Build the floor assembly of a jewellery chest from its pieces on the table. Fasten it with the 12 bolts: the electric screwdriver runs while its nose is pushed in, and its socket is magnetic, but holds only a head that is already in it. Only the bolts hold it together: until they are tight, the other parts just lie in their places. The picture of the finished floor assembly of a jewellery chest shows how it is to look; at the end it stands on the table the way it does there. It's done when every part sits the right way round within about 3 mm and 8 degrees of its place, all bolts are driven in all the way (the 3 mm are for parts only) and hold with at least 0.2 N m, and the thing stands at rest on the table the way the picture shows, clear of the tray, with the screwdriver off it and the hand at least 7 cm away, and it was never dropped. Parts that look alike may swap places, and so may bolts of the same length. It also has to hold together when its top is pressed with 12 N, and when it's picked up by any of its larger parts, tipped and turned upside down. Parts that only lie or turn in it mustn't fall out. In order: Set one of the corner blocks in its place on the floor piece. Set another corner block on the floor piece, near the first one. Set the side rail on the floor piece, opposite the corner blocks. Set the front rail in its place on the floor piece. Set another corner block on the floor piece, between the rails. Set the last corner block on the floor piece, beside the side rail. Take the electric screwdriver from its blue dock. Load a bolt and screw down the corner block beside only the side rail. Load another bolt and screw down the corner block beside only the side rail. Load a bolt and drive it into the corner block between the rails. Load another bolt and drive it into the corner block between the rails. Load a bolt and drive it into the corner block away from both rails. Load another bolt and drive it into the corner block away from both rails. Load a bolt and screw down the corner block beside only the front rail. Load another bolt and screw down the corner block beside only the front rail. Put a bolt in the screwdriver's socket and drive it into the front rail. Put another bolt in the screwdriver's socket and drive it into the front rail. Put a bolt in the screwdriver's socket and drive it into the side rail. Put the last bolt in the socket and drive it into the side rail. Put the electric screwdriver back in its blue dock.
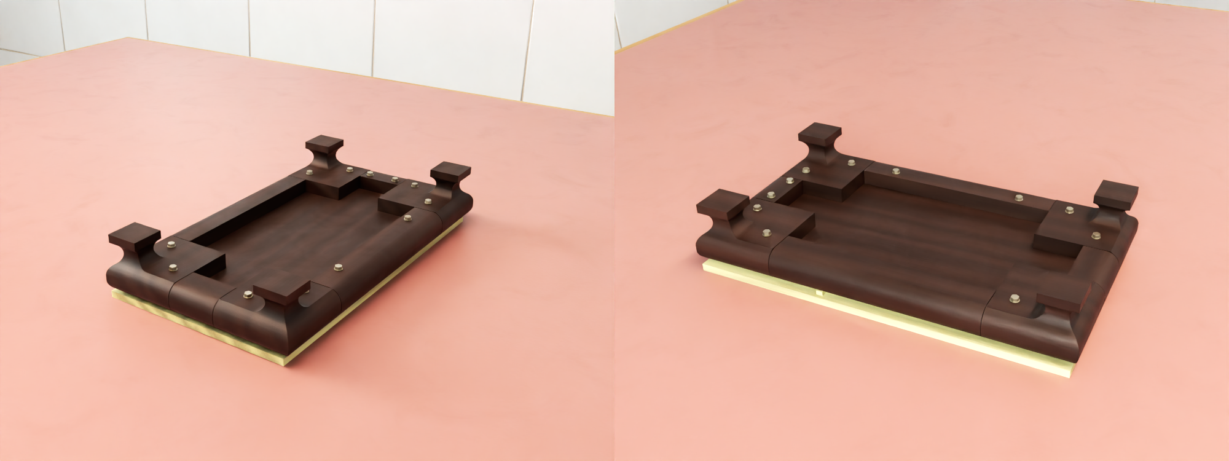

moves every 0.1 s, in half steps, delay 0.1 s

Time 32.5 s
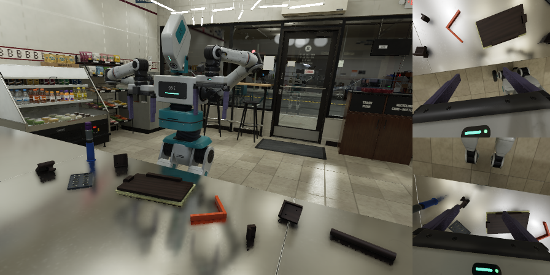C516 R421565544501600499590498457128e367514594 L507551508500600500409500542128e559488562

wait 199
R498502501500502500500
R497506502500504497500
R494512505501510492500
R492516509500516487500
R487522513502522483496
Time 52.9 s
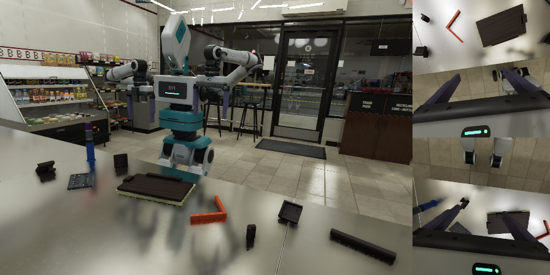C516 R420567545504600499589496454128e365516595 L507551508500600500409500542128e559488562

R483526513502526480500
R481530512501528479495
R481528512502530476505
R483526513503530478500
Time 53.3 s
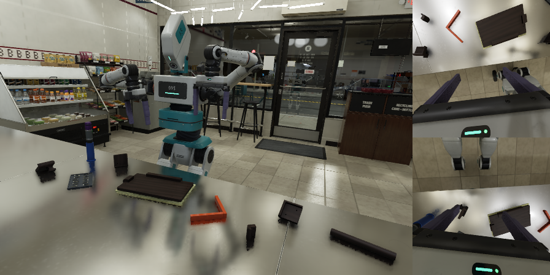C516 R417572547518598497577484438128e355523601 L507551508500600500409500542128e559488562

R483524513503530478500
R484524512503528478500
R484524512503528478500
R486524511501530479497
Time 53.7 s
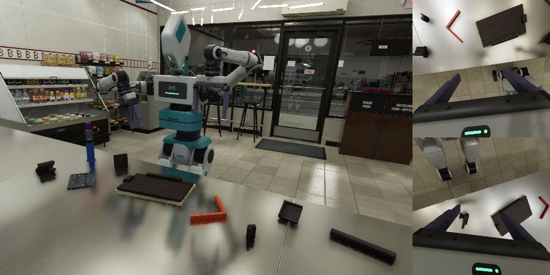C516 R413578550534594493556473422123e344531611 L507551508500600500409500542128e559488562

R483526511501530479507
R480526510503528478500
R479524509503528478500
R479524509501530479497
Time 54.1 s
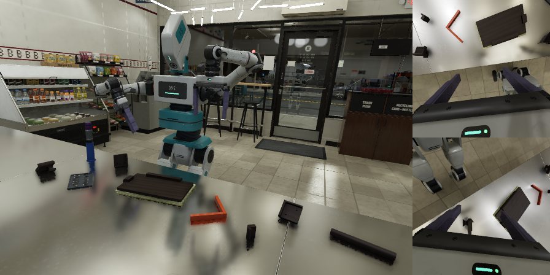C516 R409583553547587484532467411120e337538624 L507551508500600500409500542128e559488562

R480526510501530479507
R480526510502530476500
R480526510502528476500
R479526512501528479500
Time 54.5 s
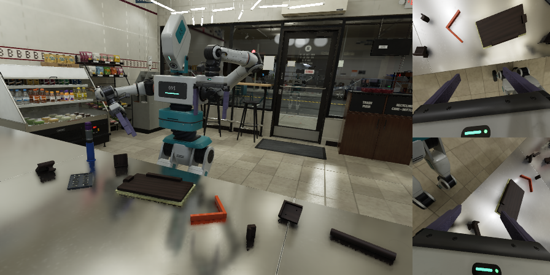C516 R405589555556578473505464407117e332545638 L507551508500600500409500542128e559488562

R479526512503530478500
R479524512503530478500
R477524510501528479500
R476524508501528479503
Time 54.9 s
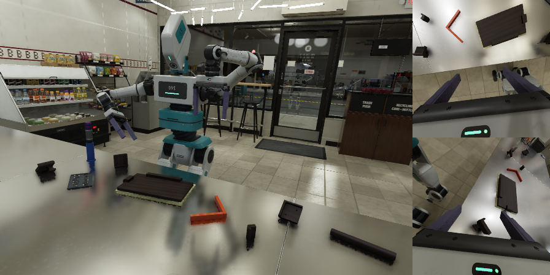C516 R400595557561568461478467408117e330548653 L507551508500600500409500542128e559488562

R473524508503530478500
R475522510503530478495
R476522511501530479500
R477522510501530479500
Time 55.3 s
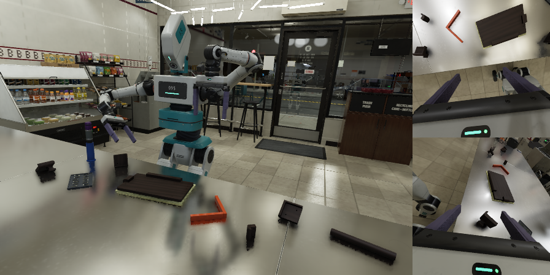C516 R394600559562559447452474416120e330549665 L507551508500600500409500542128e559488562

R477524510501528479505
R477524510500528477500
R475524510502530476500
R475522510501528479500
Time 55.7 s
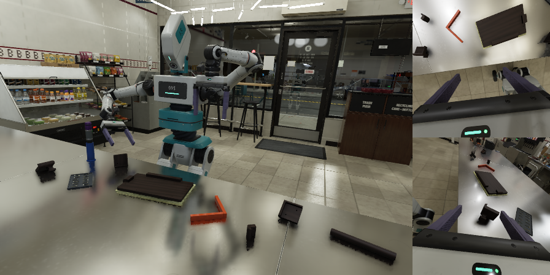C516 R389605562557549434431485429115e331549675 L507551508500600500409500542128e559488562

R476520508502524483500
R481518505502520486500
R485514504501516489500
R492508503499510493500
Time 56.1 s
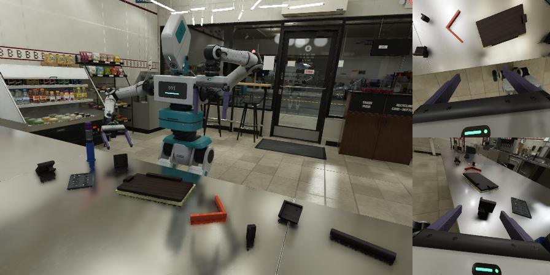C516 R384609564550542424418496443115e333550681 L507551508500600500409500542128e559488562

hold
R501500502500500500500
hold
hold
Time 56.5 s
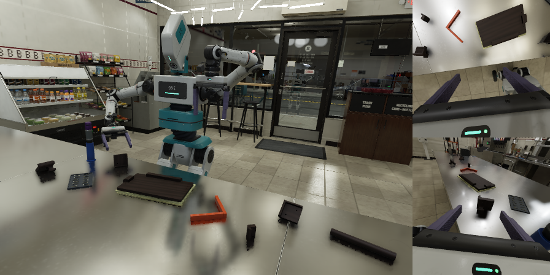C516 R383611564548540422415499447115e333551682 L507551508500600500409500542128e559488562

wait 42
R500502500500500500481
R502504496
R502508493500500500461
R505514491
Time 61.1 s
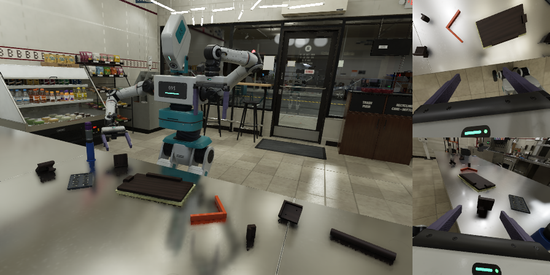C516 R383611564548540422415499447115e333551682 L507551508500600500409500542128e559488562

R509520488500502500460
R510524487500502500471
R510526487500502500477
R510526487
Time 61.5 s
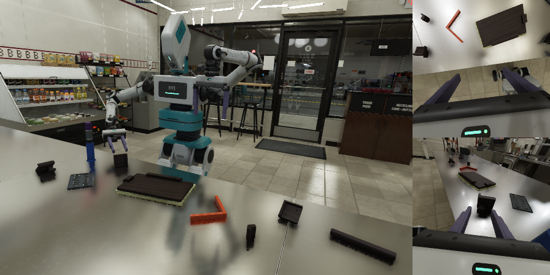C516 R385615562548540422415499448057e334555679 L507551508500600500409500542128e559488562

R510526487500502500500
R512522483
R512520480501502502500
R514518476
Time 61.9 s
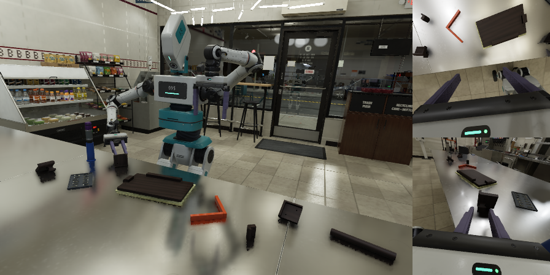C516 R387621558547540421414499449044e335561676 L507551508500600500409500542128e559488562

R514518472
R515516473
R513510475
R509506483
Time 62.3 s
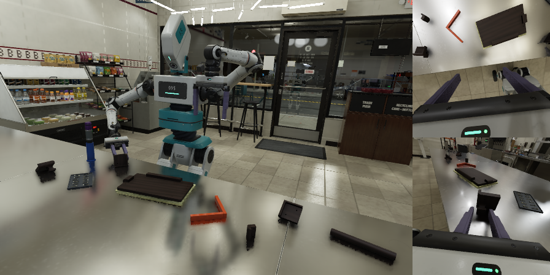C516 R390624552546541421414499449044e335564669 L507551508500600500409500542128e559488562

R505504491
R502504496
hold
hold
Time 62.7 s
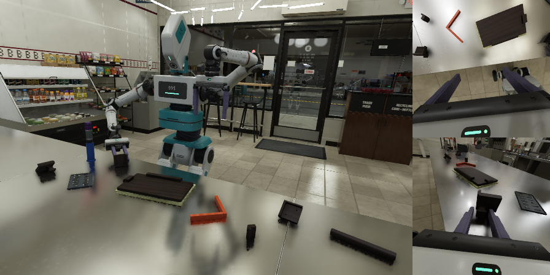C516 R392626550546541421414499449044e336565666 L507551508500600500409500542128e559488562

R500498500500500500460
R500500500500500500460
R500500500500500500460
hold
R500500500500500500468
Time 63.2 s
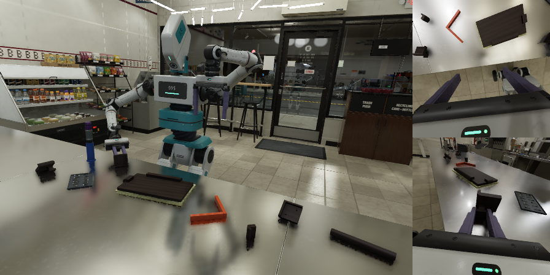C516 R392626550546541421414499449028e336565666 L507551508500600500409500542128e559488562

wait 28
R500498500
R503496500
R503486500
R500474500
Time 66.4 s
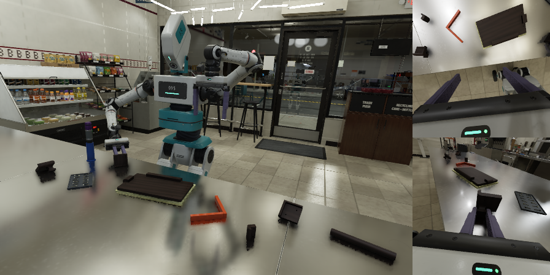C516 R392625550546541421414499449028e335565666 L507551508500600500409500542128e559488562

R500458500499500498500
R507444499499498498500
R512432499498496497500
R516422498497494492500
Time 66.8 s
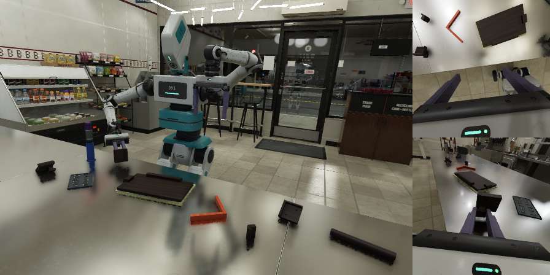C516 R393616550547540421414499449028e332558664 L507551508500600500409500542128e559488562

R525416496497490490500
R531412494495488491500
R529410495495488491500e490458490
R520412500498490494500
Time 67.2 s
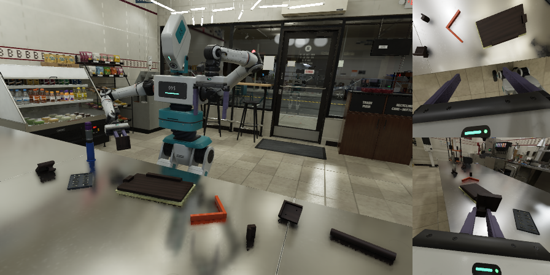C516 R397598549554535423418503443028e329549663 L507551508500600500409500542128e559488562

R506416505500494500500
R492422509501500504500e494434515
R482428509502506506500e498436524
R474436505503510508500e501438524 Le500500500
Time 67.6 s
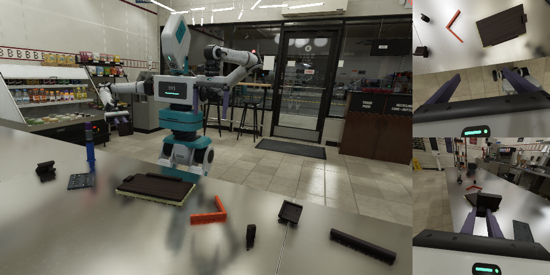C516 R399580550557534425420503440028e328535664 L507551508500600500409500542128e559488562

R470446500505512509500e503448520
R470456498503512508500
R479470496501510504500
R490488497501506502500
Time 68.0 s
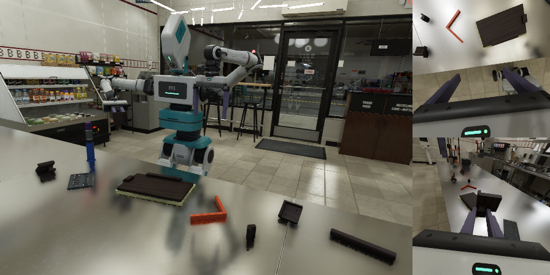C516 R393568550549540422415499447028e328524669 L507551508500600500409500542128e559488562

hold
hold
hold
hold
hold
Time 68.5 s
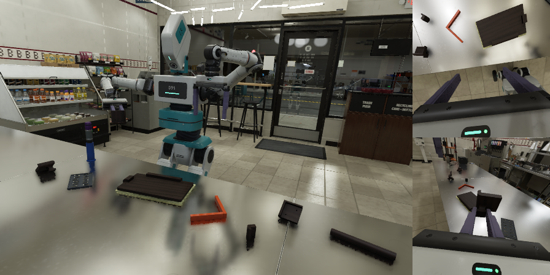C516 R392567550546541421414499449028e328522669 L507551508500600500409500542128e559488562

hold
B506500500
B520500500
B535500500
B545500500
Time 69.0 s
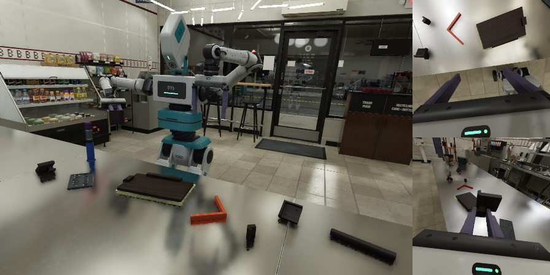C516 R389566546546540421414499449028e327522666 L505550504500600499409500542128e558488559

B547500500
R500500500 B540500500
B525500500
hold
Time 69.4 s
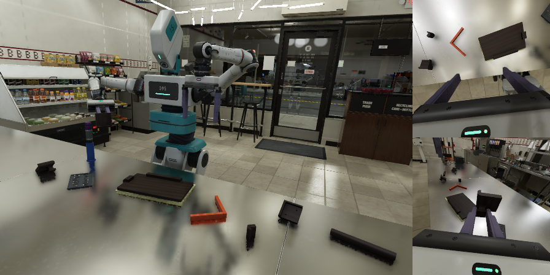C516 R381567527546541421414499449028e319522648 L496551486500600500409500542128e549488541

hold
hold
hold
hold
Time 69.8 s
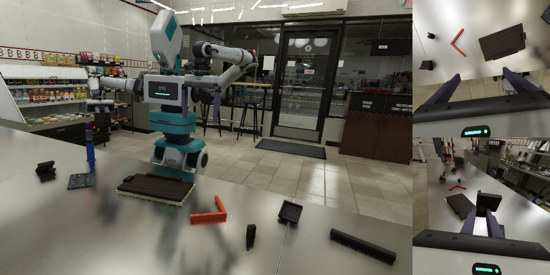C516 R381567528546541421414499449028e318522647 L496551486500600500409500542128e548488540

hold
hold
hold
hold
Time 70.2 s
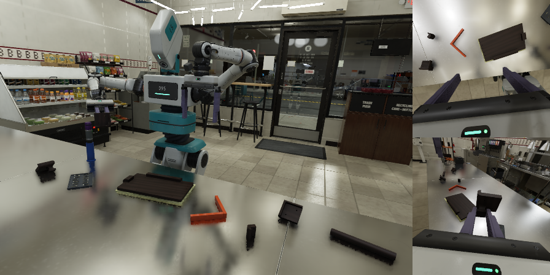C516 R381567528546541421414499449028e318522647 L496551486500600500409500542128e548488540

hold
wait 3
R503500498 L504500502 B500500508
R514500489500496500500 L521500507500496500500 B500500524
R533500477500490500500 L545500516500490500500 B500500541
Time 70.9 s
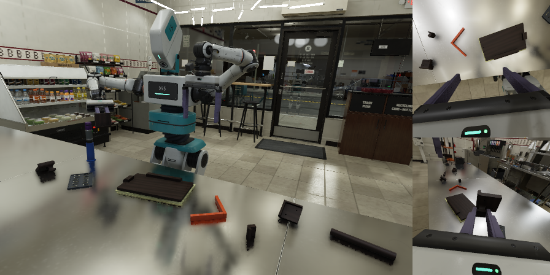C516 R383567526548541422415499447028e318522645 L499551487500600500409500541128e549488540

R545500473500488500500 L560500522500488500500 B500500553
R543498477500490500500 L554500524500488500500 B500500559
R527498486498492501500 L533500520500492500500 B500500557
R508500497498498501500 L509500505 B500500547
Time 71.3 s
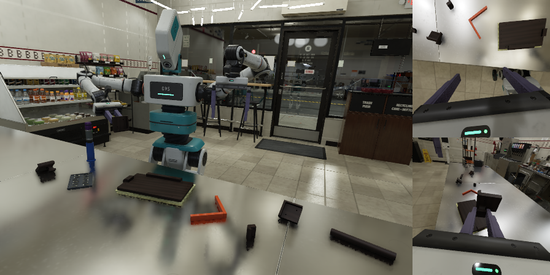C516 R410567511566541437431499428028e317520613 L531551502500600499401500517128e569493562

R482500506499504498500 L484500489502504499500 B500500531
R460498513499510498500 L459498473502510499500 B500500513
R449500516500512500500 L447498465502512499500
R455500514500510500500 L453500468500510500500
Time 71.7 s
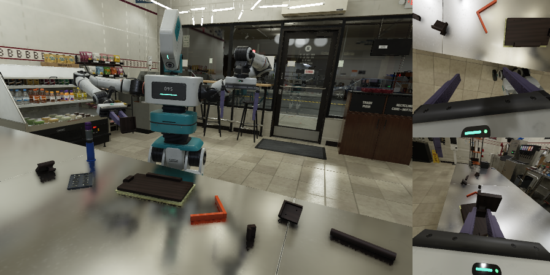C516 R413567510568540439433499426028e318521603 L536551505500600500401500513128e572491572

R473500511502506499500 L470500480498508501500
R489500506 L488500491
R498500501500502500500
R500500500 L499500498500500500500
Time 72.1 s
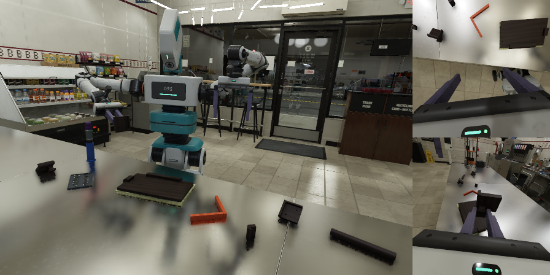C516 R408567512565541436430499429028e316523611 L530551501500600500402500518128e567488567

hold
hold
hold
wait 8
R500502500498498501500
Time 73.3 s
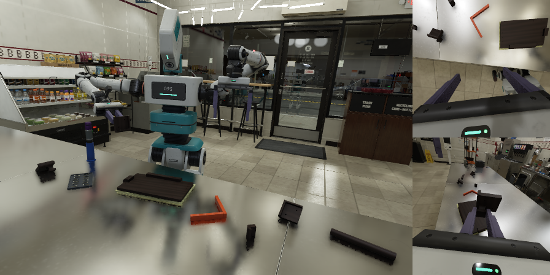C516 R408567512565541436430499429028e316523611 L530551501500600500402500518128e567488566

R503504498498496504500
R502508493497492510500
R503512490497488515500
R503514488495484519500
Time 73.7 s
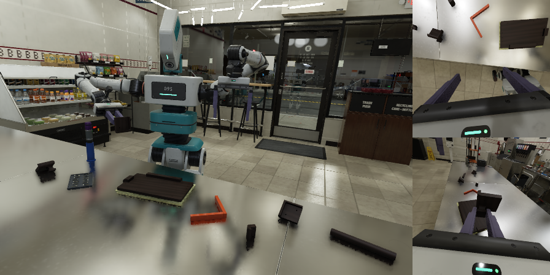C516 R408568511565542437432496426028e316523609 L530551501500600500402500518128e567488566

R505518486491482525500
R505520484491480527500
R505522484494478528500
R503520485492478526500
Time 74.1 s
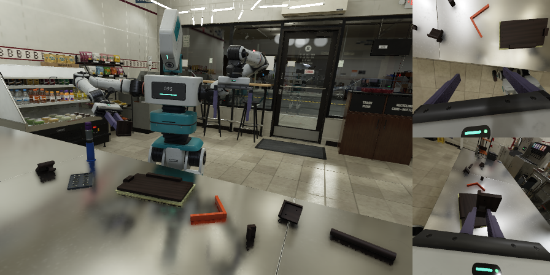C516 R409572508565551444445480419028e318522602 L530551501500600500402500518128e567488566

R503520485491480527500
R503520485491480527500
R503518485492480526500
R503520485492478526500
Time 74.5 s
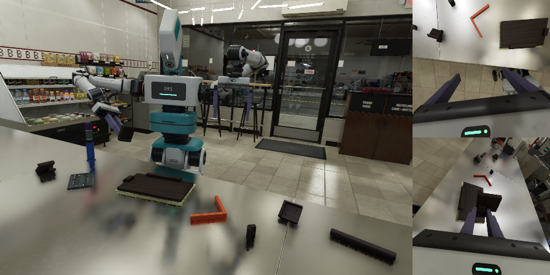C516 R410576505562561451465466413028e321520594 L530551501500600500402500518128e567488566

R503520485491478527500
R502520483491480527500
R499518483492480526500e525480463
R501518484492478526500
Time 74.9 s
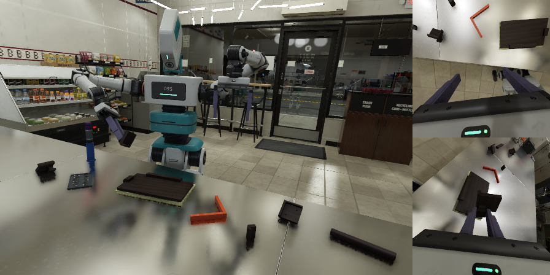C516 R411581501556571457488456411028e325517585 L530551501500600500402500518128e567488566

R503518485491478527500
R504520482491480527500
R502520480492480526500
R502520483494478528500
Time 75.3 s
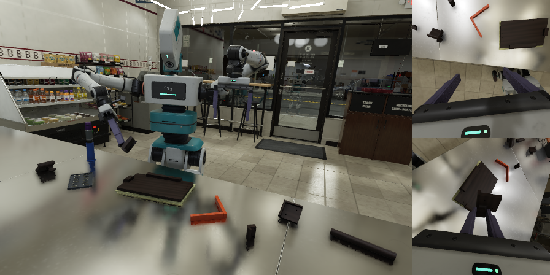C516 R411585497547579461512451414028e331514577 L530551501500600500402500518128e567487566

R501518482491478527500
R500516480491480527500
R500518480491480527500
R502518480492478526500
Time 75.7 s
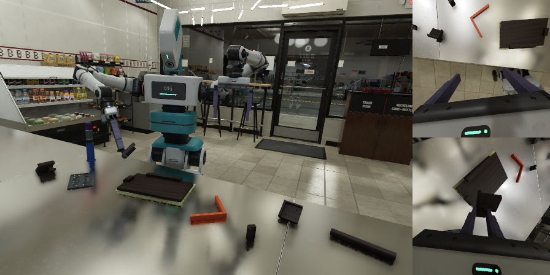C516 R412589493536586464537451421028e338511570 L530551501500600500402500518128e567487566

R502518480492478526500
R502516480491480527500
R501514479491480527500e542484475
R500514480492478526500
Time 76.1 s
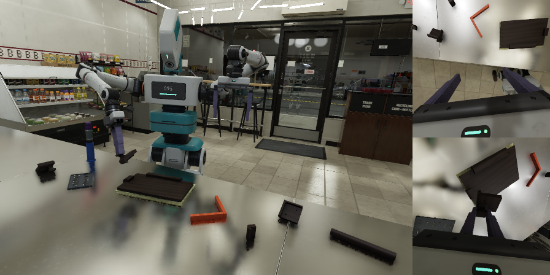C516 R412593489523590464559457431028e346510563 L530551501500600500402500518128e567487566

R501516482492478526500
R502516480491478527500
R502516480491478527500
R502516480492480526500
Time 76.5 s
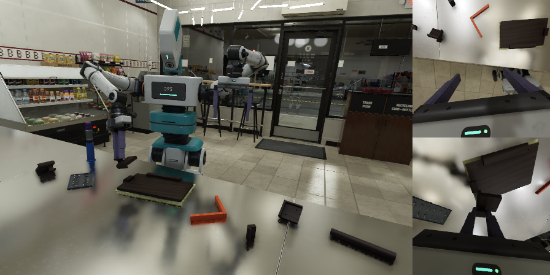C516 R413597484511592461577468445028e355508558 L530551501500600500402500518128e566488566

R502518480492480526500
R501516479491478527500
R501514479491478527500
R502514480493480523500
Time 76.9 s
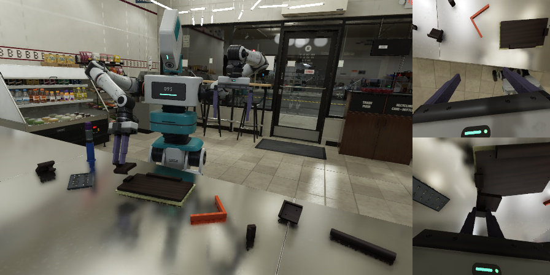C516 R413601480498590457590483461028e364508554 L530551501500600500402500518128e566488566

R502520483493484521500
R500526487495488516500
R499528493496492511500e510526490
R500526497499494506500
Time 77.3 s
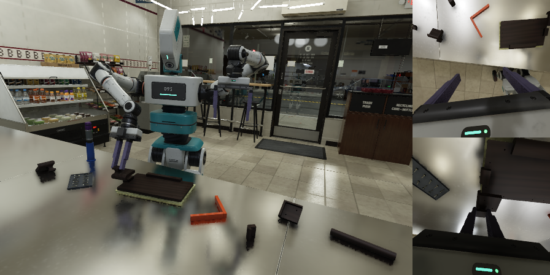C516 R413605476490587452596497473028e371510550 L530551501500600500402500518128e566488566

R499520498
R499512498500500500500
hold
hold
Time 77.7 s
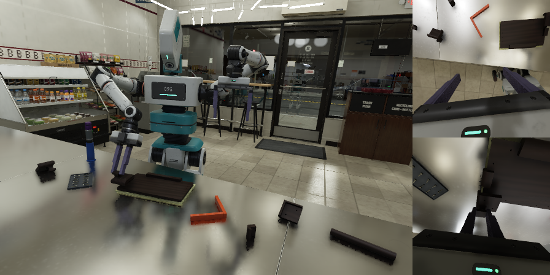C516 R413610475489587451597499475028e371514549 L530551501500600500402500518128e566488566

hold
hold
hold
R500500500
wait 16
R500508500500500497500
R498516501499500496500
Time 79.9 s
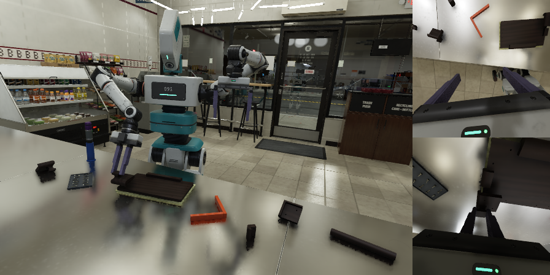C516 R413610475489587451597499475028e371514549 L530551501500600500402500518128e566488566

R500524503499500496500
R502530503
R504526502
R507518502
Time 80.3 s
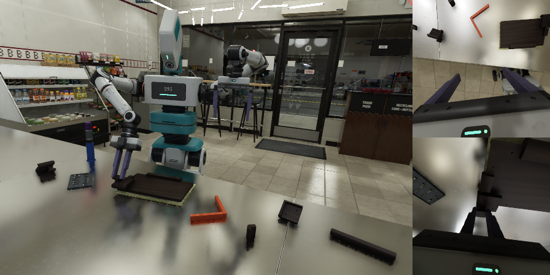C516 R413616476491587451597496475028e370517549 L530551501500600500402500518128e566488566

R505508504
R505502504
R508500504
R508500504
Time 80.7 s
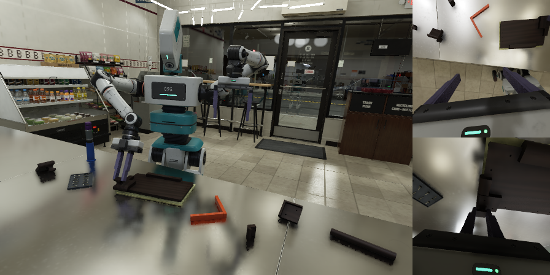C516 R415617476491587451597496475028e371518548 L530551501500600500402500518128e566488566

R505502504
R505502504
R505504504
hold
hold
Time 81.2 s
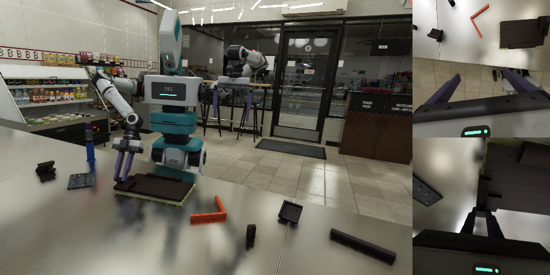C516 R415617476490586450597497475028e372518548 L530551501500600500402500518128e566488566

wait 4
R505502504502498496515
R505502504502498496508
hold
R505502504502500499500
hold
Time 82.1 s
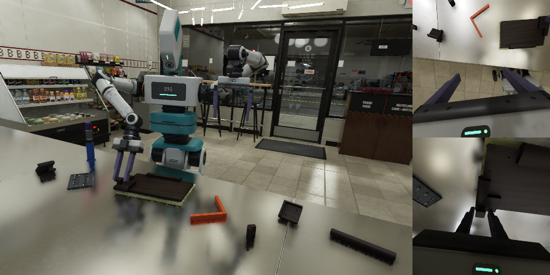C516 R415618477491587451597496476040e372518548 L530551501500600500402500518128e566488567

hold
hold
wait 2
R501498502500500500504
R502492503
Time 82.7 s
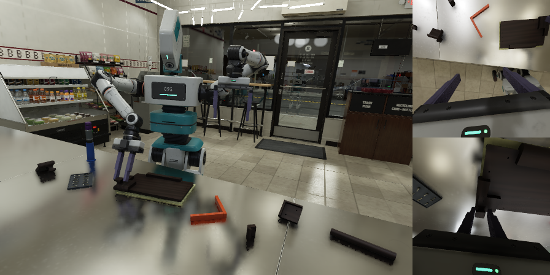C516 R415618477491587451597496475036e372519548 L530551501500600500402500518128e566488566

R502482509
R503480513
R503482513
R503488508500500500497
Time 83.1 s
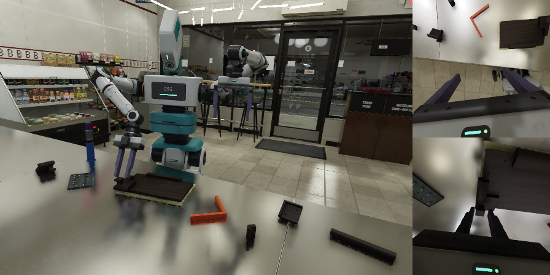C516 R416614479491587451597496475040e371516549 L530551501500600500402500518128e566488566

hold
R500500500
hold
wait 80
R500496500
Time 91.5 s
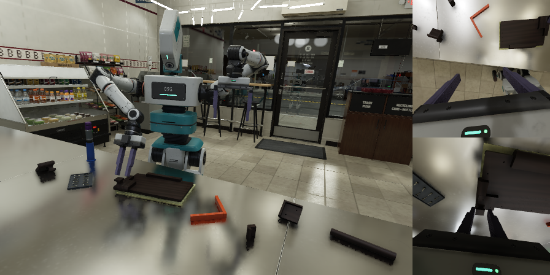C516 R416613480491587451597496475037e370515549 L530551501500600500402500518128e566488566

R500488500
R498476501500500500506
R495462504500502500500
R491454507501506502514
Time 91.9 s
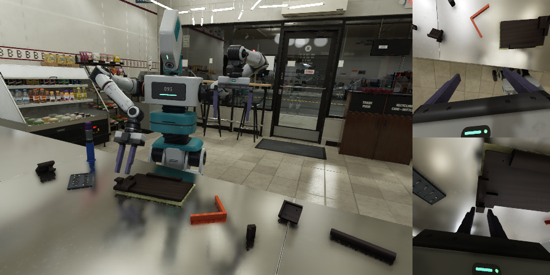C516 R416609480491587451597496475038e370513550 L530551501500600500402500518128e566488566

R479458509501514502500
R463468511500520503509
R447486513500528503500
R436498512500534503509
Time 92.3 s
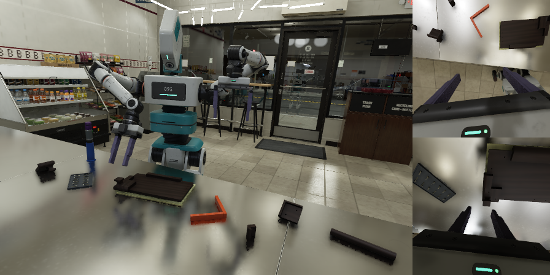C516 R410601482484586452593497464060e368508552 L530551501500600500402500518128e566488566

R433506514499536506500
R431506513499536506508
R430506514499536506500
R428504515499536506509
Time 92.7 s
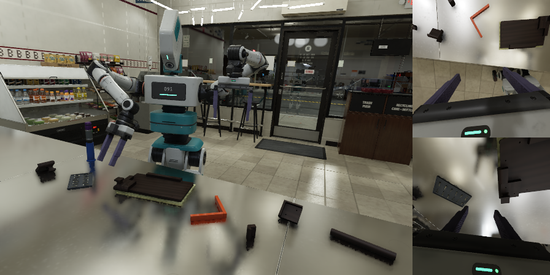C516 R395602485469585458580499440077e365507553 L530551501500600500402500518128e566488566

R432504517499536506500e484512502
R435506520500538503508
R433510521500538503500e474526502
R431508518499536506509
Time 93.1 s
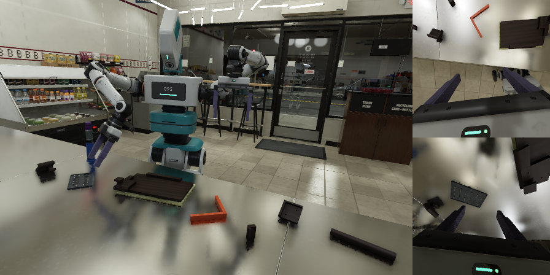C516 R380603490456584469560501420094e361509554 L530551501500600500402500518128e567488566

R431508518499536506500
R432508520499536506508
R435510520499536506500
R436512519499536506504e484526502
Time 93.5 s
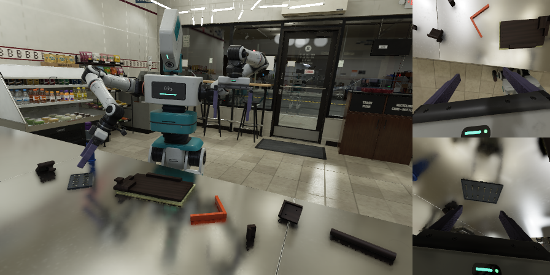C516 R364605494446582482535502406111e357513555 L530551501500600500402500518128e567487566

R435510520498536504500
R433506519498536504500
R435504517499536506500
R438506518501536504500
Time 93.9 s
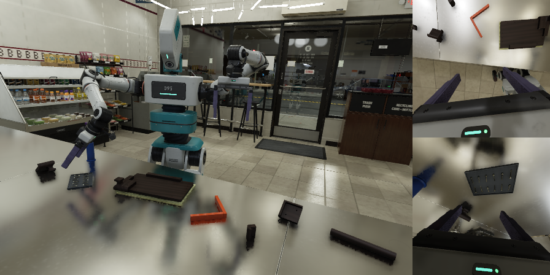C516 R350607499441580497507502400115e354518556 L530551501500600500402500518128e567487566

R438506518501536504500
R438506518498536504500
R441508518498536504500
R443510518499536506500
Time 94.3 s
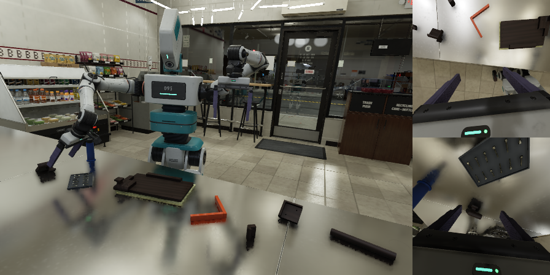C516 R336608503440579514479502402115e352522556 L530551501500600500402500518128e567487566

R442508517499536506500
R443504514498536504500
R447504513498532504500
R456506511499524506500
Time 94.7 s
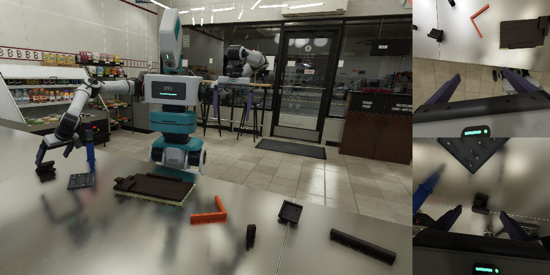C516 R323610507444577530452500412115e353528555 L530551501500600500402500518128e567487566

R467504510500516503500
R481502508498510501500
R491500505498506501500
hold
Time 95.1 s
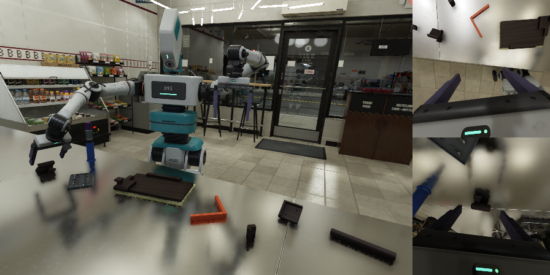C516 R317611509447576537442499418115e355533554 L530551501500600500402500518128e567487566

hold
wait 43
R500500500500500500488
R497502500
R494504502501500502477
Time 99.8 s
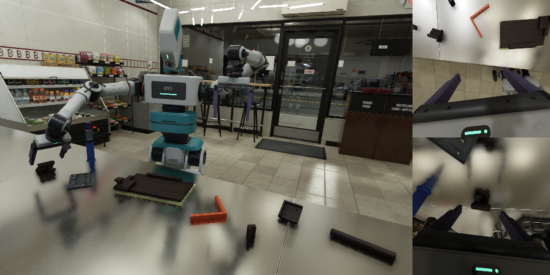C516 R317611509447576537442499418115e355533554 L530551501500600500402500518128e567487566

R493510508
R491514512500500500470
R485518514
R484520515
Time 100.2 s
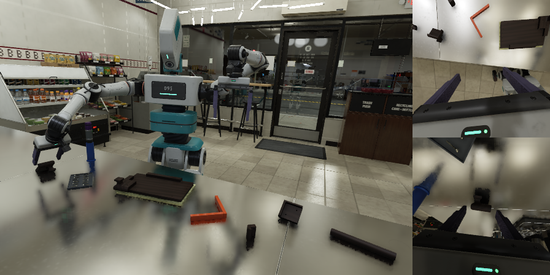C516 R315613511446576537442499418085e354534555 L530551501500600500402500518128e567487566

R484524515
R481526515
R478530514e486522511
R480530513
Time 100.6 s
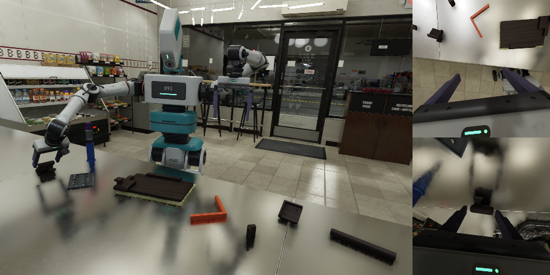C516 R311618514446576537442499418085e351536557 L530551501500600500402500518128e567487566

R483526511
R485520509
R489514506
R492508503
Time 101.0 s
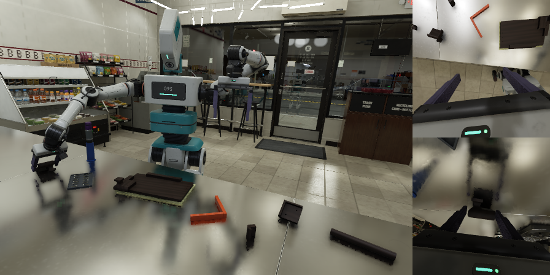C516 R307624517446576537442499419085e349540558 L530551501500600500402500518128e567488566

R498504501
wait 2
R500500500500500500460
R500500500500500500460
R500500500500500500460
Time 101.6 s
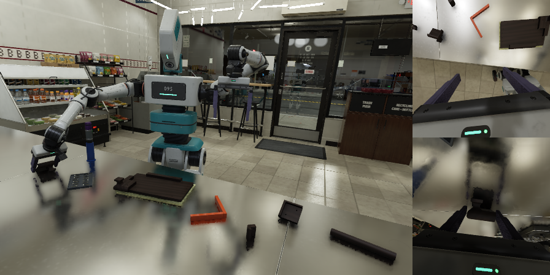C516 R307625517446576537442499418085e349540558 L530551501500600500402500518128e567488566

hold
R500500500500500500460
R500500500500500500490
R500500500500500500490
R500500500500500500490
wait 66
L501500502500500500497
R500498500 L509498505500496503500
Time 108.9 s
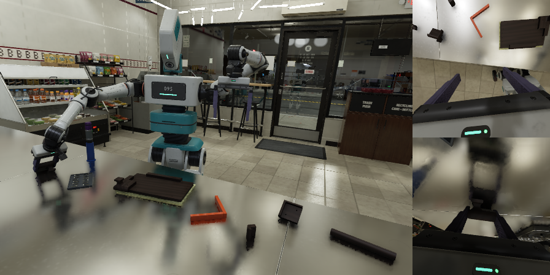C516 R307625517446576537442499418068e349540558 L530551501500600500402500518128e567488566

R500492500 L520494512499492506494
R498478501 L533490520497486510500
R498464501e483480511 L546488527497480515497
R507454499499500496500 L556488533498476520500
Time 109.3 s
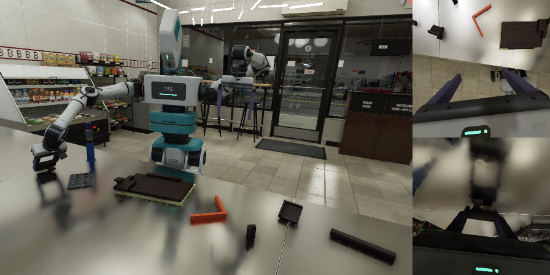C516 R306623517446576537442499418068e348539559 L534549504496600499401496512122e571491571

R519452498498500491500 L560490535499474521497
R533462497499500486500 L559498530500474523500
R546474494497500480500 L552506525501474524497
R559486495495502471500 L542516521501474524500
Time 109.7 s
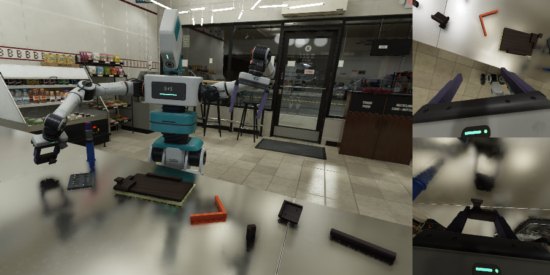C516 R310613517451580536443501418068e343532562 L547548511479598494403479493116e583507581

R566492494494502466500 L530522520502476526496
R568496493494500466500 L519526515502480526500e503616490
R568498490494500469500e490496510 L513528513504482525496e498580507
R571498493495500468500 L506534511505482526500e496560518
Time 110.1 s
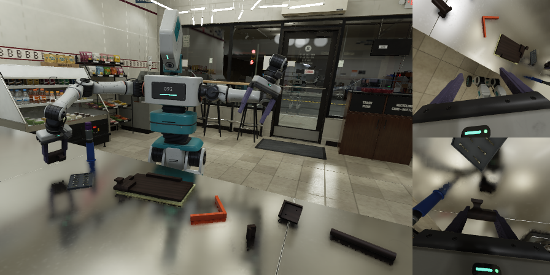C516 R325611515471590532444511418068e340530565 L554552514461591489412459476109e587535581

R575494492494500466500 L498540507506482528495e494556522
R577500491493502465500 L480548498507486532500e497548522
R577496488493502465500 L466546489509490534497
R574494491495500464500 L449544484509492531500e495526514
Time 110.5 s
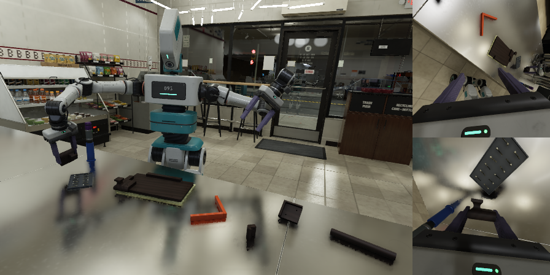C516 R341611513494596527447520417068e338529567 L552560516442581488427442463100e586548586

R574490494495500464500 L438542479509494531496
R573490496493500465500 L427538478509498531500
R574490498493500465500 L416534474509502528497
R576490497493500465500 L408530473508504524500
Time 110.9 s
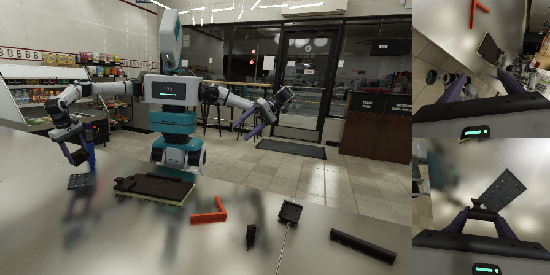C516 R357609511520595522454529416068e336531569 L539570512425566491444430456093e585553587

R576490494493502465500 L402526475507506522500
R571492493494502466500 L402520478506508518500e496484462
R562492492495500468500 L407514478505508514500
R562492492495500468500 L407508478504508512500
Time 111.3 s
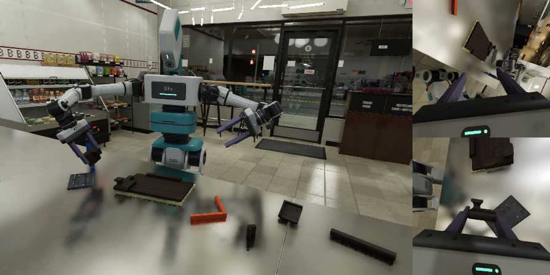C516 R374607510544588517462535415068e334536571 L518576507415553499454425453090e584550581

R569492492494500466500 L401504480504510512503
R574490491493500465500 L397500481505512509500
R574488491493500465500 L398500480503514508500
R568486493494500466500 L401498483502514506495
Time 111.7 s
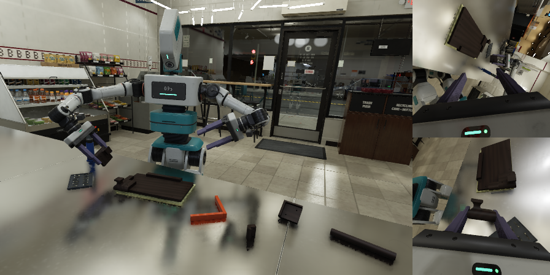C516 R389605508565575513472540413068e335542571 L496577503411546509456423453093e575561568

R559488495494502469500e504522502 L401498490501514504500
R545490496494502476500 L401498493501514502500
R529494498498500484500 L399498494500514500500
R516498498498500491500 L398496493499516498500
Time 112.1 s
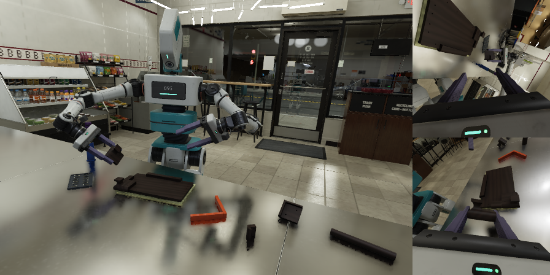C516 R402602506580560510480541411068e336547571 L474577501412543520453423457088e561568554

R507498499499500496500 L399492494498516497500
L402492495498516494500
R500500500 L403494492497516492500
L403498489494514492500
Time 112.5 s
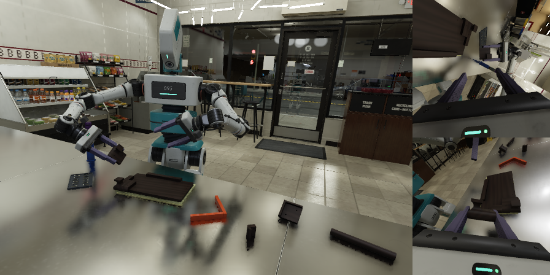C516 R404602506582556510482541411068e337548571 L452575500416545531446424464088e544568540

L403506486493514491500
L409514490493512491500
L419522497494510492500
L432524504495506494500
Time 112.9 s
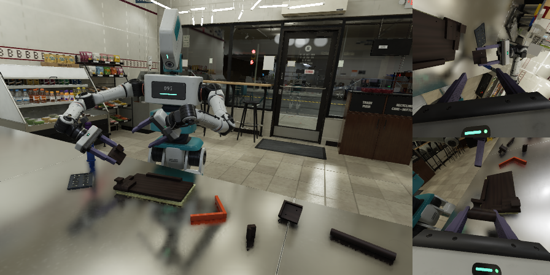C516 R404602506582556510482541411068e337548571 L431577498424552539437427474088e523563530

L448522508
L462520509
L477516510
L488510507
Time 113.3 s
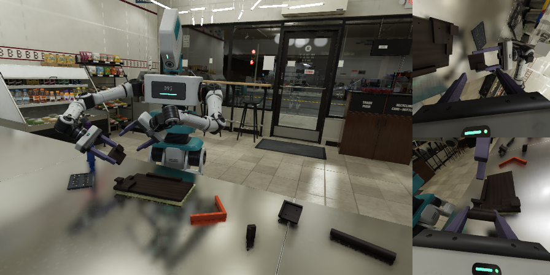C516 R404602506582556510482541411068e337548571 L418582499427555540434428477088e513562529

L494504502500500500500
hold
hold
hold
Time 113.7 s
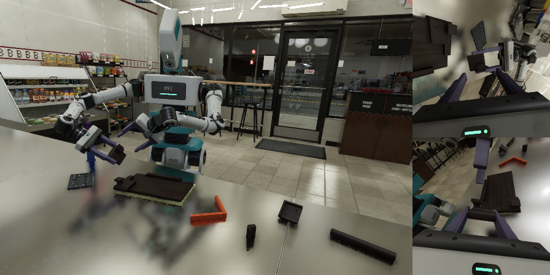C516 R404602506582556510482541411068e337548571 L417583500427555540434428478088e513563529

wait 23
L500502500500500500484
L497502502
L494504505500500500467
L489508506
L484512505500500497475
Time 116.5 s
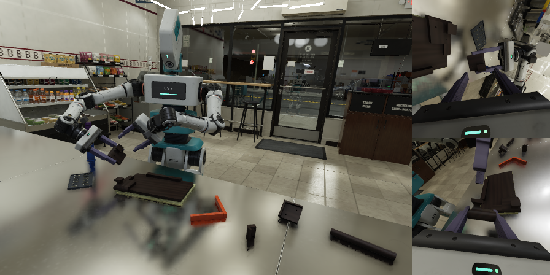C516 R404602506582556510482541411068e337548571 L416583501427555540434428478067e512563530

L481512505
L482512506
L479516509
L474518512
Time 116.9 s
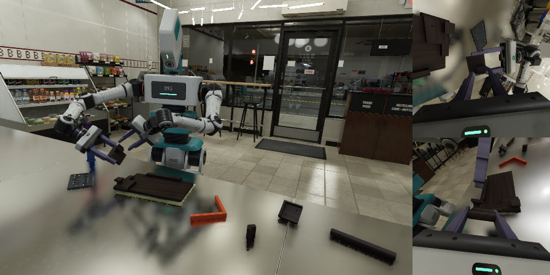C516 R404602506582556510482541411068e337548571 L412586502427556540433429477042e510564530

L474520515e488506501
L474520515
L477518513500500500500
L482516509
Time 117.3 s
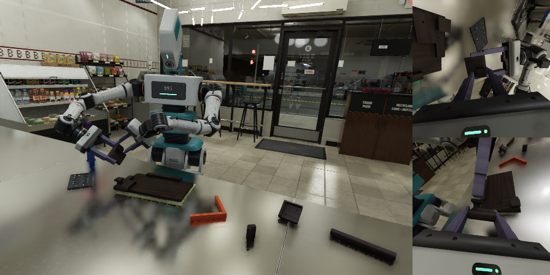C516 R404602506582556510482541411068e337548571 L407590505427556540433429477042e507566531

L489510506
L494506502
hold
hold
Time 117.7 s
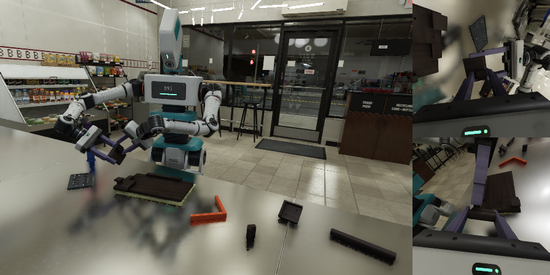C516 R404602506582556510482541411068e337548571 L404593507427556540433429477042e505567531

L500500500500500500460
L500500500500500500460
L500500500500500500460
hold
L500500500500500500472
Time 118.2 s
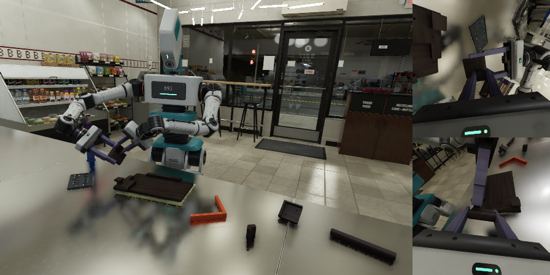C516 R405602506582556510482541411068e337548571 L404593507427556540433429477028e505567532

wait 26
R500500500500500500514
R500500500500500500512
hold
hold
hold
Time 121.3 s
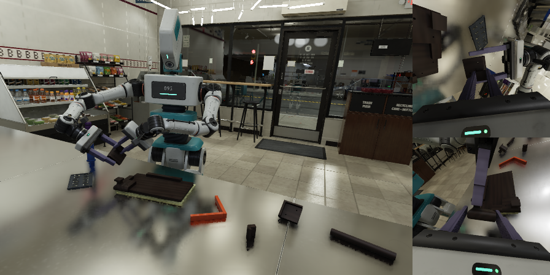C516 R404602506582556510482541411082e337548571 L404593507427556540433429477028e505567532

hold
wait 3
R498498501
R496496501
R490492500
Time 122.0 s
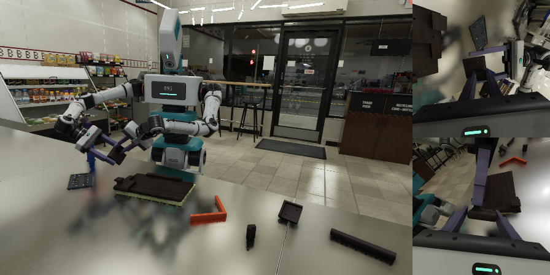C516 R404602506582556510482541411080e337548571 L404593507427556540433429477028e505567532

R483488498
R474480495
R462474494
R458472495498498501500 L501500502
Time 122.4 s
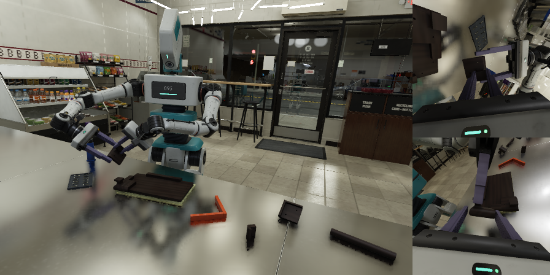C516 R400598505582556510482541411080e336547571 L404593507427556540433429477028e505567532

R460474498497496502500 L501502502499502498500
R468478502494492505500 L504504502496502495500
R474488505491486507500 L505506504493504491500
R481496512487478510500 L512510506488506484500
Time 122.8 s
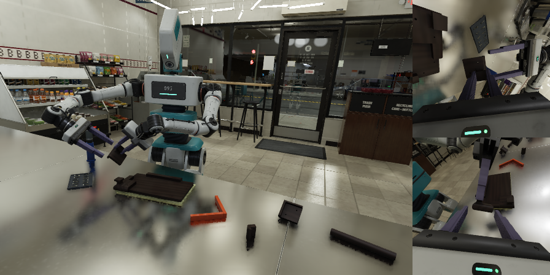C516 R391593505580559511485537408080e335544572 L404594507429558540431430480028e505566531

R488504514483474513500 L517514509484508479500
R489508516481474515500 L520516510482508476500
R488506517481472515500 L521518511481508472500
R488508517481472515500 L523516510480510470500
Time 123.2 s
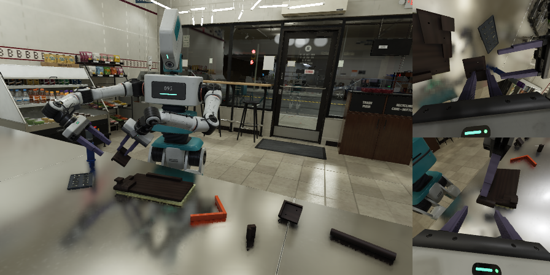C516 R388594508571568517501524403080e335541570 L408597509442574535420441492028e506563530

R489508516481472515500 L525516509478510472500
R488506514481472515500 L526516508479510473500
R489506516481472515500 L526516508479510473500
R489506516481472515500 L523514507481510472500
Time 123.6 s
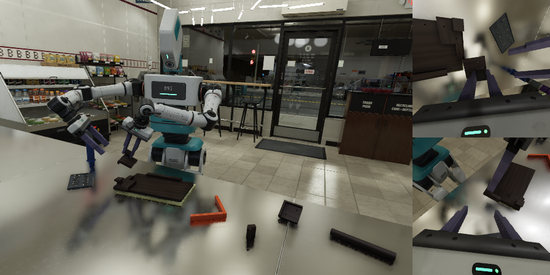C516 R386595512558579521520511403080e335538571 L414601511462589525409459507028e504558527

R489506516481472515500 L523512507480510470500
R489506516481472515500 L526512508478510472500e484472492
R489506516481472515500 L525512506479510473500
R488506514481472515500e488482514 L522514506482510476500
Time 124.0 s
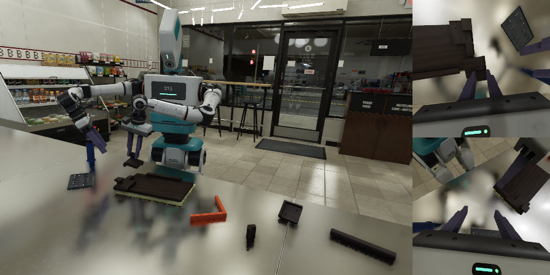C516 R384597515544588519540500408080e333536573 L419604512484598511404482519028e501552526

R488506514480472513500 L518520507484508479500
R490506513480472513500 L514524505488506484500
R490508513481472515500 L506526505494504489500
R490506510481472515500 L502524503498502494500
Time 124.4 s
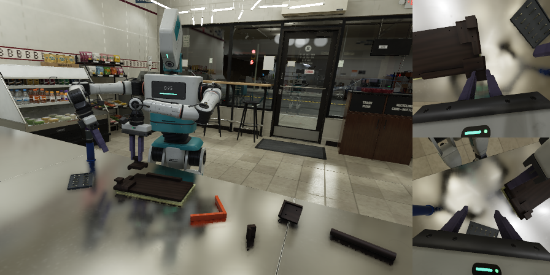C516 R382598518530594513559492420080e330533576 L423608513498600501403498526028e497550526

R489504509481472515500 L502520499
R492502509481472515500 L500512497
R492504509481474515500
R490504510483474513500
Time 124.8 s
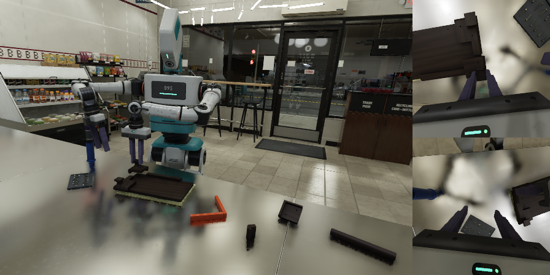C516 R380599520517598504576489436080e327531580 L423612513500600500403500526028e496552527

R489502511483472513500
R490502510481472515500
R492502509481472515500
R492502509481472515500
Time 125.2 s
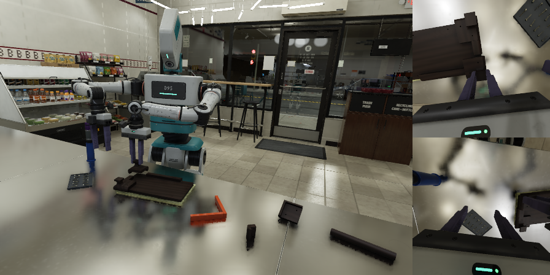C516 R377600523506599492589491455080e325530584 L423612513500600500403500526028e496552527

R490504510480472513500
R493504511481474512500
R495502509486478511500
R498500507489484509500
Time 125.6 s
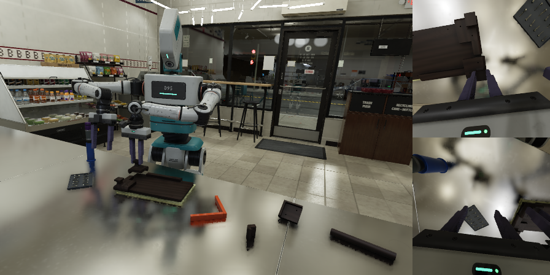C516 R376600525499598478597495476080e322531589 L423612513500600500403500526028e496552527

R498500504492490506500
R498500501497494502500
hold
hold
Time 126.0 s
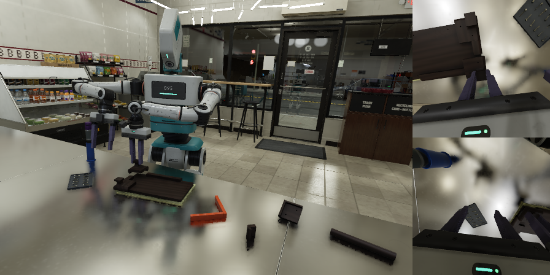C516 R375600526497596474599498483080e321531592 L423612513500600500403500526028e496552527

hold
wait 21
L500504500
L501512502499498498500
L501520502
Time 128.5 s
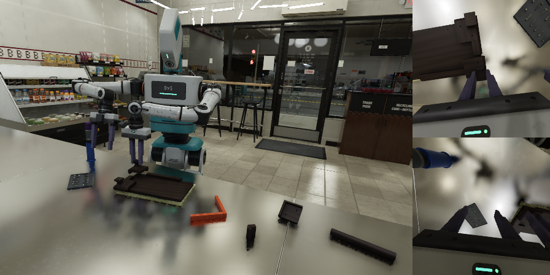C516 R376600526497596474598498483080e321531592 L423613513500600500403500526028e496552527

L500526500
L502526499
L502520496
L504512495
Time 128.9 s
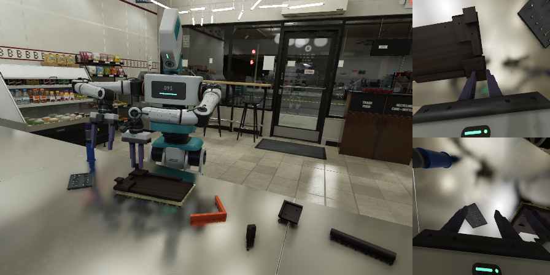C516 R376600526497596474598498483080e321531592 L423618513501600500403501525028e496554528

L502504493
L502500493
L504500495
L504502495
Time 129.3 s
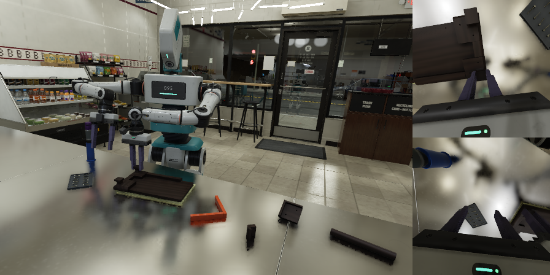C516 R376600526497596474598498483080e321531592 L424619512501600500403501525028e496555528

hold
L502502496
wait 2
L500502497
hold
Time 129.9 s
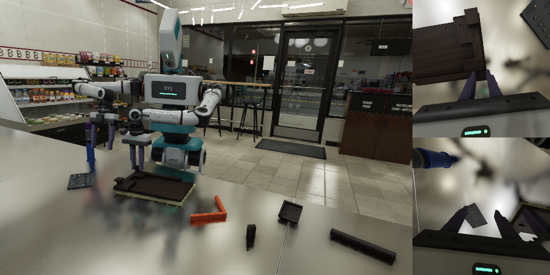C516 R376600526497596474598498483080e321531592 L424619511500600500403500526028e497555528

hold
L502502496497500500500
L502502496497500500514
L502502496499500498508
hold
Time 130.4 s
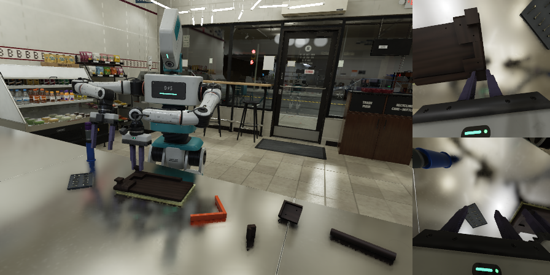C516 R376600526497596474598498483080e321531592 L424619511500600500403500526028e497555528

hold
L500500500498500501495
hold
hold
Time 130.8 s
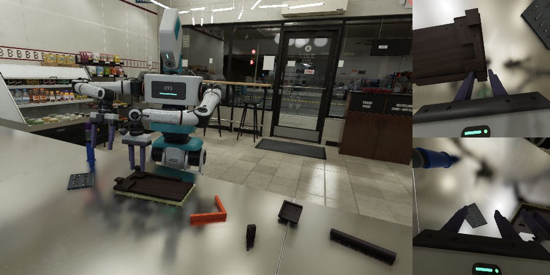C516 R376600525497596474598498483080e321531592 L424619511501600499403501525042e497555528

L500500500500500500505
hold
hold
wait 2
L500496500
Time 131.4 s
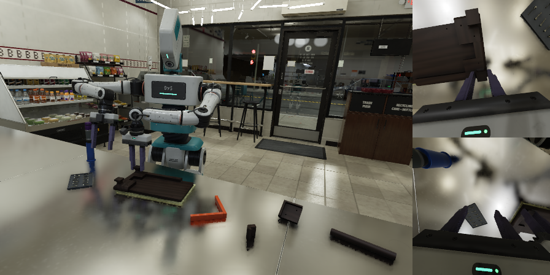C516 R376600526497596474598498483080e321531592 L424619511500600499403501525037e497555528

L500486500
L500476500
L500476500
L500482500
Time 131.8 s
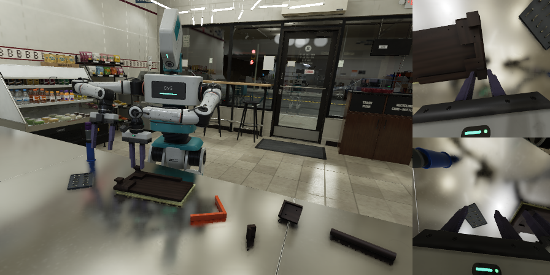C516 R376600526497596474598498483080e321531592 L424616511500600499403500526037e497554527

L500490500
hold
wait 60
L500498500
L500492500
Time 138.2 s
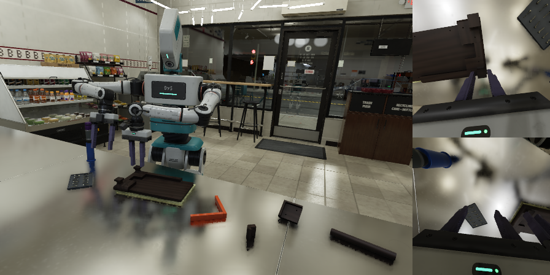C516 R376600526497596474598498483080e321531592 L424614511500600499403501525037e497553527

L500480500
L501468502
L501460502
L498458501
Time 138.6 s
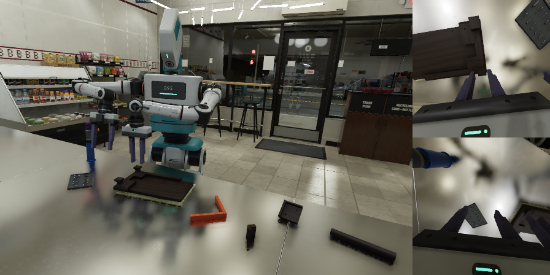C516 R376600526497596474598498483080e321531592 L424609511500600499403500525037e497551526

L498462501e494474492
Re500494500 L498470501
L500480500
hold
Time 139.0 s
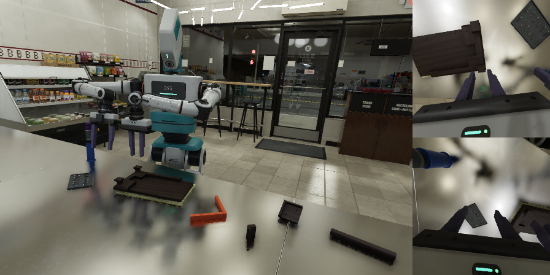C516 R375600525497596474598498483080e321531592 L424601511500600499403501526037e497546525

L500500500
hold
hold
hold
hold
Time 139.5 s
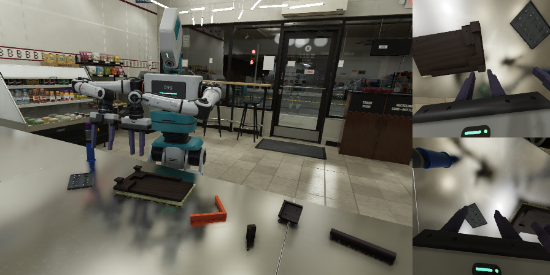C516 R376600526497596474598498483080e321530592 L424601511500600499403501526037e497545525

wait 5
L504500499
L513496497499500498500
L529490495497498500500
L549480495496498501500
L569474495496498501500e573476489
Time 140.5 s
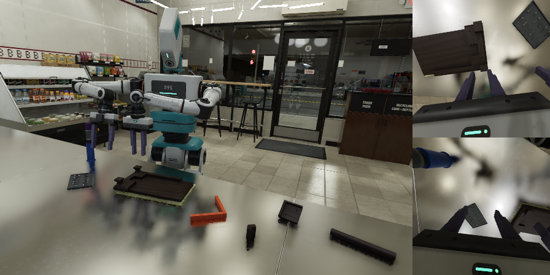C516 R375600526497596474598498483080e321530592 L427599511501600498403501525037e500545525

L584468493496498501500e588466493
L591464493494498502500
L591462493494498502500e593472506
L591462493494498499500e591458510
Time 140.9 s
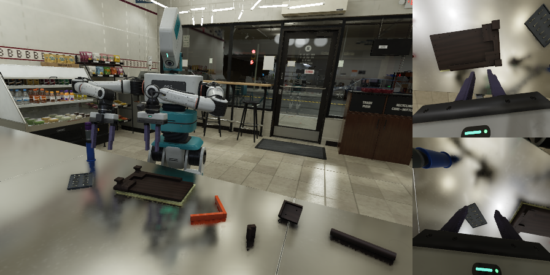C516 R376600525498596474598498483080e321530592 L445593509499600493403500523037e518540523

Re500500500 L592462492494498499500
L592462492494498499500
L594462491494498502500
L593464489494498502500
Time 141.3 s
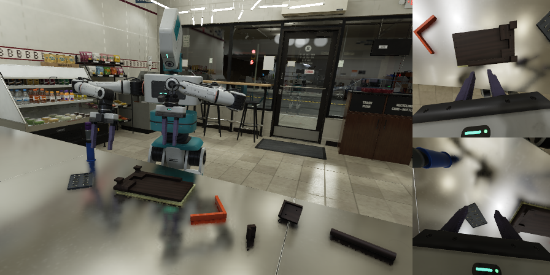C516 R375600525497596474598498483080e321530592 L465584507498599488402501522037e538533527

L590462489494498499500
L588462490494498499500
L590462489493498501500
L591462490493498501500
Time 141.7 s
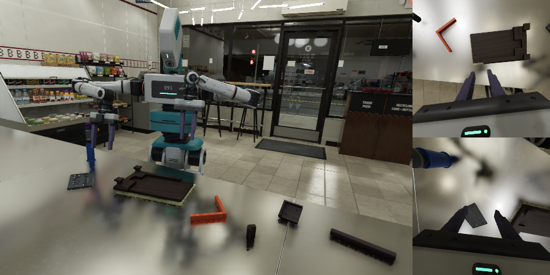C516 R375600526498596474598498483080e321530592 L485576504496598483402500521037e556530536

L591464490494498499500
L588466490494498499500
L578468493496498501500
L562472495496498501500
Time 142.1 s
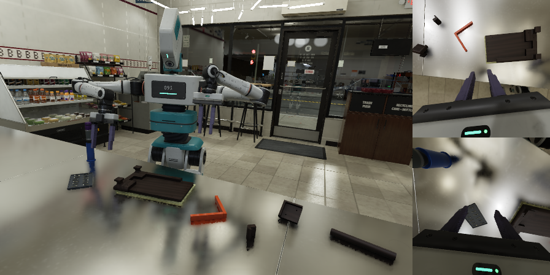C516 R376600526498596474598498483080e321530592 L505568502496597477402500519037e570528549

L542480495496498501500e522490531
L525488496
hold
L503500500
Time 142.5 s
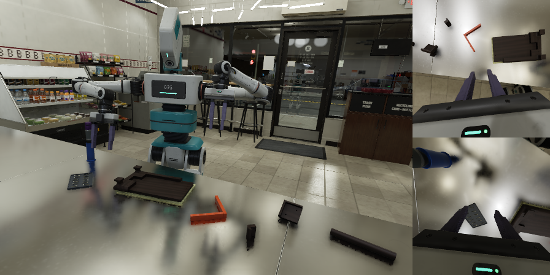C516 R376600526497596474598498483080e321529592 L515563501495597474402499518037e576527557

hold
hold
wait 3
R502500499 L503500500 B500500504
R506500495500498500500 L508500504500498500500 B500500511
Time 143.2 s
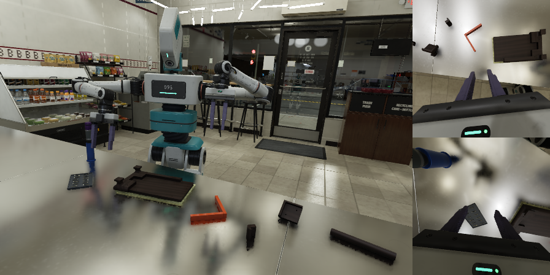C516 R376600526497596474598498483080e321530592 L516563501495597475402500518037e576527557

R514500489500496500500 L517500509500494500500 B500500519
R522500486500494500500 L525500513500494500500 B500500527
R523500484500494500500 L528500516500494500500 B500500534
R523500484500494500500 L526500518500494500500 B500500541
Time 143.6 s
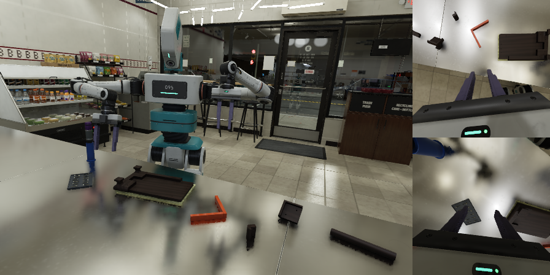C516 R384600519500596474600498491080e324530582 L525563506497597474400500510037e581527566

R525500486498494501500 L526500518500494500500 B500500548
R526500488498494501500 L525502519500492500500 B500500554
R523500490500494500500 L522502518 B500500560
R521500491500494500500 L516500518500496500500 B500500565
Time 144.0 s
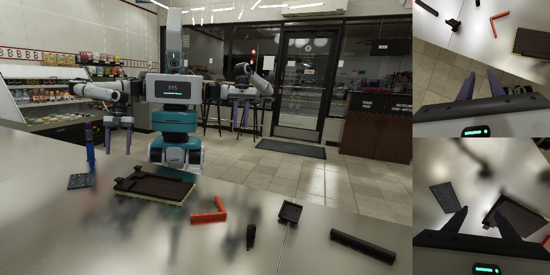C516 R405600508504596474599498510080e336530558 L547563522503596474400500490037e590527592

R521500494500494500500 L516500518500494500500 B500500569
R519500495 L513500517502494499500 B500500573
R516498498500496500500 L511500514 B500500576
R514498499 L508498514500498500500 B500500579
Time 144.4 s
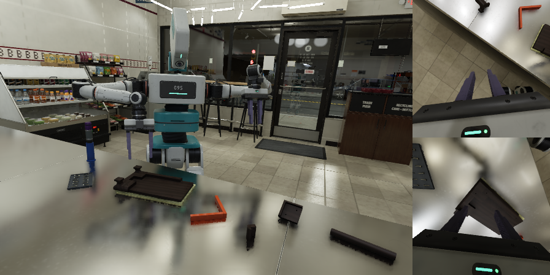C516 R435600499510597476594498535080e356530532 L569563548509597475406500466037e593527627

R512500499499498498500 L507500512500496500500 B500500580
R510500500499498498500 L505500509 B500500581
R506500501 L502500506 B500500582
R503500500 B500500581
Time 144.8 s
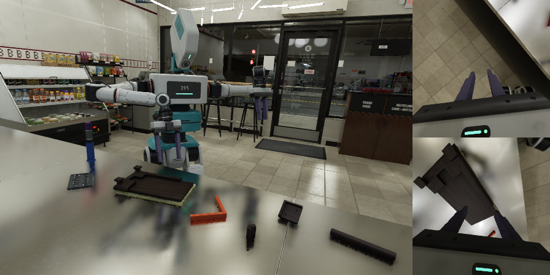C516 R469600499517596480581498558080e383530510 L585563581515597479418500442037e587527663

B500500579
R496500498 L499500496 B500500577
R493500498 L499500493 B500500575
R490500497500502500500 L498500491500502500500 B500500572
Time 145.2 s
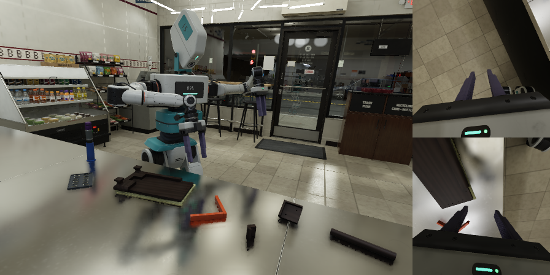C516 R499600506521596484564498576080e413530496 L591563615520596483435500424037e573527695

R489500496 L499500488 B500500567
R487500493500504500500 L501500484500504500500 B500500562
R485500491500504500500 L502500480 B500500556
R483500491500504500500 L503500478500504500500 B500500551
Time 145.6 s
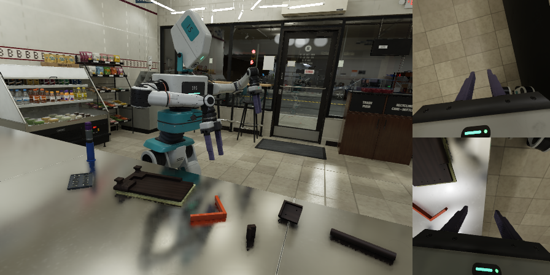C516 R520600517524596489549498587080e438530490 L590563641523596487451500413037e558527716

R480500488500506500500 L504500476500506500500 B500500544
R481500485500506500500 L505500474500506500500 B500500537
R481500485500506500500 L505500471500506500500 B500500530
R479500483500506500500 L506500472500506500500 B500500523
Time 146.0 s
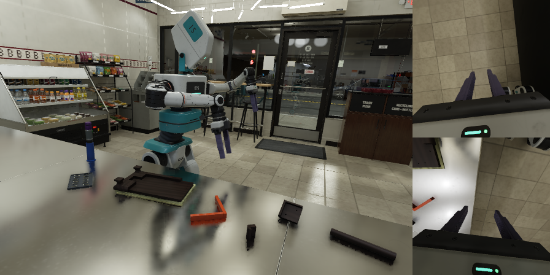C516 R531600524525596491540498592080e452530488 L587563654524596489460500408037e548527726

R478500484500506500500 L508500471500506500500 B500500515
R477500483500506500500 L508500468500506500500 B500500507
R477500480500506500500 L507500467500506500500
R481500485500506500500 L506498472500506500500
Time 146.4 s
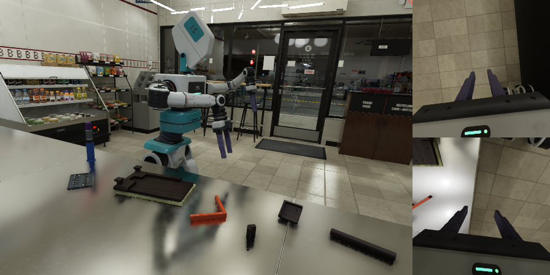C516 R531600524525596491539498592080e453530487 L587563655524597490460500408037e547527726

R487500490 L505498484500504500500
R494500495500502500500 L501500492
hold
L500500500
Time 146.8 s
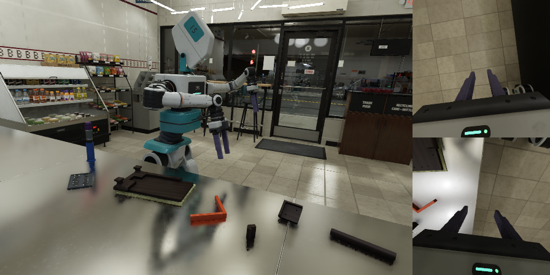C516 R528600522525596490542498591080e449530486 L588563650523597489457500410037e551528722

hold
hold
hold
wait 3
B504500500
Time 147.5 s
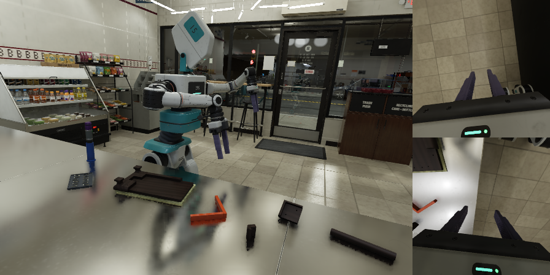C516 R528600522525596490542498591080e449530486 L588563650523597489457500410037e550528723

B516500501
R503502500 L501502502 B531500503
R508504501 L504504502 B544500504
L502502503 B551500504
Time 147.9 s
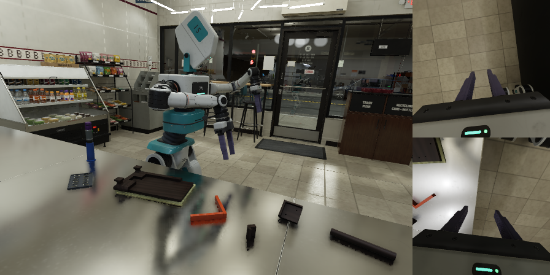C516 R537600518525596490542498591080e456530483 L596563648524597489458500409037e556528720

R503500500500498500500 L501500502500498500500 B551500504
B545500504
R498500501500500500500 L498500501500500500500 B533500503
R496498501 L497498500 B517500501
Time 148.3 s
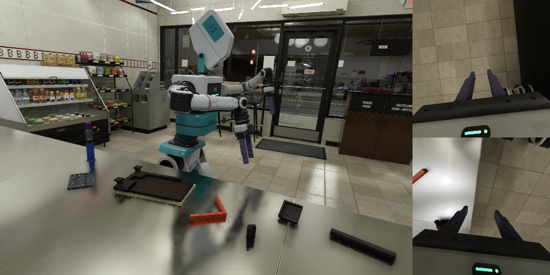C516 R558600510525596491540498592080e478530474 L615563640524597490460500408037e574528713

L496498498
R494496499 L498496497
R495500496500502500500 L500498497500502500500
hold
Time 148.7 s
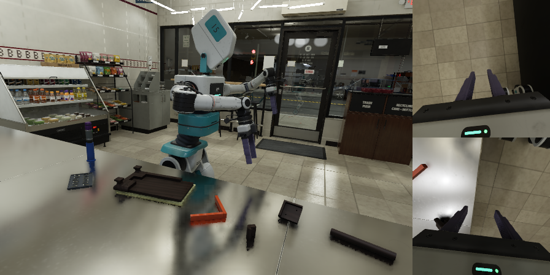C516 R559600509525596491540498591080e482530472 L617563639524597489459500409037e578528710

R500500500500500500500
hold
hold
hold
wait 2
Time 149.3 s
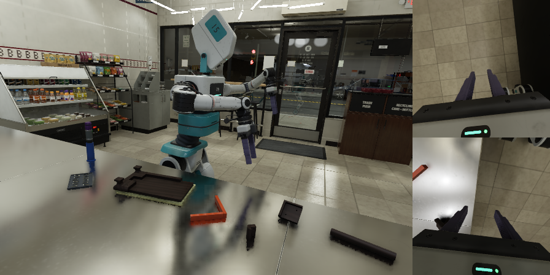C516 R559600509525596491541498591080e481530472 L617563639523597489459500409037e578528710

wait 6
R499500493500502500506
R497502480499506498500
R493504462498512497513
R490504445496518498500
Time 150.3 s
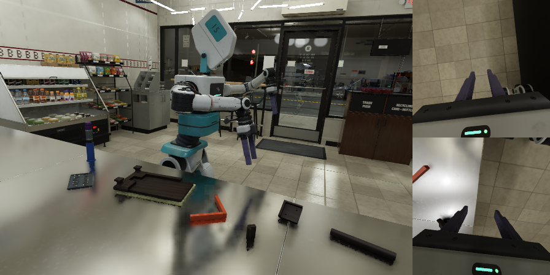C516 R559600506525596489544499590080e480530472 L617563639523597489459500409037e578528710

R488504426495524496520
R486502410494530495500
R484502401494532495506
R485506395494532495500
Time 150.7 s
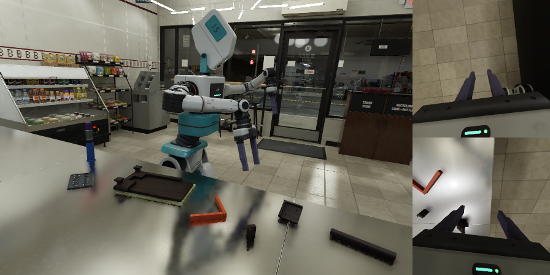C516 R555601488525595481560500580106e472531471 L617563639523597489459500409037e578528710

R486508394491534495507
R489508397491534495500
R488508400494532495500
R483508397494532495500
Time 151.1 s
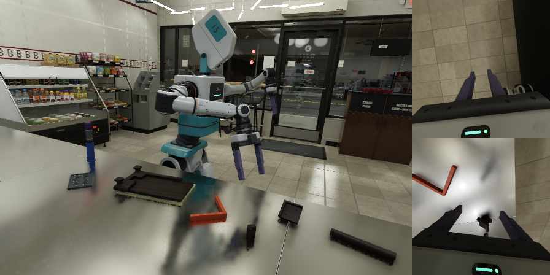C516 R552603465522593470579501562113e465531472 L617563639523597489459500409037e578528710

R481508393491532495500
R484510394491532495500e500496500
R485510393491532495505
R488508393491532495500
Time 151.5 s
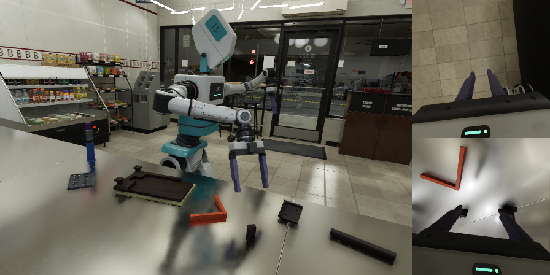C516 R548605442517590460592501540113e463532472 L617563639523597489459500409037e578527710

R487508401494530495500
R488506416494528495497
R487506437494522495500
R490504457495514496500
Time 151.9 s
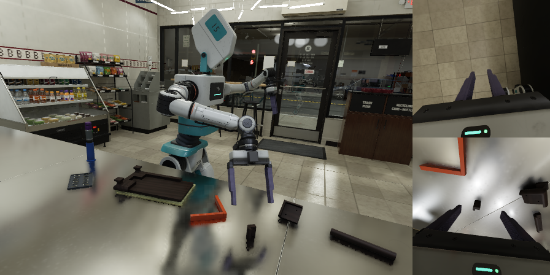C516 R545607421510587452598499519118e467533472 L617563639523597489459500409037e578527711

R493500475
hold
hold
R501500502500502500500
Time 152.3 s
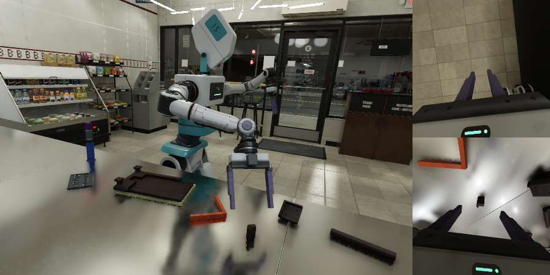C516 R543607417509586451599498515115e468533472 L617563639523597489459500409037e578527711

hold
hold
R500500500
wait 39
B505500500
B515500500
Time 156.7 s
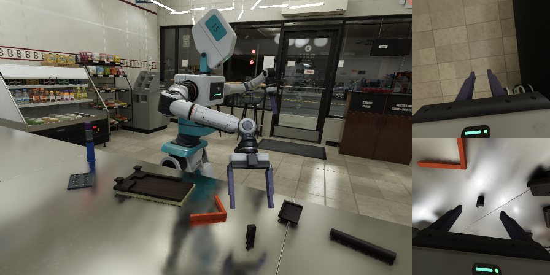C516 R543607417508587451599498514115e468533472 L617563639523597489459500409037e578527711

B528500500
B539500500
B548500500
B555500500
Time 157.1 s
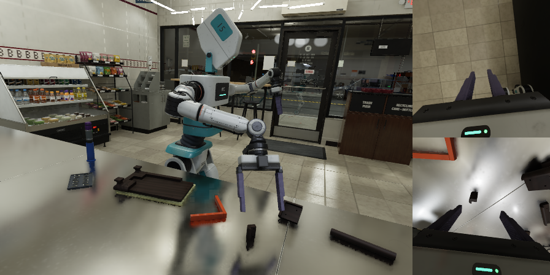C516 R553607412509586450599498514115e478533467 L627563634524597489459500409037e588527706

B560500500
B563500500
B564500501
B562500501
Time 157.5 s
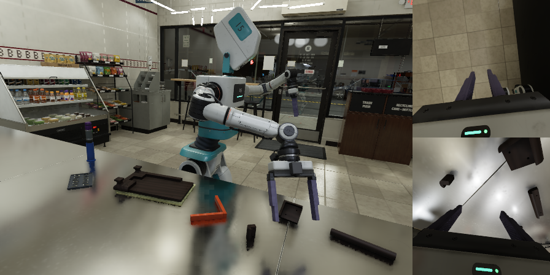C516 R577607401508587451599498514115e502533456 L651563623523597489459500409037e612527695

B558500500
B552500500
B545500500
B535500500
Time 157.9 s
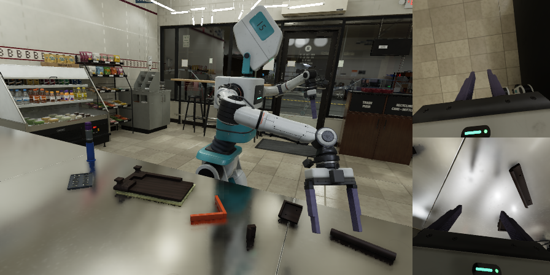C516 R601607390508587451599499514115e526533445 L675563613523597489459500409037e635527684

B524500500
B513500500
hold
hold
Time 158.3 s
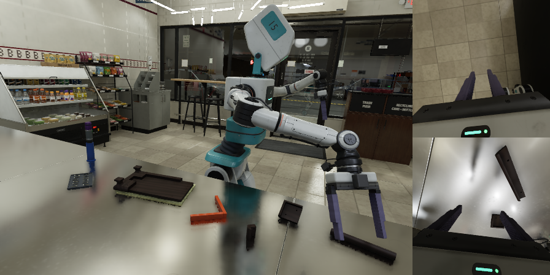C516 R612607385508587451599499514115e536533440 L686563608523597490459500409037e646527679

hold
hold
hold
hold
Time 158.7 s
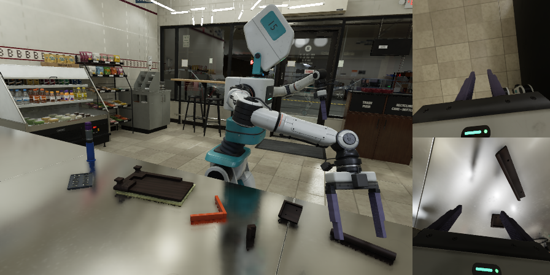C516 R612607386508587451599498514115e536533441 L685563608523597489459500409037e646527680

hold
hold
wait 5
R496500498 L500500497 B500500496
R486500495500502500500 L503500490500502500500 B500500489
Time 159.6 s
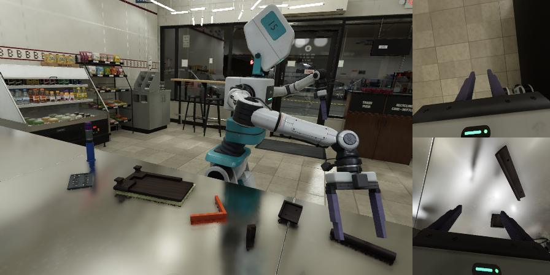C516 R611607386508587451599498514115e536533440 L685563608523597489459500409037e646527680

R473500491500504500500 L504500482500504500500 B500500482
R464500490500506500500 L504500476500506500500 B500500477
R463500491500506500500 L505500474500506500500 B500500471
R464502493500506500500 L505500474500504500500 B500500464
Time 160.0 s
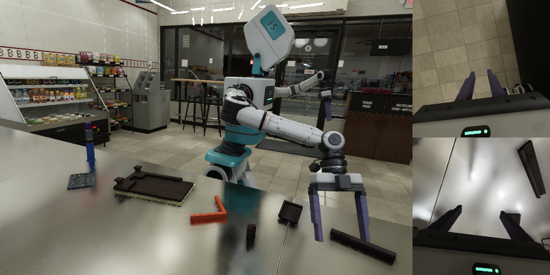C516 R594607381504586450600498505115e526533442 L688563596522597487451500413037e653527672

R463502491500506500500 L502500473500506500500 B500500458
R461500492500504500500 L500500474500506500500 B500500453
R465500497500504500500 L499500476500506500500 B500500448
R466500499500506500500 L499498476 B500500443
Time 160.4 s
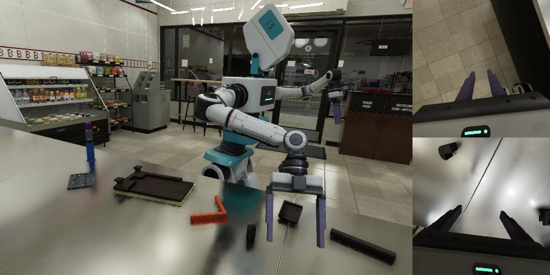C516 R558607377495586450599498487115e503532448 L689563571519597484436500423037e667527654

R467500500 L500498477499504498500 B500500438
R468500502502504499500 L497500480499504498500 B500500434
R471500502502504499500 L495500481500504500500 B500500430
R475500504500504500500 L497500482500504500500 B500500427
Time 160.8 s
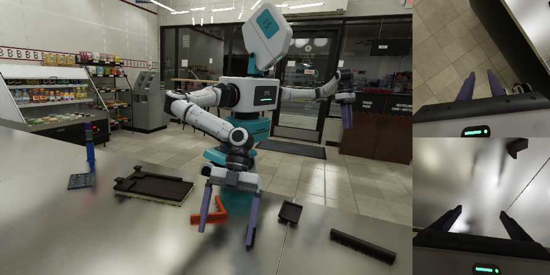C516 R512607381484587453594498465115e475531462 L683563540515597480420500439037e680527626

R478500504 L496500485499504498500 B500500424
R479500506500504500500 L494500489 B500500421
R483500508 L494500489500502500500 B500500419
R488500507 L495500491500502500500 B500500418
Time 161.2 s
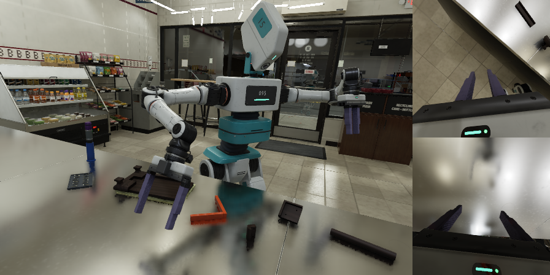C516 R462607398472587458581498441115e448531485 L669563507510597476407500462037e687527592

R491500505501502502500 L495500494 B500500418
R495500504 B500500417
R497500502 L498500497500502500500 B500500417
B500500417
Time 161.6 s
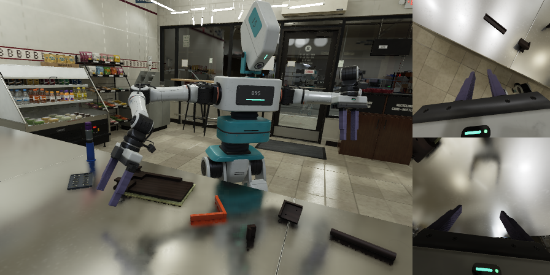C516 R417607428462587468563499422115e427531516 L646563479503597475401500488037e686527555

L500498500 B500500419
R503500498 L502498503 B500500421
R507500492500498500500 L505500504500498500500 B500500423
R507500489 L506500505 B500500425
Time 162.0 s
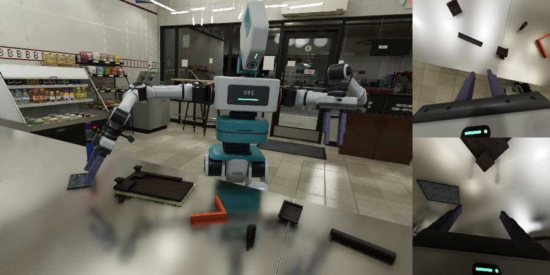C516 R385607465455587478542499409115e416531549 L619563459496597475401500513037e676527523

R507500489 L509500505500498500500 B500500428
R507500487500498500500 L511500504498498501500 B500500431
R509498483 L514500505498496501500 B500500436
R511500479500496500500 L515500506500496500500 B500500440
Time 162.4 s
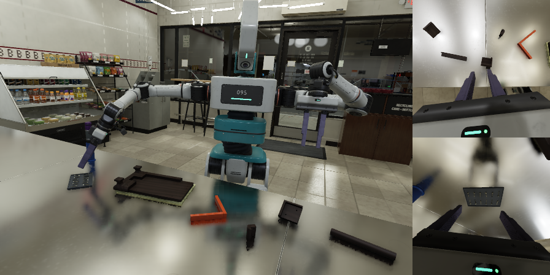C516 R365607502452587487522498403115e413531578 L593563447491597476406500533037e662527498

R510500474500496500500 L518500507500496500500 B500500445
R508500474500496500500 L519500505500496500500 B500500450
R510498470500496500500 L521500504500496500500 B500500455
R511500469500496500500 L521502504500496500500 B500500461
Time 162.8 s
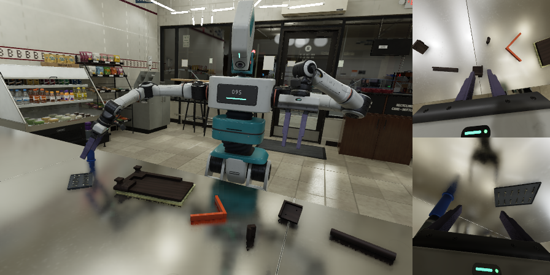C516 R357607528451587494509498400115e414532598 L575563443488597477411500545037e649528482

R510500467500496500500 L524502504500494500500 B500500467
R509500465500494500500 L525500503500494500500 B500500473
R507500464501494502500 L525500503500494500500 B500500479
R509500463501494502500 L526500505500496500500 B500500486
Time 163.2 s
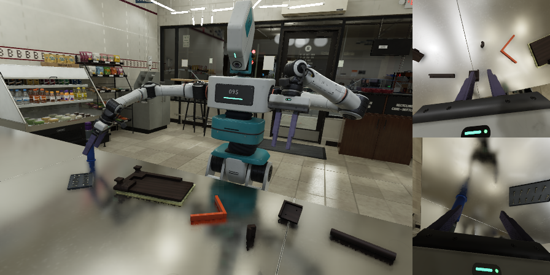C516 R354607539450587497504498400115e416533608 L567563442487597478414500550037e643528475

R509498460500494500500 L528500504500496500500 B500500493
R508498461500494500500 L528500504500494500500
R509500465 L522500503500494500500
R506500478498498501500 L514500502
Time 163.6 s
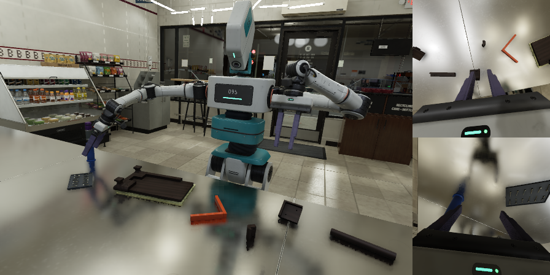C516 R355607534450587496506499400115e416534605 L571563442487597477412500548037e645528476

R501500489 L507500502
R500500497500498500500
L502500499
R500500497 L502500499
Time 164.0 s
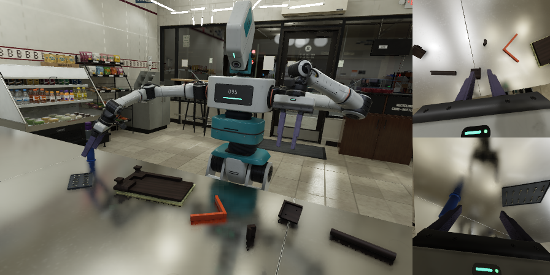C516 R356607532450586495507499400115e416534603 L572563443487597477412500548037e647528477

L502500499500498500500
hold
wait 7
L499502498500502500513
L496506495502506499500
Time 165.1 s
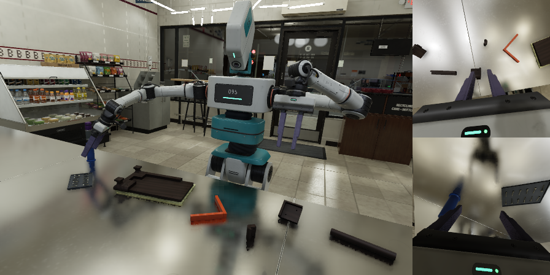C516 R356607531450586495507499400115e416534603 L572563443488597477412500547037e647528477

L491516489500512497526
L485526481502518496500
L480534475504526495514
L477540467504530495500
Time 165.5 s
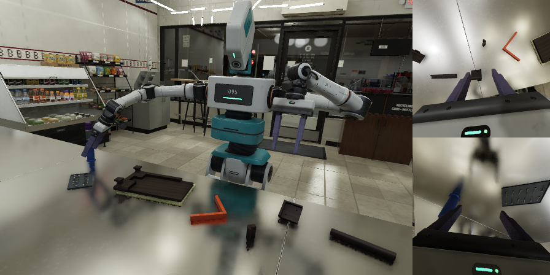C516 R356607532450586495507499400115e416534603 L571566440487597479416501555063e645529476

L475544464502532493513
L476546466502534493500
L477544467502536493513
L477546467502534493500
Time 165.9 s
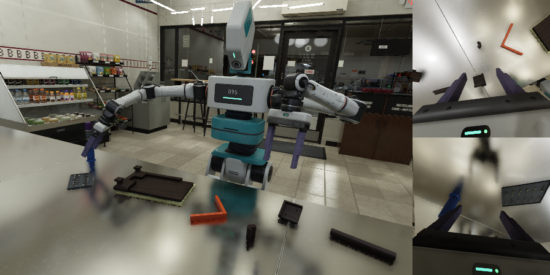C516 R356607532450586495507499400115e416534603 L565576433488598485432503574089e638532472

L474546467502534493513
L473544468502534493500
L473546468502534493500
L474546467502534493500
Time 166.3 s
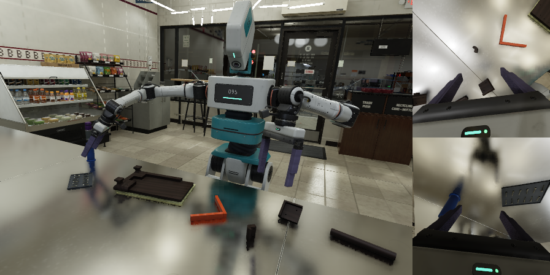C516 R356607532450586495507499400115e416534603 L559586425490599491455503589115e630535467

L475546468502534493500
L475546468502534493500
L477546467502534493500
L476544466502534493500
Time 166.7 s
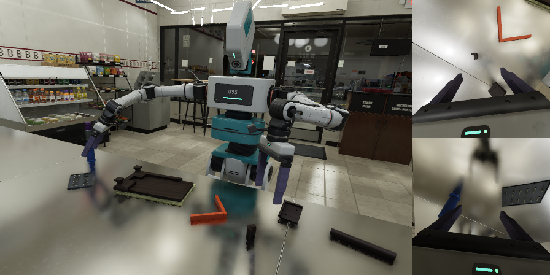C516 R356607532450586495507499400115e416534603 L554596418494600496480502598115e618538464

L479540466501532494500
L481536469501528494500
L484530477499522496500
L489520483499516498500
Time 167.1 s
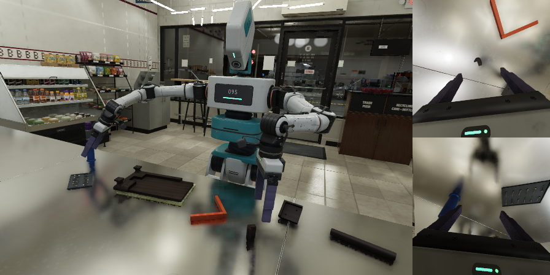C516 R356607531450586495507499400115e416534603 L549606411498600500504500600115e605541462

L494512489499508498500
hold
hold
L502500499500500500500
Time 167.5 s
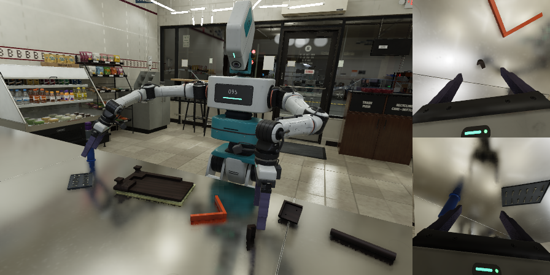C516 R356607531450586495507499400115e416534603 L547609409500600500512500599115e601541462

hold
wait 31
L500500500500500500481
L498502501
L497504500500500500462
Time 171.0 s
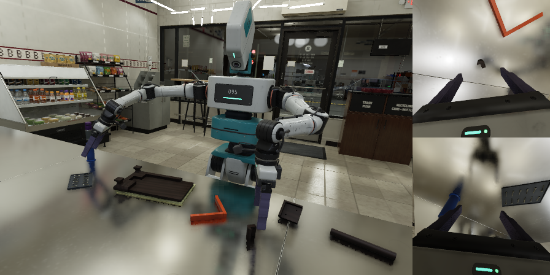C516 R356607532450586495507499400115e416534603 L547609409500600500512500599115e601541462

L496510501
L494514502500502500460
L495518504500502500468
L495518504500500500474e500500500
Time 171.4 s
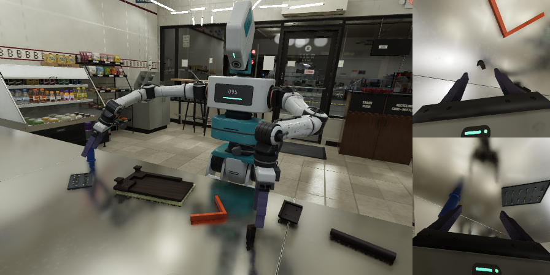C516 R356607532450586495507499400115e416534603 L546611409500600500512500599072e600542462

L495518504
L497518502
L495526504
L497530502
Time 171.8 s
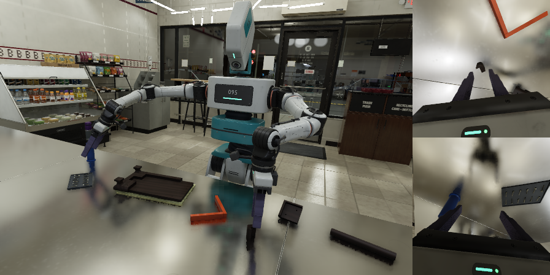C516 R356607532450586495507499400115e416534603 L545615410500600500512500599046e599543462

L498536501
L500540500
L497536500
L497530500
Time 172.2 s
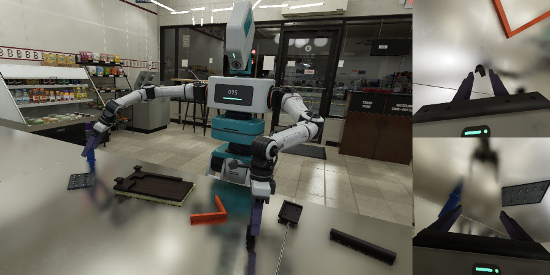C516 R356607532450586495507499400115e416534603 L545623410500600500512500599046e598547463

L499520498
L500512500
hold
L500502500
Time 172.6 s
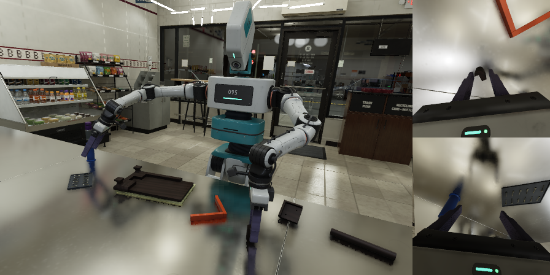C516 R356607532450586495507499400115e416534603 L545627410500600500512500599046e596549463

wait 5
L500500500500500500460
L500500500500500500460
L500500500500500500460
hold
hold
L500500500500500500473
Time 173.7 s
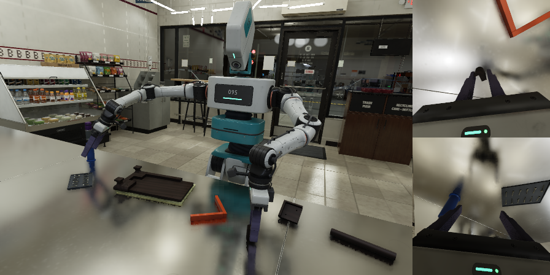C516 R356607532450586495507499400115e416534603 L545628410500600500512500599027e597549463

hold
hold
hold
L500500500
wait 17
L500500500500500500518
R500492500
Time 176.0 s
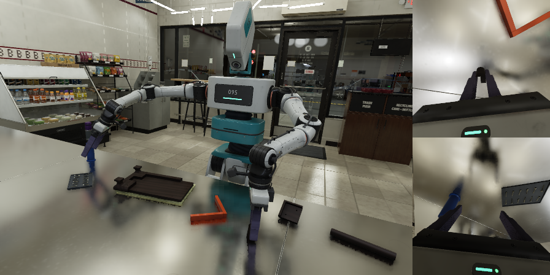C516 R356607532450586495507499400115e416534603 L545628410500600500512500599024e597549463

R500480500 L500500500500500500522
R500460500
R499440498
R497420500
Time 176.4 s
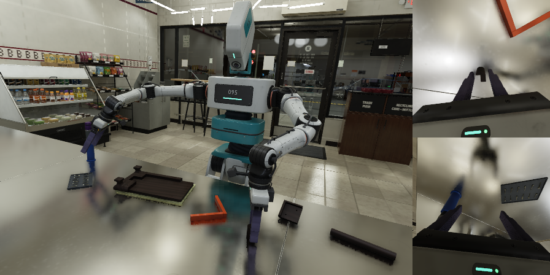C516 R356600531450586495507498400115e416533604 L545628410500600500512500599046e597549463

R497406502
R498402504 L500498500
R500402503 L500494500
R500410500 L499486498
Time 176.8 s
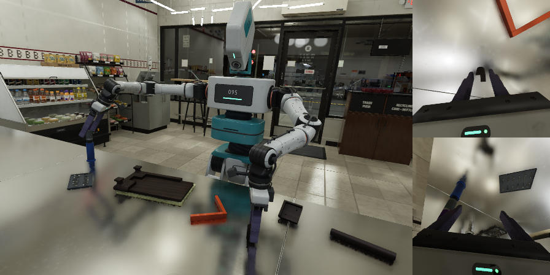C516 R355580532450586495507498400115e416529605 L545627410500600500512500599046e597549463

R499420498 L500476497
R499440498 L500462500
R499460498 L500448503
R500478500 L500442500
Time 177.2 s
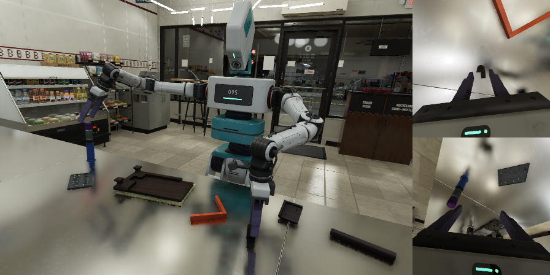C516 R355564532450587495507498400115e416525602 L545621410500600500512500599046e598547463

L500444500
L500452500
L498466501
L498480501
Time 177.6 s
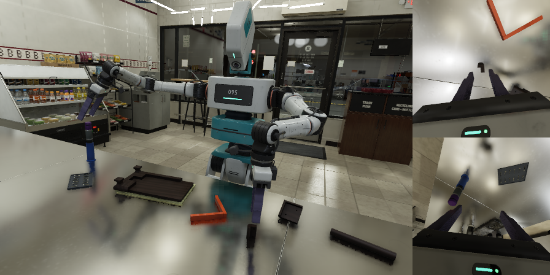C516 R355562532450586495507499400115e416524602 L544609410499600500512500599046e599542462

hold
hold
hold
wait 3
B500500502
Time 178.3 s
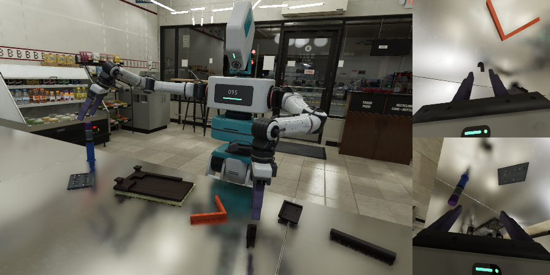C516 R355562532450586495507499400115e416524602 L544608410500600500512500599046e599541462

R503500488500498500500 L512500499500498500500 B500500511
R509500465500496500500e500490477 L530500500500496500500e528494501 B500500522
R514498453500494500500 L540502499500494500500 B500500525
B500500514
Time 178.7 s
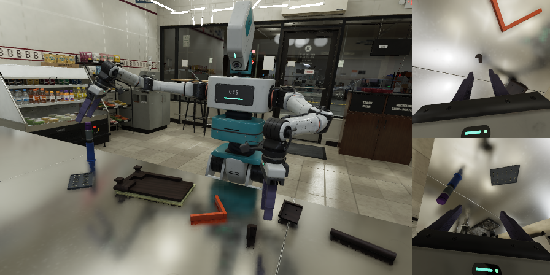C516 R359562518451587492514498401115e415524595 L556608410500600500506500600046e606540463

R494500515500502500500 L487500500501502502500
R482502542500506500500 L463496501500506500500
R485502537 L467498500
R495500516500502500500 L486502498500502500500
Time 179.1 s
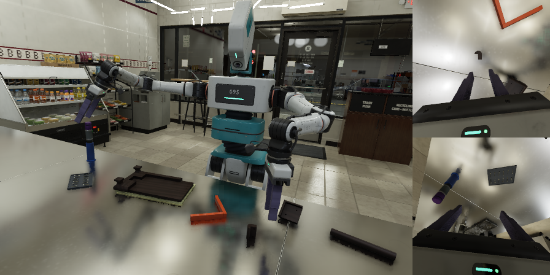C516 R358562519450586492513499401115e414523592 L555607410499600500506500600046e608540465

hold
hold
R501500502
R500500503 L498500501
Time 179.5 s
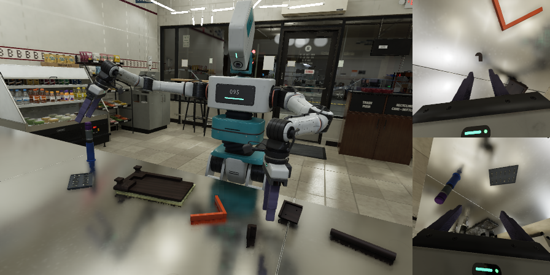C516 R358562520450586492513499401115e414523593 L554608410499600500506500600046e606540465

hold
R500500500 L500500500
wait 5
L499500498500500500540
L492500499500502500540
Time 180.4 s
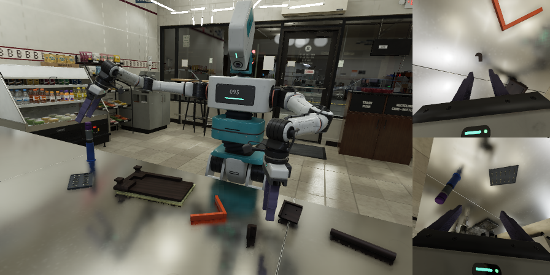C516 R358562520450586492513499401115e414523594 L554608410499600500506500600046e606540465

L482502499500504500540
L470504498500506500540
L465504497500506500540
L468504497499506498529
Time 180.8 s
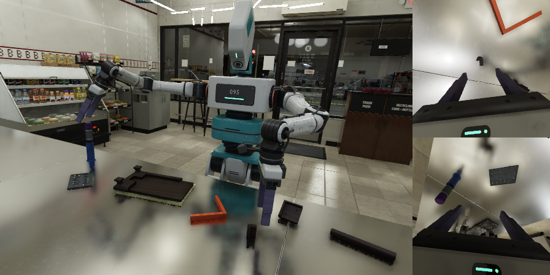C516 R358562520450586492513499401115e414523594 L549608410499600500510500600094e602540464

L476502498
L489502499500502500500
hold
L500500500
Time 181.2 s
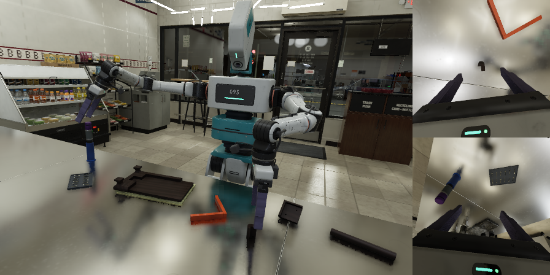C516 R358562520450586492513499401115e414523594 L545609409500600500512500599115e596540465

hold
hold
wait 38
L500500500500496500500
L498502501500490500500
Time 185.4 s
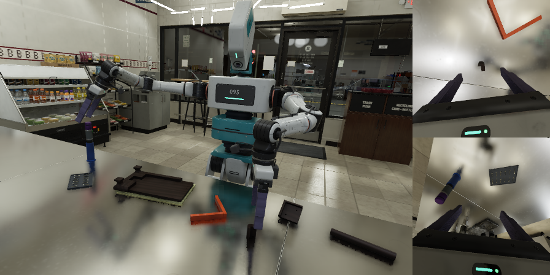C516 R358562520450586492513499401115e414523594 L545609409499600500512500599115e596540465

L498502501500484500500
L498502501500478500500
L500500500500472500500
L498500501500468500500
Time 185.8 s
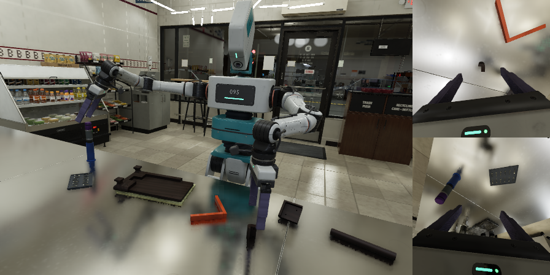C516 R358562520450586492513499401115e414523594 L545609410500600500498500600115e596541465

L498500501500466500500
L498500501500466500500
L500500500500466500500
L500500500500466500500
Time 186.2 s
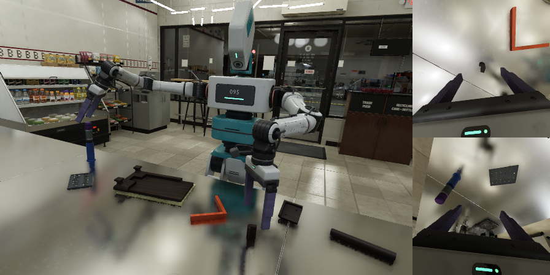C516 R358562520450586492513499401115e414523594 L545609410500600500472500596115e596541465

L500500500500464500500
L498500501500466500500
L498500501500466500500e500496500
L498500501500466500500
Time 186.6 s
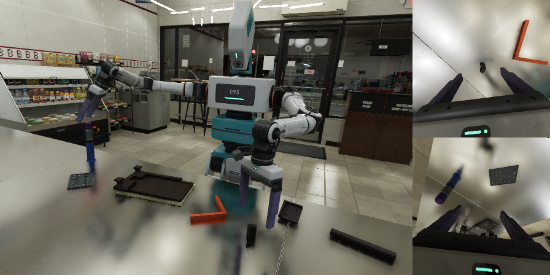C516 R358562520450586492513499401115e414523594 L545609410500600500447500585115e596542465

L497500500500466500500
L498504501500466500500
L498502501500466500500
L498500501500466500500
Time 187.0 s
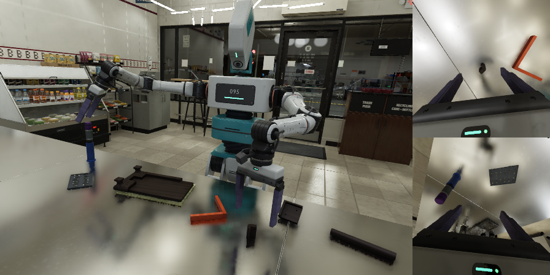C516 R358562520450586492513499401115e414523594 L544610410500600500427500568115e596542465

L498500501500466500500
L500500500500466500500
L497500500500466500500
L497502500500466500500
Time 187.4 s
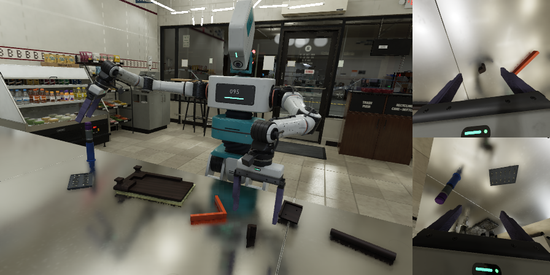C516 R358562520450586492513499401115e414523594 L544609410500600500411500546115e596542465

L497502500500470500500
L498500501500476500500
L498498501500482500500
L498498501500488500500
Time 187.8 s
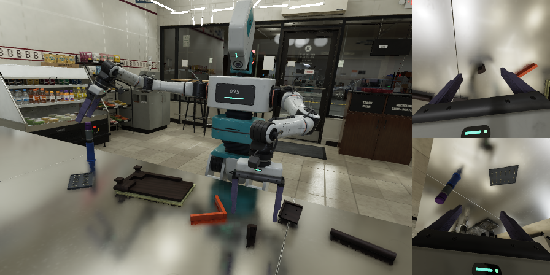C516 R358562520450586492513499401115e414523594 L544610411500600500403500526115e595543465

hold
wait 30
L500500500500500500481
L500502500
L503506500500500500462e506496498
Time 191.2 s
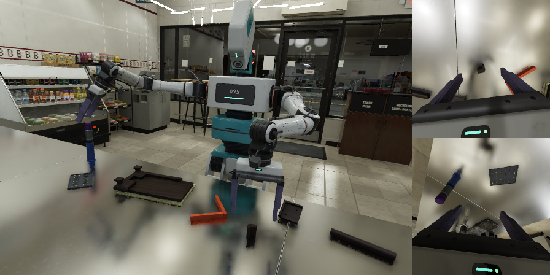C516 R358562520450586492513499401115e414523594 L543609411500600500403500523115e595543465

L503512500
L502516499500498500460
L500520500500498500468
L500520500500500500474
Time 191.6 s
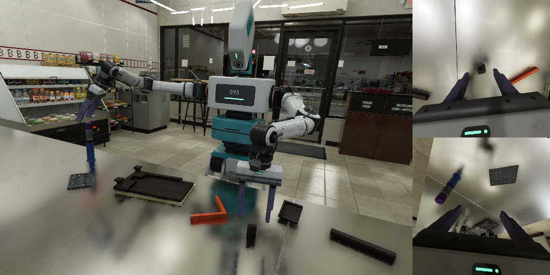C516 R358562520450586492513499401115e414524594 L544612411500600500402500522062e595543465

L499518498
L499520498500498500500
L500524500
L500530500
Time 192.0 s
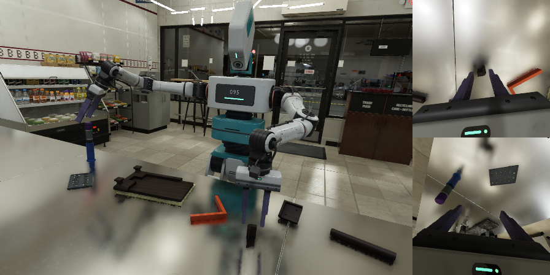C516 R358562520450586492513499401115e414524594 L544617411500600500402500521046e594545466

L500536500
L498540501
L498534501
L500526500
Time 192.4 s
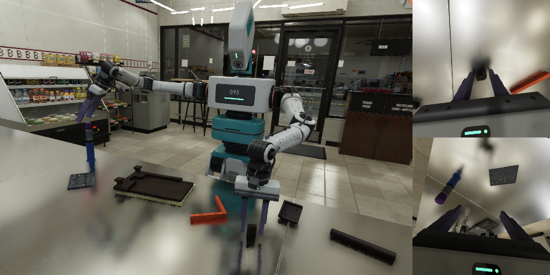C516 R358562520450586492513499401115e414524594 L543625411500600500402500521046e592548467

L502518499
L499510498
hold
hold
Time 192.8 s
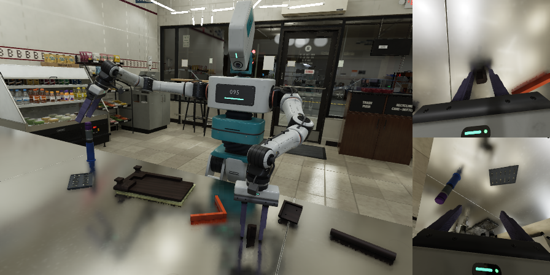C516 R358562520450586492513499401115e414524594 L543628411500600500402500521046e591550467

L500500500
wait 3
L500500500500500500460
L500500500500500500460
L500500500500500500460
L500500500500500500460
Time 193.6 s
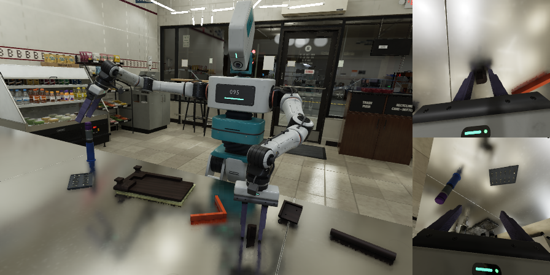C516 R358562520450586492513499401115e414524594 L543628411500600500402500521031e591550467

L500500500500500500490
L500500500500500500490
L500500500500500500490
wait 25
R502500499500500500503
R510502497500504497500 L500496500
R522504493498508494497 L500490500
R537506486497512490500 L502476499
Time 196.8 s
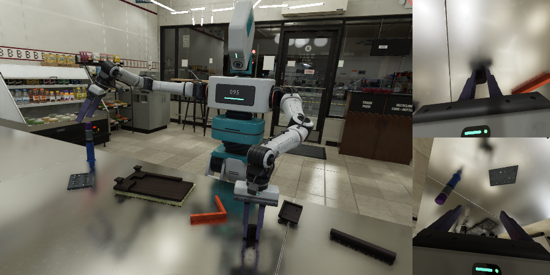C516 R359562520451587493512499401115e414524593 L543628411500600500402500521028e591550467

R552508482496518485496 L500462500
R564508481497524482500 L495454504502496503500
R572510479497526480491 L490452510503492508500
R574512478496526478500 L478458520506488511500
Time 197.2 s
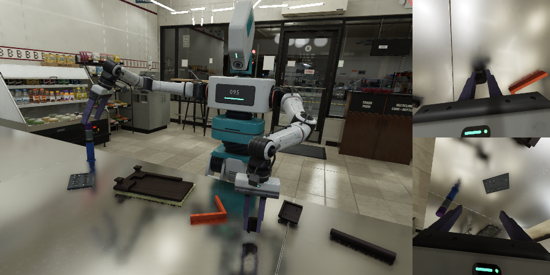C516 R370564516459591496498495400111e415523588 L543621411499600501402499520028e593547466

R574510478494528476500 L468472530508484514500e519494498
R572508479494528476500 L461484538511478517500
R574508478496526478500 L456492541512476521500
R577508478494526479500 L453494544513474523500
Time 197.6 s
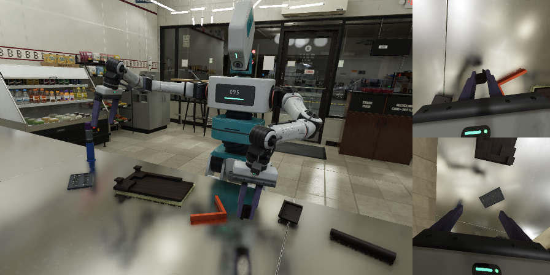C516 R386566512475597500476493403109e415523582 L537614417489599505401488507028e598546466

R577510478494528479496 L453492544513474523500
R576508477496528478500 L453492541511474524500
R576506474496526478495 L455492540511474524500
R576506471494526476505 L453494541513474523500
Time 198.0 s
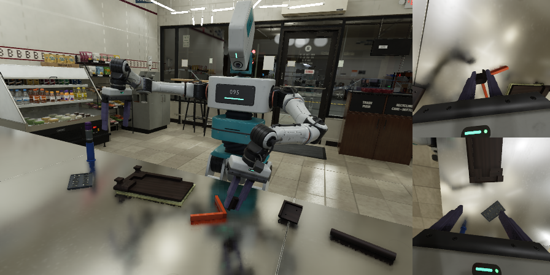C516 R403568506490599499455495411109e416525577 L526612427470595509405472486028e605552467

R575506472494528476500e503502488 L455494543513476523500
R576504471494528479500 L455492543513476523500
R580504473494526479500 L456490541513474523500
R579506474494526476500 L456492541513474523500
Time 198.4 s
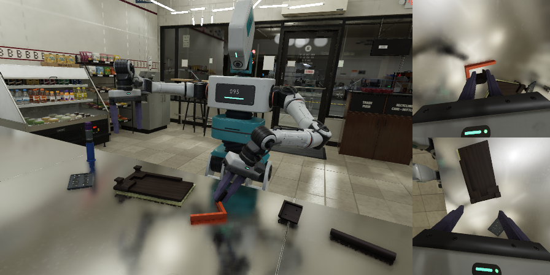C516 R420569500506600496437500423104e417526574 L516610436453587511416459465028e610558470

R576508474494528476500 L454492538510474523500e527526515
R576506474494528479500 L453490537510474523500
R575502472494526479500 L453490537513476523500
R575502472494526476500 L453488534513476523500
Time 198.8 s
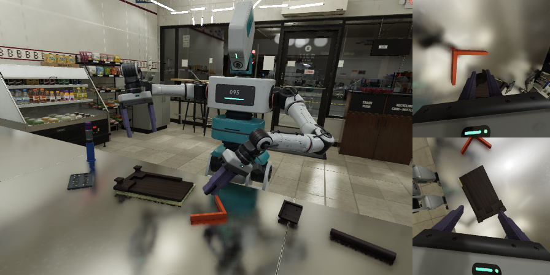C516 R437571494520597488423508437104e417529572 L506608445437577506433450445028e616564474

R575506472494528476500 L451490535511474524500
R570510473494526479500e500510503 L451490535510474523500
R565512473495524481500 L454488536512474521500
R557522476496518485500 L457488536513474523500
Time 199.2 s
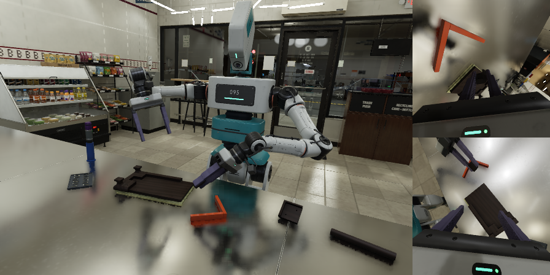C516 R453572488532592479414519453104e417532572 L495606453424565499455446429028e617571478

R548530478497512490500 L459490539511474524500
R538536481498508494500 L459490539510474523500
R528536484498504497500 L458488537512474521500
R514530489 L457488536512474521500
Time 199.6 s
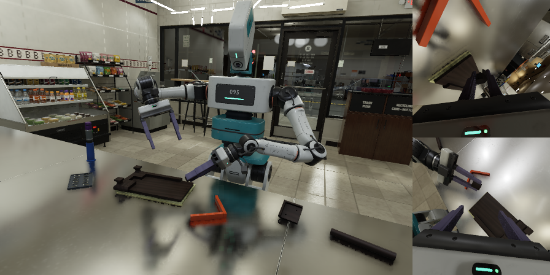C516 R464578483537589474411526463104e418536570 L486603461415552489479448418028e616581486

R505518494 L456488534511474524500e457572584
R500508497 L457490533511474524500e444578614
L462492532510474523500e435572634
L469494529509476518500e438552629
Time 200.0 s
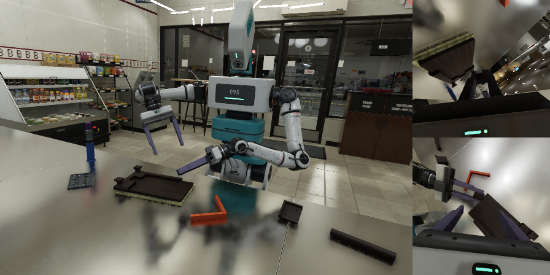C516 R466583481537589473411526463104e418538569 L476601469411538476504455411028e606596505

L476494524508478514500
L482496516506484511500
L489500511503492508500
L494502505501496504500
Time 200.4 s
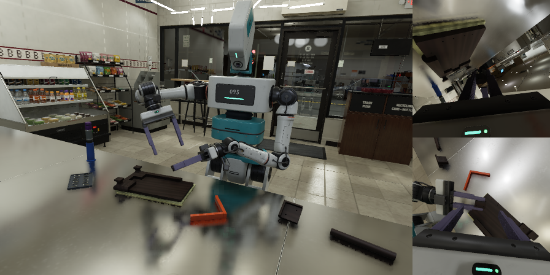C516 R466583481537589473411526463104e418538569 L471599475411530464523462411028e596604528

hold
hold
hold
hold
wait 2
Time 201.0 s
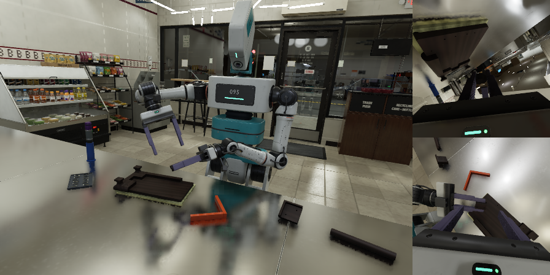C516 R466583481537589473411526463104e418538569 L470599475412528463526463411028e595604530

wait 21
R500500500500500500483
R503504500
R506508498502500499466
R509512495503498500500
R511516494503498500460
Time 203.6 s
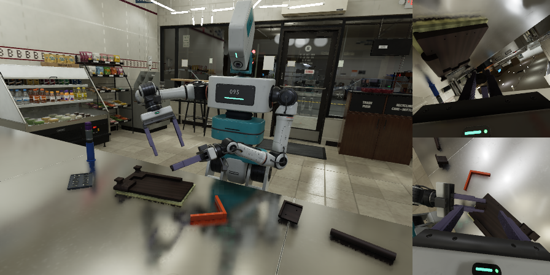C516 R467584481538589473411527463096e419538569 L470599475412528463526463411028e595604530

R509520493503498500472
R509522493
R511524494
R512528493501500502500
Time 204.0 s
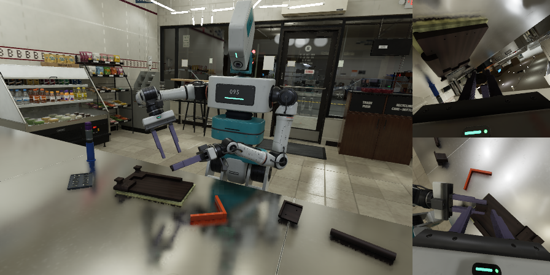C516 R469588479538589476412527462057e420540566 L470599475412528463526463411028e595604530

R514532492
R517532492
R514528495
R511524494
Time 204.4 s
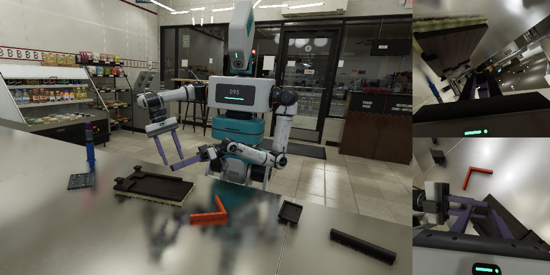C516 R472595477537590476411527462057e421543564 L470599475412528463526463411028e595604530

R506516495
R503508498
R502502499
hold
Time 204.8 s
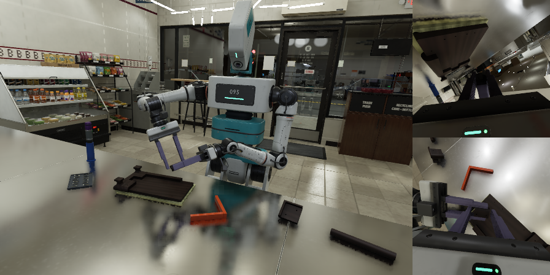C516 R474598477537590476411527462057e422544563 L470599475412528463526463411028e595604530

hold
R500500500500500500460
R500500500500500500460
R500500500500500500460
hold
R501500502502500499460
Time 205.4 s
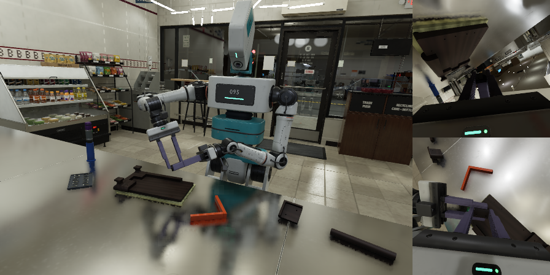C516 R473598476537590476411526462043e422544563 L470599475412528463525463411028e595604530

R501500502502500499490 L500500500
R501500502500500500490
R501500502500500500490
hold
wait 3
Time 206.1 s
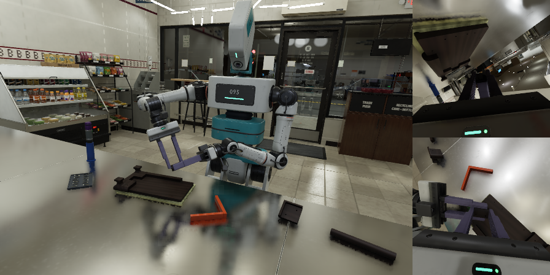C516 R474598477537590476411527462043e422544563 L470599475412528463525463411028e595604530

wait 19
L499500498500500500514
L499500498500500500512
hold
hold
hold
hold
hold
hold
hold
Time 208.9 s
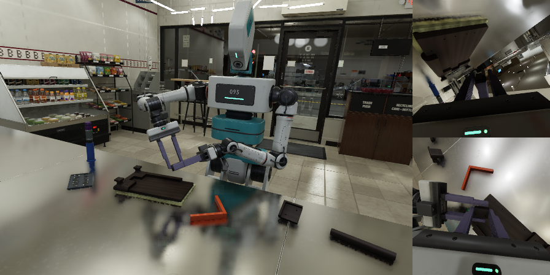C516 R474598477537590476411527462043e422544563 L470599475412528463525463411040e595604530

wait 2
L503500500
L508498504
L516496508e509504515
L527492512
L536486517
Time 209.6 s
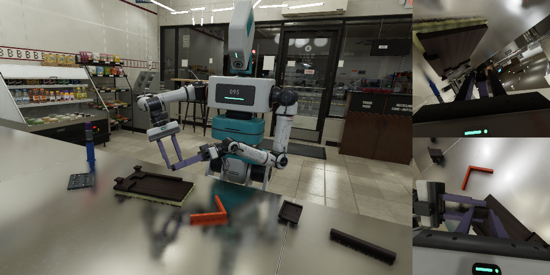C516 R474598477537590476411527462043e422544563 L472599476412529463525463411040e596605532

R502498499500498500500 L546486520
R502500499 L549488518498502497500e539500521
R504502499500496503500 L553490512495506494500e537500515
R507506499499490506500 L551492504493512491500e544496491
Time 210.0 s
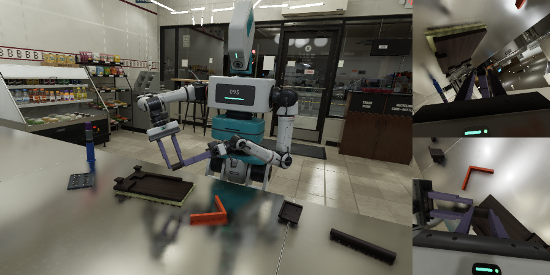C516 R474598477538590477412527462043e422544562 L482596480412529463524462411040e604605536

R512508499499484508500 L549498495489516486500
R516510498501476512500 L547500489485520481500
R519514498502472516500 L547502486486524478500
R520516497501468517500 L549504485484524477500
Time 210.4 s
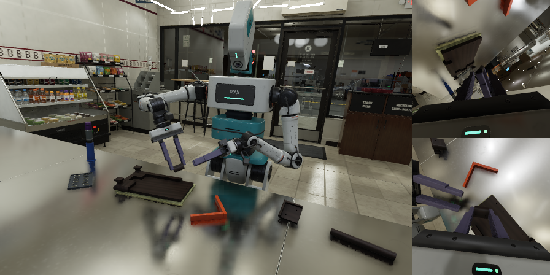C516 R476600476535592481416522451043e424544558 L493595479411536471510453413040e615603528

R520516497501468517500 L552506482483524478500
R519514498501468517500 L552504482483524478500
R520512500498468517500 L551502481483524478500
R520514500498468517500 L552504482483524478500
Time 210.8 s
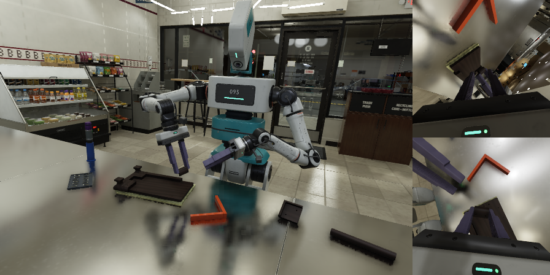C516 R481603476526596489428512432043e429543549 L504596476414547481485442420040e627595511

R519514498501468517500 L552506480484524477500
R518514497502468519500 L553506477484524477500
R518516497501468517500 L550506476484526477500
R518516497501466517500 L551506481483526478500
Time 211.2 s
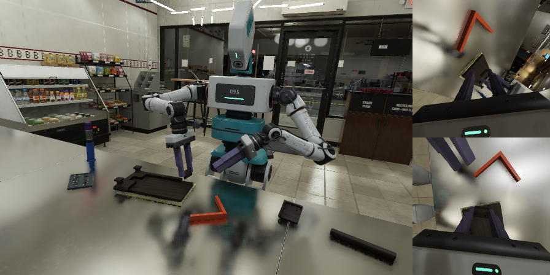C516 R485606475514599495446503416043e435542542 L516597471421560490461437433040e636583500

R518516497499468516500 L554506481483524478500
R518520497500474513500 L555504483483524478500
R513524497501480512500 L554502481484524477500
R509526495499486508500 L552502480484524477500
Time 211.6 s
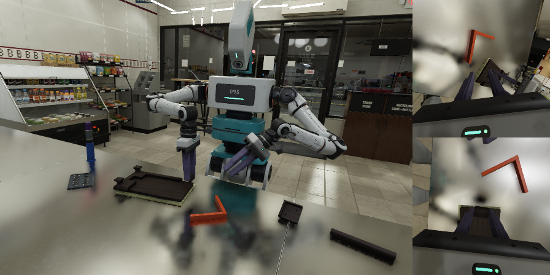C516 R489610474504600497467499406043e441541535 L528598467430571495439437451040e642574494

R506526498498490504500 L552502480483524478500
R504520499 L552504480483524478500
R502512499500500500500 L552504480484524477500
R500506500 L553500477484524477500
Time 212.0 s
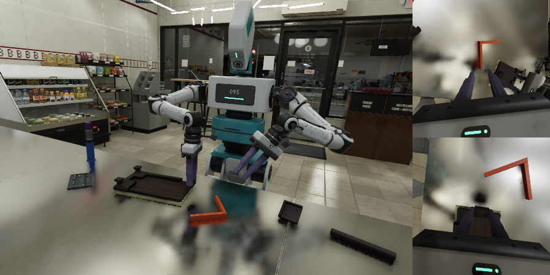C516 R490615473500600497475497403043e444543533 L540599462443582497422444472040e645566490

L554500476482522476500
L553502477483522478500
L556504477484524477500
L557504476484524477500
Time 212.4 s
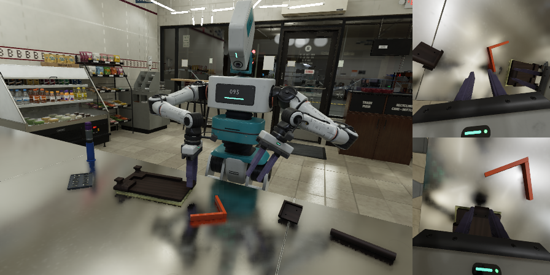C516 R490616473500600497475497403043e444543533 L552599457457590494410456494040e647561488

L557504476483524478500
L556504477482524476500
L556504477482524476500
L554502476483524478500
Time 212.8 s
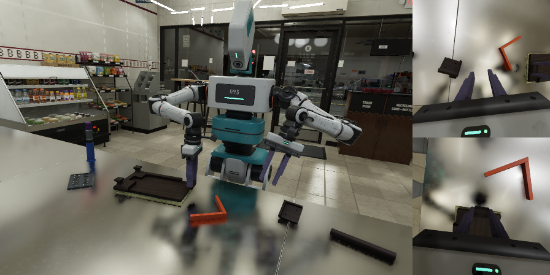C516 R490616474500600497475497403043e444543533 L564600451471595489405473517040e650556487

L554502476483522478500
L547502479486520478500
L539500482488518481500
L530498487490514487500
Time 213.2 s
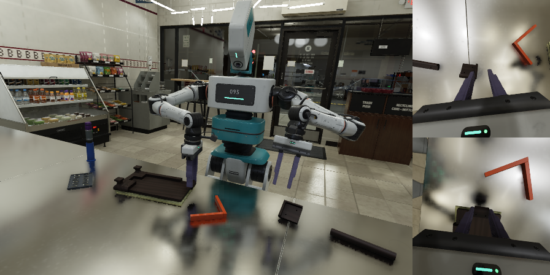C516 R490616474500600497475497403043e444543533 L576601446484597480407492535040e653552488

L519498492494508492500
L508500497
hold
hold
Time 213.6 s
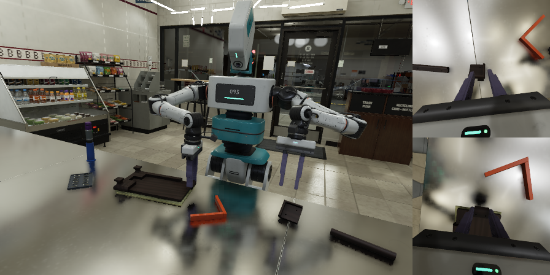C516 R490616473500600497475497403043e444543533 L580600444489597477409500542040e655550489

L500500500
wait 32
R498500501
R492506503501500502500
R485512507502500503500
R483520511502498503500
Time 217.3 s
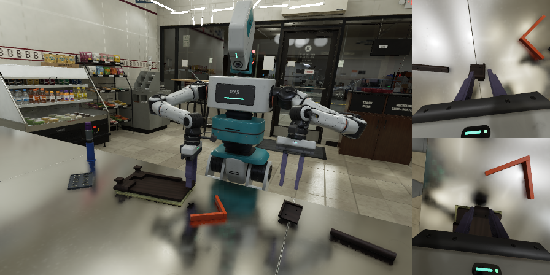C516 R489617474499600498475498403043e444543533 L580600444489597477409500542040e654550489

R485524509
R491526505
R496524501
R497516500
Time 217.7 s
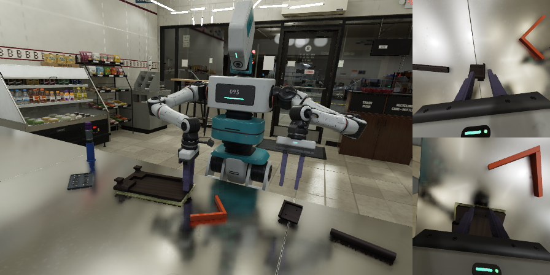C516 R486622476498600499476498403043e443545535 L580600444489597477409500542040e654550489

R496508501
R493504501
R493504501
R496504501
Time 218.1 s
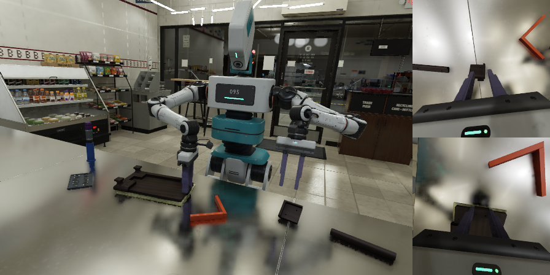C516 R486624476498600499476498403043e442546535 L580600444489597477409500542040e654550489

R496506501501500502500
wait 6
R496506501501500502514
R496506501501500502507
hold
hold
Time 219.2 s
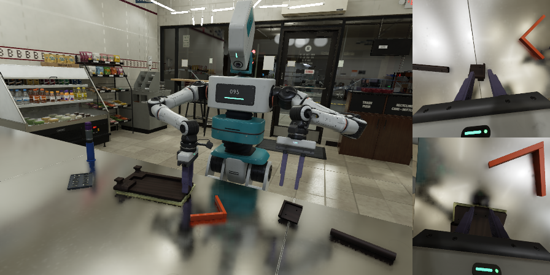C516 R486624476498600499475498403046e442546536 L580600444489597477409500542040e654550489

hold
hold
hold
hold
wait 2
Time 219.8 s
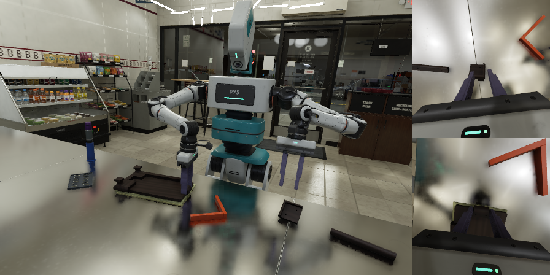C516 R485625476498600499475498403050e442547536 L580600444489597477409500542040e654550489

R503498500500500500505
R503490500
R501480502
R500476500
R500480500500500500497
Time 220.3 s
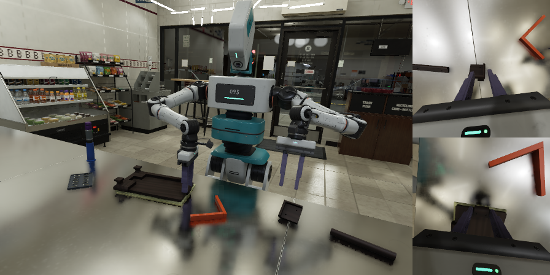C516 R486622476497600499475498403055e442546535 L580600444489597477409500542040e654550489

R502486499
hold
hold
hold
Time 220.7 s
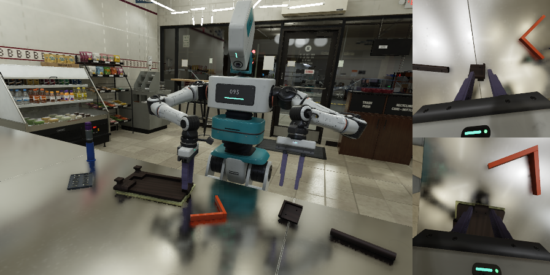C516 R486619476498600499475498403052e442544535 L580600444489597477409500542040e654550489

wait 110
L500500500500500500511
R500496500 L503500498500498500500
R498488501 L511502494501494502523
R500474500 L520504487503486500500
R500462497 L528506481504480499511
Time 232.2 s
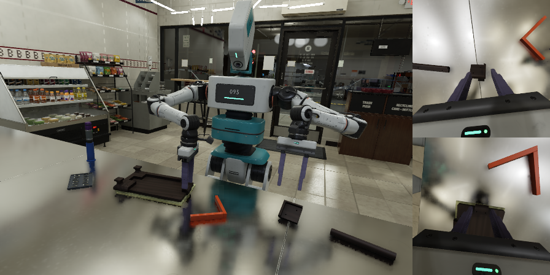C516 R486618476498600499476498403052e442544535 L581600443489597477408500540063e655550490

R499458498 L538506473506474501500
R496460501 L549508465506468501511
R496466501 L553510461506464501500
R498476501 L556512462508464501511
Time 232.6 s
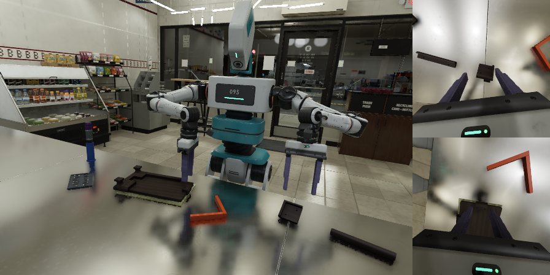C516 R485610476497600499475498403052e441540535 L589602437494598479402498521085e656549490

R500488500 L552510462508466501500
R500494500 L547508463506466501512
R500498500 L547506463506464501500
L551504465507464499507
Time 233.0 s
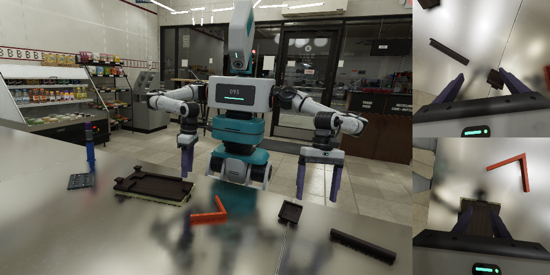C516 R485606476498600499476498403052e440538535 L601604429497599484400496494108e656548490

L553506467507466499500
L551508468506466501500
L551508468507464499500
L550508466507464499500
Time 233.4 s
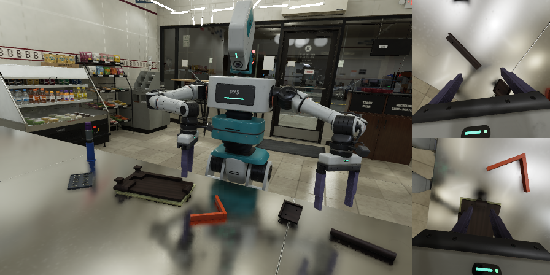C516 R485606476498600499475498403052e440538535 L612606421500599490406497467115e654549489

L549508465506466501500
L550508464504466499500
L551506461506466498500
L549506462507466499500
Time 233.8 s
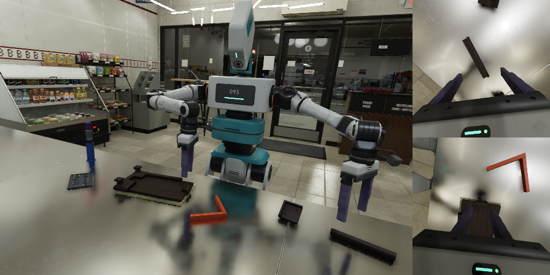C516 R485606476497600499475498403052e440538535 L623607413502600496418499443115e650550485

L545506467506468501500
L540506474504472499500
L530504480503478498500
L519504485502486499500
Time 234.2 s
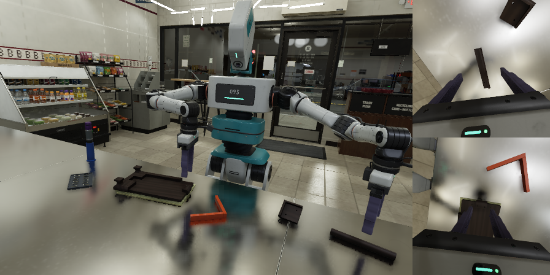C516 R485606476497600499475498403052e440538535 L633609406502600502434503425115e642549478

L511502491499492498500
hold
hold
hold
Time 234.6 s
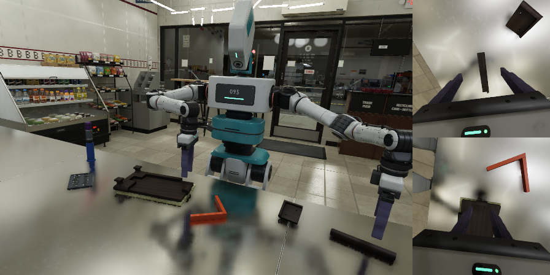C516 R485606476497600499475498403052e440538535 L635609404502600503440504420115e639548477

hold
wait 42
L502502499500500500481
L502504499
L499508498500500500462
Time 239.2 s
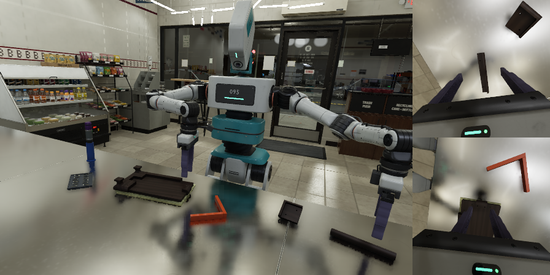C516 R485606476498600499475498403052e440538535 L636609404502600503440504420115e639548477

L498512497
L499516496501502502460
L502516496501502502470
L502518496500502500476
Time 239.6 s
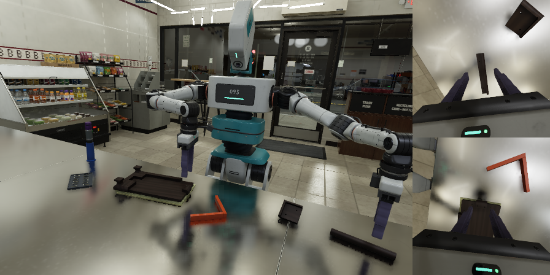C516 R485606476497600499475498403052e440538535 L635612403502600503439504420069e638549476

L502518496
L502520499
L502526499
L500532497
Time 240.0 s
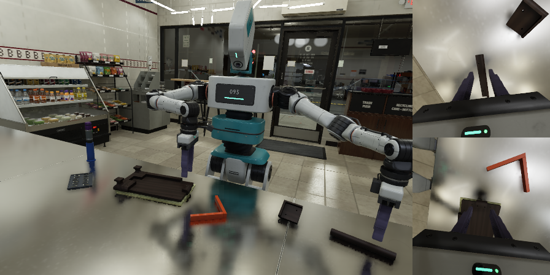C516 R485606476498600499475498403052e440538535 L636616403502600503439504421045e636550475

L500538500
L500540500
L501534502
L500524500
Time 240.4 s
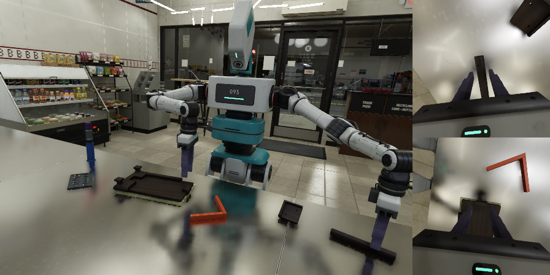C516 R485606476497600499475498403052e440538535 L636624403502600503439504421045e634552475

L500514500
L500508500
hold
hold
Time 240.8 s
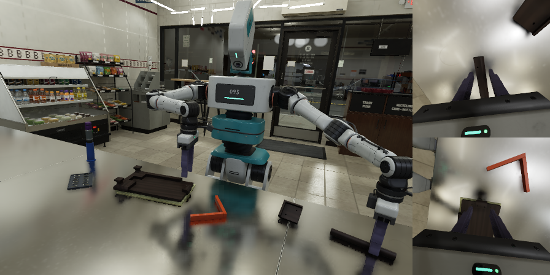C516 R485606476498600499475498403052e440538535 L636628403502600503439504421045e633553475

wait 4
L500500500500500500460
L500500500500500500460
L500500500500500500460
hold
hold
L500500500500500500490
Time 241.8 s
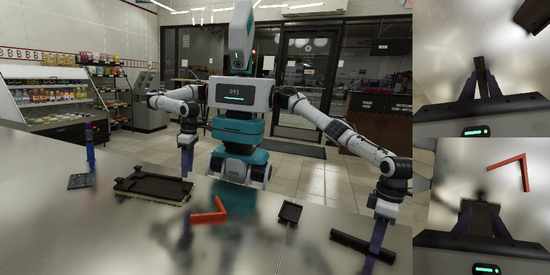C516 R485606476498600499475498403052e440538535 L636628403502600503439504421028e633554475

L500500500500500500490
L500500500500500500490
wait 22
R500500500502500499505
R502500499499500496500 L501496502
R503498498495498494510 L501492502
R505494496491496489500 L500482500
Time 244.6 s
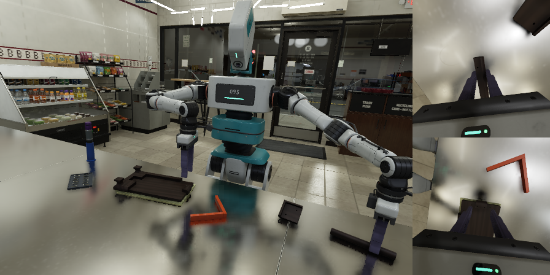C516 R485606476500600498476498403062e440538535 L636627403502600503439504421028e634554475

R508490494487496483505 L499468498
R511488491483494478500 L493456501501500502500e516482501
R513488490479492473504e463512544 L483450508502502506500
R513486490480492470500 L467454516503502513500
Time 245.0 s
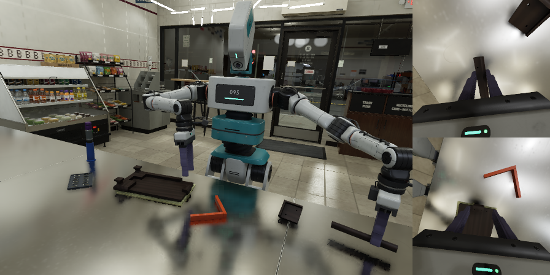C516 R487604474513598487479490403071e435540541 L635620403501600503439503421028e636551476

R511484489480492470505 L448462520504504522500
R511486489480492470500 L431474528508506527500
R510486490478492472505 L419482535509506531500
R511486491478492472500 L410484537509506534500
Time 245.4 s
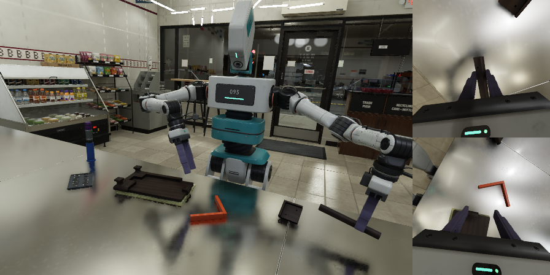C516 R490601471536590473482479404081e428544552 L622612408485599508436496423028e639550477

R511482489478494469505 L407484534507506535500
R510482490478492469500 L405482534508506537500
R508482491478492472503 L405480534508506537500
R509482493478492472500 L406482532507506535500
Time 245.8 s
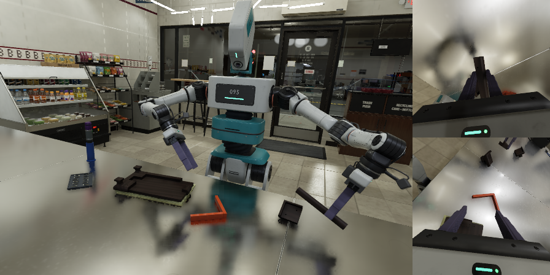C516 R492597469556574462481467408089e424550562 L602608416460591514435483426028e641555480

R511482494480492470500 L405486531509506534500
R509482493480492470500 L408488528509506534500
R508480491478492472500 L412486530507508535500
R508478491478492472500 L413482532507506535500
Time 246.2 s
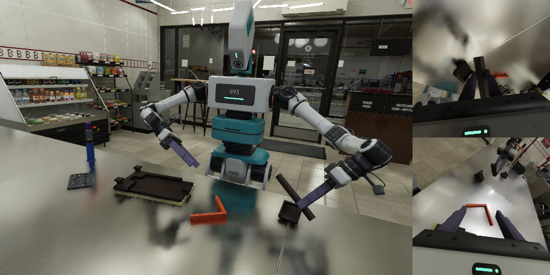C516 R494592468572553455478456413089e424558569 L581605423439577522437471427028e638561481

R509478493478492472500 L413480535507506535500
R508480494480492470500 L411480536507506535500
R508480494478492469500 L414482539509506534500
R508478494478492472500 L415482541509506534500
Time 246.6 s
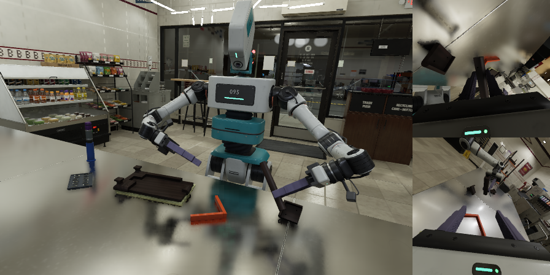C516 R496588466584528453473448419089e429567571 L562601432423557529443459428028e634569484

R511478494479494473500 L415480538507506535500e471534512
R517482489483494478500 L414476536507508535500
R525488486487496483500 L415472533507506535500
R532492483491498489500 L415472531507506535500
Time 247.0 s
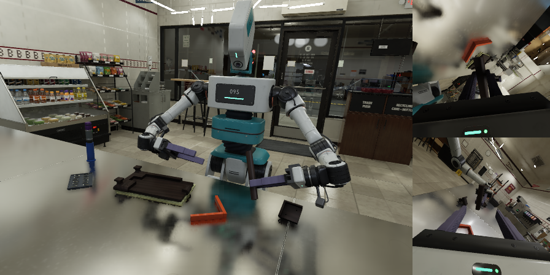C516 R499583464589505455466442426089e436576569 L543596440413533536451450428028e627577486

R538496483496498495500 L416476532509506534500
R535500486 L423480532507506532500
R523500490500500500500 L435484527506504528500
R511498494 L453488518505504519500
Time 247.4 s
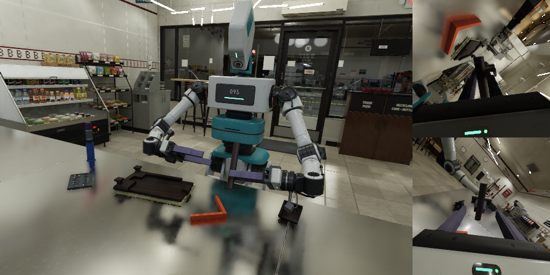C516 R506583461590500457465441427089e441579565 L526591447409508541462443427028e615584489

L469492509503502513500
L484496505
L494498502
L500500500500500500500
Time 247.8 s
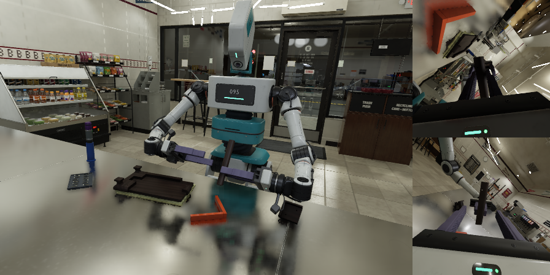C516 R507582460590500456465441427089e441580564 L520589449409500542466442427028e609586490

hold
L500500500
hold
hold
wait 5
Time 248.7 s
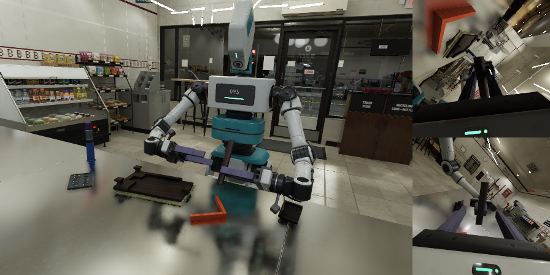C516 R507582460590500456465441427089e441580564 L520589449410500543466442427028e609586490

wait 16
R500500500500500500484
R502500499
R506500498500500500467
R512498496
R515498493500502500460
R518496491500502500460
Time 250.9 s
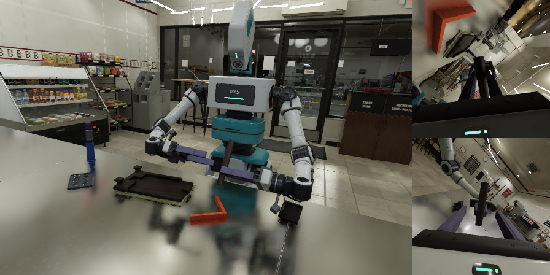C516 R509582459590500456465441427089e442580564 L520589449410500543466442427028e609586490

R521496494500500500460
R522496493500500500467
R525498490
R530498487
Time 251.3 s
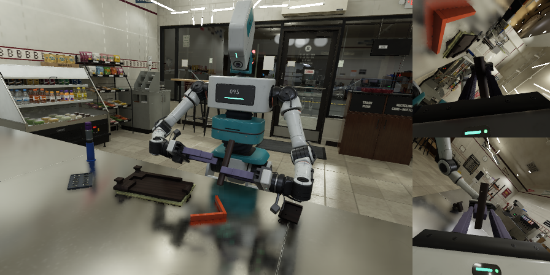C516 R513581458590500456464441428049e443580562 L520589449410500543466442427028e609586490

R532500485500502503500
R530502487
R524502489500500500500
R515502491
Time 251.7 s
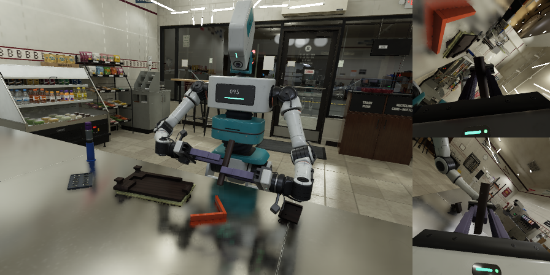C516 R520582455589501455464441428043e446581559 L520589449410500543466442427028e609586490

R511500494
hold
R502500499
hold
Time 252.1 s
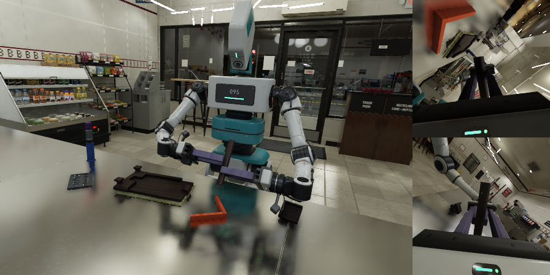C516 R522582453589500455464441428043e448581557 L520589449410500543466442427028e609586490

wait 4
R500500500500500500494
hold
hold
hold
R500500500500500500494
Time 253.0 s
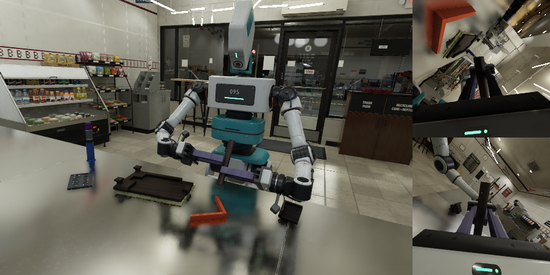C516 R522582453589500455464441428037e448581557 L520589449410500543466442427028e609586490

hold
R500500500500500500494
hold
R500500500500500500494
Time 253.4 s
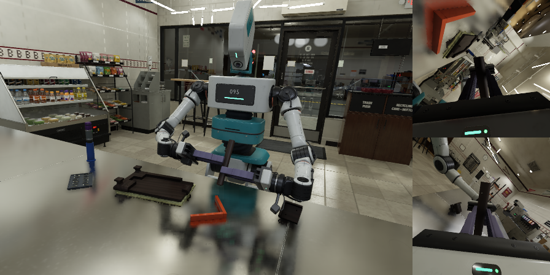C516 R522582453589500455464441428027e448581557 L520589449409500542466441426028e609586490

hold
R500500500500500500494
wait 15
L500500500500500500514
L500500500500500500507
hold
hold
R500500500500500500494
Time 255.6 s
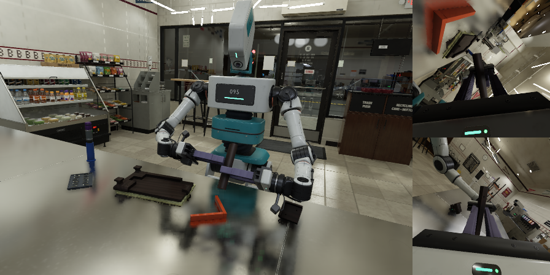C516 R522582453589500455464441428021e448581557 L520589449409500542466441426042e609586490

hold
hold
hold
R500500500500500500495
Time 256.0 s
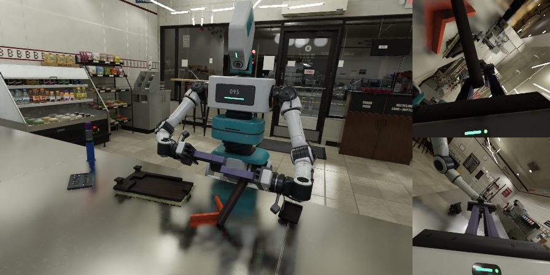C516 R522582453589500455464441428015e448581557 L520589449409500542466442426035e609586490

hold
R500500500500500500497
hold
R500500500500500500497
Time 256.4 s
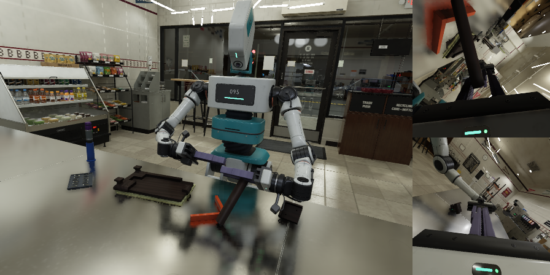C516 R522582453589500455464441428003e448581557 L520589449409500542466441426035e609586490

hold
hold
hold
hold
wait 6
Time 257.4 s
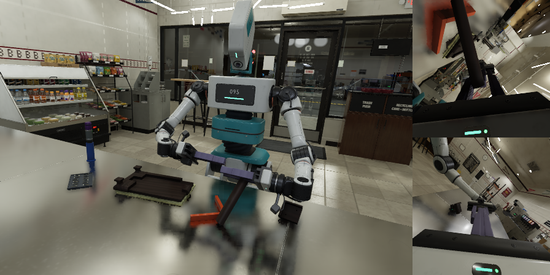C516 R522582453589500455464441428000e448581557 L520589449409500542466442426035e609586490

hold
hold
hold
hold
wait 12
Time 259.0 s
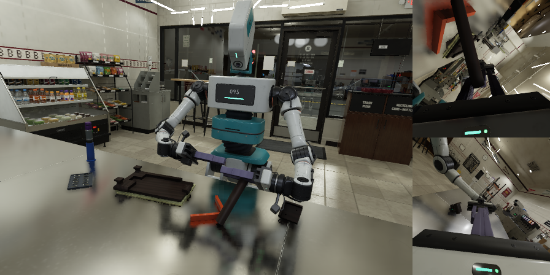C516 R522582453589500455464441428000e448581557 L520589449409500542466441426035e609586490

hold
hold
hold
hold
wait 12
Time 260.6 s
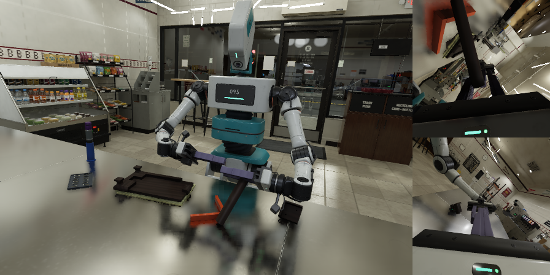C516 R522582453589500455464441428000e448581557 L520589449409500542466441426035e609586490

hold
hold
hold
hold
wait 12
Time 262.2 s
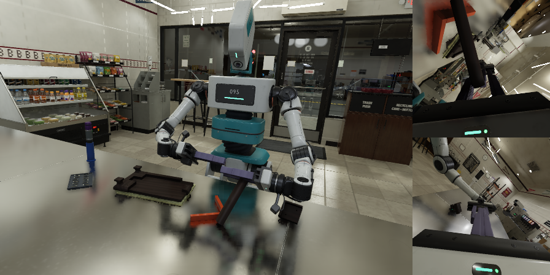C516 R522582453589500455464441428000e448581557 L520589449409500542466442426035e609586490

hold
hold
hold
hold
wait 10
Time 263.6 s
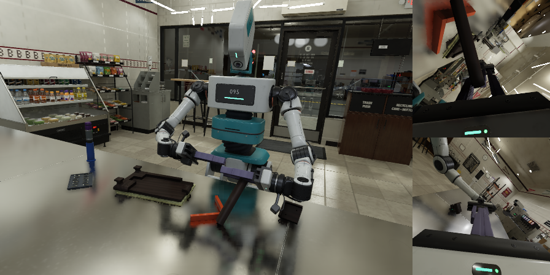C516 R522582453589500455464441428000e448581557 L520589449409500542466441426035e609586490

hold
hold
hold
hold
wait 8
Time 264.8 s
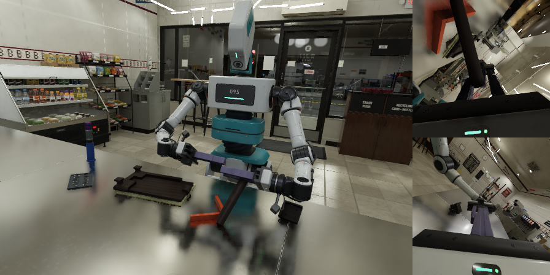C516 R522582453589500455464441428000e448581557 L520589449409500542466441426035e609586490

hold
hold
hold
hold
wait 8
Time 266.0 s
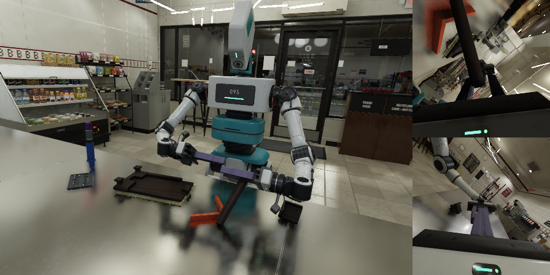C516 R522582453589500455464441428000e448581557 L520589449409500542466441426035e609586490

hold
hold
hold
hold
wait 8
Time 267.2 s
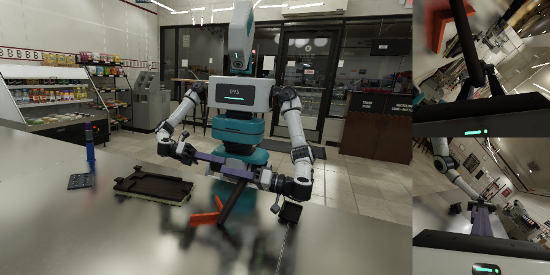C516 R522582453589500455464441428000e448581557 L520589449409500542466441426035e609586490

hold
hold
hold
hold
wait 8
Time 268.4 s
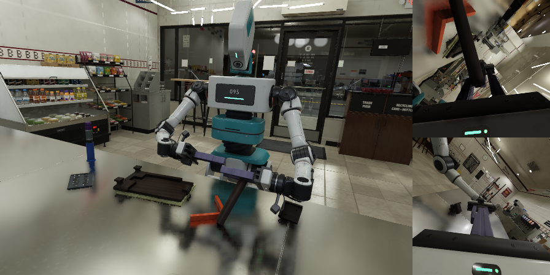C516 R522582453589500455464441428000e448581557 L520589449409500542466442426035e609586490

hold
hold
hold
hold
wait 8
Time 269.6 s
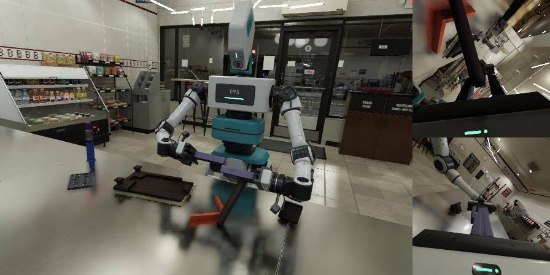C516 R522582453589500455464441428000e448581557 L520589449409500542466442426035e609586490

hold
hold
hold
hold
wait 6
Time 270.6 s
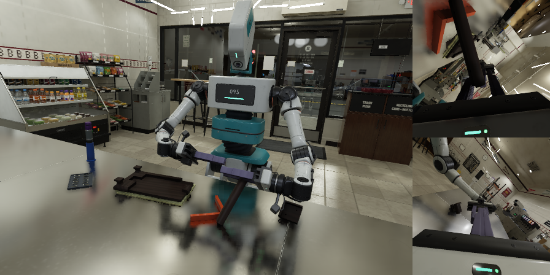C516 R522582453589500455464441428000e448581557 L520589449409500542466441426035e609586490

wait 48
R500500500500500500520 L500500500500500500505
R494500502
R486500508500500500540 L498502501
R471498515 L497504500
R456498521500500500540 L494506499
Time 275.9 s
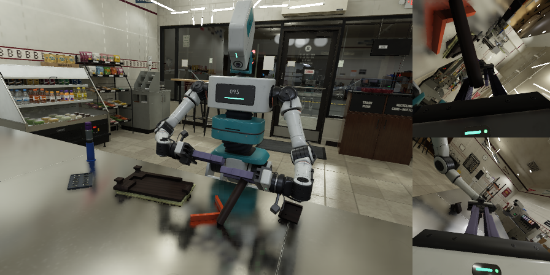C516 R520582455589500455464441428025e447581558 L520589449409500542466442426040e609586490

R447500523500500500524 L494506499
R441502525500500500526 L496508498
R440500527 L494506499
R441498525500498500510 L492506503
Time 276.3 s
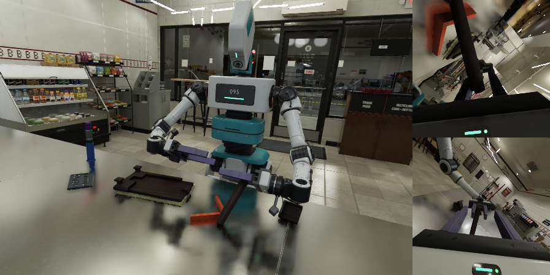C516 R508582460589501455464441428080e442580564 L519591449409500542466442426040e608586490

R443496524 L489504506
R446500524 L488504507
R456502521 L486502508
R469500516 L483504508
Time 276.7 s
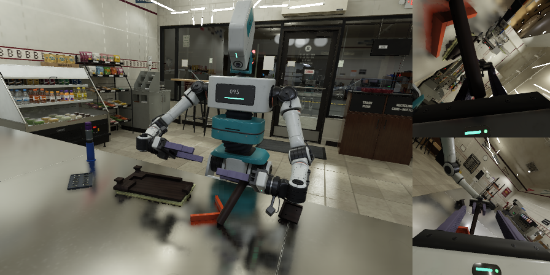C516 R495581466589501455464441428090e437578570 L516592450409500542466441426040e606586490

R485498509 L482506506
L482506506
L484504505
L485504504
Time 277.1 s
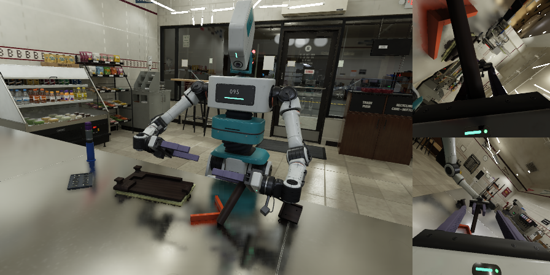C516 R492581467590501455464441428090e436578572 L512593452409499542466442426040e605587491

L482504503
L480504503
L483504501
L489506499
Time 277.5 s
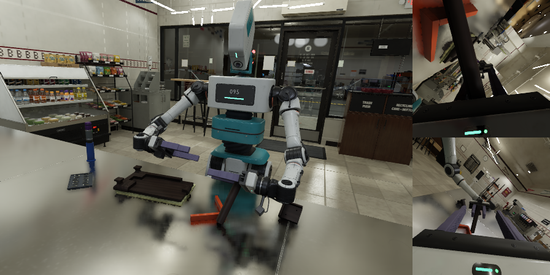C516 R492581467590501456464441428090e436578572 L508594453409500542466442426040e602587491

L492508496
L492510493
L494508495
L498506497
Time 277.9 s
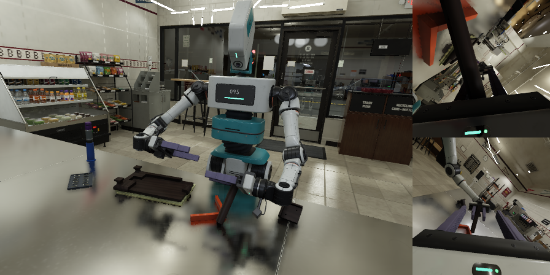C516 R493581467590501456464441428090e436578572 L506595452409499542466442426040e600587490

hold
hold
hold
hold
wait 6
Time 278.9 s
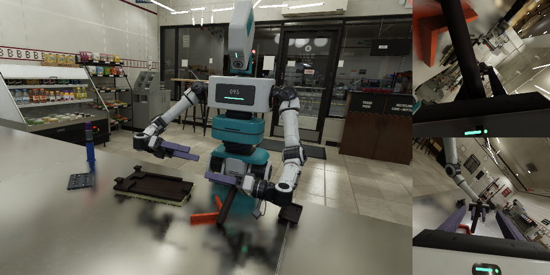C516 R493581467590501456464441428090e436578572 L506596452409500542466442426040e599586490

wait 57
L500500500500500500460
hold
hold
hold
hold
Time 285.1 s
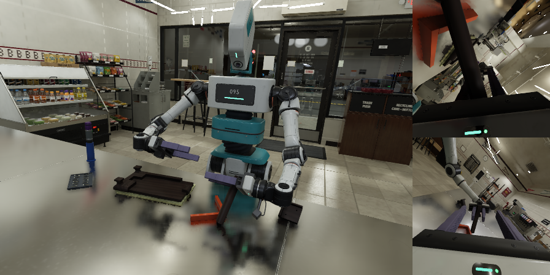C516 R493581467590501456464441428090e436578572 L506596452409500542466442426028e599586490

hold
hold
hold
hold
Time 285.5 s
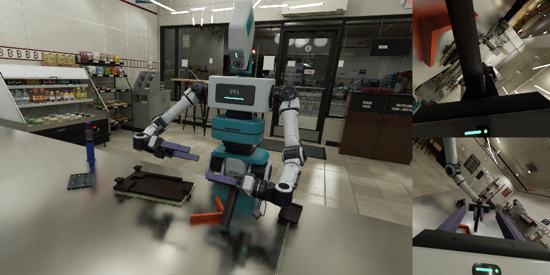C516 R493581467590501456464441428090e436578572 L506596452409500542466442426018e599586490

hold
hold
hold
hold
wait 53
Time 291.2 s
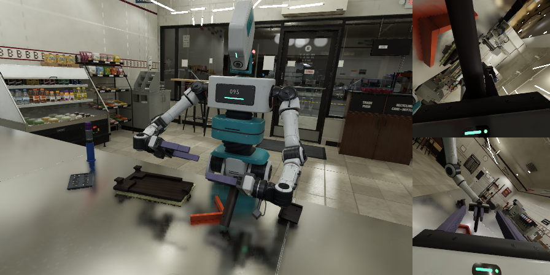C516 R493581467590501456464441428090e436578572 L506596452409499542466442426018e599586490

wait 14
R501498502501500504500
R504496505502498509500 L500496500
R506494508502496516500 L499486498
R509494511504494522500 L499478498
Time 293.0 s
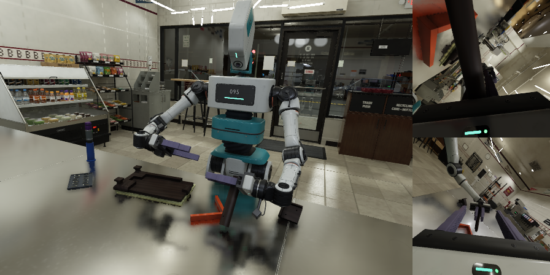C516 R493581468590505456468440427090e435576572 L506595452409499542466442426018e599586490

R511494514505492526500 L501468504498502501500
R512492516505490532500 L501462514497504502500
R511490517506490534500 L502468532492508503500
R509490518506490534500 L502478552488512507500
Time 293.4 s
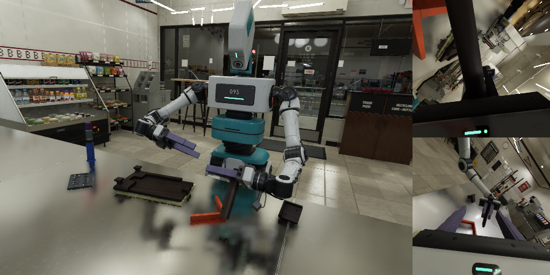C516 R496579471589526463486438423090e430569571 L506588454410500544465440428018e601586490

R508490517506490534500 L504490570483518508500
R509490515506490534500 L507500584480522510500
R509490515506492534500 L508506592479526512500
R508488517506492534500e491448472 L509508597476526511500
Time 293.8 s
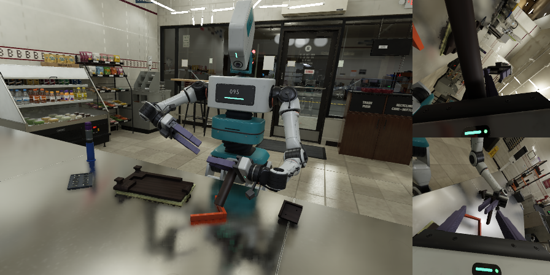C516 R498577475581550471507441420090e426559566 L508587470417501556460429442018e603590495

R506488518506490534500 L512508597476526511500
R506490518506490534500 L515508597477526510500
R509492515505490532500 L513508599477526510500
R510496513505492529500 L513506599477526510500
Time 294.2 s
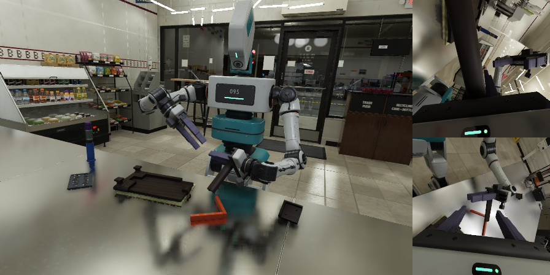C516 R499575478568570479527449418090e425548560 L511589492429506570458417464018e605594501

R515506509504494522500 L512506587480524510500
R519518505502496516500 L508508569483518508500
R523528500503496510500 L507506548488514507500
R523530497501498504500 L506506531492510503500
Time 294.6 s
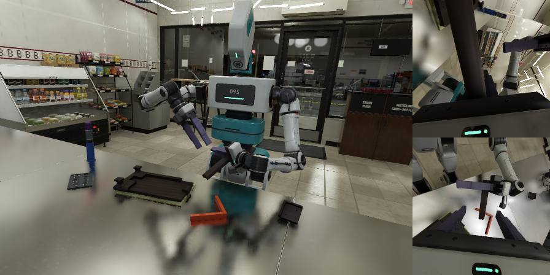C516 R503577480557581483538456418090e427543553 L513590509440512579460410483018e607597506

R519524495 L504504515
R514516499 L501500504498500501500
R507508499500500500500
hold
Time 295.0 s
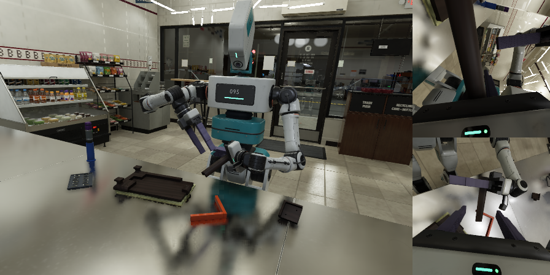C516 R507582479556581484539457419090e429545550 L514591512442513581461409487018e607597507

hold
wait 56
R500500500500500500483
R502502499
R503504498500500500466
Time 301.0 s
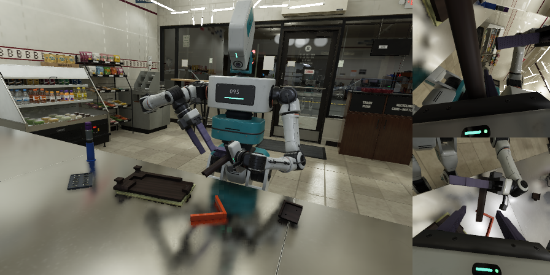C516 R507582479556581484539457419090e429545550 L514591512442513581461409487017e607597507

R506508498
R508514497501498502460
R509516498501498502476
R512518499501498502500
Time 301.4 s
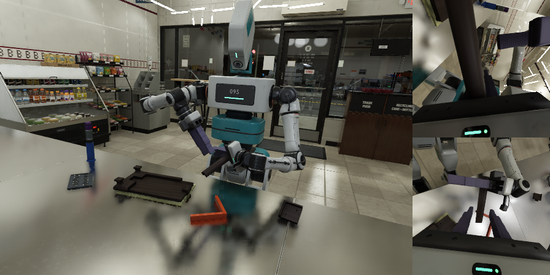C516 R508584479555582485540458419043e430546549 L514591512442513581461409487017e607597507

R515520496
R518524494500498500500
R519528495
R520530497
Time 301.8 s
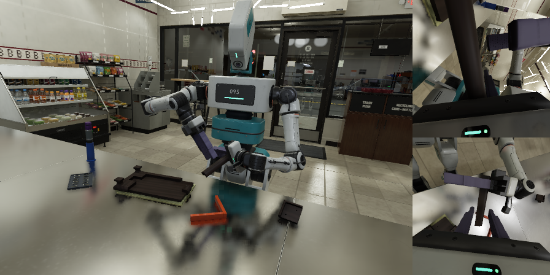C516 R512589478555582486541458419043e432548547 L514591512442513581461409487017e607597507

R518528497
R515524496
R510516497
R507508499
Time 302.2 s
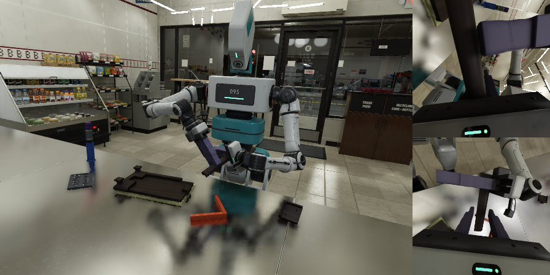C516 R515595477555582486541458419043e434551546 L514591512442513581461409487017e607597507

R503504500
hold
hold
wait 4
R500500500502500499494
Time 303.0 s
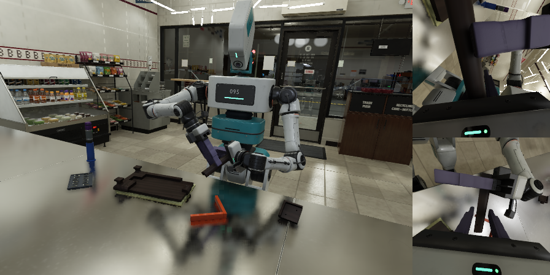C516 R516595477555582486541458419043e435551546 L514591512442513581461409487017e607597507

hold
hold
hold
R500500500498500501494
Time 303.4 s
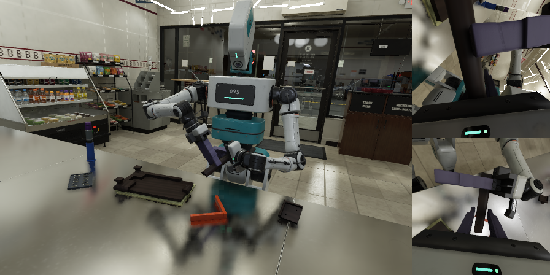C516 R516595477556582486541459419037e435551546 L514591512442513581461409487017e607597507

hold
R500498500500500500494
hold
R500500500500500500494
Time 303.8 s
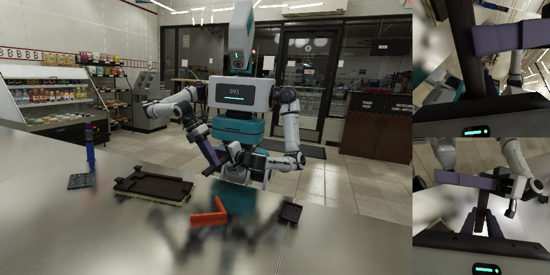C516 R516595477555582486541458419028e435551546 L514591512442513581461409487017e607597507

hold
R500500500500500500494
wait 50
L500500500500500500515
L500500500500500500506
hold
hold
hold
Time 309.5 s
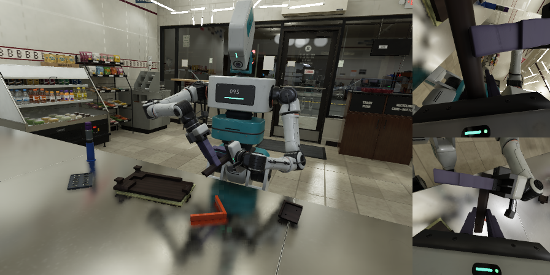C516 R516595477555582486541458419028e435551546 L514591512442513581461409487023e607597507

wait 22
L500500500500500500523
hold
hold
hold
hold
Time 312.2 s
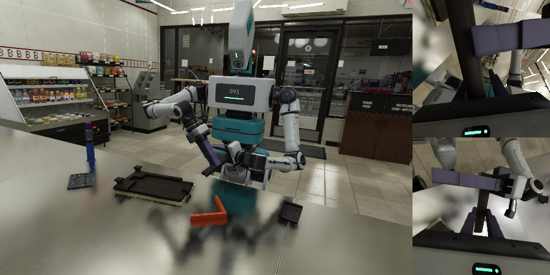C516 R516595477555582486541458419028e435551546 L514591512442513581461409487046e607597507

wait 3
L500500500500500500505
L503500500
L507498502
L512496506
L517492509500500500497
L525488513
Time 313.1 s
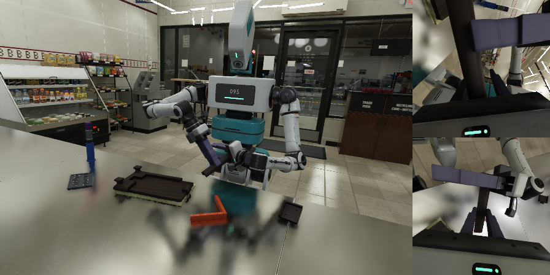C516 R516595477555582486541458419028e435551546 L515590513442513581461409487051e608597507

L532486515
L538484516
R497500500 L542482508
R488504497502504503500 L544484494
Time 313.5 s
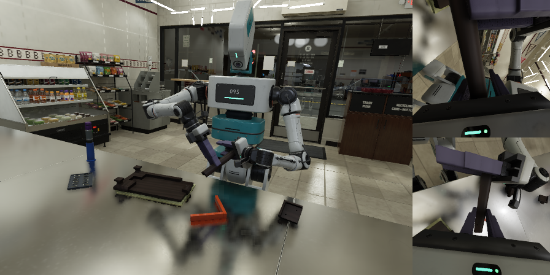C516 R516595477555582486541458419028e435551546 L522587516442513580461409487048e615597510

R475506494505510506500 L542486480
R457510490506514508500 L540488469
R440514488507520512500 L535490463e526478472
R425518485509526515500 L524494469e525476468
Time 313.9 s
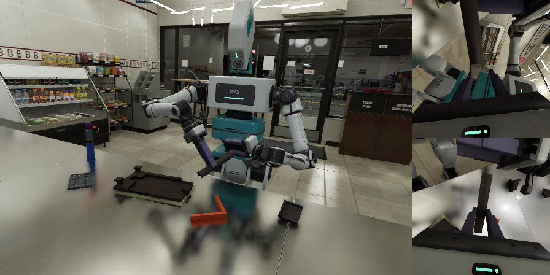C516 R510597476551585485537462415028e433550546 L531584512442513580461409487048e621595509

R414520483512528519500 L513496477
R407520484512530519500 L504498489
R404520484512530519500
R405520482512530519500
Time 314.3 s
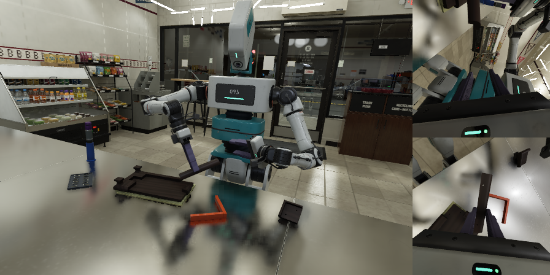C516 R492601473537591483523474406028e431547549 L535583507442513581461409487048e624592504

R407518481510530520500
R407518484510530520500
R406516489512530519500
R406516489510530520500
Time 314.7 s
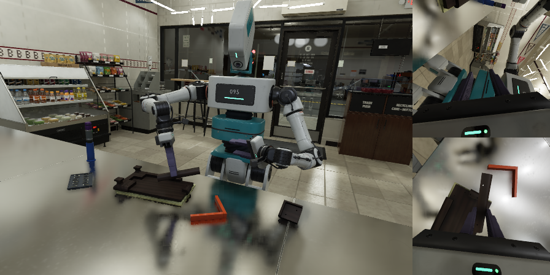C516 R470605469520597485503484401028e430544548 L535583507442513581461409487048e624592504

R410520489510530520500
R422522487511526517500
R433522489509522515500
R451524492506516511500
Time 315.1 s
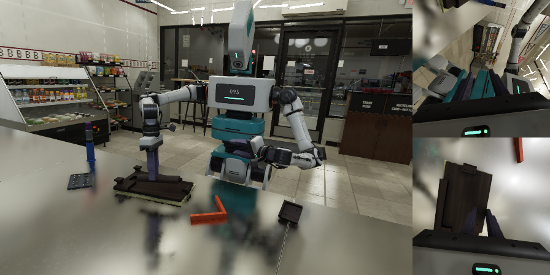C516 R451610467504600492483492402028e432542545 L535583507442513581461409487048e624592504

R469526496503510508500
R486524498501504504500
R494518499
R498510501
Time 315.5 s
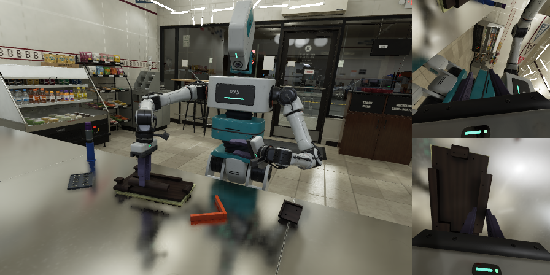C516 R443615466498600495475495403028e434543543 L535583507442513581461409487048e624592504

R500504500
hold
hold
hold
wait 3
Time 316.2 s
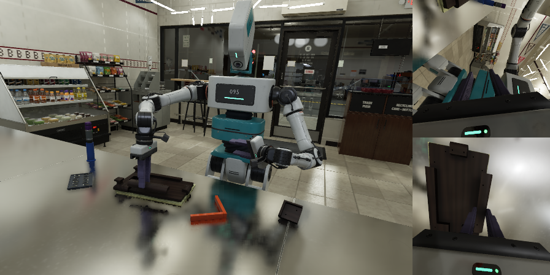C516 R443616466498600495475494403028e434543543 L535583507442513581461409487048e624592504

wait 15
R500506500
R500514500499502498500
R498522501
R498526501499500498500
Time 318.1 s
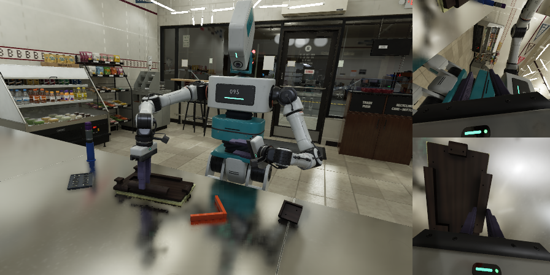C516 R443619466498600494474494404028e434544543 L535583507442513581461409487048e624592504

R501524502
R500518503
R498512504
R498508504
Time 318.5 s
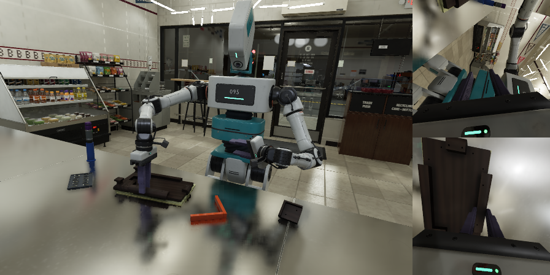C516 R443623467499600494474494404028e434546544 L535583507442513581461409487048e624592504

R499504506
R499502506
R500502503
R501504502
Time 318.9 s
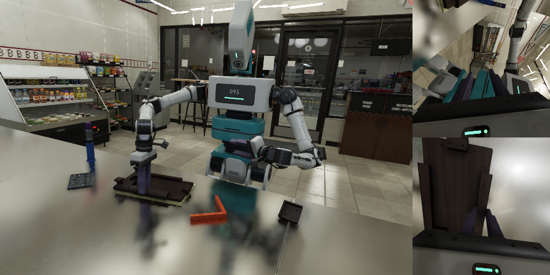C516 R443624468499600494474494404028e433547545 L535583507442513581461409487048e624592504

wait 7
R500504500502500499514
R500504500502500499508
hold
hold
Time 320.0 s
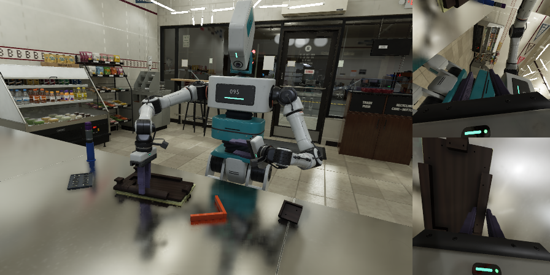C516 R443624468499600494474494404040e434547544 L535583507442513581461409487048e624592504

hold
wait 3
R500500500498500501504
R498498501
R498492501
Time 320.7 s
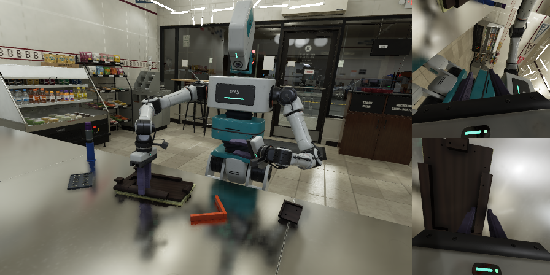C516 R443624468499600494474494404036e434547545 L535583507442513581461409487048e624592504

R501482502500500500497
R501476502
R500476500
R498482501
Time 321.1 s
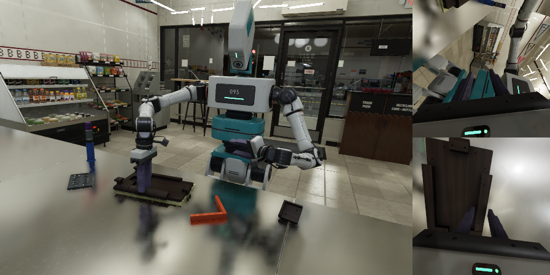C516 R443621468499600494474494404040e433545545 L535583507442513581461409487048e624592504

hold
hold
hold
hold
hold
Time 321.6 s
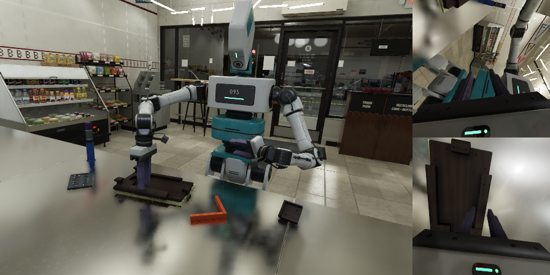C516 R442619468499600494474494404037e432544546 L535583507442513581461409487048e624592504

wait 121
L502500499500500500510
R502494499 L505504494498500497500
R502486499 L509508485492500493520
R502472499 L516512475487502490500e520472470
R499464498 L526518465482502486510e530458457
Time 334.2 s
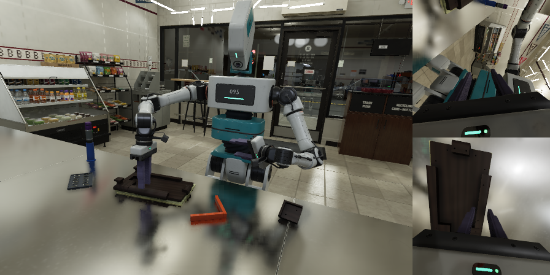C516 R443617468499600494474494404037e432544545 L536584505443517580459409489068e625591503

R499458498 L534524453477502483500e531452456
R500456500 L540526447471502479510e532444453
R501466502502500499500 L540524444470502478500e528442455
R500480500 L538524445470502478510e525442458
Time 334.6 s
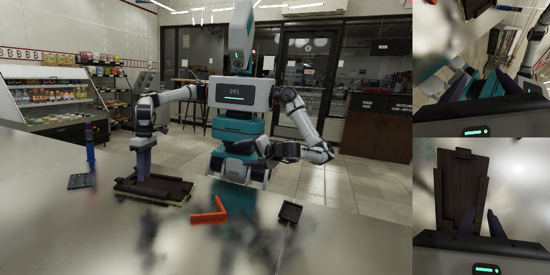C516 R442609468499600494474494404037e431540545 L543589495448537577448415506088e631581493

R500492500 L540526444472502476500
L540528441470502478510e514454472
L542526440471504479500e513452475
L543526439470502478507e513450475
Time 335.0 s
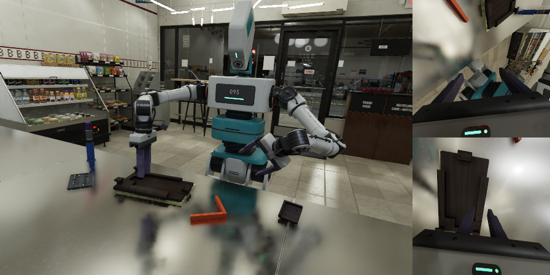C516 R443606468499600494474494404037e431539545 L551594483457562566435428525108e636569485

L544526436470502478500
L545526434470502478500e507462482
L547526436470502478500e509458483
L548524438470502478500
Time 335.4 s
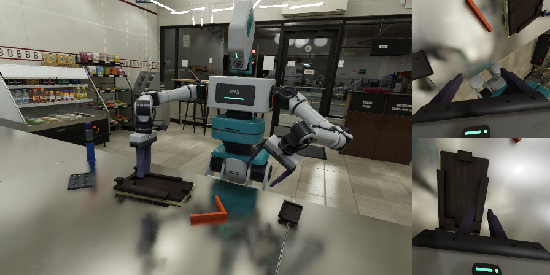C516 R443606468499600494474494404037e431539545 L561600468470581551425447540115e638560481

L548524438470502478500
L547522436470504478500
L547520436470504478500
L542518437471502479500
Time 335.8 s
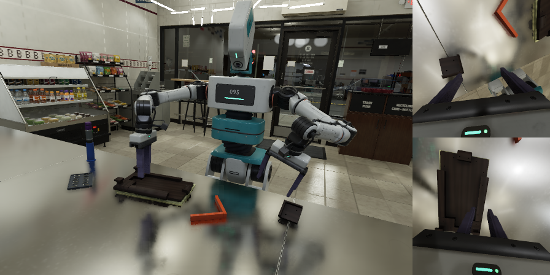C516 R443606468499600494474494404037e431539545 L572606454486594531419471551115e639555479

L539518442474502480500
L533516451477502483500
L524510466483502488500
L517504477488500491500
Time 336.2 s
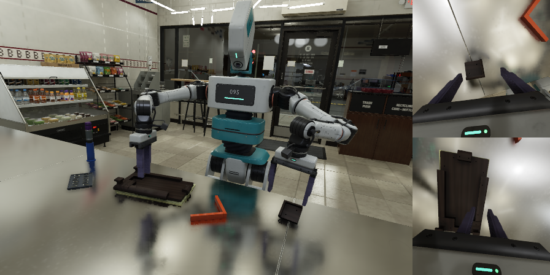C516 R443606468499600494474494404037e431539545 L580610441501599512417494556115e638553478

L507502487
L502502496
hold
hold
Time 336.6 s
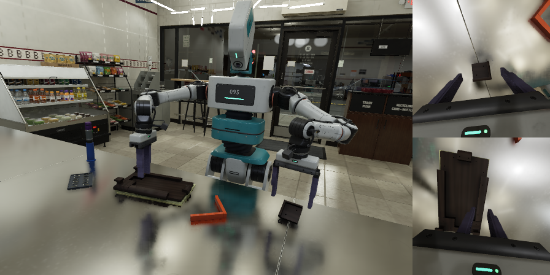C516 R443606468499600494474494404037e431539545 L582610438505600507417500556115e638553478

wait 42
L500502500500500500488
L500506500
L500512497500502500477
L500516497
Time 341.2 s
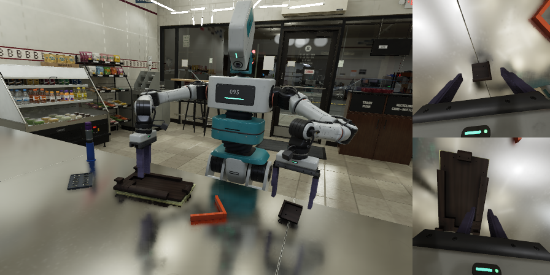C516 R443606468499600494474494404037e431539545 L582611438504600507417500556115e639553478

L499522498500500500478
L499526498
L500530500
L500534500
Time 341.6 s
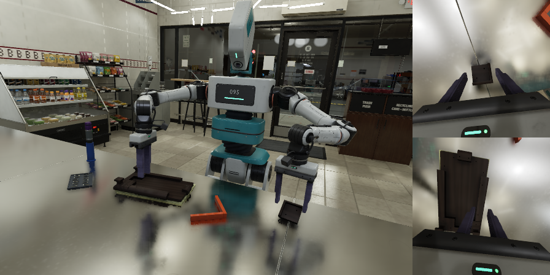C516 R443606468499600494474494404037e431539545 L582616437505600507418500557085e638555478

L502538499
L502540499
L503538500
L501532502
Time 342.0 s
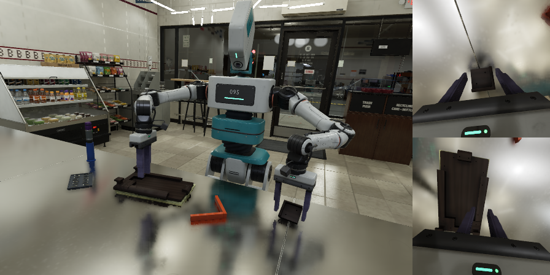C516 R443606468499600494474494404037e431539545 L583625437505600507418500557085e638557479

L498522501
L498514501
hold
hold
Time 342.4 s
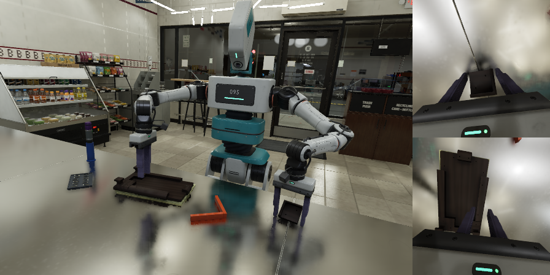C516 R443606468499600494474494404037e431539545 L583629438505600507418500557085e637559480

L500500500498500501460
L500500500498500501460
L500500500500500500460
L500500500500500500460
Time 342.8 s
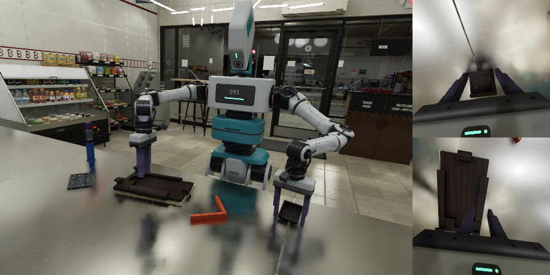C516 R443606468499600494474494404037e431539545 L583629438504600506418500557073e638559480

L500500500500500500490
L500500500500500500490
L500500500500500500490
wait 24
R501498502499500498508 L500498500
R504496502496498495500 L500494500
R510494503491498492516 L499484498
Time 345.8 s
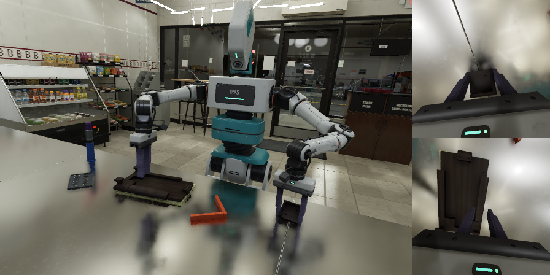C516 R443606468500600494474494404037e431539545 L583629438504600506418500557068e638559480

R516492505486496485500 L500472497e502484493
R523488507483494478524 L497460500
R527484509479492476500 L491452502504498502500
R529482511476492473508 L482452506509494505500
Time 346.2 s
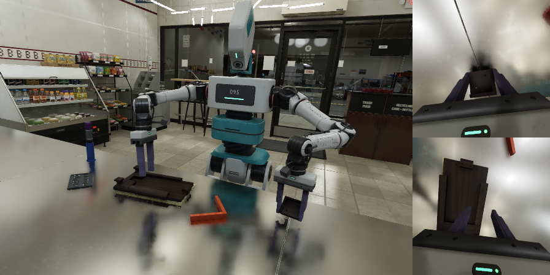C516 R446604469510598484476487404061e426541553 L582623437504600506418500557068e638557479

R529480511475492471500 L469462512512488509500
R530478510475492471509 L457474516514484512500
R531476511478492472500 L445482520518480517500
R531478511478492472508 L440488521522478518500
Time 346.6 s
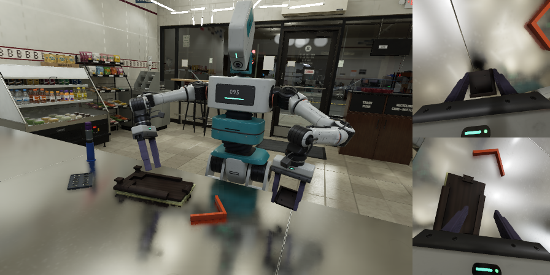C516 R453599471531589468478473406078e421545566 L576615440497599515414490549068e635556477

R533478510476492473500 L438492521522478518500
R533478510476492473500e492512549 L438492521521478517500
R531476511477492470500 L437488523519478518500
R530476512477492470500 L439488522520478520500
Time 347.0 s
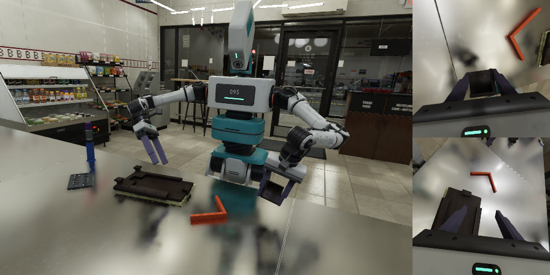C516 R460594473550574455477461411086e418548577 L562613445480594529409472531068e630559476

R530478512476492473500 L440490521522478518500
R530476512476492473505 L439490519522478518500
R528476514475492471500 L439488519519478518500
R527476512476492473500 L438488518519478518500
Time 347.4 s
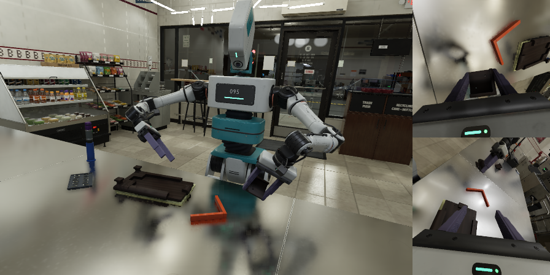C516 R467589476566553447473451417086e419553586 L548610450462584539411456510068e626563476

R526476510478492474500 L439488517522478518500
R531478507479494476500 L442488517522478518500
R536486500484494479500 L442488517520478520500
R541494491489496486500 L439484517520478520500
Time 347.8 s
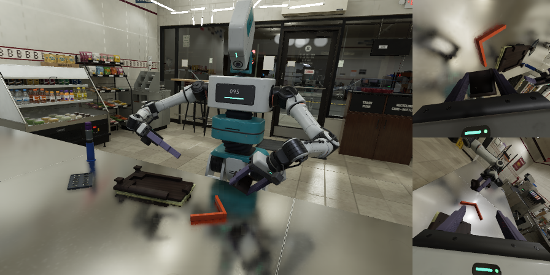C516 R473584478577529443467443425091e421560591 L535607454445571543418445487068e623568479

R539500482495498494500 L438484515521478517500
R537502482498498497503 L437486513521478517500e493524513
R526502485 L437486513520478520500
R514504492 L438484515520478520500
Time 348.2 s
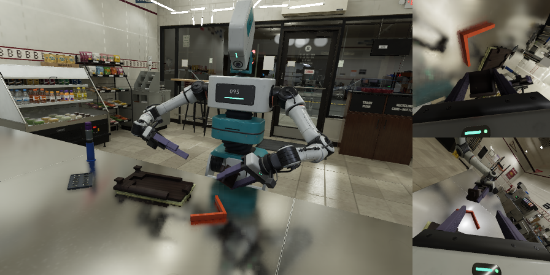C516 R481583475580520444464441428091e424565587 L521604457429556543430438464068e621574482

R505502496500500500495 L439484517520478520500
L439486517522478518500
L440486511521478517500
R500500500501500502504 L446488509519480518500
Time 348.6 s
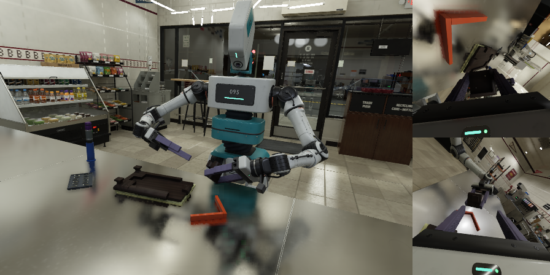C516 R483583474581520444464441428094e425566586 L508601461415538538447437443068e619581487

L453490508518482517500
L462494507514484512500
L474496502509488508500
L486498501
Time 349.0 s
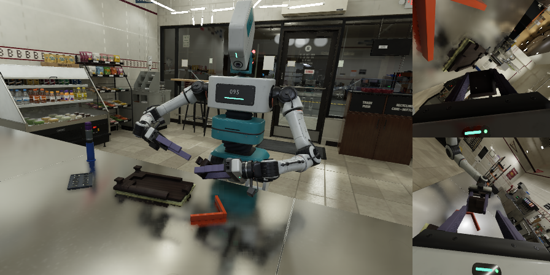C516 R483583473580521444465441427088e425566586 L497598463407523529462441429068e615587493

L493498501501498502500
hold
hold
hold
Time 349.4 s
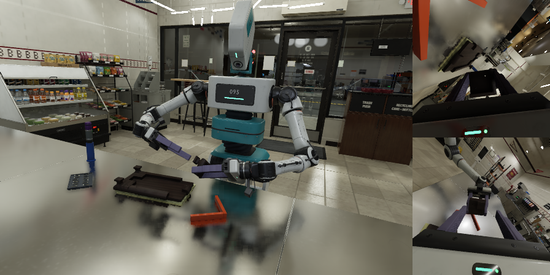C516 R483583473580521444465441427088e425566586 L495598463406521527466442426068e615588494

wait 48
R500500500499500498484
R502500499
R505502496500500500467
R512504493
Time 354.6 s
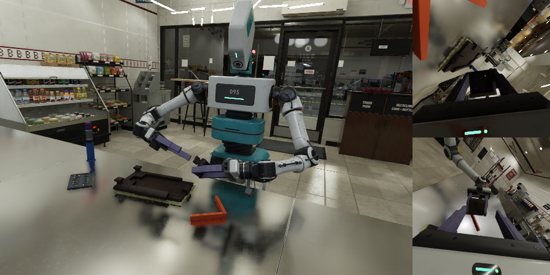C516 R483583473581520444464441428085e425566586 L495598463406521527466442426068e615588494

R517504489500502500469
R520506487
R522508486
R523506484
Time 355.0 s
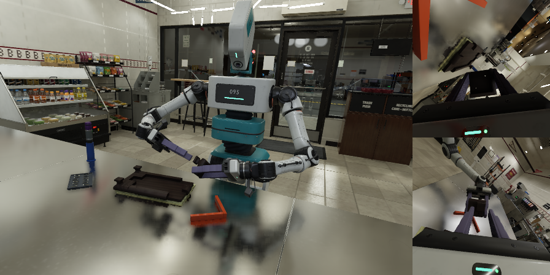C516 R487585471580520444464441428043e426567584 L495598463406521527466442426068e615588494

R528504484
R529506482e508504478
R531508481
R528508484
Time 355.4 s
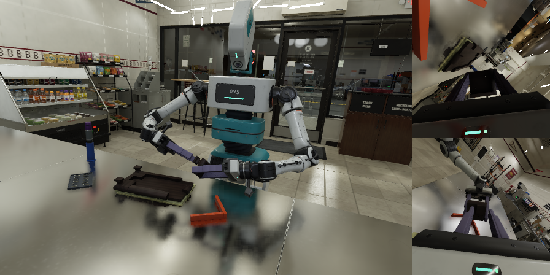C516 R493586467580520444464441428043e428569579 L495598463406521527466441427068e615588494

R523506487
R514502489
R508502494
R503502498
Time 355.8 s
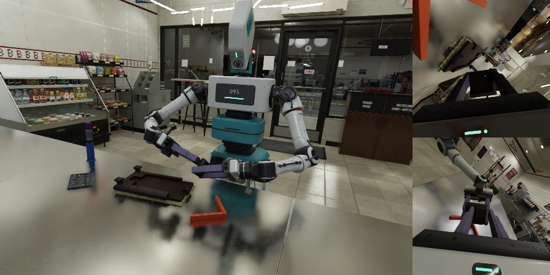C516 R498587464580520444464441428043e429570576 L495598463406521527466442426068e615588494

hold
hold
R500500500499500498460
R500500500499500498460
R500502500500500500460
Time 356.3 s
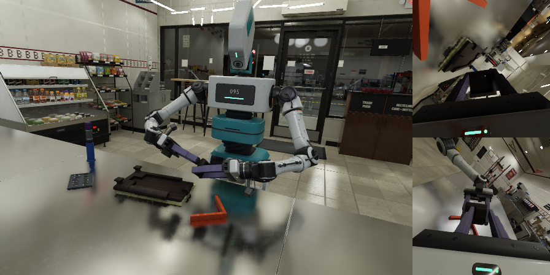C516 R498587464580519443463441428043e430571575 L495598463406521527466442426068e615588494

R500500500
hold
hold
hold
R500500500500500500460
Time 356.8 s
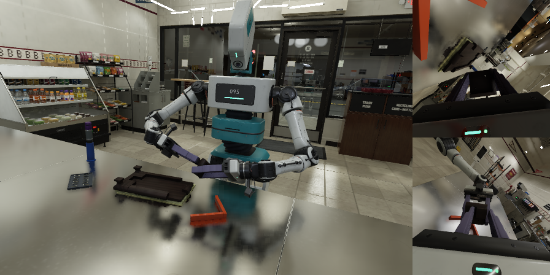C516 R498587464580519443464441428030e430571575 L495598463406521527466442427068e615588494

R500500500500500500490
R500500500500500500490
R500500500500500500490
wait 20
L500500500500500500514
L500500500500500500503
L500500500500500500512
hold
hold
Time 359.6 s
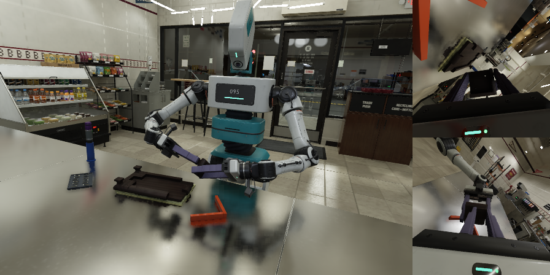C516 R498587464580519443464441428028e430571575 L495598463406521527466442427071e615588494

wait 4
L502500499
hold
L508500497
L515498496
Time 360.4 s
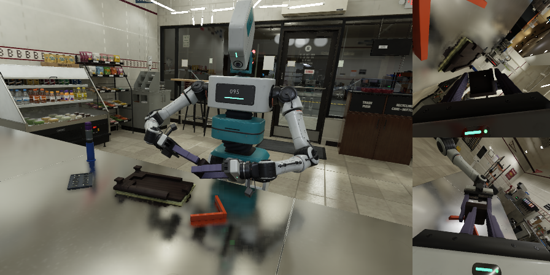C516 R498587464580519443464441428028e430571575 L495598463406521527466442427080e615588494

L524494494
L532492493
L543490490
R500502500501500502500 L546488487
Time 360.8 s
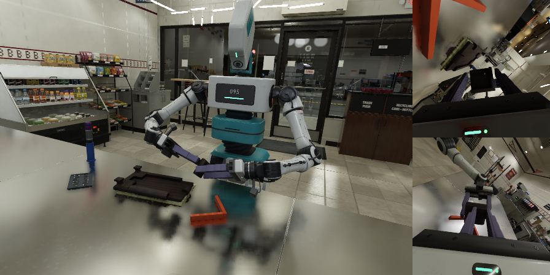C516 R498587464580519443464441428028e430571575 L500597462406521527466442427080e618587495

R499504498504500505500 L544488489
R498508497507502509500 L537490492
R495512494514504515500 L527494492
R491514492518504519500 L515496493
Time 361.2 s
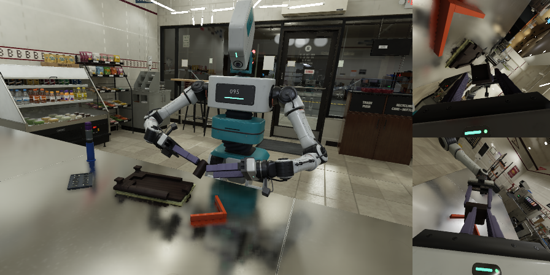C516 R498588463579524444465442427028e429569575 L510595459406521527466442427080e625586495

R487516490521506524500 L508498497
R487518490522508526500
R485518491524508527500e486442463 L500500500
R485520491525506526500
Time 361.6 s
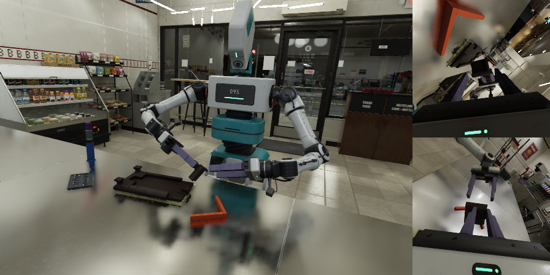C516 R495592461571545445471448420028e425559569 L512594458406521527466441427080e626585495

R485518491524506524500
R485518494522508526500
R485518494524508527500
R484518492524506527500
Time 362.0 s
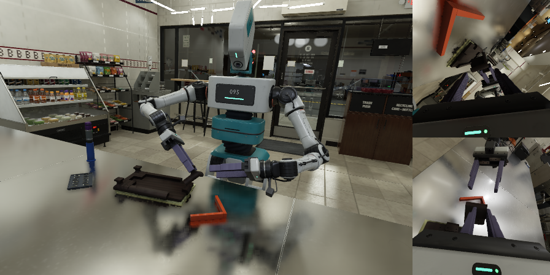C516 R492596460557567453476459412028e424548560 L512594458406521527466442427080e626585495

R485518494524506527500
R486516495522508526500
R486512495522508526500
R486512495524508527500
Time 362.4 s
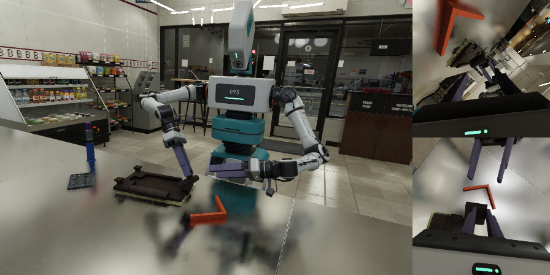C516 R489600458539585464478471407028e429541549 L512594458406521527466441427080e626585495

R485514494524506527500
R484514495522506526500
R483512498522508526500
R483512498522508526500
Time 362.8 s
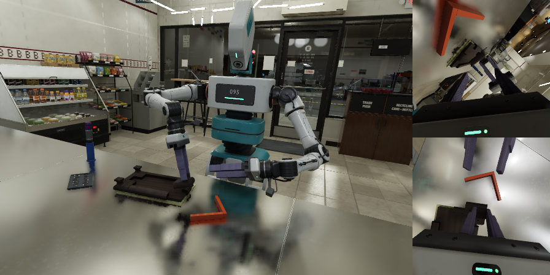C516 R485603457520596479478484404028e437535538 L512594458406521527466441427080e626585495

R485516497520506522500
R488522497518504519500
R493524498511502514500
R498524497506502508500
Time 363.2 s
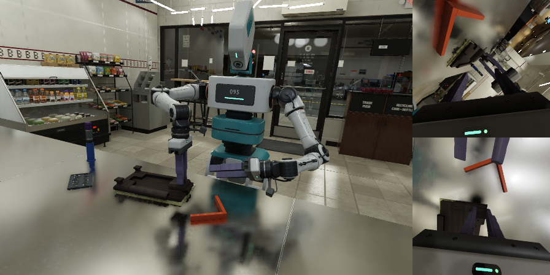C516 R482607457503600495475496403028e449533528 L512594458406521527466441427080e626585495

R499520498
R500514500
R500508500498500501500
hold
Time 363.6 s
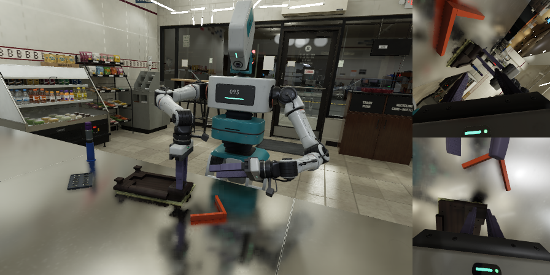C516 R481611457499600498474497403028e452534526 L512594458406521527466441427080e626585495

hold
hold
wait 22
R498506501
R498516501499500498500
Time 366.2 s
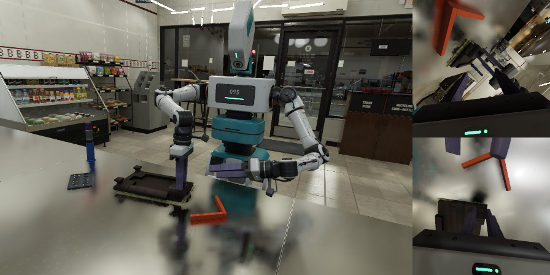C516 R481612457499600497474497404028e452534526 L512594458406521527466441427080e626585495

R497526502
R497532502
R498528501
R498520501
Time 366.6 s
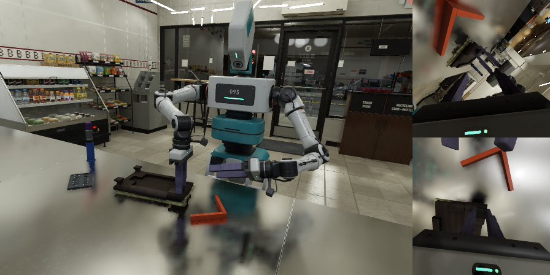C516 R481617457499600497474497404028e452537527 L512594458406521527466441427080e626585495

R498510504
R496504505
R495500506
R495500506
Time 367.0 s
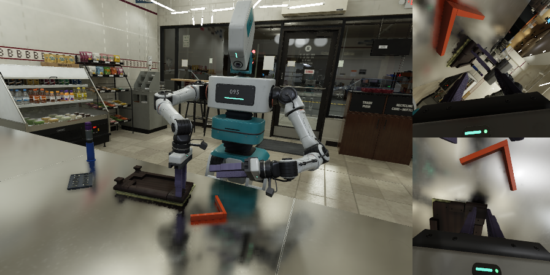C516 R480620458499600496474496404028e451538527 L512594458406521527466441427080e626585495

R498502507
R498504507
R498504507502500499500
R498506504
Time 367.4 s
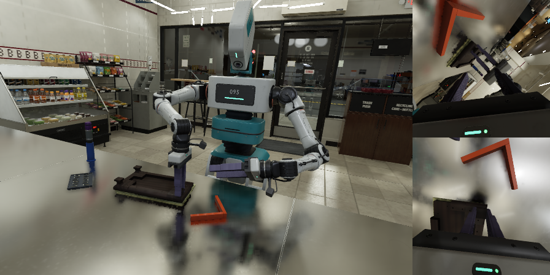C516 R480620459499600496474496404028e450538528 L512594458406521527466441427080e626585495

hold
hold
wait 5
R498506504500500500515
R498506504500500500508
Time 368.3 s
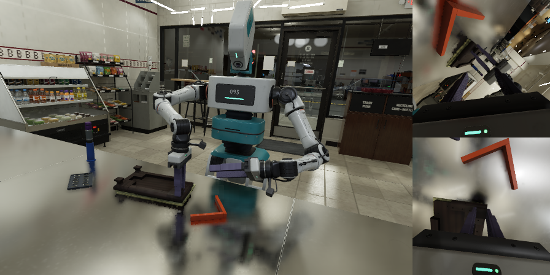C516 R480620459500600496474496403028e450538528 L512594458406521527466441427080e626585495

hold
hold
R500500500500500500494
hold
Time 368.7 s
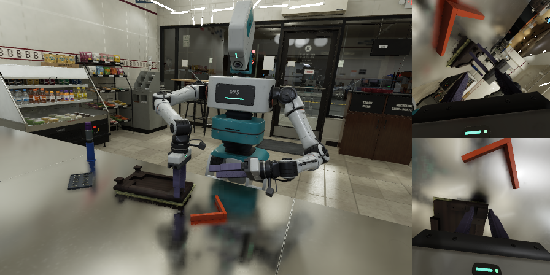C516 R479621459500600497474497403036e450539528 L512594458406521527466442427080e626585495

R500498500
R500496500
R500492500
R500482500
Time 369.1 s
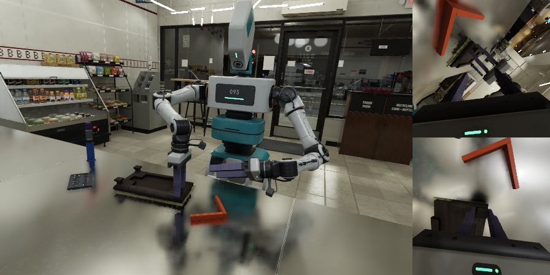C516 R480620459500600497474497403037e450539528 L512594458406521527466441427080e626585495

R500476500
R500478503
R500486503
R500492500
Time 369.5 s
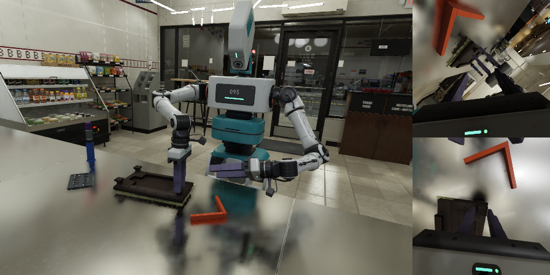C516 R479615460500600497474497403037e449536528 L512594458406521527466441427080e626585495

hold
hold
hold
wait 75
R499498498 L503502498499500498503
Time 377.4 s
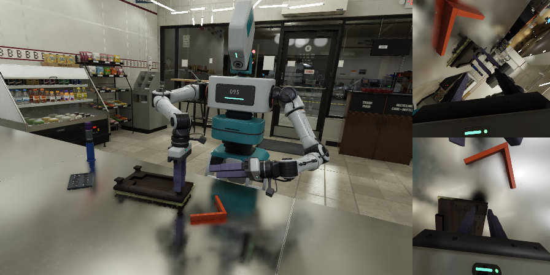C516 R480615459500600497474497403037e448536528 L512594458406521527466441427080e626585495

R499490498 L512504493498500497500
R502478499 L522506486494500492507
R500466500e497476500 L536510475487498487500
R500458500 L547514466482498481510
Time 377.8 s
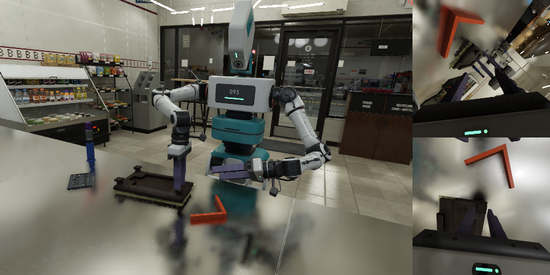C516 R480612459500600497474497403037e448535528 L515595456407526526463440429087e627584494

R499456498 L559518459480498475500
R500462500 L567518456479498473503
R501472502 L573516454476498473500
R501484502 L576518454476498473504
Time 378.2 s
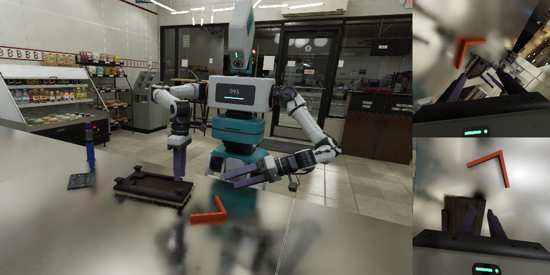C516 R479603459500600496474496403037e448529528 L529599446413546519453437438094e634577491

L577520453476498473500
L577520453478498474503
R500500500 L575514450479498473500e529462492
L572512446478498472504
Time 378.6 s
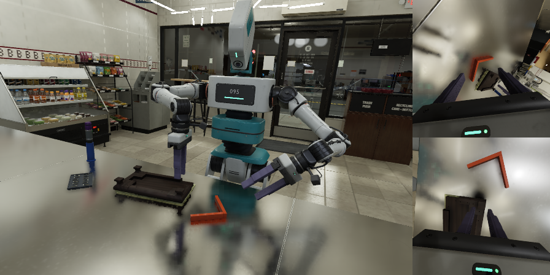C516 R479601459500600497474497403037e448528529 L546603436424565507441438448101e642569490

L574512442476498473500
L577512443476498473503
L580512446476498473500
L581514448476496473504
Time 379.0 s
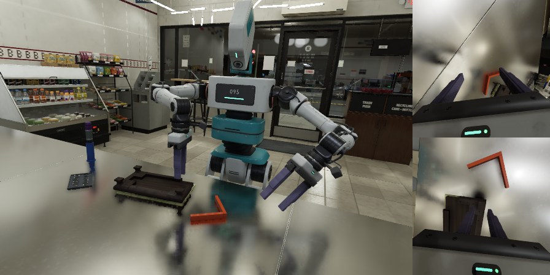C516 R480601459500600497474497403037e448528529 L562606423439579493429443459108e646562488

L582512449476496473500
L580510450478498472503
L575508447478498472500
L574508445476496473500
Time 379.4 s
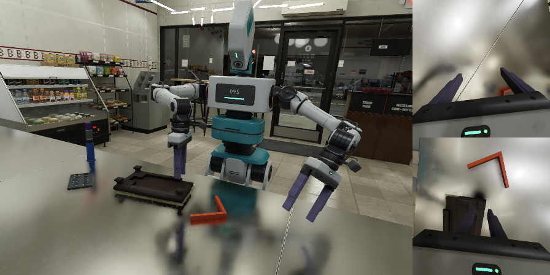C516 R479601459500600497474497403037e448528529 L580609411457587477419452467115e650557489

L572510449476496473500
L572512452476498473500
L572510449476498473500
L575506450476498473500
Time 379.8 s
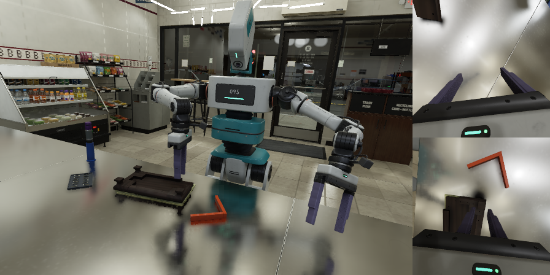C516 R479601459500600497474497403037e448528529 L596611399476589461411463473115e652555489

L576506451476498473500
L577510453476496473500
L577508453476496473500e506494505
L576504451476498473500
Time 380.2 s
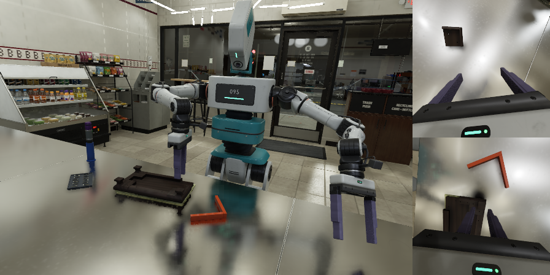C516 R479601459500600497474497403037e448528529 L613613388494583445405478476115e654554490

L578502450476498473500
L576504454478496474500
L567504459480498478500
L553502467484498482500
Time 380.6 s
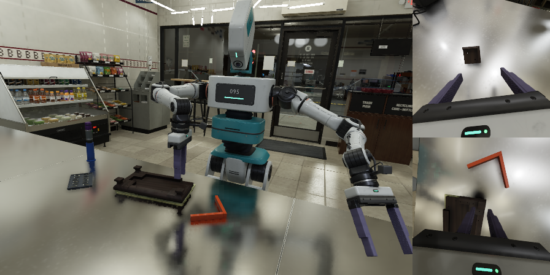C516 R479601459500600497474497403037e448528529 L630613377511572431403493477115e654554491

L536502477487498487500
L520502487493498491500
hold
hold
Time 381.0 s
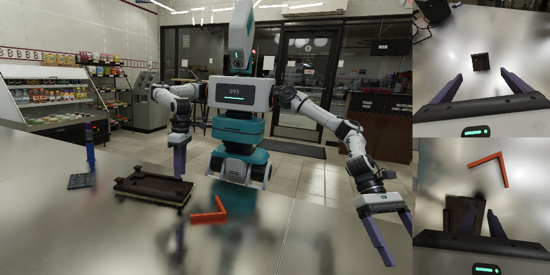C516 R479601459500600497474497403037e448528529 L637614373518565426403500477115e653556491

hold
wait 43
L502502499500502500489
L502506493
L504510489500500500477
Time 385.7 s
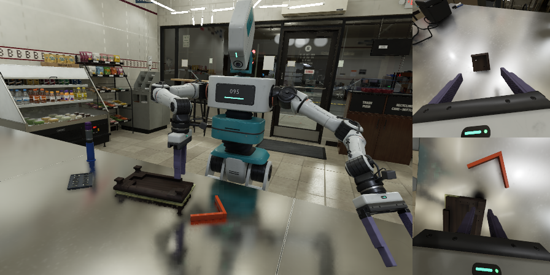C516 R479601459500600497474497403037e448528529 L637614373517565426403500477115e653556491

L504514482
L506516478498502501479
L507518477
L506522475
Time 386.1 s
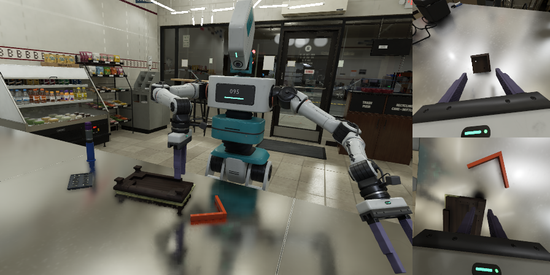C516 R479601459500600497474497403037e448528529 L638617369517565426403499478086e650558489

L505524474
L505526471
L505528468
L507526469
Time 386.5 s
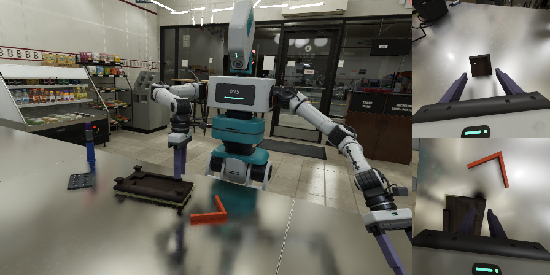C516 R479601459500600497474497403037e448528529 L639622363516565426402499478086e643561485

L506520475
L505512484
L503506490
L501504494
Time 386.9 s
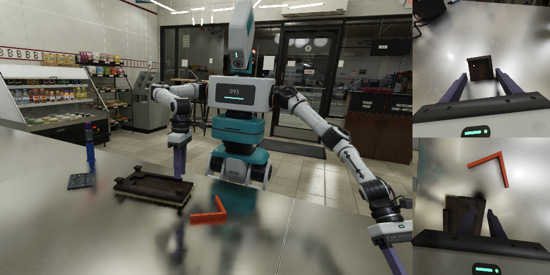C516 R479601459500600497474497403037e448528529 L640627357516565426402499478086e634562480

hold
hold
L500500500500500500460
L501500502500500500460
L500500500500500500460
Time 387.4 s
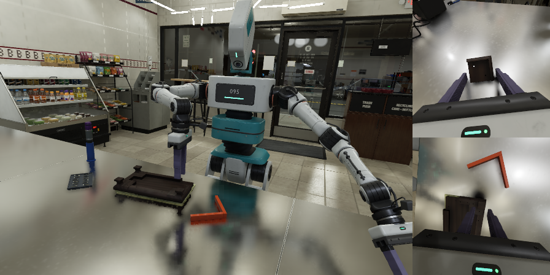C516 R479601459500600497474497403037e448528529 L640627357516565426402499478086e632562479

hold
L500500500500500500460
L500500500500500500490
L500500500500500500490
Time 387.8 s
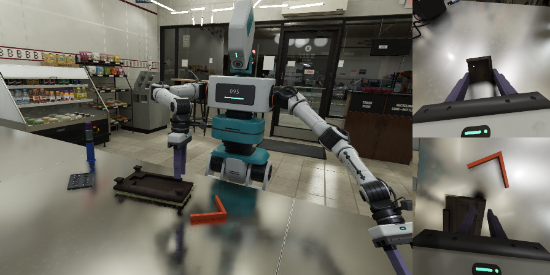C516 R479601459500600497474497403037e448528529 L640627357516565426402499478068e633562479

L500500500500500500490
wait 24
R500498500500500497509
R502492499501498494500 L500494500
R505484496499498488518 L500484500
R511474494497496482500 L501470502
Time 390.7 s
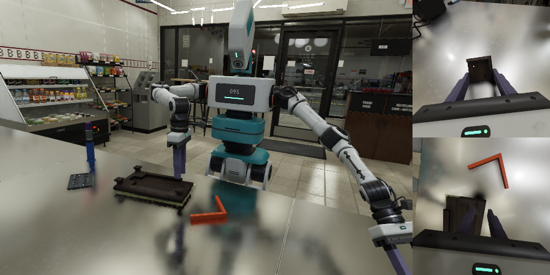C516 R480600459503600497475498403049e447528529 L640626357516565426402499478068e633562479

R514464492494494476510 L497458502501502502500
R520456490495494471500 L487450503501504504500
R521452488496494465509 L475448504501504512500
R520450490495492464500 L457454510502508519500e534480511
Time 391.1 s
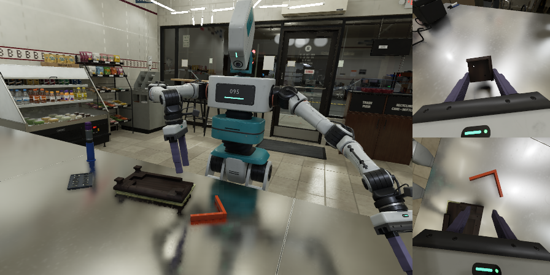C516 R484592457522597493478498402073e444528531 L638617357513566426402497480068e638560481

R518448491493492465509 L440462514501512524500
R520444490494492466500 L426470519502512532500
R520442490494494466506 L420474524503514536500
R520444490493494465500 L421478528503516536500
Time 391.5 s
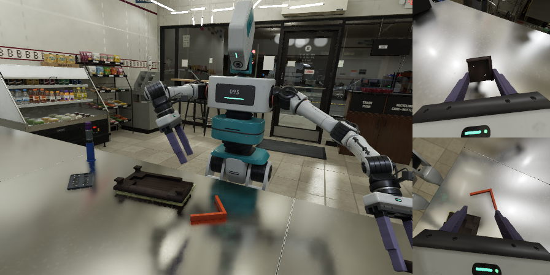C516 R488580454548588491484499401089e442530533 L625609361494568427404477487068e644557483

R520444490493492465500 L420478534503516533500
R520444490494492466500 L422474540503514533500
R518444494494492466500 L423472544503514536500
R516444495494492466500 L424474549503516536500e526494523
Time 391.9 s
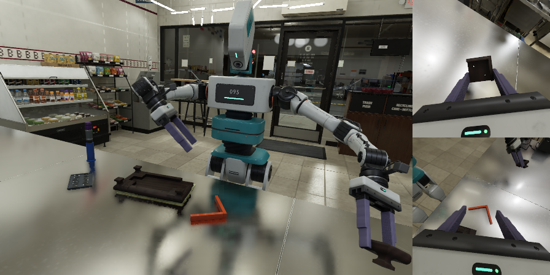C516 R492567452569572490489497401089e443531532 L607603369469564430412453496068e650556488

R515444493496492465500 L425476550503516536500
R518450494494494466500 L426476552503514536500
R525460493495494471500 L428476554503514536500
R531470494497496477500 L423474554503516536500
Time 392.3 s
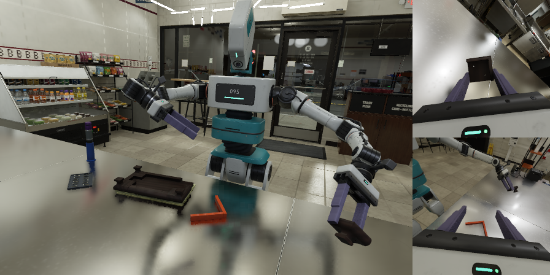C516 R496556451585551492493495400089e446533530 L591598381445554436427431504068e655556493

R539484495498496484500 L424476556503516533500
R540502497 L429476558503514533500
R537510499499500496500 L431474561503514536500
R527510502 L427472562503514536500
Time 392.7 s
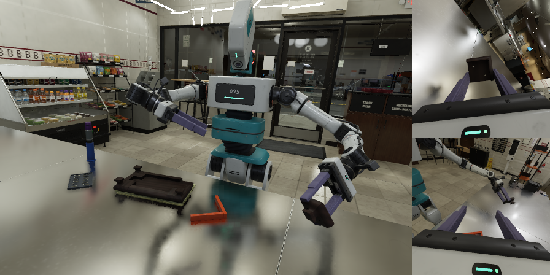C516 R504553450590543493496494400089e449535528 L575592394427539444448415509068e657560498

R514506502 L425470563501514534500e488546524
R506504501 L429470565501516534500
L434472569501516534500
L434470569504514535500
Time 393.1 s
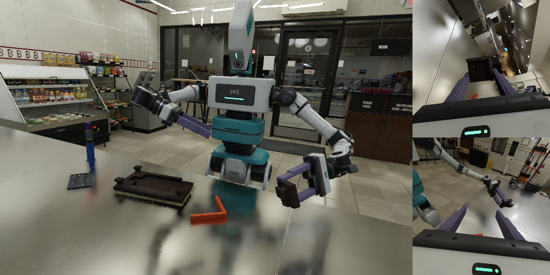C516 R507555450591542493495494400089e449538528 L559586408413518454474404511068e655571505

L434468569504514535500
L434468571501516534500
L436468575501516534500e454554538
L434466579501514534500
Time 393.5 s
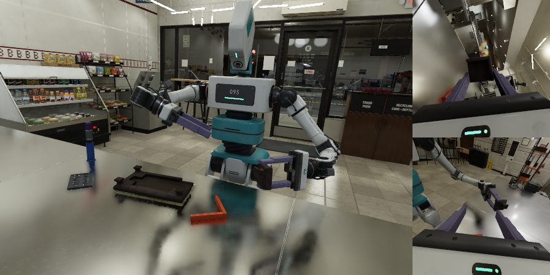C516 R507555450591542493495494400089e449538528 L545579424407496464501401510068e647584513

L434466581503514533500
L438468583503514533500
L442470583502514532500e446542547
L449474578502512529500
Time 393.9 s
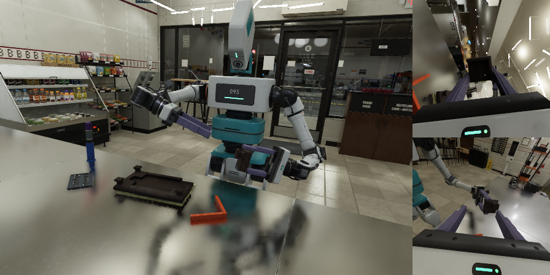C516 R507555450591542493495494400089e449538528 L531571442408473473527404507068e635595523

L460482566502510522500
L474486551499508516500
L486492534500506510500
L494496515
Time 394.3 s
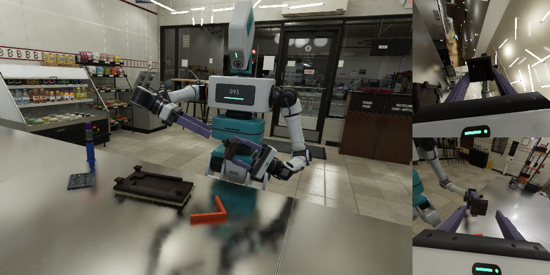C516 R507554450591542493495494400089e449538528 L524567456411459478541409503068e626601532

hold
L500500500
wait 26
R500500500500500500483
R504502499
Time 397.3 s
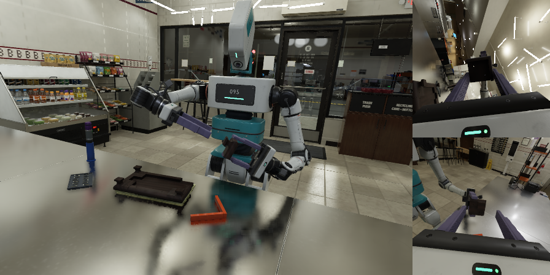C516 R507555450591542493495494400089e449538528 L523567457412458479542409503068e625601533

R510504497500500500466
R518508497
R520510497498498501460
R523510497498498501479
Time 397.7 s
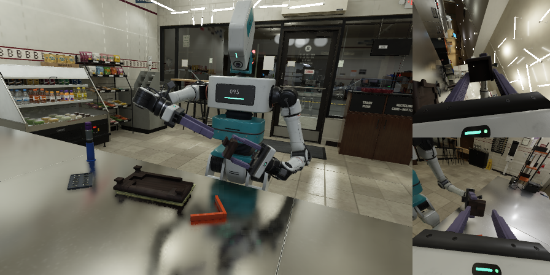C516 R510556450591542493495494400053e450538528 L523567457412458479542409503068e625601533

R526510495
R530512497
R533514500
R533516500499500498500
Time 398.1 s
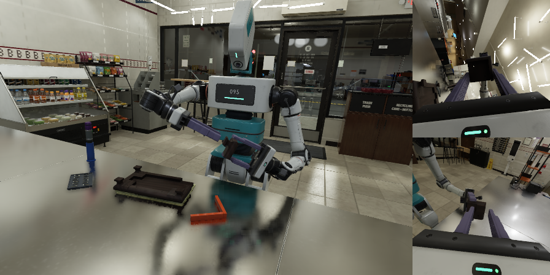C516 R516558449590542494496493400043e452540527 L523567457412458479542409503068e625601533

R530518500
R526516500
R522512503
R514508499
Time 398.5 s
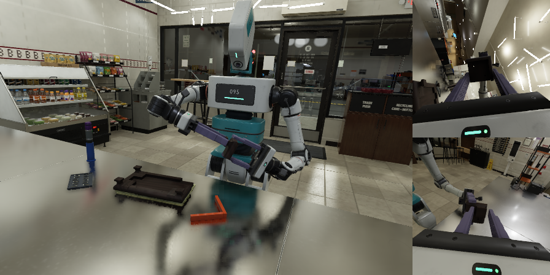C516 R522562449591542493496493400043e453543527 L523567457412458479542409503068e625601533

R506504498
hold
R500500500500500500460
R500500500500500500460
R500500500500500500460
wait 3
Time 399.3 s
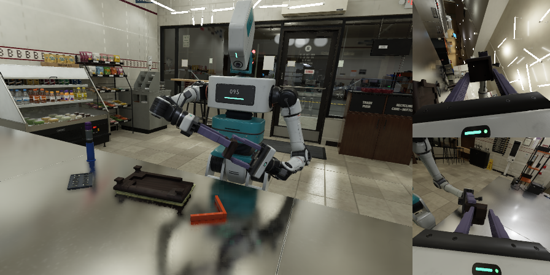C516 R524563449591542493496493400043e454543526 L523567457412458479542409503068e625601533

hold
R500500500500500500490
R500500500500500500490
R500500500500500500490
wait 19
L500500500500500500514
L500500500500500500503
L500500500500500500512
hold
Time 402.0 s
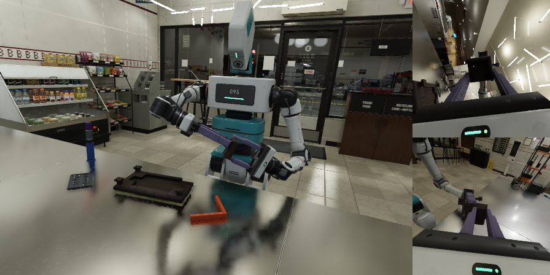C516 R524563449591541494496493400028e454543526 L523567457412458479542409503068e625601533

hold
hold
hold
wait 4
L506502501
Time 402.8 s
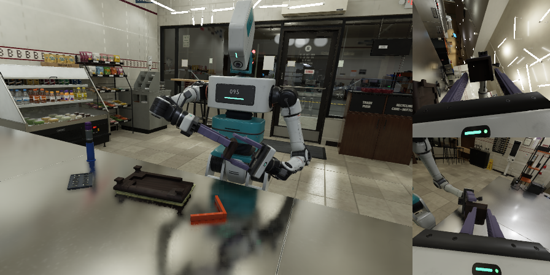C516 R524563449591542494496493400028e454543526 L523567457412458479542409503080e625601533

L512506503
L523510507
L535514509
L541518511
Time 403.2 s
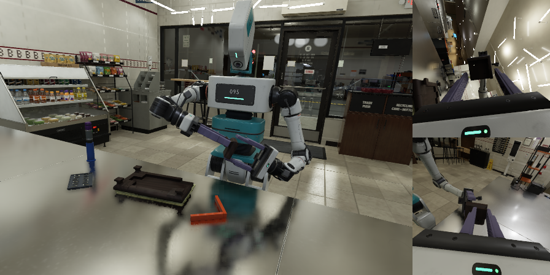C516 R524563449591542494496493400028e454543526 L527569458412458479542409503080e626601535

R498500501 L543522510
R495504506498496504500 L541520507e519494518
R491512512496492508500 L533516507
R488520520491486512500 L524512504
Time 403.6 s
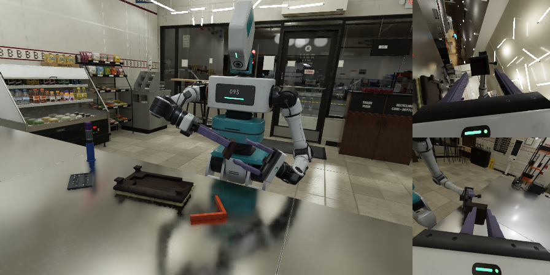C516 R523563450590543495498491400028e454543526 L536573460412458479542409503080e631600540

R482524526489482516500 L515508503
R479528532488478520500 L508504501
R480532536486476521500
R478534537486476521500
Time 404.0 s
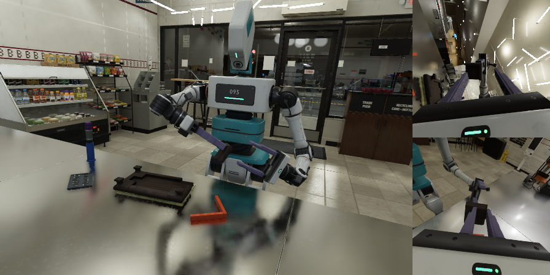C516 R519569456584555503514484402028e453542527 L539574460412458479542409503080e632599542

R477534538486474521500
R475534537486474521500
R477534536486476521500
R477534536486476521500e482488509
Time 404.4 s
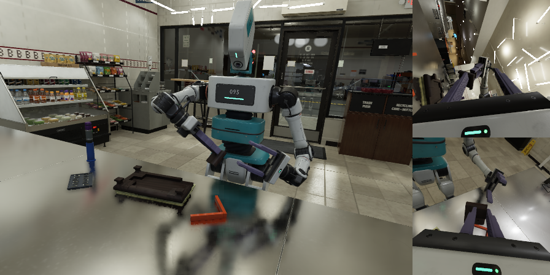C516 R514577464572568511536477409028e450540528 L539574460412458479542409503080e632599542

R476534534486476521500
R477532533486474521500
R477530533486474521500
R477532536484476522500
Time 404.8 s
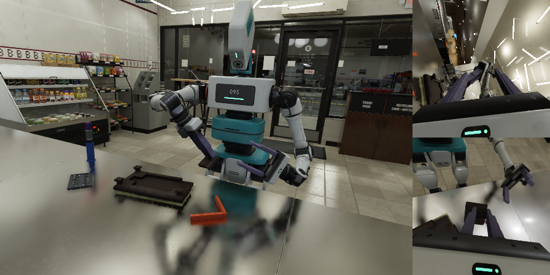C516 R509584472557580515556475421028e446539531 L539574460412458479542409503080e632599542

R474532535484476522500
R473530534486476521500
R472528532488476520500
R472530529486476521500
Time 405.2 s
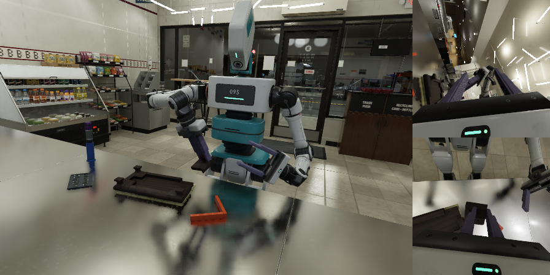C516 R504591479540590514573477436028e441538534 L539574460412458479542409503080e632599542

R474530528487476523500
R474530528487476523500
R472528529486476521500
R472528529486476521500
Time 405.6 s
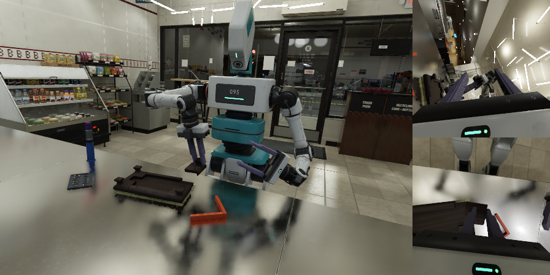C516 R498598486522597510587485453028e438537537 L539574460412458479542409503080e632599542

R475530530486476521500
R481532528488478517500
R486534524491482515500
R489536519494488512500
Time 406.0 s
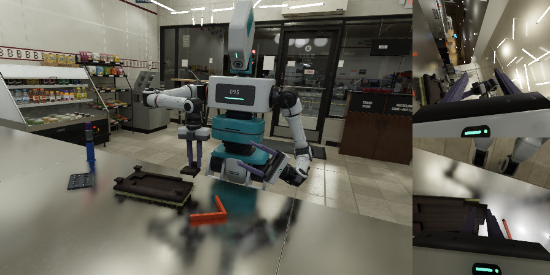C516 R493605492507600502595494470028e434537541 L539574460412458479542409503080e632599542

R493536511496492508500
R498528504497496502500
R498518501
R500508500
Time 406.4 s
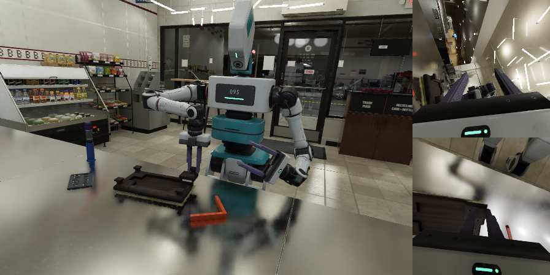C516 R492612494502600499597498475028e434539542 L539574460412458479542409503080e632599542

hold
hold
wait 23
R500502500
R499508498
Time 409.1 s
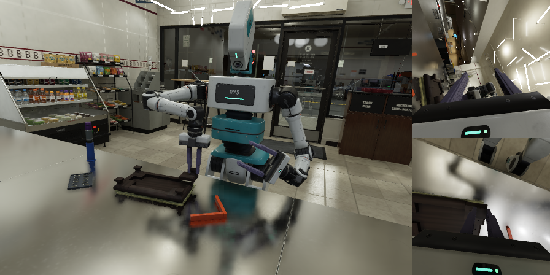C516 R492612494502600499597498475028e434540542 L539574460412458479542409503080e632599542

R497516500503498500500
R497524500
R499528498502500499500
R497524500
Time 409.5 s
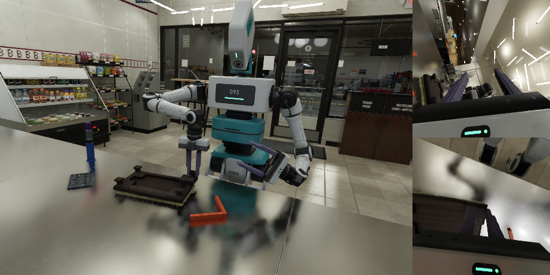C516 R491616494502600501597498475028e434541542 L539574460412458479542409503080e632599542

R497516500
R496510498
R495504496
R492500496
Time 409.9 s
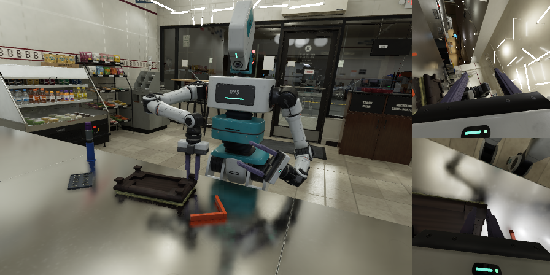C516 R491620493502600501597498475028e434543543 L539574460412458479542409503080e632599542

R492500496
R495500496
R495502496
R495504496
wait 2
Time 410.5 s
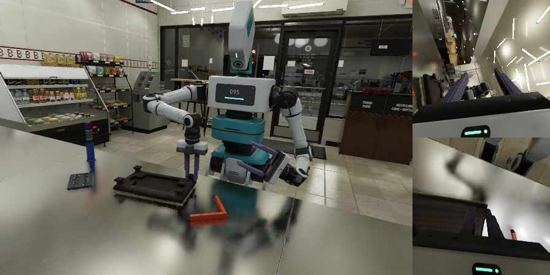C516 R490620493503600501597498475028e434543543 L539574460412458479542409503080e632599542

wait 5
R495504496498500501515
R495504496498500501508
hold
hold
R498502501
hold
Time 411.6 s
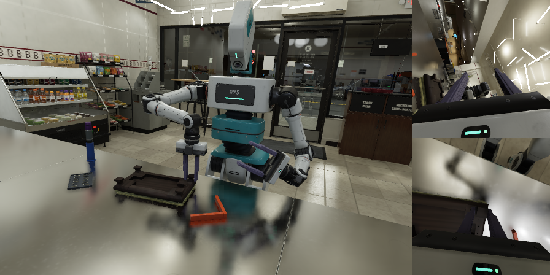C516 R489620493502600501597498475036e434543543 L539574460412458479542409503080e632599542

hold
hold
R500498500500500500504
R500486500
R500474500
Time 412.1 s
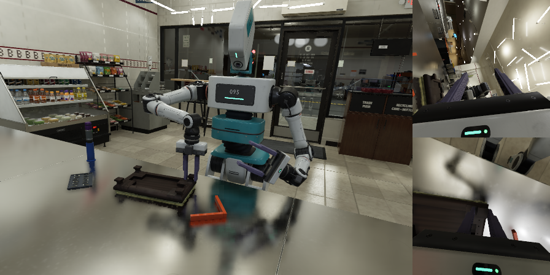C516 R489620493502600501597498475036e434543543 L539574460412458479542409503080e632599542

R500472500
R500478500500500500504
R498488501500500500497
hold
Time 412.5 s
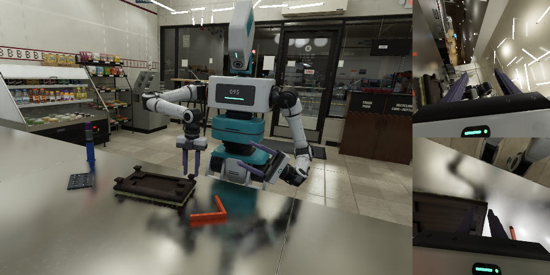C516 R489615493502600500597498475040e433541543 L539574460412458479542409503080e632599542

hold
hold
hold
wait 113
R502496499 L500492500
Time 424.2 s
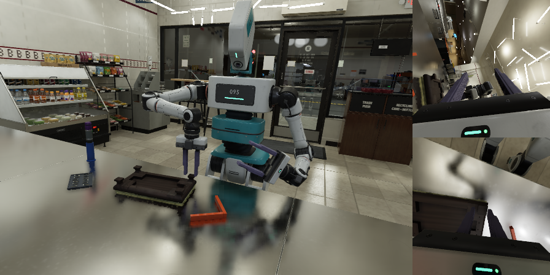C516 R489614493502600500597498475037e433541543 L539574460412458479542409503080e632599542

R500490497 L500480500
R500478497 L500462500
R502466499 L502438499e521488488
R503460500 L501418502
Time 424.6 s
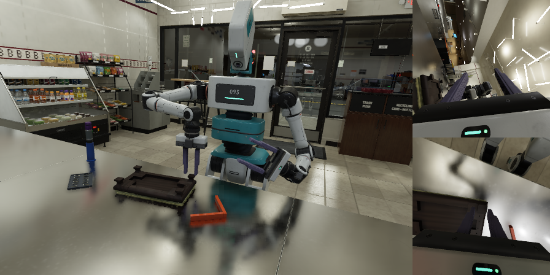C516 R489612493502600501597498475037e433539543 L539570460412458479542409503080e634598541

R503460500 L498406504e533482474
R502466499502500499500 L498400504
R500476500 L500400503
R500488500 L503408500e534472456
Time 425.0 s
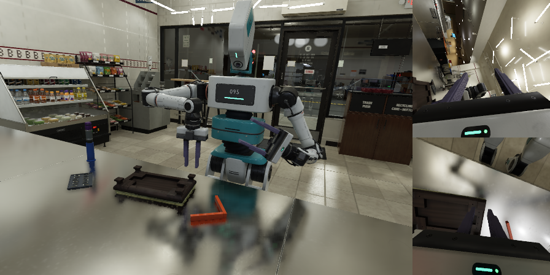C516 R489603492502600501597498475037e433535542 L539550461411459479542409503080e641594535

L502418499
L502438499
R500500500 L502458499e502494480
L502476499
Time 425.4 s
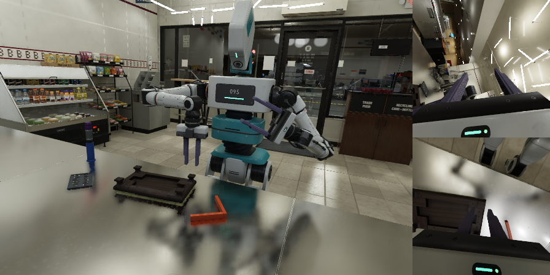C516 R489602492503600501597498475037e433535542 L539532461411459479542409502080e648588525

hold
hold
hold
hold
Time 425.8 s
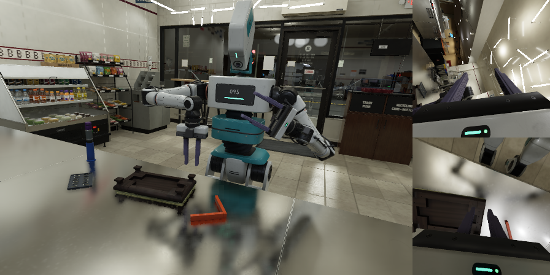C516 R489602492503600501597498475037e433535542 L539529461412458479542409503080e647588524

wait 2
B500500499
R497500502 L497500500 B500500495
R494500505500502500500 L490500500500502500500 B500500489
R486500508500504500500 L481500502500504500500 B500500482
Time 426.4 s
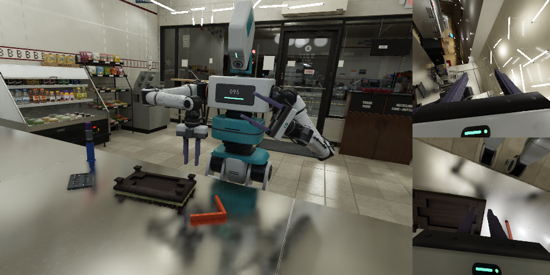C516 R489602493503600501597498474037e432535543 L538529461411458480542409502080e647588523

R483500511500506500500 L478500504500506500500 B500500475
R483500513500506500500 L476500506500506500500 B500500468
R484500515500504500500 L475498504500506500500 B500500462
R485500514500506500500 L478500504500506500500 B500500456
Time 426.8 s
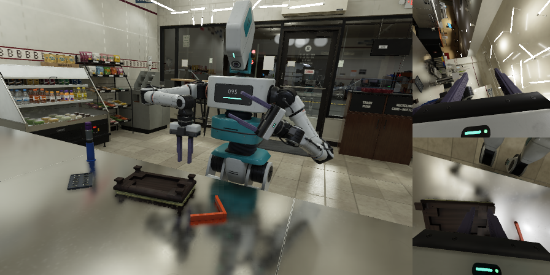C516 R480602500503600501593498464037e428535555 L525529463410458490542409498080e640588513

R487500515500506500500 L479500506500504500500 B500500451
R488500514500504500500 L481500508500504500500 B500500446
R488500514500504500500 L481500508500504500500 B500500441
R490500513500506500500 L482500506500506500500 B500500436
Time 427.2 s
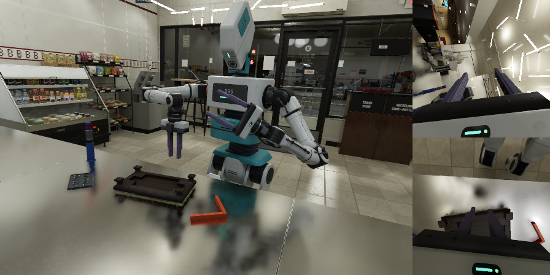C516 R466602516503600500585498447037e424535579 L504529470410458507542410490080e626589497

R491500515 L483500508 B500500431
R493500513502504499500 L487500510500504500500 B500500428
R494500512502504499500 L489500509500504500500 B500500425
R496500511 L491500507 B500500423
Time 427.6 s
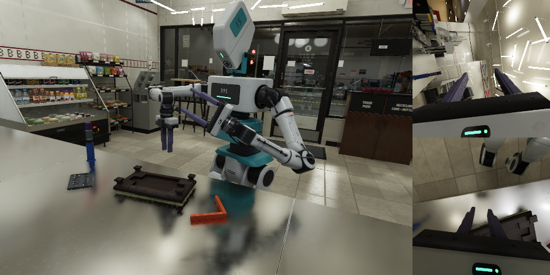C516 R454602538503600499569497428037e427535609 L479529485414457529538410480080e603589482

R497500510501502502500 L492500506499502498500 B500500420
R499500508 L495500506 B500500418
R498500507500502500500 L495502506500502500500 B500500417
R499500506 B500500418
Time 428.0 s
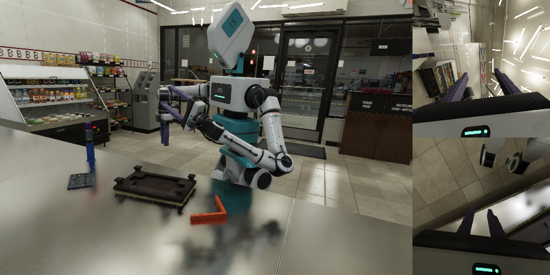C516 R447602566502600499548498412037e438535640 L457529507425458550531410471080e576589472

B500500418
L500500500 B500500418
B500500419
L502500499 B500500420
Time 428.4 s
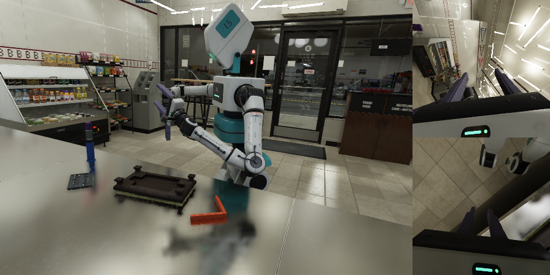C516 R447602593502600498524498403037e458535668 L442529534440457568523410464080e548590470

R499500496 L502500496 B500500423
R498500494 L502500493499498498500 B500500426
R497500492500498500500 L501500489 B500500429
R497500490500496500500 L503500488500498500500 B500500432
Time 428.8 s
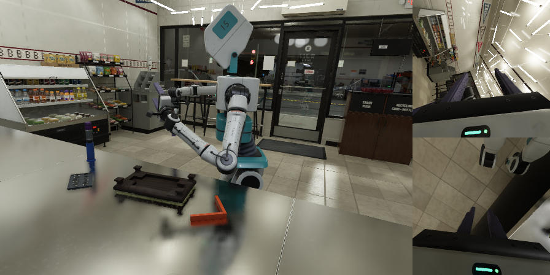C516 R453602617502600498500498400037e482535687 L435529561458458580513410460080e523589473

R496500488 L503500488500496500500 B500500437
R494500489500496500500 L502500486500496500500 B500500442
R493500488 L499500483500496500500 B500500447
R492500486500496500500 L499500483500496500500 B500500452
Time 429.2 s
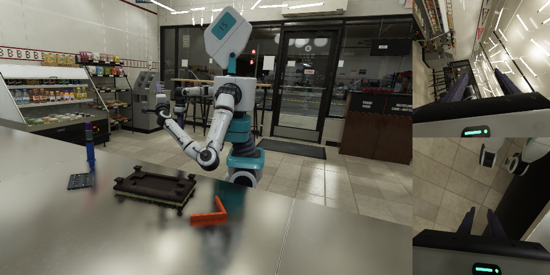C516 R462602634501600497483498401037e503535697 L434529581472458586506409458080e505589479

R491500485500496500500 L500500480500494500500 B500500458
R491500485500494500500 L498500478 B500500464
R489498486500494500500 L498498478500496500500 B500500470
R488500484500494500500 L497500480500494500500e517496487 B500500476
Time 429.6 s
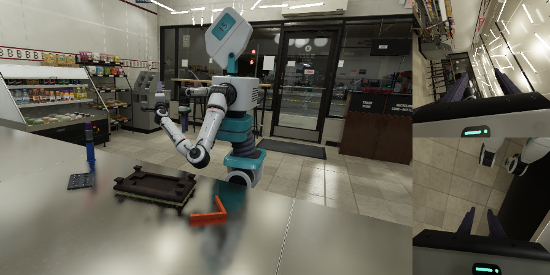C516 R468602642501600497474497404037e516535700 L435529593481458589502409458080e496589484

R487500483 L497500477500494500500 B500500483
R487500483501494502500 L498500474500494500500 B500500490
R487500483501494502500 L498500474500494500500
R488500484500494500500 L497500477500494500500
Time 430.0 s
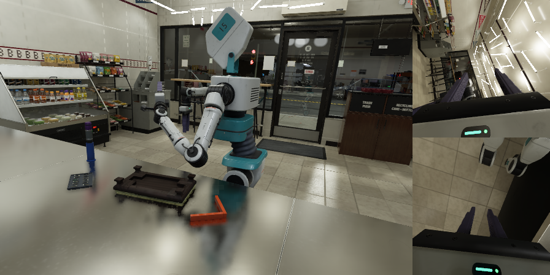C516 R468602643501600497472498404037e519535699 L435529594482458589501409458080e495588485

R490500487 L498500484
R495500494500498500500 L498500491503498500500
R498500497
hold
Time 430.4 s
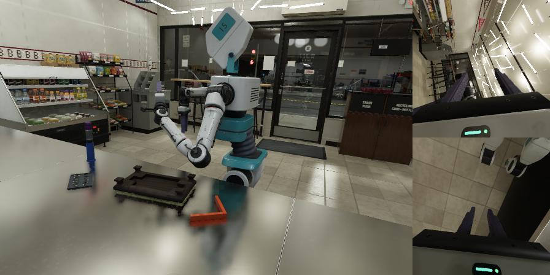C516 R466602641501600497475498403037e516535697 L434529591479458588503410457080e498588484

hold
hold
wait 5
B502500500
B509500501
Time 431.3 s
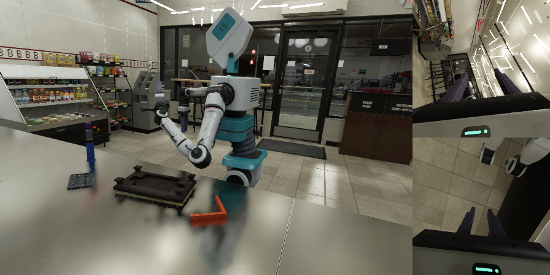C516 R466602640501600497475498403037e516535697 L434529591479457588503410457080e498589484

B519500501
R497502500 L496502501 B530500501
L497502500 B539500502
R497502500 B547500503
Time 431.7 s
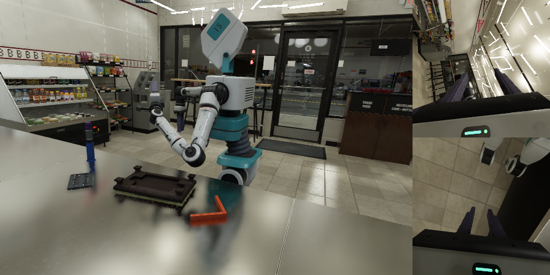C516 R457602644501600498476498403037e509535700 L426529594479457588503410457080e492589487

R496500498 L499500498 B554500503
B559500503
L497502500 B563500503
R500500500500498500500 L499502498500498500500 B566500504
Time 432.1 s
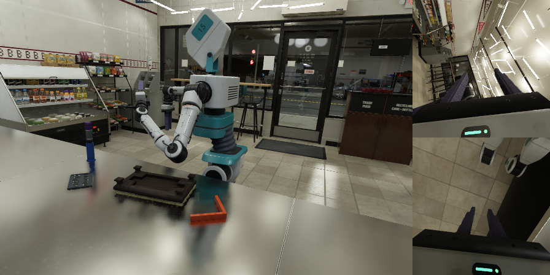C516 R434602653501600497477498403037e486535709 L403529603478457588503410457080e472589496

B566501504
B565501503
B563500503
B560500503
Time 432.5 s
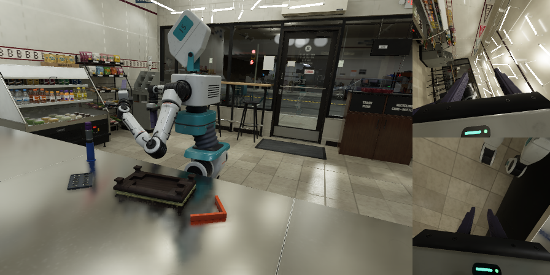C516 R406602664501600498478498402037e458535720 L376529613476457587504410457080e446589507

B555500503
B548500503
L503498500 B540500503
R503500500 B531500502
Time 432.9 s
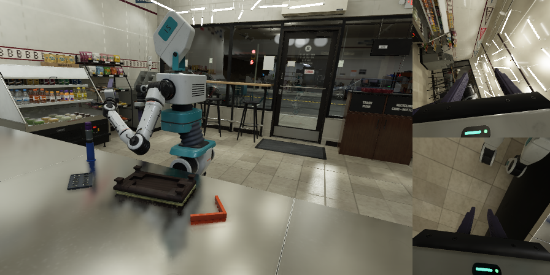C516 R384602673501600497479498402037e435535730 L354529622475457587505410457080e425589517

L503498500500502500500 B522500501
R504500502500502500500 L501500502 B512500500
L502500503
R503498500
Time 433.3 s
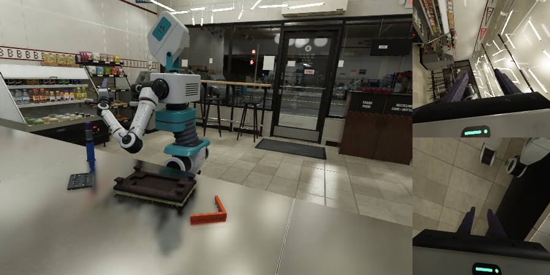C516 R377602676501600497479498402037e425535734 L346529625476457587504410457080e415589521

hold
hold
R498500501
hold
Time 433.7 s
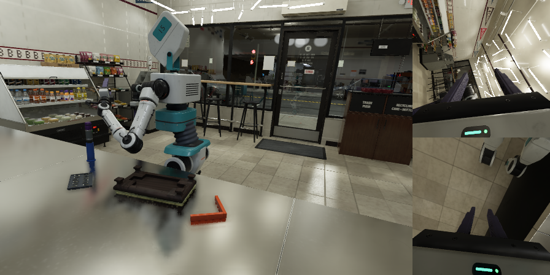C516 R377602676501600497479498402037e425535734 L347529625476457587504410457080e415589521

hold
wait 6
R499500498 L500500497 B500500505
R494500492500498500500 L500500490500498500500 B500500513
R489500483500494500500 L498500478500494500500 B500500523
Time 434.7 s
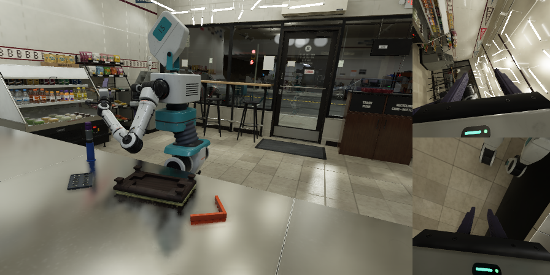C516 R377602676501600497479498402037e424535734 L347529625476457587505410457080e415589521

R487500477500492500500 L500500470500492500500 B500500532
R486500475500492500500 L501500469500492500500 B500500540
R489500476500494500500 L502500470500494500500 B500500547
R489500476500494500500 L502500470500494500500 B500500555
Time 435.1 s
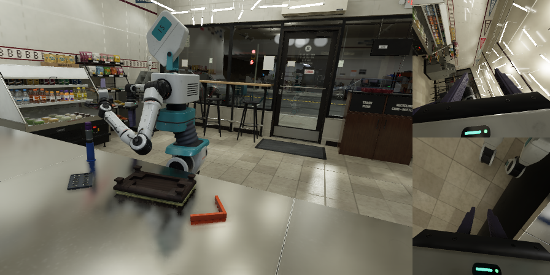C516 R369602663502600497494498400037e410535726 L347529608463458583511410459080e430588515

R492500476500492500500 L504500472501492502500 B500500562
R493500478501494502500 L505500474501494502500 B500500567
R494500479501494502500 L506498478500494500500 B500500571
R497498482 L507498482 B500500575
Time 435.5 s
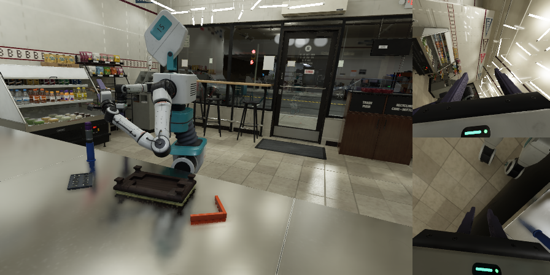C516 R361602639502600498517498401037e389535708 L352529580445458572520410462080e455589511

R499498486498496501500 L507500487502496499500 B500500578
R499500488498496501500 L507500489 B500500580
R499500493 L505500494501498502500 B500500580
L502500496 B500500579
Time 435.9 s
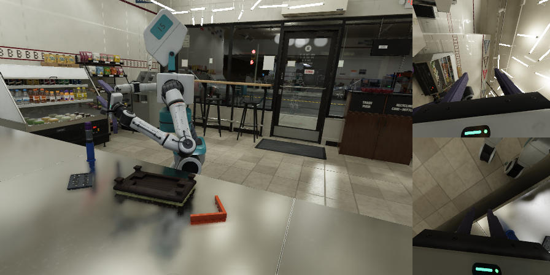C516 R359602610502600499543498410037e368535685 L367529552427458554529410469080e484588513

L498500501 B500500576
R501500504 L495500504 B500500573
R499500508500502500500 L495500506500502500500 B500500570
R496500511500504500500 L492500509 B500500565
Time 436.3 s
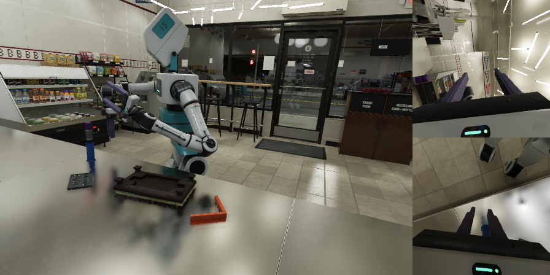C516 R364602585503600499563498423037e355535660 L385529530417457535536410476080e508589522

R494500512500504500500 L487500510500504500500 B500500559
R494500515500504500500 L484500512500506500500 B500500552
R492500519500506500500 L481500512500506500500 B500500544
R490500523500506500500 L478500514500506500500 B500500536
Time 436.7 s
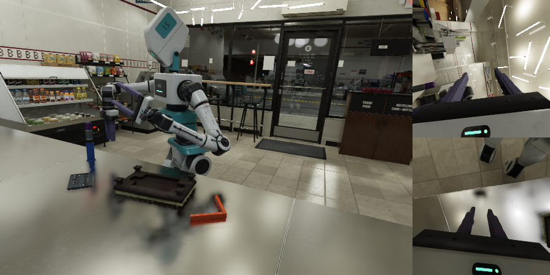C516 R370602570503600500575498433037e348535642 L399529519412457522539410482080e522589529

R487500523499506498500 L475498517500506500500 B500500528
R487500523499508498500 L474498515500508500500 B500500519
R487500525500508500500 L472500516500508500500 B500500509
R487500525500508500500 L472502516500508500500
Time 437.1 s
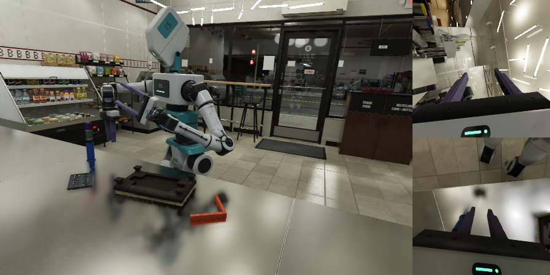C516 R372602566503600500577497436037e345535637 L403529516412457519540410484080e526589530

R487502523500508500500 L477500516499506498500e487496477
R492500516 L486500511499504498500
R498500507 L494500505
R498500504 L497502502
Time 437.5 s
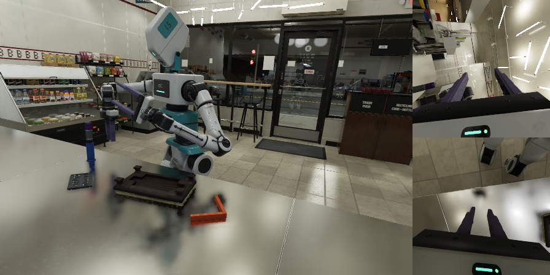C516 R370602571503600499574497433037e343535642 L398529519412457523539410482080e522589526

R498500501 L498500501
hold
hold
hold
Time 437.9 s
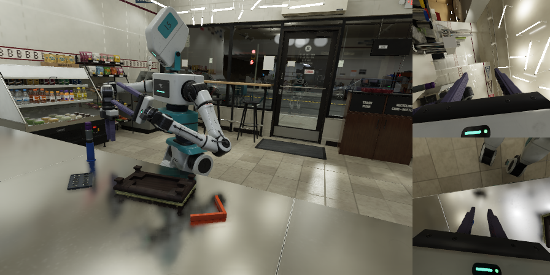C516 R369602571503600499574497433037e343535642 L398529519412458523539410482080e522589525

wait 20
R498500501 L498500501500500500505
R493500511498502501500 L495504504496500498500
R483500521497502502500 L491510507491500495500
R467500536496504505500 L484516515484500492500
R454502548495506506500 L477522523478500492500
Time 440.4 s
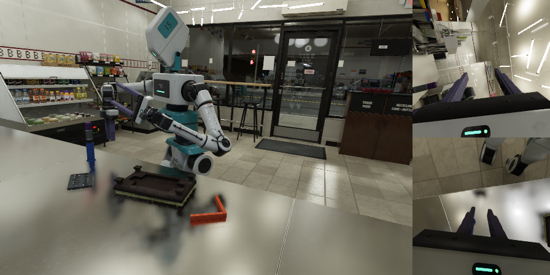C516 R367602573502600498573498432037e343535645 L397530520412460525537408485084e522588524

R443502560493506508500 L470528530473502488500
R437502566493508508500 L467532533468502485504
R437496569493508508500 L466534531468502485500
R440492569492508509500 L468536530468502485500
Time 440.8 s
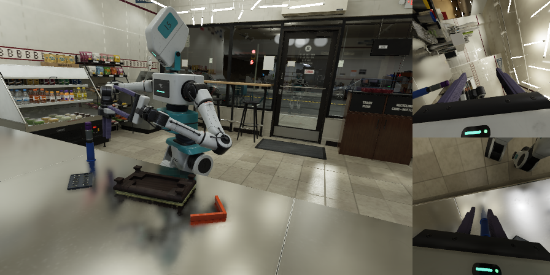C516 R356602586496600493570498428037e342535663 L391536526409473532529405504089e522581514

R441492571492508509500 L468536530468500485500
R441492571495508509500 L469536532468500485504
R437494569495508509500 L471536528468502485500
R438498563492508509500 L474536525468502485500e470416442
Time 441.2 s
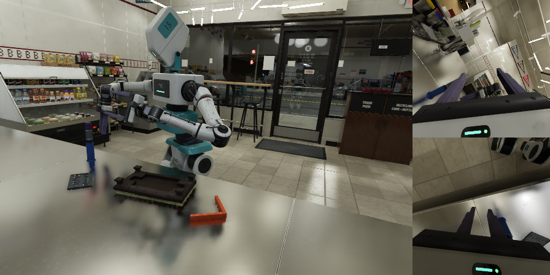C516 R342600602488599488566499425037e346533684 L383544534407492537519406528093e519567500

R444498556493508508500 L473536524468502485500
R453498547495508506500 L470534523468502485504e453486478
R466500534496506505500 L468536525467500483500
R480502523498502504500 L468536525467500483503
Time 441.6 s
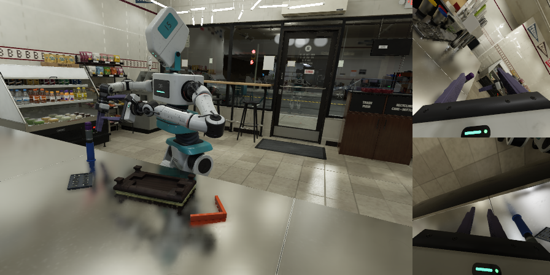C516 R330600614482597484561498421037e353532699 L377552539408512538510414550097e510557492

R491502512 L468534525468500485500
L470532523468500485500
L470532520468500485500
L470532520468502485500
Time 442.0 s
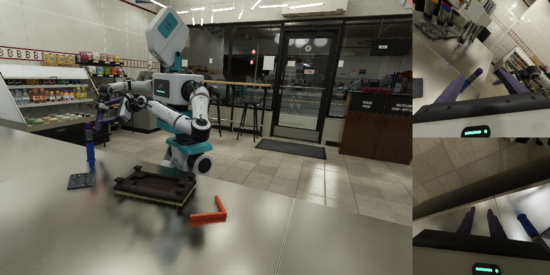C516 R328600618480596483560498420037e356531702 L370560545411531533501429570100e495562492

L472532522468502485500
L473534524468502485500
L471534525469502486500
L471532525469500486500
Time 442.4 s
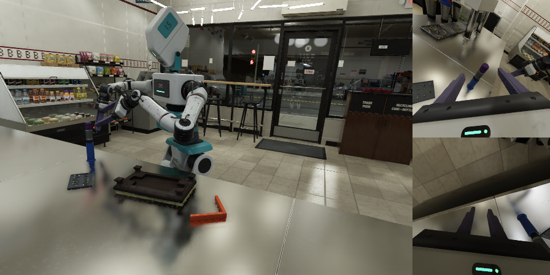C516 R328600618480597483560499420037e355531702 L364567549416548524495449586100e478562493

L473532524468500485500
L473532521468502485500
L473532521468502485500
L475530520468500485500
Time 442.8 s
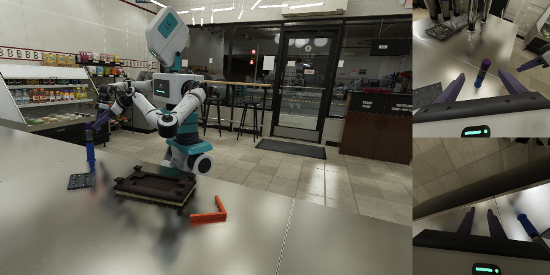C516 R328600618480597483560499420037e355531702 L358574554422562511492472596100e460560498

L476526518472500486500e434474529
L480520513477500490500
L486514508482500493500
L493508508489502496500
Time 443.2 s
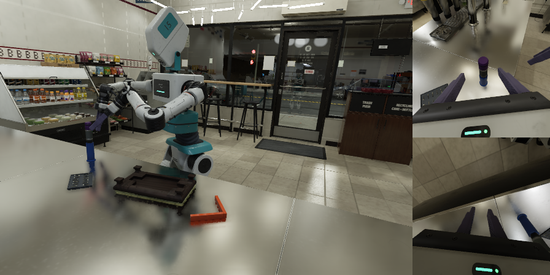C516 R328600618480597483560499420037e355531702 L353580558428570497490495599100e445555504

hold
L500502500
hold
hold
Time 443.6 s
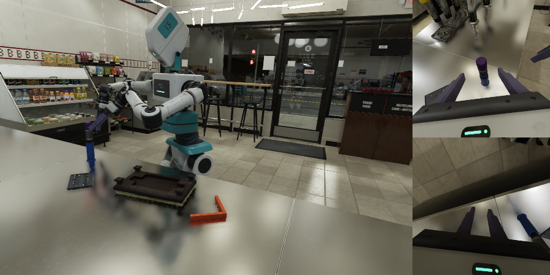C516 R328600617480597483560498420037e355531702 L352581559430571494491500600100e443554506

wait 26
L498500501500500500487
L497506502
L494512502500500500473
L490518503
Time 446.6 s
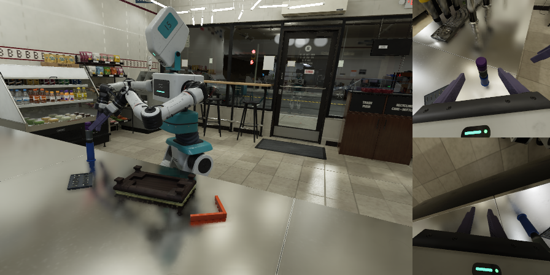C516 R328600617480597483560498420037e355531702 L351582559430571494491500600096e443554506

L485522504500500500488
L482526503
L480530503498500501491
L476532501
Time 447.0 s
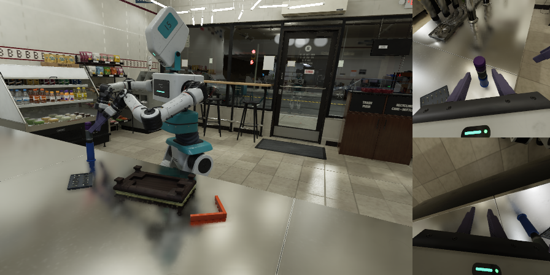C516 R328600618480597483560498420037e355531702 L348587560430571494491500600063e442557508

L473534498
L470532498
L472528496
L478522497
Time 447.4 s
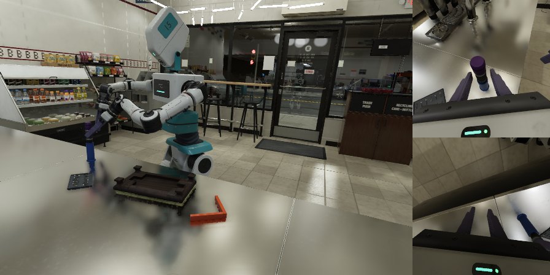C516 R328600617480597483560498420037e355531702 L342594560429571493491500600054e441560511

L485516497500500500503
L489508496
L493504498
hold
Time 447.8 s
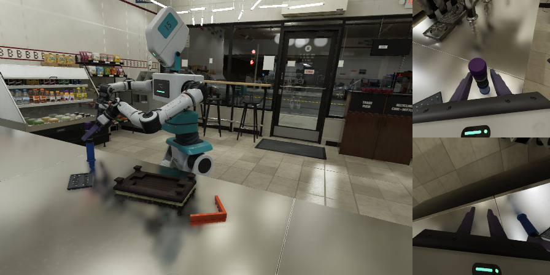C516 R328600617480597483560498420037e355531702 L338598559429571493491500600054e440561513

L500500500500500500503
L500500500500500500460
L500500500500500500460
L500500500500500500460
hold
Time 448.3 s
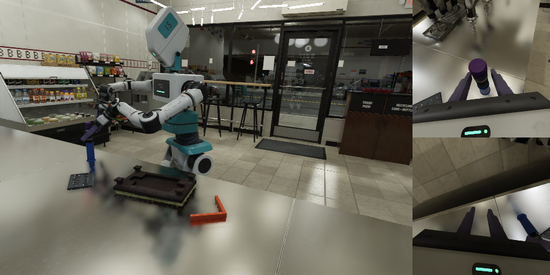C516 R328600617480597483560498420037e355531702 L338598559429571493491500600058e440561513

hold
L500500500500500500463
hold
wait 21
R498494501 L500498500
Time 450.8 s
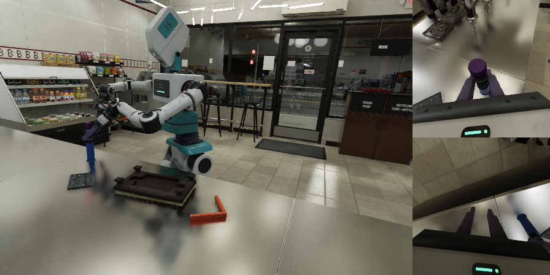C516 R328600618480597483560498420037e355531702 L338598559429571493491500600033e440561513

R498484501 L500496500
R499474498 L500486500e495488496
R502466496 L500472500
R503466498 L500456500
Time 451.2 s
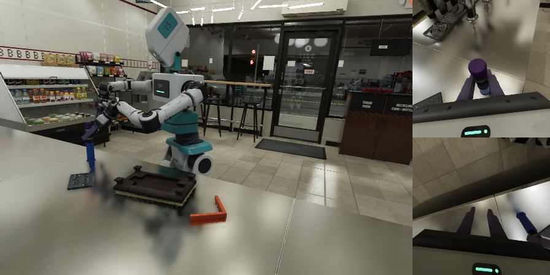C516 R327596617480597483560498420037e355531702 L338596559430571493491501600033e439560513

R503472500 L500446500
R500482500 L500436500
L503430500
L502424499e486458495
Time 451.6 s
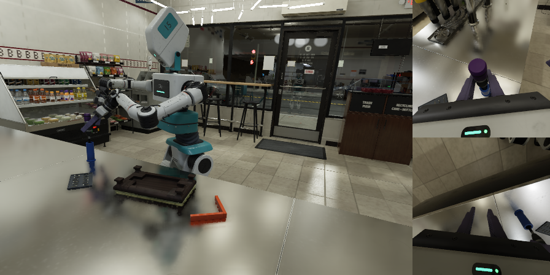C516 R328590617480596483560498420037e355530702 L338584559430571493491500600033e437555512

L500420500
L500424500
L500438500
L498452501
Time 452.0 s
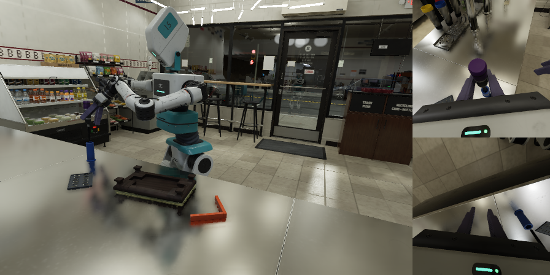C516 R328591617480597483560498420037e355529702 L338568559430571493491501600033e434546511

L498466501
L500480503
hold
L502498499
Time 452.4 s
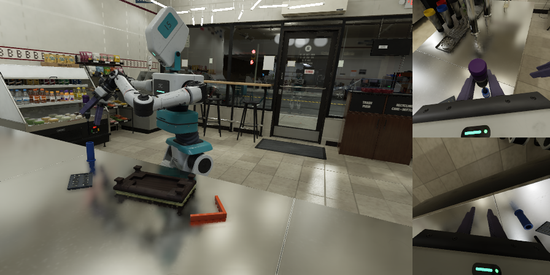C516 R328591617480597483560498420037e355530702 L338562559430571493491500600033e432542512

hold
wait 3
B500500501
R500500497 L502498496500498500500 B500500507
R501500484500498500500 L506498485500496500500 B500500518
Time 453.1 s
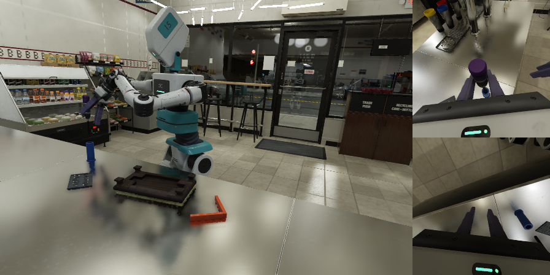C516 R328591617480597483561498420037e355530702 L338562559430571493491500600033e432542512

R503500468500494500500 L515498471501494502500 B500500530
R504498456500490500500 L522500460501492502500e523500477 B500500541
R504498454500490500500 L525500460500490500500 B500500550
R507500457500492500500 L526498465500490500500 B500500559
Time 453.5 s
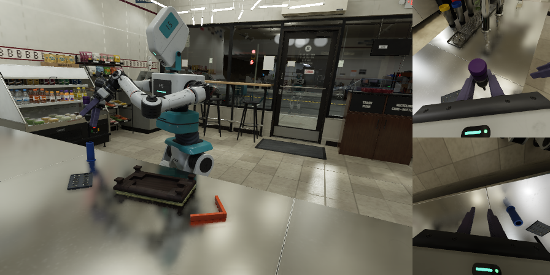C516 R329591599483597480570498429037e346530687 L347562543431570484478500598033e445542507

R509500463500492500500e487496464 L524498469500492500500 B500500566
R510500467498492501500 L524498472500494500500 B500500571
R512498473498494501500 L521498481500494500500 B500500575
R509500483500496500500 L516498488 B500500577
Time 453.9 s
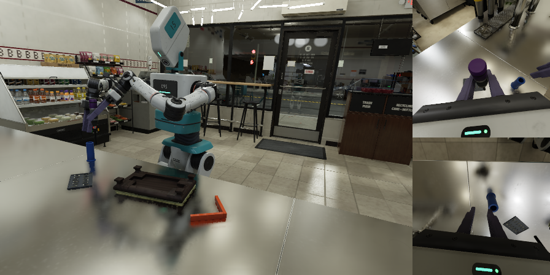C516 R338591564488597477586498449037e332530654 L370562515437570467454500589033e472543502

R504500489 L511498494499498498500 B500500576
B500500573
R496498505 L497498502500500500500 B500500569
R491498512498502501500 L488498507 B500500563
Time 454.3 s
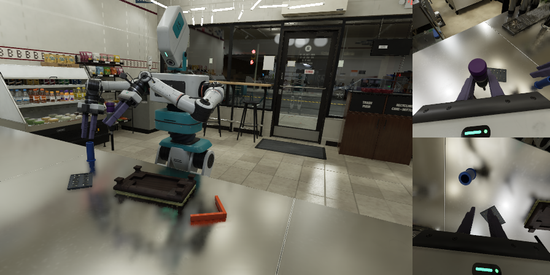C516 R355591534495597475596498473037e328530619 L399562494448570452433501574033e500543507

R488500517498504501500 L480498510500504500500 B500500555
R483500521500506500500 L474498512500506500500 B500500546
R476500524500508500500 L468498515500508500500 B500500536
R472500529500508500500 L463498514500508500500 B500500525
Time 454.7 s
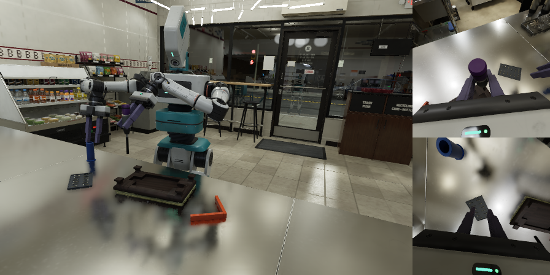C516 R368590519498597474599499487037e328530599 L417562486455570445422500563033e516543514

R467500533500508500500 L457496516500508500500e472490499 B500500513
R466500534500510500500 L455498517500510500500
R470500530500510500500 L459498516500510500500
R480500520500506500500 L471498512498506501500
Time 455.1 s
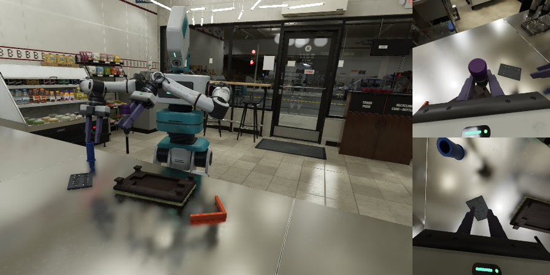C516 R366591521497596474599499485037e327530601 L415562487454571446424500565033e515542517

R490500510 L489498506
L497498502
R498500501 L498498501500502500500
hold
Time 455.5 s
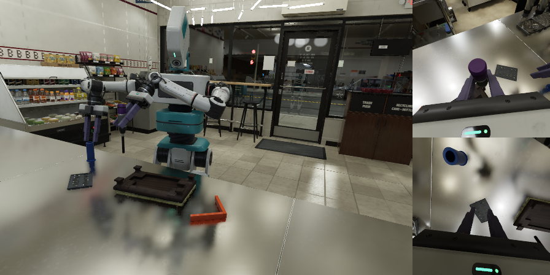C516 R363591524497596474598499482037e326529605 L411562488453570447426500567033e512542517

hold
hold
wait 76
R500500500500502500494
R499504496502506499500
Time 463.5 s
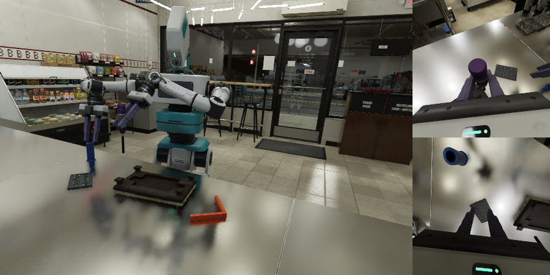C516 R363591524497596474598499482037e326529605 L410562488452570447426500567033e512542517

R499508488503510498489
R498516478505518496500
R498522468505526496494
R497526464506532495500
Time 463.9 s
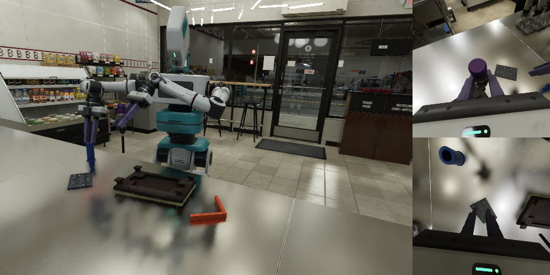C516 R363592522496597476597497474026e327530601 L410562489452570447426500567033e512542517

R496528462508534494495
R495530461508534494500
R495530461506534495496
R495528461506536495500
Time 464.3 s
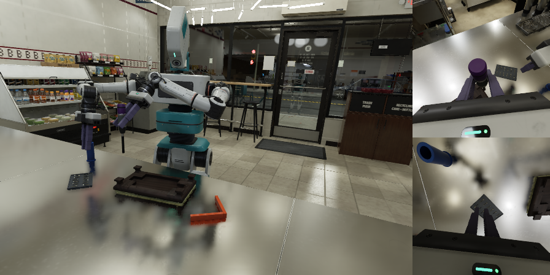C516 R362599513496599483587496450015e330533590 L410562489452570447426500567033e512542517

R495526461506536495500
R495526461506534495500
R497528460506534495500
R498528458505536494500
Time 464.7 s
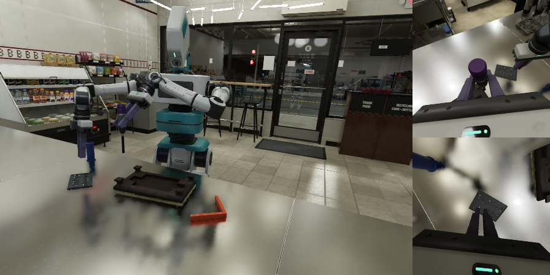C516 R360605504496599491570496429011e335535580 L410562489452570447426500567033e512542517

R501524462505534494500
R500522464506530495500
R498520471505524496500
R498514481502516499500
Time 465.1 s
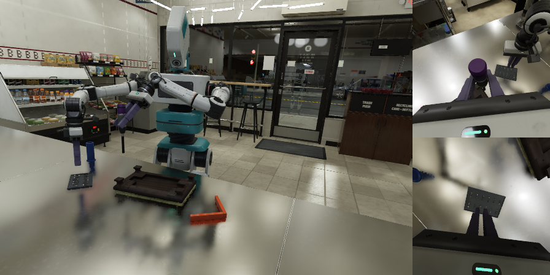C516 R360611496499600497549498413011e342538570 L410562489452570447426500567033e512542517

R499506488500510500500
hold
hold
R500500500
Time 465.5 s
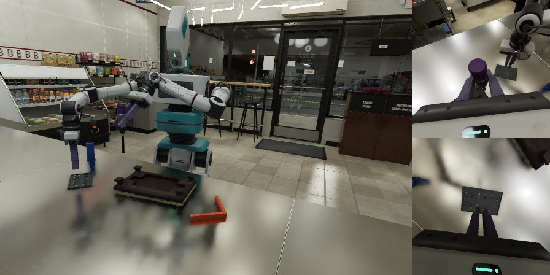C516 R360613493500600498541498409011e344539567 L410562489452570447426500567033e512542517

hold
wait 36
R503504500
R509510498
R518520494
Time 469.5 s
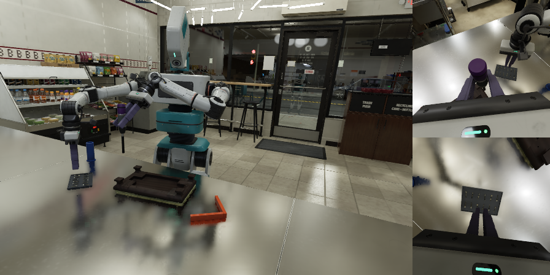C516 R360613493500600498541498409011e344539567 L410562489452570447426500567033e512542517

R526528488500502500500
R529534485
R530534487
R527534489500502500500
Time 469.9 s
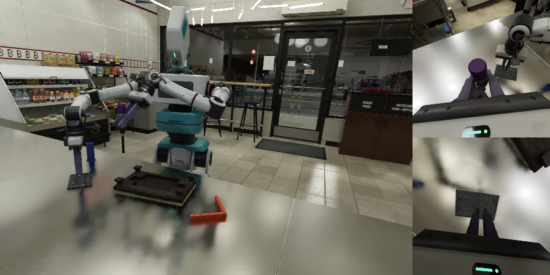C516 R365619490500600498541498409011e348542563 L410562488452570447426500567033e512542517

R518534494
R508530497
R503522498
R500516500
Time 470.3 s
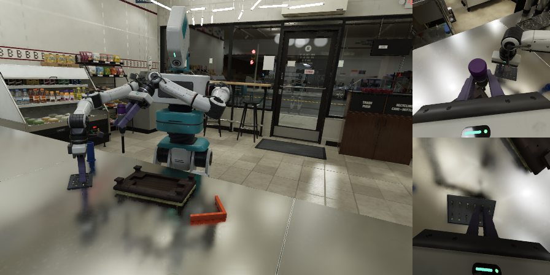C516 R369626489500600499540499408011e351546561 L410562488452570447426500567033e512542517

R501514502
R502512499
R502510499
R502512499
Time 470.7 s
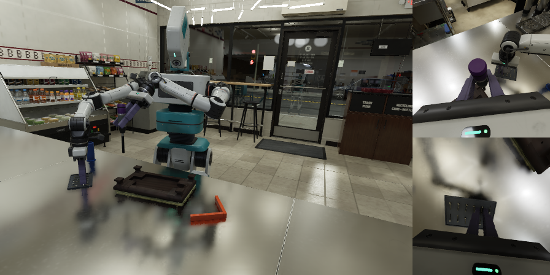C516 R369629489500600498540499408011e352547561 L410562489452570447426500567033e512542517

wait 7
R502512499500500500490
hold
hold
hold
hold
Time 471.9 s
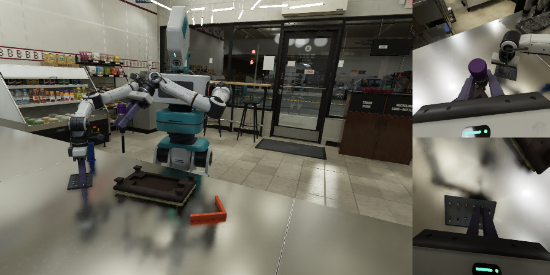C516 R369629488500600498540498408004e352547560 L411562489452570447426500567033e512542517

hold
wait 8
R500510503
R500506503
R500500503
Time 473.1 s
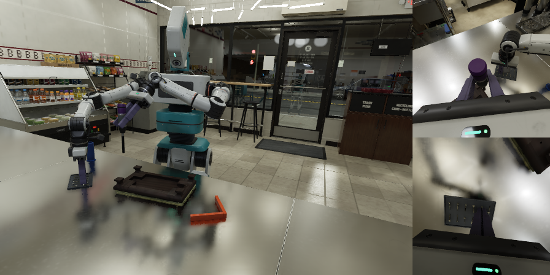C516 R369629488500600498540498408002e352547560 L411562489452570447426500567033e512542517

R500480503
R501460502
R502452499
R500462500
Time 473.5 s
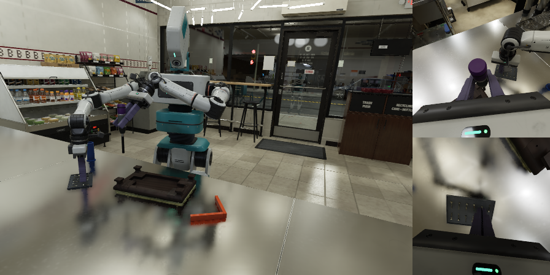C516 R369625489500600498540498408002e351545561 L410562488452570447426500567033e512542517

R501478502
R503492500
hold
hold
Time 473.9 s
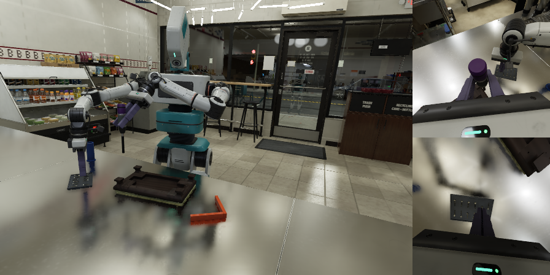C516 R370619489500600499540499408002e350543561 L410562489452570447426500567033e512542517

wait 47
R502498503499502498500 L501500502501500502500
R505496509499506496500 L502502503504498505500
R511492517499510493500 L505506506509498511500
R517488525500516487500 L507510509512496516500
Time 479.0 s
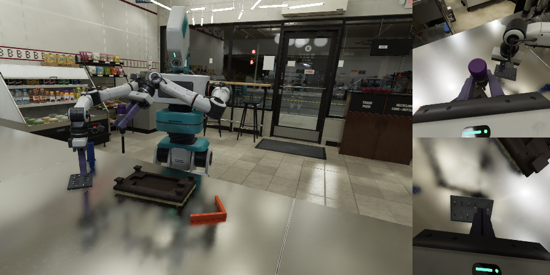C516 R370619489502600498538498407002e349543562 L411562489451570448426498567033e513543517

R525486532499522483500 L511512511517494522500
R528484536500528480500 L514516515521494527500
R531484537498530478500e466496541 L516518518522494528500
R533484535498530478500 L518516517522494528500
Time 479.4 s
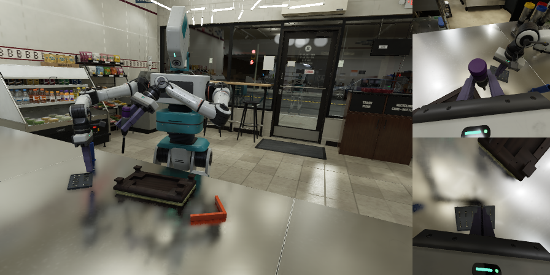C516 R375616496513599496522493403002e343543569 L413565491442568455425478562033e520551519

R531482537500530477500 L518514517522494528500
R529482538500530477500 L518514517522492528500
R529482538500530477500 L518514517522492528500
R531482537498530478500 L517514515521494527500
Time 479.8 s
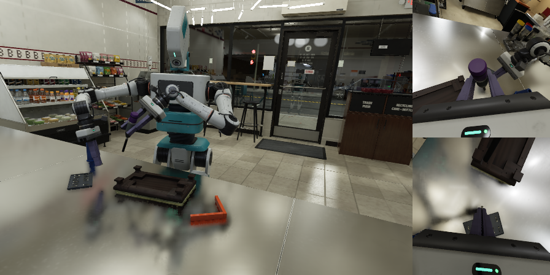C516 R382612504527596490497490401002e336542580 L417569495430561463430451552033e530562524

R530482535498530478500 L514514515520494525500
R528480536500530477500 L507516515518494524500
R527480535500530477500 L499518516515496519500
R527480535498530478500 L495520514510496513500
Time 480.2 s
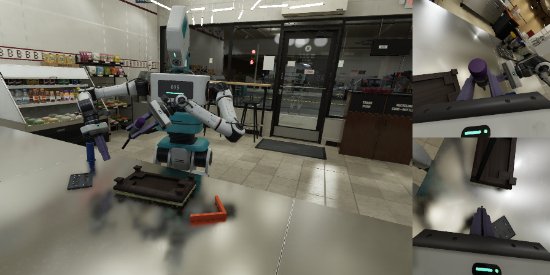C516 R389608512539590481472492404002e331542592 L419572498420551468439431540033e539572532

R525482532500526480500 L494518512503498508500
R522484528499524483500 L493512511
R520486522499520486500 L494508505
R514490515500512490500
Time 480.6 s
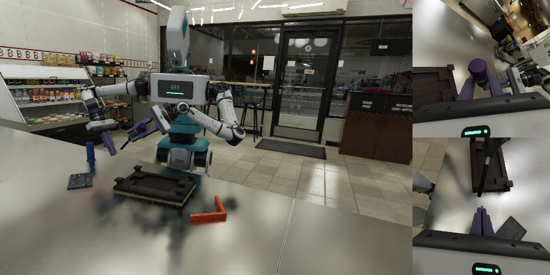C516 R394604519546584471451496413002e327539604 L418576501418547469444426536033e540577536

R506494508501506494500 L500500503
hold
hold
hold
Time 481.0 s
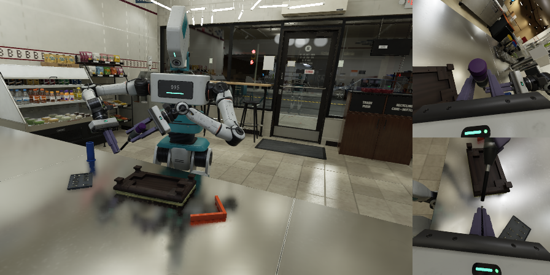C516 R396602521549581467446499416002e327538608 L418577501418548469443426536033e539578536

hold
hold
hold
L500498500501500502500
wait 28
L498500501
L491506505
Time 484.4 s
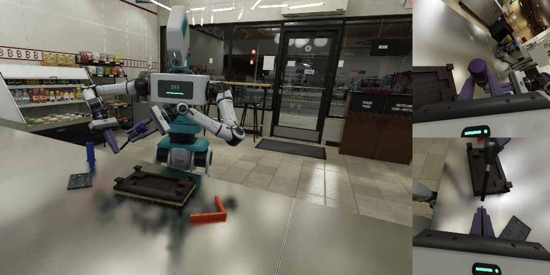C516 R396603521548581468446499416002e327538608 L418577501418547469444425535033e539578536

L482514509
L483512508
L492506503
L498502501
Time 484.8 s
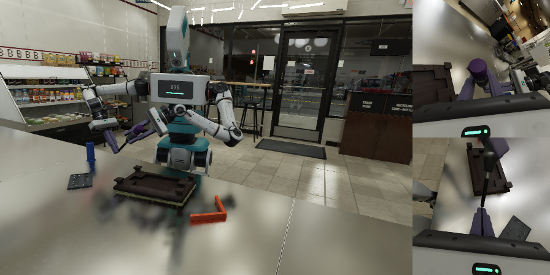C516 R396603521548581468446499416002e327538608 L415579503417547469444425535033e537579537

L498502501e499496493
L497500502
L497498502
L496498501
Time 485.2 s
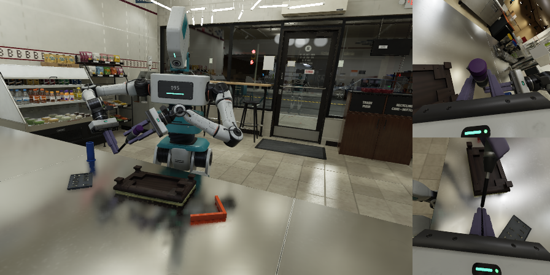C516 R396603521548582468446499416002e327539608 L414580503418547469444425535033e537579536

L496500498500500500500
L498502497
L499504498
L501504502
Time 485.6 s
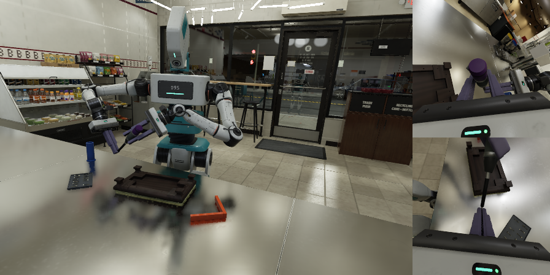C516 R395603521548582468446499416002e327539608 L414580502418548470444425536033e537579536

L501502504
L499500506
L498498504
L495498504
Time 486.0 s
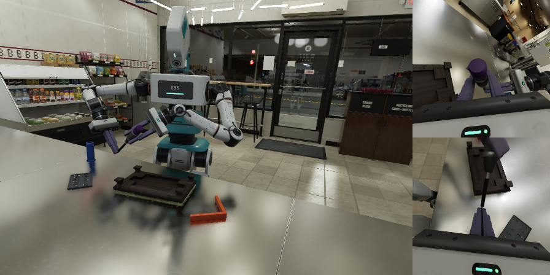C516 R396603521548582468446499416002e327539608 L414580503418548469443426535033e537579536

L493498501
L493500498
hold
L499502498
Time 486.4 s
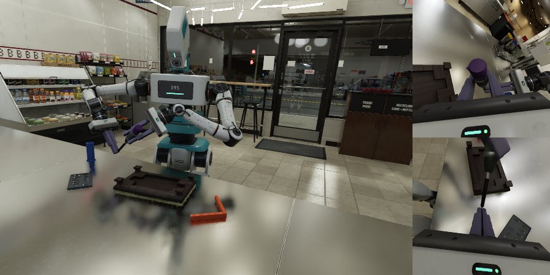C516 R395603521548582468446499416002e327539608 L414579503418548470443426536033e536579536

L500504497
L503504500
L502504503
L499502506
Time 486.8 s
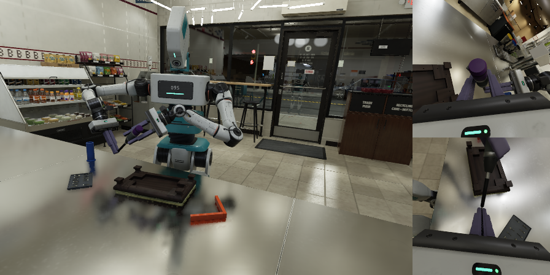C516 R396603521548582468446499416002e327539608 L414580502417547470444425535033e537579536

L498500507
L495498504
L493498501
L493502501
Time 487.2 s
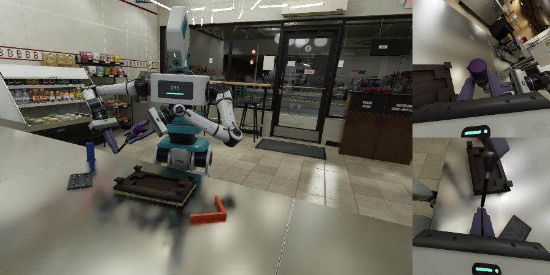C516 R395603521548582468446499416002e327539608 L414579503418548469443426536033e537579536

L492506503
L492508506
R506494498 L491510507
hold
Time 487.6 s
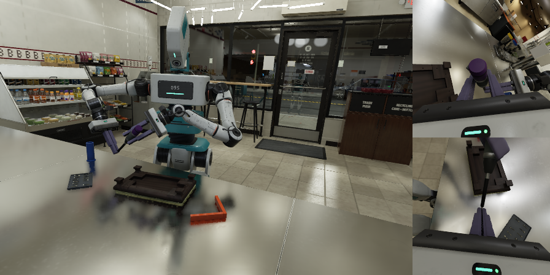C516 R395603521547582468446499416002e327539608 L413580503418548469444426536033e536579536

hold
L500500500
L503496498
L505496496
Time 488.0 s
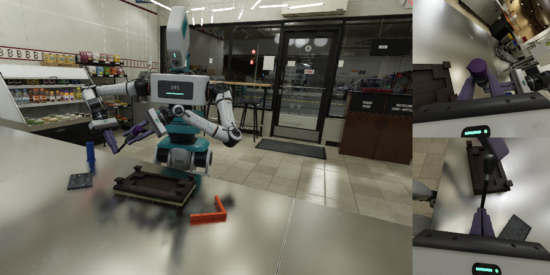C516 R395603521548582468446499416002e327539608 L413580503418548469444426536033e536580536

L503498498
L503498498
hold
hold
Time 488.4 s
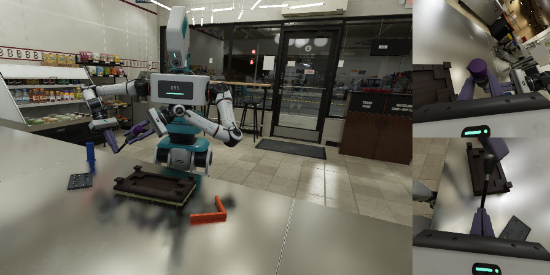C516 R396602521548581468446499416001e327539608 L414580503417547469444425535033e537579536

hold
hold
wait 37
R500500500500500500514
R500500500500500500509
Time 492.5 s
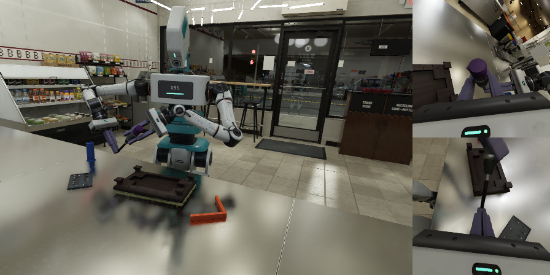C516 R396602521548581467446499416001e327539608 L414580503417548470444425535033e537579536

hold
L498498501
hold
hold
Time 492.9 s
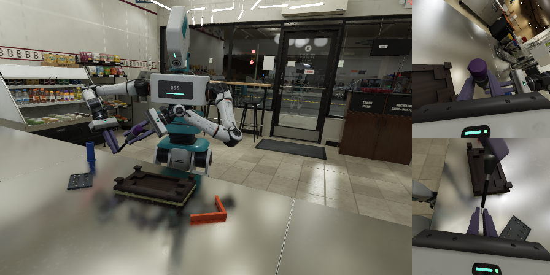C516 R396602521548581468446499416010e327539608 L414580502418548469443426535033e537579536

hold
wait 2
R497496502
R494488505
R488484504500498503500
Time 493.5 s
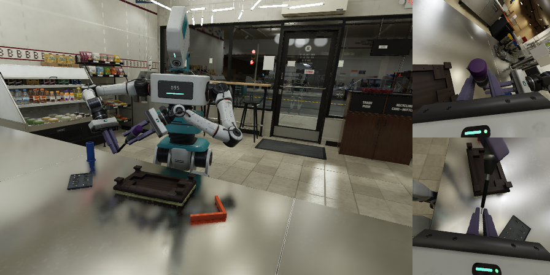C516 R395602521548581468446499416010e327539608 L414580502418548469444425535033e536579536

R482482503498496504500 L501498502
R477490500501490507500 L506496501
R475498497501484512500 L510496500499500498500
R470510490502478516500 L524496494495504494500
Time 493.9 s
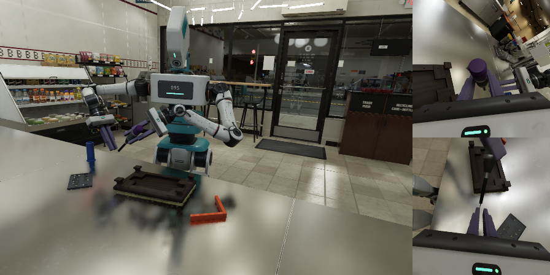C516 R391599522547583470451496413010e327537609 L415580503418548469443426536033e537579536

R465520484502474519500 L541492491490508490500
R464524480503474520500e510504454 L558490490485510484500
R463526478503474523500 L571490490481512479500
R461524479503472523500 L578488490478512479500
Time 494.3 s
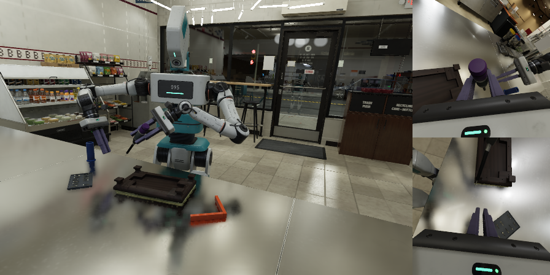C516 R384603518539590480469492405010e328539601 L425578501421553469439435546033e544574535

R461524479502472522500 L578492490478514479500
R462524477502472522500 L578490490479514476500
R460530478503472523500 L580490489478514474500
R458530479503472523500 L582490485477514477500
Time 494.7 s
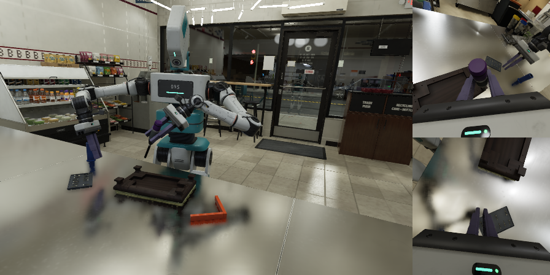C516 R375609513527596489492491401010e331540591 L442576498427561467435455562033e558564535

R459524476502474522500 L582490482477514477500
R459522476502474522500 L585488485479514476500
R460524478502472522500 L587488488479514476500
R464522477500474520500 L583494489480512478500
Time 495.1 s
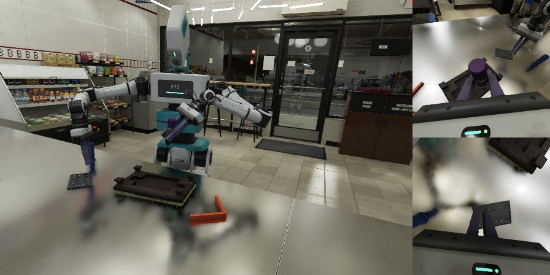C516 R366615508513599496515494401010e335542583 L461574494435567464437479575033e571554539

R468518479502478519500 L574500488481512482500
R478512484501484514500 L555512490486510485500
R485508491499490508500 L537526492491506489500
R491504495 L519534495495502494500
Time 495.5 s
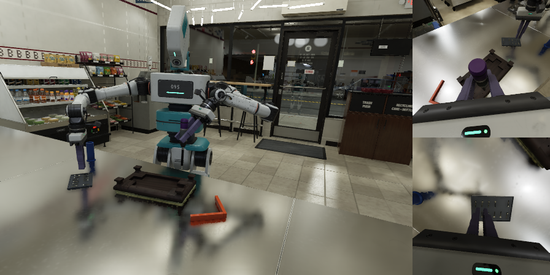C516 R360618504502600498530498405010e338542577 L475576492441570460442497581033e581548548

R496502498500498503500 L504534499
L500526500
R502498499500500500500 L500514500
hold
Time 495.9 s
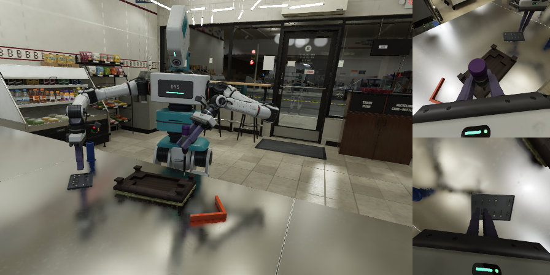C516 R359619504500600498532498405010e338542576 L477582491442570460442499582033e583549550

R500500500 L500500500
hold
hold
hold
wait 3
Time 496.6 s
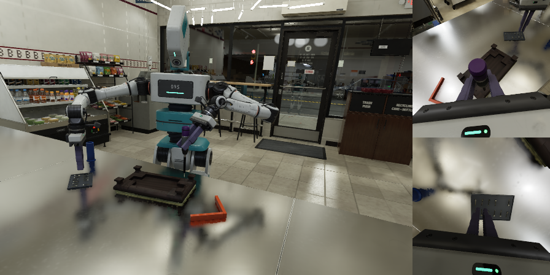C516 R359618504500600498531498405010e338542576 L477583491442570460442499582033e583549550

hold
hold
hold
L500498500499500498500
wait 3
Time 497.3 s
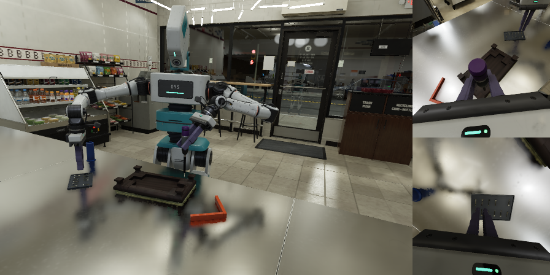C516 R359618504500600498531498405010e338542576 L477583491442571459442500582033e582549550

hold
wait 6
L501500502
L502504499
L502508499
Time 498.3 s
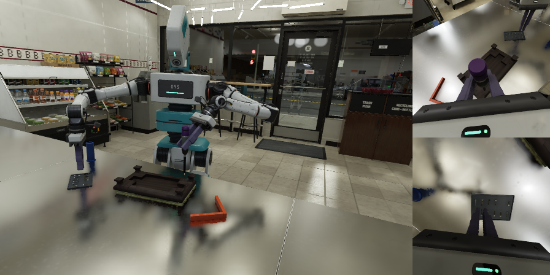C516 R359618504500600498531498405010e338542576 L477583491442571459442500582033e583549550

L499510498
L499508498
L499508498
L500506500
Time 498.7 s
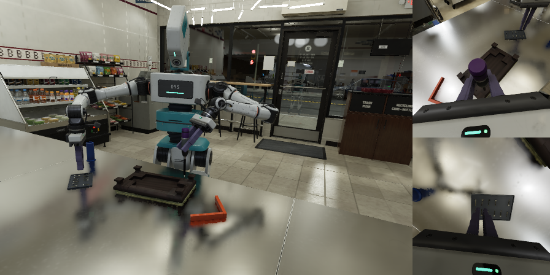C516 R359618504500600498531498405010e338542576 L477585491442571459442500582033e582550550

L498506501
L498504501
L500506500
L500508500
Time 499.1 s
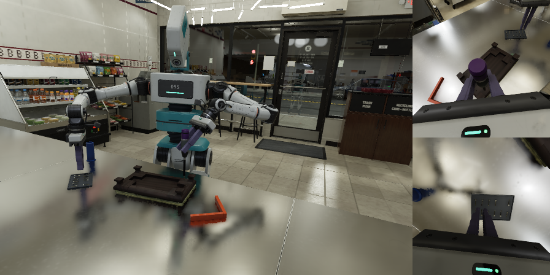C516 R359618504500600498531498405010e338542576 L477586491442571459442500582033e582550550

hold
hold
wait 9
R500500500 L500502500
L500498503
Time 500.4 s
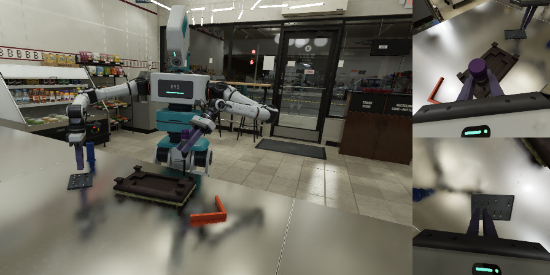C516 R359618504500600498531498405010e338542576 L476586491442571459442500582033e582551550

L500496503
L498496501
hold
L499498498
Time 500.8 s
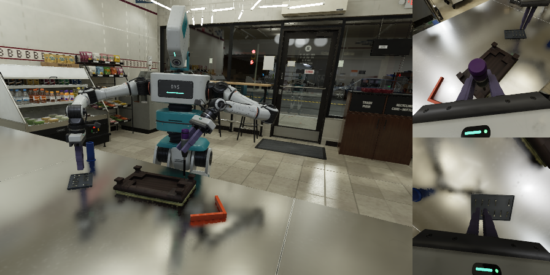C516 R359618504500600498531498405010e338542576 L476586491442571459442500582033e582551550

L499502498
L500504500
L502504499
hold
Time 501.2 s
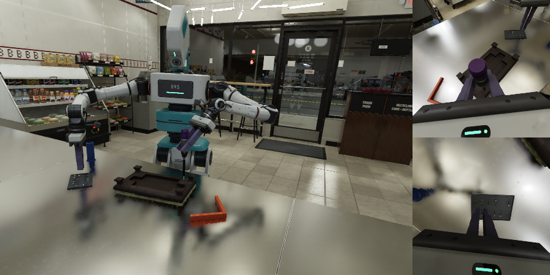C516 R359618504500600498531498405010e338542576 L476586491442571459442500582033e582551550

L502506499
hold
hold
L500504500
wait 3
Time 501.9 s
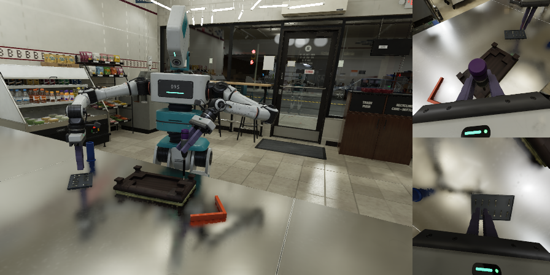C516 R359618504500600498531498405010e338542576 L476586491442571459442500582033e582551550

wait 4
L500500500
L500496500
L503496500
L503494500
hold
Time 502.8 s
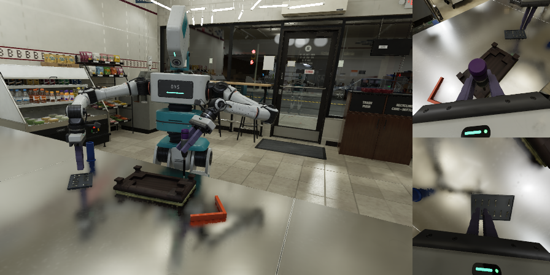C516 R359619504500600498531498405010e338542576 L476586491442571459442500582033e582551550

L500500500
L500504500
L500506500
hold
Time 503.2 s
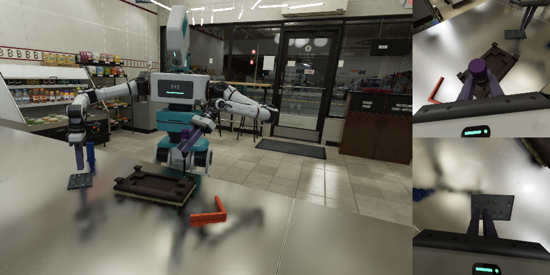C516 R359618504500600498531498405010e338542576 L477586491442571459442500582033e582551550

L500506503
hold
hold
hold
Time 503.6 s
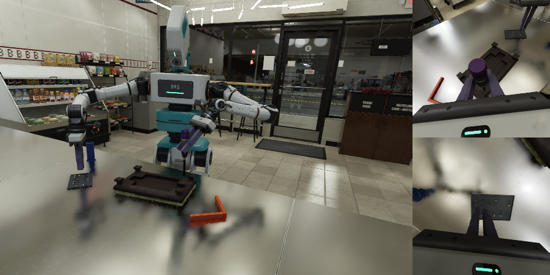C516 R359618504500600498531498405010e338542576 L477586491442570459442500582033e582551551

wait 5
L500504500
hold
hold
L500500500
L500496500
L501488502
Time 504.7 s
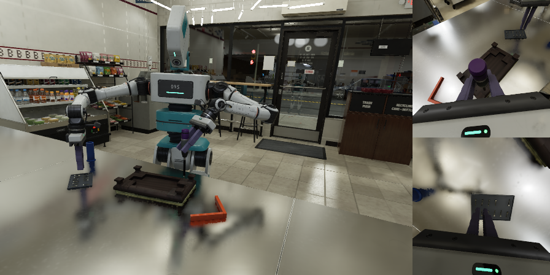C516 R359618504500600498531498405010e338542576 L477586491442571459442500582033e582551550

L503480500
L503480500
L501486502
L501492502
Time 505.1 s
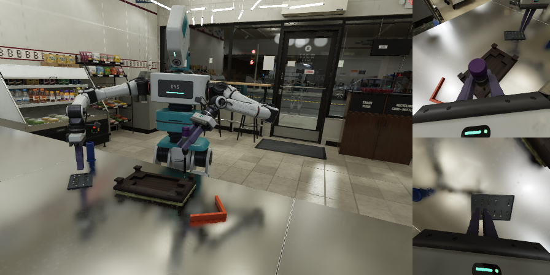C516 R359618504500600498531498405010e338542576 L477583491442571459442500582033e582549550

hold
hold
hold
hold
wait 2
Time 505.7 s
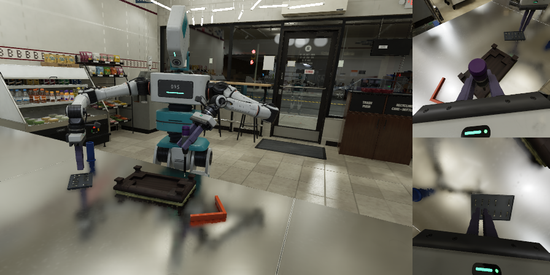C516 R359618504500600498531498405010e338542576 L477582491442571459442500582033e583549550

hold
hold
hold
hold
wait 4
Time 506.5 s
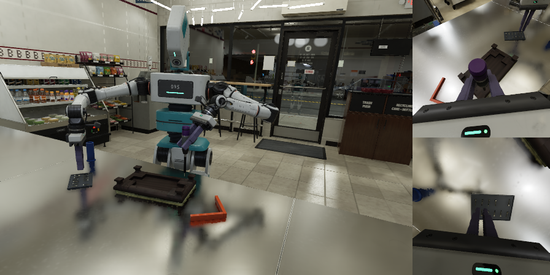C516 R359618504500600498531498405010e338542576 L477582491442571459442500582033e583549550

hold
hold
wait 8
L498504501
L497510502
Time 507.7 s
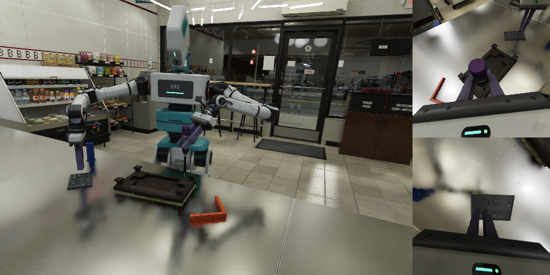C516 R359618504500600498531498405010e338542576 L477582491442571459442500582033e583549550

L497512502
L497512502
L497508500
L497506500
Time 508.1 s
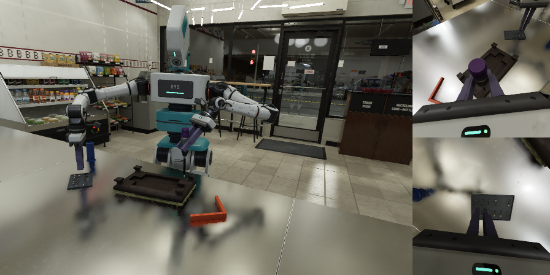C516 R359618504500600498531498405010e338542576 L476585491442571459442500582033e582550550

L497504500
L497504500
L499506498
L500508500
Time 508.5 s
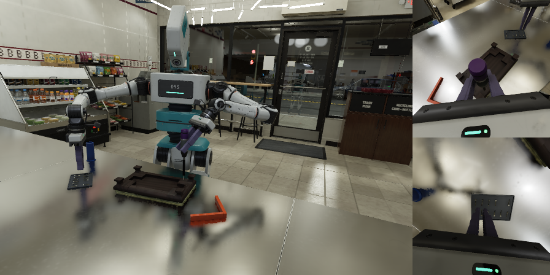C516 R359618504500600498531498405010e338542576 L476586491442571459442500582033e582551550

L500508500
hold
hold
hold
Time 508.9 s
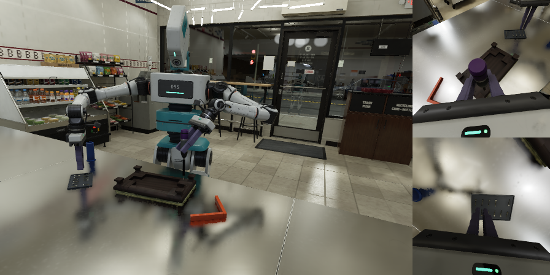C516 R359618504500600498531498405010e338542576 L476586491442571459442500582033e582551550

hold
hold
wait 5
L500502500
L500498500
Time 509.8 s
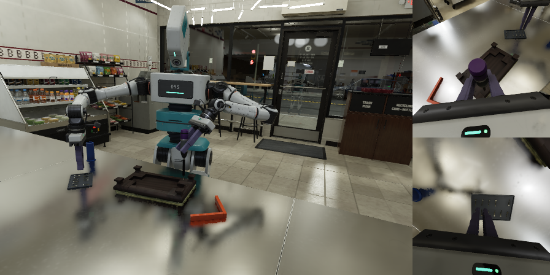C516 R359618504500600498531498405010e338542576 L476586491442571459442500582033e582551550

L500496500
L500496500
hold
L500498497
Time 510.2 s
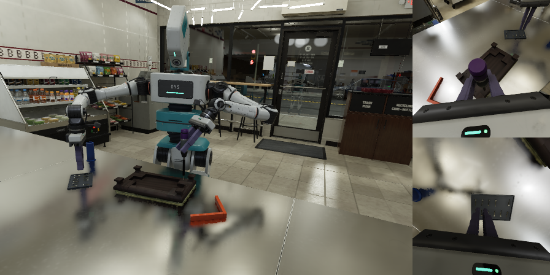C516 R359618504500600498531498405010e338542576 L476586491442571459442500582033e582551550

L500502497
L500504500
L500504500
L500506500
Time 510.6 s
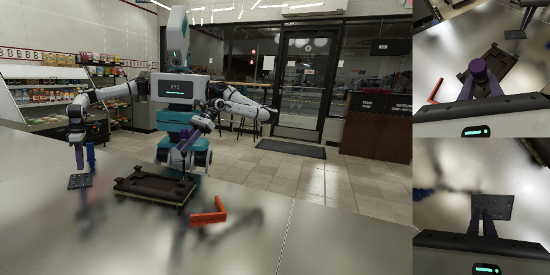C516 R359618504500600498531498405010e338542576 L476586491442571459442500582033e582551550

hold
hold
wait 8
L500502500
L501498502
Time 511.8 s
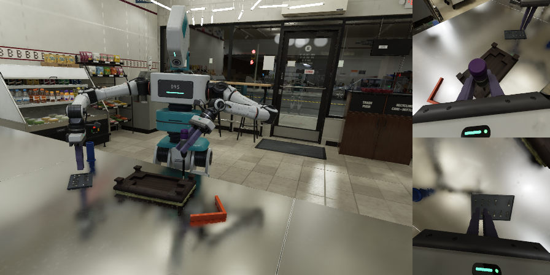C516 R359618504500600498531498405010e338542576 L476586491442571459442500582033e582551550

L501496502
L501496502
L502496503
L502496503
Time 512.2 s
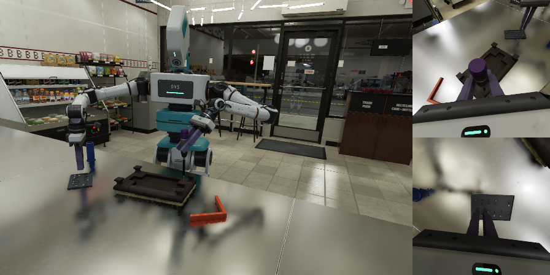C516 R359618504500600498531498405010e338542576 L476586491442571459442500582033e582551550

hold
L498502501
L498506501
L500506500
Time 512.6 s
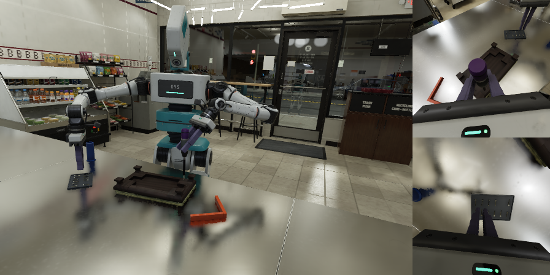C516 R359618504500600498531498405010e338542576 L476586491442571459442500582033e582551550

L501506502
hold
hold
hold
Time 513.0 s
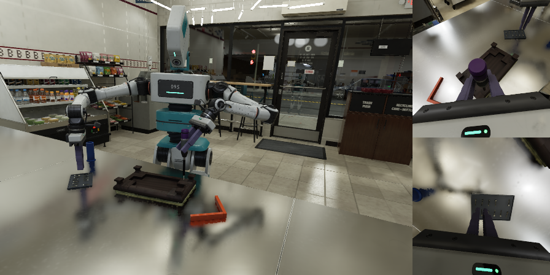C516 R359618504500600498531498405010e338542576 L476586492442570459442500582033e582551551

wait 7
L500504500
L500500500
L501492502
L502482503
L501476502
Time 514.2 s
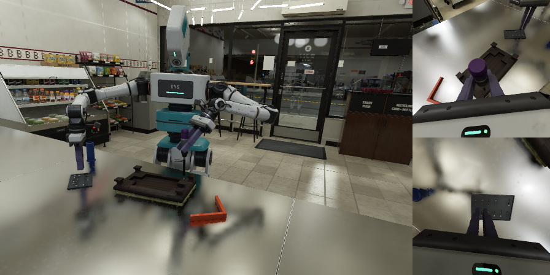C516 R359619504500600498531498405010e338542576 L476586492442571459442500582033e582551550

L500480500
L500488500
hold
hold
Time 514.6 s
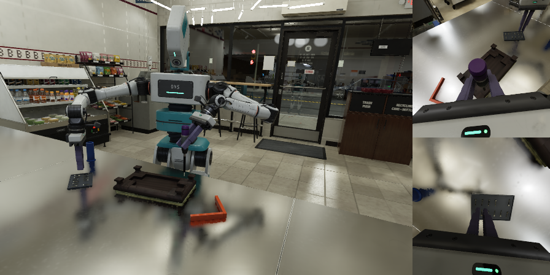C516 R359618504500600498531498405010e338542576 L476582492442571459442500582033e582550550

hold
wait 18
L500500500
L499506498
L498510497
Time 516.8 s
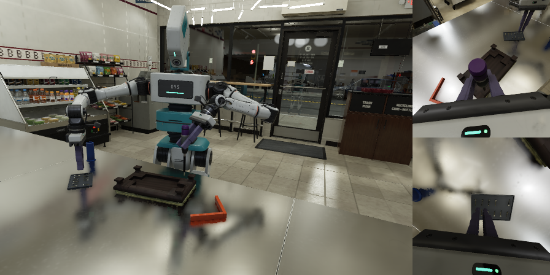C516 R359618504500600498531498405010e338542576 L476582492442571459442500582033e582550550

L499514496
L500514497
L499510498
L497506500e500498497
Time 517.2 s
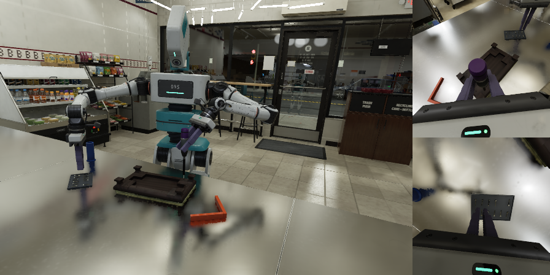C516 R359618504500600498531498405010e338542576 L476585491442571459442500582033e582551550

L497506500
L500504500
L500506500
hold
hold
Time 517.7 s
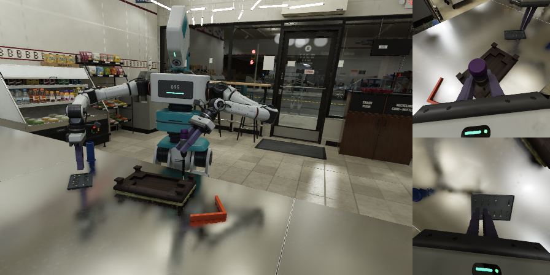C516 R359618504500600498531498405010e338543576 L476586491442571459442500582033e582551550

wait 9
L500502500
L500498500
L502496499
L503494500
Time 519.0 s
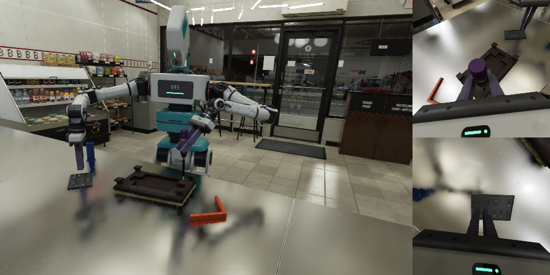C516 R359618504500600498531498405010e338543576 L476586491442571459442500582033e582551549

L504494502
L504496502
L503500500
hold
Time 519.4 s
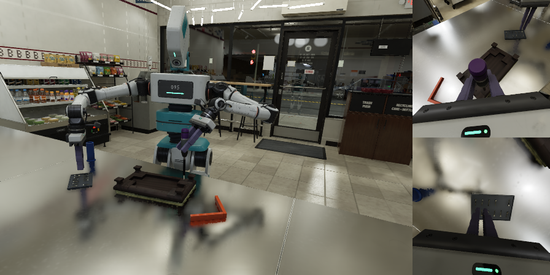C516 R359618504500600498531498405010e338543576 L476585491442571459442500582033e582550550

L500502500
L500504500
L500504500
L500506500
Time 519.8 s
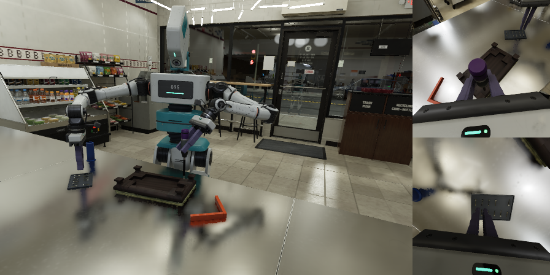C516 R359618504500600498531498405010e338543576 L476586491442571459442500582033e582550550

hold
hold
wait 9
L500500500
L498496501
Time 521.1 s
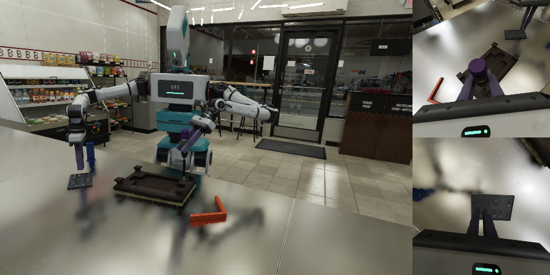C516 R359618504500600498531498405010e338543576 L476586491442571459442500582033e582550550

L500494503
L498494504
hold
L498498501
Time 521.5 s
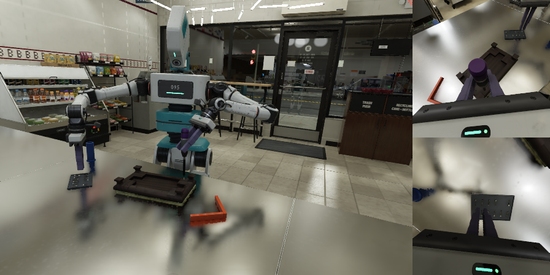C516 R359618504500600498531498405010e338543576 L476585491442571459442500582033e582550550

L498502501
L498504501
L498504501
L500504500
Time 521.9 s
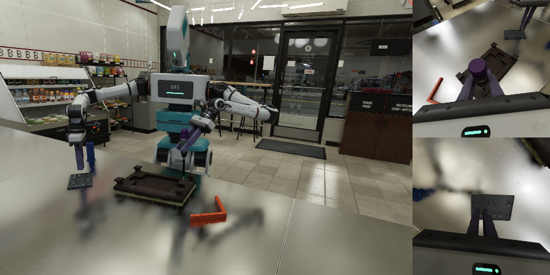C516 R359618504500600498531498405010e338543576 L476586491442571459442500582033e582551550

hold
hold
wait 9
L500502500
L501498502
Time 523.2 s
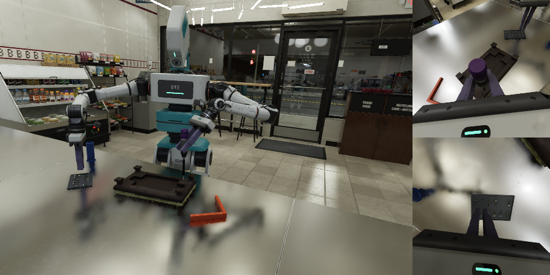C516 R359618504500600498531498405010e338543576 L476586491442571459442500582033e582551550

L501490502
L503482500
L503478500
L503480500
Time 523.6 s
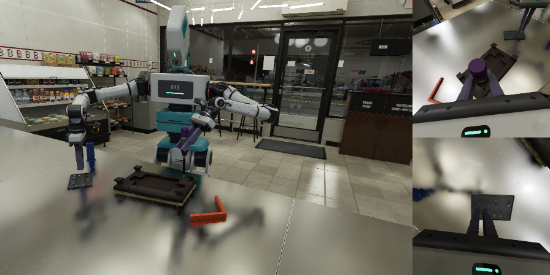C516 R359618504500600498531498405010e338543576 L476584492442571459442500582033e582550550

L503488500
hold
L500498500
hold
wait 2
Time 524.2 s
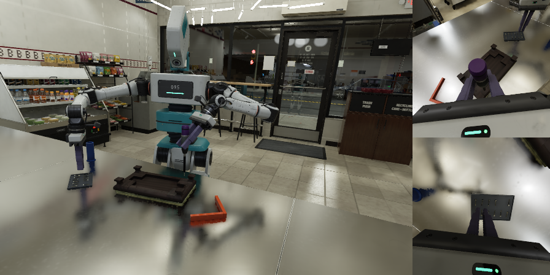C516 R359618504500600498531498405010e338543576 L476582492442571459442500582033e582549550

hold
hold
hold
hold
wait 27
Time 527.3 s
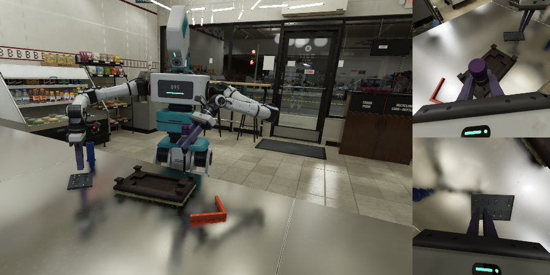C516 R359618504500600498531498405010e338543576 L476582492442571459442500582033e582549550

hold
hold
hold
hold
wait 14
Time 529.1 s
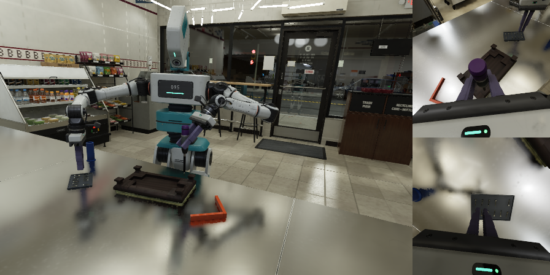C516 R359618504500600498531498405010e338543576 L476582492442571459442500582033e582549550

hold
hold
hold
hold
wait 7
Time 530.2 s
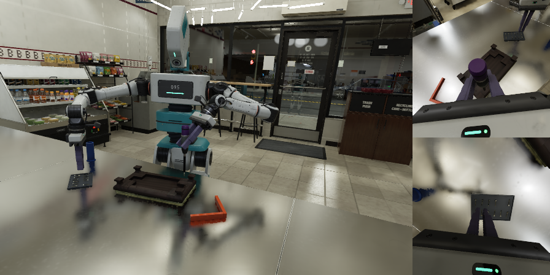C516 R359618504500600498531498405010e338543576 L476582492442571459442500582033e582549550

hold
hold
hold
hold
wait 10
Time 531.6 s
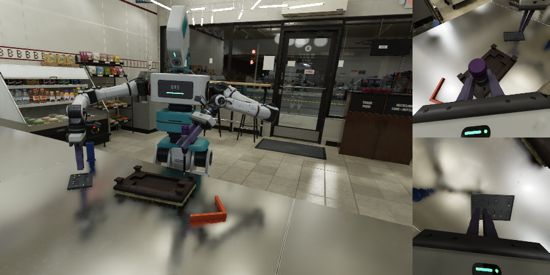C516 R359618504500600498531498405010e338543576 L476582492442571459442500582033e582549550

hold
hold
hold
hold
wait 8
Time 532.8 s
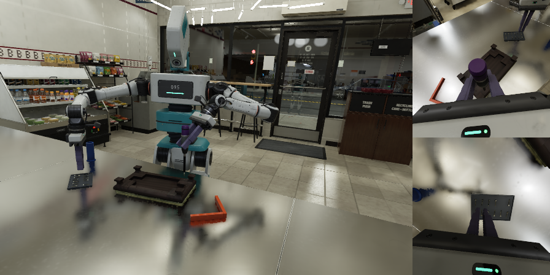C516 R359618504500600498531498405010e338543576 L476582492442571459442500582033e582549550

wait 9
L500502500
L500508497
L500512497
L499512498
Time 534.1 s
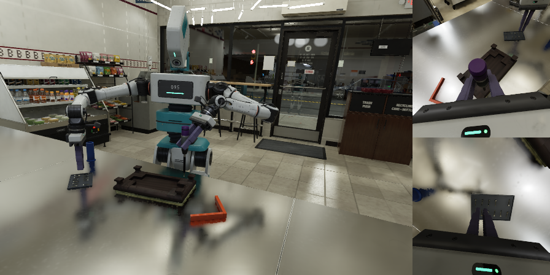C516 R359618504500600498531498405010e338543576 L476583491442571459442500582033e582549550

L499508498
L499506498
L499506498
L499504498
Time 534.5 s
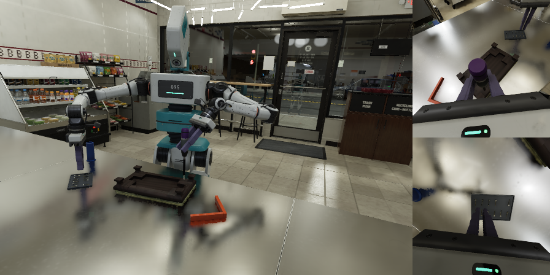C516 R359618504500600498531498405010e338543576 L476585491442571459442500582033e582550550

L498504501
L500506503
hold
L501506502
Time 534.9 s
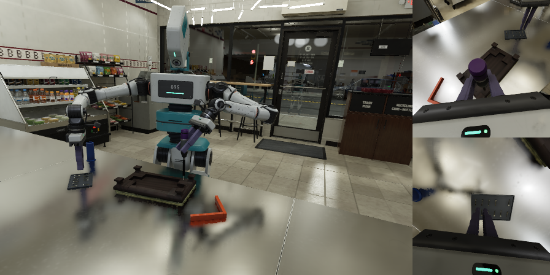C516 R359618504500600498531498405010e338543576 L476586491442570459442500582033e582551550

hold
hold
hold
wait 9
L501502502
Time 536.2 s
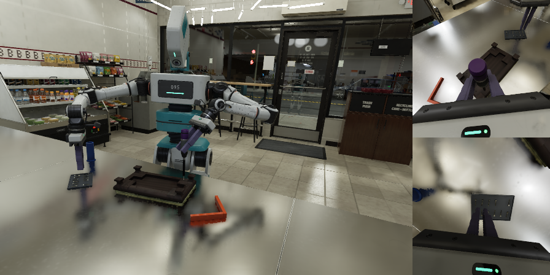C516 R359618504500600498531498405010e338543576 L476586491442570459442500582033e582551550

L501498502
L501496502
L501494502
hold
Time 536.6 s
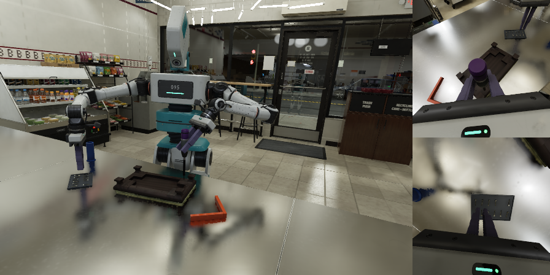C516 R359618504500600498531498405010e338543576 L476586491442571459442500582033e582551550

hold
L499500498
L499504498
L498506501
L498504501
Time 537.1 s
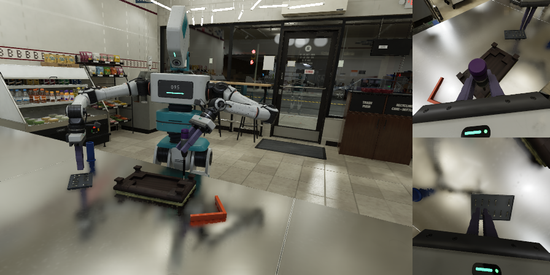C516 R359618504500600498531498405010e338543576 L476586491442571459442500582033e582551550

hold
hold
hold
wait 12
L501500502
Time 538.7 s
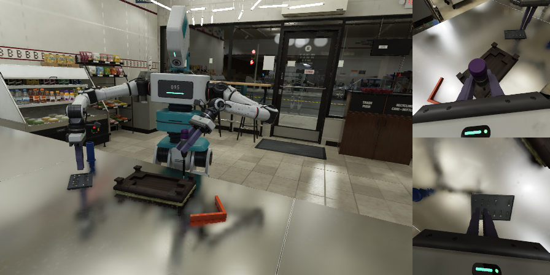C516 R359618504500600498531498405010e338543576 L476586491442571459442500582033e582551550

L501496502
L501496502
L501494502
hold
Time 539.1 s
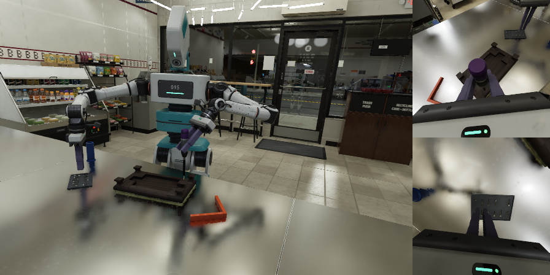C516 R359618504500600498531498405010e338543576 L476586491442571459442500582033e582551550

L500498500
L499502498
L499506498
L498504501
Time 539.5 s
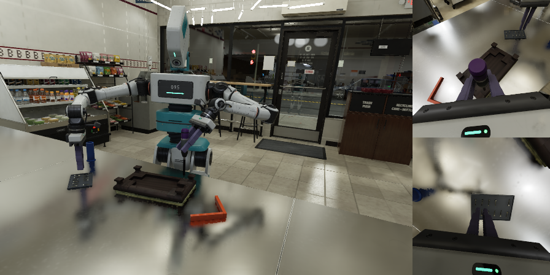C516 R359618504500600498531498405010e338543576 L476586491442571459442500582033e582551550

L498504501
hold
hold
hold
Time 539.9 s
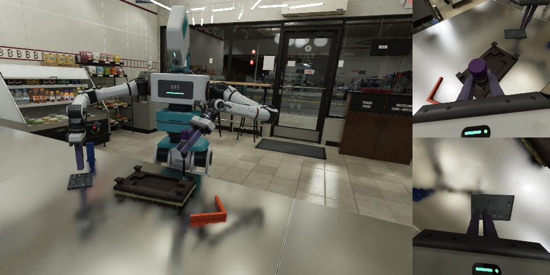C516 R359618504500600498531498405010e338543576 L476587491442571459442500582033e582551550

hold
hold
L500498500500500503500
hold
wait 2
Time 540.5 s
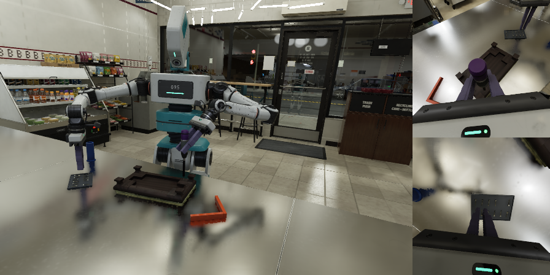C516 R359618504500600498531498405010e338543576 L476587491442570459442500582033e582551550

hold
hold
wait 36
R501502502
R507508502
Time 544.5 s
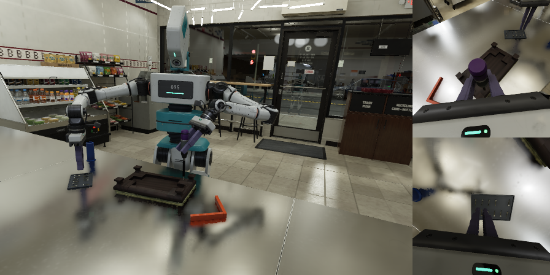C516 R359618504500600498531498405010e338543576 L476587491442570459442500582033e582551550

R512518503500498500500 L500500500
R515528503 L500502500
R514534505500498500500 L500504500
R508532504 L500504497
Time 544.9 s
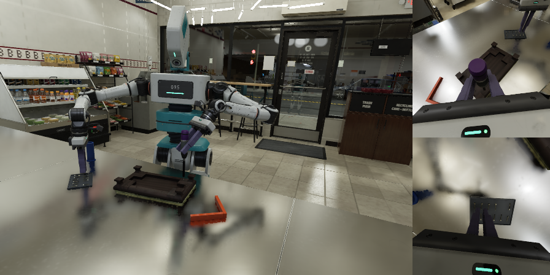C516 R362623504500600498532498405010e339544576 L476587491442570459442499582033e582551551

R502526503 L500502497
R501520502 L499502498
R503512500
R502508499 L498500501
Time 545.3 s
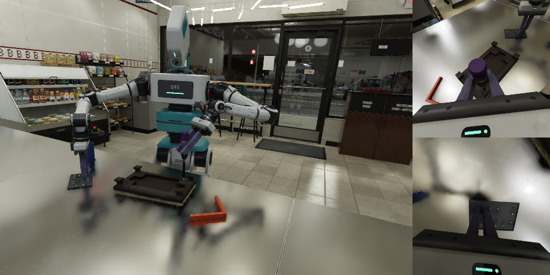C516 R363628505500600498533498406010e340547576 L476588491442571460442499582033e582551550

L498500501
L497502500
R500504500
L499502498
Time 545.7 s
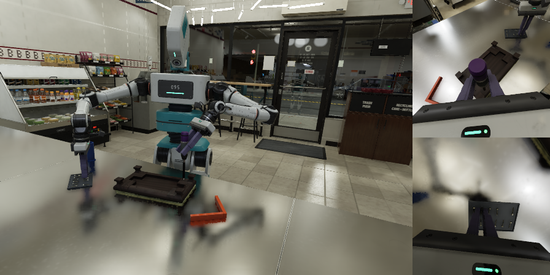C516 R363629505500600498533498406010e340547575 L476589491442571459442500582033e582552551

L499502498
L499504498
L497504500
L500504500
L500506500
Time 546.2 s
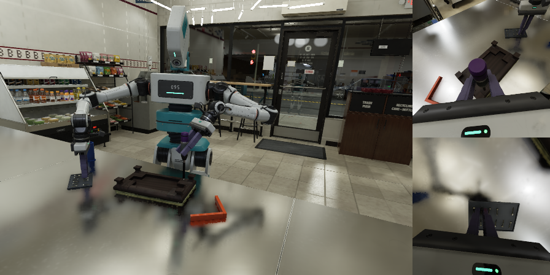C516 R363629505500600498533498406010e340547575 L476589491442571459442500582033e582552550

L500506500
L500506500
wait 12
R500504500500500500490
L500506500
L500508500
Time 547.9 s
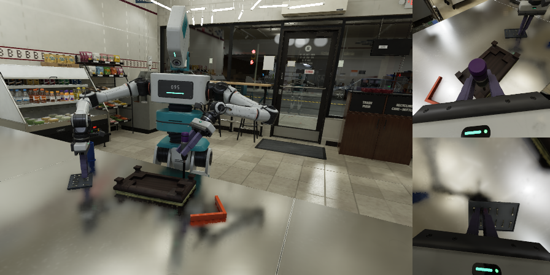C516 R363629505500600498533498406010e340547575 L476589491442570459442500582033e582552551

L500510503
L498510501
L498512501
hold
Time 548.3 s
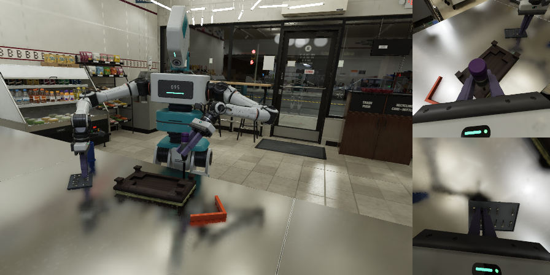C516 R363629505500600498533498406006e340547576 L476590491442570459442500582033e583552551

hold
L500512500
R499502498
R499500498
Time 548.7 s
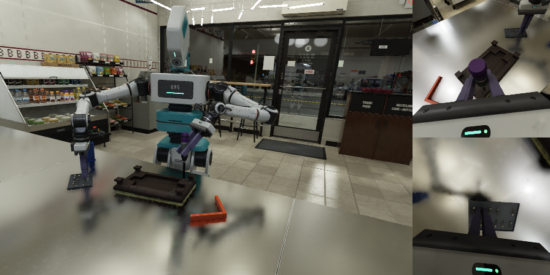C516 R363629505500600498533498406006e340547575 L476590491442570459442500582033e583552551

R499486498
R502470499
R507456502500504497500
R511450507499510493500 L498510501
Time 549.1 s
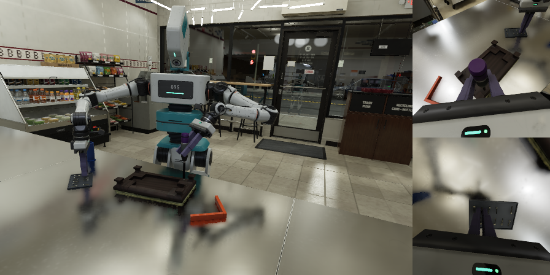C516 R363626505500600498533498406006e339546576 L476590491442570459442500582033e583552551

R523458513500516487500
R536468517499524483500 L498512501
R542478518498528478500e482492526
R543484520497528477500 L500510500e502498499
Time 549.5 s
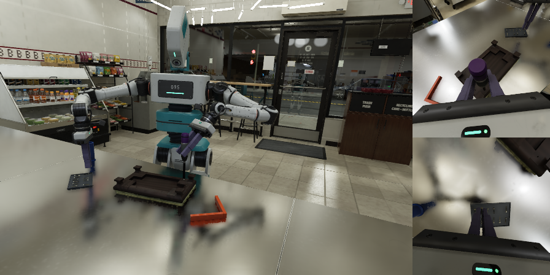C516 R368616508508600496520495402006e337543579 L476590491442570459442500582033e583552551

R542484521499528476500
R539484521500530477500 L500510500
R539482521498530478500
R540482522497530477500 L500512500
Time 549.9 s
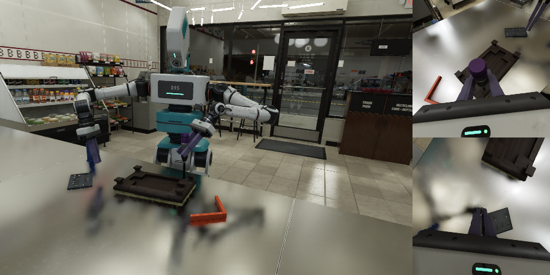C516 R377612512524597491497491400006e333542587 L476591491442570459442500582033e583552551

R539480521497528477500
R539482521498528478500
R539482518498530478500
R536484517497530477500
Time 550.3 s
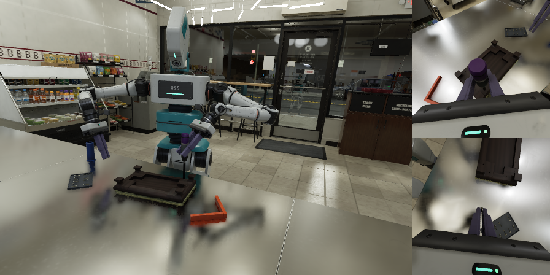C516 R386608517536591482473491404006e329542596 L476591491442570459442500582033e583552551

R535482516497528477500
R534480514498526478500 L498510501
R527484509499520483500
R518490507499514488500
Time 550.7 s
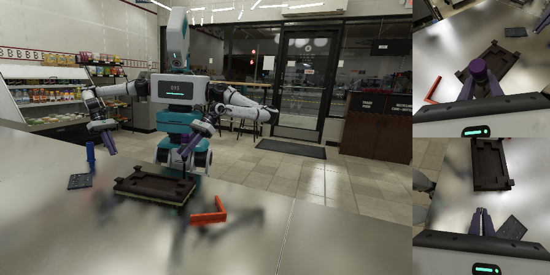C516 R394604520546584471451496413006e327540605 L476591491442570459442500582033e583552551

R510494503 L497512500
hold
R500502500502500499500
R499502498
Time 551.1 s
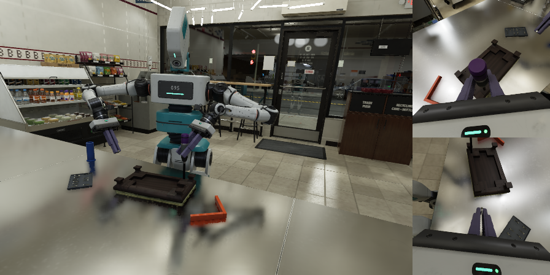C516 R396602521548581467446498416006e327539608 L476591491442570459442500582033e583552551

hold
hold
L498510501
hold
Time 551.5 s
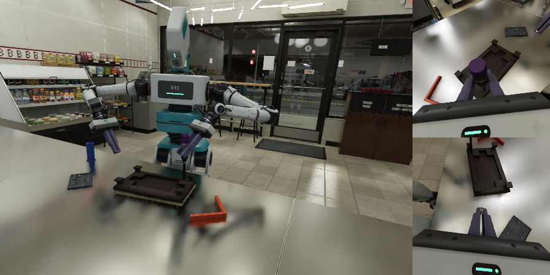C516 R396602521548581467446499416006e327539608 L476591491442570459442500582033e583552551

hold
L500510500
hold
hold
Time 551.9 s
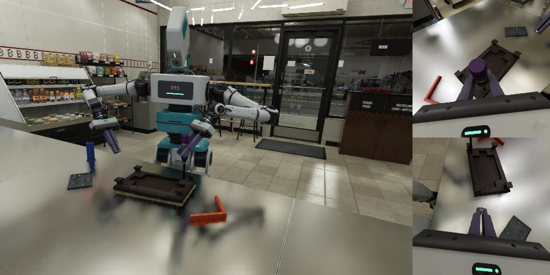C516 R396602521548581467446499416006e327539608 L476591491442570459442500582033e583552551

hold
L497512500
hold
hold
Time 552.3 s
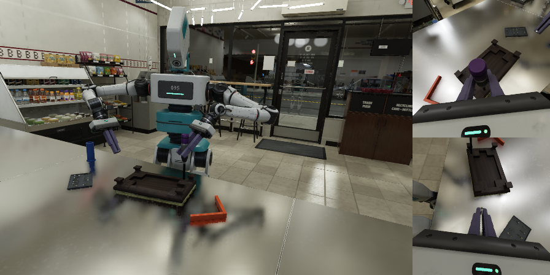C516 R396602521548581467446499416006e327539608 L476592491442570459442500582033e583552551

L498510501
hold
hold
hold
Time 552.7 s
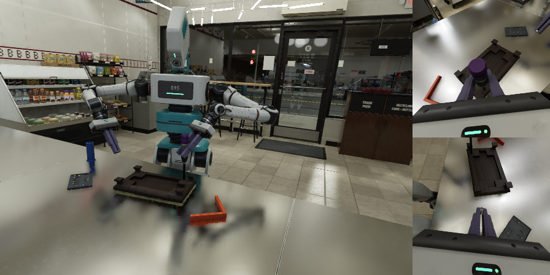C516 R396602521548581467446499416006e327539608 L476592491442570459442500582033e583552551

hold
L500510500
hold
hold
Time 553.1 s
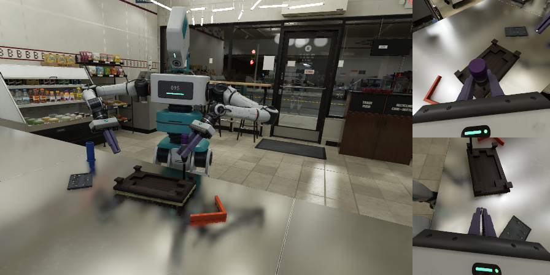C516 R396602521548581467446499416006e327539608 L476592491442570459442500582033e583552551

hold
hold
L498510501
hold
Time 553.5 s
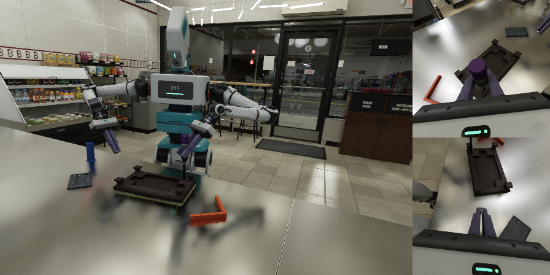C516 R396602521548581467446499416006e327539608 L476592491442570458441500581033e583552551

hold
L498512501
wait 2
L498512501
L498514501
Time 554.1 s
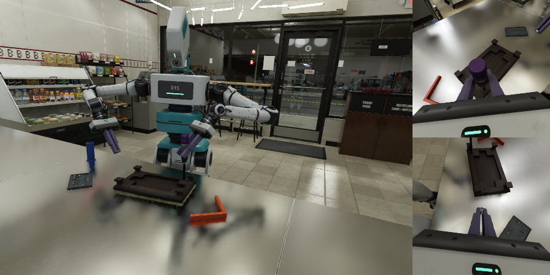C516 R396602521548581467446499416006e327539608 L476592491442570459442500582033e583552551

hold
L500514500
hold
hold
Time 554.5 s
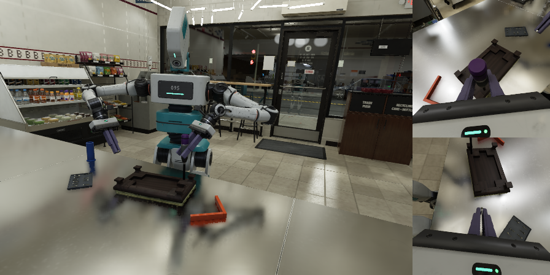C516 R396602521548581467446499416006e327539608 L476592491442570459442500582033e583552551

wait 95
R498504497500496503500 L500512500
R494506495499492506500 L500510500501498502500
R484510492500486510500 L502504499501496502500
R477514490501480514500 L502500499
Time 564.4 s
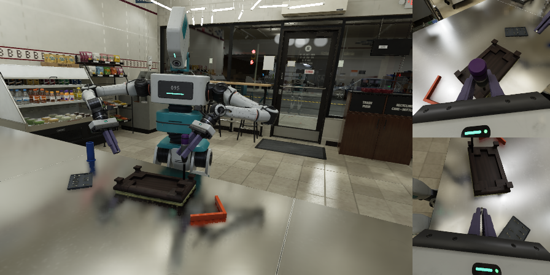C516 R396603521548582468448497414006e327540607 L476592491442570459442500581033e583552551

R471518485502474519500 L502500499500496500500
R465518481502472522500 L500496497500496500500
R464520483502470522500e511502459 L500492497
R464520483502470522500 L500482497
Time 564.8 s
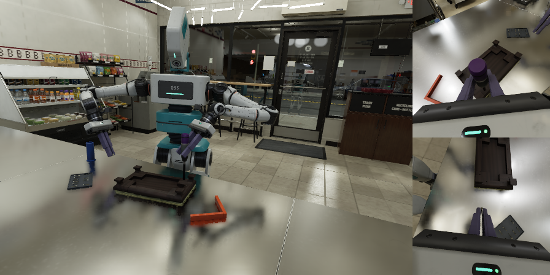C516 R389606518542588478466493406006e329542600 L477591491443570457440500580033e583552551

R464520483502470522500 L500464500
R462520484502470522500 L501452502
R461518482502470522500 L500440500
R462516481500470520500 L498436501
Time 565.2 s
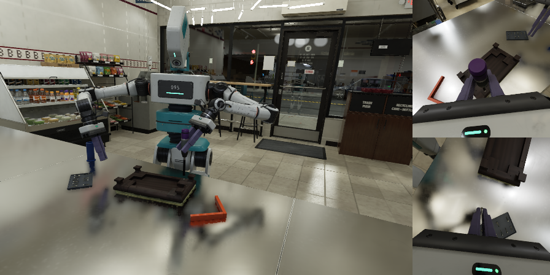C516 R381611514531594488490491401006e331542591 L477584491443570457440500580033e583550550

R464516480499470521500 L498448501
R462518481500470523500 L500464500
R464516483502470522500 L500482500
R465516481502470522500
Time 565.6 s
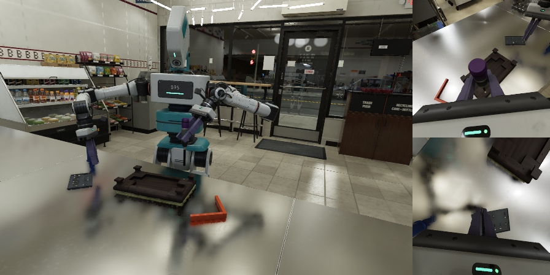C516 R373614510518598494515492401006e335543583 L477573491443570457440500580033e582547547

R468520485500472520500
R472524486501476517500
R479530489500484513500 L501498502
R485534491499490508500
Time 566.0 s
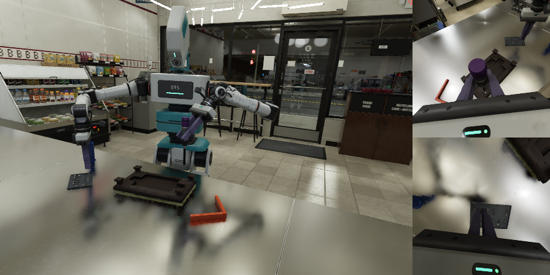C516 R366619506504600498537497407006e338543577 L476573491443570457440500580033e581547547

R492536496
R496532498498498501514
R499522498500498500504
R500514500500500500506
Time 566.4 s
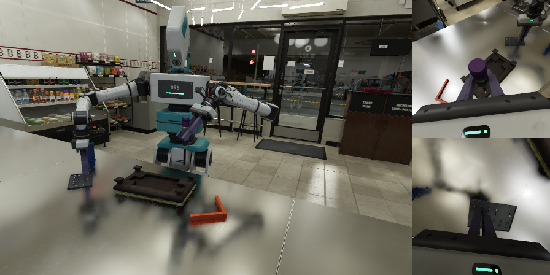C516 R364626505500600498541498409006e339546576 L477573491443570457440500580033e582546547

R500508500
R499506498
L500500500502500499500
R500500500
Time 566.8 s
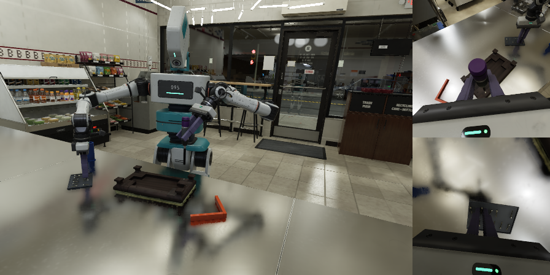C516 R363629505500600498541498409011e340547575 L477573491443570457440500580033e582546547

L500498500
hold
R500496500
R497490500
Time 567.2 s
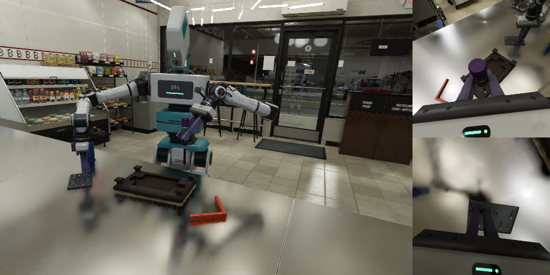C516 R363629505500600498541498409012e340547575 L477573491443571458440499580033e581546547

R494480499500500500503
R493472498
R492466496
R491464495
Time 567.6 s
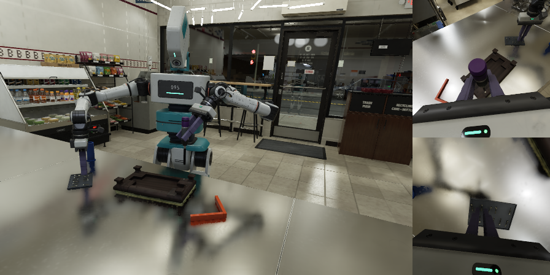C516 R362624504500600498541498409015e339545576 L477573491443571458440499580033e581546547

R492472496500500500496
R496484498
R499492498
hold
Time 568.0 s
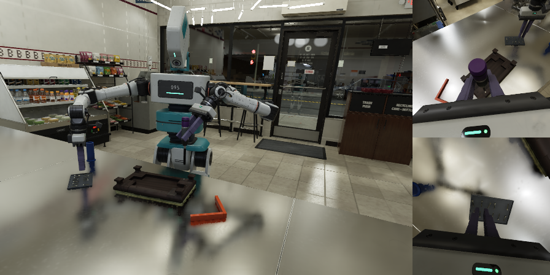C516 R361618504500600498541498409011e339543576 L477573491443571458440499580033e581546547

hold
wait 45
R502500493500498500500
R505500481500496500500
R511500469500494500500
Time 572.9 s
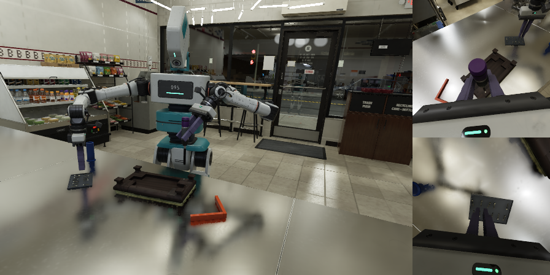C516 R361618503500600498542498409011e339543575 L477573491443571458440499580033e581546547

R513502462500490500500
R513502462500490500500
R513500465500492500500
R508500478
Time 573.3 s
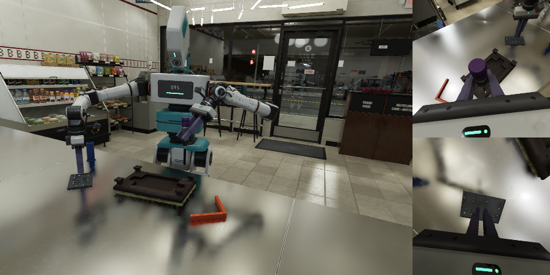C516 R364619495501600499547498412011e344543568 L477573491443571458440499580033e581546547

R504500492
hold
hold
hold
hold
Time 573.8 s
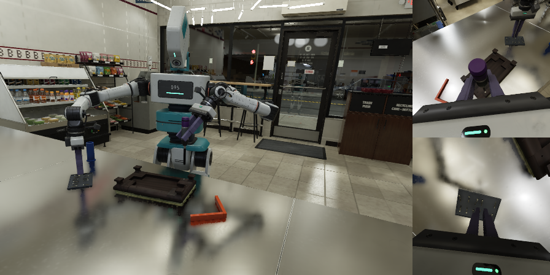C516 R365619492501600498549498413011e347544565 L477573491443571458440499580033e581546547

hold
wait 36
R496500508
R492500519500502500500
R486500528
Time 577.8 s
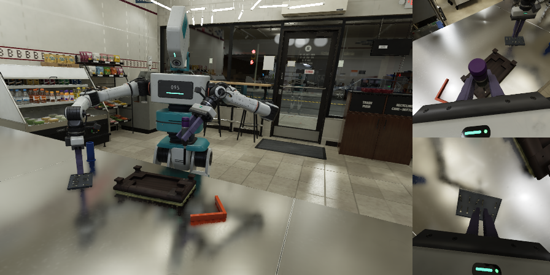C516 R364619493501600498549498413011e346544566 L477573491443571458440499580033e581546547

R484500538500504500500
R482500539
R484500535500502500500
R490498523500502500500
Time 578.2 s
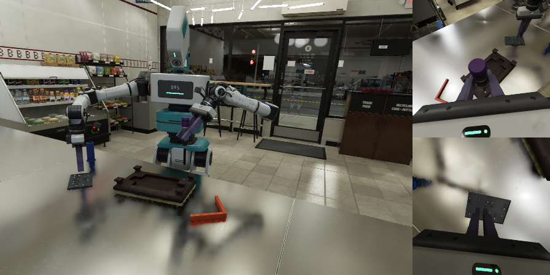C516 R361619501500600498547498412011e341543573 L477573491443571458440499580033e581546547

hold
hold
hold
R500500500
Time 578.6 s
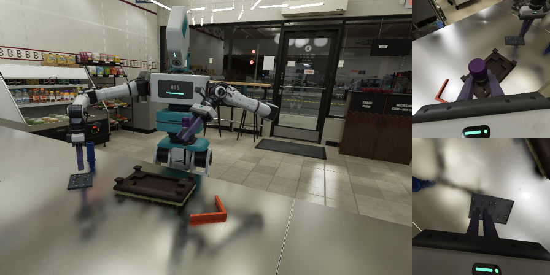C516 R360618503500600498546498411011e339543576 L477573491443571458440499580033e581546547

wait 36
R504508502
R510516503
R514526505500498500500
R512534506
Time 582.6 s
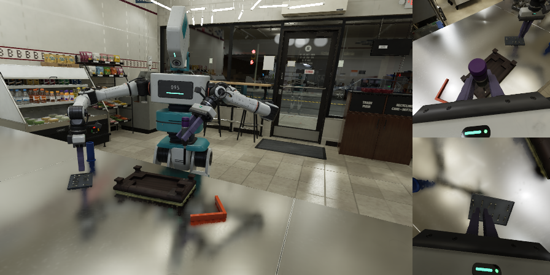C516 R361620503500600498546498411011e339544575 L477573491443571458440499580033e581546547

R508534504
R504528502
R501520502
R500514500
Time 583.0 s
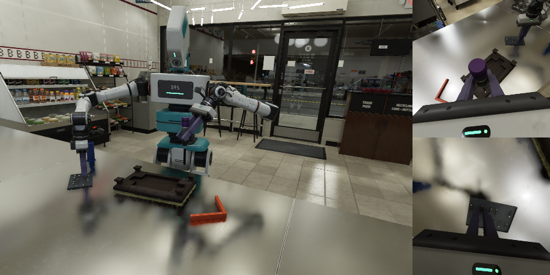C516 R363627504500600498547498412011e340546575 L477573491443571458440499580033e581546547

R499510498
R500506500
R500506500
hold
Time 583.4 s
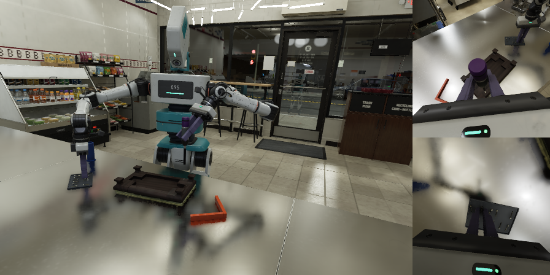C516 R363629504500600498547498412011e340547575 L477573491443571458440499580033e581546547

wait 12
R500506500500500500489
hold
hold
hold
hold
hold
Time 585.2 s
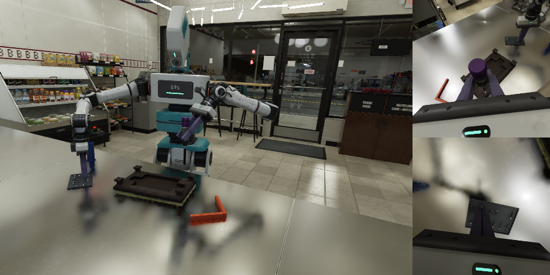C516 R363629504500600498547498412001e340547575 L477573491443571458440499580033e581546547

hold
hold
hold
hold
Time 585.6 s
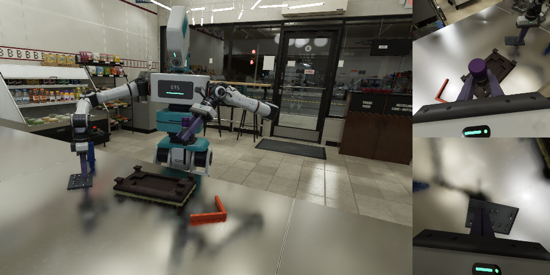C516 R363629504500600498547498412001e340547575 L477573491443571458440499580033e581546547

hold
hold
hold
hold
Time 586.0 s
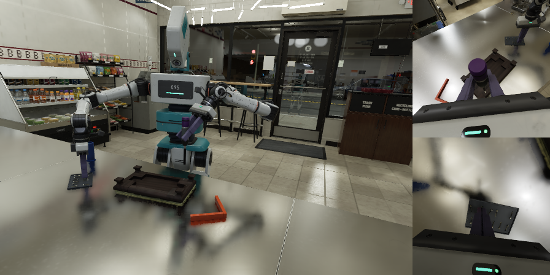C516 R363629504500600498547498412001e340547575 L477573491443571458440499580033e581546547

R498504501
R498498501
R500484503
R501464502e493478501
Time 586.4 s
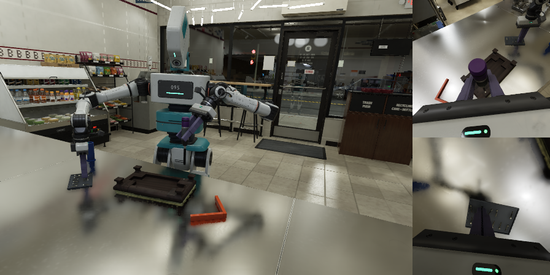C516 R363628504500600498547498412002e340547575 L477573491443571458440499580033e581546547

R501456502
R498460501
R498474501
R498488501
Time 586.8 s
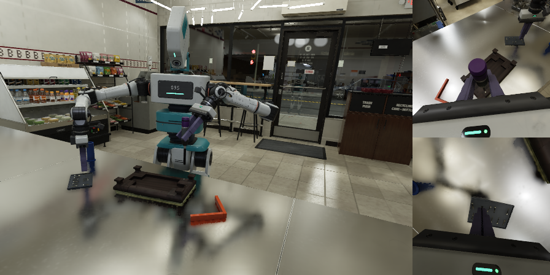C516 R363620505500600498547498412002e339543576 L477573491443571458440499580033e581547547

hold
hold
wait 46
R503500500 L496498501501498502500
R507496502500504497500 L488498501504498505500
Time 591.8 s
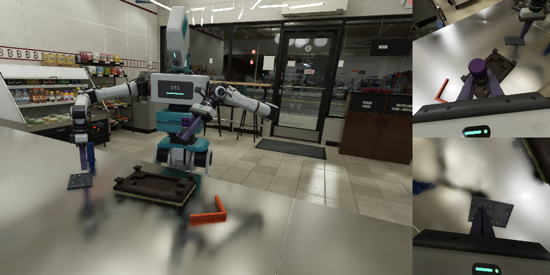C516 R363619505500600498547498412002e338542576 L477573491443571458439499580033e581547547

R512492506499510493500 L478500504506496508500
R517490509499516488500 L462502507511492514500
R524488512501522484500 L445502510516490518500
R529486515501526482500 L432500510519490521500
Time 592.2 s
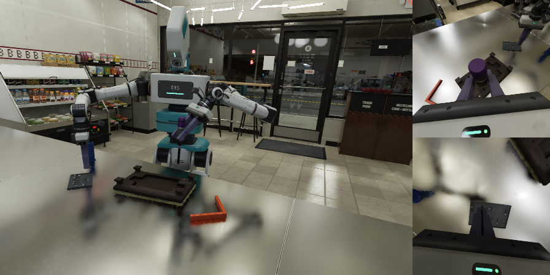C516 R366617506506600497538495408003e337542577 L470573492439569460436489576033e578549544

R535484516501528482500 L424500513520488522500
R536484517499530483500 L424502516521488524500
R536484517500530480500 L424502513521488524500
R536484517500528480500 L425498510521488524500
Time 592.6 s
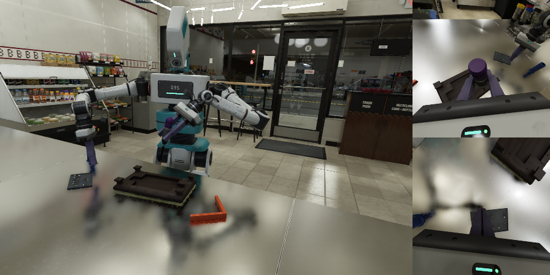C516 R374614510519598494516491402002e335543582 L453574495432564465434466567033e568556538

R536484517500528480500 L425496510521486524500
R536484517500528480500 L427496511520486525500
R533484517500530480500 L429498512520488525500
R533482517500530480500 L432500510520488522500
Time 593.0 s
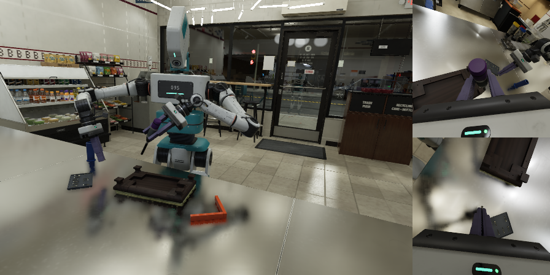C516 R381611513531594488492490401002e332543589 L437574497424556467436444552033e556565534

R532482515500528480500 L435502510519488521500
R531484517500528480500 L439506509516490518500
R532482515500528480500 L449510512512492516500
R533482517499528483500 L461510512507496509500e472520506
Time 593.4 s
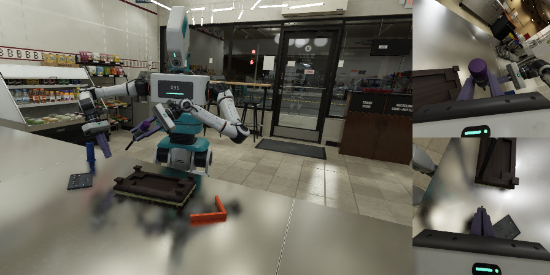C516 R388607517541589479469492405002e329542597 L422575499419549468442428538033e544573534

R532484515499528483500 L473512511504498505500
R527486512499524483500 L485508507
R520490510500518487500 L492506503
R515492506500512490500
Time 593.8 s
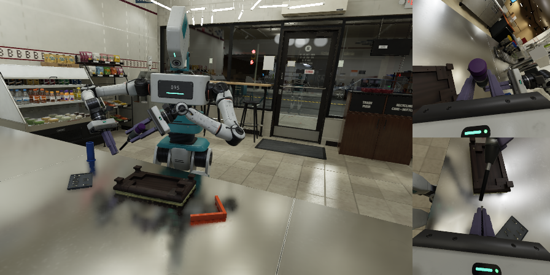C516 R395603520547583470450497413002e327540605 L417577501418547468444425535033e539577536

R510496503501508494500
R504496502
hold
hold
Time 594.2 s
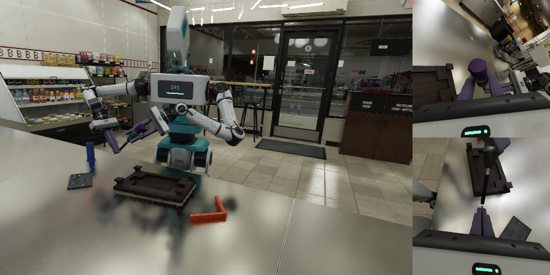C516 R397602521548581468446499416002e327539607 L417578501418547468444425535033e539577536

hold
hold
hold
hold
hold
hold
hold
R500500500
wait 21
L497500502
L492504503
L492506503
L492504503
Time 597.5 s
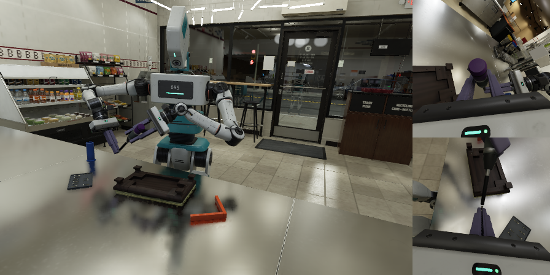C516 R397602520548582468446499416002e327539607 L416578502418547468443425535033e538578536

L495504504
L498504504
L498504504
L497502502
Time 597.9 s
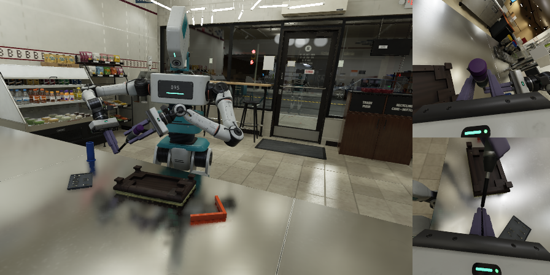C516 R396603521548582468446499416002e327539607 L415579502418547468444425535033e538579536

hold
L497502500
hold
L499504498
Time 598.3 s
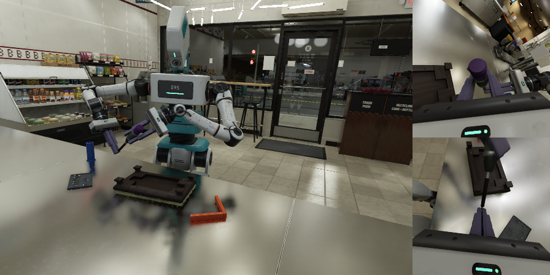C516 R396603521548582468446499416002e327539607 L415579502418547468444425535033e537578536

L500506500
L502504503
L502502506
L498500507
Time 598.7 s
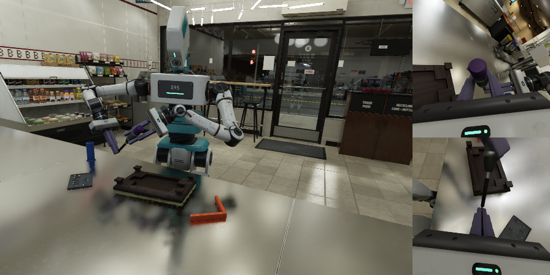C516 R396603521548582468446499416002e327539607 L415579502418547468444425535033e538579536

L495498506
L492498503
L493500501
L496502498
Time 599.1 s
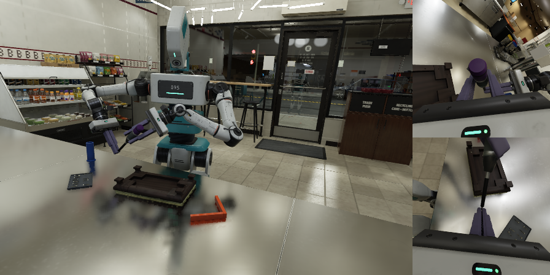C516 R396603521547582468446499416002e327539607 L415579502418547468443426536033e537579536

L498504497
L502506499
hold
L502506506
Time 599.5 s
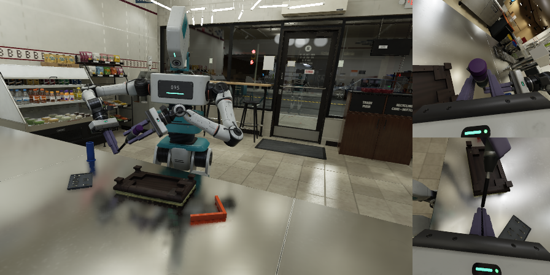C516 R396603521547582468446499416002e327539607 L415579502417547469444425535033e537579536

L501502507
L499500508
L496498505
L492498503
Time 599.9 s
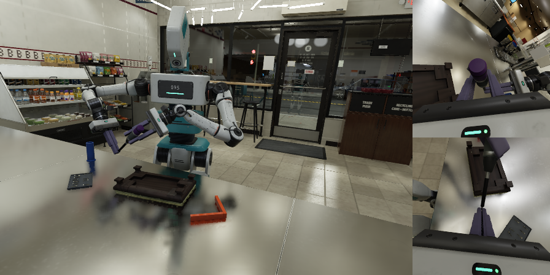C516 R396603521548582468446499416002e327539607 L415579503418547468444425535033e538579537

L491502502
L492506503
L491510505
L488512507
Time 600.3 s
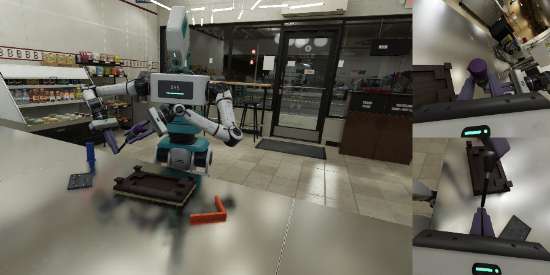C516 R396603521547582468446499416002e327539607 L414579502418547468443426536033e537579536

L491512507
hold
R509492495 L498506504
L503500500
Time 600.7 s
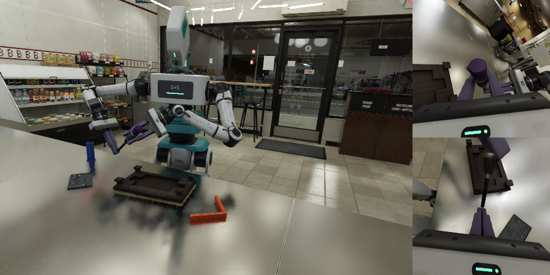C516 R395604521547583469446499416002e327539607 L413580503417547468444425535033e536580537

L505498496
L503498498
L502500499
L500500500
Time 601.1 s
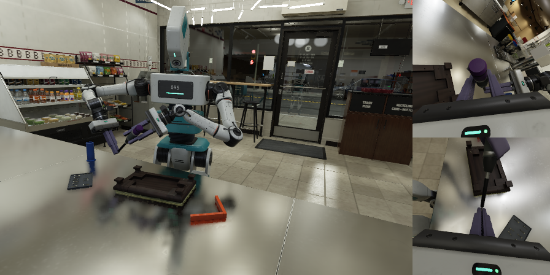C516 R396603521547582468446499416002e327540607 L415579502418547468443426536033e537579536

hold
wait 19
L500500500
L502496499
L506494495
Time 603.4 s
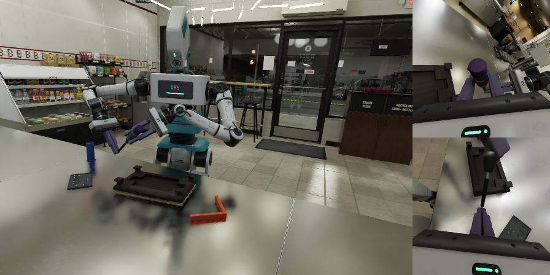C516 R396603521548582468446499416002e327540607 L415579502418547468444425535033e537579536

L508490494
L509490495
L508492497
L504494499
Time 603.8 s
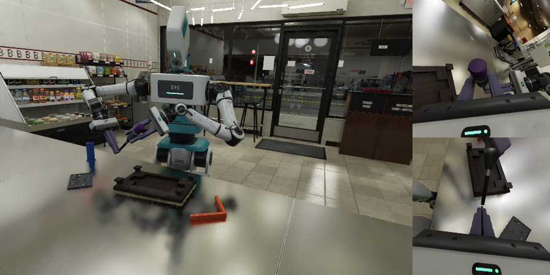C516 R397603520548581468446499416002e327540607 L416578501418547468443425535033e538578536

hold
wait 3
R500498500
hold
hold
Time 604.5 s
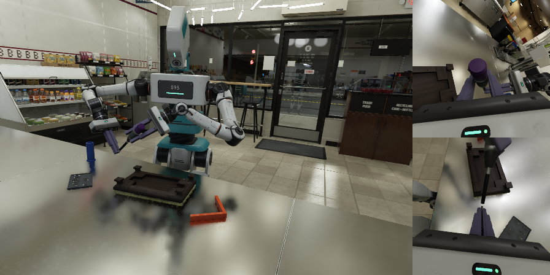C516 R397603520548582468446499416002e327540607 L417577501418547468444425535033e539578536

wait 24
L498502501
L492506503
L491506505
L492504503
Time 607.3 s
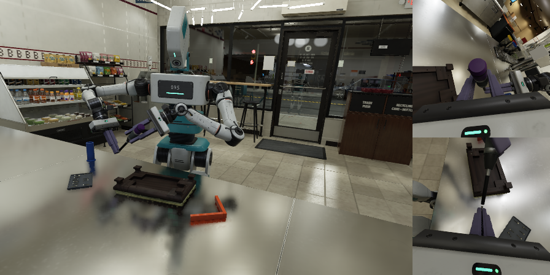C516 R397602520548582468446499416002e327539607 L416578501418547468444425535033e538578536

L497504502
L498504501
L498504501
L498504501
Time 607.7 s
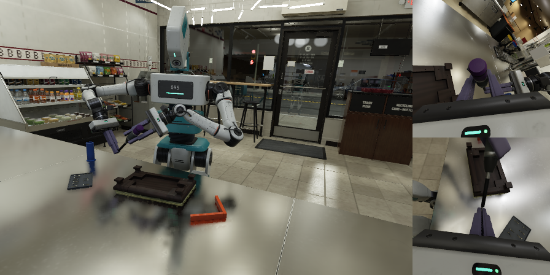C516 R396603520548582468446499416002e327539607 L415579502418547468444425535033e537579536

L498504501
L500504503e503496498
L501502504
L499500506
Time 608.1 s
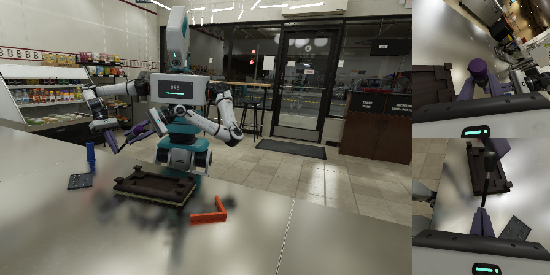C516 R396603521548582468446499416002e327540607 L415579502418547468444425535033e538578536

L498498504
L495496504
hold
L496498501
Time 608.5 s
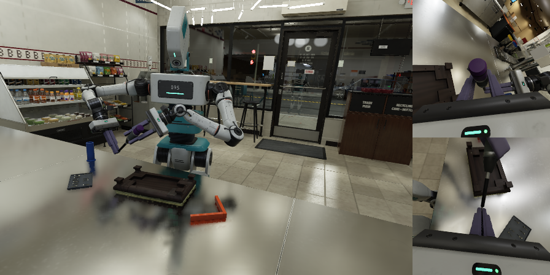C516 R396603521548582468446499416002e327539607 L415579502418547468443426535033e538578536

L497500500
L499502498
L500504497
L503504500
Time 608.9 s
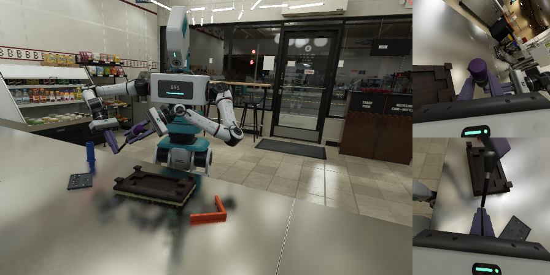C516 R396603521548582468446499416002e327539607 L415579502418547468444425535033e538578536

L502502503
L499500506
L498498504
L495496504
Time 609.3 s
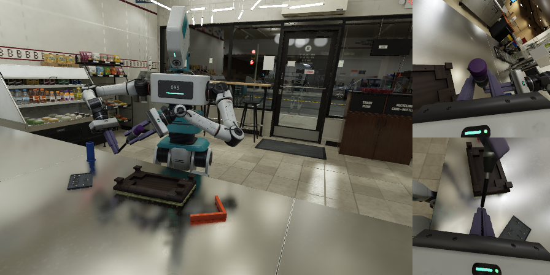C516 R396603521548582468446499416002e327540607 L415580502418547468444425535033e538578536

L494496502
L492498499
L495500496
L498502497
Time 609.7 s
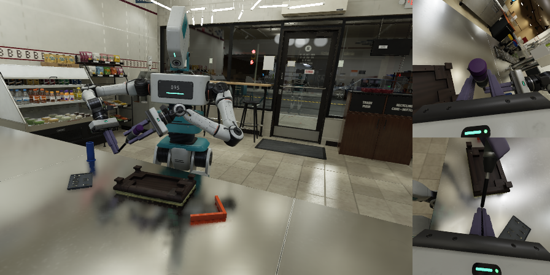C516 R396603520548582468446499416002e327539607 L415579502418548468443426535033e537578536

L502504499
L503506500
L502504503
L501502504
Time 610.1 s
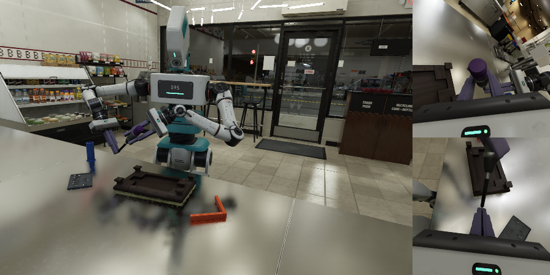C516 R396603520547582468446499416002e327540607 L415580502417547469444425535033e538578536

L496502505
L491504505
L486506505
L485508509
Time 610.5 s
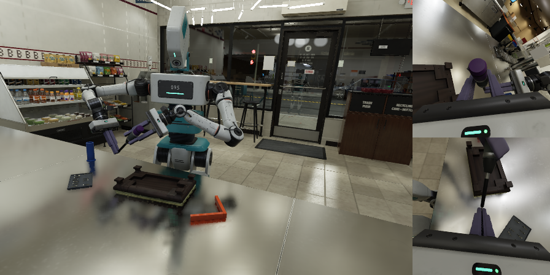C516 R396603521547582468446499416002e327539607 L415580502418547468444425535033e538579536

L487508510
hold
L497502502
L503498500
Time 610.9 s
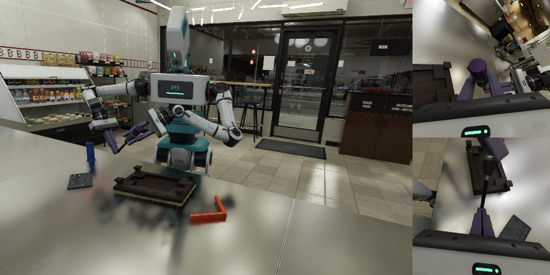C516 R396603521547582468445499416002e327539607 L413581503418547468443426536033e536579537

L504496499
L504496499
L502496499
hold
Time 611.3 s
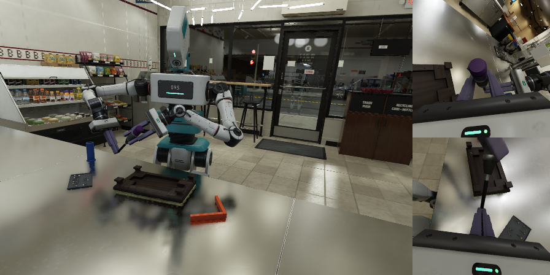C516 R396603520548582468446499416001e327539607 L415580502418547468443425535033e537579536

hold
hold
hold
hold
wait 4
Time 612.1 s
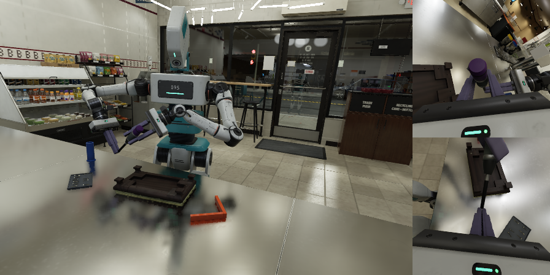C516 R396602520548582468446499416001e327539607 L415580502418547468443426535033e537579536

hold
hold
hold
hold
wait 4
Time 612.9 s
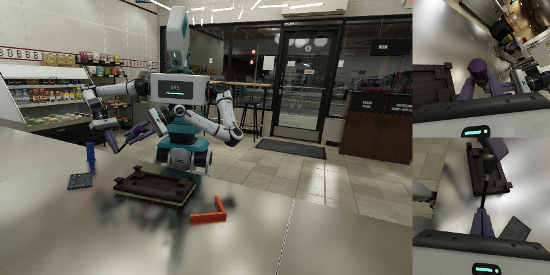C516 R396602520548582468446499416001e327539607 L415580502418547468443426535033e537579536

hold
hold
hold
hold
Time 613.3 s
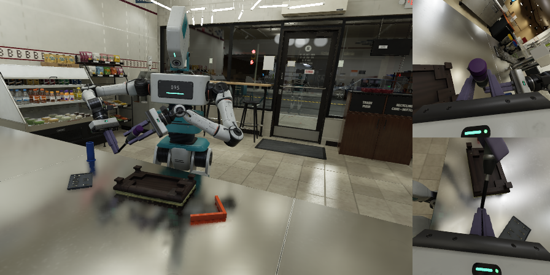C516 R396602520548582468446499416001e327539607 L415580502418547468443426535033e537579536

hold
hold
hold
hold
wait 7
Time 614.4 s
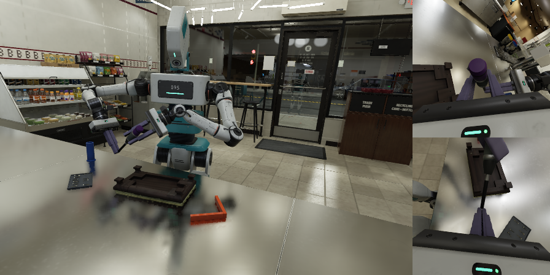C516 R396602520548582468446499416001e327539607 L415580502418547468443426535033e537579536

hold
hold
hold
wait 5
R500502500499500498514
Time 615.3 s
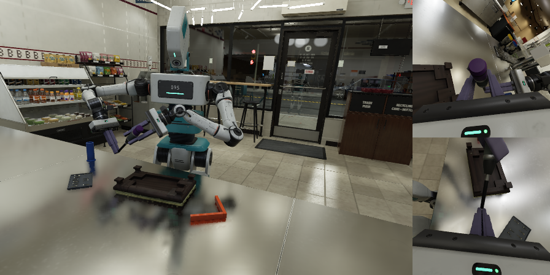C516 R396602520548582468446499416001e327539607 L415580502418547468443426535033e537579536

R500502500499500498510
hold
R500500500
hold
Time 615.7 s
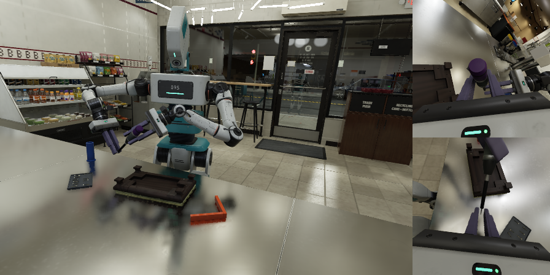C516 R397603520549581467446499416012e327539607 L414580502418547468444425535033e537579536

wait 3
R500498503
R495492504
R491486505500500503500
R484484502500496503500
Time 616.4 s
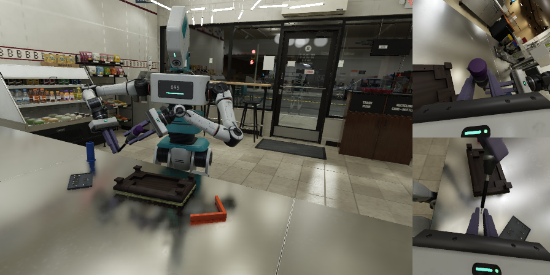C516 R396602521548581467446499416012e327539608 L414580502418547468444425535033e537579536

R477486500499492506500 L503496498
R469494493500486510500 L510494497499500498500
R463506485503478513500 L524492494496502495500
R459514476503474518500 L545492486491502489500
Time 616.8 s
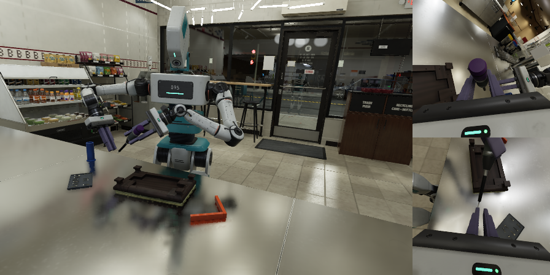C516 R390600520546584471453495412012e327538608 L416579502418548468443426536033e538578536

R456520469502472522500 L564490478488502484500
R457524467500470523500 L580490473484504477500
R457526467500468520500 L591490470481506472500
R454526467502470522500 L598492472480506470500e569444497
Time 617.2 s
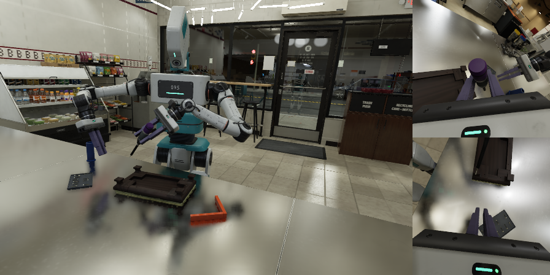C516 R381604513538591482475491403012e329541597 L431578496425556465434440545033e548571534

R453524468500470523500 L602490474480506470500
R453524468500470523500e519498452 L606488474480504470500
R453524466502470522500 L608484472480504470500
R454526467502470522500 L603484473480506470500
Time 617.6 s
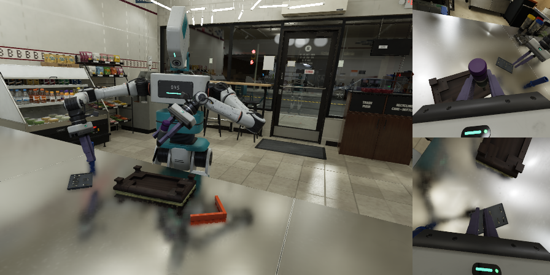C516 R370610506526596491500491400012e333542586 L454575490437565457425464556033e563560535

R454526470500470523500 L598486472480506470500
R453524468499470521500 L592492475479504473500
R454524467499470521500 L582498475482504476500
R459520466500472520500 L562514479488502481500
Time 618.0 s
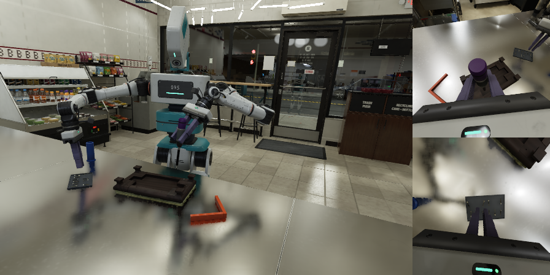C516 R360615499513599497525493403012e338543576 L475573484449569449423489563033e575551541

R465516471501476517500 L543528484492502486500
R474512480500484513500 L524536492
R480508488499490508500 L512534499499500498500
R489504493499494506500 L503522500
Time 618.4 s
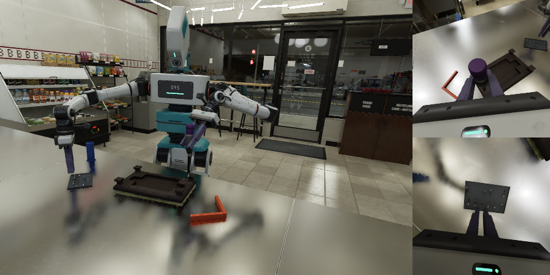C516 R353619494502600499540498409012e343543569 L483579481454570446423499564033e581549547

L500512503
hold
hold
hold
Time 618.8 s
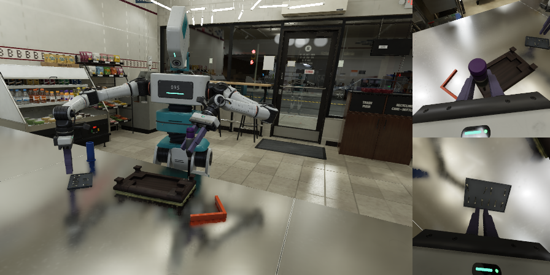C516 R352619493500600499542499409012e344543568 L483582481454570446423499564033e581550548

hold
hold
L500498500
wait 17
L500500500
L500504500
L497508500
L497512500
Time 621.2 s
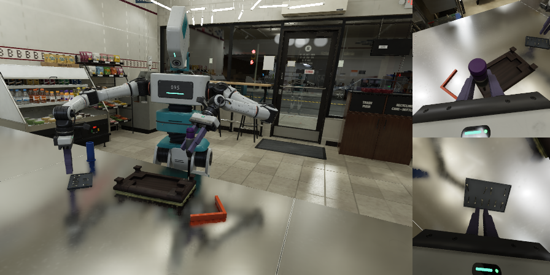C516 R352619493500600498542498409012e344543568 L483583481454570446423499564033e581550548

L499512498
L499510498
L497508500
L497506500
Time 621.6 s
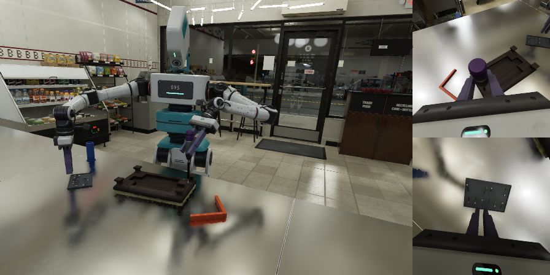C516 R352619493500600498542498409012e344543568 L483585481454570446423499564033e581551548

L499504498
L499504498
L499502498
hold
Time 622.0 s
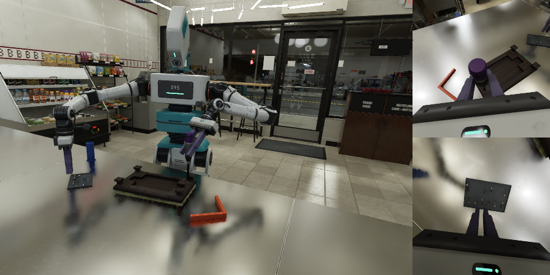C516 R352619493500600498542498409012e344543568 L483587480454571446423499564033e580552548

hold
L498498501
hold
hold
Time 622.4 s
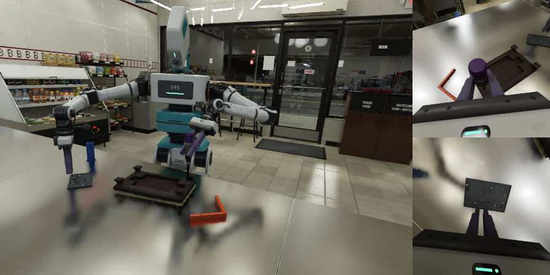C516 R352619493500600498542498409012e344543568 L482587480454571446423499564033e580552548

hold
hold
hold
hold
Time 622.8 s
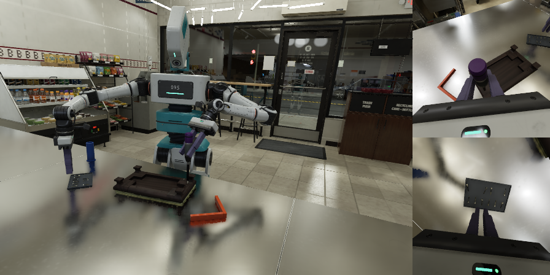C516 R352619493500600498542498409012e344543568 L482587480454571446423499564033e580552548

hold
hold
hold
hold
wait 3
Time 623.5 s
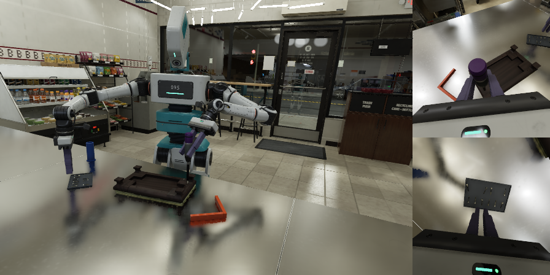C516 R352619493500600498542498409012e344543568 L482587480454571446423499564033e580552548

hold
hold
hold
hold
hold
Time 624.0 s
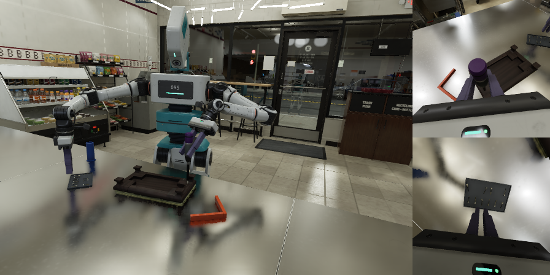C516 R352619493500600498542498409012e344543568 L482587480454571446423499564033e580552548

hold
hold
hold
hold
hold
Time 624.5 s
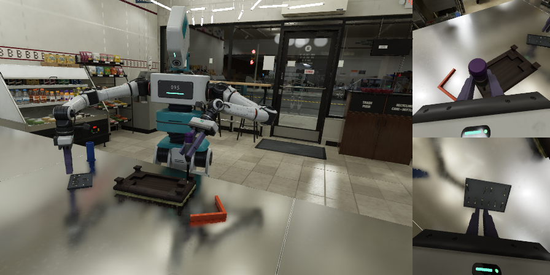C516 R352619493500600498542498409012e344543568 L482587480454571446423499564033e580552548

hold
hold
hold
hold
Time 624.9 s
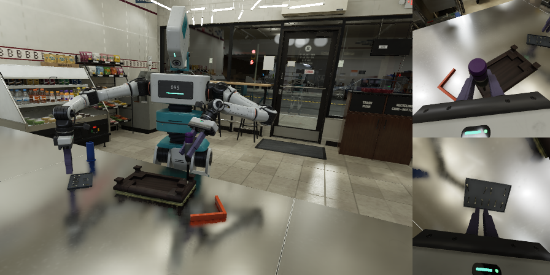C516 R352619493500600498542498409012e344543568 L482587480454571446423499564033e580552548

hold
hold
hold
hold
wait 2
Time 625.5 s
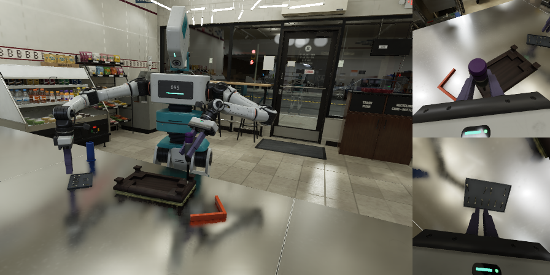C516 R352619493500600498542498409012e344543568 L482587480454571446423499564033e580552548

hold
hold
hold
hold
hold
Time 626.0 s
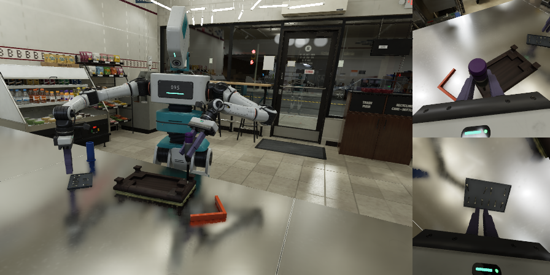C516 R352619493500600498542498409012e344543568 L482587480454571446423499564033e580552548

hold
hold
hold
hold
hold
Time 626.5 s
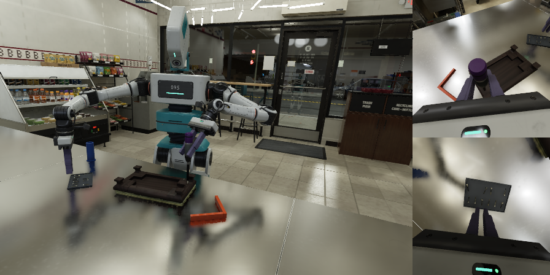C516 R352619493500600498542498409012e344543568 L482587480454571446423499564033e580552548

hold
R504504502
R508512504500496500500 L501500502
R511524504500492500500 L503502500
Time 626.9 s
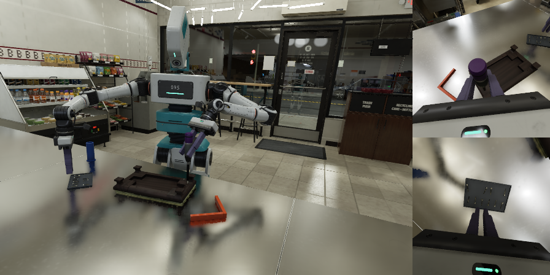C516 R353619493500600498542498409012e344543568 L482587480454571446423499564033e580552548

R514532505500492500500 L503504500
R511534504500494500500 L501504502
R505528504 L498504501
R501522502 L498506501
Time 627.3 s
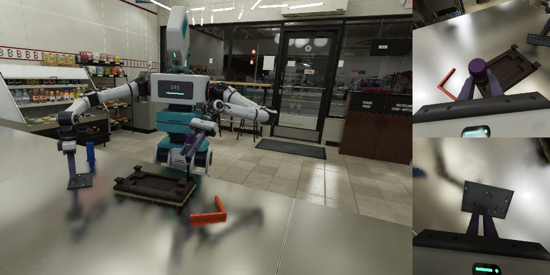C516 R355625494500600499547499412012e345546568 L483588480454570446423499564033e581552549

R500516500 L500506500
R500508500 L500504500
R500504500 L501504502
L501506502
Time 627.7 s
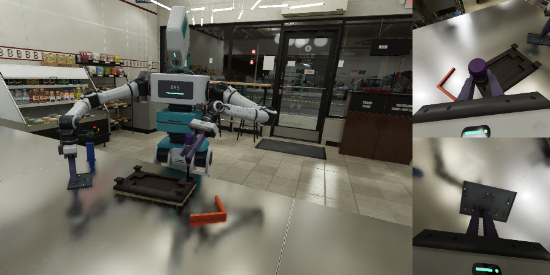C516 R355629494500600499547499412011e345547568 L483589481454570446423499564033e581553549

L501508502
L500508500
hold
hold
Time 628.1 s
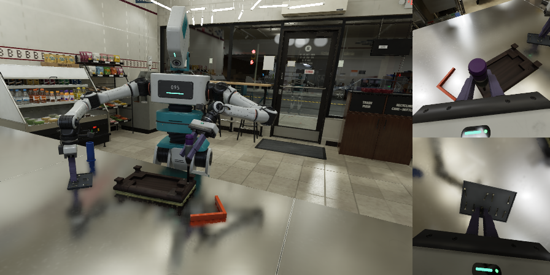C516 R355629494501600498547498412011e345547568 L483590481454570445423499564033e581553549

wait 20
R500502500 L500508500
R500500500
L500510500
R497500500500500500495 L500512500
R498502497 L500512500
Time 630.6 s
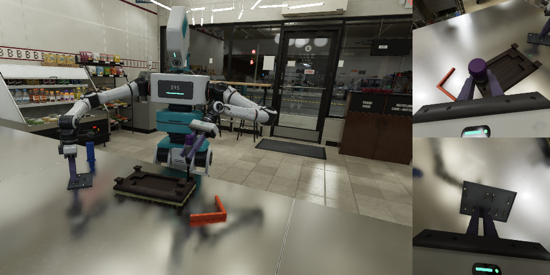C516 R355629495500600498547498412012e345547568 L483590481454570446423499564033e581553549

R498504497 L500512500
hold
hold
hold
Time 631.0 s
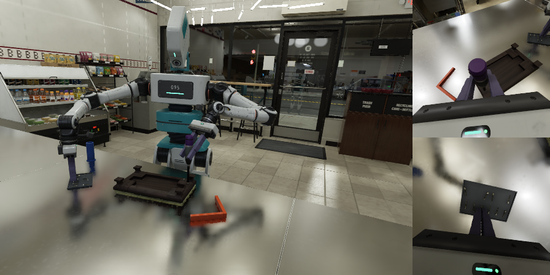C516 R355629494501600498547498412003e346547568 L483590481454570446423499564033e581553549

R500504500500500500495
hold
L498512501
hold
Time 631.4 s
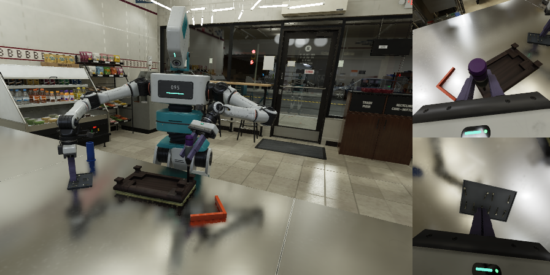C516 R355629494501600498547498412002e345547568 L483590481454570446423499564033e581553549

hold
hold
hold
hold
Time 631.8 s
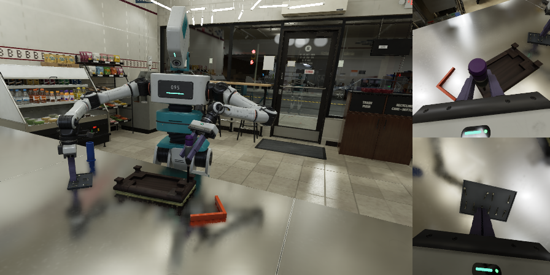C516 R355629494501600498547498412002e345547568 L483590481454570445423500564033e581553549

hold
R498502501
R498492501
R499474498
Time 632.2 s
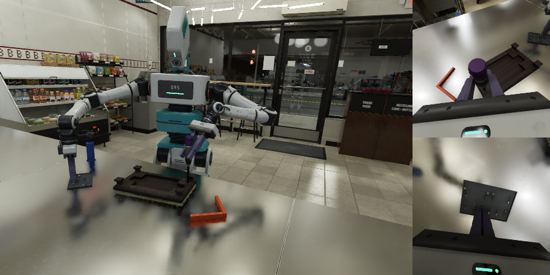C516 R355629495501600498547498412002e345547568 L483591481454570445423500564033e581553549

R503456500499502498500 L497510500
R510450510501508494500
R521456517500516490500 L497510500
R533470520501522484500 L498512501
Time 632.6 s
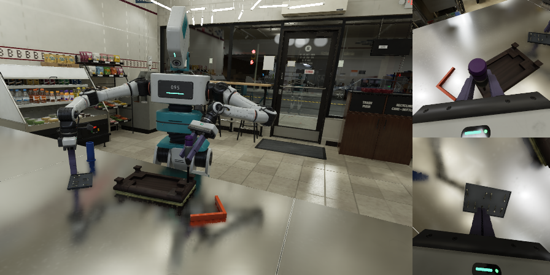C516 R356619496503600498543497410002e343544570 L483591481455571446423500564033e580553549

R542480525501526482500 L498512501
R543484530502530480500
R543484530500530480500
R543484530500530480500
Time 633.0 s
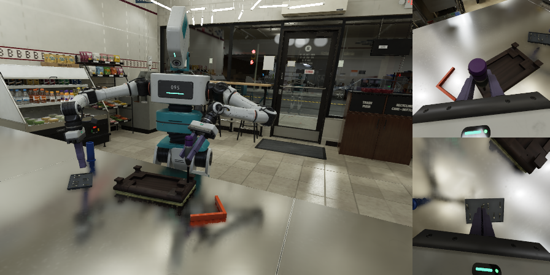C516 R365614502515599495522492403002e339543576 L483591481455570445423500564033e580554549

R544484527501530479500 L500512500
R544486524501530479500
R545488526500530480500
R545486526500530480500
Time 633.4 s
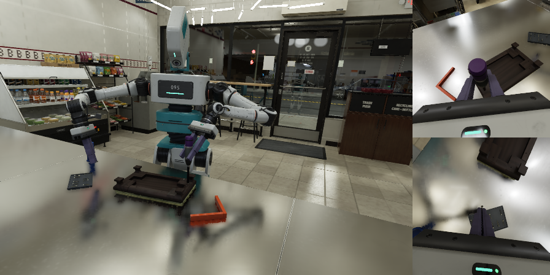C516 R375611507528595490498490401002e334544584 L483591481454570446423500564033e581553549

R545484526500528480500
R546484527500528480500
R546484527500530480500
R544484527500530480500
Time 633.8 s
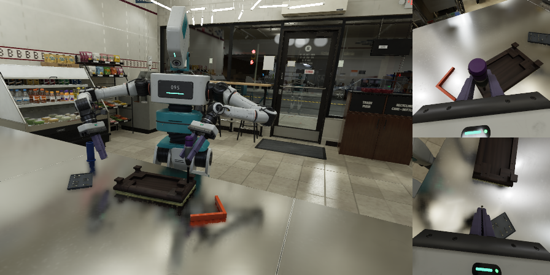C516 R385607513539590481474491404002e330543594 L483591481454570446423500564033e581554549

R541484524500528480500
R538486523500528480500 L500512500
R533488520501526482500
R525488513499518486500
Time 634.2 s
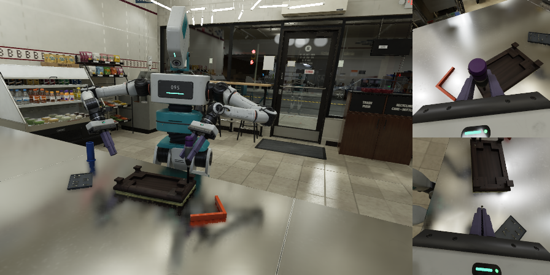C516 R394604519546584471452496412002e328541603 L483591481454570446423500564033e581554549

R516492508501510492500 L500512503
R507496502500504497500
hold
R500502500500500500500 L500512500
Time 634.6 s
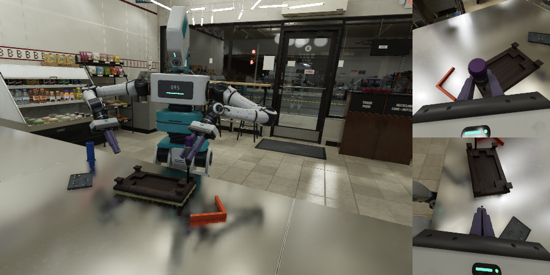C516 R397602521548581467446498416002e327540607 L483591481454570445423500564033e581554550

hold
hold
hold
hold
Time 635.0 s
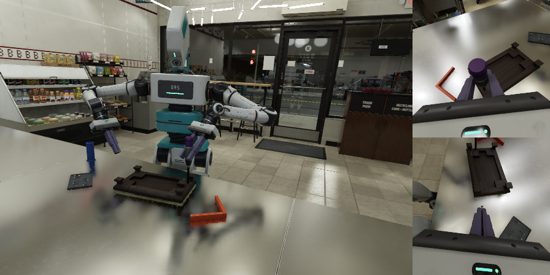C516 R397603521548581467446498416002e327540607 L483592481454570445423500564033e581554550

hold
hold
hold
hold
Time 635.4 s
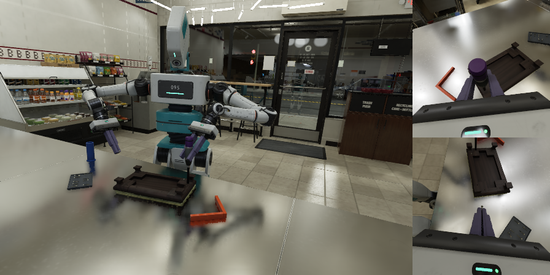C516 R397603521548581467446498416002e327540607 L483592481454570445423500564033e581554550

hold
hold
L500512500
hold
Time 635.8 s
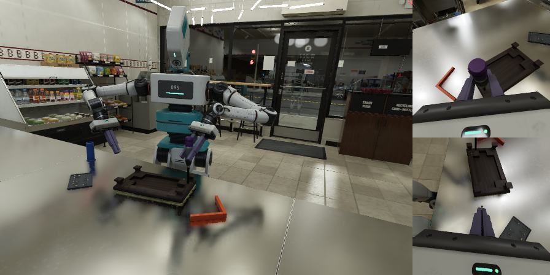C516 R397603521548581467446498416002e327540607 L483592481454570445423500564033e581554550

L500512500
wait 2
L503514500
hold
L500512500
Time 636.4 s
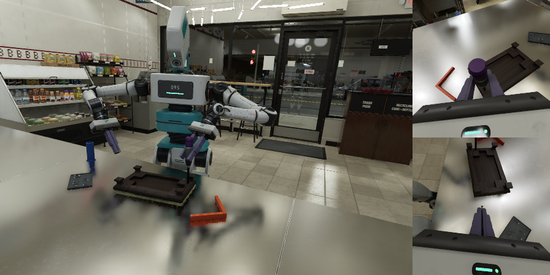C516 R397603521548581467446498416002e327540607 L483592481454570445423499564033e581554550

hold
L500514500
hold
hold
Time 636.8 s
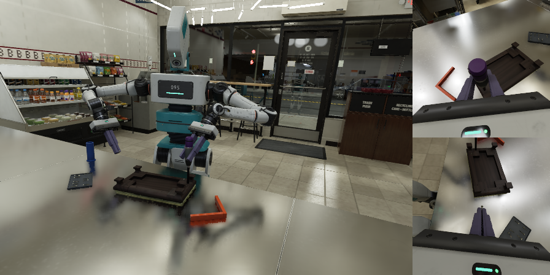C516 R397603521548581467446498416002e327540607 L483592481454570445423500564033e581554550

L500516500
hold
hold
hold
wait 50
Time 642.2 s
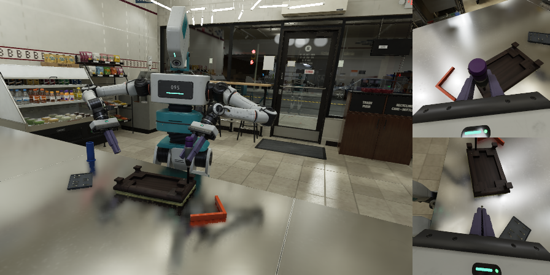C516 R397603521548581467446498416002e327540607 L483592481454570445423500564033e581554550

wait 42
L500514500
L499512498500498500500
L499508498500496500500
L500502497e498496494
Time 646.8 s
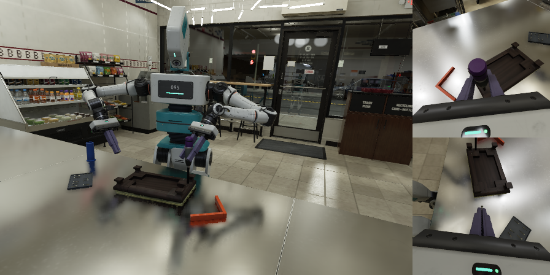C516 R397603521548581467446498416002e327540607 L483592481455570445423500564033e581554550

Re500494500 L500498497501496502500
L500496497
R500500500 L499492498
L499482498
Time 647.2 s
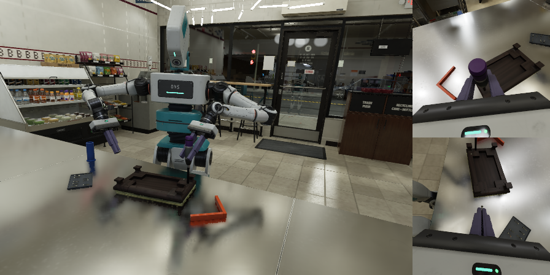C516 R397602520548581467446498416002e327539607 L483591480456571444421499562033e580552549

L497460500
L497444502
L488438504502498503500
L473440508506498508500
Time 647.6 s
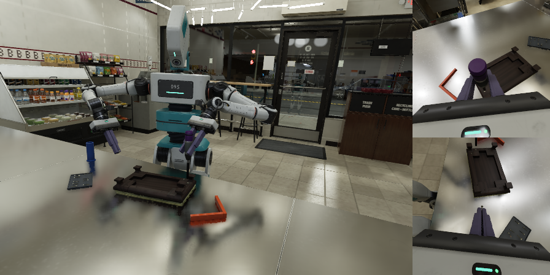C516 R397603521548581467446498416002e327540607 L482584480456570444421499562033e580550547

L453454514509498515500
L432472520514498522500
L418488521517496525500
L412500523518496529500
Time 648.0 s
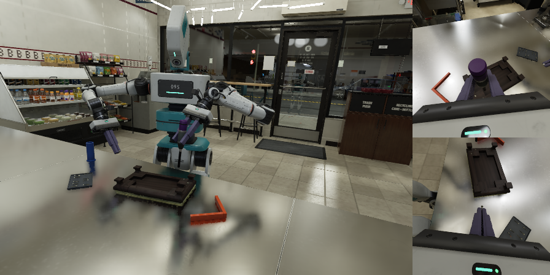C516 R397603521548581467446498416002e327540607 L472574484449569449421486560033e574551541

L408504525519496531500
L405500528519496531500
L406498529520496530500
L408498531520496530500
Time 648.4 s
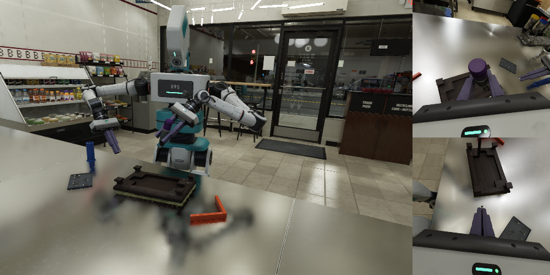C516 R397603521548581467446498416002e327540607 L452574489436564457425460553033e562559535

L411498529518496529500
L410498524518496529500
L416500522518498527500e446538496
L426504522514498522500
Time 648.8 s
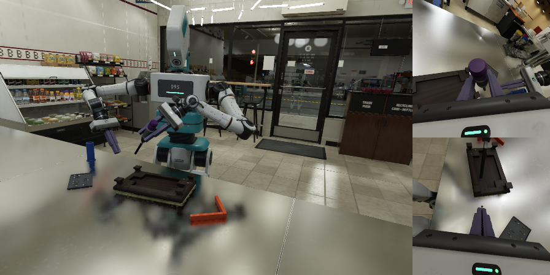C516 R397603521548581467446498416002e327540607 L431574496424554464435437543033e549569534

L445508520509498515500
L459510519506500511500
L475510514
L486506508
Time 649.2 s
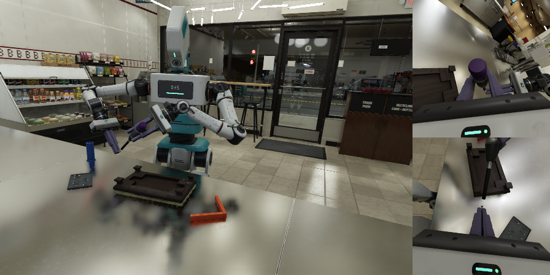C516 R397603521548581467446498416002e327540607 L418576500418547468443426536033e540576535

L494504505500500500500
R500498500
R500500500
hold
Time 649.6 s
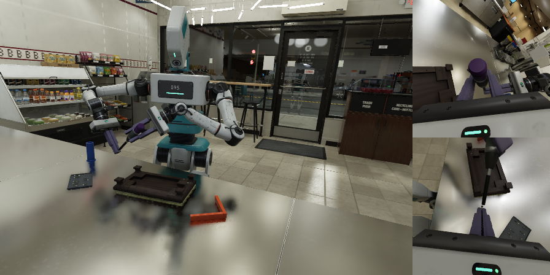C516 R397603521548581467446498416002e327540607 L416577501418547468443426536033e538577535

R500500500
R500500500
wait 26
L500500500
L498504501
L498508504
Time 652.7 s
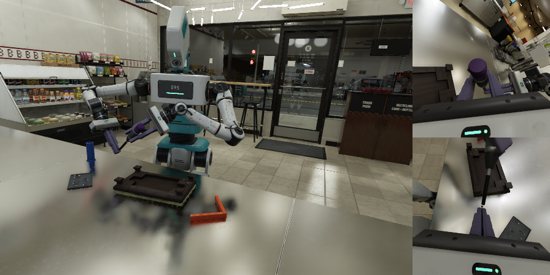C516 R397603520548581467446498416002e327540607 L416577501418547468443426536033e539577535

R500498500 L498508504
L497504502
L497504502
L496504505
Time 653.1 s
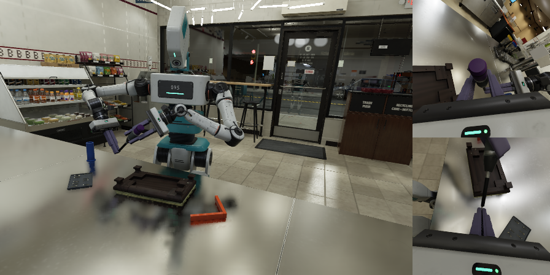C516 R397603521548582468446498416002e327540607 L415579502418547468444426536033e538578536

hold
L495502504
L496502501
hold
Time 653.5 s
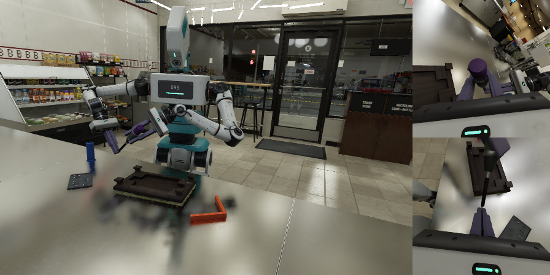C516 R396603521547582468446498416002e327540607 L415579502418547468443426536033e538578536

L498504501
L500506500
L501506502
L502506503
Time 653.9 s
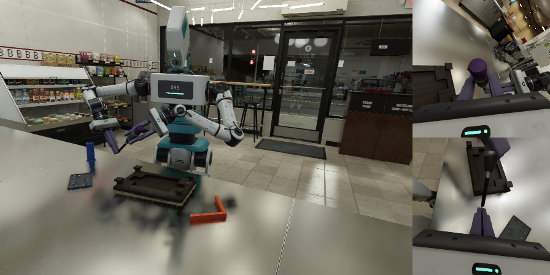C516 R396603521547582468446498416002e327540607 L415579502417547468444425536033e538578536

L499502506
L496500505
L495500504
L494500502
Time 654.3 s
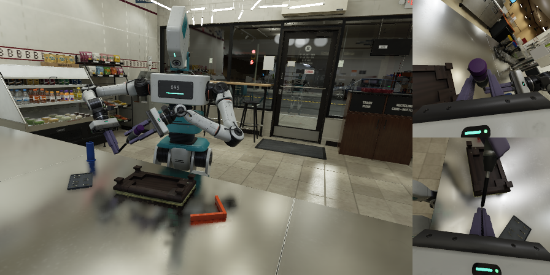C516 R396603521547582468446499416002e327540607 L415579502418547467443426536033e538579537

L494502499
L493502498
L498506497
L500508500
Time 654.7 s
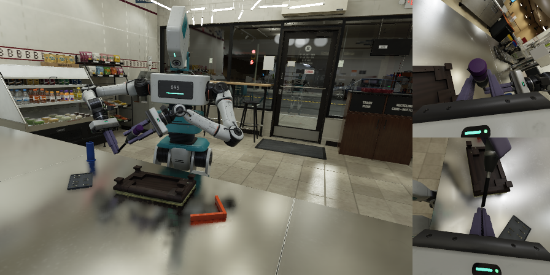C516 R396603521547582468446498416002e327540607 L415579502418547468444426536033e537578536

L504508505
L503504508
L502502509
L497500510
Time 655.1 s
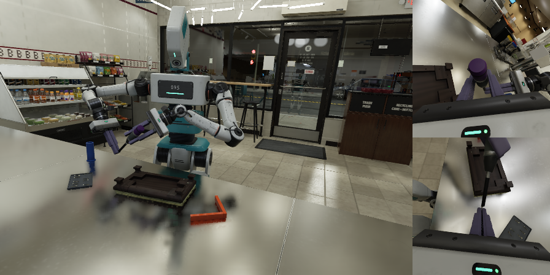C516 R396603521547582468446499416002e327540607 L415579502418546467444425536033e538579537

L494498505
L491500502
L491504502
L491508505
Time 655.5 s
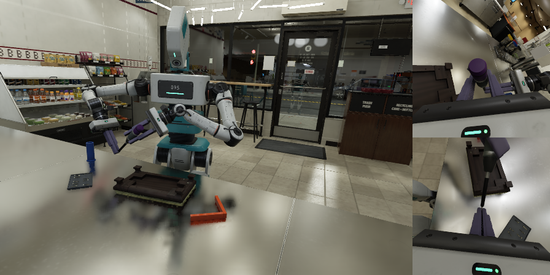C516 R396603521547582468445498416002e327540607 L415579502418547468443426536033e537578536

L491510507
L491512507
R509494498
hold
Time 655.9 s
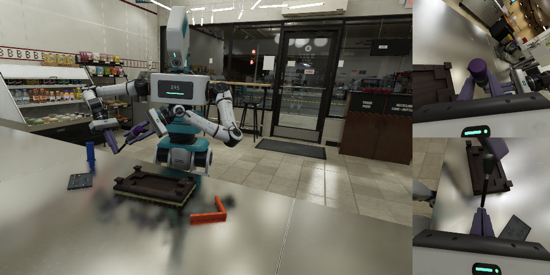C516 R396603521547582468445499416002e327540607 L414581503418547468443426536033e537579537

L500500500
L503496498
L504494499
L504496499
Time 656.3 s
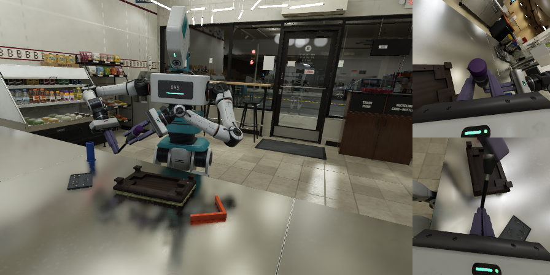C516 R396603521547582468445498416001e327540607 L414580503418547468443426536033e537579537

hold
hold
hold
hold
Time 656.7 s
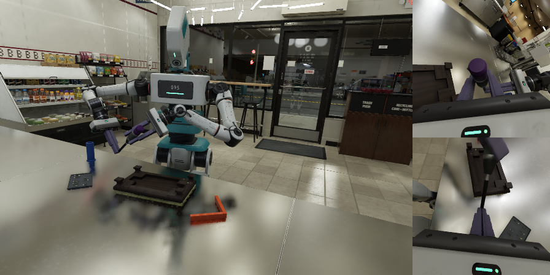C516 R397602521548582467446498416001e327540607 L415580503418547468443426536033e538579537

hold
hold
hold
hold
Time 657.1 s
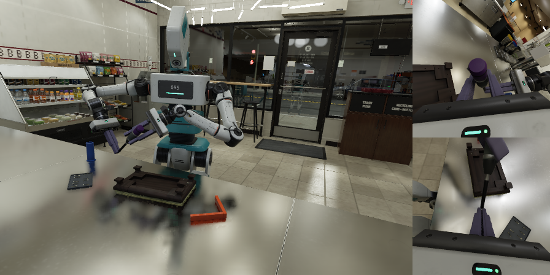C516 R397603521548581467446498416002e327540607 L415580503418547468444426536033e538579537

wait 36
R500500500500500500514
R500500500500500500509
hold
L500498500
hold
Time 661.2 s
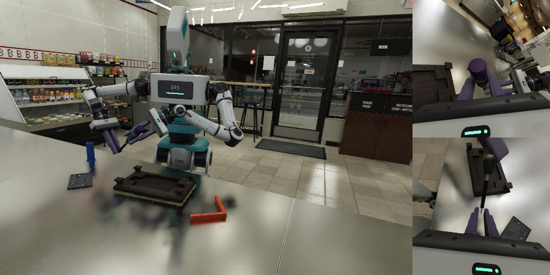C516 R397603521548581467446498416012e327540607 L415580502418547468443426536033e538579537

hold
R498500501
R495496504
R494488505
R488482501500502500500
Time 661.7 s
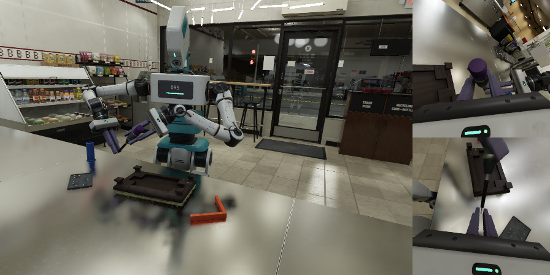C516 R396602521548581467446498416011e327540608 L415580502418547468443426536033e538579537

R479482496503506500500
R473486485504514499500 L506498495499498498500
R475492474507520499500 L516496488499498496500
R472500464510526500500 L534490479495498491500
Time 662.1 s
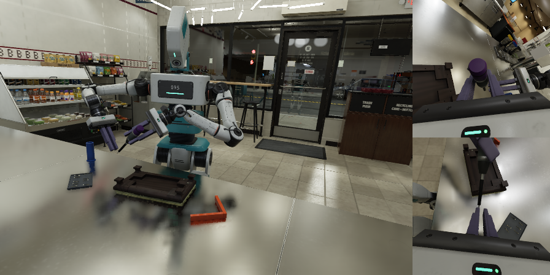C516 R392599520546582466441500419011e327538609 L415580502418547467443426536033e538579537

R470508458511530501500 L552486470492498486500e534464481
R468514459513534500500e505502471 L569488459488498479500
R469516460513534500500 L582494449485496471500
R471514466511534501500 L590494443484494469500
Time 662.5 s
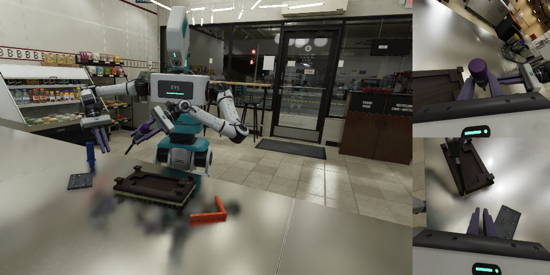C516 R386600512539585464425507434011e328539603 L426578495424554463435435539033e545572533

R472512474511534501500 L593492441484494469500
R473510475513534500500 L597488440484494469500
R475512474513534500500 L596484438483494468500
R478512474513534500500 L595484439483494468500
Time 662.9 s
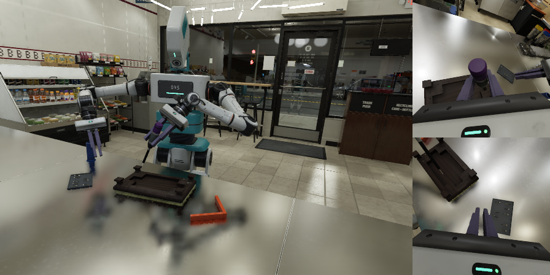C516 R379603505529588464411512457011e329541598 L447576482440565452420458543033e554562531

R477512477511534501500 L593486441483494468500
R478512482511534501500 L590492446484494469500e531464504
R478512484513534500500 L584496452486494473500
R479512486513534500500 L569506462487496477500
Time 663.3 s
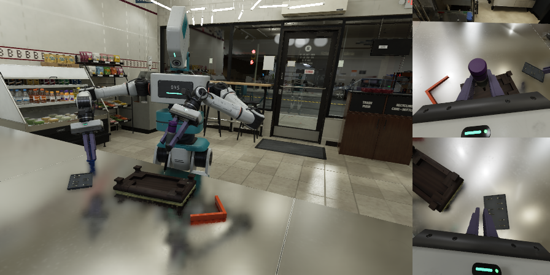C516 R374606500520592466403515483011e331542592 L467574469459570441411484543033e561553531

R480514488513534500500 L551520471489498483500
R480514490513534500500 L529530482494498489500
R477514490512534503500 L514532492
R478512492513534500500 L504526499
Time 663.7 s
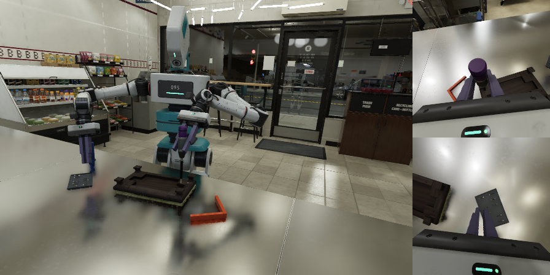C516 R370609498512595471402516511011e333543587 L479578462469570435409499542033e565552534

R479512496513534500500 L502518503
R480512498513534500500 L498508504
R482512499513534500500
R481512502511534501500
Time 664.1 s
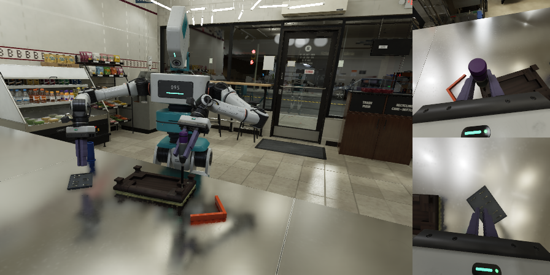C516 R365612496506598479408514537011e335544582 L479582462470570435409500542033e566554535

R484512505511532501500 L501498502
R483512508513534500500
R486512511513534500500
R488514514513534500500
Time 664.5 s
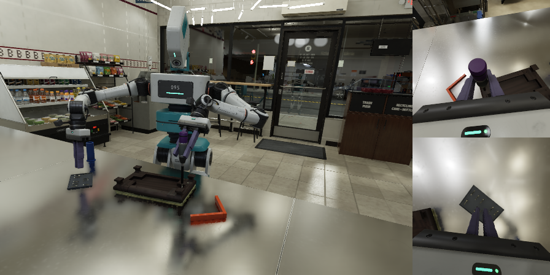C516 R361614497501599487421509561011e338544578 L479582462470570435409500542033e566554535

R489514519513534500500
R493512521513530500500
R494510522511526501500
R496508518508520501500
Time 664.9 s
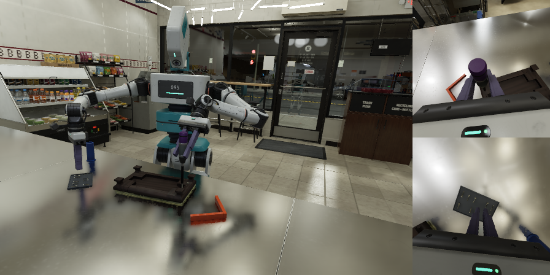C516 R359617501500600497439502579011e339545576 L479582462470570435409500542033e566554535

R497506512506512501500
R499502508503506500500
hold
hold
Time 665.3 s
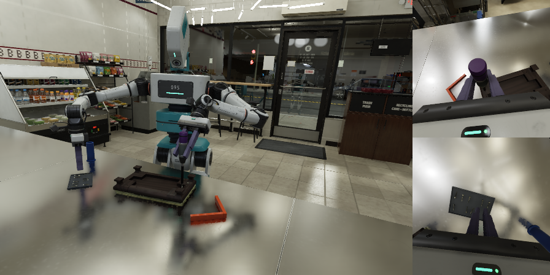C516 R359618504499600502448498585011e339546576 L479582462470570435409500542033e566554535

hold
hold
hold
hold
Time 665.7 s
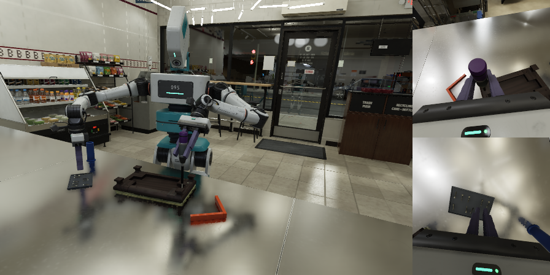C516 R359618504499600502448498585011e339546576 L479582462470570435409500542033e566554535

hold
hold
hold
hold
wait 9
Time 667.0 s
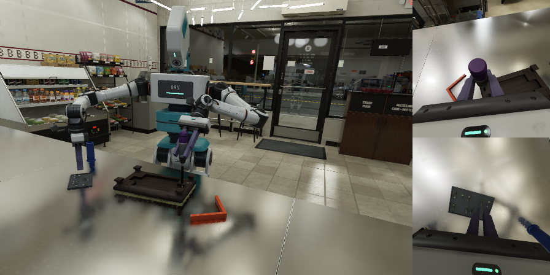C516 R359618504499600502448498585011e339546576 L479582462470570435409500542033e566554535

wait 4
L500504500
L500510503
L500512503
L498510501
L500508500
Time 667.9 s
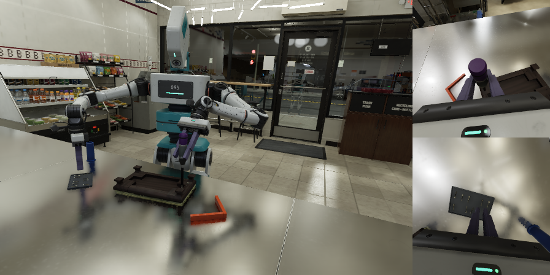C516 R359618504499600502448498585011e339546576 L479584462470570435409500542033e566555535

L500506500
L500506500
L500504500
L498502501
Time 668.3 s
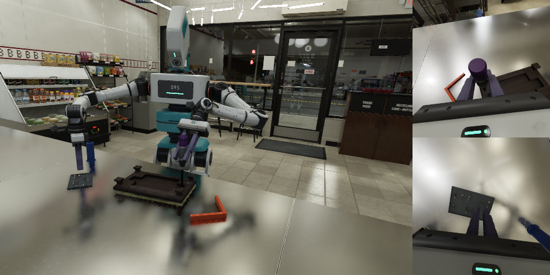C516 R359618504499600502448498585011e339546576 L479586462470570435409500542033e566556536

L498502501
hold
hold
hold
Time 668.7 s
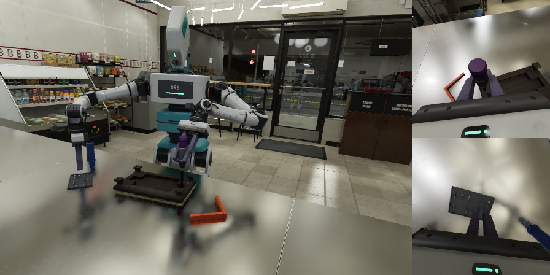C516 R359618504499600502448498585011e339546576 L479587462470570435409500542033e566556536

hold
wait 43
R496506498500504500500
R494514495500508500500
R492524493499510498500 L500500503
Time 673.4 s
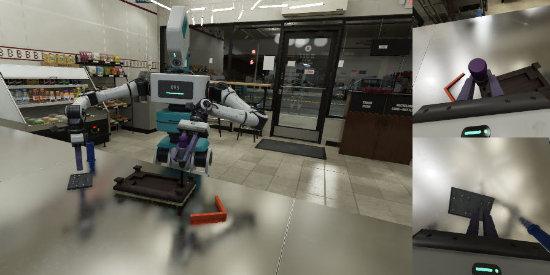C516 R358619504499600502450498587011e339546576 L479587462470570435409500542033e566556536

R494534495499510498500 L500502503
R496536498500508500500 L500504500
R499530498 L500504500
R497520500 L498502501
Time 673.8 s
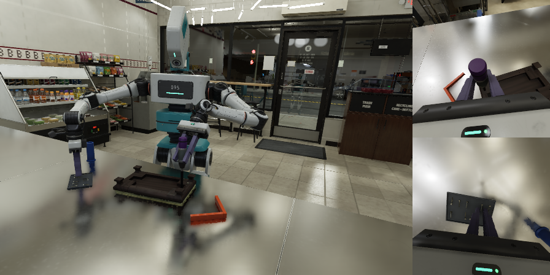C516 R357626503500600502456498590011e340549575 L479588462470570435409500542033e566556536

R500514500 L497500502
R500510500 L498500501
R500508500
L501502502
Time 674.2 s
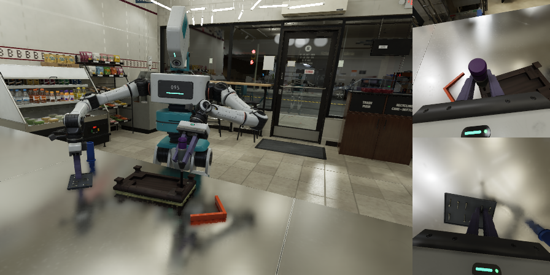C516 R357629503500600502456498590011e341550575 L479588462470570435409500542033e566557536

L498504501
hold
L497502502
L498502501
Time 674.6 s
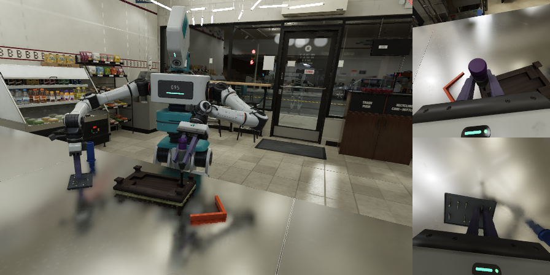C516 R357629503500600502456498590011e341550575 L479589462470570435409500542033e566557536

L498504501
L500504500
L500506500
hold
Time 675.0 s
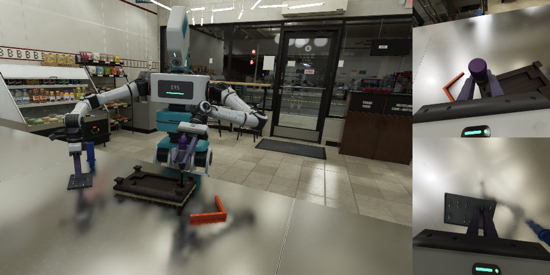C516 R357629503500600502456498590011e341550575 L479589462470570435409500542033e566557536

hold
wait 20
R500506500500500500489
L500508500
L500510500
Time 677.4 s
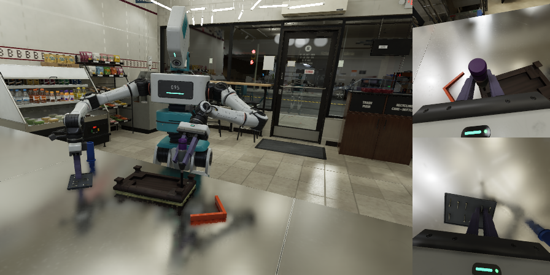C516 R357629503499600502456498590011e341550575 L479589462470570435409500542033e566557536

L499512498
L499514498
hold
L500512500
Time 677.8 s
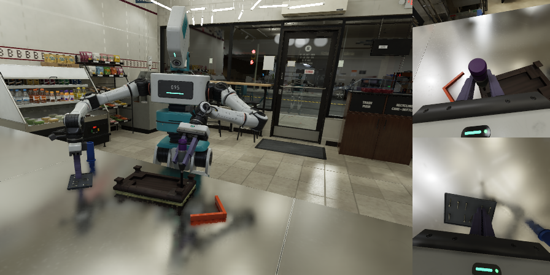C516 R357629503500600501456498590002e341550575 L479590462470570435409500542033e566558536

hold
hold
hold
R497500500 L500512500
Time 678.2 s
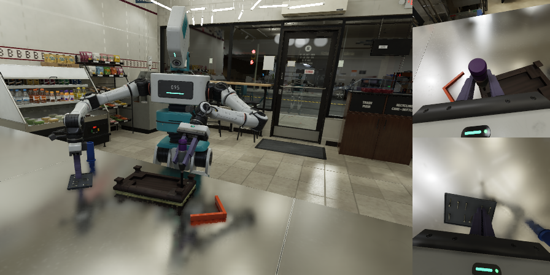C516 R357629503499600501456498590002e341550575 L479590462470570435409500542033e566558537

R498490501
R500474500e493482501
R504454499500496500500
R507450502497490500500
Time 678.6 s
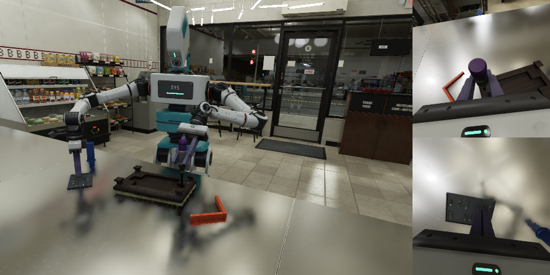C516 R357625503499600501455499589002e340548575 L479590462470570435409500542033e566558537

R512462506493482501500
R516478508490474500500 L500512503
R519488505490468500500
R521492507489466499500
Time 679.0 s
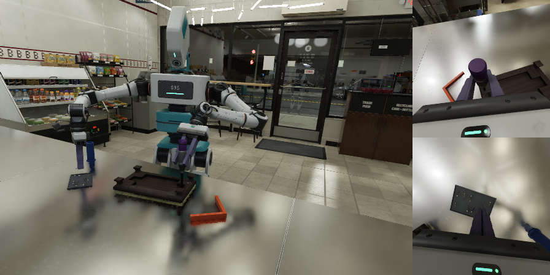C516 R360617504499600495441503581002e337545579 L479590462470569435409500542033e566558537

R522494508487466500500
R520494510487466500500
R522492508487466500500 L500512500
R522490508489466499500
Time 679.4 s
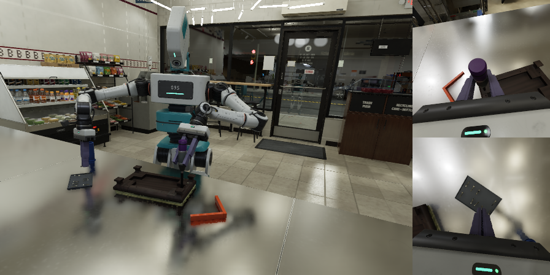C516 R364616506501599485422510562002e334544585 L479591462470569435409500542033e566558537

R523490507490466500500
R523492507487466500500
R523492507487466500500 L500512500
R522490508487466500500
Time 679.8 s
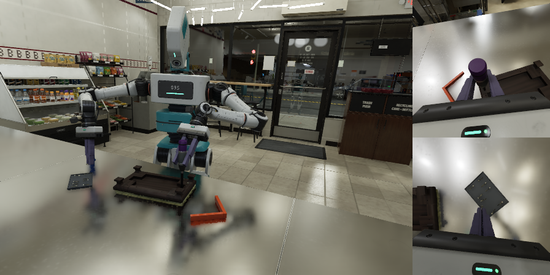C516 R369613508506597477409515538002e332543590 L479591462470570435409500542033e566558537

R520490510487466500500
R521490511487466500500
R523490510488466501500
R524492512490466500500 L501512502
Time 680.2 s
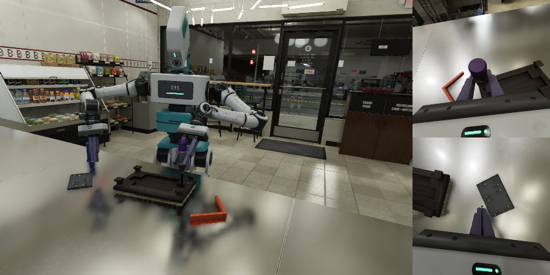C516 R374611510512594470402516512002e330542596 L479591462470570435409500542033e566558537

R526492510489466499500
R525492509487466500500
R523492510487466500500
R524492512487466500500
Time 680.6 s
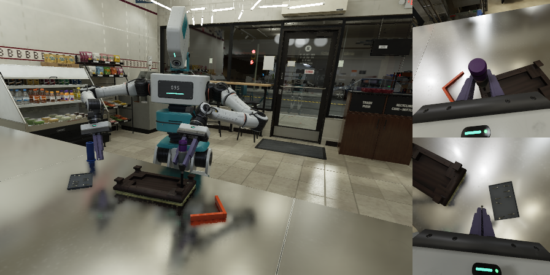C516 R380609512520591465403516484002e328541600 L479591462470569435409500542033e566558537

R523492513487466500500 L498512501
R524492512487466500500 Le500496500
R524492512487466500500
R525492513488466501500
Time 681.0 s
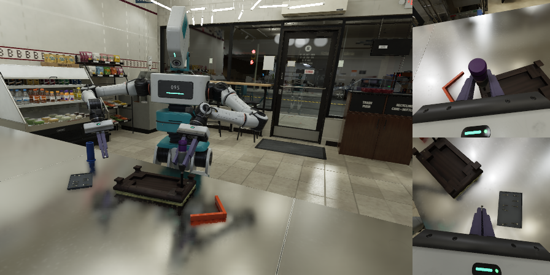C516 R385607515530588463410512458002e327540604 L479591462470570435409500542033e566558537

R524492512488466501500 L501512502
R523492510487466500500
R523490513489466499500
R524490514489466499500
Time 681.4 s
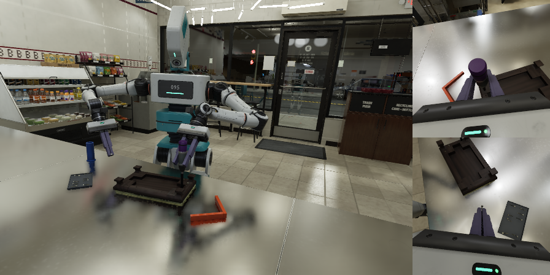C516 R390605518539585463424506435002e327539607 L479591462470569435409500542033e567557537

R524490512487466500500 L498512501
R521492511488470501500
R515494509493478501500 L500512500
R509496505496486501500
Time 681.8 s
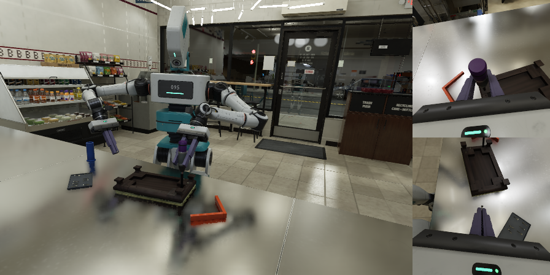C516 R395603520547582466442500419002e327539608 L479591462470570435409500542033e566557537

R504498502
R503500500500498500500
hold
L501512502
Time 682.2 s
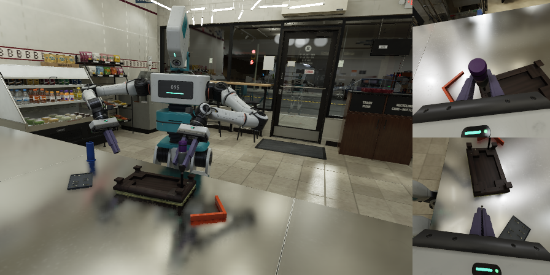C516 R396602521548581467446498416002e327539607 L479591462470570435409500542033e566557537

hold
hold
L500512500
hold
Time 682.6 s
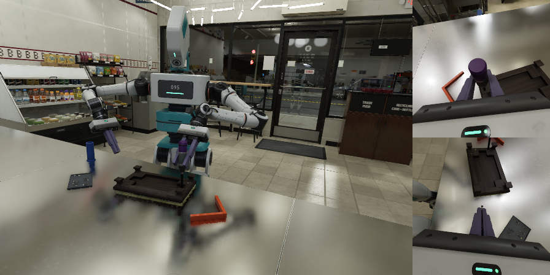C516 R396602521548581467446498416002e327539607 L479592462470569435409500542033e567557537

hold
hold
hold
hold
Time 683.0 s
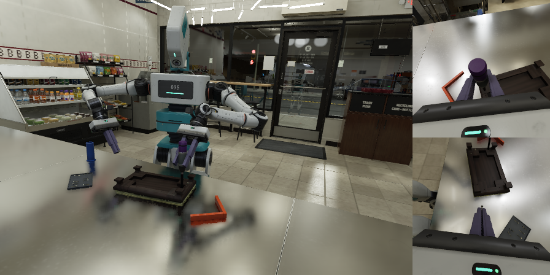C516 R396602521548581467446498416002e327539607 L479592462470570435409500542033e566558537

hold
hold
hold
L498512501
L500514503
hold
L500514503
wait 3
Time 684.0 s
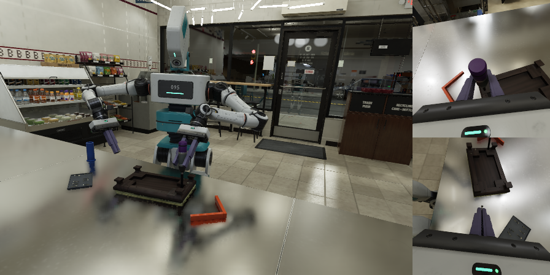C516 R396602521548581467446498416002e327539607 L479592462470569434409500542033e566558537

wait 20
L500512503
L500508503503498500500
L500504500503496500500
L499500498504496502500
L499498498
L497494500501498502500
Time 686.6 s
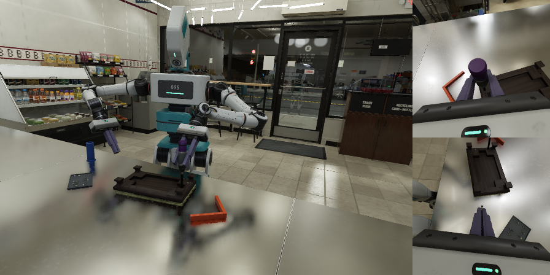C516 R396602521548581467446498416002e327539607 L479591462472570434408500540033e566558536

L498484501
L498470501
L500448503
L496442505501500502500
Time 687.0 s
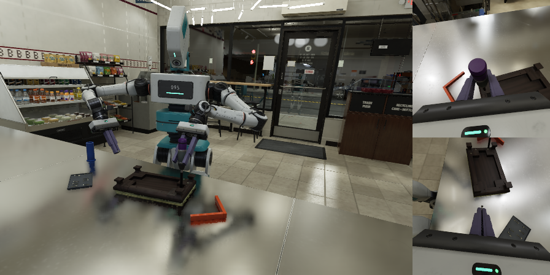C516 R396602521548581467446498416002e327539607 L479588462472570434408499539033e565557535

L480440510503500508500
L458448520507502515500
L439466532510504520500
L425484540512506526500
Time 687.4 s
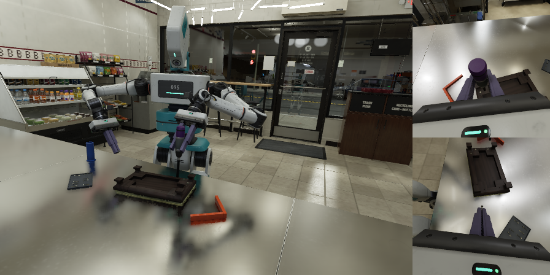C516 R396602521548581467446498416002e327539607 L474576465467570437408492539033e563553532

L416496548515506529500e477518493
L412498553515506532500
L413498557515508532500
L414500556516508531500
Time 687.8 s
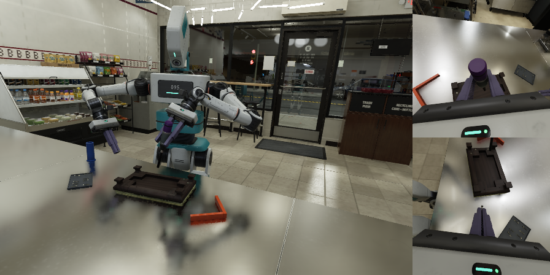C516 R396602521548581467446498416002e327539607 L456574475450568446414469541033e557557530

L416500552517506532500
L416500552516506533500
L416496552515508532500
L419496552515506529500e465536507
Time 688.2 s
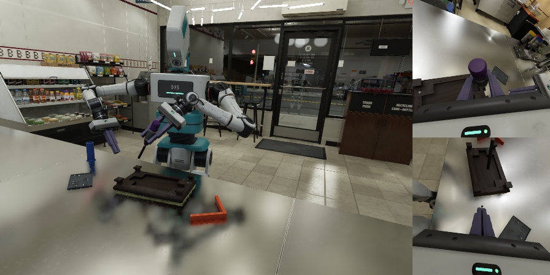C516 R396603521548581467446498416002e327539607 L437574487432560458427444540033e549566532

L428502551512504526500
L442506545509504521500
L456508534505504514500
L469510522503504508500
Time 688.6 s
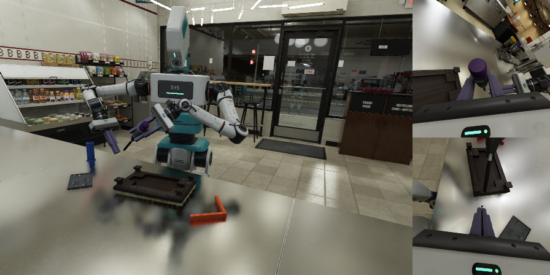C516 R396603521548581467446498416002e327540607 L421575498420549466441428536033e542575534

L481510512
L492508506
hold
R500498500
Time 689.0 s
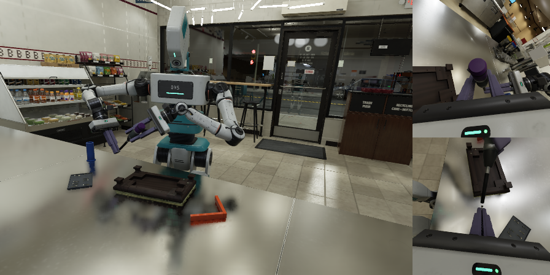C516 R396602521548581467446498416002e327540607 L417577502418547468444425536033e539578536

hold
hold
hold
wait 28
L496500501
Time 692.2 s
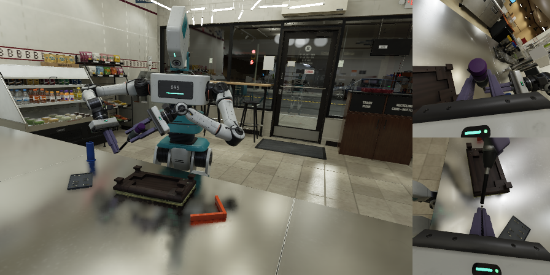C516 R396602521548581467446498416002e327540607 L417577502418547468444425536033e539578536

L491504502
L491506502
L492506503
L495506504
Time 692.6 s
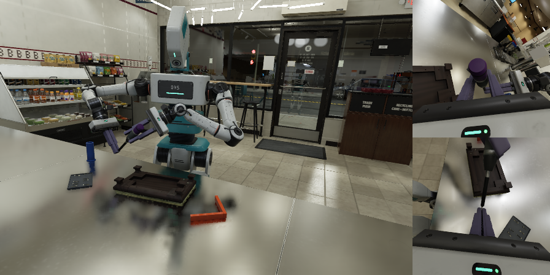C516 R396602521548581467446498416002e327540607 L415578502418547468444426536033e538578536

L496506505
hold
L497502502
hold
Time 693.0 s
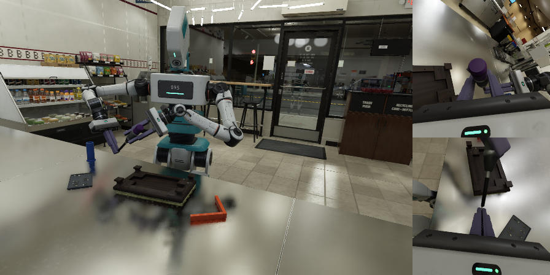C516 R396603521547582468446499416002e327540607 L415579502418547467444425536033e537579536

L496504501
L498504501
L498506501
L501506502
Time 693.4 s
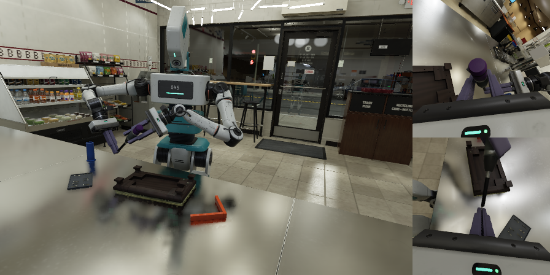C516 R396603521547582468446499416002e327540607 L414579502418547468444425536033e537579536

L502504503
L501502504
L498502507
L495500506
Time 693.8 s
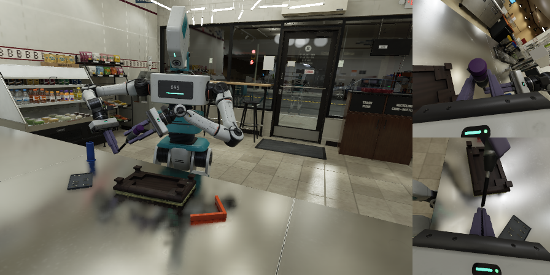C516 R396603521547582468446499416002e327540607 L415579502418546467444425536033e538579537

L492500503
L494500499
L498502497
L498504497
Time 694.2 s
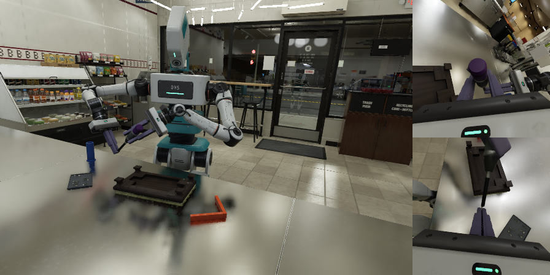C516 R396603521547582468446499416002e327540607 L414579502418547468444426536033e537579536

L502506499
L504506502500498500500
L504506505
L501504507
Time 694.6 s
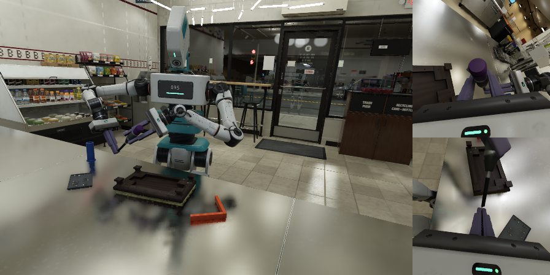C516 R396603521547582468446499416002e327540607 L415579502417546468444425535033e538579537

L499502508
L495500506
L492500503
L492504503
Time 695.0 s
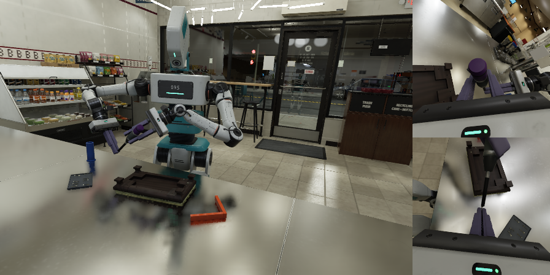C516 R396603521547582468446499416002e327540607 L415579502418547467443426536033e537579537

L494508505
L492508506
L491510507
hold
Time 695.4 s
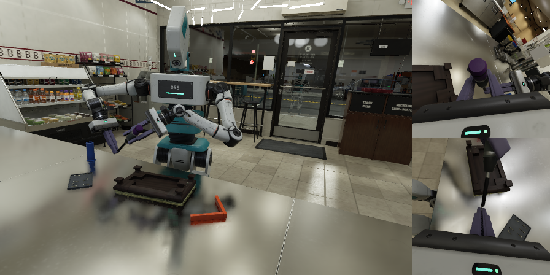C516 R395603521547582468445499416002e327540607 L414580503418547467444426536033e537579537

hold
R508492497 L498504501
L503502498
L503500498
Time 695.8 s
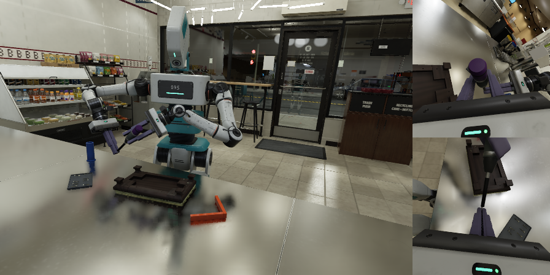C516 R395603521547582468445499416002e327540607 L414579503418546468444425535033e536580537

L503500498
R506492498
hold
R503494498
hold
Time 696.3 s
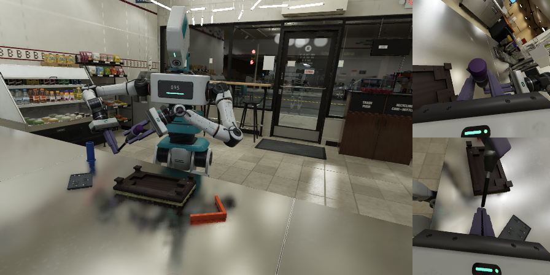C516 R396603521547582468446499416002e327540607 L414579502418546467444425535033e537579537

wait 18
L503502500
L504500499
L506496498
L508492497
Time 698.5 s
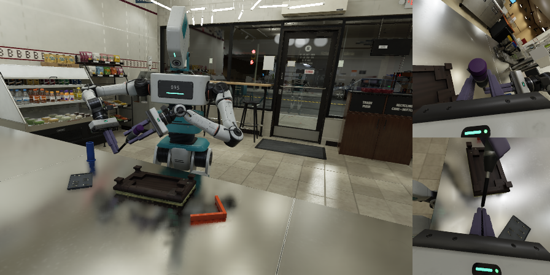C516 R396602521548582468446498416002e327540607 L415579502418547467444425535033e537579537

L509490495
L506490495
L505494496
hold
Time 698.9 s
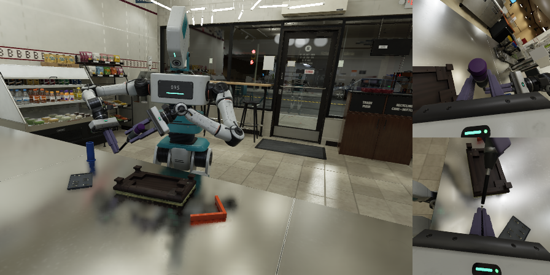C516 R396602521548581467446498416002e327539607 L416578501418547468444425535033e538578536

hold
hold
hold
hold
hold
hold
hold
hold
hold
hold
hold
hold
hold
L500498500
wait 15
L498498501
L495502504
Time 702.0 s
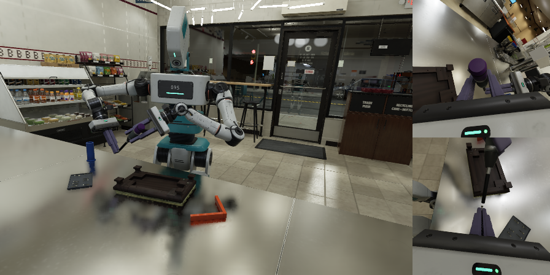C516 R396602521548581467446498416002e327539607 L417577501418547467444425535033e539578536

L492508506
L492508506
L494506505
L495504504
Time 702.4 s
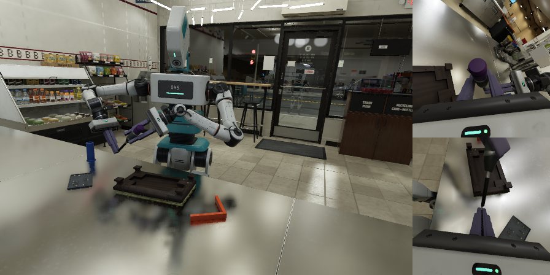C516 R396602521548581467446498416002e327540607 L415579502418547467444425535033e537579537

L495504504
hold
L496502501
L498502501
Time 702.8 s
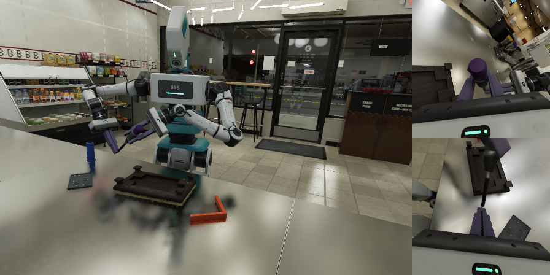C516 R396603521547582468446499416002e327539607 L415579502418547467443426535033e537579537

L500504503
L501502504
L499500506
hold
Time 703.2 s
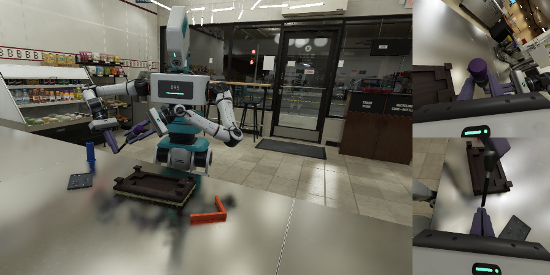C516 R396603521548582468446499416002e327540607 L415579502418546467444425535033e537579537

L496498505
L494498502
L494500499
hold
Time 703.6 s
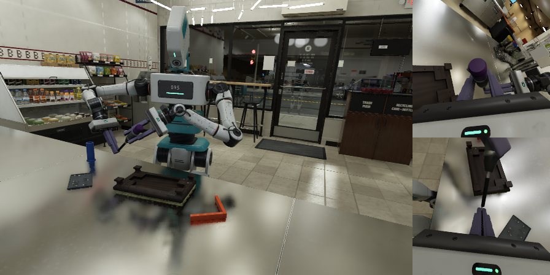C516 R396603521547582468446499416002e327539607 L414579502418547467443426535033e537579537

L499504498
L501506502
L502506503
L502504506
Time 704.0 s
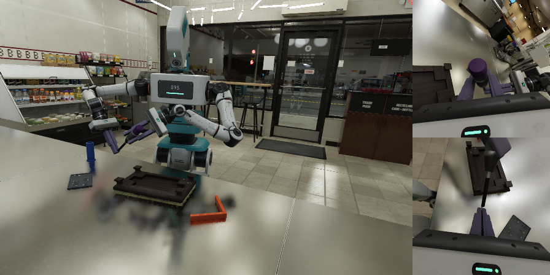C516 R396603521547582468446499416002e327540607 L414579502418546468444425535033e537579537

L501500507
L498498507
L494498505
L494498502
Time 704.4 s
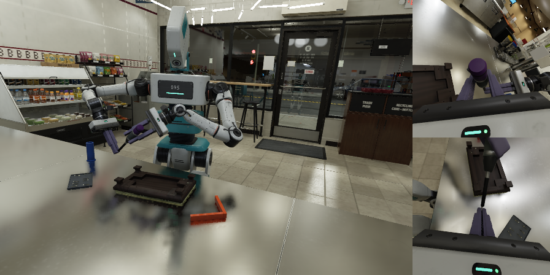C516 R396603521548582468446499416002e327540607 L415579502418547467443426535033e537580537

L494500499
L496502498e502494496
L499504498
L503506500
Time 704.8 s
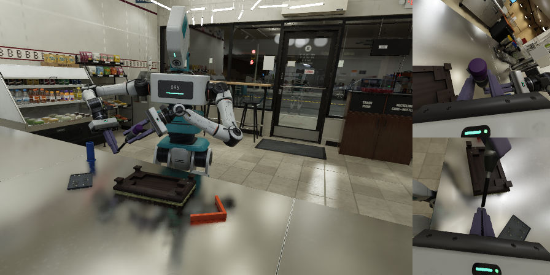C516 R396603521547582468446498416002e327539607 L414579502418547468444425536033e537579536

L505508504
L503504508
L499502508
L492502506
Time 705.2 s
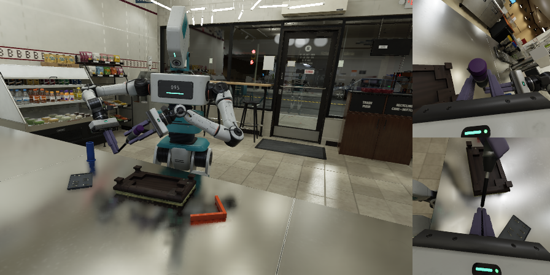C516 R396603521547582468446499416002e327539607 L415579502418546467444425535033e538579537

L488504504
L486506505
L488508507
L489508506
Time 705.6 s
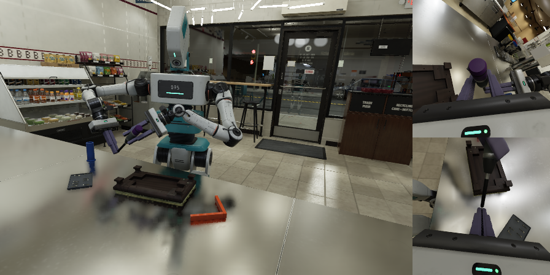C516 R395603521547582468445498416002e327539608 L413580503418547467443426536033e536579536

L494504505
L500500503
L504494499
L506494498
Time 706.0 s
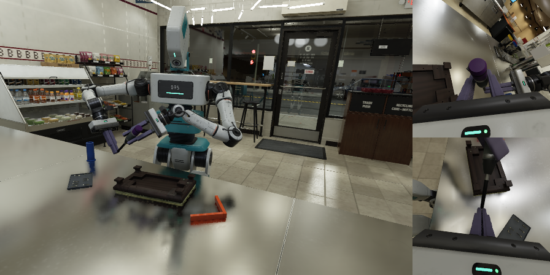C516 R395603521547582468445498416002e327539608 L414580503418547467443426536033e536579537

L504496499
L503496500
hold
L500498500
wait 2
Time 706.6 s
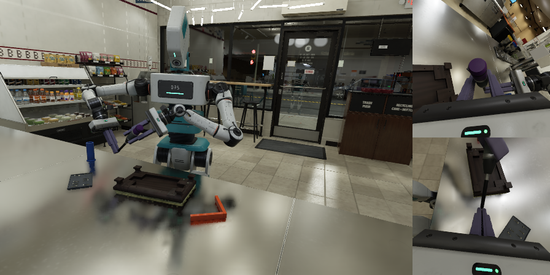C516 R396602521548581467446498416002e327539607 L414579503418547467443426535033e537579537

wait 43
R500502500500500500515
R500502500500500500508
hold
hold
hold
hold
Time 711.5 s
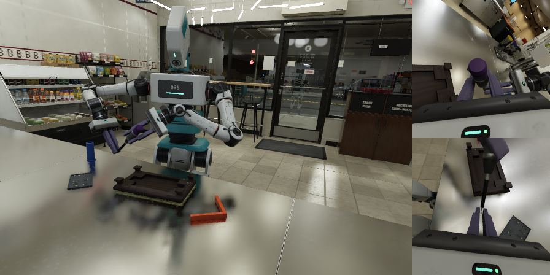C516 R396603521548581467446498416010e327539607 L414579503418547467444425535033e537579536

hold
hold
R501498502
R500492503500500500504
R494486505
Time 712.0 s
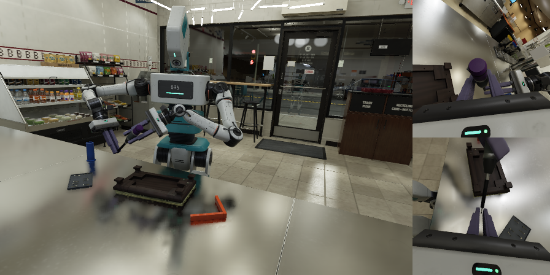C516 R396602521548581467446499416010e327539607 L414579503418547467444425535033e537579536

R487482503500502500500
R482482496502506499500 L502498499
R479486483504514499497 L508496494499500498500
R476490473507520499500 L519494485498500494500
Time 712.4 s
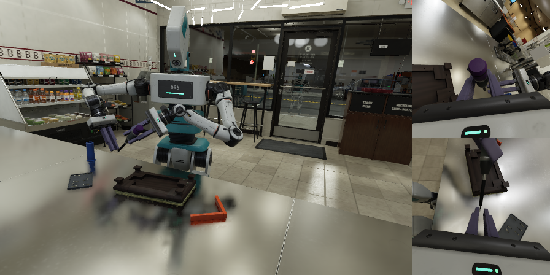C516 R393599521547582466443500418014e327538609 L415579502418547467443426535033e537579536

R476500463510524500500e503498475 L533492474493498488500
R477508454512530499507 L547488463489496483500
R478512452510532500500 L564490448486496475500
R480512458511534501500 L573490438485496471500
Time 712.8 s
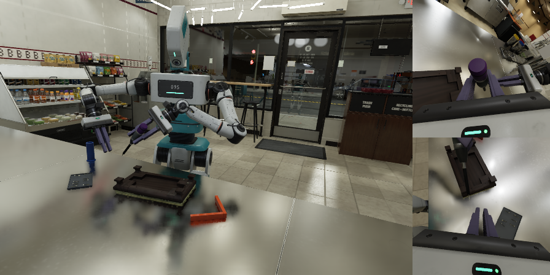C516 R388599512541584464427506432011e327538604 L423578495424553463435435539033e541574534

R479512463511534501500 L581490435484494469500
R479510466510532500500 L587492435483494468500
R477510467512532499500 L585492434483494468500
R478512469512534499500 L583490431483494468500
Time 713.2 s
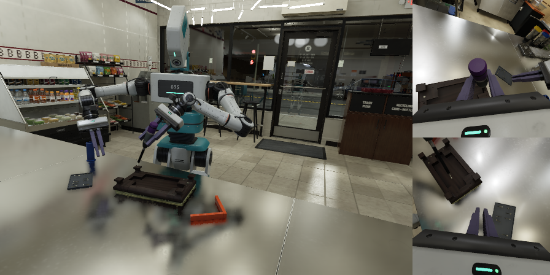C516 R383602504532587463413512452011e329540598 L441576481440564452421457543033e548564529

R481514472510534500500 L584490432483494468500
R482514473511532501500 L584490432483494468500
R483512475510532500500 L578492437484494469500e521466494
R483512478512532499500 L567498446486494475500
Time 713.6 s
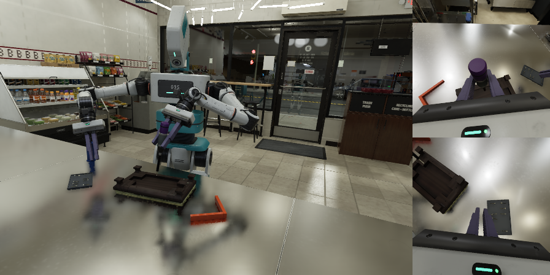C516 R379605498523590464404516477011e331542591 L459574465458569441411484544033e553555528

R482512481512532499500e511498471 L551512458488496481500
R482510481511532501500 L535526473493498488500
R482512481511532501500 L519534488497498492500
R484512482512532499500 L504532499
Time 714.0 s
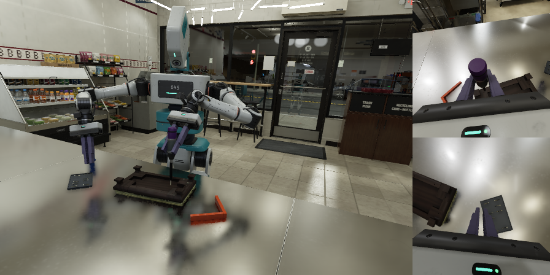C516 R375607493515593467402517503011e333542585 L470578457469570435409499542033e556553528

R486510485509530498500 L500522503
R491508489507524499500 L501512504
R494504492506516501500
R496502495504510502500
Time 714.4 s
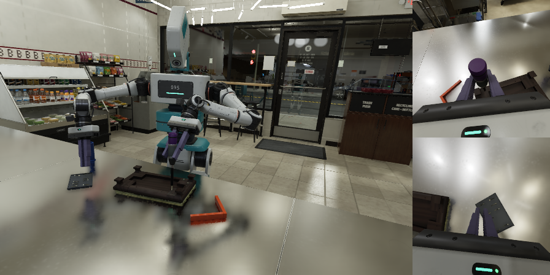C516 R372609490510595471405517524011e336543580 L470583457470570435409500542033e557555529

hold
hold
hold
hold
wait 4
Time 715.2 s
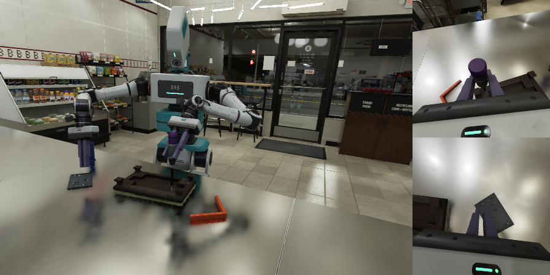C516 R372610490508596472405516527011e337543578 L470583457470570435409499542033e557555529

hold
hold
hold
hold
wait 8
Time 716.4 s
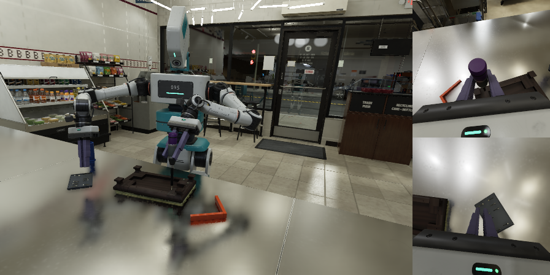C516 R372610490508596472405516527011e337543578 L470583457470570435409499542033e557555529

hold
hold
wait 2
R497502500502504499500 L500500500
R494504499504512499500 L500504500
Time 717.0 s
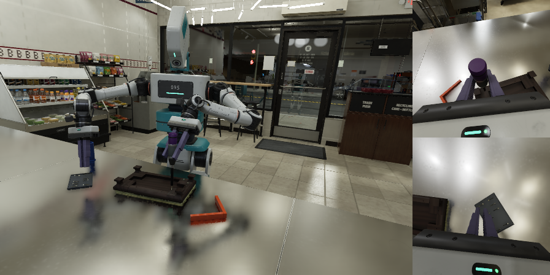C516 R372610490508596472405516527011e337543578 L470583457470570435409499542033e557555529

R492506496507520499500 L500508500
R489508493509526498500 L500510500
R487510493510530500500 L500510500
R487510493510532500500 L499508498
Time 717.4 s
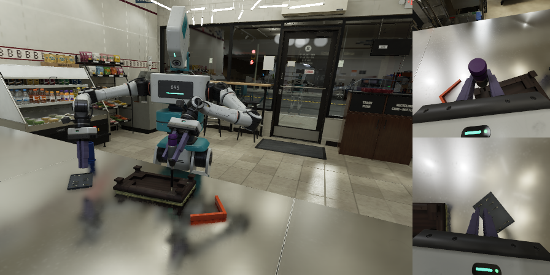C516 R370611489506597476410516541011e339543576 L470585457470570435409499542033e557556530

R488512494512532499500 L499504498
R489512496512530499500 L500504500
R489510499511530501500 L500504500
R487510500511532501500 L500506500
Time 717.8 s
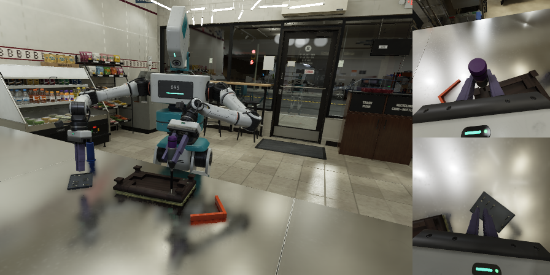C516 R368614488502599484423512562011e342544571 L470586457470570435409499542033e557557530

R491512502512532499500
R492512506512530499500
R492510509510530500500 L500506500
R494508515510532500500
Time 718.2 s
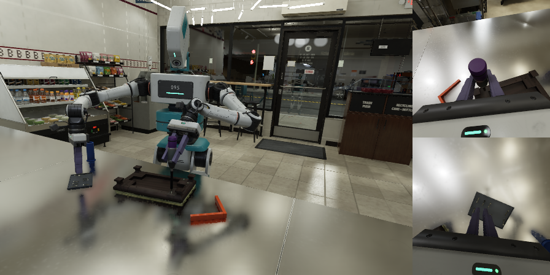C516 R366616489500600492440506580011e345544567 L470586457470570435409499542033e557557530

R496508518512530499500
R498508517510524500500
R500508513507518499500
R499504508
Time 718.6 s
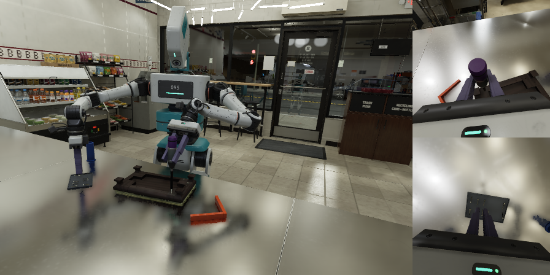C516 R365618492500600500459500591011e347545566 L470586457470569435409499542033e557557530

hold
hold
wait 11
L502504499
L500500497
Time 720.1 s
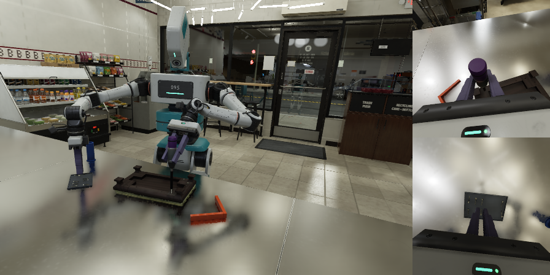C516 R365618493500600502463498593011e347545566 L470586457470569435409499542033e557557530

L502498499
L503496500
hold
R500500500 L500498500
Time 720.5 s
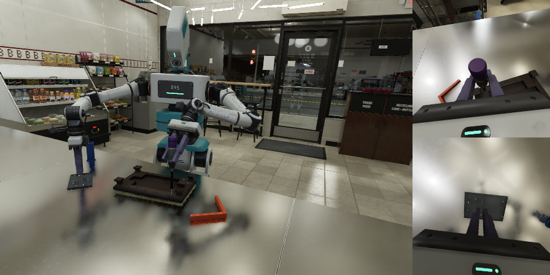C516 R365618493500600502463498593011e347545566 L470586457470570435409499542033e557557530

L500500500
L500502500
L500504500
L499502498
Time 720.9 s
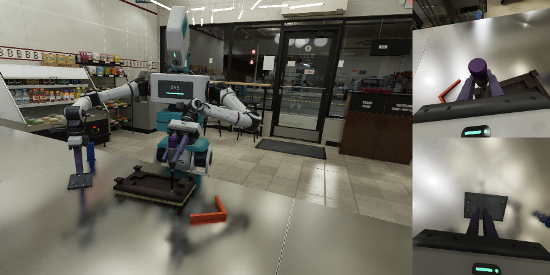C516 R365618493500600502463498593011e347545566 L470586457470570435409499542033e557557530

L499500498
hold
hold
hold
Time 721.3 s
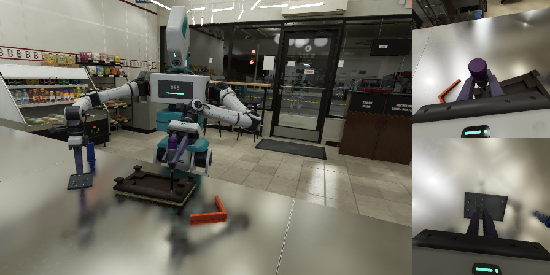C516 R365618493500600502463498593011e347545566 L470587456470570435409499542033e557557530

hold
hold
hold
hold
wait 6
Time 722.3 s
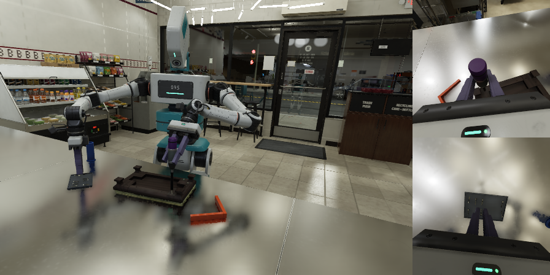C516 R365618493500600502463498593011e347545566 L470587456470570435409499542033e557557530

hold
hold
hold
hold
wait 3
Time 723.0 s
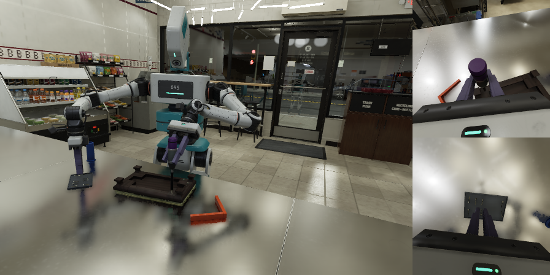C516 R365618493500600502463498593011e347545566 L470587456470570435409499542033e557557530

hold
hold
hold
hold
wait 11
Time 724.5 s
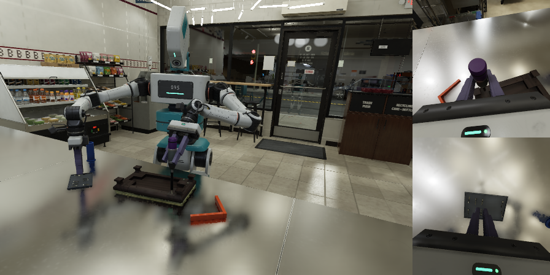C516 R365618493500600502463498593011e347545566 L470587456470570435409499542033e557557530

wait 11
R499502498500502500500
R494510499500504500500 L500500503
R490520497500506500500 L500502503
R488532494500508500500 L500504503
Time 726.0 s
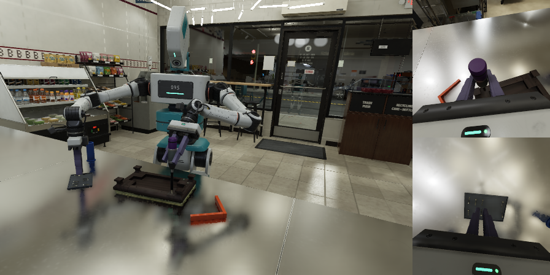C516 R364619493500600502464498593011e347546565 L470587456470570435409499542033e557557530

R489536493500508500500 L500504500
R493532498 L500506500
R497524500498502501500 L500504500
R499518498 L500504500
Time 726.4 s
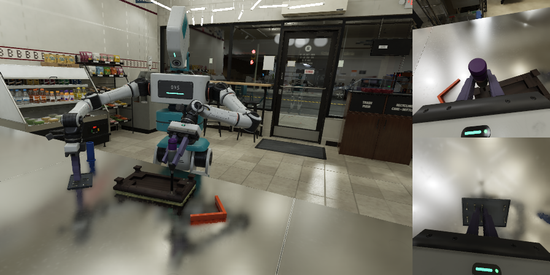C516 R362626492500600502469498595011e349548565 L470588456470570435409500542033e557558531

R500512500 L500504500
R500508500 L498504501
L498502501
L498504501
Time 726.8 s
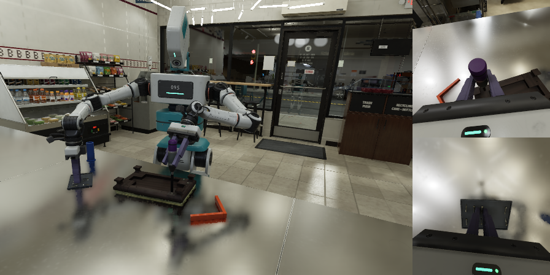C516 R362629492500600501469499595011e349550565 L470589457470570435409500542033e557558531

hold
hold
hold
hold
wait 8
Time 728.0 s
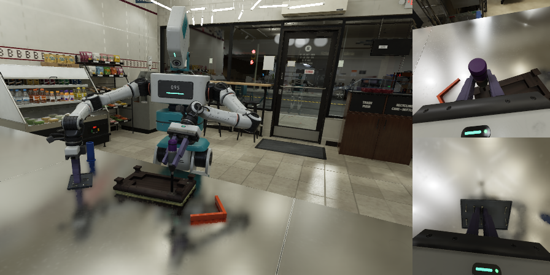C516 R362629492500600501469499595011e349550565 L470589457470570435409500542033e557558531

hold
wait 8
R500506500500500500489
L500506500
L502508499
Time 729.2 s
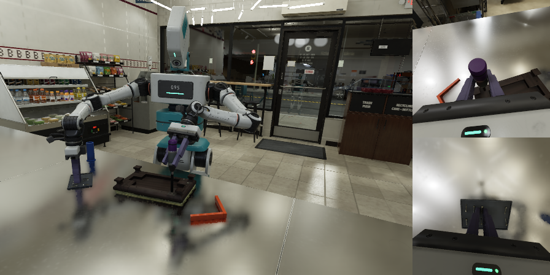C516 R362629492500600501469499595011e349550565 L470589457470569435409500542033e557558531

L502510499
L502512499
hold
L499510498
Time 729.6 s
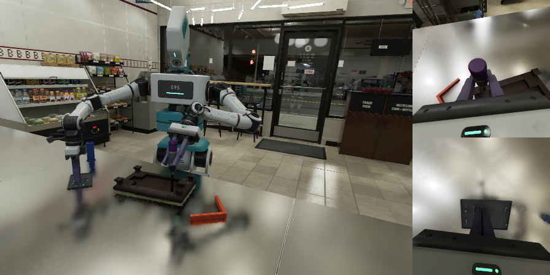C516 R362629492500600501469499595002e349550565 L470590457469569435409499542033e557558531

L499512498
R502504499
L500510500
R503500500
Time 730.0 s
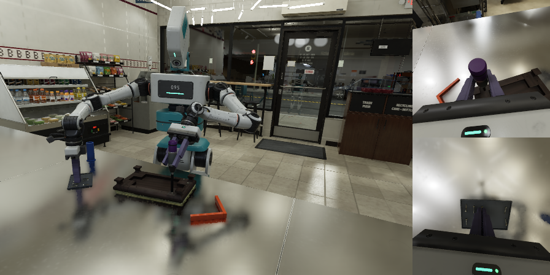C516 R362629492500600501469499595002e349550565 L470590457470569435409500542033e557559531

R503488500 L497510500
R501472502500498500500
R502454503500496500500 L499510498
R505452506498490501500
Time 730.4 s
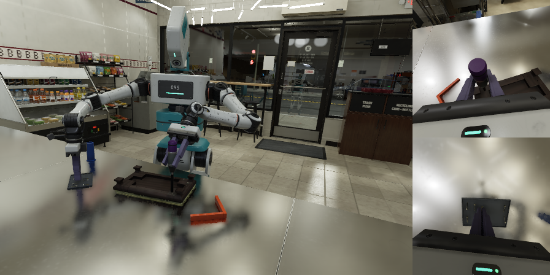C516 R362625492499600501468499595002e348548565 L470590457470570435409500542033e557559531

R511464507493480501500
R513480510490472500500 L498510501
R514490512490468500500 L500512500
R515492513490466500500
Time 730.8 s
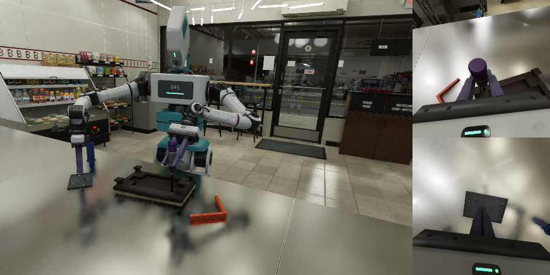C516 R365617494499600495453504588002e344545569 L470590457470570435409500542033e557559531

R515492513488466501500
R515492513488466501500
R517492512490466500500
R520492512490466500500e481490528 L500512500
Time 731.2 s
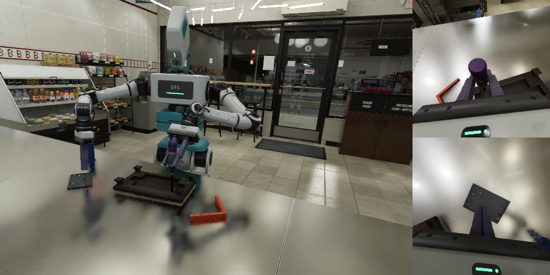C516 R368615497500599486431510572002e339545576 L470591457470570435409500542033e557559531

R521492514488466501500 Le503498500
R518492514488466501500
R518494514487466500500
R519492515489466499500
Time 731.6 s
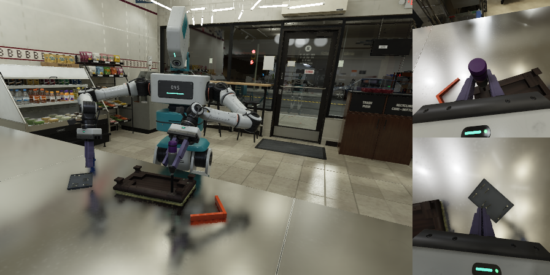C516 R372614500503597477415515550002e335543582 L470591457470569435409500542033e557558531

R518492514490466500500 L499510498
R518492514488466501500
R518492514488468501500
R518492514488468501500
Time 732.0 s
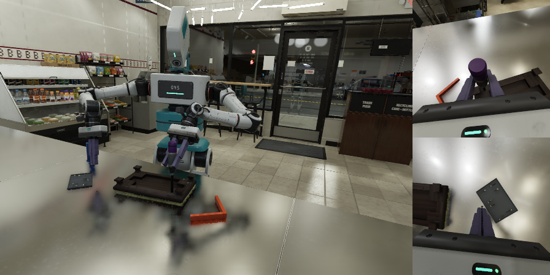C516 R376612504510595470405517525002e332542588 L470591457470570435409500542033e557558531

R519492515490466500500 L500510500
R521492517490466500500
R521492517487466500500
R521492517487466500500
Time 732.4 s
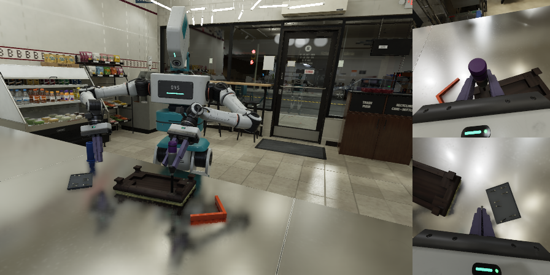C516 R381610507517592465402517498002e330542594 L470591457470570435409500542033e557558531

R521492517488466501500 L500510500
R519492518488466501500
R519492518488466501500
R519492515488466501500 L500510500
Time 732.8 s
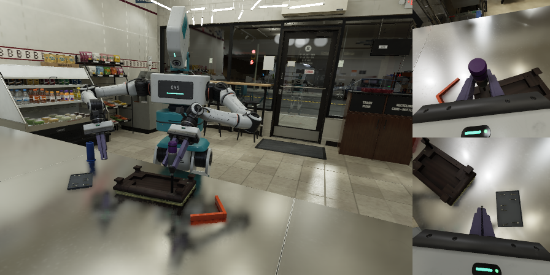C516 R385608511526589462405515471002e328540600 L470591457470569435409500542033e557558531

R519492515490466500500 L499512498
R519492515490466500500
R519492518488466501500
R519492518487466500500 L500510500
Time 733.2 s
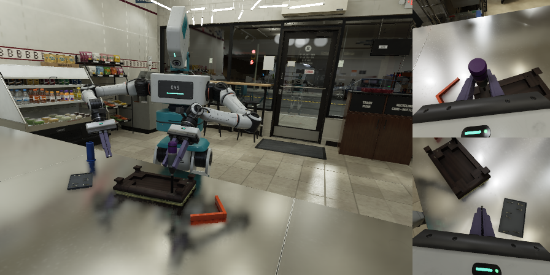C516 R389606514535586462416510446002e328540603 L470591457470570435409500542033e557558531

R521492517488466501500
R519490515488466501500 L500512500
R521492517488466501500
R518494517490470500500
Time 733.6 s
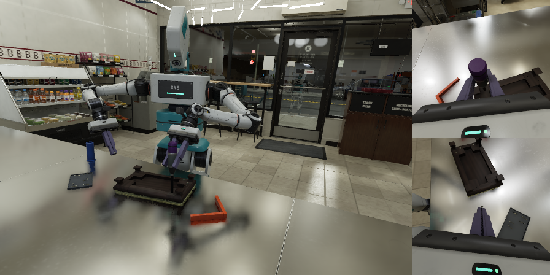C516 R394603518543583464433503426002e327539606 L470592457470569435409500542033e557558531

R513496513493478501500
R507496509496484501500
R504498505
hold
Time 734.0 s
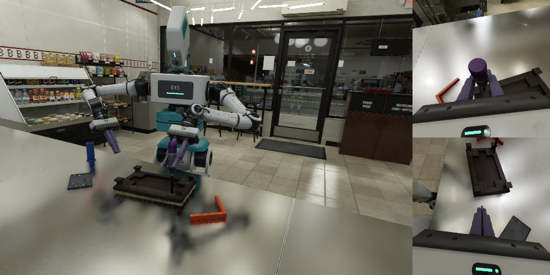C516 R397602521548581467446498416002e327539607 L470592457470569435409500542033e557558531

hold
L500512500
hold
hold
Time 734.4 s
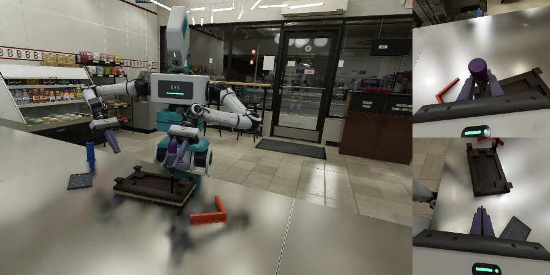C516 R397602521548581467446499416002e327539607 L470592457470569435409500542033e557559531

L499510498
hold
hold
L498512501
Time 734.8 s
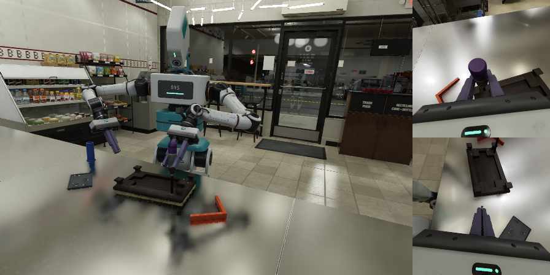C516 R397602521548581467445499416002e327539607 L470592457470569434409500541033e557559531

hold
hold
hold
L500512500
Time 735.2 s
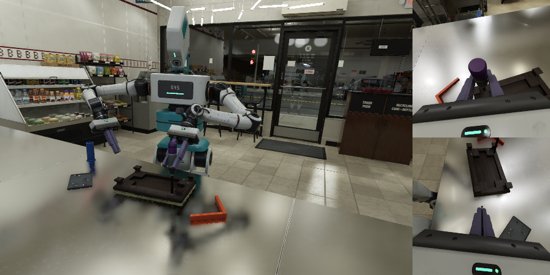C516 R397602521548581467445499416002e327539607 L470592457470569434409500542033e557559531

L500514500
hold
L500514500
L500516500
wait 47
L500512500
L502510499501498502500
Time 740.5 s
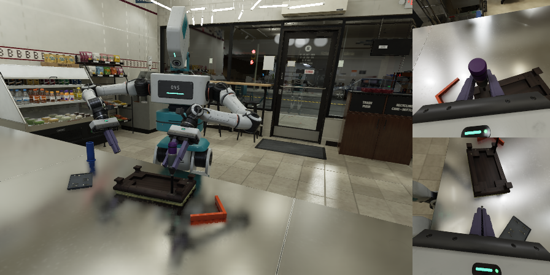C516 R397602521548581467445499416002e327539607 L470592457470569435409500542033e557559531

L502506499501496502500
L502502499500496500500
L502498499
L502494499500498500500
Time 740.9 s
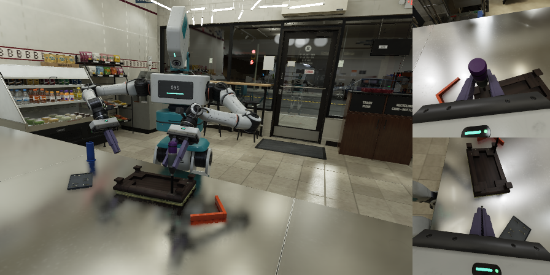C516 R397602521548581467445499416002e327539607 L470591457471569434408500540033e557559531

L500488497
L499476498500498500500
L499452498
L495442504501500502500
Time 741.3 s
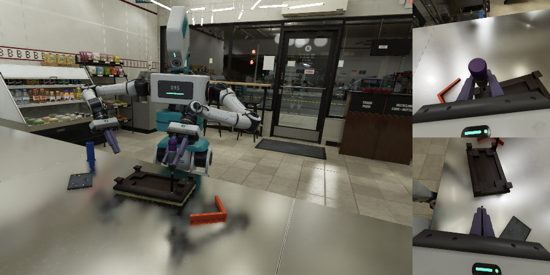C516 R397602521548581467445499416002e327539607 L470588456472569434408499539033e556558530

L485440514502502506500
L471444525506502511500
L455458537509504518500
L442476550512506526500e490502497
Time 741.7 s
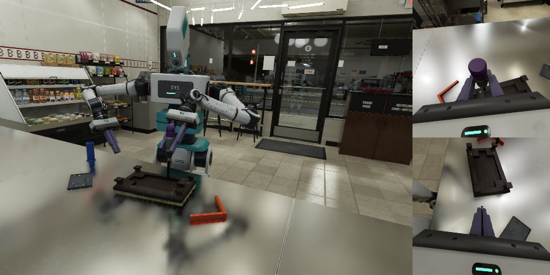C516 R397602521548581467445499416002e327539607 L465575460467570437409492540033e554554528

L434490556515506529500
L429496558516506531500
L425500560515506532500
L425500560515508532500
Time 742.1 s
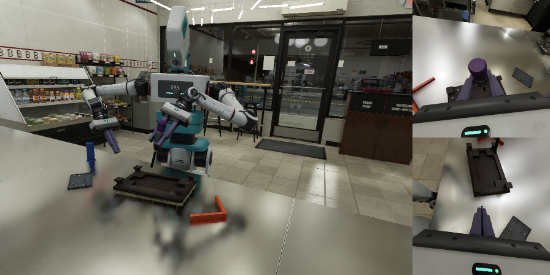C516 R397602521548581467445499416002e327539607 L451573473449567447415468541033e552557528

L427500562515508532500
L427500562517506532500
L427500562517506532500
L429498558515508532500e478536514
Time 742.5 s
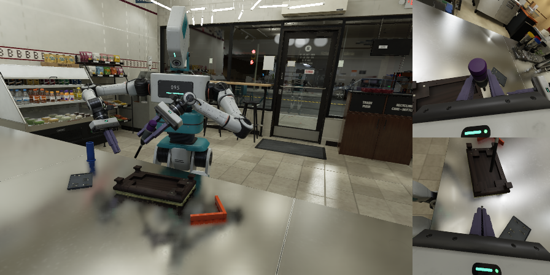C516 R397602521548581467445499416002e327539607 L434574487431559458428443539033e547566530

L436502552512506526500
L447508546512504521500
L459512535508504517500
L468514525505504509500
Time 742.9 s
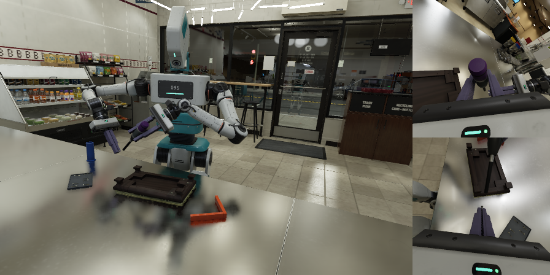C516 R397602521548581467445499416002e327539607 L421575498419548466441427536033e542574534

L479512516
L489508509
hold
hold
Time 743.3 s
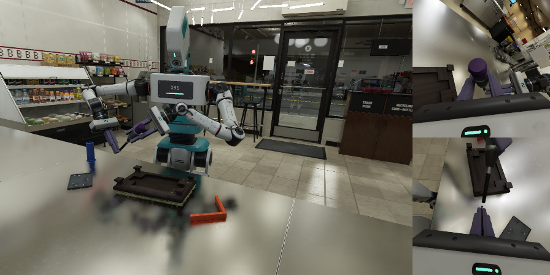C516 R397602521548581467445499416002e327539607 L417578500418547467443426535033e539578536

L501498502
hold
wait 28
L495502504
L491504505
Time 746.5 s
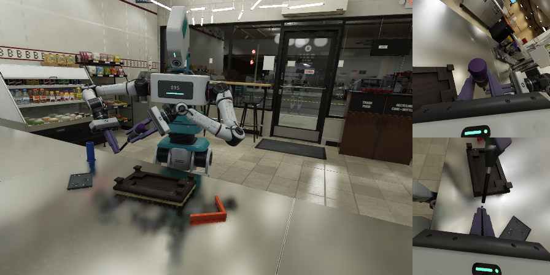C516 R397602521548581467445499416002e327539607 L417577501418547467443426536033e539578536

R500498500 L489506506
Re498492501 L491506505
L494504505
L496502505
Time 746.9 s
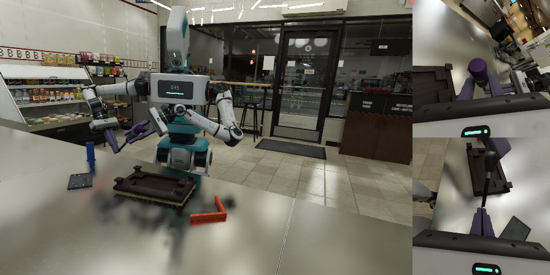C516 R396602521548582467445499416002e327538607 L415579502418547467443426536033e537579536

L498502507
L498500507
L498500504
hold
L498502501501500502500
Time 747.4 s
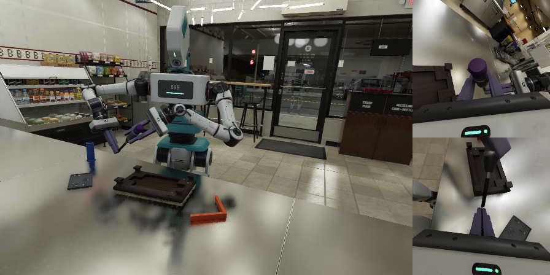C516 R396603521548582468445499416002e327538607 L415579502418547467443426536033e537579537

L500504500
L501504502
L501502504
L501502507
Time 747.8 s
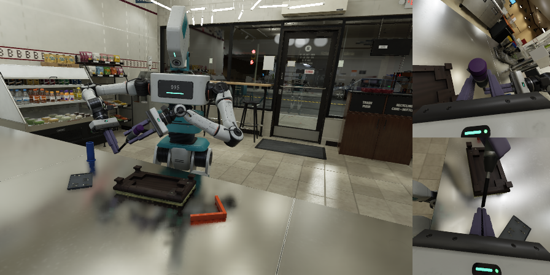C516 R396603521548582468445499416002e327538607 L415579502418546467444425535033e537579537

L498500507
L495498506
L492498503
L494500499
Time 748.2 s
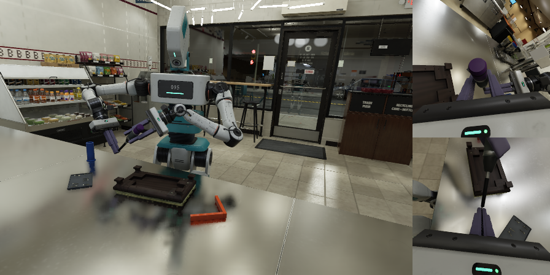C516 R396603521548582468445499416002e327538607 L415579503418547467443426535033e537579537

L496504498
R504496499 L499506498
L501508502
R504496499 L502506503
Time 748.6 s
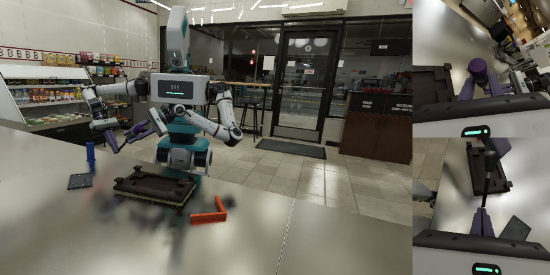C516 R396603521547582468445499416002e327538607 L414579502418546467444425535033e537579537

L503506508
L502502509
L499500508
L494498505
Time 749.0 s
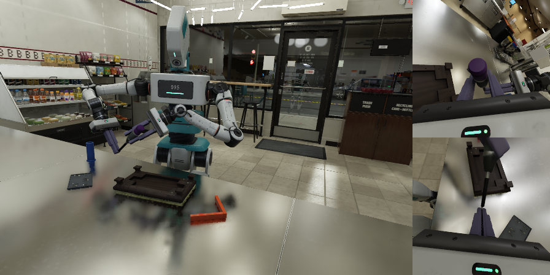C516 R396603521548582468445499416002e327538607 L415579503418546466444425535033e538580538

L492498503
L492500503
L492506503
L491508505
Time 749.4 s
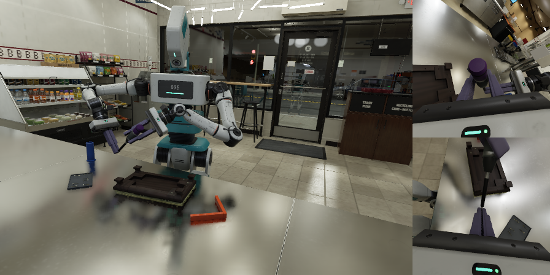C516 R396603521547582468445499416002e327538607 L415579503418547467443426536033e537579537

L489508509
L491506507
hold
L498498501
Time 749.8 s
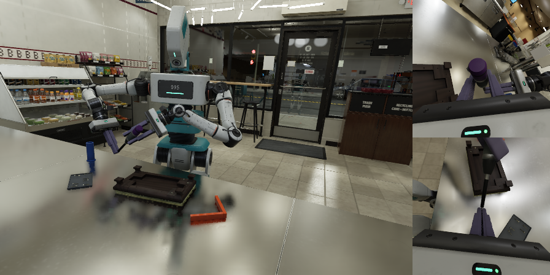C516 R396603521547582468445499416002e327538607 L414580503418547467443426535033e536580537

L502494499
L504494499
L504496499
hold
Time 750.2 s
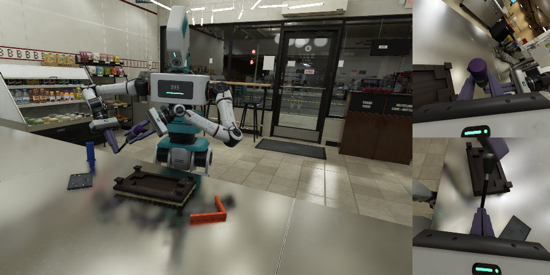C516 R396602521548582468445499416001e327538607 L415579503418547467443426535033e537579537

hold
hold
hold
hold
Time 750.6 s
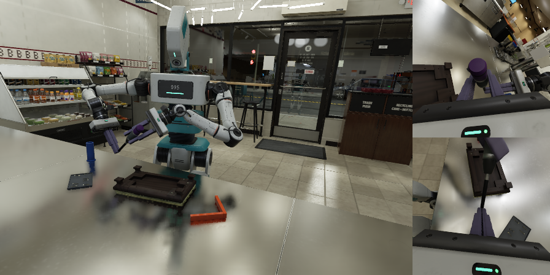C516 R397602521548582467445499416001e327538607 L415579503418547467443425535033e537579537

hold
hold
hold
L500498500
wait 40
R500502500500500500515
R500502500500500500509
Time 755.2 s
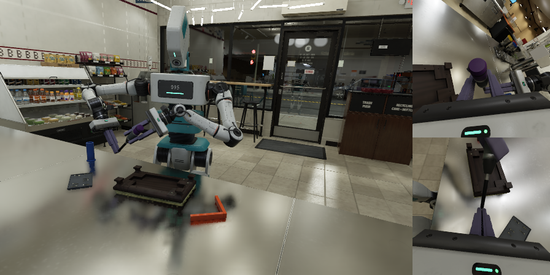C516 R397602521548581467445499416002e327538607 L415579503418547467443425535033e537579537

hold
hold
hold
hold
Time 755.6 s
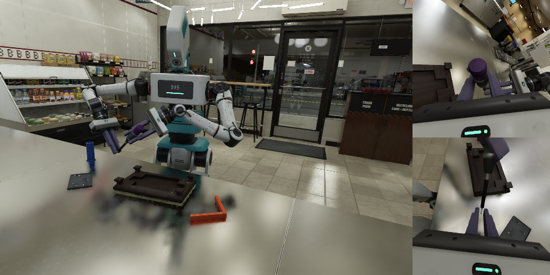C516 R397602521548581467445499416011e327538607 L415579503418546467444425535033e537580537

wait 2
R498498501
R496492505
R494486505
R487482500500502500500
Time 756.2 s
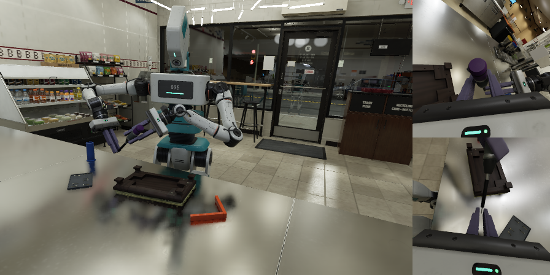C516 R396601522548581467445499416011e327538608 L415579503418547467444425535033e537580537

R483482491502508499500 L500498500499500498500
R478488479504516499500 L502496499498500497500
R476496466507522499500 L503492498495502494500
R477502454510526500500 L506492495491502489500
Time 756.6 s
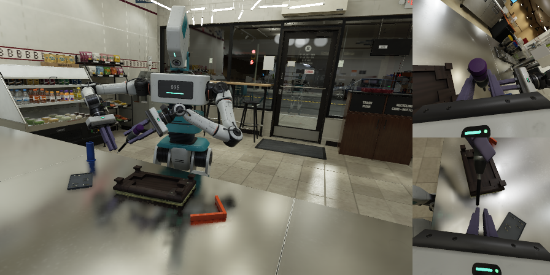C516 R392598518546582465438501421011e327536608 L415579502419548466442427536033e537579537

R479508450512530499500 L508492494487504483500
R479512453512532499500 L506490495484504477500
R478512459512534499500 L506488495482504473500
R478514462510534500500 L505488494480506470500
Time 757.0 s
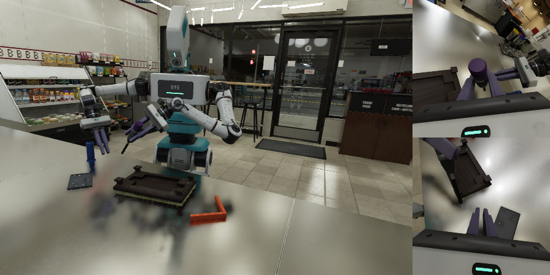C516 R387600508538585463422508438011e328539601 L416577501425556463433441545033e534574532

R480514465511532501500 L504490495480506470500
R481512466513532500500 L503490498478506472500
R483510468510534500500 L506490495478506472500
R484512469510534500500e510498470 L507488492480504470500e469452473
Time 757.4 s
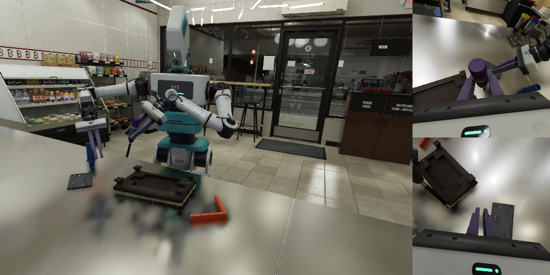C516 R382603500529588463409514460011e330540594 L417575500437564456425466557033e528565525

R484512469512532499500 L505490494481504472500
R482510471512532499500 L505494494482504473500
R484512472511534501500 L506504495484504477500
R483512475511534501500 L503520498488504484500
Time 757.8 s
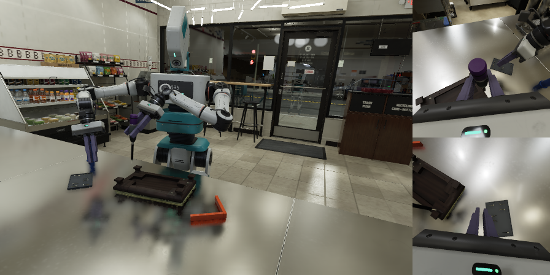C516 R378606494521591464402517486011e332541587 L419574498450569448422491562033e521556521

R484510479510532500500 L502532499493502491500
R485510481512532499500 L503534500496502495500
R485510481512532499500 L501528502
R487510483510528500500 L501520502
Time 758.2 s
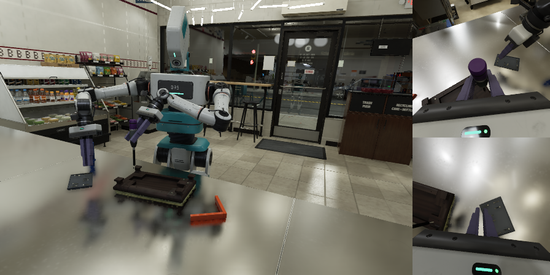C516 R375608489513594469402518512011e336541581 L419581498454569445423500564033e520557521

R490506487507522499500 L501508502
R494504492504516499500
R496502495503510500500
R499502498
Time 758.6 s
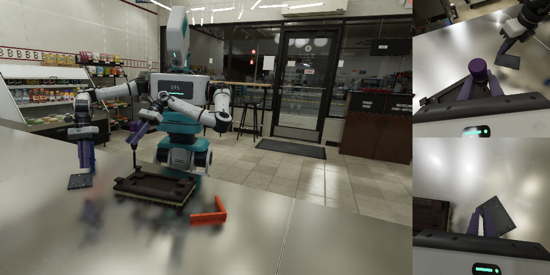C516 R373610487509596472406517528011e338542576 L419583498453569445423499564033e521558522

hold
L498498501
hold
hold
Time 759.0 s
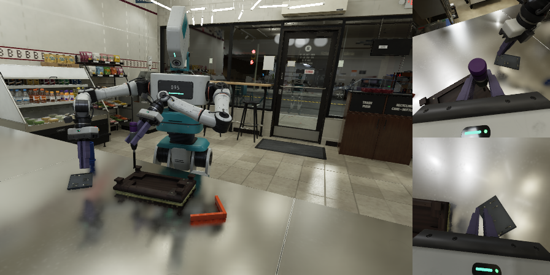C516 R373610487509596472406517529011e338542576 L419583498453569445423499564033e521558522

hold
hold
hold
hold
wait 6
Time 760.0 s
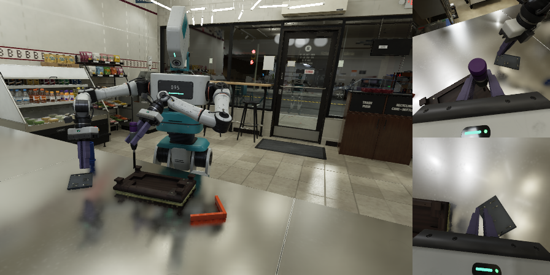C516 R373610487509596472406517529011e338542576 L419583498453569445423499564033e521558522

hold
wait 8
R499500498500502500500 L500500500
R498502497503508500500 L501504502
R495506494507518499500 L501508502
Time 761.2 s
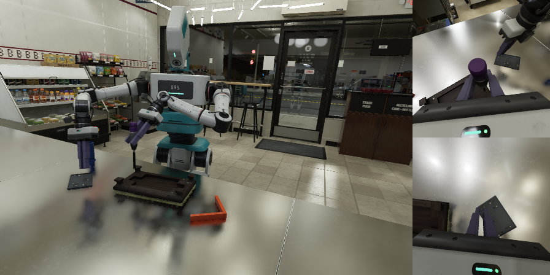C516 R373610487508596472406517530011e338542576 L419583498453569445423499564033e521558522

R491508492510526500500 L501508502
R488508491510530500500 L500508500
R487510490510532500500 L498508501
R488512491512532499500 L497506500
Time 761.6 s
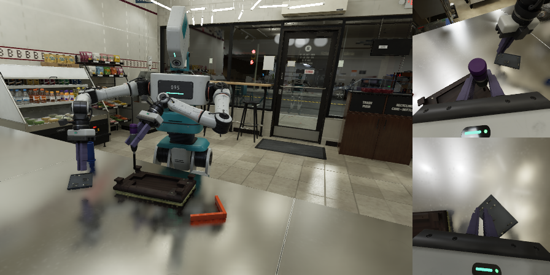C516 R371612485504597478414515550011e341542571 L419585498453569445423499564033e521559522

R489512493512530499500 L499504498
R491510495510530500500 L499504498
R492510496511532501500 L500504500
R493510498513532500500 L500506500
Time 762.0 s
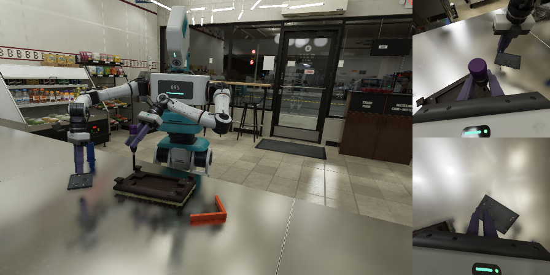C516 R369614484501599486429510570011e346543566 L419586498453569445423499564033e521560522

R493512501512532499500
R492512503510532500500
R495512509510532500500
R495510516510530500500
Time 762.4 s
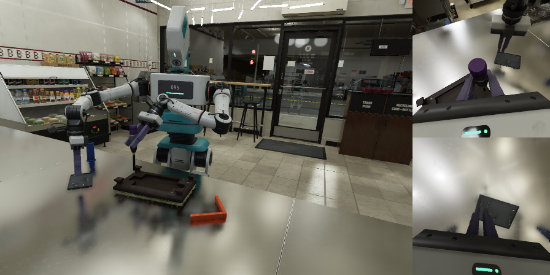C516 R367617484499600495449504586011e350543561 L419586498453569445423499564033e521560522

R496508518510526500500
R497506515507518499500
R497504510504510499500
hold
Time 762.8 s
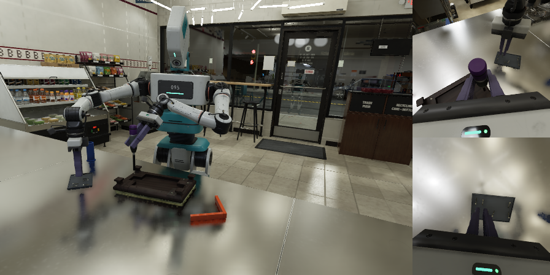C516 R367618488499600501464498593011e351544560 L419586498453569445423499564033e521560522

hold
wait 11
L500502500
L500498500
L500496500
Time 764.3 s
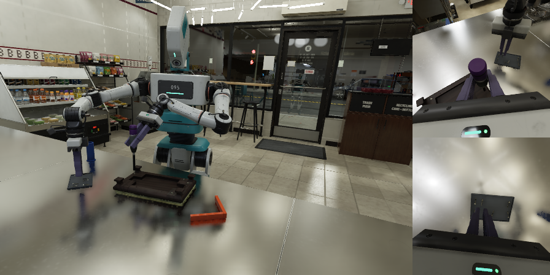C516 R367618488499600502465498594011e351544560 L419586498453569445423499564033e521560522

L497496500
hold
L499498498
L500502497
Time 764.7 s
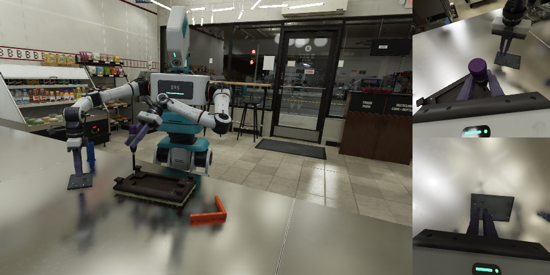C516 R367618488499600502465498594011e351544560 L418586498453570445423499564033e521560522

Le500496497
L501504502
L501506502
hold
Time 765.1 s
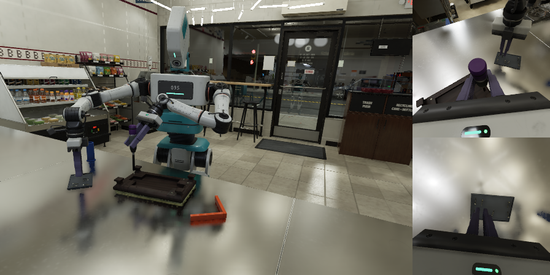C516 R367618488499600502465498594011e351544560 L418586498453569445423499564033e521559522

hold
L500506500
hold
hold
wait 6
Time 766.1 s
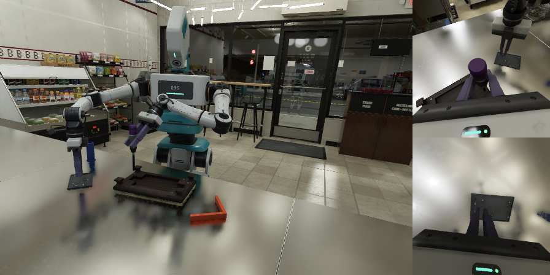C516 R367618488499600502465498594011e351544560 L418586498453569445423499564033e521559522

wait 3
L500502500
L500498500
L500496500
L501494502
L501496502
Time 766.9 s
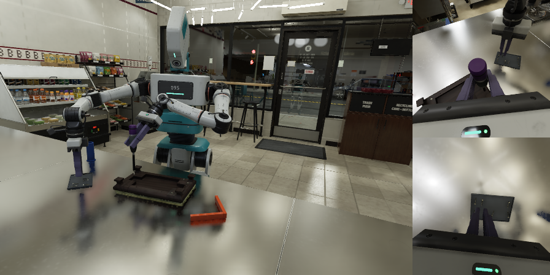C516 R367619488499600502465498594011e351544560 L419586498454570445423499564033e521559522

hold
L500502500
L500504500
L500504500
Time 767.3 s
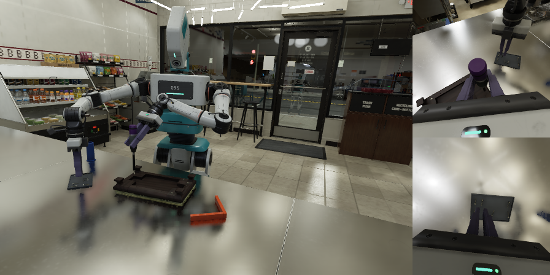C516 R367618488499600502465498594011e351544560 L419586498453569445423499564033e521559522

L502506499
hold
hold
hold
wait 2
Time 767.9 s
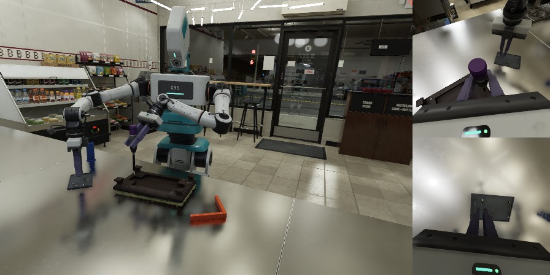C516 R367618488499600502465498594011e351544560 L419586498453569445423499564033e521560522

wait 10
L502500499
L503496500
L503488500
L503480500
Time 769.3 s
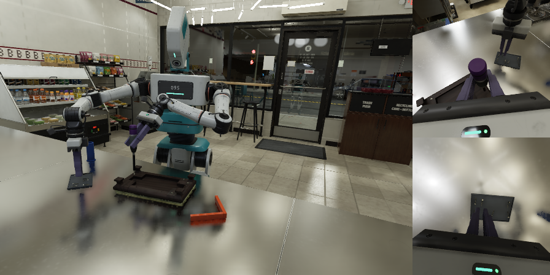C516 R367619488499600502465498594011e351544560 L419586498453569445423499564033e521560522

L501478502
L500484503
L500490503
hold
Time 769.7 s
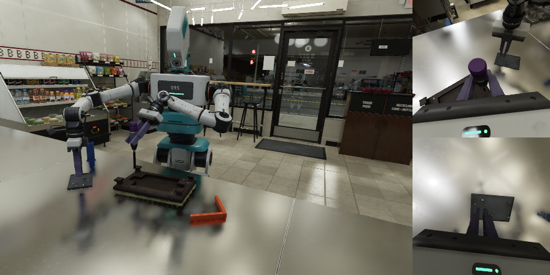C516 R367618488499600502465498594011e351544560 L419582498453570445423499564033e521558521

hold
hold
hold
hold
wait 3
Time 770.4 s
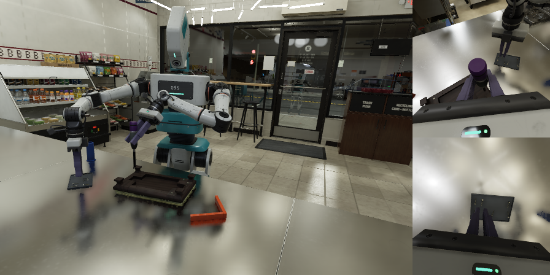C516 R367618488499600502465498594011e351544560 L419582498453569445423499564033e521558521

hold
hold
hold
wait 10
L500504500
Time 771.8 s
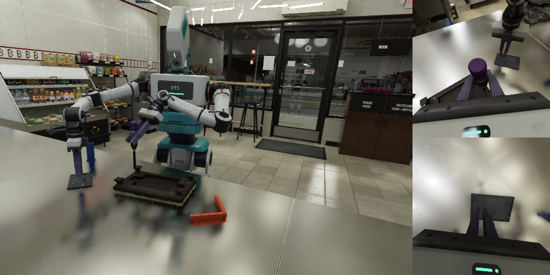C516 R367618488499600502465498594011e351544560 L419582498453569445423499564033e521558521

L502508499
L500512500
L500510503
L500510503
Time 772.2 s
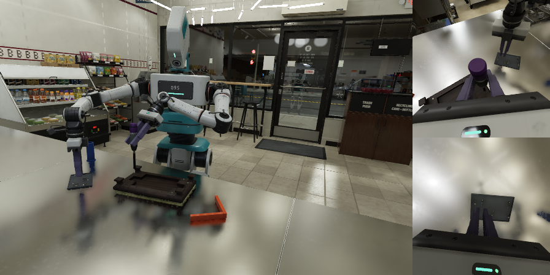C516 R367618488499600502465498594011e351544560 L419584498453569445423499564033e521559522

L500508503
L500506500
L499502498
L499502498
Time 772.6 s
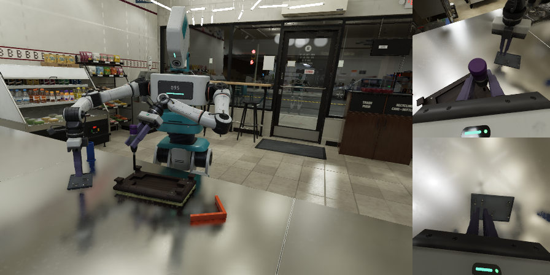C516 R367618488499600502465498594011e351544560 L419586498453569445423499564033e521560522

hold
hold
hold
hold
hold
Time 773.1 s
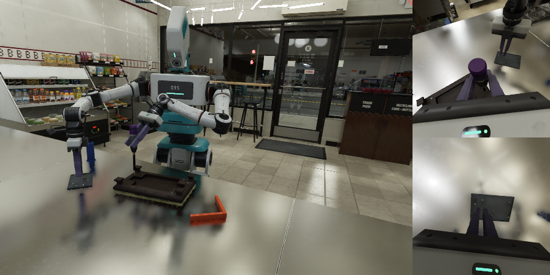C516 R367618488499600502465498594011e351544560 L419586498453569445423499564033e521560522

hold
hold
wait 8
L500500497
L500496497
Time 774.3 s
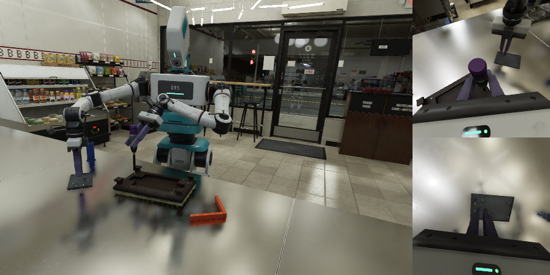C516 R367618488499600502465498594011e351544560 L419586498453569445423499564033e521560522

L500494497
L499494498
hold
L497498500
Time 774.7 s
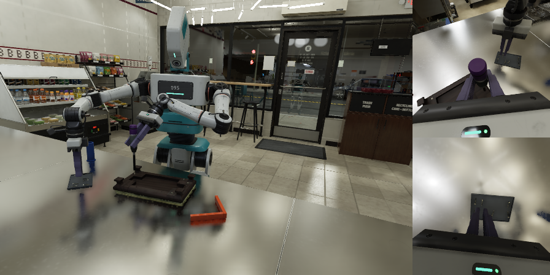C516 R367619488499600502465498594011e351544560 L419586498454570445423499564033e521560522

L499502498
L500504500
L501504502e502494499
L500504500
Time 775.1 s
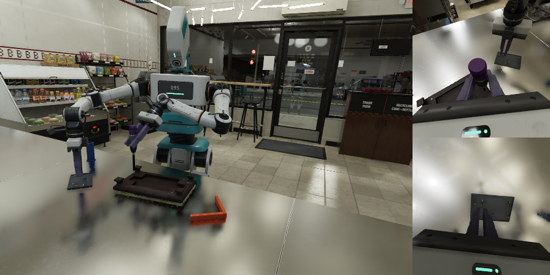C516 R367618488499600502465498594011e351544560 L419586497453569445423499564033e521560522

L500506500
hold
hold
hold
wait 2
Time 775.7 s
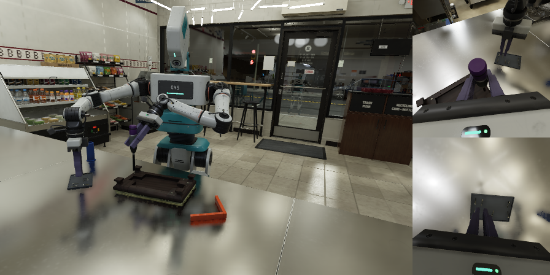C516 R367618488499600502465498594011e351544560 L419586498453569445423499564033e521559522

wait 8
L502502499
L500498500
L500496500
L502496499
hold
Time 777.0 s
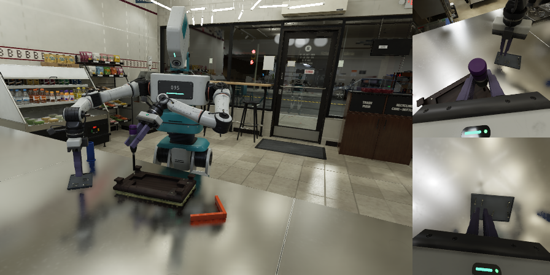C516 R367619488499600502465498594011e351544560 L419586498453570445423499564033e521559522

L501498502
L500502503
L498506501
hold
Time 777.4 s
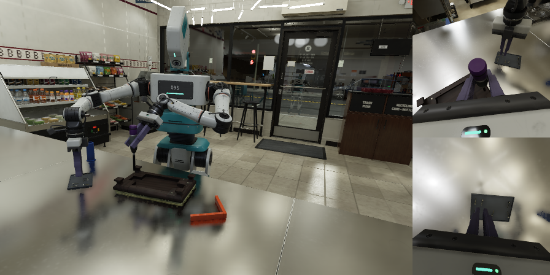C516 R367618488499600502465498594011e351544560 L419586498453569445423499564033e521559522

L500502500
hold
L500500500
hold
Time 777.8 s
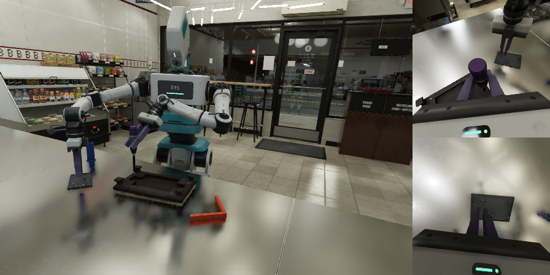C516 R367618488499600502465498594011e351544560 L419587498453570445423499564033e521560522

hold
hold
hold
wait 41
R499504498
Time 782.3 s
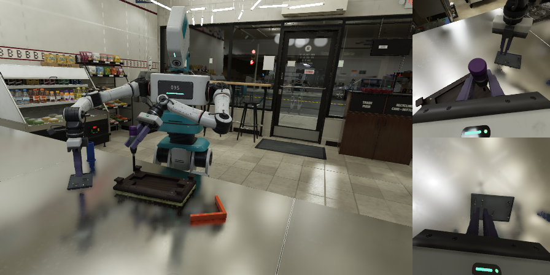C516 R367618488499600502465498594011e351544560 L419587498453570445423499564033e521560522

R495510496500502500500 L501500502
R491520495
R488530494500504500500 L501502502
R489534496 L501502502
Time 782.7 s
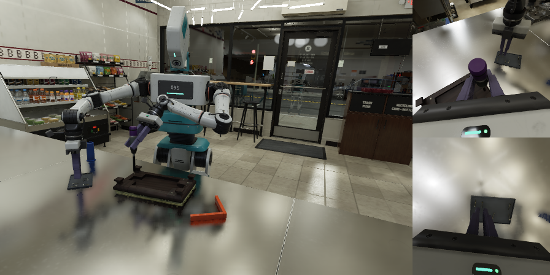C516 R365622487500600502466498594011e352545560 L419587498453569445423499564033e522560522

R494530499 L503504500
R497524500
R498518501 L500502500
R498514501
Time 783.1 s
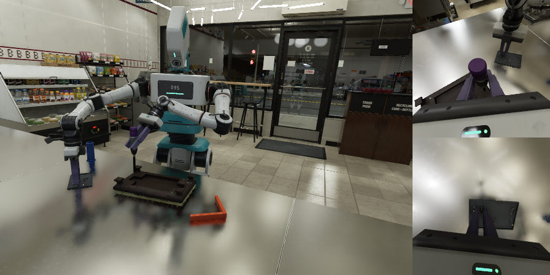C516 R364628487500600502467498594011e354548559 L419588498453569445423499564033e522560522

R500508500 L500500500
R500506500 L502500499
hold
L500502497
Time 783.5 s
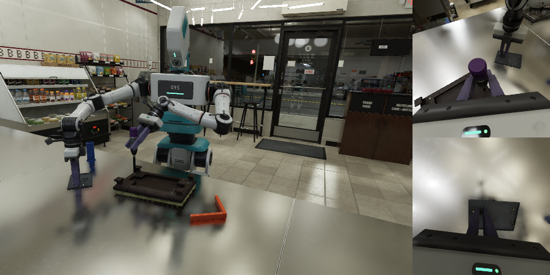C516 R364629487500600502467498594011e354548559 L419589498453569445423499564033e522560523

L500504500
L500504500
L500502500499500498500
L500502500
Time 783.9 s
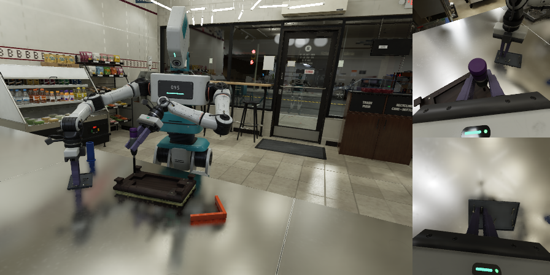C516 R364629487500600502467498594011e354548559 L419589498453569445423499564033e522561523

L498504501
L498506501
hold
hold
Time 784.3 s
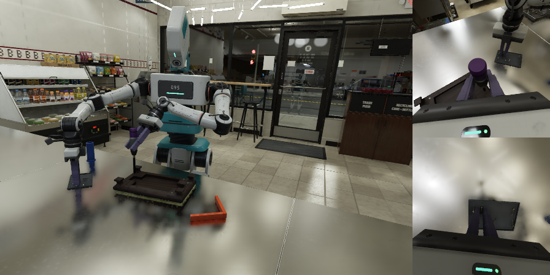C516 R364629487500600502467498594011e354548559 L419589498453569445423500564033e522561523

hold
hold
hold
hold
L500506500
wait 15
R500506500500500500490
L499508498
hold
L500510500
L500512500
hold
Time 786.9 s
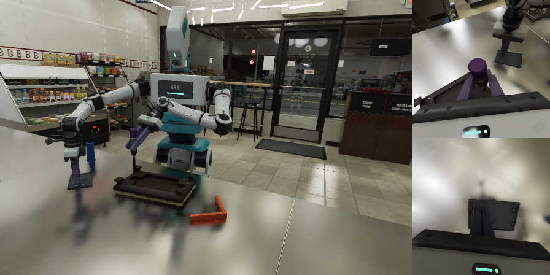C516 R364629487500600502467498594002e354549559 L419590498454569445423500564033e522561523

hold
L500512500
hold
R499504498
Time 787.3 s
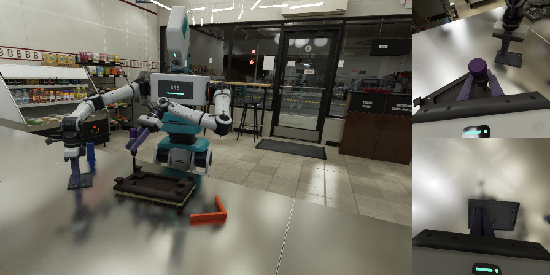C516 R364629487500600502467498594002e354549559 L419590498454569445423500564033e522561523

R499500498 L500510497
R500488500
R501470502 L499510498
R502456503498496501500 L500510500
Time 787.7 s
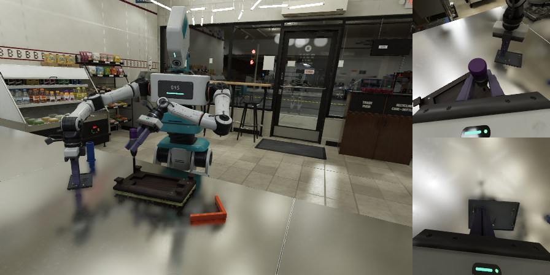C516 R364628487499600502467498594002e354548560 L419590498454569445423500564033e522561523

R505454504497490500500 L502510499
R509466508494480499500
R510478513490472500500
R511488514488468501500e466488531 L500510500
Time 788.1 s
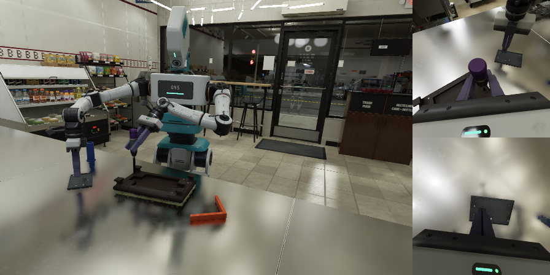C516 R365619488499600499459501591002e349544562 L419590498453569445423499564033e522561523

R515492516490466500500
R515492516490466500500
R515492516488466501500 L499510498
R518492517488466501500
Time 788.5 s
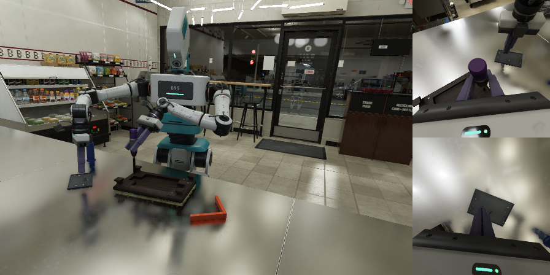C516 R368616491499599489437508578002e343543569 L419591498453569445423500564033e522562523

R518492517489466499500 L500510497
R517494515489466499500
R517494515488466501500
R518492517488468501500
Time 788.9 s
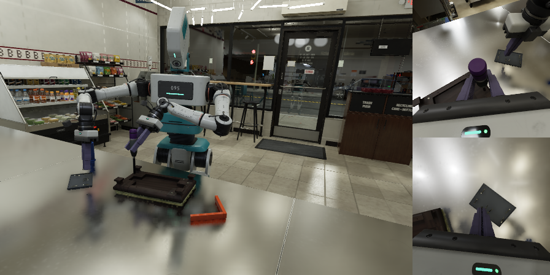C516 R372614495503598480419514557002e338542577 L419591498454570445423499564033e522562523

R519492518490468500500
R519494518490466500500 L500510500
R519494518488466501500
R519492518487466500500
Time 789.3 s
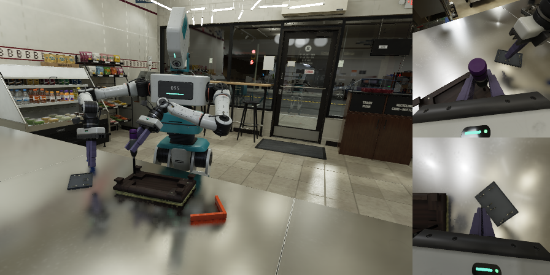C516 R376613499507596473407516534002e334542583 L419591498454570445423500564033e522562523

R519492518489466499500
R518492519490466500500 L500510500
R519492521488466501500 L501510502
R520492520488466501500
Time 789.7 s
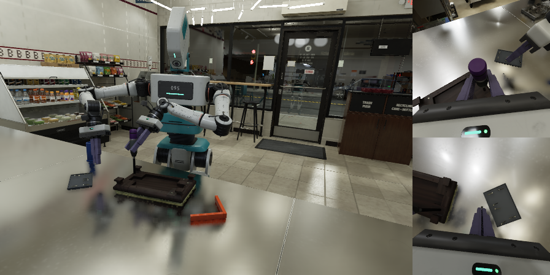C516 R380611503514593467402518507002e331541590 L419591498454569445423500564033e522562523

R519492518488466501500 L500512500
R518492519487466500500
R518490519489466499500
R518490519490468500500
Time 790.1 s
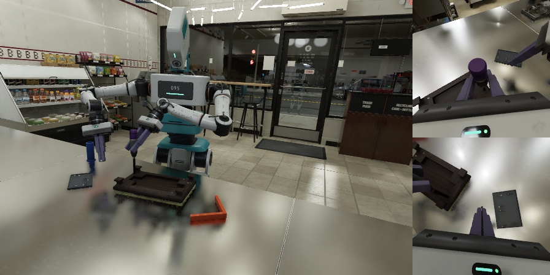C516 R384609507523590463403516479002e329541596 L419591498454569445423500564033e522562523

R519492518488468501500e495488519 L502510499
R519494518488466501500
R518494519488466501500
R518494524488466501500
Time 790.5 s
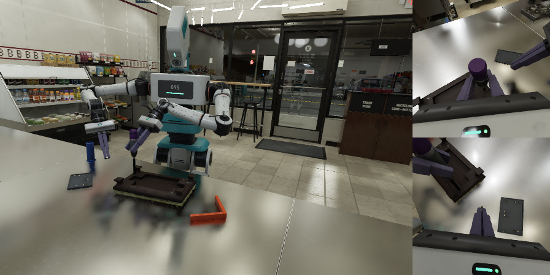C516 R388606511531587462412512454002e328538600 L419591498453569445423500564033e522562523

R518492524488466501500
R519492521489466499500
R519492521489466499500 L500510500
R516492521488466501500
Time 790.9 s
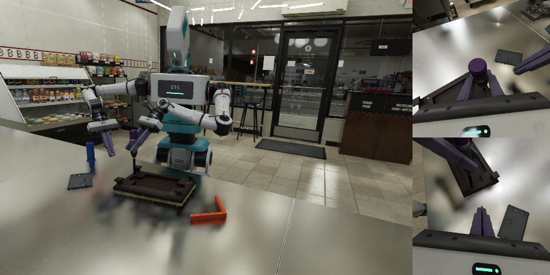C516 R393605516541584463427506432002e327538605 L419591498453569445423500564033e522562523

R515490519490470503500 L500510500
R514492515493478501500
R509496508496486501500 L502510499
L500510500
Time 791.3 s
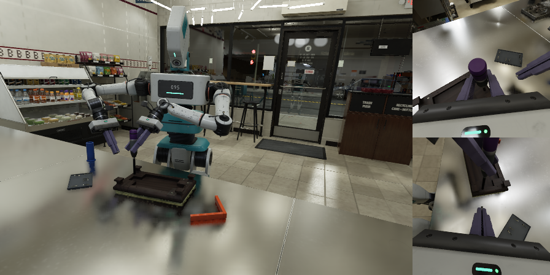C516 R396603520547581466443499418002e327537607 L419592498454569445423500564033e522562523

hold
L500510500
R500502500
L500510500
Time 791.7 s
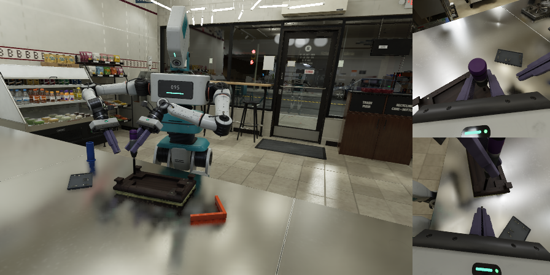C516 R397602521548581467446498416002e327537607 L419592498454569445423500564033e522562523

hold
hold
L500510500
L500512500
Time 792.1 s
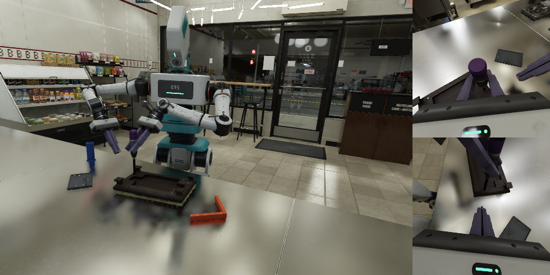C516 R397603521548581467445498416002e327537607 L419592498454569445423500564033e522562523

hold
hold
hold
L500512500
hold
hold
L500514500
hold
L501516502
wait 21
L502514499502498499500
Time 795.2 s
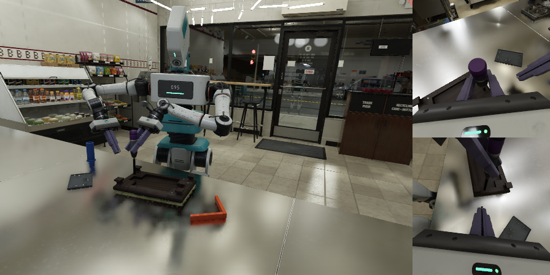C516 R397603521548581467445498416002e327537607 L419592498453569444423500564033e522562524

L502512499
L502508499502496499500
L502502499
L502498499502496499500
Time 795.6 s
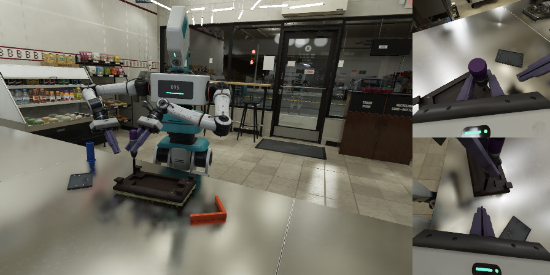C516 R397603521548581467445498416002e327537607 L419592498455569444422500563033e522562524

L502496499
L502490499500498500500
L500482500
L500460500
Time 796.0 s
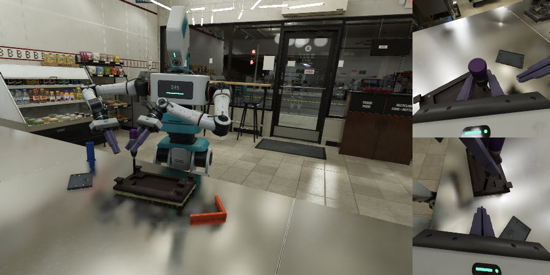C516 R397603520548581467445498416002e327537607 L419590498455569443421499561033e521562523

L498446501500500500500
L500440503504498505500e495470486
R500500500 L501440502507498509500
L503452500509498515500
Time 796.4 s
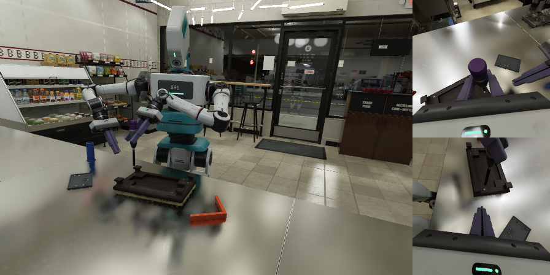C516 R397603521548581467445498416002e327538607 L419579498454569444421497561033e519557521

L503472500514498522500
L501488502518496527500
L502498503519496528500
L502500503519496528500
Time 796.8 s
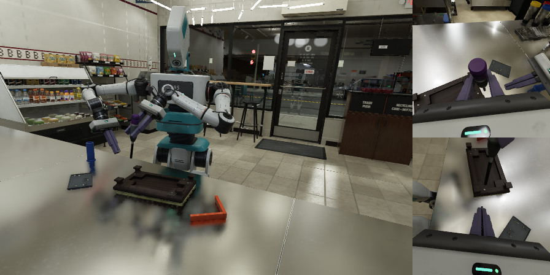C516 R397603520548581467445498416002e327538607 L419574498444567451422476557033e524559522

L501500502518496529500
L501500502519496531500
L502500503520496530500
L502500503519496528500
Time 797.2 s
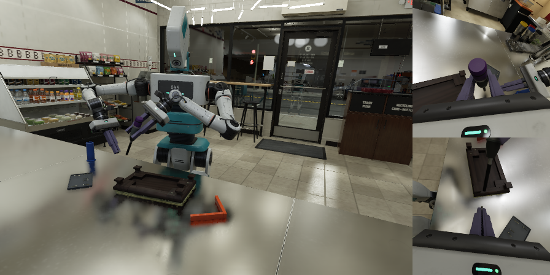C516 R397603521548581467445498416002e327538607 L420574499431560459428450549033e532567527

L501500504519496528500
L498502504517496525500
L496508505514498522500e521524524
L492512509509498515500
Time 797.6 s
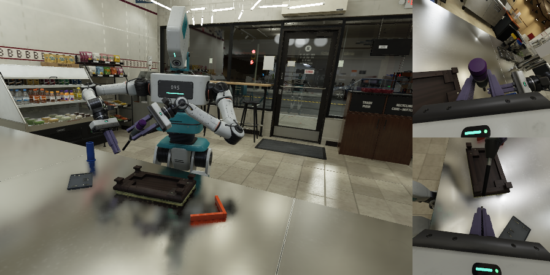C516 R397603521548581467445498416002e327538607 L419574500421550465439431539033e538575533

L490514510506498511500
L487510510504500505500
L491508507
L495504504
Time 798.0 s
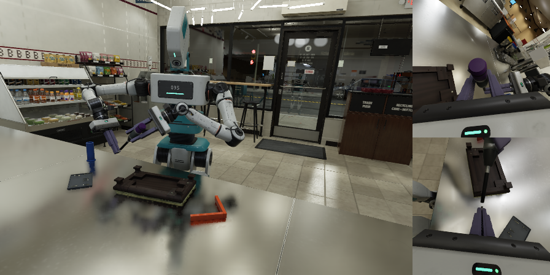C516 R397603521548581467445498416002e327538607 L417577501418546467444425535033e539579537

hold
R500498500
L500498500
hold
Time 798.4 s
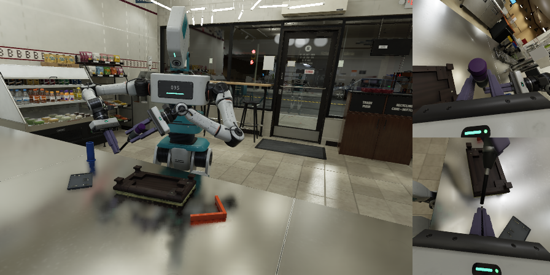C516 R397602520548581467445498416002e327538607 L417578502418547467443426535033e538579537

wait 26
L497500502
L492504503
L492506503
L495504504
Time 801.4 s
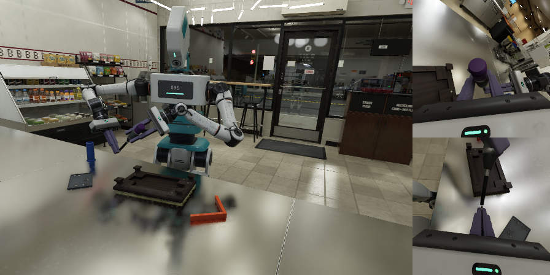C516 R397602520548581467445498416002e327538607 L416578502418547467443426535033e538579537

L495504504
L495502504
L495500504
L495498504
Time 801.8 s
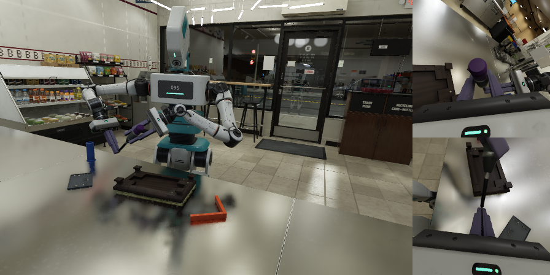C516 R396603521547582467445498416002e327538607 L415579502418547467443426535033e537580537

L496498501
L497500500
L497502500
L500504500
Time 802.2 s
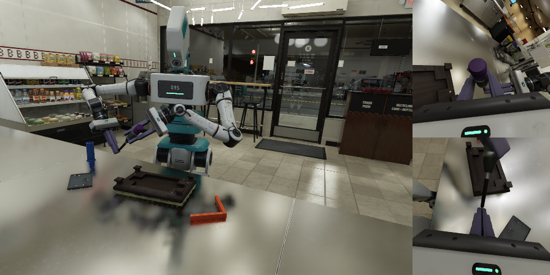C516 R396603521547582467445498416002e327538607 L415579502418547467443426535033e536580537

L501504502
L502502503
L501500504
L499498506
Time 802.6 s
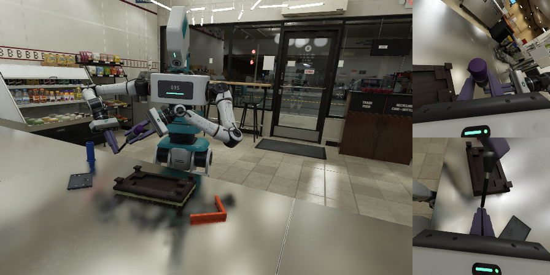C516 R396603521547582467445498416002e327538607 L415579502418546467443425535033e537580538

L496498505
L494498502
R502498499 L493500498
L494500495
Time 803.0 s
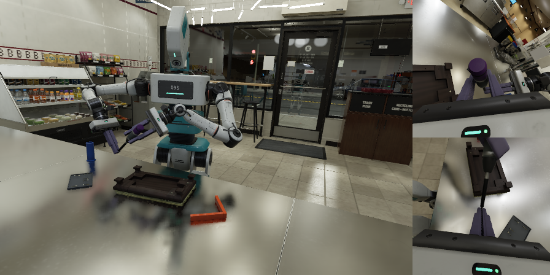C516 R396603521547582467445498416002e327538607 L415579503418547466443426535033e536580537

L496502498
L500504500
L504506505
L503504508
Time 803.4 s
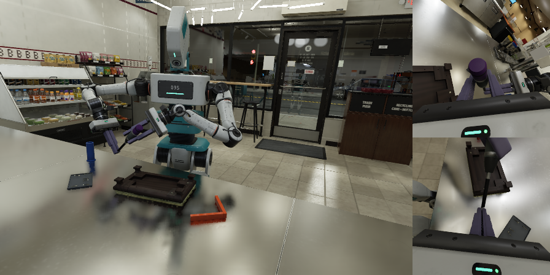C516 R396603521547582467445498416002e327538607 L414579502418547467444425535033e536580537

L502502509
L498498507
R502496499499500498500 L495498504
L493496501
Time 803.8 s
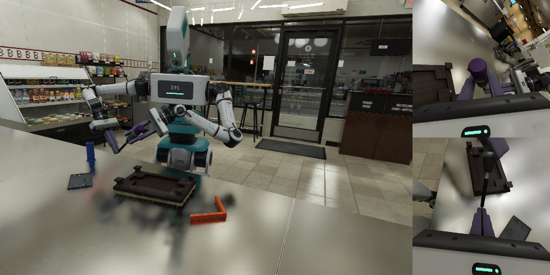C516 R396603521547582468445498416002e327538607 L415579503418547466443426535033e537581538

L493500501
L492504503
L492508506
L491508507
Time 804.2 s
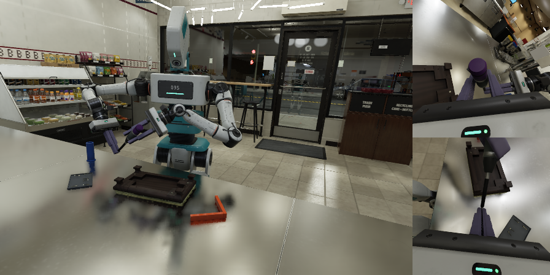C516 R396603521547582467445498416002e327538607 L414579503418547467443426536033e536580537

L491506507
hold
L498504501
R508494497 L502500499
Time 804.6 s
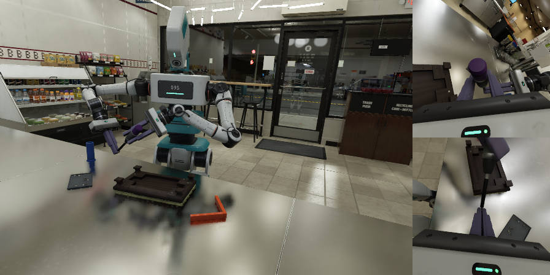C516 R396603521547582468445498416002e327538607 L413580503418547467443426536033e535581538

L503498498
L505498496
hold
hold
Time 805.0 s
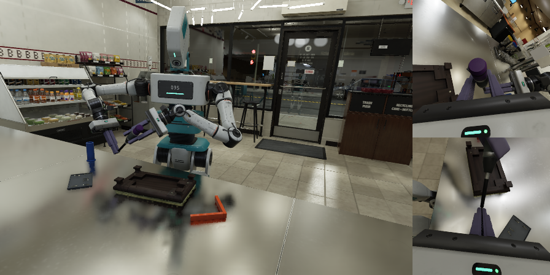C516 R396603521547582467445498416002e327538607 L414579502418547467443426535033e536580537

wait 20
L500498500
L502496499
L505494496
L508490497
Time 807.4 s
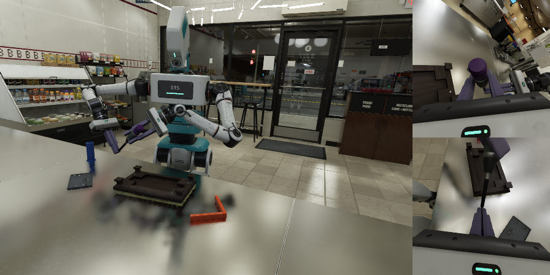C516 R397603521548581467446498416002e327538607 L415579502418547467443426535033e536580537

L509486495
L506490495
L503496498
hold
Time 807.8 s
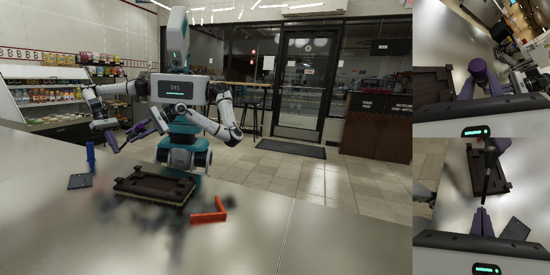C516 R397602521548581467446498416002e327538607 L416577501418547467443426535033e537579537

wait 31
L500500500
L497506502
L494510505
L492508506
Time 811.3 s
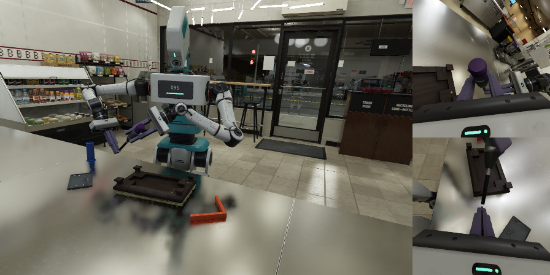C516 R397603521548581467445498416002e327538607 L416578501418547467443426535033e537580537

L494502505
L495500504
L497500502
hold
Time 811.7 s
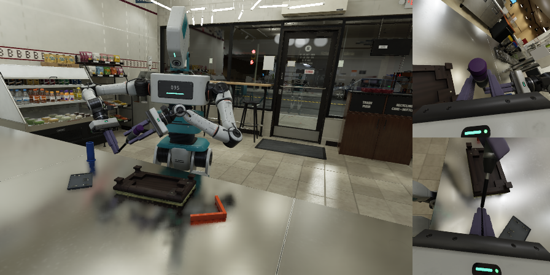C516 R396603521548581467445498416002e327538607 L415579502418547467443426535033e536580538

L497500500
L500500500
hold
L501500502
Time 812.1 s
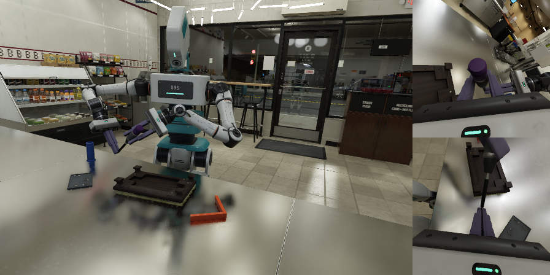C516 R396603521548582467445498416002e327538607 L415580502418547467443426536033e536580537

hold
L500498503
L498496504
L494498502
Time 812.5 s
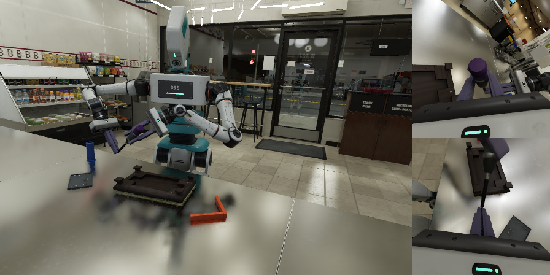C516 R396603521548581467446498416002e327538607 L415580502418547467443426535033e537581538

L494500499
L496502498
L499504498
L503504500
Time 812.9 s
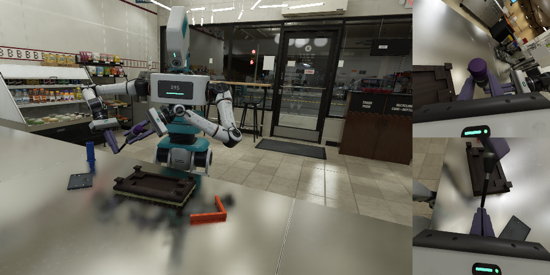C516 R396603521548582467445498416002e327538607 L414580502418547467443426536033e536580537

L502504503
L502502506
L499500508500500500500
L496498505
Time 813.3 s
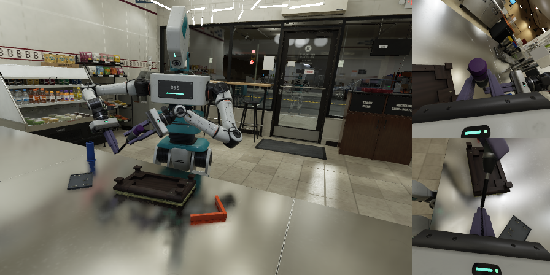C516 R396603521548582468446498416002e327538607 L415580502418546466444425535033e537581538

L492498503
L492498499
L493500498
L496502495
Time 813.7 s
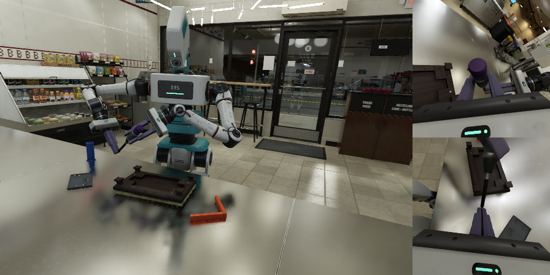C516 R396603521548582467445498416002e327538607 L414580502418547467443426536033e536581538

L499504496
L502506499
L502506503
L502502506
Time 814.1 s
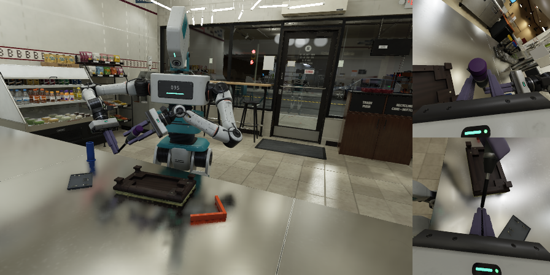C516 R396603521547582467445498416002e327538607 L414580502418546468444425536033e537581538

L499502506
L494502505
L489506506
L485508507e492500499
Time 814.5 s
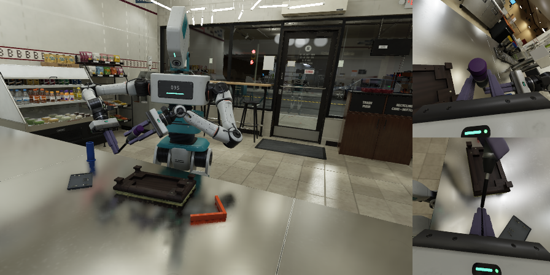C516 R396603521547582468445498416002e327538607 L415580503418546467444426536033e536581538

L486510508
L489508509
L494504505
L500498500
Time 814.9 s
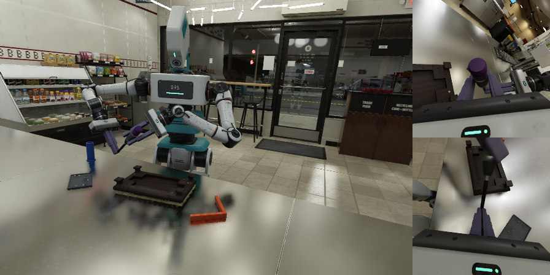C516 R396603521547582468445498416002e327537607 L413581503418547466443426536033e535581538

L505494496
L505494496
L503496498
hold
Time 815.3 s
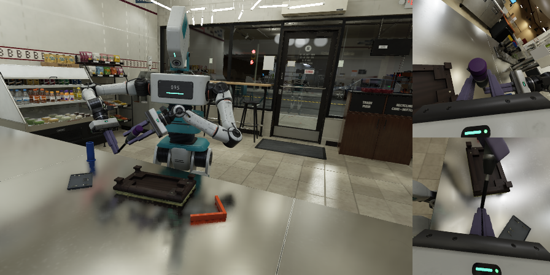C516 R396603521547582467445498416001e327537607 L414580502418547467443426535033e536580538

hold
hold
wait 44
R502500499500500500515
R502500499500500500509
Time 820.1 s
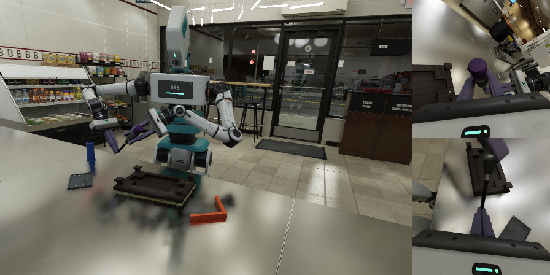C516 R396603521548581467445498416001e327537607 L414580502418547467444425535033e536580538

hold
hold
R498500501
hold
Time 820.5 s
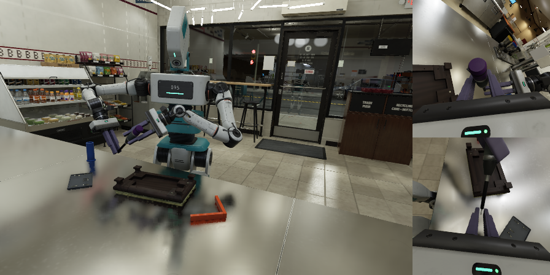C516 R397603520548581467445498416010e327538607 L414580502418546467444425535033e536580538

R495496504
R492490506
R488486507500498500500
R485484507500496503500 L501500502
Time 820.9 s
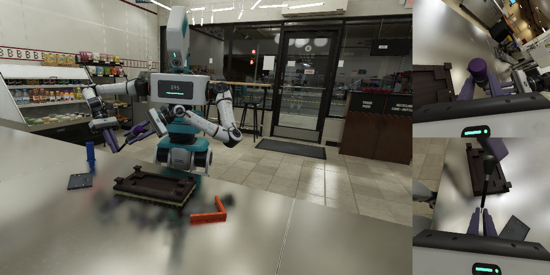C516 R395601521548581467446498416010e327537608 L414580502418546467444425535033e536580538

R480486503499490506500 L503496500
R476492501499484508500 L507490499498500497500
R473502498499478511500 L512478499495498491500
R471512495501474514500 L513468500493496485500
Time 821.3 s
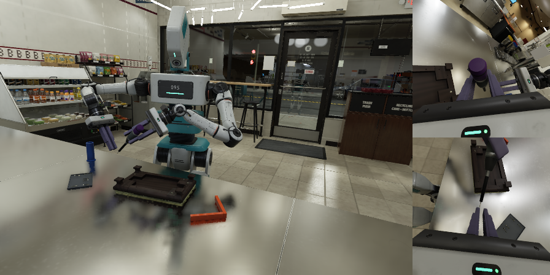C516 R390599522547584471454495411010e326536609 L415579502419548466442427536033e537580537

R467518490501470517500 L513462500490496480500
R467520487499470518500 L514460499485496474500
R467520487499470518500 L518464501484496469500
R469520489499470518500 L522470503484494469500
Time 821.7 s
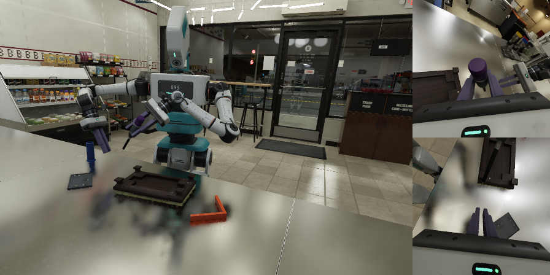C516 R384603520541589481476491403010e327537602 L419571502429557458429442541033e531572530

R469520489499470518500 L522480503483494468500
R467520487499468518500e508498468 L521488501483496468500
R467520487498468517500 L521496501483496468500
R466520486498470517500 L523500500483494468500
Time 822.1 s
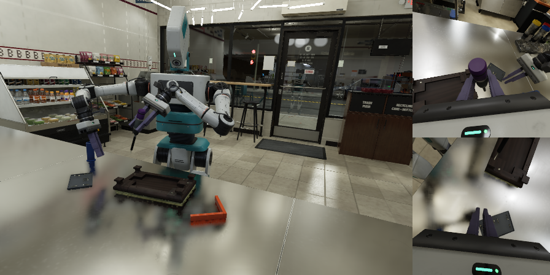C516 R376607517533594490501489401010e329538595 L424567502446566448416467544033e523561523

R467522487499470518500 L523508500484494469500
R469520486499470518500 L520520500486496473500e477474490
R470520488499470518500 L516532501488496479500
R467520487499470518500 L511542501492496483500
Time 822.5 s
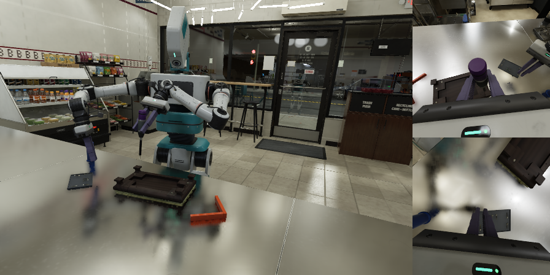C516 R369612514522598495526490404010e332539589 L428571502464569437410492543033e517554520

R466518486499470518500 L506546501496498488500
R466518486499470518500 L503542500
R468516485498472517500 L501532502
R473514485497474515500 L500518503
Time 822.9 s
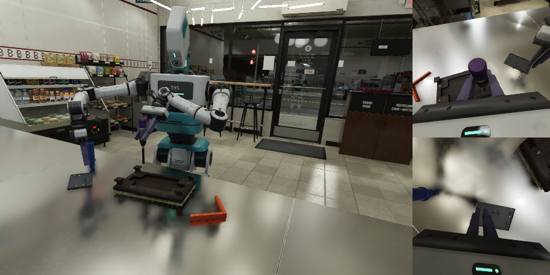C516 R362616511509600499549494413010e334540583 L430580502470569435409500542033e516557521

R480512490499480511500 L500506503
R485508494499488508500
R492504496499492506500
hold
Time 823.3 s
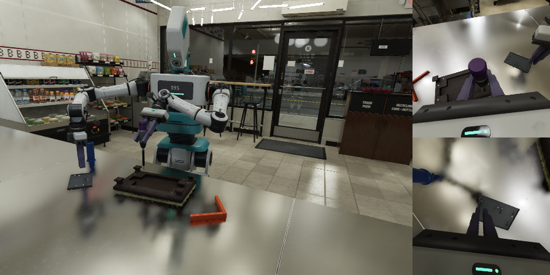C516 R358618509501600499560498420010e335541581 L430582502470570435409499542033e517558522

hold
hold
hold
hold
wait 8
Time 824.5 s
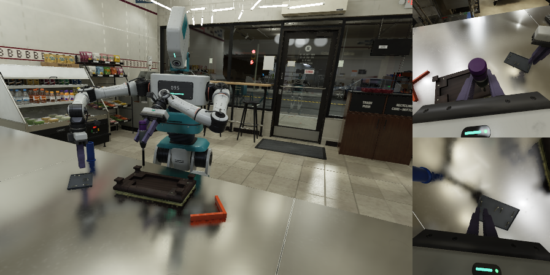C516 R358618509501600499561498421010e335541581 L430582502469570435409499542033e517558522

hold
hold
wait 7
L500504500
L500508500
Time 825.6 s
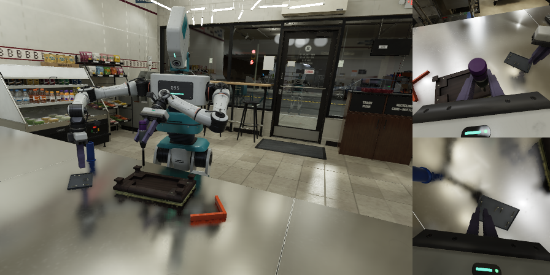C516 R358618509501600499561498421010e335541581 L430582502469569435409499542033e517558522

L500512500
L502512499
L502510499
L499508498
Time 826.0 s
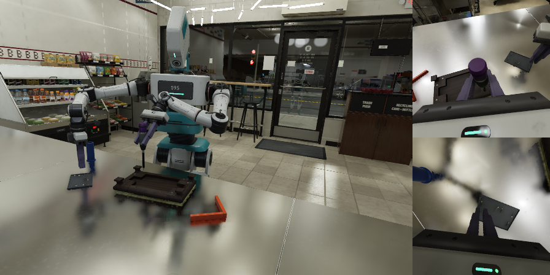C516 R358618509501600499561498421010e335541581 L430585502469569435409499542033e517559522

L497506500
L498504501
L498504501
L498504501
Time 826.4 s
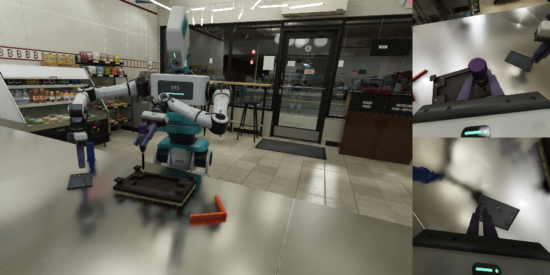C516 R358618509501600499561498421010e335541581 L429586502470570435409499542033e518560522

L498502501
L500500500498500501500
Le503494498
hold
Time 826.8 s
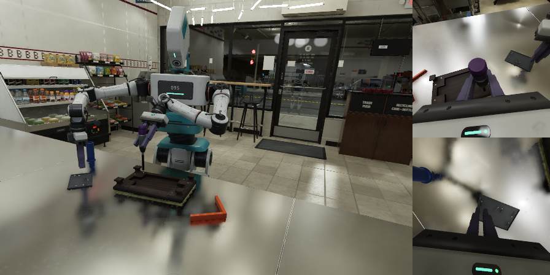C516 R358618509501600499561498421010e335541581 L429587502470569435409500542033e518561523

hold
hold
hold
hold
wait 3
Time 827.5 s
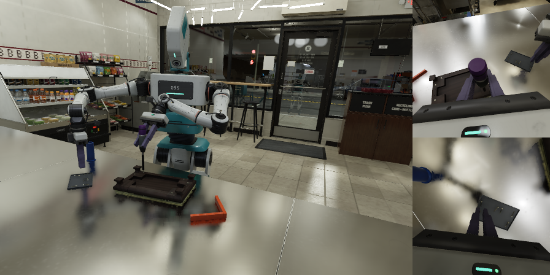C516 R358618509501600499561498421010e335541581 L429587502469569435409499542033e518560522

hold
hold
hold
hold
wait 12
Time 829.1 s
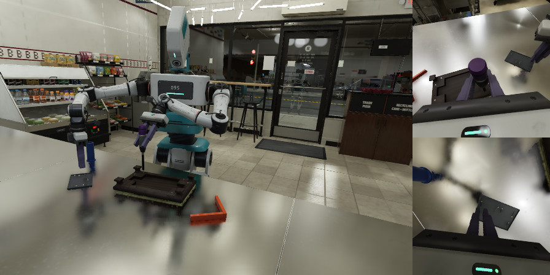C516 R358618509501600499561498421010e335541581 L429587502469569435409499542033e518560522

hold
hold
hold
hold
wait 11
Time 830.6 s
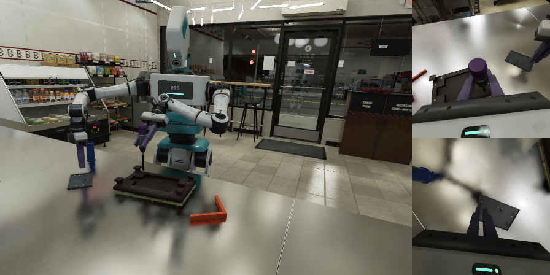C516 R358618509501600499561498421010e335541581 L429587502469569435409499542033e518560522

hold
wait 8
R500500503500500500490
R500504513500504500500
R502510526500508500500
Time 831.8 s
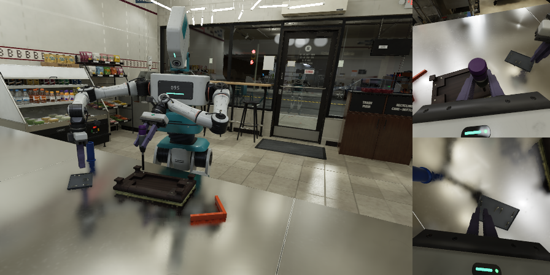C516 R358618509501600499561498421010e335541581 L429587502469569435409499542033e518560522

R503516533500508500500
R503522530500508500500
R502528519500506500500
R501530507
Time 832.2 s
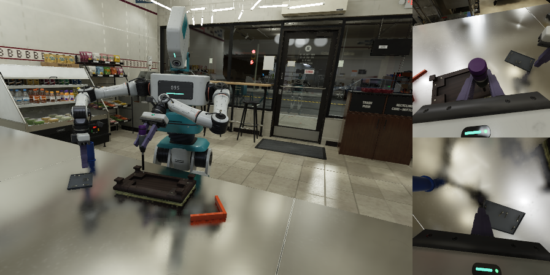C516 R358622515501600498556498417000e333541586 L429587502469569435409499542033e518560522

R498524501
R500516500
R502510499
R503504498
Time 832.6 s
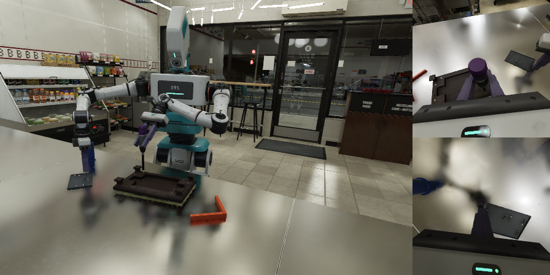C516 R358627516501600498555498417000e333543586 L429587502469569435409499542033e518560522

R504500495
R505500491
R507498489
R507498492
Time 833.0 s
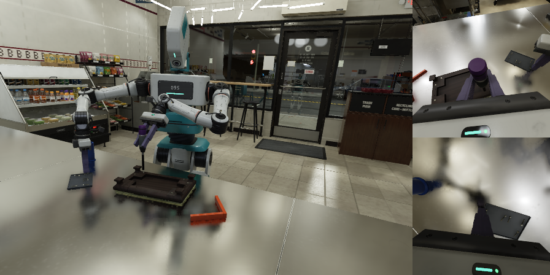C516 R359628515501600498555498417000e334544584 L429587502469569435409499542033e518560522

R505500494
R505500491
R505500491
R507500492
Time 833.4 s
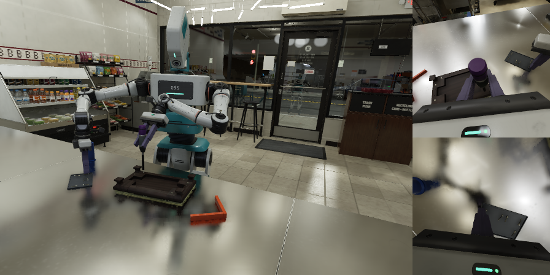C516 R361628513501600498555498417000e335544583 L429587502469569435409499542033e518560522

R504498495
R500496497500500500514
R498488497500500500509e499488498
R494476495500500500511
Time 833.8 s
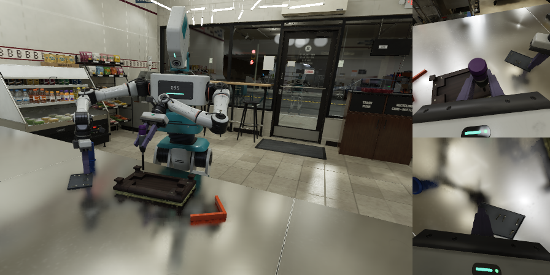C516 R361627512501600498555498417000e336544581 L429587502469569435409499542033e518560522

R491468495
R491464495
R492468493
R495476496
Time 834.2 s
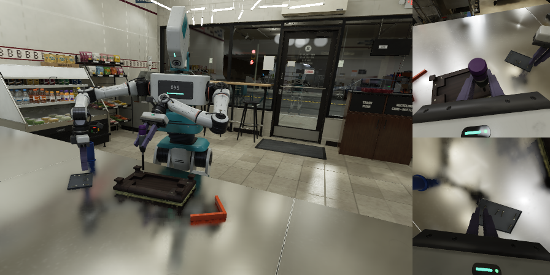C516 R360621511501600498555498417011e335541581 L429587502469569435409499542033e518560522

hold
R500496500
hold
hold
hold
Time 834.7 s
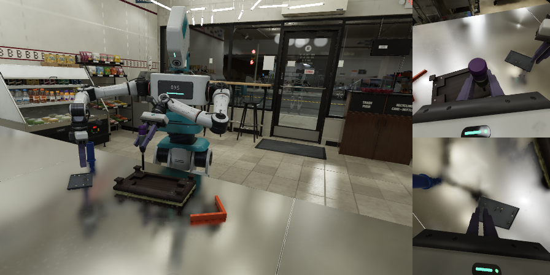C516 R359618510501600498555498417011e335540581 L429587502469569435409499542033e518560522

hold
hold
hold
hold
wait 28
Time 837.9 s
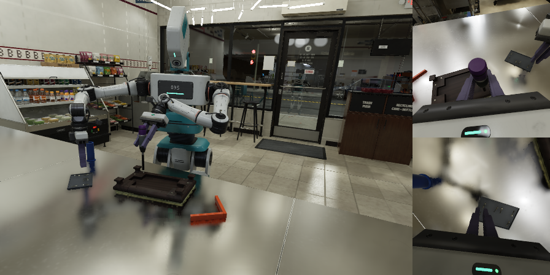C516 R359618510501600498555498417011e335540581 L429587502469569435409499542033e518560522

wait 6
R501500494
R502500483500502500500
R501502466500506500500
R501504449500508500500
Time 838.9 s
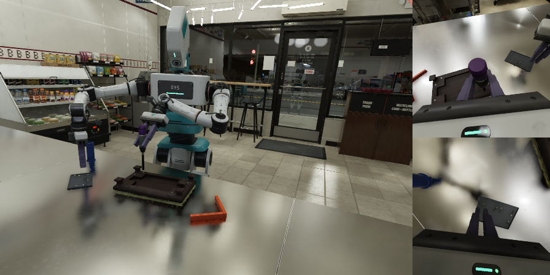C516 R359618508501600499555498416011e336540580 L429587502469569435409499542033e518560522

R500506429500510500500
R500504412498514501500
R502500408498514501500
R505500418498512501500
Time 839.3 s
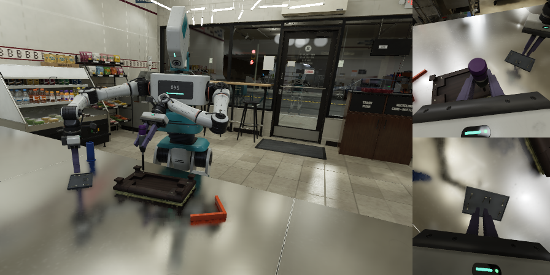C516 R359619494501600499548499412011e345542567 L429587502470569435409499542033e518560522

R504502436498510501500
R503500455498508501500
R502498473
hold
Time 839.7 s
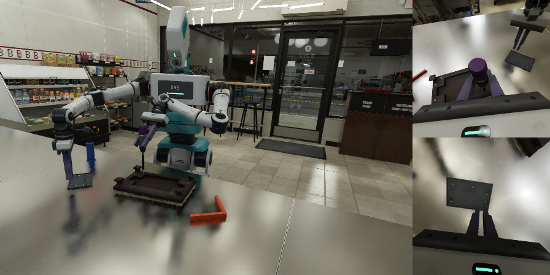C516 R360619479501600500541499409011e359542554 L429587502469569435409499542033e518560522

hold
R499500498
hold
hold
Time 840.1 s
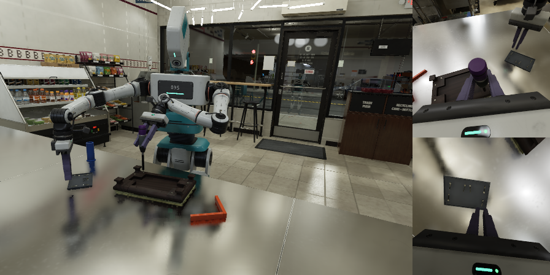C516 R360619478500600499540499408011e360542553 L429587502469569435409499542033e518560522

hold
hold
hold
hold
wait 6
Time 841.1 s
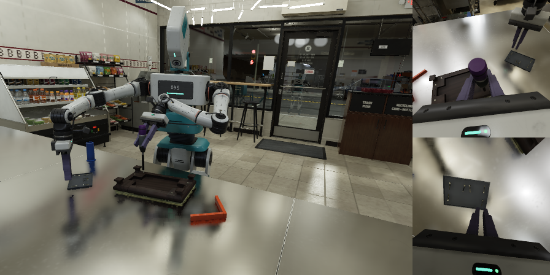C516 R360619478500600499540499409011e360542553 L429587502469569435409499542033e518560522

hold
hold
hold
hold
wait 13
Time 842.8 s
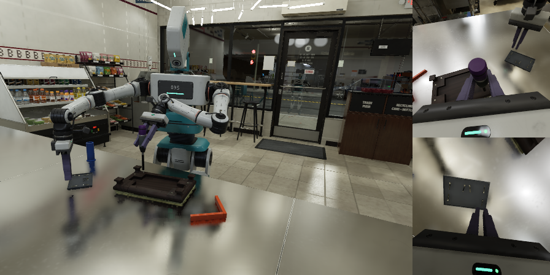C516 R360619478500600499540499409011e360542553 L429587502469569435409499542033e518560522

hold
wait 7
R500500500498500501503
R501506502496500498500 L500500503
R506514505492498496500
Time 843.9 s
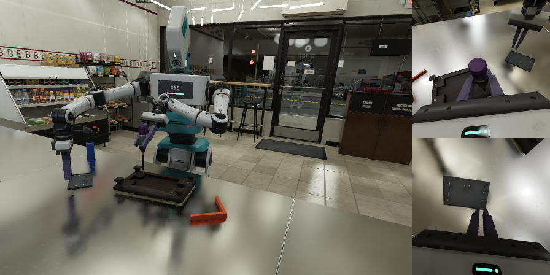C516 R360619478500600498540498409011e360542553 L429587502469569435409499542033e518560522

R509522505489498496495 L498502501
R512532506488498494500 L497504500
R509534505491498495500 L500504500
R505528504495500496504 L500504500
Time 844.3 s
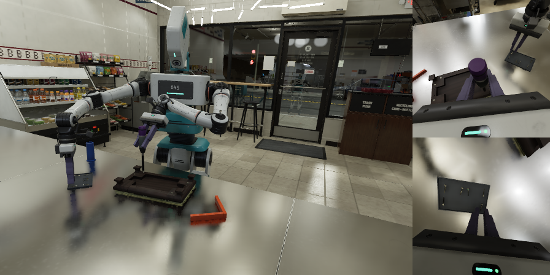C516 R362625479504599490541489410014e354545558 L429588502470569435409500542033e518560522

R501518502 L500506500
R500512500 L500506500
R497506500 L500504500
R497502502 L500504500
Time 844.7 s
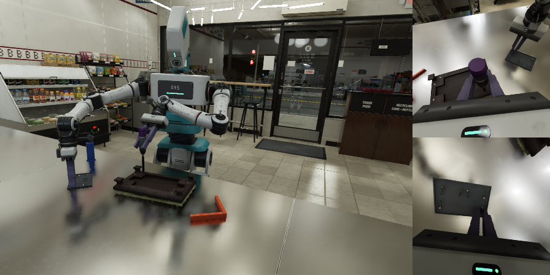C516 R362628479505599488541488410008e353547560 L429589502470569435409500542033e518561523

R496502505 L500504500
R495504506 L500506500
R498502507
R496502508
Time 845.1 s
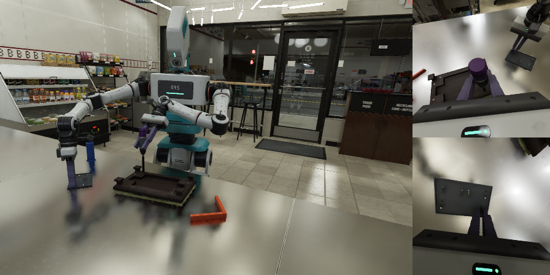C516 R362628480505599488541487410008e352547561 L429589502469569434409500542033e518561523

hold
R497502502503500500500
R498502501505500504500
R499502498509500505500
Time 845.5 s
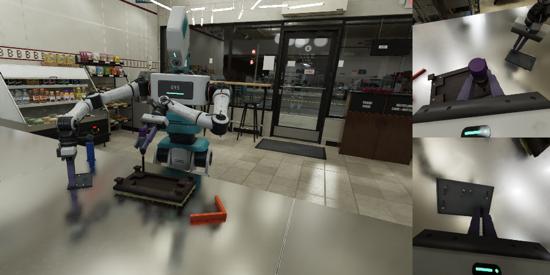C516 R361628481505599490541489410008e352547561 L429589502469569434409500542033e518561523

R500502497511500504500
R502502496511500504500
R502502496506500505500
R502504496
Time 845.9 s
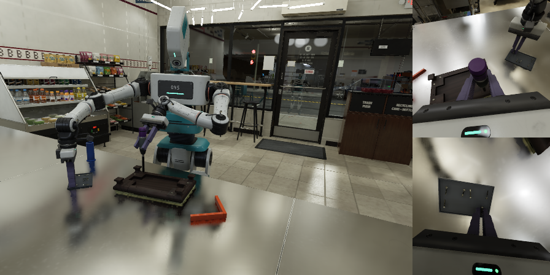C516 R361629481501600498541497409008e358546556 L429589502470569434409500542033e518561523

R500504497500500500500
hold
hold
hold
R502504499
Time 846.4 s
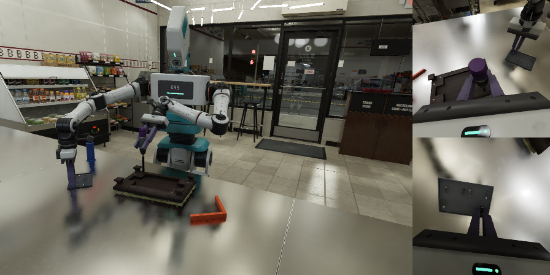C516 R361629481500600498541498409008e359546555 L429589502469569434409500542033e518561523

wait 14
R502504499500500500492
L500506500
hold
L500510500
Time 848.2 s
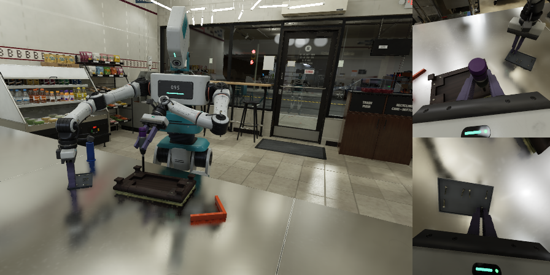C516 R362629480500600498542498409008e359546555 L429589502469569434409500542033e518561523

L500512500
hold
L500510500
hold
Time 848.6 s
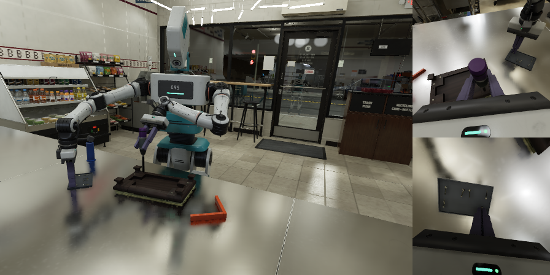C516 R362629480500600498542498409002e359546555 L429590502469569434409500542033e519561523

hold
L500510500
R500502500
R500492500
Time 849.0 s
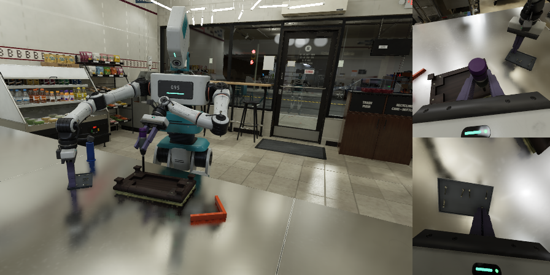C516 R362629480500600498542498409002e359546555 L429590502469569434409500542033e519562523

R498480501 L500510500
R500464503500502497500
R505452506499504496500 L500510500
R516456521501512492500
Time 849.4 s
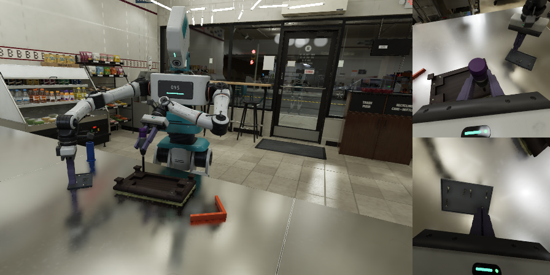C516 R362624481501600498541498409002e357544556 L429590502469569434409500542033e519562523

R529468534501520484500 L501510502
R535478541500526480500
R537482545500528480500 L500510500
R537484545500530480500
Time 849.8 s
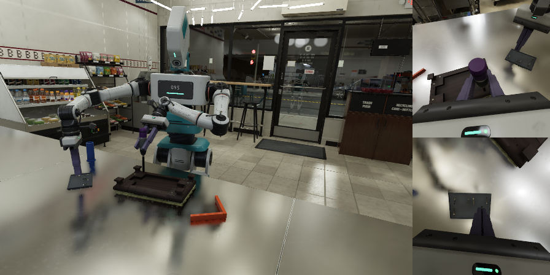C516 R367617487510599496528494404002e348542563 L429590502469569434409499542033e519562523

R539488543501530479500 L500510500
R537486542500530477500
R537484542500530477500
R537482542498528478500 L500510500
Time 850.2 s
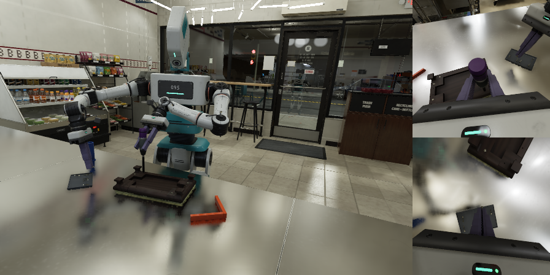C516 R375613497523597491504490401002e340543574 L429591502469569434409500542033e519562523

R539482543500528480500
R539484543501528479500 L502510499
R541484539500528477500
R538482539498530478500
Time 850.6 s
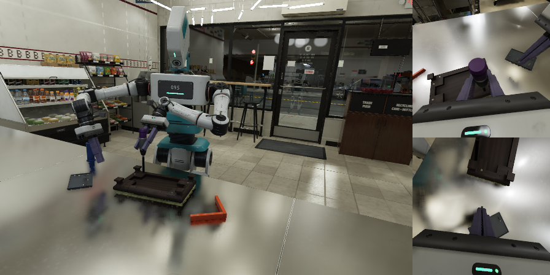C516 R384609507535592484480490403002e333543587 L429591502469569434409499542033e519562523

R536480540500530480500 L500510500
R535482541500528480500
R533484540500526480500 L500510500
R525486532499522483500 L500510500
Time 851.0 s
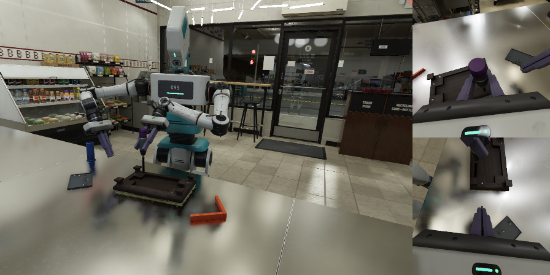C516 R392605516544586473457494410002e329542600 L429591502469569434409500542033e519562523

R518488524500516487500
R510494513
R502498503500502497500
L501510502
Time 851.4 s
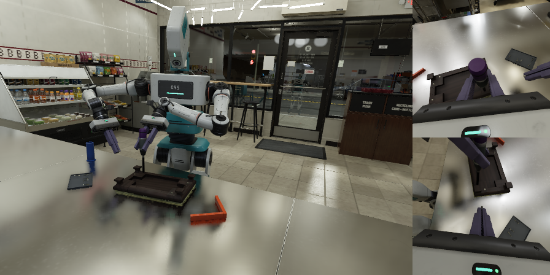C516 R397602521548582467446498416002e327539607 L429591502469569434409500542033e519562523

L501512502
hold
L500512500
hold
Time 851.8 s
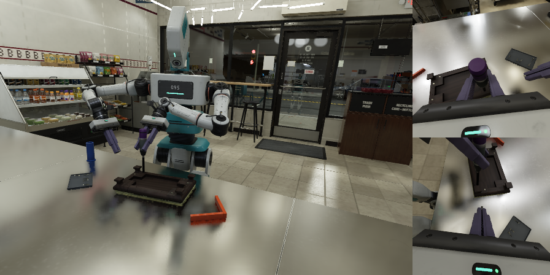C516 R397602521548581467445499416002e327539608 L429591502469568434409500542033e519562523

hold
hold
hold
hold
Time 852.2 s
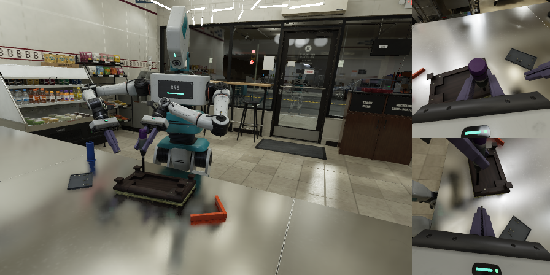C516 R396602521548581467445499416002e327539608 L429591502469569434409500542033e519562523

hold
L500510500
hold
hold
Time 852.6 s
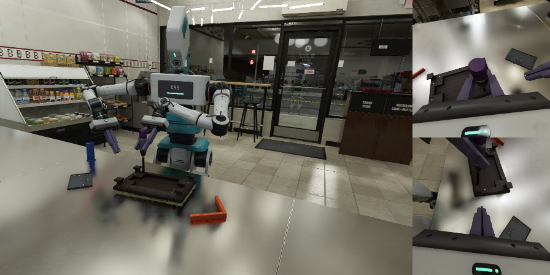C516 R396602521548581467446499416002e327539608 L429591502469569434409500542033e519562523

L500512500
hold
L500510500
hold
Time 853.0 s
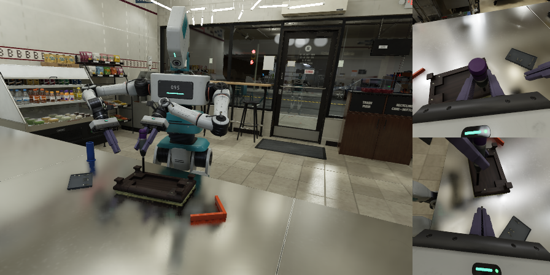C516 R397602521548581467446498416002e327539608 L429592502469569434409500542033e519562523

hold
hold
hold
hold
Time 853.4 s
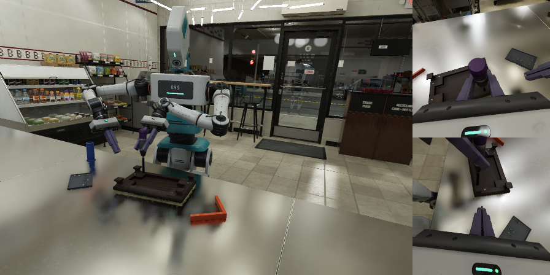C516 R397602521548581467446499416002e327539608 L429592502469569434409500542033e519562523

hold
hold
L500510500
L500512500
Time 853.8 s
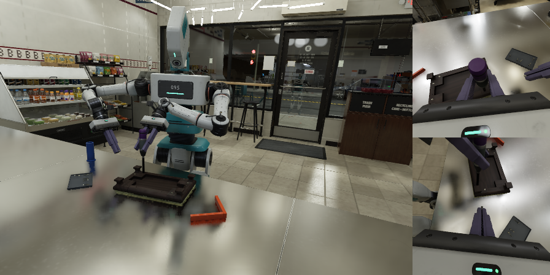C516 R397602521548581467446499416002e327539608 L429592502470569434409500542033e519562523

hold
L500512500
L498512501
hold
L500514500
hold
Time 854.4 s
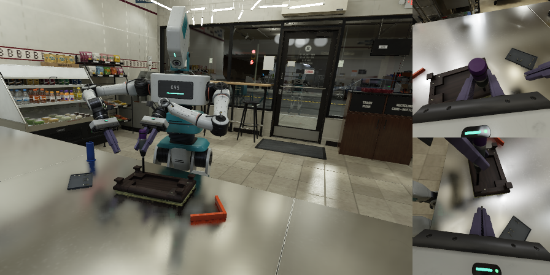C516 R397602521548581467446498416002e327539608 L429592502470569434409500542033e519563524

hold
hold
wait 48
L503510500
L501506502501496502500
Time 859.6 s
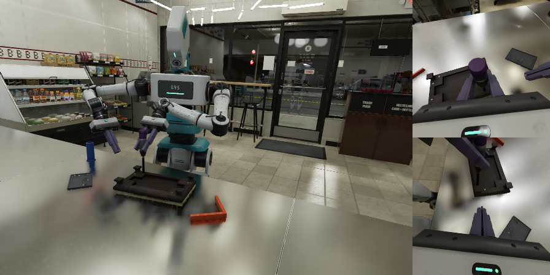C516 R397602521548581467446498416002e327539608 L429592502469569434409500542033e519563524

L500502500
L498498501502496499500
L498494501
L500488503
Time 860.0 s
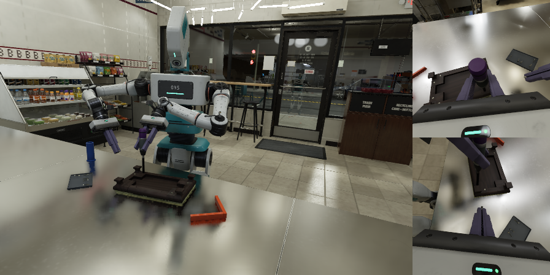C516 R396602521548581467445499416002e327539608 L429591502472569433408500539033e517562524

L500476503
L500456503501500502500
L499444498e489470489
L499438498502500506500
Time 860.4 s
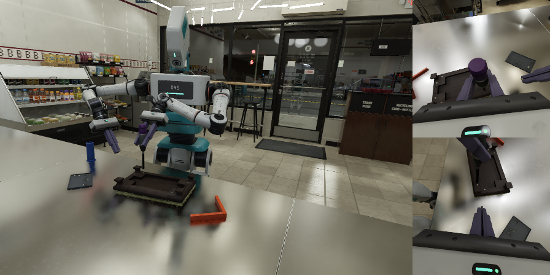C516 R396602521548581467446499416002e327539608 L429584503471569434408499539033e516561523

L500442500506502511500
L496460498509504518500
L490480497511504524500
L488496497514506527500
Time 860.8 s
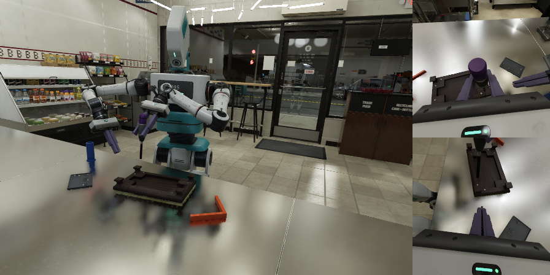C516 R396602521548581467446499416002e327539608 L428574502462569438410487541033e517557521

L484500495515506532500
L485500494515506532500
L485498494515506532500e546528517
L486498495515506532500
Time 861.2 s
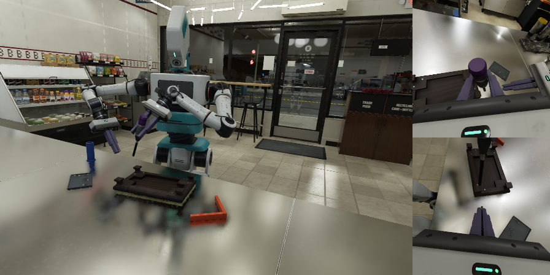C516 R396602521548581467446499416002e327539608 L425574501444565449417462541033e527564525

L489498496516508531500
L489498496516508531500
L488500494515506532500
L486502498512504529500
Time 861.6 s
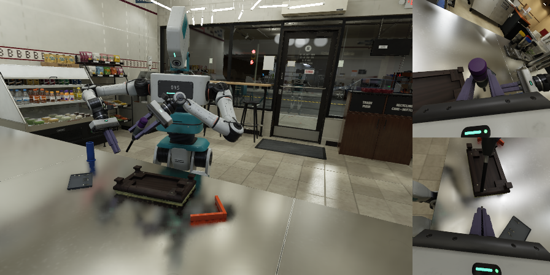C516 R396602521548581467446499416002e327539608 L422574500427556460431439539033e536571530

L486506501510504523500
L485510504508504514500
L484512505505502509500
L486510508502500506500
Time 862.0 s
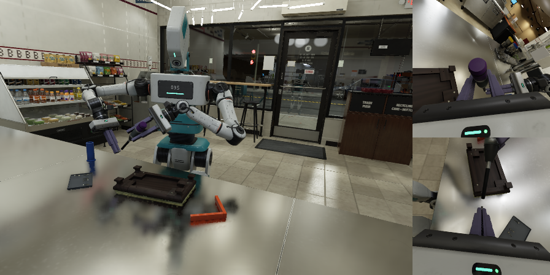C516 R396602521548581467445499416002e327539608 L418576500419547466443426536033e540576535

L491510507501500502500
hold
hold
hold
hold
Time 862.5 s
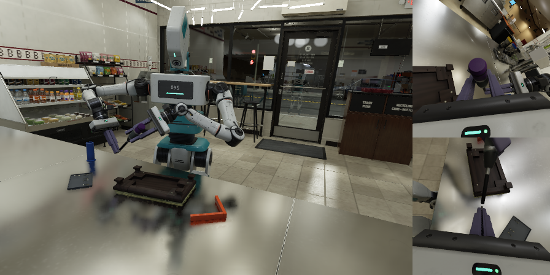C516 R396602521548581467446499416002e327539608 L417577501418546466444425535033e539578536

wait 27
L498500501
L495502504
L492504506
L494506505
L495506504
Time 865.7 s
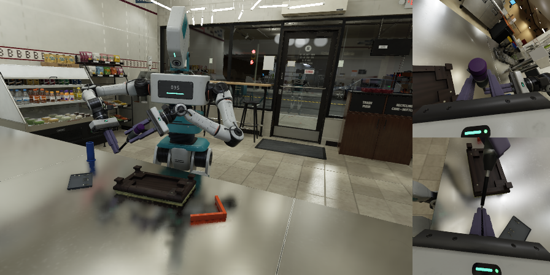C516 R396602521548581467446499416002e327539608 L415578502418546466444425535033e538579537

R500498500 L495504504
L495502504
hold
L496500501
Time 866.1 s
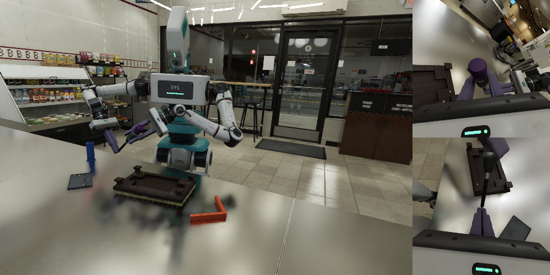C516 R396602521548582468445499416002e327539608 L415579503418546466443426535033e537580537

hold
L497500500
L499502498
L500504500
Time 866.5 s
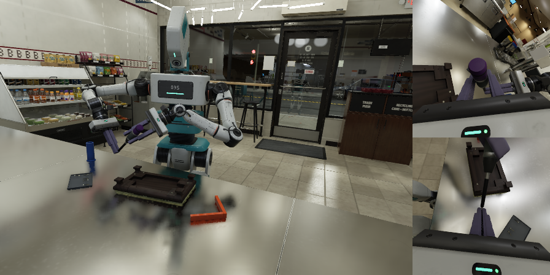C516 R396602521548582467445499416002e327539608 L414579502418546467444425535033e537579537

L502504503
hold
L501502504
L498500504
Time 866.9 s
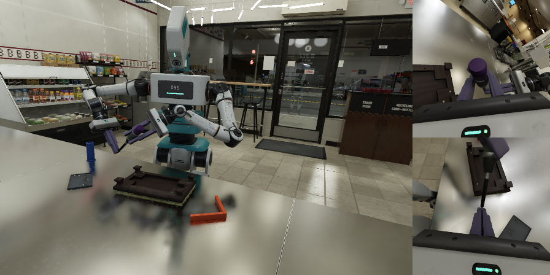C516 R396603521548582468445499416002e327539608 L415579503418546466444425535033e538580537

hold
L494500502
L494500499
R504496499 L496502498
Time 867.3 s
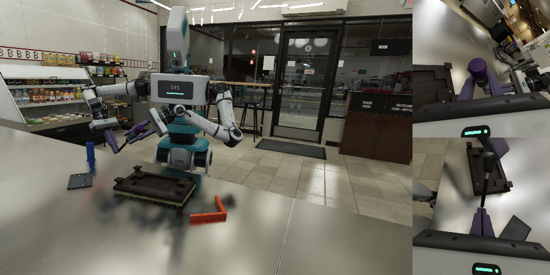C516 R396603521548582468445499416002e327539608 L414579503418546466443426535033e537580537

L499504498
L500504500
L502504503
L503502508
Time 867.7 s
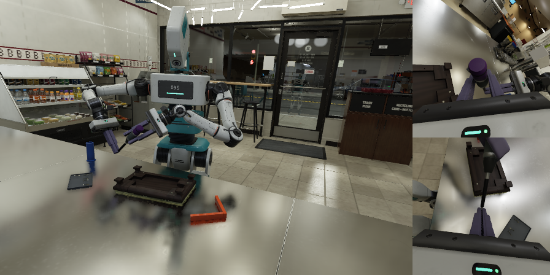C516 R396603521547582468445499416002e327539608 L414580502418546467444425535033e537580537

L501500507
L498498507
L494498505
L491498502
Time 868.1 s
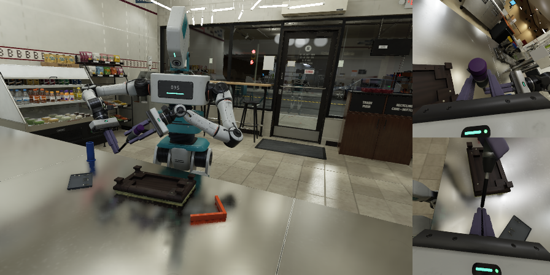C516 R396603521548582468446499416002e327539608 L415579503418546466443426535033e537580538

L491504502
L492508503
L492510506
L491510507
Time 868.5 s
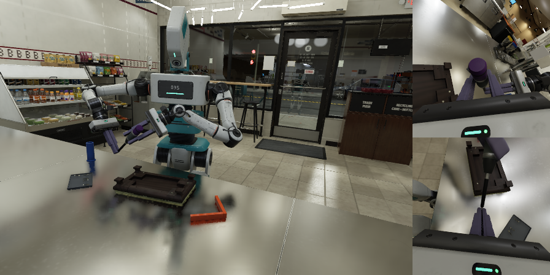C516 R396603521547582468445499416002e327539608 L414580503418546466444425535033e536580537

hold
hold
L500500503
L503496500
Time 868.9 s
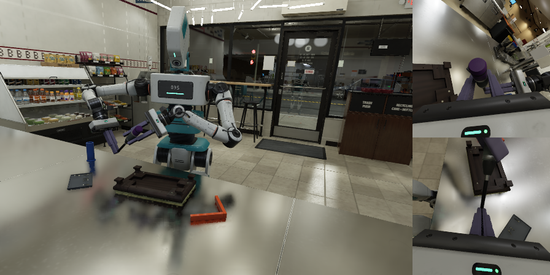C516 R396603521547582468445499416002e327539608 L413581503418546466444425535033e536581538

L504494499
L504496499
hold
hold
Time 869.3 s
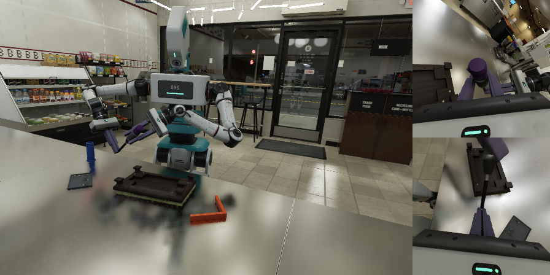C516 R396602521548581467445499416002e327539608 L414580503418546466444425535033e537580538

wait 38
R500500500500500500514
R500500500500500500509
hold
hold
L500496500
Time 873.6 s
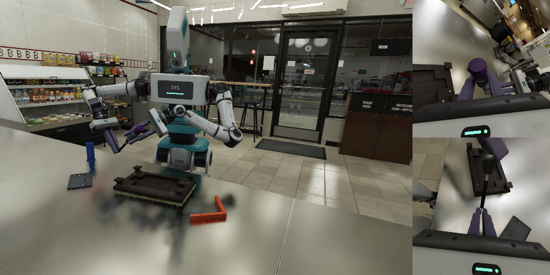C516 R396602521548581467446499416016e327539608 L414580503418546466444425535033e537580538

hold
hold
R500500500
R497498500
R492490503
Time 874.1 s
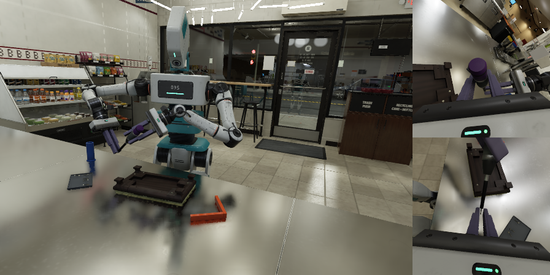C516 R396602521548581467446499416011e327539608 L414580503418546466444425535033e537580537

R488484507498498501500
R483484508500496503500
R477490503502490506500 L502496499
R469498496501484512500 L502494493498500497500
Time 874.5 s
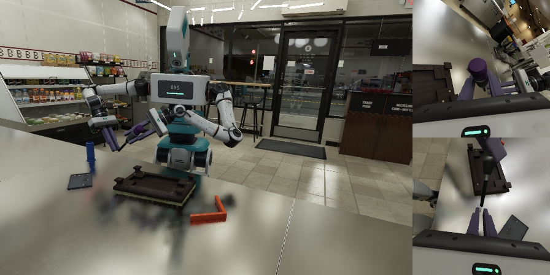C516 R394599522548582468447498415011e327538610 L414580503418546466444425535033e537580537

R467508493501480514500 L505494486494502492500
R464518490502476519500e505502468 L506492478490502487500
R462524487502472522500 L508490468488504481500
R459526483502470522500 L507490459484504477500
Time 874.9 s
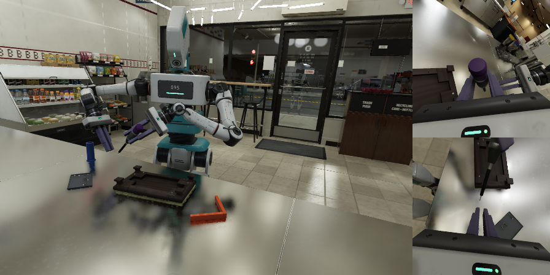C516 R386601521543587476460494408011e327538605 L415578500420549465440430539033e536577535

R459526483502470522500 L507490457481504472500
R458524482502470522500 L507488457478506472500
R458522482502472522500 L509486453478506472500
R459524483502472522500 L508486451480504470500
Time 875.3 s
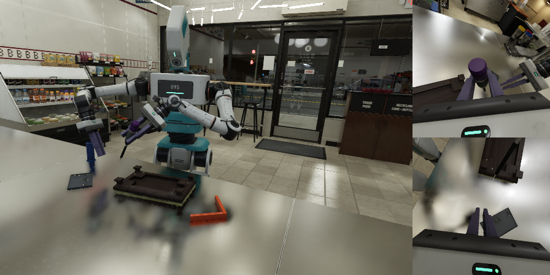C516 R377606517533593486484491402011e329540596 L417576490430559460430450551033e532567527

R461526485503472523500 L506484452480504470500
R461524482502472522500 L507486454478506472500e478450474
R460522481500470523500e513500465 L507490454479506473500
R458522482500470523500 L507494457480504475500
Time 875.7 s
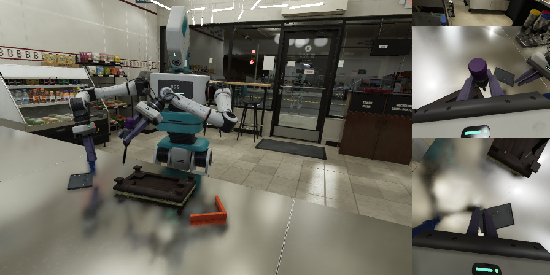C516 R369612513520598494507492401011e332542588 L418574480442566452423476560033e526556521

R461520482502472522500 L506502465483502478500
R466520486502476519500 L504518476488502484500
R475516487501482514500 L503528488493502491500
R483510491500488510500 L502532493
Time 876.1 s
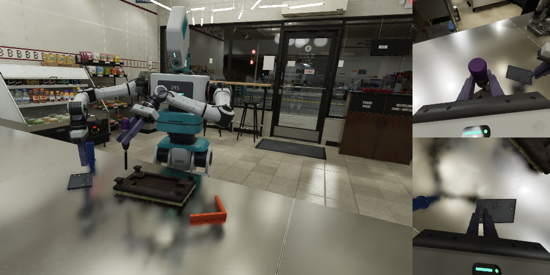C516 R360617509505600498530496405011e335542582 L419575472452569445423497563033e522551519

R488504494499492506500 L502528499
L503520500
L500508500
R500500500
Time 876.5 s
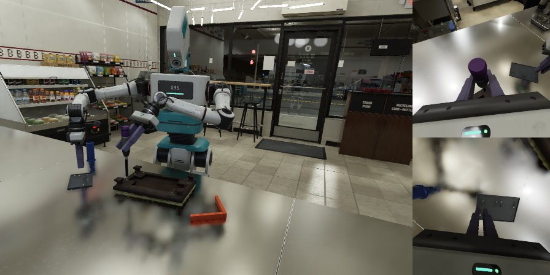C516 R357618508501600498536498407011e336542580 L420581471453568444423499564033e523554520

hold
hold
hold
hold
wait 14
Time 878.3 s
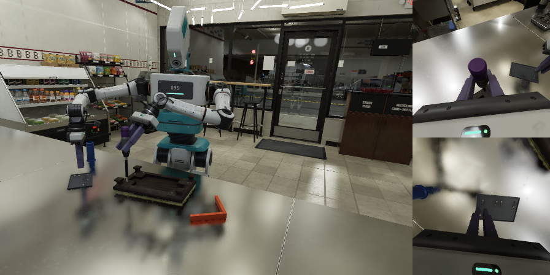C516 R357618508501600498536498407011e336542580 L419582471453568444423499564033e523554520

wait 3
L501502502
L503506500
L503510500
L503512500
L503512500
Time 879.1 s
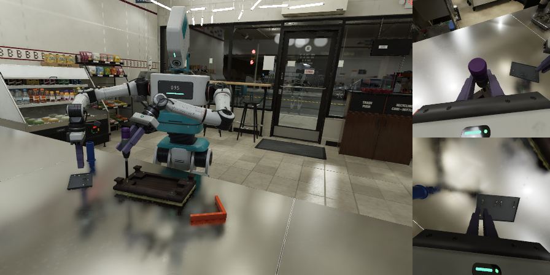C516 R357618508501600498536498407011e336542580 L420583471453568444423499564033e523555520

L500508500
L500506500
L498504501
L500504500
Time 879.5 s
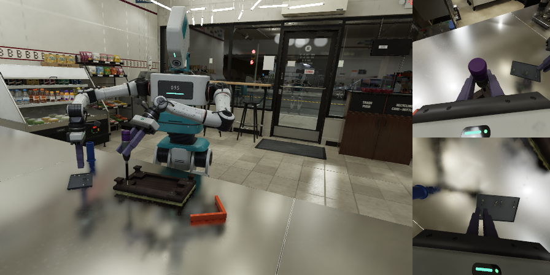C516 R357618508501600498536498407011e336542580 L420586470453568444423499564033e524556521

L498504501
hold
hold
hold
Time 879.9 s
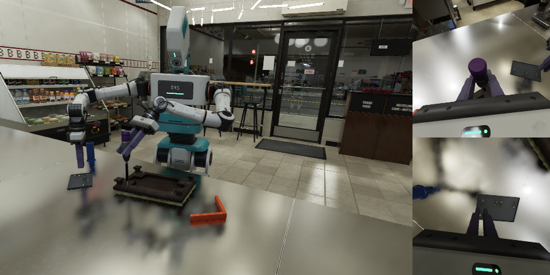C516 R357618508501600498536498407011e336542580 L420586471453568444423499564033e523556521

hold
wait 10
L500502500
L500498500
L499496498
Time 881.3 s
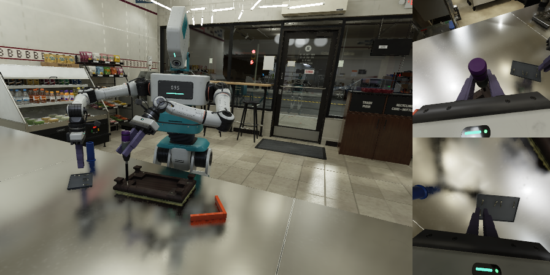C516 R357618508501600498536498407011e336542580 L420586471453568444423499564033e523556521

L497494500
hold
L500496503
L501500502
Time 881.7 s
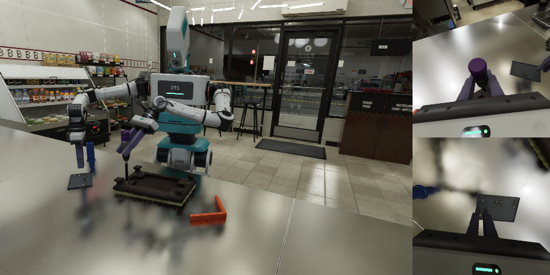C516 R357618508501600498536498407011e336542580 L419586471453569444423499564033e523556521

L500504500
L499504498
L500504500
hold
hold
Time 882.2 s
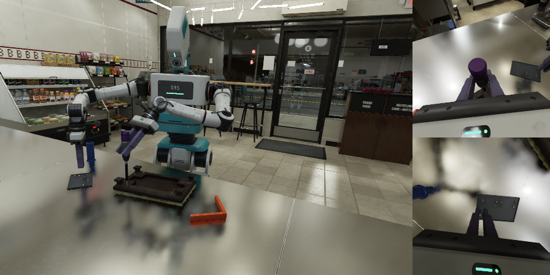C516 R357618508501600498536498407011e336542580 L419586471453568444423499564033e523556521

hold
L499502498
hold
hold
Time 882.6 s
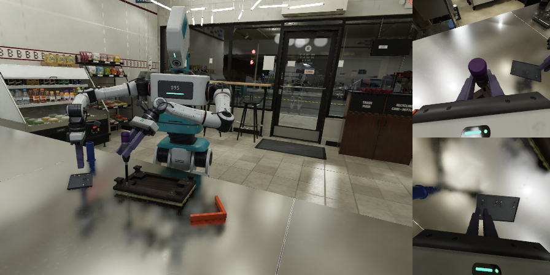C516 R357618508501600498536498407011e336542580 L419587470453569444423499564033e523557521

hold
hold
hold
hold
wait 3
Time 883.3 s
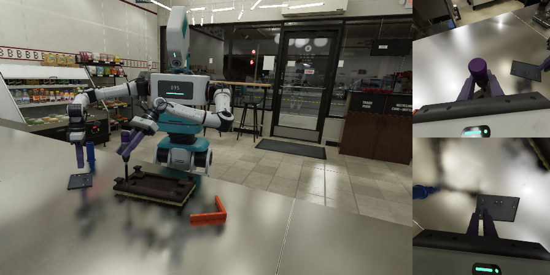C516 R357618508501600498536498407011e336542580 L419587470453568444423499564033e523557521

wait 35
R503504500501500502503
R506512501505502504500 L500500503
R508522501511504504500
R512532503514504505500 L500502503
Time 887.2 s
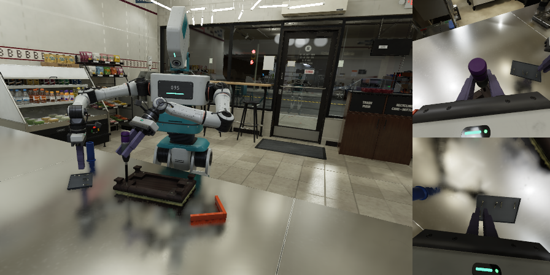C516 R358620508499600501535501406011e337543579 L419587471453568444423499564033e523557521

R511534504511504504497 L500504503
R508530504505502504500
R504524502 L501500502
R500514500500500500500 L501500502
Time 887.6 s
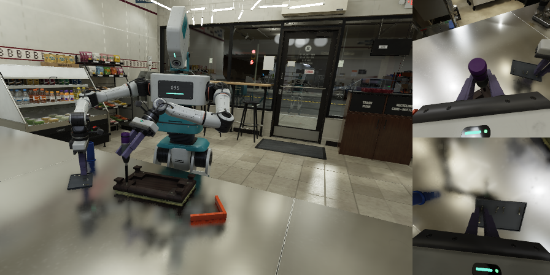C516 R360627509497600508533509406013e341546573 L419588471453568444423499564033e523557521

R499506498 L501502502502500499500e503494498
R500502497 L501504502
R502502496 L503502500
R502500493
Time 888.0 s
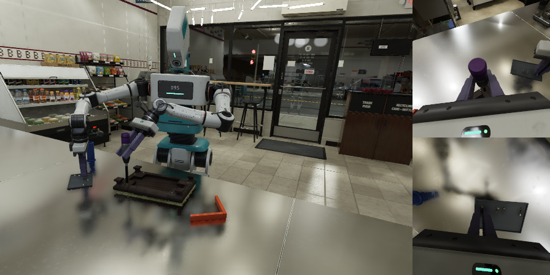C516 R360628508497600508533509406008e341547573 L419589471453569444423499564033e523557521

R504500492 L503500500
R503502490 L503502500
L503504500
R502502496
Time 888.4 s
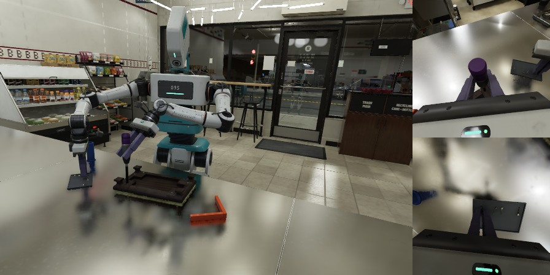C516 R361628507497600508533509406007e342547572 L420589471453568444423499564033e524557521

R502502499496500498500 L503504500
R500502500490500497500
R500502503489500496500 L503504500
R499502506489500496500
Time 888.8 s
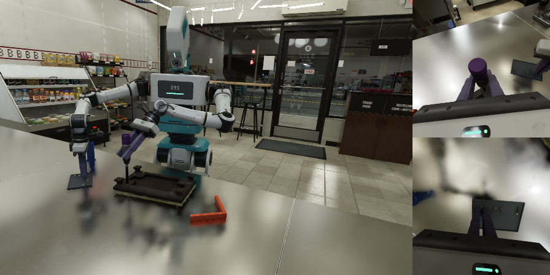C516 R361629507498600503533504406008e341547573 L420589471453568444423499564033e524558521

R501504504492500496500
R500506503496500498500
hold
hold
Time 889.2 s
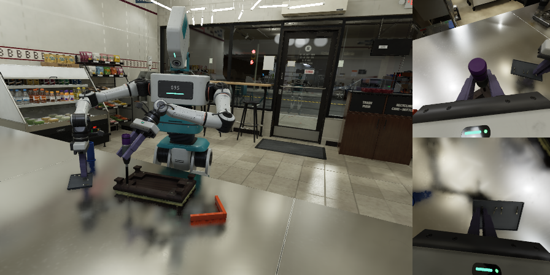C516 R361629507500600498533498406007e338547578 L420589471453568444423499564033e524558521

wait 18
R501506502500500500493
L500506500
hold
R502506499 L500508500
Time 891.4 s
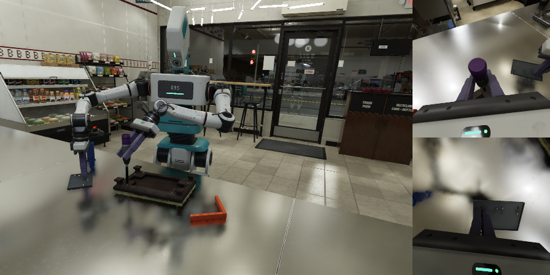C516 R361629508500600498533498406002e338547578 L420589471453568444423499564033e524558521

L501510502
L501510502
L500512500
hold
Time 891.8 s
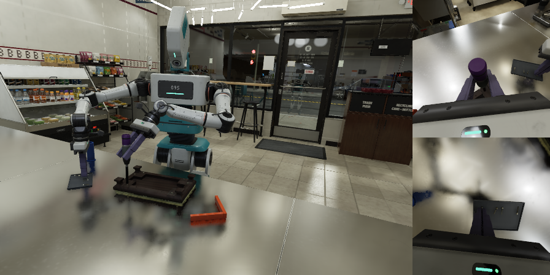C516 R361629508500600498533498406002e338547578 L420590471453568444423499564033e524558521

hold
R502504499
R500502497 L501512502
R500492497
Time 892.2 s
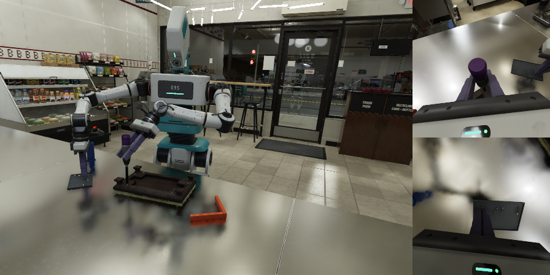C516 R361629508500600498533498406002e338547578 L420590471453568444423499564033e524558521

R502478499
R504462502499504498500
R508452504501508494500
R521454511501514489500
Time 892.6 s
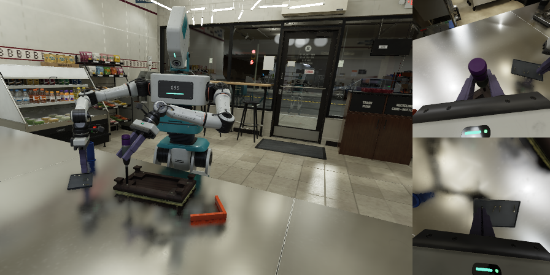C516 R361623508501600497531497405002e337545579 L420590471453568444423499564033e524558521

R536464517501522484500
R542476518498526481500
R542482515497528477500
R541484514499530476500
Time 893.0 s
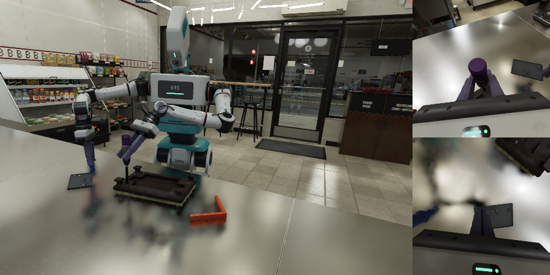C516 R369615511513599495514493401002e335543583 L420590471453568444423499564033e524558521

R541484514498530478500 L503512500
R541484514498528478500
R542482515497528477500 L501510502
R542482515497530477500
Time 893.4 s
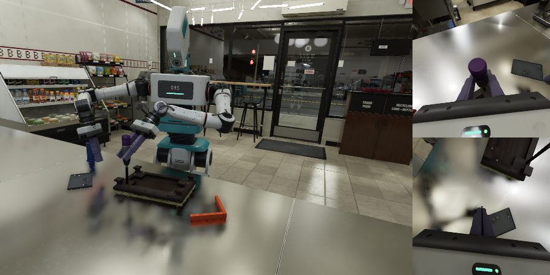C516 R378612514527595488490491401002e332543590 L420590471452568444423499564033e524558522

R541482514497530477500 L500510500
R538480513497528477500 L500512500
R538480516500528477500
R539480515500528477500
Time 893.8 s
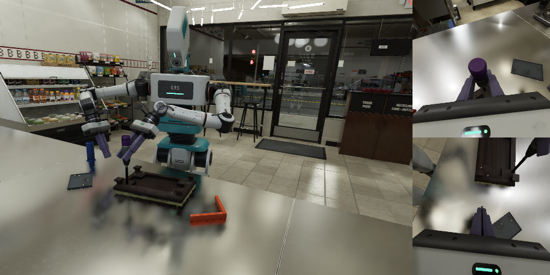C516 R387607518540589478466492406002e329542598 L420591471453568444423499564033e524558521

R539482515498528478500
R533486513498524481500
R523490507497516487500
R514494502499508493500 L501512502
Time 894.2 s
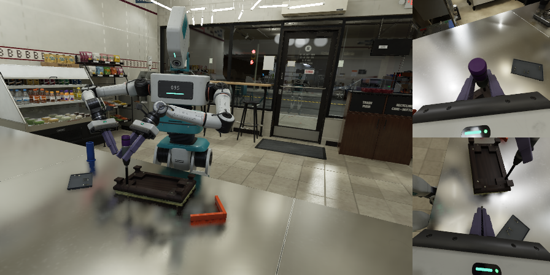C516 R395603521547582469448498415002e327540606 L420591471453568444423499564033e524558522

hold
hold
hold
hold
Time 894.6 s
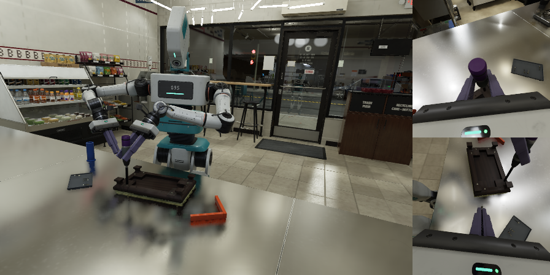C516 R396603521548581468446499416002e327540607 L420591471453568444423499564033e524558522

hold
hold
hold
hold
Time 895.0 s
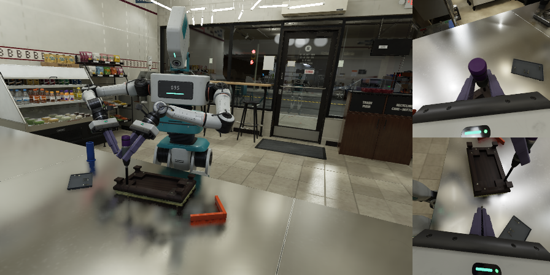C516 R396603521548582468446499416002e327540607 L420591471453568444423499564033e524558522

hold
hold
L501510502
hold
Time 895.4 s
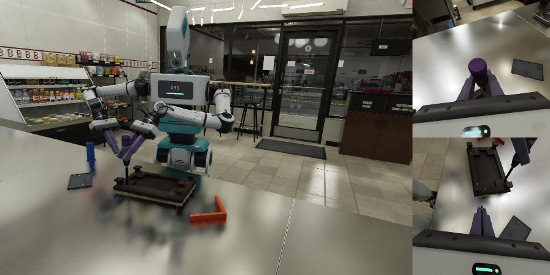C516 R396603521548582468446499416002e327540607 L420591471453568444423499564033e524559522

L501512502
hold
hold
hold
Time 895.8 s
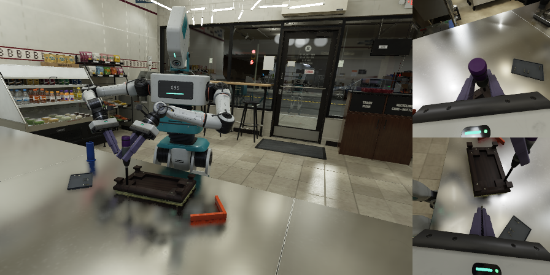C516 R396603521548582468446499416002e327540607 L420591471453568444423499564033e524559522

hold
hold
hold
hold
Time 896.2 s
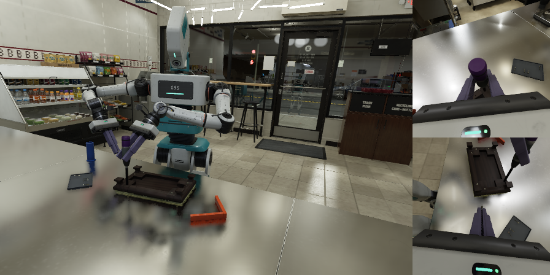C516 R396603521548582468446499416002e327540607 L420591471453568444423499564033e524559522

hold
hold
L503510500
L503512500
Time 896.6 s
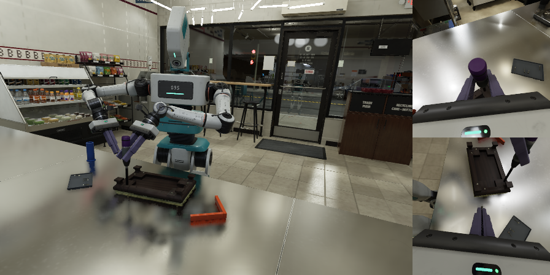C516 R396603521548582468446499416002e327540607 L420591471453568444423499564033e524559522

L501512502
hold
hold
hold
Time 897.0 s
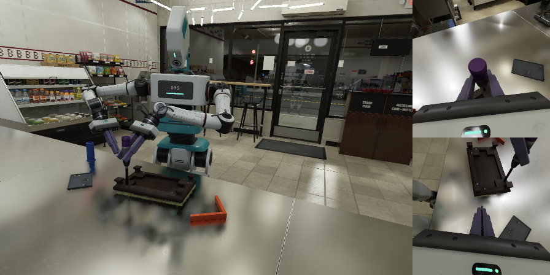C516 R396603521548582468446499416002e327540607 L420592471453568444422499563033e524559522

hold
L501512502
hold
hold
L501514502
hold
L501516502
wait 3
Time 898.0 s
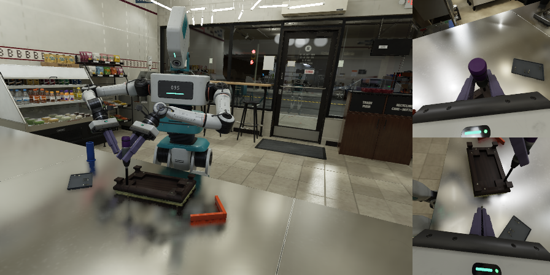C516 R396603521548582468446498416002e327540607 L420592471453568444423499564033e524559522

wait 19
L500514500
L500510500
L502506499502498499500
L502502499502496499500
L502500499502496499500
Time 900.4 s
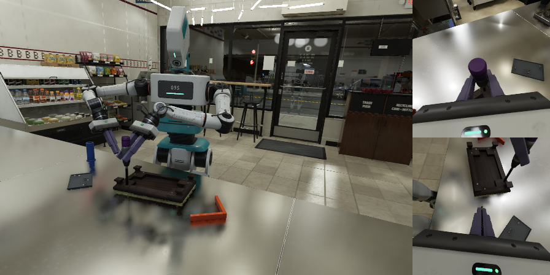C516 R396603521548582468446499416002e327540607 L420591471453568444422499563033e524559522

L502496499502496499500
L502488499
L500476500
L498454501
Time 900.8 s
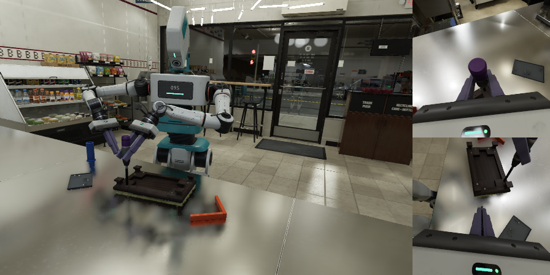C516 R396603521548582468446499416002e327540607 L420591470455569443421498561033e523559522

L498438504500500500500
L497438510504500505500e500470490
L497442515506498511500
L500458523511498517500
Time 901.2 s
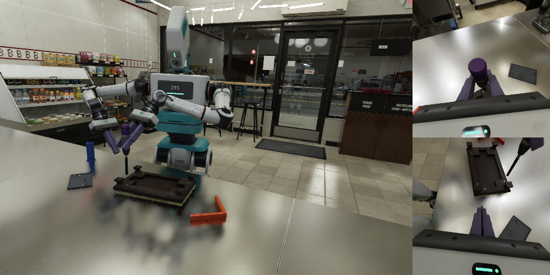C516 R396603521548582468446499416002e327540607 L420578472454569444421496561033e522553520

L500476530514498522500
L499490538518496527500
L499498544519496528500
L499500544520496530500
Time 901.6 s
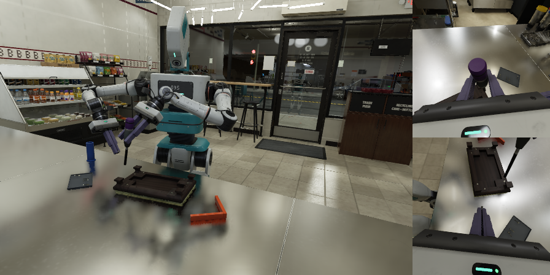C516 R396603521548582468446499416002e327540607 L419574479443566451422475557033e526556521

L502500542520496530500
L500498543519496528500
L501498544519496528500e532536525
L503498543520496530500
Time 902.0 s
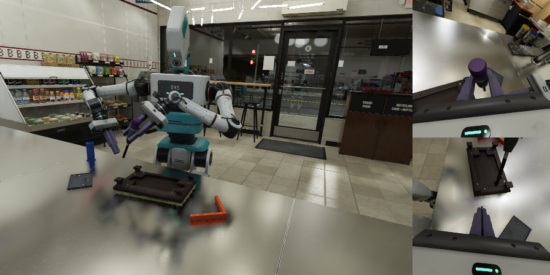C516 R396603521548582468446499416002e327540607 L420574489431559459429450549033e533565526

L503498540519496528500
L497502538517498525500
L491506535513498520500
L488510527509498515500
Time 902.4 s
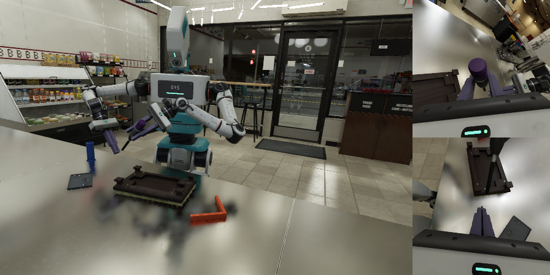C516 R396603521548582468446499416002e327540607 L419574498420549465440430538033e539573532

L488512520505500509500
L488512514502500503500
L491510507
L495506504
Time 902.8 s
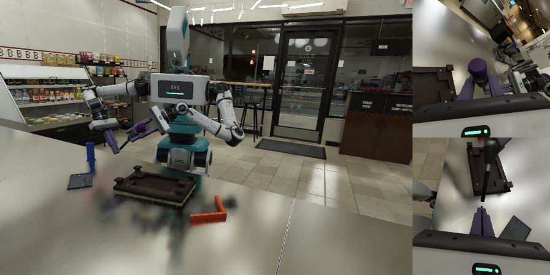C516 R396603521548582468446499416002e327540607 L417577502418546466444425535033e539578536

hold
hold
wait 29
L497504502
L491510505
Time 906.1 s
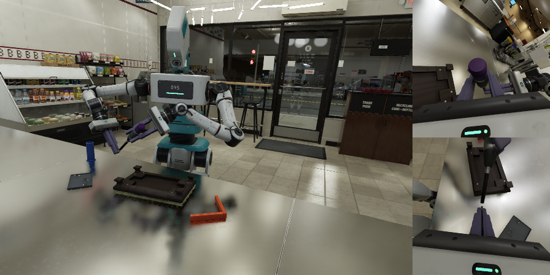C516 R396603521548582468446499416002e327540607 L417577502418546466443425535033e538579537

L491510505
L494506502
L494502502
L495502504
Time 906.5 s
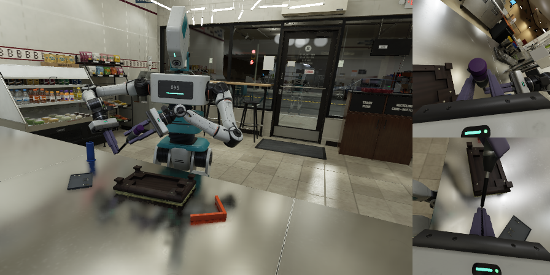C516 R396603521548582468446499416002e327540607 L415579502418546466443425535033e537580538

R500498500 L495500504
hold
L496498501
L497500500
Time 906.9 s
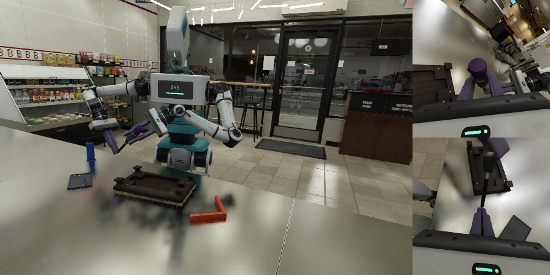C516 R396603521548582468446499416002e327540607 L414580503418546466443426535033e536580537

L499502498
R504498499499500498500 L502504499
L503504500
L502504503
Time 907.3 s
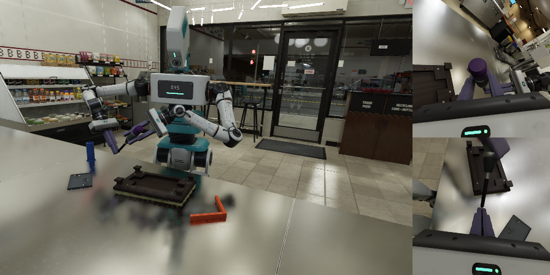C516 R396603521548582468446499416002e327540607 L414580502418546467444425535033e537580538

L501502504
L498500504
L497498502
L494498502
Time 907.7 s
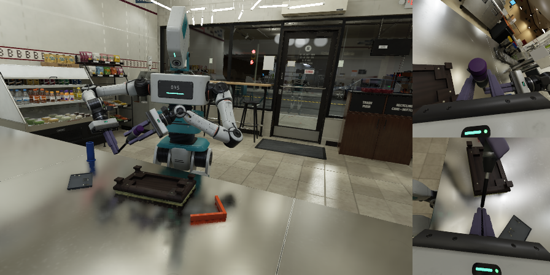C516 R396603521548582468446499416002e327540607 L415580503418546466444425535033e537581538

L493500498
L495502496
L498502494
L502504496
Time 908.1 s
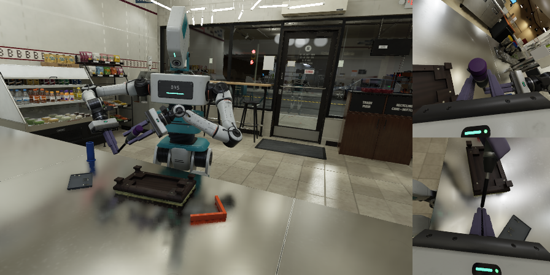C516 R395603521548582468446498416002e327540608 L414580502418547467443426535033e536580537

L502504499
L502504503
R503496500 L501502504
L499500506
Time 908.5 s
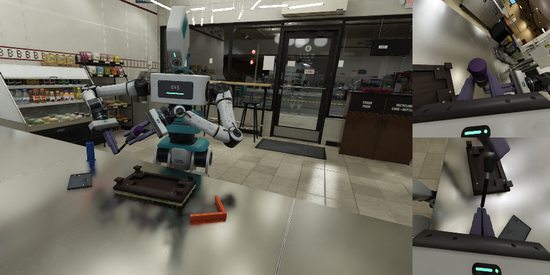C516 R396603521548582468446499416002e327540607 L414580502418546467444425535033e537580538

L496498505
L492498503
L491500502
L492504503
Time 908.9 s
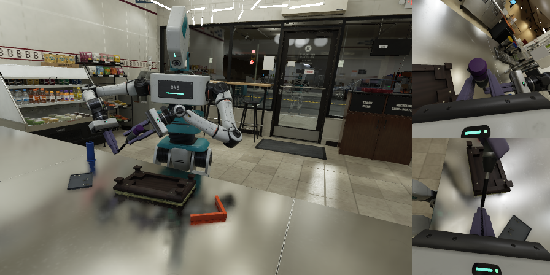C516 R396603521548582468446499416002e327540608 L414580503418546466443426535033e536580538

L492508506
L489512506
L489512506
hold
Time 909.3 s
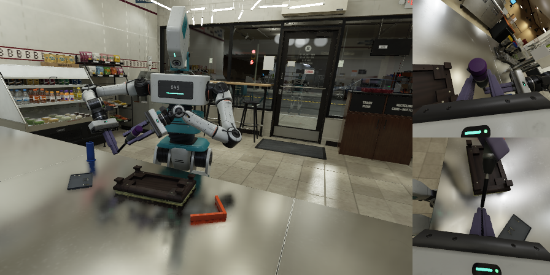C516 R395604521547582468446499416002e327540608 L413581503418546466443426536033e536581538

L498504501
L503498498e508494497
L505496496
L503498498
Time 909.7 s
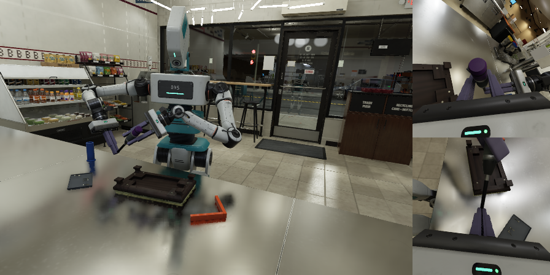C516 R395603521547582468446498416002e327540608 L413581503418546466443425535033e536581538

L502498499
L502498499
hold
hold
hold
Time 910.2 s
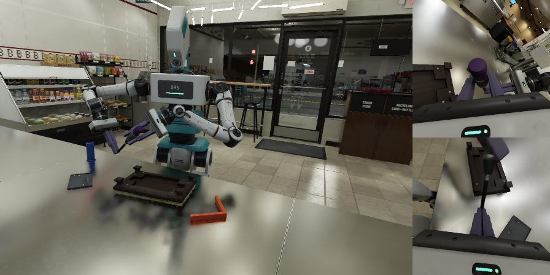C516 R396603521548582468446499416001e327540607 L414580503418546466444425535033e537580537

hold
hold
hold
hold
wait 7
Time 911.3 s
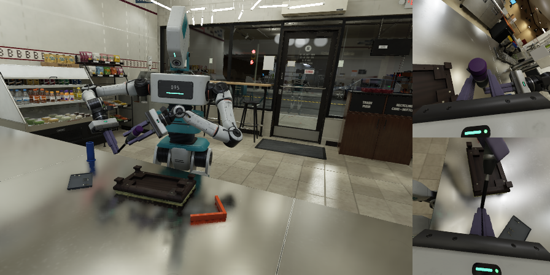C516 R396603521548582468446499416001e327540607 L414580502418546467444425535033e537580537

hold
hold
hold
hold
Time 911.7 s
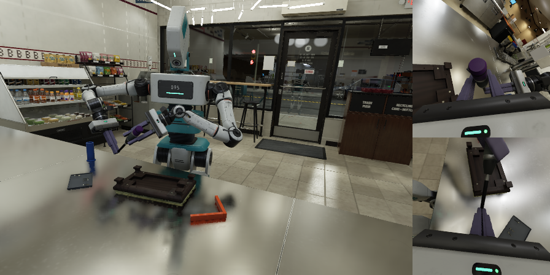C516 R396603521548582468446499416001e327540607 L414580502418546467444425535033e537580537

hold
hold
hold
hold
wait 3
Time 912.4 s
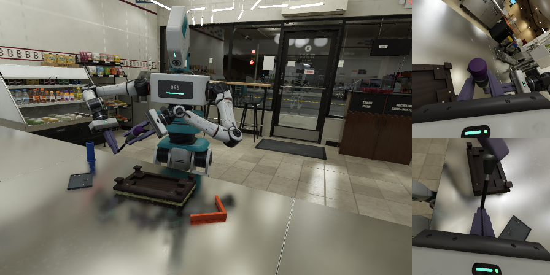C516 R396603521548582468446499416001e327540607 L414580502418546467444425535033e537580537

hold
hold
hold
hold
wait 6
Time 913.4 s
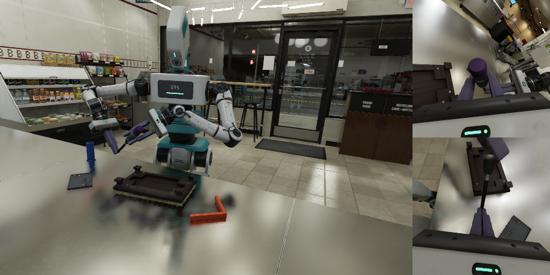C516 R396603521548582468446499416001e327540607 L414580502418546467444425535033e537580537

hold
hold
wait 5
R500500500500500500514
R500500500500500500510
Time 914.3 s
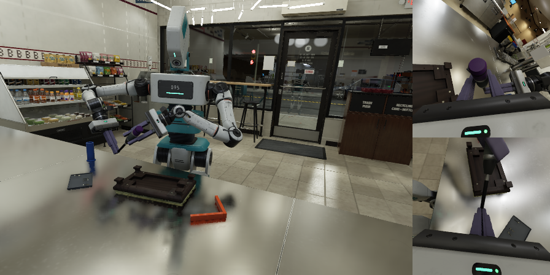C516 R396603521548582468446499416001e327540607 L414580502418546467444425535033e537580537

hold
hold
hold
hold
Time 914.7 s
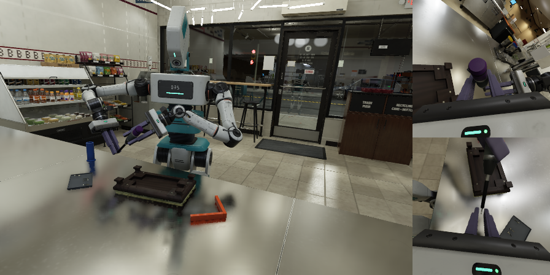C516 R396603521548581468446499416012e327540607 L414581502418546466443426535033e537580537

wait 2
R498498501
R498490504
R494484505
R490480503500504500500
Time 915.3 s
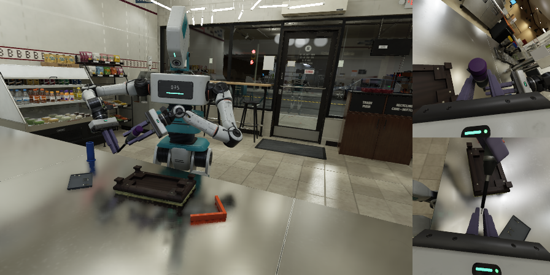C516 R396602521548582468446499416011e327539608 L414580502418546466444425535033e537580537

R486482501503510500500 L502498499
R485488494507518499500 L503494498499500498500
R486496485509524498500 L504492492496500495500
R490504480510528500500 L502490486491502489500
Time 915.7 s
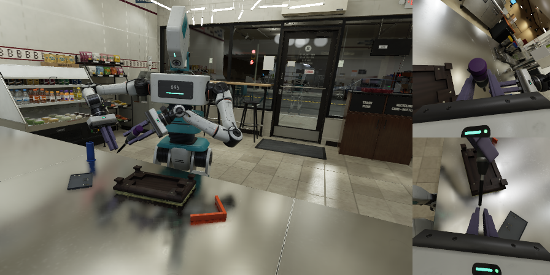C516 R392598521545583466438501422011e327538610 L414580502418547466443426536033e537580537

R490508477513532500500 L500488480488504484500
R492510476513534500500 L501486472484504477500
R493512475512536499500 L501488469481504472500
R492512476512536499500e505502474 L500488467478506472500
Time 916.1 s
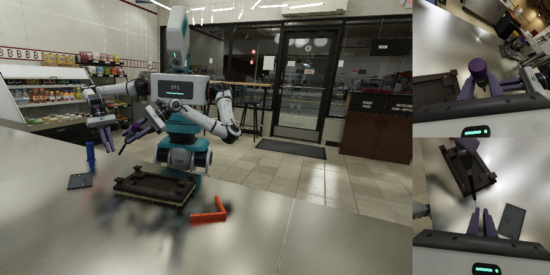C516 R390600516536586463420508440011e327539605 L414578497425555462434440545033e533574531

R489512476513536500500 L498488468478506472500
R489512476513534500500 L500486467481504472500
R490514477513534500500 L500486470480504470500
R490512477513536500500 L501484469480506470500
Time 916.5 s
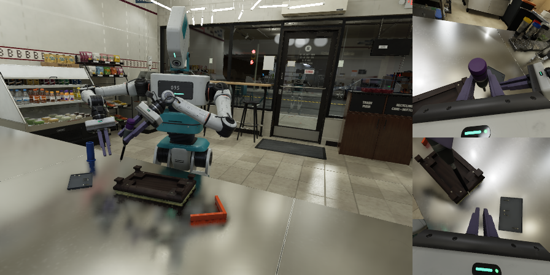C516 R388603510527589464408514464011e329541599 L414575489437563456425464555033e527564524

R493512478512536499500 L501484469478506472500
R490514477512534499500 L501490472480506475500
R488514479513534500500 L500500474483504478500
R490514480513534500500 L501514479487502483500e485480494
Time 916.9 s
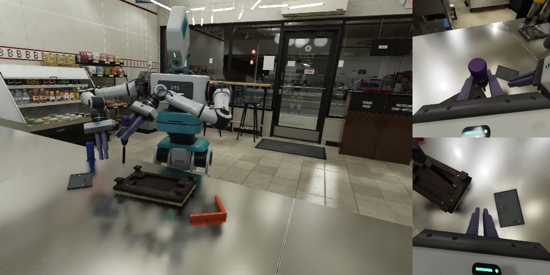C516 R386606506519592466402517492011e331543592 L414573483448568448423489563033e520554520

R492512481510534500500 L502526486491502489500
R492510483510530500500 L501532494496502495500
R495508486510526500500 L502532499499500498500
R495506491506518501500 L501524502
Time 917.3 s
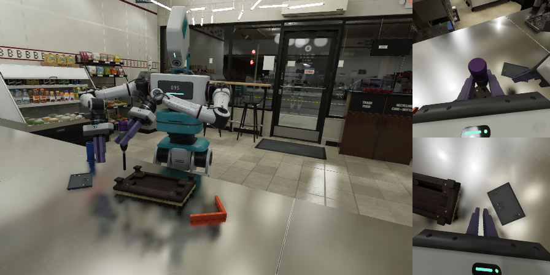C516 R384609502511595471403517517011e334545585 L414579480453568444423499564033e518553520

R497504492503510500500 L501512502
R498502497503506500500
hold
L500498500
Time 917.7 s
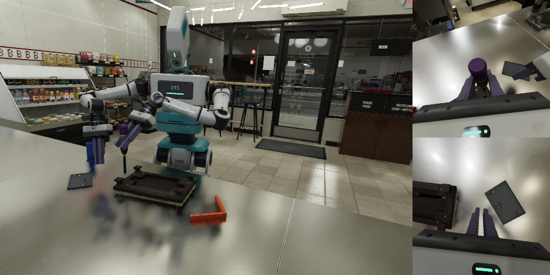C516 R383610500509596473405516526011e336545582 L414582480453568444423499564033e518555520

hold
hold
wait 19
R499502496503508500500 L500502500
R497506490506516501500 L500508500
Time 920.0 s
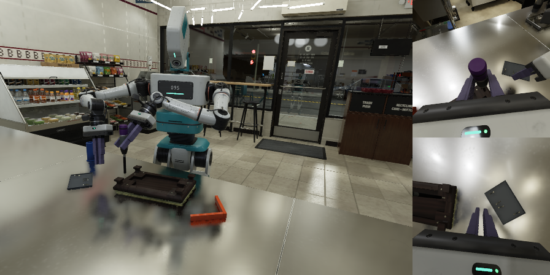C516 R383610500509596473405516525011e336545582 L414582480453568444423499564033e518555520

R495508484507524499500 L500512500
R492508483510530500500 L500512500
R492508483512530499500 L500508500
R494510482512530499500 L502506499
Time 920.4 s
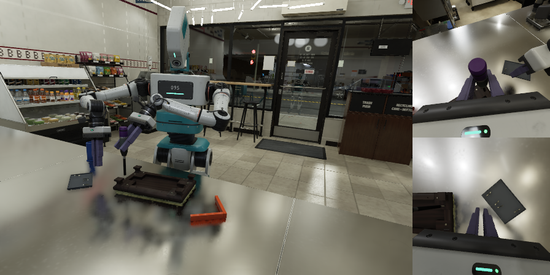C516 R382611497505597477411514543011e339546577 L414584480453568444423499564033e519556521

R494510482510532500500 L500506500
R494512482511530501500 L499506498
R494512482511530501500 L498504501
R494510482510532500500 L500502503
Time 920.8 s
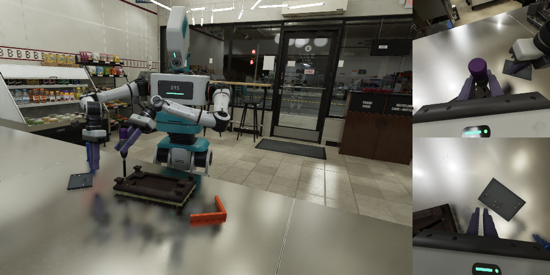C516 R381614493501599486423510563011e344547570 L414586479453568444423499564033e519557521

R494510482510530500500 L500500503
R494510482510530500500
R495510481510530500500
R495508484510530500500
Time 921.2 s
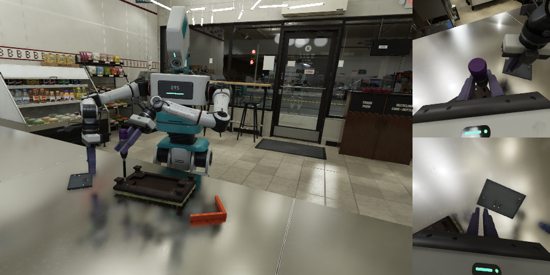C516 R379616490500600494440504580011e350548563 L414587480453568444423499564033e519557521

R497506487510526500500
R497506490507520499500
R498504494503510500500
hold
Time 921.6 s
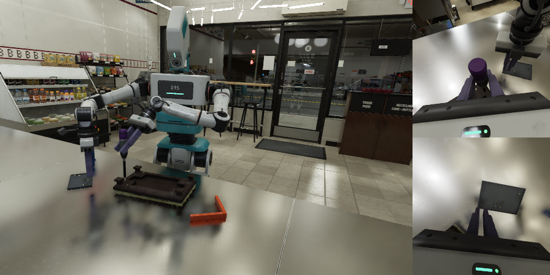C516 R379618486500600502457498590011e356548558 L414587480453568444423499564033e519557521

hold
hold
hold
hold
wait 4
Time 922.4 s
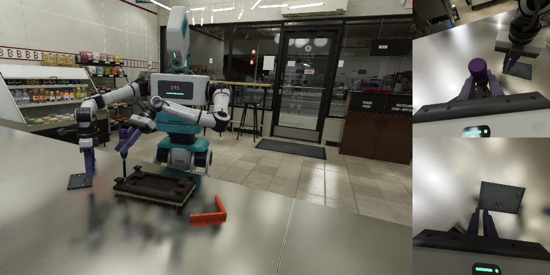C516 R379618486500600502458498591011e356548557 L414587480453568444423499564033e519557521

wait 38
R500502500497502500503
R494512499495502496500 L500500500
R489522499491500495500 L500502500
R486530498488500494500 L501504502
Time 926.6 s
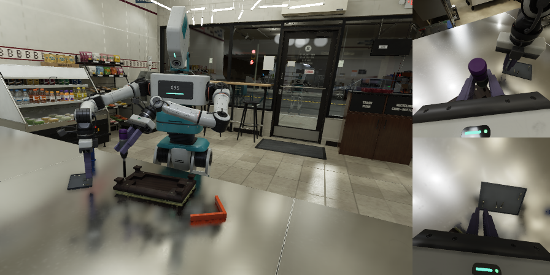C516 R378620486501600499459501591011e355549559 L414587480453568444423499564033e519557521

R489534499489500496495 L501506502
R494532499493500498500 L501506502
R499526498 L501504502
R500514497 L501504502
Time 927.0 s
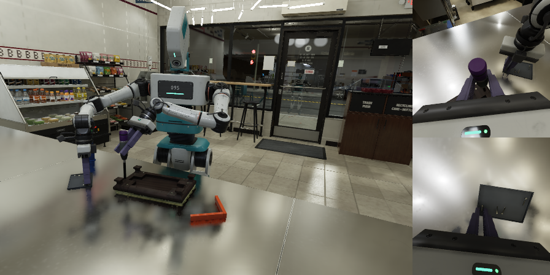C516 R376627486504600493459508591008e352552563 L414588480453568444423499564033e519558522

R500506500 L501506502502500499500
R496504505 L501506502
R493504508 L501504502
R495504509 L500506503
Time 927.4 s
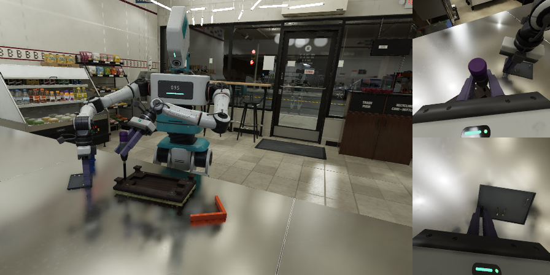C516 R376628486504600492459509591009e352553563 L414589480453568444423499564033e519559522

R495504509
R496504511
R497502510
R498504507
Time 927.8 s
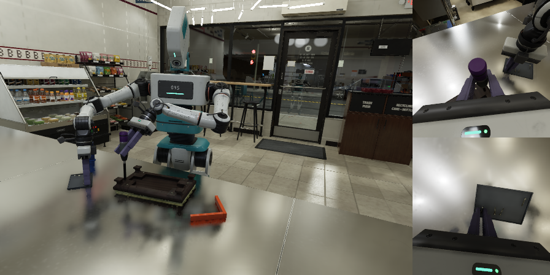C516 R375628488504600492459509591008e350553565 L414589480453568444423500564033e519559522

R498504504503500500500
R498504501508500504500
R500504500512498506500
R502504499512500506500
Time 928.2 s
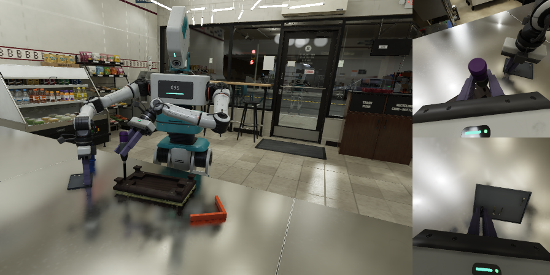C516 R375629488502600495459505591008e351553564 L414589480453568444423500564033e519559522

R502504496509500505500
R502506496
R502506496503500500500
hold
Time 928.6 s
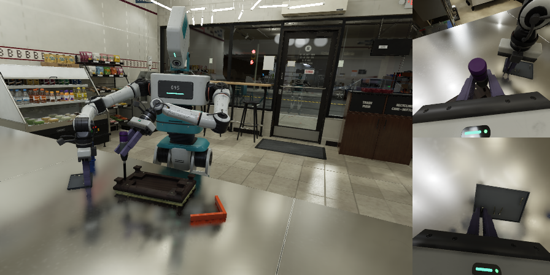C516 R375629488499600502459498591009e356552560 L414589480453568444423500564033e519559522

hold
hold
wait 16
R500506497499500498492
L501508502
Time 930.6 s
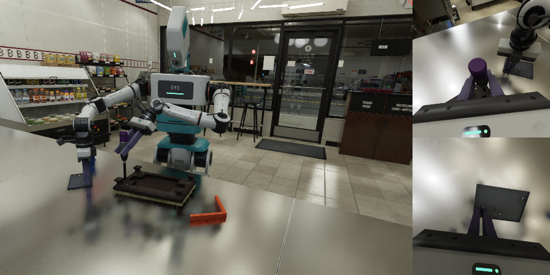C516 R375629488499600502459498591008e356552559 L414589480453568444423500564033e519559522

L500510500
L500512500
R502506499 L501512502
L501512502
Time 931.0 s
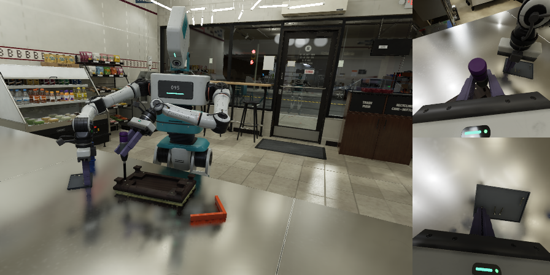C516 R375629487500600502459498591001e356552559 L414590480453568444423500564033e519559522

L503512500
L502512499
hold
R502504499
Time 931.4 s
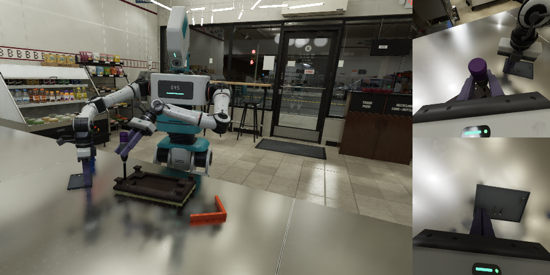C516 R375629487500600502459498591002e356552559 L414590480453568444423499564033e519559522

R502496499 L500510500
R502484499
R503464500498496501500
R505450504498492501500
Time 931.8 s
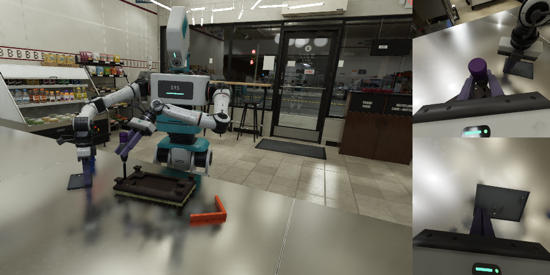C516 R375627487500600502459498591002e356552559 L414590480453568444423499564033e519559522

R506454508496486501500 L500510500
R507470512492476499500
R507484515490470500500 L500510500
R509490515490466500500
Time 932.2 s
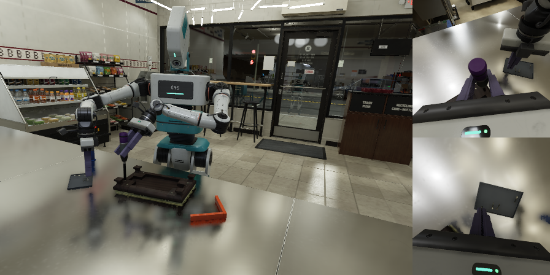C516 R376618489499600497449502586002e351549562 L414590480453568444423499564033e519559522

R512492519487466500500 L503512500
R510492520487466500500
R510492520489466499500e472490532
R511494517489466499500
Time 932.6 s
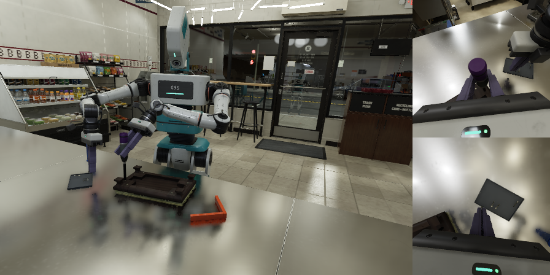C516 R379616493500599487428509569002e344548569 L414590480453568444423499564033e519560522

R511494517488466501500
R512494519488466501500 L500512500
R512492519487466500500
R511490517489466499500
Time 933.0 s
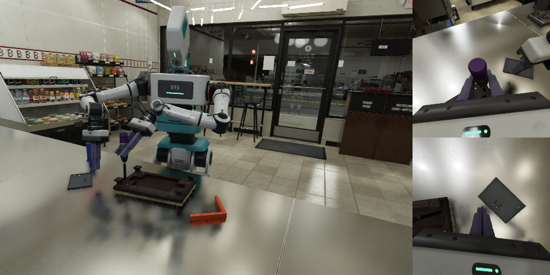C516 R381614497504598479413513547002e339547576 L414591480453568444423499564033e519559522

R509490515489466499500
R509490515487466500500
R511490517488466501500
R512492519488466501500 L501510502
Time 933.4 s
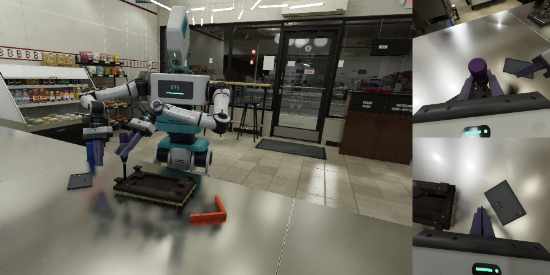C516 R383612501510595471404517521002e335546584 L414591480453568444423499564033e519559522

R515492519487466500500
R515490519489466499500 L501512502
R512490519490466500500
R512492519488466501500
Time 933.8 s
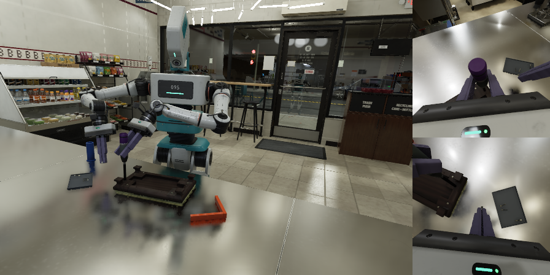C516 R386610505518592466402517493002e332545590 L414591480453568444423500564033e519560522

R513492520487466500500
R515490519487466500500
R515490519487466500500 L501512502
R512492521487466500500
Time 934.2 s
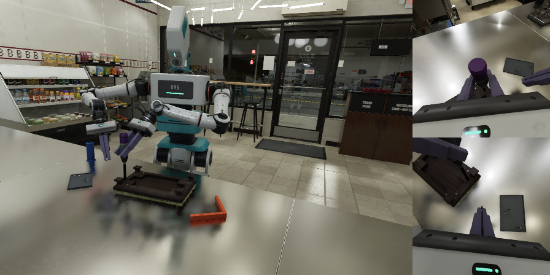C516 R389608509526589463407514466002e330543597 L414591480453568444423500564033e519560522

R513492523488466501500 L501512502
R514492522490466500500
R514492522489464499500 L500512500
R512492521487464500500
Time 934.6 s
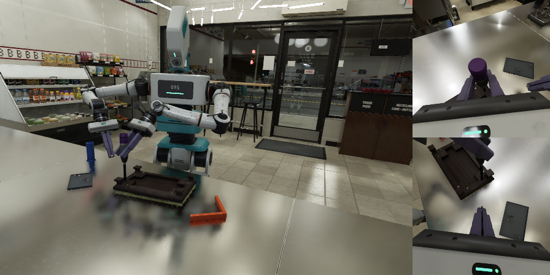C516 R392605514535586463419509442002e328541602 L414591480453568444423500564033e519560522

R512492521487466500500
R514492522488468501500 L501510502
R510492520490472500500
R505494514493478501500
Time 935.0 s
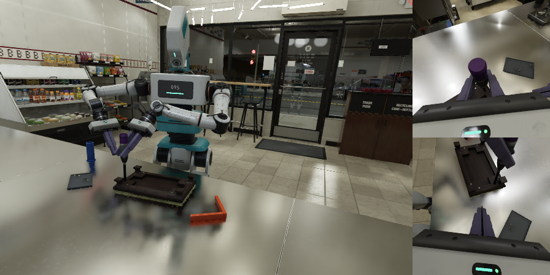C516 R395604519545583465437502423002e327540606 L414591480453568444423500564033e519560522

R503498508496486501500
hold
L502510499
hold
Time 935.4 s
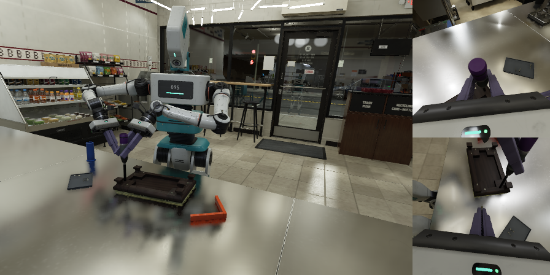C516 R396603521548581467446498416002e327540608 L414591480453568444423500564033e519560522

hold
L503510500
hold
L501512502
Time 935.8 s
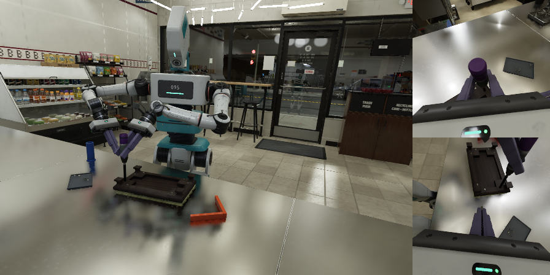C516 R396603521548581467446498416002e327540607 L414591480453568444423499564033e519560522

hold
hold
hold
L501512502
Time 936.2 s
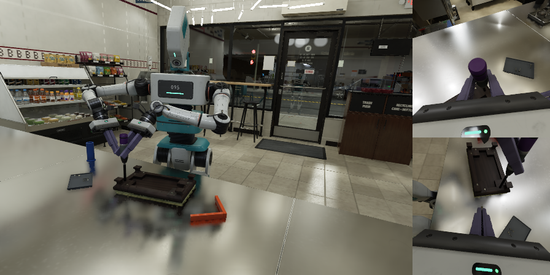C516 R396603521548581467446498416002e327540607 L414592480453568444423499564033e519560522

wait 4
L502512499
L502514499
L500514500
L501516502
hold
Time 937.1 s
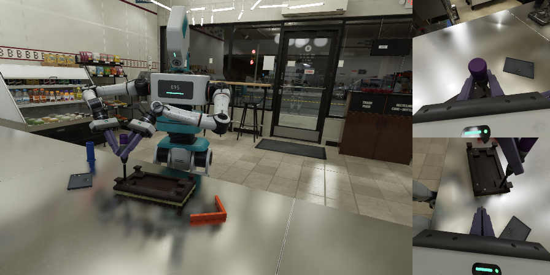C516 R396603521548581467446498416002e327540607 L414592480453568444423499564033e519560523

hold
L500516500
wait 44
L500514500
L500512500502498499500
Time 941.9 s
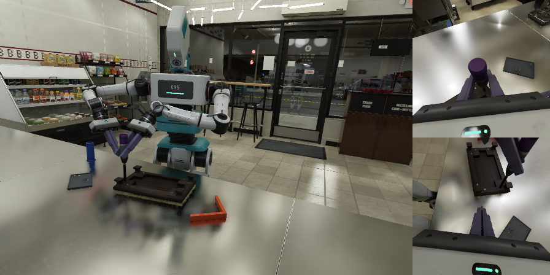C516 R396603521548581467446498416002e327540607 L414592480453568444423500564033e519560523

L500508500502496499500
L500502500503496500500
L499500498503496500500
L499496498
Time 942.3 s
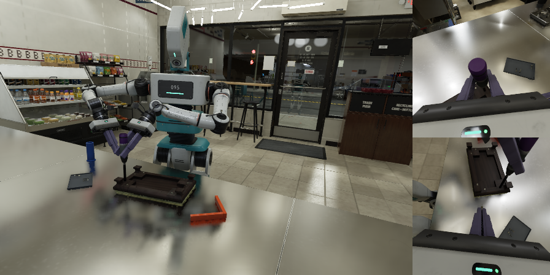C516 R396603521548581467446498416002e327540607 L414591480455568443422500562033e518560522

L500488500e499488496
L500478500
L502456499
L503444500
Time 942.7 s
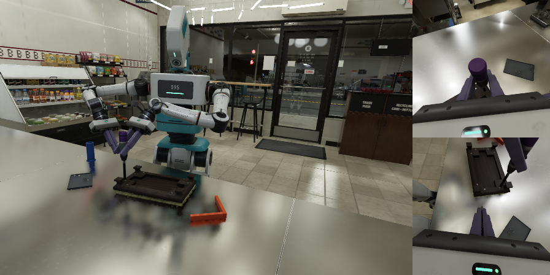C516 R396603521548581467446498416002e327540607 L414588480455569443421499562033e518558522

L502440506504498505500
L503442513506498511500
L503456518511498517500
L506476521514496522500
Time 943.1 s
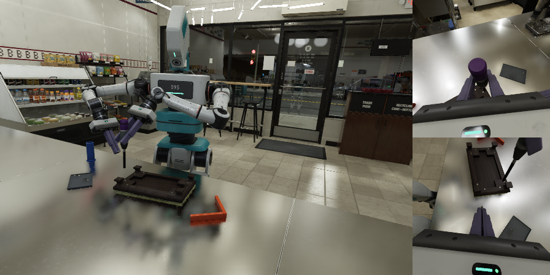C516 R396603521548581467446498416002e327540607 L415575481452568445421493561033e518554520

L507490525518496527500e535524509
L509496528519496528500
L509500528519496528500
L509500528520496530500
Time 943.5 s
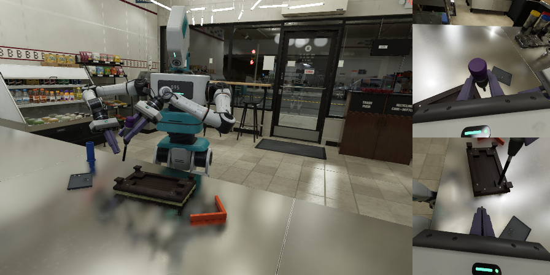C516 R396603521548581467446498416002e327540607 L416574487440565453423468555033e525559522

L509500531520496530500
L509498531519496528500
L510500530519496528500
L509502528519496528500
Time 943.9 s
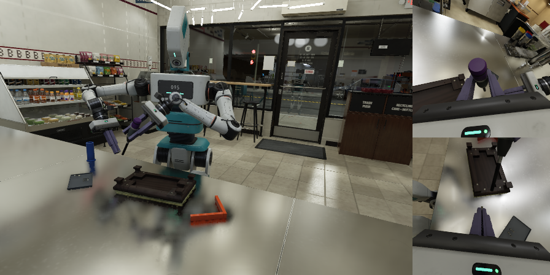C516 R396603521548581467446498416002e327540607 L418574494428557461431444546033e533568527

L504506525517498525500
L497508522514498522500e521528527
L490510520509498515500
L488510517506500508500
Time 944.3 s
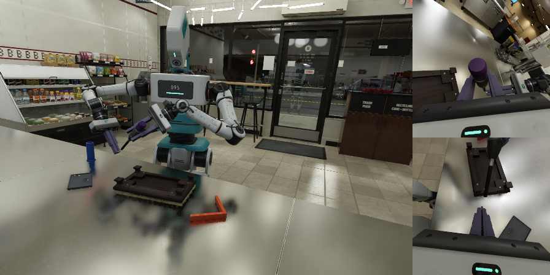C516 R396603521548581467446498416002e327540607 L419575499419548466442427537033e539576534

L489510511502500503500
L491508505
hold
hold
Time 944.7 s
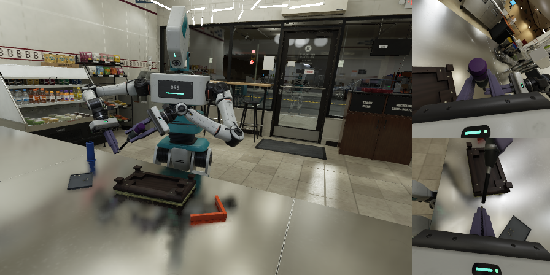C516 R396603521548581467446498416002e327540607 L416577501418546466443425535033e538579537

hold
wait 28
L498502501
L494508505
R500498500 L491510507
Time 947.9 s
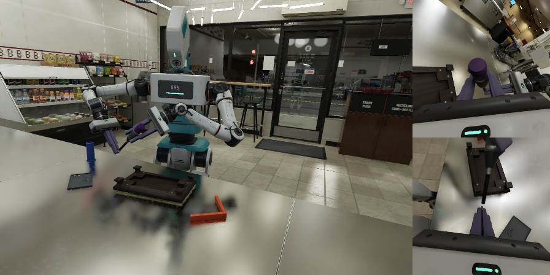C516 R396603521548581467446498416002e327540607 L416578501418546466443426535033e538579537

L494508505
L496504505
L498502504
L496502505
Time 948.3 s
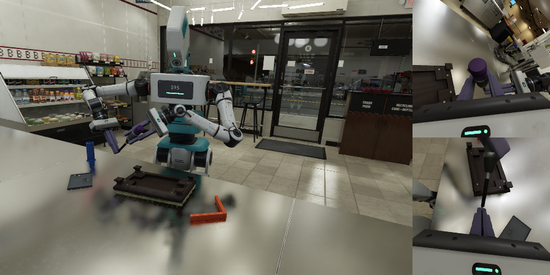C516 R396603521548582468446498416002e327540607 L415579502418546466443426535033e537580538

hold
L495500504
L496500501
L496502501
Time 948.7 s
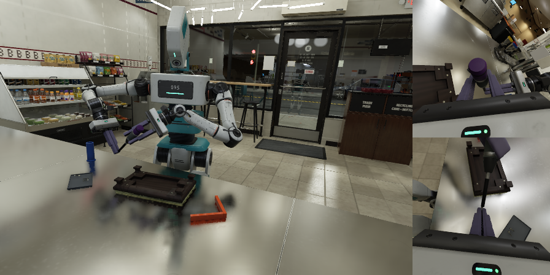C516 R396603521547582468446498416002e327540607 L415580502418546466443426536033e537580538

L498504501
L501504502
L502504503
L502502506
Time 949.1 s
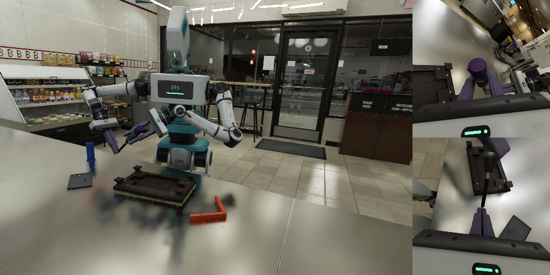C516 R396603521547582468446498416002e327540607 L415580502418546466444425535033e537580538

L499502508
L498500507
L495500504
L494500502
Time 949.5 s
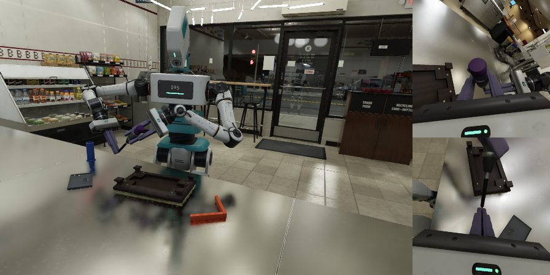C516 R396603521547582468446498416002e327540607 L415580503418546465443426536033e537581538

L494500499
L496502498
L500504497
L503504500
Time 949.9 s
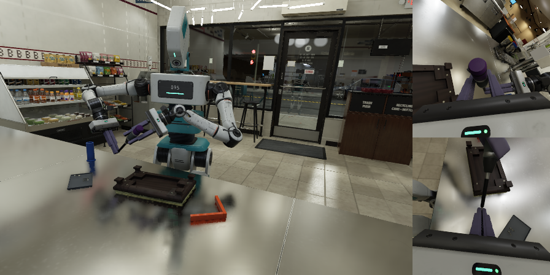C516 R396603521547582468445498416002e327540608 L414580502418546466443425535033e537580538

L504504505
L502502506
L499500506
L496500505
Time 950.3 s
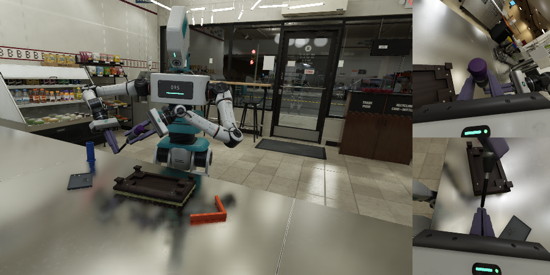C516 R396603521548582468446499416002e327540607 L415580503418546466444425535033e537581538

L492498503
L492500503
L492504503
L494508505
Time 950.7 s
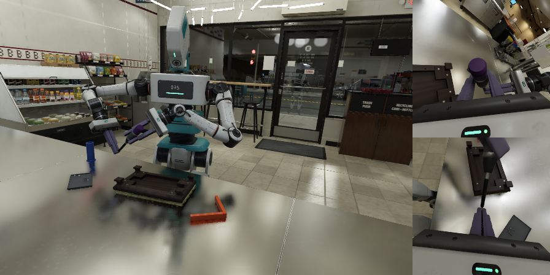C516 R396603521547582468446498416002e327540608 L414580503418546466443426536033e536580538

L489510506
L489510506
L491508505
L495504504
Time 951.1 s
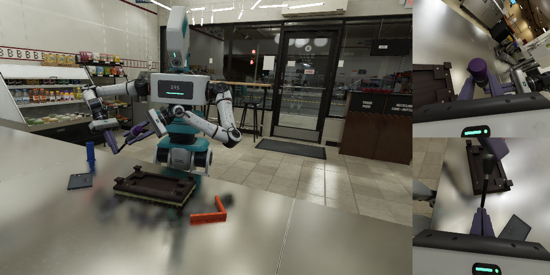C516 R395603521547582468445499416002e327540607 L413581503418546466443426536033e536581538

L500500500
L504496499
L504494499
L502496499
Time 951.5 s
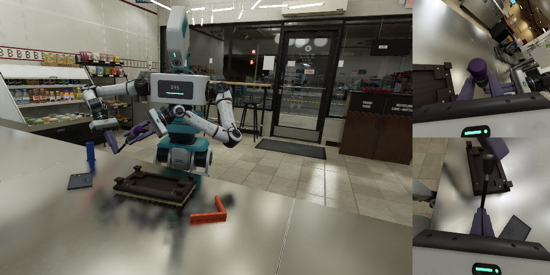C516 R396603521547582468445498416001e327540608 L414580503418546466443426535033e536581538

hold
L500498500
hold
hold
hold
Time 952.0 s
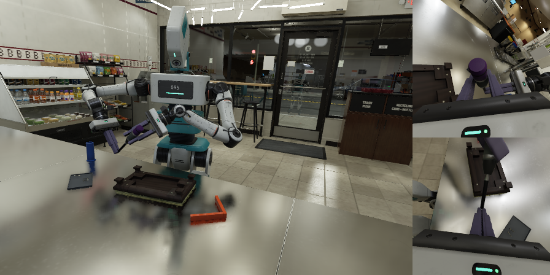C516 R396603521548582467446498416001e327540607 L414580503418546466443426535033e536581538

hold
hold
hold
hold
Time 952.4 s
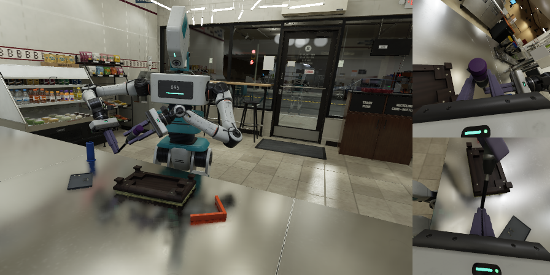C516 R396603521548582467446498416001e327540607 L414580503418546466443426535033e536581538

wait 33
R500500500500500500514
R502500499500500500509
hold
hold
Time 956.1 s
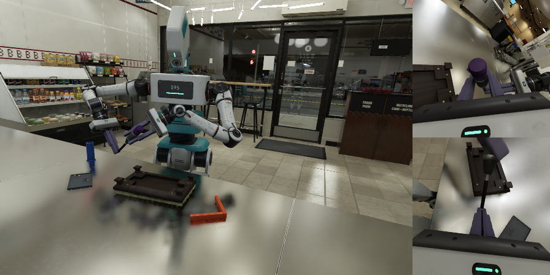C516 R396603521548582467446498416002e327540607 L414580503418546466443426535033e536581538

hold
hold
R498500501
R495496504
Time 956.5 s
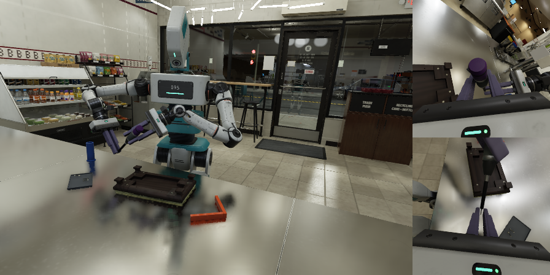C516 R397603521548582467446498416011e327540607 L414580503418546466443426535033e536581538

R492490506
R488484504500502500500
R480482498502506499500
R476486486504514499500 L505498496
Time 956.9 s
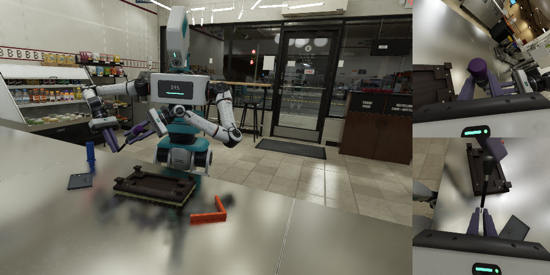C516 R395601521548582467445498416011e327539609 L414580503418546466443426535033e536581538

R472494474507520499500 L511496491498500497500
R470500465510526500500 L522492480495498491500
R469506460513532500500e503500475 L534490469492496486500
R469510460513534500500 L547490456488496479500
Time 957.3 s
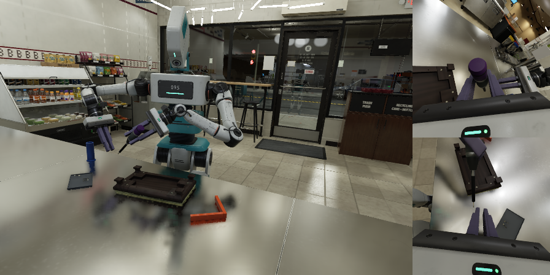C516 R389599517543583465434503425011e327539607 L417579500420548465441428536033e538579537

R471514466513534500500 L560488446486496473500
R472514471513536500500 L566488439484496469500
R474512472510536500500 L565486437483494468500e520446470
R472512476510536500500 L565486437483494468500
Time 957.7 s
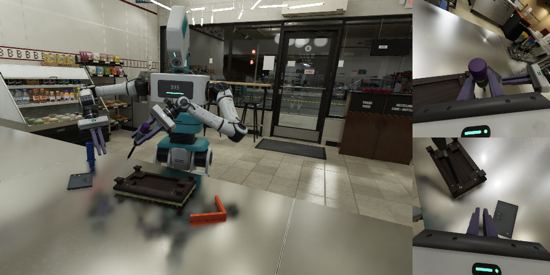C516 R382602509534587463416510446011e328539602 L429577489431558457427445541033e542570531

R472512481513534500500 L566484439483494468500
R474512482513534500500 L569486439483494468500
R477514483513534500500 L572488439483494468500
R477514483513536500500 L569490439484494469500
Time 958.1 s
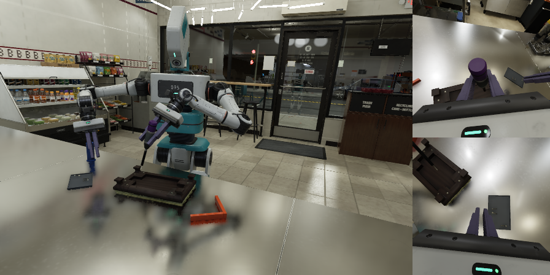C516 R376604504525590464405515471011e329541598 L444574475449567446415471544033e545559526

R476512486513536500500 L560492443486496473500
R477512487512534499500 L548504455487496477500
R477512487512534499500 L534520469491496485500
R478510492511532501500 L519530482495498491500
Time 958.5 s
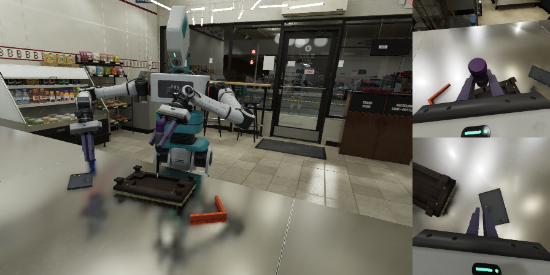C516 R371607501516593467401517499011e331542593 L457574462465569436410494543033e547554524

R482508493510528500500 L509534493
R486508495507522499500 L504526499499500498500
R490506497506514501500 L501516502e504502502
R494502499503508500500e501494494 L498508501
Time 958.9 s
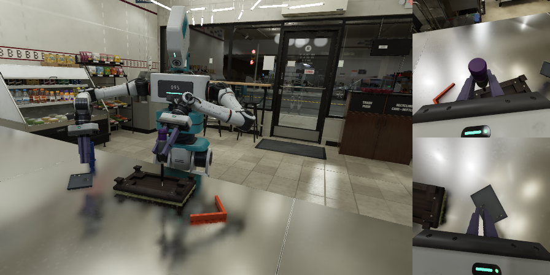C516 R367609500510595472404517522011e332543589 L460581460469569435409499542033e549556526

hold
hold
hold
hold
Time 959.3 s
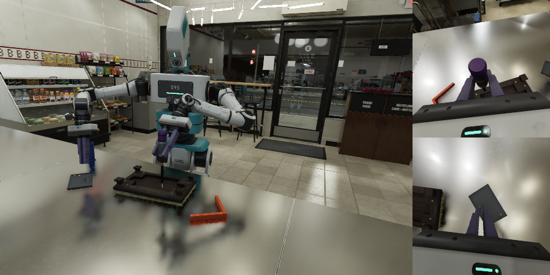C516 R366610500509596473405516525011e332542588 L460582460469569435409499542033e549556526

hold
hold
hold
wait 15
R496502501503506500500 L500502500
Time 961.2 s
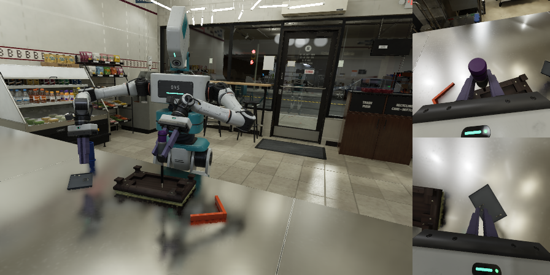C516 R366610500509596473405516525011e332542588 L459582460469569435409499542033e549556526

R492506499506516501500 L499508498
R487508500507524499500 L499512498
R484508499510528500500 L500512500
R486508501512530499500 L500510500
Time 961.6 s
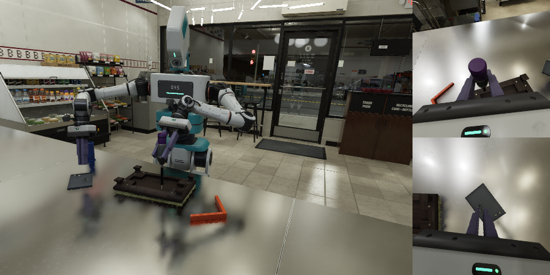C516 R364611500506597476409515539011e333542587 L459584459469569435409499542033e549557526

R485510504512530499500 L500508497
R486512505513530500500 L499506498
R486512505511530501500 L499504498
R485510507510530500500 L499504498
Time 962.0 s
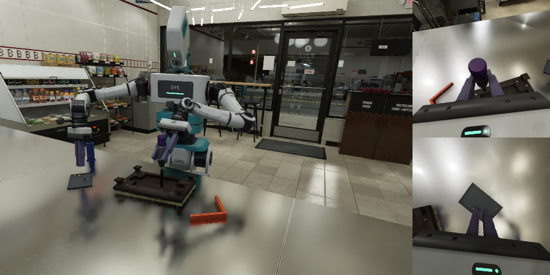C516 R361613500502599484421511560011e335543583 L459586459469569434409499542033e549558527

R483510511512532499500 L500504500
R487512513512532499500
R491512515511530501500
R492510519511530501500
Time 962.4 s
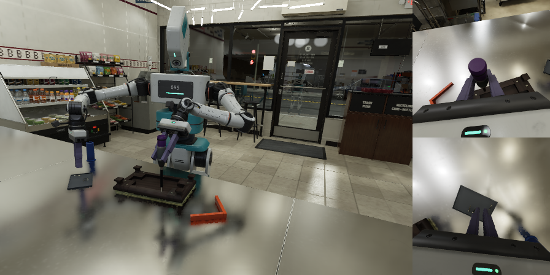C516 R358616503500600492437506578011e336544581 L459586459469569434409499542033e549558527

R491510525512530499500
R494510525510526500500
R497508522508522501500
R498504514504512499500
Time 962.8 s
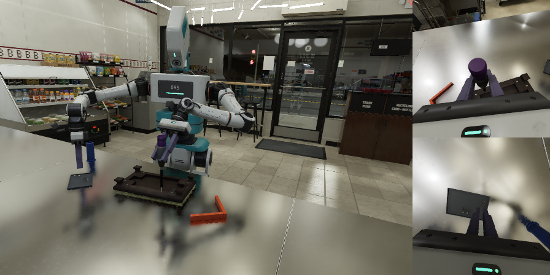C516 R357618508499600500455499589011e336545580 L459586459469569434409499542033e549558527

R499502506502504499500
hold
hold
L500504500
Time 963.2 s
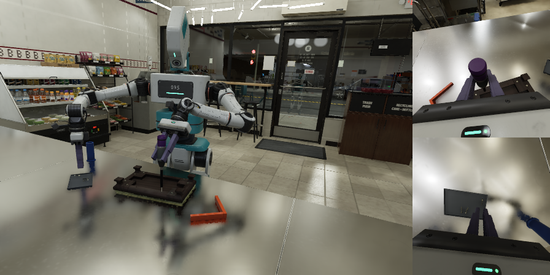C516 R357618509500600501459499591011e336545581 L459586459469569434409499542033e549558527

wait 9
L500502500
L500498500
L500496500
L500494500
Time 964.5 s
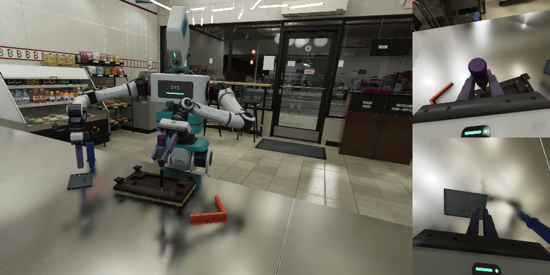C516 R357618509500600501459498591011e336545581 L459586459469569435409499542033e549558527

hold
L500496500
L502500499
L502504499
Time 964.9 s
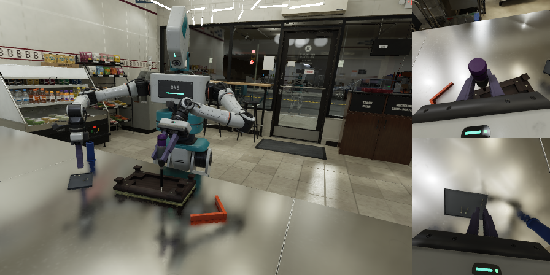C516 R357618509500600502459498591011e336545581 L459586459469569435409499542033e549558526

L502504499
L500504500
hold
hold
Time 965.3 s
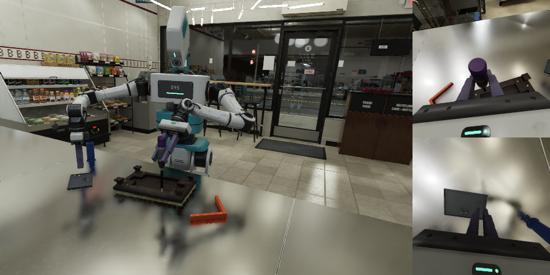C516 R357618509500600501459498591011e336545581 L459587459469569435409499542033e549558527

hold
hold
hold
hold
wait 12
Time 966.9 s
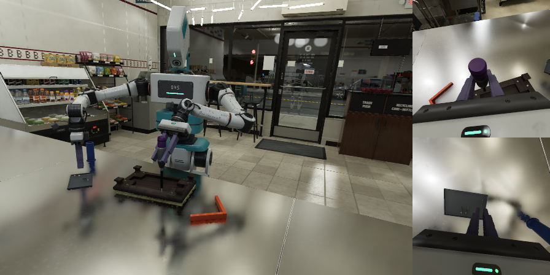C516 R357618509500600502459498591011e336545581 L459587459469569435409499542033e549558527

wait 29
R498500501500500500503
R496508498504500502500 L500500500
R493516498508500504500 L498500501
R491526495512500506500 L498502501
R491534492512500506503 L500502503
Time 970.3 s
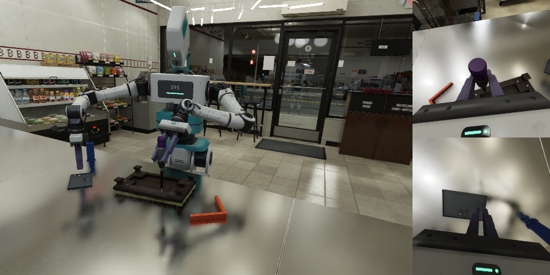C516 R356620509498600505459495591011e337545579 L459587459469569435409499542033e549558527

R495532494508500504495 L500504503
R496528498
R497518500 L501500502
R500510500500500500504 L501500502
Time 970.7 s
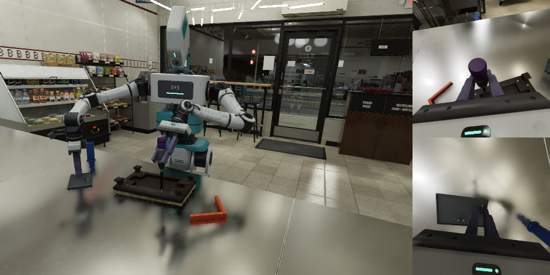C516 R355627508496599511459488590014e342548573 L459588459469569434409499542033e549559527

R502504496
R502502493 L500500503
R501500492 L500502503
R504502492
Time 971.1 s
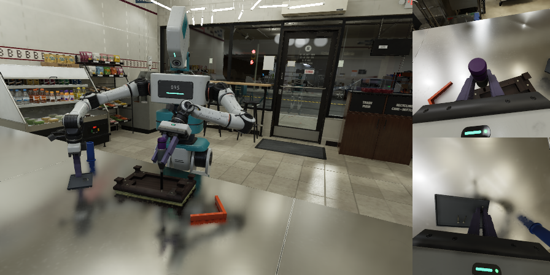C516 R355628507496599512459488590008e342549573 L459588459469569434409499542033e549559527

R505502494 L501502502
R505502494
R504502495 L498502501
R504500495 L498504501
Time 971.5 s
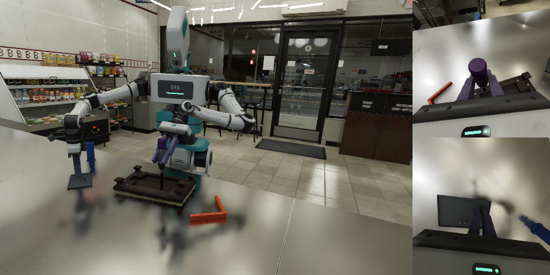C516 R355628506495599512459488590007e343549571 L459589459469569434409499542033e549559528

R502502499494498499500
R500502503490500497500 L500504500
R496502505489500493500
R495504504489500493500 L500506500
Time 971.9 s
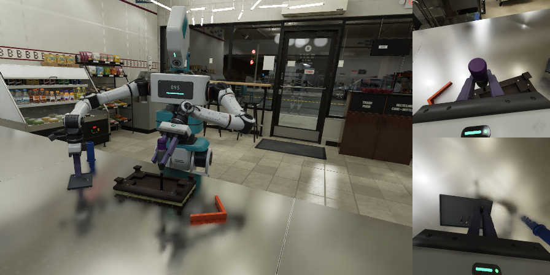C516 R356629505496600508459491591008e342549573 L459589459469568434409500542033e549560528

R497504502492500496500
hold
R498504501
hold
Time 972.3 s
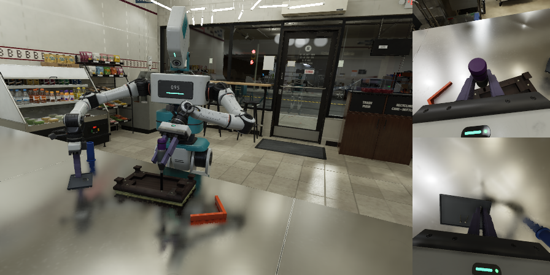C516 R355629506500600501458499591008e339549578 L459589459469569434409500542033e549560528

hold
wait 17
R498504501500500500492
hold
L500508500
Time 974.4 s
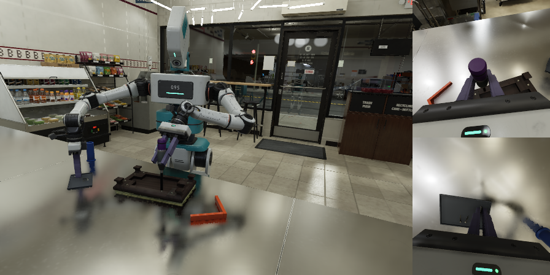C516 R355629506500600501458499591008e339549578 L459589459469569434409500542033e549560528

L500510500
L500512500
hold
L500512500
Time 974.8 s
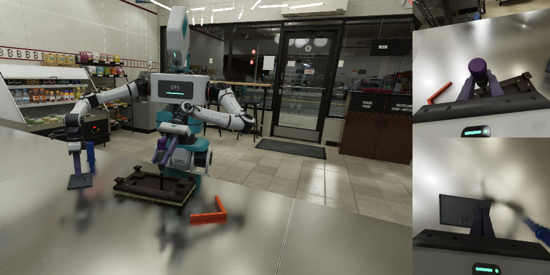C516 R355629506500600501459499591002e339549578 L459590459469569434409500542033e549560528

hold
hold
hold
R500502500 L500512500
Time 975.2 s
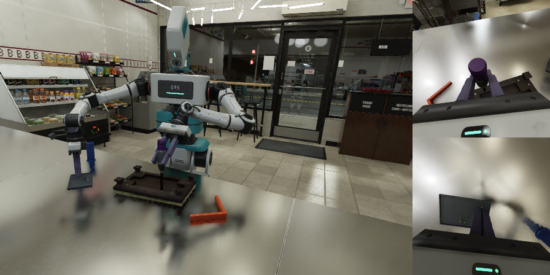C516 R355629506500600501459499591002e339549578 L459590459469568434409500542033e549560528

R500490500
R500476500
R502458499498496501500
R502450503497490500500
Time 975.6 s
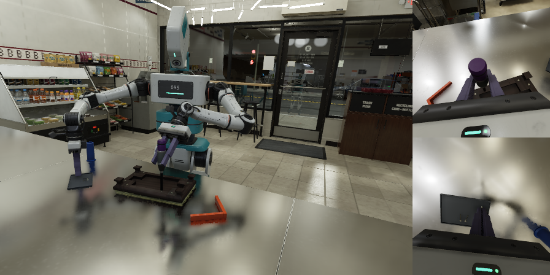C516 R355626506500600501458499591002e338548578 L459590459469569434409500542033e549560528

R509460505494482499500
R516478505493474501500
R521488504490468500500
R522492506487466500500 L502512499
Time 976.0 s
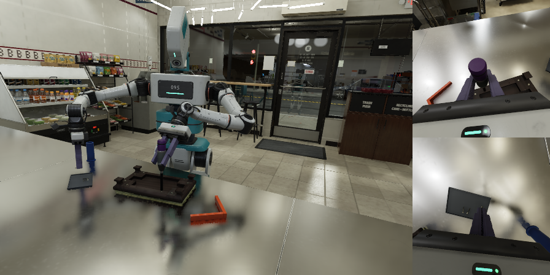C516 R357618507499600497447502585002e336545581 L459590459469569434409500542033e549560528

R523492507487466500500e485488527
R523492507487466500500
R524492504487466500500
R522494506490466500500
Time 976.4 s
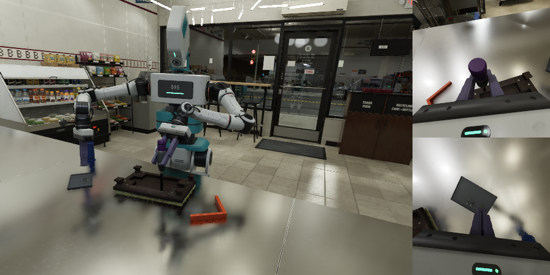C516 R362616508500599487426509567002e333543587 L459590459469569434409499542033e549560528

R523492507490466500500 L500510500
R525490509487466500500
R525490509487466500500 L501510502
R525490509487466500500 L501512502
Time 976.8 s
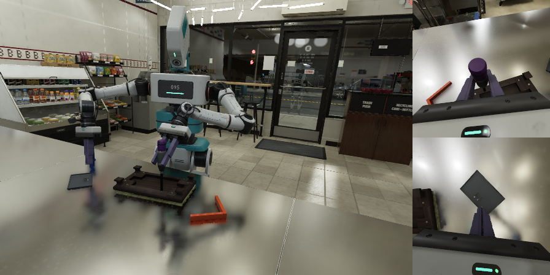C516 R367614510504597478412514544002e331542592 L459591459469569434409500542033e549560528

R525490509487466500500
R523490507487466500500 L500510500
R523492507488466501500
R526492508488466501500 L499512498
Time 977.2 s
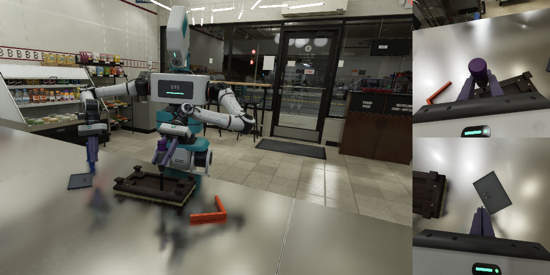C516 R372611512511595470403517518002e329541598 L459591459469568434409500542033e549560528

R526492508489466499500
R525492506489466499500
R525492506487466500500 L500510500
R526492508487466500500
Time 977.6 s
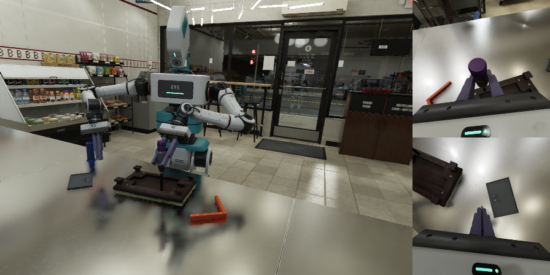C516 R378610513519592466402516491002e328540602 L459591459469569434409500542033e549560528

R524492512487466500500 L501510502
R523490510488466501500
R526490510488466501500
R526492508487466500500
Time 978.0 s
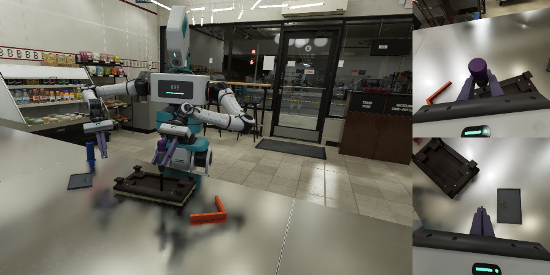C516 R384607515527589463408513464002e327539605 L459591459469568434409500542033e549560528

R525492509487466500500
R525490509487466500500 L500512500
R526490510488464501500
R527492512488464501500
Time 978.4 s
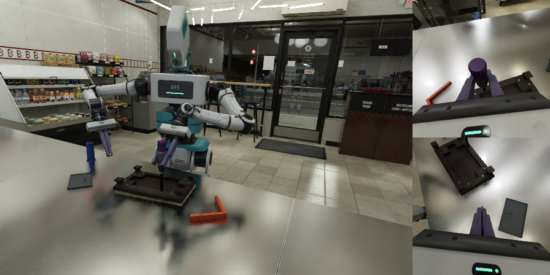C516 R389605517537585462420508440002e327539607 L459591459469568434409500542033e549560528

R526492510489466499500
R523490510489468499500
R519490508490474500500 L500512500
R512494506493482501500
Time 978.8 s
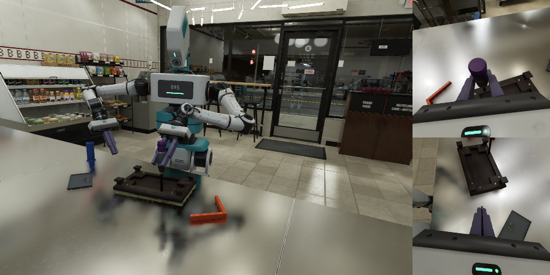C516 R395603520546582466439501421002e327539607 L459591459469568434409500542033e549560528

R507498502
R502500499500498500500
hold
L500512500
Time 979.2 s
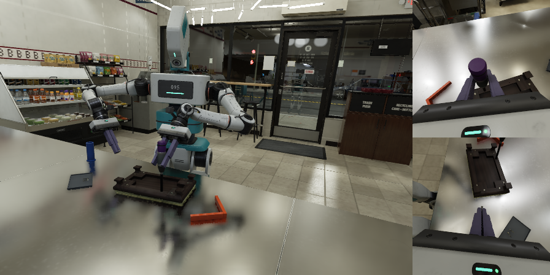C516 R397602520548581467446498416002e327539607 L459592459469569434409500542033e549561528

hold
hold
L500512500
hold
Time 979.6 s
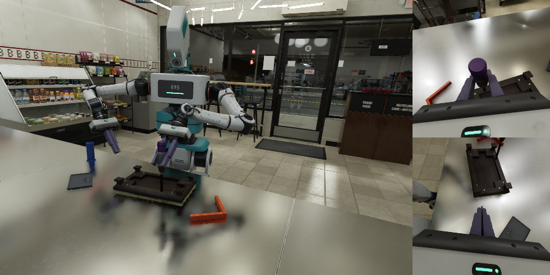C516 R397602520548581467446498416002e327539607 L459592459469569434409500542033e549561528

L500512500
hold
L502512499
hold
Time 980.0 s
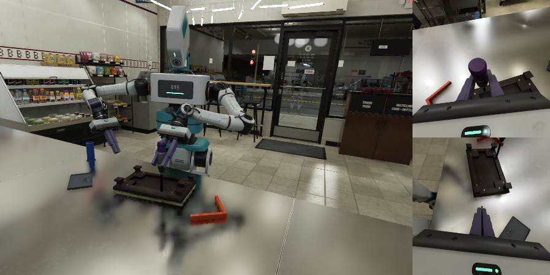C516 R397602520548581467446498416002e327539607 L459592459469569434409500542033e549561528

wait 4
L502514499
hold
L503516500
hold
hold
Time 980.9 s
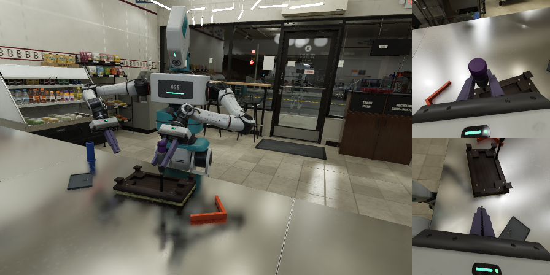C516 R397602520548581467445498416002e327539607 L459592459469568434409499542033e549561528

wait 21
L500514500502498499500
L500510500
L499506498502496499500
L500500497
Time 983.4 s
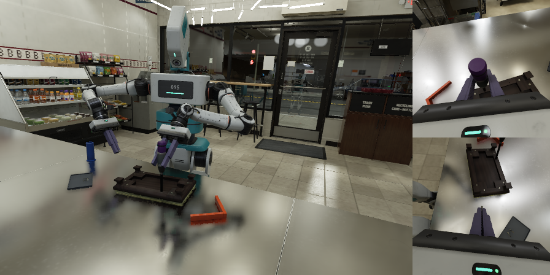C516 R397602520548581467445498416002e327539607 L459592459470568434409500541033e549561528

L502496499501496502500
L502492499
L500484500500498500500
L498468501
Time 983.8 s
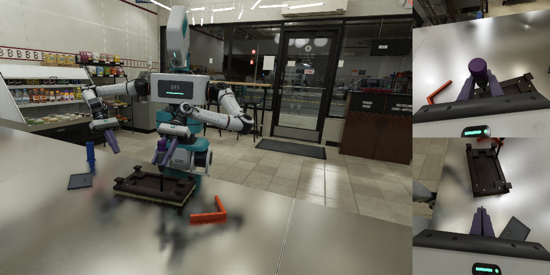C516 R397602520548581467445498416002e327539607 L459591459471569433408499539033e548561528

L497444502e496472485
L494438505501502502500
L487438513503502508500
L474450525507502515500
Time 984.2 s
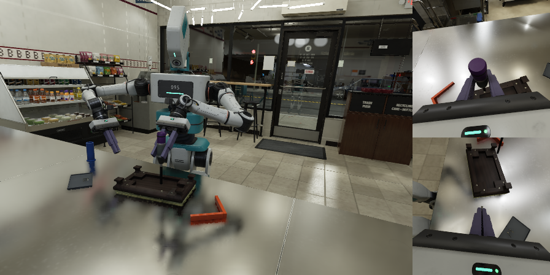C516 R397602520548581467445498416002e327539607 L459581459471569434408499539033e547556525

L461468538510504523500
L453486547512506526500
L448496553515506529500
L443500557516506531500
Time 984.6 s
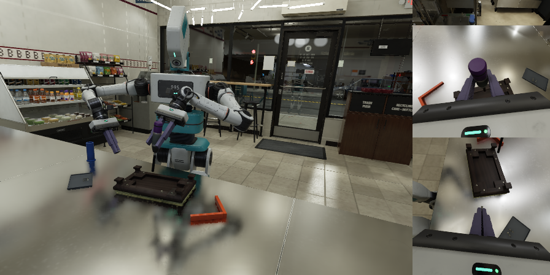C516 R397602520548581467446498416002e327539607 L451574467459569440411482541033e546556525

L441504558516506531500e498530514
L441502558515506532500
L441500558515508532500
L443498560516508531500
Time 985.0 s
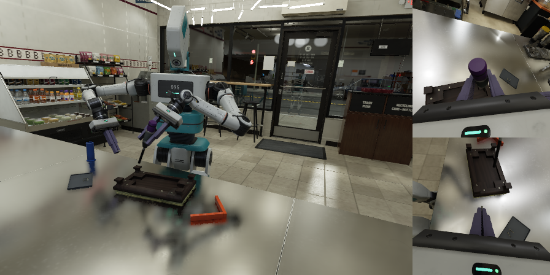C516 R397602520548581467445498416002e327539607 L438574480441563451420456541033e544563528

L444496558516506531500
L447498556515506529500
L451502551512506526500
L456506541509504521500
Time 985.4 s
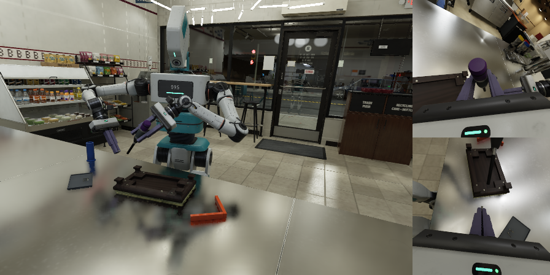C516 R397602520548581467445498416002e327539607 L426574493425553461434435538033e542572533

L465510533507504515500
L474510522503502508500
L484510512
L492506506
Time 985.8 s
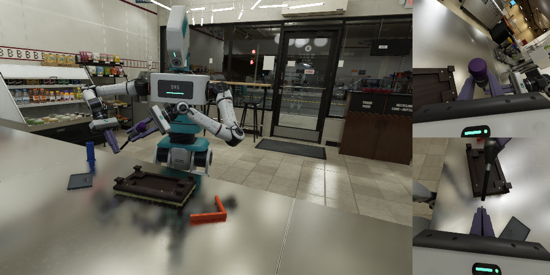C516 R397602520548581467445498416002e327539607 L418576500418546466443426535033e539579537

L497502502
R501498502
L501500502
hold
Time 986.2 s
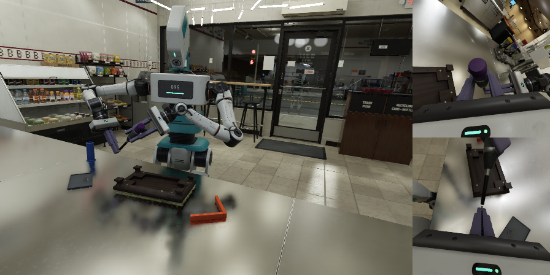C516 R397602520548581467446498416002e327539607 L416577501418546466443426535033e537580538

hold
hold
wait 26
L500500500e504496495
Re499494498 L496502501
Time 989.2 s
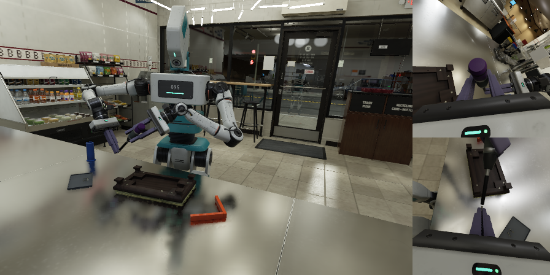C516 R397602520548581467445498416002e327539607 L416577501418546466443426535033e538580538

L494502502
L492502503
R498502501 L494504505
L495504504
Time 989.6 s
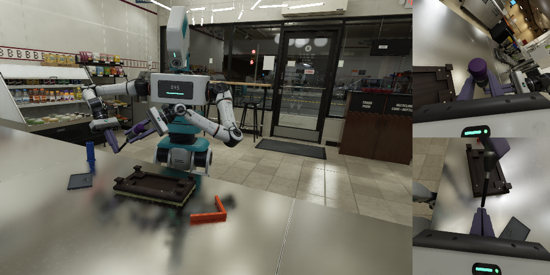C516 R397602520548581467445498416002e327538607 L415578502418546466443426535033e537580537

L496504505
hold
L497500502
hold
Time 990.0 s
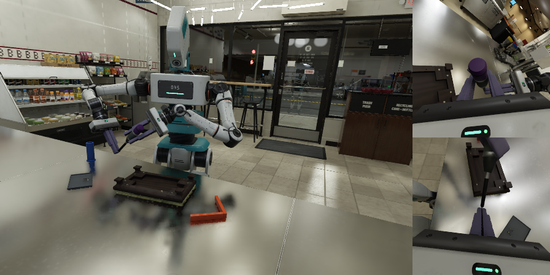C516 R396602521548582467445498416002e327538607 L415579502418546466443426535033e537580537

L497500500
L499502498
L500502500
L502502503
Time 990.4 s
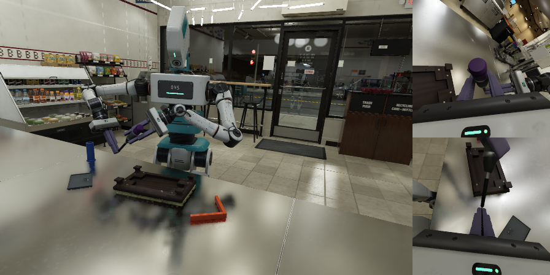C516 R396602520548582467445498416002e327538607 L415579502418546466443426535033e537580537

L501500504
L499498506
L496496505
L495496504
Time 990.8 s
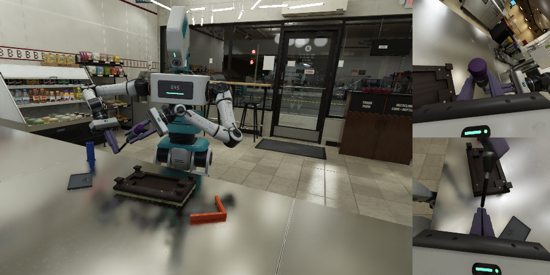C516 R396602521548581467446498416002e327538607 L415579502418546465443426536033e537580538

L496498501
L496502498
L498504497
L500504500501500502500
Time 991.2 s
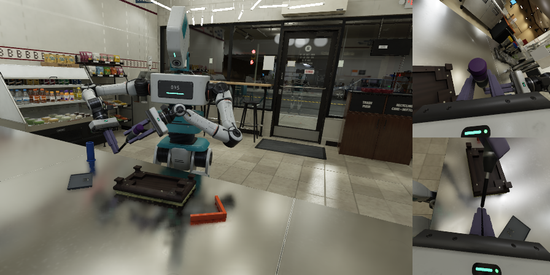C516 R396602521548582467445498416002e327538607 L415579502418546466443426536033e536580537

L502504503
L504502505
L502500506
L499500508
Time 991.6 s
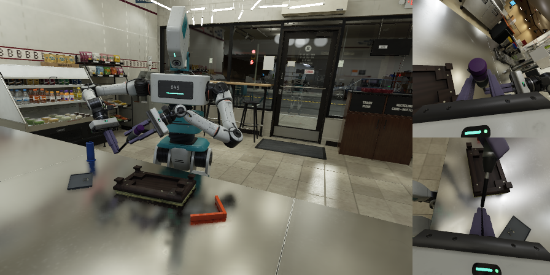C516 R396602521548581467446498416002e327538607 L415579502418546465444425535033e537581538

L496498508
L494496505
L491498502
L492504503
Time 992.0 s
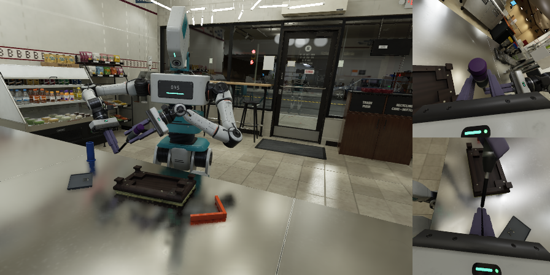C516 R396602521548581467446498416002e327538607 L415579502419546465443426536033e536581538

L492508506
L489510509
L488508507
hold
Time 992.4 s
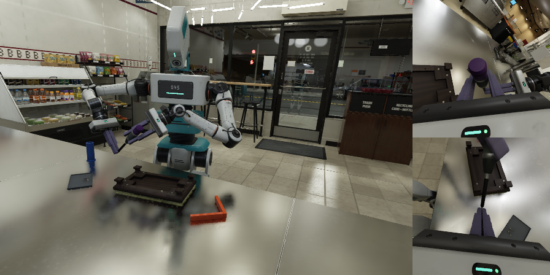C516 R396603521547582468445498416002e327538607 L414580503418546465443426536033e536581538

L495500504
L501496502
L504494499
L504496499
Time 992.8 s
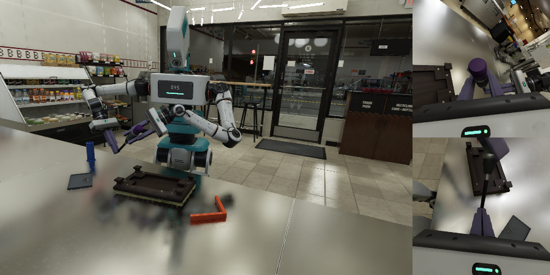C516 R396603521548582467445498416001e327538607 L414579502418546466443426535033e536581538

L503498500
hold
hold
hold
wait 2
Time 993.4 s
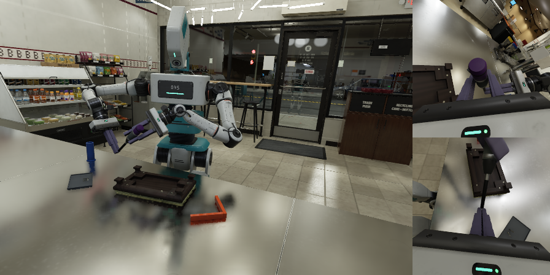C516 R397602520548581467446498416001e327538607 L415579502418546466443426535033e536581538

hold
hold
hold
hold
hold
hold
hold
hold
hold
L501498502
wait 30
R500500500500500500515
R500500500500500500509
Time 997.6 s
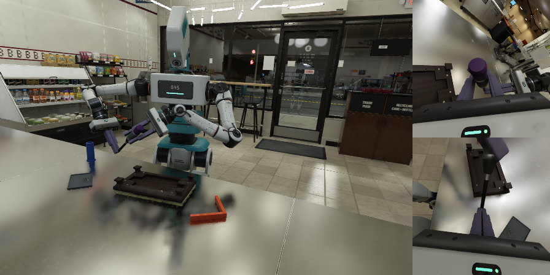C516 R397602520548581467446498416001e327538607 L415579502418546465443426535033e536581538

hold
hold
hold
hold
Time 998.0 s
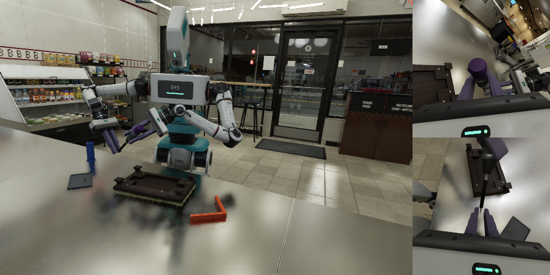C516 R397602520548581467446498416010e327538607 L415579503418546466443425535033e536581538

hold
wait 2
R497496502
R494490505
R486486505500498503500
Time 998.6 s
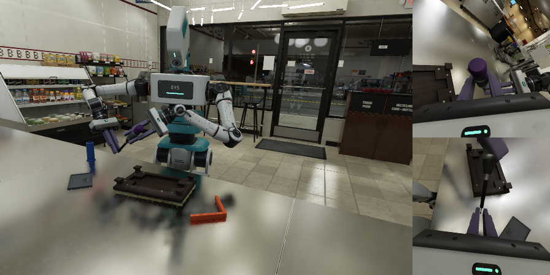C516 R396602521548581467446498416010e327538607 L415579502418546466443426535033e536581538

R481486505501494504500 L502498499
R475492497502490509500 L504496495499500498500
R470502488504484515500 L507494489496500495500
R466514479505478519500 L512492480494498489500
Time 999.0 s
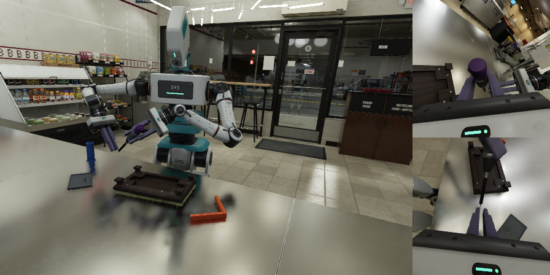C516 R392599521546583470449497414010e327537608 L415579502418546466443426536033e537580538

R461524472504476522500 L518492471492496483500
R458526469504474525500 L518492461487496477500
R460526468504474525500 L520492454485496471500
R460528468504474525500 L522490450484494469500
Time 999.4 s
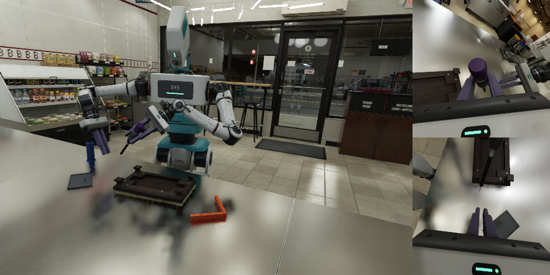C516 R384604516537591480467493406010e329540597 L418578496425554461434436539033e535575533

R460530471504474525500 L522490447484494469500
R458528469504474525500 L522490447483496468500
R457526467504474525500 L527486446483494468500e481448469
R459528466504474525500 L528486445483494468500
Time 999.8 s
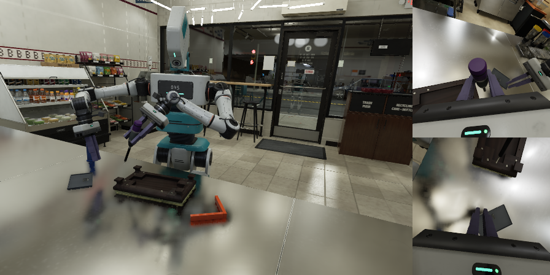C516 R375610509523597490488493401010e333542585 L423576484441564450419460543033e530565525

R460528468504474525500 L527486444484494469500
R464526470503476523500 L524492449484496472500
R468522472502480519500 L521500458485496474500
R477518480501486514500 L515510468488496479500
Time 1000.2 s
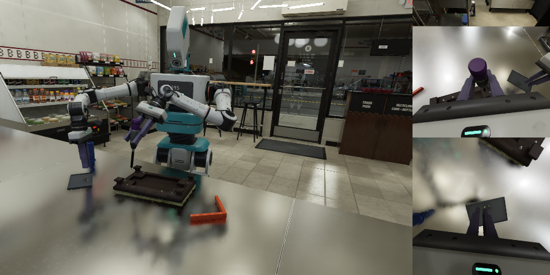C516 R366616502507600497509496400010e339543575 L429574472459569440411486543033e525555520

R487510487500492510500 L508522478492498486500
R495504494499496506500 L505530491495498494500
L503532500
L501526504
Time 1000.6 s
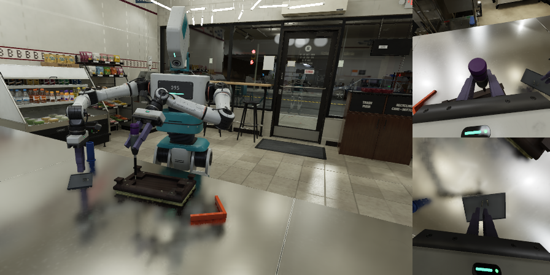C516 R363619498500600498517498401010e342543571 L431578466469568434409499542033e523554520

L500514503
hold
L500500500
hold
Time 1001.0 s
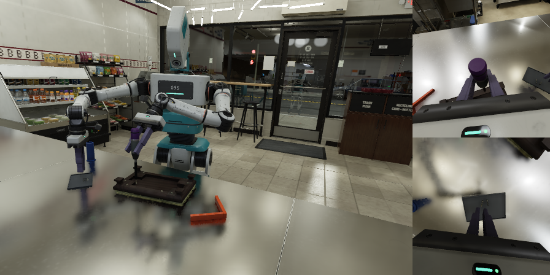C516 R363619498499600498517498401010e342543571 L431582467469568434409499542033e524556521

hold
hold
hold
hold
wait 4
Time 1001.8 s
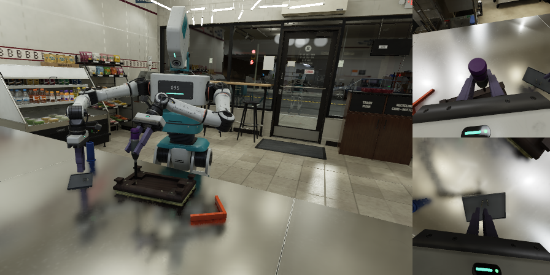C516 R363619498500600498516498401010e342543571 L431582467469569434409499542033e524556521

hold
hold
hold
hold
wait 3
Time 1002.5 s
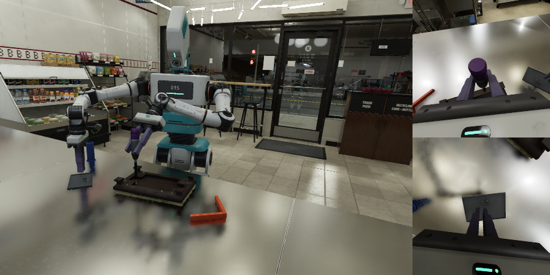C516 R363619498500600498516498401010e342543571 L431582467469569434409499542033e524556521

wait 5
L501500502
L501504502
L502508503
L501510502
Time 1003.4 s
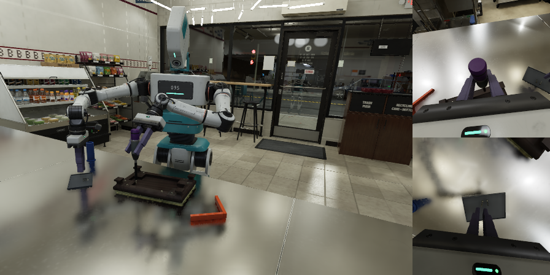C516 R363619498500600498516498401010e342543571 L431583467469569434409499542033e524557521

L502510499499500498500
L502508499
L500506500
L500506500
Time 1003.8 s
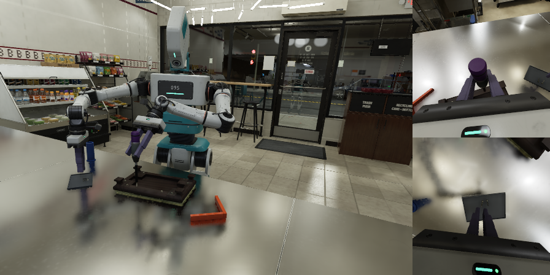C516 R363619498500600498517498401010e342543571 L432586467470568434409500542033e524558521

L500506500
L500506500
hold
L500508500
hold
L500506500
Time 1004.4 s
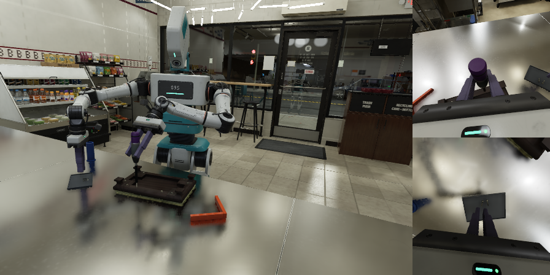C516 R363618498499600498516498401010e342543571 L432586467469568434409500542033e524558522

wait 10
L500504500
L500500500
L500498500e503492498
L500498500
hold
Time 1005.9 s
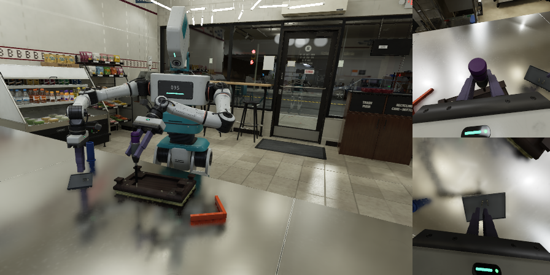C516 R363618498500600498516498401010e342543571 L432586467470568434409500542033e524558521

L499498498
L499500498
L498502497
L498504497
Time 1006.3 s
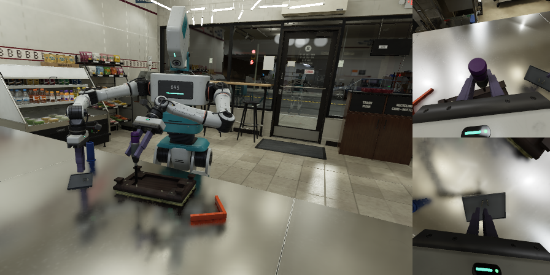C516 R363618498500600498516498401010e342543571 L432586466470569434409500542033e524557521

L499506498
hold
L500506500
hold
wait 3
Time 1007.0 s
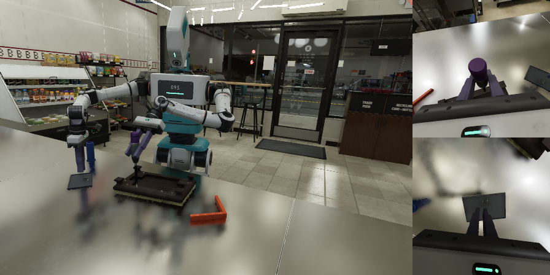C516 R363618498499600498517498401010e342543571 L431586466470569434409500542033e524557521

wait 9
L500502500
L498498501
L498498501
L498496501
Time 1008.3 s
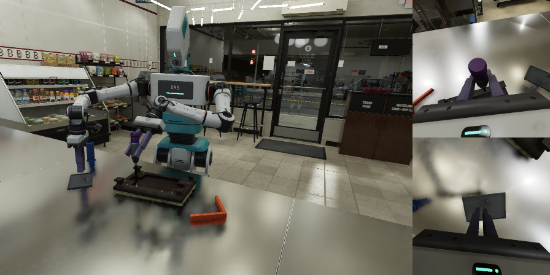C516 R363619498500600498516498401010e342543571 L431586466470569434409500542033e524557521

hold
L500498500
L502502499
L500504497
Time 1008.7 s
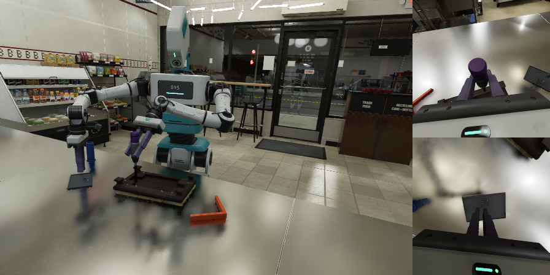C516 R363619498500600498516498401010e342543571 L431586466469568434409500542033e524557521

L500504497
L500502500
hold
hold
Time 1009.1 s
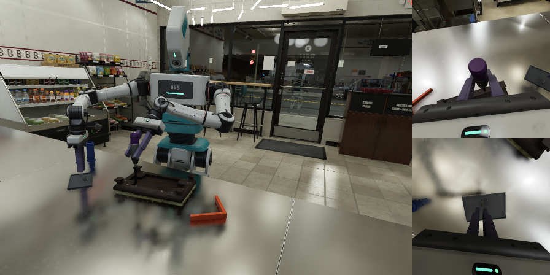C516 R363619498500600498516498401010e342543571 L431587466469569434409500542033e524558521

hold
hold
hold
hold
hold
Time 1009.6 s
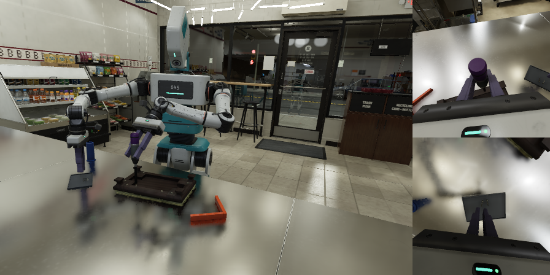C516 R363619498500600498516498401010e342543571 L431587466469569434409500542033e524558521

hold
hold
hold
hold
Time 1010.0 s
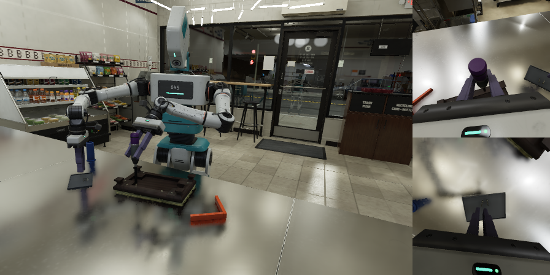C516 R363619498500600498517498401010e342543571 L431587466470569434409500542033e524558521

hold
hold
hold
hold
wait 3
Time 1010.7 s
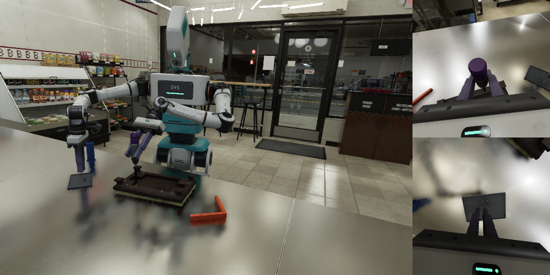C516 R363619498500600498517498401010e342543571 L431587466470569434409500542033e524558521

hold
hold
hold
hold
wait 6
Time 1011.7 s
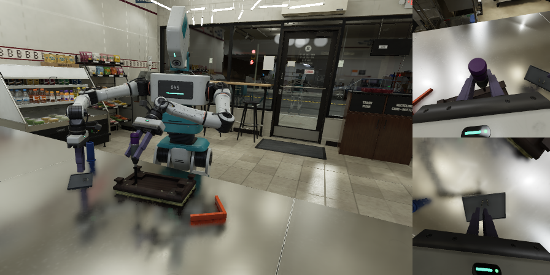C516 R363619498500600498517498401010e342543571 L431587466470569434409500542033e524558521

hold
hold
hold
hold
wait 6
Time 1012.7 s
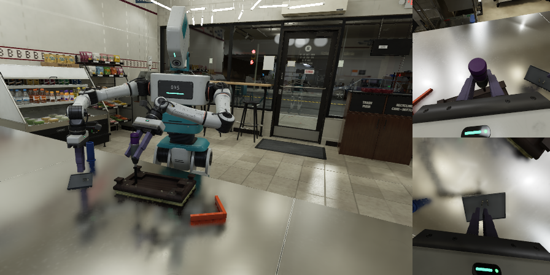C516 R363619498500600498516498401010e342543571 L431587466470569434409500542033e524558521

hold
hold
hold
hold
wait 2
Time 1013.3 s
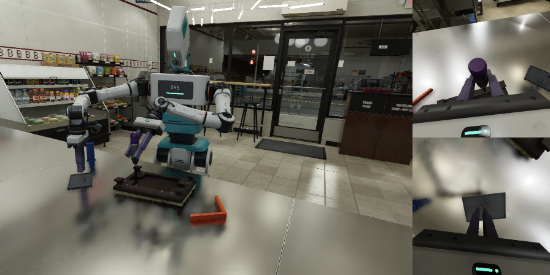C516 R363619498500600498516498401010e342543571 L431587466470569434409500542033e524558521

hold
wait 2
R500504500
R504512499 L500500500
R508522501 L500502500
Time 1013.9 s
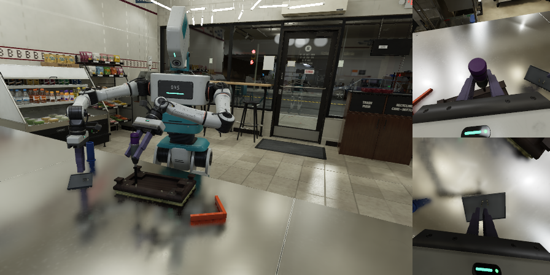C516 R363619498500600498516498401010e342543571 L431587466470569434409500542033e524558521

R511530501 L501504502
R510534500 L501504502
R504530499 L501504502
R500524500 L501506502
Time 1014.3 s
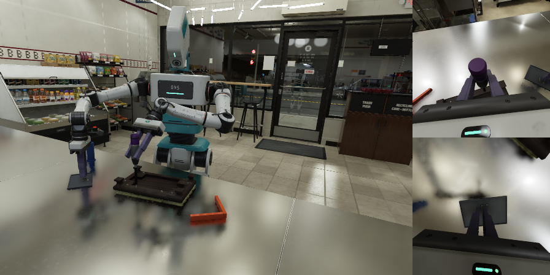C516 R365626498500600498516498401010e343546570 L431588466469569434409500542033e524558522

R500516500 L500506500
R500510500 L500504500
R500506500 L500504500
R500504500 L500504500
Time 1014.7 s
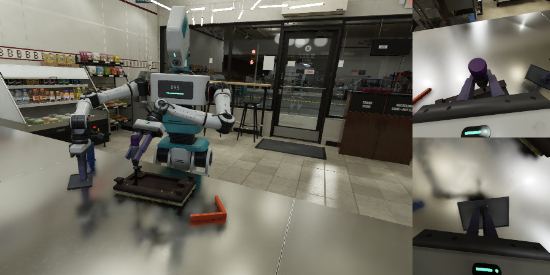C516 R365629498500600498516498401010e344547570 L431589466469568434409499542033e524559522

L500506500
hold
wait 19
R500506500500502500490
L500508500
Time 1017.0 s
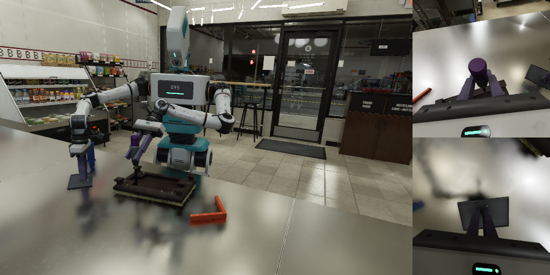C516 R365629498500600498516498401010e344547570 L431589467469568434409500542033e524559522

hold
L500510500
R500506500 L500512500
L502512499
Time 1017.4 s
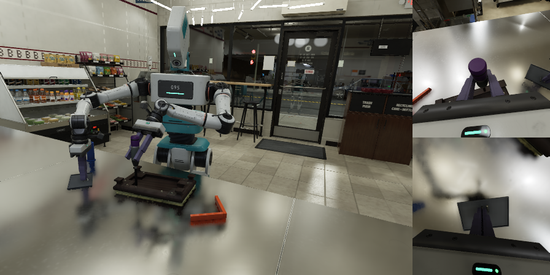C516 R365629498500600498516498401002e344547570 L431590467469568433409500542033e524560522

L502512499
hold
L502512499
R500504500
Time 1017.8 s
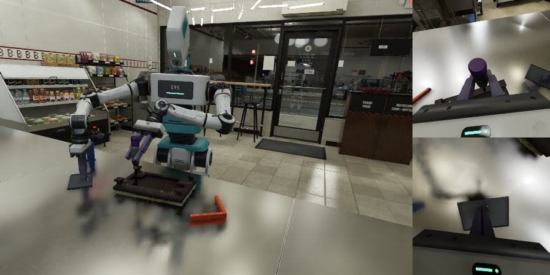C516 R365629498500600498516498401002e344547570 L431590467469568434409499542033e524560522

R500498500 L502514499
R501486502 L502512499
R504468502500500497500
R506454505501504494500
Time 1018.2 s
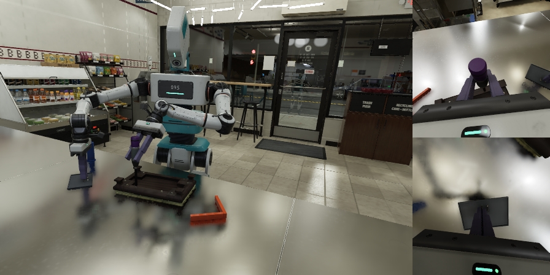C516 R365627499500600498516498401002e344547570 L431590467469568434409499542033e524560522

R514450512498510491500 L500512500
R529460521498518484500
R538470529498524478500
R543478533496526475500 L502512499
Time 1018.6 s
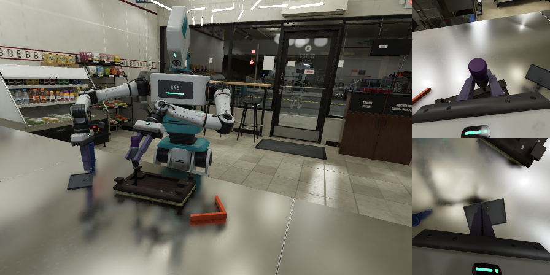C516 R370617502508600495505495400002e340544574 L431590467469568434409500542033e524560522

R541480534496526475500
R542478531496526475500
R544476527496528475500
R544476527496528472500 L503512500
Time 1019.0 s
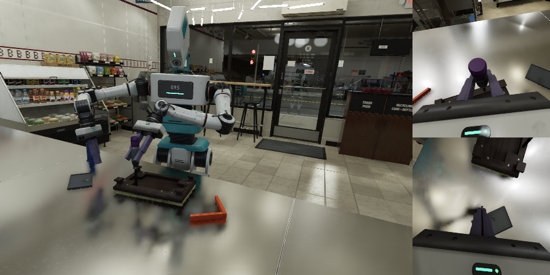C516 R379612509525596488484492402002e334543584 L431590467469568434409500542033e524560522

R542476528496526472500e478488553
R542476531496526475500
R543476530496526475500
R542478525496526475500
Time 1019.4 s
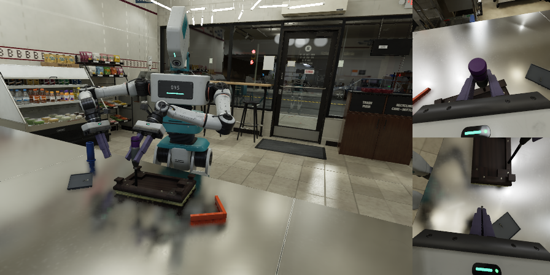C516 R389606516539589478462494408002e330541596 L431591467469568434409499542033e525560522

R537480522496524478500
R529486518497518482500
R518492514499512488500 L502512499
L502514499
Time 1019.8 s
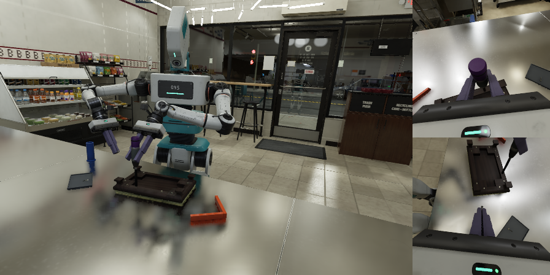C516 R396602520547582468447497415002e327539606 L431591467469568433409499542033e525560522

R503500500500500497500
hold
L503512500
hold
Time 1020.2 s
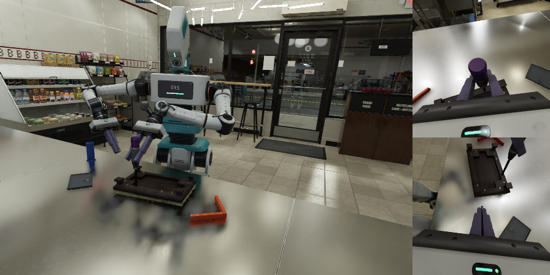C516 R397602521548581467446499416002e327539607 L431591467469568434409499542033e525560523

hold
L502512499
hold
hold
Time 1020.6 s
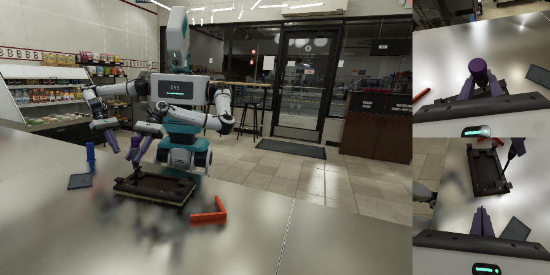C516 R397602521548581467446498416002e327539607 L431591467469568434409499542033e525560523

L499512498
hold
hold
hold
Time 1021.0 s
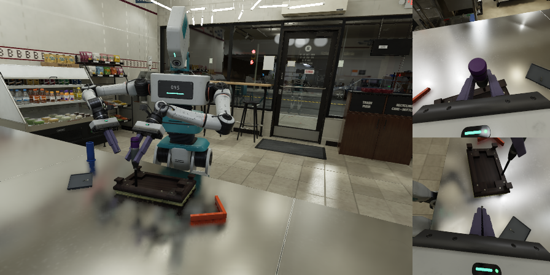C516 R397602521548581467446498416002e327539607 L431591466470568434409500542033e524560523

L502512499
hold
hold
hold
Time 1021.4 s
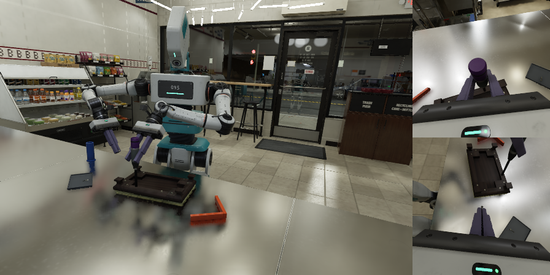C516 R397602521548581467446498416002e327539607 L431591466469568434409500542033e524560523

hold
hold
hold
hold
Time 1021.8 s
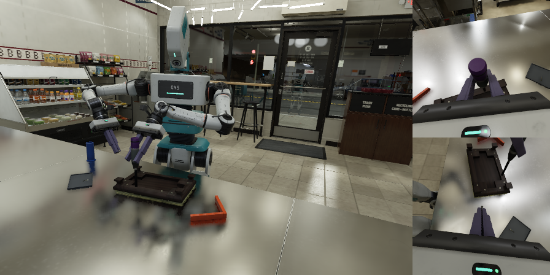C516 R397602521548581467446498416002e327539607 L431591466469568434409500542033e524560523

L503512500
hold
hold
hold
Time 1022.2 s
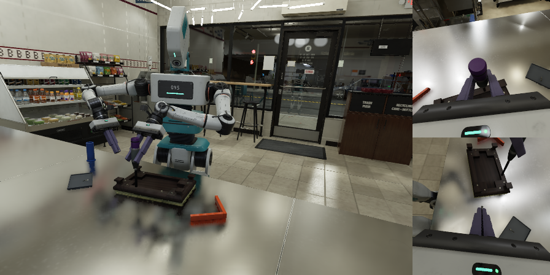C516 R397602521548581467446498416002e327539607 L431592467469568434409499542033e525561523

hold
L500512500
hold
L502512499
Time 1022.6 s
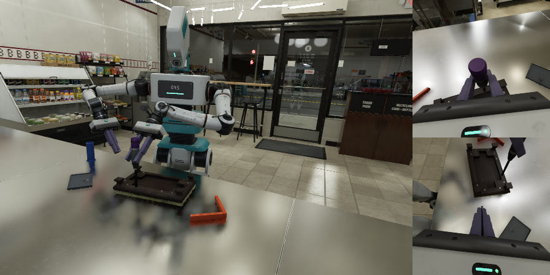C516 R397602521548581467446498416002e327539607 L431592467469568434409500542033e524561523

hold
L503514500
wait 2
L502514499
hold
L503514500
hold
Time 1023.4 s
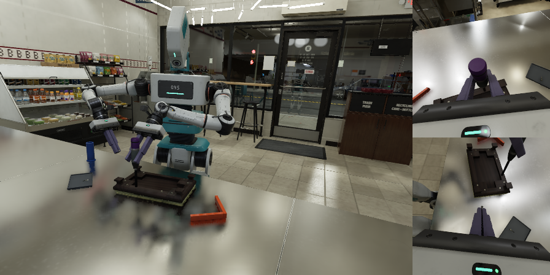C516 R397602521548581467446498416002e327539607 L431592467469568434409500542033e525561523

L503516500
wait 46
L503514500
L503512500
L500510500502498499500
L499504498502496499500
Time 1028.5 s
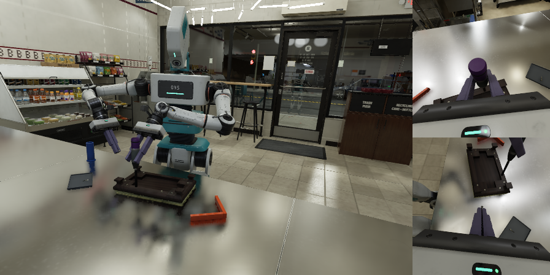C516 R397602521548581467446498416002e327539607 L431592467469568433409499542033e525561523

L499500498502496499500
L499498498502496499500
L500492500
L500484500
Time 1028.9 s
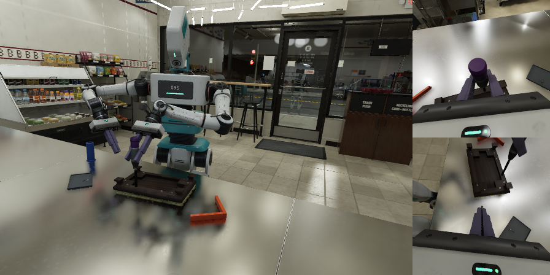C516 R397602521548581467446499416002e327539607 L431591466472569433408500539033e523560522

L498464501e498480491
L496444501
L495442504502500506500
L496444511506502511500
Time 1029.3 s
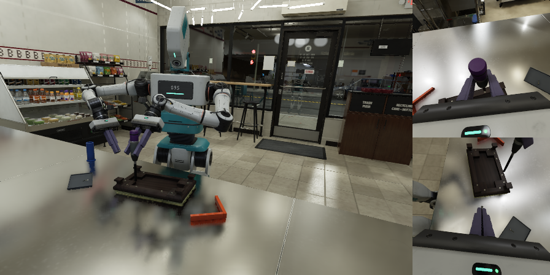C516 R397602521548581467446499416002e327539607 L431582466471569433408499539033e522557521

L494454522507504515500
L489468534510504523500
L485486542514504527500
L483496546515506529500e530526512
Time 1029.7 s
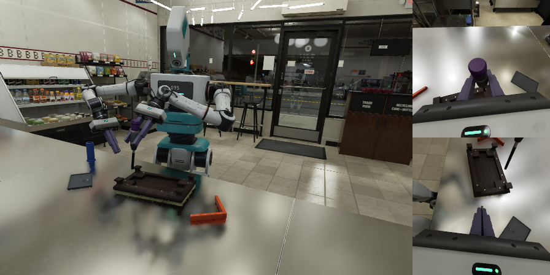C516 R397602521548581467446499416002e327539607 L429574472460568439410483541033e524556521

L484500545516508531500
L486500547517508532500
L485500549517506532500
L482498552515506532500
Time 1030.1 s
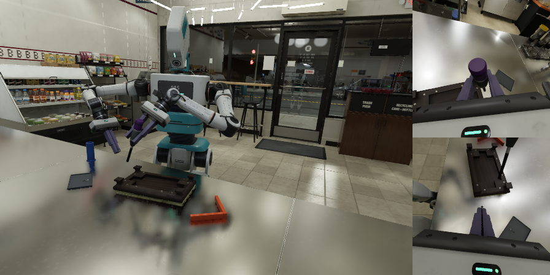C516 R397602521548581467446499416002e327539607 L425574483441564450419458541033e531563524

L481498550515506532500
L484500548516506531500
L484502545514508527500
L483504541511506524500
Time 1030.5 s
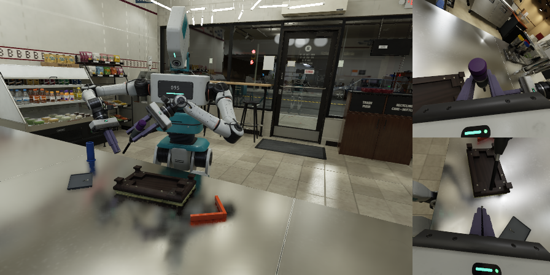C516 R397602521548581467446499416002e327539607 L421574494425553461434435538033e536573531

L483508533509504518500
L483510523506502511500
L487510515504502505500
L492510509
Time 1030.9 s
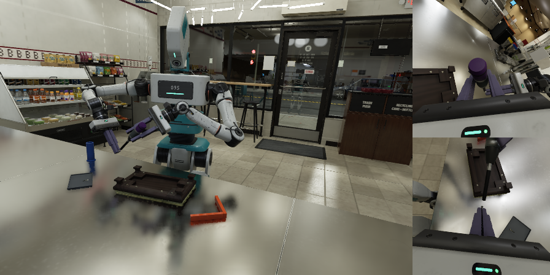C516 R397602521548581467446499416002e327539607 L418576500418546466443426536033e538579537

L495506504
hold
R498498501
hold
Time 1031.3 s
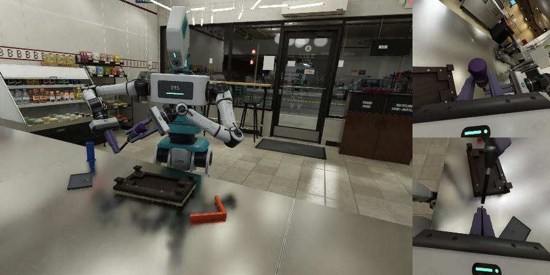C516 R397602521548581467446499416002e327539607 L417577501418546466443426535033e538580538

hold
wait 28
L497500502
L492502503
L491504505
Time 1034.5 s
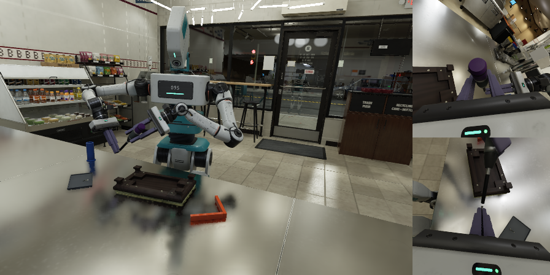C516 R396602521548581467446499416002e327539607 L417577501418546466443426536033e537580538

L492504506
L494504505
L495504504
L495502504
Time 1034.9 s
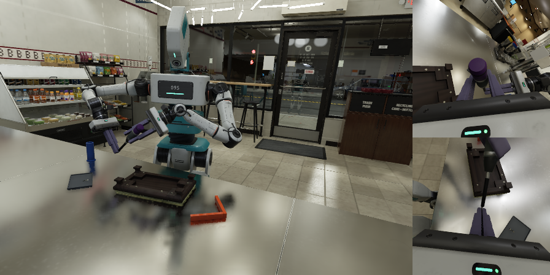C516 R396602521548581468446499416002e327539607 L415579502418546466443426536033e536581538

L496500505
hold
L497502502501500502500
L497502500
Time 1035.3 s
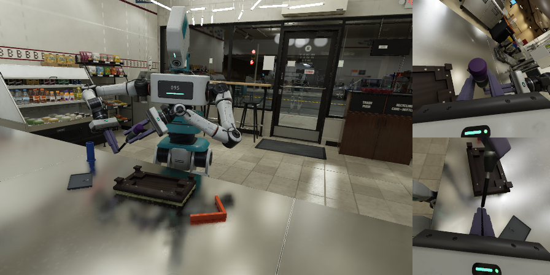C516 R396602521548582468446499416002e327539607 L415579502418546466443426536033e535581538

L500502500
L503502500
L502502503
L501502504
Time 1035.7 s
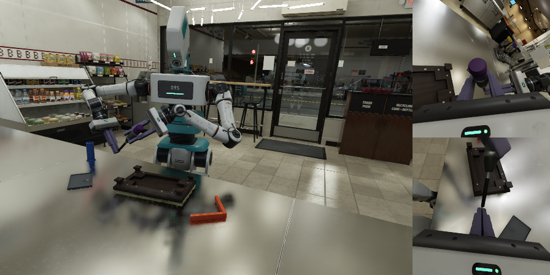C516 R396602521548582468446499416002e327539607 L415579502418546466444425535033e536581538

L498500507
L496500505
L494498505
L493500501
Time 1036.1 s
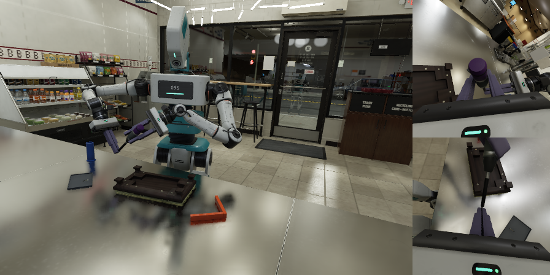C516 R396602521548582468446499416002e327539607 L415579502418546466443426535033e536582538

L496502498
L498504497
L500506497
L501506502
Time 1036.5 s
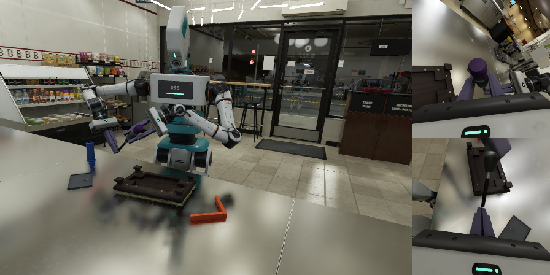C516 R396602521548582468446499416002e327539607 L414579502418546466444425535033e535581538

L502506506
R503496498 L502504509
L499502508e502496499
L495500506
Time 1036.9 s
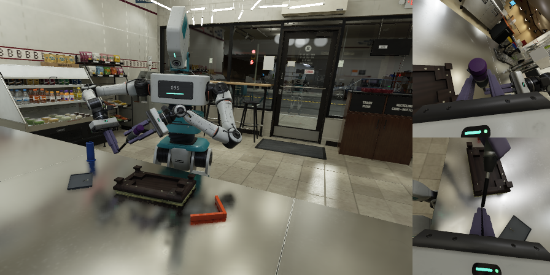C516 R396603521548582468446499416002e327539607 L415579502418546466444425535033e536582539

L493496501
L494500502
L495504504
L492508506
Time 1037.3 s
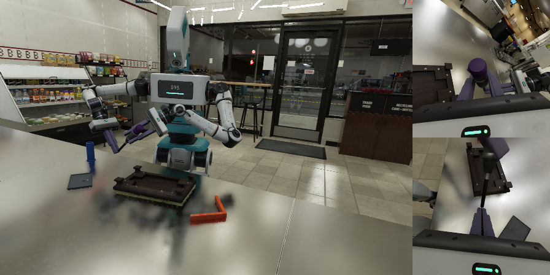C516 R396602521548582468446499416002e327539607 L414579502418547466443426535033e536581538

L489508509
L488506507
hold
L495502504
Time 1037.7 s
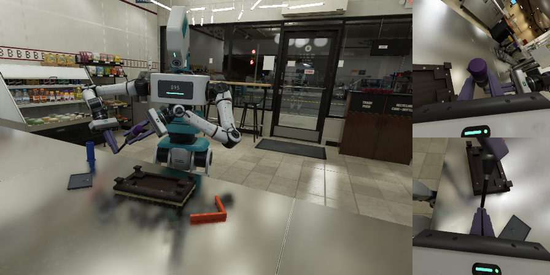C516 R396603521547582468446499416002e327539607 L413580503418547466443426535033e535582539

L501498502
L504494499
L504494499
hold
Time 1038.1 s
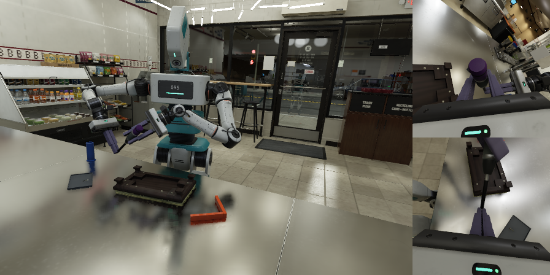C516 R396602521548582468446498416001e327539607 L414580503418546466443426535033e535581538

hold
hold
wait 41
R502500499500500500514
R502500499500500500510
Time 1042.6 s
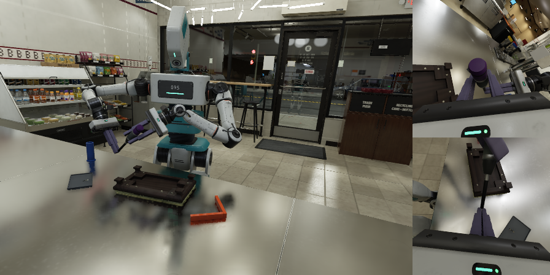C516 R396602521548581468446499416001e327539607 L414579503418546466443426535033e536581538

hold
hold
hold
hold
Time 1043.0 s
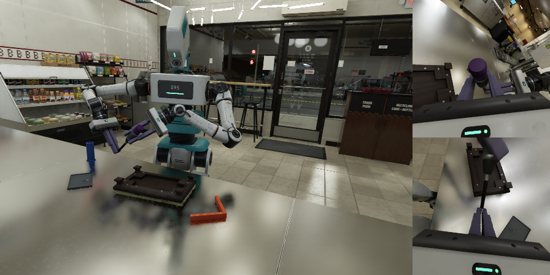C516 R396602521548582468446498416015e327539607 L414579503418546466443426535033e536581538

hold
R500500503
R498498504
R494494505
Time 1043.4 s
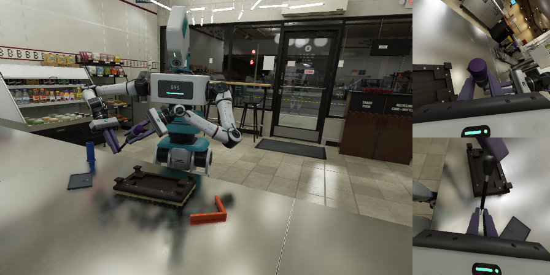C516 R397602521548581468446499416011e327539607 L414579503418546466443425535033e536581538

R488488504498498501500
R484486502500496503500
R480488498499490506500 L504496499
R475494491500484510500 L514494495498500497500
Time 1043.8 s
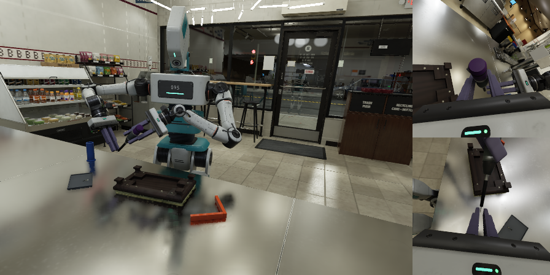C516 R394600521548582468448497415011e327538609 L414579503418546466443425535033e536581538

R475504484500478513500 L527492489495502494500
R474514477501472517500 L547492482491502489500
R475522471500470520500 L567494476487504483500
R473524468500468520500 L584494471482504476500
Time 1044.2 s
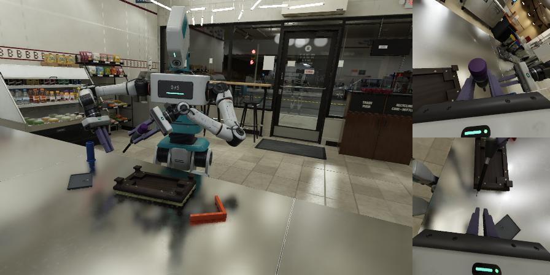C516 R388601517544587477465493407011e328539602 L422578500421550465439431540033e540578537

R471526469500468520500 L594494465481504472500
R474522470499470518500 L602488462480506470500e572440495
R474520470498470520500 L605486459480506470500
R471520469499468521500 L602490459480504470500
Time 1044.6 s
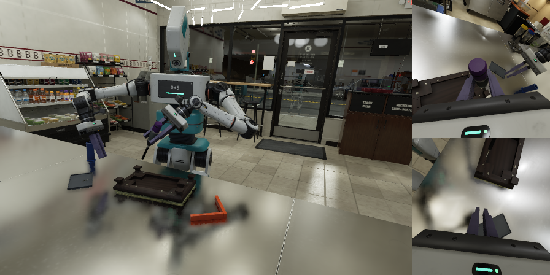C516 R382606510535593487490490401011e331542590 L444576491431559459429453552033e555568535

R471520469500468520500 L601492460480504470500
R471520469499470518500 L602490462480506470500
R471522469498470520500 L600490463478506472500
R472524471499468521500 L591494465479504473500
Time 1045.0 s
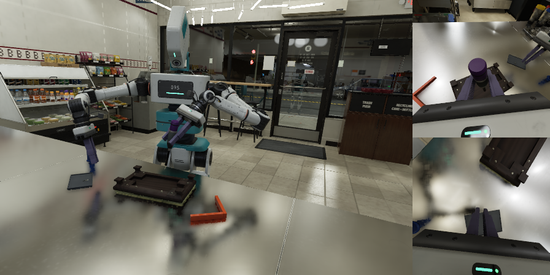C516 R376611504524597494516490402011e336543580 L466574482443566451423479561033e569557539

R473522468499468521500 L575504470484502477500
R470522468498470520500 L556518477489502483500
R470520468499472518500 L535530486493502491500
R474518472501474517500 L516534495496500495500
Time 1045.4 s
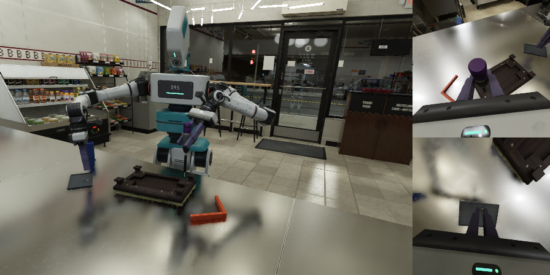C516 R369616497510599497540494409011e342544571 L481577476452568445423498564033e577552544

R480514478498478514500 L506532501
R486508485497484510500 L501518502
R493504491499492506500 L500508500
R496502495 L500502500
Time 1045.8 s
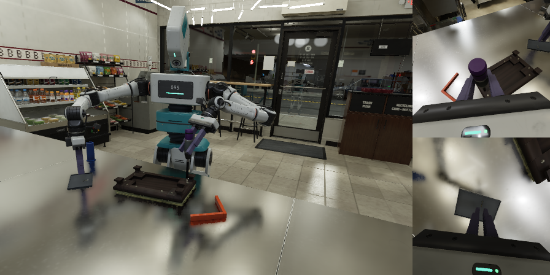C516 R365619492502600498554498416011e346544566 L482583476453568444423499564033e579553547

hold
R500500500498500501500
hold
hold
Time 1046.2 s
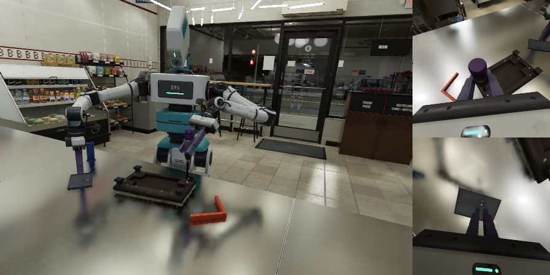C516 R365619492500600498554498416011e347544565 L482583476453568444423499564033e579553547

hold
hold
hold
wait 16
L500502500
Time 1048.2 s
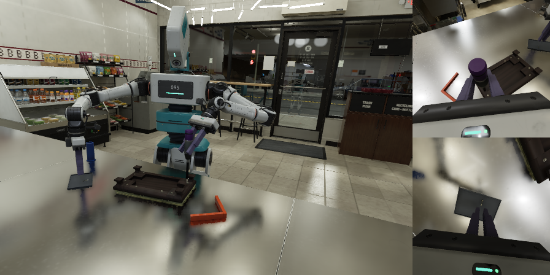C516 R365619492500600498554498416011e347544565 L482583476453568444423499564033e579553547

L500506500
L500508500
L499508498
L499508498
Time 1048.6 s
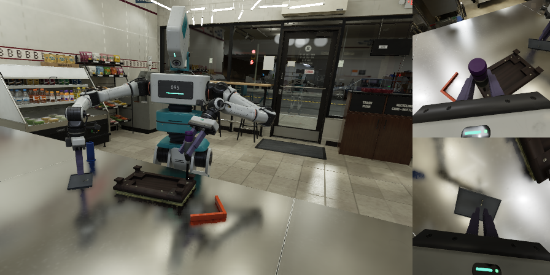C516 R365619492500600498554498416011e347544565 L482585475453568444423499564033e579554547

L499506498
L499504498
L499502498
L499502498
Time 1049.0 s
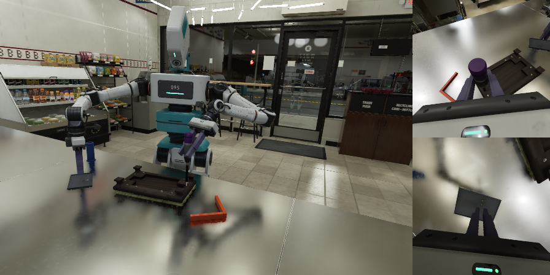C516 R365619492500600498554498416011e347544565 L482586475453568444423499564033e578555547

L500504500
hold
hold
hold
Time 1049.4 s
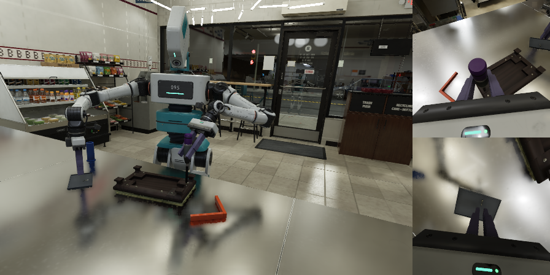C516 R365619492500600498554498416011e347544565 L482587475453568444423499564033e578555547

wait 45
R501502502
R505508504 L500500500
R508518504500502500500 L500502500
R511530507 L498502501
R509536508 L497502500
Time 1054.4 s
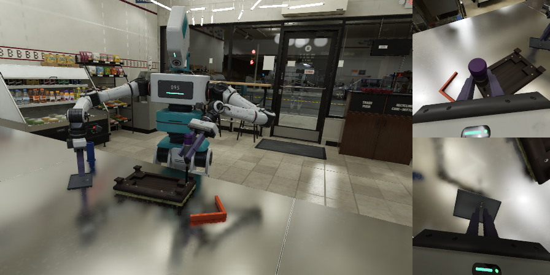C516 R366622493500600498553498415011e347545565 L482587475453569444423499564033e578555547

R505532504
R501524502 L498500501
R500518500 L498500501
R499512498500502500500
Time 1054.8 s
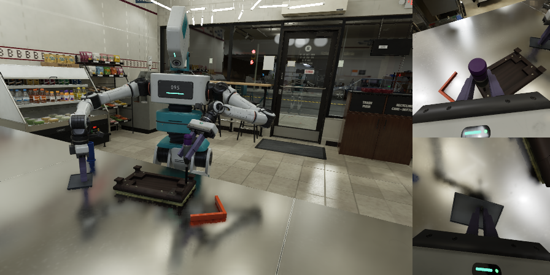C516 R367628494500600498553498415011e348547566 L481588475453569444423499564033e578555547

R499508498 L498500501e502494499
R500508500500500500500 L498502501
L497502500
hold
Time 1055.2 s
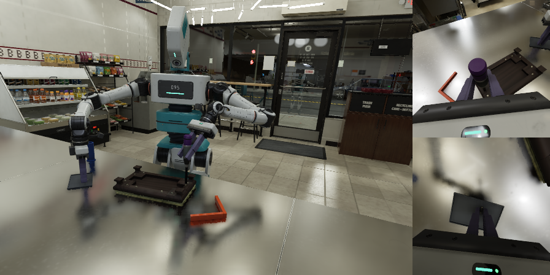C516 R367629493501600498553498415011e348548565 L481588475453568444423499564033e578555547

L500502500
L500502500
L500502500
L500502500
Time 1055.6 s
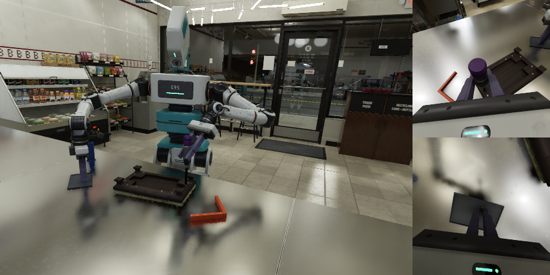C516 R367629493501600498553498415011e348548565 L481589475453568444423499564033e578555547

L500504500
L500506500
L502506499
hold
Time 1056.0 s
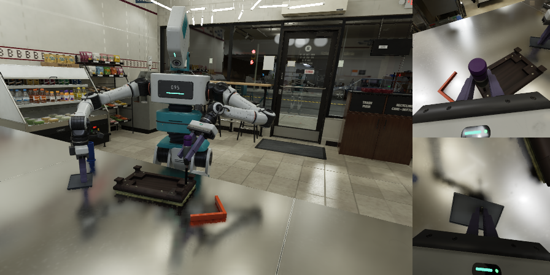C516 R367629493501600498553498415011e348548565 L481589475453568444423499564033e578555547

hold
L500506500500500500500
hold
hold
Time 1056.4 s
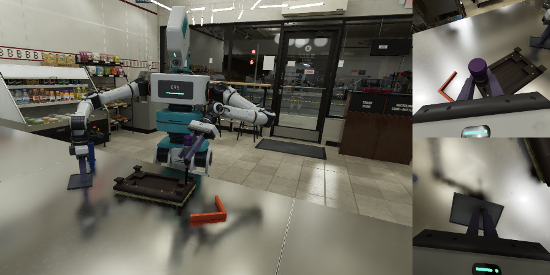C516 R367629493501600498553498415011e348548565 L481589475453568444423499564033e578555547

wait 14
R498508501500500500489
hold
L502508499
L502510499
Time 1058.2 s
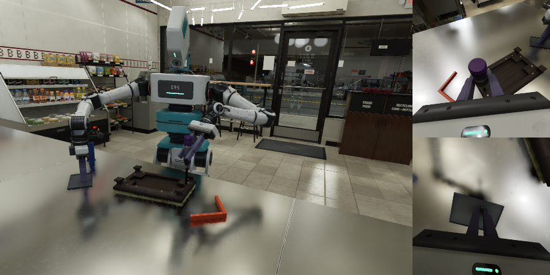C516 R367629493501600498553498415011e348548565 L481589475453568444423499564033e579555548

L502512499
L502512499
hold
L502512499
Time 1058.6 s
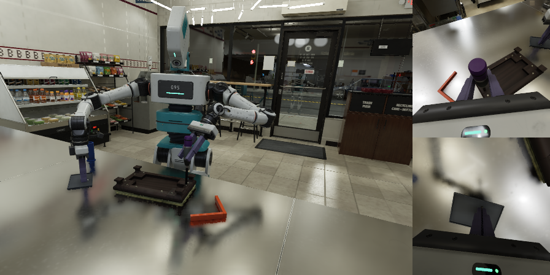C516 R367629493501600498553498415002e348548565 L482590475453568444423499564033e579555548

hold
R498506501
R498502501 L500512497
R500488500
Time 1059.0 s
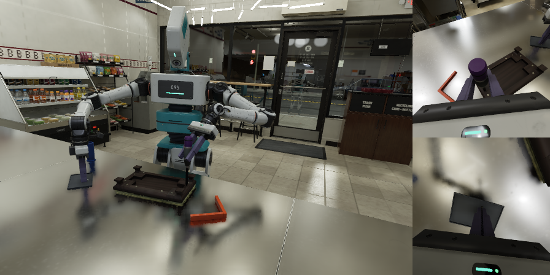C516 R367629493501600498553498415002e348548565 L482590475453568444423499564033e579555548

R502472499
R508454501500504497500
R515448509501510494500 L500512500
R520458520501520489500
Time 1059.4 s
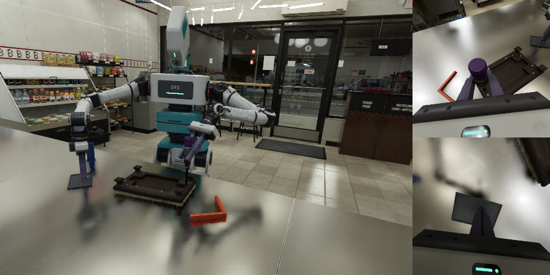C516 R368623494501600498552498415002e347546566 L482590475453568444423499564033e579555548

R525474526502526483500 L499510498
R528484526500530480500 L499510498
R530486525500532480500
R531486527501532479500e476496534
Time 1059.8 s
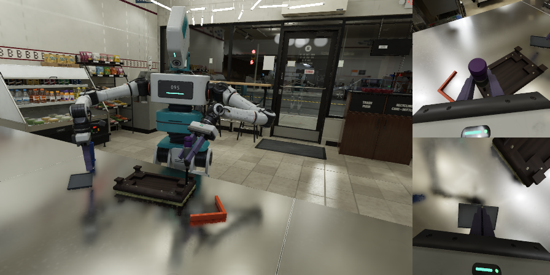C516 R373616499512599496535493407002e342544571 L482590475453568444423499564033e579555548

R529486528501530479500
R528484529501530479500 L500510500
R528484529502532480500
R529484528501532482500
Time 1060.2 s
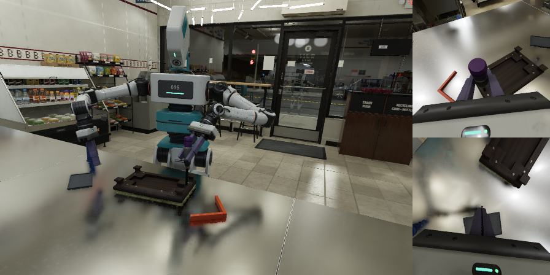C516 R380612505525596492510489401002e336544580 L482590475453568444423499564033e579555548

R529482528500532480500 L499510498
R530484530501530479500
R531484527500530480500
R532484525500532480500
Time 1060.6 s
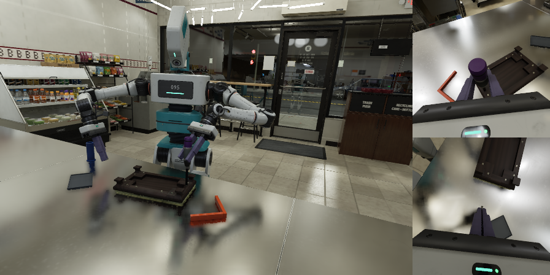C516 R386609511536592484484490402002e332544590 L482590475453568444423500564033e579555548

R532482525501532479500 L502510499
R530482525501530479500 L500510500
R525484526501530482500
R522488521501526484500
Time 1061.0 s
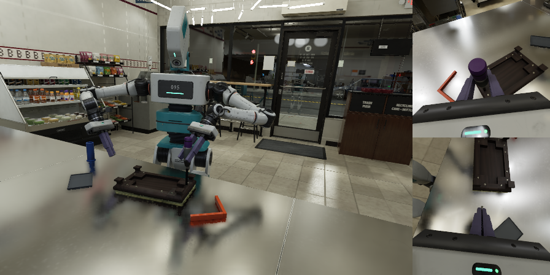C516 R393605517545586474459494409002e329542601 L482591475453568444423499564033e579555548

R517490515500518487500
R509494508499508493500 L499510498
R502498503500502497500
L499510498
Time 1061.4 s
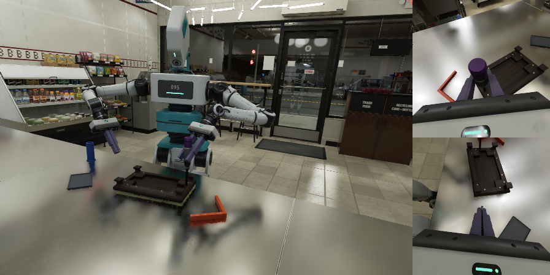C516 R397602521548581467446498416002e327540607 L482591475453568444423500564033e579555548

hold
hold
L500510500
hold
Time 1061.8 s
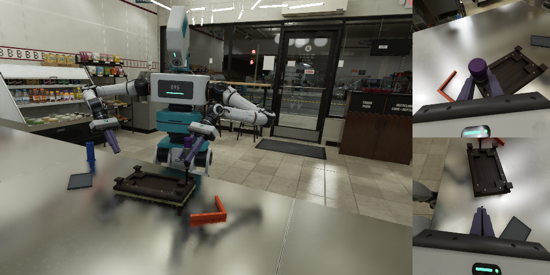C516 R397602521548581468446499416002e327540607 L482591475453568444423500564033e579555548

L499510498
L499510498
hold
hold
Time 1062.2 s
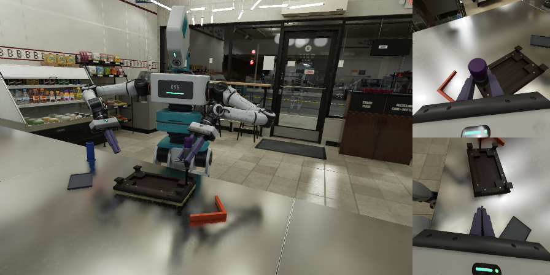C516 R397602521548581467446498416002e327540607 L482591475453568444423500564033e579556548

hold
L500510500
hold
hold
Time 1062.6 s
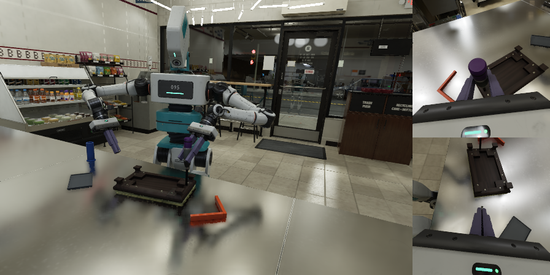C516 R397602521548581467446498416002e327540607 L482591475453568444423500564033e579556548

hold
hold
hold
L500510500
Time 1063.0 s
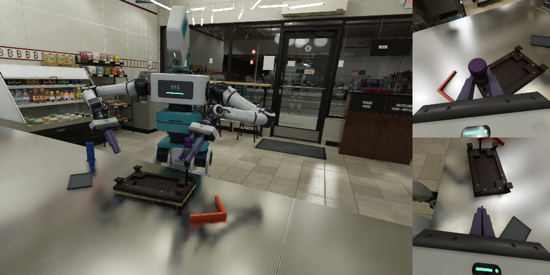C516 R397602521548581468446498416002e327540607 L482591475453568444423500564033e579556548

hold
hold
L500510500
L502510499
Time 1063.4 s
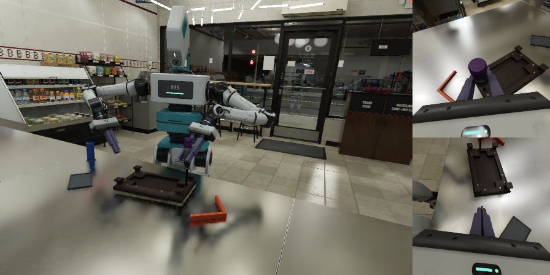C516 R397602521548581468446498416002e327540607 L482591475453568444423500564033e579556548

L503510500
hold
hold
L500512500
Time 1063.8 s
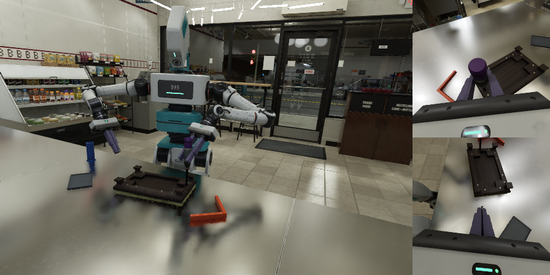C516 R397602521548581468446498416002e327540607 L482591475453568444423499564033e579556549

hold
hold
L500512500
hold
hold
L500512500
hold
hold
hold
hold
hold
hold
hold
hold
hold
L500512500
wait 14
L499508498
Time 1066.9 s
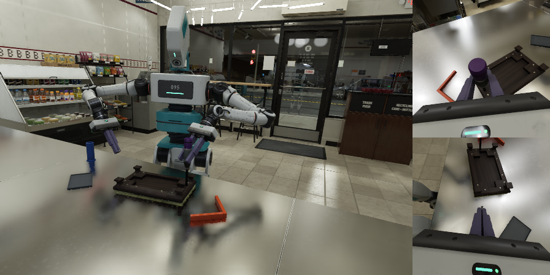C516 R397602521548581467446498416002e327540607 L482592475453568444423500564033e579556548

L499504498502496499500
L499500498
L500498497500496500500
L502494499
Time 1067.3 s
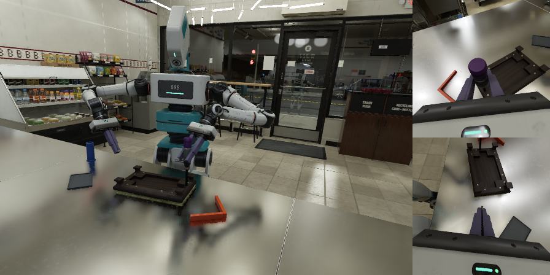C516 R397602521548581468446499416002e327540607 L482591475455569443422500562033e578556547

L502486499
L499474498
R500500500 L498454501
L494444505501498502500
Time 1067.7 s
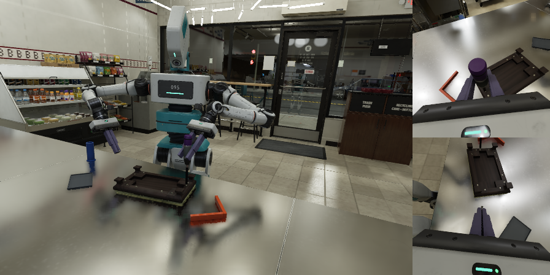C516 R397602521548581468446499416002e327540607 L482587475455569443421500562033e578555547

L483438508505498506500
L468444515506498511500
L448460520511498517500
L431476528516498523500
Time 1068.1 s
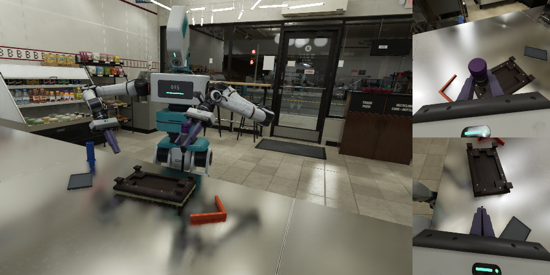C516 R397602521548581468446499416002e327540607 L476575477452568445420493560033e575553543

L420490531518496527500
L414498536519496528500
L409504535520496530500e455534482
L406506532519498531500
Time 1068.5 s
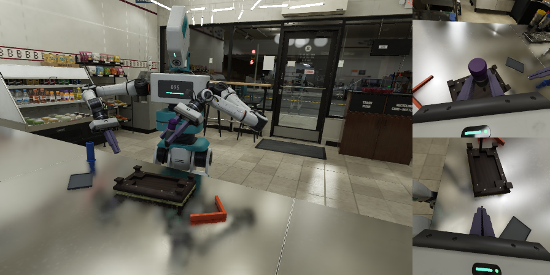C516 R397602521548581468446499416002e327540607 L458574485440565453423468555033e566558537

L406504532518498529500
L410502534520496530500
L412498533520496530500
L410498531518496529500
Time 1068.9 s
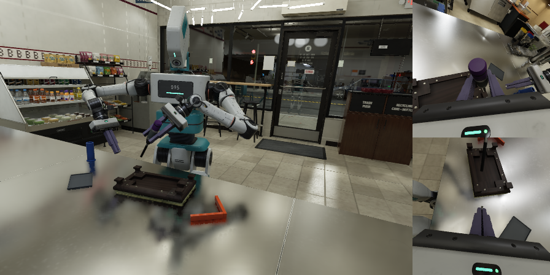C516 R397602521548581468446499416002e327540607 L438575492427556461431443546033e554567535

L416504529517496525500
L426506529513498520500
L446508524508500514500
L463512521505500509500
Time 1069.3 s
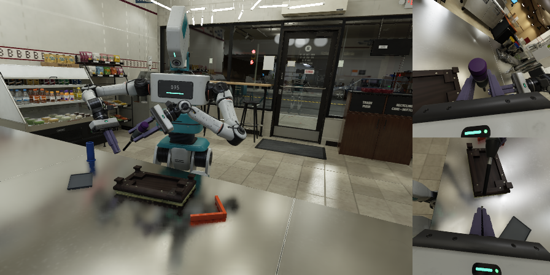C516 R397602521548581468446499416002e327540607 L420576499419548465442428537033e541577536

L480510513e488510504
L491506507
R500498500
hold
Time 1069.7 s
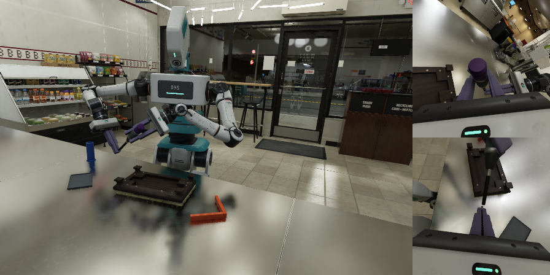C516 R397602521548581468446499416002e327540607 L416578501418546466444426536033e537580538

hold
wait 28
L501500502
L498502504
L496502505
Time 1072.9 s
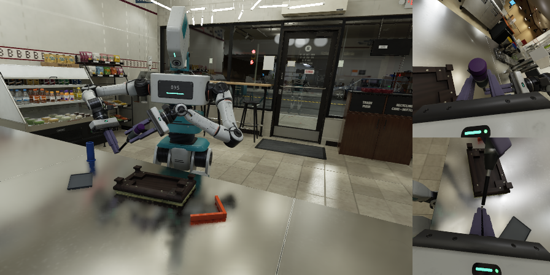C516 R397602521548581468446499416002e327540607 L416578501418546466444426536033e537580538

L494504505
L495504504
L497504502
L498504504
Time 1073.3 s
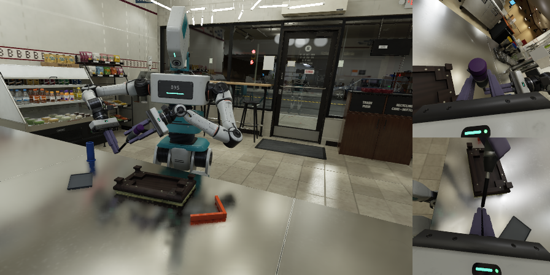C516 R396603521548582468446499416002e327540607 L415579502418546466444426536033e537581538

L498502504
hold
hold
L497502500
L499502498
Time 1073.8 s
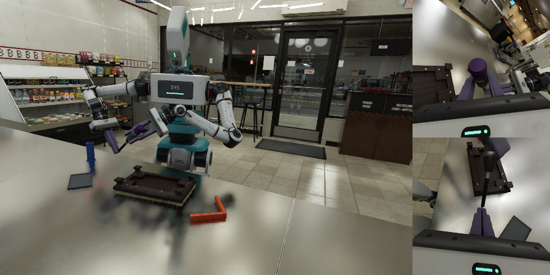C516 R396603521548582468446499416002e327540607 L415579502418546466444426536033e537581538

L500504500
L502504503
L502504506
L499502506
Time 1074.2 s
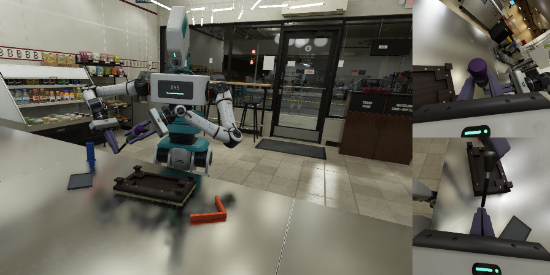C516 R396603521548582468446499416002e327540607 L415579502418545466444425536033e537581539

L498500504
L497498502
L494496499
R502496499 L496498498
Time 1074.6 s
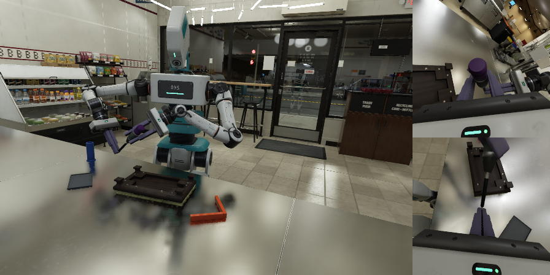C516 R396603521548582468446499416002e327540607 L415579503418546466444426536033e537581539

L498502497
L500504497
L502504499
L503504500
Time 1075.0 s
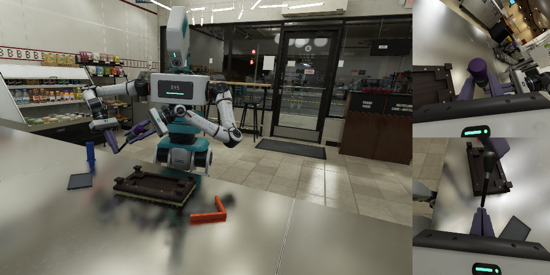C516 R396603521548582468446498416002e327540607 L415579502418546467444425536033e537581538

L504502505
L501500507
L498498507
L494498505
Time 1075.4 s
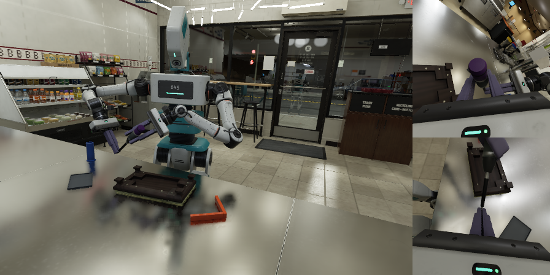C516 R397603521548582468446499416002e327540607 L416579503418545465444425536033e537582539

L491498502
L491502502
L492508503
L491510507
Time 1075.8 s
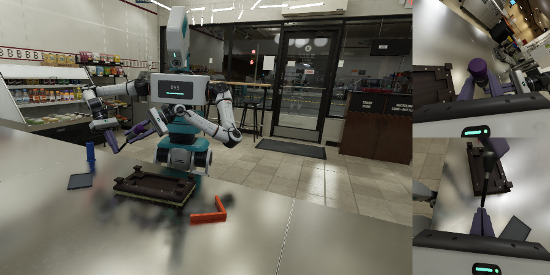C516 R396603521548582468446499416002e327540607 L415579503418546466443426536033e536581538

L491510507
L492508506
hold
L500498500
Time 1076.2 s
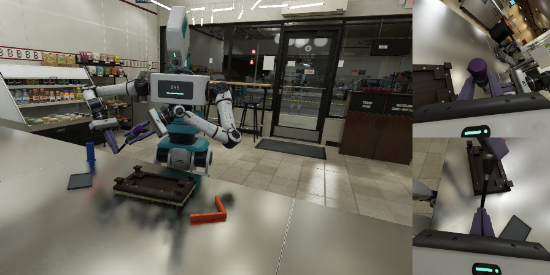C516 R396603521547582468446499416002e327540607 L414580503418546466444426536033e536582539

L504494499
L504494499
L503496500
L502498499
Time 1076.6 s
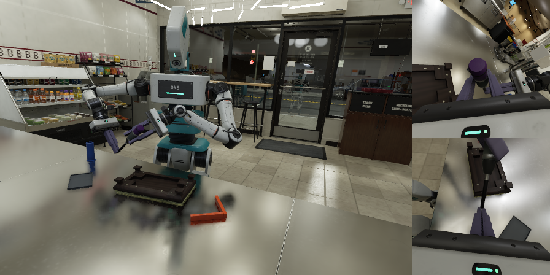C516 R397602521548582468446499416001e327540607 L415580503418546466444426536033e536582539

hold
hold
hold
hold
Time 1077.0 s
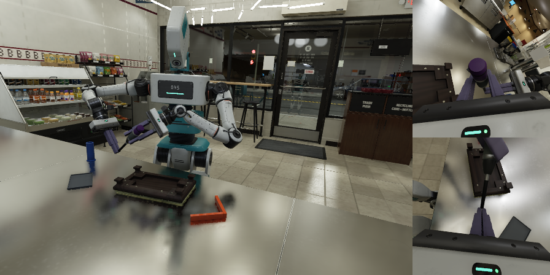C516 R397602521548581468446499416001e327540607 L415579503418546466444425536033e537582539

hold
hold
hold
hold
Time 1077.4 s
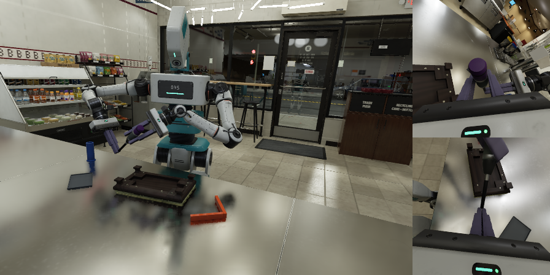C516 R397602521548581468446499416001e327540607 L415580503418546466444425536033e537582539

hold
hold
hold
hold
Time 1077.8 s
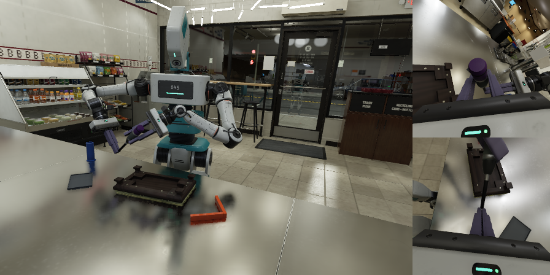C516 R397602521548581468446499416002e327540607 L415580503418546466444425536033e537582539

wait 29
R500502500500500500514
R500502500500500500509
hold
hold
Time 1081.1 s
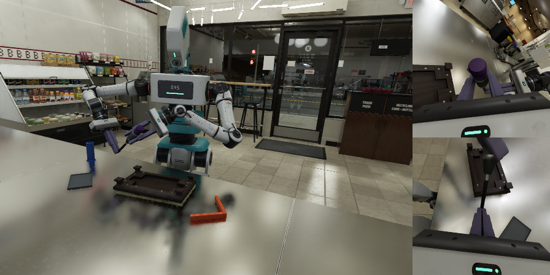C516 R397602521548581468446499416002e327540607 L415580503418546466444426536033e536582539

hold
hold
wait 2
R500498500
R497494502
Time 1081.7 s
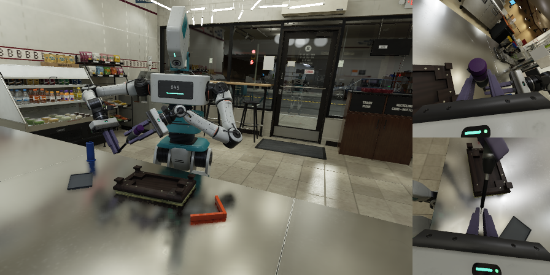C516 R397603521548581468446499416011e327540607 L415580503418546466444426536033e537582539

R492488506
R488482507498498501500
R483478508498494504500
R482482509498488507500 L508496497500500497500
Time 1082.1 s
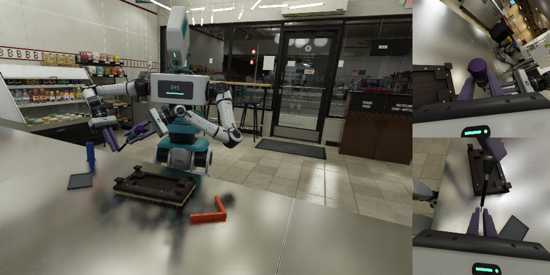C516 R394600522548581468447498415011e327539609 L415580503418546466444426536033e537582539

R479490509496482511500 L518492491498498494500
R481496505494474512500 L540490479494498489500
R482500503494470515500 L558492470491498485500
R484502502492470516500 L576492461487496477500
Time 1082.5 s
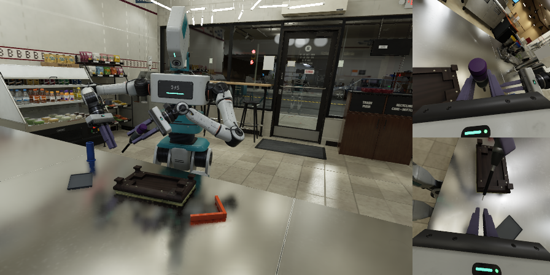C516 R390597523546584472462491408011e327537610 L421578499421550464439430537033e539579537

R484502502492470516500 L588490457485494471500e550448479
R481504502493468518500 L594488452484494469500
R480504500493468518500 L595490449483494468500
R483502501492470516500 L596490448483494468500
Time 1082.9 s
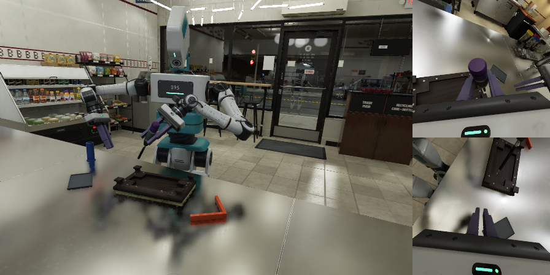C516 R386598524541589478487482403011e327538607 L441576489435560454424450542033e550569533

R484502502492470516500 L598486447483494468500
R481504502492468516500 L600486446484494467500
R481504502493468518500 L600488446485494468500
R483502501493470518500 L592492452485496471500
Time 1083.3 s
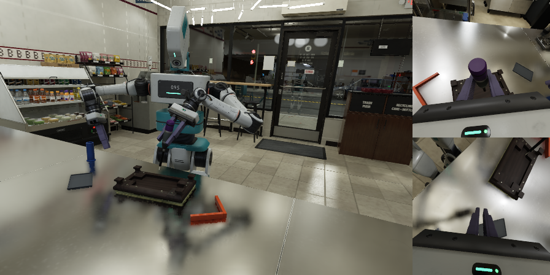C516 R382599524534592482513476404011e327538604 L462574477453568443413476544033e559559533

R483500501492470516500e500492490 L583498456485496474500
R481502502492470516500 L564512465488496479500e527484512
R481502502492470516500 L546526477492496483500
R481504502493468518500 L525530486
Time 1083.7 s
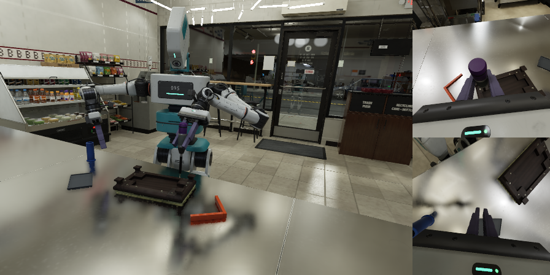C516 R379599524526595483538474411011e327537602 L479575468467569435410497542033e566555535

R480504500493468518500 L509536495
R482502499492470516500 L502526499500500500500
R481502502494470515500 L501512502
R480502500492468516500 L500504503
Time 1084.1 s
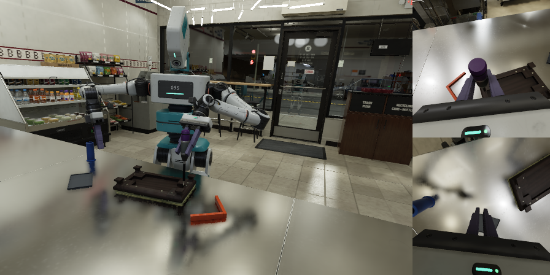C516 R375600524518597484561476425011e328537601 L481582467469569434409499542033e568556538

R482502499492468516500
R481500502493470518500
R480500500493470518500
R482502499492470516500
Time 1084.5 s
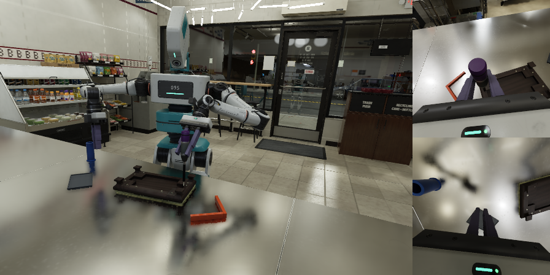C516 R370600525509598482580482443011e327536602 L481582467469569434409499542033e568556538

R482502499492468516500
R482502499492468516500
R482502499492470516500
R484502499494474515500
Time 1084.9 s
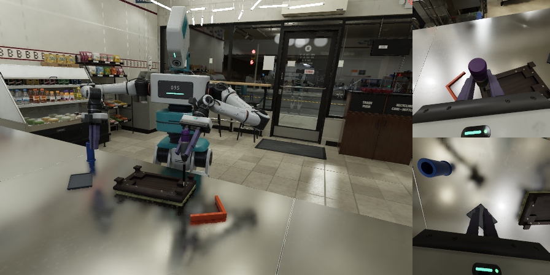C516 R366600524502597478593490465011e327536603 L481582467469569434409499542033e568556538

R486502498494478512500
R492500499496482508500
R494500499498488507500
hold
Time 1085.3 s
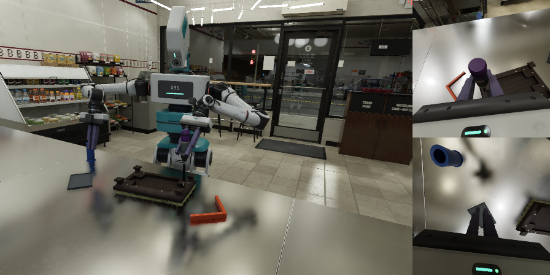C516 R364601524498597474598497481011e327536605 L481582467469569434409499542033e568556538

hold
R498500501500500500500
hold
hold
hold
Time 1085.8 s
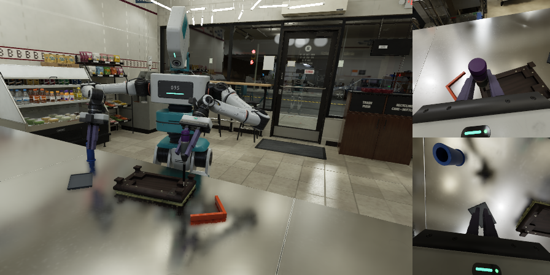C516 R363601524497596474598498482011e327535606 L481582467469569434409499542033e568556538

hold
hold
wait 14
L501500502
L501504502
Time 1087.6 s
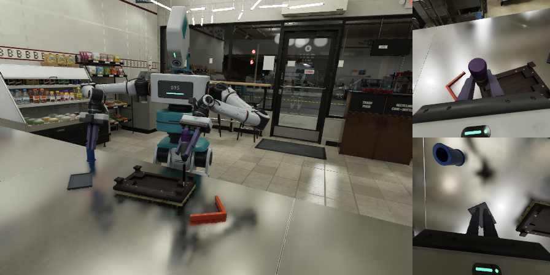C516 R363601524497596474598498482011e327535606 L481582467469569434409499542033e568556538

L501510502
L502512499
L502510499
L500508500
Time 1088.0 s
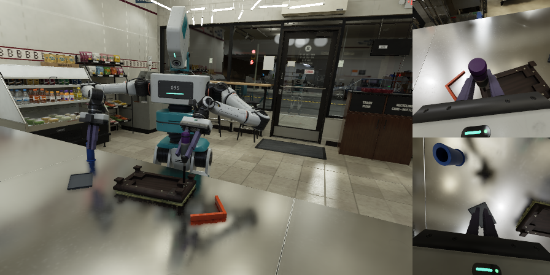C516 R363601524497596474598498482011e327535606 L481584467469569434409499542033e569557539

L498506501
L500504503
L501504502
hold
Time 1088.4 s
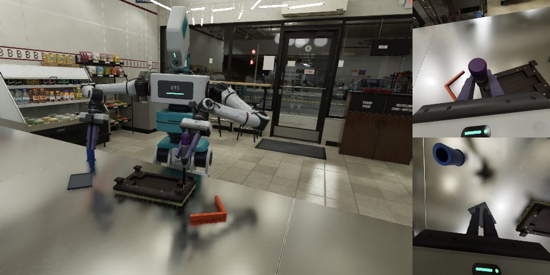C516 R363601524497596474598498482011e327535606 L481586467469569434409499542033e569558539

L500506500
hold
hold
hold
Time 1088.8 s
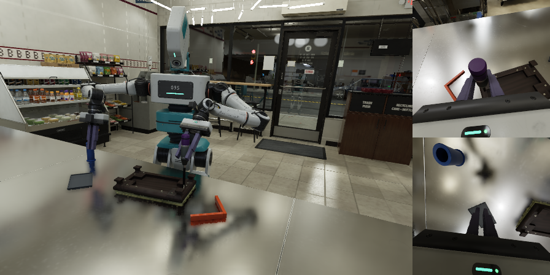C516 R363601524497596474598498482011e327535606 L481586467469569434409499542033e569558539

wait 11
L500502500
L500496500
L501496502
L500494503
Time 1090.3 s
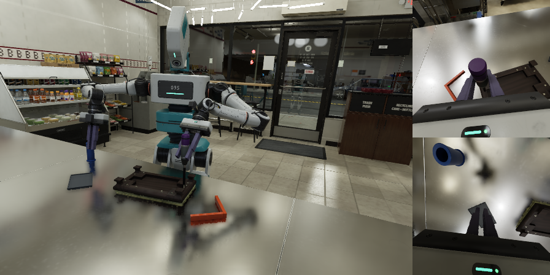C516 R363601524497596474598498482011e327535606 L481586467469569434409499542033e569558539

hold
L500498500
L500502500
L501504502
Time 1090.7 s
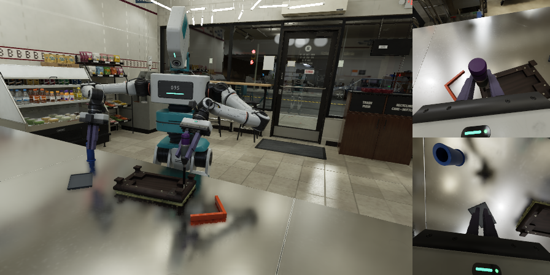C516 R363601524497596474598498482011e327535606 L481586467469569434409499542033e569558539

hold
L500502500
hold
hold
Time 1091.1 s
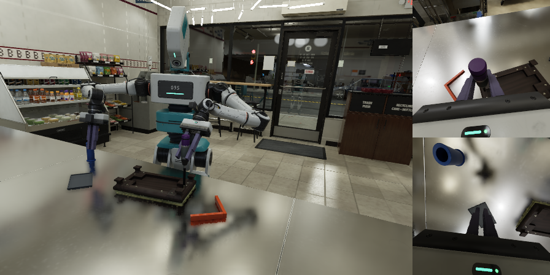C516 R363601524497596474598498482011e327535606 L481587467469569434409499542033e569558539

hold
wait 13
L501500502
L501504502
L500506503
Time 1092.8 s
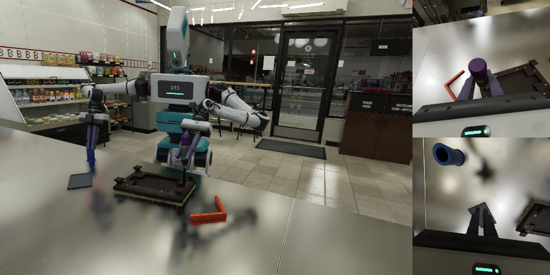C516 R363601524497596474598498482011e327535606 L481587467469569434409499542033e569558539

L498506501
L500504500
L501504502
L501506502
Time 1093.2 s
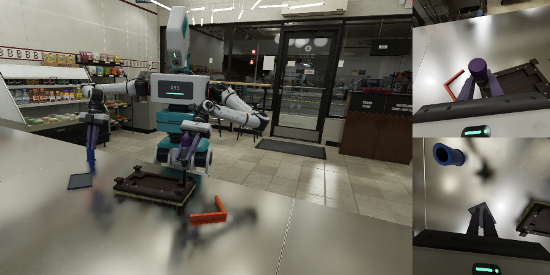C516 R363601524497596474598498482011e327535606 L481588467469569434409499542033e569559540

L501506502
L501504502
L501506502
L500508503
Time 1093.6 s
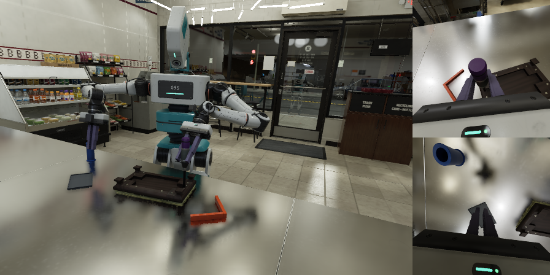C516 R363601524497596474598498482011e327535606 L481589467469568434409499542033e570559540

L498510501
L498512501
hold
L500510500
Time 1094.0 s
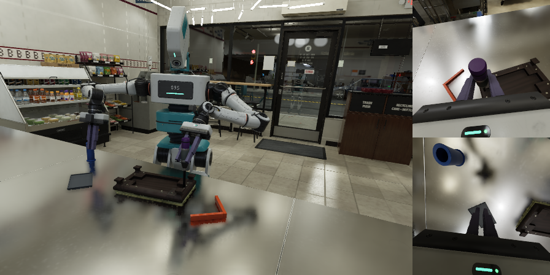C516 R363601524497596474598498482011e327535606 L481590467469568434409500542033e569560540

R502500499
L500512500
L501510502
L503510500
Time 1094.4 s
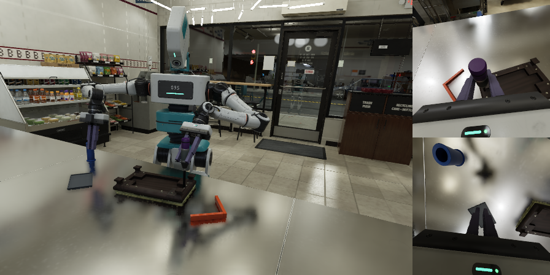C516 R364601524497596474598498482011e327536606 L481590467469568434409499542033e569560540

hold
L500510500
hold
hold
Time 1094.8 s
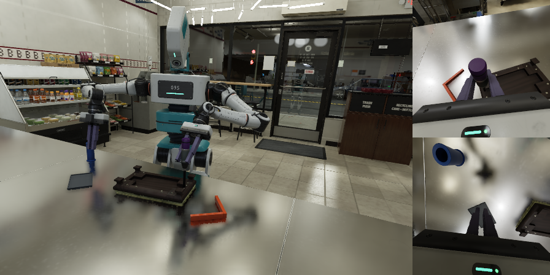C516 R364601524497596474598498482011e327536606 L481590467469568434409499542033e570560541

L502510499
hold
hold
hold
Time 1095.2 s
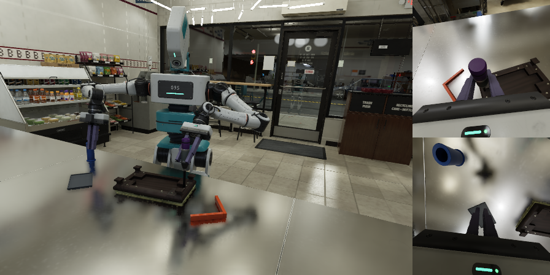C516 R364601524497596474598498482011e327536606 L481590467469569434409499542033e570560541

L500510500
hold
L500510500
L500510500
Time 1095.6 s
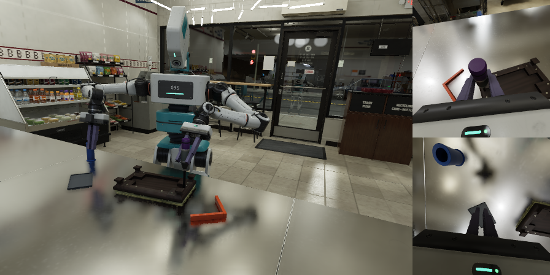C516 R364601524497596474598498482011e327536606 L481590467469569434409499542033e570560541

L500512500
hold
hold
hold
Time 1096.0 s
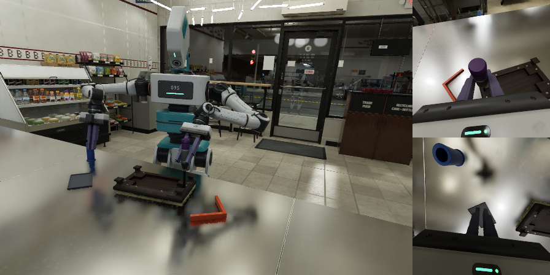C516 R364601524497596474598498482011e327536606 L481591467469569434409499542033e569560541

L500512500
hold
hold
hold
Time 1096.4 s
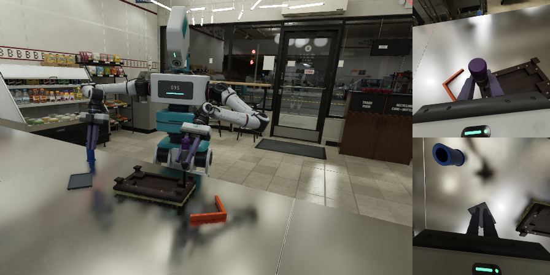C516 R364601524497596474598498482011e327536606 L481591467469569434409499542033e569560541

hold
hold
hold
hold
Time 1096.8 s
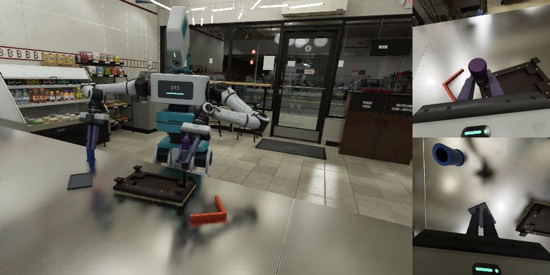C516 R364601524497596474598498482011e327536606 L481591467469569434409499542033e569560541

L500512500
hold
hold
hold
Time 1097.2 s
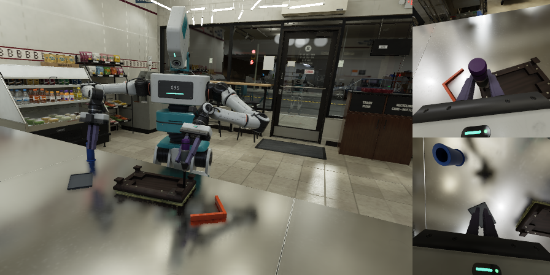C516 R364601524497596474598498482011e327536606 L481591467469569434409499542033e569560541

hold
hold
L500512500
hold
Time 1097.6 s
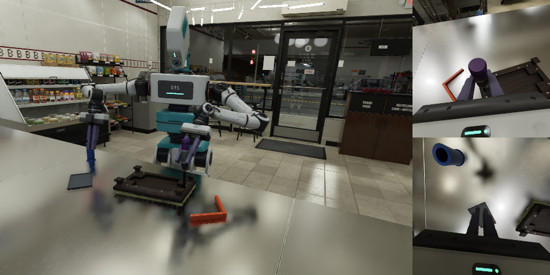C516 R364601524497596474598498482011e327536606 L481591467469569434409499542033e569560541

hold
hold
hold
L500512500
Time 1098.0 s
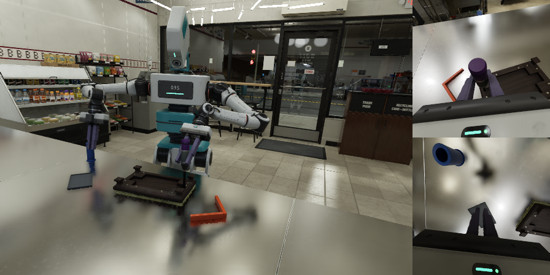C516 R364601524497596474598498482011e327536606 L481591467469569434409499542033e569560541

hold
hold
hold
hold
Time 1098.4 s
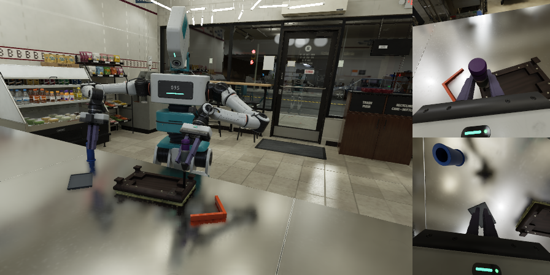C516 R364601524497596474598498482011e327536606 L481591467469569434409499542033e569560541

hold
hold
hold
L500512500
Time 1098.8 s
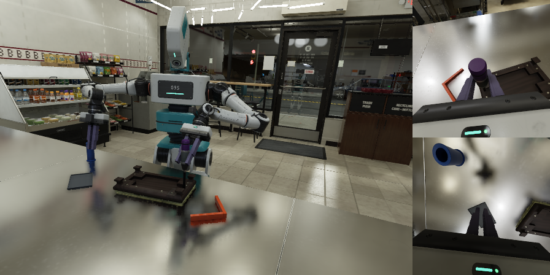C516 R364601524497596474598498482011e327536606 L481591467469569434409499542033e569560541

hold
hold
hold
L498512501
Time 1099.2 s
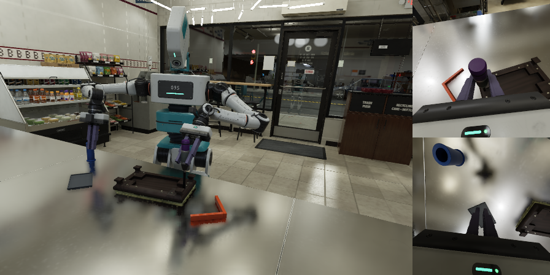C516 R364601524497596474598498482011e327536606 L481592467469569434409499541033e569560541

hold
L500512500
L500514500
hold
L500514500
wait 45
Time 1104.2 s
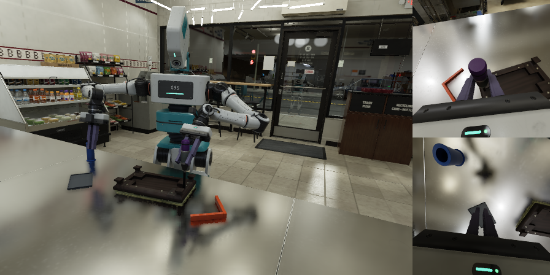C516 R364601524497596474598498482011e327536606 L481592467469568434409499542033e569560541

L500512500
L500508500500498500500
L500504500500496500500
L500498500500494500500
L500496500
L498496501
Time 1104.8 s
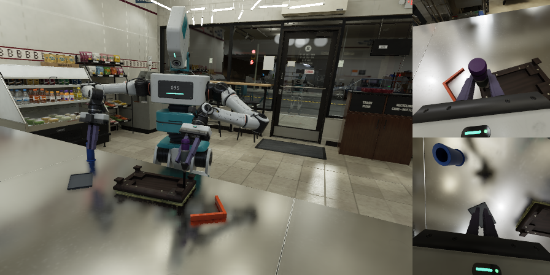C516 R364601524497596474598498482011e327536606 L481591467471568433408500539033e568561540

L500484500
L500468500e499482488
L500442500
L500428503
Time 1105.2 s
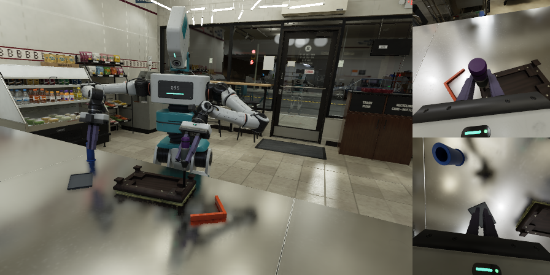C516 R364601524497596474598498482011e327536605 L481588467471568433408500539033e568559539

L498432501
L497448500
L499468498
hold
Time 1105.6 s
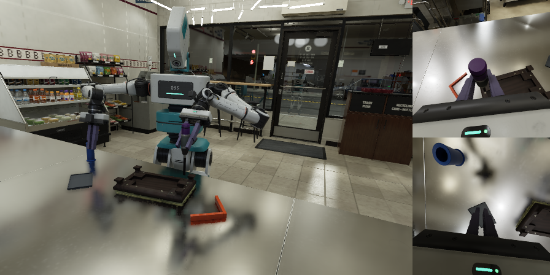C516 R364601524497596474598498482011e327536606 L481574467471569433408500539033e567554535

hold
hold
hold
hold
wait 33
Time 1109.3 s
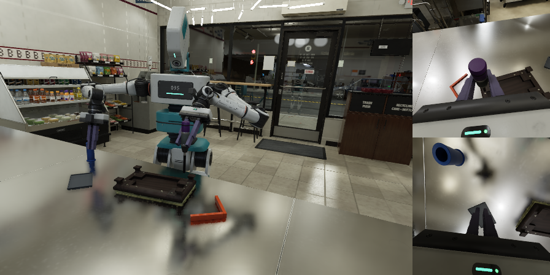C516 R364601524497596474598498482011e327536606 L481573467471568433408500539033e567554535

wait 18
R498498501
R497488500
R497476500
R498468501
R500464500
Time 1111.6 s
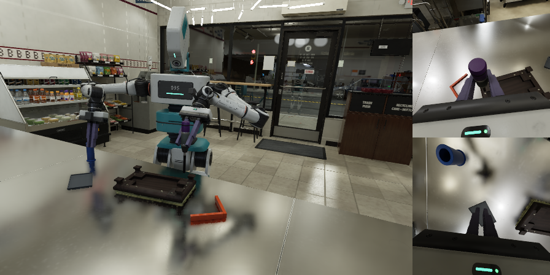C516 R363597524497596474598498482011e327535606 L481573467471568433408500539033e567554535

R500466500
R500472500
hold
R500498500
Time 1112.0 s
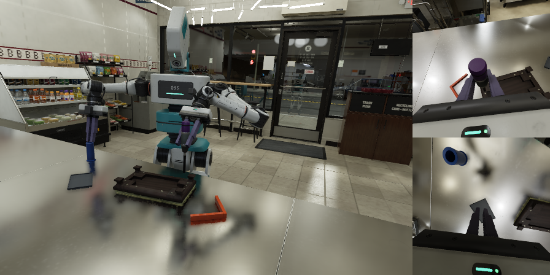C516 R363591524497596474598498482011e327534605 L481573467471568433408500539033e567554535

R500500500
hold
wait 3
R498500501 L497498500 B500500496
R493500508500502500500 L487498500500502500500 B500500487
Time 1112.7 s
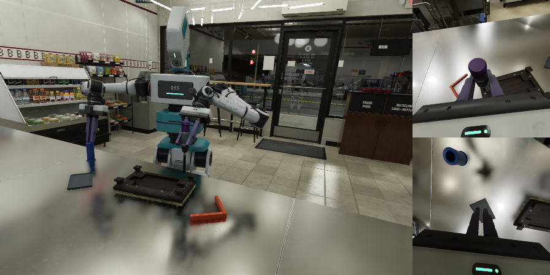C516 R363591524497596474598498482011e327534605 L481573467471568433408500539033e567554535

R482500519500506500500 L472498499500504500500 B500500475
R473500531500508500500 L456498499500508500500 B500500463
R471500538500508500500 L449498499500510500500 B500500452
R474500538500510500500 L450496501500510500500 B500500444
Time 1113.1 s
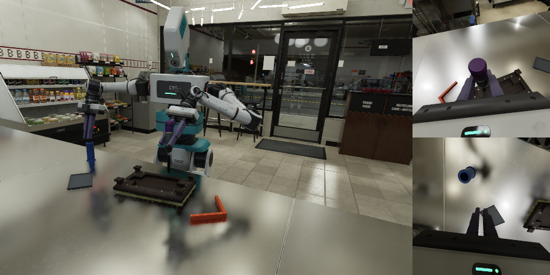C516 R352590539493596475595499469011e326533620 L460573466462569438414499551033e556554526

R480500536499508498500 L455496504500508500500 B500500437
R483500531500508500500 L461498508500508500500 B500500431
R486500528500506500500 L469498509498506501500e479496493 B500500426
R490500523500504500500 L478498507498504501500 B500500424
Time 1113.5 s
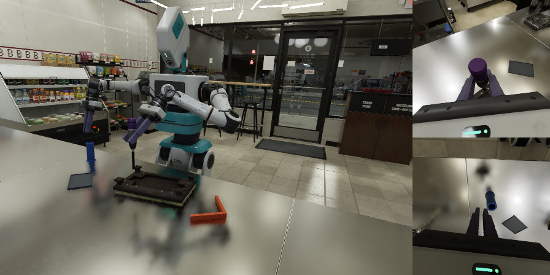C516 R335591571487596477583498445011e331530656 L421573473448569450431499572033e529555508

R495500516 L485498507 B500500424
R499500506500502500500 L494498505500502500500 B500500426
R502500496 L504498499500500500500 B500500430
R503500490502498499500 L512498493500498500500 B500500436
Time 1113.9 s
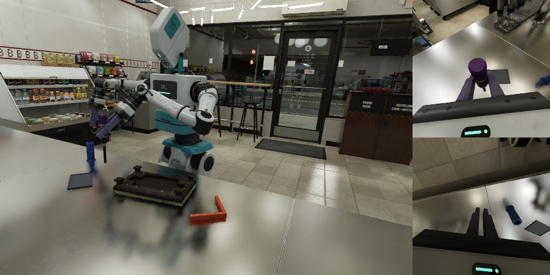C516 R328591605481596481567498426011e346529689 L386573489437569464450500587033e499555496

R502500483502496499500 L519498488500496500500 B500500443
R500498474500494500500 L523498484500494500500 B500500451
R500498467501494502500 L530498480500494500500 B500500461
R501500462501492502500 L536498475500492500500 B500500473
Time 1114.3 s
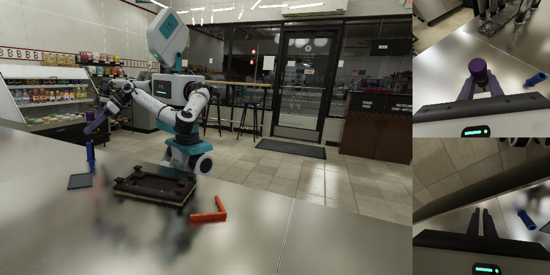C516 R327590624480596484557498418011e358530706 L370573500433569473462500593033e480555491

R500500454500490500500 L540498469500492500500 B500500485
R499500453500490500500 L541498468500490500500
R499500456500492500500 L539500472500490500500
R500500467500494500500 L528498481500494500500
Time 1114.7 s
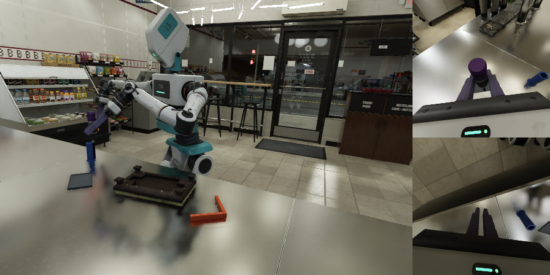C516 R327591619480597483559498419011e357533705 L374573497433569471459500591033e481554489

R501500484 L514498489
R499500496 L506498498500498500500
R499500498
hold
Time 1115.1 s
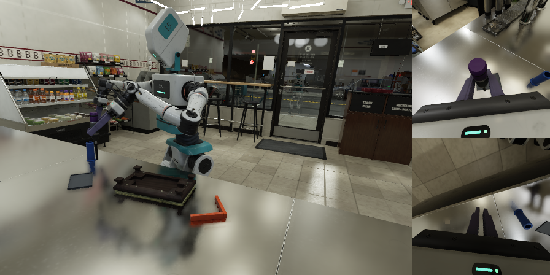C516 R327591616480597483561498421011e354534700 L377573495434568469457500590033e485554488

L502500499
R500500500500498500500
hold
R500500500500502500500
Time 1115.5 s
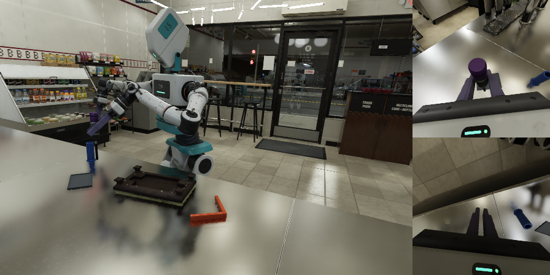C516 R327591616480597483561498421011e354534700 L377573495434569469457500590033e486554488

hold
R500500500500500500500
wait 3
L500498503
L496498511
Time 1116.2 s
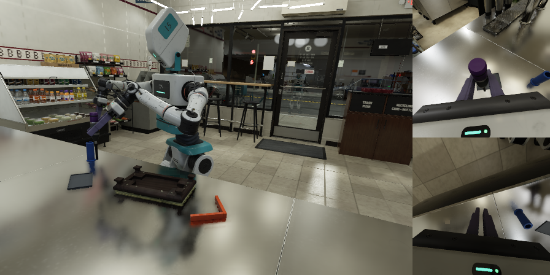C516 R327591616480597483561498421011e354534700 L377573495434569469457500590033e486554488

L487496523
L476496541500502500500
L467496556
L457490566500502500500
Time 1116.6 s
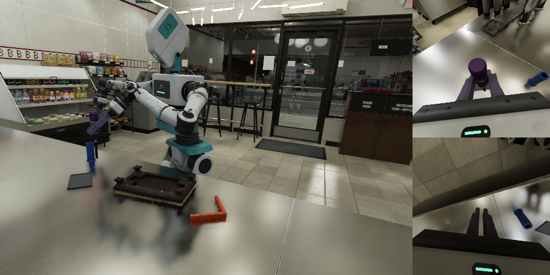C516 R327591616480597483561498421011e354534700 L374573500434569470458500591033e480555489

L451486574500504500500
L449488578500504500500
L449492578500504500500
L450488579e423490534
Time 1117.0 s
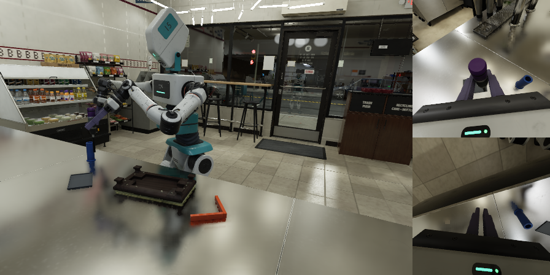C516 R327591616480597483561498421011e354534700 L364571516434569471460500591033e463556494

L453486580501504502500
L452486578
L450490576500504500500
L453488580498504501500
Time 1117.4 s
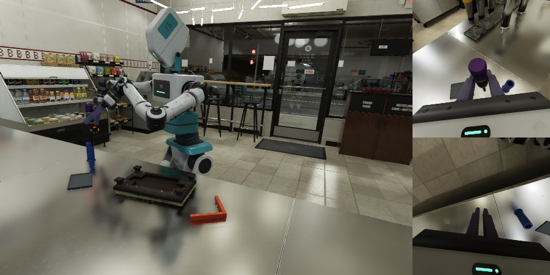C516 R327591616480597483561499421011e354534700 L353569533433569473462500592033e446554504

L457488581500504500500
L458486573501504502500e447480549
L461490561
L470492543
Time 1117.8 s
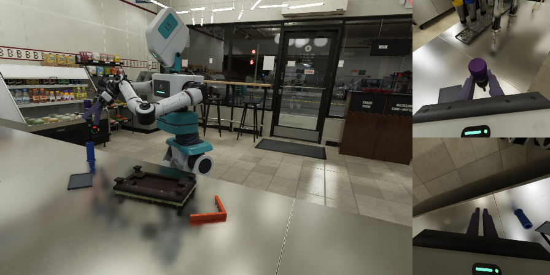C516 R327591616480597483561498421011e354534700 L343566550432569474464500593033e433550516

L484492528500502500500
L494494515
hold
hold
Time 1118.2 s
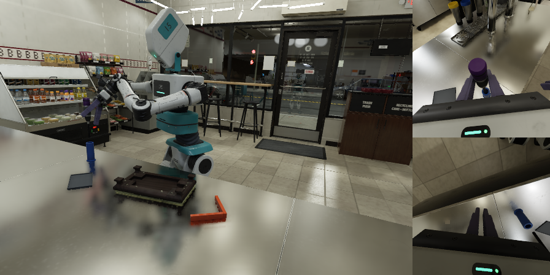C516 R327591616480597483561498421011e354535700 L339565557432569475465500594033e428548521

hold
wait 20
L500502500
L500508500
L498516501
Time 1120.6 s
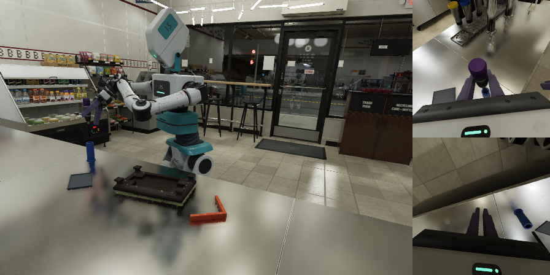C516 R327591616480597483561498421011e354535700 L339566557432569475465500594033e428549521

L497524502
L498530501
L501532502
L503538500
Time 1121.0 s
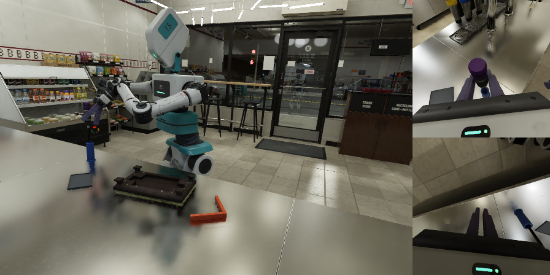C516 R327591616480597483561498421011e354535700 L338572558432569475465500594033e429552521

L503548500
L502556499
L499564498e516526498
L499558498
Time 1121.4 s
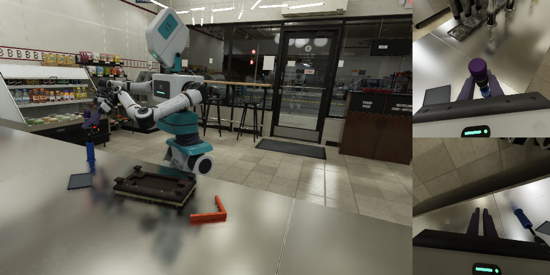C516 R327591616480597483561498421011e354535700 L338583557432569475465500594033e431558521

L500544500
L501526502
hold
hold
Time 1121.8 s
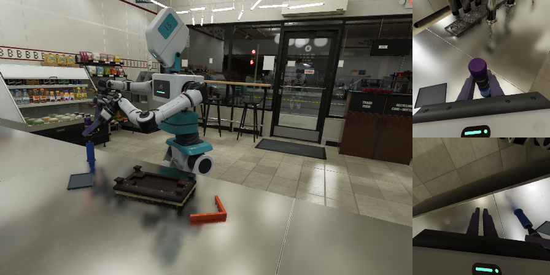C516 R327591616480597483561498421011e354534700 L338592557432569475465500594033e434562521

hold
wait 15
L503502500
L506506501
L507510502
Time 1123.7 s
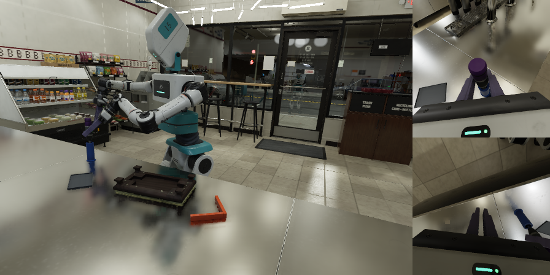C516 R327591616480597483561498421011e354534700 L339592557432569475465500594033e434562521

L505512504
L501512502
L500512500
L501512502
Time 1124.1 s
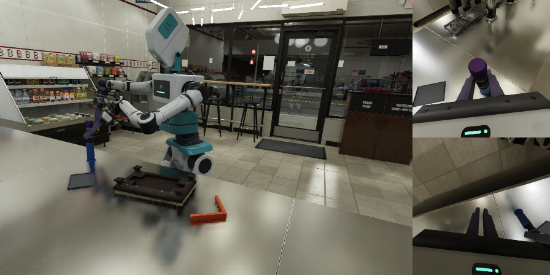C516 R327591616480597483561498421011e354534700 L339595558432569475465500594033e435564521

L501514502
L501518502
L503520500
hold
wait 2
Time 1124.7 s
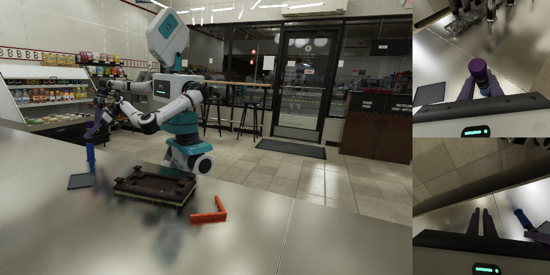C516 R327590616480597483561498421011e354534700 L339595558431568474465500594033e435564521

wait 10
L501516502
L501510502
L501500502
R500500500 L501492502
L498482501e495486496
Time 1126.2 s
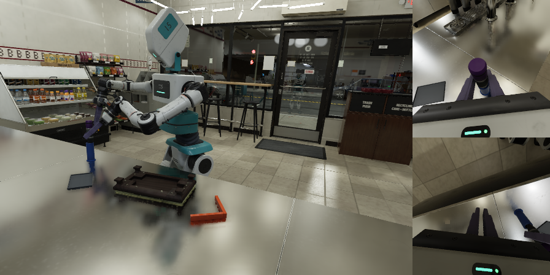C516 R327591616480597483561498421011e354534700 L339595558432569475465500594033e435564521

L498474501
L500480500
L500488500
L500492500
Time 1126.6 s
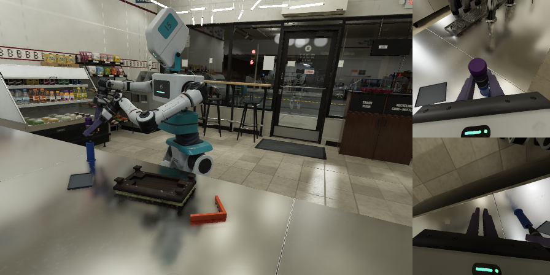C516 R327591616480597483561498421011e354534700 L339591558432569475465500594033e434562521

hold
hold
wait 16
L500500500
L503504500
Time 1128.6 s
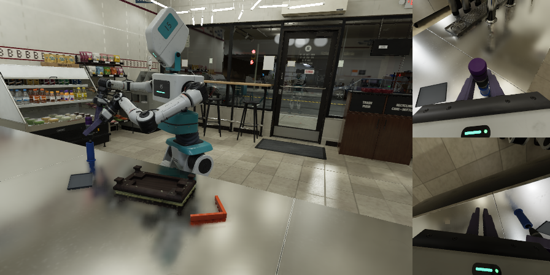C516 R327591616480597483561498421011e354534700 L339591558432569475465500594033e434561521

L503508500
L503510500
L503514498
L503516500
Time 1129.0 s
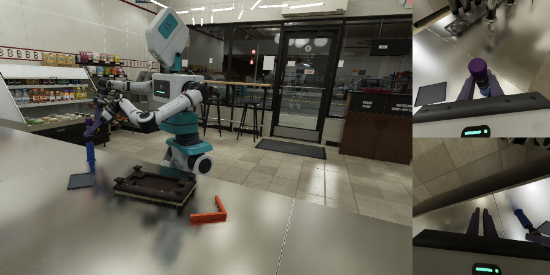C516 R327591616480597483561498421011e354534700 L339593558432569475465500594033e434562521

L501514502
L501514502
L501514502
L501520502
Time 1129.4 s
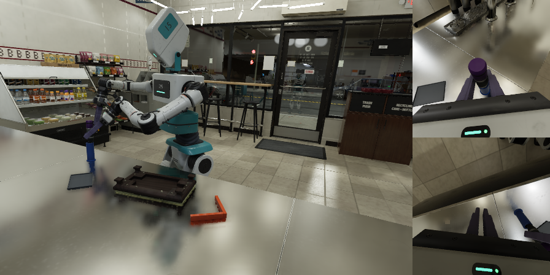C516 R327590616480597483561498421011e354534700 L340595558432568474465500594033e435564521

L501522502
hold
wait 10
L500516500
L500510500
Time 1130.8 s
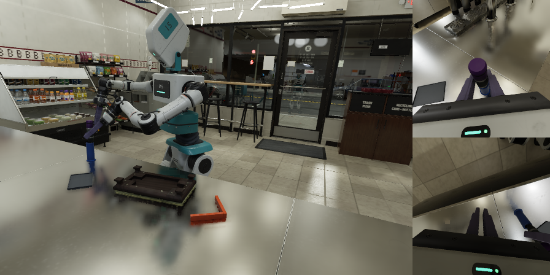C516 R327590616480597483561498421011e354534700 L340595558431568474465500594033e435564521

L500500500
L500490500
L500480500
L500476500
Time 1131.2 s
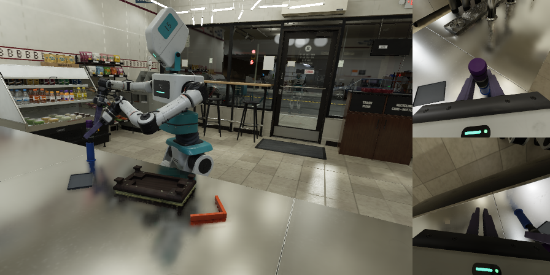C516 R327591616480597483561498421011e354534700 L340594558432569475465500594033e435564521

L503482500
L501488502e496490495
L500494500
hold
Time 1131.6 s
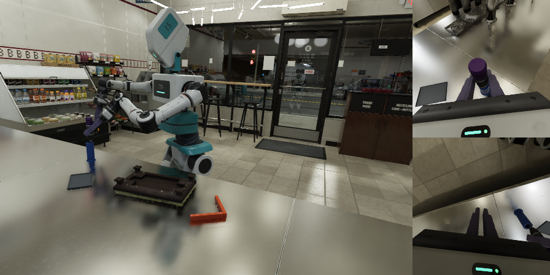C516 R327591616480597483561498421011e354534700 L340591558432569475465500594033e434562521

hold
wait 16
L501502502
L500508503
L498512501
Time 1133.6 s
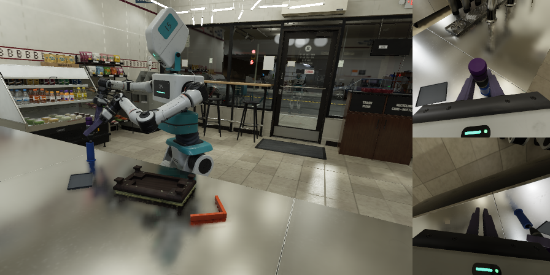C516 R327591616480597483561498421011e354534700 L340591558432569475465500594033e434562521

L497514500
L499514498
L500514500
L500514500
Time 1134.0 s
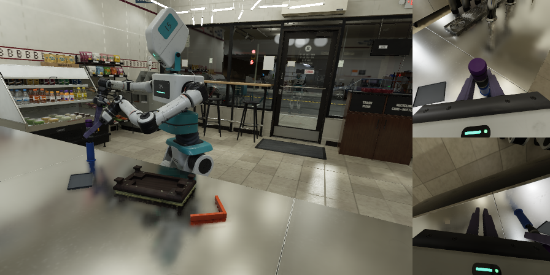C516 R327591616480597483561498421011e354534700 L339595558432569475465500594033e435563521

L500514500
L500518500
L500520500
L500522500
hold
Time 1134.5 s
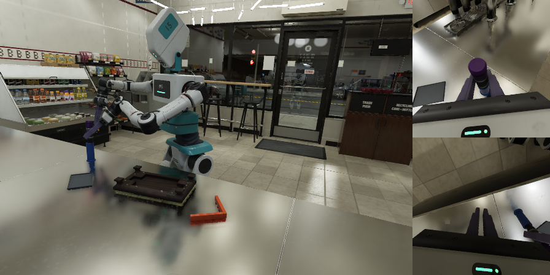C516 R327590616480597483561498421011e354534700 L339595558432568474465500594033e435564521

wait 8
L500522500502500499524
hold
hold
hold
hold
L500502500
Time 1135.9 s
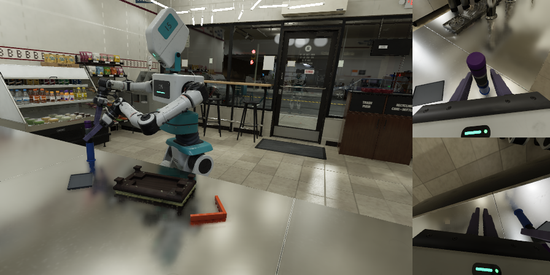C516 R327591616480597483561498421011e354534700 L339598558432569475465500594057e435565521

L502498503500500500503
L501500502
hold
hold
L502498499
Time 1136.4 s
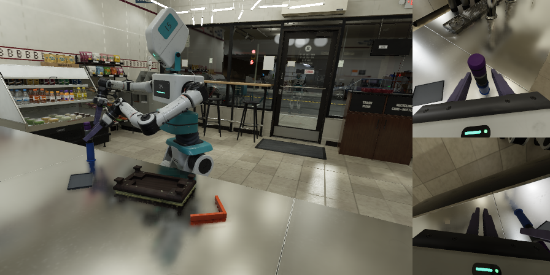C516 R327591616480597483561498421011e354534700 L339598558432569475465500594060e435565522

hold
L504494502500500500505
L514486505
L525474509500500500508
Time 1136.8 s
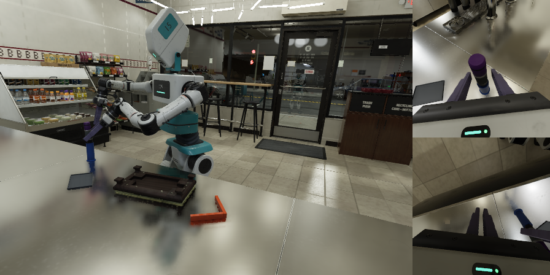C516 R327591616480597483561498421011e354534700 L340597558432569475465500594060e435565521

L533466513
L538460513500500500507e498486491
L541458514
L535462513
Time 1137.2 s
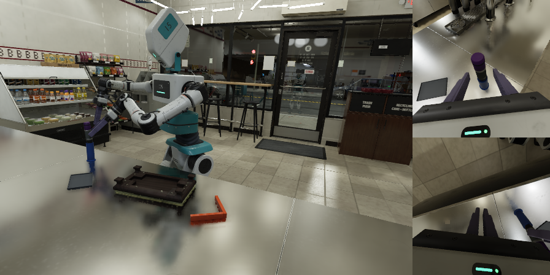C516 R327591616480597483561498421011e354534700 L347590561432569475465499594070e436563520

L526474510
L515484506
L507492502
L501498502
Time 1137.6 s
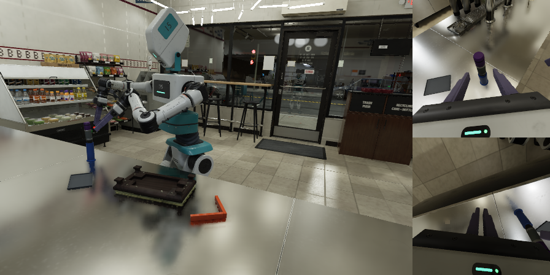C516 R327591616480597483561498421011e354534700 L353584563432569475465500594070e435562519

hold
hold
hold
hold
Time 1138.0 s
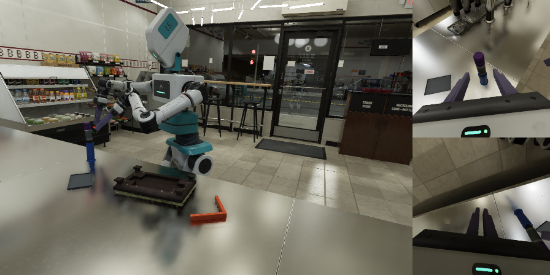C516 R327591616480597483561498421011e354534700 L353583563432569475465500594070e435562519

hold
hold
hold
hold
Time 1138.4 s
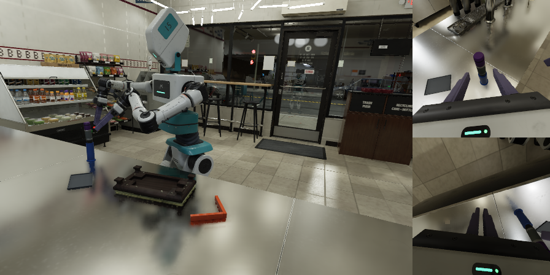C516 R327591616480597483561498421011e354534700 L353584563432569475465500594070e435562519

done
